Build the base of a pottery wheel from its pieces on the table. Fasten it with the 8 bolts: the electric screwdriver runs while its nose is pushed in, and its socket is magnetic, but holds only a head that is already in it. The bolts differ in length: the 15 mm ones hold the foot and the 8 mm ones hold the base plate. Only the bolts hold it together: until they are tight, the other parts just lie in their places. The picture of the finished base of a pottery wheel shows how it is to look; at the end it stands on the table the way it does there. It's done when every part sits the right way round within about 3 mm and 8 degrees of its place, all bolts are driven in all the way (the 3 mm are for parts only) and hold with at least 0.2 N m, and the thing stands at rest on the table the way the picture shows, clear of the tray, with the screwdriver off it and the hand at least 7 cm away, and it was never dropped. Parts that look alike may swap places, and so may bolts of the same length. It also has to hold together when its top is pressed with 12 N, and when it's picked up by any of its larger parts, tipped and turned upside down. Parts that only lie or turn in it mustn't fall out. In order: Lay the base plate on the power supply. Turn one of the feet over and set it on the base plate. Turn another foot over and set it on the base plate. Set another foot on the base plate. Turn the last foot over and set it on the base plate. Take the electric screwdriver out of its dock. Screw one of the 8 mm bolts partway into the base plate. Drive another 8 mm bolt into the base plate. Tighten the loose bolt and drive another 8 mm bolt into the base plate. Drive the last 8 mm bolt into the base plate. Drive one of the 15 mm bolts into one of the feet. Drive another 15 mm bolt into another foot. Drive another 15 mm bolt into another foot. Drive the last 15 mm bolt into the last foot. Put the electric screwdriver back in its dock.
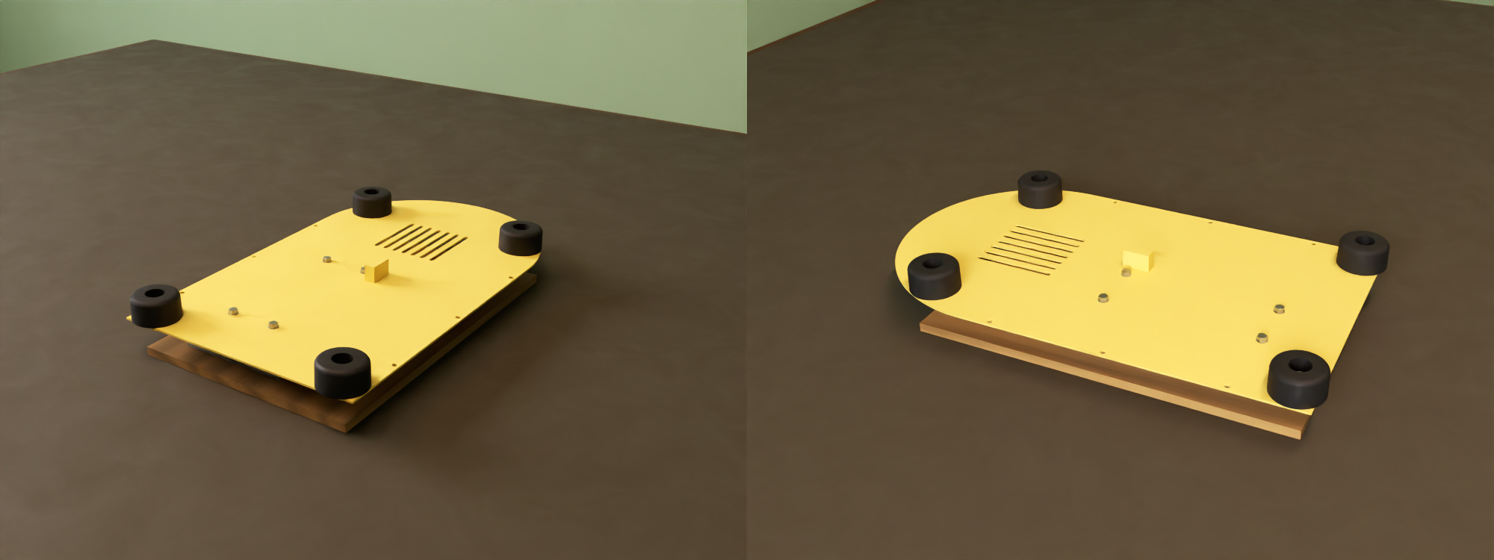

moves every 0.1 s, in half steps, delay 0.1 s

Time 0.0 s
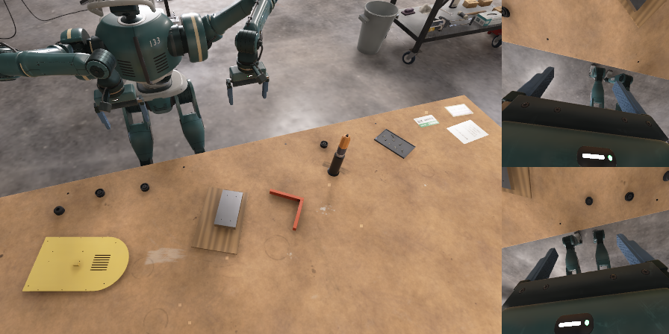C553 R401671423499600500404499471110e326621431 L498672456500600500404500472110e513614529

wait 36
B501499498
B504495490
B508489477
B512482464
B515476452
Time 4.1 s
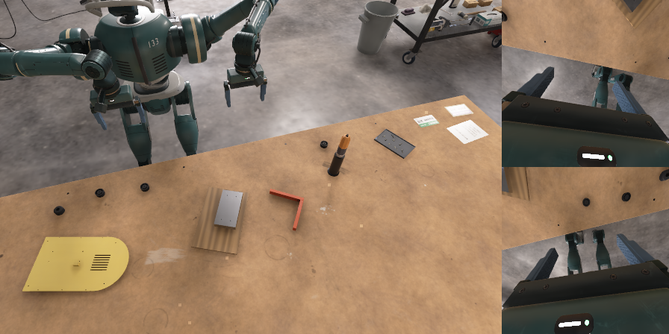C553 R394671420499600500403499475110e318620431 L493672448499600500403500476110e510614518

B518471443
B521467435
B523463429
B524462425
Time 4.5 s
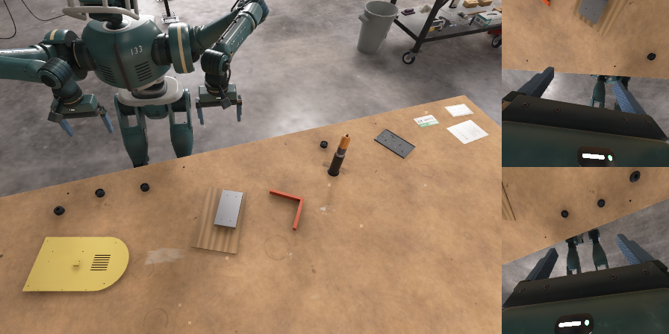C553 R370671412499600500401499489110e299621433 L472672425500600500400500490110e500614494

B524461424
B523462425
B522464429
B520468436
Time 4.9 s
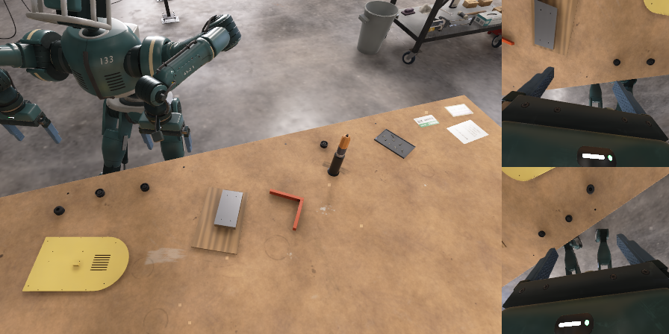C553 R332671405499600500401499511110e267621442 L434672396500600501401500512110e477614457

B518472444
B515477454
B512483465
B508489477
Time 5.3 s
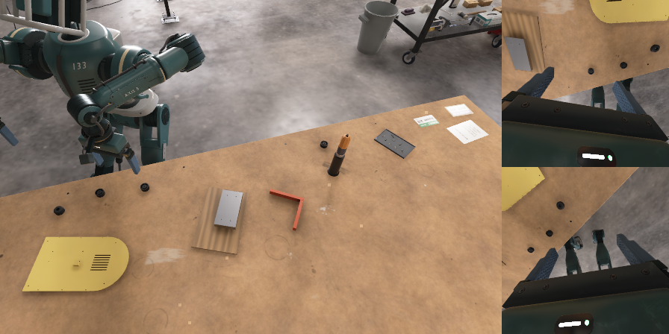C553 R302671406500600500404500527110e245621453 L402672380500600501404500529110e454614433

hold
hold
hold
hold
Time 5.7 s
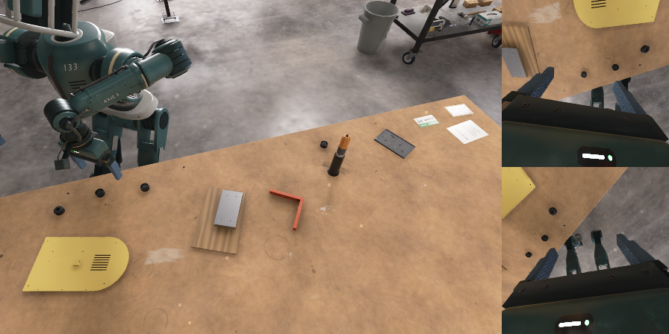C553 R296671407499600500405499531110e240621456 L394672377500600500405500533110e448614428

hold
hold
hold
hold
hold
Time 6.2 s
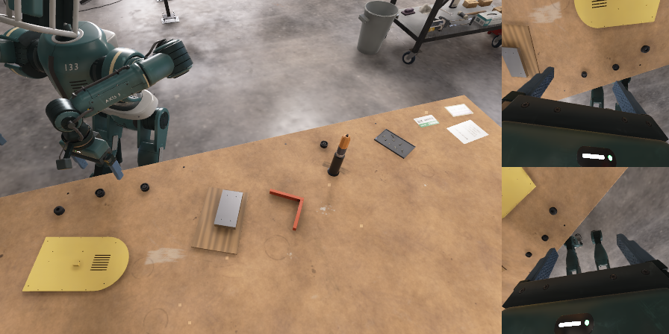C553 R296671407499600500405499531110e240621456 L394672377500600500405500533110e448614428

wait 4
L504500499500498500500
L512500497499494502500
L521498492499488502500
L529498490499484504500e516508514
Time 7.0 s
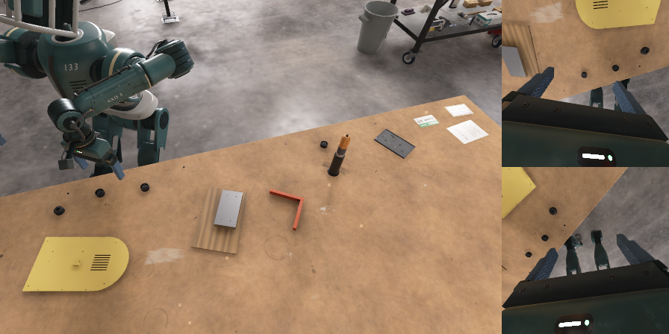C553 R296671407499600500405499531110e240621456 L395672376499600500405499530110e449614428

L536500488498478507500
L544502488498474509500e527516524
L553504488498470509500
L557506489499466511500e534524528
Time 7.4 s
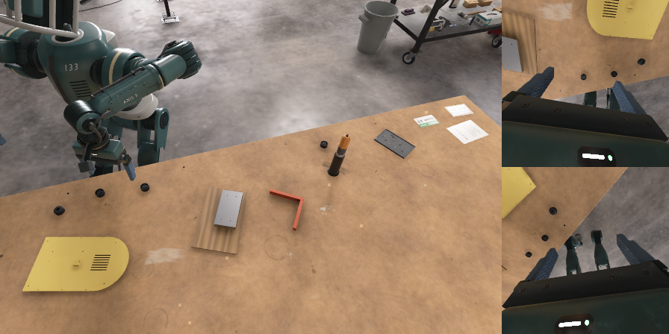C553 R296671407499600500405499531110e240621456 L405672373493600498401493511110e455618433

L561514490502462514500
L563520490502460516500e536540528
L561530490505458517500
L558536491505458519500e534552526
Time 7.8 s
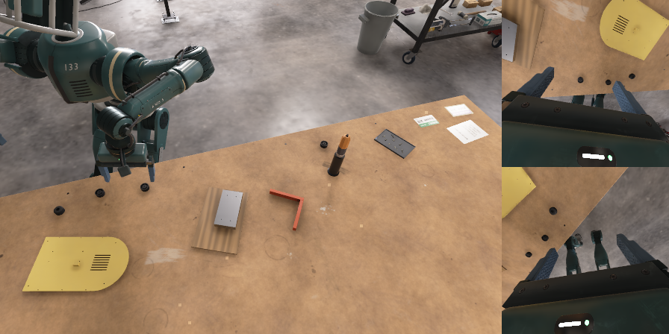C553 R296671407499600500405499531110e240621456 L418676371483598496403482482110e463627439

L550546493508458521500
L540556494509460520500
L527566493514462521500e522572505
L512572491516464523500e516576498
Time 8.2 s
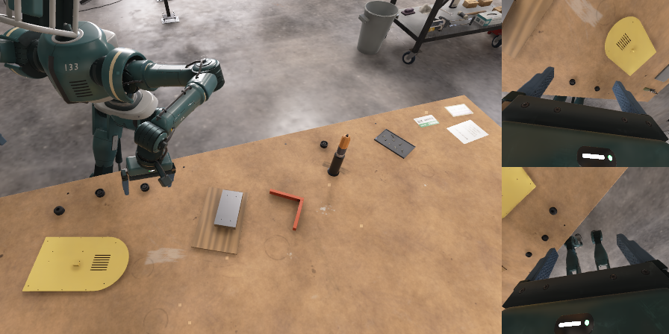C553 R296671407499600500405499531110e240621456 L425686370470595495414471457110e468637442

L493576489518468522500e507580488
L474578488520472522500
L459580486522476519500e492580469
L442574482523480517500e483572459
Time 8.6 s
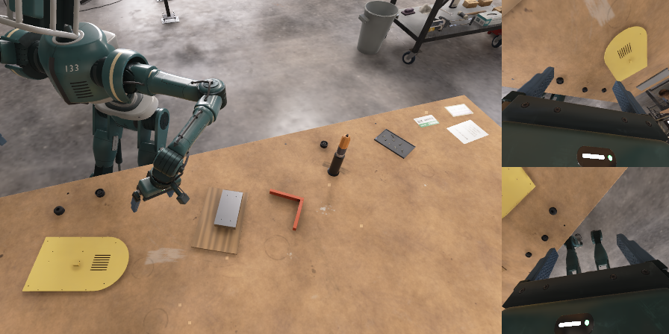C553 R296671407499600500405499531110e240620456 L422704367454589501434467433110e469658438

L425570480522486513500e472562449
L408564479523490508500e463558437
L399554479521494503500e456544433
L402542480518496497500e452530434
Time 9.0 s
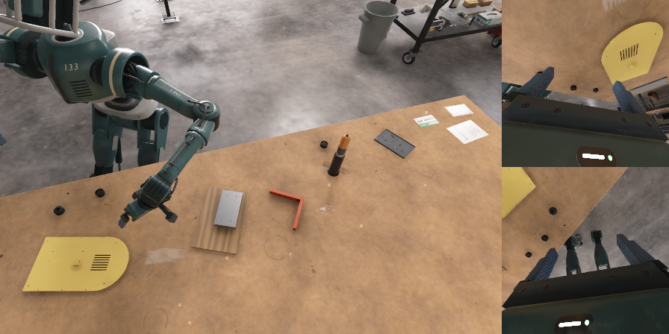C553 R296671406499600500405499531110e240621456 L407716364448585510441473424110e464667429

L398534481515498494500e445518432
L400524483512500491500e441504433
L407516483509502485500e437490434
L414508481504502482500e436480438
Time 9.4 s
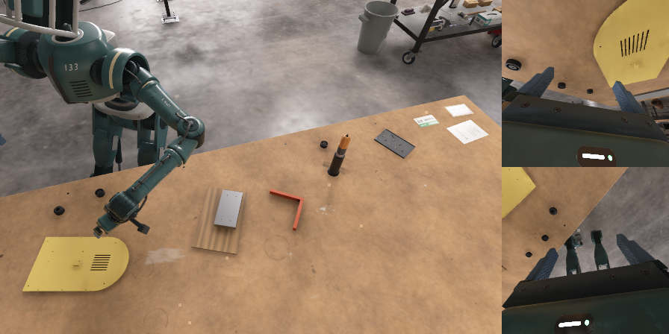C553 R296671407499600500405499531110e240620456 L386722360453586519440485421110e453672415

L425502480501500479500e437472442
L437496479498498476500e439464450
L450492476495496474500e441458456
L462486475493496475500e445452463
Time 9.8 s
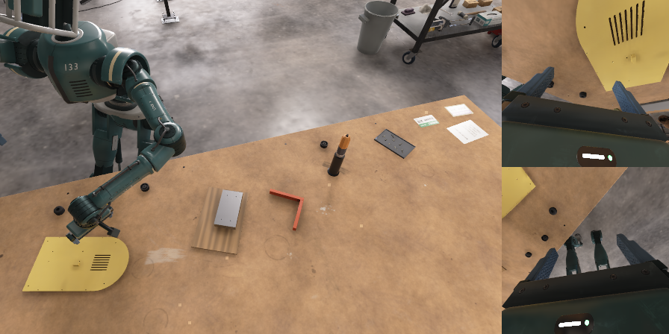C553 R296671406499600500405499531110e240620456 L371722356467593519439495421110e440666403

L474484472491494475500e449452470
Re500500500 L482480470490492478500e455452477
L490478470490490478500e458452482
L495480472491490480500e463458487
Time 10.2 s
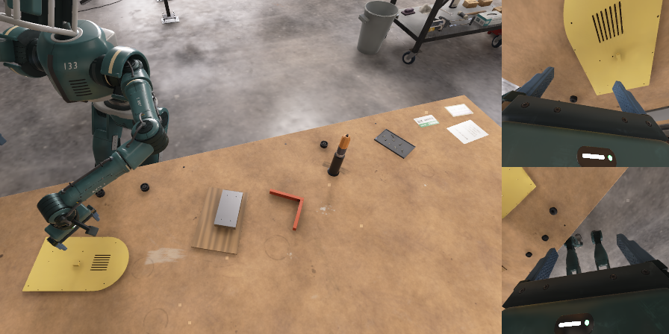C553 R296671407499600500405499531110e240620456 L366719350483598513443501418110e429656396

Re501502502 L497474474489490482500e469456492
L502478477490492484500
L502478477491492488500e479470497
L503482481491494490500
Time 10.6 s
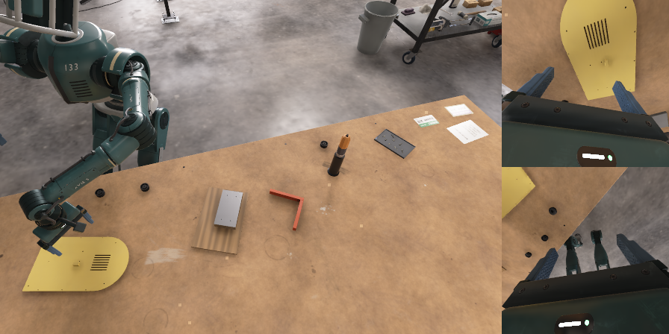C553 R296671407499600500405499531110e240621456 L366714344495600505448501414110e422648394

L505486486494494491500
L504492491497496495500e492486500
L501494496
hold
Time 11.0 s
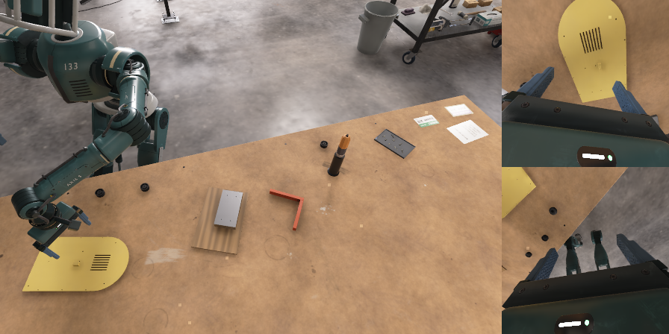C553 R296671407499600500405499531110e240620456 L366711341500600501452501412110e419644394

hold
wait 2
L499502498500500500460
L493514489500494500460
L485528481500486500460
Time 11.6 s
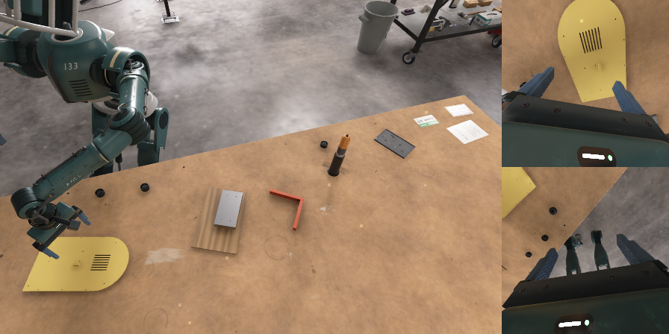C553 R296671407499600500405499531110e240620456 L366712341500600501452500412105e418643394

L478540473500476500460
L477546469498468499460
L478554471498462499460
L483560474498462501460
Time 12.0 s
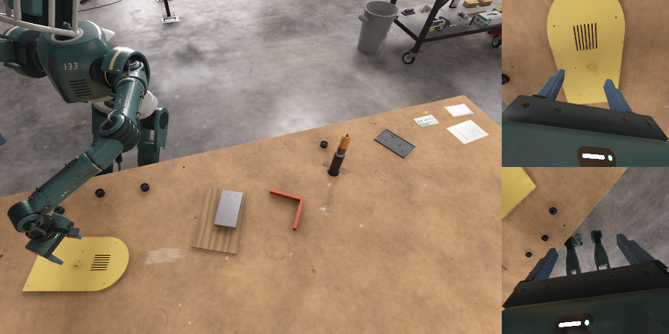C553 R296671407499600500405499531110e240620456 L362720336500600500469500405069e411648392

L487560481500464500464
L491556488500466500500
L494548493498474501500
L499538496498484501500
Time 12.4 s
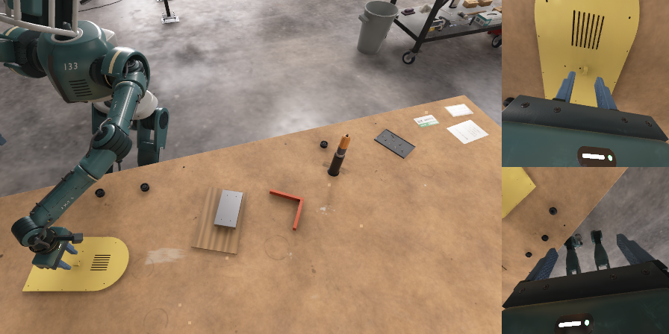C553 R296671407499600500405499531110e240620456 L359732332500600501495501400033e403656390

L499520498
hold
hold
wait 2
L500500500
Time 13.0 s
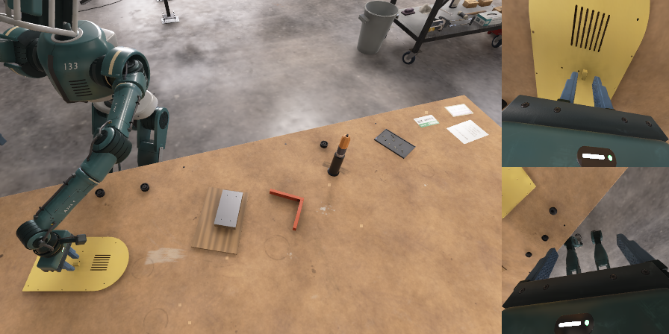C553 R296671407499600500405499531110e240620456 L359736332500600500499500400028e402659390

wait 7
L500506500
L501514502
L499520502e494504500
L499520502
L499514502
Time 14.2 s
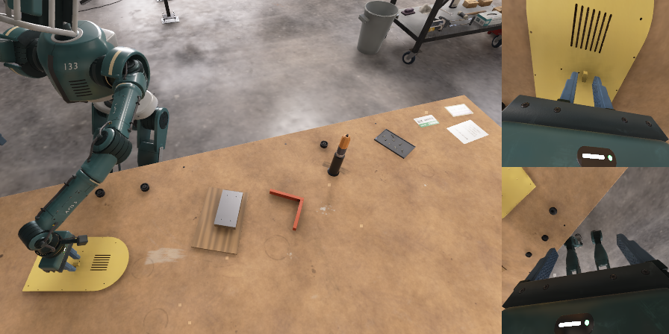C553 R296671407499600500405499531110e240620456 L359739332500600500499500400028e401660390

L499512502
hold
L500504500
L500500500500498500472
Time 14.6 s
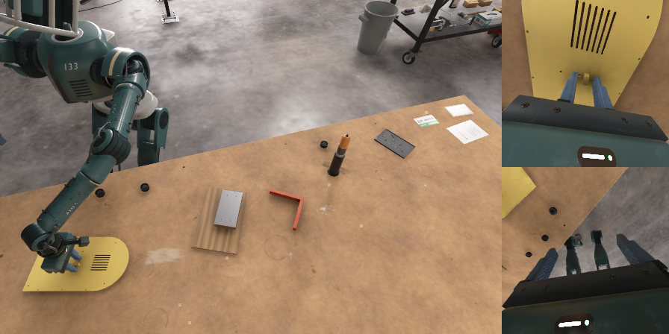C553 R296671407499600500405499531110e240620456 L359741332500600500499500400028e400661390

hold
hold
hold
hold
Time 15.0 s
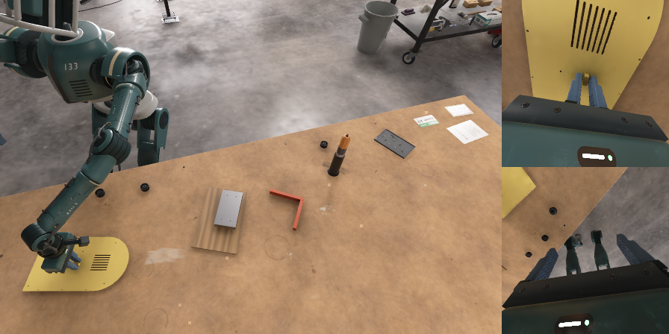C553 R296671407499600500405499531110e240620456 L359741332500600500500500400010e400661390

hold
hold
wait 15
R505504486 L500486500
R510508466 L500470500500502500500
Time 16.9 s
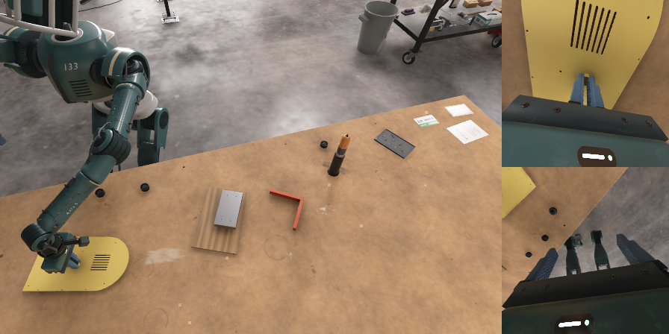C553 R296671406499600500405499531110e240620455 L359741332500600500500500400007e401661390

R518516442 L502450499500508500500
R523522424 L504438501500518500500
R529524412 L506446500500528500500
R529524406 L506464500501534502500
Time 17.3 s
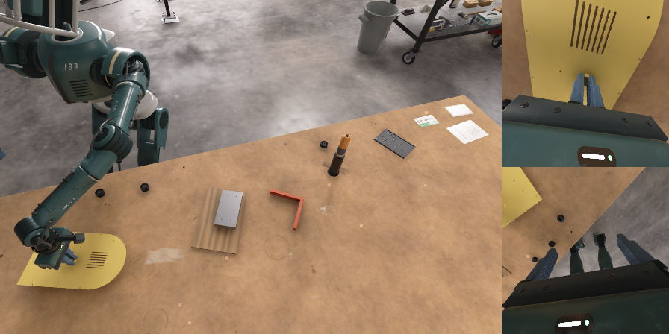C553 R300675393499600501405499531110e247623448 L359731332500600500490500400007e403657390

R530526409 L509478502500538500500
R528526416 L507480502500538500500e507488502
R522520434e564520467 L509480502502538499500
R515512455 L511480501502538499500
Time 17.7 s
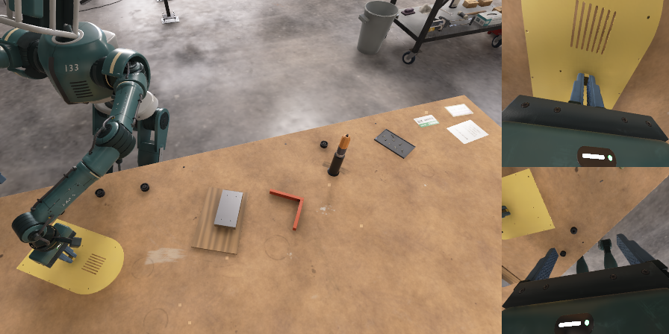C553 R306681374499600501405499531110e265630436 L361727333500600500460500408007e406653391

R510502477 L513478503500538500500
R504506493 L514486507500538500500
L513486503500538500500
L514486505500538500500
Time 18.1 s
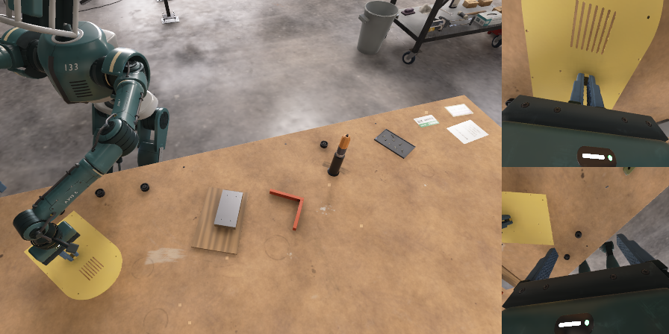C553 R307681371499600500405499531110e268630434 L364724333500600500439500421007e409651391

L514486505500538500500
L516486504500538500500
L516486504500538500500
L516488506502538499500
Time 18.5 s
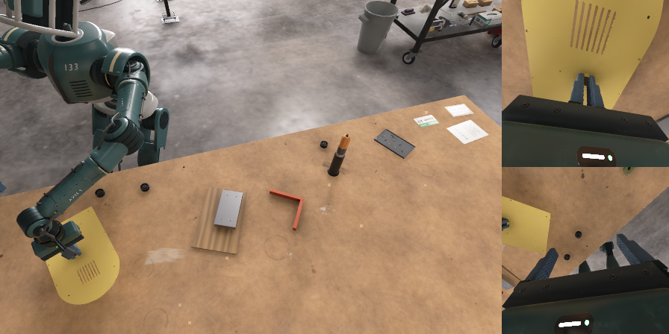C553 R307681371499600500405499531110e268630434 L367722334500600500419500441007e412651392

L518488506502538499500
L518490504500538500500
L518492504500540500500
L516492504500538500500
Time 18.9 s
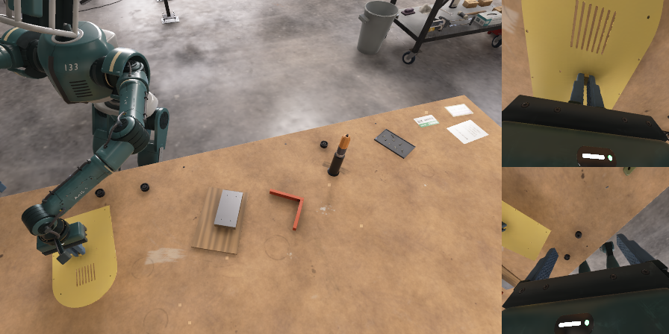C553 R307681371499600500405499531110e268630434 L371721335500600500406500467007e416651392

L516492504500538500500e514494505
L518492504500538500500
L518490504500538500500
L517490502500538500500
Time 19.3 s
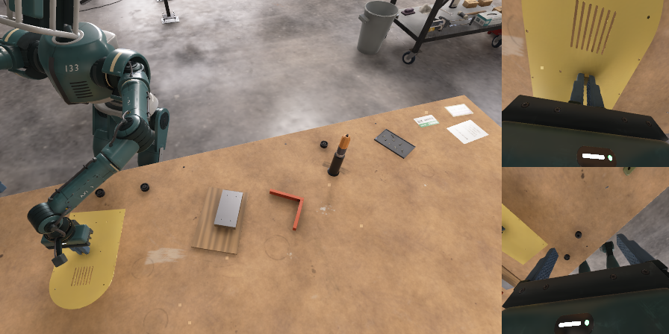C553 R307681371499600500405499531110e268631434 L375720336499600500400499498007e421650394

L518492504502540499500
L518494504502540499500
L518494504499538498500e516494504
Re498496499 L518494504499536498500
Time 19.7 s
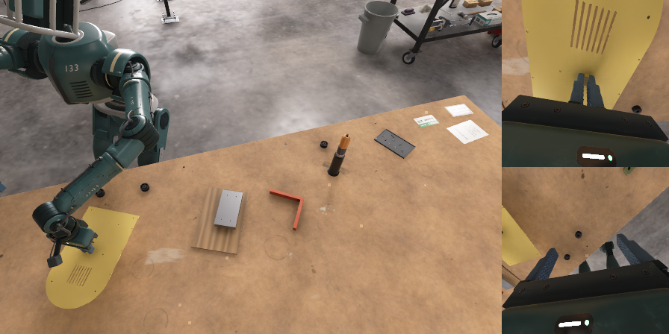C553 R307681371499600500405499531110e268630434 L379719336500600500404500527007e424651395

L518494506500536500500e516494506
L520496507500536500500
L522488505500528500500
L520492505500520500500
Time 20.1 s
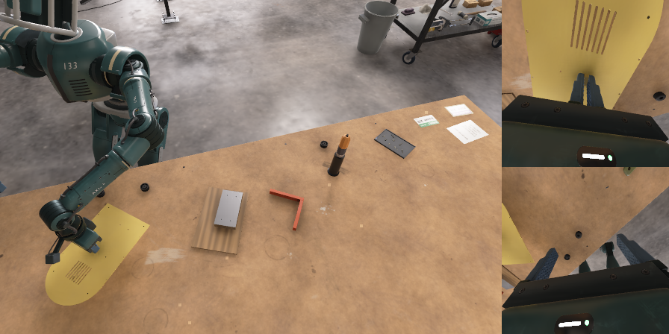C553 R307681371499600500405499531110e267629434 L382719337500600500413500549007e427650396

L513494503500510500500
hold
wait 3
B499501501
B496506506
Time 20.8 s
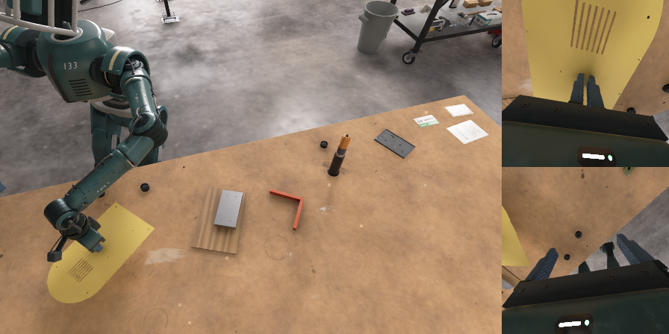C553 R307681371499600500405499531110e268630434 L384718338500600501416499554007e429650397

B491513513
B486520520
B482526526
B478531530
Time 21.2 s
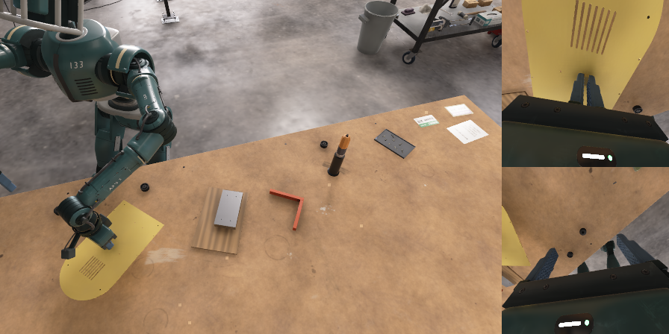C553 R319681371499600500404499527110e280630433 L398718341500600501414499551007e443650404

B477533533
B476533533
B478531531
B480528528
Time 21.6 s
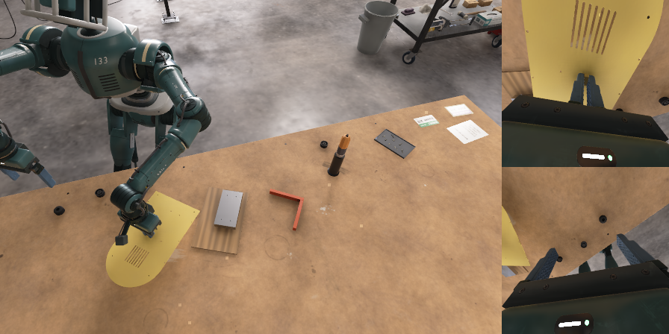C553 R344681374499600500402499519110e297630432 L425718351499600500410499543007e462650415

B484523523
B489516516
B494508508
B498504504
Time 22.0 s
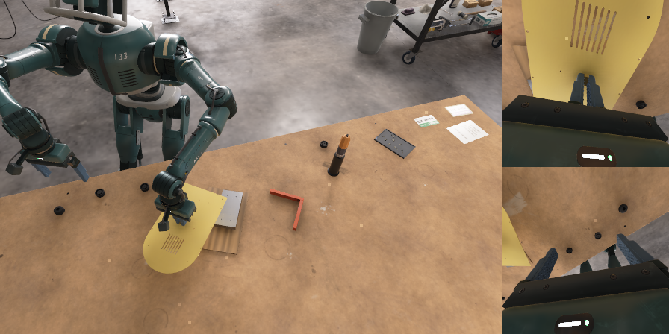C553 R366681378499600500401499512110e314630432 L448718361499600500407499537007e480650427

B498506506
B497514512
B494521519
B492528524
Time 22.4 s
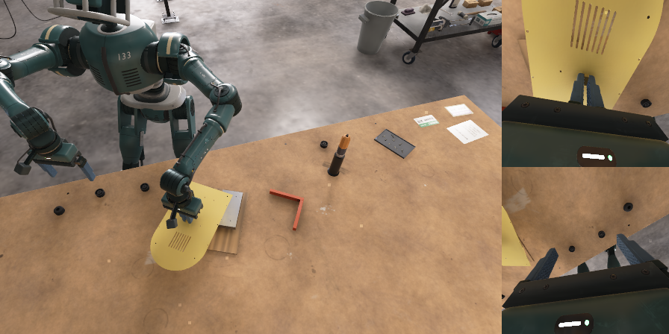C553 R370681378500600500401500510110e318630431 L452718362500600500406500535007e483650429

B490531527
B490534529
B489535530
B490534530
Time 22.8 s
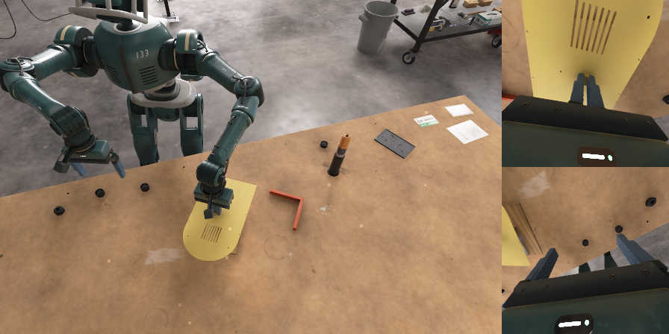C553 R393681380499600500400499503110e337630429 L476718370499600500404499528007e502650440

B490531528
B492527524
B493522519
B496516514
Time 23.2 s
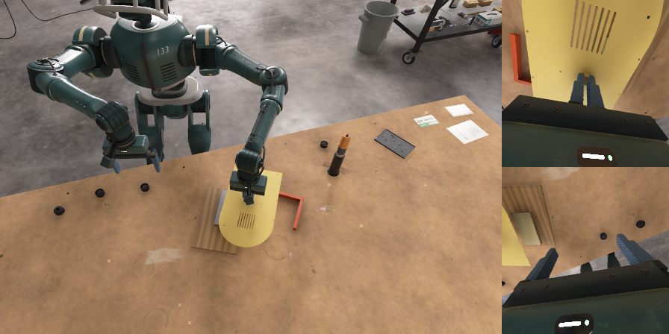C553 R417681384499600500400499495110e357630429 L501718381499600500402499520007e521650453

B498509508
L498494501
hold
hold
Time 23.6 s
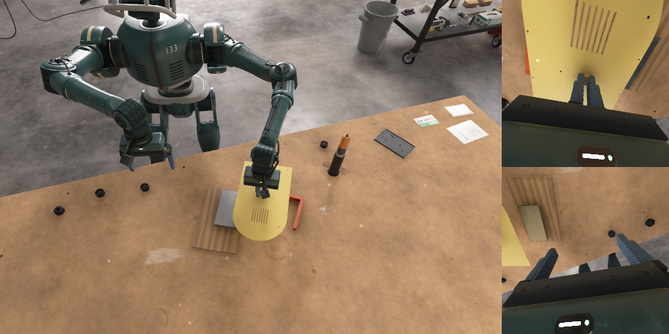C553 R426681386499600500400499492110e364630429 L510718385499600500402499517007e528650457

hold
hold
hold
hold
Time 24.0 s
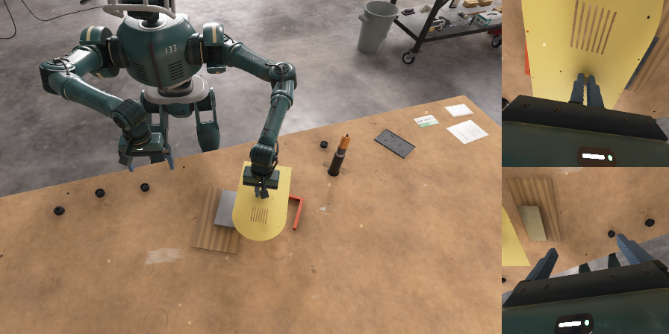C553 R425681386499600500400499492110e364630429 L509718385499600500402499517007e527650457

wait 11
L494496500
L478498493
L453502485
L426506476
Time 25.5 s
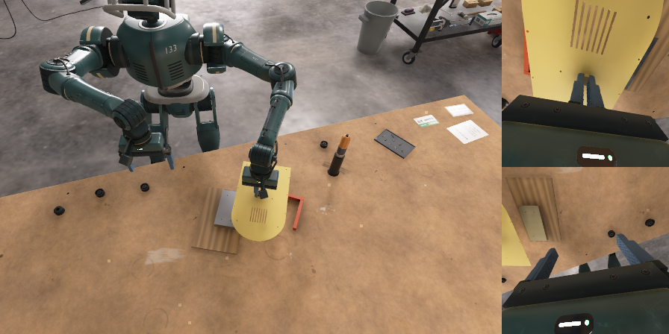C553 R425681386499600500400499492110e364630429 L508718385499600500401499517007e527650456

L407508470
L400512466e439504450
L402518466499500498500
L405526469
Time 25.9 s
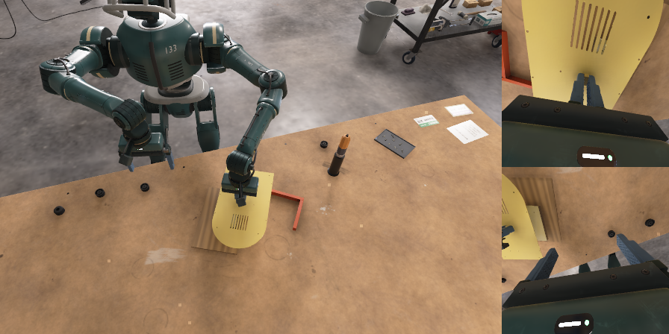C553 R425681386499600500400499492110e364629429 L488721378500600501401500517007e513652445

L417536474
L444544482
L471544491
L491532496
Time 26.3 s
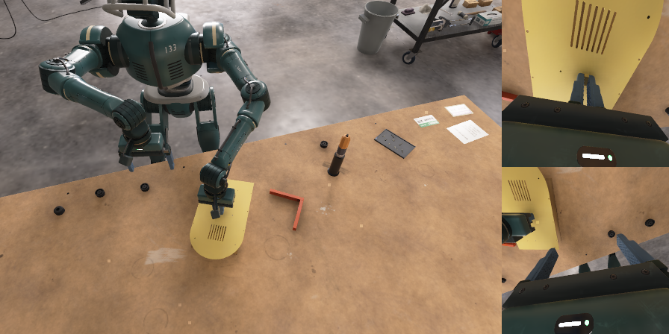C553 R425681386499600500400499492110e364629429 L473729374500600501401500517007e504657440

L498516499
L502506499
L502502501
hold
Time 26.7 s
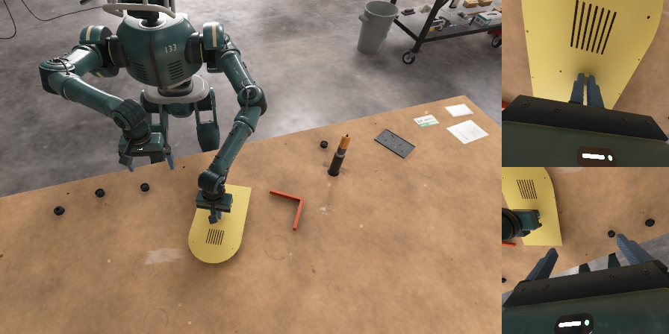C553 R425681386499600500400499492110e364629429 L472734373500600500401500517007e502660439

hold
L500496500
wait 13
L501498502
L501502502e498496499
Re500502500 L501504502
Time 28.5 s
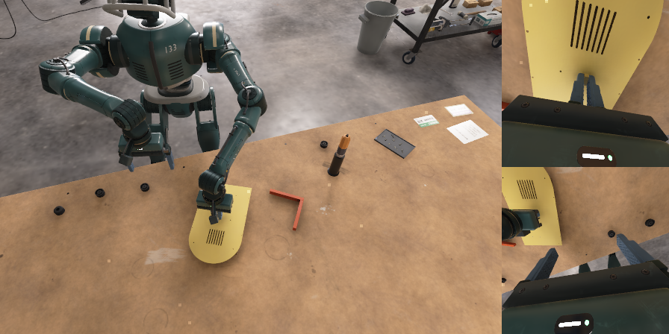C553 R425681386499600500400499492110e364629429 L472735373500600500401500517007e502660439

L500502500e498498499
hold
L500496500
hold
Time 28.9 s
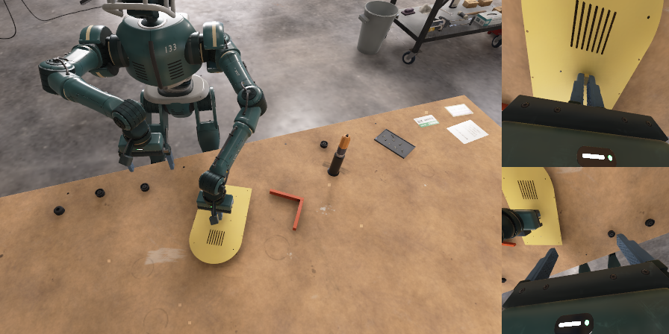C553 R425681386499600500400499492110e364629428 L472736373500600500401500517007e502660439

L500498500
hold
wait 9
L500496500500500500518
L500500500
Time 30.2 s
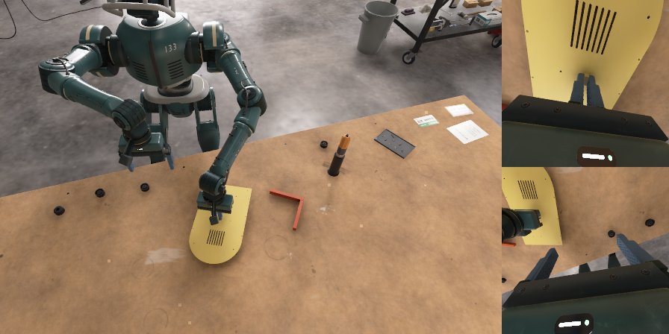C553 R425681386499600500400499492110e364629428 L472736373500600500401500517007e502660439

hold
hold
hold
hold
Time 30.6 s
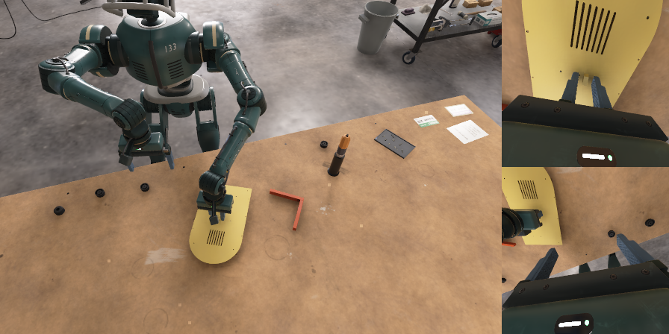C553 R425681386499600500400499492110e364629428 L472736373500600500401500517025e502660439

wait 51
R500500500500500500460
R491512506500502500460
R481530515500506500460
R469550525500516500460
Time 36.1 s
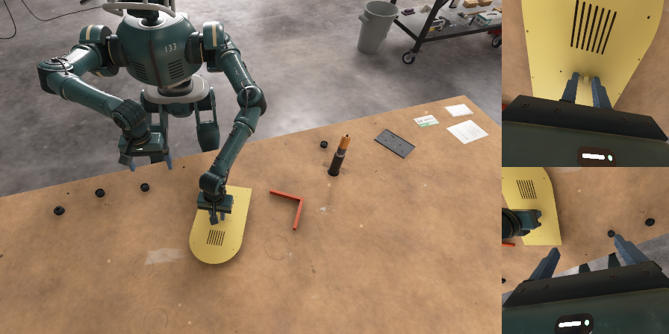C553 R424683387499600500400499493097e363629428 L472736373500600500401500517025e502660439

R461564531500530500460
R455572534500538500465
R453572535500538500500
R453572533502538499500
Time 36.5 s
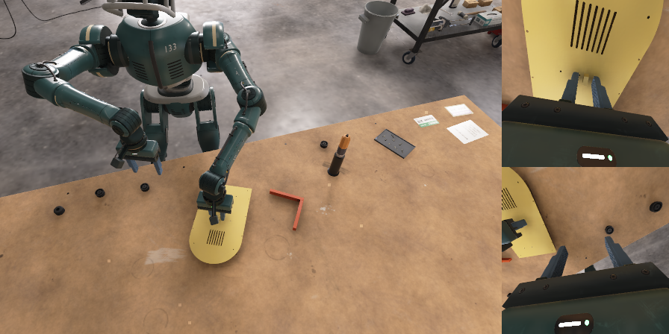C553 R416696393499600499401499515070e351632427 L472736373500600500401500517025e502660439

R453572533502538499500
R455574534500540500500e456514505
R458572536500538500500
R459572532500538500500
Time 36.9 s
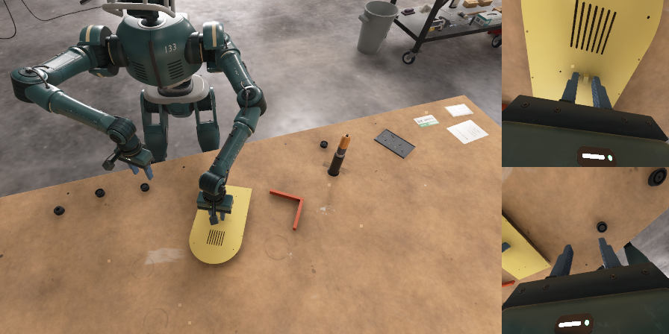C553 R405713401499600500410500544048e339636428 L472736373500600500401500517025e502660439

R458578530500538500500
R465584526500536500500
R475586521502530499500
R487574512500520500500
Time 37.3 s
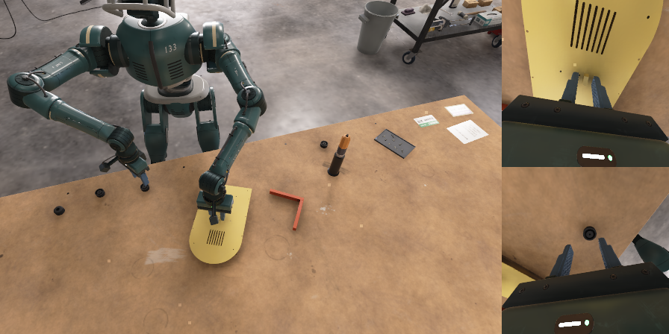C553 R398730407500600500424499565048e334643428 L472736373500600500401500517025e502660439

R495556505500508500500e509522494
R501532502
hold
hold
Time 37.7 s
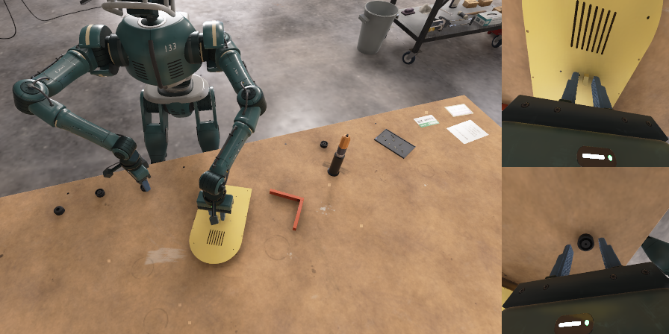C553 R397738408500600501427499568048e335647427 L472736373500600500401500517025e502660439

hold
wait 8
R500504500
R501512502
R501518502
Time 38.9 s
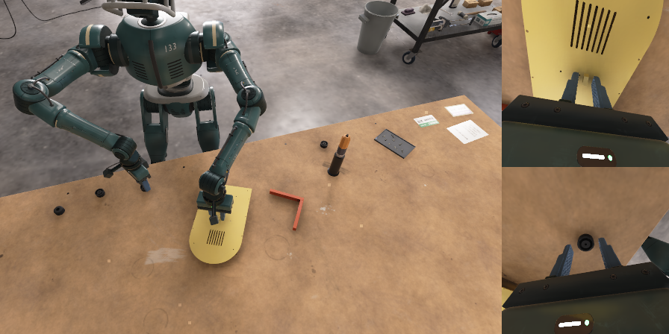C553 R397738408500600500427500568048e335647427 L472736373500600500401500517025e502660439

R501520502
R500518500
R500514500
R502508499
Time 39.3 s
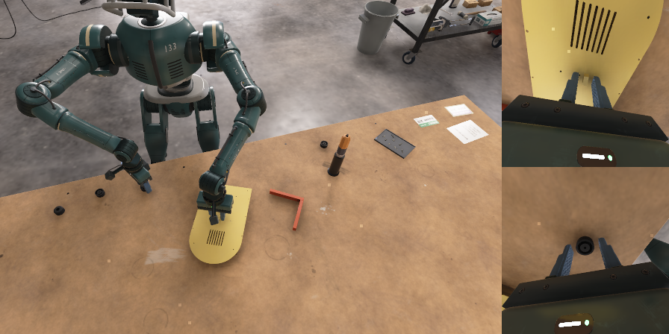C553 R397742408500600501427499568048e336649427 L472736373500600500401500517025e502660439

hold
R500502500
R498500501500500500460
R498500501500500500460
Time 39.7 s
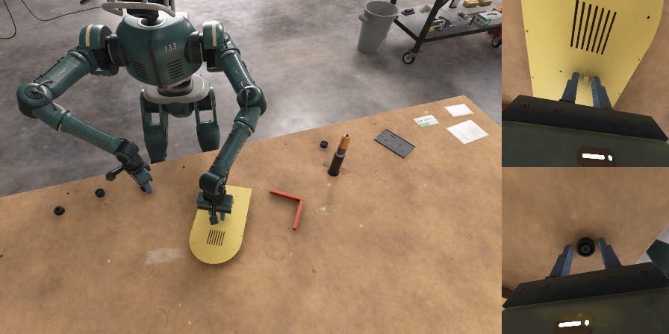C553 R398743408500600500427499568048e336650427 L472736373500600500401500517025e502660439

R500500500500500500460
R500500500500500500465
hold
hold
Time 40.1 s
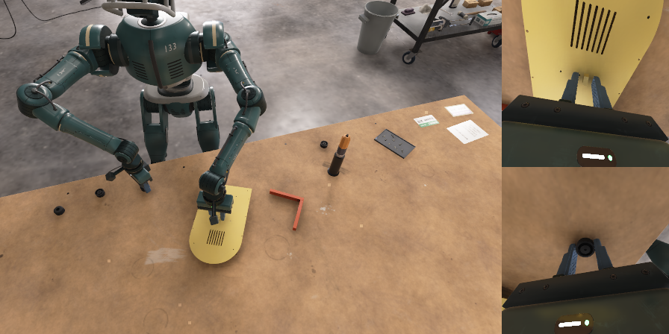C553 R397743408500600500427499568031e336650427 L472736373500600500401500517025e502660439

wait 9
R502498499 L500498500
R501480498499500498500 L501480502
R503460497500500494500 L499458502499500502522
R510450497504502482500 L494448508496502516500
R516452500507504471500 L488450516493504529500
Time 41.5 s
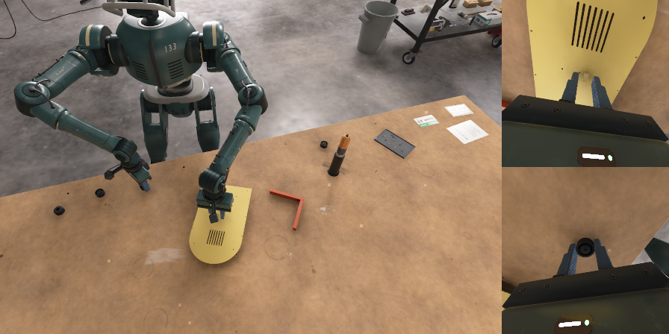C553 R398739408502600500427501568031e334648427 L472732374500600500401500517026e503658439

R522456498507504465500 L487460520493506537500
R526458497506504461500 L481464522492506539500
R528462495508504461500 L480468520492506539500
R529464492508504461500 L480468520492506539500
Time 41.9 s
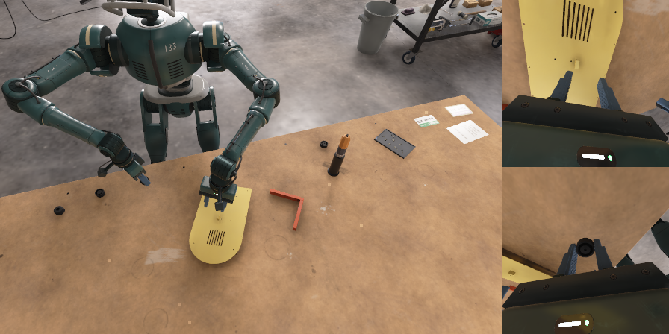C553 R402730408525597504430515570031e324648431 L469723377476597495405478521047e515657446

R531464492508504461500 L481470522492506539500
R531462494506504461500 L481472523492506539500e541514537
R531462494507506463500e475526515 L483470523491506537500
R531462492509504463500 L484468525493506537500
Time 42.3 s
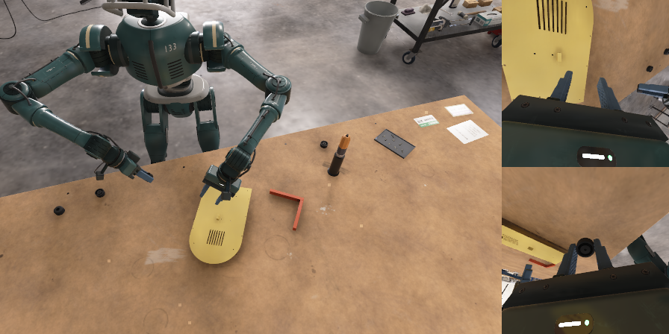C553 R409722406551586508439529573031e317654435 L465717382450586491416454527047e524660454

R533460491508504461500 L484468525492506539500
R531464492506504461500 L484472525492504539500
R533462491506504461500 L482470527492506539500
R533462491506504461500 L484470527492506539500
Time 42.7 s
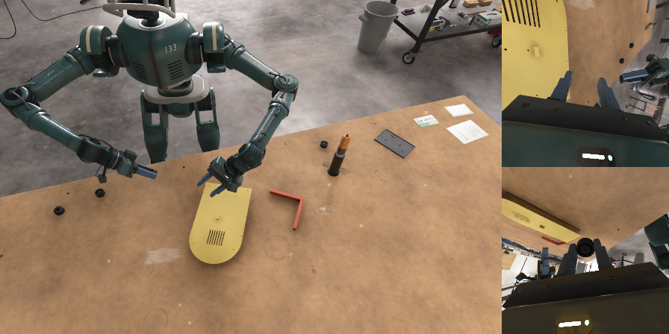C553 R416714405572568511451540577031e313661438 L461710387428568488432434534047e531665462

R531464492509506463500 L484470527492506539500
R531464492509504463500 L482470527491506537500
R531462492506504461500 L480470528491506537500
R533464491506504461500 L480470528492506539500
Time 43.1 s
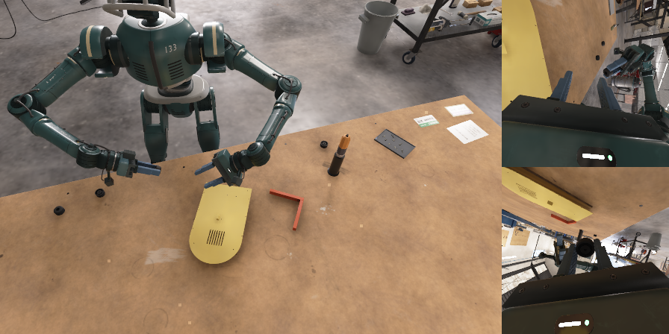C553 R424705402590542511467548581031e313674440 L457703393410542488457420542047e535673470

R533466491508504461500 L480470526492506539500e498548523
R535466491508504461500 L478472526492506539500e489560521
R539468492507504463500 L469472525493506537500e482562517
R542470495505504465500 L464474520493506535500
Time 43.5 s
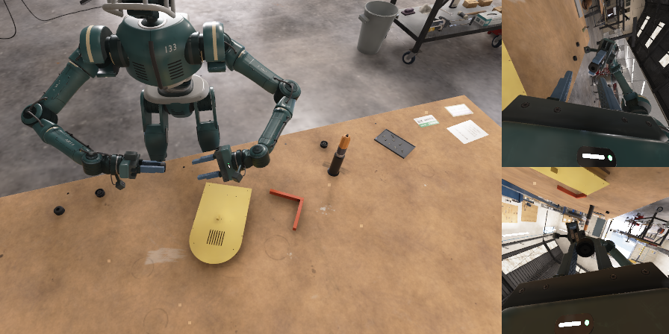C553 R430699401598519510482551584031e316683441 L454697398402518490479414547047e534681473

R543478499504504476500 L461482510494504524500e473550501
R540488502503502487500 L463492501e474542496
R528496503 L475498498499500504500
R511500501 L489500499
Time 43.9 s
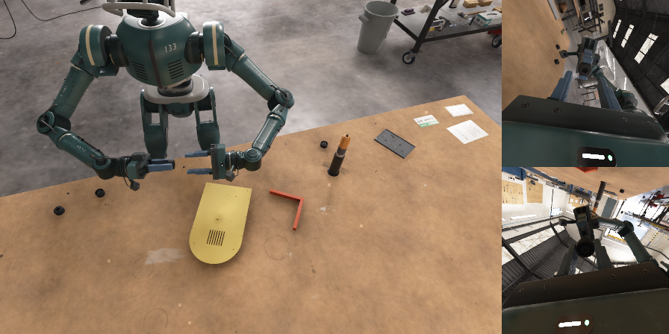C553 R439694400600501508492551586031e324691442 L446693401400501493496414551047e529691474

hold
R500500500
hold
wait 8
L489500499
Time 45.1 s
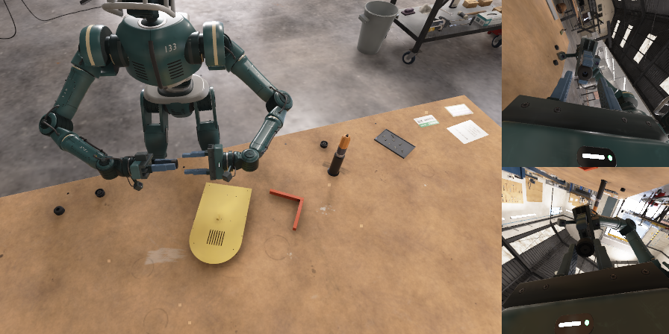C553 R440694400600500508493551586031e325692441 L445693401400500493496414551047e528692474

L471500499e483518492
L460500498e473528491
L460500498e471530491
L470498497
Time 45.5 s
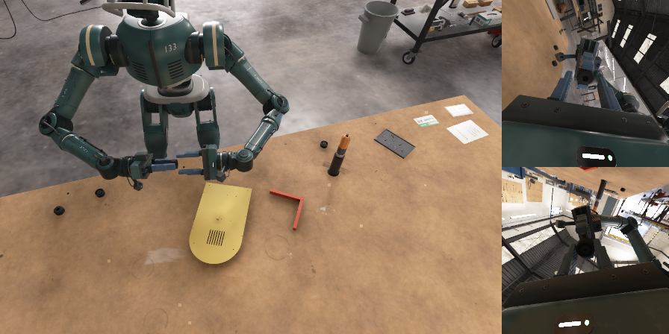C553 R440694400600500508493551586031e325692441 L439693400400500493496414551047e525695473

hold
hold
L500500500500500500460
L500500500500500500460
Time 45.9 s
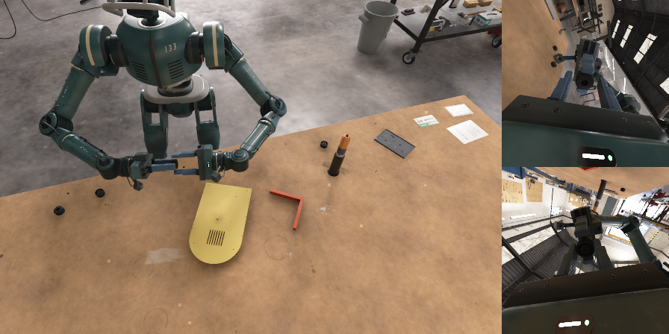C553 R440694400600500508493551586031e325692441 L436693400400500493496414551047e523698472

L500500500500500500460
L500500500500500500461
hold
hold
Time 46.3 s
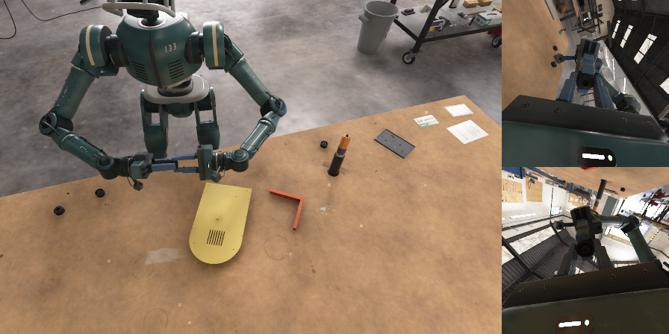C553 R440694401600500509493551586031e325692441 L436693400400500492496414551031e523698472

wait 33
R500500500500502500517
hold
R500500500
hold
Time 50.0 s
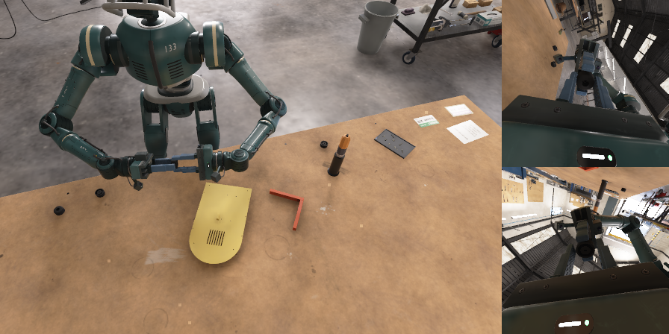C553 R440694400600500508493551586048e324692441 L436693400400500493496414551031e523698472

hold
hold
hold
R485498500 L516502500501500498500
R466498497 L537504501501500496500
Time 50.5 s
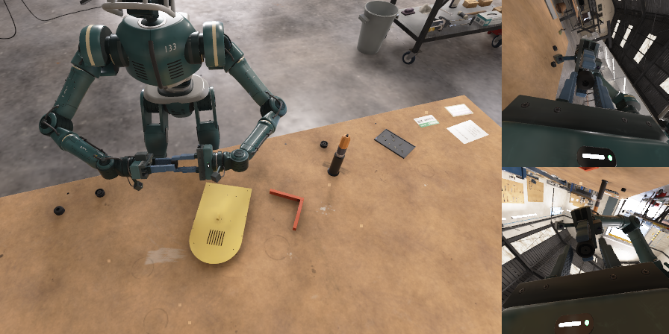C553 R440694400600500508493551586048e324692441 L436693400400500493496414551031e523698472

R441506495501500510500 L550512501502498485500
R422516496499500521500e439454512 L550520501506498474500
R421522498497500530500 L548524502507496465500
R432526499497500536500 L546526502508496461500
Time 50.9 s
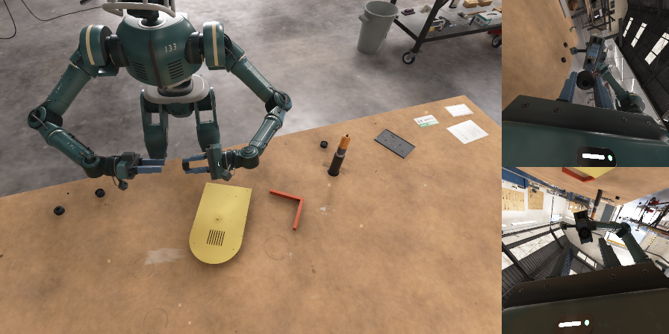C553 R425697400599513507487550586048e313684444 L447697400402517491481414548031e530691475

R440528501498500538500 L546526502506496461500
R442528501498500538500 L548524500507496463500
R442530501498500538500 L546526500507496463500
R443530503499500537500 L548526500507496463500
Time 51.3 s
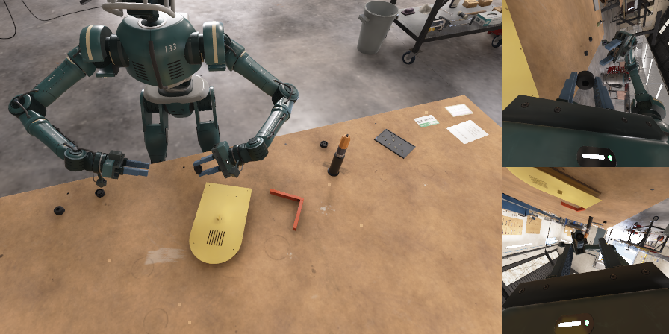C553 R414702400593536507476547585048e307675446 L456702400409540490459419543031e534685476

R443532503499500537500 L546526500507496463500
R443530503498500538500 L548526500509496463500
R440530501498500538500e485454506 L546528500508496461500
R439528504498500538500 L548526500506496461500
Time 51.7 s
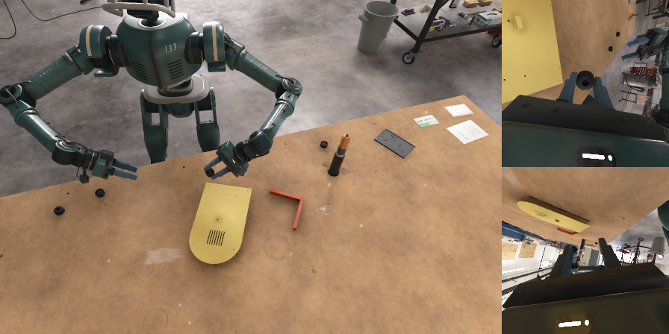C553 R400709400578562506463539585048e302663447 L467708401426566490435433537031e537677475

R436526502498502538500 L548524502507496463500
R436528502498502540500 L548524502507496463500e502474493
R436530500498500540500 L548524502507496463500
R436528500498500538500 L548524500506496461500
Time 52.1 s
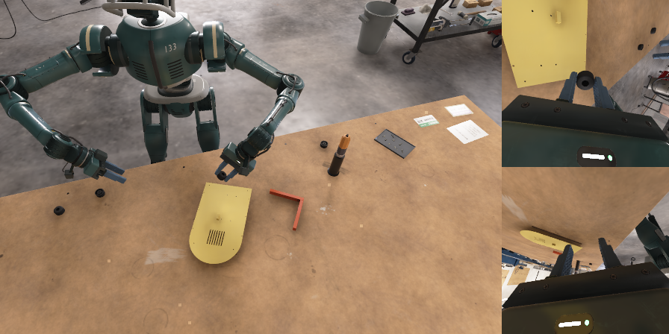C553 R386715401558581504455528584048e300656449 L477713401446584492419451532031e537672474

R436528500498500538500 L548526502508496461500
R438526500498500538500 L546526502509496463500
R440526501498500538500 L547528504507496463500
R439528504498502538500 L547528504507496463500
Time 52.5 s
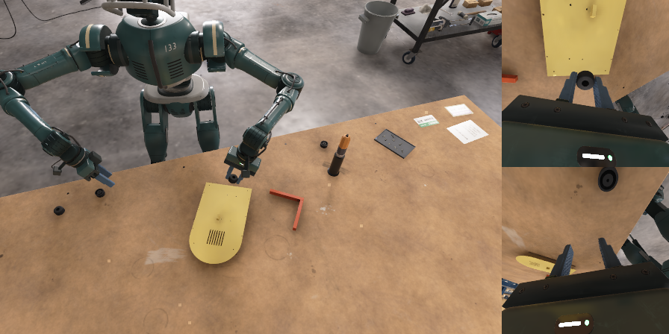C553 R373721401534594502449517584048e299653449 L487719401471596496408474527031e536670471

R439532504499502537500 L544530503507496463500
R441534503499502537500 L542536501507496463500
R445546502499500535500 L535546501506496469500
R451558502497500530500 L529554499503498481500
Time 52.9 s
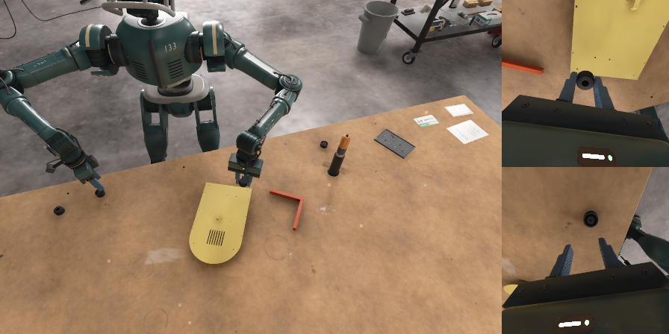C553 R360728402509600501447504585048e301652448 L496726402496600500403496524031e534670468

R465558501499500519500 L516548500
R486548502498500509500e510508489 L506532500499500496500
R498530501 L501516502499500498500
L499508502
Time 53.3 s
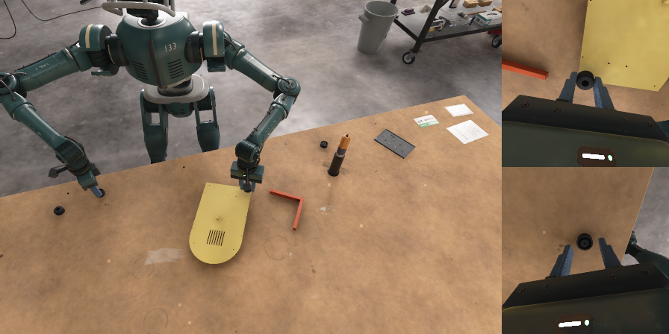C553 R356738402500600500447500585048e302654446 L498734402501600500403501524031e533673468

L498504501
L498502501
hold
hold
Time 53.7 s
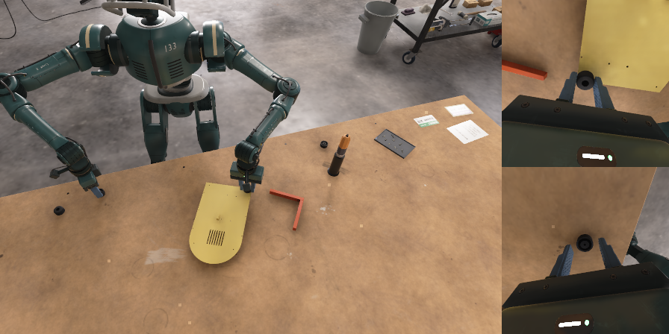C553 R356738402500600500447500585048e302654446 L498734402501600500403501524031e533673468

L500500500
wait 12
R500504500 L500502500
R502512499 L500508500
R502518499 L500512500
R501520498 L500510500
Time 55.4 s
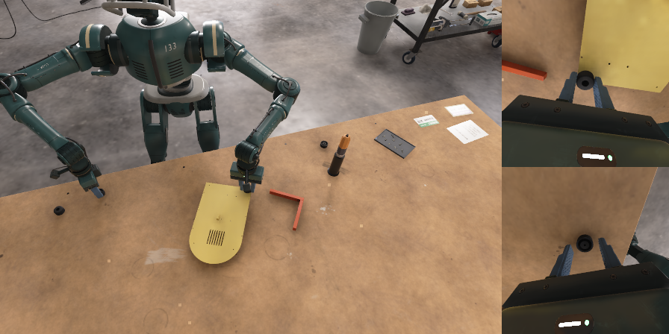C553 R356740402500600500447500585048e303655445 L498735402501600500403501524031e533673468

R501518498
R500514500 L500502500
R501510502 L498502501
hold
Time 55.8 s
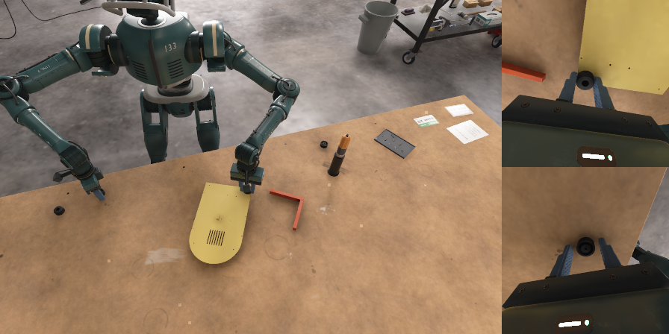C553 R356743402500600500447500585048e304657445 L498736402501600500403501524031e533674468

R500502500
R499500498502500499460
R499500498502500499460
R500500500500500500460
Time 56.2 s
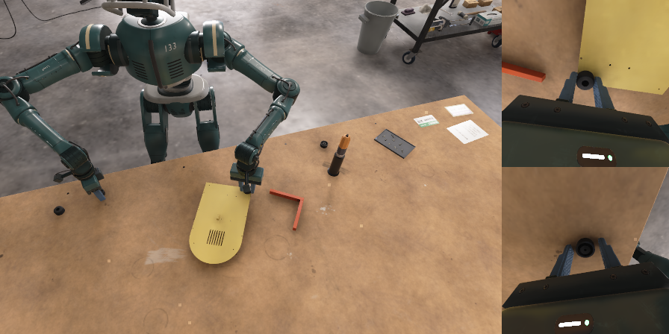C553 R356744402500600500447500585043e304657445 L498736402501600500403501524031e533674467

R501500502500500500466
hold
hold
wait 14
L500502500500500500515
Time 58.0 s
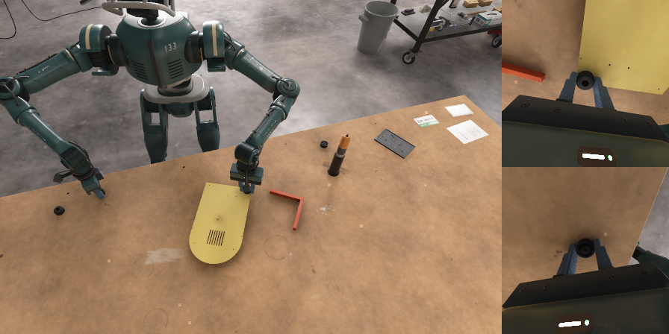C553 R356744402500600501447499585031e304657445 L498736402501600500403501524031e533674467

R499486498
R501464498499500498500
R514446496499500488500
R529442499501500473500
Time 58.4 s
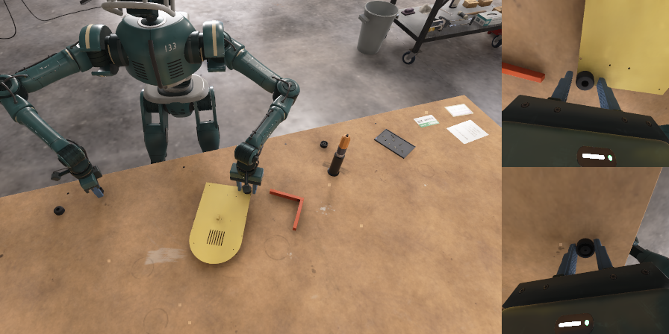C553 R357737401503600500447501585031e302655446 L498737402501600500403501524046e533674467

R537448499503498464500 L499486498
R541456498502498462500 L501466498e506482498
R543462497502500460500 L487446497498500509500
R547462498502500460500 L464438497497502519505
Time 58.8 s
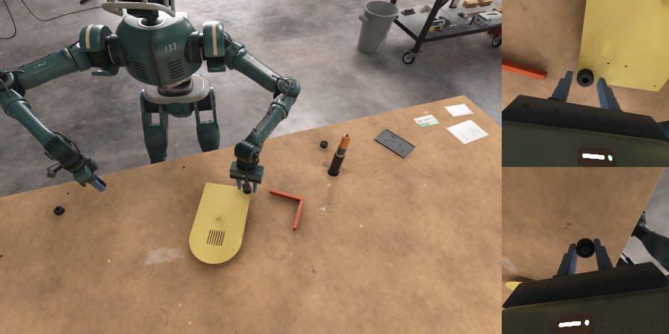C553 R366728401529596502448514584031e298655451 L497731402499600500403499524046e534671467

R547462496502500460500e490504511 L450442497495502530500
R548464496504498460500 L445456496495504535497
R548464496504498460500 L445468496493504537500
R548464496502500460500 L443472496493504537500
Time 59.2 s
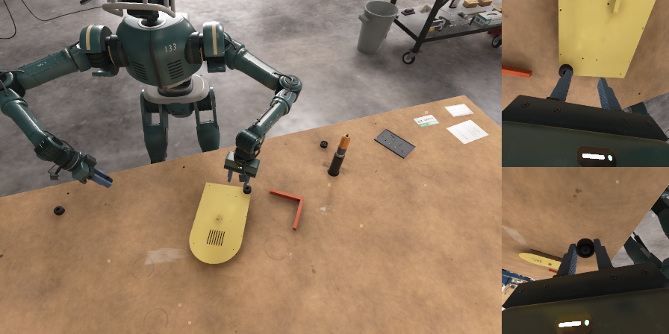C553 R376720400555583504453526584031e297657452 L486721401476597496406478527048e535670469

R547464496502500460500 L442474499493504537500
R549464498502500460500 L440476501493504537500
R549464498502498460500 L440476501493504537500
R549464498502498460500 L442474499491504537500
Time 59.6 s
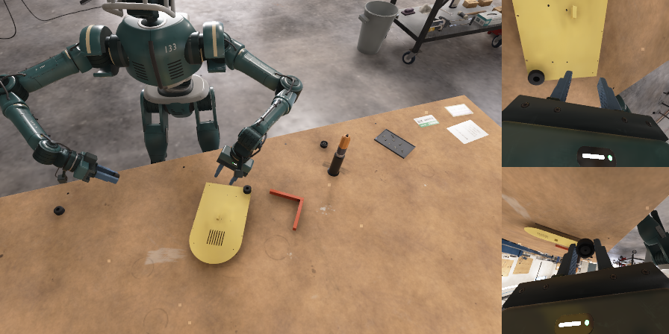C553 R386712399576564505462538585031e297662453 L473715401451587493416455531048e535673471

R547464498502500462500 L443474496491504537500e500512506
R547464498502500462500 L441474497493504537500
R547464496502500460500 L441474497493504537500
R547466496502500460500 L441474497493504537500
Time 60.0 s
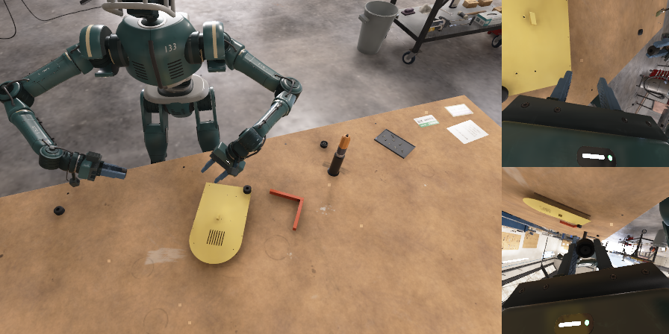C553 R395705399589544507472544585031e298667452 L463710400432573491429439535048e535675472

R547466498502498460500 L443474496493504537500
R549466499502498460500 L444474498493504537500
R551468499502500460500 L446476498493504537500
R556470500503500464500e532544488 L444472498491504537500
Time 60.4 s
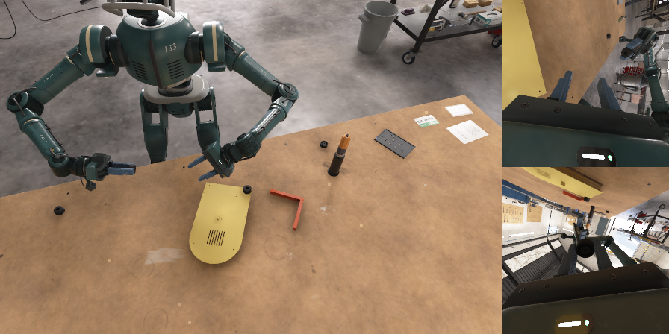C553 R406698398598517508485549586031e302676451 L451705400415552490449424540048e533681472

R556478502501500473500 L444472500491504537500
R550486501500500485500 L446472500493504537500e476538496
R532494502 L448474499493504537500
R515498500 L448474497493504537500
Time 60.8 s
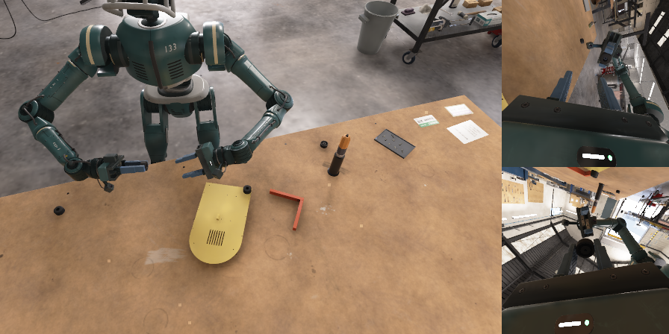C553 R417694399600500508493551586031e308684448 L439699400404527490472416546048e528690471

L442478499495504535500
L434478499494504533500
L437482498496502524500
L450492497
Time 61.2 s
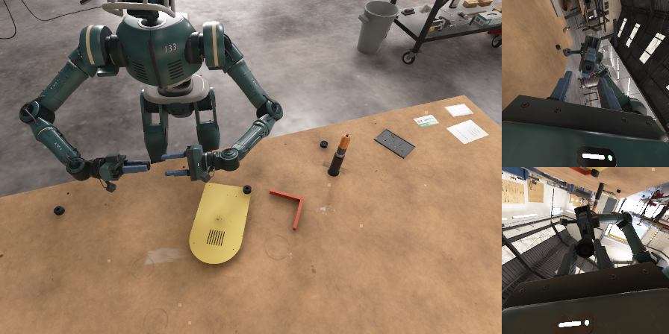C553 R417694399600501508493551586031e309684447 L426694400400503493494414550048e519699469

L468498498499500502500e486502487
L485500500
hold
hold
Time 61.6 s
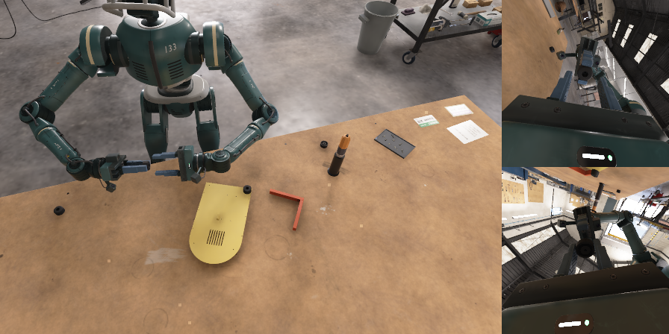C553 R417694399600501508493551586031e309684447 L421693399400500493496414551048e515702467

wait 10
L494500500
L477500498
L464500497
L462500496
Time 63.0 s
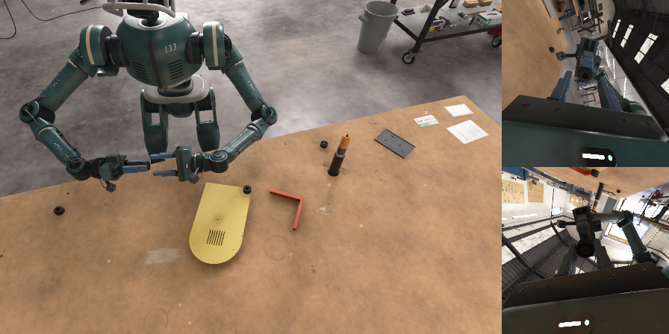C553 R417694399600501508493551586031e309684447 L417693399400500493496414551048e513702465

L472500497
L485500500
hold
hold
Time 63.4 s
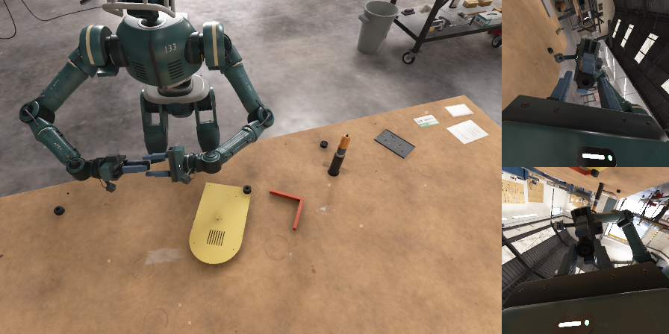C553 R417694399600501508493551586031e309684447 L413693398400500493496414551048e511703464

L500500500500500500460
L502500499500500500460
L502500499500500500460
L500500500500500500462
hold
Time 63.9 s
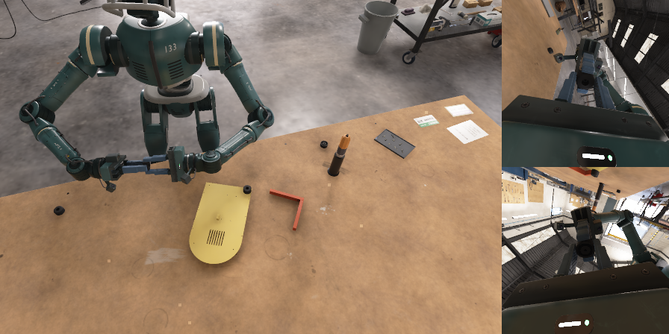C553 R417694399600501508493551586031e309684447 L413693398400500493496414551032e511703464

hold
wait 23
R500500500500500500517
hold
hold
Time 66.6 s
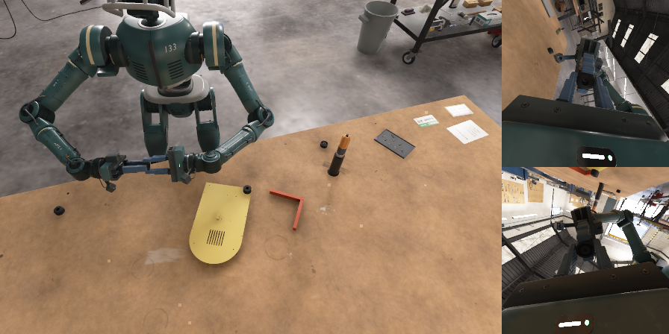C553 R417694399600501508493551586031e309684447 L413693398400500493496414551031e511703464

hold
hold
hold
R498500499 L502500499
R481500497 L516500500501500498500
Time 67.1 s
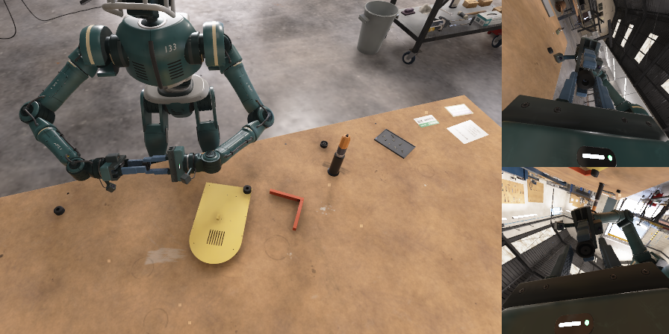C553 R417694399600501508493551586048e309684447 L413693399400500493496414551031e511703464

R455500495 L534504503500500494500
R429506490505506505500 L541510506500500484500
R410516486511512512500e449470536 L539522508501502471500
R403522484517518516500 L537526507503502464500
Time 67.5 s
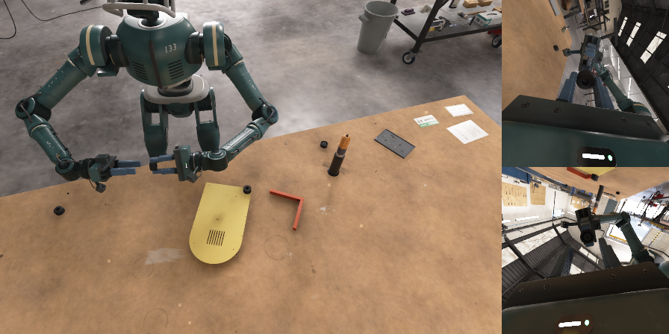C553 R404695397600504504495547588048e302681453 L421696399401512493486415550031e517698465

R405528484520522520500 L536526509502500462500e540444496
R409532485522524521500 L536526509502500462500
R409534483523524523500 L536526509502500462500
R410534480523524523500 L535526507502502462500
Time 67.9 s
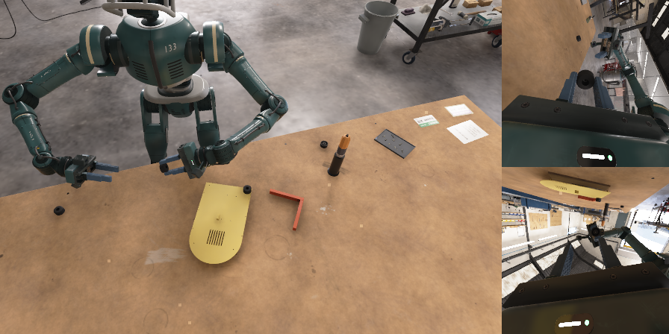C553 R387701394598517491503535594048e294675460 L427701401407535494467419549031e523690464

R412536480522524521500 L537526507502502462500
R411536478520524522500 L537526509502500462500
R410536480521524524500 L538526511502500462500
R406534479523524523500 L537526509501500463500
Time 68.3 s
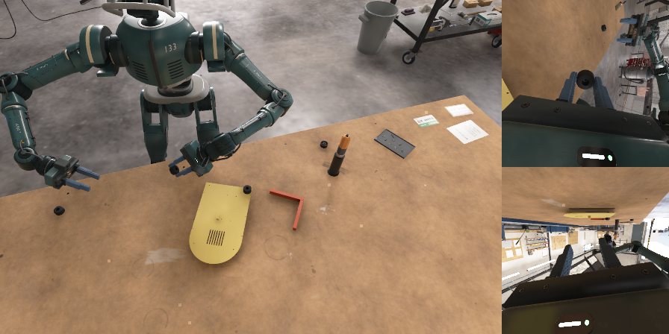C553 R368708389591535478515521597048e289669467 L435706403419559495446431548031e527682463

R404534482523524523500 L537528509502502462500
R406534481523524523500 L537528507502502462500
R406536481523524523500e492478510 L539526506502500462500
R411540482520524522500 L537526507502500462500e498470486
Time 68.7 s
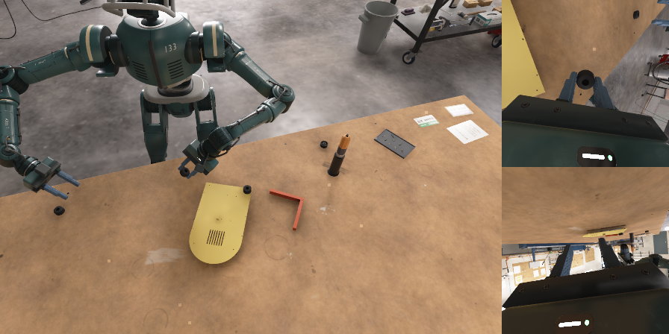C553 R348715386579553471530509595048e286665471 L443712405438579496430447548031e528676462

R413544484520524522500 L537528509502500462500
R420560486520522520500 L536526509502502460500
R433576489515518517500 L533528508502502462500
R459572494509510510500 L533526506502500462500
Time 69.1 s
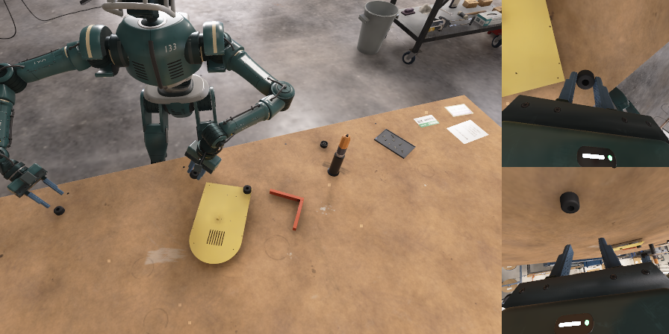C553 R330726382566568467544501590048e286662471 L451718406462592498418468548031e527670459

R483556498 L533526508502500462500
R498530499 L533528508501500463500
R502512499 L533532506501500463500
L528542505503500470500
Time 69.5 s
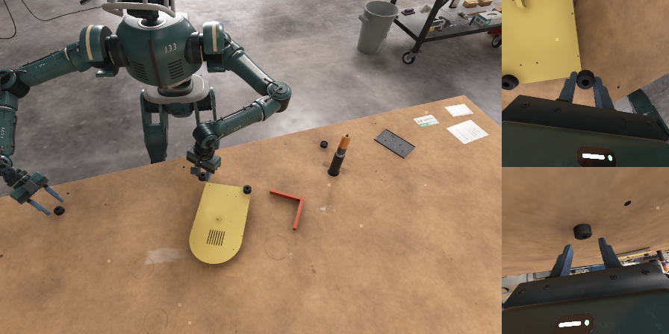C553 R327736382563571467546500589048e287666468 L458724408488599498413490547031e524668455

R501500502 L522552505501500481500
L513548503
L504532501
L499516498
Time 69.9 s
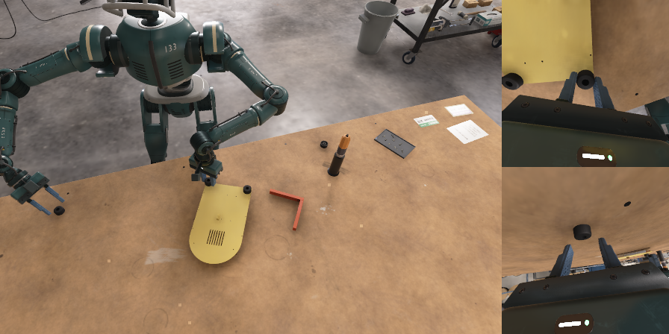C553 R327736382563571467546500589048e287666469 L462733408500600499412500547031e522671454

L498508499
L498504499
L498504501
hold
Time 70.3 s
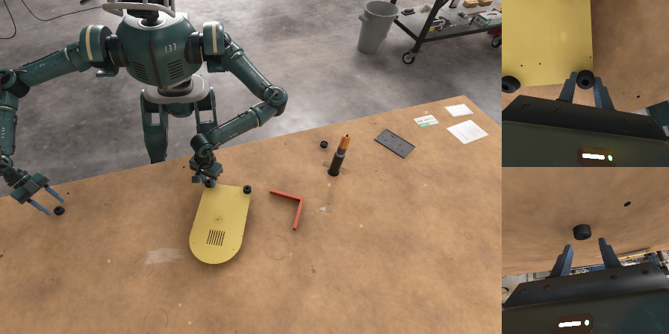C553 R327736382563571467546500589048e287666469 L461735408500600499412500547031e521672453

hold
hold
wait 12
R500504500
R499512498 L502502499
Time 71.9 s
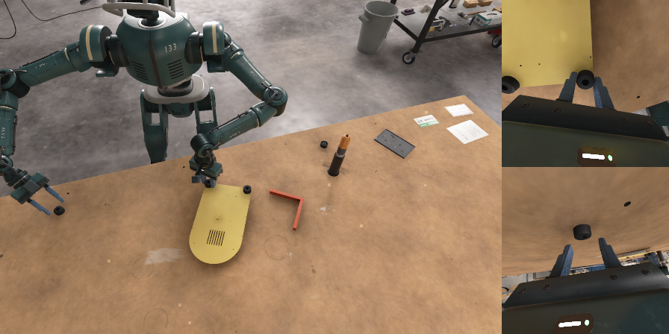C553 R327736382563571467546500589048e287666468 L461735408500600499412500547031e521672453

R499520498 L502504499
R499522498 L502506499
R500520500 L500504500
R502516499 L498504501
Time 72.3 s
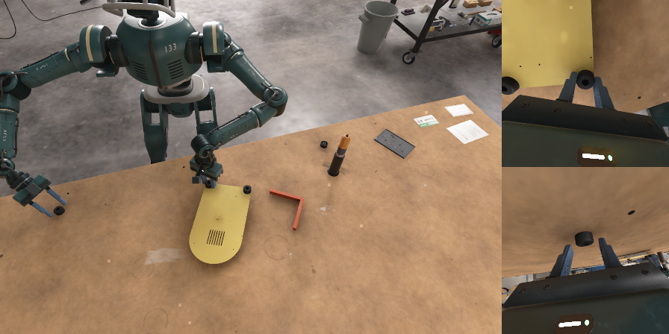C553 R327740382563571467546500589048e288667467 L462736408500600499412500547031e521672454

R502510499
hold
hold
R498500501500500500460
R498500501500500500460
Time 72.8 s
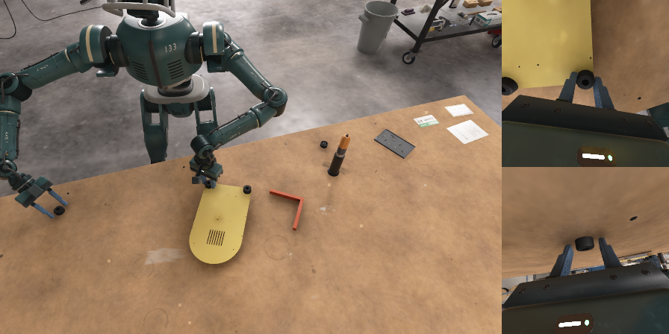C553 R327742382563571467546500589048e289668467 L461736408500600499412500547031e521672453

R500500500500500500460
R500500500500500500462
hold
hold
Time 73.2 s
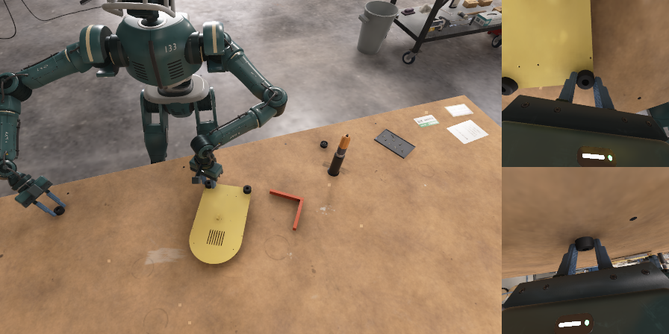C553 R327742382563571467546500589031e289668467 L461736408500600499412500547031e521672453

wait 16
R500498500 L500500500499500498515
R500490500
R502478499
R502458499
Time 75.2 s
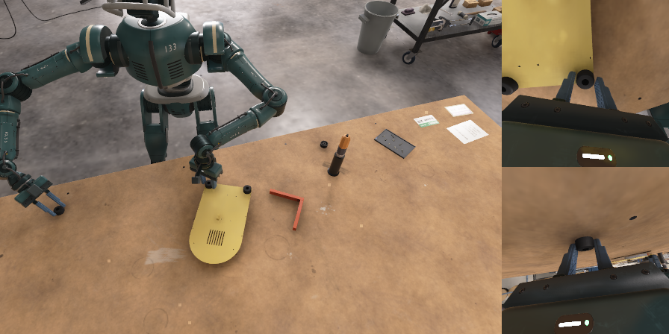C553 R327741382563571467546500589031e288668467 L461736408500600499412501547046e521672453

R502442499 L500494500
R500430500 L502476499e503482497
R498430501 L502456499
R498446501 L498438501
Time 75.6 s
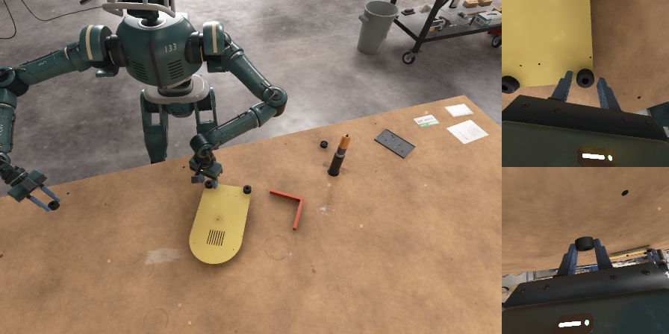C553 R327730382563571467547500589031e286664470 L462734408501600499412501547046e521671453

R500466500 L497434503
R500486500 L501444502
R500496500 L502464501
hold
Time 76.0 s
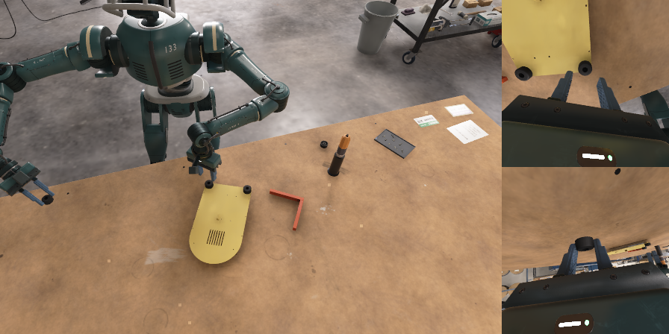C553 R327722382563571467546500589031e285662472 L462721408500600499412501547046e522665453

L500496500
hold
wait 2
B500503506
B499509520
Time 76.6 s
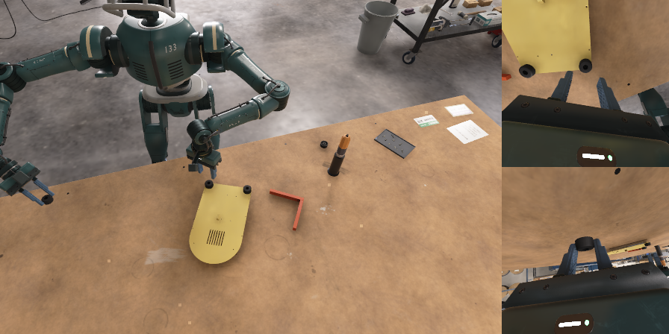C553 R327722381563570467546500589031e286662471 L462720409501600499412501547046e523665453

B497517539
R504498499 B495524555
B494529564
B494530567
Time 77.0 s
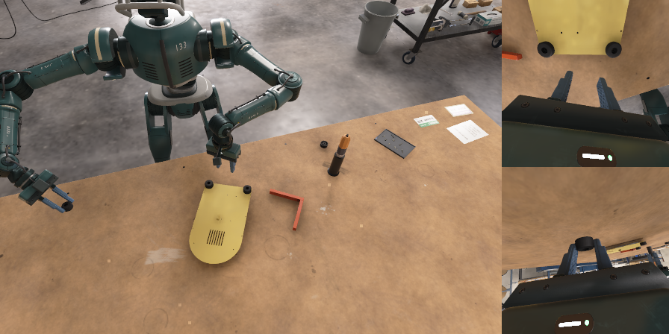C553 R351722374567570475535500594031e296662461 L482720417501600499407501536046e534665465

B494528564
B495524555
B496518541
B498510523
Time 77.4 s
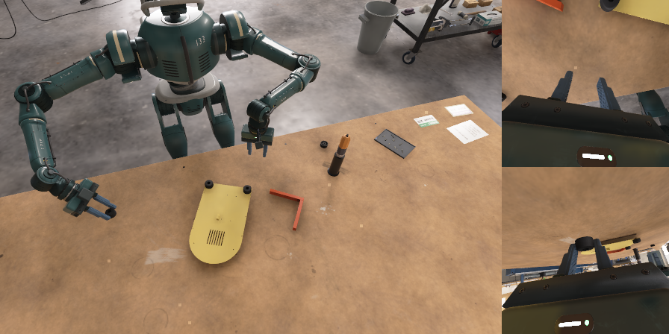C553 R391722369570571488517500599031e324662442 L511720436501600499402501518046e556665496

B500505512
B503507517
B505514534
L504502501501500502500 B507522551
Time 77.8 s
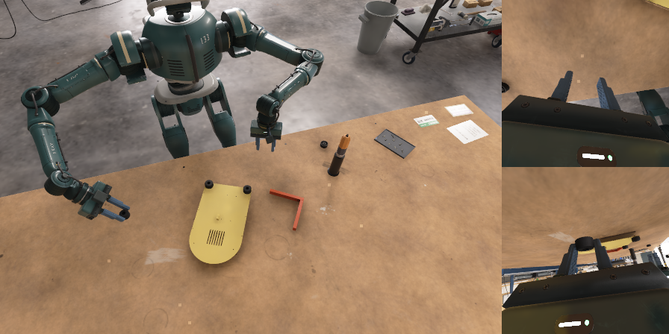C553 R400722368571570491513500599031e329662440 L517719440501600499401501514046e558665501

B508527562
B509529567
B508528565
B507525557
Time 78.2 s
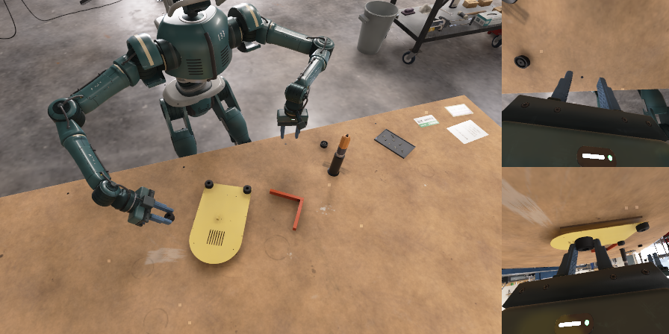C553 R441722367571571504495500600031e355662425 L543720458500600499400500496046e571665524

B506519543
B504510525
hold
hold
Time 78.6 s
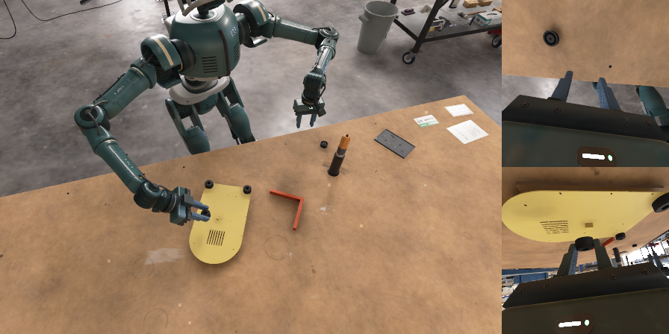C553 R465722369570571511484500599031e378662416 L557720472500600499401500485046e579665543

hold
hold
hold
hold
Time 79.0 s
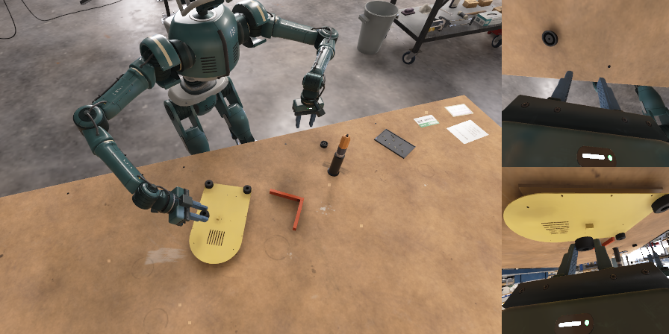C553 R464722369570571511484500599031e377662417 L556720471500600499401500486046e579665543

hold
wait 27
R503500497 L504500499500498500505
R515498486500504500500 L519504495500494500500
R530496472500508500500 L537510490500488500500
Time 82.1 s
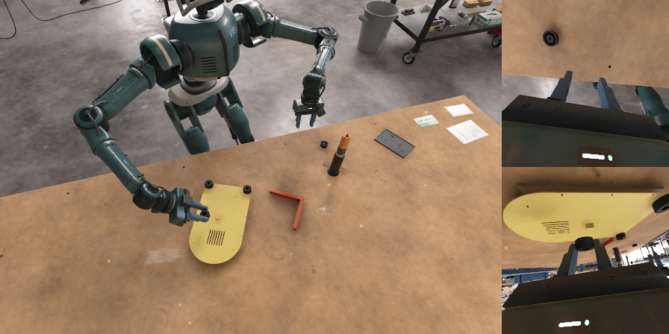C553 R465722369570571511484500599031e378662416 L557720471500600499401500485051e579665543

R548496454500518500500 L558516485500478500497
R561496441500528500500 L572520481500470500500
R569498432500532500500 L577528480500466500500
R569506430500534500500 L572538481500466500500
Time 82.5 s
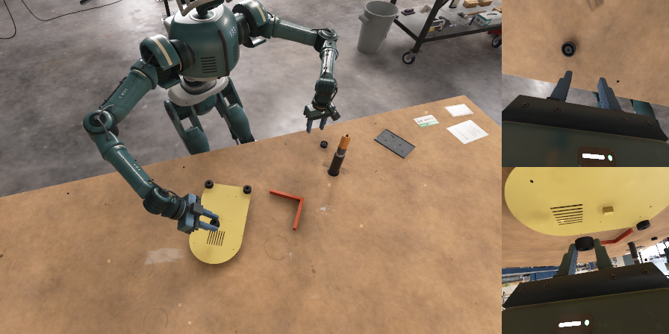C553 R475721358571571501499499600031e386663412 L570723468500600500405500468048e579666542

R565520431498534501500 L558550485500468500500
R554534438498530501500 L539558490500474500500
R535544460498518501500 L519554495500484500500
R514546482500508500500 L508540498
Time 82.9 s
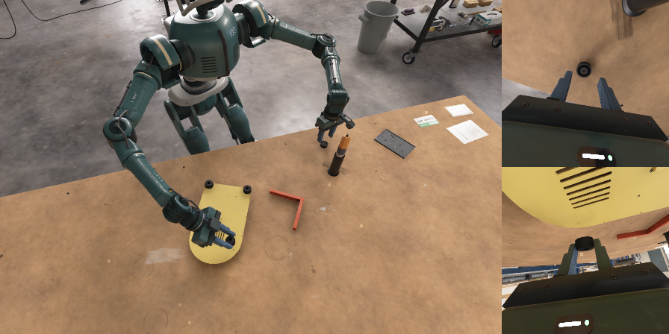C553 R488726345569571486520499598031e400666408 L580734465500600500414500449048e577670539

R500536494 L502520499
R499522498
R500510500
R502506501
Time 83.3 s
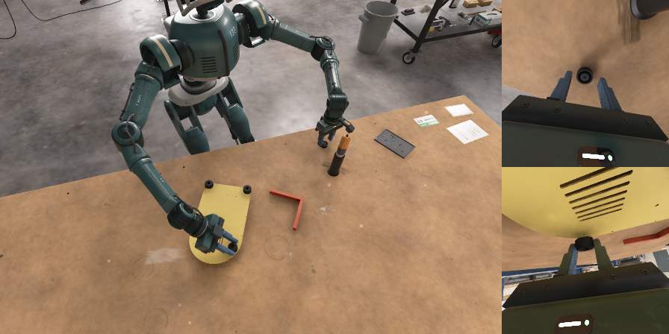C553 R489733344569571485522499598031e405670408 L581738465500600500415500448048e576673539

hold
R501504502
hold
hold
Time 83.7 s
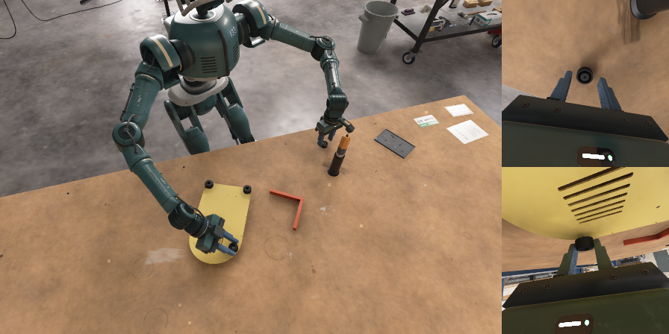C553 R489733344569571485522499598031e405671408 L581738465500600500415500448048e576673539

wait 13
L500504500
R500506500 L501512502
R500508500 L501520502
R501508502 L501522502e499502496
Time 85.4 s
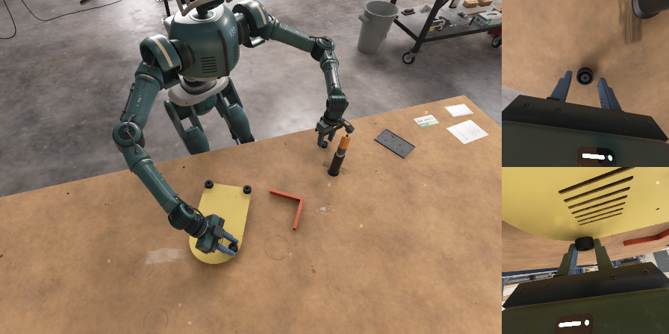C553 R489734344569571485522499598031e406671408 L581740465500600500415500448048e576674539

R500504500 L500518500
L500514500
R500502500 L500512500
hold
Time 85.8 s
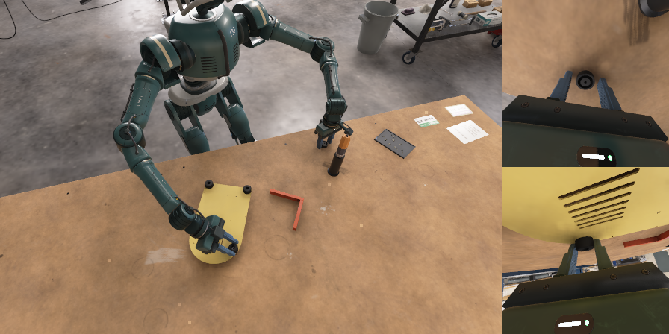C553 R489735344569571485522499598031e406672408 L581743465500600500415500448048e576674538

hold
L500500500500500500460
L500500500500500500460
L500500500500500500460
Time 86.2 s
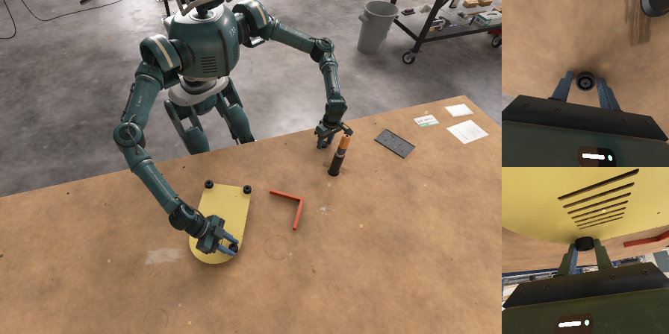C553 R489735344569571485522499598031e406672408 L581743465500600500415500448041e576674538

L500500500500500500463
hold
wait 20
R500500500500500500515 L500494500
L498472501
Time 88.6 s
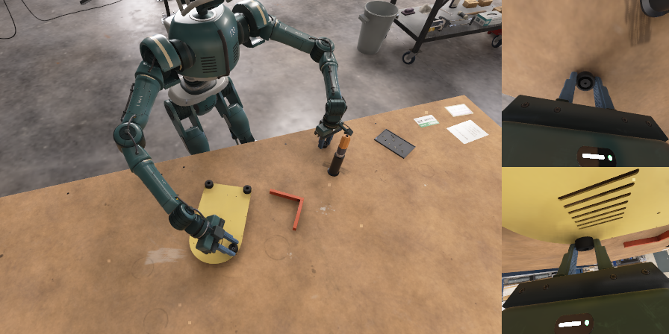C553 R489735344569571485522499598031e406672408 L581743465500600500415500448031e576674538

L495450497497500505500
L480436489489500515500
R500494500 L464436481482498525500
R500476500 L452448473477496531500
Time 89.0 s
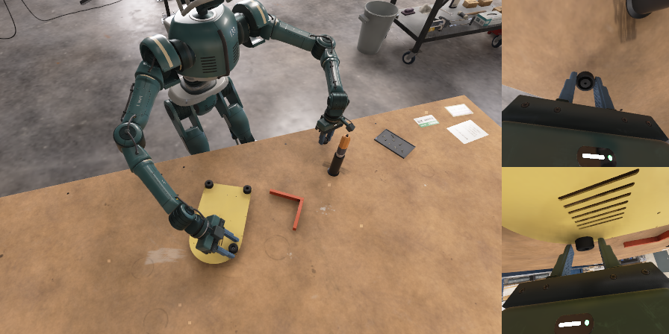C553 R489735344569571485522499598046e406672408 L578733463493600495415492448031e577671541

R502452508499498498500 L447458471478496533500
R508434531502490491500e467466500 L444464469478498533500
R515428556504482484505 L444462467475498531500
R519436572505476478500 L444464469475496531500
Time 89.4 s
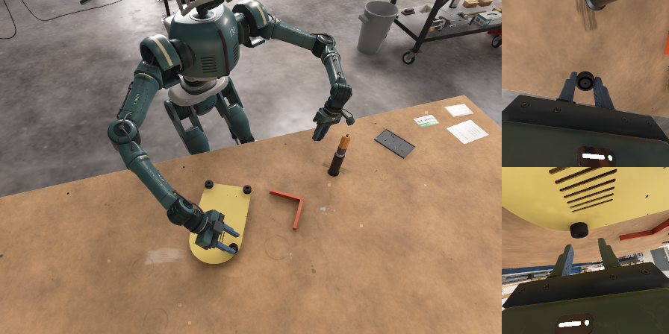C553 R490725348572568488518498598046e400666408 L567724457471593479421464450031e577673544

R521450579506472476500 L444466469476496533500
R519464580508470475497 L444468467476496533500e498518509
R521466581507470473500 L444466467476498533500
R519468582507470473500 L444466469475498531500
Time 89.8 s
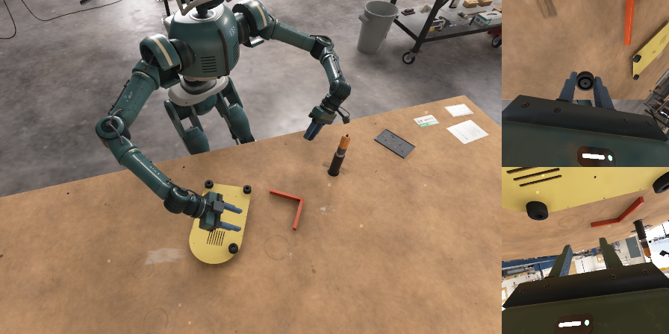C553 R494714365583555506497493600048e393668410 L555717450451579463434439456031e577677546

R519466582507470473500 L446466469475496531500
R517468582507470473500 L445468471478496533500
R517468582507470473500 L447466471478496533500
R515468583506470474500 L447464471475496531500
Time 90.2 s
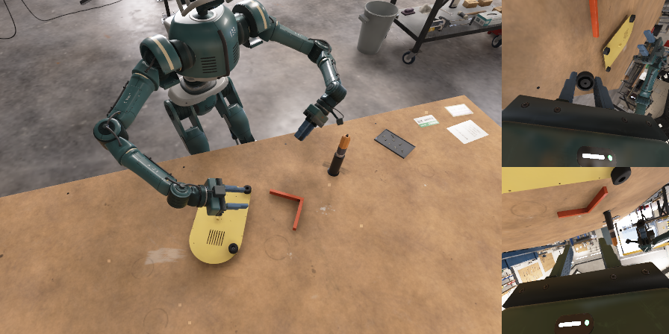C553 R498707382589537527475491596048e390672412 L543709444436559450452419467031e575684547

R515468583506470474500e502512501 L449464470475498531500
R516466585508470475500 L447464472475498531500
R518466584508472475500 L447466472476496533500
R518468584507472473500 L449466472476496533500e470542489
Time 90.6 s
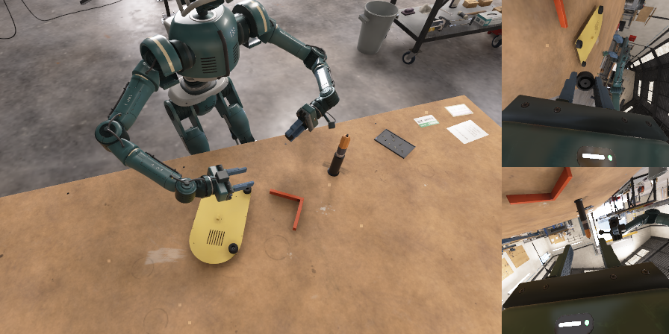C553 R501701397587522545456493589048e391674412 L534703439428537441469407480031e572691546

R520468584506470474500 L448468468477498531500
R528472584507474478500 L446470460478496528500
R535480578506478482500 L442474459482496525500
R534486559 L451482463488498518500
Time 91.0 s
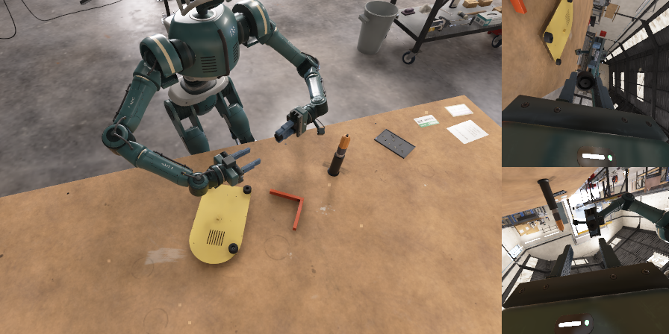C553 R506694417577503563437499578048e397680412 L521695431424507435494400497031e562702540

R528496536501496496500 L466492472
R517500516 L482496486498500501500
hold
L500500500
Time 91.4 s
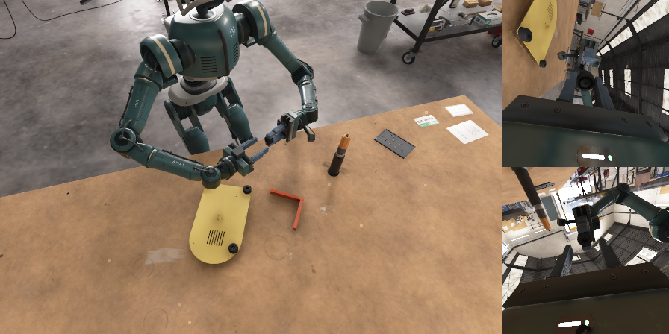C553 R511693424575500566434500575048e400681412 L515693426424500435499400501031e559704537

hold
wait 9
R502500501
R508502508
R517502516
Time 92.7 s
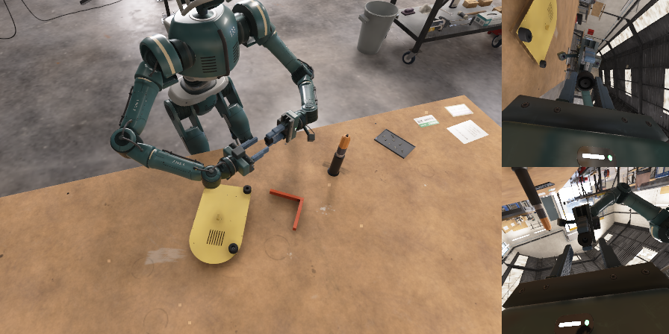C553 R512693424575500566434500575048e400682412 L515693426424500435499400501031e559704536

R522502521
R526502522498500501500
R523500519
R516500512
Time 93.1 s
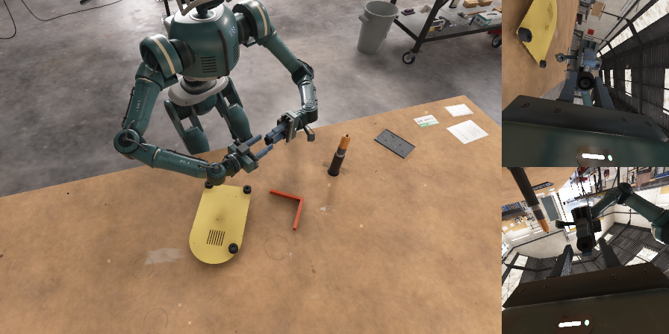C553 R516693428575500566434501575048e404683412 L515693426424500435499400501031e559704537

R508500506
hold
hold
R500500500500500500460
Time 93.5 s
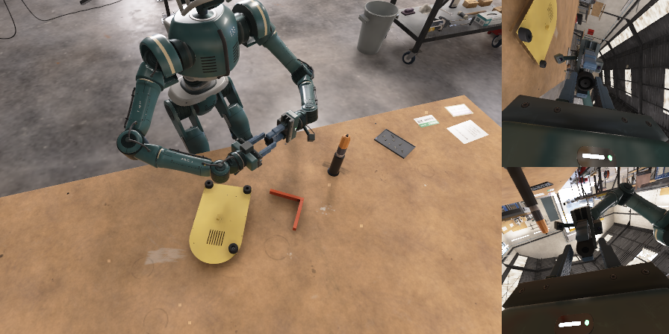C553 R518693429575500566434501575048e404683412 L515693426424500435499400501031e559704537

R500500500500500500460
R500500500500500500460
R500500500500500500465
hold
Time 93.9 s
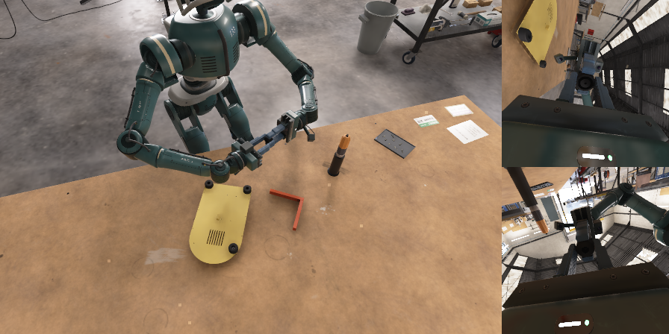C553 R518693429575500566434501575032e404683412 L515693426424500435499400501031e559704537

hold
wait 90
L500500500500500500517
hold
hold
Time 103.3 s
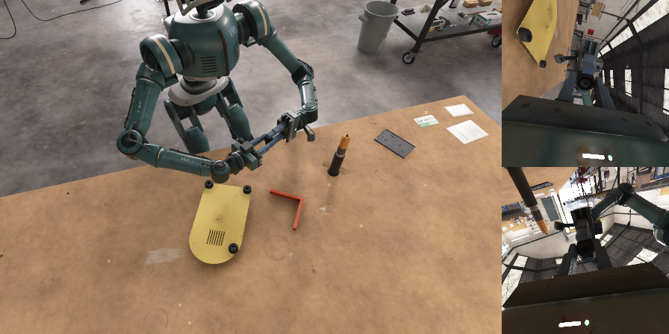C553 R518693429575500566434501575031e404683412 L515693426424500435499400501038e559704536

hold
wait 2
R498500499 L502500501
R486502487501500502500 L516500514
R472504470499500502500 L535500530
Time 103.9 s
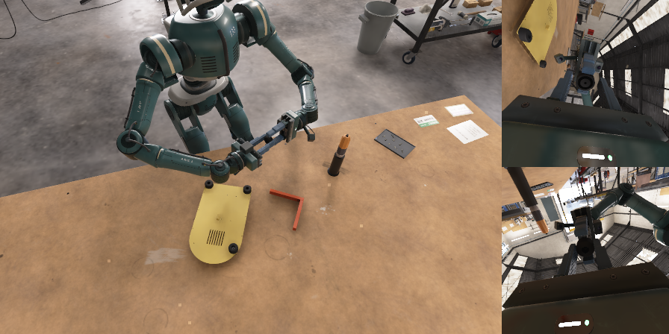C553 R518693429575500566434501575031e404683412 L515693426424500435499400501048e559704537

R458512449490500511500 L551490546e524490545
R450520435480498520500 L557478553
R449524433476498525500 L551472545
R450526437474498527500e485454489 L535474530
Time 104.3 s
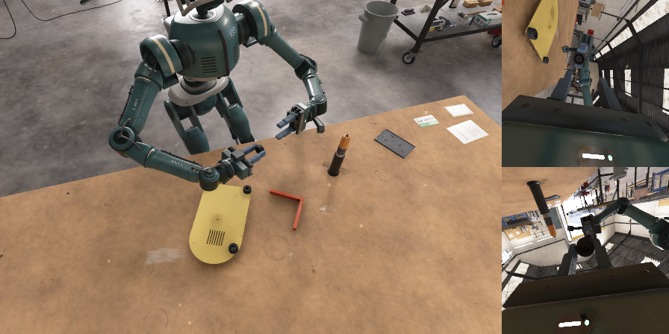C553 R507697416574517565433501575031e399677411 L527690437425500434499400501048e565701547

R451528440472498528500 L516482514
R451526440472498528500
R454526442472498528500
R455528439472498528500
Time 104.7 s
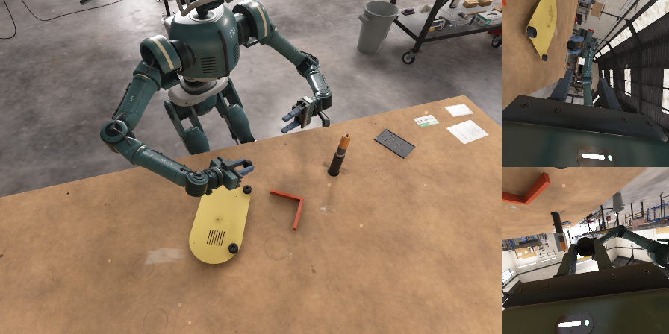C553 R498702405568540561432502574031e397671410 L529687439424500435499400501048e566700549

R453528440472498528500
R451526440474498527500
R449526439473498530500
R448526437473498530500
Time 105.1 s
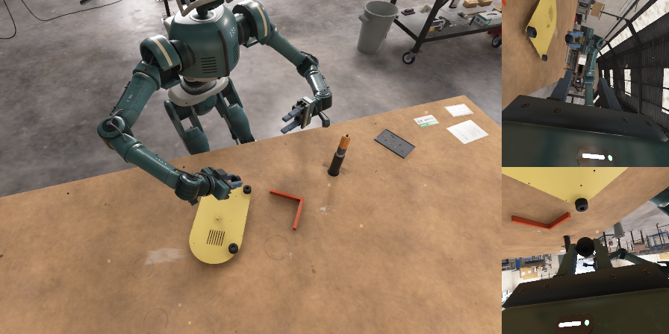C553 R488708393557564552431502572031e397666409 L529687439424500435499400501048e566701548

R448524437472498528500e509474496
R451522438472498528500
R452522436472496528500
R450524437472498528500
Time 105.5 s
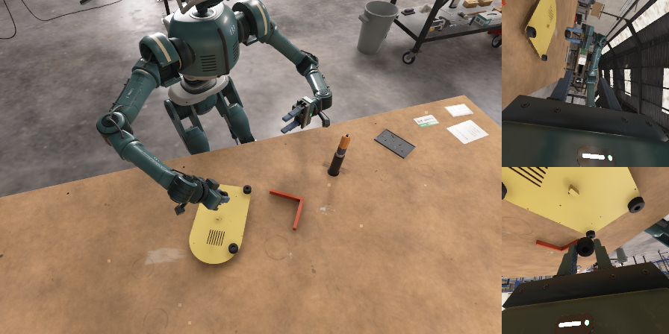C553 R475714378538585537429502570031e399660408 L529687439424500435499400501048e565699549

R450522435472498528500
R446522438472498528500
R448524437472498528500
R448526437472498528500
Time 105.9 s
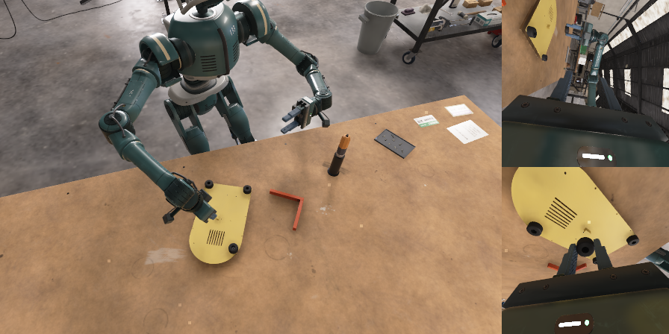C553 R466718366522595521428501569031e401659407 L529687439424500435499400501048e565699549

R449534433474498527500
R451542432476498525500
R462556450482498519500
R478560471488500509500
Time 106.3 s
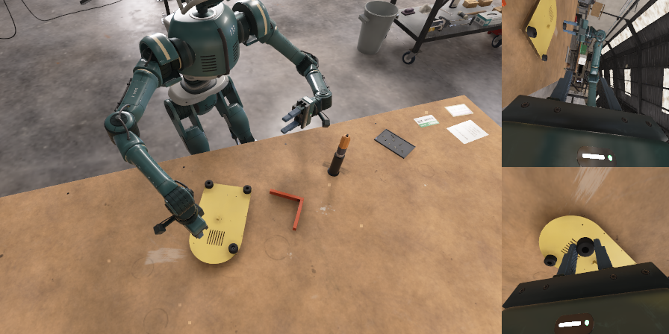C553 R454727351502600503426499568031e406660406 L529687439424500435499400501048e565699549

R489550488495500503500
R497532497
R500516500
R500506500
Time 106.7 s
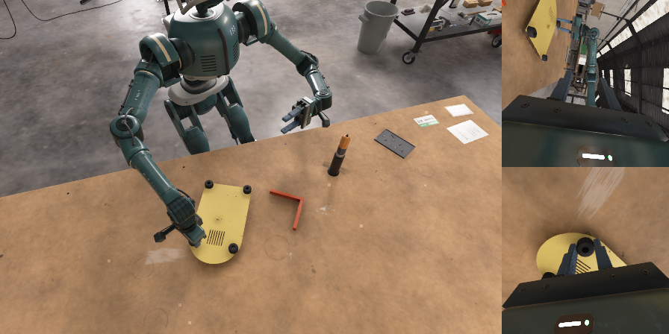C553 R453735350500600501426500568031e407663407 L529687439424500435499400501048e565699549

R500504500
hold
R500502500
hold
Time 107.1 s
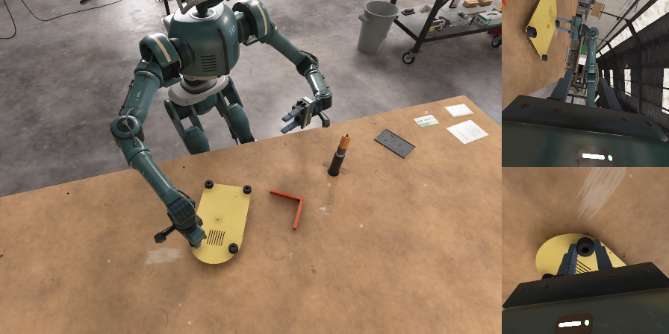C553 R453735350501600501426500568031e408663407 L529687439424500435499400501048e565699549

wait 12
R500502500
R498504501
hold
R500504500
R500504500
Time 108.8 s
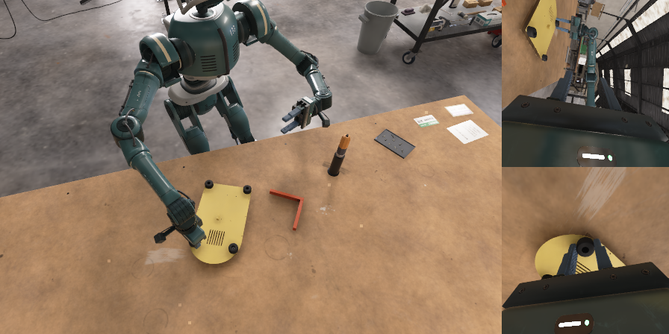C553 R453736350501600501427500568031e408663407 L529687439424500435499400501048e565699549

R500504500
R500502500
hold
hold
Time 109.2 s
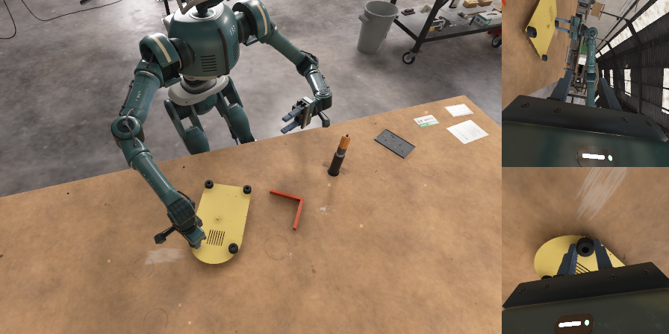C553 R453737350501600501427500568031e408664407 L529687439424500435499400501048e565699549

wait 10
R500500500500500500515
hold
hold
hold
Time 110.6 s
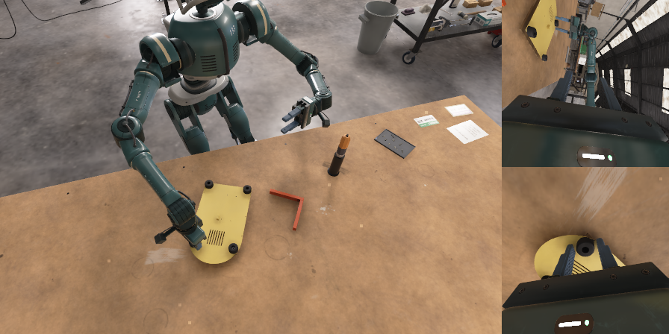C553 R453737350501600501426500568046e408664407 L529687439424500435499400501048e565699549

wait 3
R500488500
R499470498
R499448498
R498434501
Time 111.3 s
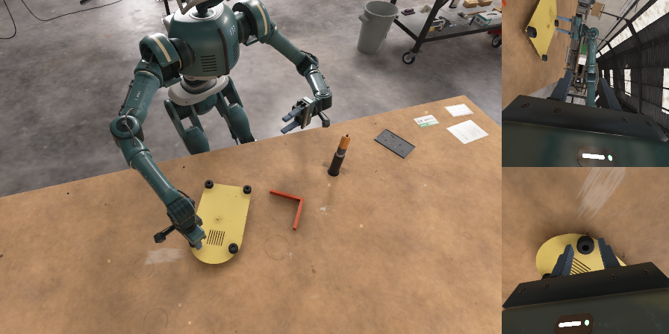C553 R453733349501600501426500568046e407661406 L529687439424500435499400501048e565699549

R499438502
R499452502
R500472500
hold
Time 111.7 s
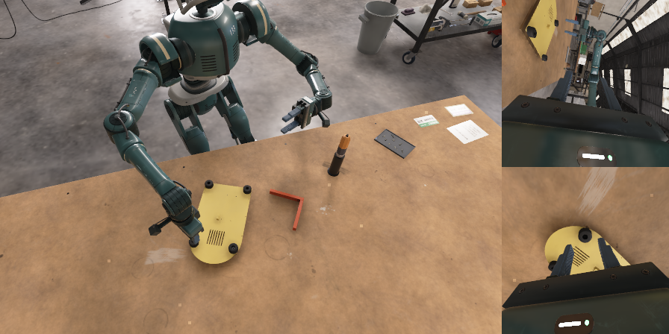C553 R453722350501600501427500568046e405658406 L529687439424500435499400501048e565699549

R500498500
hold
R500500500
hold
B501503499
B502507497
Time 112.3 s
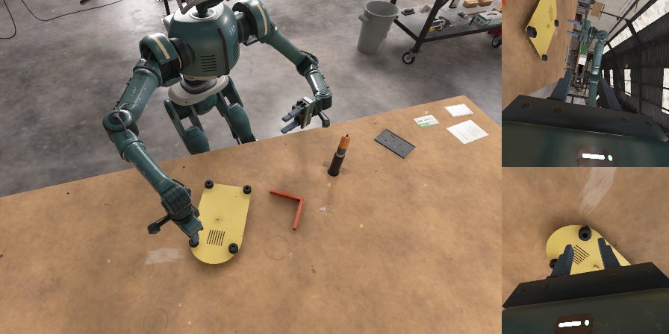C553 R453720350501600501427500568046e405657406 L529687439424500435499400501048e565699549

B504512495
B506516494
B507520492
B508524490
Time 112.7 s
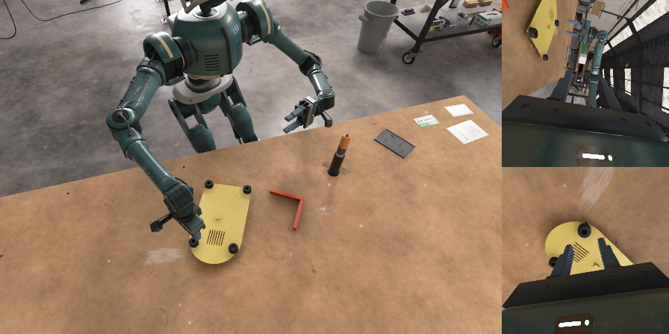C553 R455720352501600501428500569046e409657410 L533687440423500436499400501048e572699549

B509527489
B511530488
B512533487
B513536485
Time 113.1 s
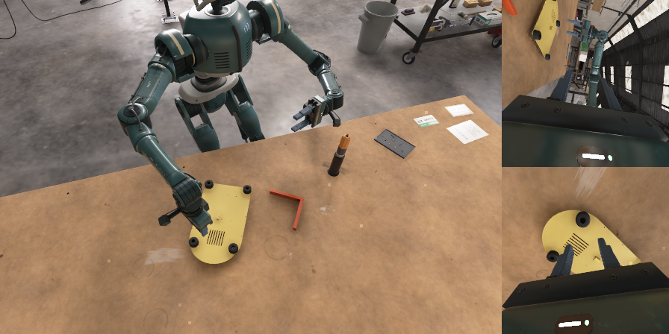C553 R460720356501600501429500571046e414657414 L540687441422500438499400501048e581699550

B513537485
B514538484
B514539484
B514539484
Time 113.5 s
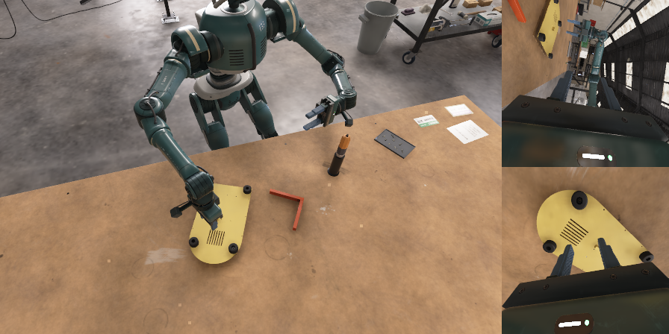C553 R468720362501600501433500574046e427657424 L553687443419500442499400501048e601699549

B513539485
B513538485
B513537485
B513535485
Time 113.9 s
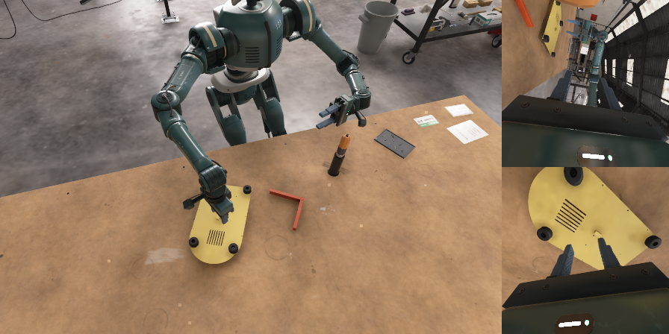C553 R477720368501600501437500577046e438657431 L565687445416500446499400501048e618699549

B512533487
B510530488
B509527489
B508523490
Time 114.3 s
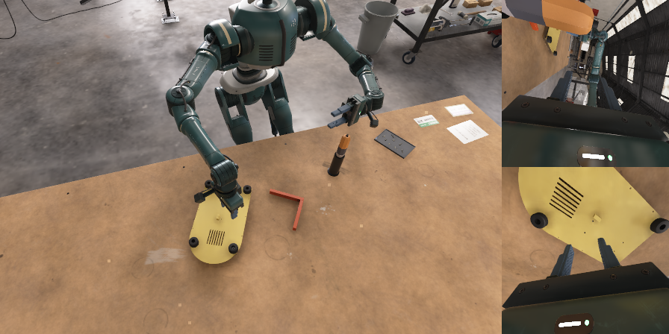C553 R484720372501600501440500580046e448657437 L575687446414500449499400501048e631699548

B507520492
B506516494
B504511496
B502506497
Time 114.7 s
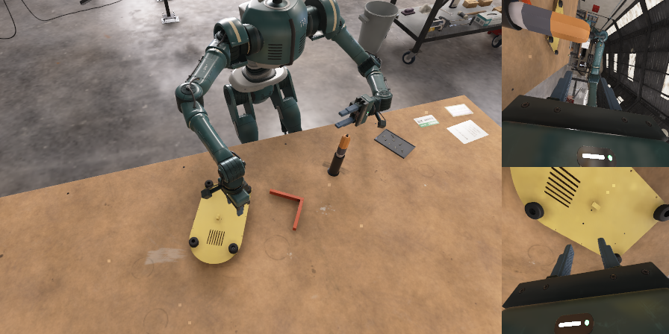C553 R488720374501600501441500581046e452657439 L580687447413500451499400501048e637699547

hold
hold
hold
hold
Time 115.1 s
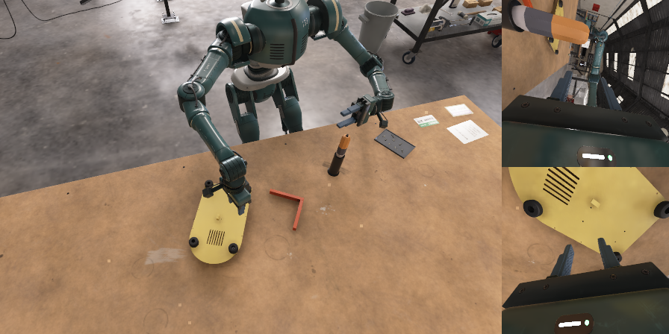C553 R488720375501600501442500581046e453657440 L581687447413500451499400501048e639699547

hold
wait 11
R508492506500500500506 L506498507
R523480517 L519494518
R541464531497496503500 L536490536
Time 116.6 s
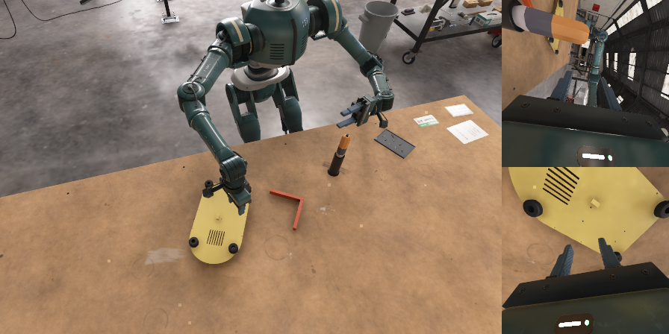C553 R490719375501600501442500581052e452656440 L582687447413500451499400501048e639699549

R557452545493490504500 L553486552
R568444553489484507500 L563484566
R572440555489482507500 L570484569
R577442556487480507500 L572486568e524474568
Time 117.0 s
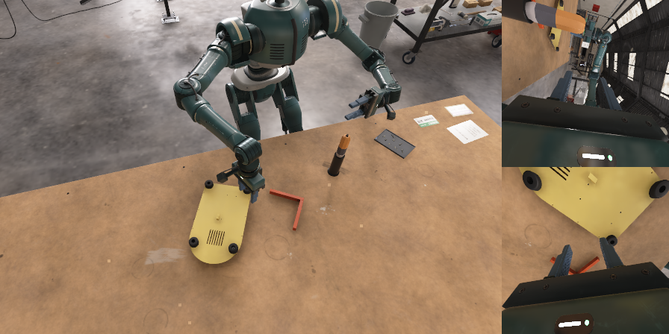C553 R502709385497600495435502576052e451652441 L593684459413500451499400501048e644696561

R578446554487480507500 L570486569
R580452551488480509500 L568486569
R581456549488480509500 L567488567e505486559
R584458552487480507500 L567486565e497494550
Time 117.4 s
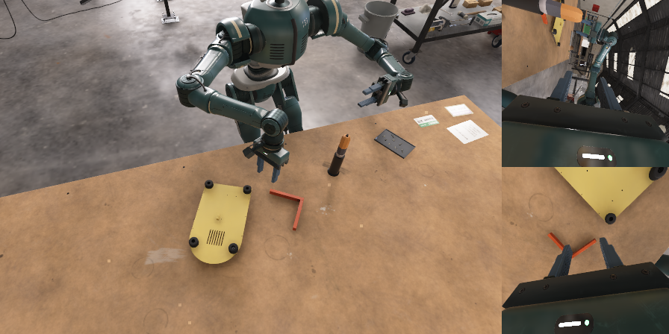C553 R516699394493599486426504567052e455649439 L606682471413500451499400501048e647692572

R583462555487480507500 L564484562e492502541
R583464557488480509500 L554484550e491508527
R585468556486480510500 L538490535
R586466558486480508500 L522494521
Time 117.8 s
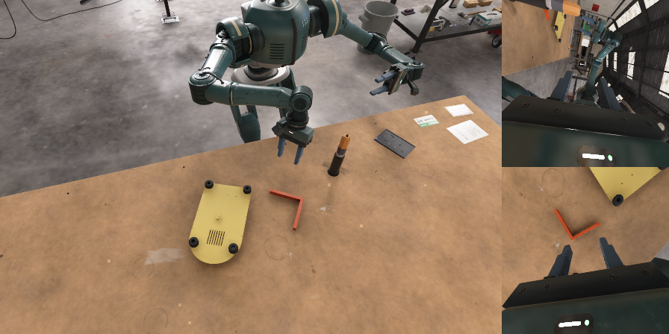C553 R536690407489596474416505553052e471643436 L620678485413500451499400501048e646692582

R584466561487480507500
R586466560487478507500e584466507
R588470562488478509500e588454514
R588476562488480509500e591450524
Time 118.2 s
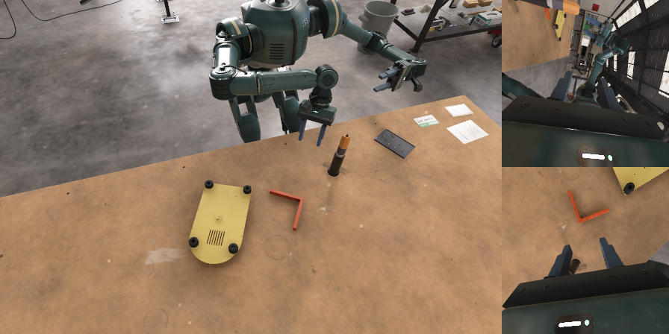C553 R551684418488593465409505541052e483638436 L622678486413500451499400501048e646691583

R591482563487480507500
R592492561487480507500
R594494560487480507500e598468544
R587510549489484507500
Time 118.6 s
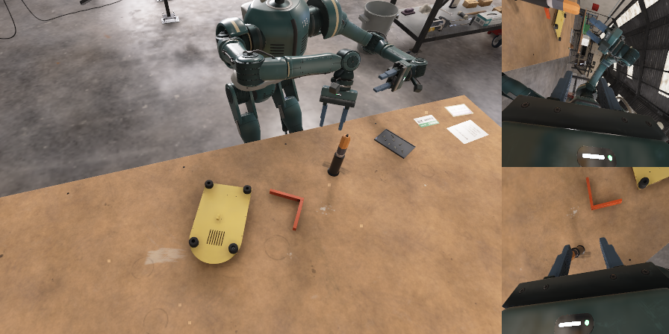C553 R570680430489588455404502527052e503631442 L622678486413500451499400501048e646691583

R578530536491488504500
R555546512
R523544494498496501500
R500528485
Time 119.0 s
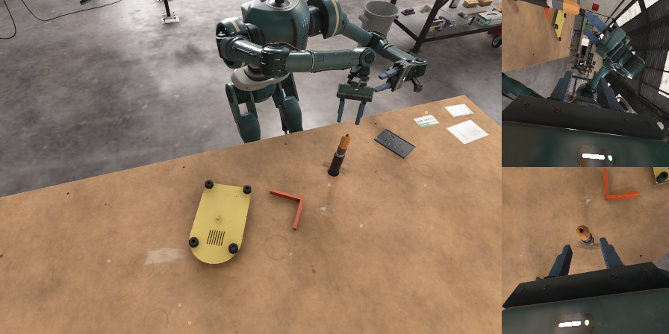C553 R586685438489585448402499519052e520630450 L622678486413500451499400501048e646691583

R496514491
hold
hold
hold
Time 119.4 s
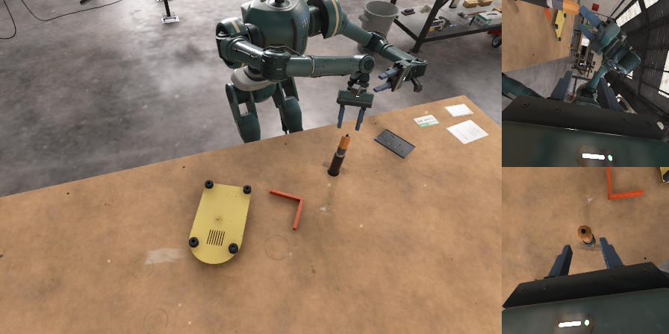C553 R586689436490585448402499518052e520632449 L622678486413500451499400501048e646691583

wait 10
R498510494
R496524485
R491542473
R489554466
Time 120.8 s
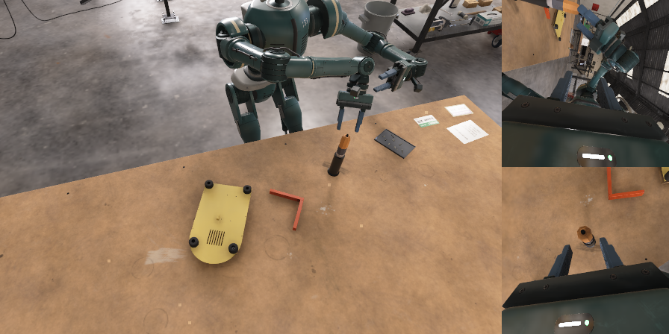C553 R586692434490585448402499518052e519635448 L622678486413500451499400501048e646691583

R488558464
R494552469
R498542476499498498500
R499532482
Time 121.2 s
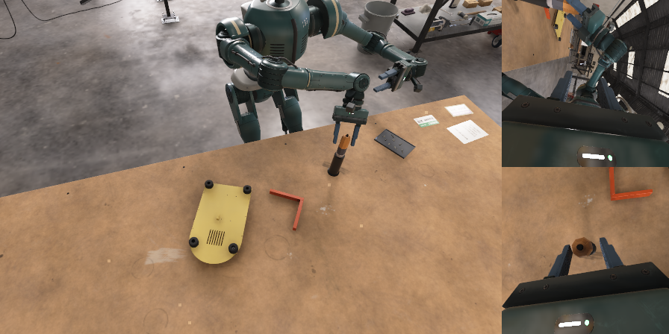C553 R584703427490585448402499518052e517641445 L622678486413500451499400501048e646691583

R499520488
R500508494
hold
hold
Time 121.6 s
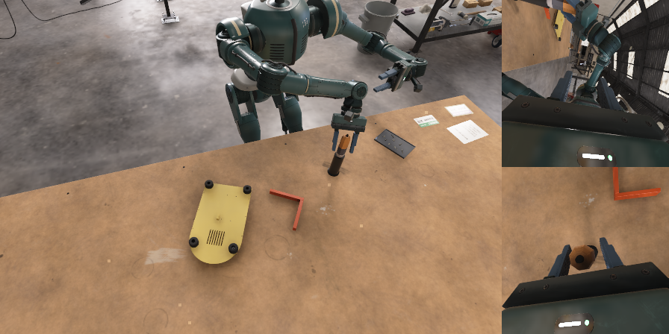C553 R584707425491585448402500517052e517642445 L622678486413500451499400501048e646691583

R500500500500500500460
R500500500500500500460
R500500500500500500460
R500500500500500500460
R500500500500500500466
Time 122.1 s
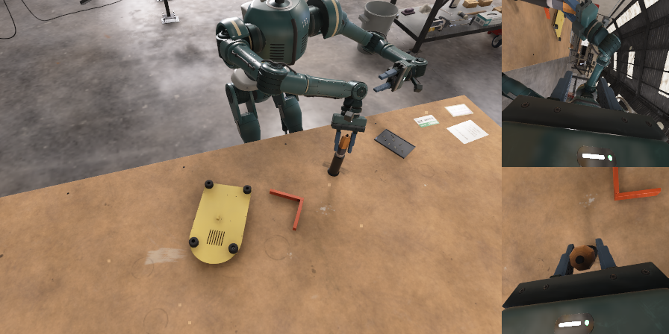C553 R584707425491585448401500517033e517642445 L622678486413500451499400501048e646691583

hold
hold
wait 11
R500494500 L506504498502498499461
R501482502 L515516494506494498500
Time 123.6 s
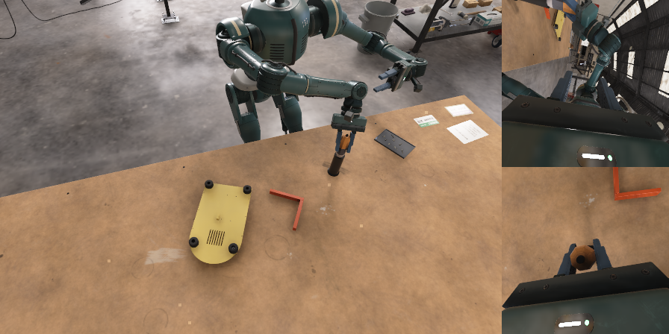C553 R584707425491585448401500517029e517642445 L623678486413500451499400501044e646691583

R501460502 L524528488514490498500
R501430502 L525530485522484496500
R502410499 L525528485528478495500
R502398499 L524528488531474494500
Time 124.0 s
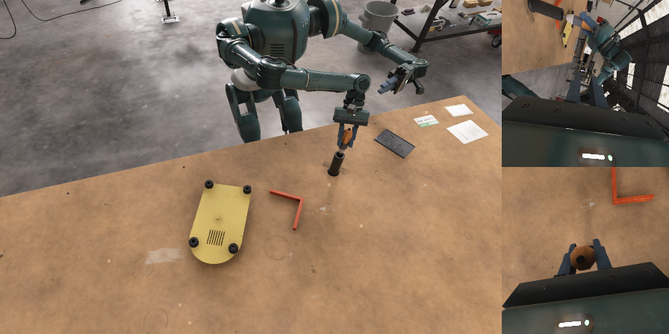C553 R584694425491585448401500517029e516636446 L627684483419510442497401486008e647688585

R498394501 L524528490532474496500
R492394502 L524528490530476496500
R480408501500496500500 L522526490530476494500
R456440497500484500500 L524526490530476494500
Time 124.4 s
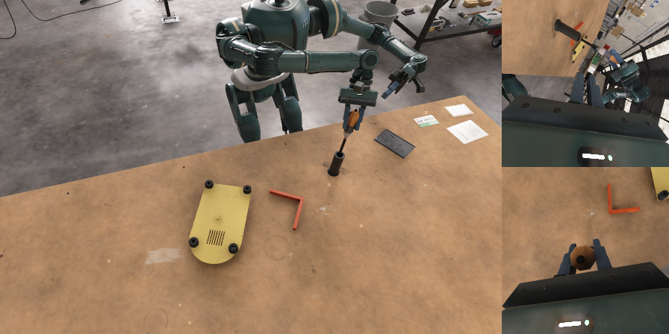C553 R583675425491585448401500517029e514628447 L632689481429524434499406467008e649683589

R434468492500472500500 L524526490530476494500
R427486490500466500500 L524526490530476496500
R431486489501462502500 L524526490532474496500
R436478492501462502500 L523526492531474494500
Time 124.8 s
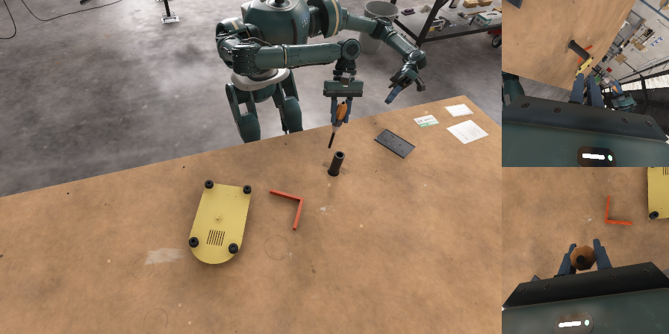C553 R570669423502585447400500497029e498623443 L637694479442542430503415447008e651677590

R440468491500462500500 L523526492530476494500
R442460492500462500500 L523526494530476494500
R448452493501464502500 L523528492530476496500
R460446496501466502500e430492510 L523526494532476496500
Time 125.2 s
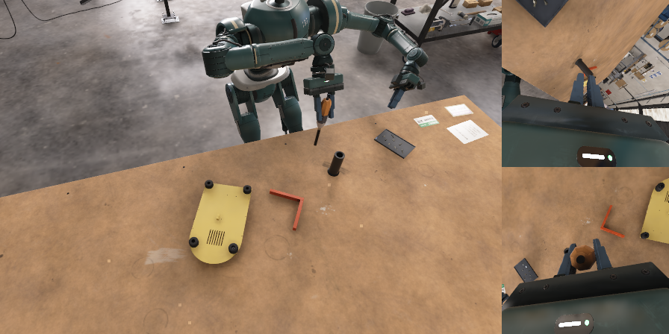C553 R557661421517585450406499466029e473623441 L642701477458561433512430429008e653673588

R467446498500470500500 L525526493532474496500
R475454500500480500500 L525526493530474494500
R483466498500490500500 L523526494530476494500
L526526497530476494500
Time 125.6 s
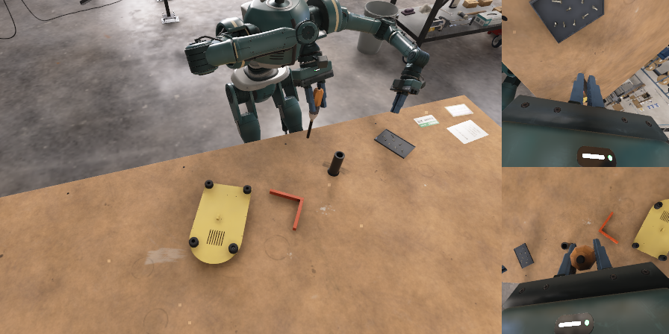C553 R551652421525585453412499452029e465622443 L647706475472577442523447418008e654674582

L526524497532476496500
L524526498532476496500
L524524496530476494500
L524524498530476494500
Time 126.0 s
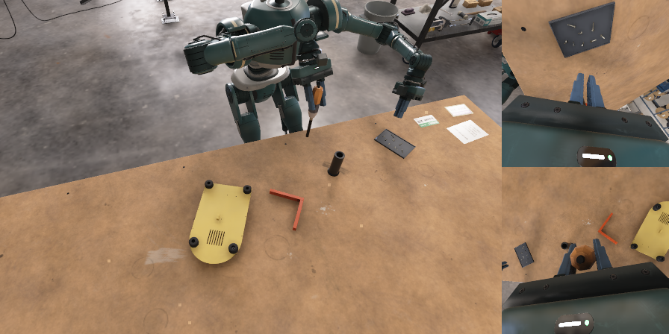C553 R551651421525585453412499452029e465622443 L653712475484589457537465414008e654675573

L522524498530476494500
L522524498531476494500
L520524499532476496500
L521522501530476496500
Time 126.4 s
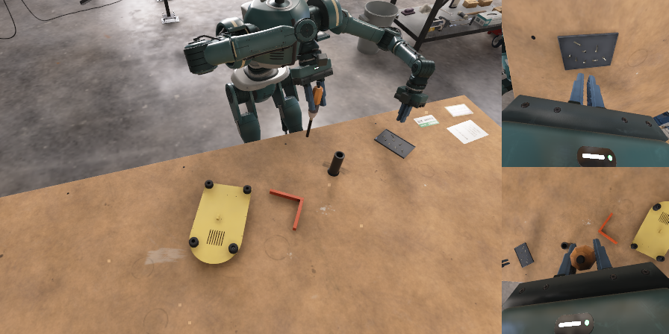C553 R551651421525585453412499452029e465622443 L657717474493597476551483416008e654676562

L523524500530476494500
L524524496530476494500
L523524494526480495500
L521524494517486495500
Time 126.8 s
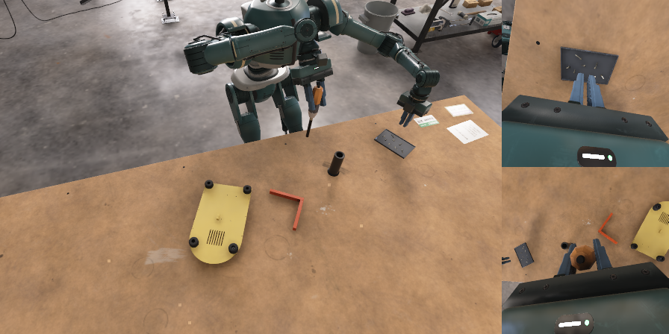C553 R551651421525585453412499452029e465622443 L662721474498600494563496422008e653676553

L517520495510492497500
L509510496
hold
hold
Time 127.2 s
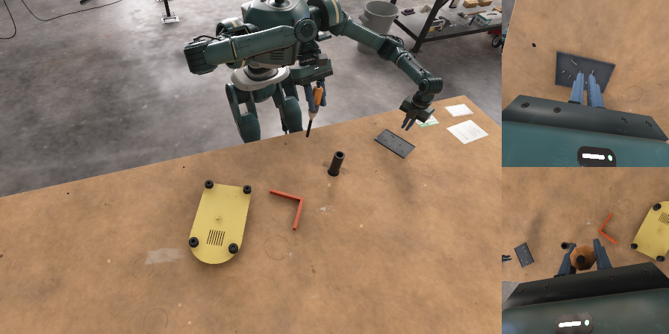C553 R551651421525585453412499452029e465622443 L665725473499600500567500425008e651677547

hold
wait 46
L500502500500502500500
L495510495500508500500
L489518490500514500500
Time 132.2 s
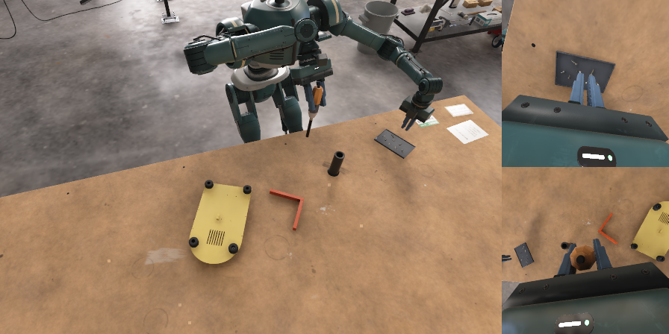C553 R551651421525585453412499452029e465622443 L664725473500600500566500425008e651677547

L484522488500524500500
L482524486500532500500
L482526486500536500500
L484526488500536500500
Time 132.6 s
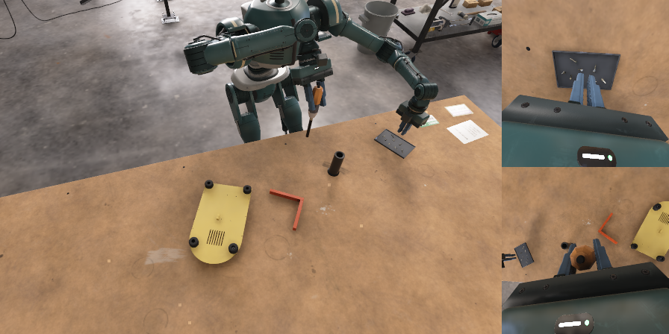C553 R551651421525585453412499452029e465622443 L661730470499600500550500414008e650678545

L482528488500536500500
L482528488500534500500
L484526488500532500500
L487524489500528500500e496502491
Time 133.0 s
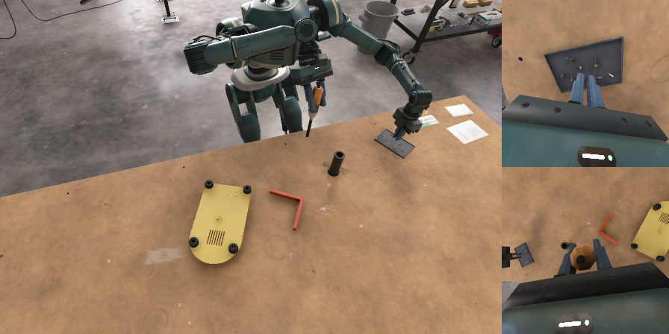C553 R551651421525585453412499452029e465622443 L658735468499600500527500404008e648680542

L490522492500522500500
L493516498500514500500
L498510499
hold
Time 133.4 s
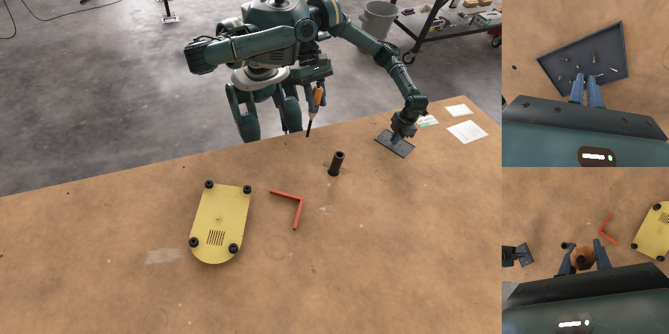C553 R551651421525585453412499452029e465622443 L656740466499600500513501401008e647681541

L500500500
hold
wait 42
L501504502500494500500
L501510504500490500500
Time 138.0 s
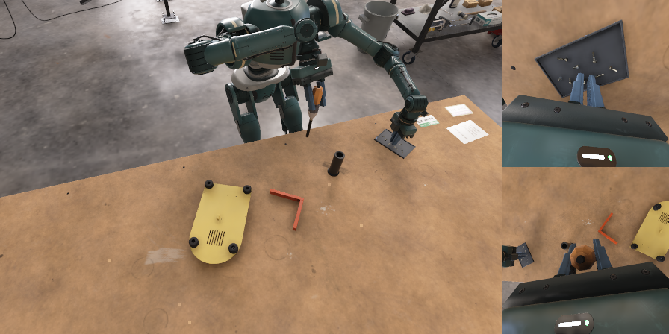C553 R551651421525585453412499452029e465622443 L656740466499600500513500401008e647681541

L501514504
L501512502
L500510500
L500506500
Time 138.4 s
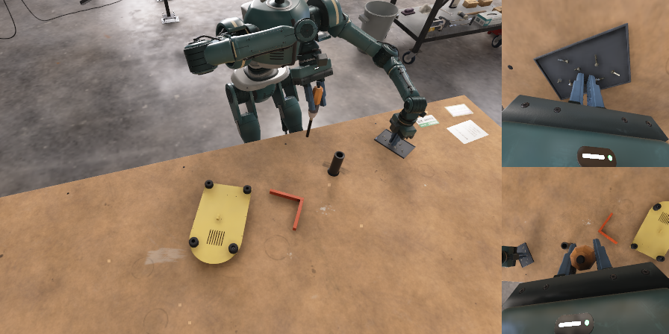C553 R551651421525585453412499452029e465622443 L656742467499600500518501402008e647683541

L500504500
hold
hold
hold
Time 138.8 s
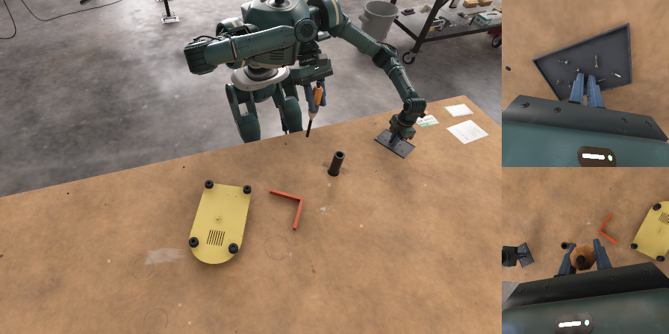C553 R551651421525585453412499452029e465622443 L656743467499600500518501402008e646683541

hold
L500500500500500500492
hold
hold
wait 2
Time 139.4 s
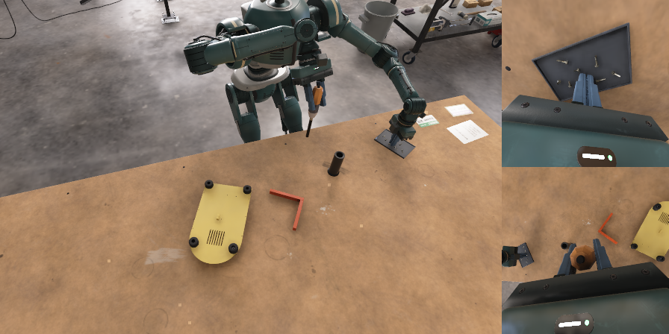C553 R551651421525585453412499452029e465622443 L656743467499600500518501402002e646683541

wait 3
L500492500
L501480502
L501470502
L499470502
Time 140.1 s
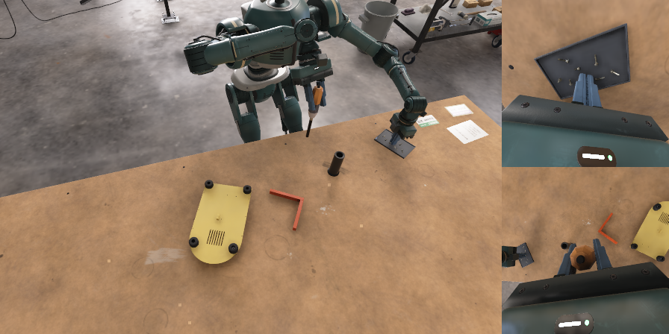C553 R551651421525585453412499452029e465622443 L656740467499600500518500402002e647682541

L499478502
hold
hold
hold
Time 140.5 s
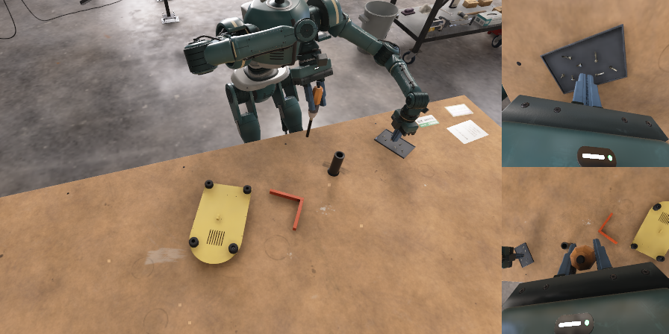C553 R551651421525585453412499452029e465622443 L656737467499600500518501402002e648681542

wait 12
R496498501 L496492499
R492502502501498496500 L486474495498498501500
R490504503502496491500 L467458486497498505500
R490506503503494487500 L436452476497498513500
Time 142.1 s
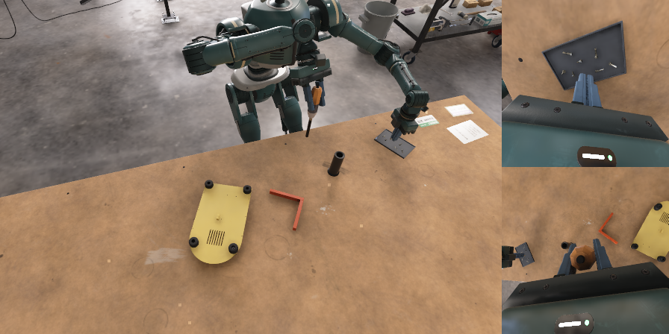C553 R550652421528584454413502451029e462624443 L653732466498600499519500402002e648680541

R490506503502492483500 L410454466497500519500e490492471
R488506503503490479500 L401456462495498522500
R486504504502490477500 L401458460494498524500
R488506503503490479500 L397462463494498524500
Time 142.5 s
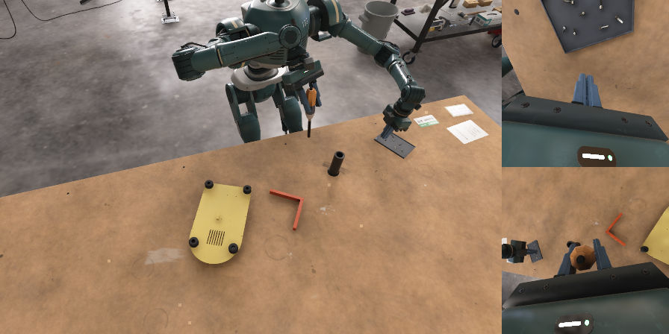C553 R548653422541581457417513446029e455628444 L636724460486599497520499402002e646679537

R491506504503490479500 L398462465494498524500
R489506505505492478500 L397460463494498524500
R489506505504492476500 L399460462494498524500
R489506505502490477500 L401460462494498524500
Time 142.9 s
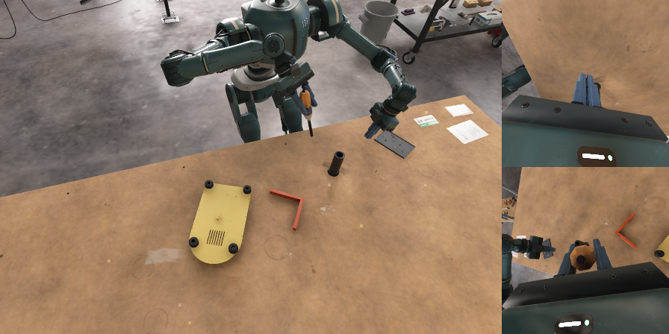C553 R546655422556574462424527441029e445635446 L614715452469595492521499402002e641681530

R489508505503490479500 L404460463494498524500e471500462
R491508504503490479500 L403460461496498524500
R493508506503490479500 L403458461494498524500
R496510507503490479500 L402458464494498524500
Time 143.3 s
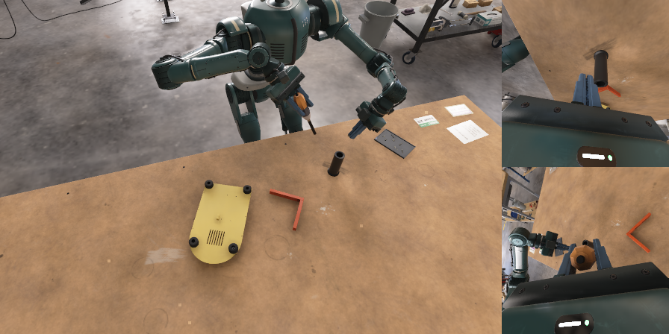C553 R544657423571563468435541436029e434643451 L591706443451587488523499403002e633681519

R498512509503492479500 L402458464493498522500
R502514506504494482500 L406462465495498520500
R503514505503494489500 L420468469496498516500
R505510505 L445478479
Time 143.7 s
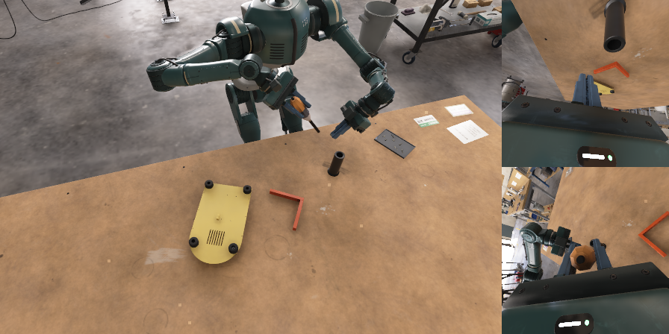C553 R545660425580554473444550434029e429647455 L572698436440578485524500403002e624682512

R505506503499500498500 L468488488
R506506500 L484494494
R504504501 L491496498
R502502501 L496498501
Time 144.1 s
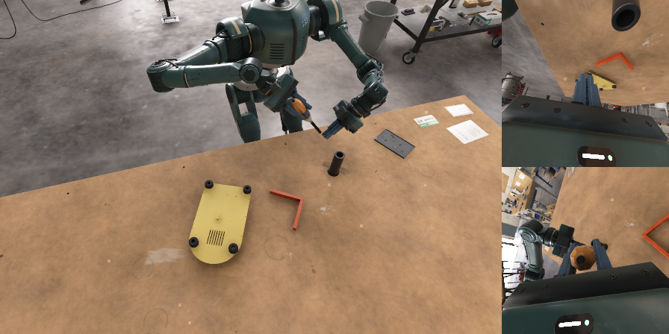C553 R546661425580554473444550434029e429647454 L567696434439578484524499403002e622681510

hold
hold
R500500500 L500500500
hold
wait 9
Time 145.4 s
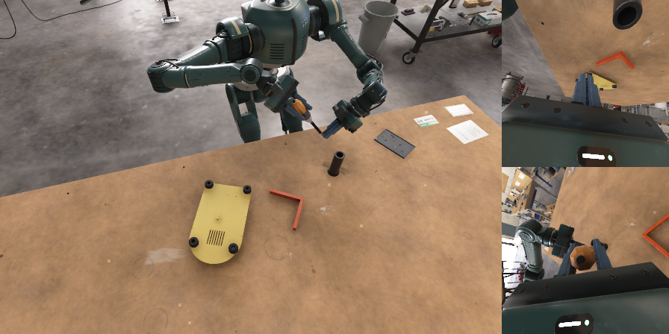C553 R546662425580554473444550434029e429647454 L567696434439578484524499403002e622681509

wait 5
L499500502
L495498505
L495494505
L497494503
L498494501
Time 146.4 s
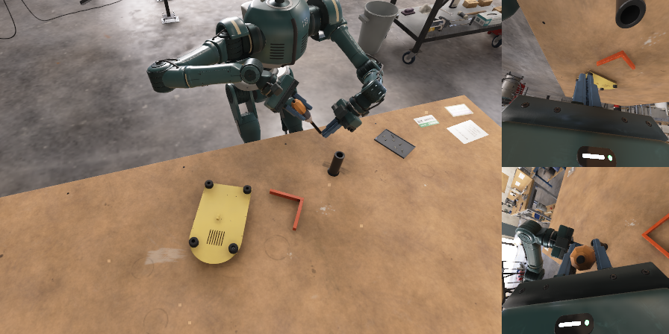C553 R546662425580554473444550434029e429647454 L566695435439578484524499403002e622681510

L496498499
L496498499
L498498499
L498496499
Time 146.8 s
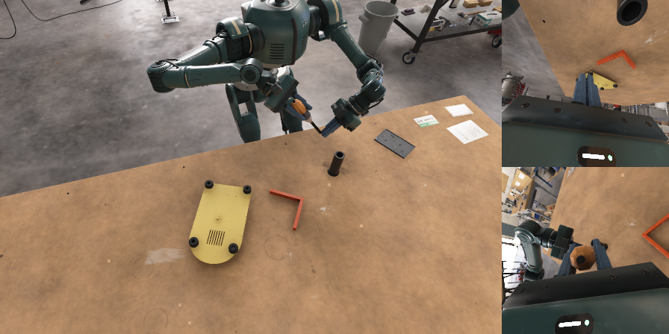C553 R546662425580554473444550434029e429647454 L565695435439578484524499403002e622681509

L494498500
hold
L499496496
L503494497
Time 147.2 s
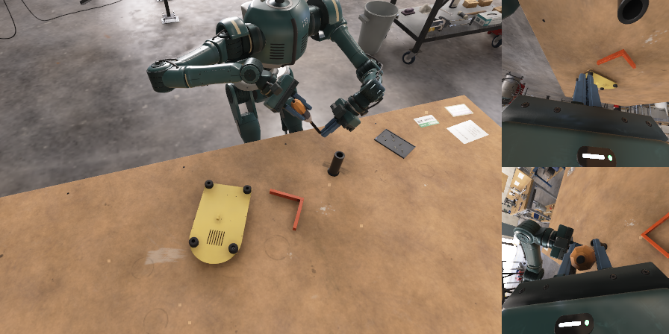C553 R546661425580554473444550434029e429647454 L565695435440578484524499403002e621681509

L504494501
L502496506
L498498507
L495500505
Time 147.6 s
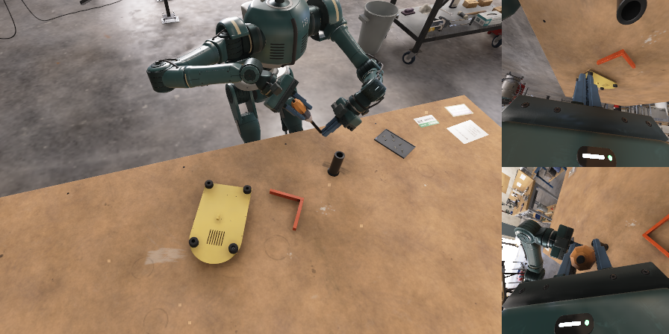C553 R546661425580553474445551434029e429647454 L565694435440578484524499403002e622680509

L494502500
L495500495
L498498494
R502500501502502499500 L503496495
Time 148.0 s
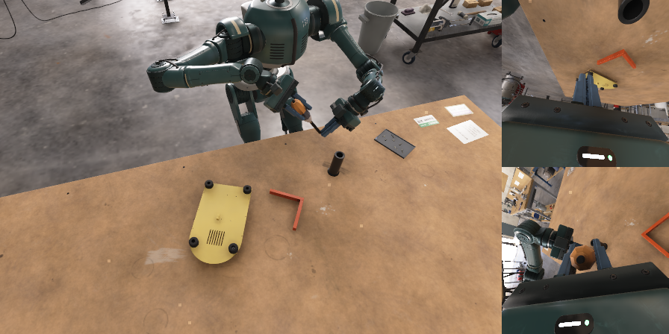C553 R546661425580554473444550434029e429647454 L565694435440578484524499403002e621681509

R502500501504506499500 L504494499
R500500500509512502500 L502494501
R499500498516518504500 L499496504e509498504
R497502497518524506500e516486490 L499500504
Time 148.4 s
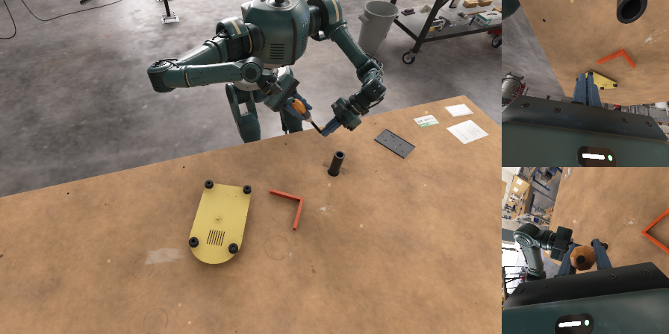C553 R546662425577556470439553442029e430647453 L565694435439578484524499403001e622680509

R497502497518526506500 L499504502
R497500497516528506500 L498502501
R497502497518528504500 L499502498501500502500
R497502497518526504500
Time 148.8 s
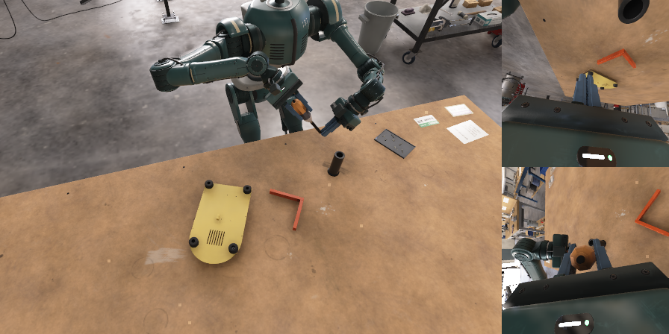C553 R545662424568564464427557462029e434644451 L565694435439578484524499403001e622680509

R496502499518526504500
R496500499518526504500
R498502499518528504500
R498502499518526506500
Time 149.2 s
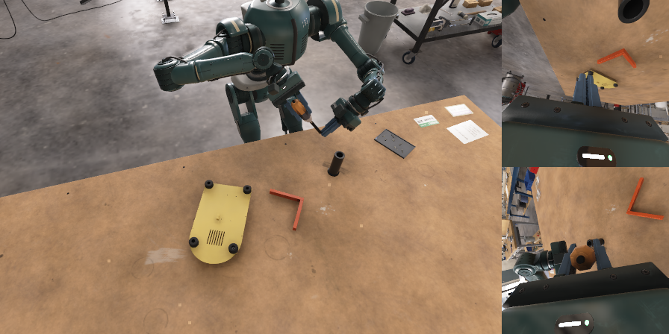C553 R544663424560570461421558481029e437642449 L565694435439577484524500403001e622680509

R496502499520526505500
R496500501518528504500
R496500501518528504500
R496500501518526504500
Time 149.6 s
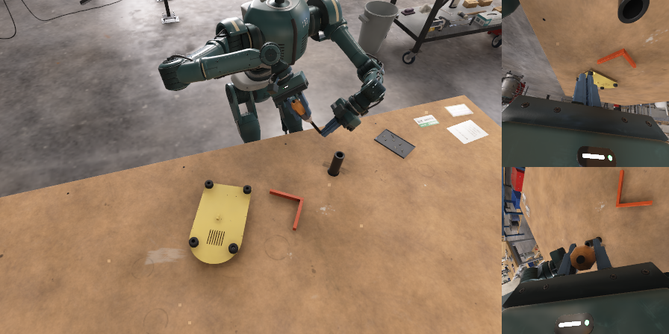C553 R543664424548578461417555508029e443638446 L565694435439577484524500403002e622680509

R496500501518526504500e521480494
R496500501518526504500
R496500501518526504500
R496500501515524502500
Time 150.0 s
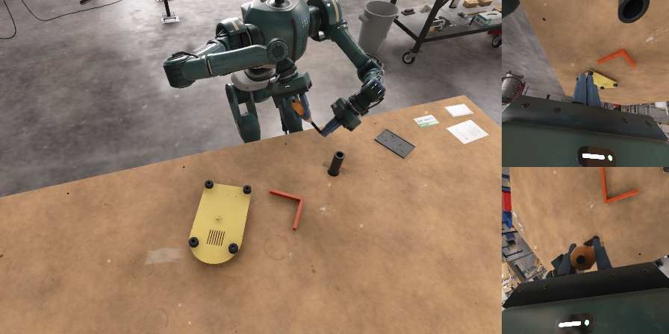C553 R542664425538585463419550531029e448635444 L565694435439577484524500403001e622680509

R498500501511518501500
R498500501506510500500
hold
R500498500
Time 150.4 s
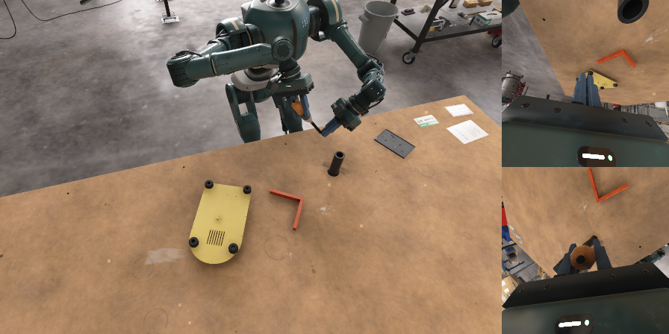C553 R542665425534587465421547540029e450634444 L565694435439577484524500403002e622680509

hold
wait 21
L500500500500500500514
L500500500500500500507
hold
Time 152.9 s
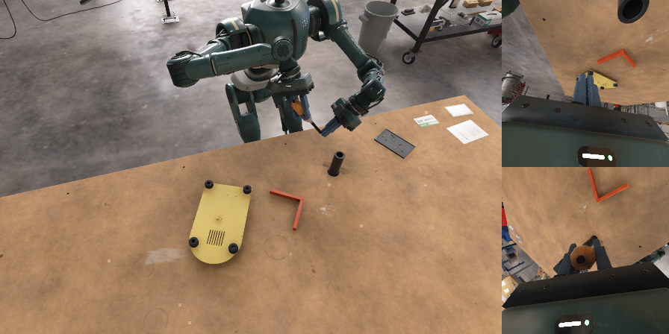C553 R542665425534587465421547540029e450634444 L565694435439577484525500403002e622680509

hold
hold
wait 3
L504502501
L518508506
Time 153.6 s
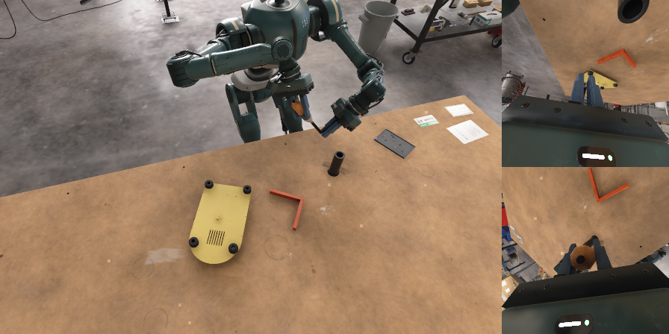C553 R542665425535587465422547540029e450634444 L565694435439577484524500403007e622680509

R498498499 L537516513499500498500
R482498486501500502500 L562526525502498493500
R461500471499498502500 L581534534505498488500
R439510450496492507500 L591538540506496484500
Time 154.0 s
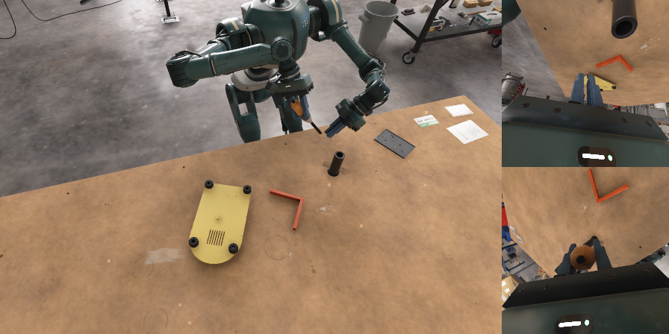C553 R539665423534587465421546540029e447635445 L575698438441580484525500403007e628682515

R423518433491486515500 L592538544507494480500
R414524425489482520500 L594538544508494477500
R415526427487482522500e457518524 L596538541508494477500
R415528429487480522500 L594538542509494479500
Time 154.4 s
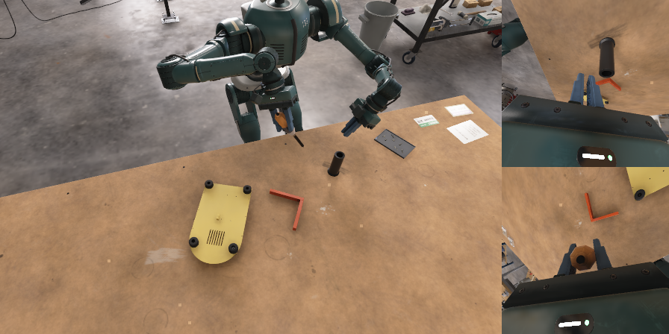C553 R523669409528589463413540528029e437641449 L594706447454588486529500404007e637683525

R418526433485480522500 L592536544509494479500e534490545
R418528431485480522500 L592536542508496477500
R417526429487480522500 L594536542508496477500
R419526428487480522500 L592538544508494477500
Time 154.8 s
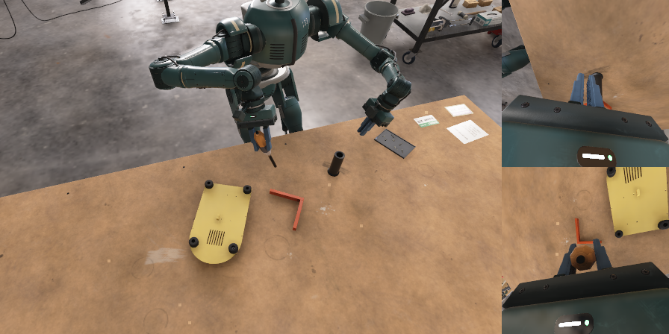C553 R506675394519588457404526512029e431644453 L614714456469595490533501406007e643681534

R419528428487480522500 L593536546508494477500
R420530430487480522500 L594536544509494479500
R422532430487480522500 L597536541509494479500
R426540430487482520500 L596540541508494477500
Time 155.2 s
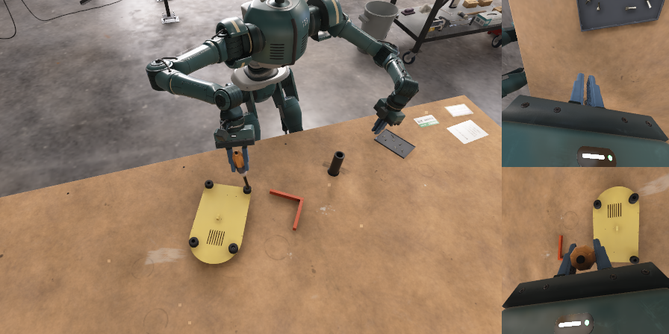C553 R488681379512587452401511496029e427647456 L633722465484599495537501407007e648681542

R433550435488484518500 L589546541507494478500
R453556454493490512500 L573556535506496482500e510500529
R473556476 L555562527503496489500
R492542492 L533554514
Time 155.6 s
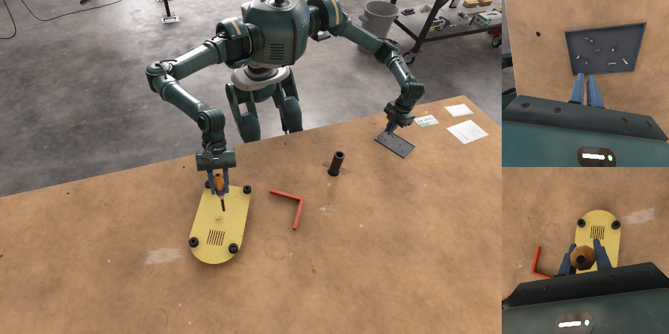C553 R476692367507585447401499486029e427650456 L650732472498600500540500409007e650681548

R498526501 L512540505501500498500
R502512501 L502520499
R500506500
hold
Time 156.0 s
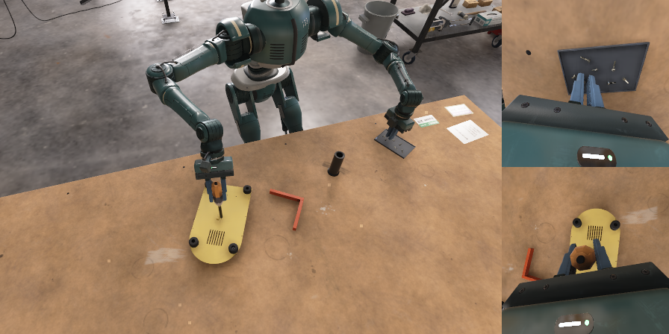C553 R475698367507585447401499486029e427651456 L653739473500600500541500409007e649683548

R501500502
R502500501 L500500500
hold
hold
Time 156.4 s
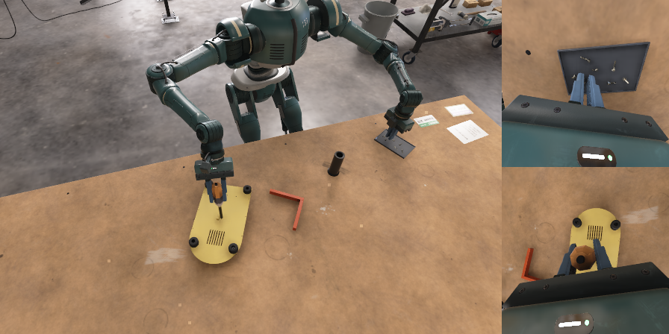C553 R476698367507585447401500486029e427651456 L653739473500600500541500409007e649683548

hold
hold
hold
hold
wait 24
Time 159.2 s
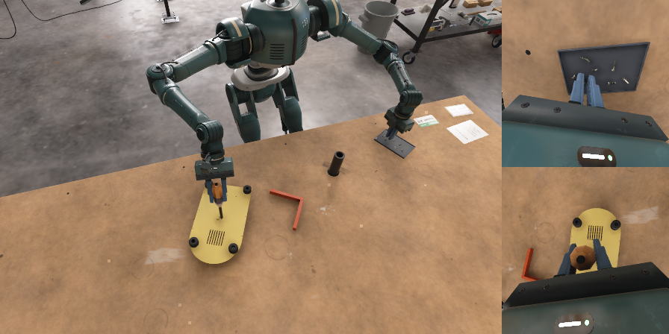C553 R476698367507585447401500486029e427651456 L653739473500600500541500409007e649683548

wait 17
L500502500
R499500498 L500506500500510500500
R497502495 L500512500500518500500
L500514500500514500500
R498502499 L500512500
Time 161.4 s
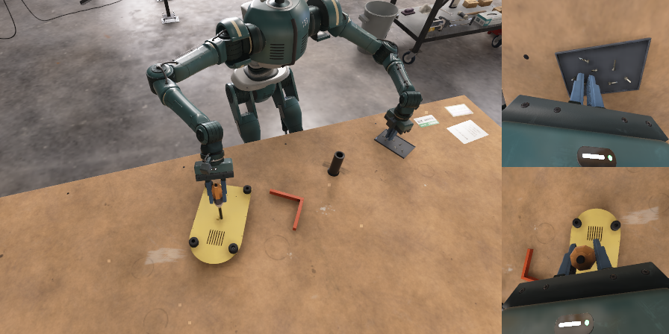C553 R475699366507585447401500486029e427651456 L653741473500600500534500406007e649683548

R501502502 L500510500
R500504500
L500504500
R500500500
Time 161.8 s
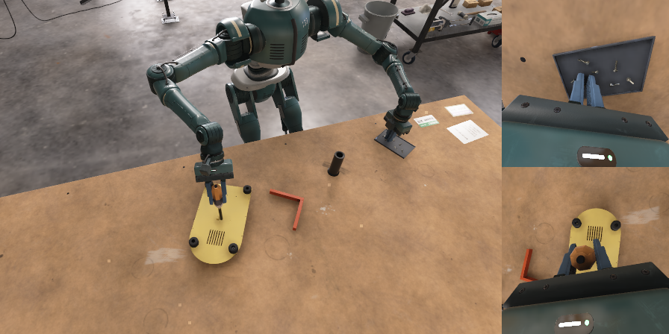C553 R475699366507585447401500486029e427651456 L653743473500600500533500406007e648684548

hold
hold
hold
hold
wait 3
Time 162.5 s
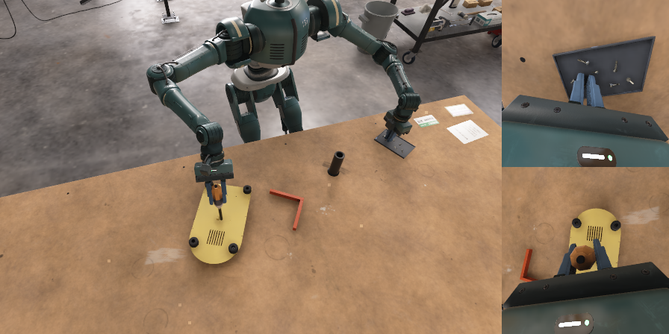C553 R475699366507585447401500486029e427651456 L653743473500600500533500406007e648684548

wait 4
L500500500500500500493
R499500504
R498500507
R498500507
R500500506
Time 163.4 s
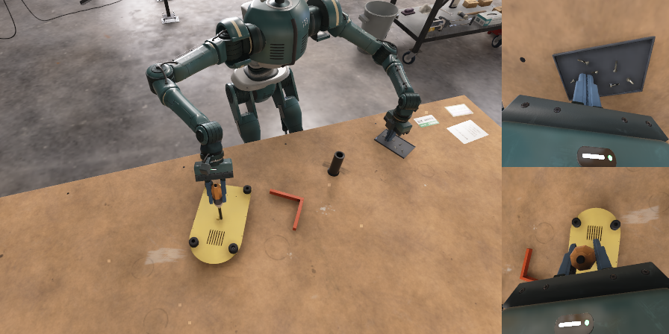C553 R475699367507585447401500486029e426652457 L653743473500600500533500406001e648684548

R501500502
R499498498 L500498500
R501498498 L501488502
R504498499 L502474501
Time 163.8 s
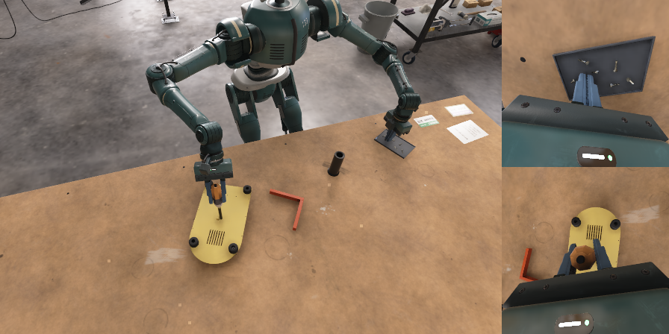C553 R475700367507585447401500486029e426652457 L653742473500600500533500406002e649684548

R505498503 L501470502
R502498506 L500474500
R499498504 L501484502
R496498501
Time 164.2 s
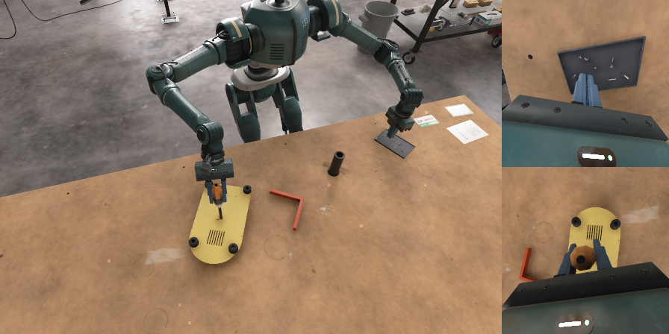C553 R475700367507584447401499486029e426652457 L653737474500600500533500406002e649682549

hold
R500498500
R502498499
hold
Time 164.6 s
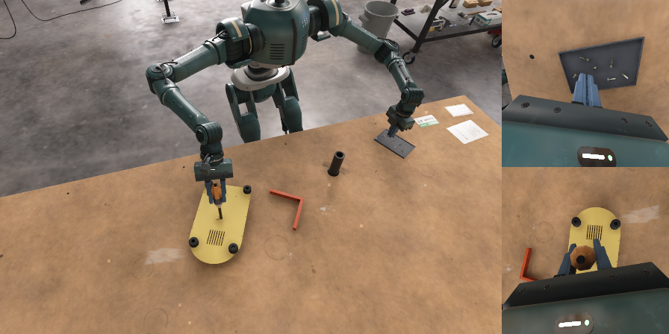C553 R475700367507585447401500486029e426652457 L654737474500600500533500406002e650682549

hold
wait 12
R500500500
R500502500
hold
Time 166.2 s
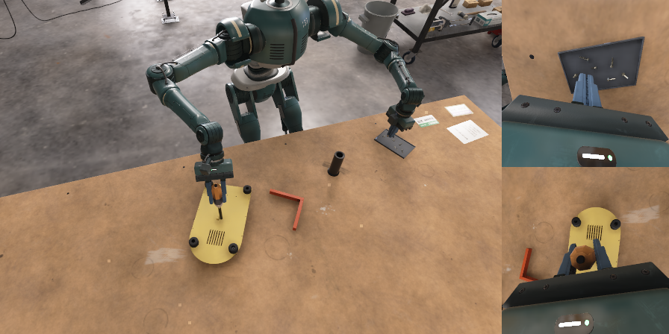C553 R475700367507585447401500486029e426652457 L654737474500600500533500406002e649682549

R500502500
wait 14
R500500500
hold
hold
hold
hold
hold
hold
hold
hold
hold
hold
hold
hold
R500502500
R499502498
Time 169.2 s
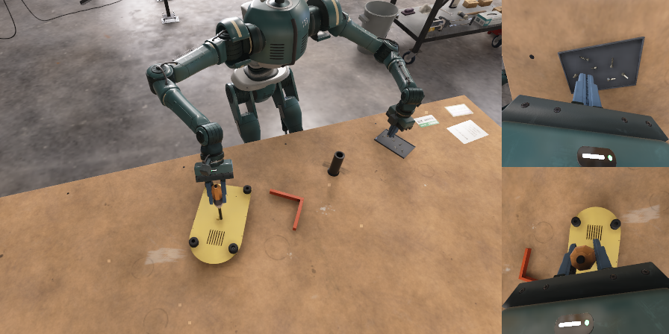C553 R475700367507585447401499486029e426652457 L654737474500600500533500406002e649682549

hold
R502502499
R502502501
R501502504
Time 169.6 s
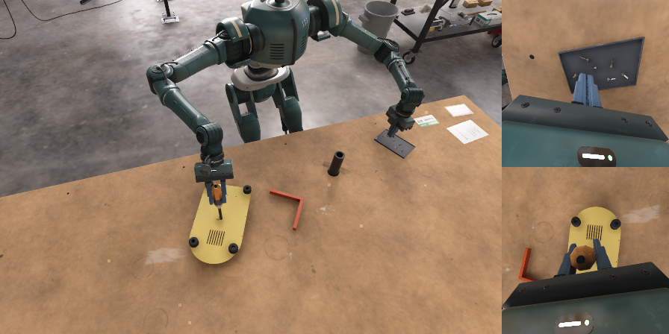C553 R475700367506585447401499486029e427652456 L654737474500600500533500406002e649682549

R499502502
R496502499
R497502497
R501502496e503492497
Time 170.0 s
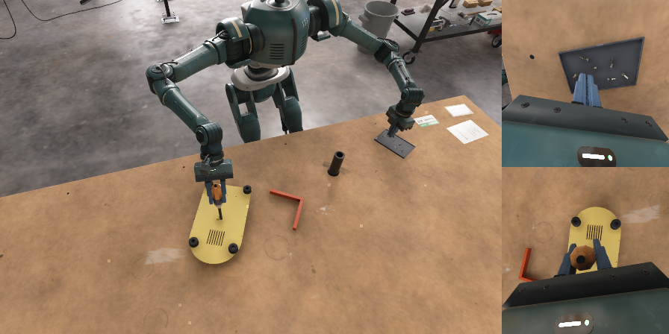C553 R475700367507585447401500486029e426652457 L654737474500600500533500406002e649682549

R503502497
R502502499
hold
hold
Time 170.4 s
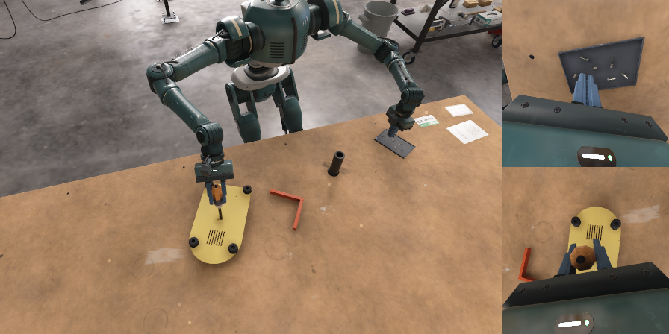C553 R475701367507585447401499486029e427651456 L654737474500600500533500406002e649681549

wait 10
R500504500
R500508500
R500512500
R500516500
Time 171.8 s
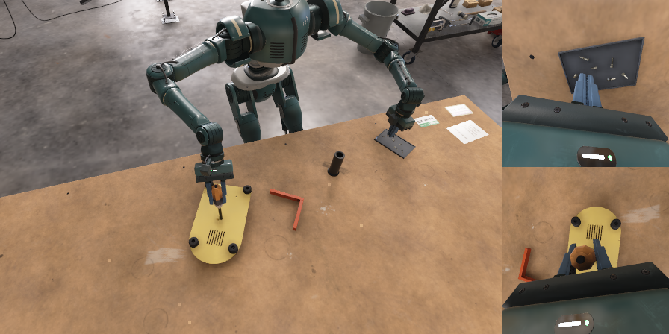C553 R475701367507585447401499486029e427651456 L654737474500600500533500406002e649681549

hold
R499512498
R499512498
hold
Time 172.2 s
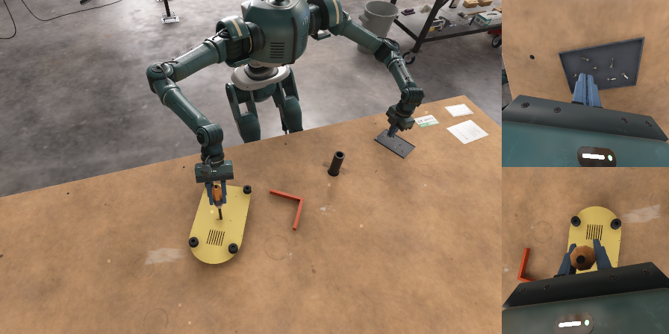C553 R475702367507585447401499486029e427651456 L654737474500600500533500406002e649681549

R500512500
hold
R500506500
R500498500 L499500498
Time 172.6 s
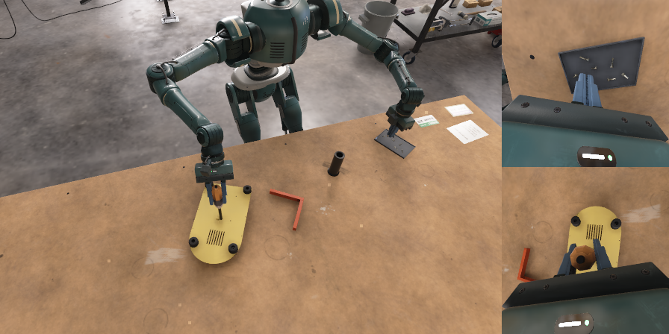C553 R475702367507585447401499486029e427651456 L654737474500600500533500406002e649681549

R500494500
hold
hold
hold
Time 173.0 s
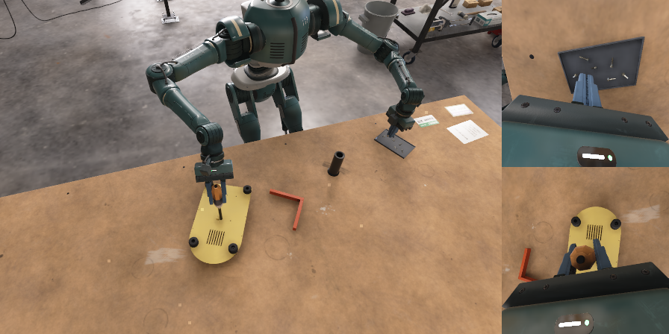C553 R475701367507585447401499486029e426651457 L653737474500600500533500406002e649681549

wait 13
R500496500 L495490497
R500486500 L486474493499500502500
R502466499 L462458483498502507500
R504444501 L432450470495502514500
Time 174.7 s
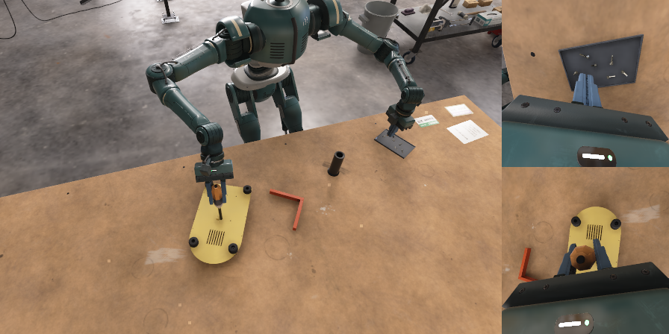C553 R475700367507585447401499486029e426651457 L651733473499600500533500406002e649680548

R516430512499496498500 L409452460494502518500
R535424530500492492500 L402456457495502520500
R556428549498486486500 L402460457493504522500
R575444565499480480500 L402460457492504523500e482502461
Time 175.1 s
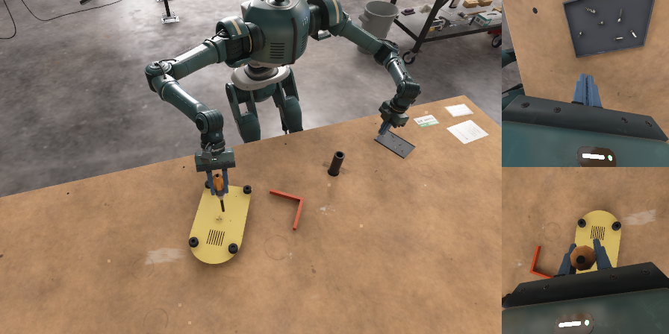C553 R480685371512584448402503482029e425649458 L633723465486599496531501405002e646681540

R583458571498478478500 L404462457493504522500
R585464573498476476500 L403460453493504522500
R585464573500476475500 L403460453493502522500
R586464575499476473500 L401456454492502523500
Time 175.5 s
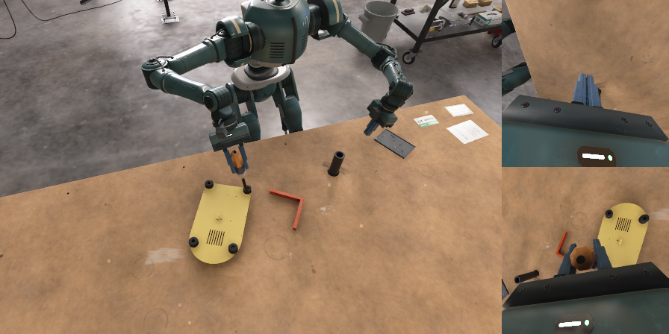C553 R495677383531580449406516469029e423649460 L615716457472596493528501404002e642681533

R586462575499476473500 L401458454492502523500
R586462575500474475500 L401458454492504523500
R585460571498476476500 L403460455493504522500e463496452
R585460571497476474500 L405460453493504522500
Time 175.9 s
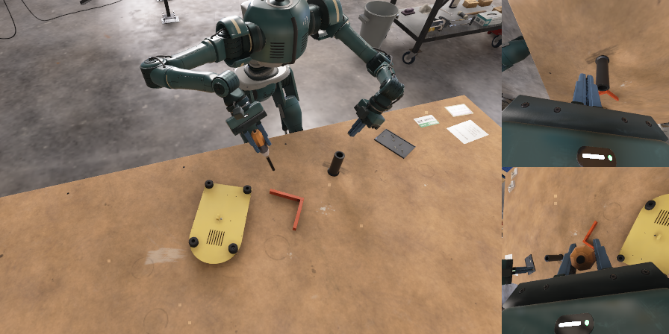C553 R513670399553573456417532453029e422649461 L594707447457590488527500404002e635682523

R583462571499476473500e508490492 L408460456493502520500
R584464575500474475500 L408460458492502519500
R583468573498478478500 L425470468495502512500
R580478568499482482500 L449482478498500507500
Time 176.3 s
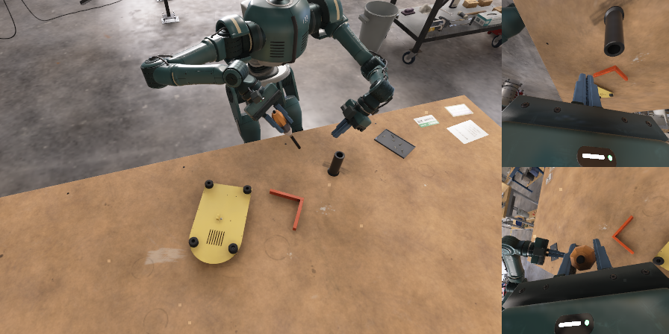C553 R531662413572561466434544440029e424647459 L575699438444582486524500403002e626680513

R565488551498488486500e524492479 L472488489
R544504532 L486494495
R522510513499498498500 L493496498
R509510504 L496496499
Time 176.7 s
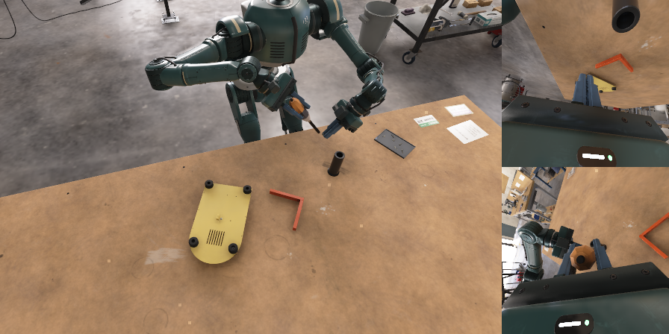C553 R545660425580553472444550434029e429646455 L567696435442580485524499403002e621680509

R504506499
R502502501 L498500501
hold
hold
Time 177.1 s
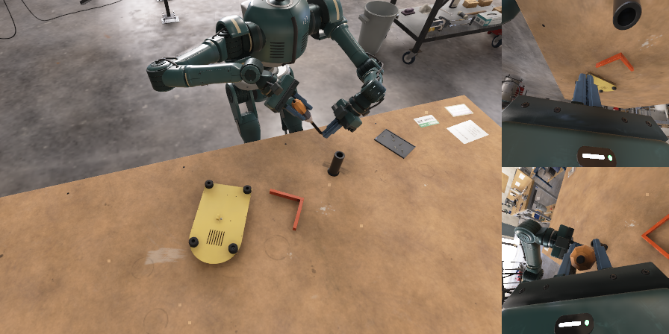C553 R546661425580554473444550434029e429646454 L566696435442580485524499403002e621679509

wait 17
L498496501
L498494501
L496494501
L496494501
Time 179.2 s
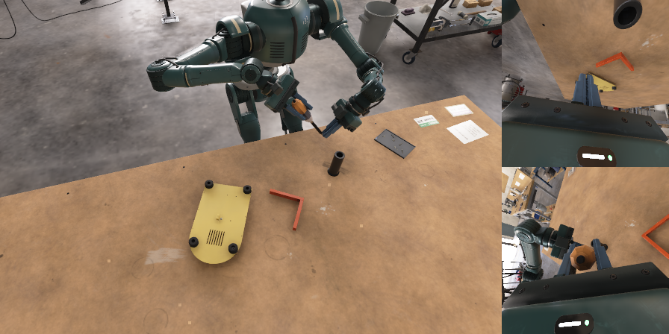C553 R546661425580554473444550434029e429646454 L566695435442580485524499403002e621679509

hold
L498496501
L498496501
L496496499
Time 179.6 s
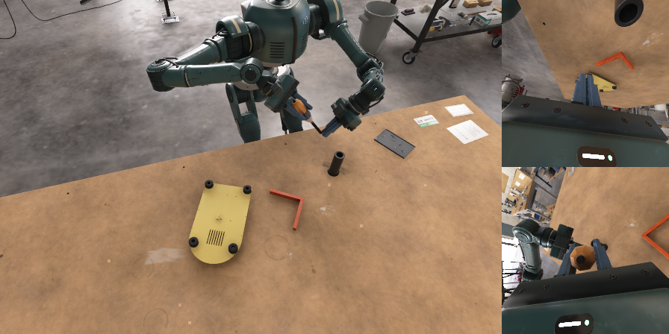C553 R546661425580554473444550434029e429646454 L566694435442580485524500403002e621679509

L494498500
L491498498
L495498495
L500496494
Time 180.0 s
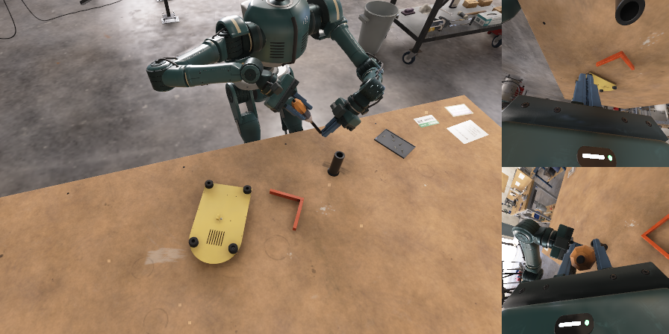C553 R546661425580554473444549433029e429646454 L565694434442580485524500403002e620679508

L504494499
L503492505
L500494508
L496498507
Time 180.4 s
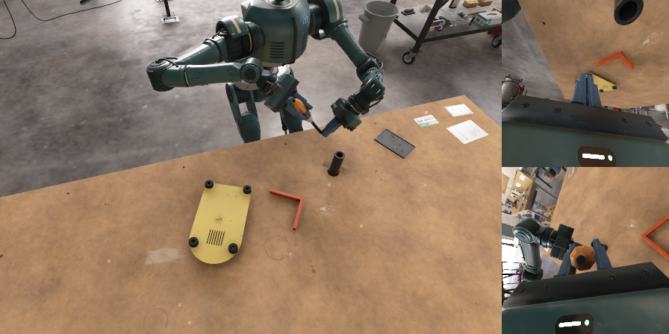C553 R546661425580553473445550433029e429646454 L566694435442580485524499403002e621679509

R500504500500500500500 L494502502
R501502498 L493502498
L497500495
L500496494
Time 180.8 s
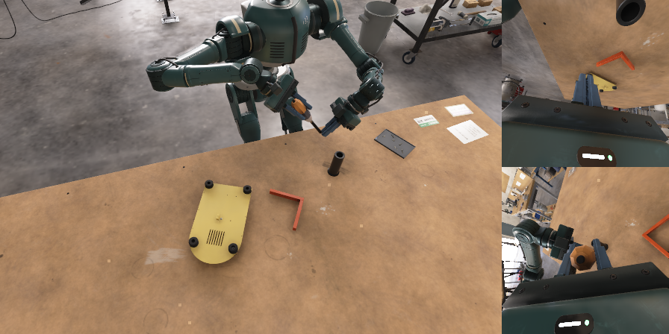C553 R546661425580554473445550434029e429646454 L565694435442580485525499403002e621679509

R502500501502504499500 L501494498
R500502500506508500500 L502494501
R498502501513516503500 L501494504
R498504499516522504500 L497496503
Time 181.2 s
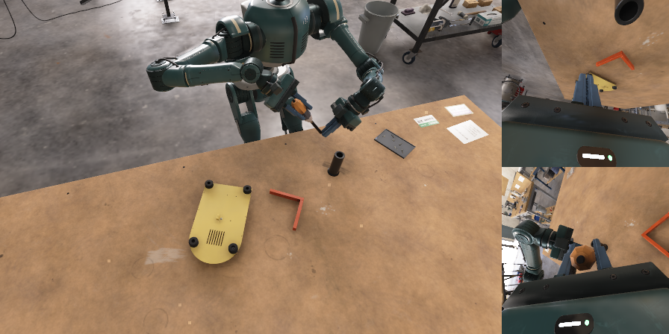C553 R546661425579554472443551436029e429646454 L565694435442580485524499403002e621679508

R499504498516526506500 L494498502
R499506496518526506500 L494500500
R499504496518528506500
R497502497518528504500 L499498498
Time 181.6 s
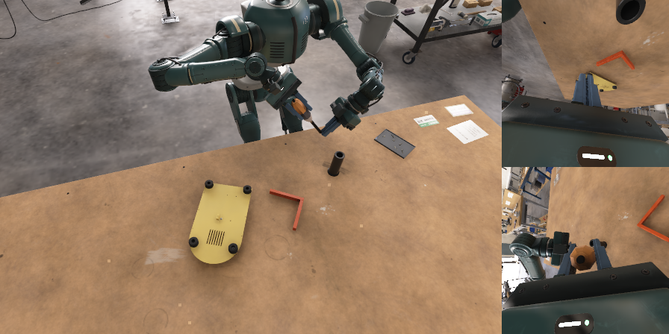C553 R545662424571561465430556456029e433644451 L565694435442580485524499403002e621679508

R497502497518528504500
R497502497519528503500e520480489
R498502499518526506500
R498502499518526506500
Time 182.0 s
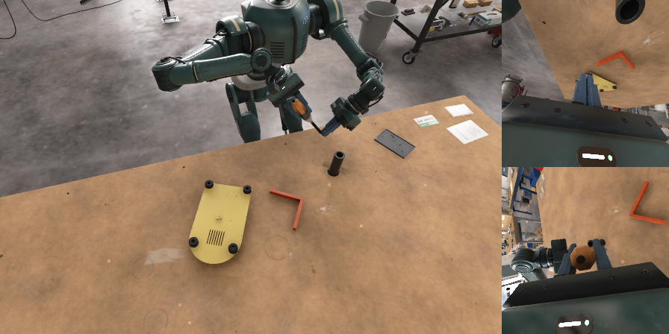C553 R544663424563568461422558476029e436642449 L565694435442580485524499403001e621678508

R498504499518526504500
R496504499519528503500
R496502501518528504500
R498502501518528506500
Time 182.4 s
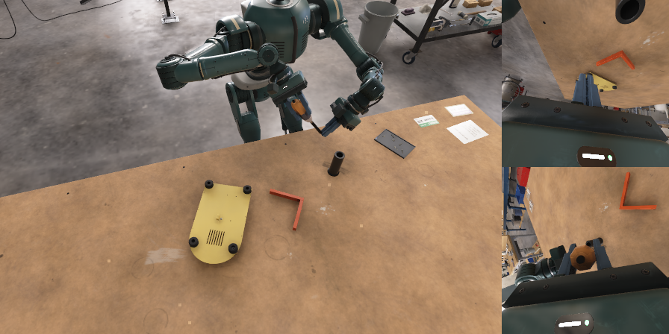C553 R543663424553575460418557499029e441638447 L565694435442580485524499403002e621678508

R498502501518526506500
R498502499518526504500
R496502501518526504500
R496500501518526504500
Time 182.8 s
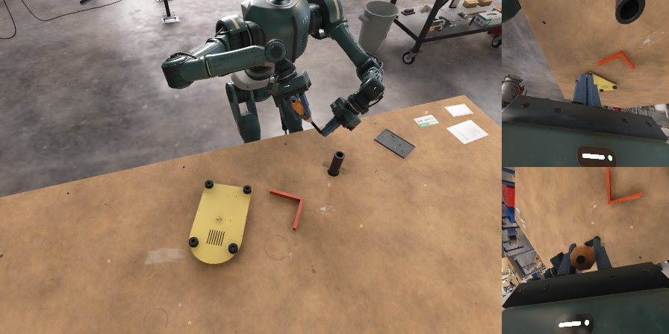C553 R542664424542582461418553522029e446636445 L565694435442580485524499403001e621678508

R498500501513520503500e518484497
R498500501509514502500
hold
hold
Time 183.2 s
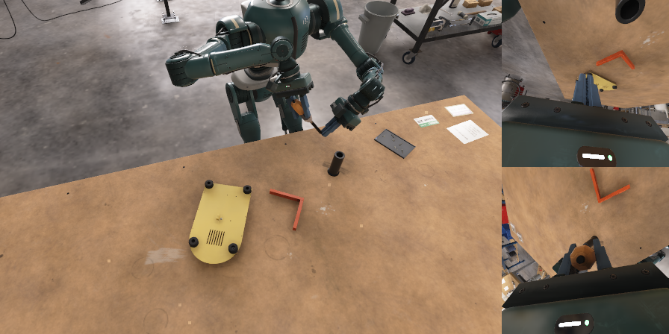C553 R542664425535587465421548539029e449633444 L565694435442580485524499403002e621679508

hold
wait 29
L500502500500502500514
L501502502500502500507
L501504502500500500500
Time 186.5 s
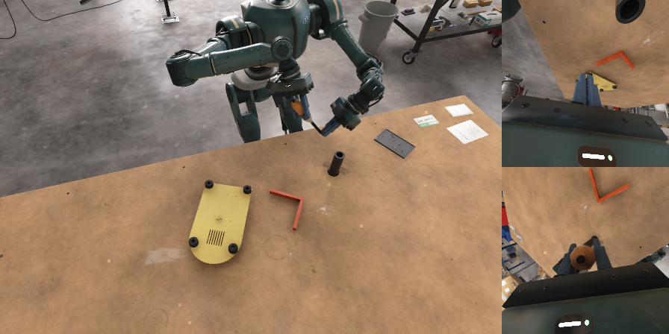C553 R542664425535587465421547540029e449633444 L565694435442580485524499403005e620679508

L502504501
L504504501
L518508504
R498498499 L536514511500502500500
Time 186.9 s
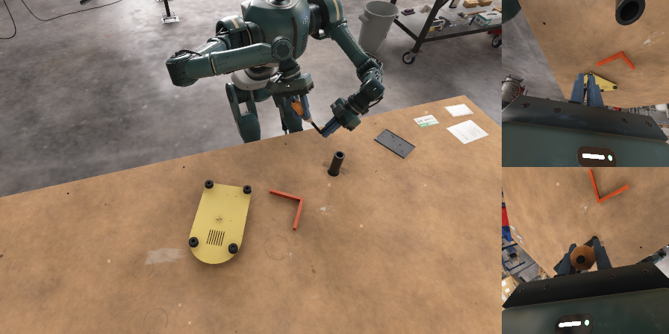C553 R542664425535587464421548540029e449633444 L566695435442580485524499403007e621679509

R483500492 L562522523498508494500
R464502481499498502500 L581528533497514488500
R442512468494488510500 L591534540496522485500
R428524455489480520500 L597540545497528480500
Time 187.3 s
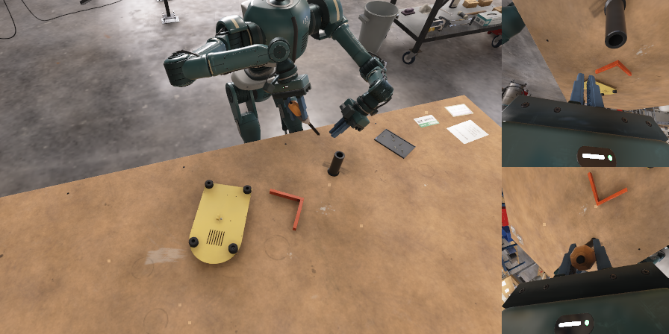C553 R538665423534587464421547539029e446634445 L577699439444582487519497402007e626681514

R423532450485476522500 L599540546496530478500
R423534452484474525500 L599538546496530476500e543490538
R424534454486474524500 L597536545496530476500
R423534452486474524500 L596536543496530478500
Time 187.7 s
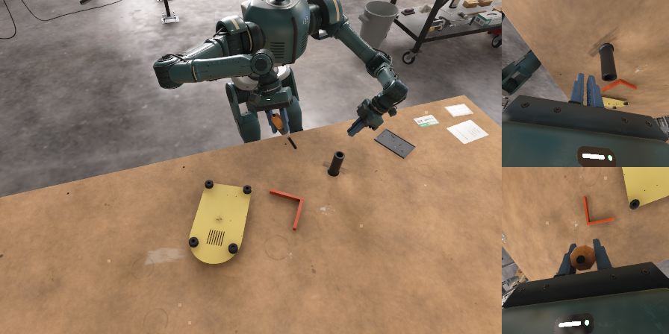C553 R522671413527588461409537521029e436640449 L597707448455589494498493400007e635680522

R421534452484474525500e457516532 L596538541496530478500
R424536454484474525500 L596538541496530476500
R425534451485474522500 L596536543496530476500
R425536449486474524500 L597538545496530478500
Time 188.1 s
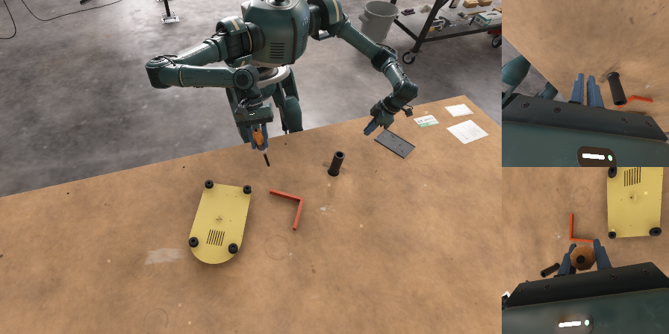C553 R504679401518587455402519497029e426646457 L620716458472596500472492404007e643679532

R428542453485474522500 L596536543496530478500
R434552460485476522500 L597534541496530476500
R453556471491484515500 L595538539496530476500
R475556484496494507500 L593546540496528478500e520494546
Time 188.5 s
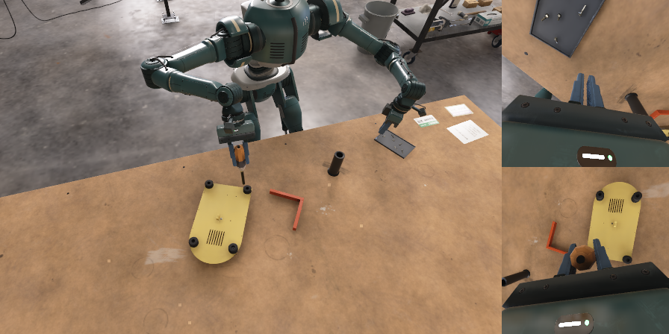C553 R490689392513585449402502478029e421650463 L640723467487599502451495413007e648678542

R490542494 L581556534497524482500
R496526501 L565562526496516486500
R499512502 L538556517498508492500
R501506502 L515544509
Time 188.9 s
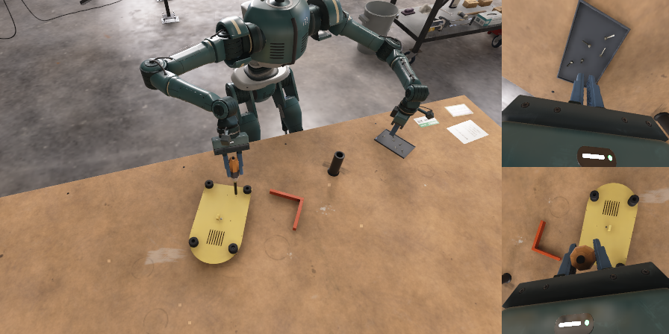C553 R488697390512585448403500477029e420651463 L656735473499600500438500421007e650679548

R502502501 L502526501
L498510501500500500500
hold
hold
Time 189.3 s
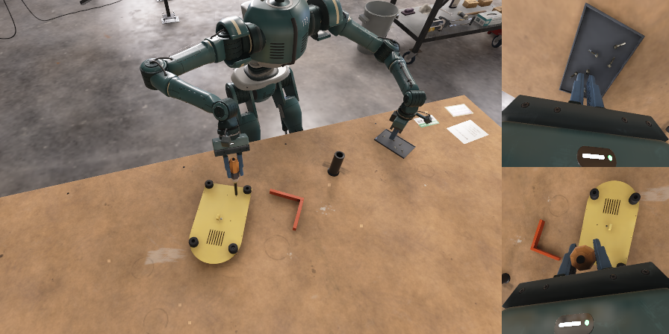C553 R488698390512585448403500477029e420651463 L657740474500600500438500422007e650681548

hold
L500500500
hold
hold
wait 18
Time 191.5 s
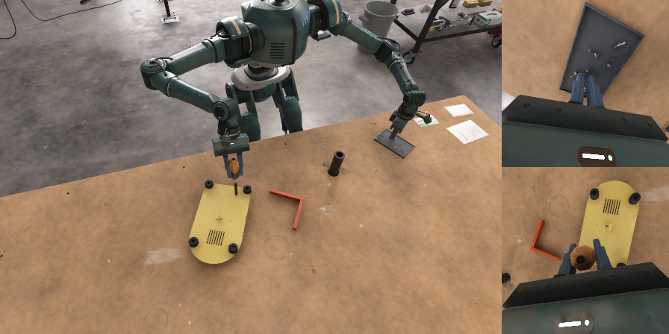C553 R488698390512585448403500477029e420651463 L657740474500600500438500422007e650681548

hold
hold
hold
hold
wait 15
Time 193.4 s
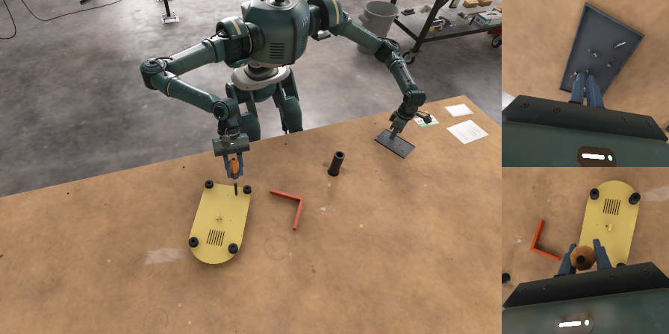C553 R488698390512585448403500477029e420651463 L657740474500600500438500422007e650681548

hold
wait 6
R498500501 L500504500
R498502501 L500510500
R498504501 L498514499
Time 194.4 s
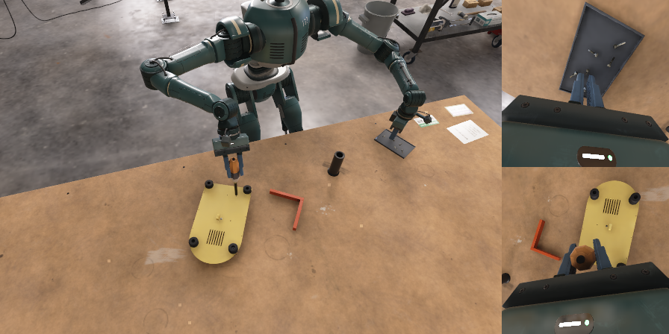C553 R488698390512585448403500477029e420651463 L657740474500600500438500422007e649681548

R498504501 L498512499
L499508498
R500502500 L500506500
hold
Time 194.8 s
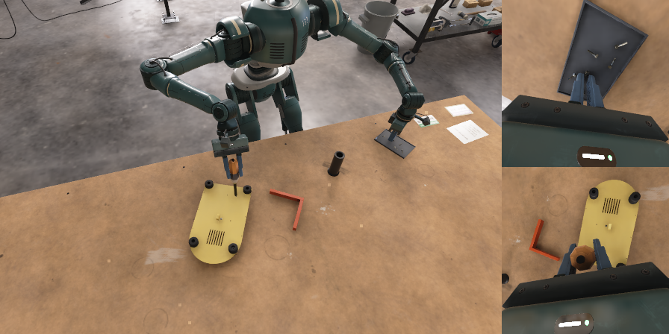C553 R487699390512585448403500477029e420651464 L656742474500600500438500422007e649682548

hold
R500500500
hold
hold
hold
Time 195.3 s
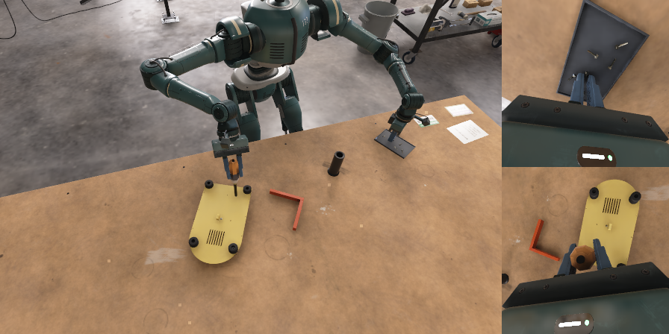C553 R488700390512585448403500477029e420651463 L656743474500600500438500422007e649682548

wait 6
L500500500500500500493
R500500500
R500502500
R500504500
hold
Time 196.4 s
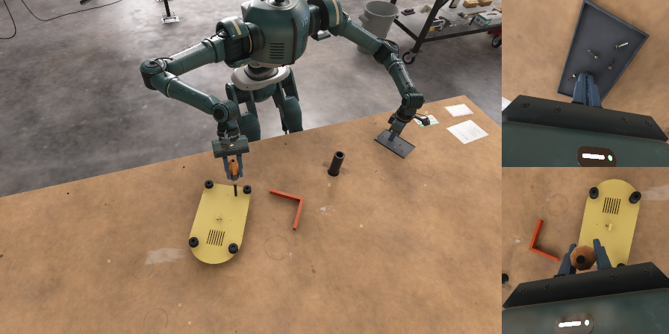C553 R488700390512585448403500477029e420651463 L656743474500600500438500422002e649682548

R500500500
hold
R500500500 L500490500
L500476500
L501468502
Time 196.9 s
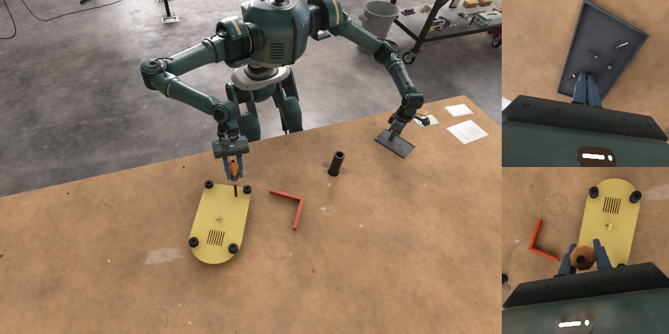C553 R488701390512585448403500477029e420651463 L656742474500600500438500422002e649681548

L501472502
L500484500
L500494500
hold
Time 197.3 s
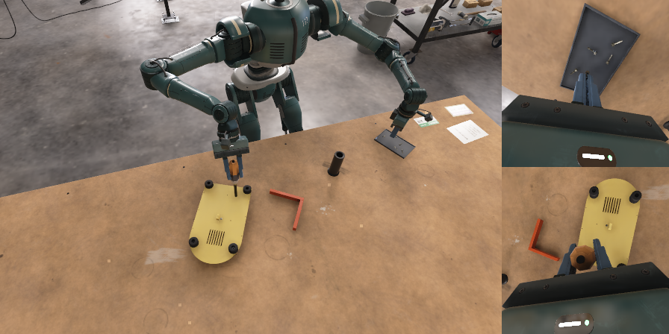C553 R488701390512585448403500477029e420651463 L656737474500600500438500422002e650680548

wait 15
R500500500
hold
hold
hold
hold
hold
hold
hold
hold
hold
hold
R502500501
R503500503
hold
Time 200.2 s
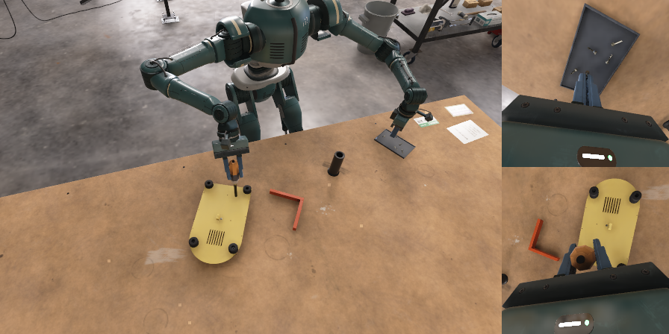C553 R488700390512585448403500477029e420651463 L656737474500600500438500422002e650680548

R499502502
R496502499
R497502497
R501502496
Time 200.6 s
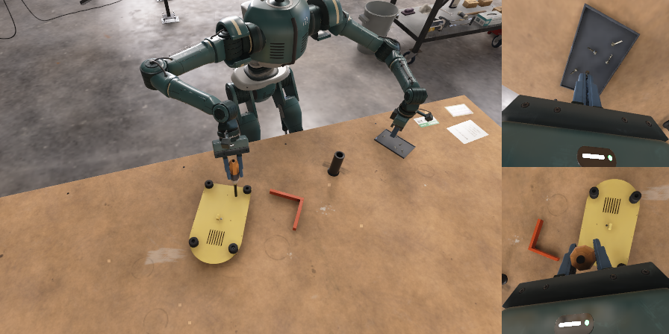C553 R488700390512584448403500477029e420652464 L656737474500600500438500422002e650680548

R504502499
R504502501
R501500502
R499500502
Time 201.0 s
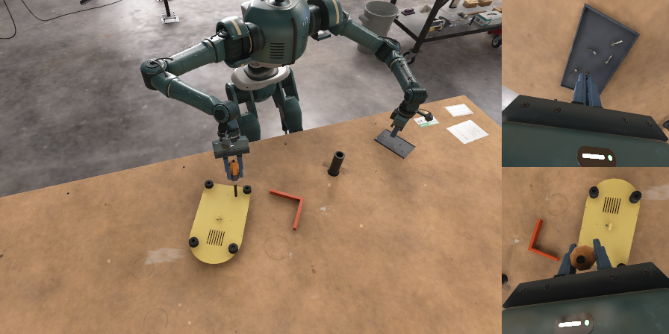C553 R488700390511585448403499477029e420651463 L656737474500600500438500422002e650680548

R498500501
R499500498
hold
hold
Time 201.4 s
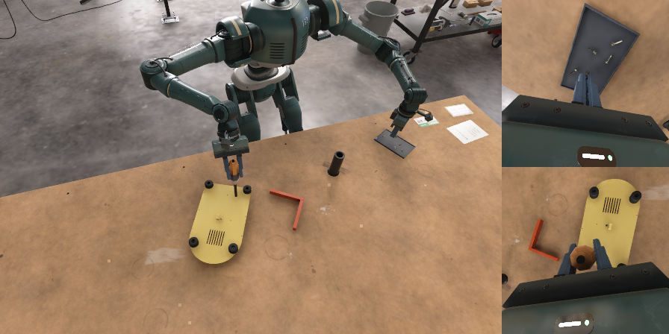C553 R488700390512585448403500477029e420652463 L656737474500600500438500422002e650680548

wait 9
R500502500
R500506500
R500510500
R500512500
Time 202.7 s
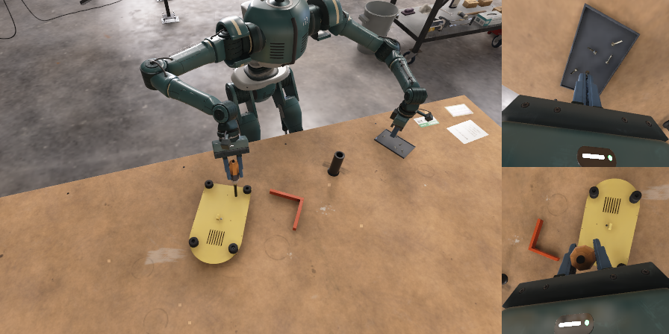C553 R488701390512585448403500477029e420652463 L656737474500600500438500422002e650680548

R500512500
hold
hold
hold
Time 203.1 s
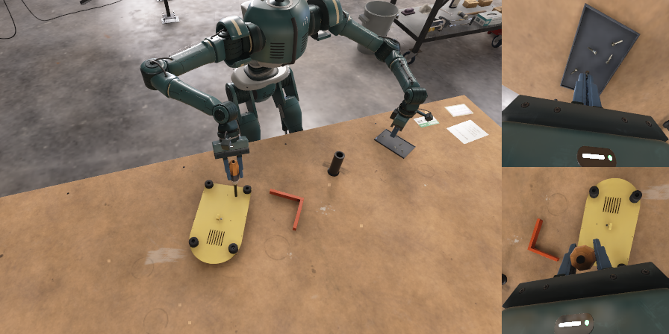C553 R488701390512585448403500477029e420652463 L656737474500600500438500422002e650680548

R500510500
hold
hold
R499510498
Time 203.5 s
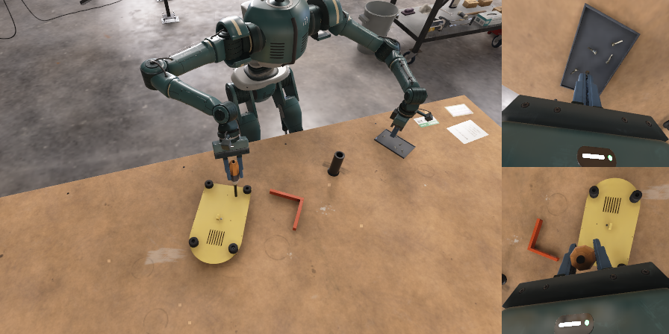C553 R488701390512585448403500477029e420652463 L656737474500600500438500422002e650680548

hold
hold
hold
R500508500
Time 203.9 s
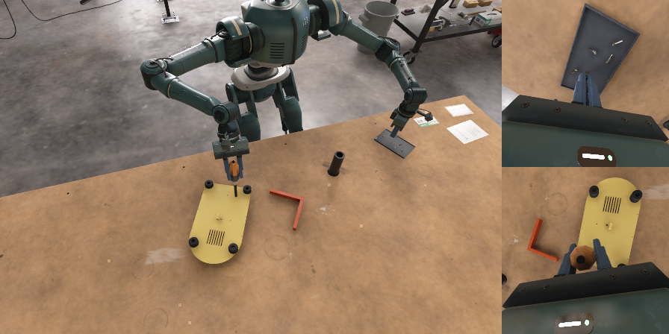C553 R488702390512585448403500477029e420652463 L656737474500600500438500422002e650680548

hold
hold
hold
R500510500
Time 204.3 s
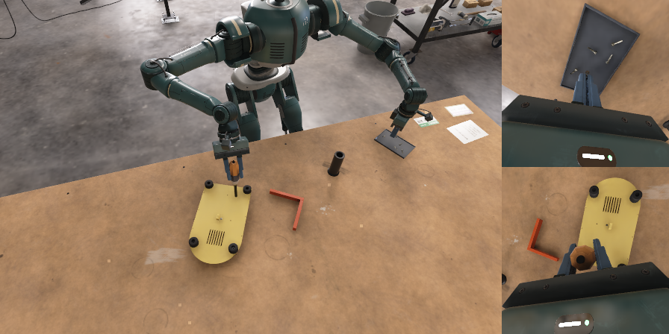C553 R488702390512585448403500477029e420652463 L656737474500600500438500422002e650680548

hold
hold
hold
hold
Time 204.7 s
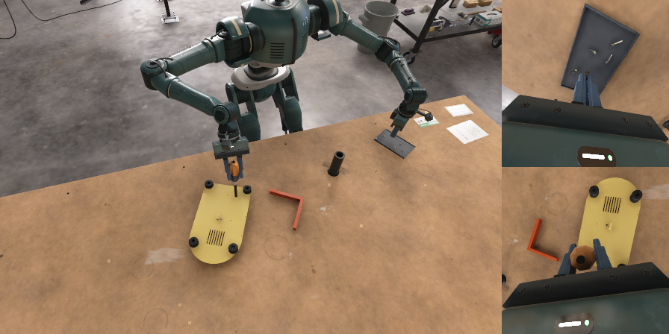C553 R488702390512585448403499477029e420652463 L656737474500600500438500422002e650680548

hold
hold
R499510498
hold
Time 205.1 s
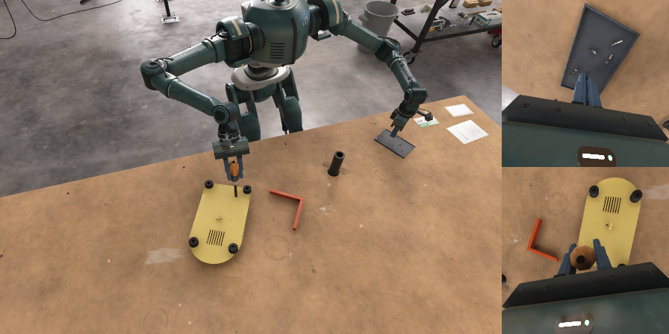C553 R488702390512585448403499477029e420652463 L656737474500600500438500422002e650680548

hold
hold
hold
hold
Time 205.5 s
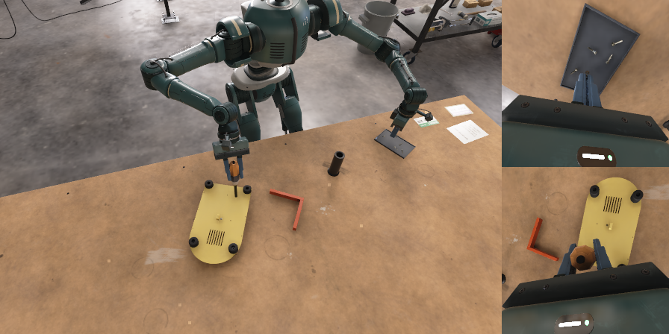C553 R488702390512585448403500477029e420652463 L656737474500600500438500422002e650680548

hold
hold
hold
hold
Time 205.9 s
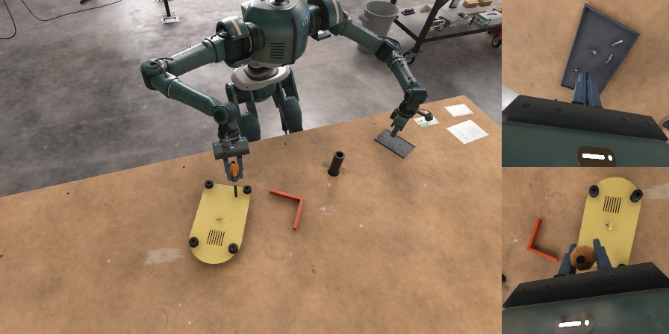C553 R488702390512585448403500477029e420652463 L656737474500600500438500422002e650680548

hold
hold
hold
hold
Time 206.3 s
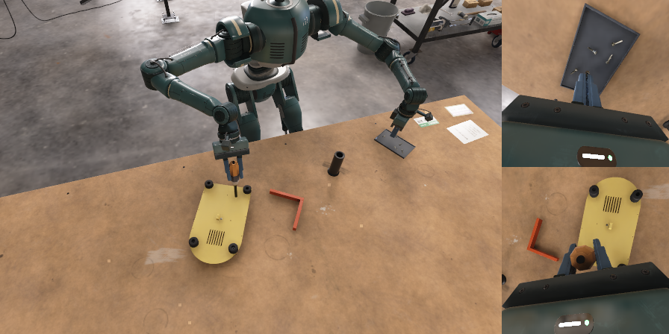C553 R488702390512585448403500477029e420652463 L656737474500600500438500422002e650680548

R500504500
R500494500
R498482494
R495468487
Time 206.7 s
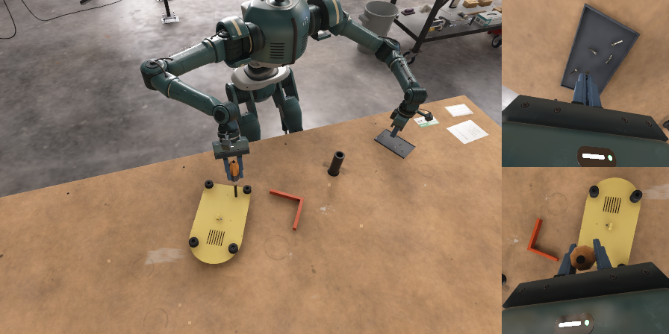C553 R488701390512585448403499477029e420652463 L656737474500600500438500422002e650680548

R483458465498504501500
R469470438498506501500
R460482418500508500500e521486478
R457484414501510502500
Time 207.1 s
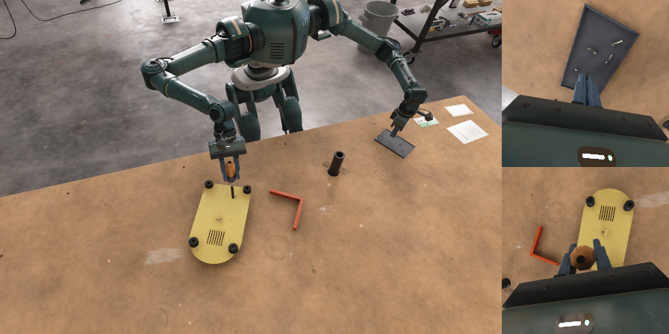C553 R484695383511585448402500480029e422651462 L656737474500600500438500422002e650680548

R460492428499508502500
R470510448498506501500
R482520470
R493518489
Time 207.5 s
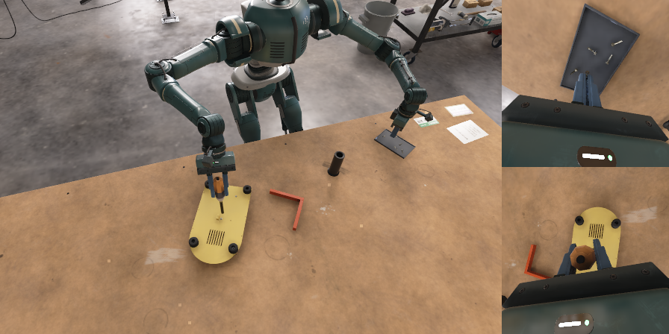C553 R476695368507585448401499485029e426649457 L656737474500600500438500422002e650679548

R499512498
R501508502
hold
R500502500
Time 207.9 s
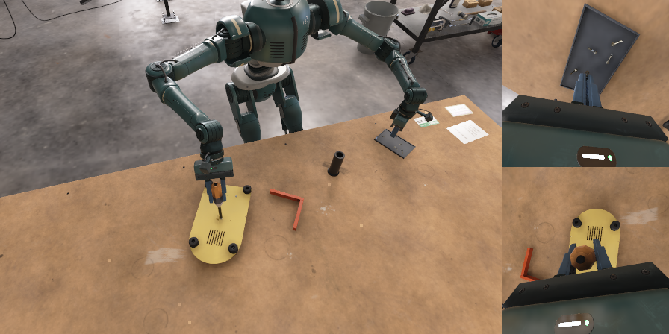C553 R475698367507585447401499485029e426650457 L656737474500600500438500422002e650679548

hold
hold
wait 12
R501500502
R501502502
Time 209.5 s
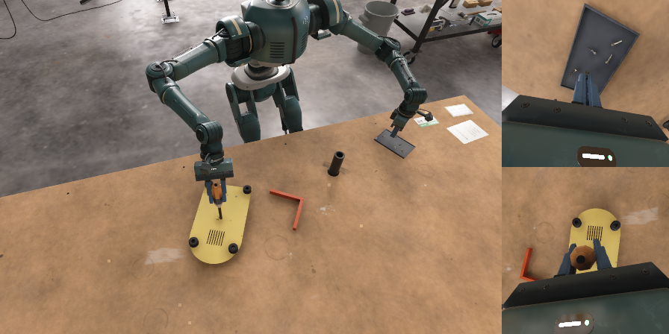C553 R475699366507585447401499485029e426650457 L656737474500600500438500422002e650679548

R499506502
hold
R501504502
hold
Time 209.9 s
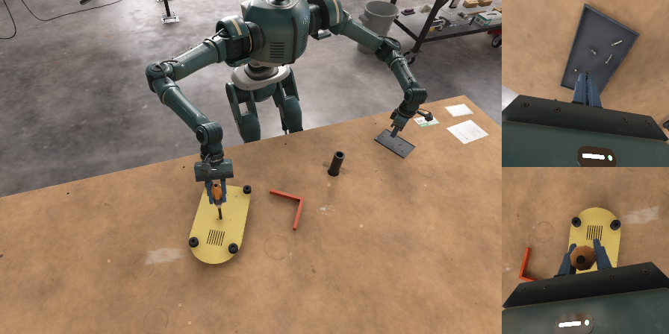C553 R475700367507585447401499485029e426650457 L656737474500600500438500422002e650679548

R501502502
hold
R500500500
hold
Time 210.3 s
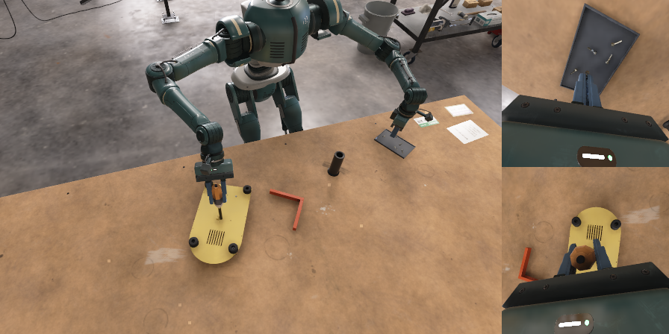C553 R475700367507584447401499485029e426650457 L656737474500600500438500422002e650679548

hold
hold
hold
hold
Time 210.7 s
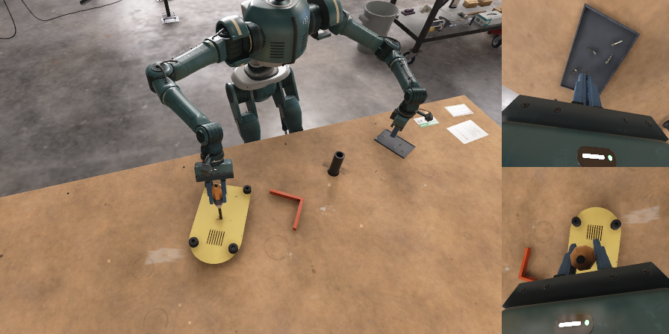C553 R475700367507585447401499485029e426650457 L656737474500600500438500422002e650679548

hold
hold
hold
hold
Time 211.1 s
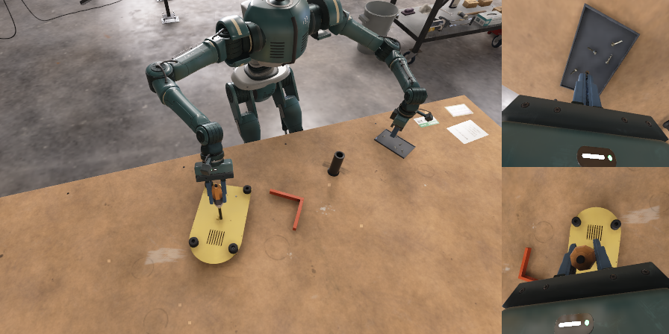C553 R475700367507585447401499485029e426650457 L656737474500600500438500422002e650679548

hold
hold
R500504500
R500510500
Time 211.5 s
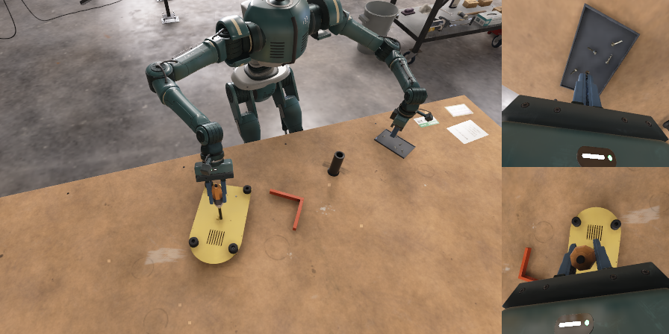C553 R475700367507585447401499485029e426650457 L656737474500600500438500422002e650679548

R500514500
R500518500
R500516500
R500514500
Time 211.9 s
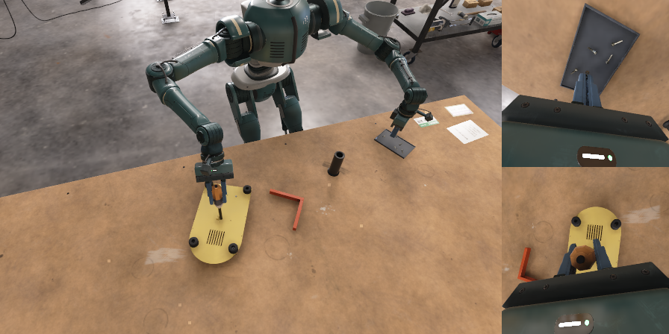C553 R475701367507584447401499486029e426650457 L656737474500600500438500422002e650679548

hold
hold
hold
R498512501
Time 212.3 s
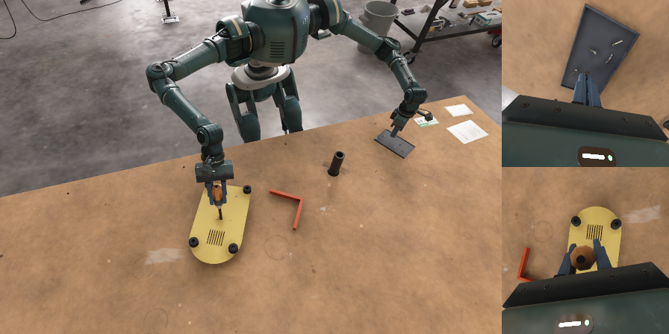C553 R475702367507584447401499485029e426650457 L656737474500600500438500422002e650679548

hold
hold
R499512498
hold
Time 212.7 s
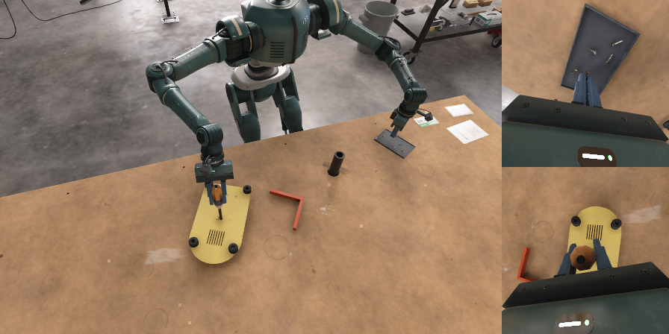C553 R475702367507584447401499485029e426650457 L656737474500600500438500422002e650679548

hold
R500512500
hold
hold
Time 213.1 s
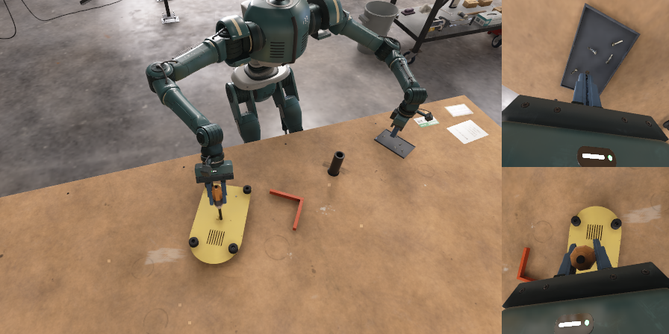C553 R475702367507584447401499485029e426650457 L656737474500600500438500422002e650679548

R498512501
hold
hold
R500512500
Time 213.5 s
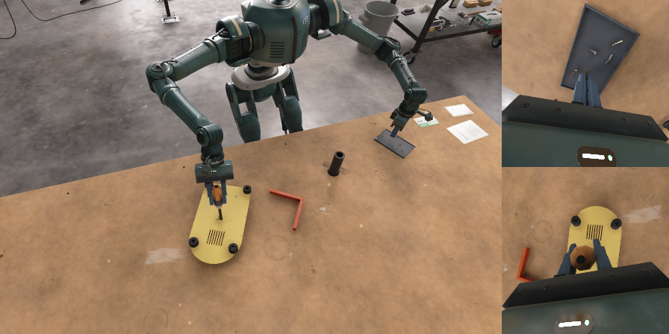C553 R475702367507584447401499485029e426651457 L656737474500600500438500422002e650679548

hold
R500512500
hold
hold
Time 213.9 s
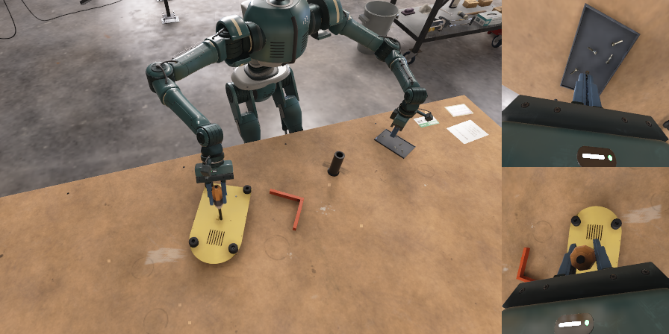C553 R475702367507584447401499485029e426651457 L656737474500600500438500422002e650679548

hold
hold
hold
hold
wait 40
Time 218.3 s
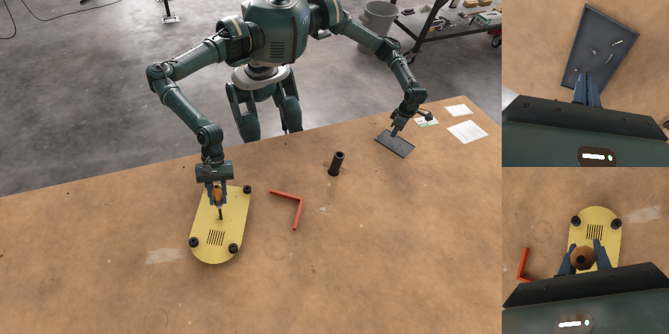C553 R475702367507584447401499485029e426651457 L656737474500600500438500422002e650679548

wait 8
L499498498
R500504500 L490484494500502500500
R500494500 L479468489498506499500
R502482499 L458458480491516498500
R502466501 L437456471487526497500
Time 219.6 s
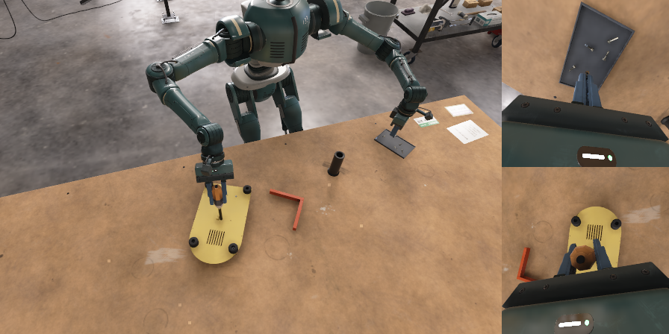C553 R475701367507584447401499485029e426650457 L654734473500600499436500423002e650679548

R514438507501498498500 L427462467483532498500
R527426516503496497500 L427468467483534498500
R548434525507490494500 L427474467483536498500
R565448535510486489500e510482491 L427474467482536496500
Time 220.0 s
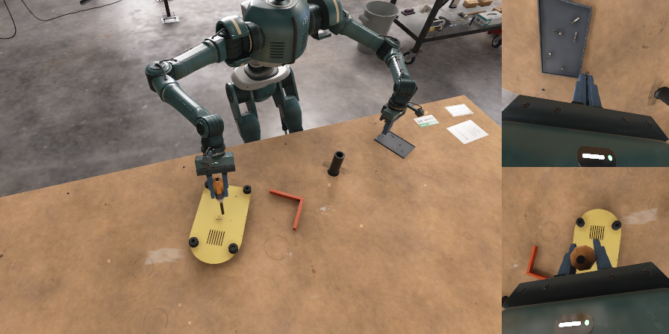C553 R478691368509585448401500484029e427649456 L640725467501599488421493439002e650678547

R579458541512482484500 L427474467482534496500
R583464542512480484500 L428474469482534496500
R583468542512478484500 L428476469481534497500
R583466542512478484500 L430472471481534497500
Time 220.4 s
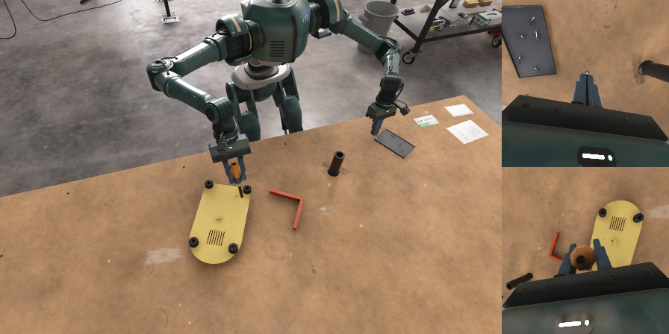C553 R495681377524588459405513471029e431645453 L623719459498597475407489465002e648679543

R583466542514478484500e525484483 L430472471483536498500e496500476
R584470544514478484500 L428472471483536498500
R581468543514480484500 L428472471482534496500
R582468545514480484500 L426468472482534496500
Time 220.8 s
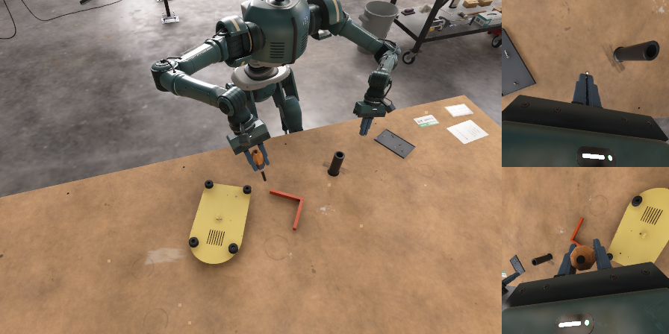C553 R511676385538588471412525460029e435643450 L611714454493593465402488487002e647679539

R582468545514480484500 L428470471482534496500
R584468546512478484500 L430470471482534496500
R586466546512478484500e540486479 L428472471481534499500
R586466546514480484500 L426472472481536499500
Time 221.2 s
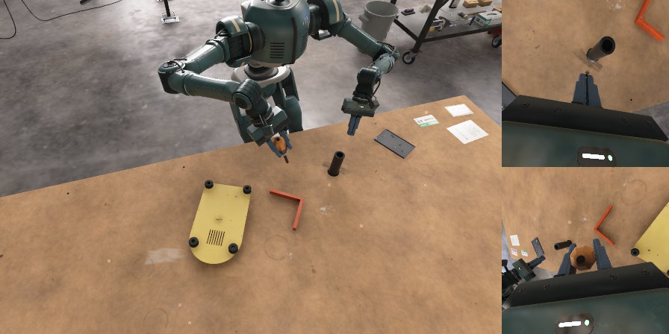C553 R529669394551585486422539451029e442642446 L596708448486589456401491513002e643679533

R584466546514480484500 L428472471482536496500
R583472547512480484500 L428470471482534496500
R576480544509484487500 L424468470483532498500
R565490543508488490500 L422468471485528498500
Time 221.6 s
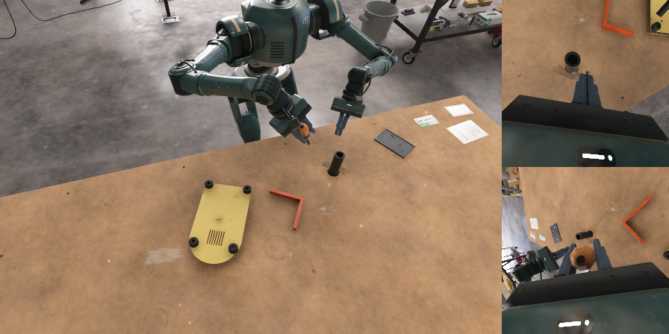C553 R549662405562578504437553444029e454640440 L578701441474582449409497541002e637678523

R544502532 L436476477489518499500
R519508518e506496498 L459484484496508499500e482488472
R506506509 L479490491
R502502506 L488494495
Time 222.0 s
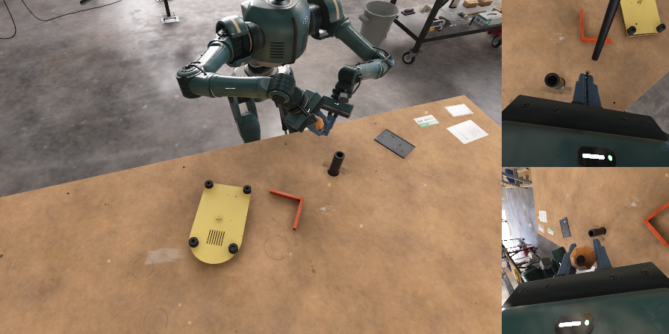C553 R557663411564576508440557443029e456640440 L567697437469579447414501552002e633676517

R501502504 L495498497498500501500
L498498499
hold
hold
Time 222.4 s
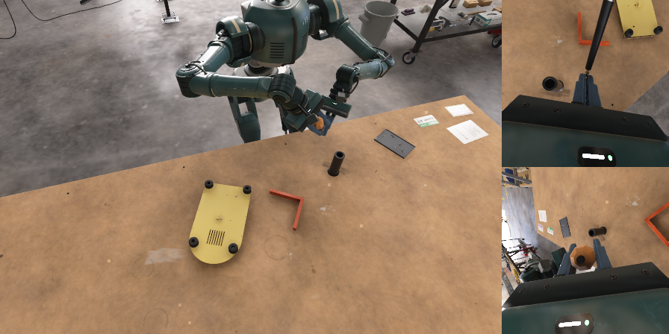C553 R557664411564576508441557443029e456640440 L566696436469579447414501552002e632676517

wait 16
L500498500
L497494497
hold
L497496497
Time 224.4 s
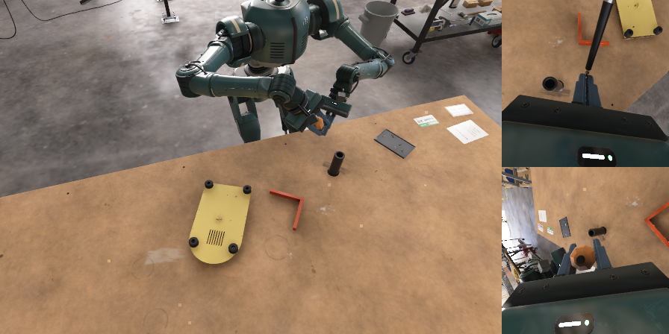C553 R557664411564576508441557443029e456640440 L566696436469579447414501552002e632676516

L499496498
L499496498
L499496498
L499494496
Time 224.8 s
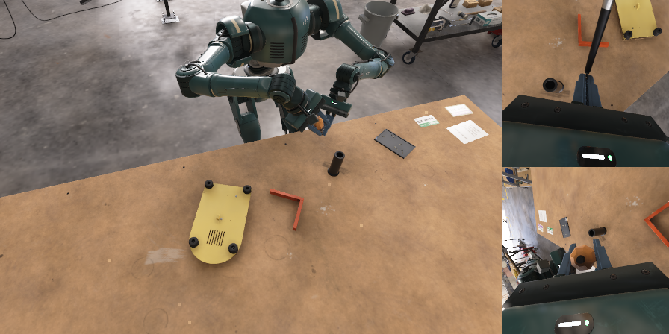C553 R557664411565576508441557443029e456640440 L565695435469579447414501552002e632675516

R501500502 L497496495
L496496493
hold
L503494497
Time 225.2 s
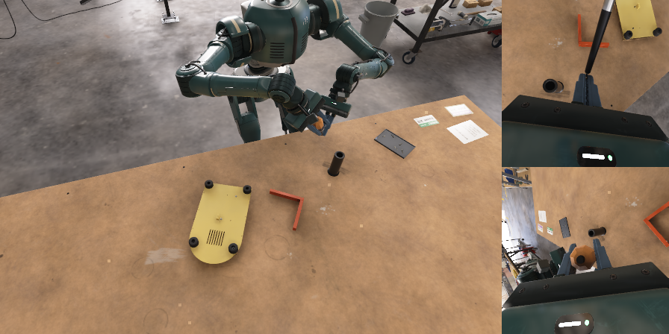C553 R557663411564576507440556443029e456640440 L565695434469579448414501552002e631675515

L504492501
L501490504
L497492503
L492496500
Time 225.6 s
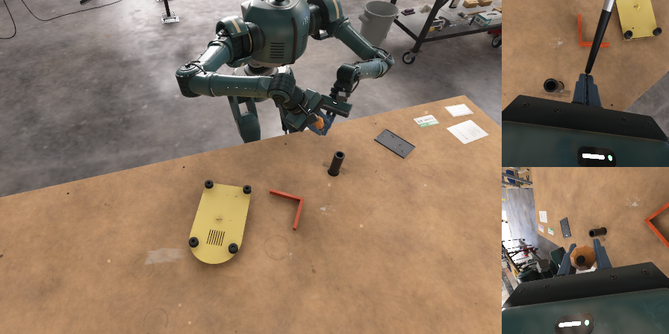C553 R557663411565576508441557443029e456640440 L566694435469579448414501552002e632675515

L493498498
L494500493
L498498494
L503496495
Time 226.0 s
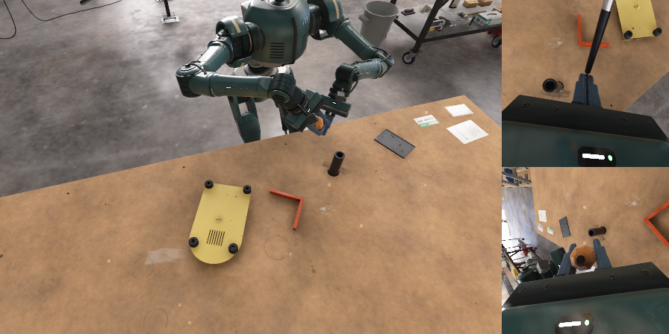C553 R557663411564576508440556443029e456640440 L565695434469579447414501551002e631675515

R503502503502502499500 L504494499
R501502504505506503500 L502492501
R499504502506512509500 L499492504
R498504501508520514500 L497494503
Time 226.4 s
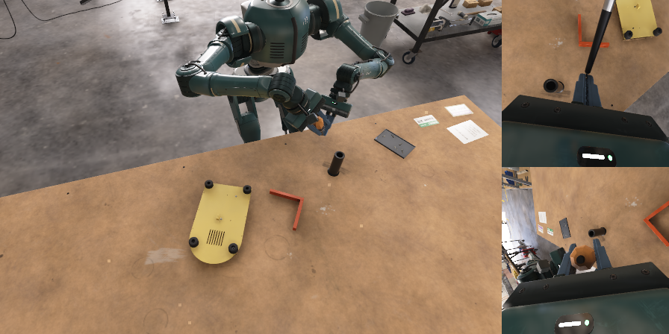C553 R557663411564577507438556446029e456639440 L565694435469579448414501552002e632675515

R498506499508524516500 L496498499
R499506498509526518500 L495500495
R498504499508528516500
R498502501510528516500 L499496498
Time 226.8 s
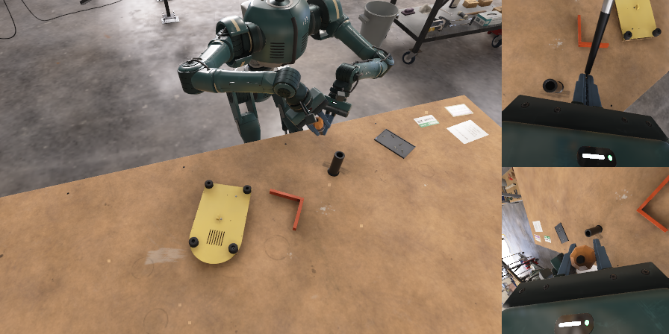C553 R556664411555584502423551461029e459635440 L565694435469579447414501551001e631675515

R499502502510526516500 L500496500
R499502502510526516500
R499502502510526516500
R497502503510528516500
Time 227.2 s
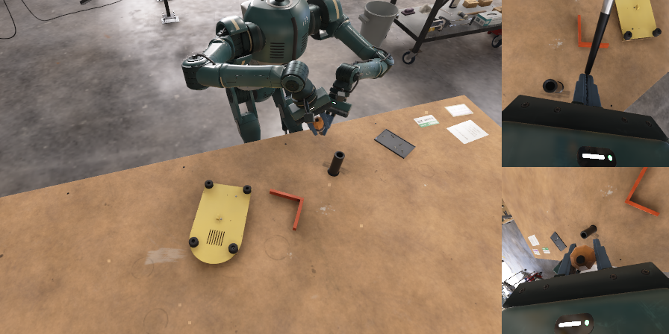C553 R555665411546589499413544477029e462632440 L565694435469579447414501552001e631675515

R497502503510528516500
R497502503510526516500
R497502503510526516500e526478504
R497502503510526516500
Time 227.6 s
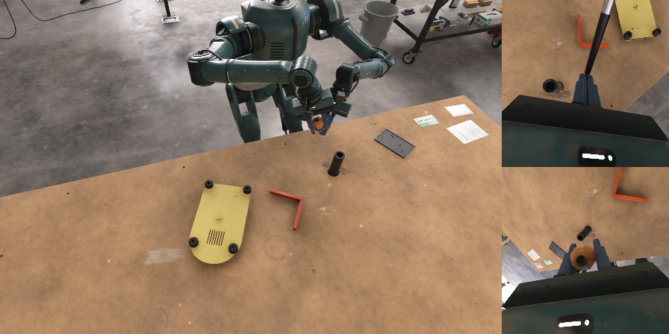C553 R554665411535594497406534498029e467629440 L565694435469579447414501552001e631675515

R497502503511526518500
R497500503511528518500
R497502503510526516500
R497502503510526516500
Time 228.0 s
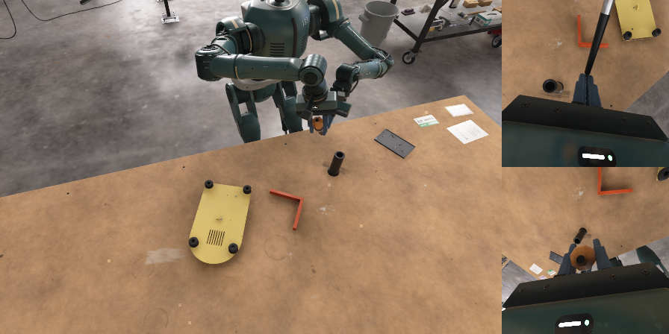C553 R553665411522598498404522519029e472625440 L565694435469579447414501552002e631675515

R499502502510522514500
R501500504507516511500
R501500504503508505500 L500498500
hold
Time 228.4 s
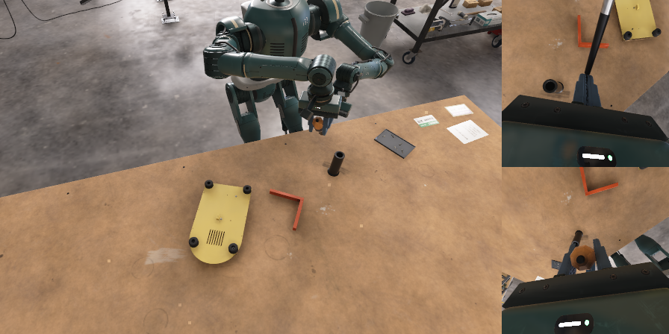C553 R552665411512599502407510535029e478623441 L565694435469579447414501552001e631675515

hold
hold
hold
hold
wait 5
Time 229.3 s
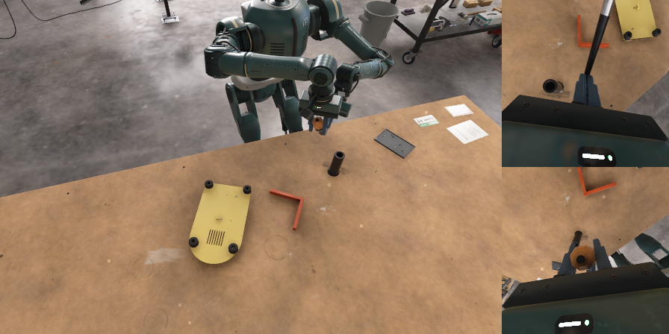C553 R552665411512599502407510535029e478623441 L565694435469579447414501552001e631675515

hold
hold
hold
hold
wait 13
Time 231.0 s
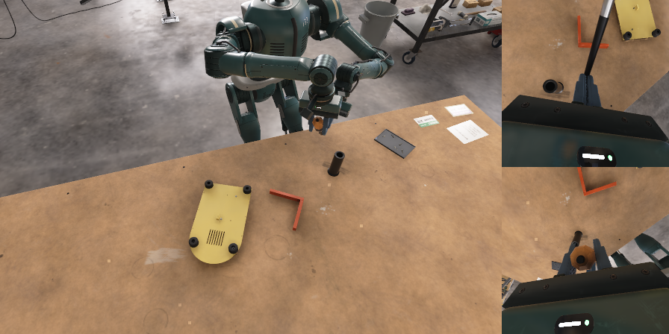C553 R552666411512599502407510535029e478623441 L565694435469579447414501552001e631675515

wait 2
L500502500500500500514
L501504502500500500510
hold
L501504504
L507508511
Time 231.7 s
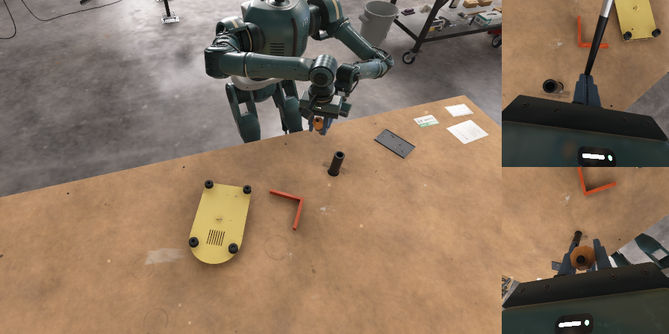C553 R552666412511599502407510535029e478623440 L565694435469579447414501552001e631675515

L519514524502502499500
R491498496 L539522537501506498500
R475498490 L562528546504516491500
R450506484494496502500 L574532545505524486500
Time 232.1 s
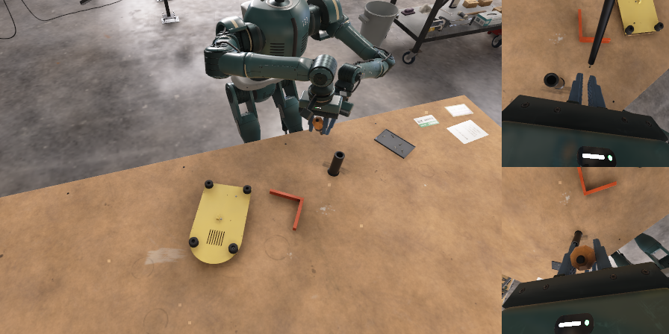C553 R552666411512599502407510535029e478624440 L569697439468579448415501553011e635677520

R425516480486490504500 L575530540508530483500
R409526476481484505500e414510510 L572528537508532483500
R404528473477482506500 L571528533508532483500
R404528471475480507500 L571530533508532483500
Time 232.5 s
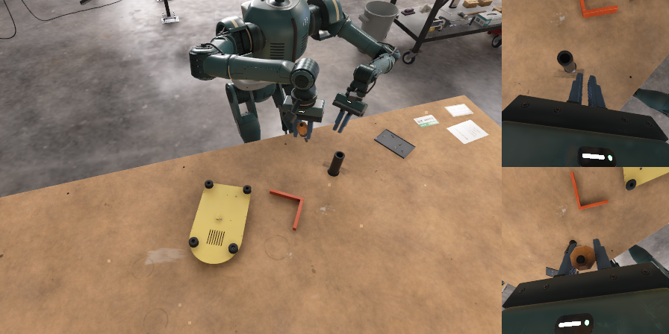C553 R535670406509599492404511526029e460626442 L586704449468585459430508571011e645676533

R404526473475480507500 L571530535508532483500
R407526475477480506500 L571530535508532481500e520484530
R405526475475480509500 L571532535508532481500
R405526475475480509500e417534538 L573530533508532481500
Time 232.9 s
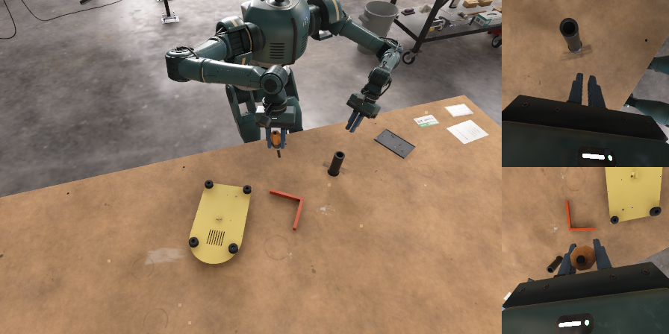C553 R515676401507597475401510510029e442633448 L601710456471591471450511586011e649674539

R402526474475480507500 L573532533510532483500
R405528475475480507500 L571532533510532483500
R405534477475480509500 L573530533508532481500
R412540482477480506500 L575526532508532481500
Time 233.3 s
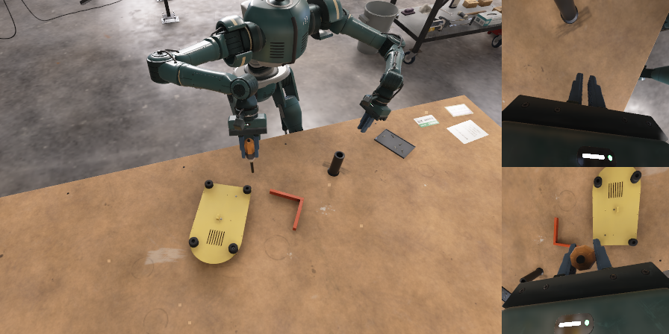C553 R497681396507591460400506496029e429640455 L614716462476595482469510595011e650672543

R422552485481484505500 L577526534508532481500
R439558489486490504500 L577530534508532481500
R465554495 L575530534508532481500
R487540499498498501500 L573532533508532483500
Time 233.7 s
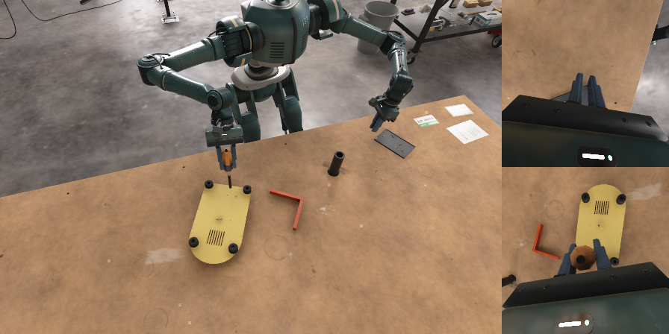C553 R480693392509585448401500483029e416651468 L632723469487599492496507600011e652671548

R496526501 L575534532508532483500
R498512501 L568542530506528484500
R501506502 L561554527505524486500
R501502502 L544558519504516491500
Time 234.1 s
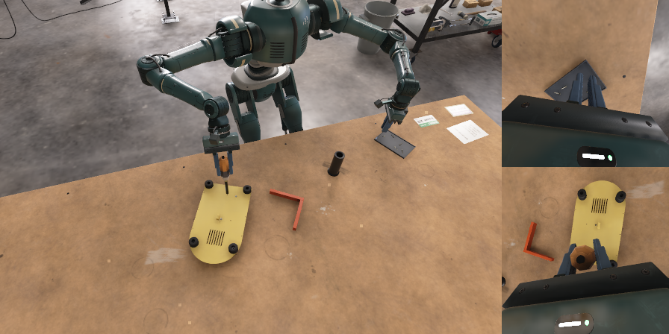C553 R479698392509584447402500483029e416651469 L647731476497600499518501598011e653672552

L521548509
R500500500 L504532501
L499514498
hold
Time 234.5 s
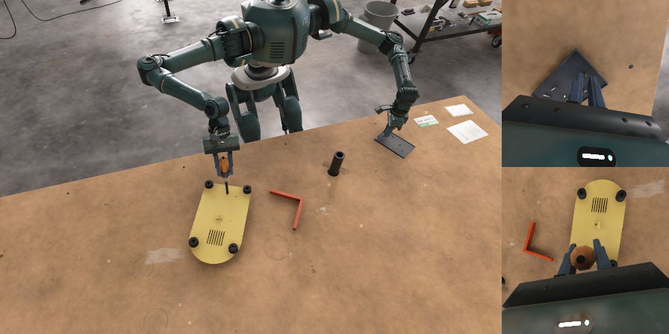C553 R479698392509585447401500483029e416651469 L651739477500600500523500597011e653674552

hold
hold
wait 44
L501504502500504500500
R498500499 L501508502500508500500
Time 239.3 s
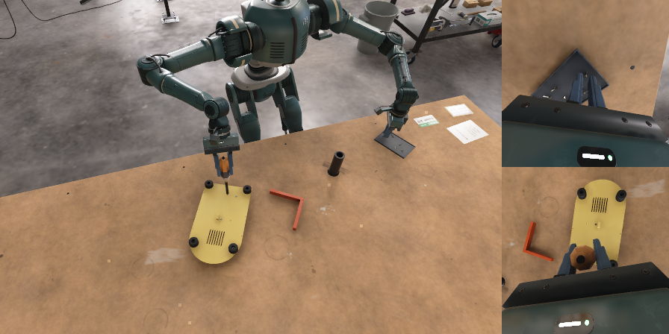C553 R479698392509585447401500483029e416651469 L651740477500600500523500597011e652674552

L500512500500508500500
R498502501 L499512498
R501504502 L500510500
L500506500
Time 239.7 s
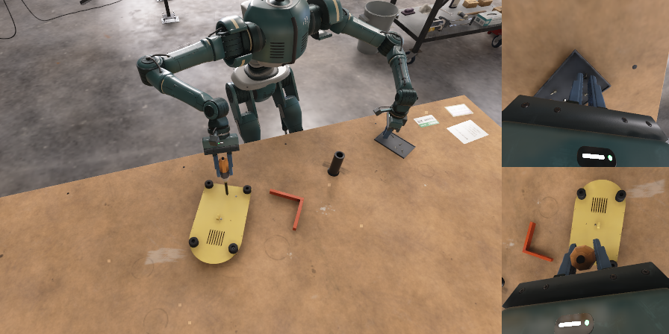C553 R479699392509585447401500483029e416651469 L651742477500600500527500596011e652675551

L500504500
R500500500
hold
hold
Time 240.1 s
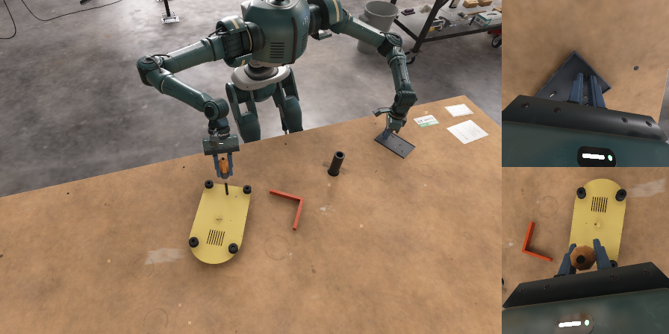C553 R479700392509585447401500483029e416652469 L651743477500600500527500596011e652675551

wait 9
L500500500500500500496
R500502500
R500504500
R500504500
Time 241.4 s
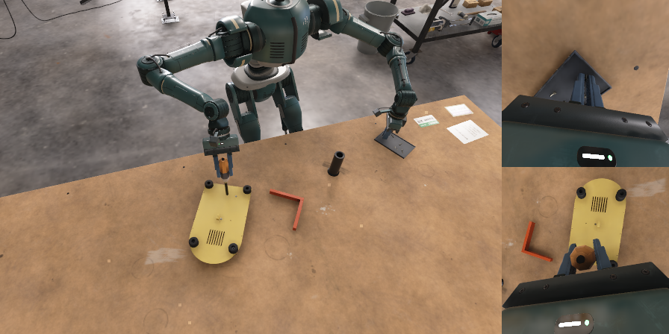C553 R479700392509585447401500483029e416652469 L651743477500600500527500596006e652675551

L503500497
R500500500 L506500492
L510498489
L509498487
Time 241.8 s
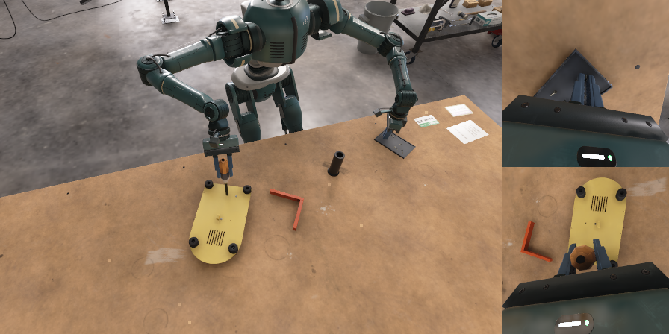C553 R479700392509585448401500483029e416652469 L652743476500600500527500596006e652675550

L508500490
L504500493
L503500495500500500505
hold
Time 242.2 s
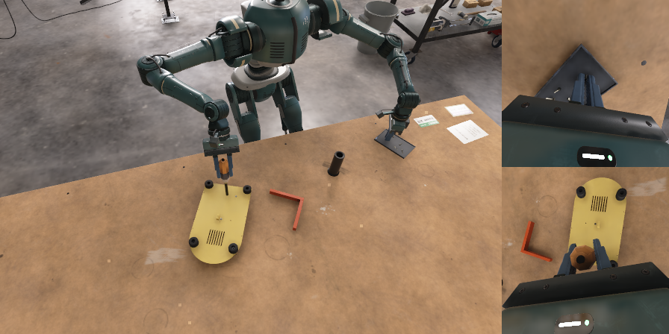C553 R479700392509585448401500483029e416652469 L653743474500600500527500596006e651675549

hold
L500500500
L498494501
L492484502
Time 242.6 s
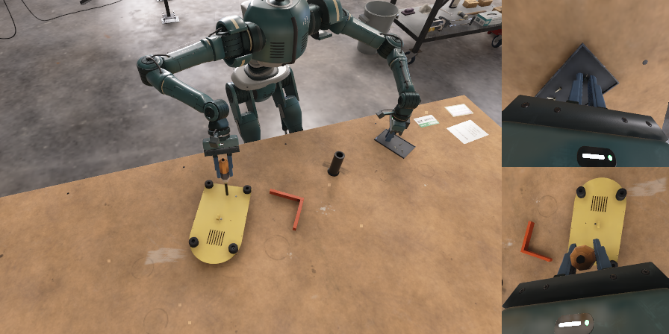C553 R479700392509585447401500483029e416652469 L653743474500600500528500596011e651675548

L485480504
L479484508e506488509
L483492506
L491498504
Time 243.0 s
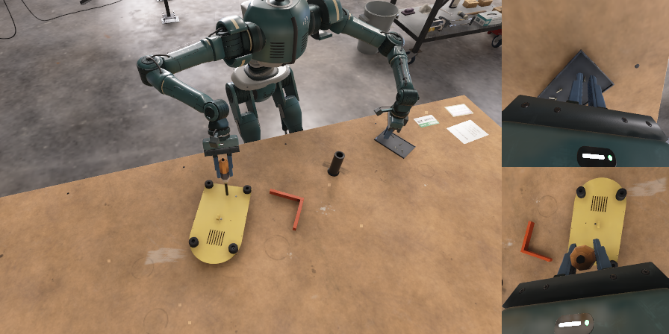C553 R479700392509585447401500483029e416652469 L650739475500600500527500596011e652673550

hold
hold
hold
hold
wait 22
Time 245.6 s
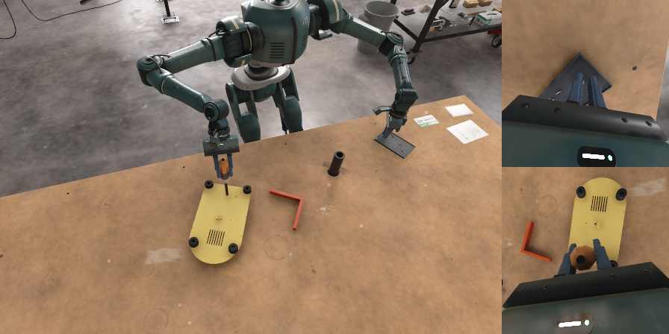C553 R479700392509585447401500483029e416652469 L650739476500600500528500596011e652673550

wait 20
R500502500 L500500500500500500497
R500504500 L501506498500496500500
R501508502 L501512496500490500500
R500512500 L501514496
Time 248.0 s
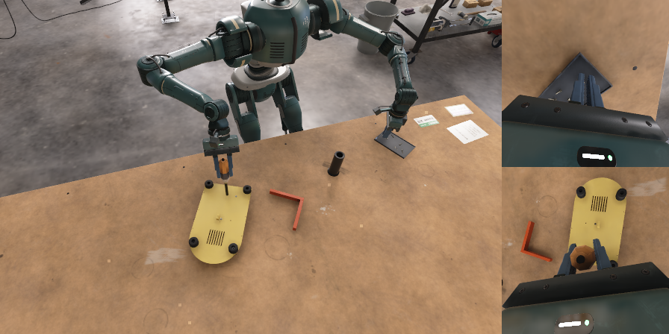C553 R479701392509585447401500483029e416652469 L650740475500600500526500597007e652674549

R500512500 L501514498
R500512500 L502512499
L500510500
hold
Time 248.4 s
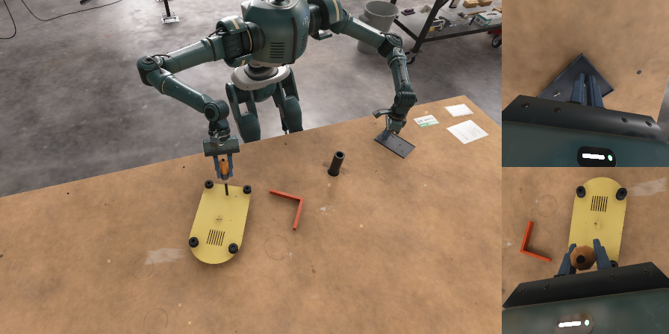C553 R479701392509584447401499483029e416652469 L650742475500600500523500597007e652675549

hold
hold
hold
hold
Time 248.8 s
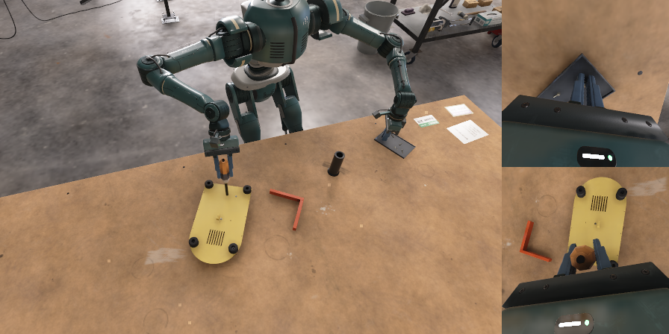C553 R479701392509584447401499483029e416652469 L650743475500600500523500597007e651675549

hold
hold
hold
hold
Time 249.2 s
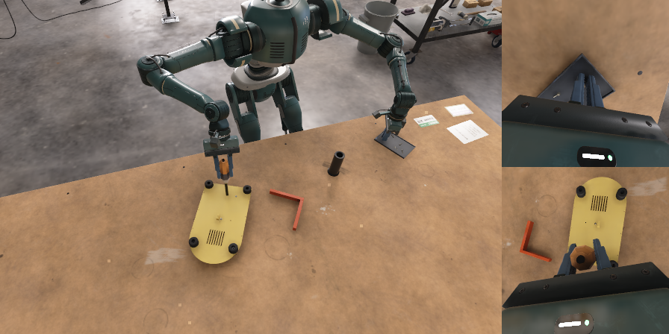C553 R479701392509584447402499483029e416652469 L650743475500600500523500597007e652675549

hold
R500510500
hold
hold
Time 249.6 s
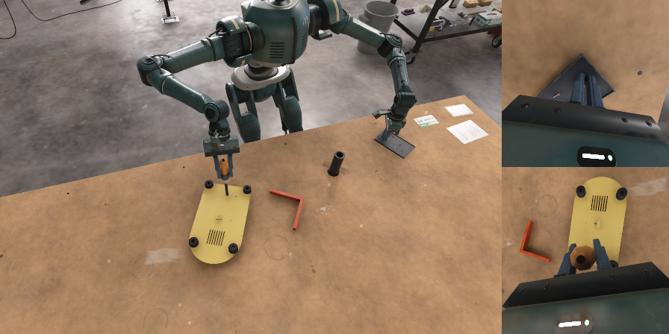C553 R479702392509584447401499483029e416652469 L650743475500600500523500597007e652675549

hold
hold
hold
hold
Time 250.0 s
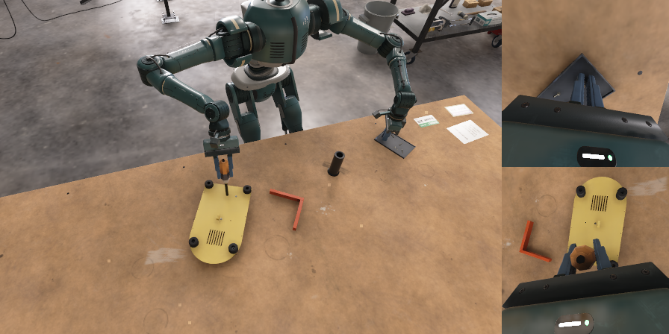C553 R479702392509584447402499483029e416652469 L650743475500600500523500597007e652675549

R499510498
hold
hold
hold
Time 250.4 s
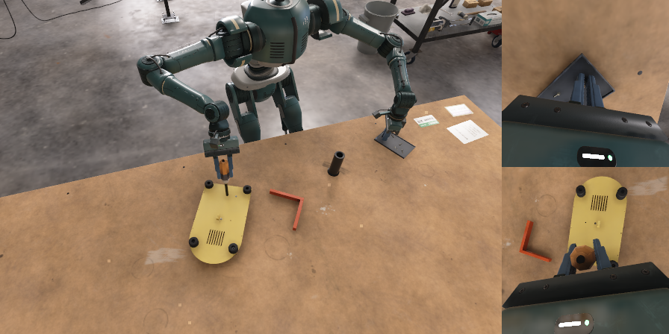C553 R479702392509585447401499483029e416652469 L650743475500600500523500597007e652675549

hold
hold
hold
hold
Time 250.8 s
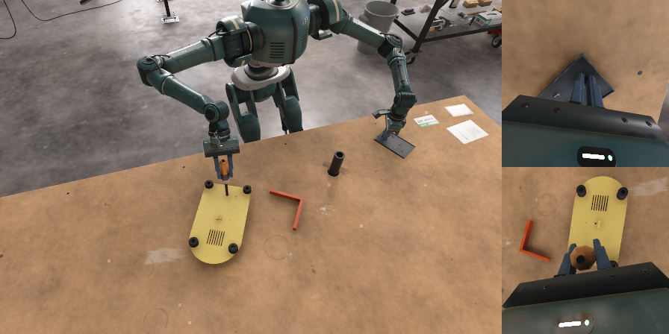C553 R479702392509585447402499481029e416652469 L650743475500600500523500597007e652675549

hold
hold
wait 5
L500500500500500500493
R500500500
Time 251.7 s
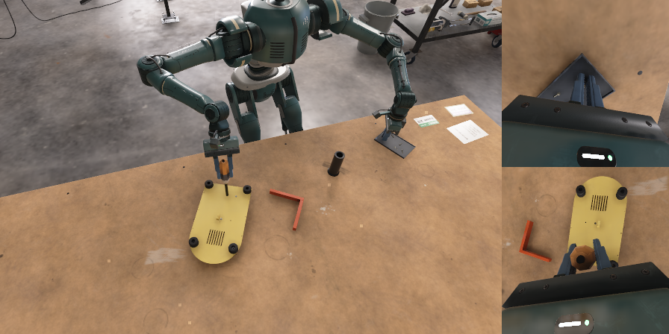C553 R479702392509585447401499483029e416652469 L650743475500600500523500597007e652675549

R500490500
R500474500
R500452500
R500428500
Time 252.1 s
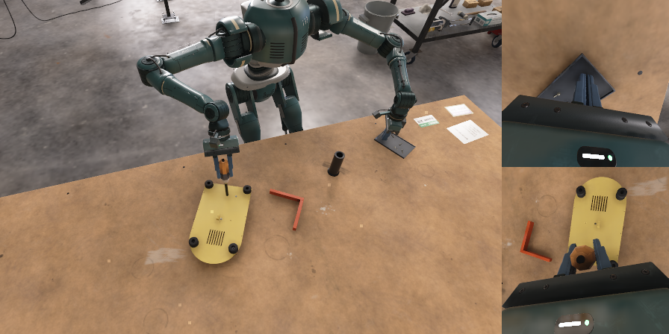C553 R479699392509585447401500483029e416652469 L650743475500600500523500597002e652675549

R500422500 L500500500
R502432499 L500488500
R502450501 L500476500
R502472499 L502470499
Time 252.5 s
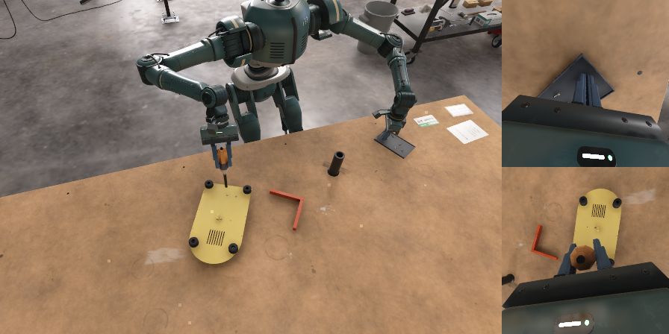C553 R479684392509585447401500483029e417650468 L650741475500600500523500597002e652674549

R500490500 L500474500
L500484500
hold
hold
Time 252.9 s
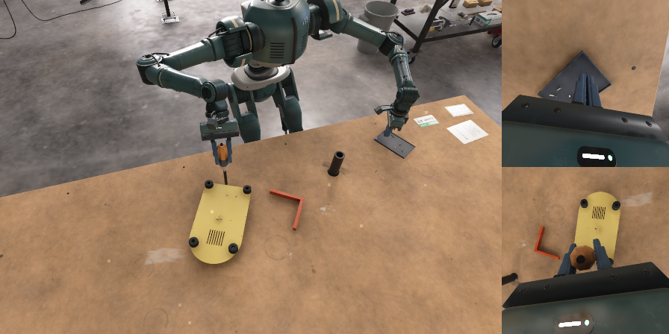C553 R479682392509585447401500483029e417650468 L650737475500600500523500597002e652673550

L500500500
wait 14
R504496501 L498494499
R515494502 L490478494499502498500
R532490504502498499500 L474462488495508497500
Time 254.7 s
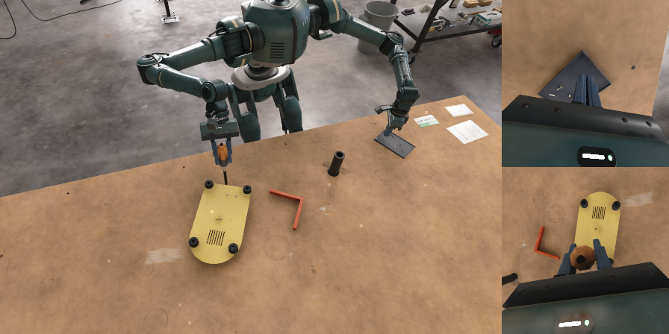C553 R480682392509585447401500483029e417649467 L650736475500600500523500597002e652672549

R552486507506494498500e523474471 L453456477492518494500
R567482509510490497500 L438460469489526490500
R575480511514486496500e538462463 L431466466487532489500
R580482514517482494500 L432470470485534489500
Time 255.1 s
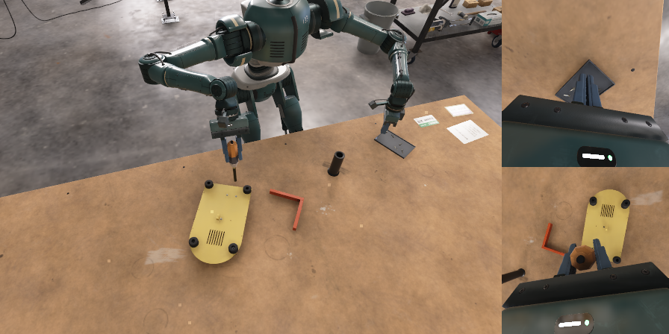C553 R491679393513587452402502478029e424643460 L639727470505600494537504593002e652670546

R578476515517482494500 L435472472485534489500
R578478515517482494500 L436472469485532489500e493488475
R579480510517482494500 L436474467487532489500
R579480508517482494500 L434472468487532489500
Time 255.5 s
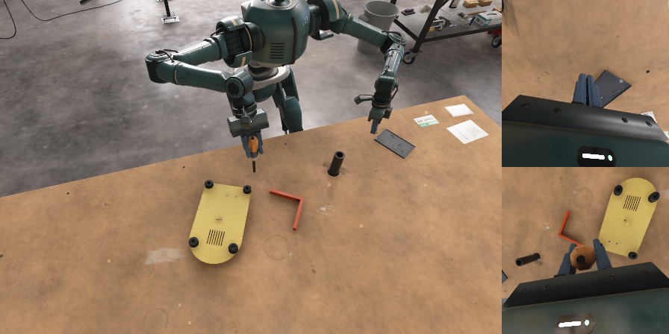C553 R508676396522591466406510466029e434636452 L626721463510598481559510580002e651669541

R577480511515482494500 L434472468487532489500
R576478513515482494500 L434470468485532489500
R578478513517482494500 L432470468485534489500
R578478513517482495500e564478475 L432472468485534489500
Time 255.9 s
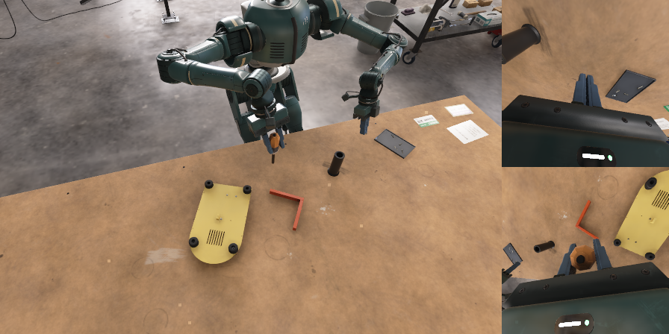C553 R522672398528593478411517457029e442633447 L613716457512595470575511566002e649668536

R575476511517482495500 L432472468485532489500
R573474512517482494500 L432470470485532489500
R574476514517484494500 L432470470487532489500
R576478515515484494500 L432472470487532489500
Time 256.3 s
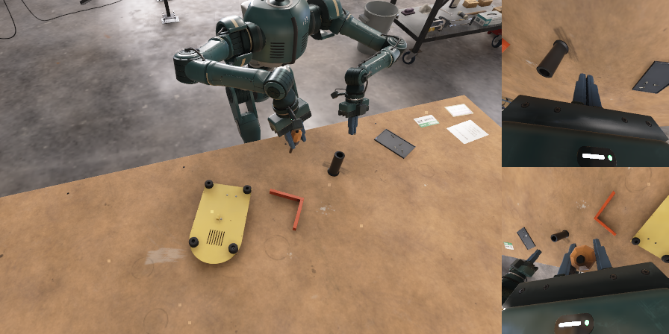C553 R540667401535594497419528448029e460629441 L597709450510589456590510542002e644666526

R580478514515482494500 L432472470485532489500
R578478515517482494500 L432470468485534489500
R576480515515484494500 L429468467485534489500
R571486517513486495500e577496501 L429468467485532489500
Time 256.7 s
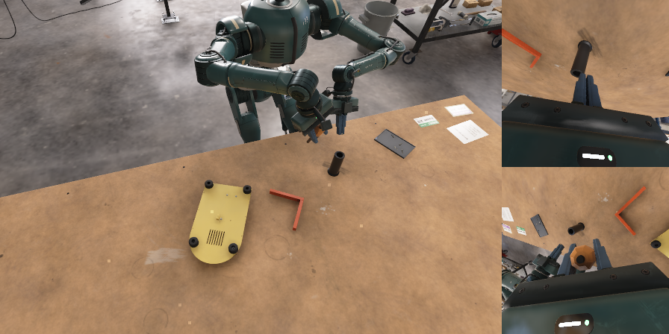C553 R557663404538592512428538442029e478629438 L583703443505584445598506519002e638664519

R559496520508490498500 L427468467487528489500
R542506518504496499500 L432472470490522492500
R520510513 L449480480495514495500
R504510509 L470488489
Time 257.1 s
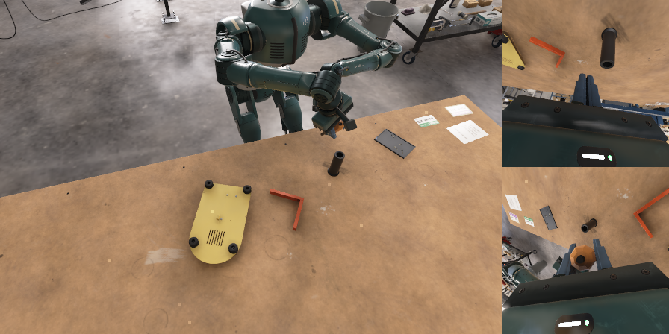C553 R568663407538590519432542440029e486629439 L570698438501579439600500501002e632662512

R500506506 L486494495
R499504504 L493498498
L496498499
R499500502
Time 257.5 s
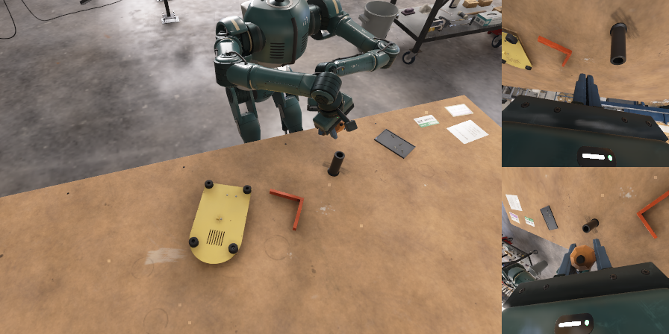C553 R568665408539590519432542440029e485630438 L566696436500578438600499499002e629661510

L498498501
hold
hold
R500498500
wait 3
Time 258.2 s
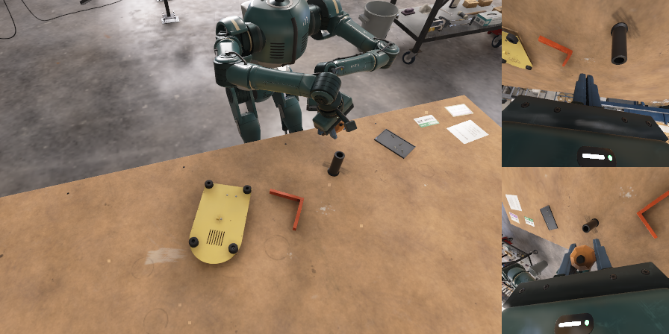C553 R568665409539590519432542440029e485630438 L565696436500578438600500499002e629661509

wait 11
L499500498
L501500496
L501498496
L501494496
L499492496
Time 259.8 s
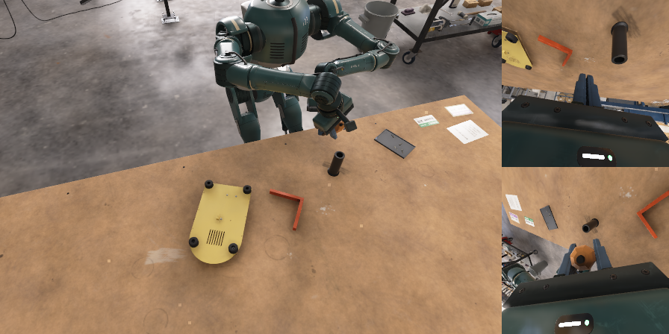C553 R568665409539590519432542440029e485630438 L565696435500578438600500499002e629661509

L499494496
L499496496
L499496496
L499496498
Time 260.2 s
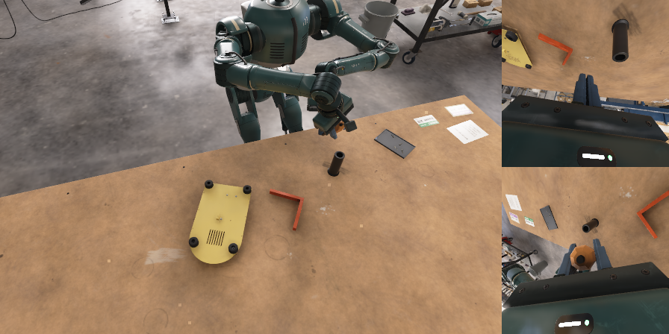C553 R568665409539590519432542440029e485630438 L565694434500578438600500499002e628660509

L500496500
L499498498
L500500494
L501500496
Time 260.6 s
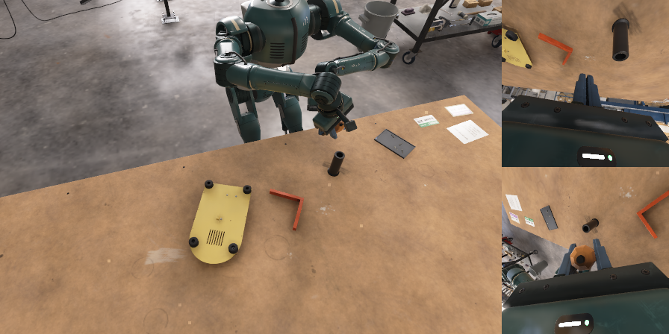C553 R568665408539590519432542440029e485630438 L565694434500579438600499499002e628660508

L504496501
L505494505
L502494506
L495494503
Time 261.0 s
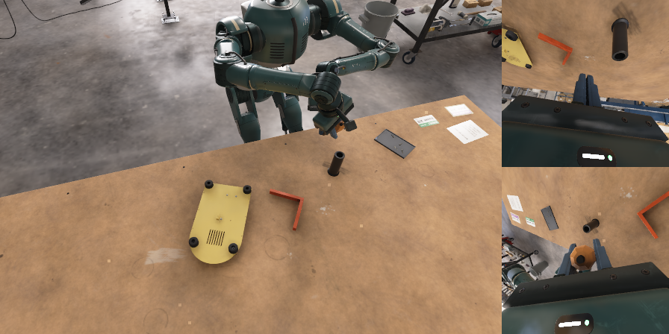C553 R568664409539590520432543441029e485630438 L566694434499579438600500499002e629659509

R498502501501498502500 L492496500
L493500496
L500502492
R502500501 L504500493
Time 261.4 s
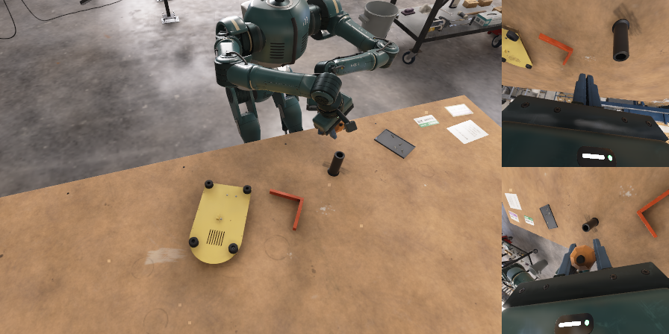C553 R568665408538590520432542440029e485630438 L565694434500579438600499499002e628659508

L508498498
R501500504502502501500 L506496500
R499500502501506504500 L503496503
R496502501501512510500 L499494502498500499500
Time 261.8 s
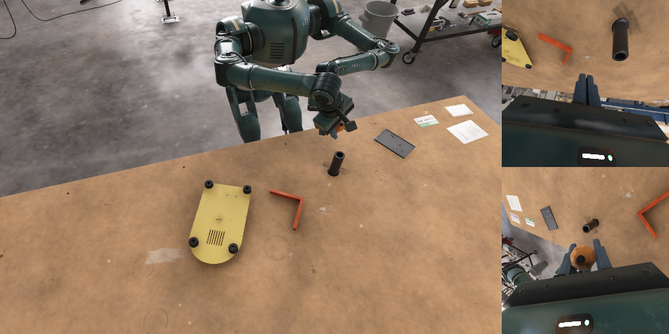C553 R568665408538590519431542441029e485630438 L565694434499579438600500499002e628660509

R496502499500518515500 L496496501
R496504499501524518500 L495498497
R498504499499526519500 L497500497
R498502501499526519500
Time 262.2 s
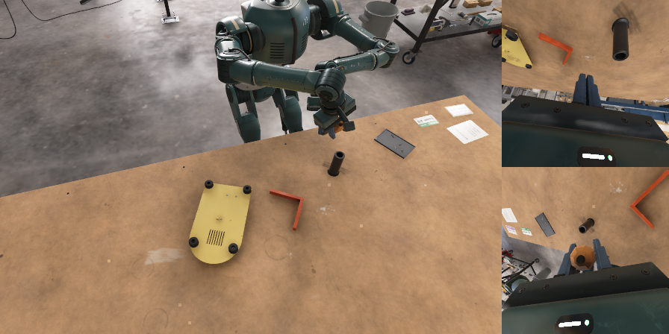C553 R567665408530595514418533454029e488627440 L565694434500578438600499499002e628659508

R496500501501528518500 L502498499
R496500499501528518500 L502498501
R498500499501528518500
R498500499499526521500
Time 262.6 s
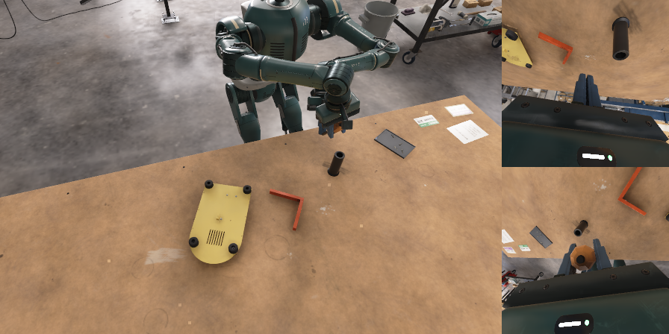C553 R566665408520597510408522469029e491625441 L565694434500578438600499499001e628659508

R496498501499526519500
R496498501499528519500
R494498500501528518500
R496498499501526518500 L500500500
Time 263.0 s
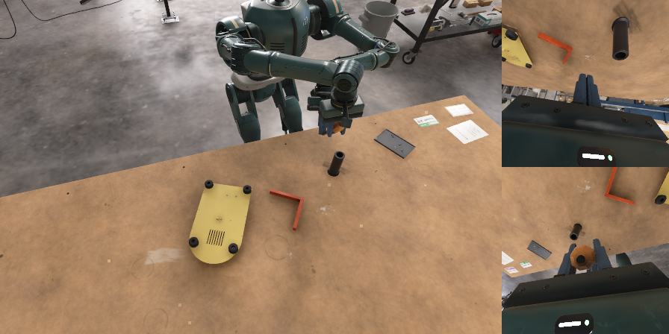C553 R565665408506600507401507490029e499622443 L565694434500578438600499499001e628659508

R496498501501526518500
R496498501499526519500
R496498501501528518500
R496498501501528518500
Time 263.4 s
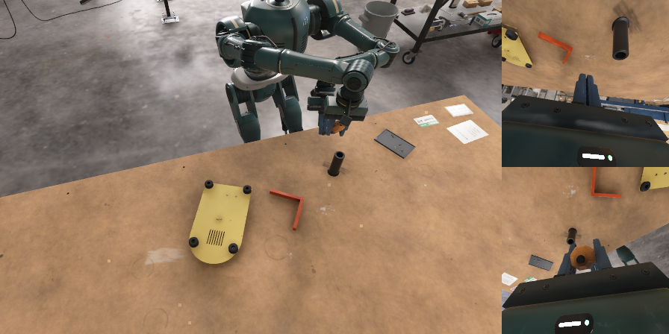C553 R564665408495600507400495506029e504622445 L565693434500578437600499499001e628659508

R496498501501526518500
R496498501500522515500
R496498501501516510500
R498498501500510506500
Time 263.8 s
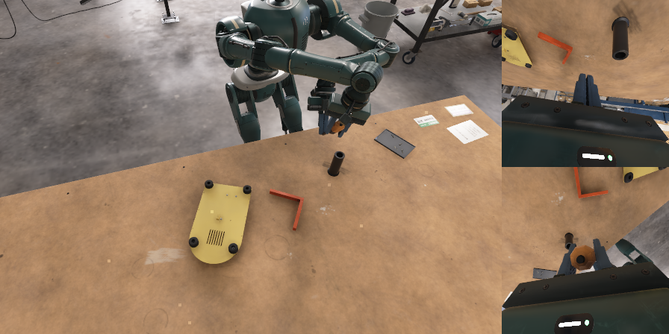C553 R563665408484598509405482524029e514624448 L565694434500578437600499499002e628659508

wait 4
R500498500
hold
hold
hold
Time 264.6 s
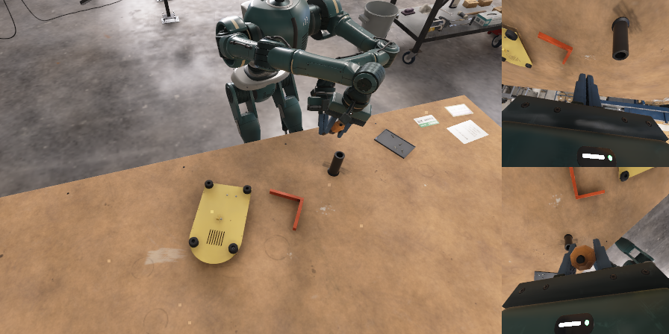C553 R563665408482598509405481526029e515624449 L565694434500578437600499499002e628659508

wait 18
L500500500500500500515
L500500500500500500507
hold
hold
hold
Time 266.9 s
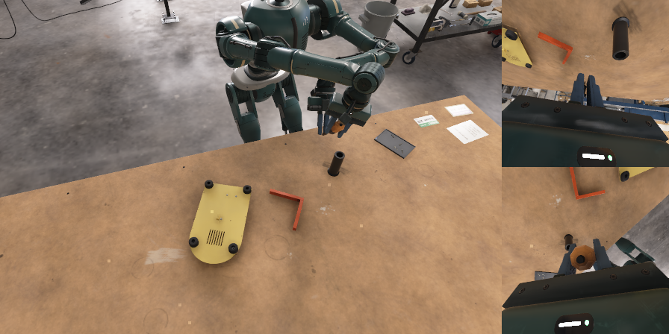C553 R563665408483598509405481526029e514624449 L565694434500578437600499499007e628659508

L500502500
L502504508
L509512525
R493498498 L526522537502498501500
R480498487 L562532540509492504500
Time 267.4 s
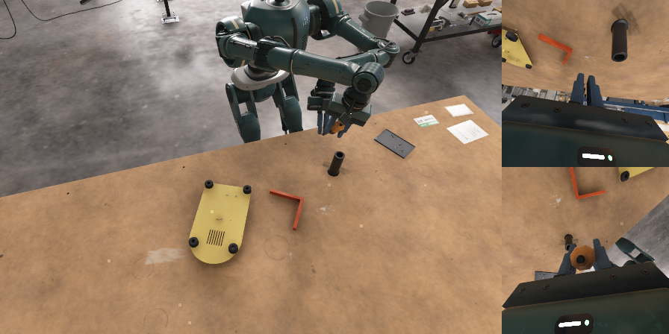C553 R563665408483598509405481526029e514624449 L566695436500578437600499499007e630660510

R457500472496502501500 L590540536514486505500
R430510461490504501500e424478477 L605540528518480506500
R412518455485504500500 L604538525522478507500
R405522453482506501500 L603536521523478508500
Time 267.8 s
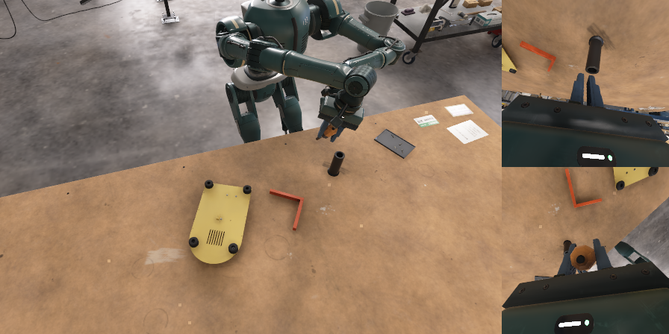C553 R552667402482598504406482529029e500621444 L585703444503584446599503510007e642663523

R409524453480506501500 L601536521523478508500
R409524453478506502500 L603536523522478507500
R408524456478506502500 L602534525522478507500
R406524456478506504500e418496501 L603534523520478507500
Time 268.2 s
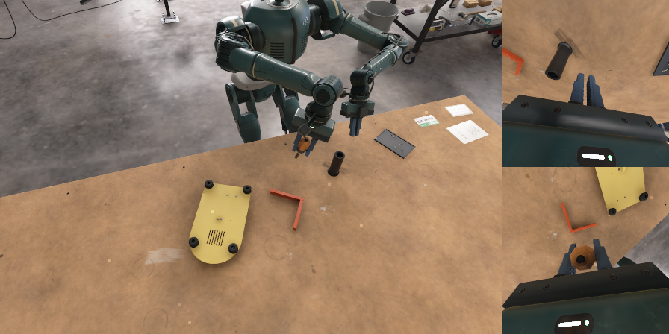C553 R533672392481598489407486535029e480620442 L606711448506592461596505526007e647665532

R406524456478506504500 L606536520521478509500
R403526455480506501500e418520503 L606538520523478508500
R403526455480506501500 L605538520522478507500
R403526453478506502500e423534506 L606534520522478507500e503498505
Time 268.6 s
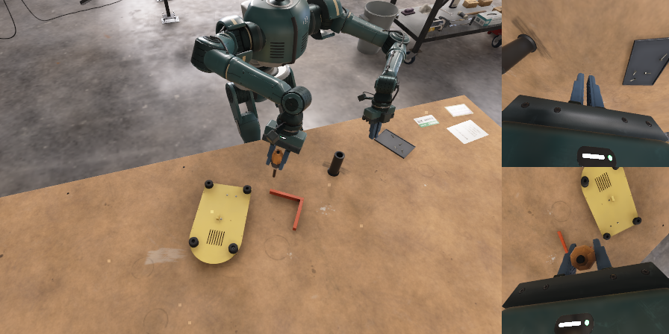C553 R515677384479595476409490540029e467621443 L626718452505597475592506540007e649665536

R405522453476506502500e425538507 L606534520522478507500
R403526455478506502500 L603536521520478507500
R408532456480506501500 L590544520520480505500
R417542460482504503500e449542511 L579556517516484504500
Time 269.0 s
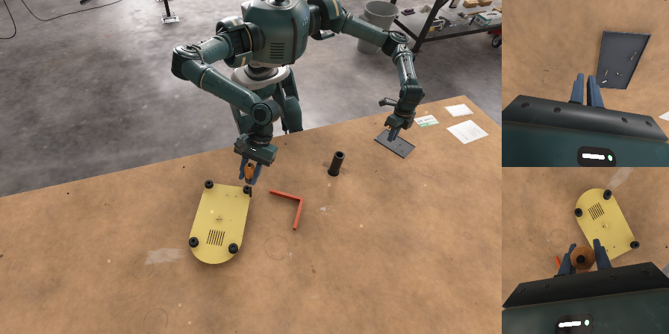C553 R495683374477590462411496545029e452628444 L647725456502600492584503555007e649666536

R433550466486504502500 L558562510509490502500
R457554478 L531556506504494501500
R481544492 L509538502
R496530499 L500518500
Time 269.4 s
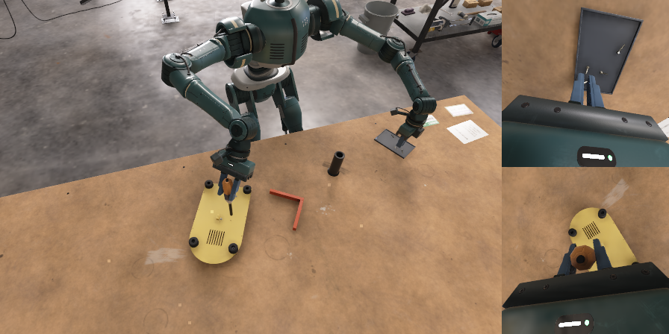C553 R480694366475585454412500548029e443637446 L660738459499600500579501562007e646671532

R500516500 L500506500
R501508502
R501504502
hold
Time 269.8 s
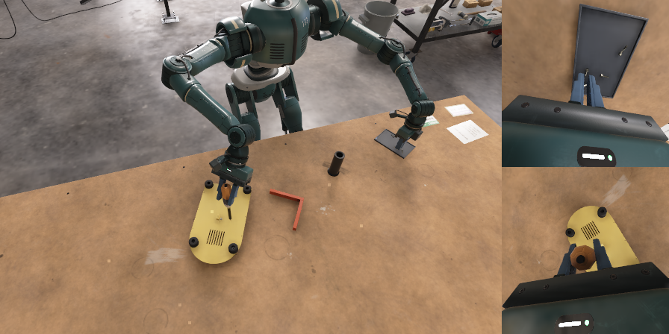C553 R480698366475585454412500548029e443638446 L660739459500600500579500562007e646671532

hold
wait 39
R500500500 L500502500500498500500
R500504500 L499508498500496500500
R501504498 L501512498500496500500
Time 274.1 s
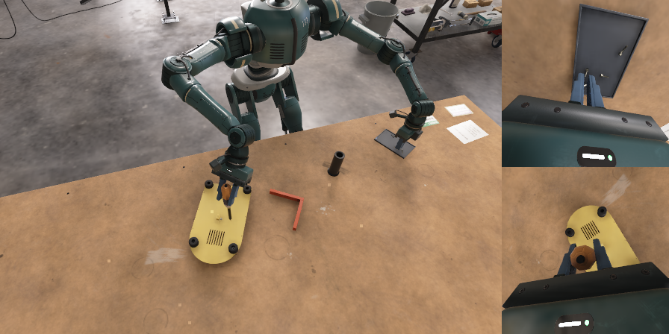C553 R480698366475585454412500548029e443638446 L660739459500600500578500562007e646671532

R501504498 L501514498
R502502499 L502510499
R501502502 L501508502
hold
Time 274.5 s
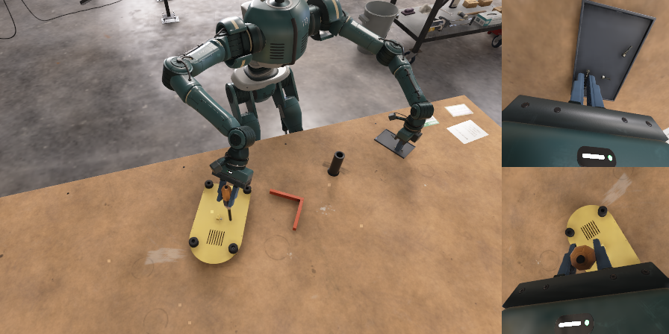C553 R480699366475585454412500548029e444638445 L660742458500600500577500564007e645673531

hold
R500500500
L500502500
hold
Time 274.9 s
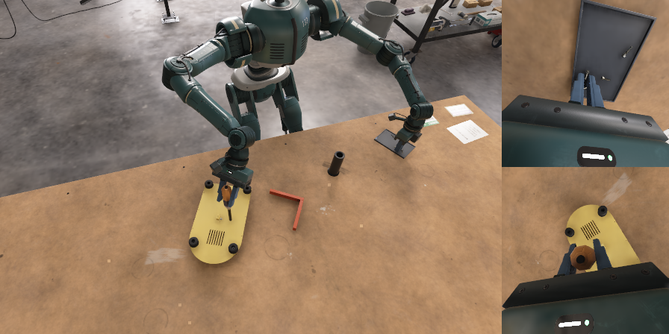C553 R480700366475585454412500548029e444638446 L660742459500600500577500564007e645673531

hold
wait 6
L500498500500500500493
R501500502
R501502502
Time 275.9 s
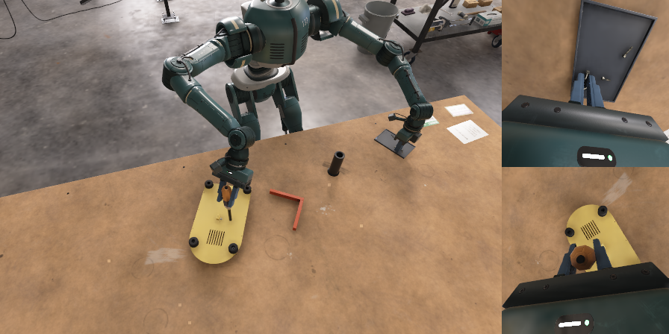C553 R480700366475585454412500548029e444638445 L660743458500600500577500564003e645673531

hold
R500502500
hold
R500500500
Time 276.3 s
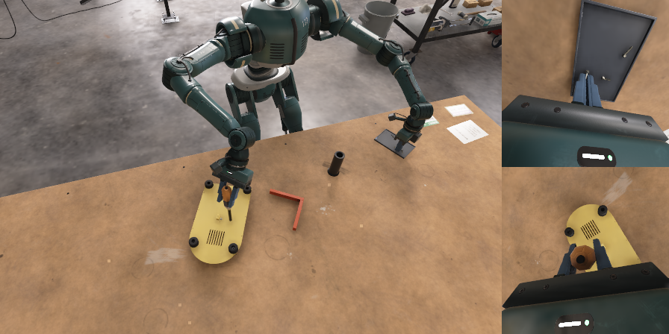C553 R480700366475585454412500548029e444639445 L660743458500600500577500564002e645673531

L500492500
L498480501
L498472501
L500474500
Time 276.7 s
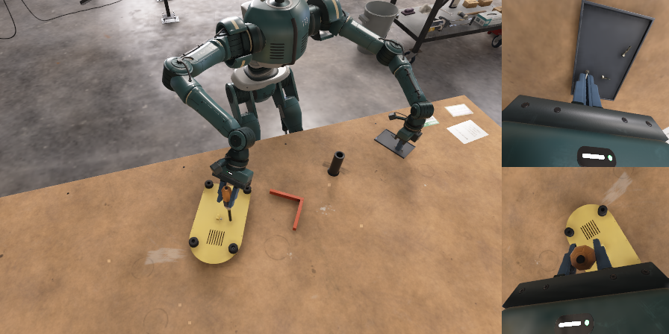C553 R480701366475585454412500548029e444639445 L660740459500600500577500564002e646671532

L500482500
L500492500
hold
hold
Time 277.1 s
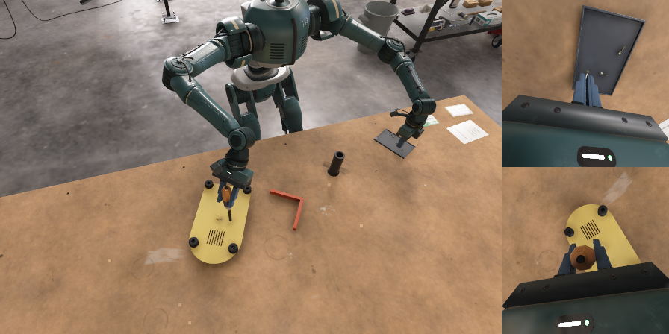C553 R480701366475585454412500548029e444639445 L660737459500600500577500564002e646671532

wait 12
R500502500
hold
hold
hold
hold
hold
hold
hold
hold
hold
hold
hold
R500502500
R502502501
R503502503
R501502502
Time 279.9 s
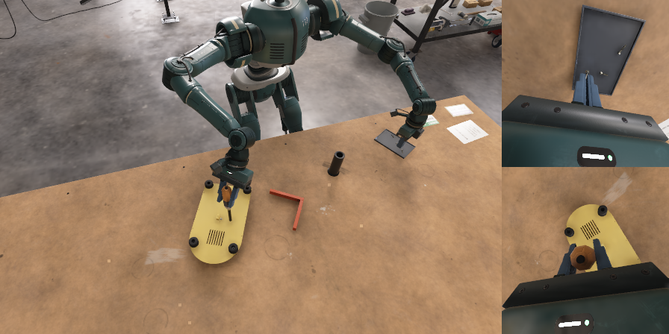C553 R480700366474585454412500548029e444639445 L660737459500600500577500564002e646671532

R496502501
R496502499
R498502494
R503502495
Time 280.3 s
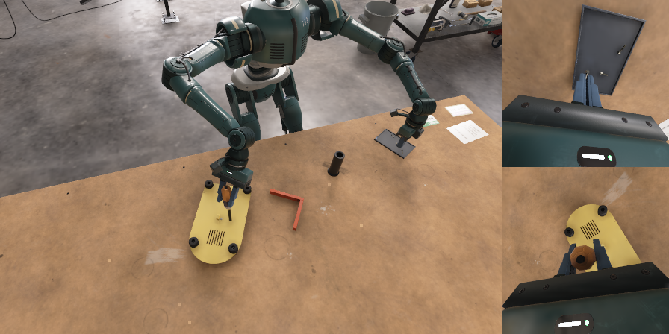C553 R480701366475585454412500548029e444639445 L660737459500600500577500564002e646671532

R506502498 L500500500
R502502501
R499502504
hold
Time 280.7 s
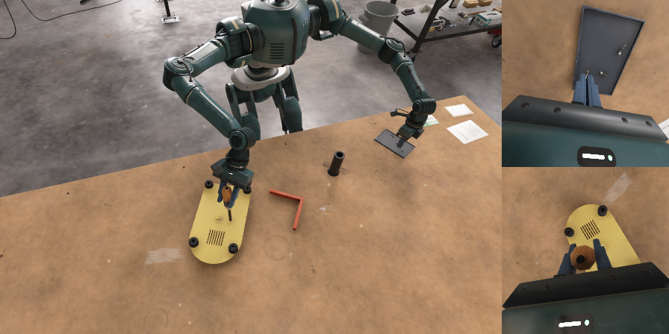C553 R480701366474585454412499548029e444639445 L660737459500600500577500564002e646671532

R500502500
R499502498
hold
hold
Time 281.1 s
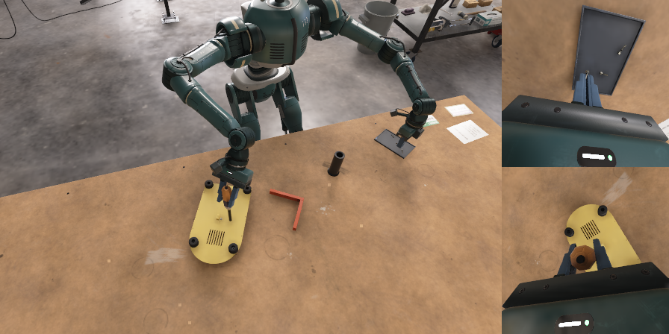C553 R480701366475585454412500548029e444639445 L660737459500600500577500564002e646671532

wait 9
R500506500
R500510500
R500512500
R500514500
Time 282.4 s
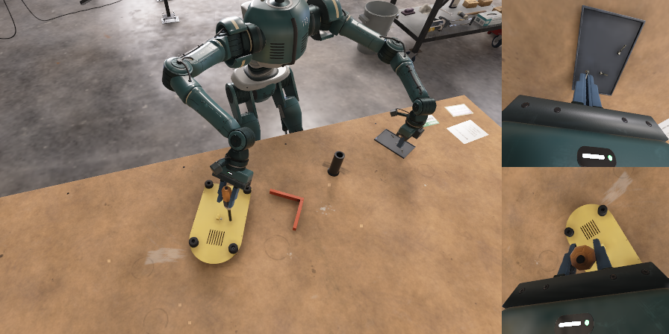C553 R480701366475585454412500548029e444639445 L660737459500600500577500564002e646670532

R500514500
hold
R499512498
hold
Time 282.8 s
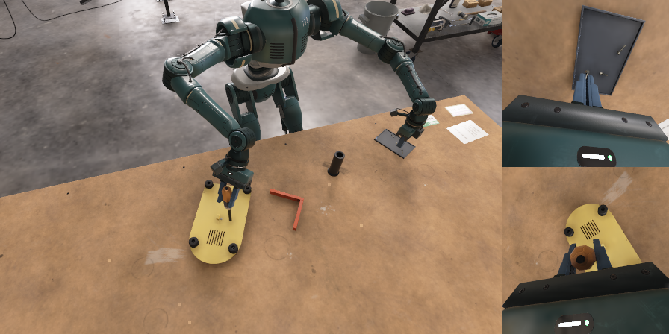C553 R480702366474585454412500548029e444639445 L660737459500600500577500564002e646670532

hold
R499514498
hold
hold
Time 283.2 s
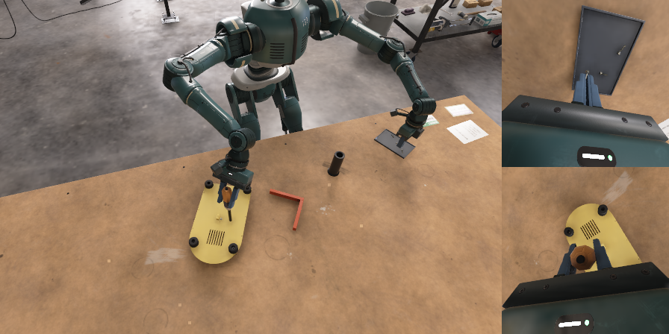C553 R480702366474585454412500548029e444639445 L660737459500600500577500564002e646671532

hold
hold
hold
hold
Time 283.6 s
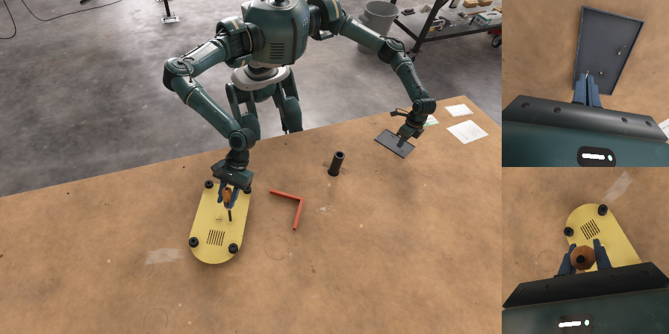C553 R480702366474585454412499548029e444639445 L660737459500600500577500564002e646671532

hold
hold
R499512498
hold
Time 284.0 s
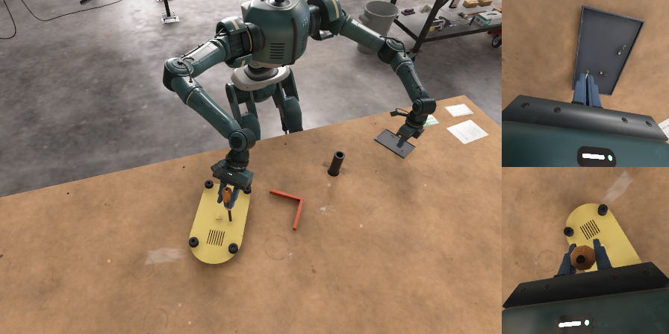C553 R480702366474585454412499548029e444639445 L660737459500600500577500564002e646671532

hold
hold
R499512498
hold
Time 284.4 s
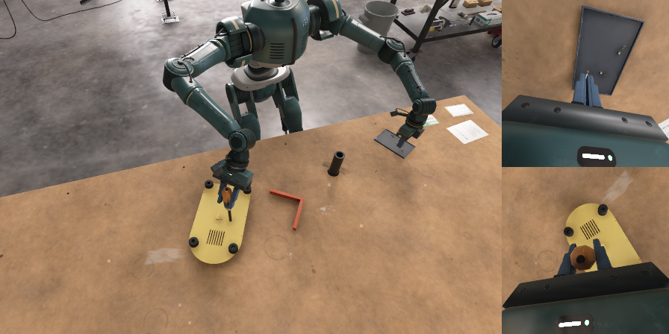C553 R480702366474585454412499548029e444639445 L660737459500600500577500564002e646671532

hold
hold
R500512500
hold
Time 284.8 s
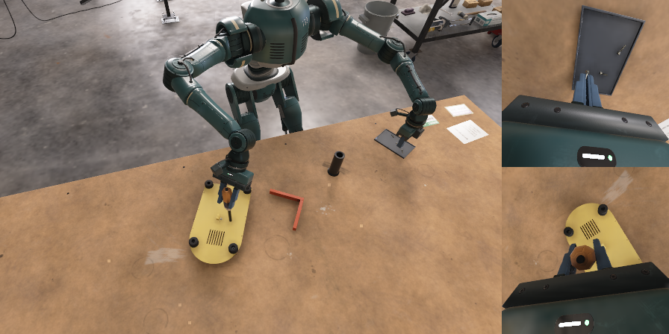C553 R480702366474585454412499548029e444639445 L660737459500600500577500564002e646671532

R498512501
hold
hold
hold
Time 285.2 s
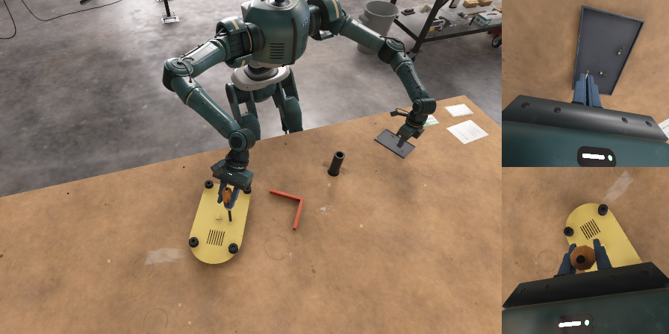C553 R480702366475585454412500548030e444639445 L660737459500600500577500564002e646671532

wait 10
R499510498 L498496499500498500500
R499502498 L489480497e502484499
R498488499 L473464493501494504500
R498474501 L445456486503484512500
R503454503 L423460481507476519500
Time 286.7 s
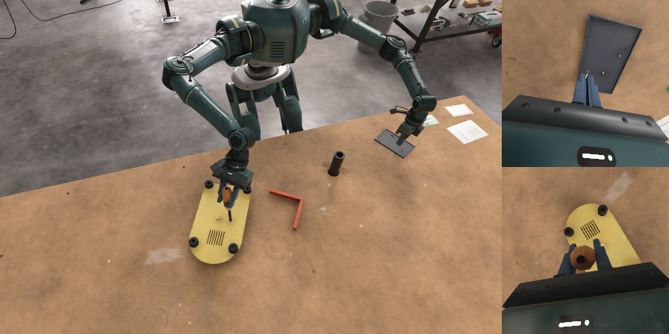C553 R480701366475585454412500548029e443638445 L654731457496600501573502568002e646668531

R517428516499502498500 L416462481508474523500
R531424531502506493500 L419468482508472523500
R546436548507512488500 L419472482508470523500
R555450560511514485500 L418472480506470523500
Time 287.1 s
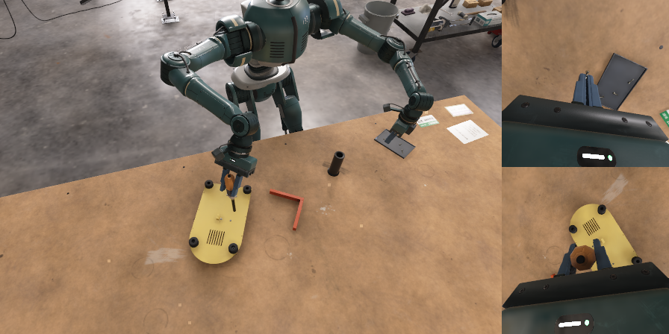C553 R485687372477587457414503552029e443634447 L637724453480598504557508582002e643667526

R563460568510516483500 L418472480506470523500e492498484
R566464572509518481500 L418470478506472523500
R566468572511518480500 L418466478506472523500
R566466570511518480500e515476500 L415464477506470523500
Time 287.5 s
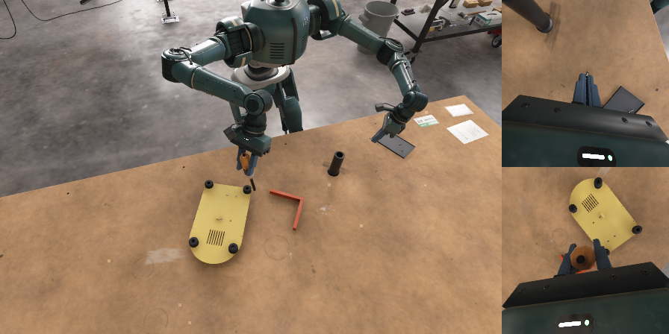C553 R499679387484593466422510562029e445631447 L619717449464593502537512592002e641668523

R568466569511516480500 L418468478508470523500
R568464569511516480500 L418470480508470523500
R566466570511518480500 L420470480506470523500
R566466572511518479500 L420468478506470523500
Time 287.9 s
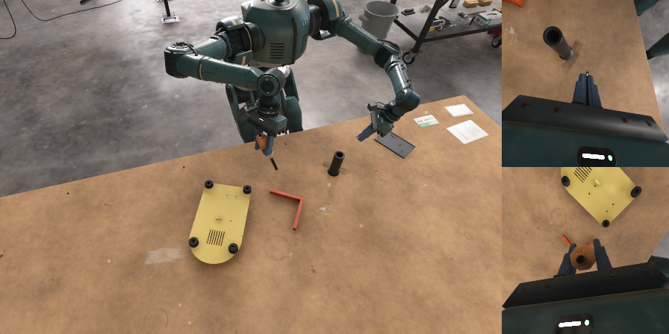C553 R513673401494597475432514572029e449627446 L602711445449586498514511598002e638670520

R566464572511518479500 L419466476506472523500e489506488
R566464570511516480500e521476501 L417468476506472523500
R566466570513516480500 L417470476506470523500
R568472569511516480500 L417470474506470523500
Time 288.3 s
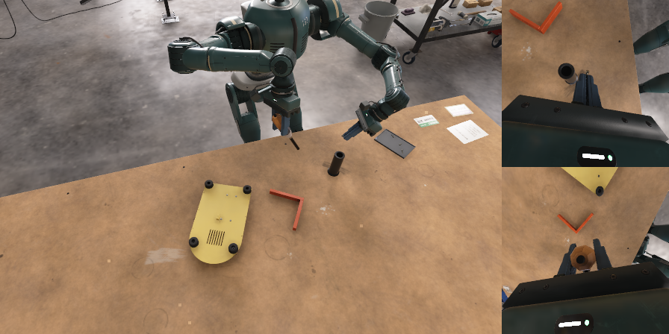C553 R526666416505598483444517581029e453623446 L585704440437577489491507599002e636672518

R566482563509514485500 L417468476508474521500
R556492549506508490500 L424470479505480517500
R539502531 L445478486503488510500
R522508513e514492498 L464486491
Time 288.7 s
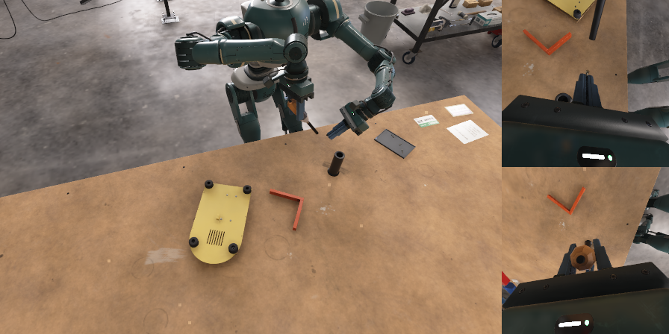C553 R537663426512598486450518585029e457620446 L571698436431570483477501597002e633673516

R509508504 L484492496500498500500
R505504503 L493498498
R502502501 L496500499
hold
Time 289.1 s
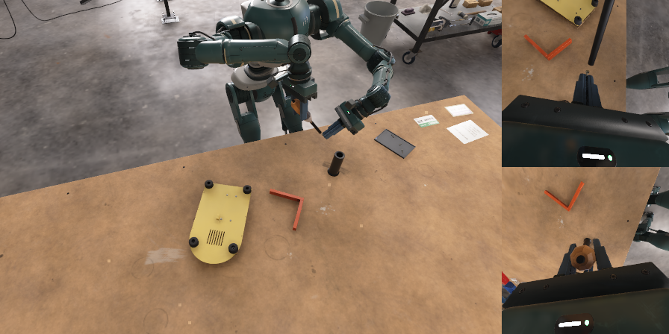C553 R540665427512598487450518585029e460619445 L567697435431570482475501597002e631673514

R500500500
L500498500
hold
R500498500
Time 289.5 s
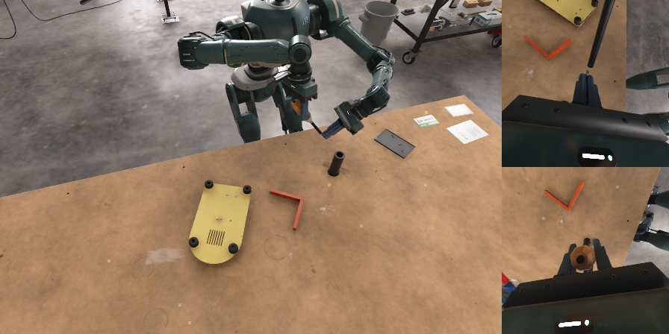C553 R540665427512598487450518585029e460620445 L567697435431570482476501597002e631673514

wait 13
L496498501
L494494502
L492492500
L494492500
L496494499
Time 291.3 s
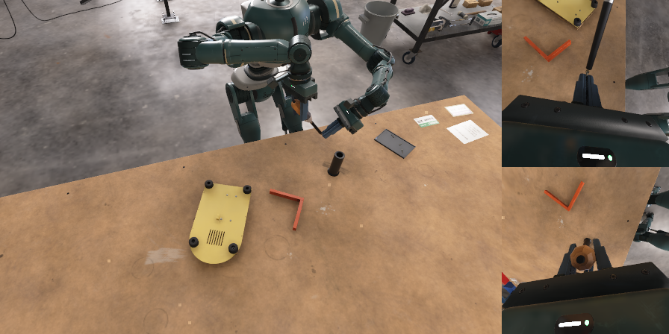C553 R540665427512598487450518585029e460620445 L566696435431570482476501597002e630672513

L498494499
L498494499
L496494499
L496494501
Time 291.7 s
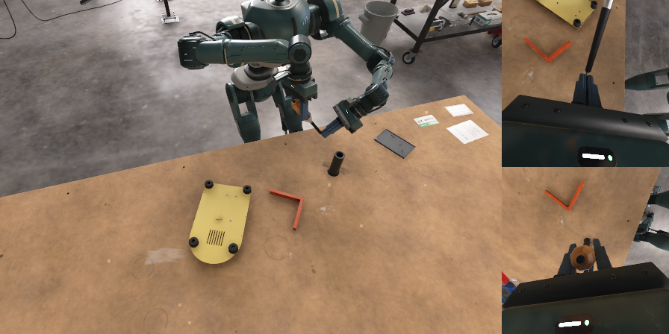C553 R540665427512598486451518585029e460619445 L565695435431570482476500597002e630672513

L496494501
L494494500499500502500
L493494498
L495494495
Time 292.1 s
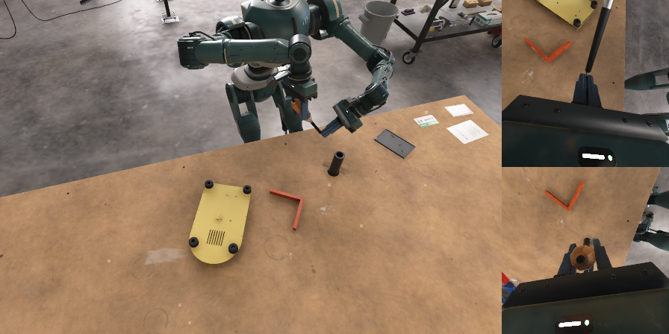C553 R540665427512598487450518585029e459619445 L565695435431570482475501597002e630672513

L499492496
R502502501501500498500 L502490499
L501490504
L498492507
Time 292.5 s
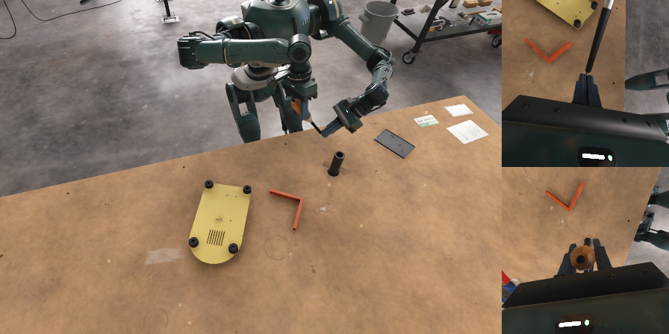C553 R540665427512598486451518585029e459619445 L565694434431570482475501597002e630671513

L493496506
L490500503e502496499
L491500496
L494498493
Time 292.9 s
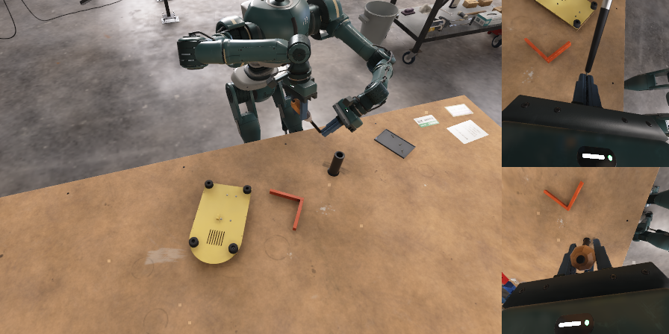C553 R539665427512598487450517585029e459620445 L565694435431570482475501597002e631671513

R504502501 L497494495
R505502503497496497500 L499492498
R504502501495490495500 L501492502
R504502499488482495500 L497494505
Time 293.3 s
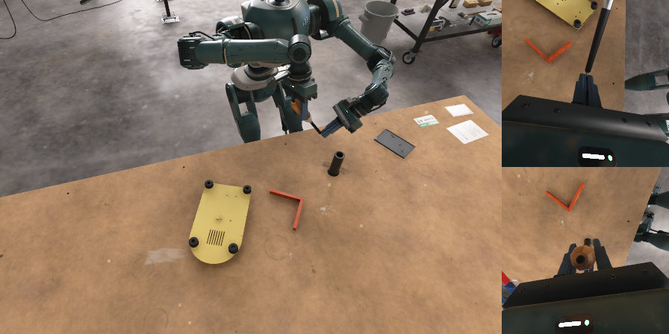C553 R539665427512598486450519585029e459620445 L565694434431570482475500597002e630671513

R506502498484476496500
R505500497482474496500 L492496502
R505500497482474494500 L492498500
R505500497482474494500 L494498500
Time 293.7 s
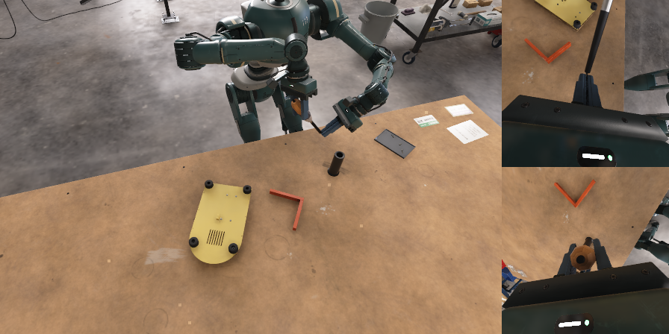C553 R540665426518596477437529572029e456621446 L565694435431570482475501597002e631671513

R506500498481474492500
R508498498481472492500 L500498500
R506496498481472491500
R498498501502502499500 L500500500
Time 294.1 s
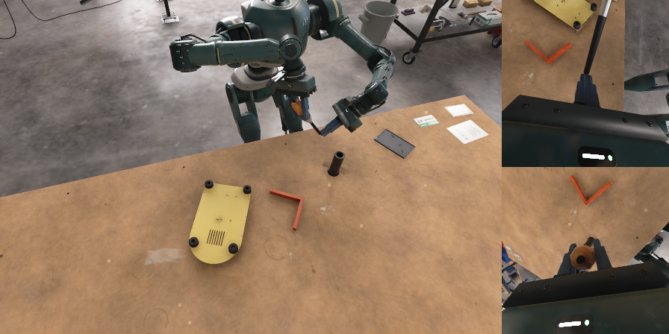C553 R541665425525592470427538556029e453623446 L565694435431570482475501597000e631671513

hold
hold
hold
hold
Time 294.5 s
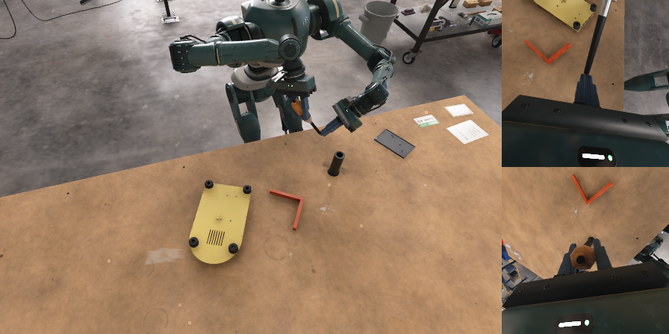C553 R541665425525592470427538557029e453623446 L565694435430569482476501597000e630671513

hold
hold
hold
hold
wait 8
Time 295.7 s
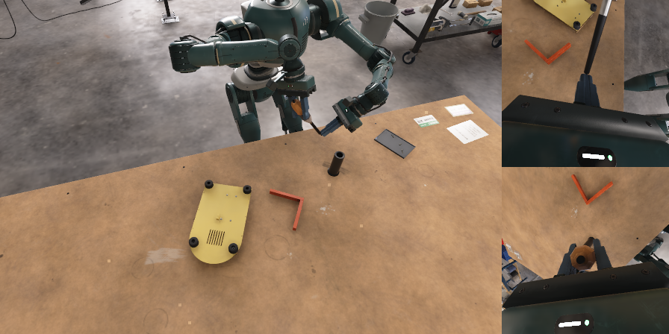C553 R541665425525592470427538557029e453623446 L565694435430569482475501597000e630671513

hold
hold
hold
hold
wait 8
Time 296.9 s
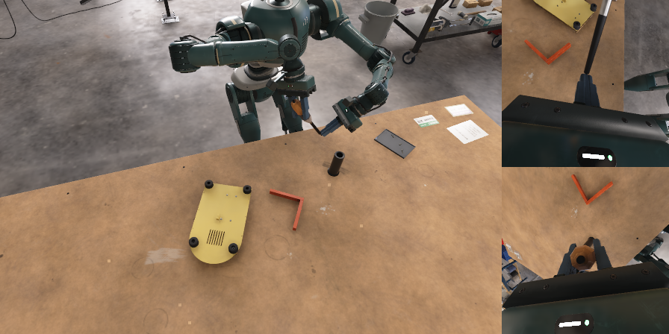C553 R541665425525592470427538557029e453623446 L565694435430569482475501597000e630671513

hold
hold
hold
hold
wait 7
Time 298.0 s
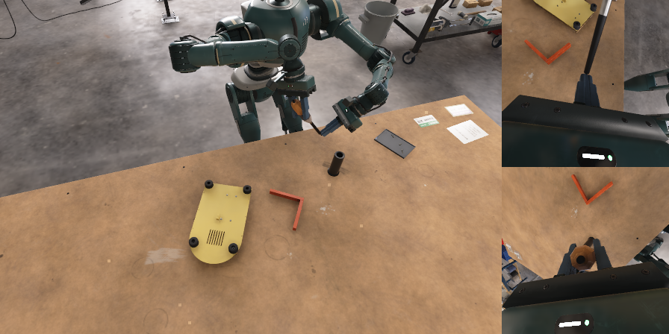C553 R541665425525592470427538557029e453623446 L565694435430569482475501597000e630671513

hold
hold
hold
hold
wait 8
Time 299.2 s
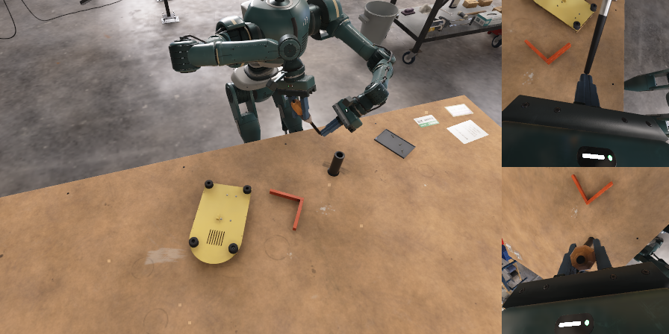C553 R541665425525592470427538557029e453623446 L565694435430569482475501597000e630671513

hold
hold
hold
hold
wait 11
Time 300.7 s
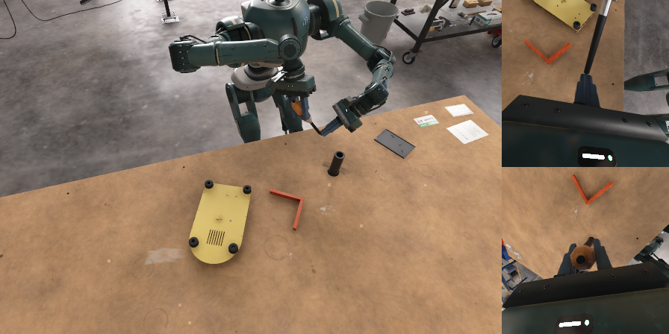C553 R541665425525592470427538557029e453623446 L565694435430569482475501597000e630671513

hold
hold
hold
hold
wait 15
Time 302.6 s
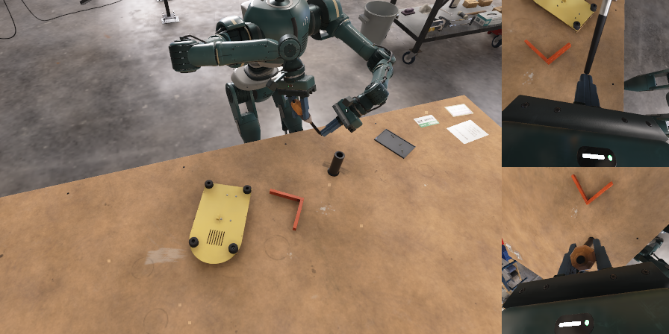C553 R541665425525592470427538557029e453623446 L565694435430569482475501597000e630671513

hold
hold
hold
hold
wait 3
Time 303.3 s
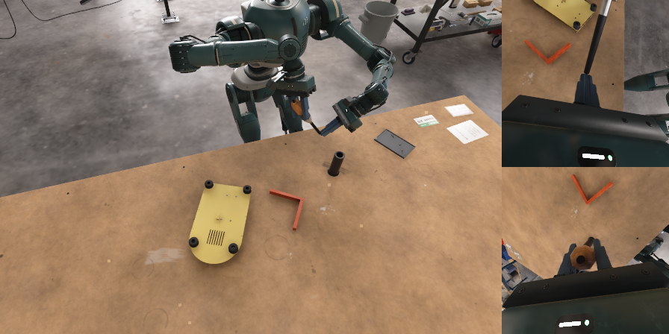C553 R541665425525592470427538557029e453623446 L565694435430569482475501597000e630671513

hold
hold
hold
hold
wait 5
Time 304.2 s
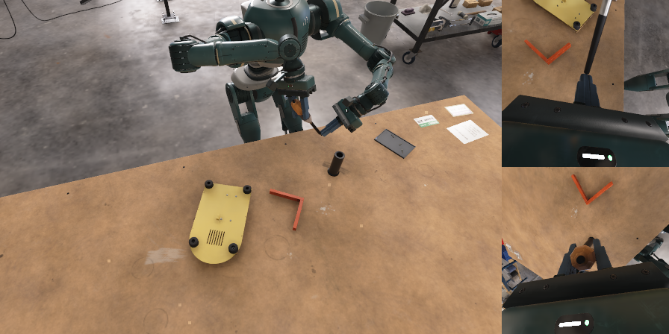C553 R541665425525592470427538557029e453623446 L565694435430569482475501597000e630671513

hold
hold
hold
hold
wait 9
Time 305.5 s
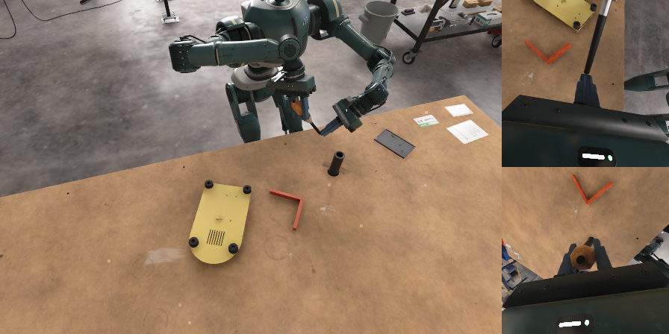C553 R541665425525592470427538557029e453623446 L565694435430569482475501597000e630671513

hold
hold
hold
hold
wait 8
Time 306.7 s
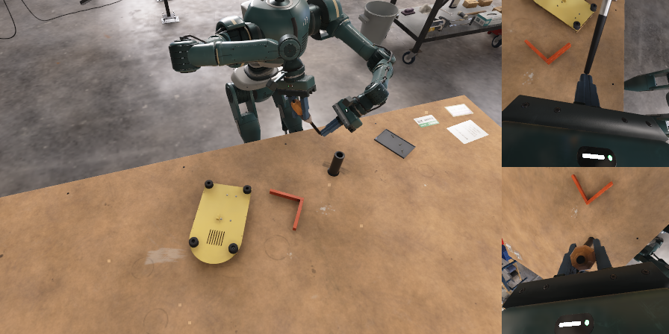C553 R541665425525592470427538557029e453623446 L565694435430569482475501597000e630671513

hold
hold
hold
hold
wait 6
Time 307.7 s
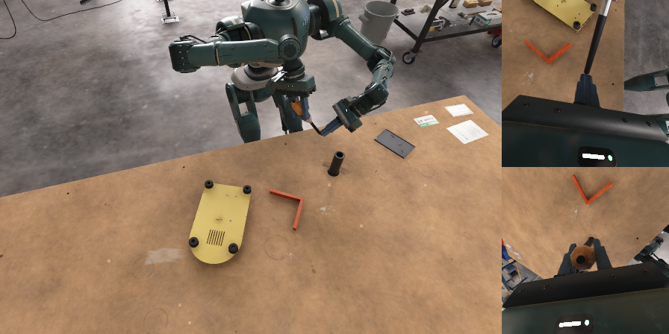C553 R541665425525592470427538557029e453623446 L565694435430569482475501597000e630671513

hold
hold
hold
hold
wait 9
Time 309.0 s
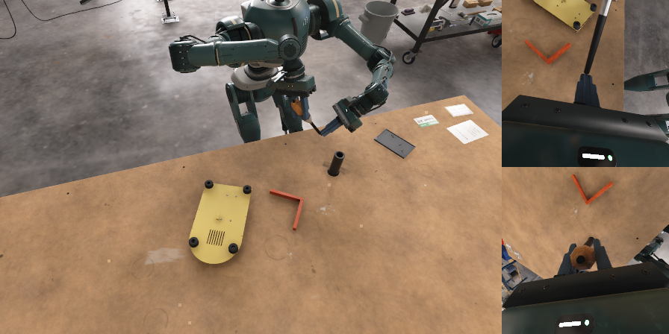C553 R541665425525592470427538557029e453623446 L565694435430569482475501597000e630671513

hold
hold
hold
hold
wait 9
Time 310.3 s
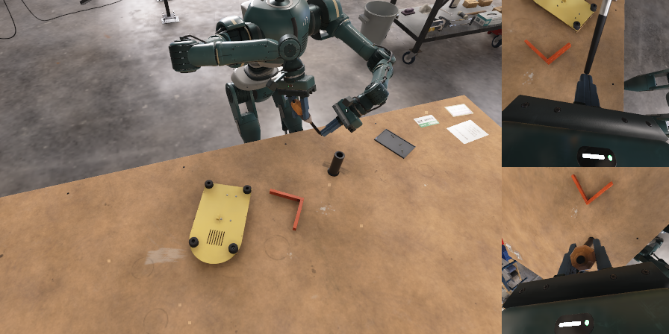C553 R541665425525592470427538557029e453623446 L565694435430569482475501597000e630671513

hold
R501502502 L500504500
R501514502 L500516500
R500530500e502530501 L500532500e500532500
R500546500e501550502 L500546500e502550499
R500556500e501562504 L498556501e503560497
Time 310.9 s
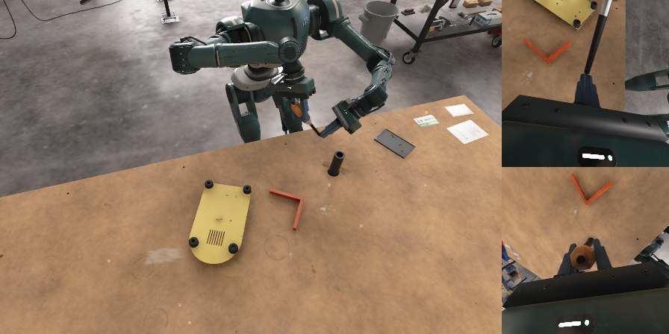C553 R541668425525592470427538557029e453625446 L565697435430569482475501597000e630674513

R500558500e502564506 L498558501e503562497
R500560500e502566508 L498562501e503566497
R500556500e503562510 L500558500e505562497
R501546502e503554512 L500548500e507554496
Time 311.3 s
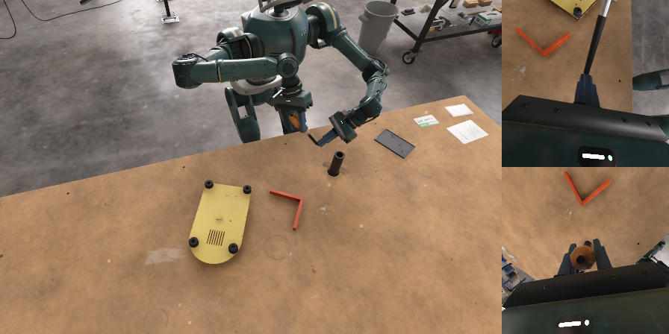C553 R541683425525592470427538557029e453641445 L565711435430569482475501597000e629689513

R501534502e501542512 L500534500e509540496
R500516500e503524512 L500518500e509522496
hold
hold
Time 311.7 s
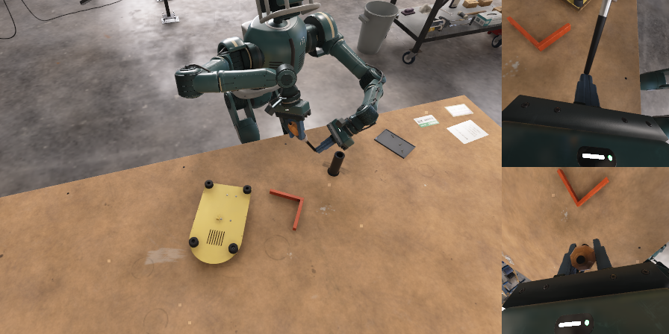C553 R541689425525592470427538557029e453647446 L565718435430569482475501597000e630695513

hold
hold
hold
hold
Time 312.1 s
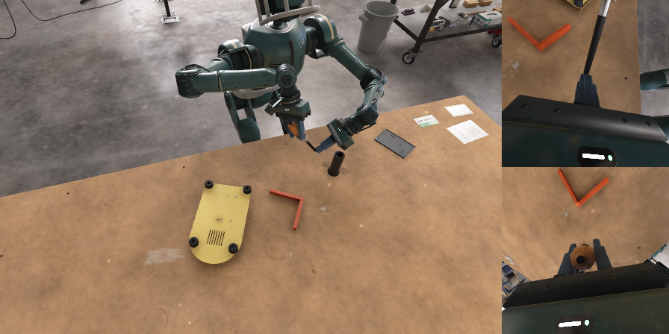C553 R541689425525592470427538557029e453646446 L565717435430569482475501597000e630694513

L502498499
L504496501500500500526
L507494502
L509494504
L509494502
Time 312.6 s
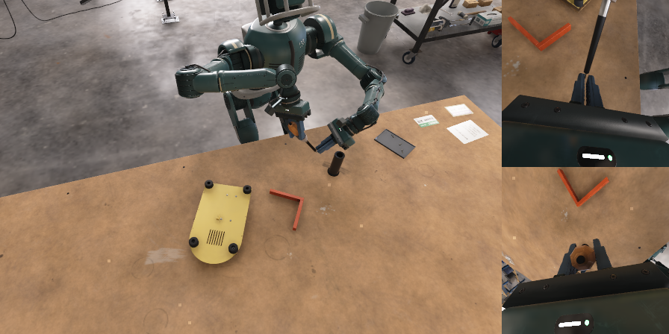C553 R541689425525592470427538557029e453646446 L565717435430569482475501597010e631694513

L509496502
hold
hold
hold
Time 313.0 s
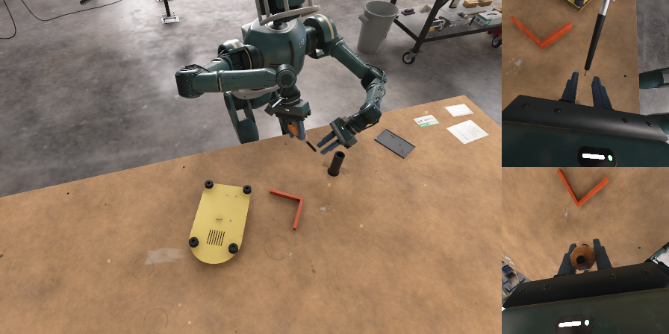C553 R541689425525592470427538557029e453646446 L567716435430569482475501597026e632694514

hold
hold
hold
hold
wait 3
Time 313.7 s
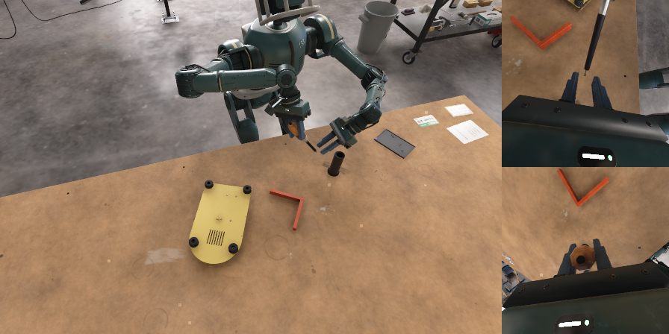C553 R541689425525592470427538557029e453646446 L567716435430569482475501597026e631694514

hold
hold
hold
hold
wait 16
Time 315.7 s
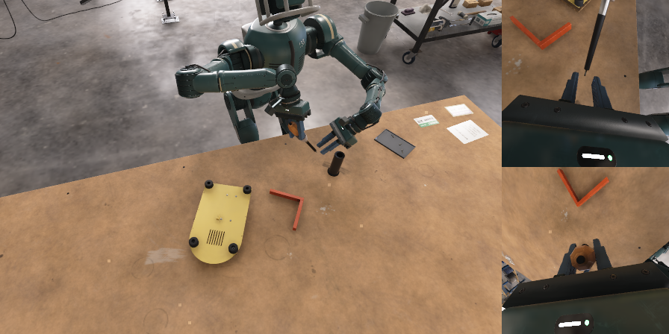C553 R541689425525592470427538557029e453646446 L567716435430569482475501597026e631694514

hold
hold
hold
hold
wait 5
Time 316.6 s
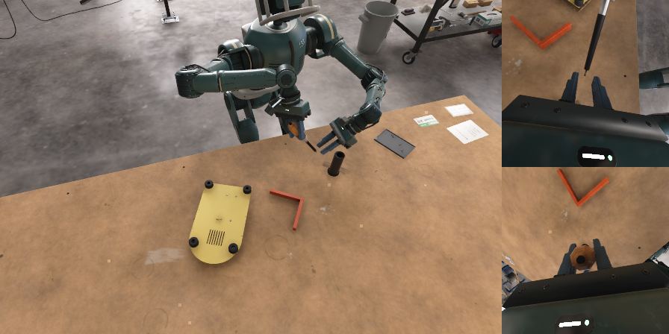C553 R541689425525592470427538557029e453646446 L567716435430569482475501597026e631694514

hold
hold
hold
hold
hold
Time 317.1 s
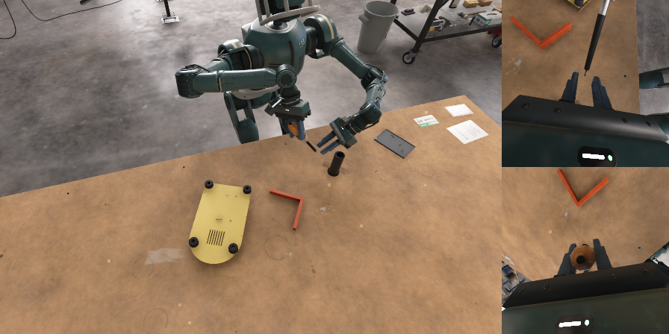C553 R541689425525592470427538557029e453646446 L567716435430569482475501597026e631694514

hold
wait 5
L500498500
R501494502 L500494500
R501482502e502482499 L500482500e500482500
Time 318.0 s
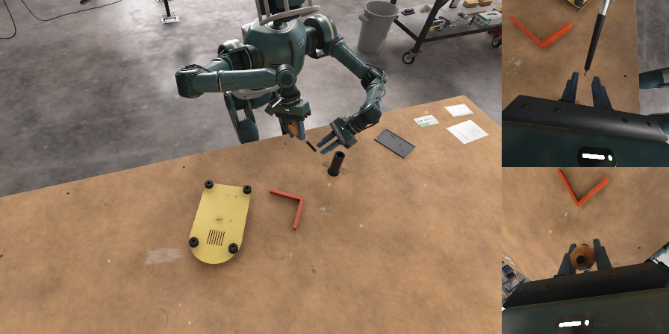C553 R541689425525592470427538557029e453646446 L567716435430569482475501597026e631694514

R500464500e502464499 L500466500e500464500
R500450500e500450500 L500452500e500450500
R500444500e500442500 L500446500e500444500
R500438500e500436500 L500440500e500438500
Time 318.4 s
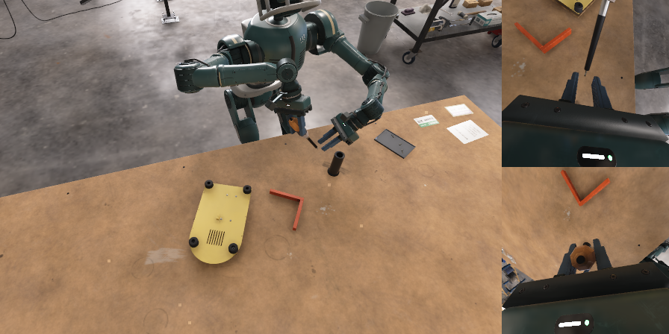C553 R541681425525592470427538557029e453637446 L567708435430569482476501597026e632684514

R500434500e499436498 L501436502e501436502
R499440502e501440496 L501442502e499440502
R499452502e500448494 L500452500e497450503
R500466500e500460492 L500466500e494464502
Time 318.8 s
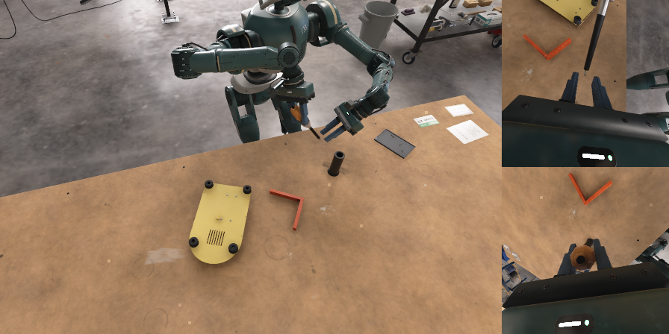C553 R541669425525592470427538557029e453628447 L567697435430569482476501597026e632675514

R500480500 L500482500
R500494500
hold
hold
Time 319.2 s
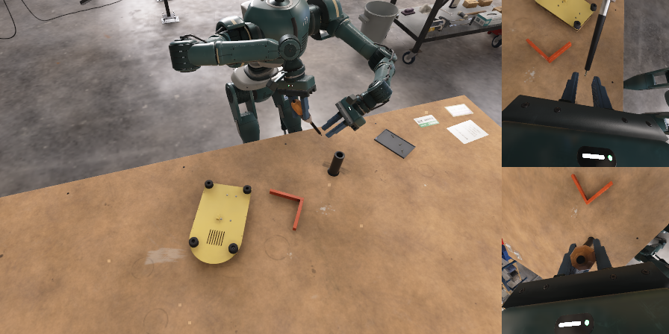C553 R541665425525592470427538557029e453623446 L567692435430569482475501597026e632670514

hold
hold
hold
hold
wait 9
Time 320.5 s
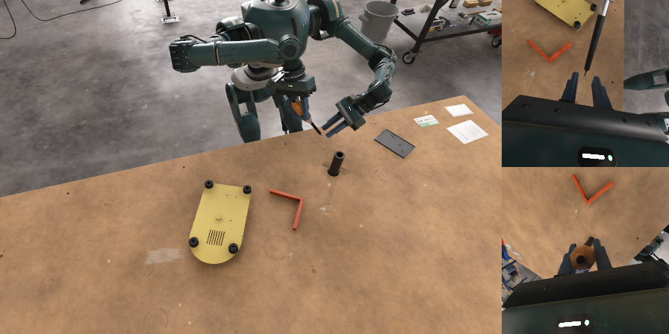C553 R541665425525592470427538557029e453623446 L567692435430569482475501597026e632670514

L500500500500500500483
R488498495 L511494503
R474498486499496502500 L527486507
R459504478493488506500 L554492515501498496500
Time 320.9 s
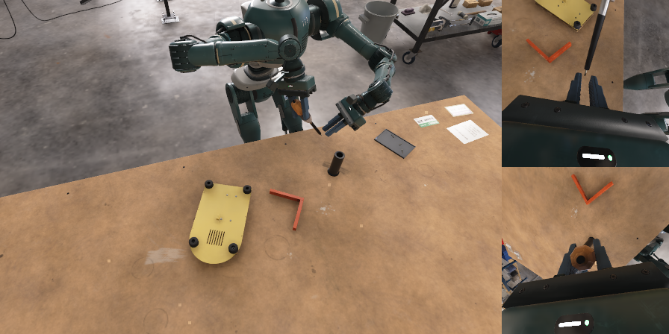C553 R539665424525592470427538557029e451624447 L569691435430569482475501597008e633670515

R454512473490480511500 L579508525504496491500
R453520471488474516500 L594526529507492486500
R455520470486472516500 L597536530509490481500
R457520472486470516500 L595540531513490478500e532486537
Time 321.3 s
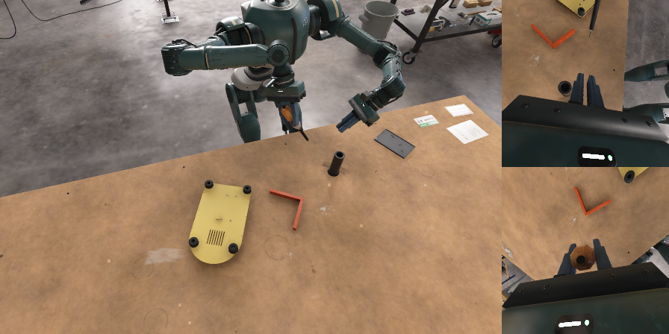C553 R531667419522592467418535545029e446627448 L583693440435574481472500596008e638669520

R456518472488470516500e468518512 L595540533512490476500
R455518470488470516500 L595542533510490477500
R455516470485472514500 L595542531510490477500
R456520472486472516500 L593546531513490478500
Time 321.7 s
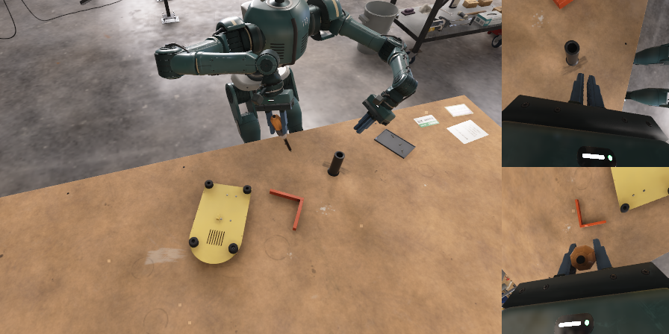C553 R522671413519591463407528522029e439632450 L603701446449585483465498594008e645667528

R457520472486470516500 L593542530510490477500
R457520470486470516500 L594542529510490477500
R457518470486470516500 L594540529510488477500
R455520470486470516500 L597542530511488479500
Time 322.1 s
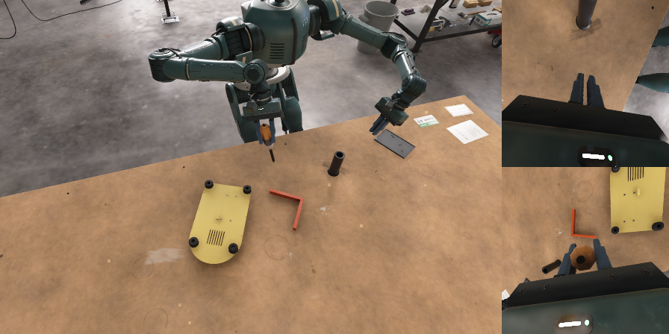C553 R513676407517589457402518499029e432637453 L622711452465593487458497591008e648666534

R457522472488472516500 L597542532510490477500e511492518
R458528476488472516500 L595542533512490476500
R460536475487472514500 L595538533510490477500
R468544480490478511500 L594542535511488479500
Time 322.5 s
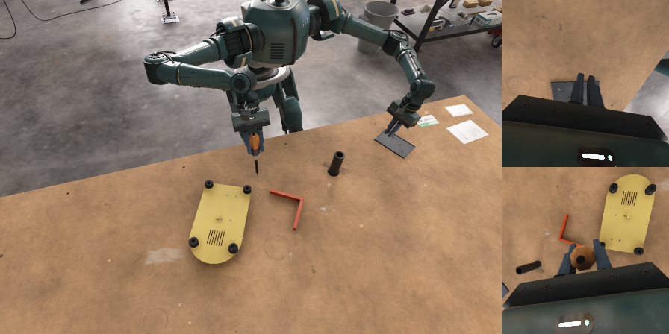C553 R504681400516586452403506477029e426642458 L643719459481598492450497587008e650665538

R480546487495490505500 L595546533511488479500
R490540494499498502500 L584554528509492481500
R498526499 L566562524507494486500
R500514500 L539560517502496491500
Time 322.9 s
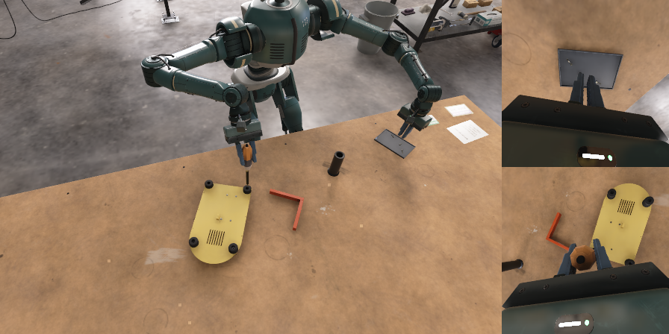C553 R499691397517585449405499467029e423647460 L664731466497600500443499582008e650668540

R500506500 L519550508e495512497
R498504501 L504530501499500498500
hold
L498504501
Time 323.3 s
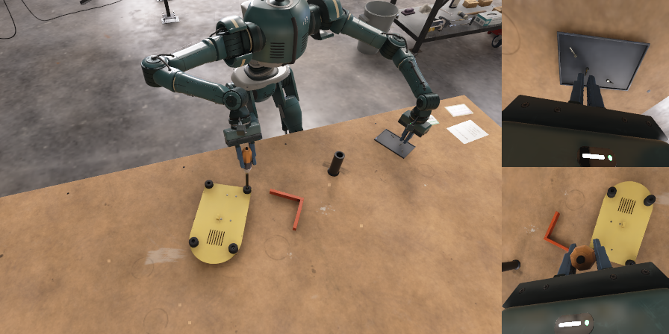C553 R499693397517585449405499468029e423646460 L668739467500600500442500582008e650670539

L500500500
hold
R500498500
hold
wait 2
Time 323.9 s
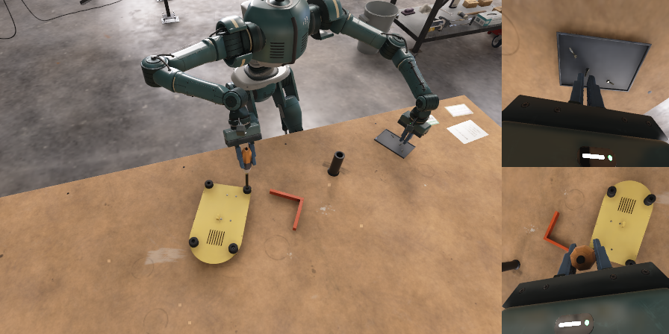C553 R498693397517585449405499468029e423646461 L667739467500600500442500582008e650670539

hold
hold
hold
R500498500
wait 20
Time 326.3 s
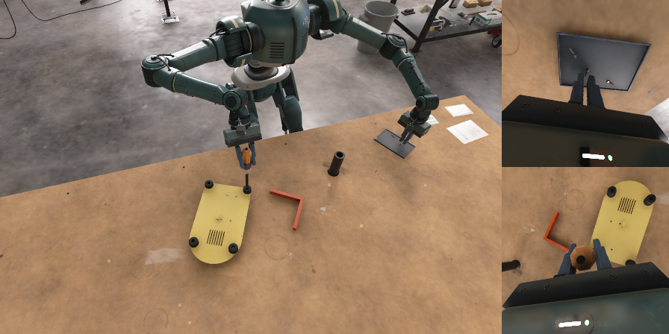C553 R498693397517585449405499468029e423646460 L667739467500600500442500582008e650670539

hold
hold
hold
hold
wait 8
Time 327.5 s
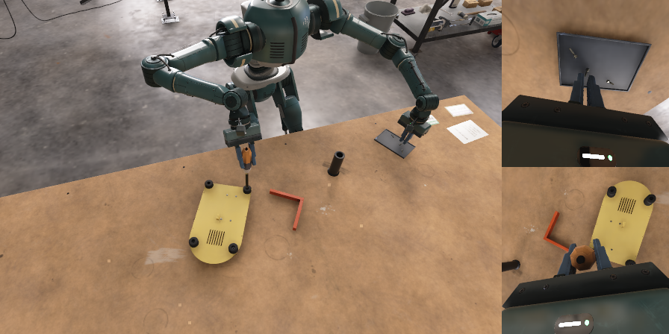C553 R498693397517585449405499468029e423646460 L667739467500600500442500582008e650670539

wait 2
R501500502 L500504500500502500500
R501504502 L501510502500506500500
R501508502 L501514502500508500500
R500508500 L502514499
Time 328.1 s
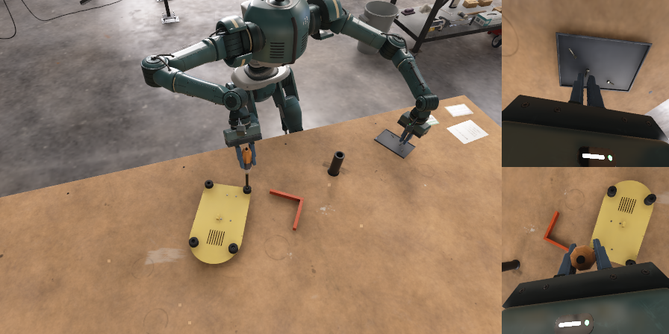C553 R499693397517585449405499468029e423646460 L667740468500600500444500583008e649670539

R500506500 L500512500
R500504500 L500510500
hold
R501502502
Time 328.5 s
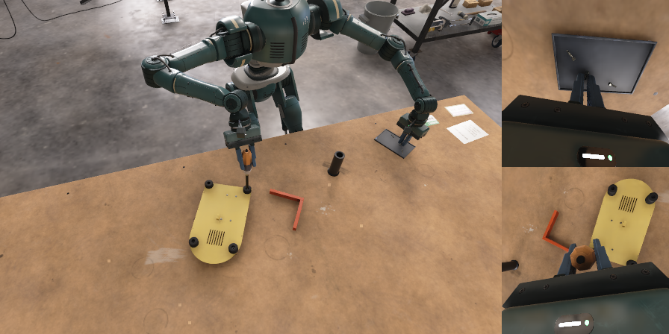C553 R499695397517585449405499468029e423647460 L668743468500600500446500584008e649672539

hold
R500502500
hold
hold
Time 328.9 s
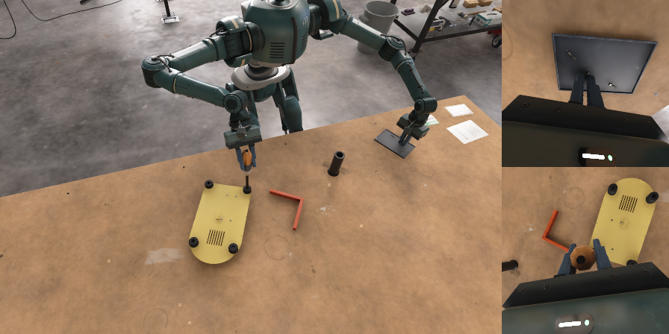C553 R499696397517585449405499468029e423647460 L668743468500600500446500584008e649672539

hold
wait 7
L500502500500500500492
hold
R502500499
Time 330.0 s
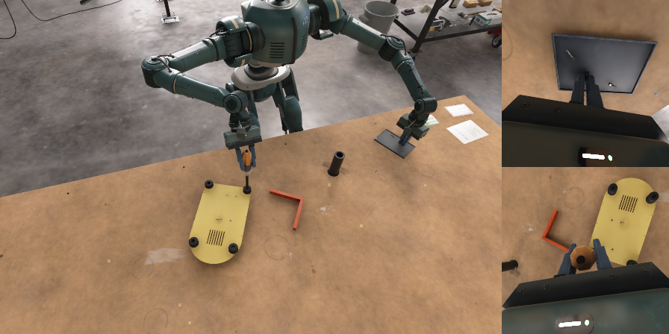C553 R499696397517585449405499468029e423647460 L668743468500600500446500584002e649672539

R502504499
R500506500
R500506500
R500504500
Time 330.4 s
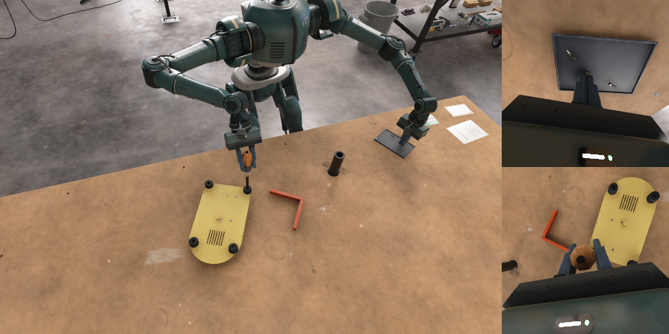C553 R499697397517585449405499468029e423647460 L668743468500600500446500584002e649672539

R500504500 L502492499
L502480499
R499502502 L500470500
R499502502 L498470501
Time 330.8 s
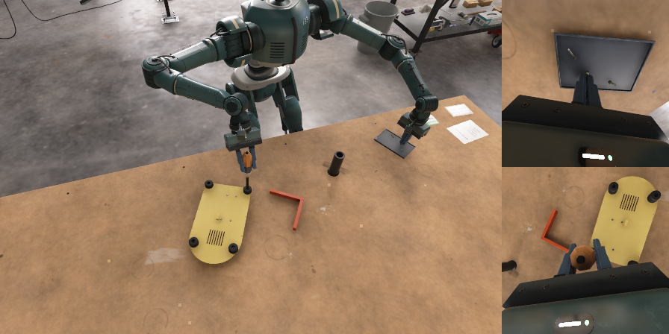C553 R499698397517585449405499468029e423647460 L668740467500600500445500584002e649671539

L498480501
R500502500
L500498500
hold
hold
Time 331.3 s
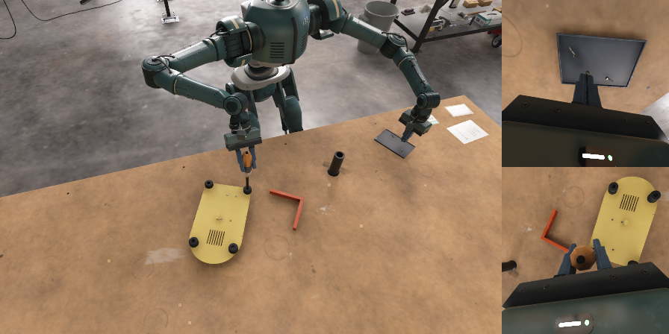C553 R499698397517584449405499468029e423647460 L667737468500600500445500584002e650669540

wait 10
R499502502
hold
R498502501
R497500497
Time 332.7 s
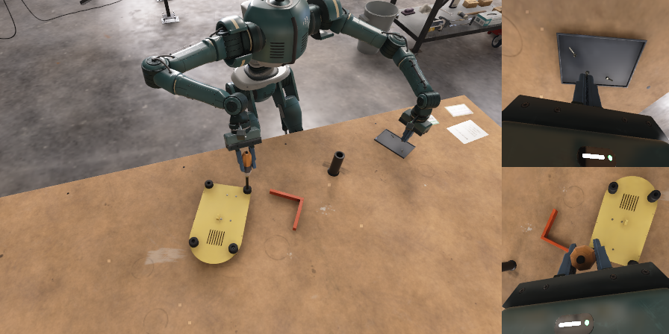C553 R499698397517584449405499468029e423647461 L667737468500600500445500584002e650669540

R501500496
R503500497
R504498501
hold
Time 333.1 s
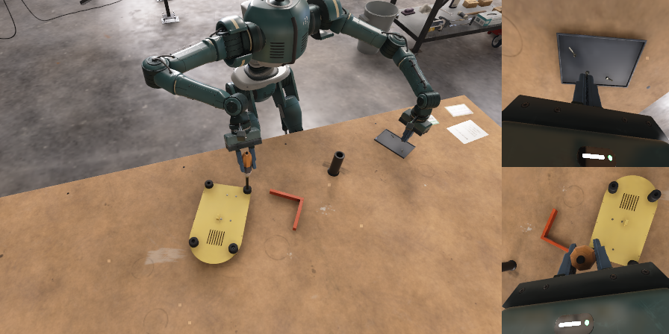C553 R499698397516585450405499468029e423647460 L667737468500600500446500584002e650669540

R499498502
R496498501
R498498499
R501500498
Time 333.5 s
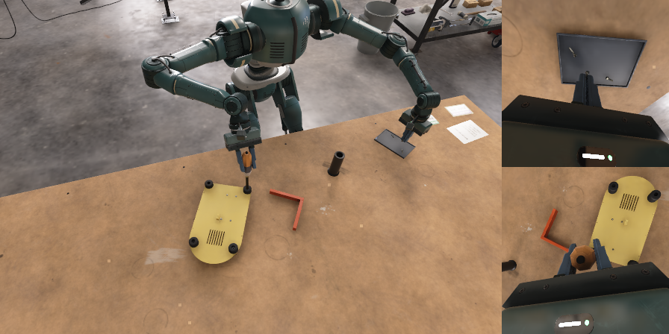C553 R498698397517585449405500468029e423647460 L667737468500600500446500584002e650669540

hold
hold
hold
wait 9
R503500497
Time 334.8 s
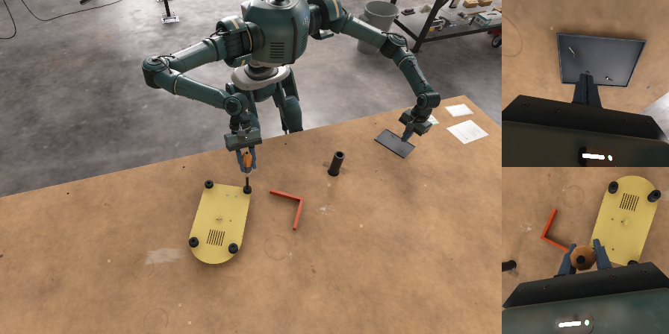C553 R499698397517585450405499468029e423647460 L667737468500600500446500584002e650669540

R504500499
R503500503
R499500504
R494500502
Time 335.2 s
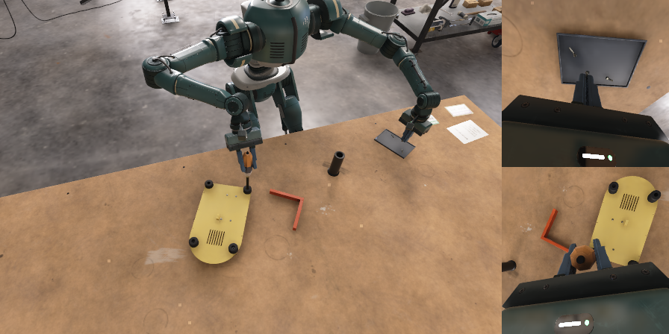C553 R499698397516585449405499468029e423647460 L667737468500600500446500584002e650669540

R495500497
R498500494
R503500497
R505500503
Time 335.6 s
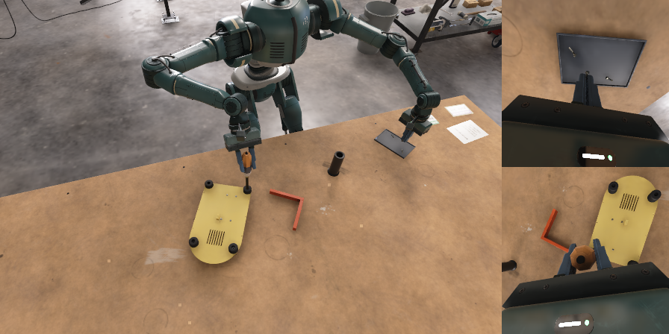C553 R499698397517585450405500468029e423647460 L667737468500600500446500584002e650669540

hold
R501500502
R498500499
hold
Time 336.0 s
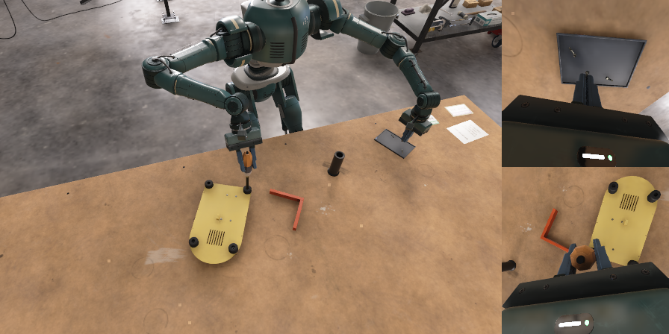C553 R499698397516585449405499468029e423647460 L667737468500600500446500584002e650669540

hold
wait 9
R502500499
R505500497
R504500499
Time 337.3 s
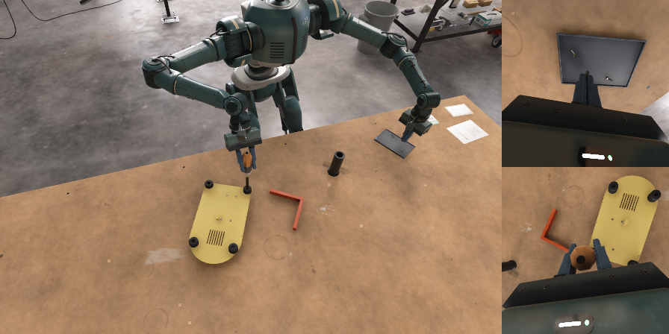C553 R499698397516585450405499468029e423647460 L667737468500600500446500584002e650669540

R501500504
R497500505
R494500500
R497500495
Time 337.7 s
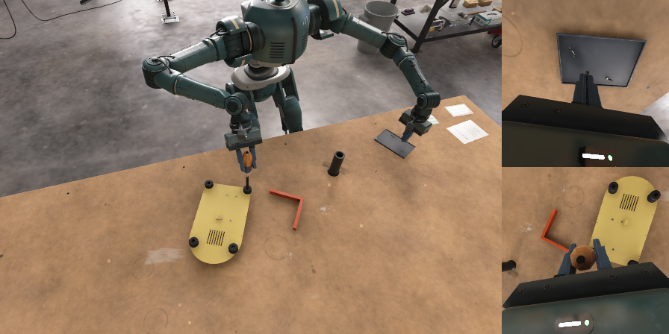C553 R499698397517585449405499467029e423647460 L667737468500600500445500584002e650669540

R502500493
R506500498
R505500503
R501500504
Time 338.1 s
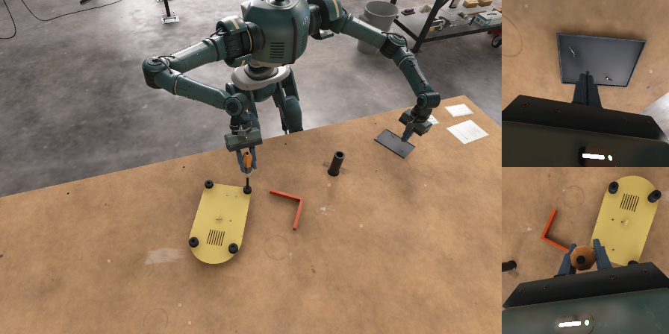C553 R499698397516585450405499468029e424647460 L667737468500600500446500584002e650669540

R498500501
hold
hold
R500500500
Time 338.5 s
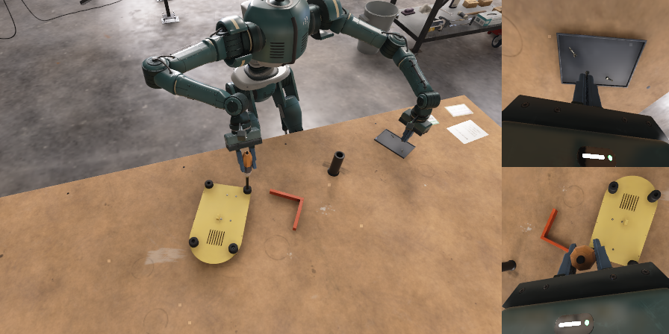C553 R499698397516585450405499468029e423647460 L667737468500600500445500584002e650669540

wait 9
R500496500
R500492500
R500488500
R500484500
R500486500
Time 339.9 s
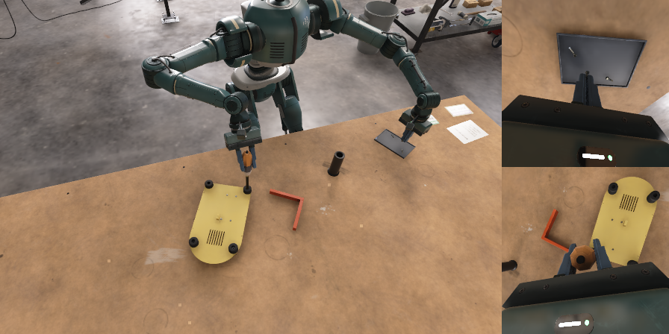C553 R499697397517585450405499468029e423647460 L667737468500600500446500584002e650669540

R498488501
hold
hold
hold
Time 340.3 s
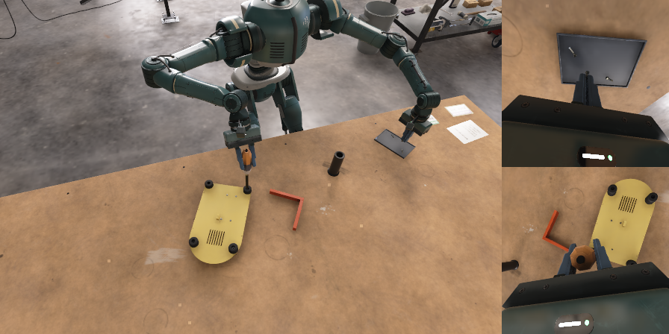C553 R498695397517585449405499468029e423647460 L667737468500600500446500584002e650669540

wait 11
R502500499
R501500498
R501502498
hold
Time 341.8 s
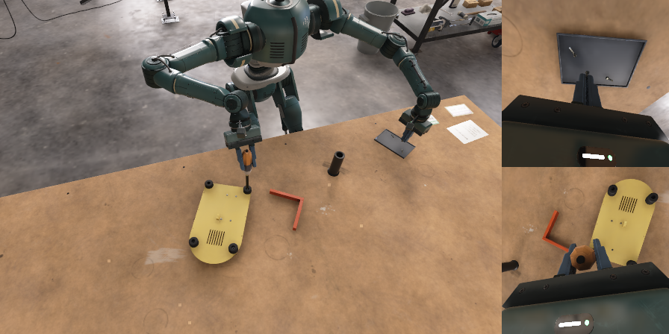C553 R499695396517585449405499468029e423647460 L667737468500600500445500584002e650669540

R500502500
hold
hold
R500500500
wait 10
R500498500
R500496500
R501496502
R501494504
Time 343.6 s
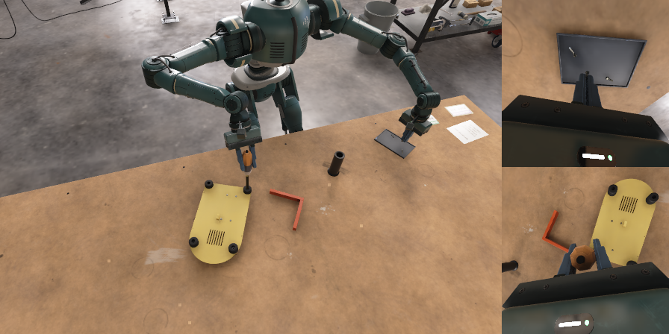C553 R499696396517585450405499468029e423647460 L667737468500600500446500584002e650669540

R499496504
R499500502
R500502500
R500502500
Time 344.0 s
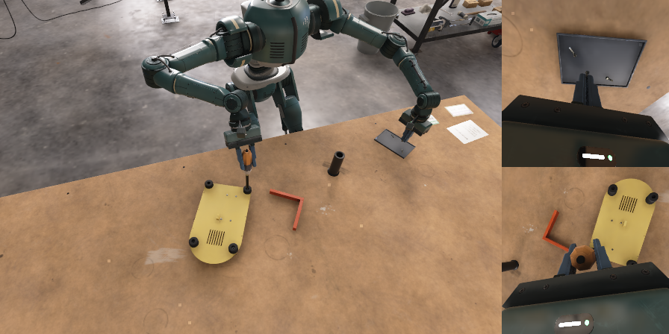C553 R499695397517585449405499468029e423647460 L667737468500600500446500584002e650669540

R500502500
hold
hold
hold
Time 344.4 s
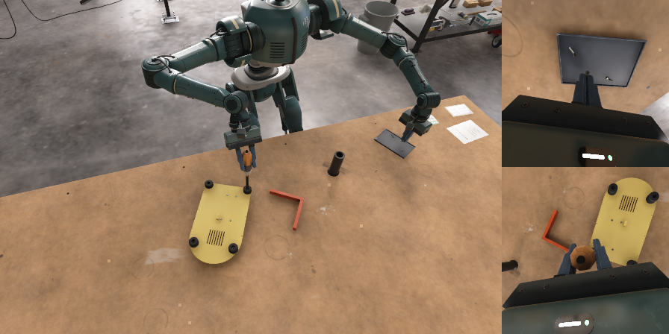C553 R499696397517585450405499468029e423647460 L667737468500600500445500584002e650669540

hold
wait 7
R501500502
R501502502
R500506500
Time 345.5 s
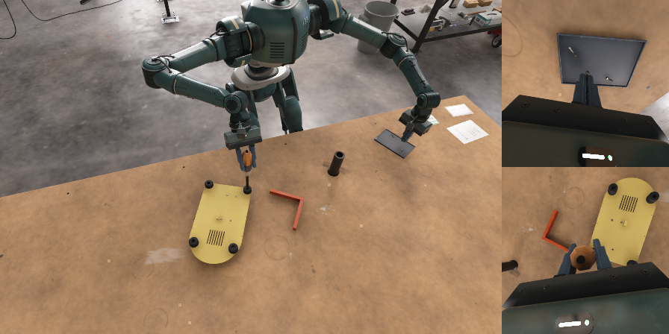C553 R499696397517585449405499468029e423647460 L667737468500600500446500584002e650669540

R500506500
R500506500
hold
hold
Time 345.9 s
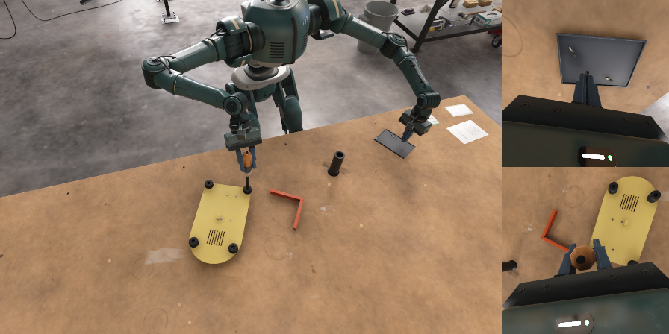C553 R499698397517585449405499468029e423648460 L667737468500600500446500584002e650669540

R498500501
R498502501
hold
hold
hold
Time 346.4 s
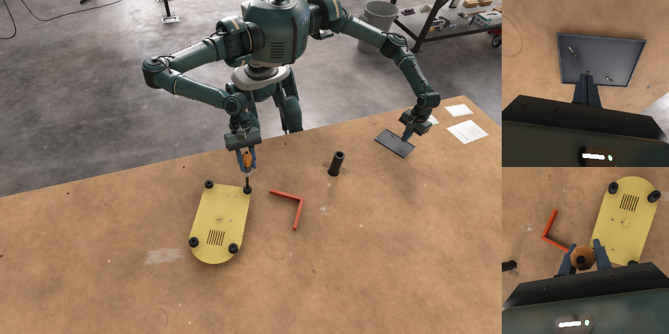C553 R499698397517584449405500468029e423648460 L667737468500600500446500584002e650669540

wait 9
R499500502
R499500504
R500498500
R501500496
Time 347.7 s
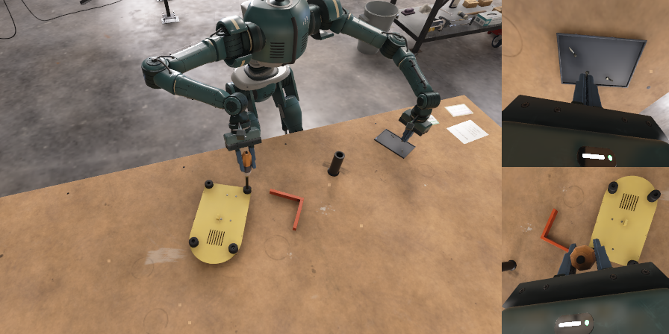C553 R498698397517584449405499468029e423648461 L667737468500600500446500584002e650669540

R503500495
R503498497
R502498501
R501498504
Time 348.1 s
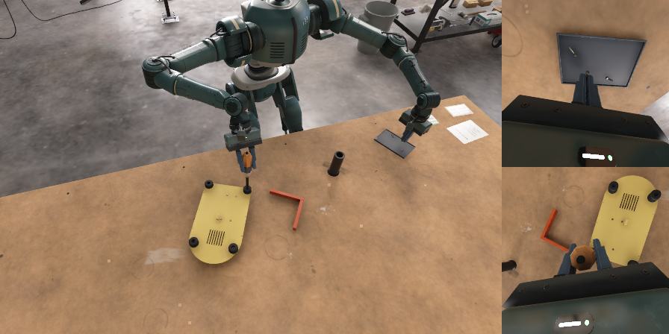C553 R499698397516585450405499468029e423647460 L667737468500600500446500584002e650669540

R497498503
R496500501
hold
R502500499
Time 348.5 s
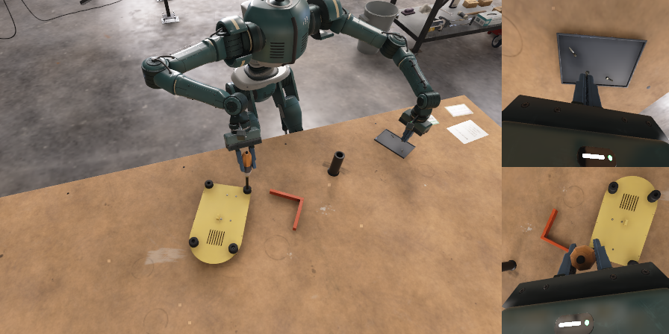C553 R499698397517584449405500468029e423648461 L667737468500600500445500584002e650669540

hold
hold
hold
hold
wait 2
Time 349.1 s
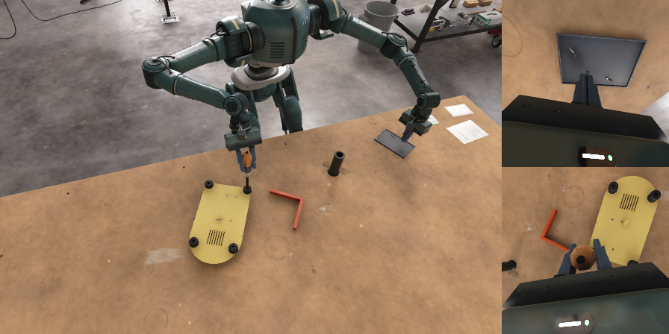C553 R499698397517585449405499468029e423648460 L667737468500600500446500584002e650669540

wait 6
R500504500
R500508500
R500512500
R500514500
hold
hold
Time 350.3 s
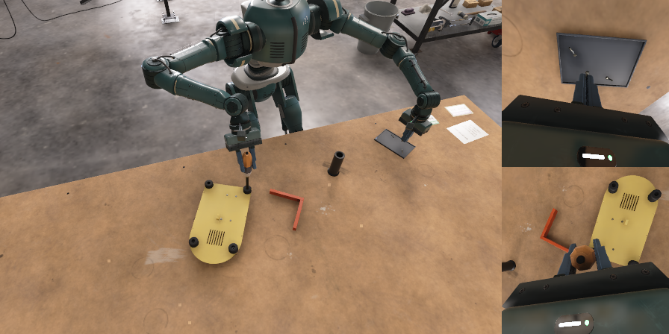C553 R499699397517585449405499468029e423648460 L667737468500600500446500584002e650669540

hold
hold
R499510498
hold
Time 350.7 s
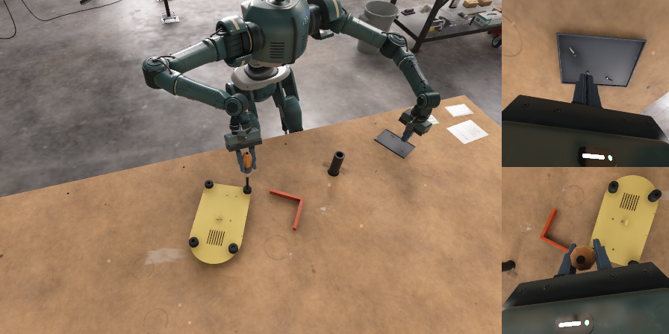C553 R499699397517585449405499468029e423648460 L667737468500600500445500584002e650669540

hold
hold
hold
R500510500
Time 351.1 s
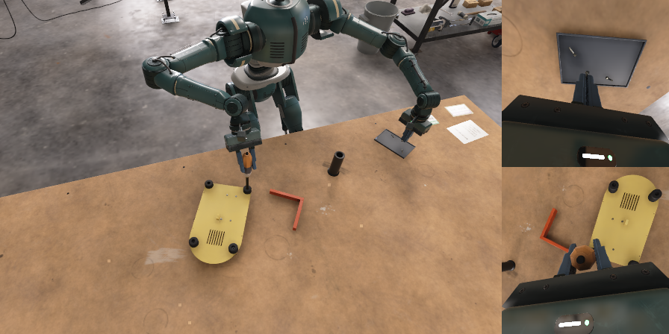C553 R499699397517585449405499468029e423648460 L667737468500600500446500584002e650669540

hold
hold
hold
hold
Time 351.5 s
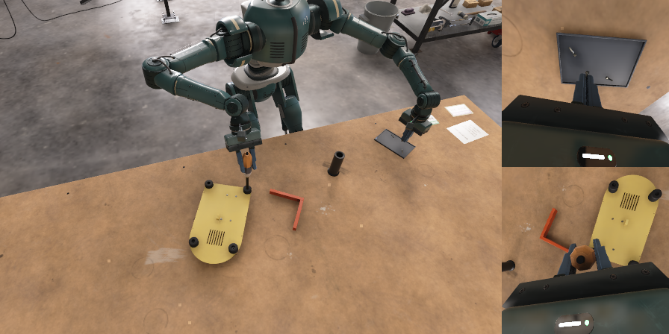C553 R499699397517585449405499468029e423648460 L667737468500600500446500584002e650669540

hold
R500510500
hold
hold
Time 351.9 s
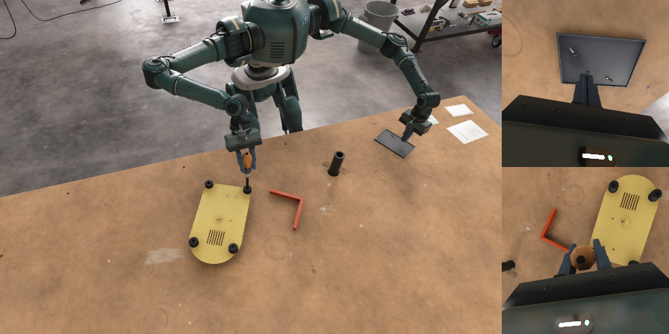C553 R499699397517585449405499468029e423648460 L667737468500600500446500584002e650669540

hold
hold
hold
hold
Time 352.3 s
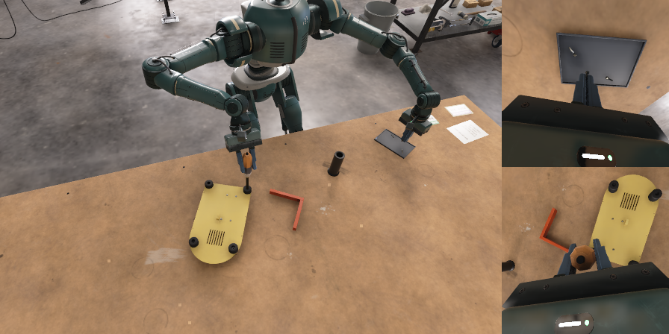C553 R499699397517585449405499468029e423648460 L667737468500600500445500584002e650669540

hold
R502510499
hold
hold
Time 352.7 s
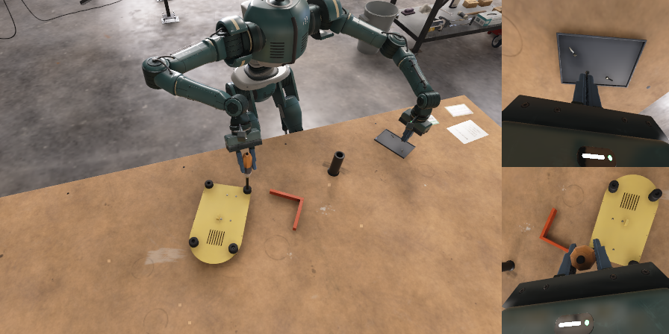C553 R499699397516585449405499468029e423648460 L667737468500600500446500584002e650669540

R500508500
hold
hold
R500510500
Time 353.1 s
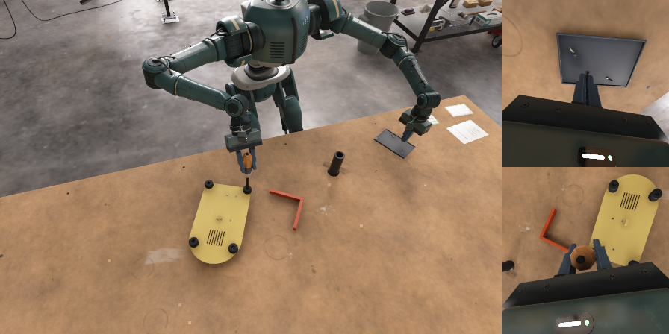C553 R499700397516585449405499468029e423648460 L667737468500600500445500584002e650669540

hold
hold
R499510498
hold
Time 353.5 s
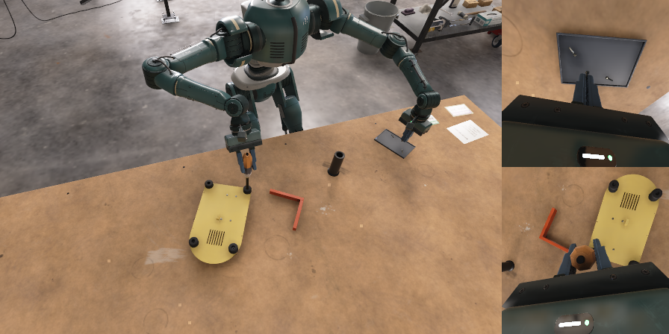C553 R499700397516585449405499468029e423648460 L667737468500600500446500584002e650669540

hold
hold
hold
hold
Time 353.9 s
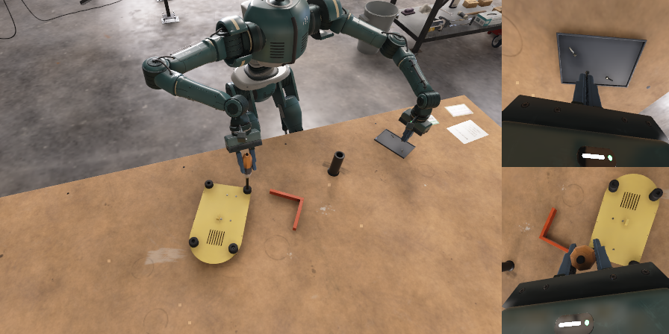C553 R499700397516585449405499468029e423648460 L667737468500600500446500584002e650669540

hold
hold
R500510500
hold
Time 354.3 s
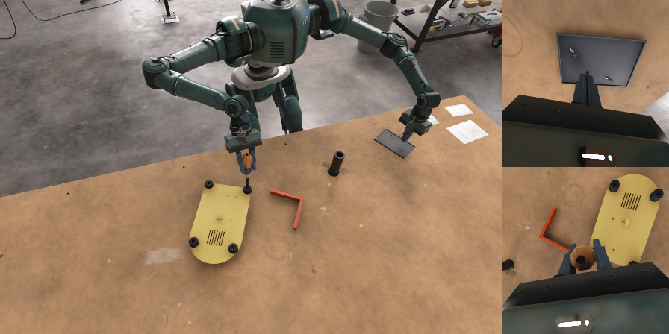C553 R499700397517585450406499467029e423648460 L667737468500600500446500584002e650669540

hold
hold
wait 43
R500508500 L499500498
R500500500 L490486494501500502500
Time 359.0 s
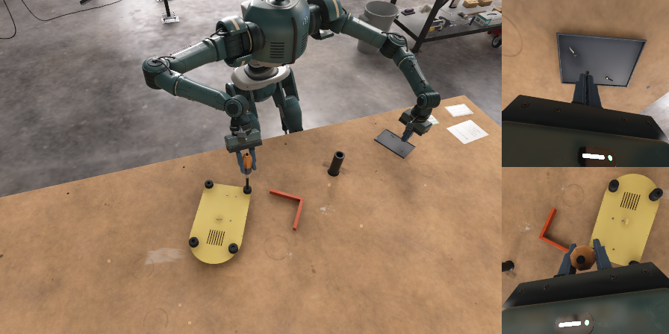C553 R499700397516585449405499468029e423648460 L667737468500600500446500584002e650669540

R500492500 L479468489
R500482500 L450456482496504507500
R501470502 L421454475494506516500
R508444506499498498500 L405458469491508521500e500492494
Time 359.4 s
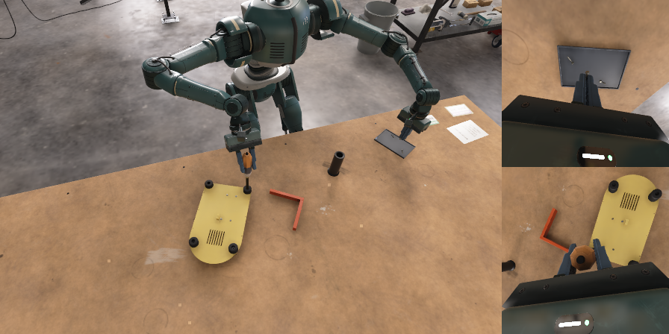C553 R499698397517585450405499468029e423648460 L660730465497600498447500585002e650668540

R518432512498496494500e501482502 L402464466490510523500
R532432519501490487500 L400466466490510523500
R543436524501486479500 L398464465490510525500
R553448529502484475500 L398466465490510525500
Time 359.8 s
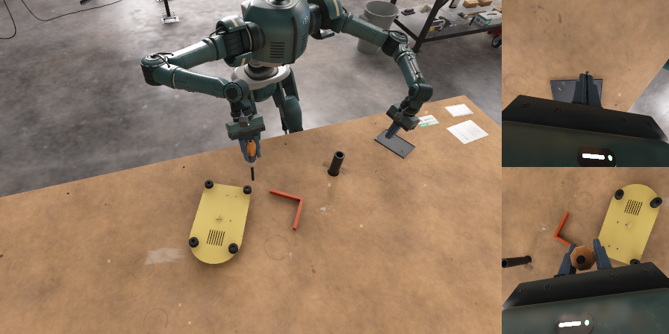C553 R504685400525584451407506463029e423645460 L639722458480598492453498588002e650666538

R559452534500482475500 L400464464490510525500
R562456538500482475500 L398464467488510524500
R559458536500482475500 L396466467488510524500
R557460537502482475500 L396466467490510523500
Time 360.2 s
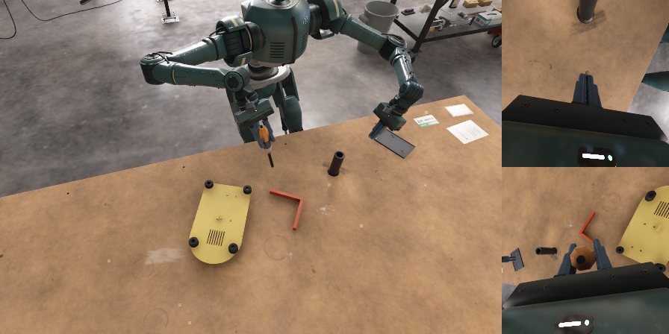C553 R518674408547576456416524451029e423645461 L615714450461591486461497592002e646669532

R560458538501482473500 L396464467490512523500e481506466
R560456538501482473500e504492499 L399464469490510523500
R560456538502482475500 L399464471488510524500
R559454536500482475500 L400464473488510526500
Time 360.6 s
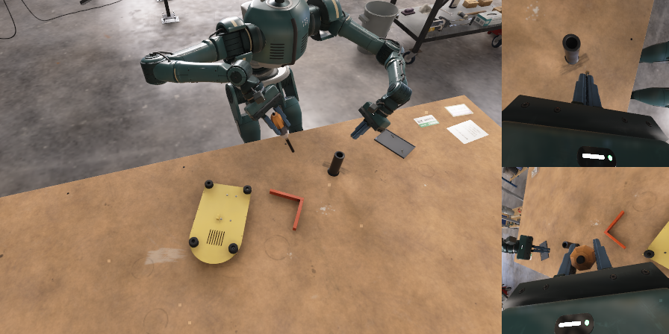C553 R529667415564567463428537442029e423644460 L596707444447583484467497595002e643670526

R557464537502484475500 L400466473490510523500
R557470535500486477500 L401464470491508521500
R554482533500488484500 L407464470492506517500e465500462
R539494523499492490500 L434474478495504512500
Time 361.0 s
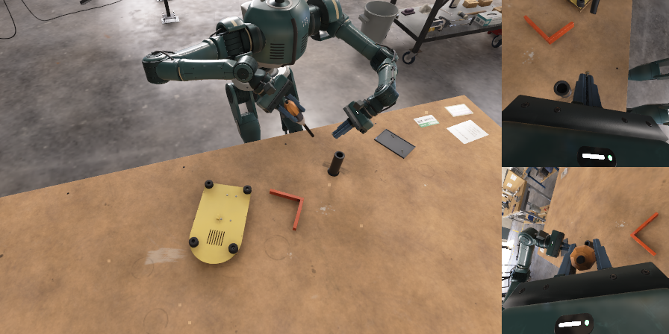C553 R541660422578556471441548435029e426642458 L575700438433572482474500597002e636673519

R521506511 L461484485
R509510504 L479492491
R505506503 L486494495
R502502501 L495498497
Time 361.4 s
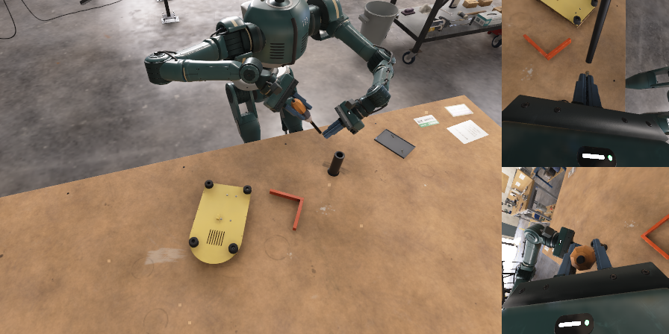C553 R546661424580553473444550433029e428641456 L567697435431570482475500597002e631672514

R502502501 L498498499
L498500499
hold
L500500500
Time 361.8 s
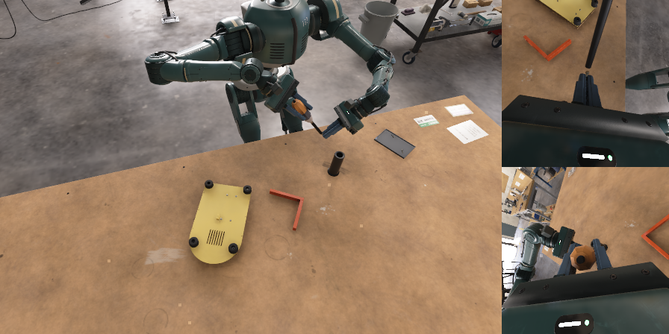C553 R546661424580554473444550433029e429641456 L567696435431570482475500597002e631672514

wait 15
L496498501
L494496500
L493494498
L495494497
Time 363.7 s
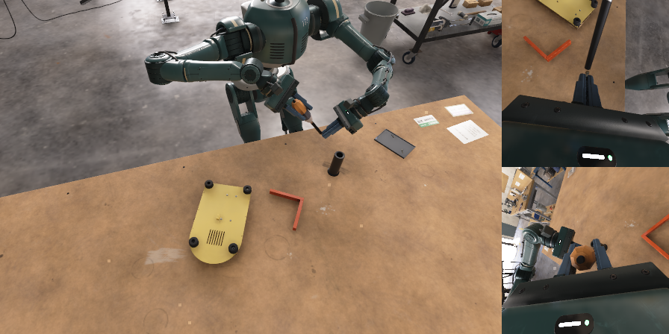C553 R546661424580554473444550433029e429641456 L566696435431570482475500597002e631672513

L498494499
L498494499
hold
L498496499
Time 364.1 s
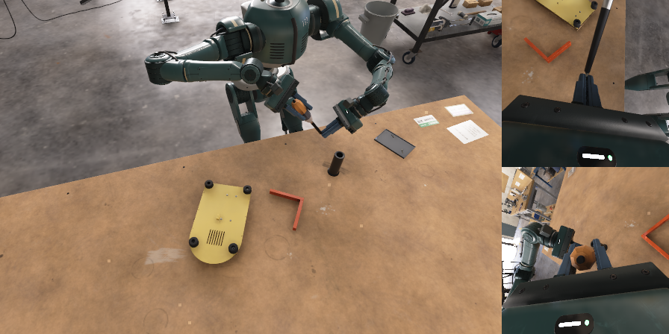C553 R546661424580554473444550433029e429641456 L565695434431570482475500597002e630671513

L498496499
L496496499
L494496500
L493496498
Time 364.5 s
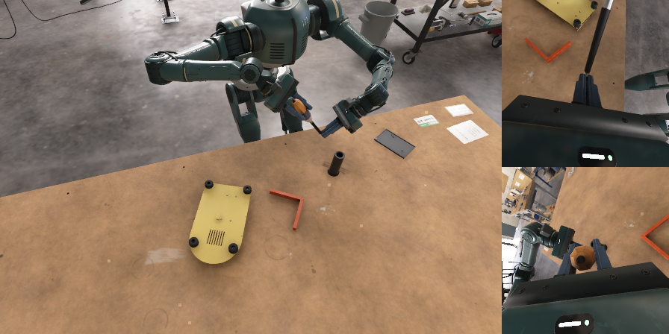C553 R546661424580554473444549433029e428641456 L565695434431570482475500597002e630671512

R502502501501500498500 L495496495
L499494496
L502492501
L502490506
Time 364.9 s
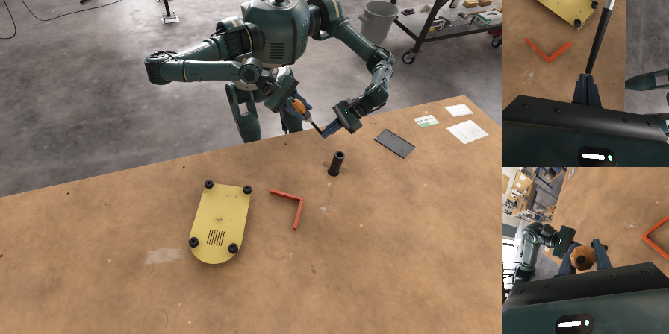C553 R546661424580553473445550434029e428641456 L565695434431570482475500597002e630671512

L496494507
L491496504
L490498501
L493498496
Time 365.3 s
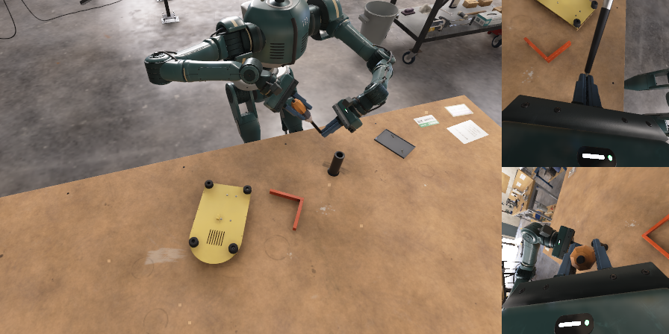C553 R546661425580553473445550434029e428641456 L565695435431571482475500597002e630671513

L497498495
R502502501502502499500 L499494496
R502502501504504501500 L499492498
R502502501509510502500 L501492502
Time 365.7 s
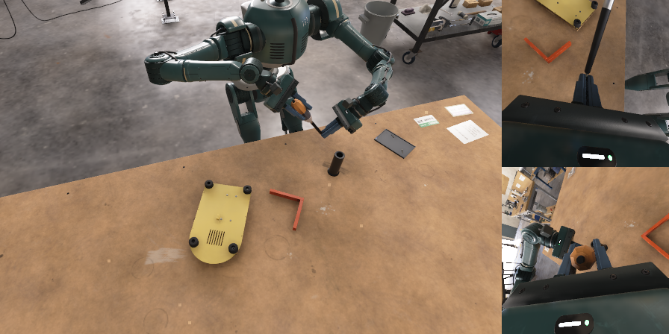C553 R546661424580554472443551435029e428641456 L565695434431571482475500597002e630671512

R500504500513518503500 L499494504
R499506498516524504500 L495496505
R499506498518526506500 L492498502
R499504498518528506500 L494498500
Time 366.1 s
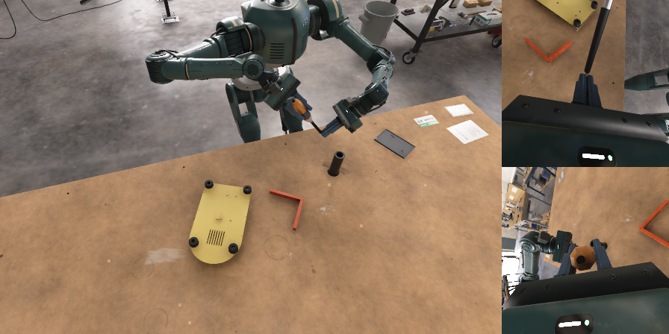C553 R545661424575558468435555448029e430639455 L565695435431571482475500597002e630671513

R499504498518528506500 L495496497
R500504500518528504500e520476491 L497494497
R498504501519526503500
R498506501519526503500
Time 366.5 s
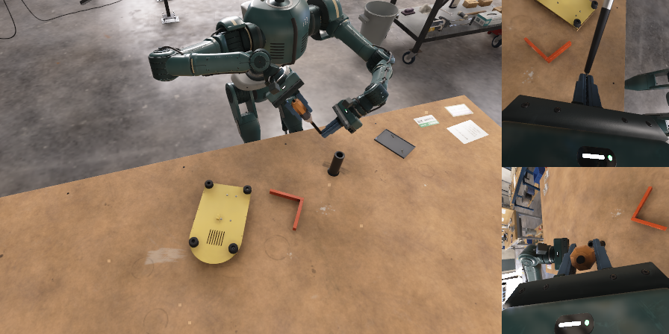C553 R544662424565565461424557469029e434635453 L565695434431571482475500597002e630671512

R498506501520526505500
R498506501520528505500
R499506502520528505500
R498506501520528505500
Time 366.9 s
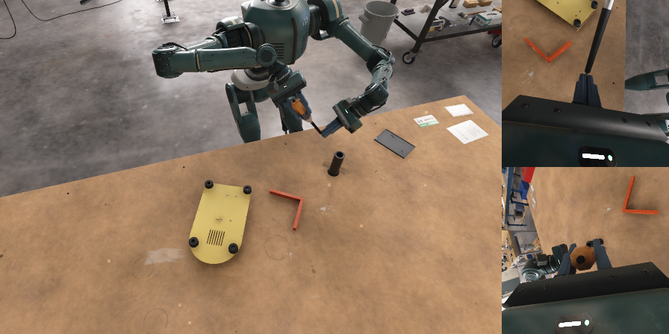C553 R543663424555573460418557492029e438631451 L565695434431571482475500597001e630671512

R498504501520526505500
R498504501519526503500e524476496
R499504502518526504500
R499504502518528504500
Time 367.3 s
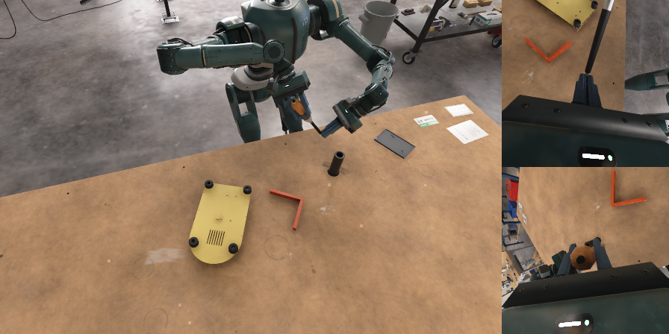C553 R542663424545580460417554515029e442627450 L565695434431571482475500597002e630671512

R499504502520528505500
R499506502518524504500
R499504502513518503500
R499504502509512502500
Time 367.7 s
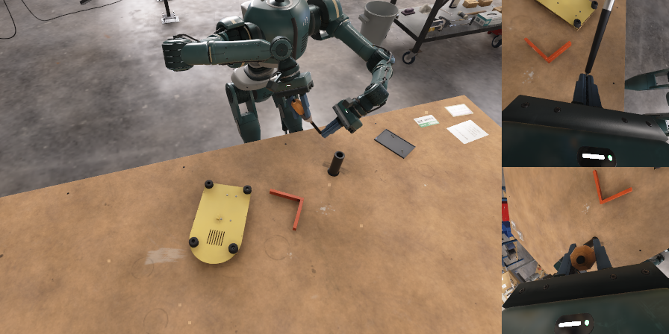C553 R542664424535586463420548536029e447623449 L565695434431571482475500597002e630671512

hold
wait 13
L498496501
L501500502
L501502502
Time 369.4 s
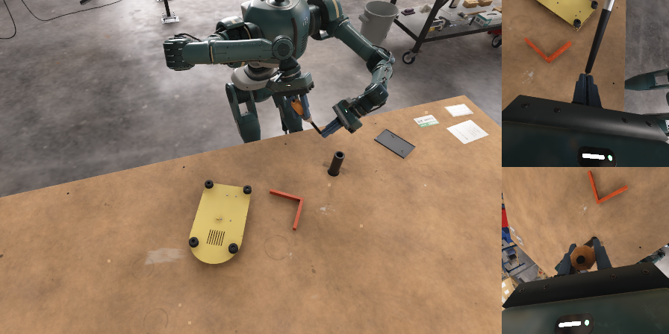C553 R541664424533587464421547540029e448623448 L565695434431571482475500597002e630671512

L501502502
hold
L500496500
L496496499
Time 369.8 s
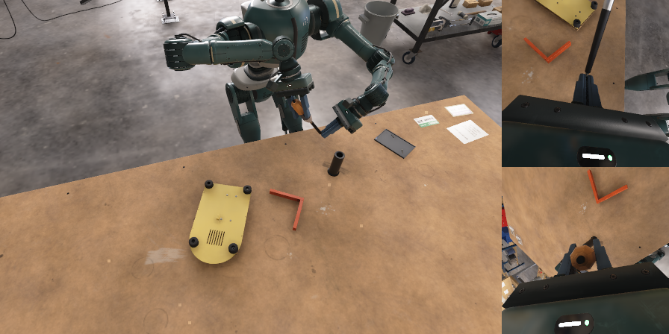C553 R542664425533587465421546540029e449623448 L565695434431570482475500597002e630672513

L491496498
L493496498
L499494496
L503492497
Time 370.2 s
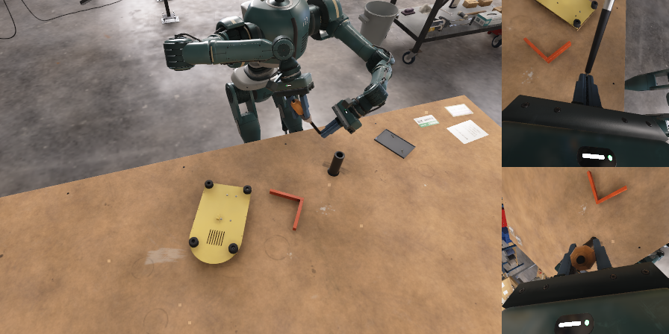C553 R541664424533587464421546540029e449623448 L565695434431570482475500597002e630671512

L505490503
L500492506
L496496507
L493500504
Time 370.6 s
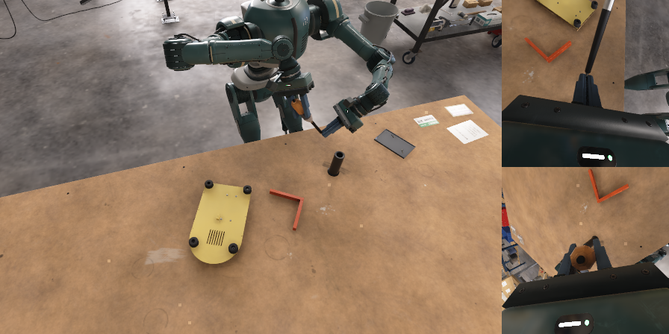C553 R542664425534587465422547540029e448623448 L565694434431570482475500597002e630671513

L492502500
L495500495
L498498494
R504500499498498499500 L501494496
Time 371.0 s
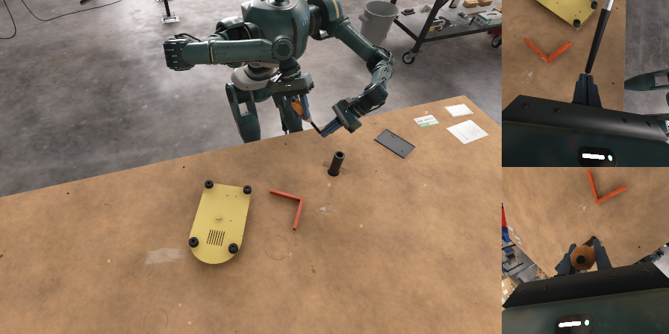C553 R541664424533587465421546540029e448623448 L565695434431570482475500597002e630672512

R504500501495492497500 L502492499
R504500501491486496500 L501494504
R504500501486478495500 L498496507
R504500499482474496500 L495498505
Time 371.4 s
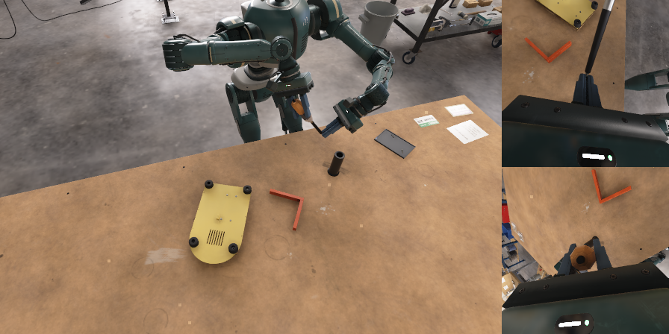C553 R542664424537585463420549535029e447624448 L565694434431570482475500597002e630671512

R506500498481474497500 L492500502
R506500498480474495500 L494500500
R506498498480474495500 L498496499
R506496498480474493500
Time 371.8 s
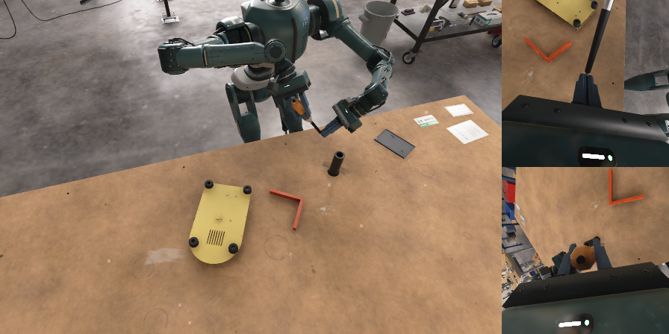C553 R543663424547579461417555510029e441628450 L565695435431570482475500597002e630672513

R506498500480474493500 L498496499
R504498501480474495500
R504498501480474495500
R506498500482472494500
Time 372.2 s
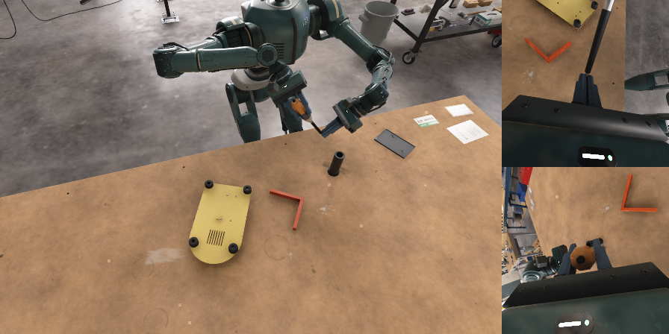C553 R544662424558571460419557486029e437633451 L565695434431570482475500597002e630672512

R506498500482472494500
R505496503480474495500e480512511
R505496503480474495500
R505498503482474494500
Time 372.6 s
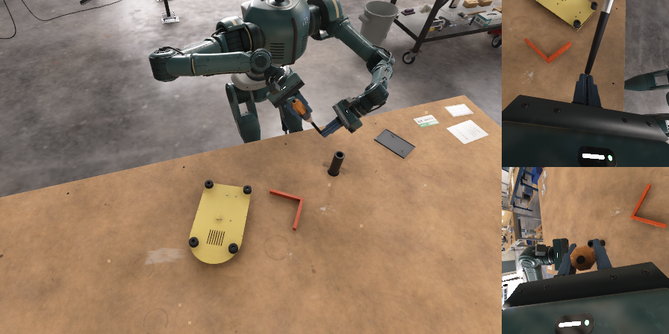C553 R545662424568564463426557463029e433636453 L565694434431570482475500597001e630672512

R504498501482474494500
R505498503482474494500
R505498503482474494500
R503498503486480493500
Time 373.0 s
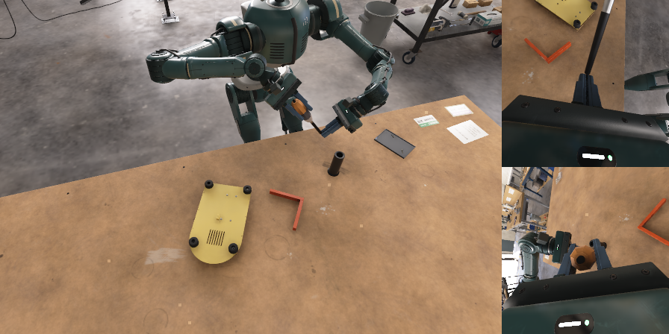C553 R546661424575558468436553445029e430639455 L565694434431570482475500597002e630672512

R502498501491486496500
R502498501493492498500
hold
hold
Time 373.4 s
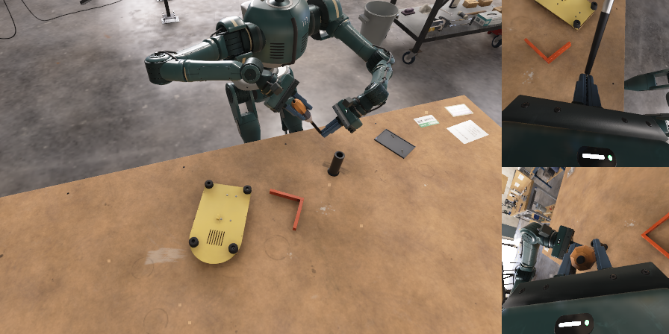C553 R546661425580553473444550433029e429641456 L565694434431570482475500597001e630672512

hold
hold
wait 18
L500500500500500500514
L500502500500500500510
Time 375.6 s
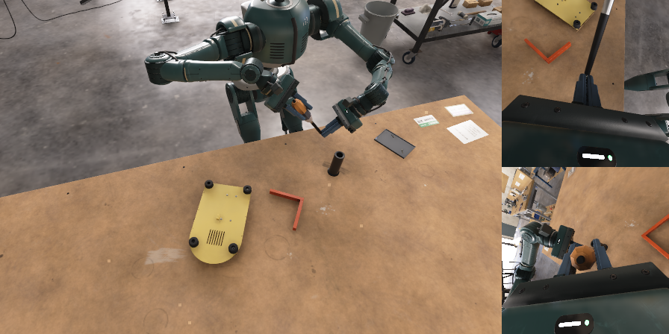C553 R546661425580554473444550434029e429641456 L565694434431570482475500597001e630672512

L501504502
hold
L502504501
L513506503e510496506
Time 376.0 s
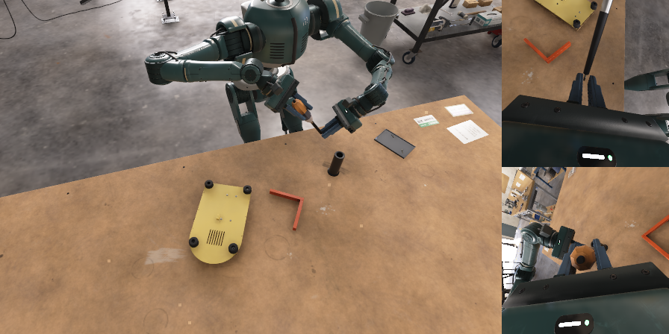C553 R546661425580553473444550434029e429641456 L565695434431570482475500597011e630672513

L531514508
R487498499 L557520514503494497500
R467496494501500502500 L579528519509486494500
R440502485502508506500 L588530518512478489500
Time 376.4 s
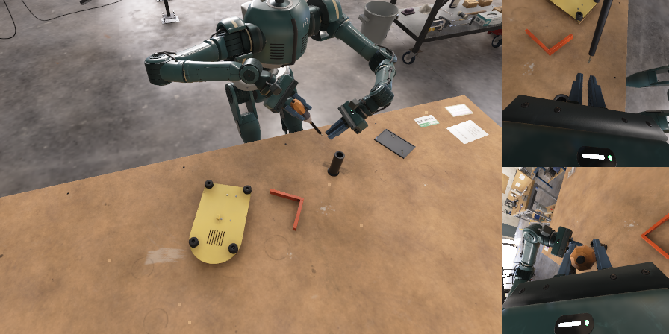C553 R543661424580554473444550434029e427643457 L576699437433572481471498596011e635673518

R415512475502516514500 L585530517515472486500
R397524471501522520500 L581528518517470485500
R389530469502526524500 L583528517519470485500e527482532
R390532467503528526500 L585530517519470485500
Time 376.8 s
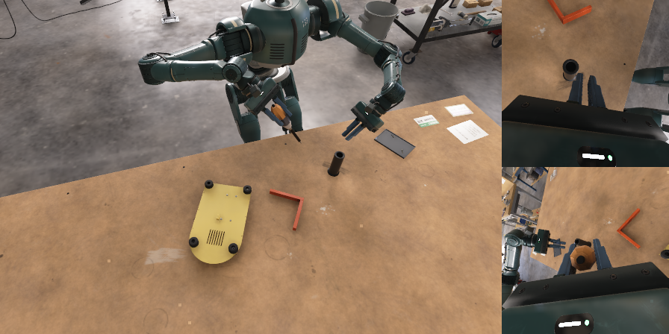C553 R523666419568564463429542443029e418649466 L593705441445581477451492587011e642671525

R392532466503530526500 L587530515517470485500
R392532466503530526500 L585532515517470485500
R391528471503530526500 L583528516517470485500
R389528469503528526500e485526529 L585528517519468485500
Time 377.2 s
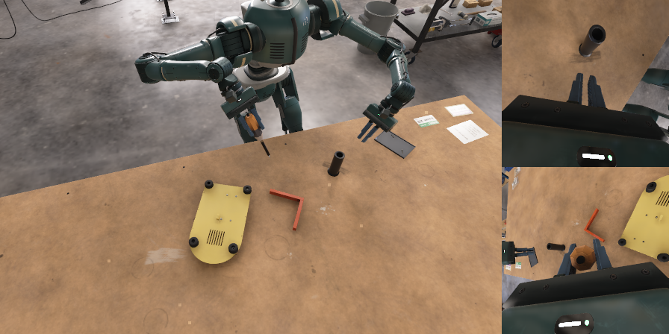C553 R503671413548574453414530458029e414652472 L609711443458588477435488575011e645669529

R389528469503528526500 L583526517517470485500e512484513
R389530469503530526500e490522523 L585524517517470485500
R392528473501530527500 L584522519517470485500
R396536475503528526500 L582526520519470485500
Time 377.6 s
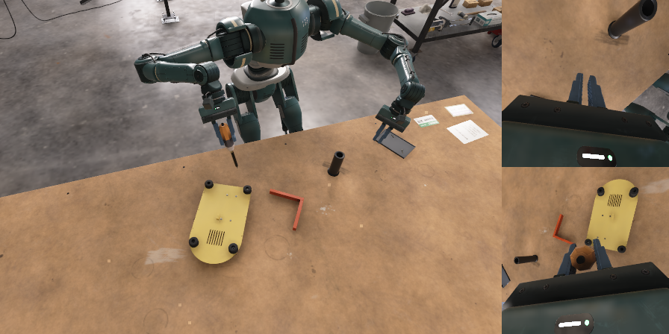C553 R480678407524582447404514477029e411657478 L627716447472594480419488557011e647667532

R403542476502524522500 L583526517519470485500
R423550481502516516500 L583530517517470485500e498488494
R454552489500508508500e493516522 L581530518517470485500
R480542495 L582532520516468483500
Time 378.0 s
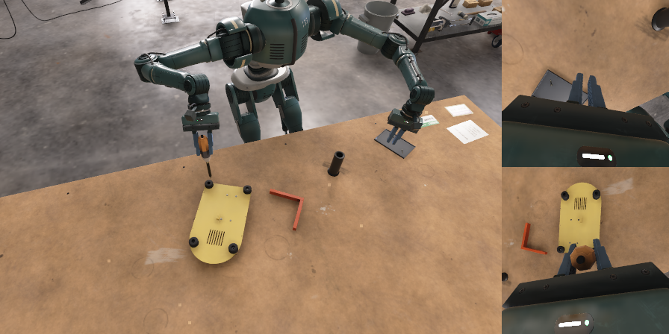C553 R462687403505584447400500492029e408659484 L644722451486598488407491536011e647665532

R496528499 L578536521518468483500
R501514502 L575546520515474486500
R501506502 L566560516512480489500
R501502502 L546562511509486494500
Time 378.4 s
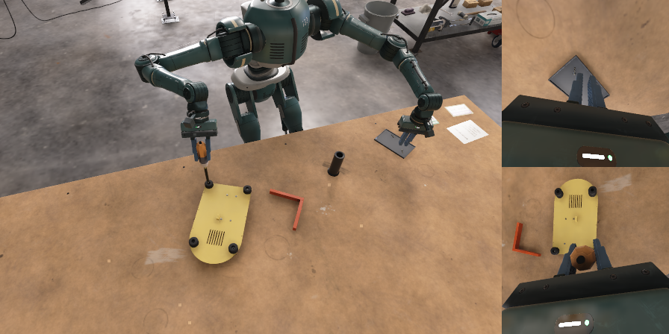C553 R460693402504584446400500492029e408661486 L662732455498600499401498514011e645667528

L520550505
R500500500 L504530501
L500514500
hold
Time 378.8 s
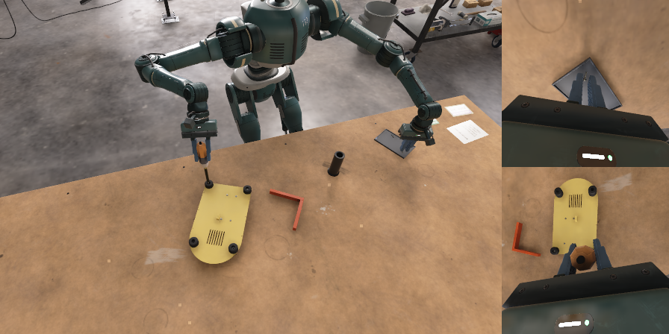C553 R461693402504584446400500492029e408661486 L664740456499600501401499511011e642670526

hold
hold
hold
hold
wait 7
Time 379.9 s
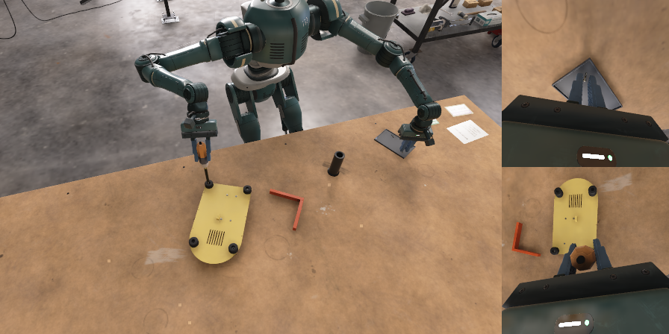C553 R461693402504584446400500492029e408661486 L664739456499600501401499511011e642670526

hold
hold
hold
hold
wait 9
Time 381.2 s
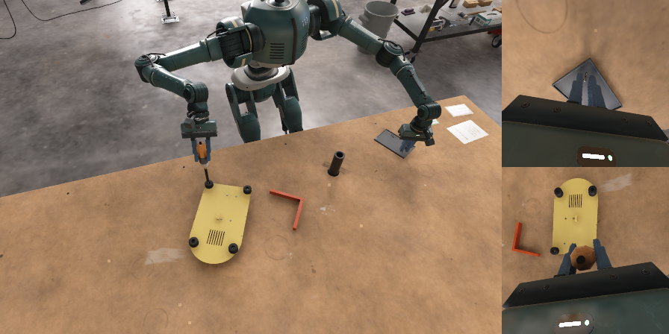C553 R461693402504584446400500492029e408661486 L664740456499600501401499511011e642670526

hold
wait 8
R501500502 L500502500
R501504504 L500506500499498498500
R502506506 L500512500
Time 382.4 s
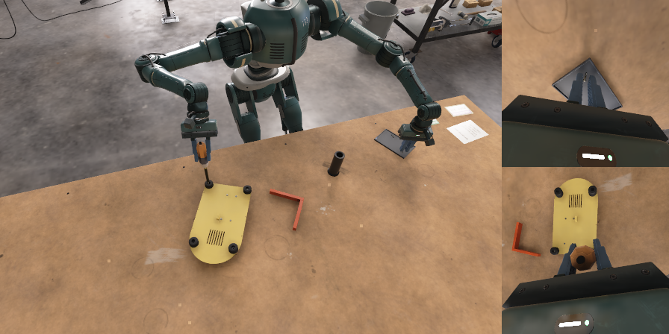C553 R461693402504584446400500492029e408661486 L664740456499600501401499511011e642670526

R501508504 L500514500
R501506502 L500512500
R500506500 L500508500
L500506500
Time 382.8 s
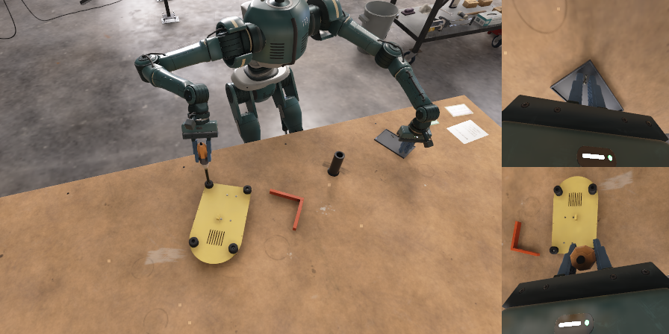C553 R461695403504584446400500492029e408662487 L664742456500600500401500510011e642672525

R500502500
R500502500
hold
hold
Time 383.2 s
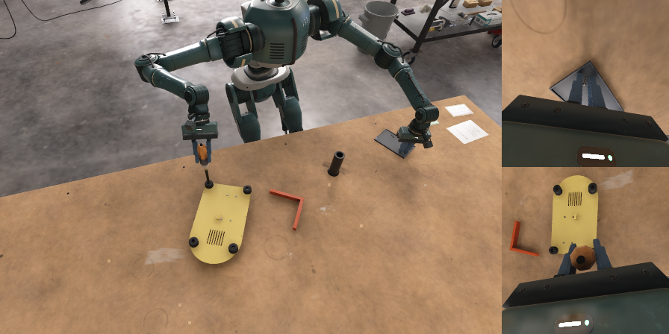C553 R461696403504584446400500492029e408661487 L664743456500600500401500511011e641672525

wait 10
L500500500500500500496
R500496500
hold
R502494499
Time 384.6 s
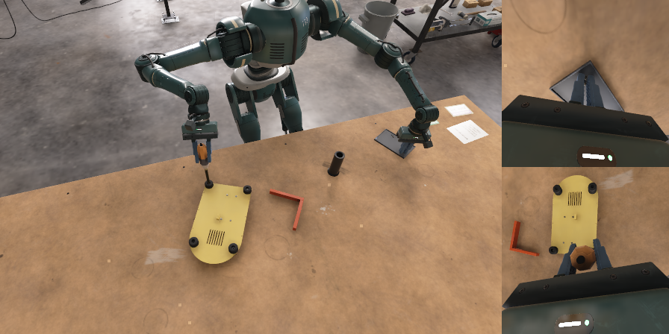C553 R461695403504584446400500492029e408662487 L664743456500600500401500511006e641672525

R502496499 L499500502
R502498499 L500500506
R501500502 L498500509
R501502502 L498498509
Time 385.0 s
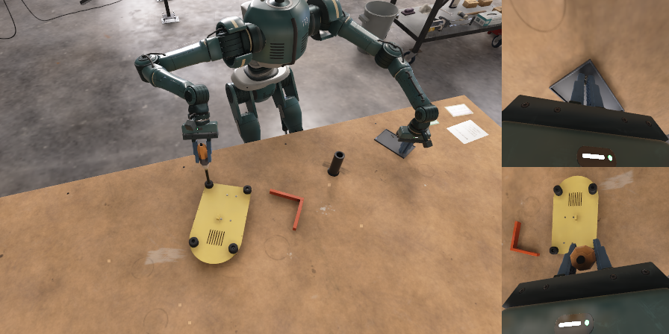C553 R461695403504584446400500492029e408661487 L664743457500600500401500510006e642672527

L496498507501500502505
hold
R500500500
L500500500
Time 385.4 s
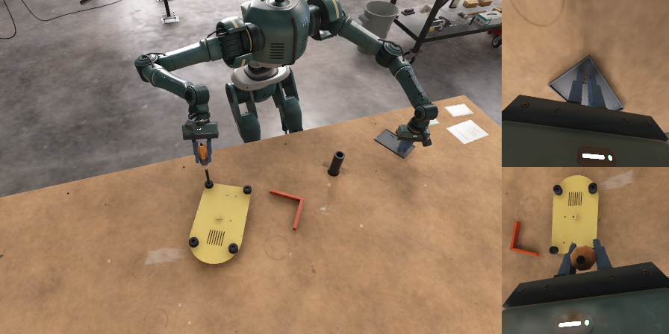C553 R461696403504584446400500492029e408661487 L664743458500600501401500510011e643672528

L500496500
L499488498
L500482494
L499484490
L499492490
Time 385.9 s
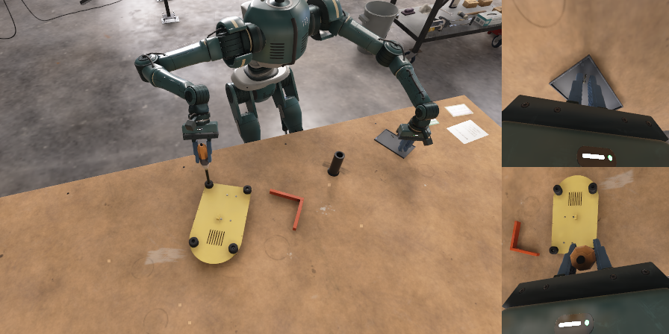C553 R461696403504584446400500492029e408661487 L664740457500600501401500510011e643671528

hold
hold
hold
hold
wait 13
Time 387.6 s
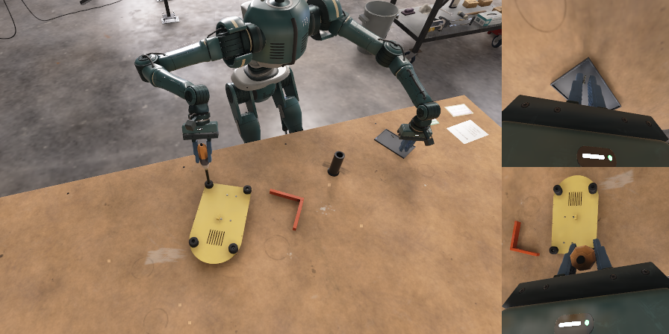C553 R461696403504584446400500492029e408661487 L663739456500600501401499510011e642670526

hold
hold
hold
hold
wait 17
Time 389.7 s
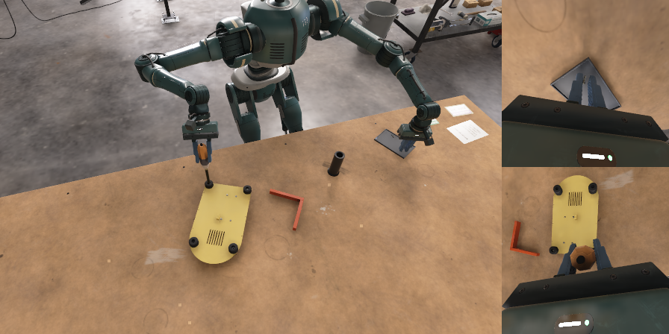C553 R461696403504584446400500492029e408661487 L663739456500600501401499511011e642670526

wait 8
L500500500500500500497
R500498500 L500504500499500498506
R498496501 L501510502
L501516502500498500500
R500496500 L501516502
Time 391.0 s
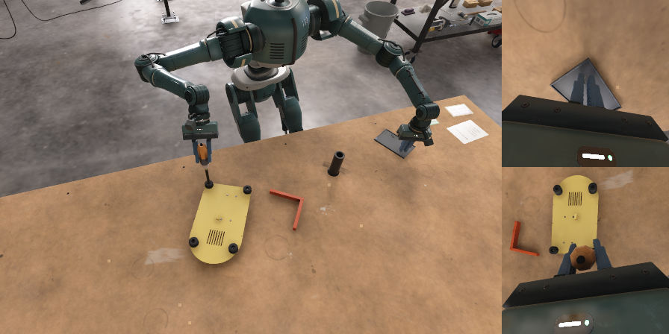C553 R461695403504584446400500492029e408661487 L663740456500600500401500511007e643671526

R502498499 L500512500
R502500499 L499508498
R500502500 L499504498
R500502500 L500502500
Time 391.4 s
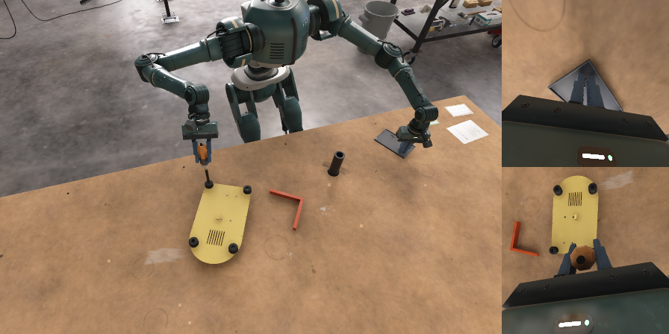C553 R461696403504584446400500492029e408661487 L663743456500600501400500510007e642672526

hold
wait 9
L500502500500500500493
R500500500
R500496500
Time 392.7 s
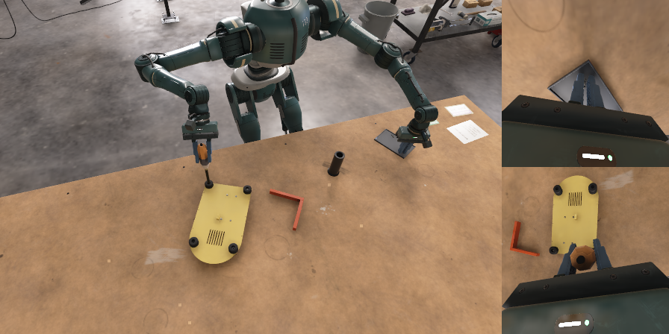C553 R461696403504584446400500492029e408661487 L663743456500600500400500510003e642672526

hold
R500496500
R500498500
hold
R500500500 L500492500
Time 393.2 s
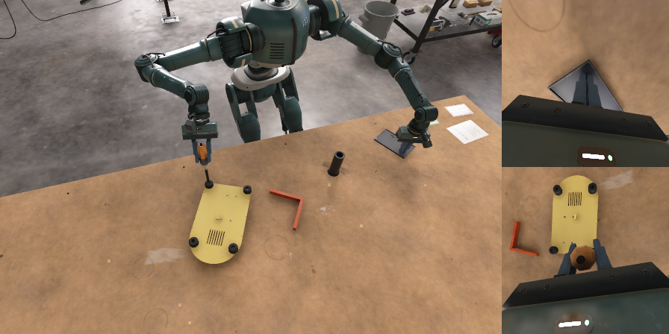C553 R461695403504584446400500492029e408661487 L664743456500600500400500510002e642672526

R500502500 L500478500
L502468499
L498470501e509480504
L498480501
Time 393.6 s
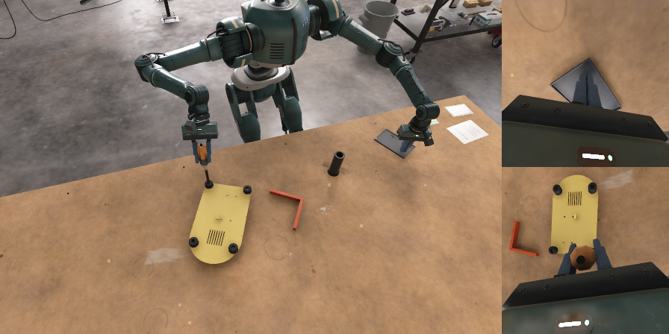C553 R461696403504584446400500492029e408661487 L664739456500600500400500510002e643671527

hold
hold
hold
L500500500
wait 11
R501500502
R501502502
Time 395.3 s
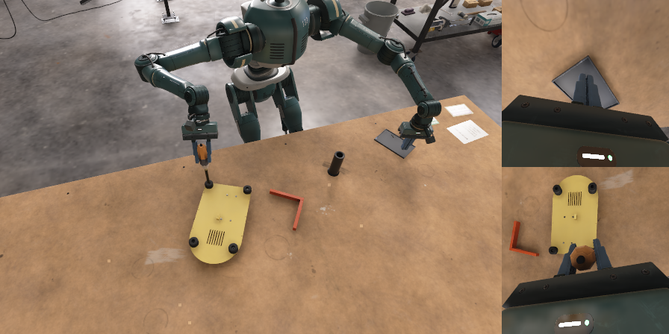C553 R461696403504584446400500492029e407661487 L663737456500600500400500510002e644669527

R501504502
R500506500
hold
R500504500
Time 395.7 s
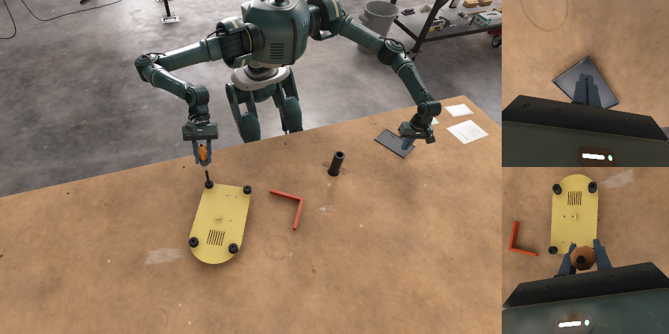C553 R461697403504584446400500492029e407661487 L663737456500600500400500510002e644669527

R502502501
R502502501
R501500502
hold
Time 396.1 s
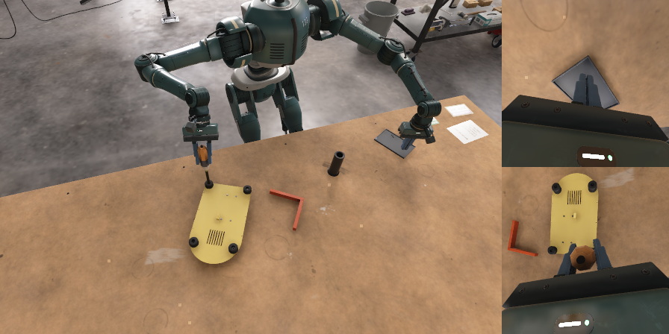C553 R461698403504584446400499492029e407661487 L663737456500600500400500510002e644669527

R500500500
hold
hold
hold
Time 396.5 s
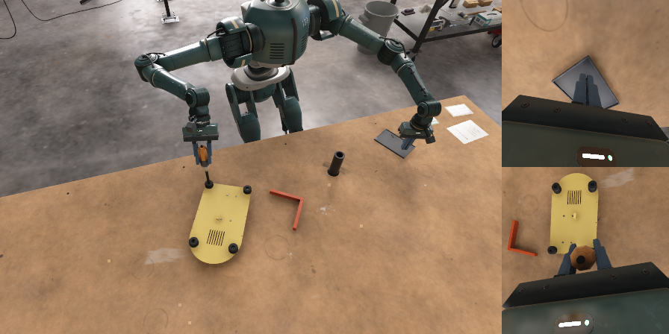C553 R461698403504584446400499492029e407661487 L663737456500600500400500510002e644669527

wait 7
R500502500
R500504500
R501508502
R500512500
R500512500
hold
R500510500
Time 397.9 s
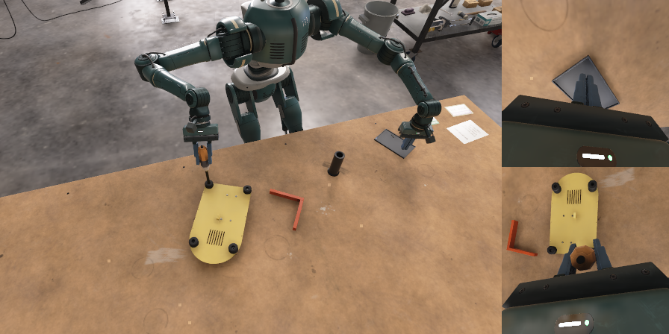C553 R461699403504584446400499492029e407661487 L663737456500600500400500510002e644669527

hold
hold
R499508498
hold
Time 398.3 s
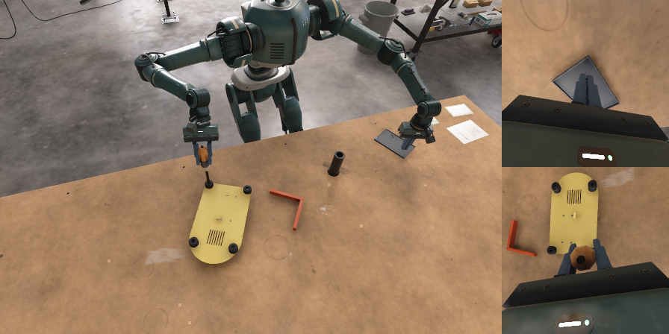C553 R461699403504584446400499492029e407661487 L663737456500600500400500510002e644669527

hold
R500508500
hold
hold
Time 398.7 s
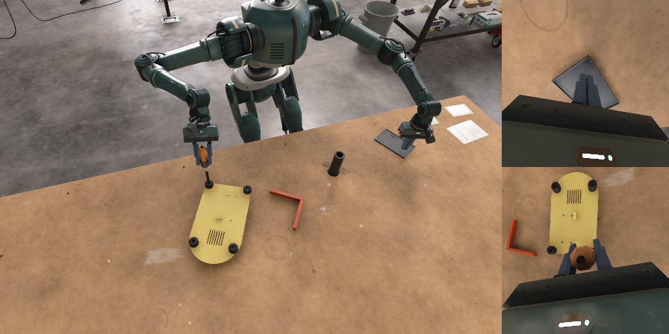C553 R461699403504584446400499492029e407661487 L663737456500600500400500510002e644669527

hold
hold
R499508498
hold
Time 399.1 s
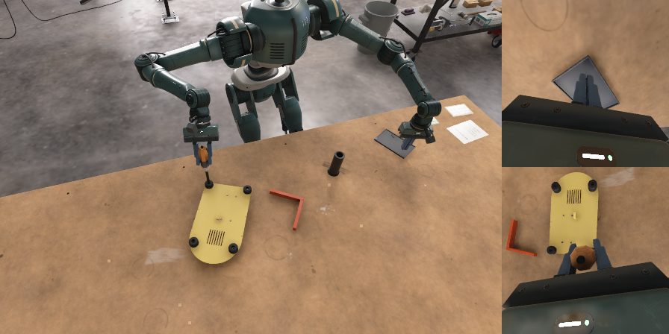C553 R461699403504584446400499492029e407661487 L663737456500600500400500510002e644669527

R500508500
R500508500
hold
R499508498
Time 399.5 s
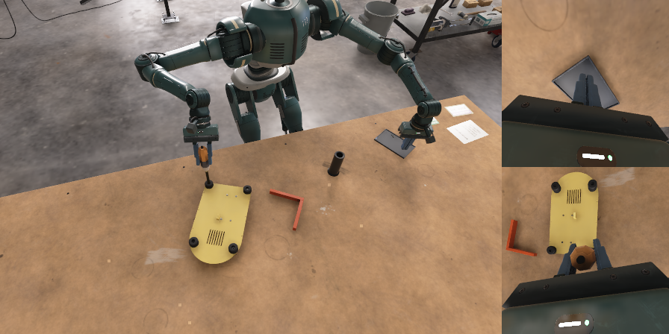C553 R461699403504584446400499492029e407661487 L663737456500600500400500510002e644669527

hold
R500508500
R500508500
hold
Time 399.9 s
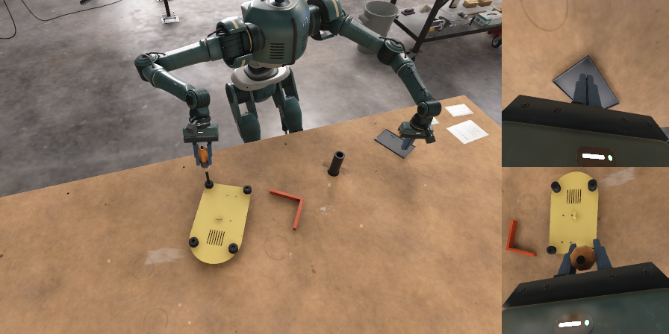C553 R461699403504584446400499492029e407661487 L663737456500600500400500510002e644669527

R500510500
hold
hold
hold
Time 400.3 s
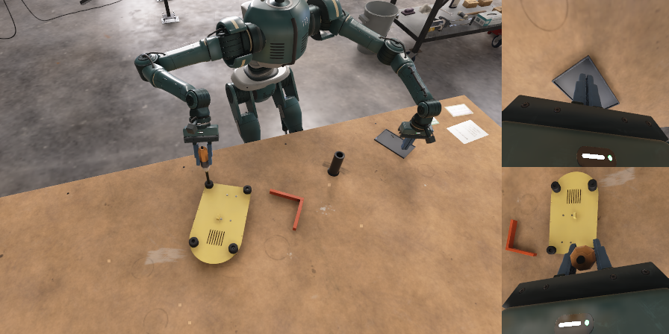C553 R461699403504584446400499492029e407661487 L663737456500600500400500510002e644669527

R498508499
hold
hold
hold
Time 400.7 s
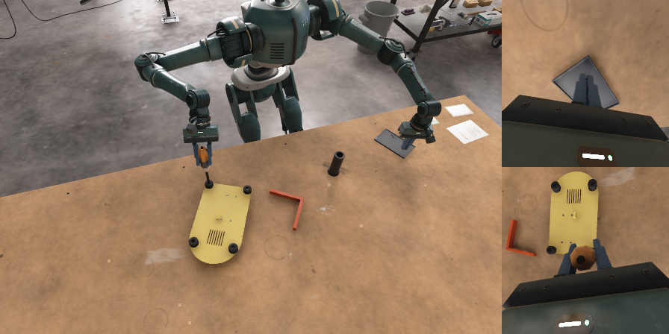C553 R461700403504584446400500492029e407661488 L663737456500600500400500510002e644669527

R500508500
hold
hold
hold
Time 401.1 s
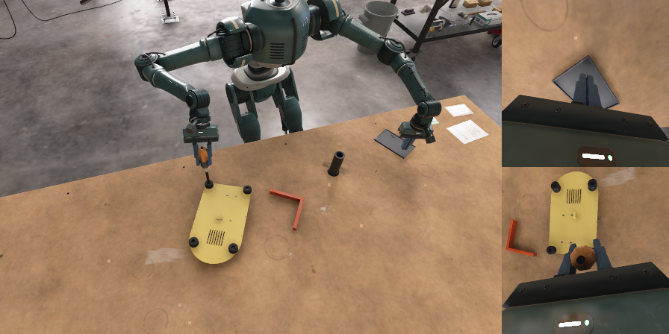C553 R461700403504584446400500492029e407661488 L663737456500600500400500510002e644669527

hold
hold
R499508498
hold
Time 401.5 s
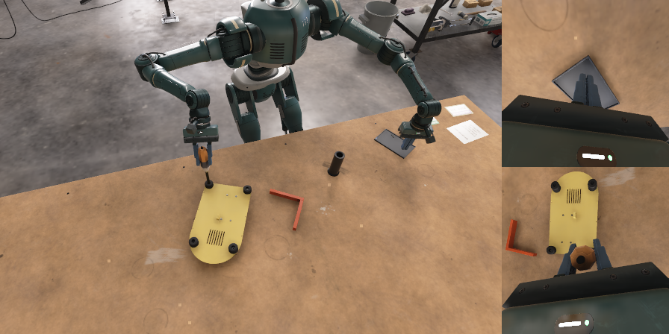C553 R461700403504584446400500492029e407661488 L663737456500600500400500510002e644669527

R500508500
R500508500
hold
hold
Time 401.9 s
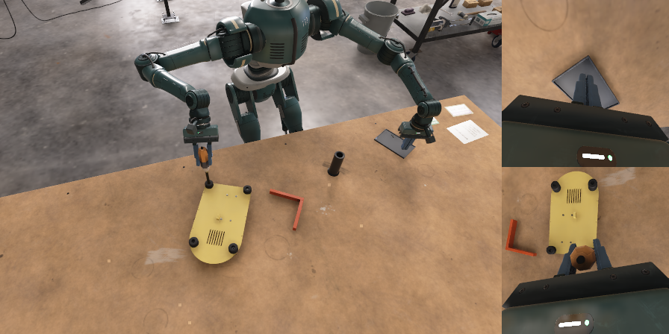C553 R461700403504584446400499492029e407661487 L663737456500600500400500510002e644669527

hold
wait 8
R500506500 L498494499
R500500500e502508499 L487478497501498502500
R500494500 L472462495503490503500
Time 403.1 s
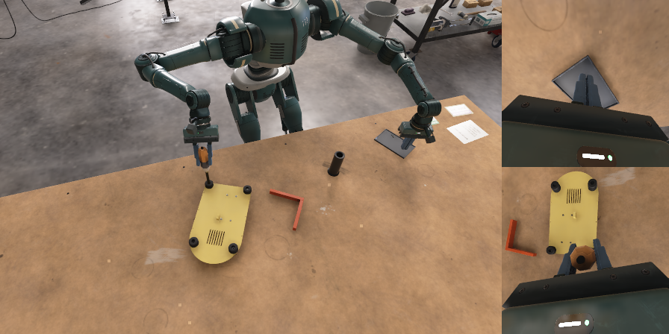C553 R461699403504584446400499492029e407662487 L662735456500600500400500509002e644668527

R500488500 L450460492506480509500
R500478500 L437466490509470512500
R505458503 L435472490512466513500
R511446503 L439476489512466513500
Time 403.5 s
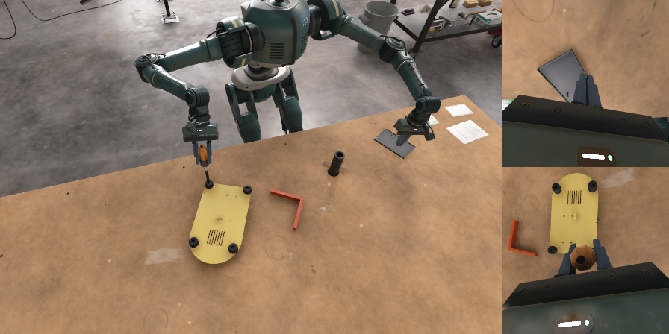C553 R461695403504584446400500492029e408662487 L651727454492600506401493490002e643666525

R524440504499498498500 L440478491512466513500
R536440505500494494500 L440478491512464513500
R553450511499488490500 L439478489510464516500
R562462515498484486500 L441480487510466516500
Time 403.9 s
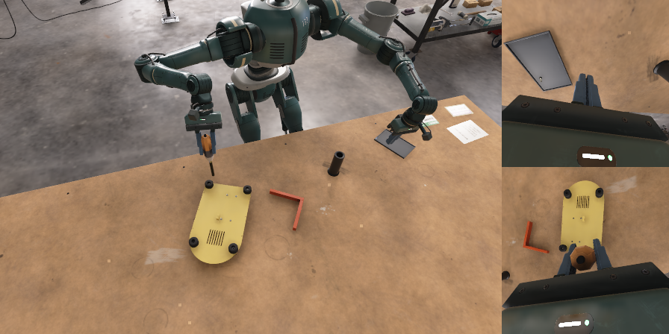C553 R467685404508584447401503489029e409660483 L640723452482598510407486467002e640665522

R567468518498482484500 L441482487512466513500
R569472517497482482500 L441482489512466513500e490496486
R571476519497482482500 L439480489512466513500
R573478520499480482500 L442478490510464514500
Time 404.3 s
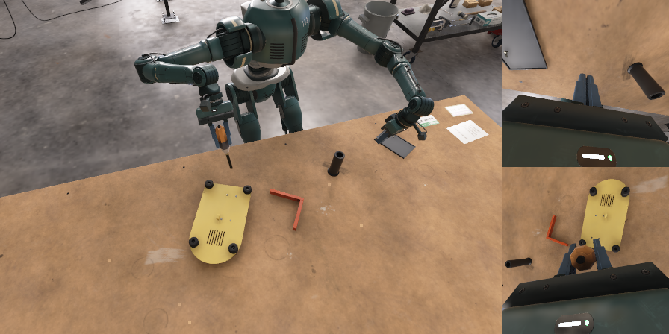C553 R483678408526581447404515475029e410658479 L626719449468594512421481441002e637665518

R573474520500480484500 L441478489510464514500
R571474519498482484500 L441480487510464514500
R571472519497482482500 L441480487512466513500
R573472520499482482500 L441478487512466513500
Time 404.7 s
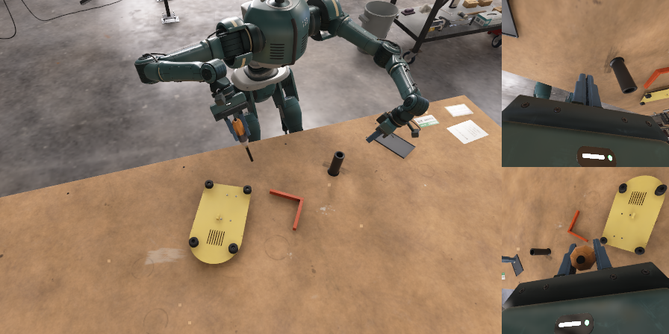C553 R496674411541577451410525464029e412655476 L615715447458590509438479424002e636666517

R572472521499482482500 L440478485510466516500
R572472521498482484500 L440478485510464516500
R570472521497480482500 L440478485512464513500e498502501
R570470521497480482500 L440476485512466513500
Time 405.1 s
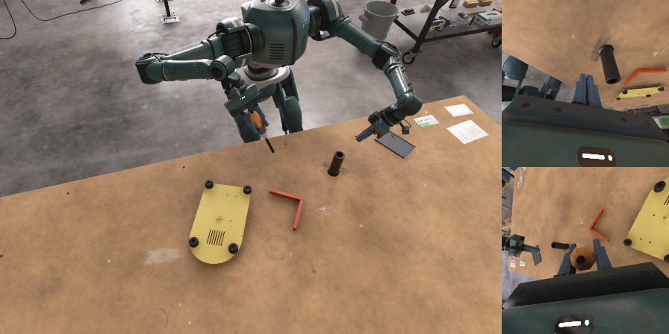C553 R512668415556571457419535452029e415652471 L602710444447585505462481410002e635668516

R570472521499482482500 L443478486510466514500
R569474519500482484500e521476476 L443480486510466514500
R567474520498482484500 L445478486510464514500
R568474522497482482500 L440476485512464513500
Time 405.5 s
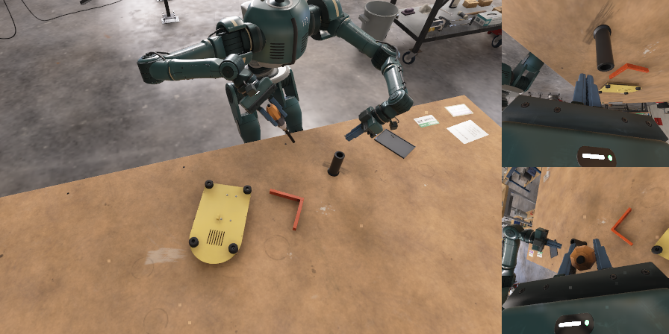C553 R528662420571561466433544441029e420646464 L588705440438578496490487401002e635669516

R566480522498484484500 L440478485512466513500
R563482519499486488500 L440478483510466514500
R556492516500492492500 L433476482510466514500
R545502513500496494500e524480479 L436476484509472512500
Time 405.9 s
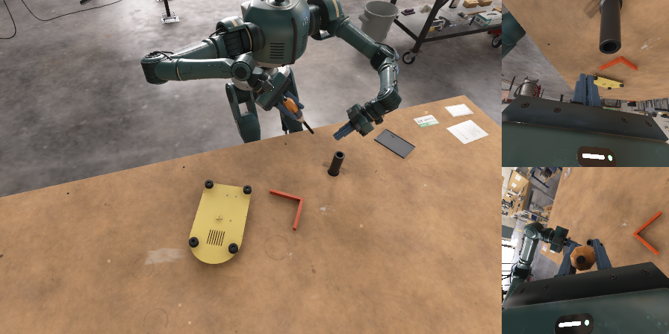C553 R540659424579555472443549434029e424643459 L577701437434574487513494401002e634670516

R527508507 L447480487506484507500
R511508503 L467488492501492502500
R504508501 L482494496
R504504501 L493496498
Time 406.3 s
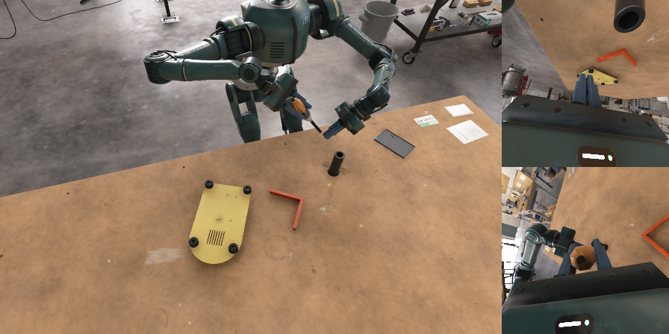C553 R546661425580553473444550434029e428640456 L567697435432571482524498403002e632670514

L496498499501500502500
R500500500 L496498499
hold
hold
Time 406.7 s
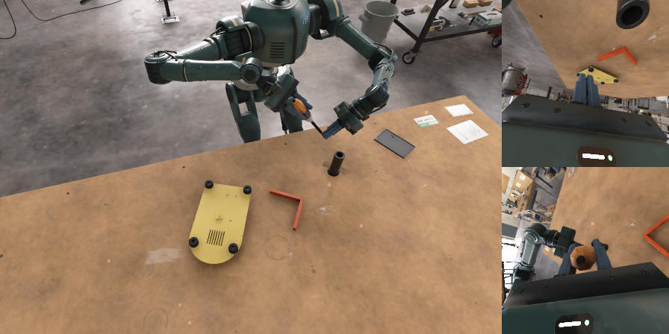C553 R546661425580553473444550434029e428640456 L566697435432571482524499403002e632670514

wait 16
L501498502
L499494502
L496490501
L496490499
L496492499
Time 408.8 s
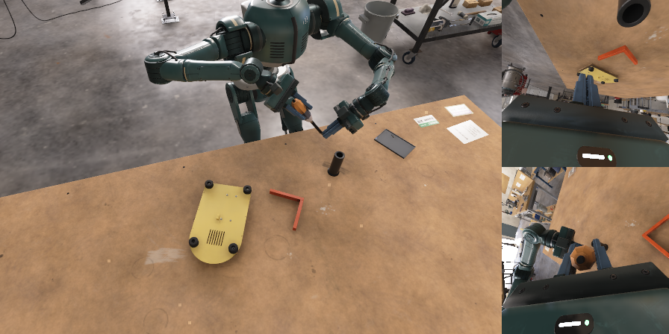C553 R546661425580553473444550434029e428640456 L566696435432571482524499403002e632669514

L496494501
L496494501
hold
L498496499
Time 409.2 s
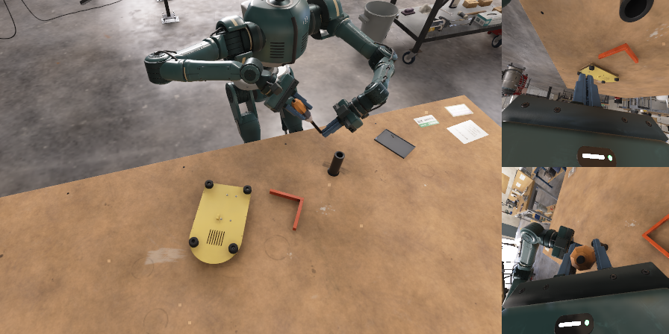C553 R546661425580553473444550434029e428640456 L565694435432571482524499403002e631669513

R500500500 L496496499
L494496500500500500500
L492498500
L495496497
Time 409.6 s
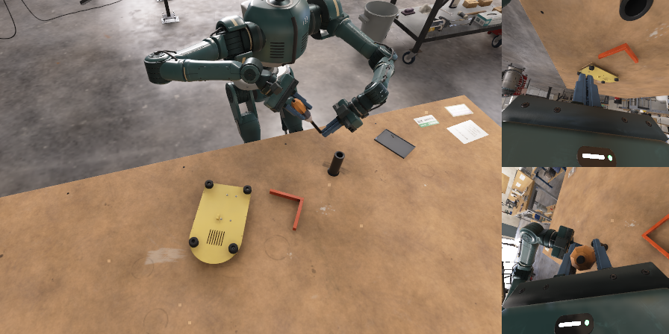C553 R546661425580553473444550434029e428640456 L565694435432571482524499403002e631668513

L498494494
L503492497
L505492503
L502494508
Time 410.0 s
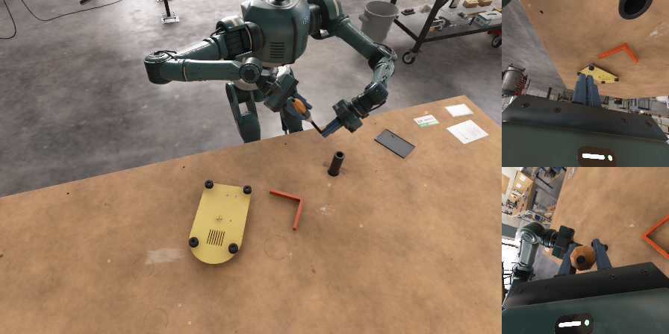C553 R546660425580553473444550434029e428640456 L565694434432572482524499403002e631668513

L496498507
L493500504
L491500498
L495500495e498494494
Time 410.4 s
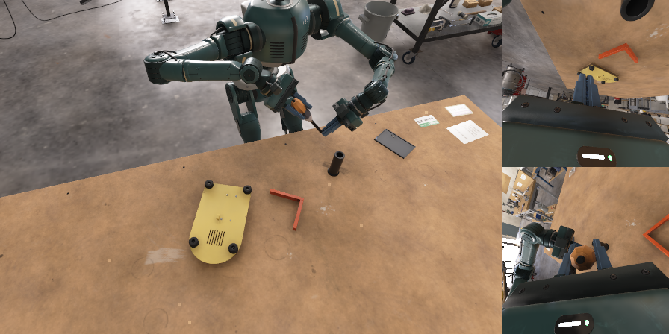C553 R546661425581553474445551434029e428641456 L565694435433572482525499403002e631668513

L498498494
R502500499502504499500 L501494498
R502500499504508501500 L502492499
R500502500509514504500 L501494504
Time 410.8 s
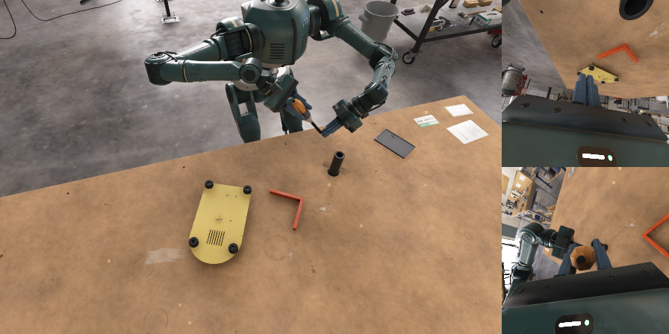C553 R546661425580554472443551436029e428641456 L565694434432571482524499403002e632667512

R499504498514520505500e511480495 L499496504
R498506499518526506500 L497498503
R497506497519528508500 L494500502
R497506497518528506500 L496500499
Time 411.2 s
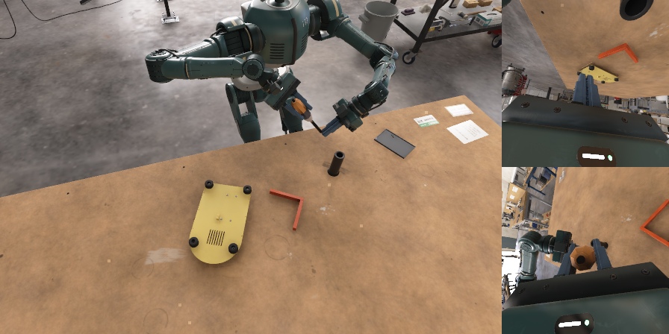C553 R545661425574559467433556451029e431637455 L565694435432572482524499403002e632668513

R497504497518528506500 L499498498
R497504497518528506500 L499496498
R497504497518528506500
R498504499518526506500
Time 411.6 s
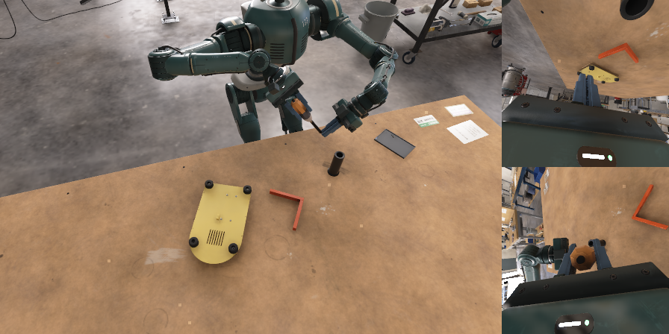C553 R544662424565566462424558472029e435634453 L565694435432571482524499403002e632668513

R498504499518526506500
R496504499518528506500
R496504499518528506500
R498504499518526506500
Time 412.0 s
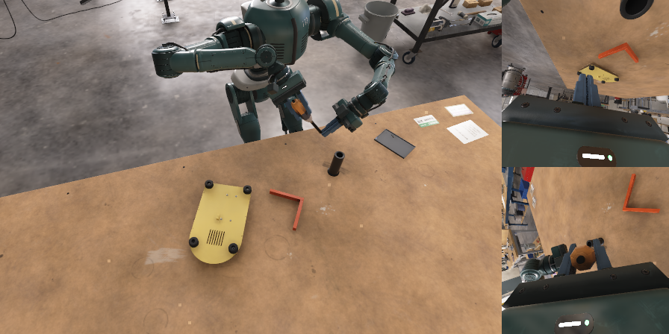C553 R543663424556573460419558492029e438631451 L565694435432571482524499403001e632668513

R498504501518526506500
R498504501518526506500e526474495
R496502501518528506500
R496502501518526506500
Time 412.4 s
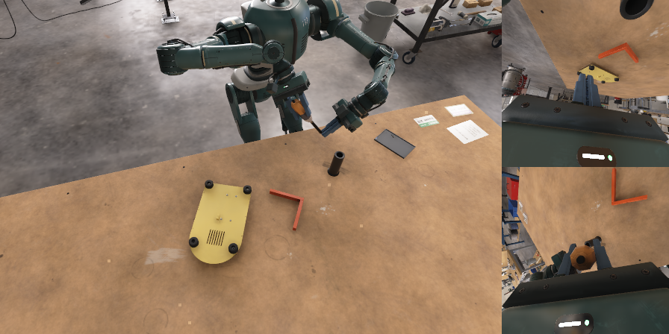C553 R542664424544581462418554519029e444625450 L565694435432571482524499403001e632668513

R497504503518526506500
R498502501514520505500
R501500502509514504500
R500500500504508501500
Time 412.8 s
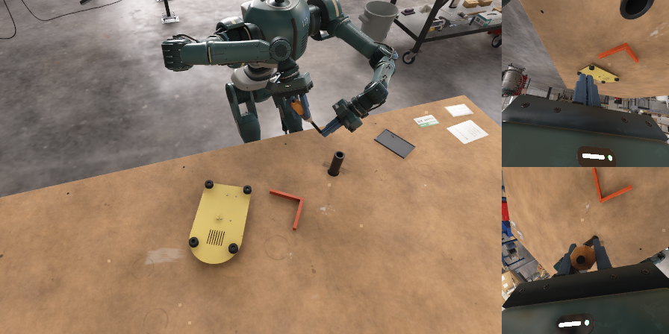C553 R542664425536587465421548538029e448623449 L565694435432571482524499403001e632668513

hold
R500500500500500500500
hold
hold
hold
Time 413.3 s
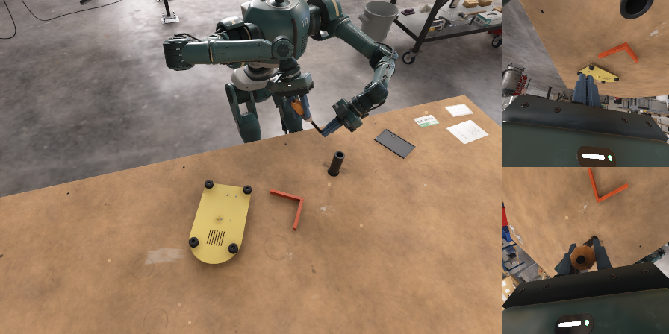C553 R542664425534587465421547540029e448623449 L565694435432571482524499403002e632668513

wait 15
L500500500500500500514
L500500500500500500510
L501502502
L502504501
L504504501
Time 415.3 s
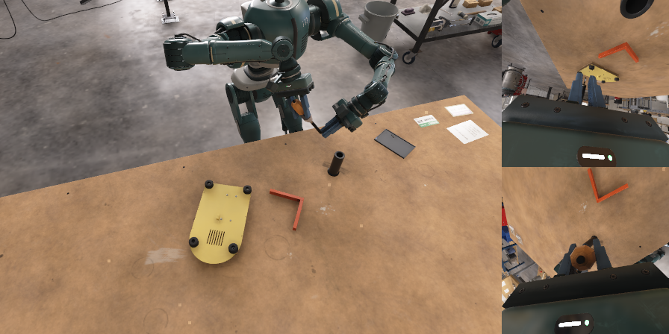C553 R542665425534587465421547540029e448623448 L565694435432571482524499403012e632668513

L516508504
L534514512500502500500
R489496488 L557522522497510495500
R476494471 L576528530494518491500
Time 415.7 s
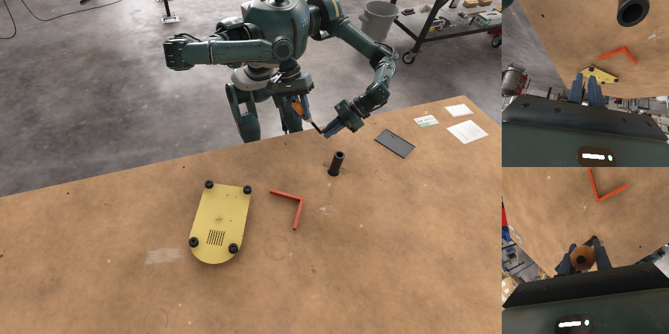C553 R542664425534587465421547540029e448623448 L568695436432571483524499403012e633669514

R459502445497496505500 L579530533493526487500
R447514423493492512500 L575528532492532484500
R441520410492488517500e480518503 L566524532491534482500
R438520405491486519500 L566524532491532482500
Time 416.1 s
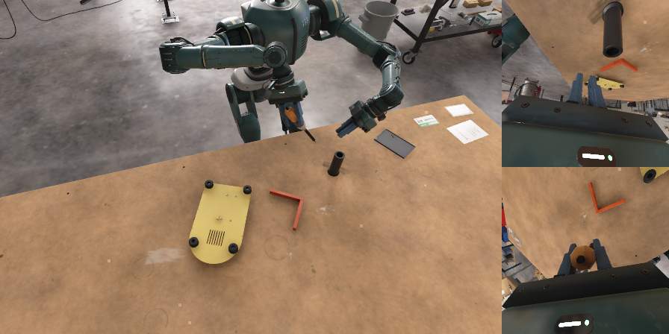C553 R534665414532588464418544537029e444627449 L583701442436576490507492401012e638670520

R436520405489486520500 L564524533492532484500
R436524407489486520500 L564524531492532484500
R440522406489486520500 L563522529492532484500e514488515
R442520406489486521500 L566522530491534482500
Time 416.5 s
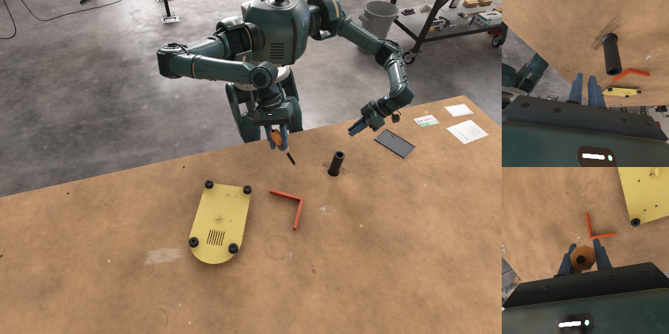C553 R521670394523589461409534525029e441631449 L597706449444583498482486403012e641669523

R442518404489486521500e513502493 L566524530491534482500
R440520404489486520500 L566524530492532484500
R438518405489484520500 L566524530492532484500
R440518406489484520500 L568526532492532484500
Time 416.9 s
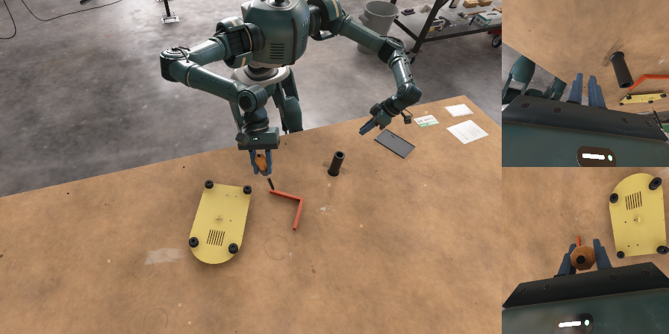C553 R508675374514589456403522514029e444632447 L611711455455589505458483411012e644667527

R442516406489486520500 L568526530491534482500
R441516408489486520500 L568524530491532482500
R443522408489486520500 L566522530492532484500
R448530412490488517500 L563522529492532484500e516492529
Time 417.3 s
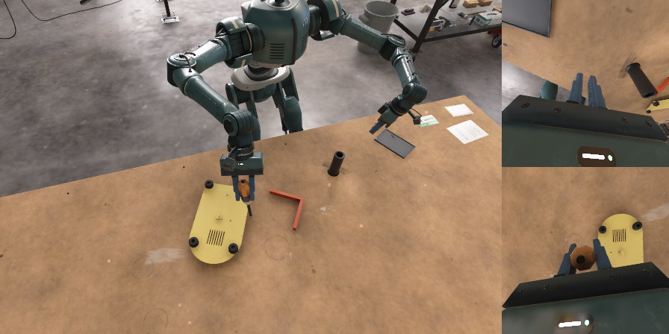C553 R493680352505587450400506500029e451636442 L627717462470595508434485427012e648667534

R464542433494492510500 L563524527492532484500
R479550458 L565524528490534484500
R493544481498500501500 L565524528490534484500
R502528493 L565524528491532482500
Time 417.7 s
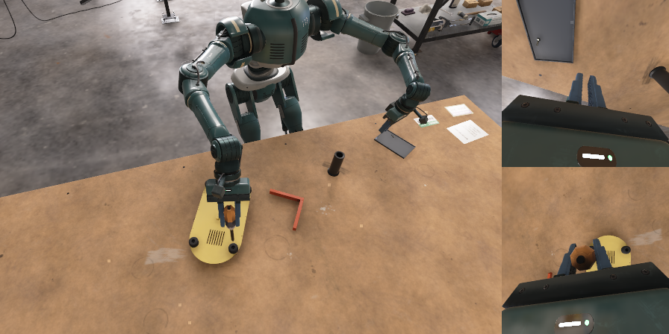C553 R486689340502585448400499495029e458642439 L640722468482598507417489446012e651666540

R504514499 L565528526491532482500
R502506501 L565534526492532484500
R501502502 L562546523492528486500
R501502502 L555558521493522489500e505510526
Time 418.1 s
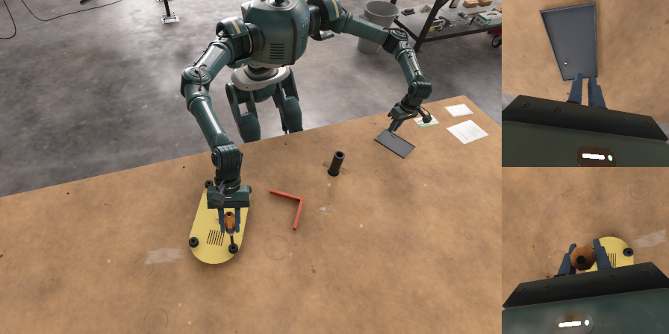C553 R486692339502585447400499496029e458642439 L652728473494600503407496465012e653667546

L537558515496514493500
L516546506
R500498500 L502528501
hold
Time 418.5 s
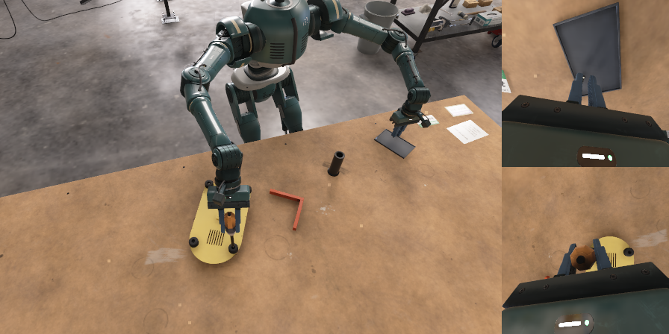C553 R486693339502585447400499496029e458642439 L661739476500600501403500475012e653670549

hold
hold
hold
hold
hold
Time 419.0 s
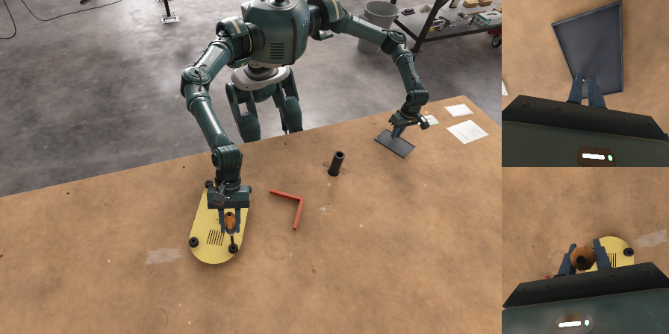C553 R486693339502585447400499496029e458642439 L660740476500600501403500475012e653670549

hold
hold
hold
hold
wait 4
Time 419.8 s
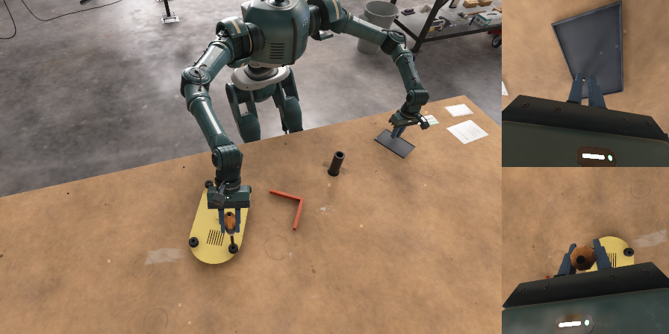C553 R486693339502585447400499496029e458642439 L660740476500600501403500475012e653670549

hold
hold
hold
hold
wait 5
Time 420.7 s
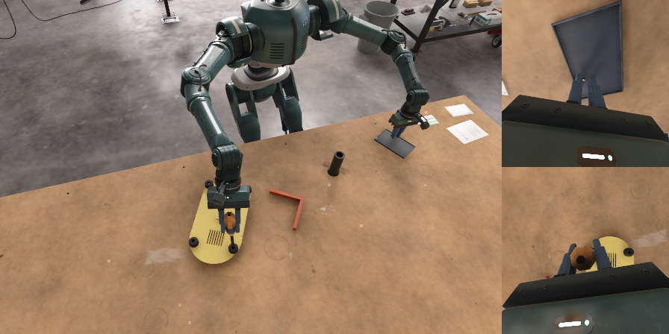C553 R486693339502585447400499496029e458642439 L660740476500600501403500475012e653670549

hold
hold
hold
hold
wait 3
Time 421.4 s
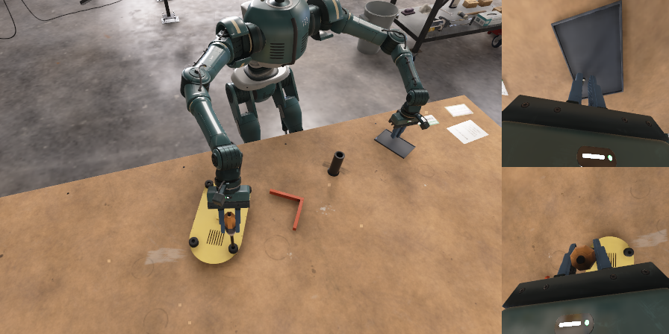C553 R486693339502585447400499496029e458642439 L660740476500600501403500475012e653670549

hold
hold
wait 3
R500500500 L501502502
R502506499 L501506502
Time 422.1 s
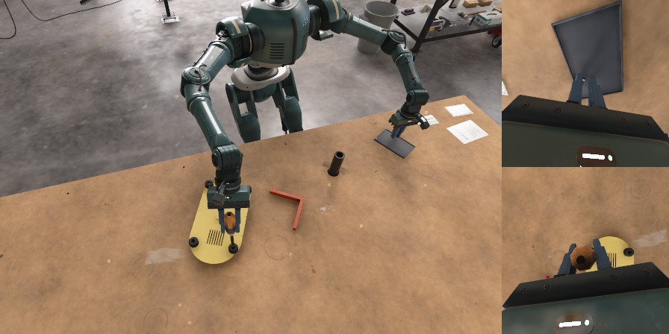C553 R486693339502585447400499496029e458643439 L660740476500600501403500475012e653670549

R502510501 L503510503
R502510501 L502512501
R500506500 L502510501
R500504500 L500508500
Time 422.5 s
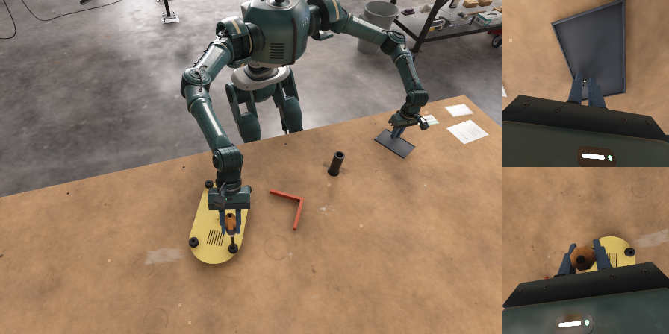C553 R486695339502585447400499496029e458643439 L661742476500600501403500475012e653671549

R500502500
R500502500 L500502500
hold
R500502500
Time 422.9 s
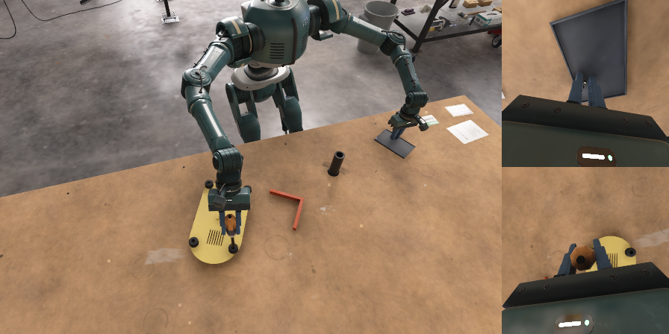C553 R486696339502585447400500496029e458644438 L661743476500600500403500475012e653671549

R500504500
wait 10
L500500500500498500496
R498500501
R498498501
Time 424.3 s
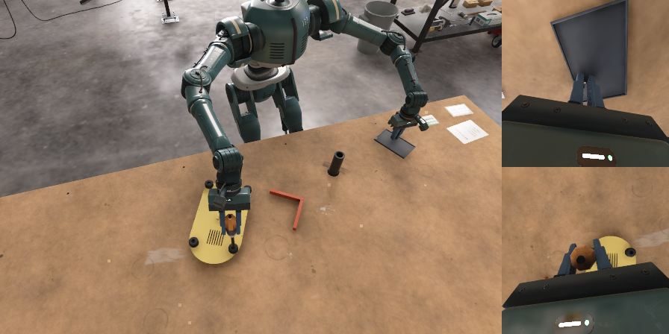C553 R487696339502585447400499496029e458644439 L661743476500600500403500474007e653671549

R498496501
R496496501
L495500497
R499498502 L488500495
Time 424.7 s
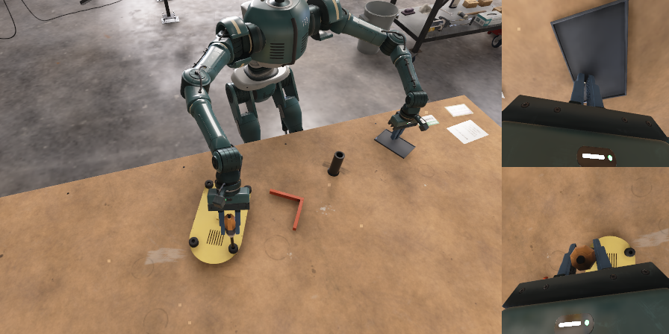C553 R486696339502585447400499496029e458644439 L661743476500600501403500474007e653671549

R501500502 L486500493
R500502500 L488500495
L491500496
L493500498500500500505
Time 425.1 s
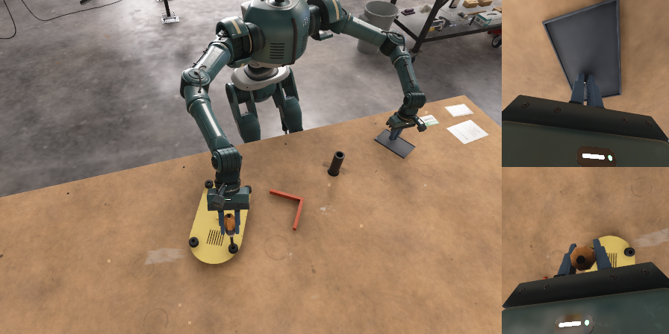C553 R486696339502585447400499496029e457644439 L658743475500600500403500474007e652672548

L496500499
hold
hold
L500498500
L500488506
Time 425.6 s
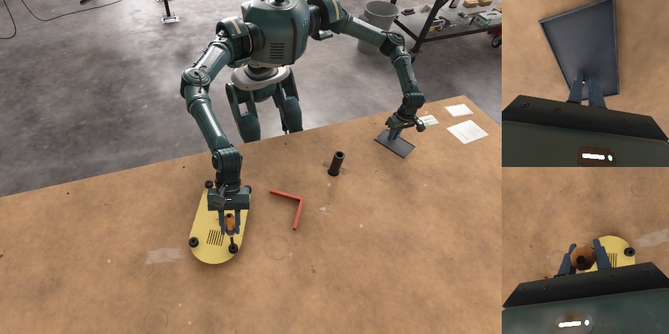C553 R486696339502585447400499496029e458644439 L657743475500600500403500474012e652672547

L498478515
L495482522
L496492524
L498498515
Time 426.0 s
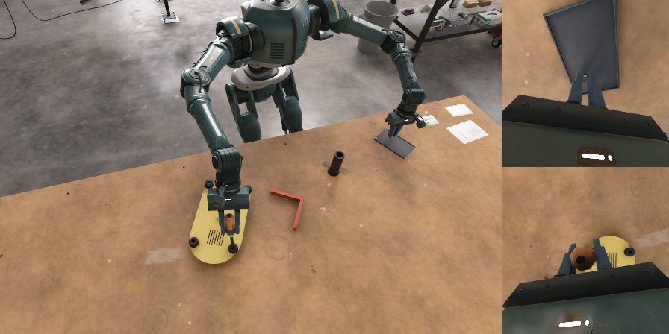C553 R486696339502585447400499496029e458644439 L657739477500600500403500474012e653670551

hold
L498500501
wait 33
L500500500500502500500
R500498500 L500500500500508500500
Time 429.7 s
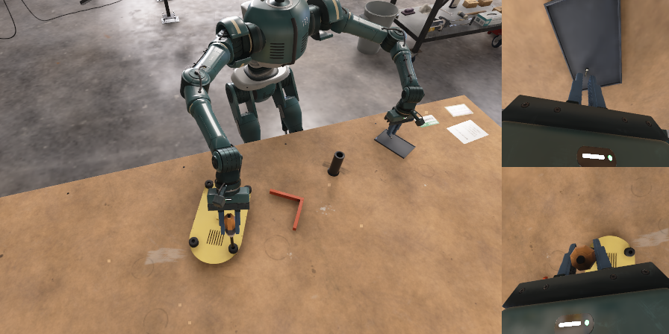C553 R486696339502585447400499496029e458644439 L657739479500600500403500474012e654670553

R500496500 L500500500500514500500
L500498500500524500500
R502496499 L500498500500532500500
L502498499500536500500
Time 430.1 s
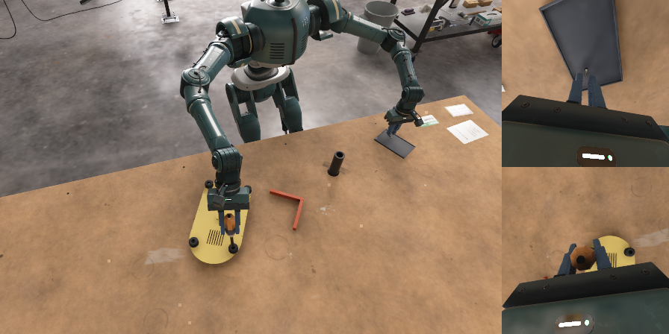C553 R486696339502585447400499496029e458644439 L657739479500600500401500487012e654670553

R502498499 L502500499500538500500
R500500500 L500500500500540500500e502492499
R500500500e502494499 L498498501500540500500
L500498500500538500500
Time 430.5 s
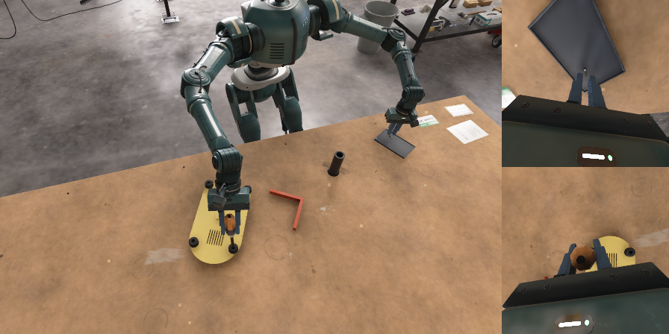C553 R486696339502585447400499496029e458644439 L657739479500600501401500512012e654669553

L500500500498538501500
L500502500500538500500
L500498500500538500500
L500498500500538500500
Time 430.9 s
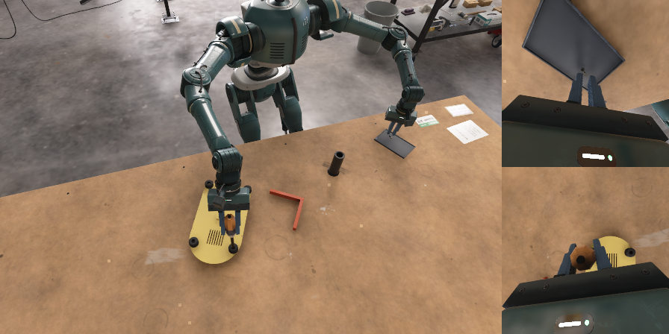C553 R486696339502585447400499496029e458643439 L657739479500600500408500539012e654669553

L501498502500538500500
L500500500500538500500
L500500500500538500500
L498500501500538500500
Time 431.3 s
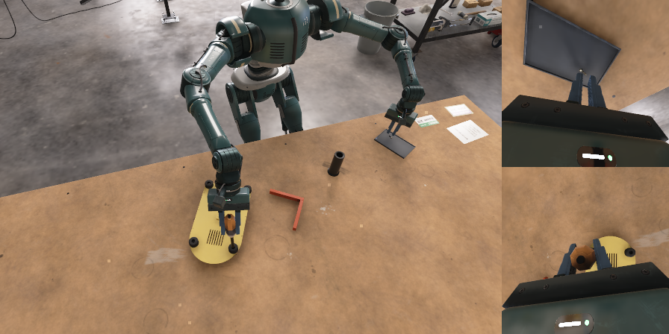C553 R486696339502585447400499496029e458643439 L657738479500600500422500563012e654668553

L498500501500538500500
L500500500500538500500
L502500499500538500500
L502500499500538500500
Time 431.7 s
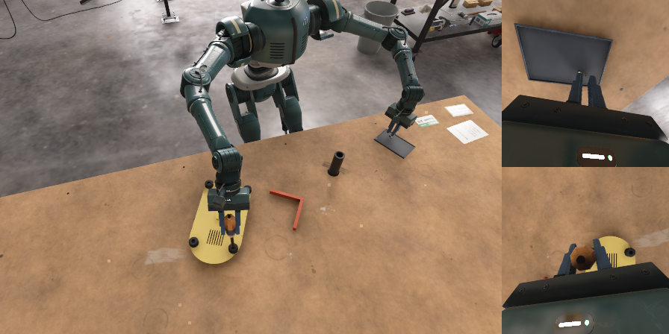C553 R486696339502585447400499496029e458643439 L657739479500600500442500582012e654668553

L500500500500538500500
L500502500500538500500
L500502500500538500500
L501502502500538500500e502492499
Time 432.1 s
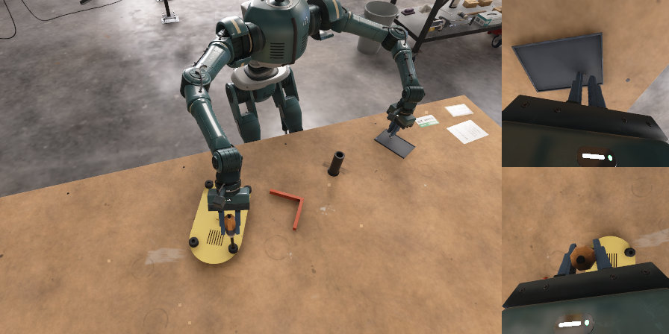C553 R486696339502585447400499496029e458643439 L657739479500600500470500596012e654669552

L499500502500538500500
L500500500500538500500
L500500500500538500500
L500502500500538500500
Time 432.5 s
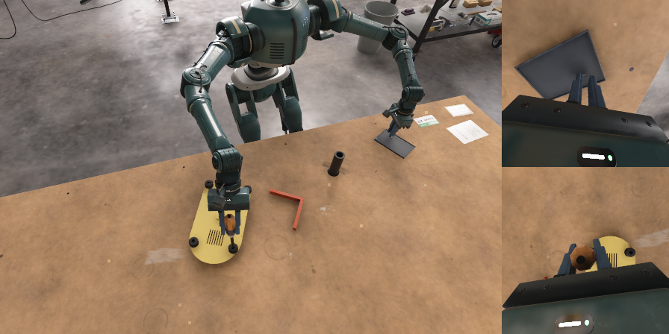C553 R486696339502585447400499496029e458643439 L657739479500600500494500600012e654667552

L498502501498538501500
L498500501500538500500
L500500500500538500500
L502500499500538500500
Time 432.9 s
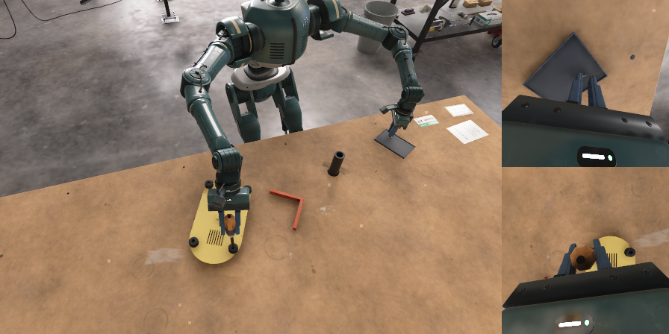C553 R486696339502585447400499496029e458643439 L657739479500600500526500597012e654668552

L500500500500538500500
L500500500500538500500
L500500500500538500500
L501502502500538500500
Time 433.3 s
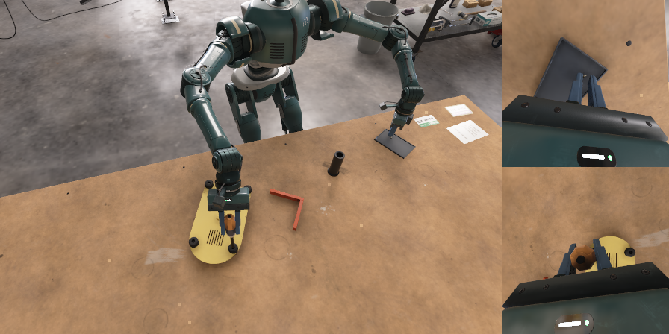C553 R486696339502585447400499496029e458643439 L657739479500600500548500588012e654668552

L501500502500538500500
L500500500500538500500
L500500500500538500500e501492498
L500502500500540500500
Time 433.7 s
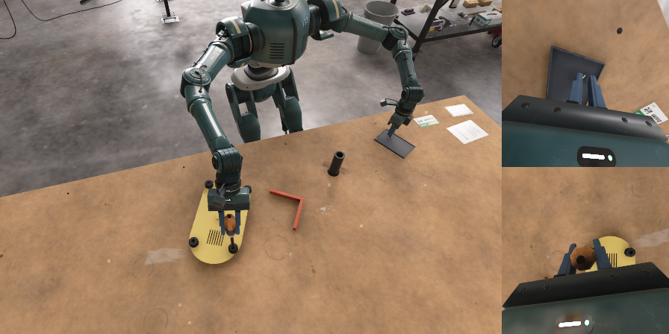C553 R486696339502585447400499496029e458643439 L657739479500600500570500571012e654668552

L500502500500538500500
L500502500500536500500
L500502500500534500500
L501502502500528500500
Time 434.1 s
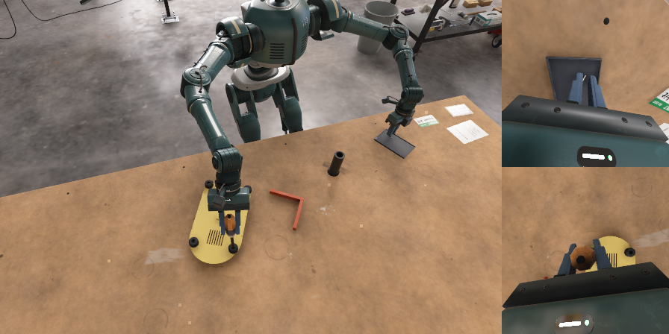C553 R486696339502585447400499496029e458643439 L657740479500600500589500546012e654667552

L500500500500520500500
L500500500500510500500
hold
hold
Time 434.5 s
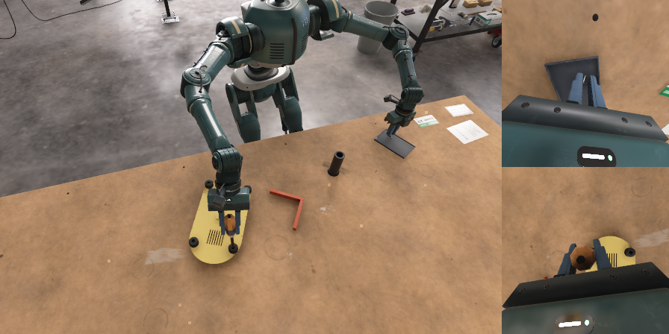C553 R486696339502585447400499496029e458643439 L657740479500600500594500535012e654667552

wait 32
R500500500 L500502500500506500497
R500502500 L500508500500514500500
R500504500 L500512500500514500500
R500506500 L501512502
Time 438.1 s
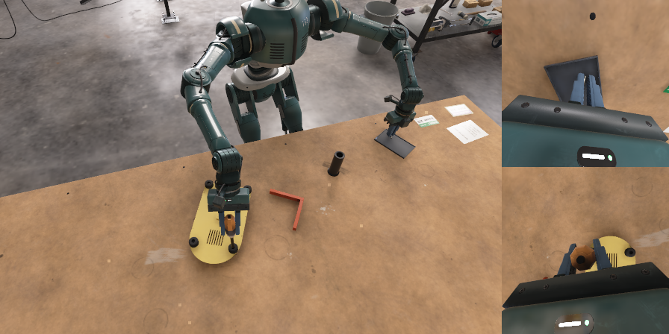C553 R486696339502585447400499496029e458644439 L657741478500600500596500528007e654668552

R500506500 L501510502
L500508500
R500502500
L500502500
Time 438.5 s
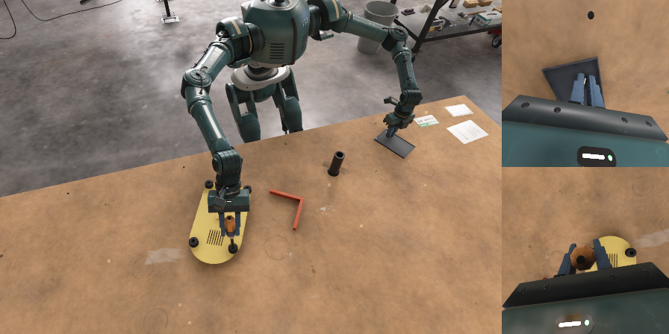C553 R486698339502585447400499496029e458644438 L657743479500600500596500528007e654668551

R500502500
hold
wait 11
L500500500500502500493
R501502502
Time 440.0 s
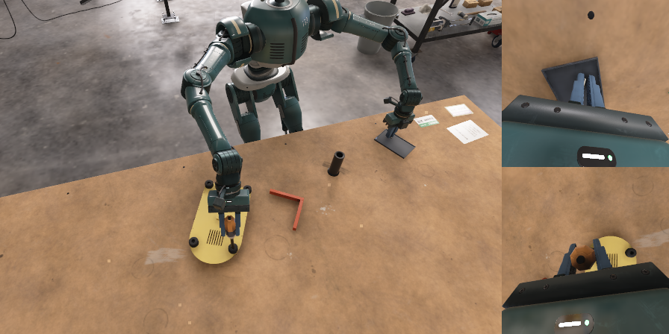C553 R486698339502585447400499496029e458644438 L657743479500600500596500528007e654668551

R503502503
hold
R499502502
R496502499
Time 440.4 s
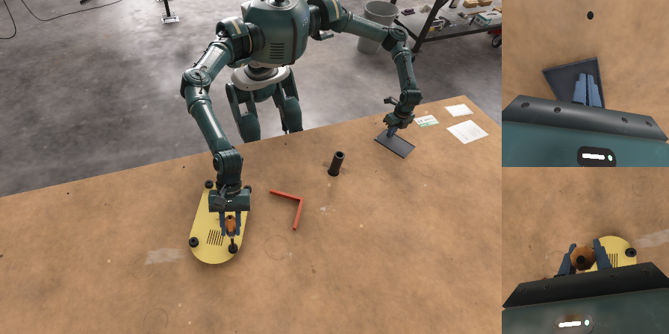C553 R486698339501585447400499496029e458644439 L657743479500600500596500527002e654668551

R497500497
R501500496 L500492500
R506500498 L500478500
R505500503 L500470500
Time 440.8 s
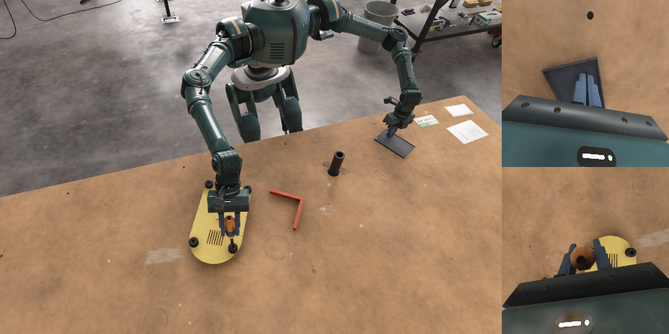C553 R486698339502585448400499496029e459644438 L657742479500600500596500527002e654668552

R502500506 L500470500
R497500505500500500500 L500480500
R496502501
R497502497
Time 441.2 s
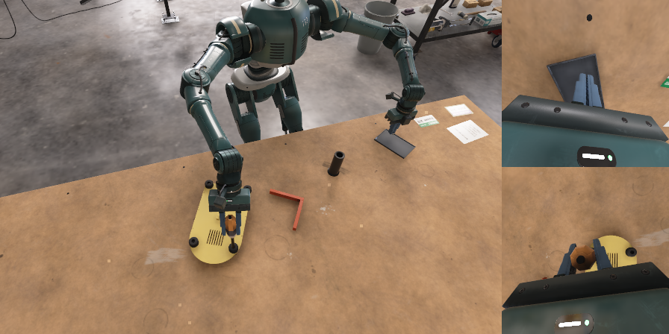C553 R486698340502585447400499496029e457644439 L657737479500600500596500527002e655666553

hold
hold
L500500500
hold
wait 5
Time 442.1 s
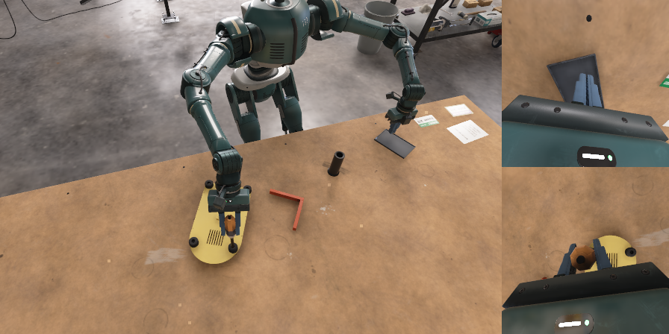C553 R486698339502585447400499496029e458644439 L657737479500600500596500527002e655666553

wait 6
R501500498
hold
R503500495
R505500495
hold
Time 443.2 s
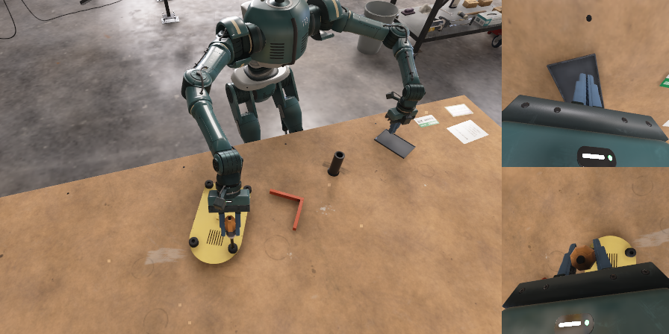C553 R486698339501585447400499496029e459644438 L657737479500600500596500527002e655666553

R504500501
R502500506
R495500505
R494500500
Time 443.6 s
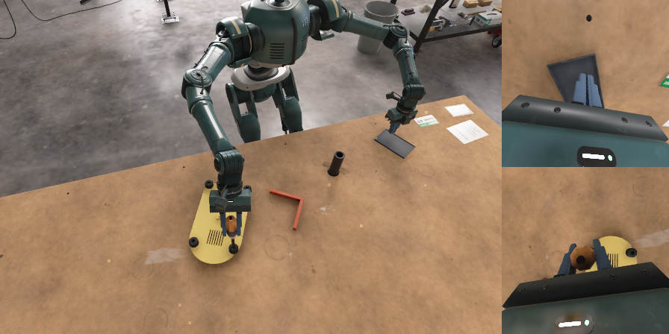C553 R487698339501585447400499496029e459644438 L657737479500600500596500527002e655666553

R496500493
hold
R506500498
hold
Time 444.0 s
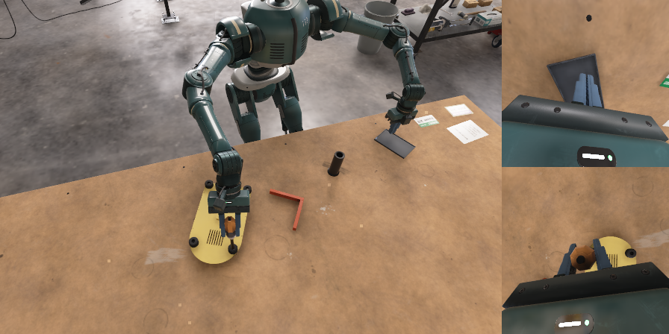C553 R486698338501585447400499496029e459644438 L657737479500600500596500527002e655666553

R502500501
hold
R498500501
hold
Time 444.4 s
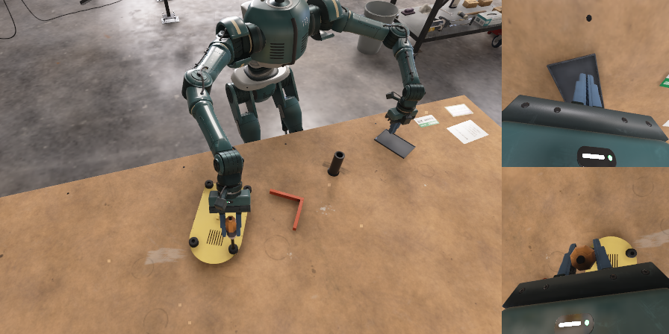C553 R487698339501585447400499496029e459644438 L657737479500600500596500527002e655666553

hold
hold
hold
hold
hold
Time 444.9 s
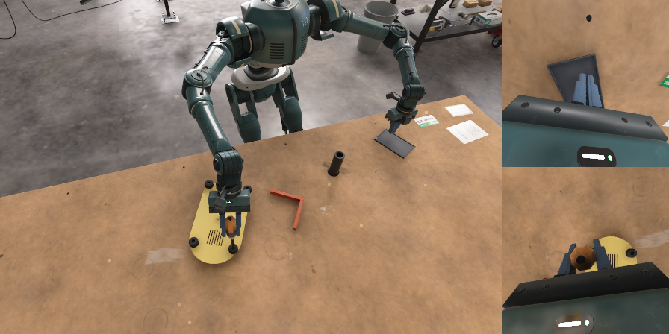C553 R486698339501585447400499496029e459644438 L657737479500600500596500527002e655666553

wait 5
R499500502
R497500505
R497500505
hold
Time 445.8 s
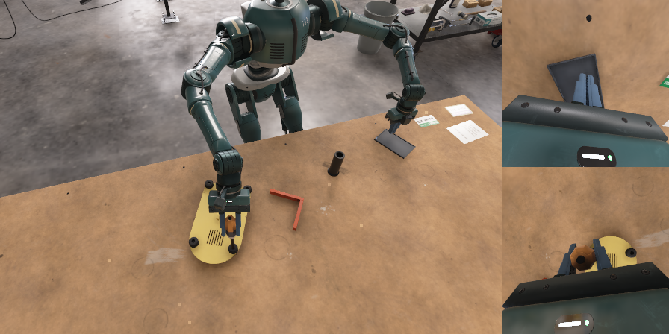C553 R486698339502585447400499496029e458644439 L657737479500600500596500527002e655666553

R497498497
R499500496
R503500497
R505500503
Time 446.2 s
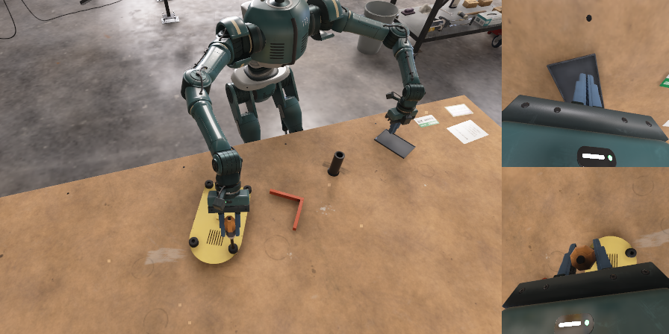C553 R486698339502585447400500496029e459644438 L657737479500600500596500527002e655666553

R502498506
R497498505
R494500500
hold
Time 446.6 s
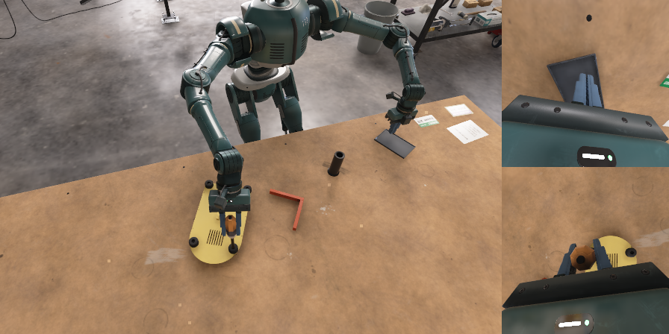C553 R486698339501585447400499496029e458644439 L657737479500600500596500527002e655666553

R499500498
R502500499
hold
hold
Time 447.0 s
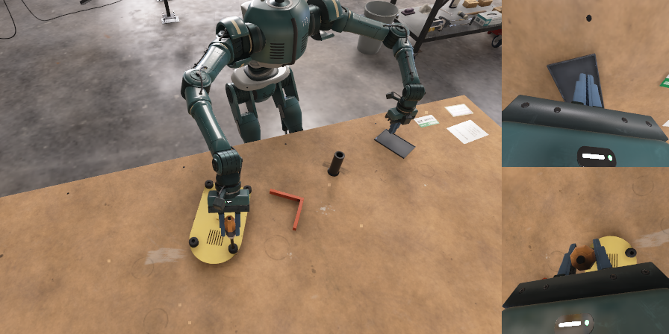C553 R486698339502585447400499496029e458644438 L657737479500600500596500527002e655666553

hold
hold
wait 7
R500504500
R500510500
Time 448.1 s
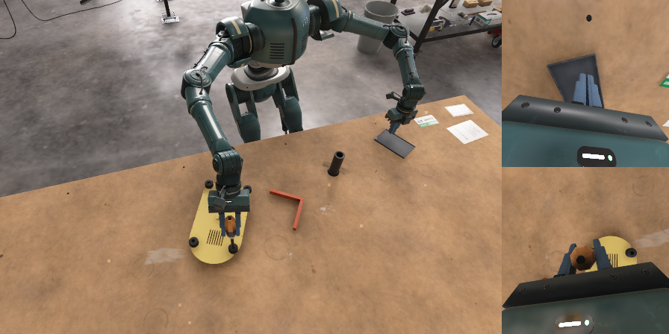C553 R486698339502585447400499496029e458644438 L657737479500600500596500527002e655666553

R500514500
R500520500
R500518500
R500516500
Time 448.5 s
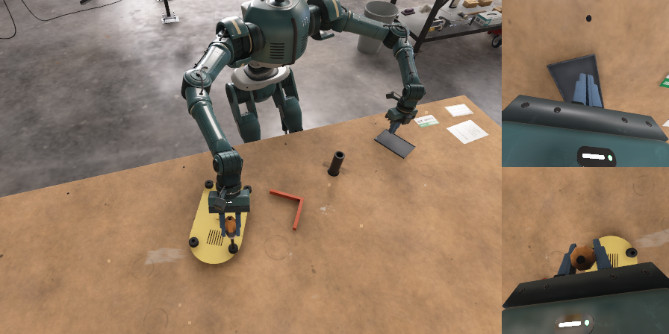C553 R486699339502585447400499496029e458645438 L657737479500600500596500527002e655666553

hold
hold
R498516501
hold
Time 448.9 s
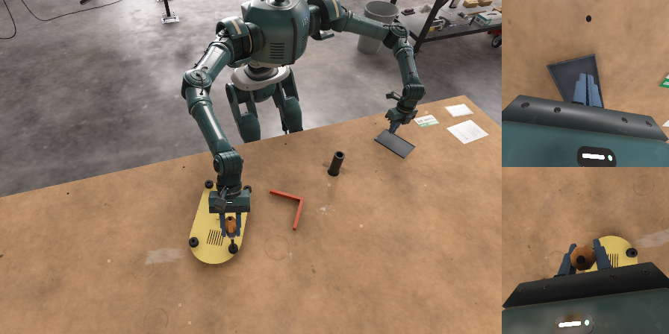C553 R486699339501585447400499496029e458645438 L657737479500600500596500527002e655666553

R498516499
hold
hold
R500516500
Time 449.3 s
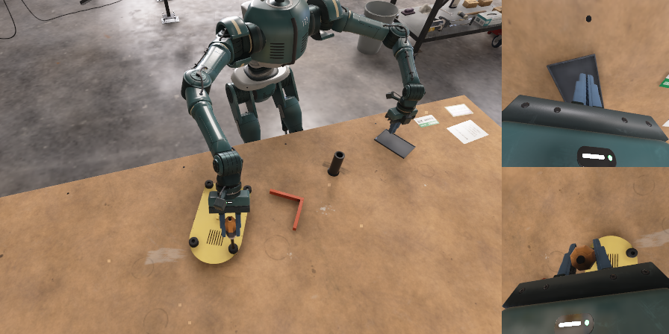C553 R486699339502585447400499496029e458645438 L657737479500600500596500527002e655666553

hold
hold
hold
R498516501
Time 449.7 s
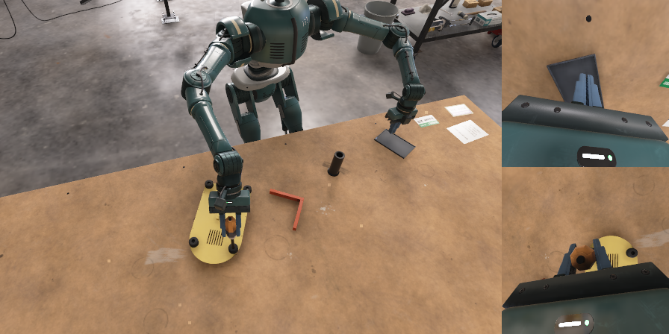C553 R486699339501585447400499496029e458645438 L657737479500600500596500527002e655666553

hold
R499516498
R499516498
hold
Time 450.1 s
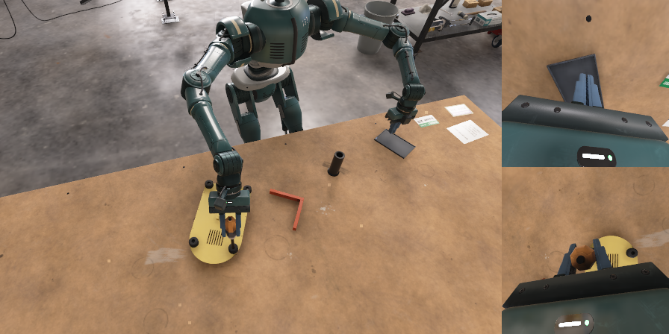C553 R486699339502585447400499496029e458645438 L657737479500600500596500527002e655666553

hold
hold
hold
hold
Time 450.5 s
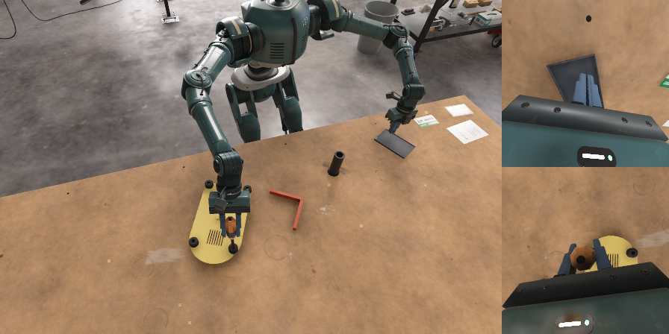C553 R486700339501585447400499496029e458645438 L657737479500600500596500527002e655666553

hold
hold
R500516500
hold
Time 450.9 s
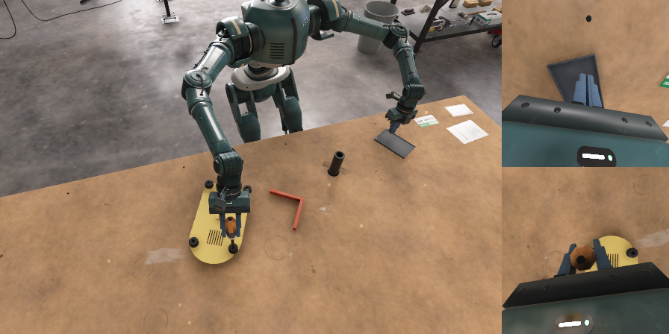C553 R486700339501585447400499496029e458645438 L657737479500600500596500527002e655666553

hold
hold
hold
hold
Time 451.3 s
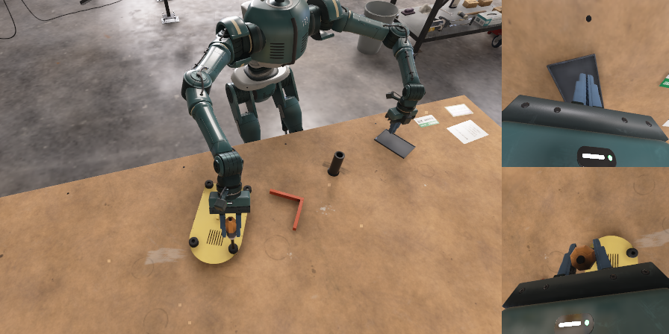C553 R486700339501585447400499496029e458645438 L657737479500600500596500527002e655666553

R498516501
hold
hold
hold
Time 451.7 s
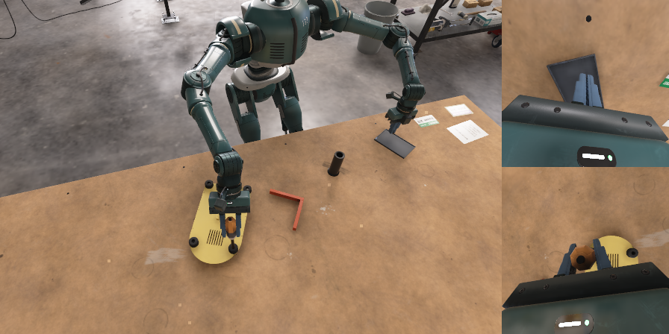C553 R486700339501584446400499496029e458645438 L657737479500600500596500527002e655666553

hold
hold
R498516499
hold
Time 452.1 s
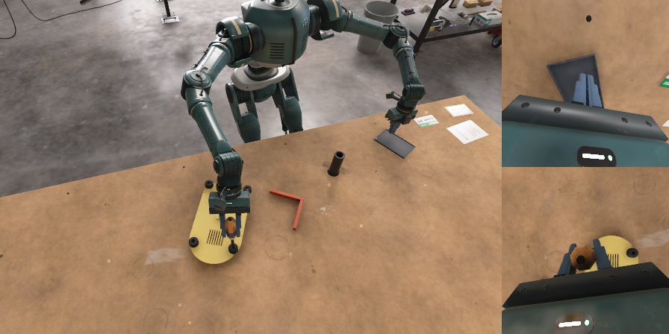C553 R486700339502584447400499496029e458645438 L657737479500600500596500527002e655666553

hold
hold
hold
hold
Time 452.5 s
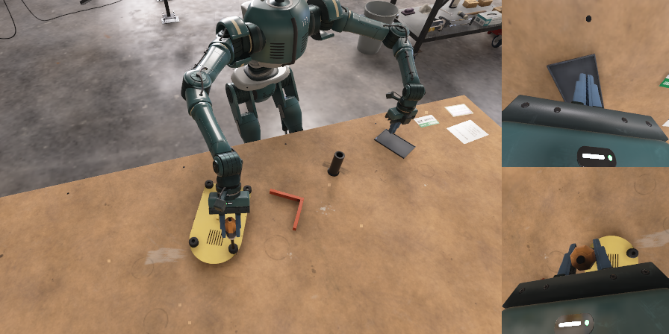C553 R486700339502585447400499496029e458646438 L657737479500600500596500527002e655666553

hold
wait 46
R498508501 L495490495
R498500501 L488474493498500501500
R500478500 L464460481494504500500
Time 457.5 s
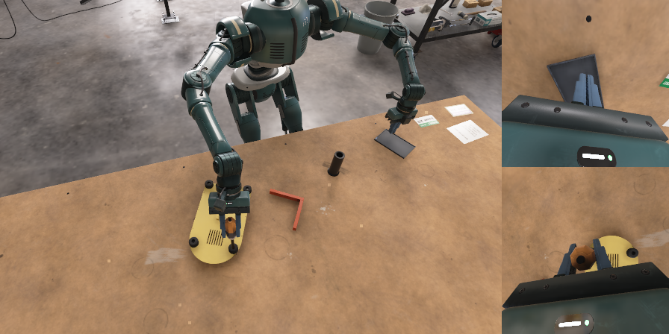C553 R486700339502585447400499496029e458645438 L657736479500600500596500527002e655666552

R503456503 L434458470488510501500e501482498
R517432516502496499500 L413458461482514501500
R538422534505492495500 L409460460477516500500
R559434551510486491500 L406462456475516500500
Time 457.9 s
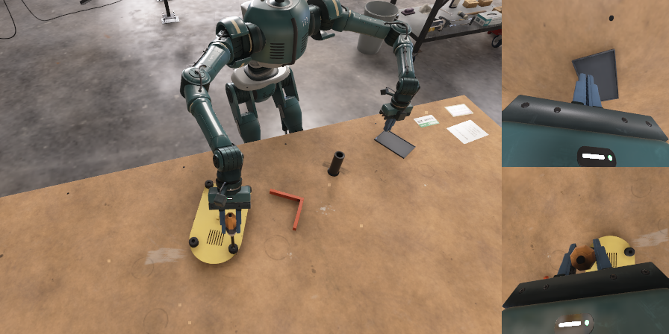C553 R488690341503585448400499494029e456640440 L642727472500599490598502520002e655663551

R574452563514480490500 L407464454475516500500
R583462571517474487500e492478508 L407464454475518500500
R586466577519474485500 L408464456475518500500e493496473
R589466578517474485500 L408464456476518502500
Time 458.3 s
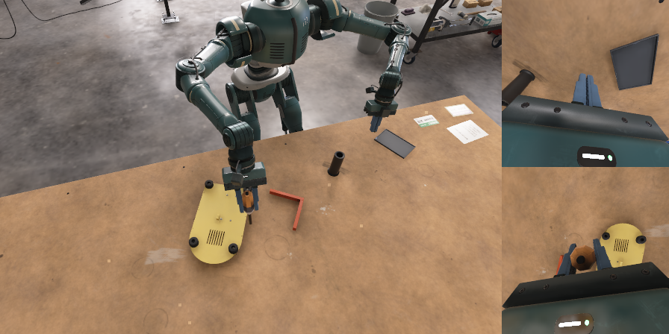C553 R504681354517589458402509480029e454635441 L623719463498596472600504507002e654663546

R588470576517474487500 L408466456476516502500
R588472574519474487500 L406468458475516500500
R588468574519474485500 L406466458475518500500
R586466577517472485500 L406464456475518500500
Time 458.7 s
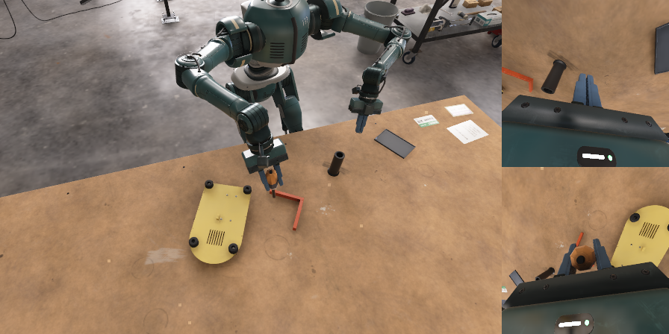C553 R522675370532591474409522464029e456633441 L603711454493590457600505494002e650663538

R584468575517474487500 L410464455475516500500
R584470575519474487500 L409464453475516500500
R579470574519474487500e530492496 L410462455475518500500e470496448
R578468577517474485500 L410462455477516500500
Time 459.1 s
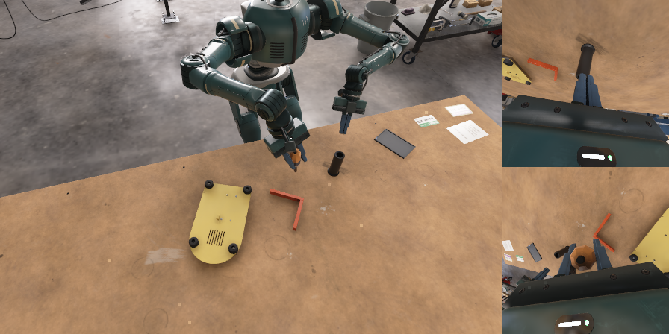C553 R540669386544590493420535452029e462632440 L584704444487581443598503481002e644663527

R576464577517474485500 L415466458481512499500
R576470577515478488500 L431474464487508499500
R572480576514482490500 L455482479494504500500
R554494562509488494500e518496499 L477488490
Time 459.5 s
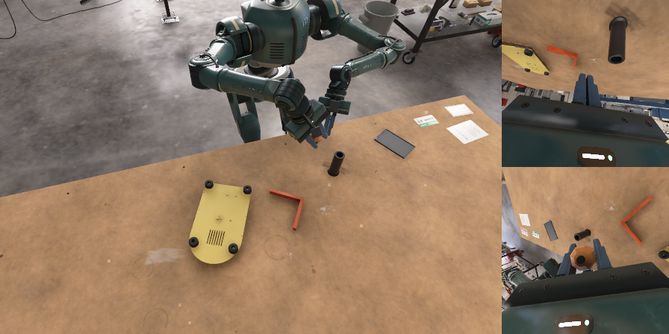C553 R554663399551586509431547444029e467632439 L569698437483575436596499473002e638663518

R530508542 L488494495
R511512520 L493496498
R504508507
R501502504 L498498501
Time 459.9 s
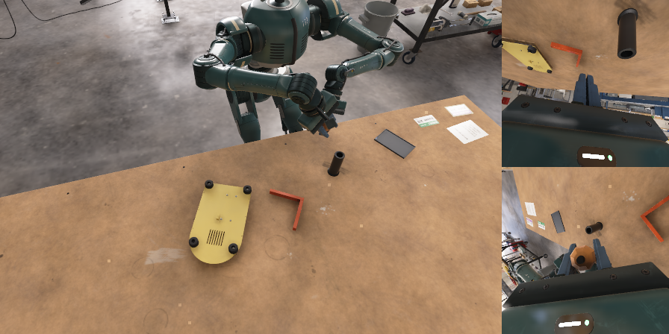C553 R562664409552584515436551443029e469632439 L565696435482574435596499473002e636662515

R501500502
R500500500
R500500500
hold
hold
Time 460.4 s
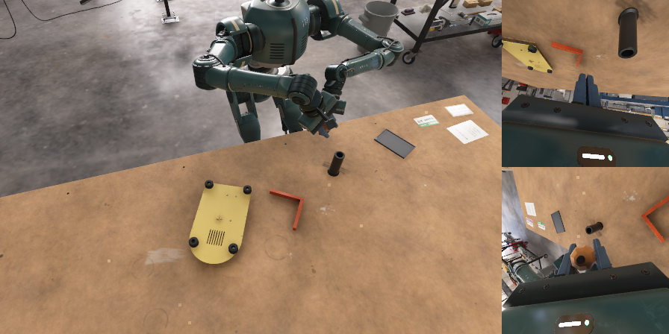C553 R562664410553584515436551443029e469632438 L565696435482574435596499473002e636662515

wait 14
L500498500
L499496498
L499492496
L499492496
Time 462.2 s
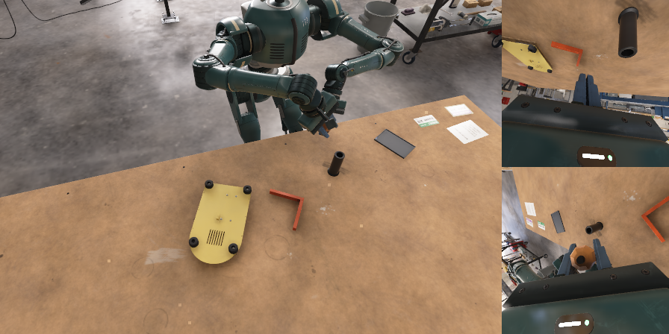C553 R562664410552584515436551443029e469632438 L565695435482574435596499473002e636662515

L499494498498502501500
L499498498
L499496498
L499496496
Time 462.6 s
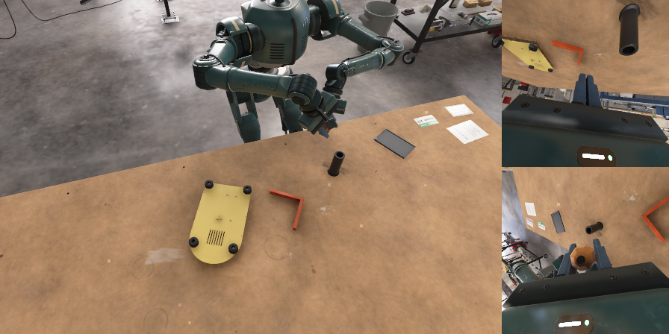C553 R562664410553584515436551443029e469632438 L565695435481574435596499472002e636661515

L499496496
L498496494
L498496492
L501496496
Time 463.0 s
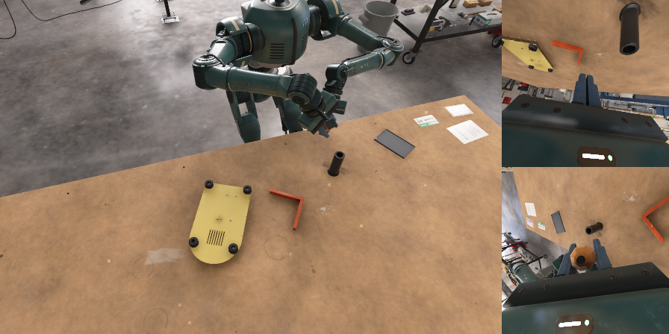C553 R562664409553584515436551443029e469632439 L565694434482574435596499472002e635661515

L504494501
L503492505
L498492507
L492494502
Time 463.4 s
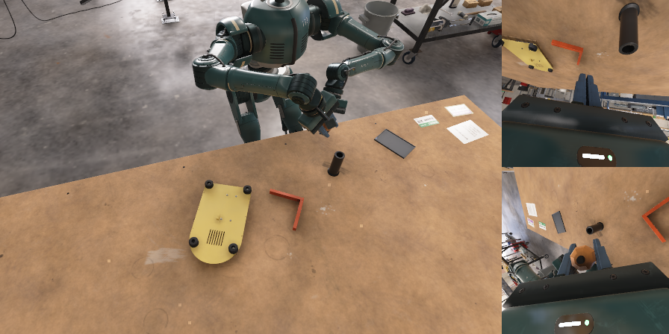C553 R562664410553583516436552443029e469632439 L565694434481574435596499472002e636661515

L491496498
L495500495
L500500492
L505498495
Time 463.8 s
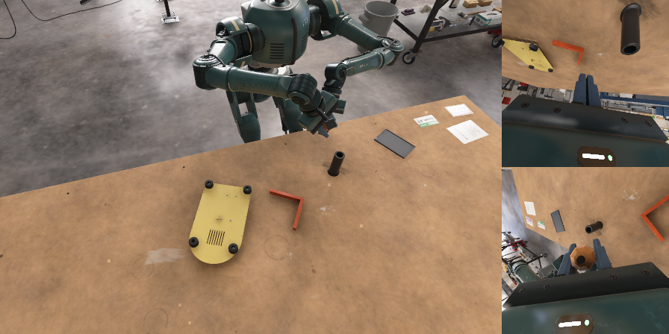C553 R562664409552584515436550442029e469632439 L564694434482574435596499472002e635661514

R503502503502502499500 L506494498
R501502502503504503500 L505492503
R501502502502510508500 L501492504
R498504501504516514500 L496494501
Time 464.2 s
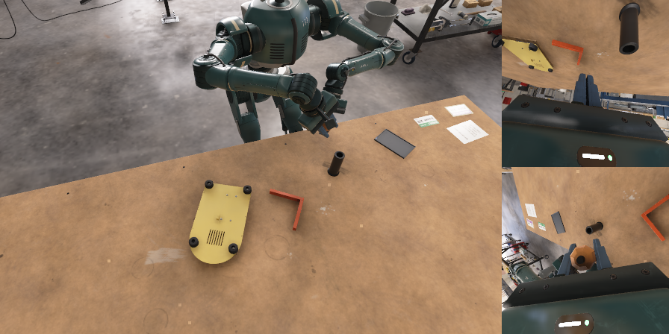C553 R562664409552584515434551445029e469632439 L565694434481574435596499472002e635661515

R498504499503522518500 L494496500
R498504499503526518500 L497498497
R498504499505528517500 L499500496
R498504499505528519500 L501498498
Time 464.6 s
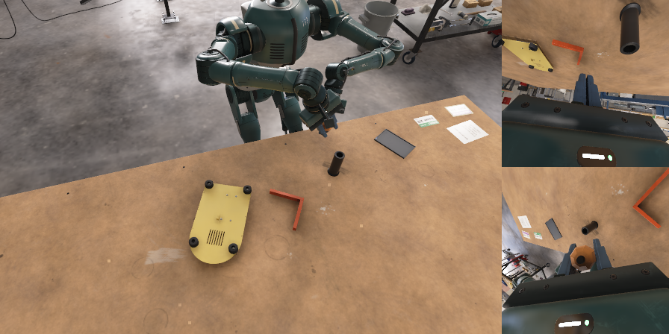C553 R561664409544589510421544458029e472628439 L565694434482574435596499472002e635661515

R498504501505528519500
R498504501505528519500
R496504501505528519500
R496502501505528517500
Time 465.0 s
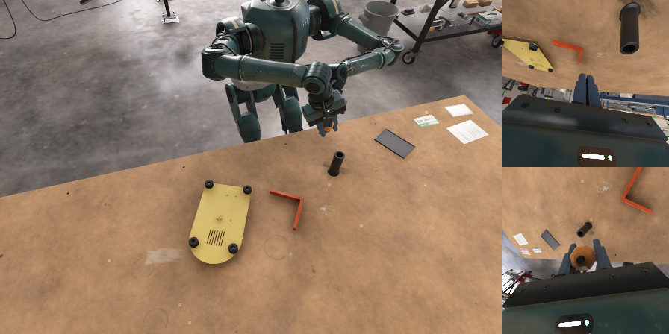C553 R560665409531595506408532479029e477624440 L565694434482574435596499472002e635661515

R496500501505526517500 L500498500
R496500501505526519500
R496502501505528519500e531480508
R496500501505528519500
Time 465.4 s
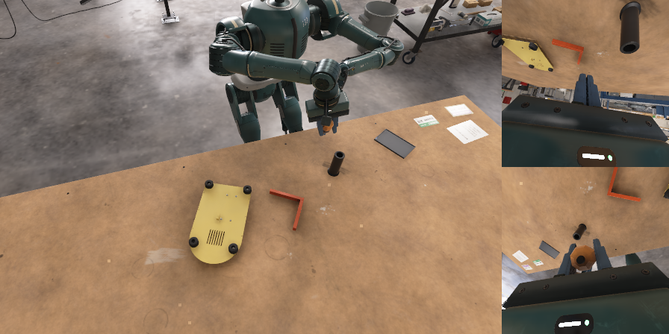C553 R559665409519598504402519498029e483621442 L565694434481574435596499472001e635661515

R496500501505528519500
R498500501505528517500 L500500500
R496500501505526517500
R496500501505526517500
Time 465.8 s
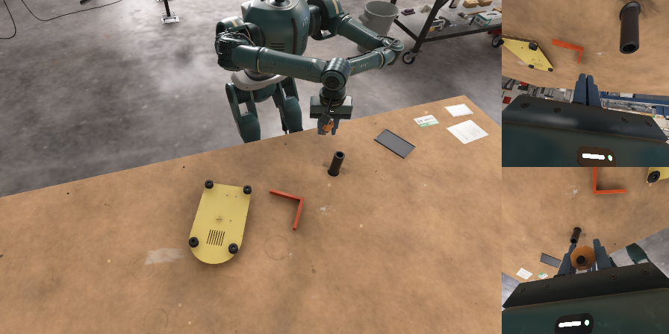C553 R558665409507600506402506517029e490619443 L565694434482573435596499472002e635661515

R496500501504524515500
R498500501503520512500
R498500501500512508500
R500500500499506504500
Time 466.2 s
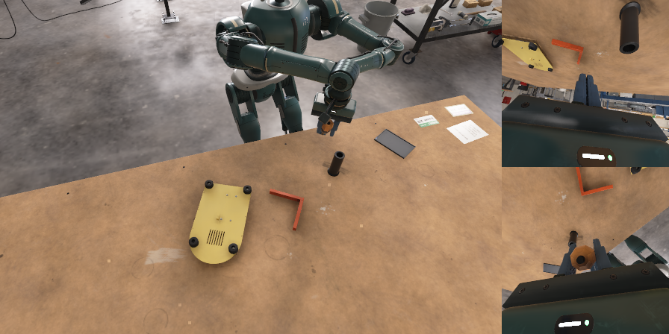C553 R557665409499600508405496530029e494619444 L565694434482573435596499472001e635661515

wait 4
R500498500
hold
hold
hold
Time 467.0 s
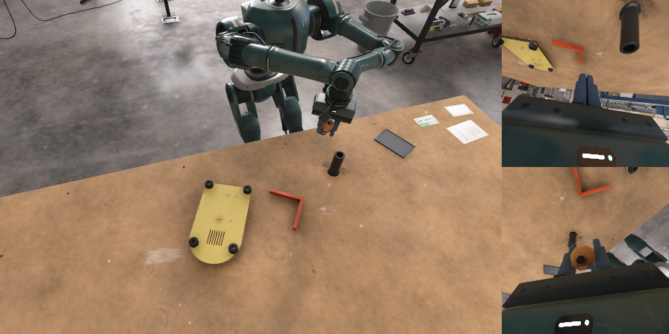C553 R557665409498600508405495531029e495619444 L565694434482573435596499472001e635661515

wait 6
L500500500500500500514
L501502502500500500508
hold
L501504502
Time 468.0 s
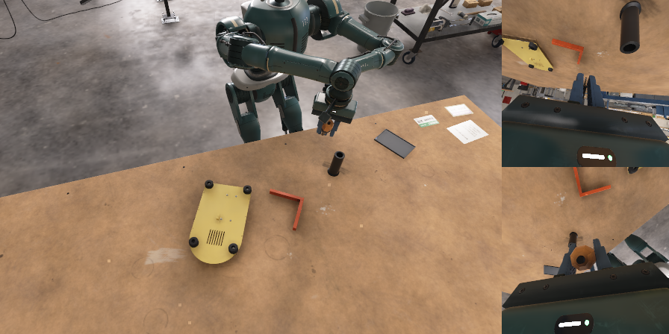C553 R557665409498600507405496532029e495619444 L565694434481573435596499472008e635661515

L501502502
L504504514
L511508528500500500540
R488496493 L527506549500500500540
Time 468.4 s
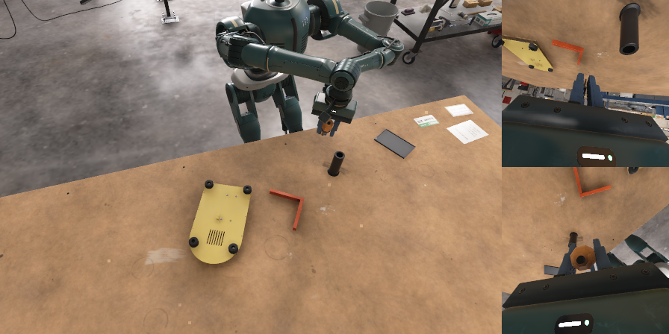C553 R557665409498600507405496531029e495618444 L565695436481573435596499472008e637662517

R472494478 L544498565500500500540
R444498461496500501500 L554484573500500500539
R419506451492502502500 L559476574
R405512444488502503500e429496496 L560472571
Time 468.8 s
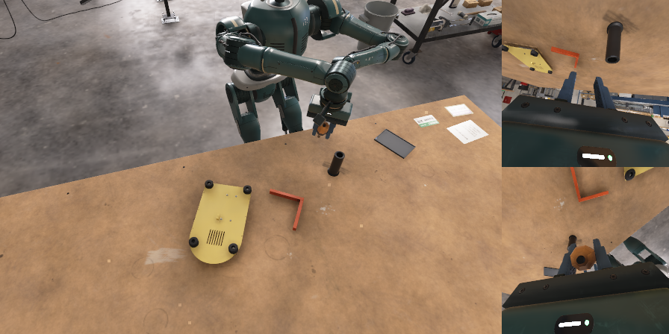C553 R551665405497600506405496531029e491619443 L573694447481573434596499472038e645661527

R405514444485502504500 L559472569
R407512444483502506500 L559472567
R404514442483504506500 L558472563
R406514440483504506500 L546476550
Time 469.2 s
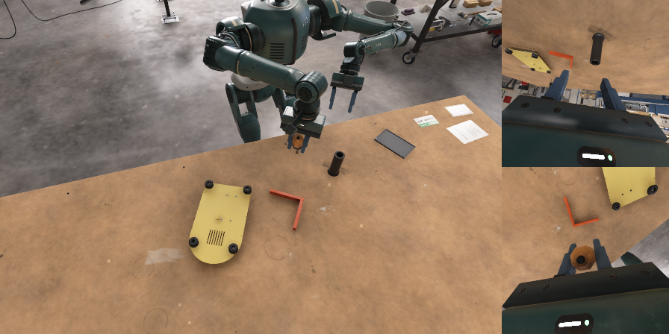C553 R531668393494600496406496533029e477619443 L586688462481573434596499472059e654658545

R404516440483502506500 L532482535
R407516444483502505500e444508506 L517492518
R403516445483502505500 L506496507
R405516444483502506500e445526504
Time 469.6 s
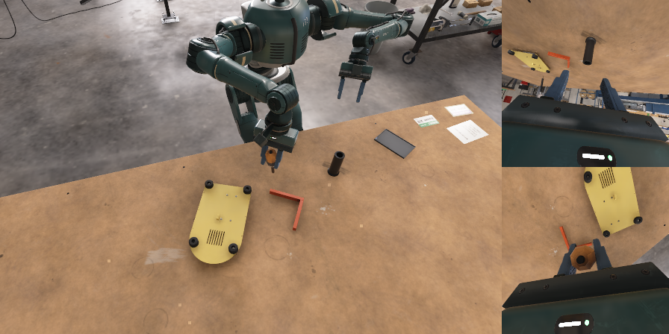C553 R511672381490598483407497536029e464621443 L593685470481573434596499472059e657656558

R402520443483504506500 L500500500
R402522443483504505500
R401518447483502505500
R401516447483502506500
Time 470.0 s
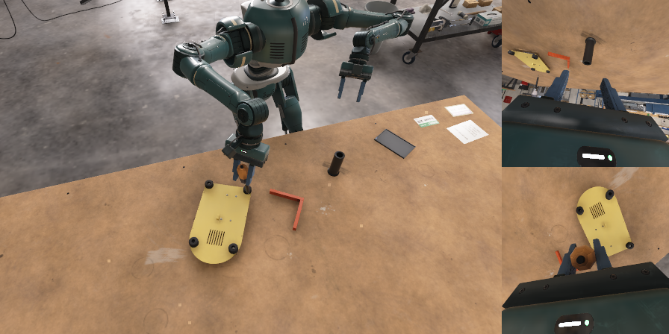C553 R491676369486595471408498538029e453627444 L593684470481573435596499472059e657655558

R403516447483502506500e463532508
R407514446483502506500
R406512442483504505500
R408516441485504504500
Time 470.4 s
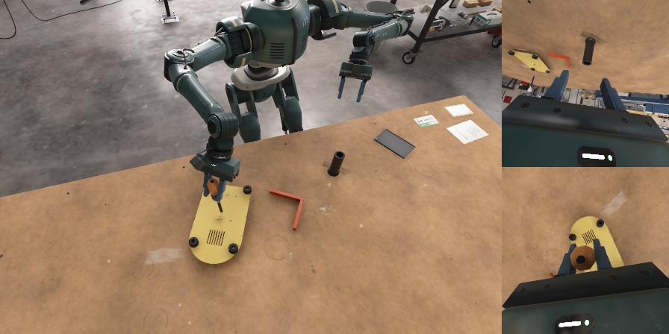C553 R471680358481590460408498540029e446633446 L593685470481573435596499472059e657655558

R412526447486502504500
R434538460490500503500
R458548476
R484544488
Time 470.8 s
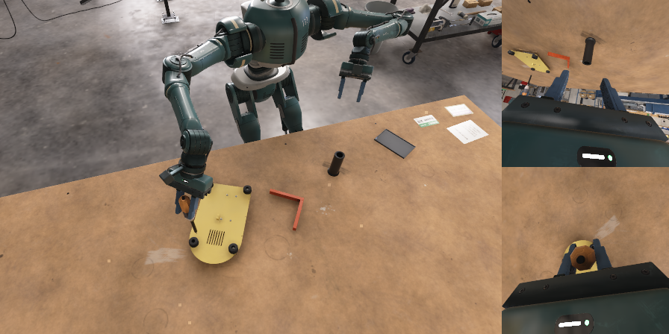C553 R452687346478585452409500541029e444639445 L593684470481573435596499472059e657655558

R497530497
R502514499
R502506501
hold
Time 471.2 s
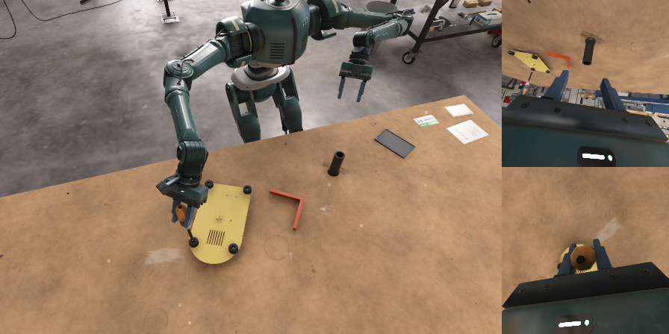C553 R450693345478585452409500541029e444641445 L593684470481573435596499472059e657655558

R502500501
hold
hold
hold
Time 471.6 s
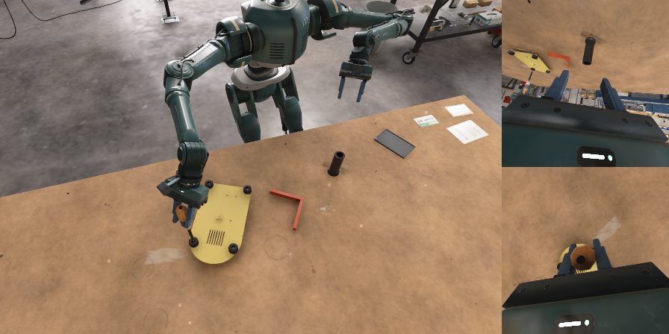C553 R451693345478585452409500541029e444641445 L593684470481573435596499472059e657655558

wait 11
R501500502
R501504502
R501506502
R500506500
R500506500
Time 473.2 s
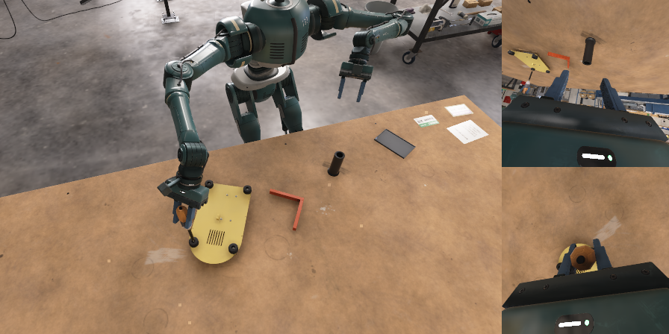C553 R451695345478585452409500541029e444641445 L593684470481573435596499472059e657655558

R502504499
R502502501
R501502502
hold
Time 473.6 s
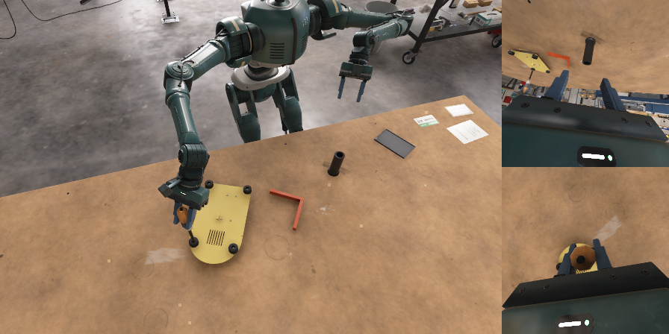C553 R451696345478585452409500541029e444642445 L593684470481573435596499472059e657655558

R498500501
hold
hold
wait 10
R500498500
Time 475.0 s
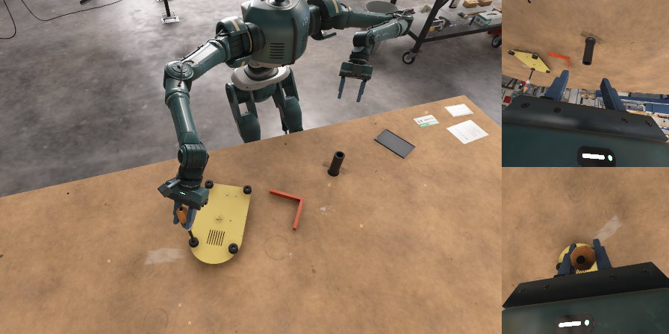C553 R451696345479585452409500541029e444642445 L593684470481573435596499472059e657655558

R500496500
hold
hold
hold
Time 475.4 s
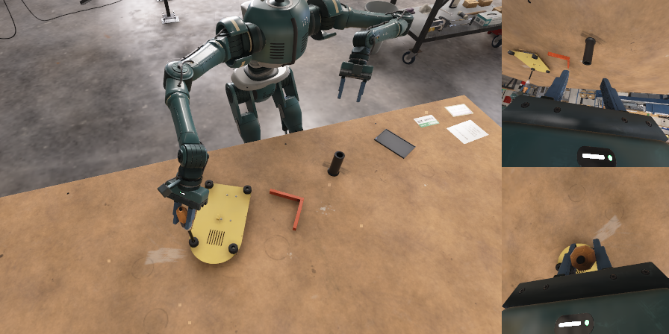C553 R450695345478585452409500541029e444642445 L593684470481573435596499472059e657655558

hold
R500500500
R500502500
hold
hold
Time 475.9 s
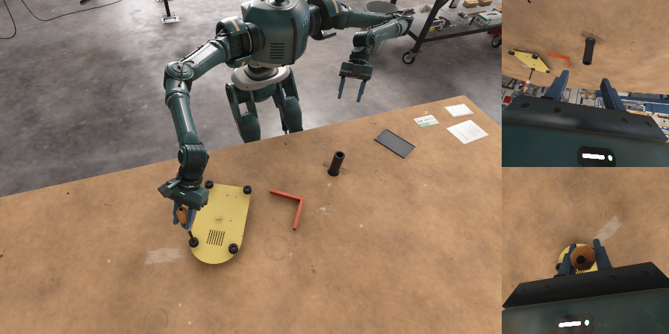C553 R451696345478585452409500541029e444642445 L593684470481573435596499472059e657655558

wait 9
R500502500
R500506500
R500506500
R500504500
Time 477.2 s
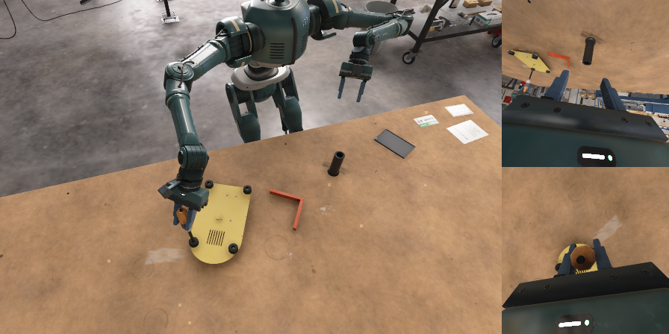C553 R450697345478585452409500541029e444642444 L593684470481573435596499472059e657655558

hold
R501500502
R501500502
R500500500
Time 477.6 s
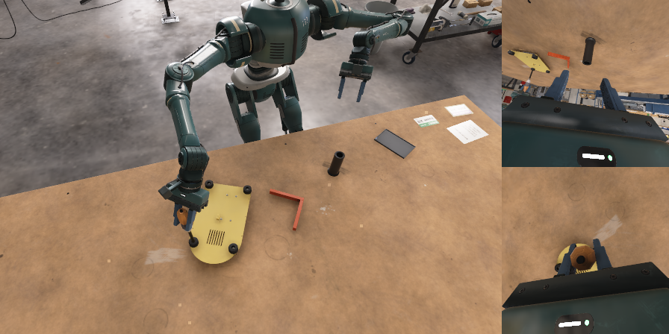C553 R450698345478585452409500541029e444643444 L593684470481573435596499472059e657655558

hold
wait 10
R500502500
R501506502
R501512502
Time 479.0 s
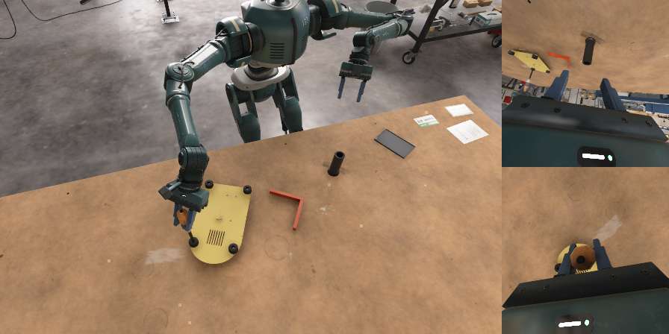C553 R450698345478585452409500541029e444643444 L593684470481573435596499472059e657655558

R500518500
R500518500
hold
R500514500
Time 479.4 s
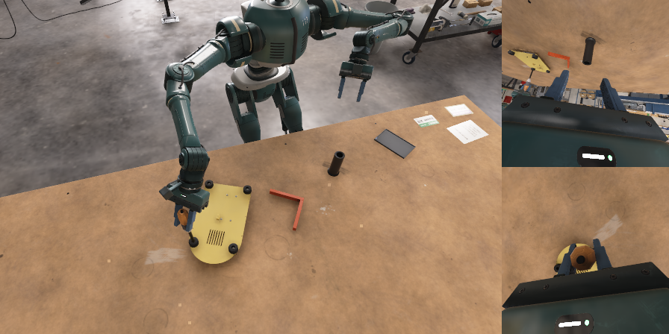C553 R451699345478585452409500541029e444643444 L593684470481573434596499472059e657655558

hold
hold
R500514500
hold
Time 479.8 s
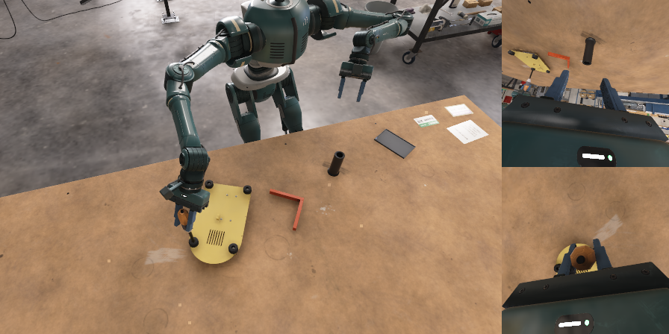C553 R451699345478585452409500541029e444643444 L593684470481573435596499472059e657655558

hold
hold
R500514500
hold
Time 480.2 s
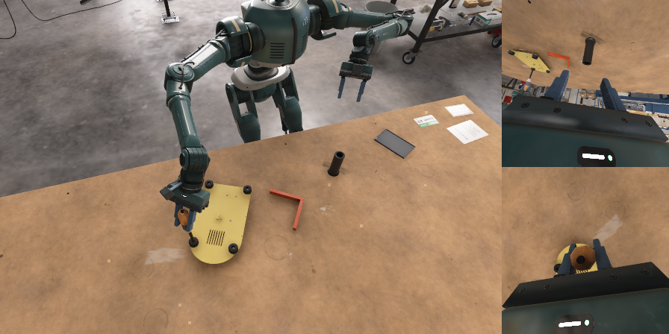C553 R451699345478585452409499541029e444643444 L593684470481573435596499472059e657655558

R499514498
hold
R498514501
hold
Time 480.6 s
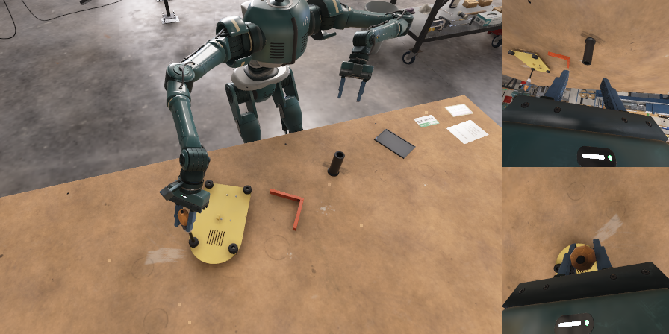C553 R451699345478585452409499541029e445643444 L593684470481573434596499472059e657655558

R498514501
hold
hold
hold
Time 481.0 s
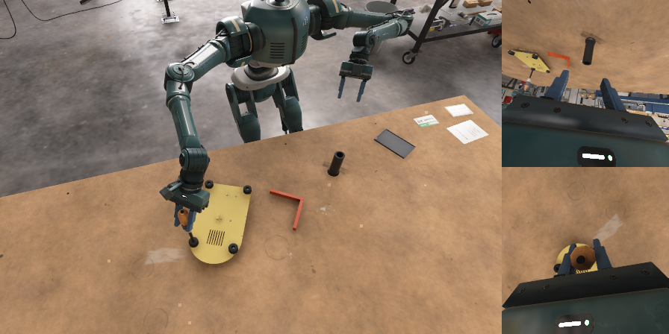C553 R451699345478585452409500541029e444643444 L593684470481573434596499472059e657655558

R498514501
hold
R500514500
R500514500
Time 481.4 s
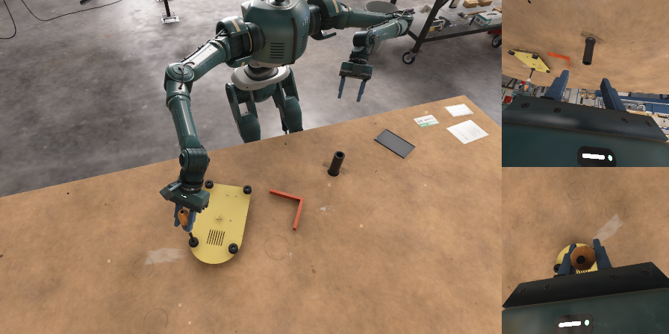C553 R451700345478585452409500541029e444643444 L593684470481573434596499472059e657655558

hold
hold
R500514500
hold
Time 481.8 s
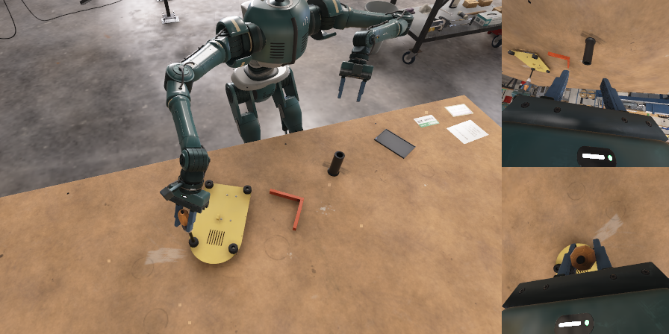C553 R451700345478585452409500541029e444643444 L593684470481573435596499472059e657655558

R500514500
hold
R500514500
hold
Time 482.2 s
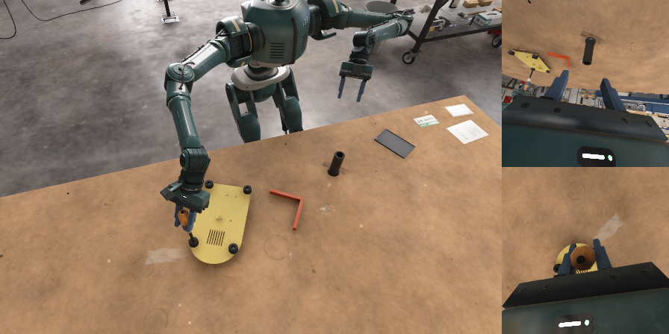C553 R451700345478585452409499541029e444643444 L593684470481573434596499472059e657655558

R500514500
hold
R500514500
hold
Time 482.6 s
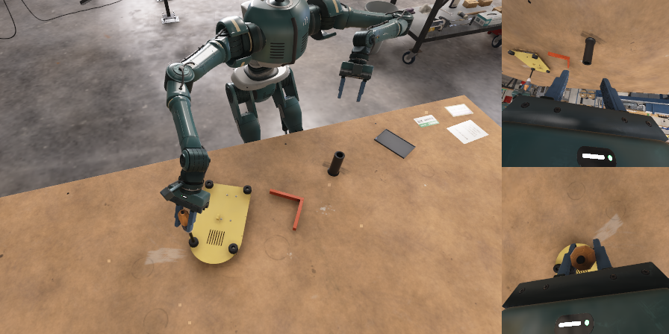C553 R451700345478585452409499541029e444644444 L593684470481573434596499472059e657655558

R500516500
hold
hold
hold
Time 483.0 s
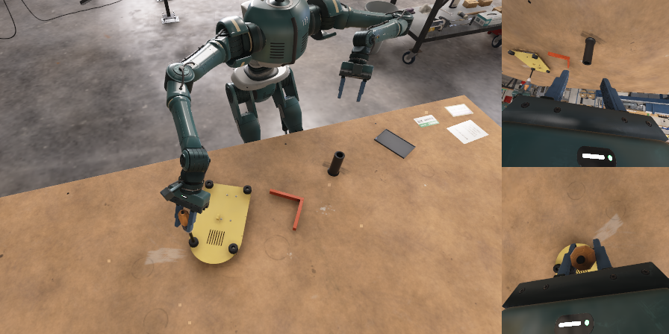C553 R451700345478585452409499541029e444644444 L593684470481573434596499472059e657655558

hold
hold
hold
hold
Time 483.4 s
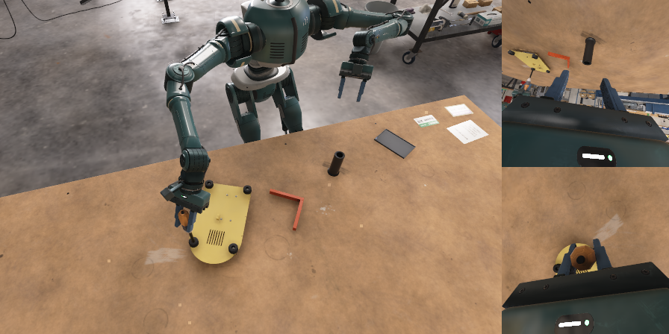C553 R451700345478585451409499541029e444644444 L593684470481573434596499472059e657655558

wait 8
R500514500 L502500499
R500506500 L512494513
R499494498 L526488528
R500472500 L543484545
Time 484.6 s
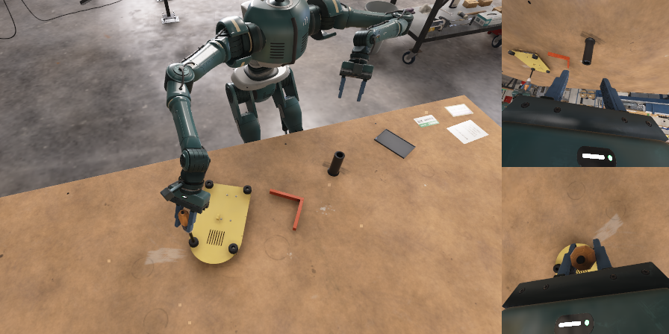C553 R451700345478585452409499541029e444643444 L595684472481573435596499472059e657655563

R500448500 L553484552
R503408503e502464506 L546484548
R506392507498498501500 L532488535
R522398515500492500500 L517494516
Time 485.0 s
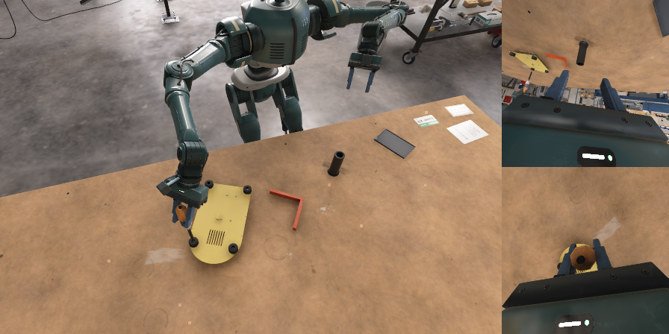C553 R451690345478585452409500541029e444640445 L604681481481573434596499472059e657654577

R542410526500490500500
R566432539500488500500
R583454547501486502500
R592478552501484502500
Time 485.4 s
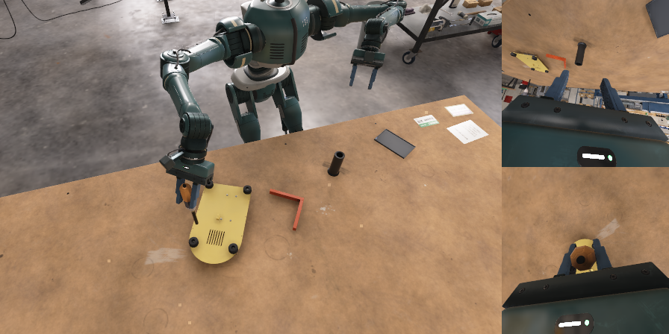C553 R461670351482585450406500534029e442632448 L606680483481573434596499472059e657653581

R598490557500484500500e492484510
R598496557499484498500
R600498557500484500500
R599500555500486500500
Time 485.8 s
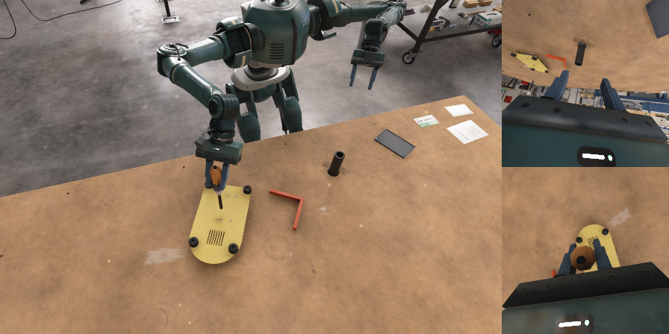C553 R481668363487584448403499523029e441629450 L606680483481573435596499472059e657653581

R600500557502486499500
R598498557502484499500
R598498559500484500500e529478492
R598500559500484500500
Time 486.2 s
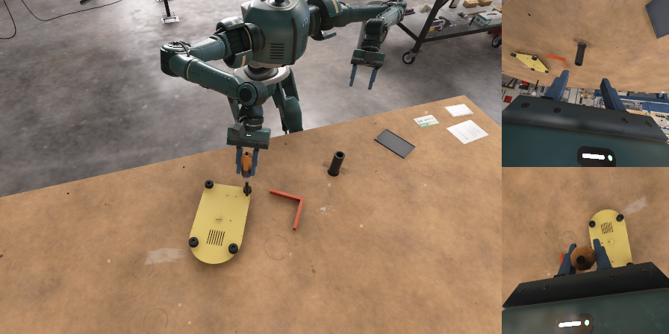C553 R499668373492585447401499514029e445627448 L606680483481573435596499472059e657653581

R596498560500484500500
R594496558500484500500
R596494558500484500500
R596496558500486500500e556476492
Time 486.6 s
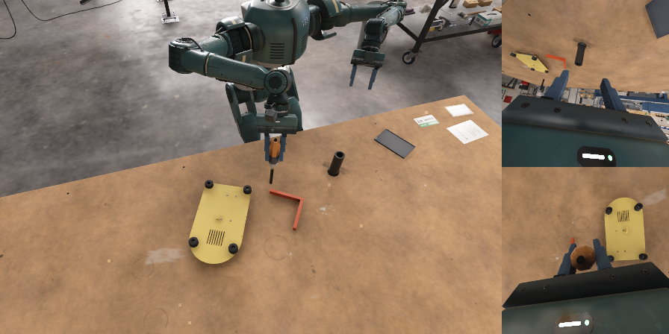C553 R519668385498584446400499502029e453623446 L606680483481573435596499472059e657653581

R598498557500486500500
R596498558500484500500
R594500558502484499500
R594498558500484500500e568480499
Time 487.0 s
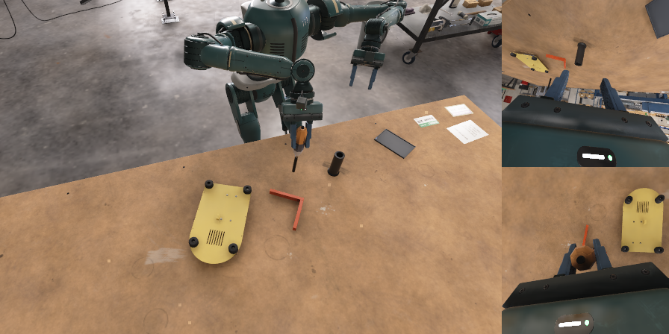C553 R540667397503584447400498492029e465619444 L606680483481573435596499472059e657653581

R596500560500484500500
R598498559499484498500
R598500557500486500500
R594500558500486500500
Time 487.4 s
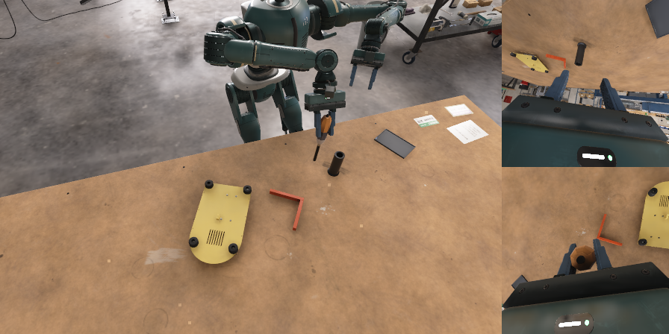C553 R560668409509585447402499480029e480616444 L606680483481573435596499472059e657653581

R592504561500486500500e579492517
R587512556499490498500
R579522548
R552532532500498500500
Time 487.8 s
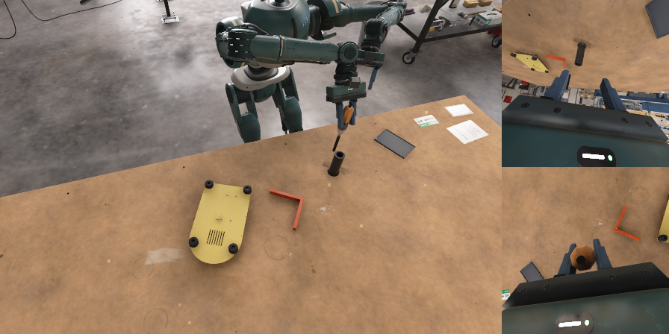C553 R581670422514585448404499472029e501615448 L606680483481573435596499472059e657653581

R522534513
R504522501
hold
hold
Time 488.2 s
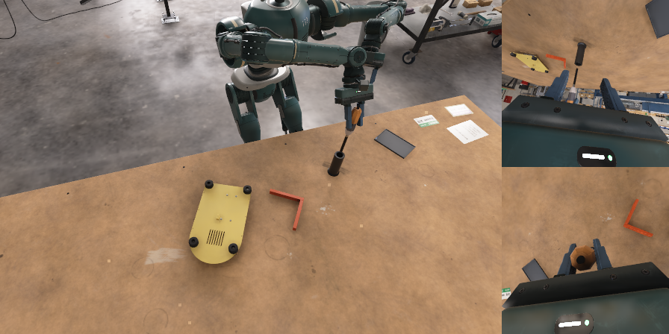C553 R586675424514585448404499471029e504617448 L606680483481573435596499472059e657653581

hold
hold
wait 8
R501504502
R498520501502500499500
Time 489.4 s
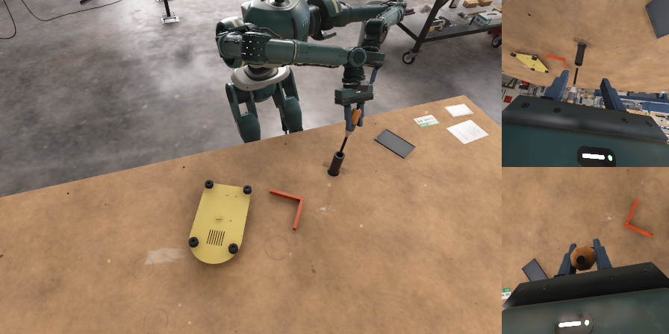C553 R586675424514585449404499471029e504617448 L606680483481573435596499472059e657653581

R498540501
R500558500
R501570504
R501576502
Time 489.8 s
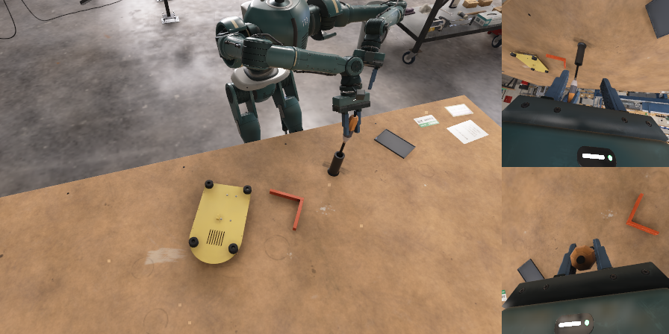C553 R586687425514585449404499471029e506622446 L606680483481573435596499472059e657653581

R500572500
R500568500
R501558502e512522497
R501542504
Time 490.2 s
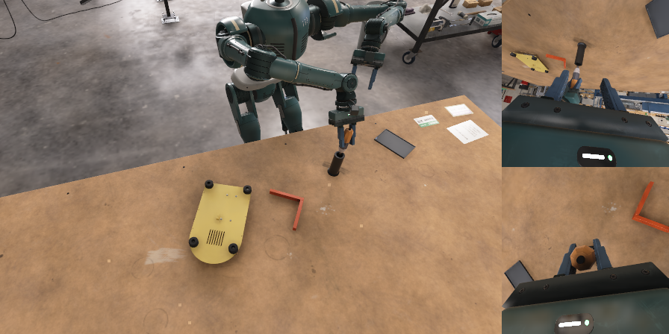C553 R586700424514585449404499471029e508628444 L606680483481573435596499472059e657653581

R499526502
R500518500
R499514498
hold
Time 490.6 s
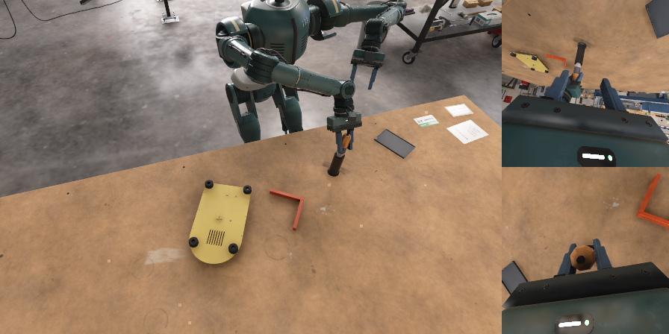C553 R587706425515585449404499471029e509631444 L606680483481573435596499472059e657653581

hold
hold
hold
R501500502499502498526
hold
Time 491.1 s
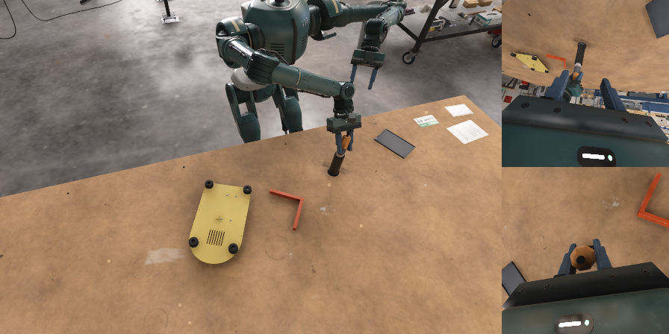C553 R587707424515585449404499472034e510631444 L606680483481573435596499472059e657653581

R500500500500500500500
hold
hold
hold
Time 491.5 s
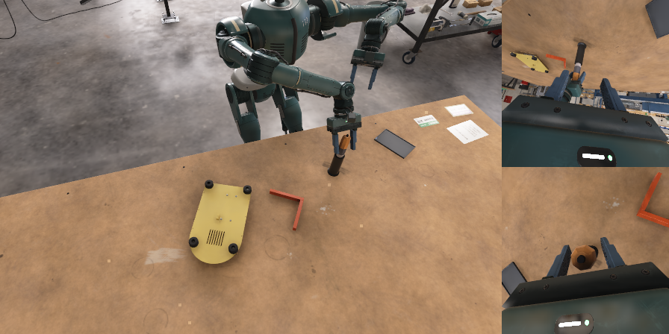C553 R587707424515585449404499472055e510631444 L606680483481573435596499472059e657653581

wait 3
R497492505
R495478512500500500524
R492456523
R488440534
R489434538
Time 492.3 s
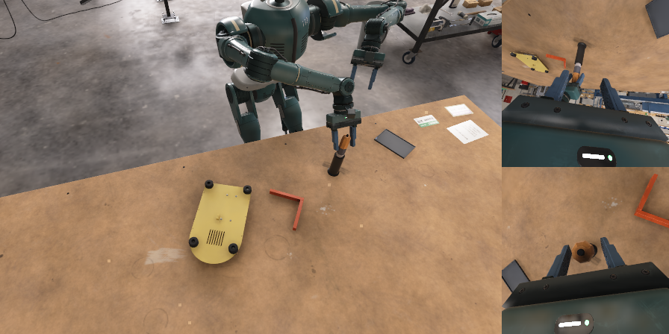C553 R585700428515585449404499471055e507626445 L606680483481573435596499472059e657653581

R491438536
R493452527
R495468520
R497484511
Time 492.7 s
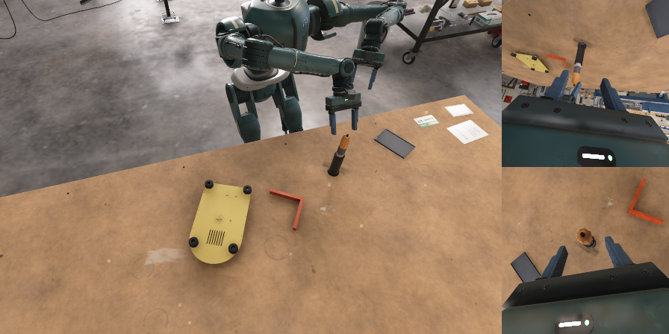C553 R583689434515585449404500471075e505621446 L606680483481573435596499472059e657653581

hold
hold
hold
hold
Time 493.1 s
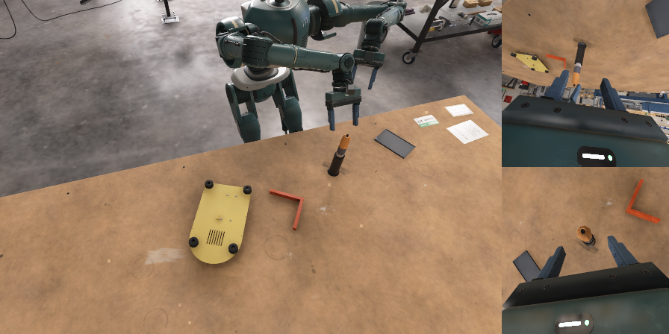C553 R583687435515585449404499472079e505620447 L606680483481573435596499472059e657653581

hold
hold
hold
hold
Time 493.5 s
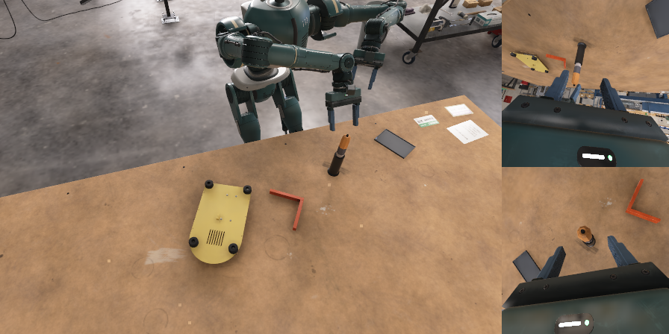C553 R583687435515585449404499472079e505620447 L606680483481573435596499472059e657653581

hold
hold
hold
hold
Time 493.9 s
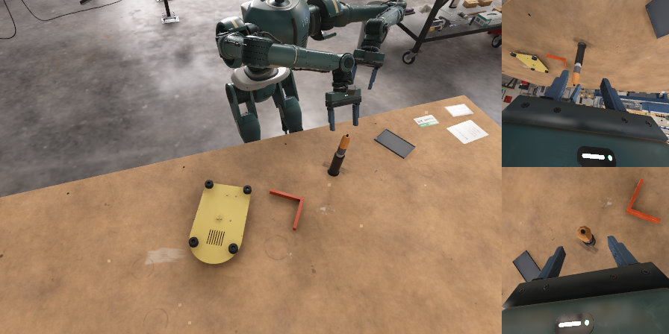C553 R583687435515585449404499472079e505620447 L606680483481573435596499472059e657653581

done
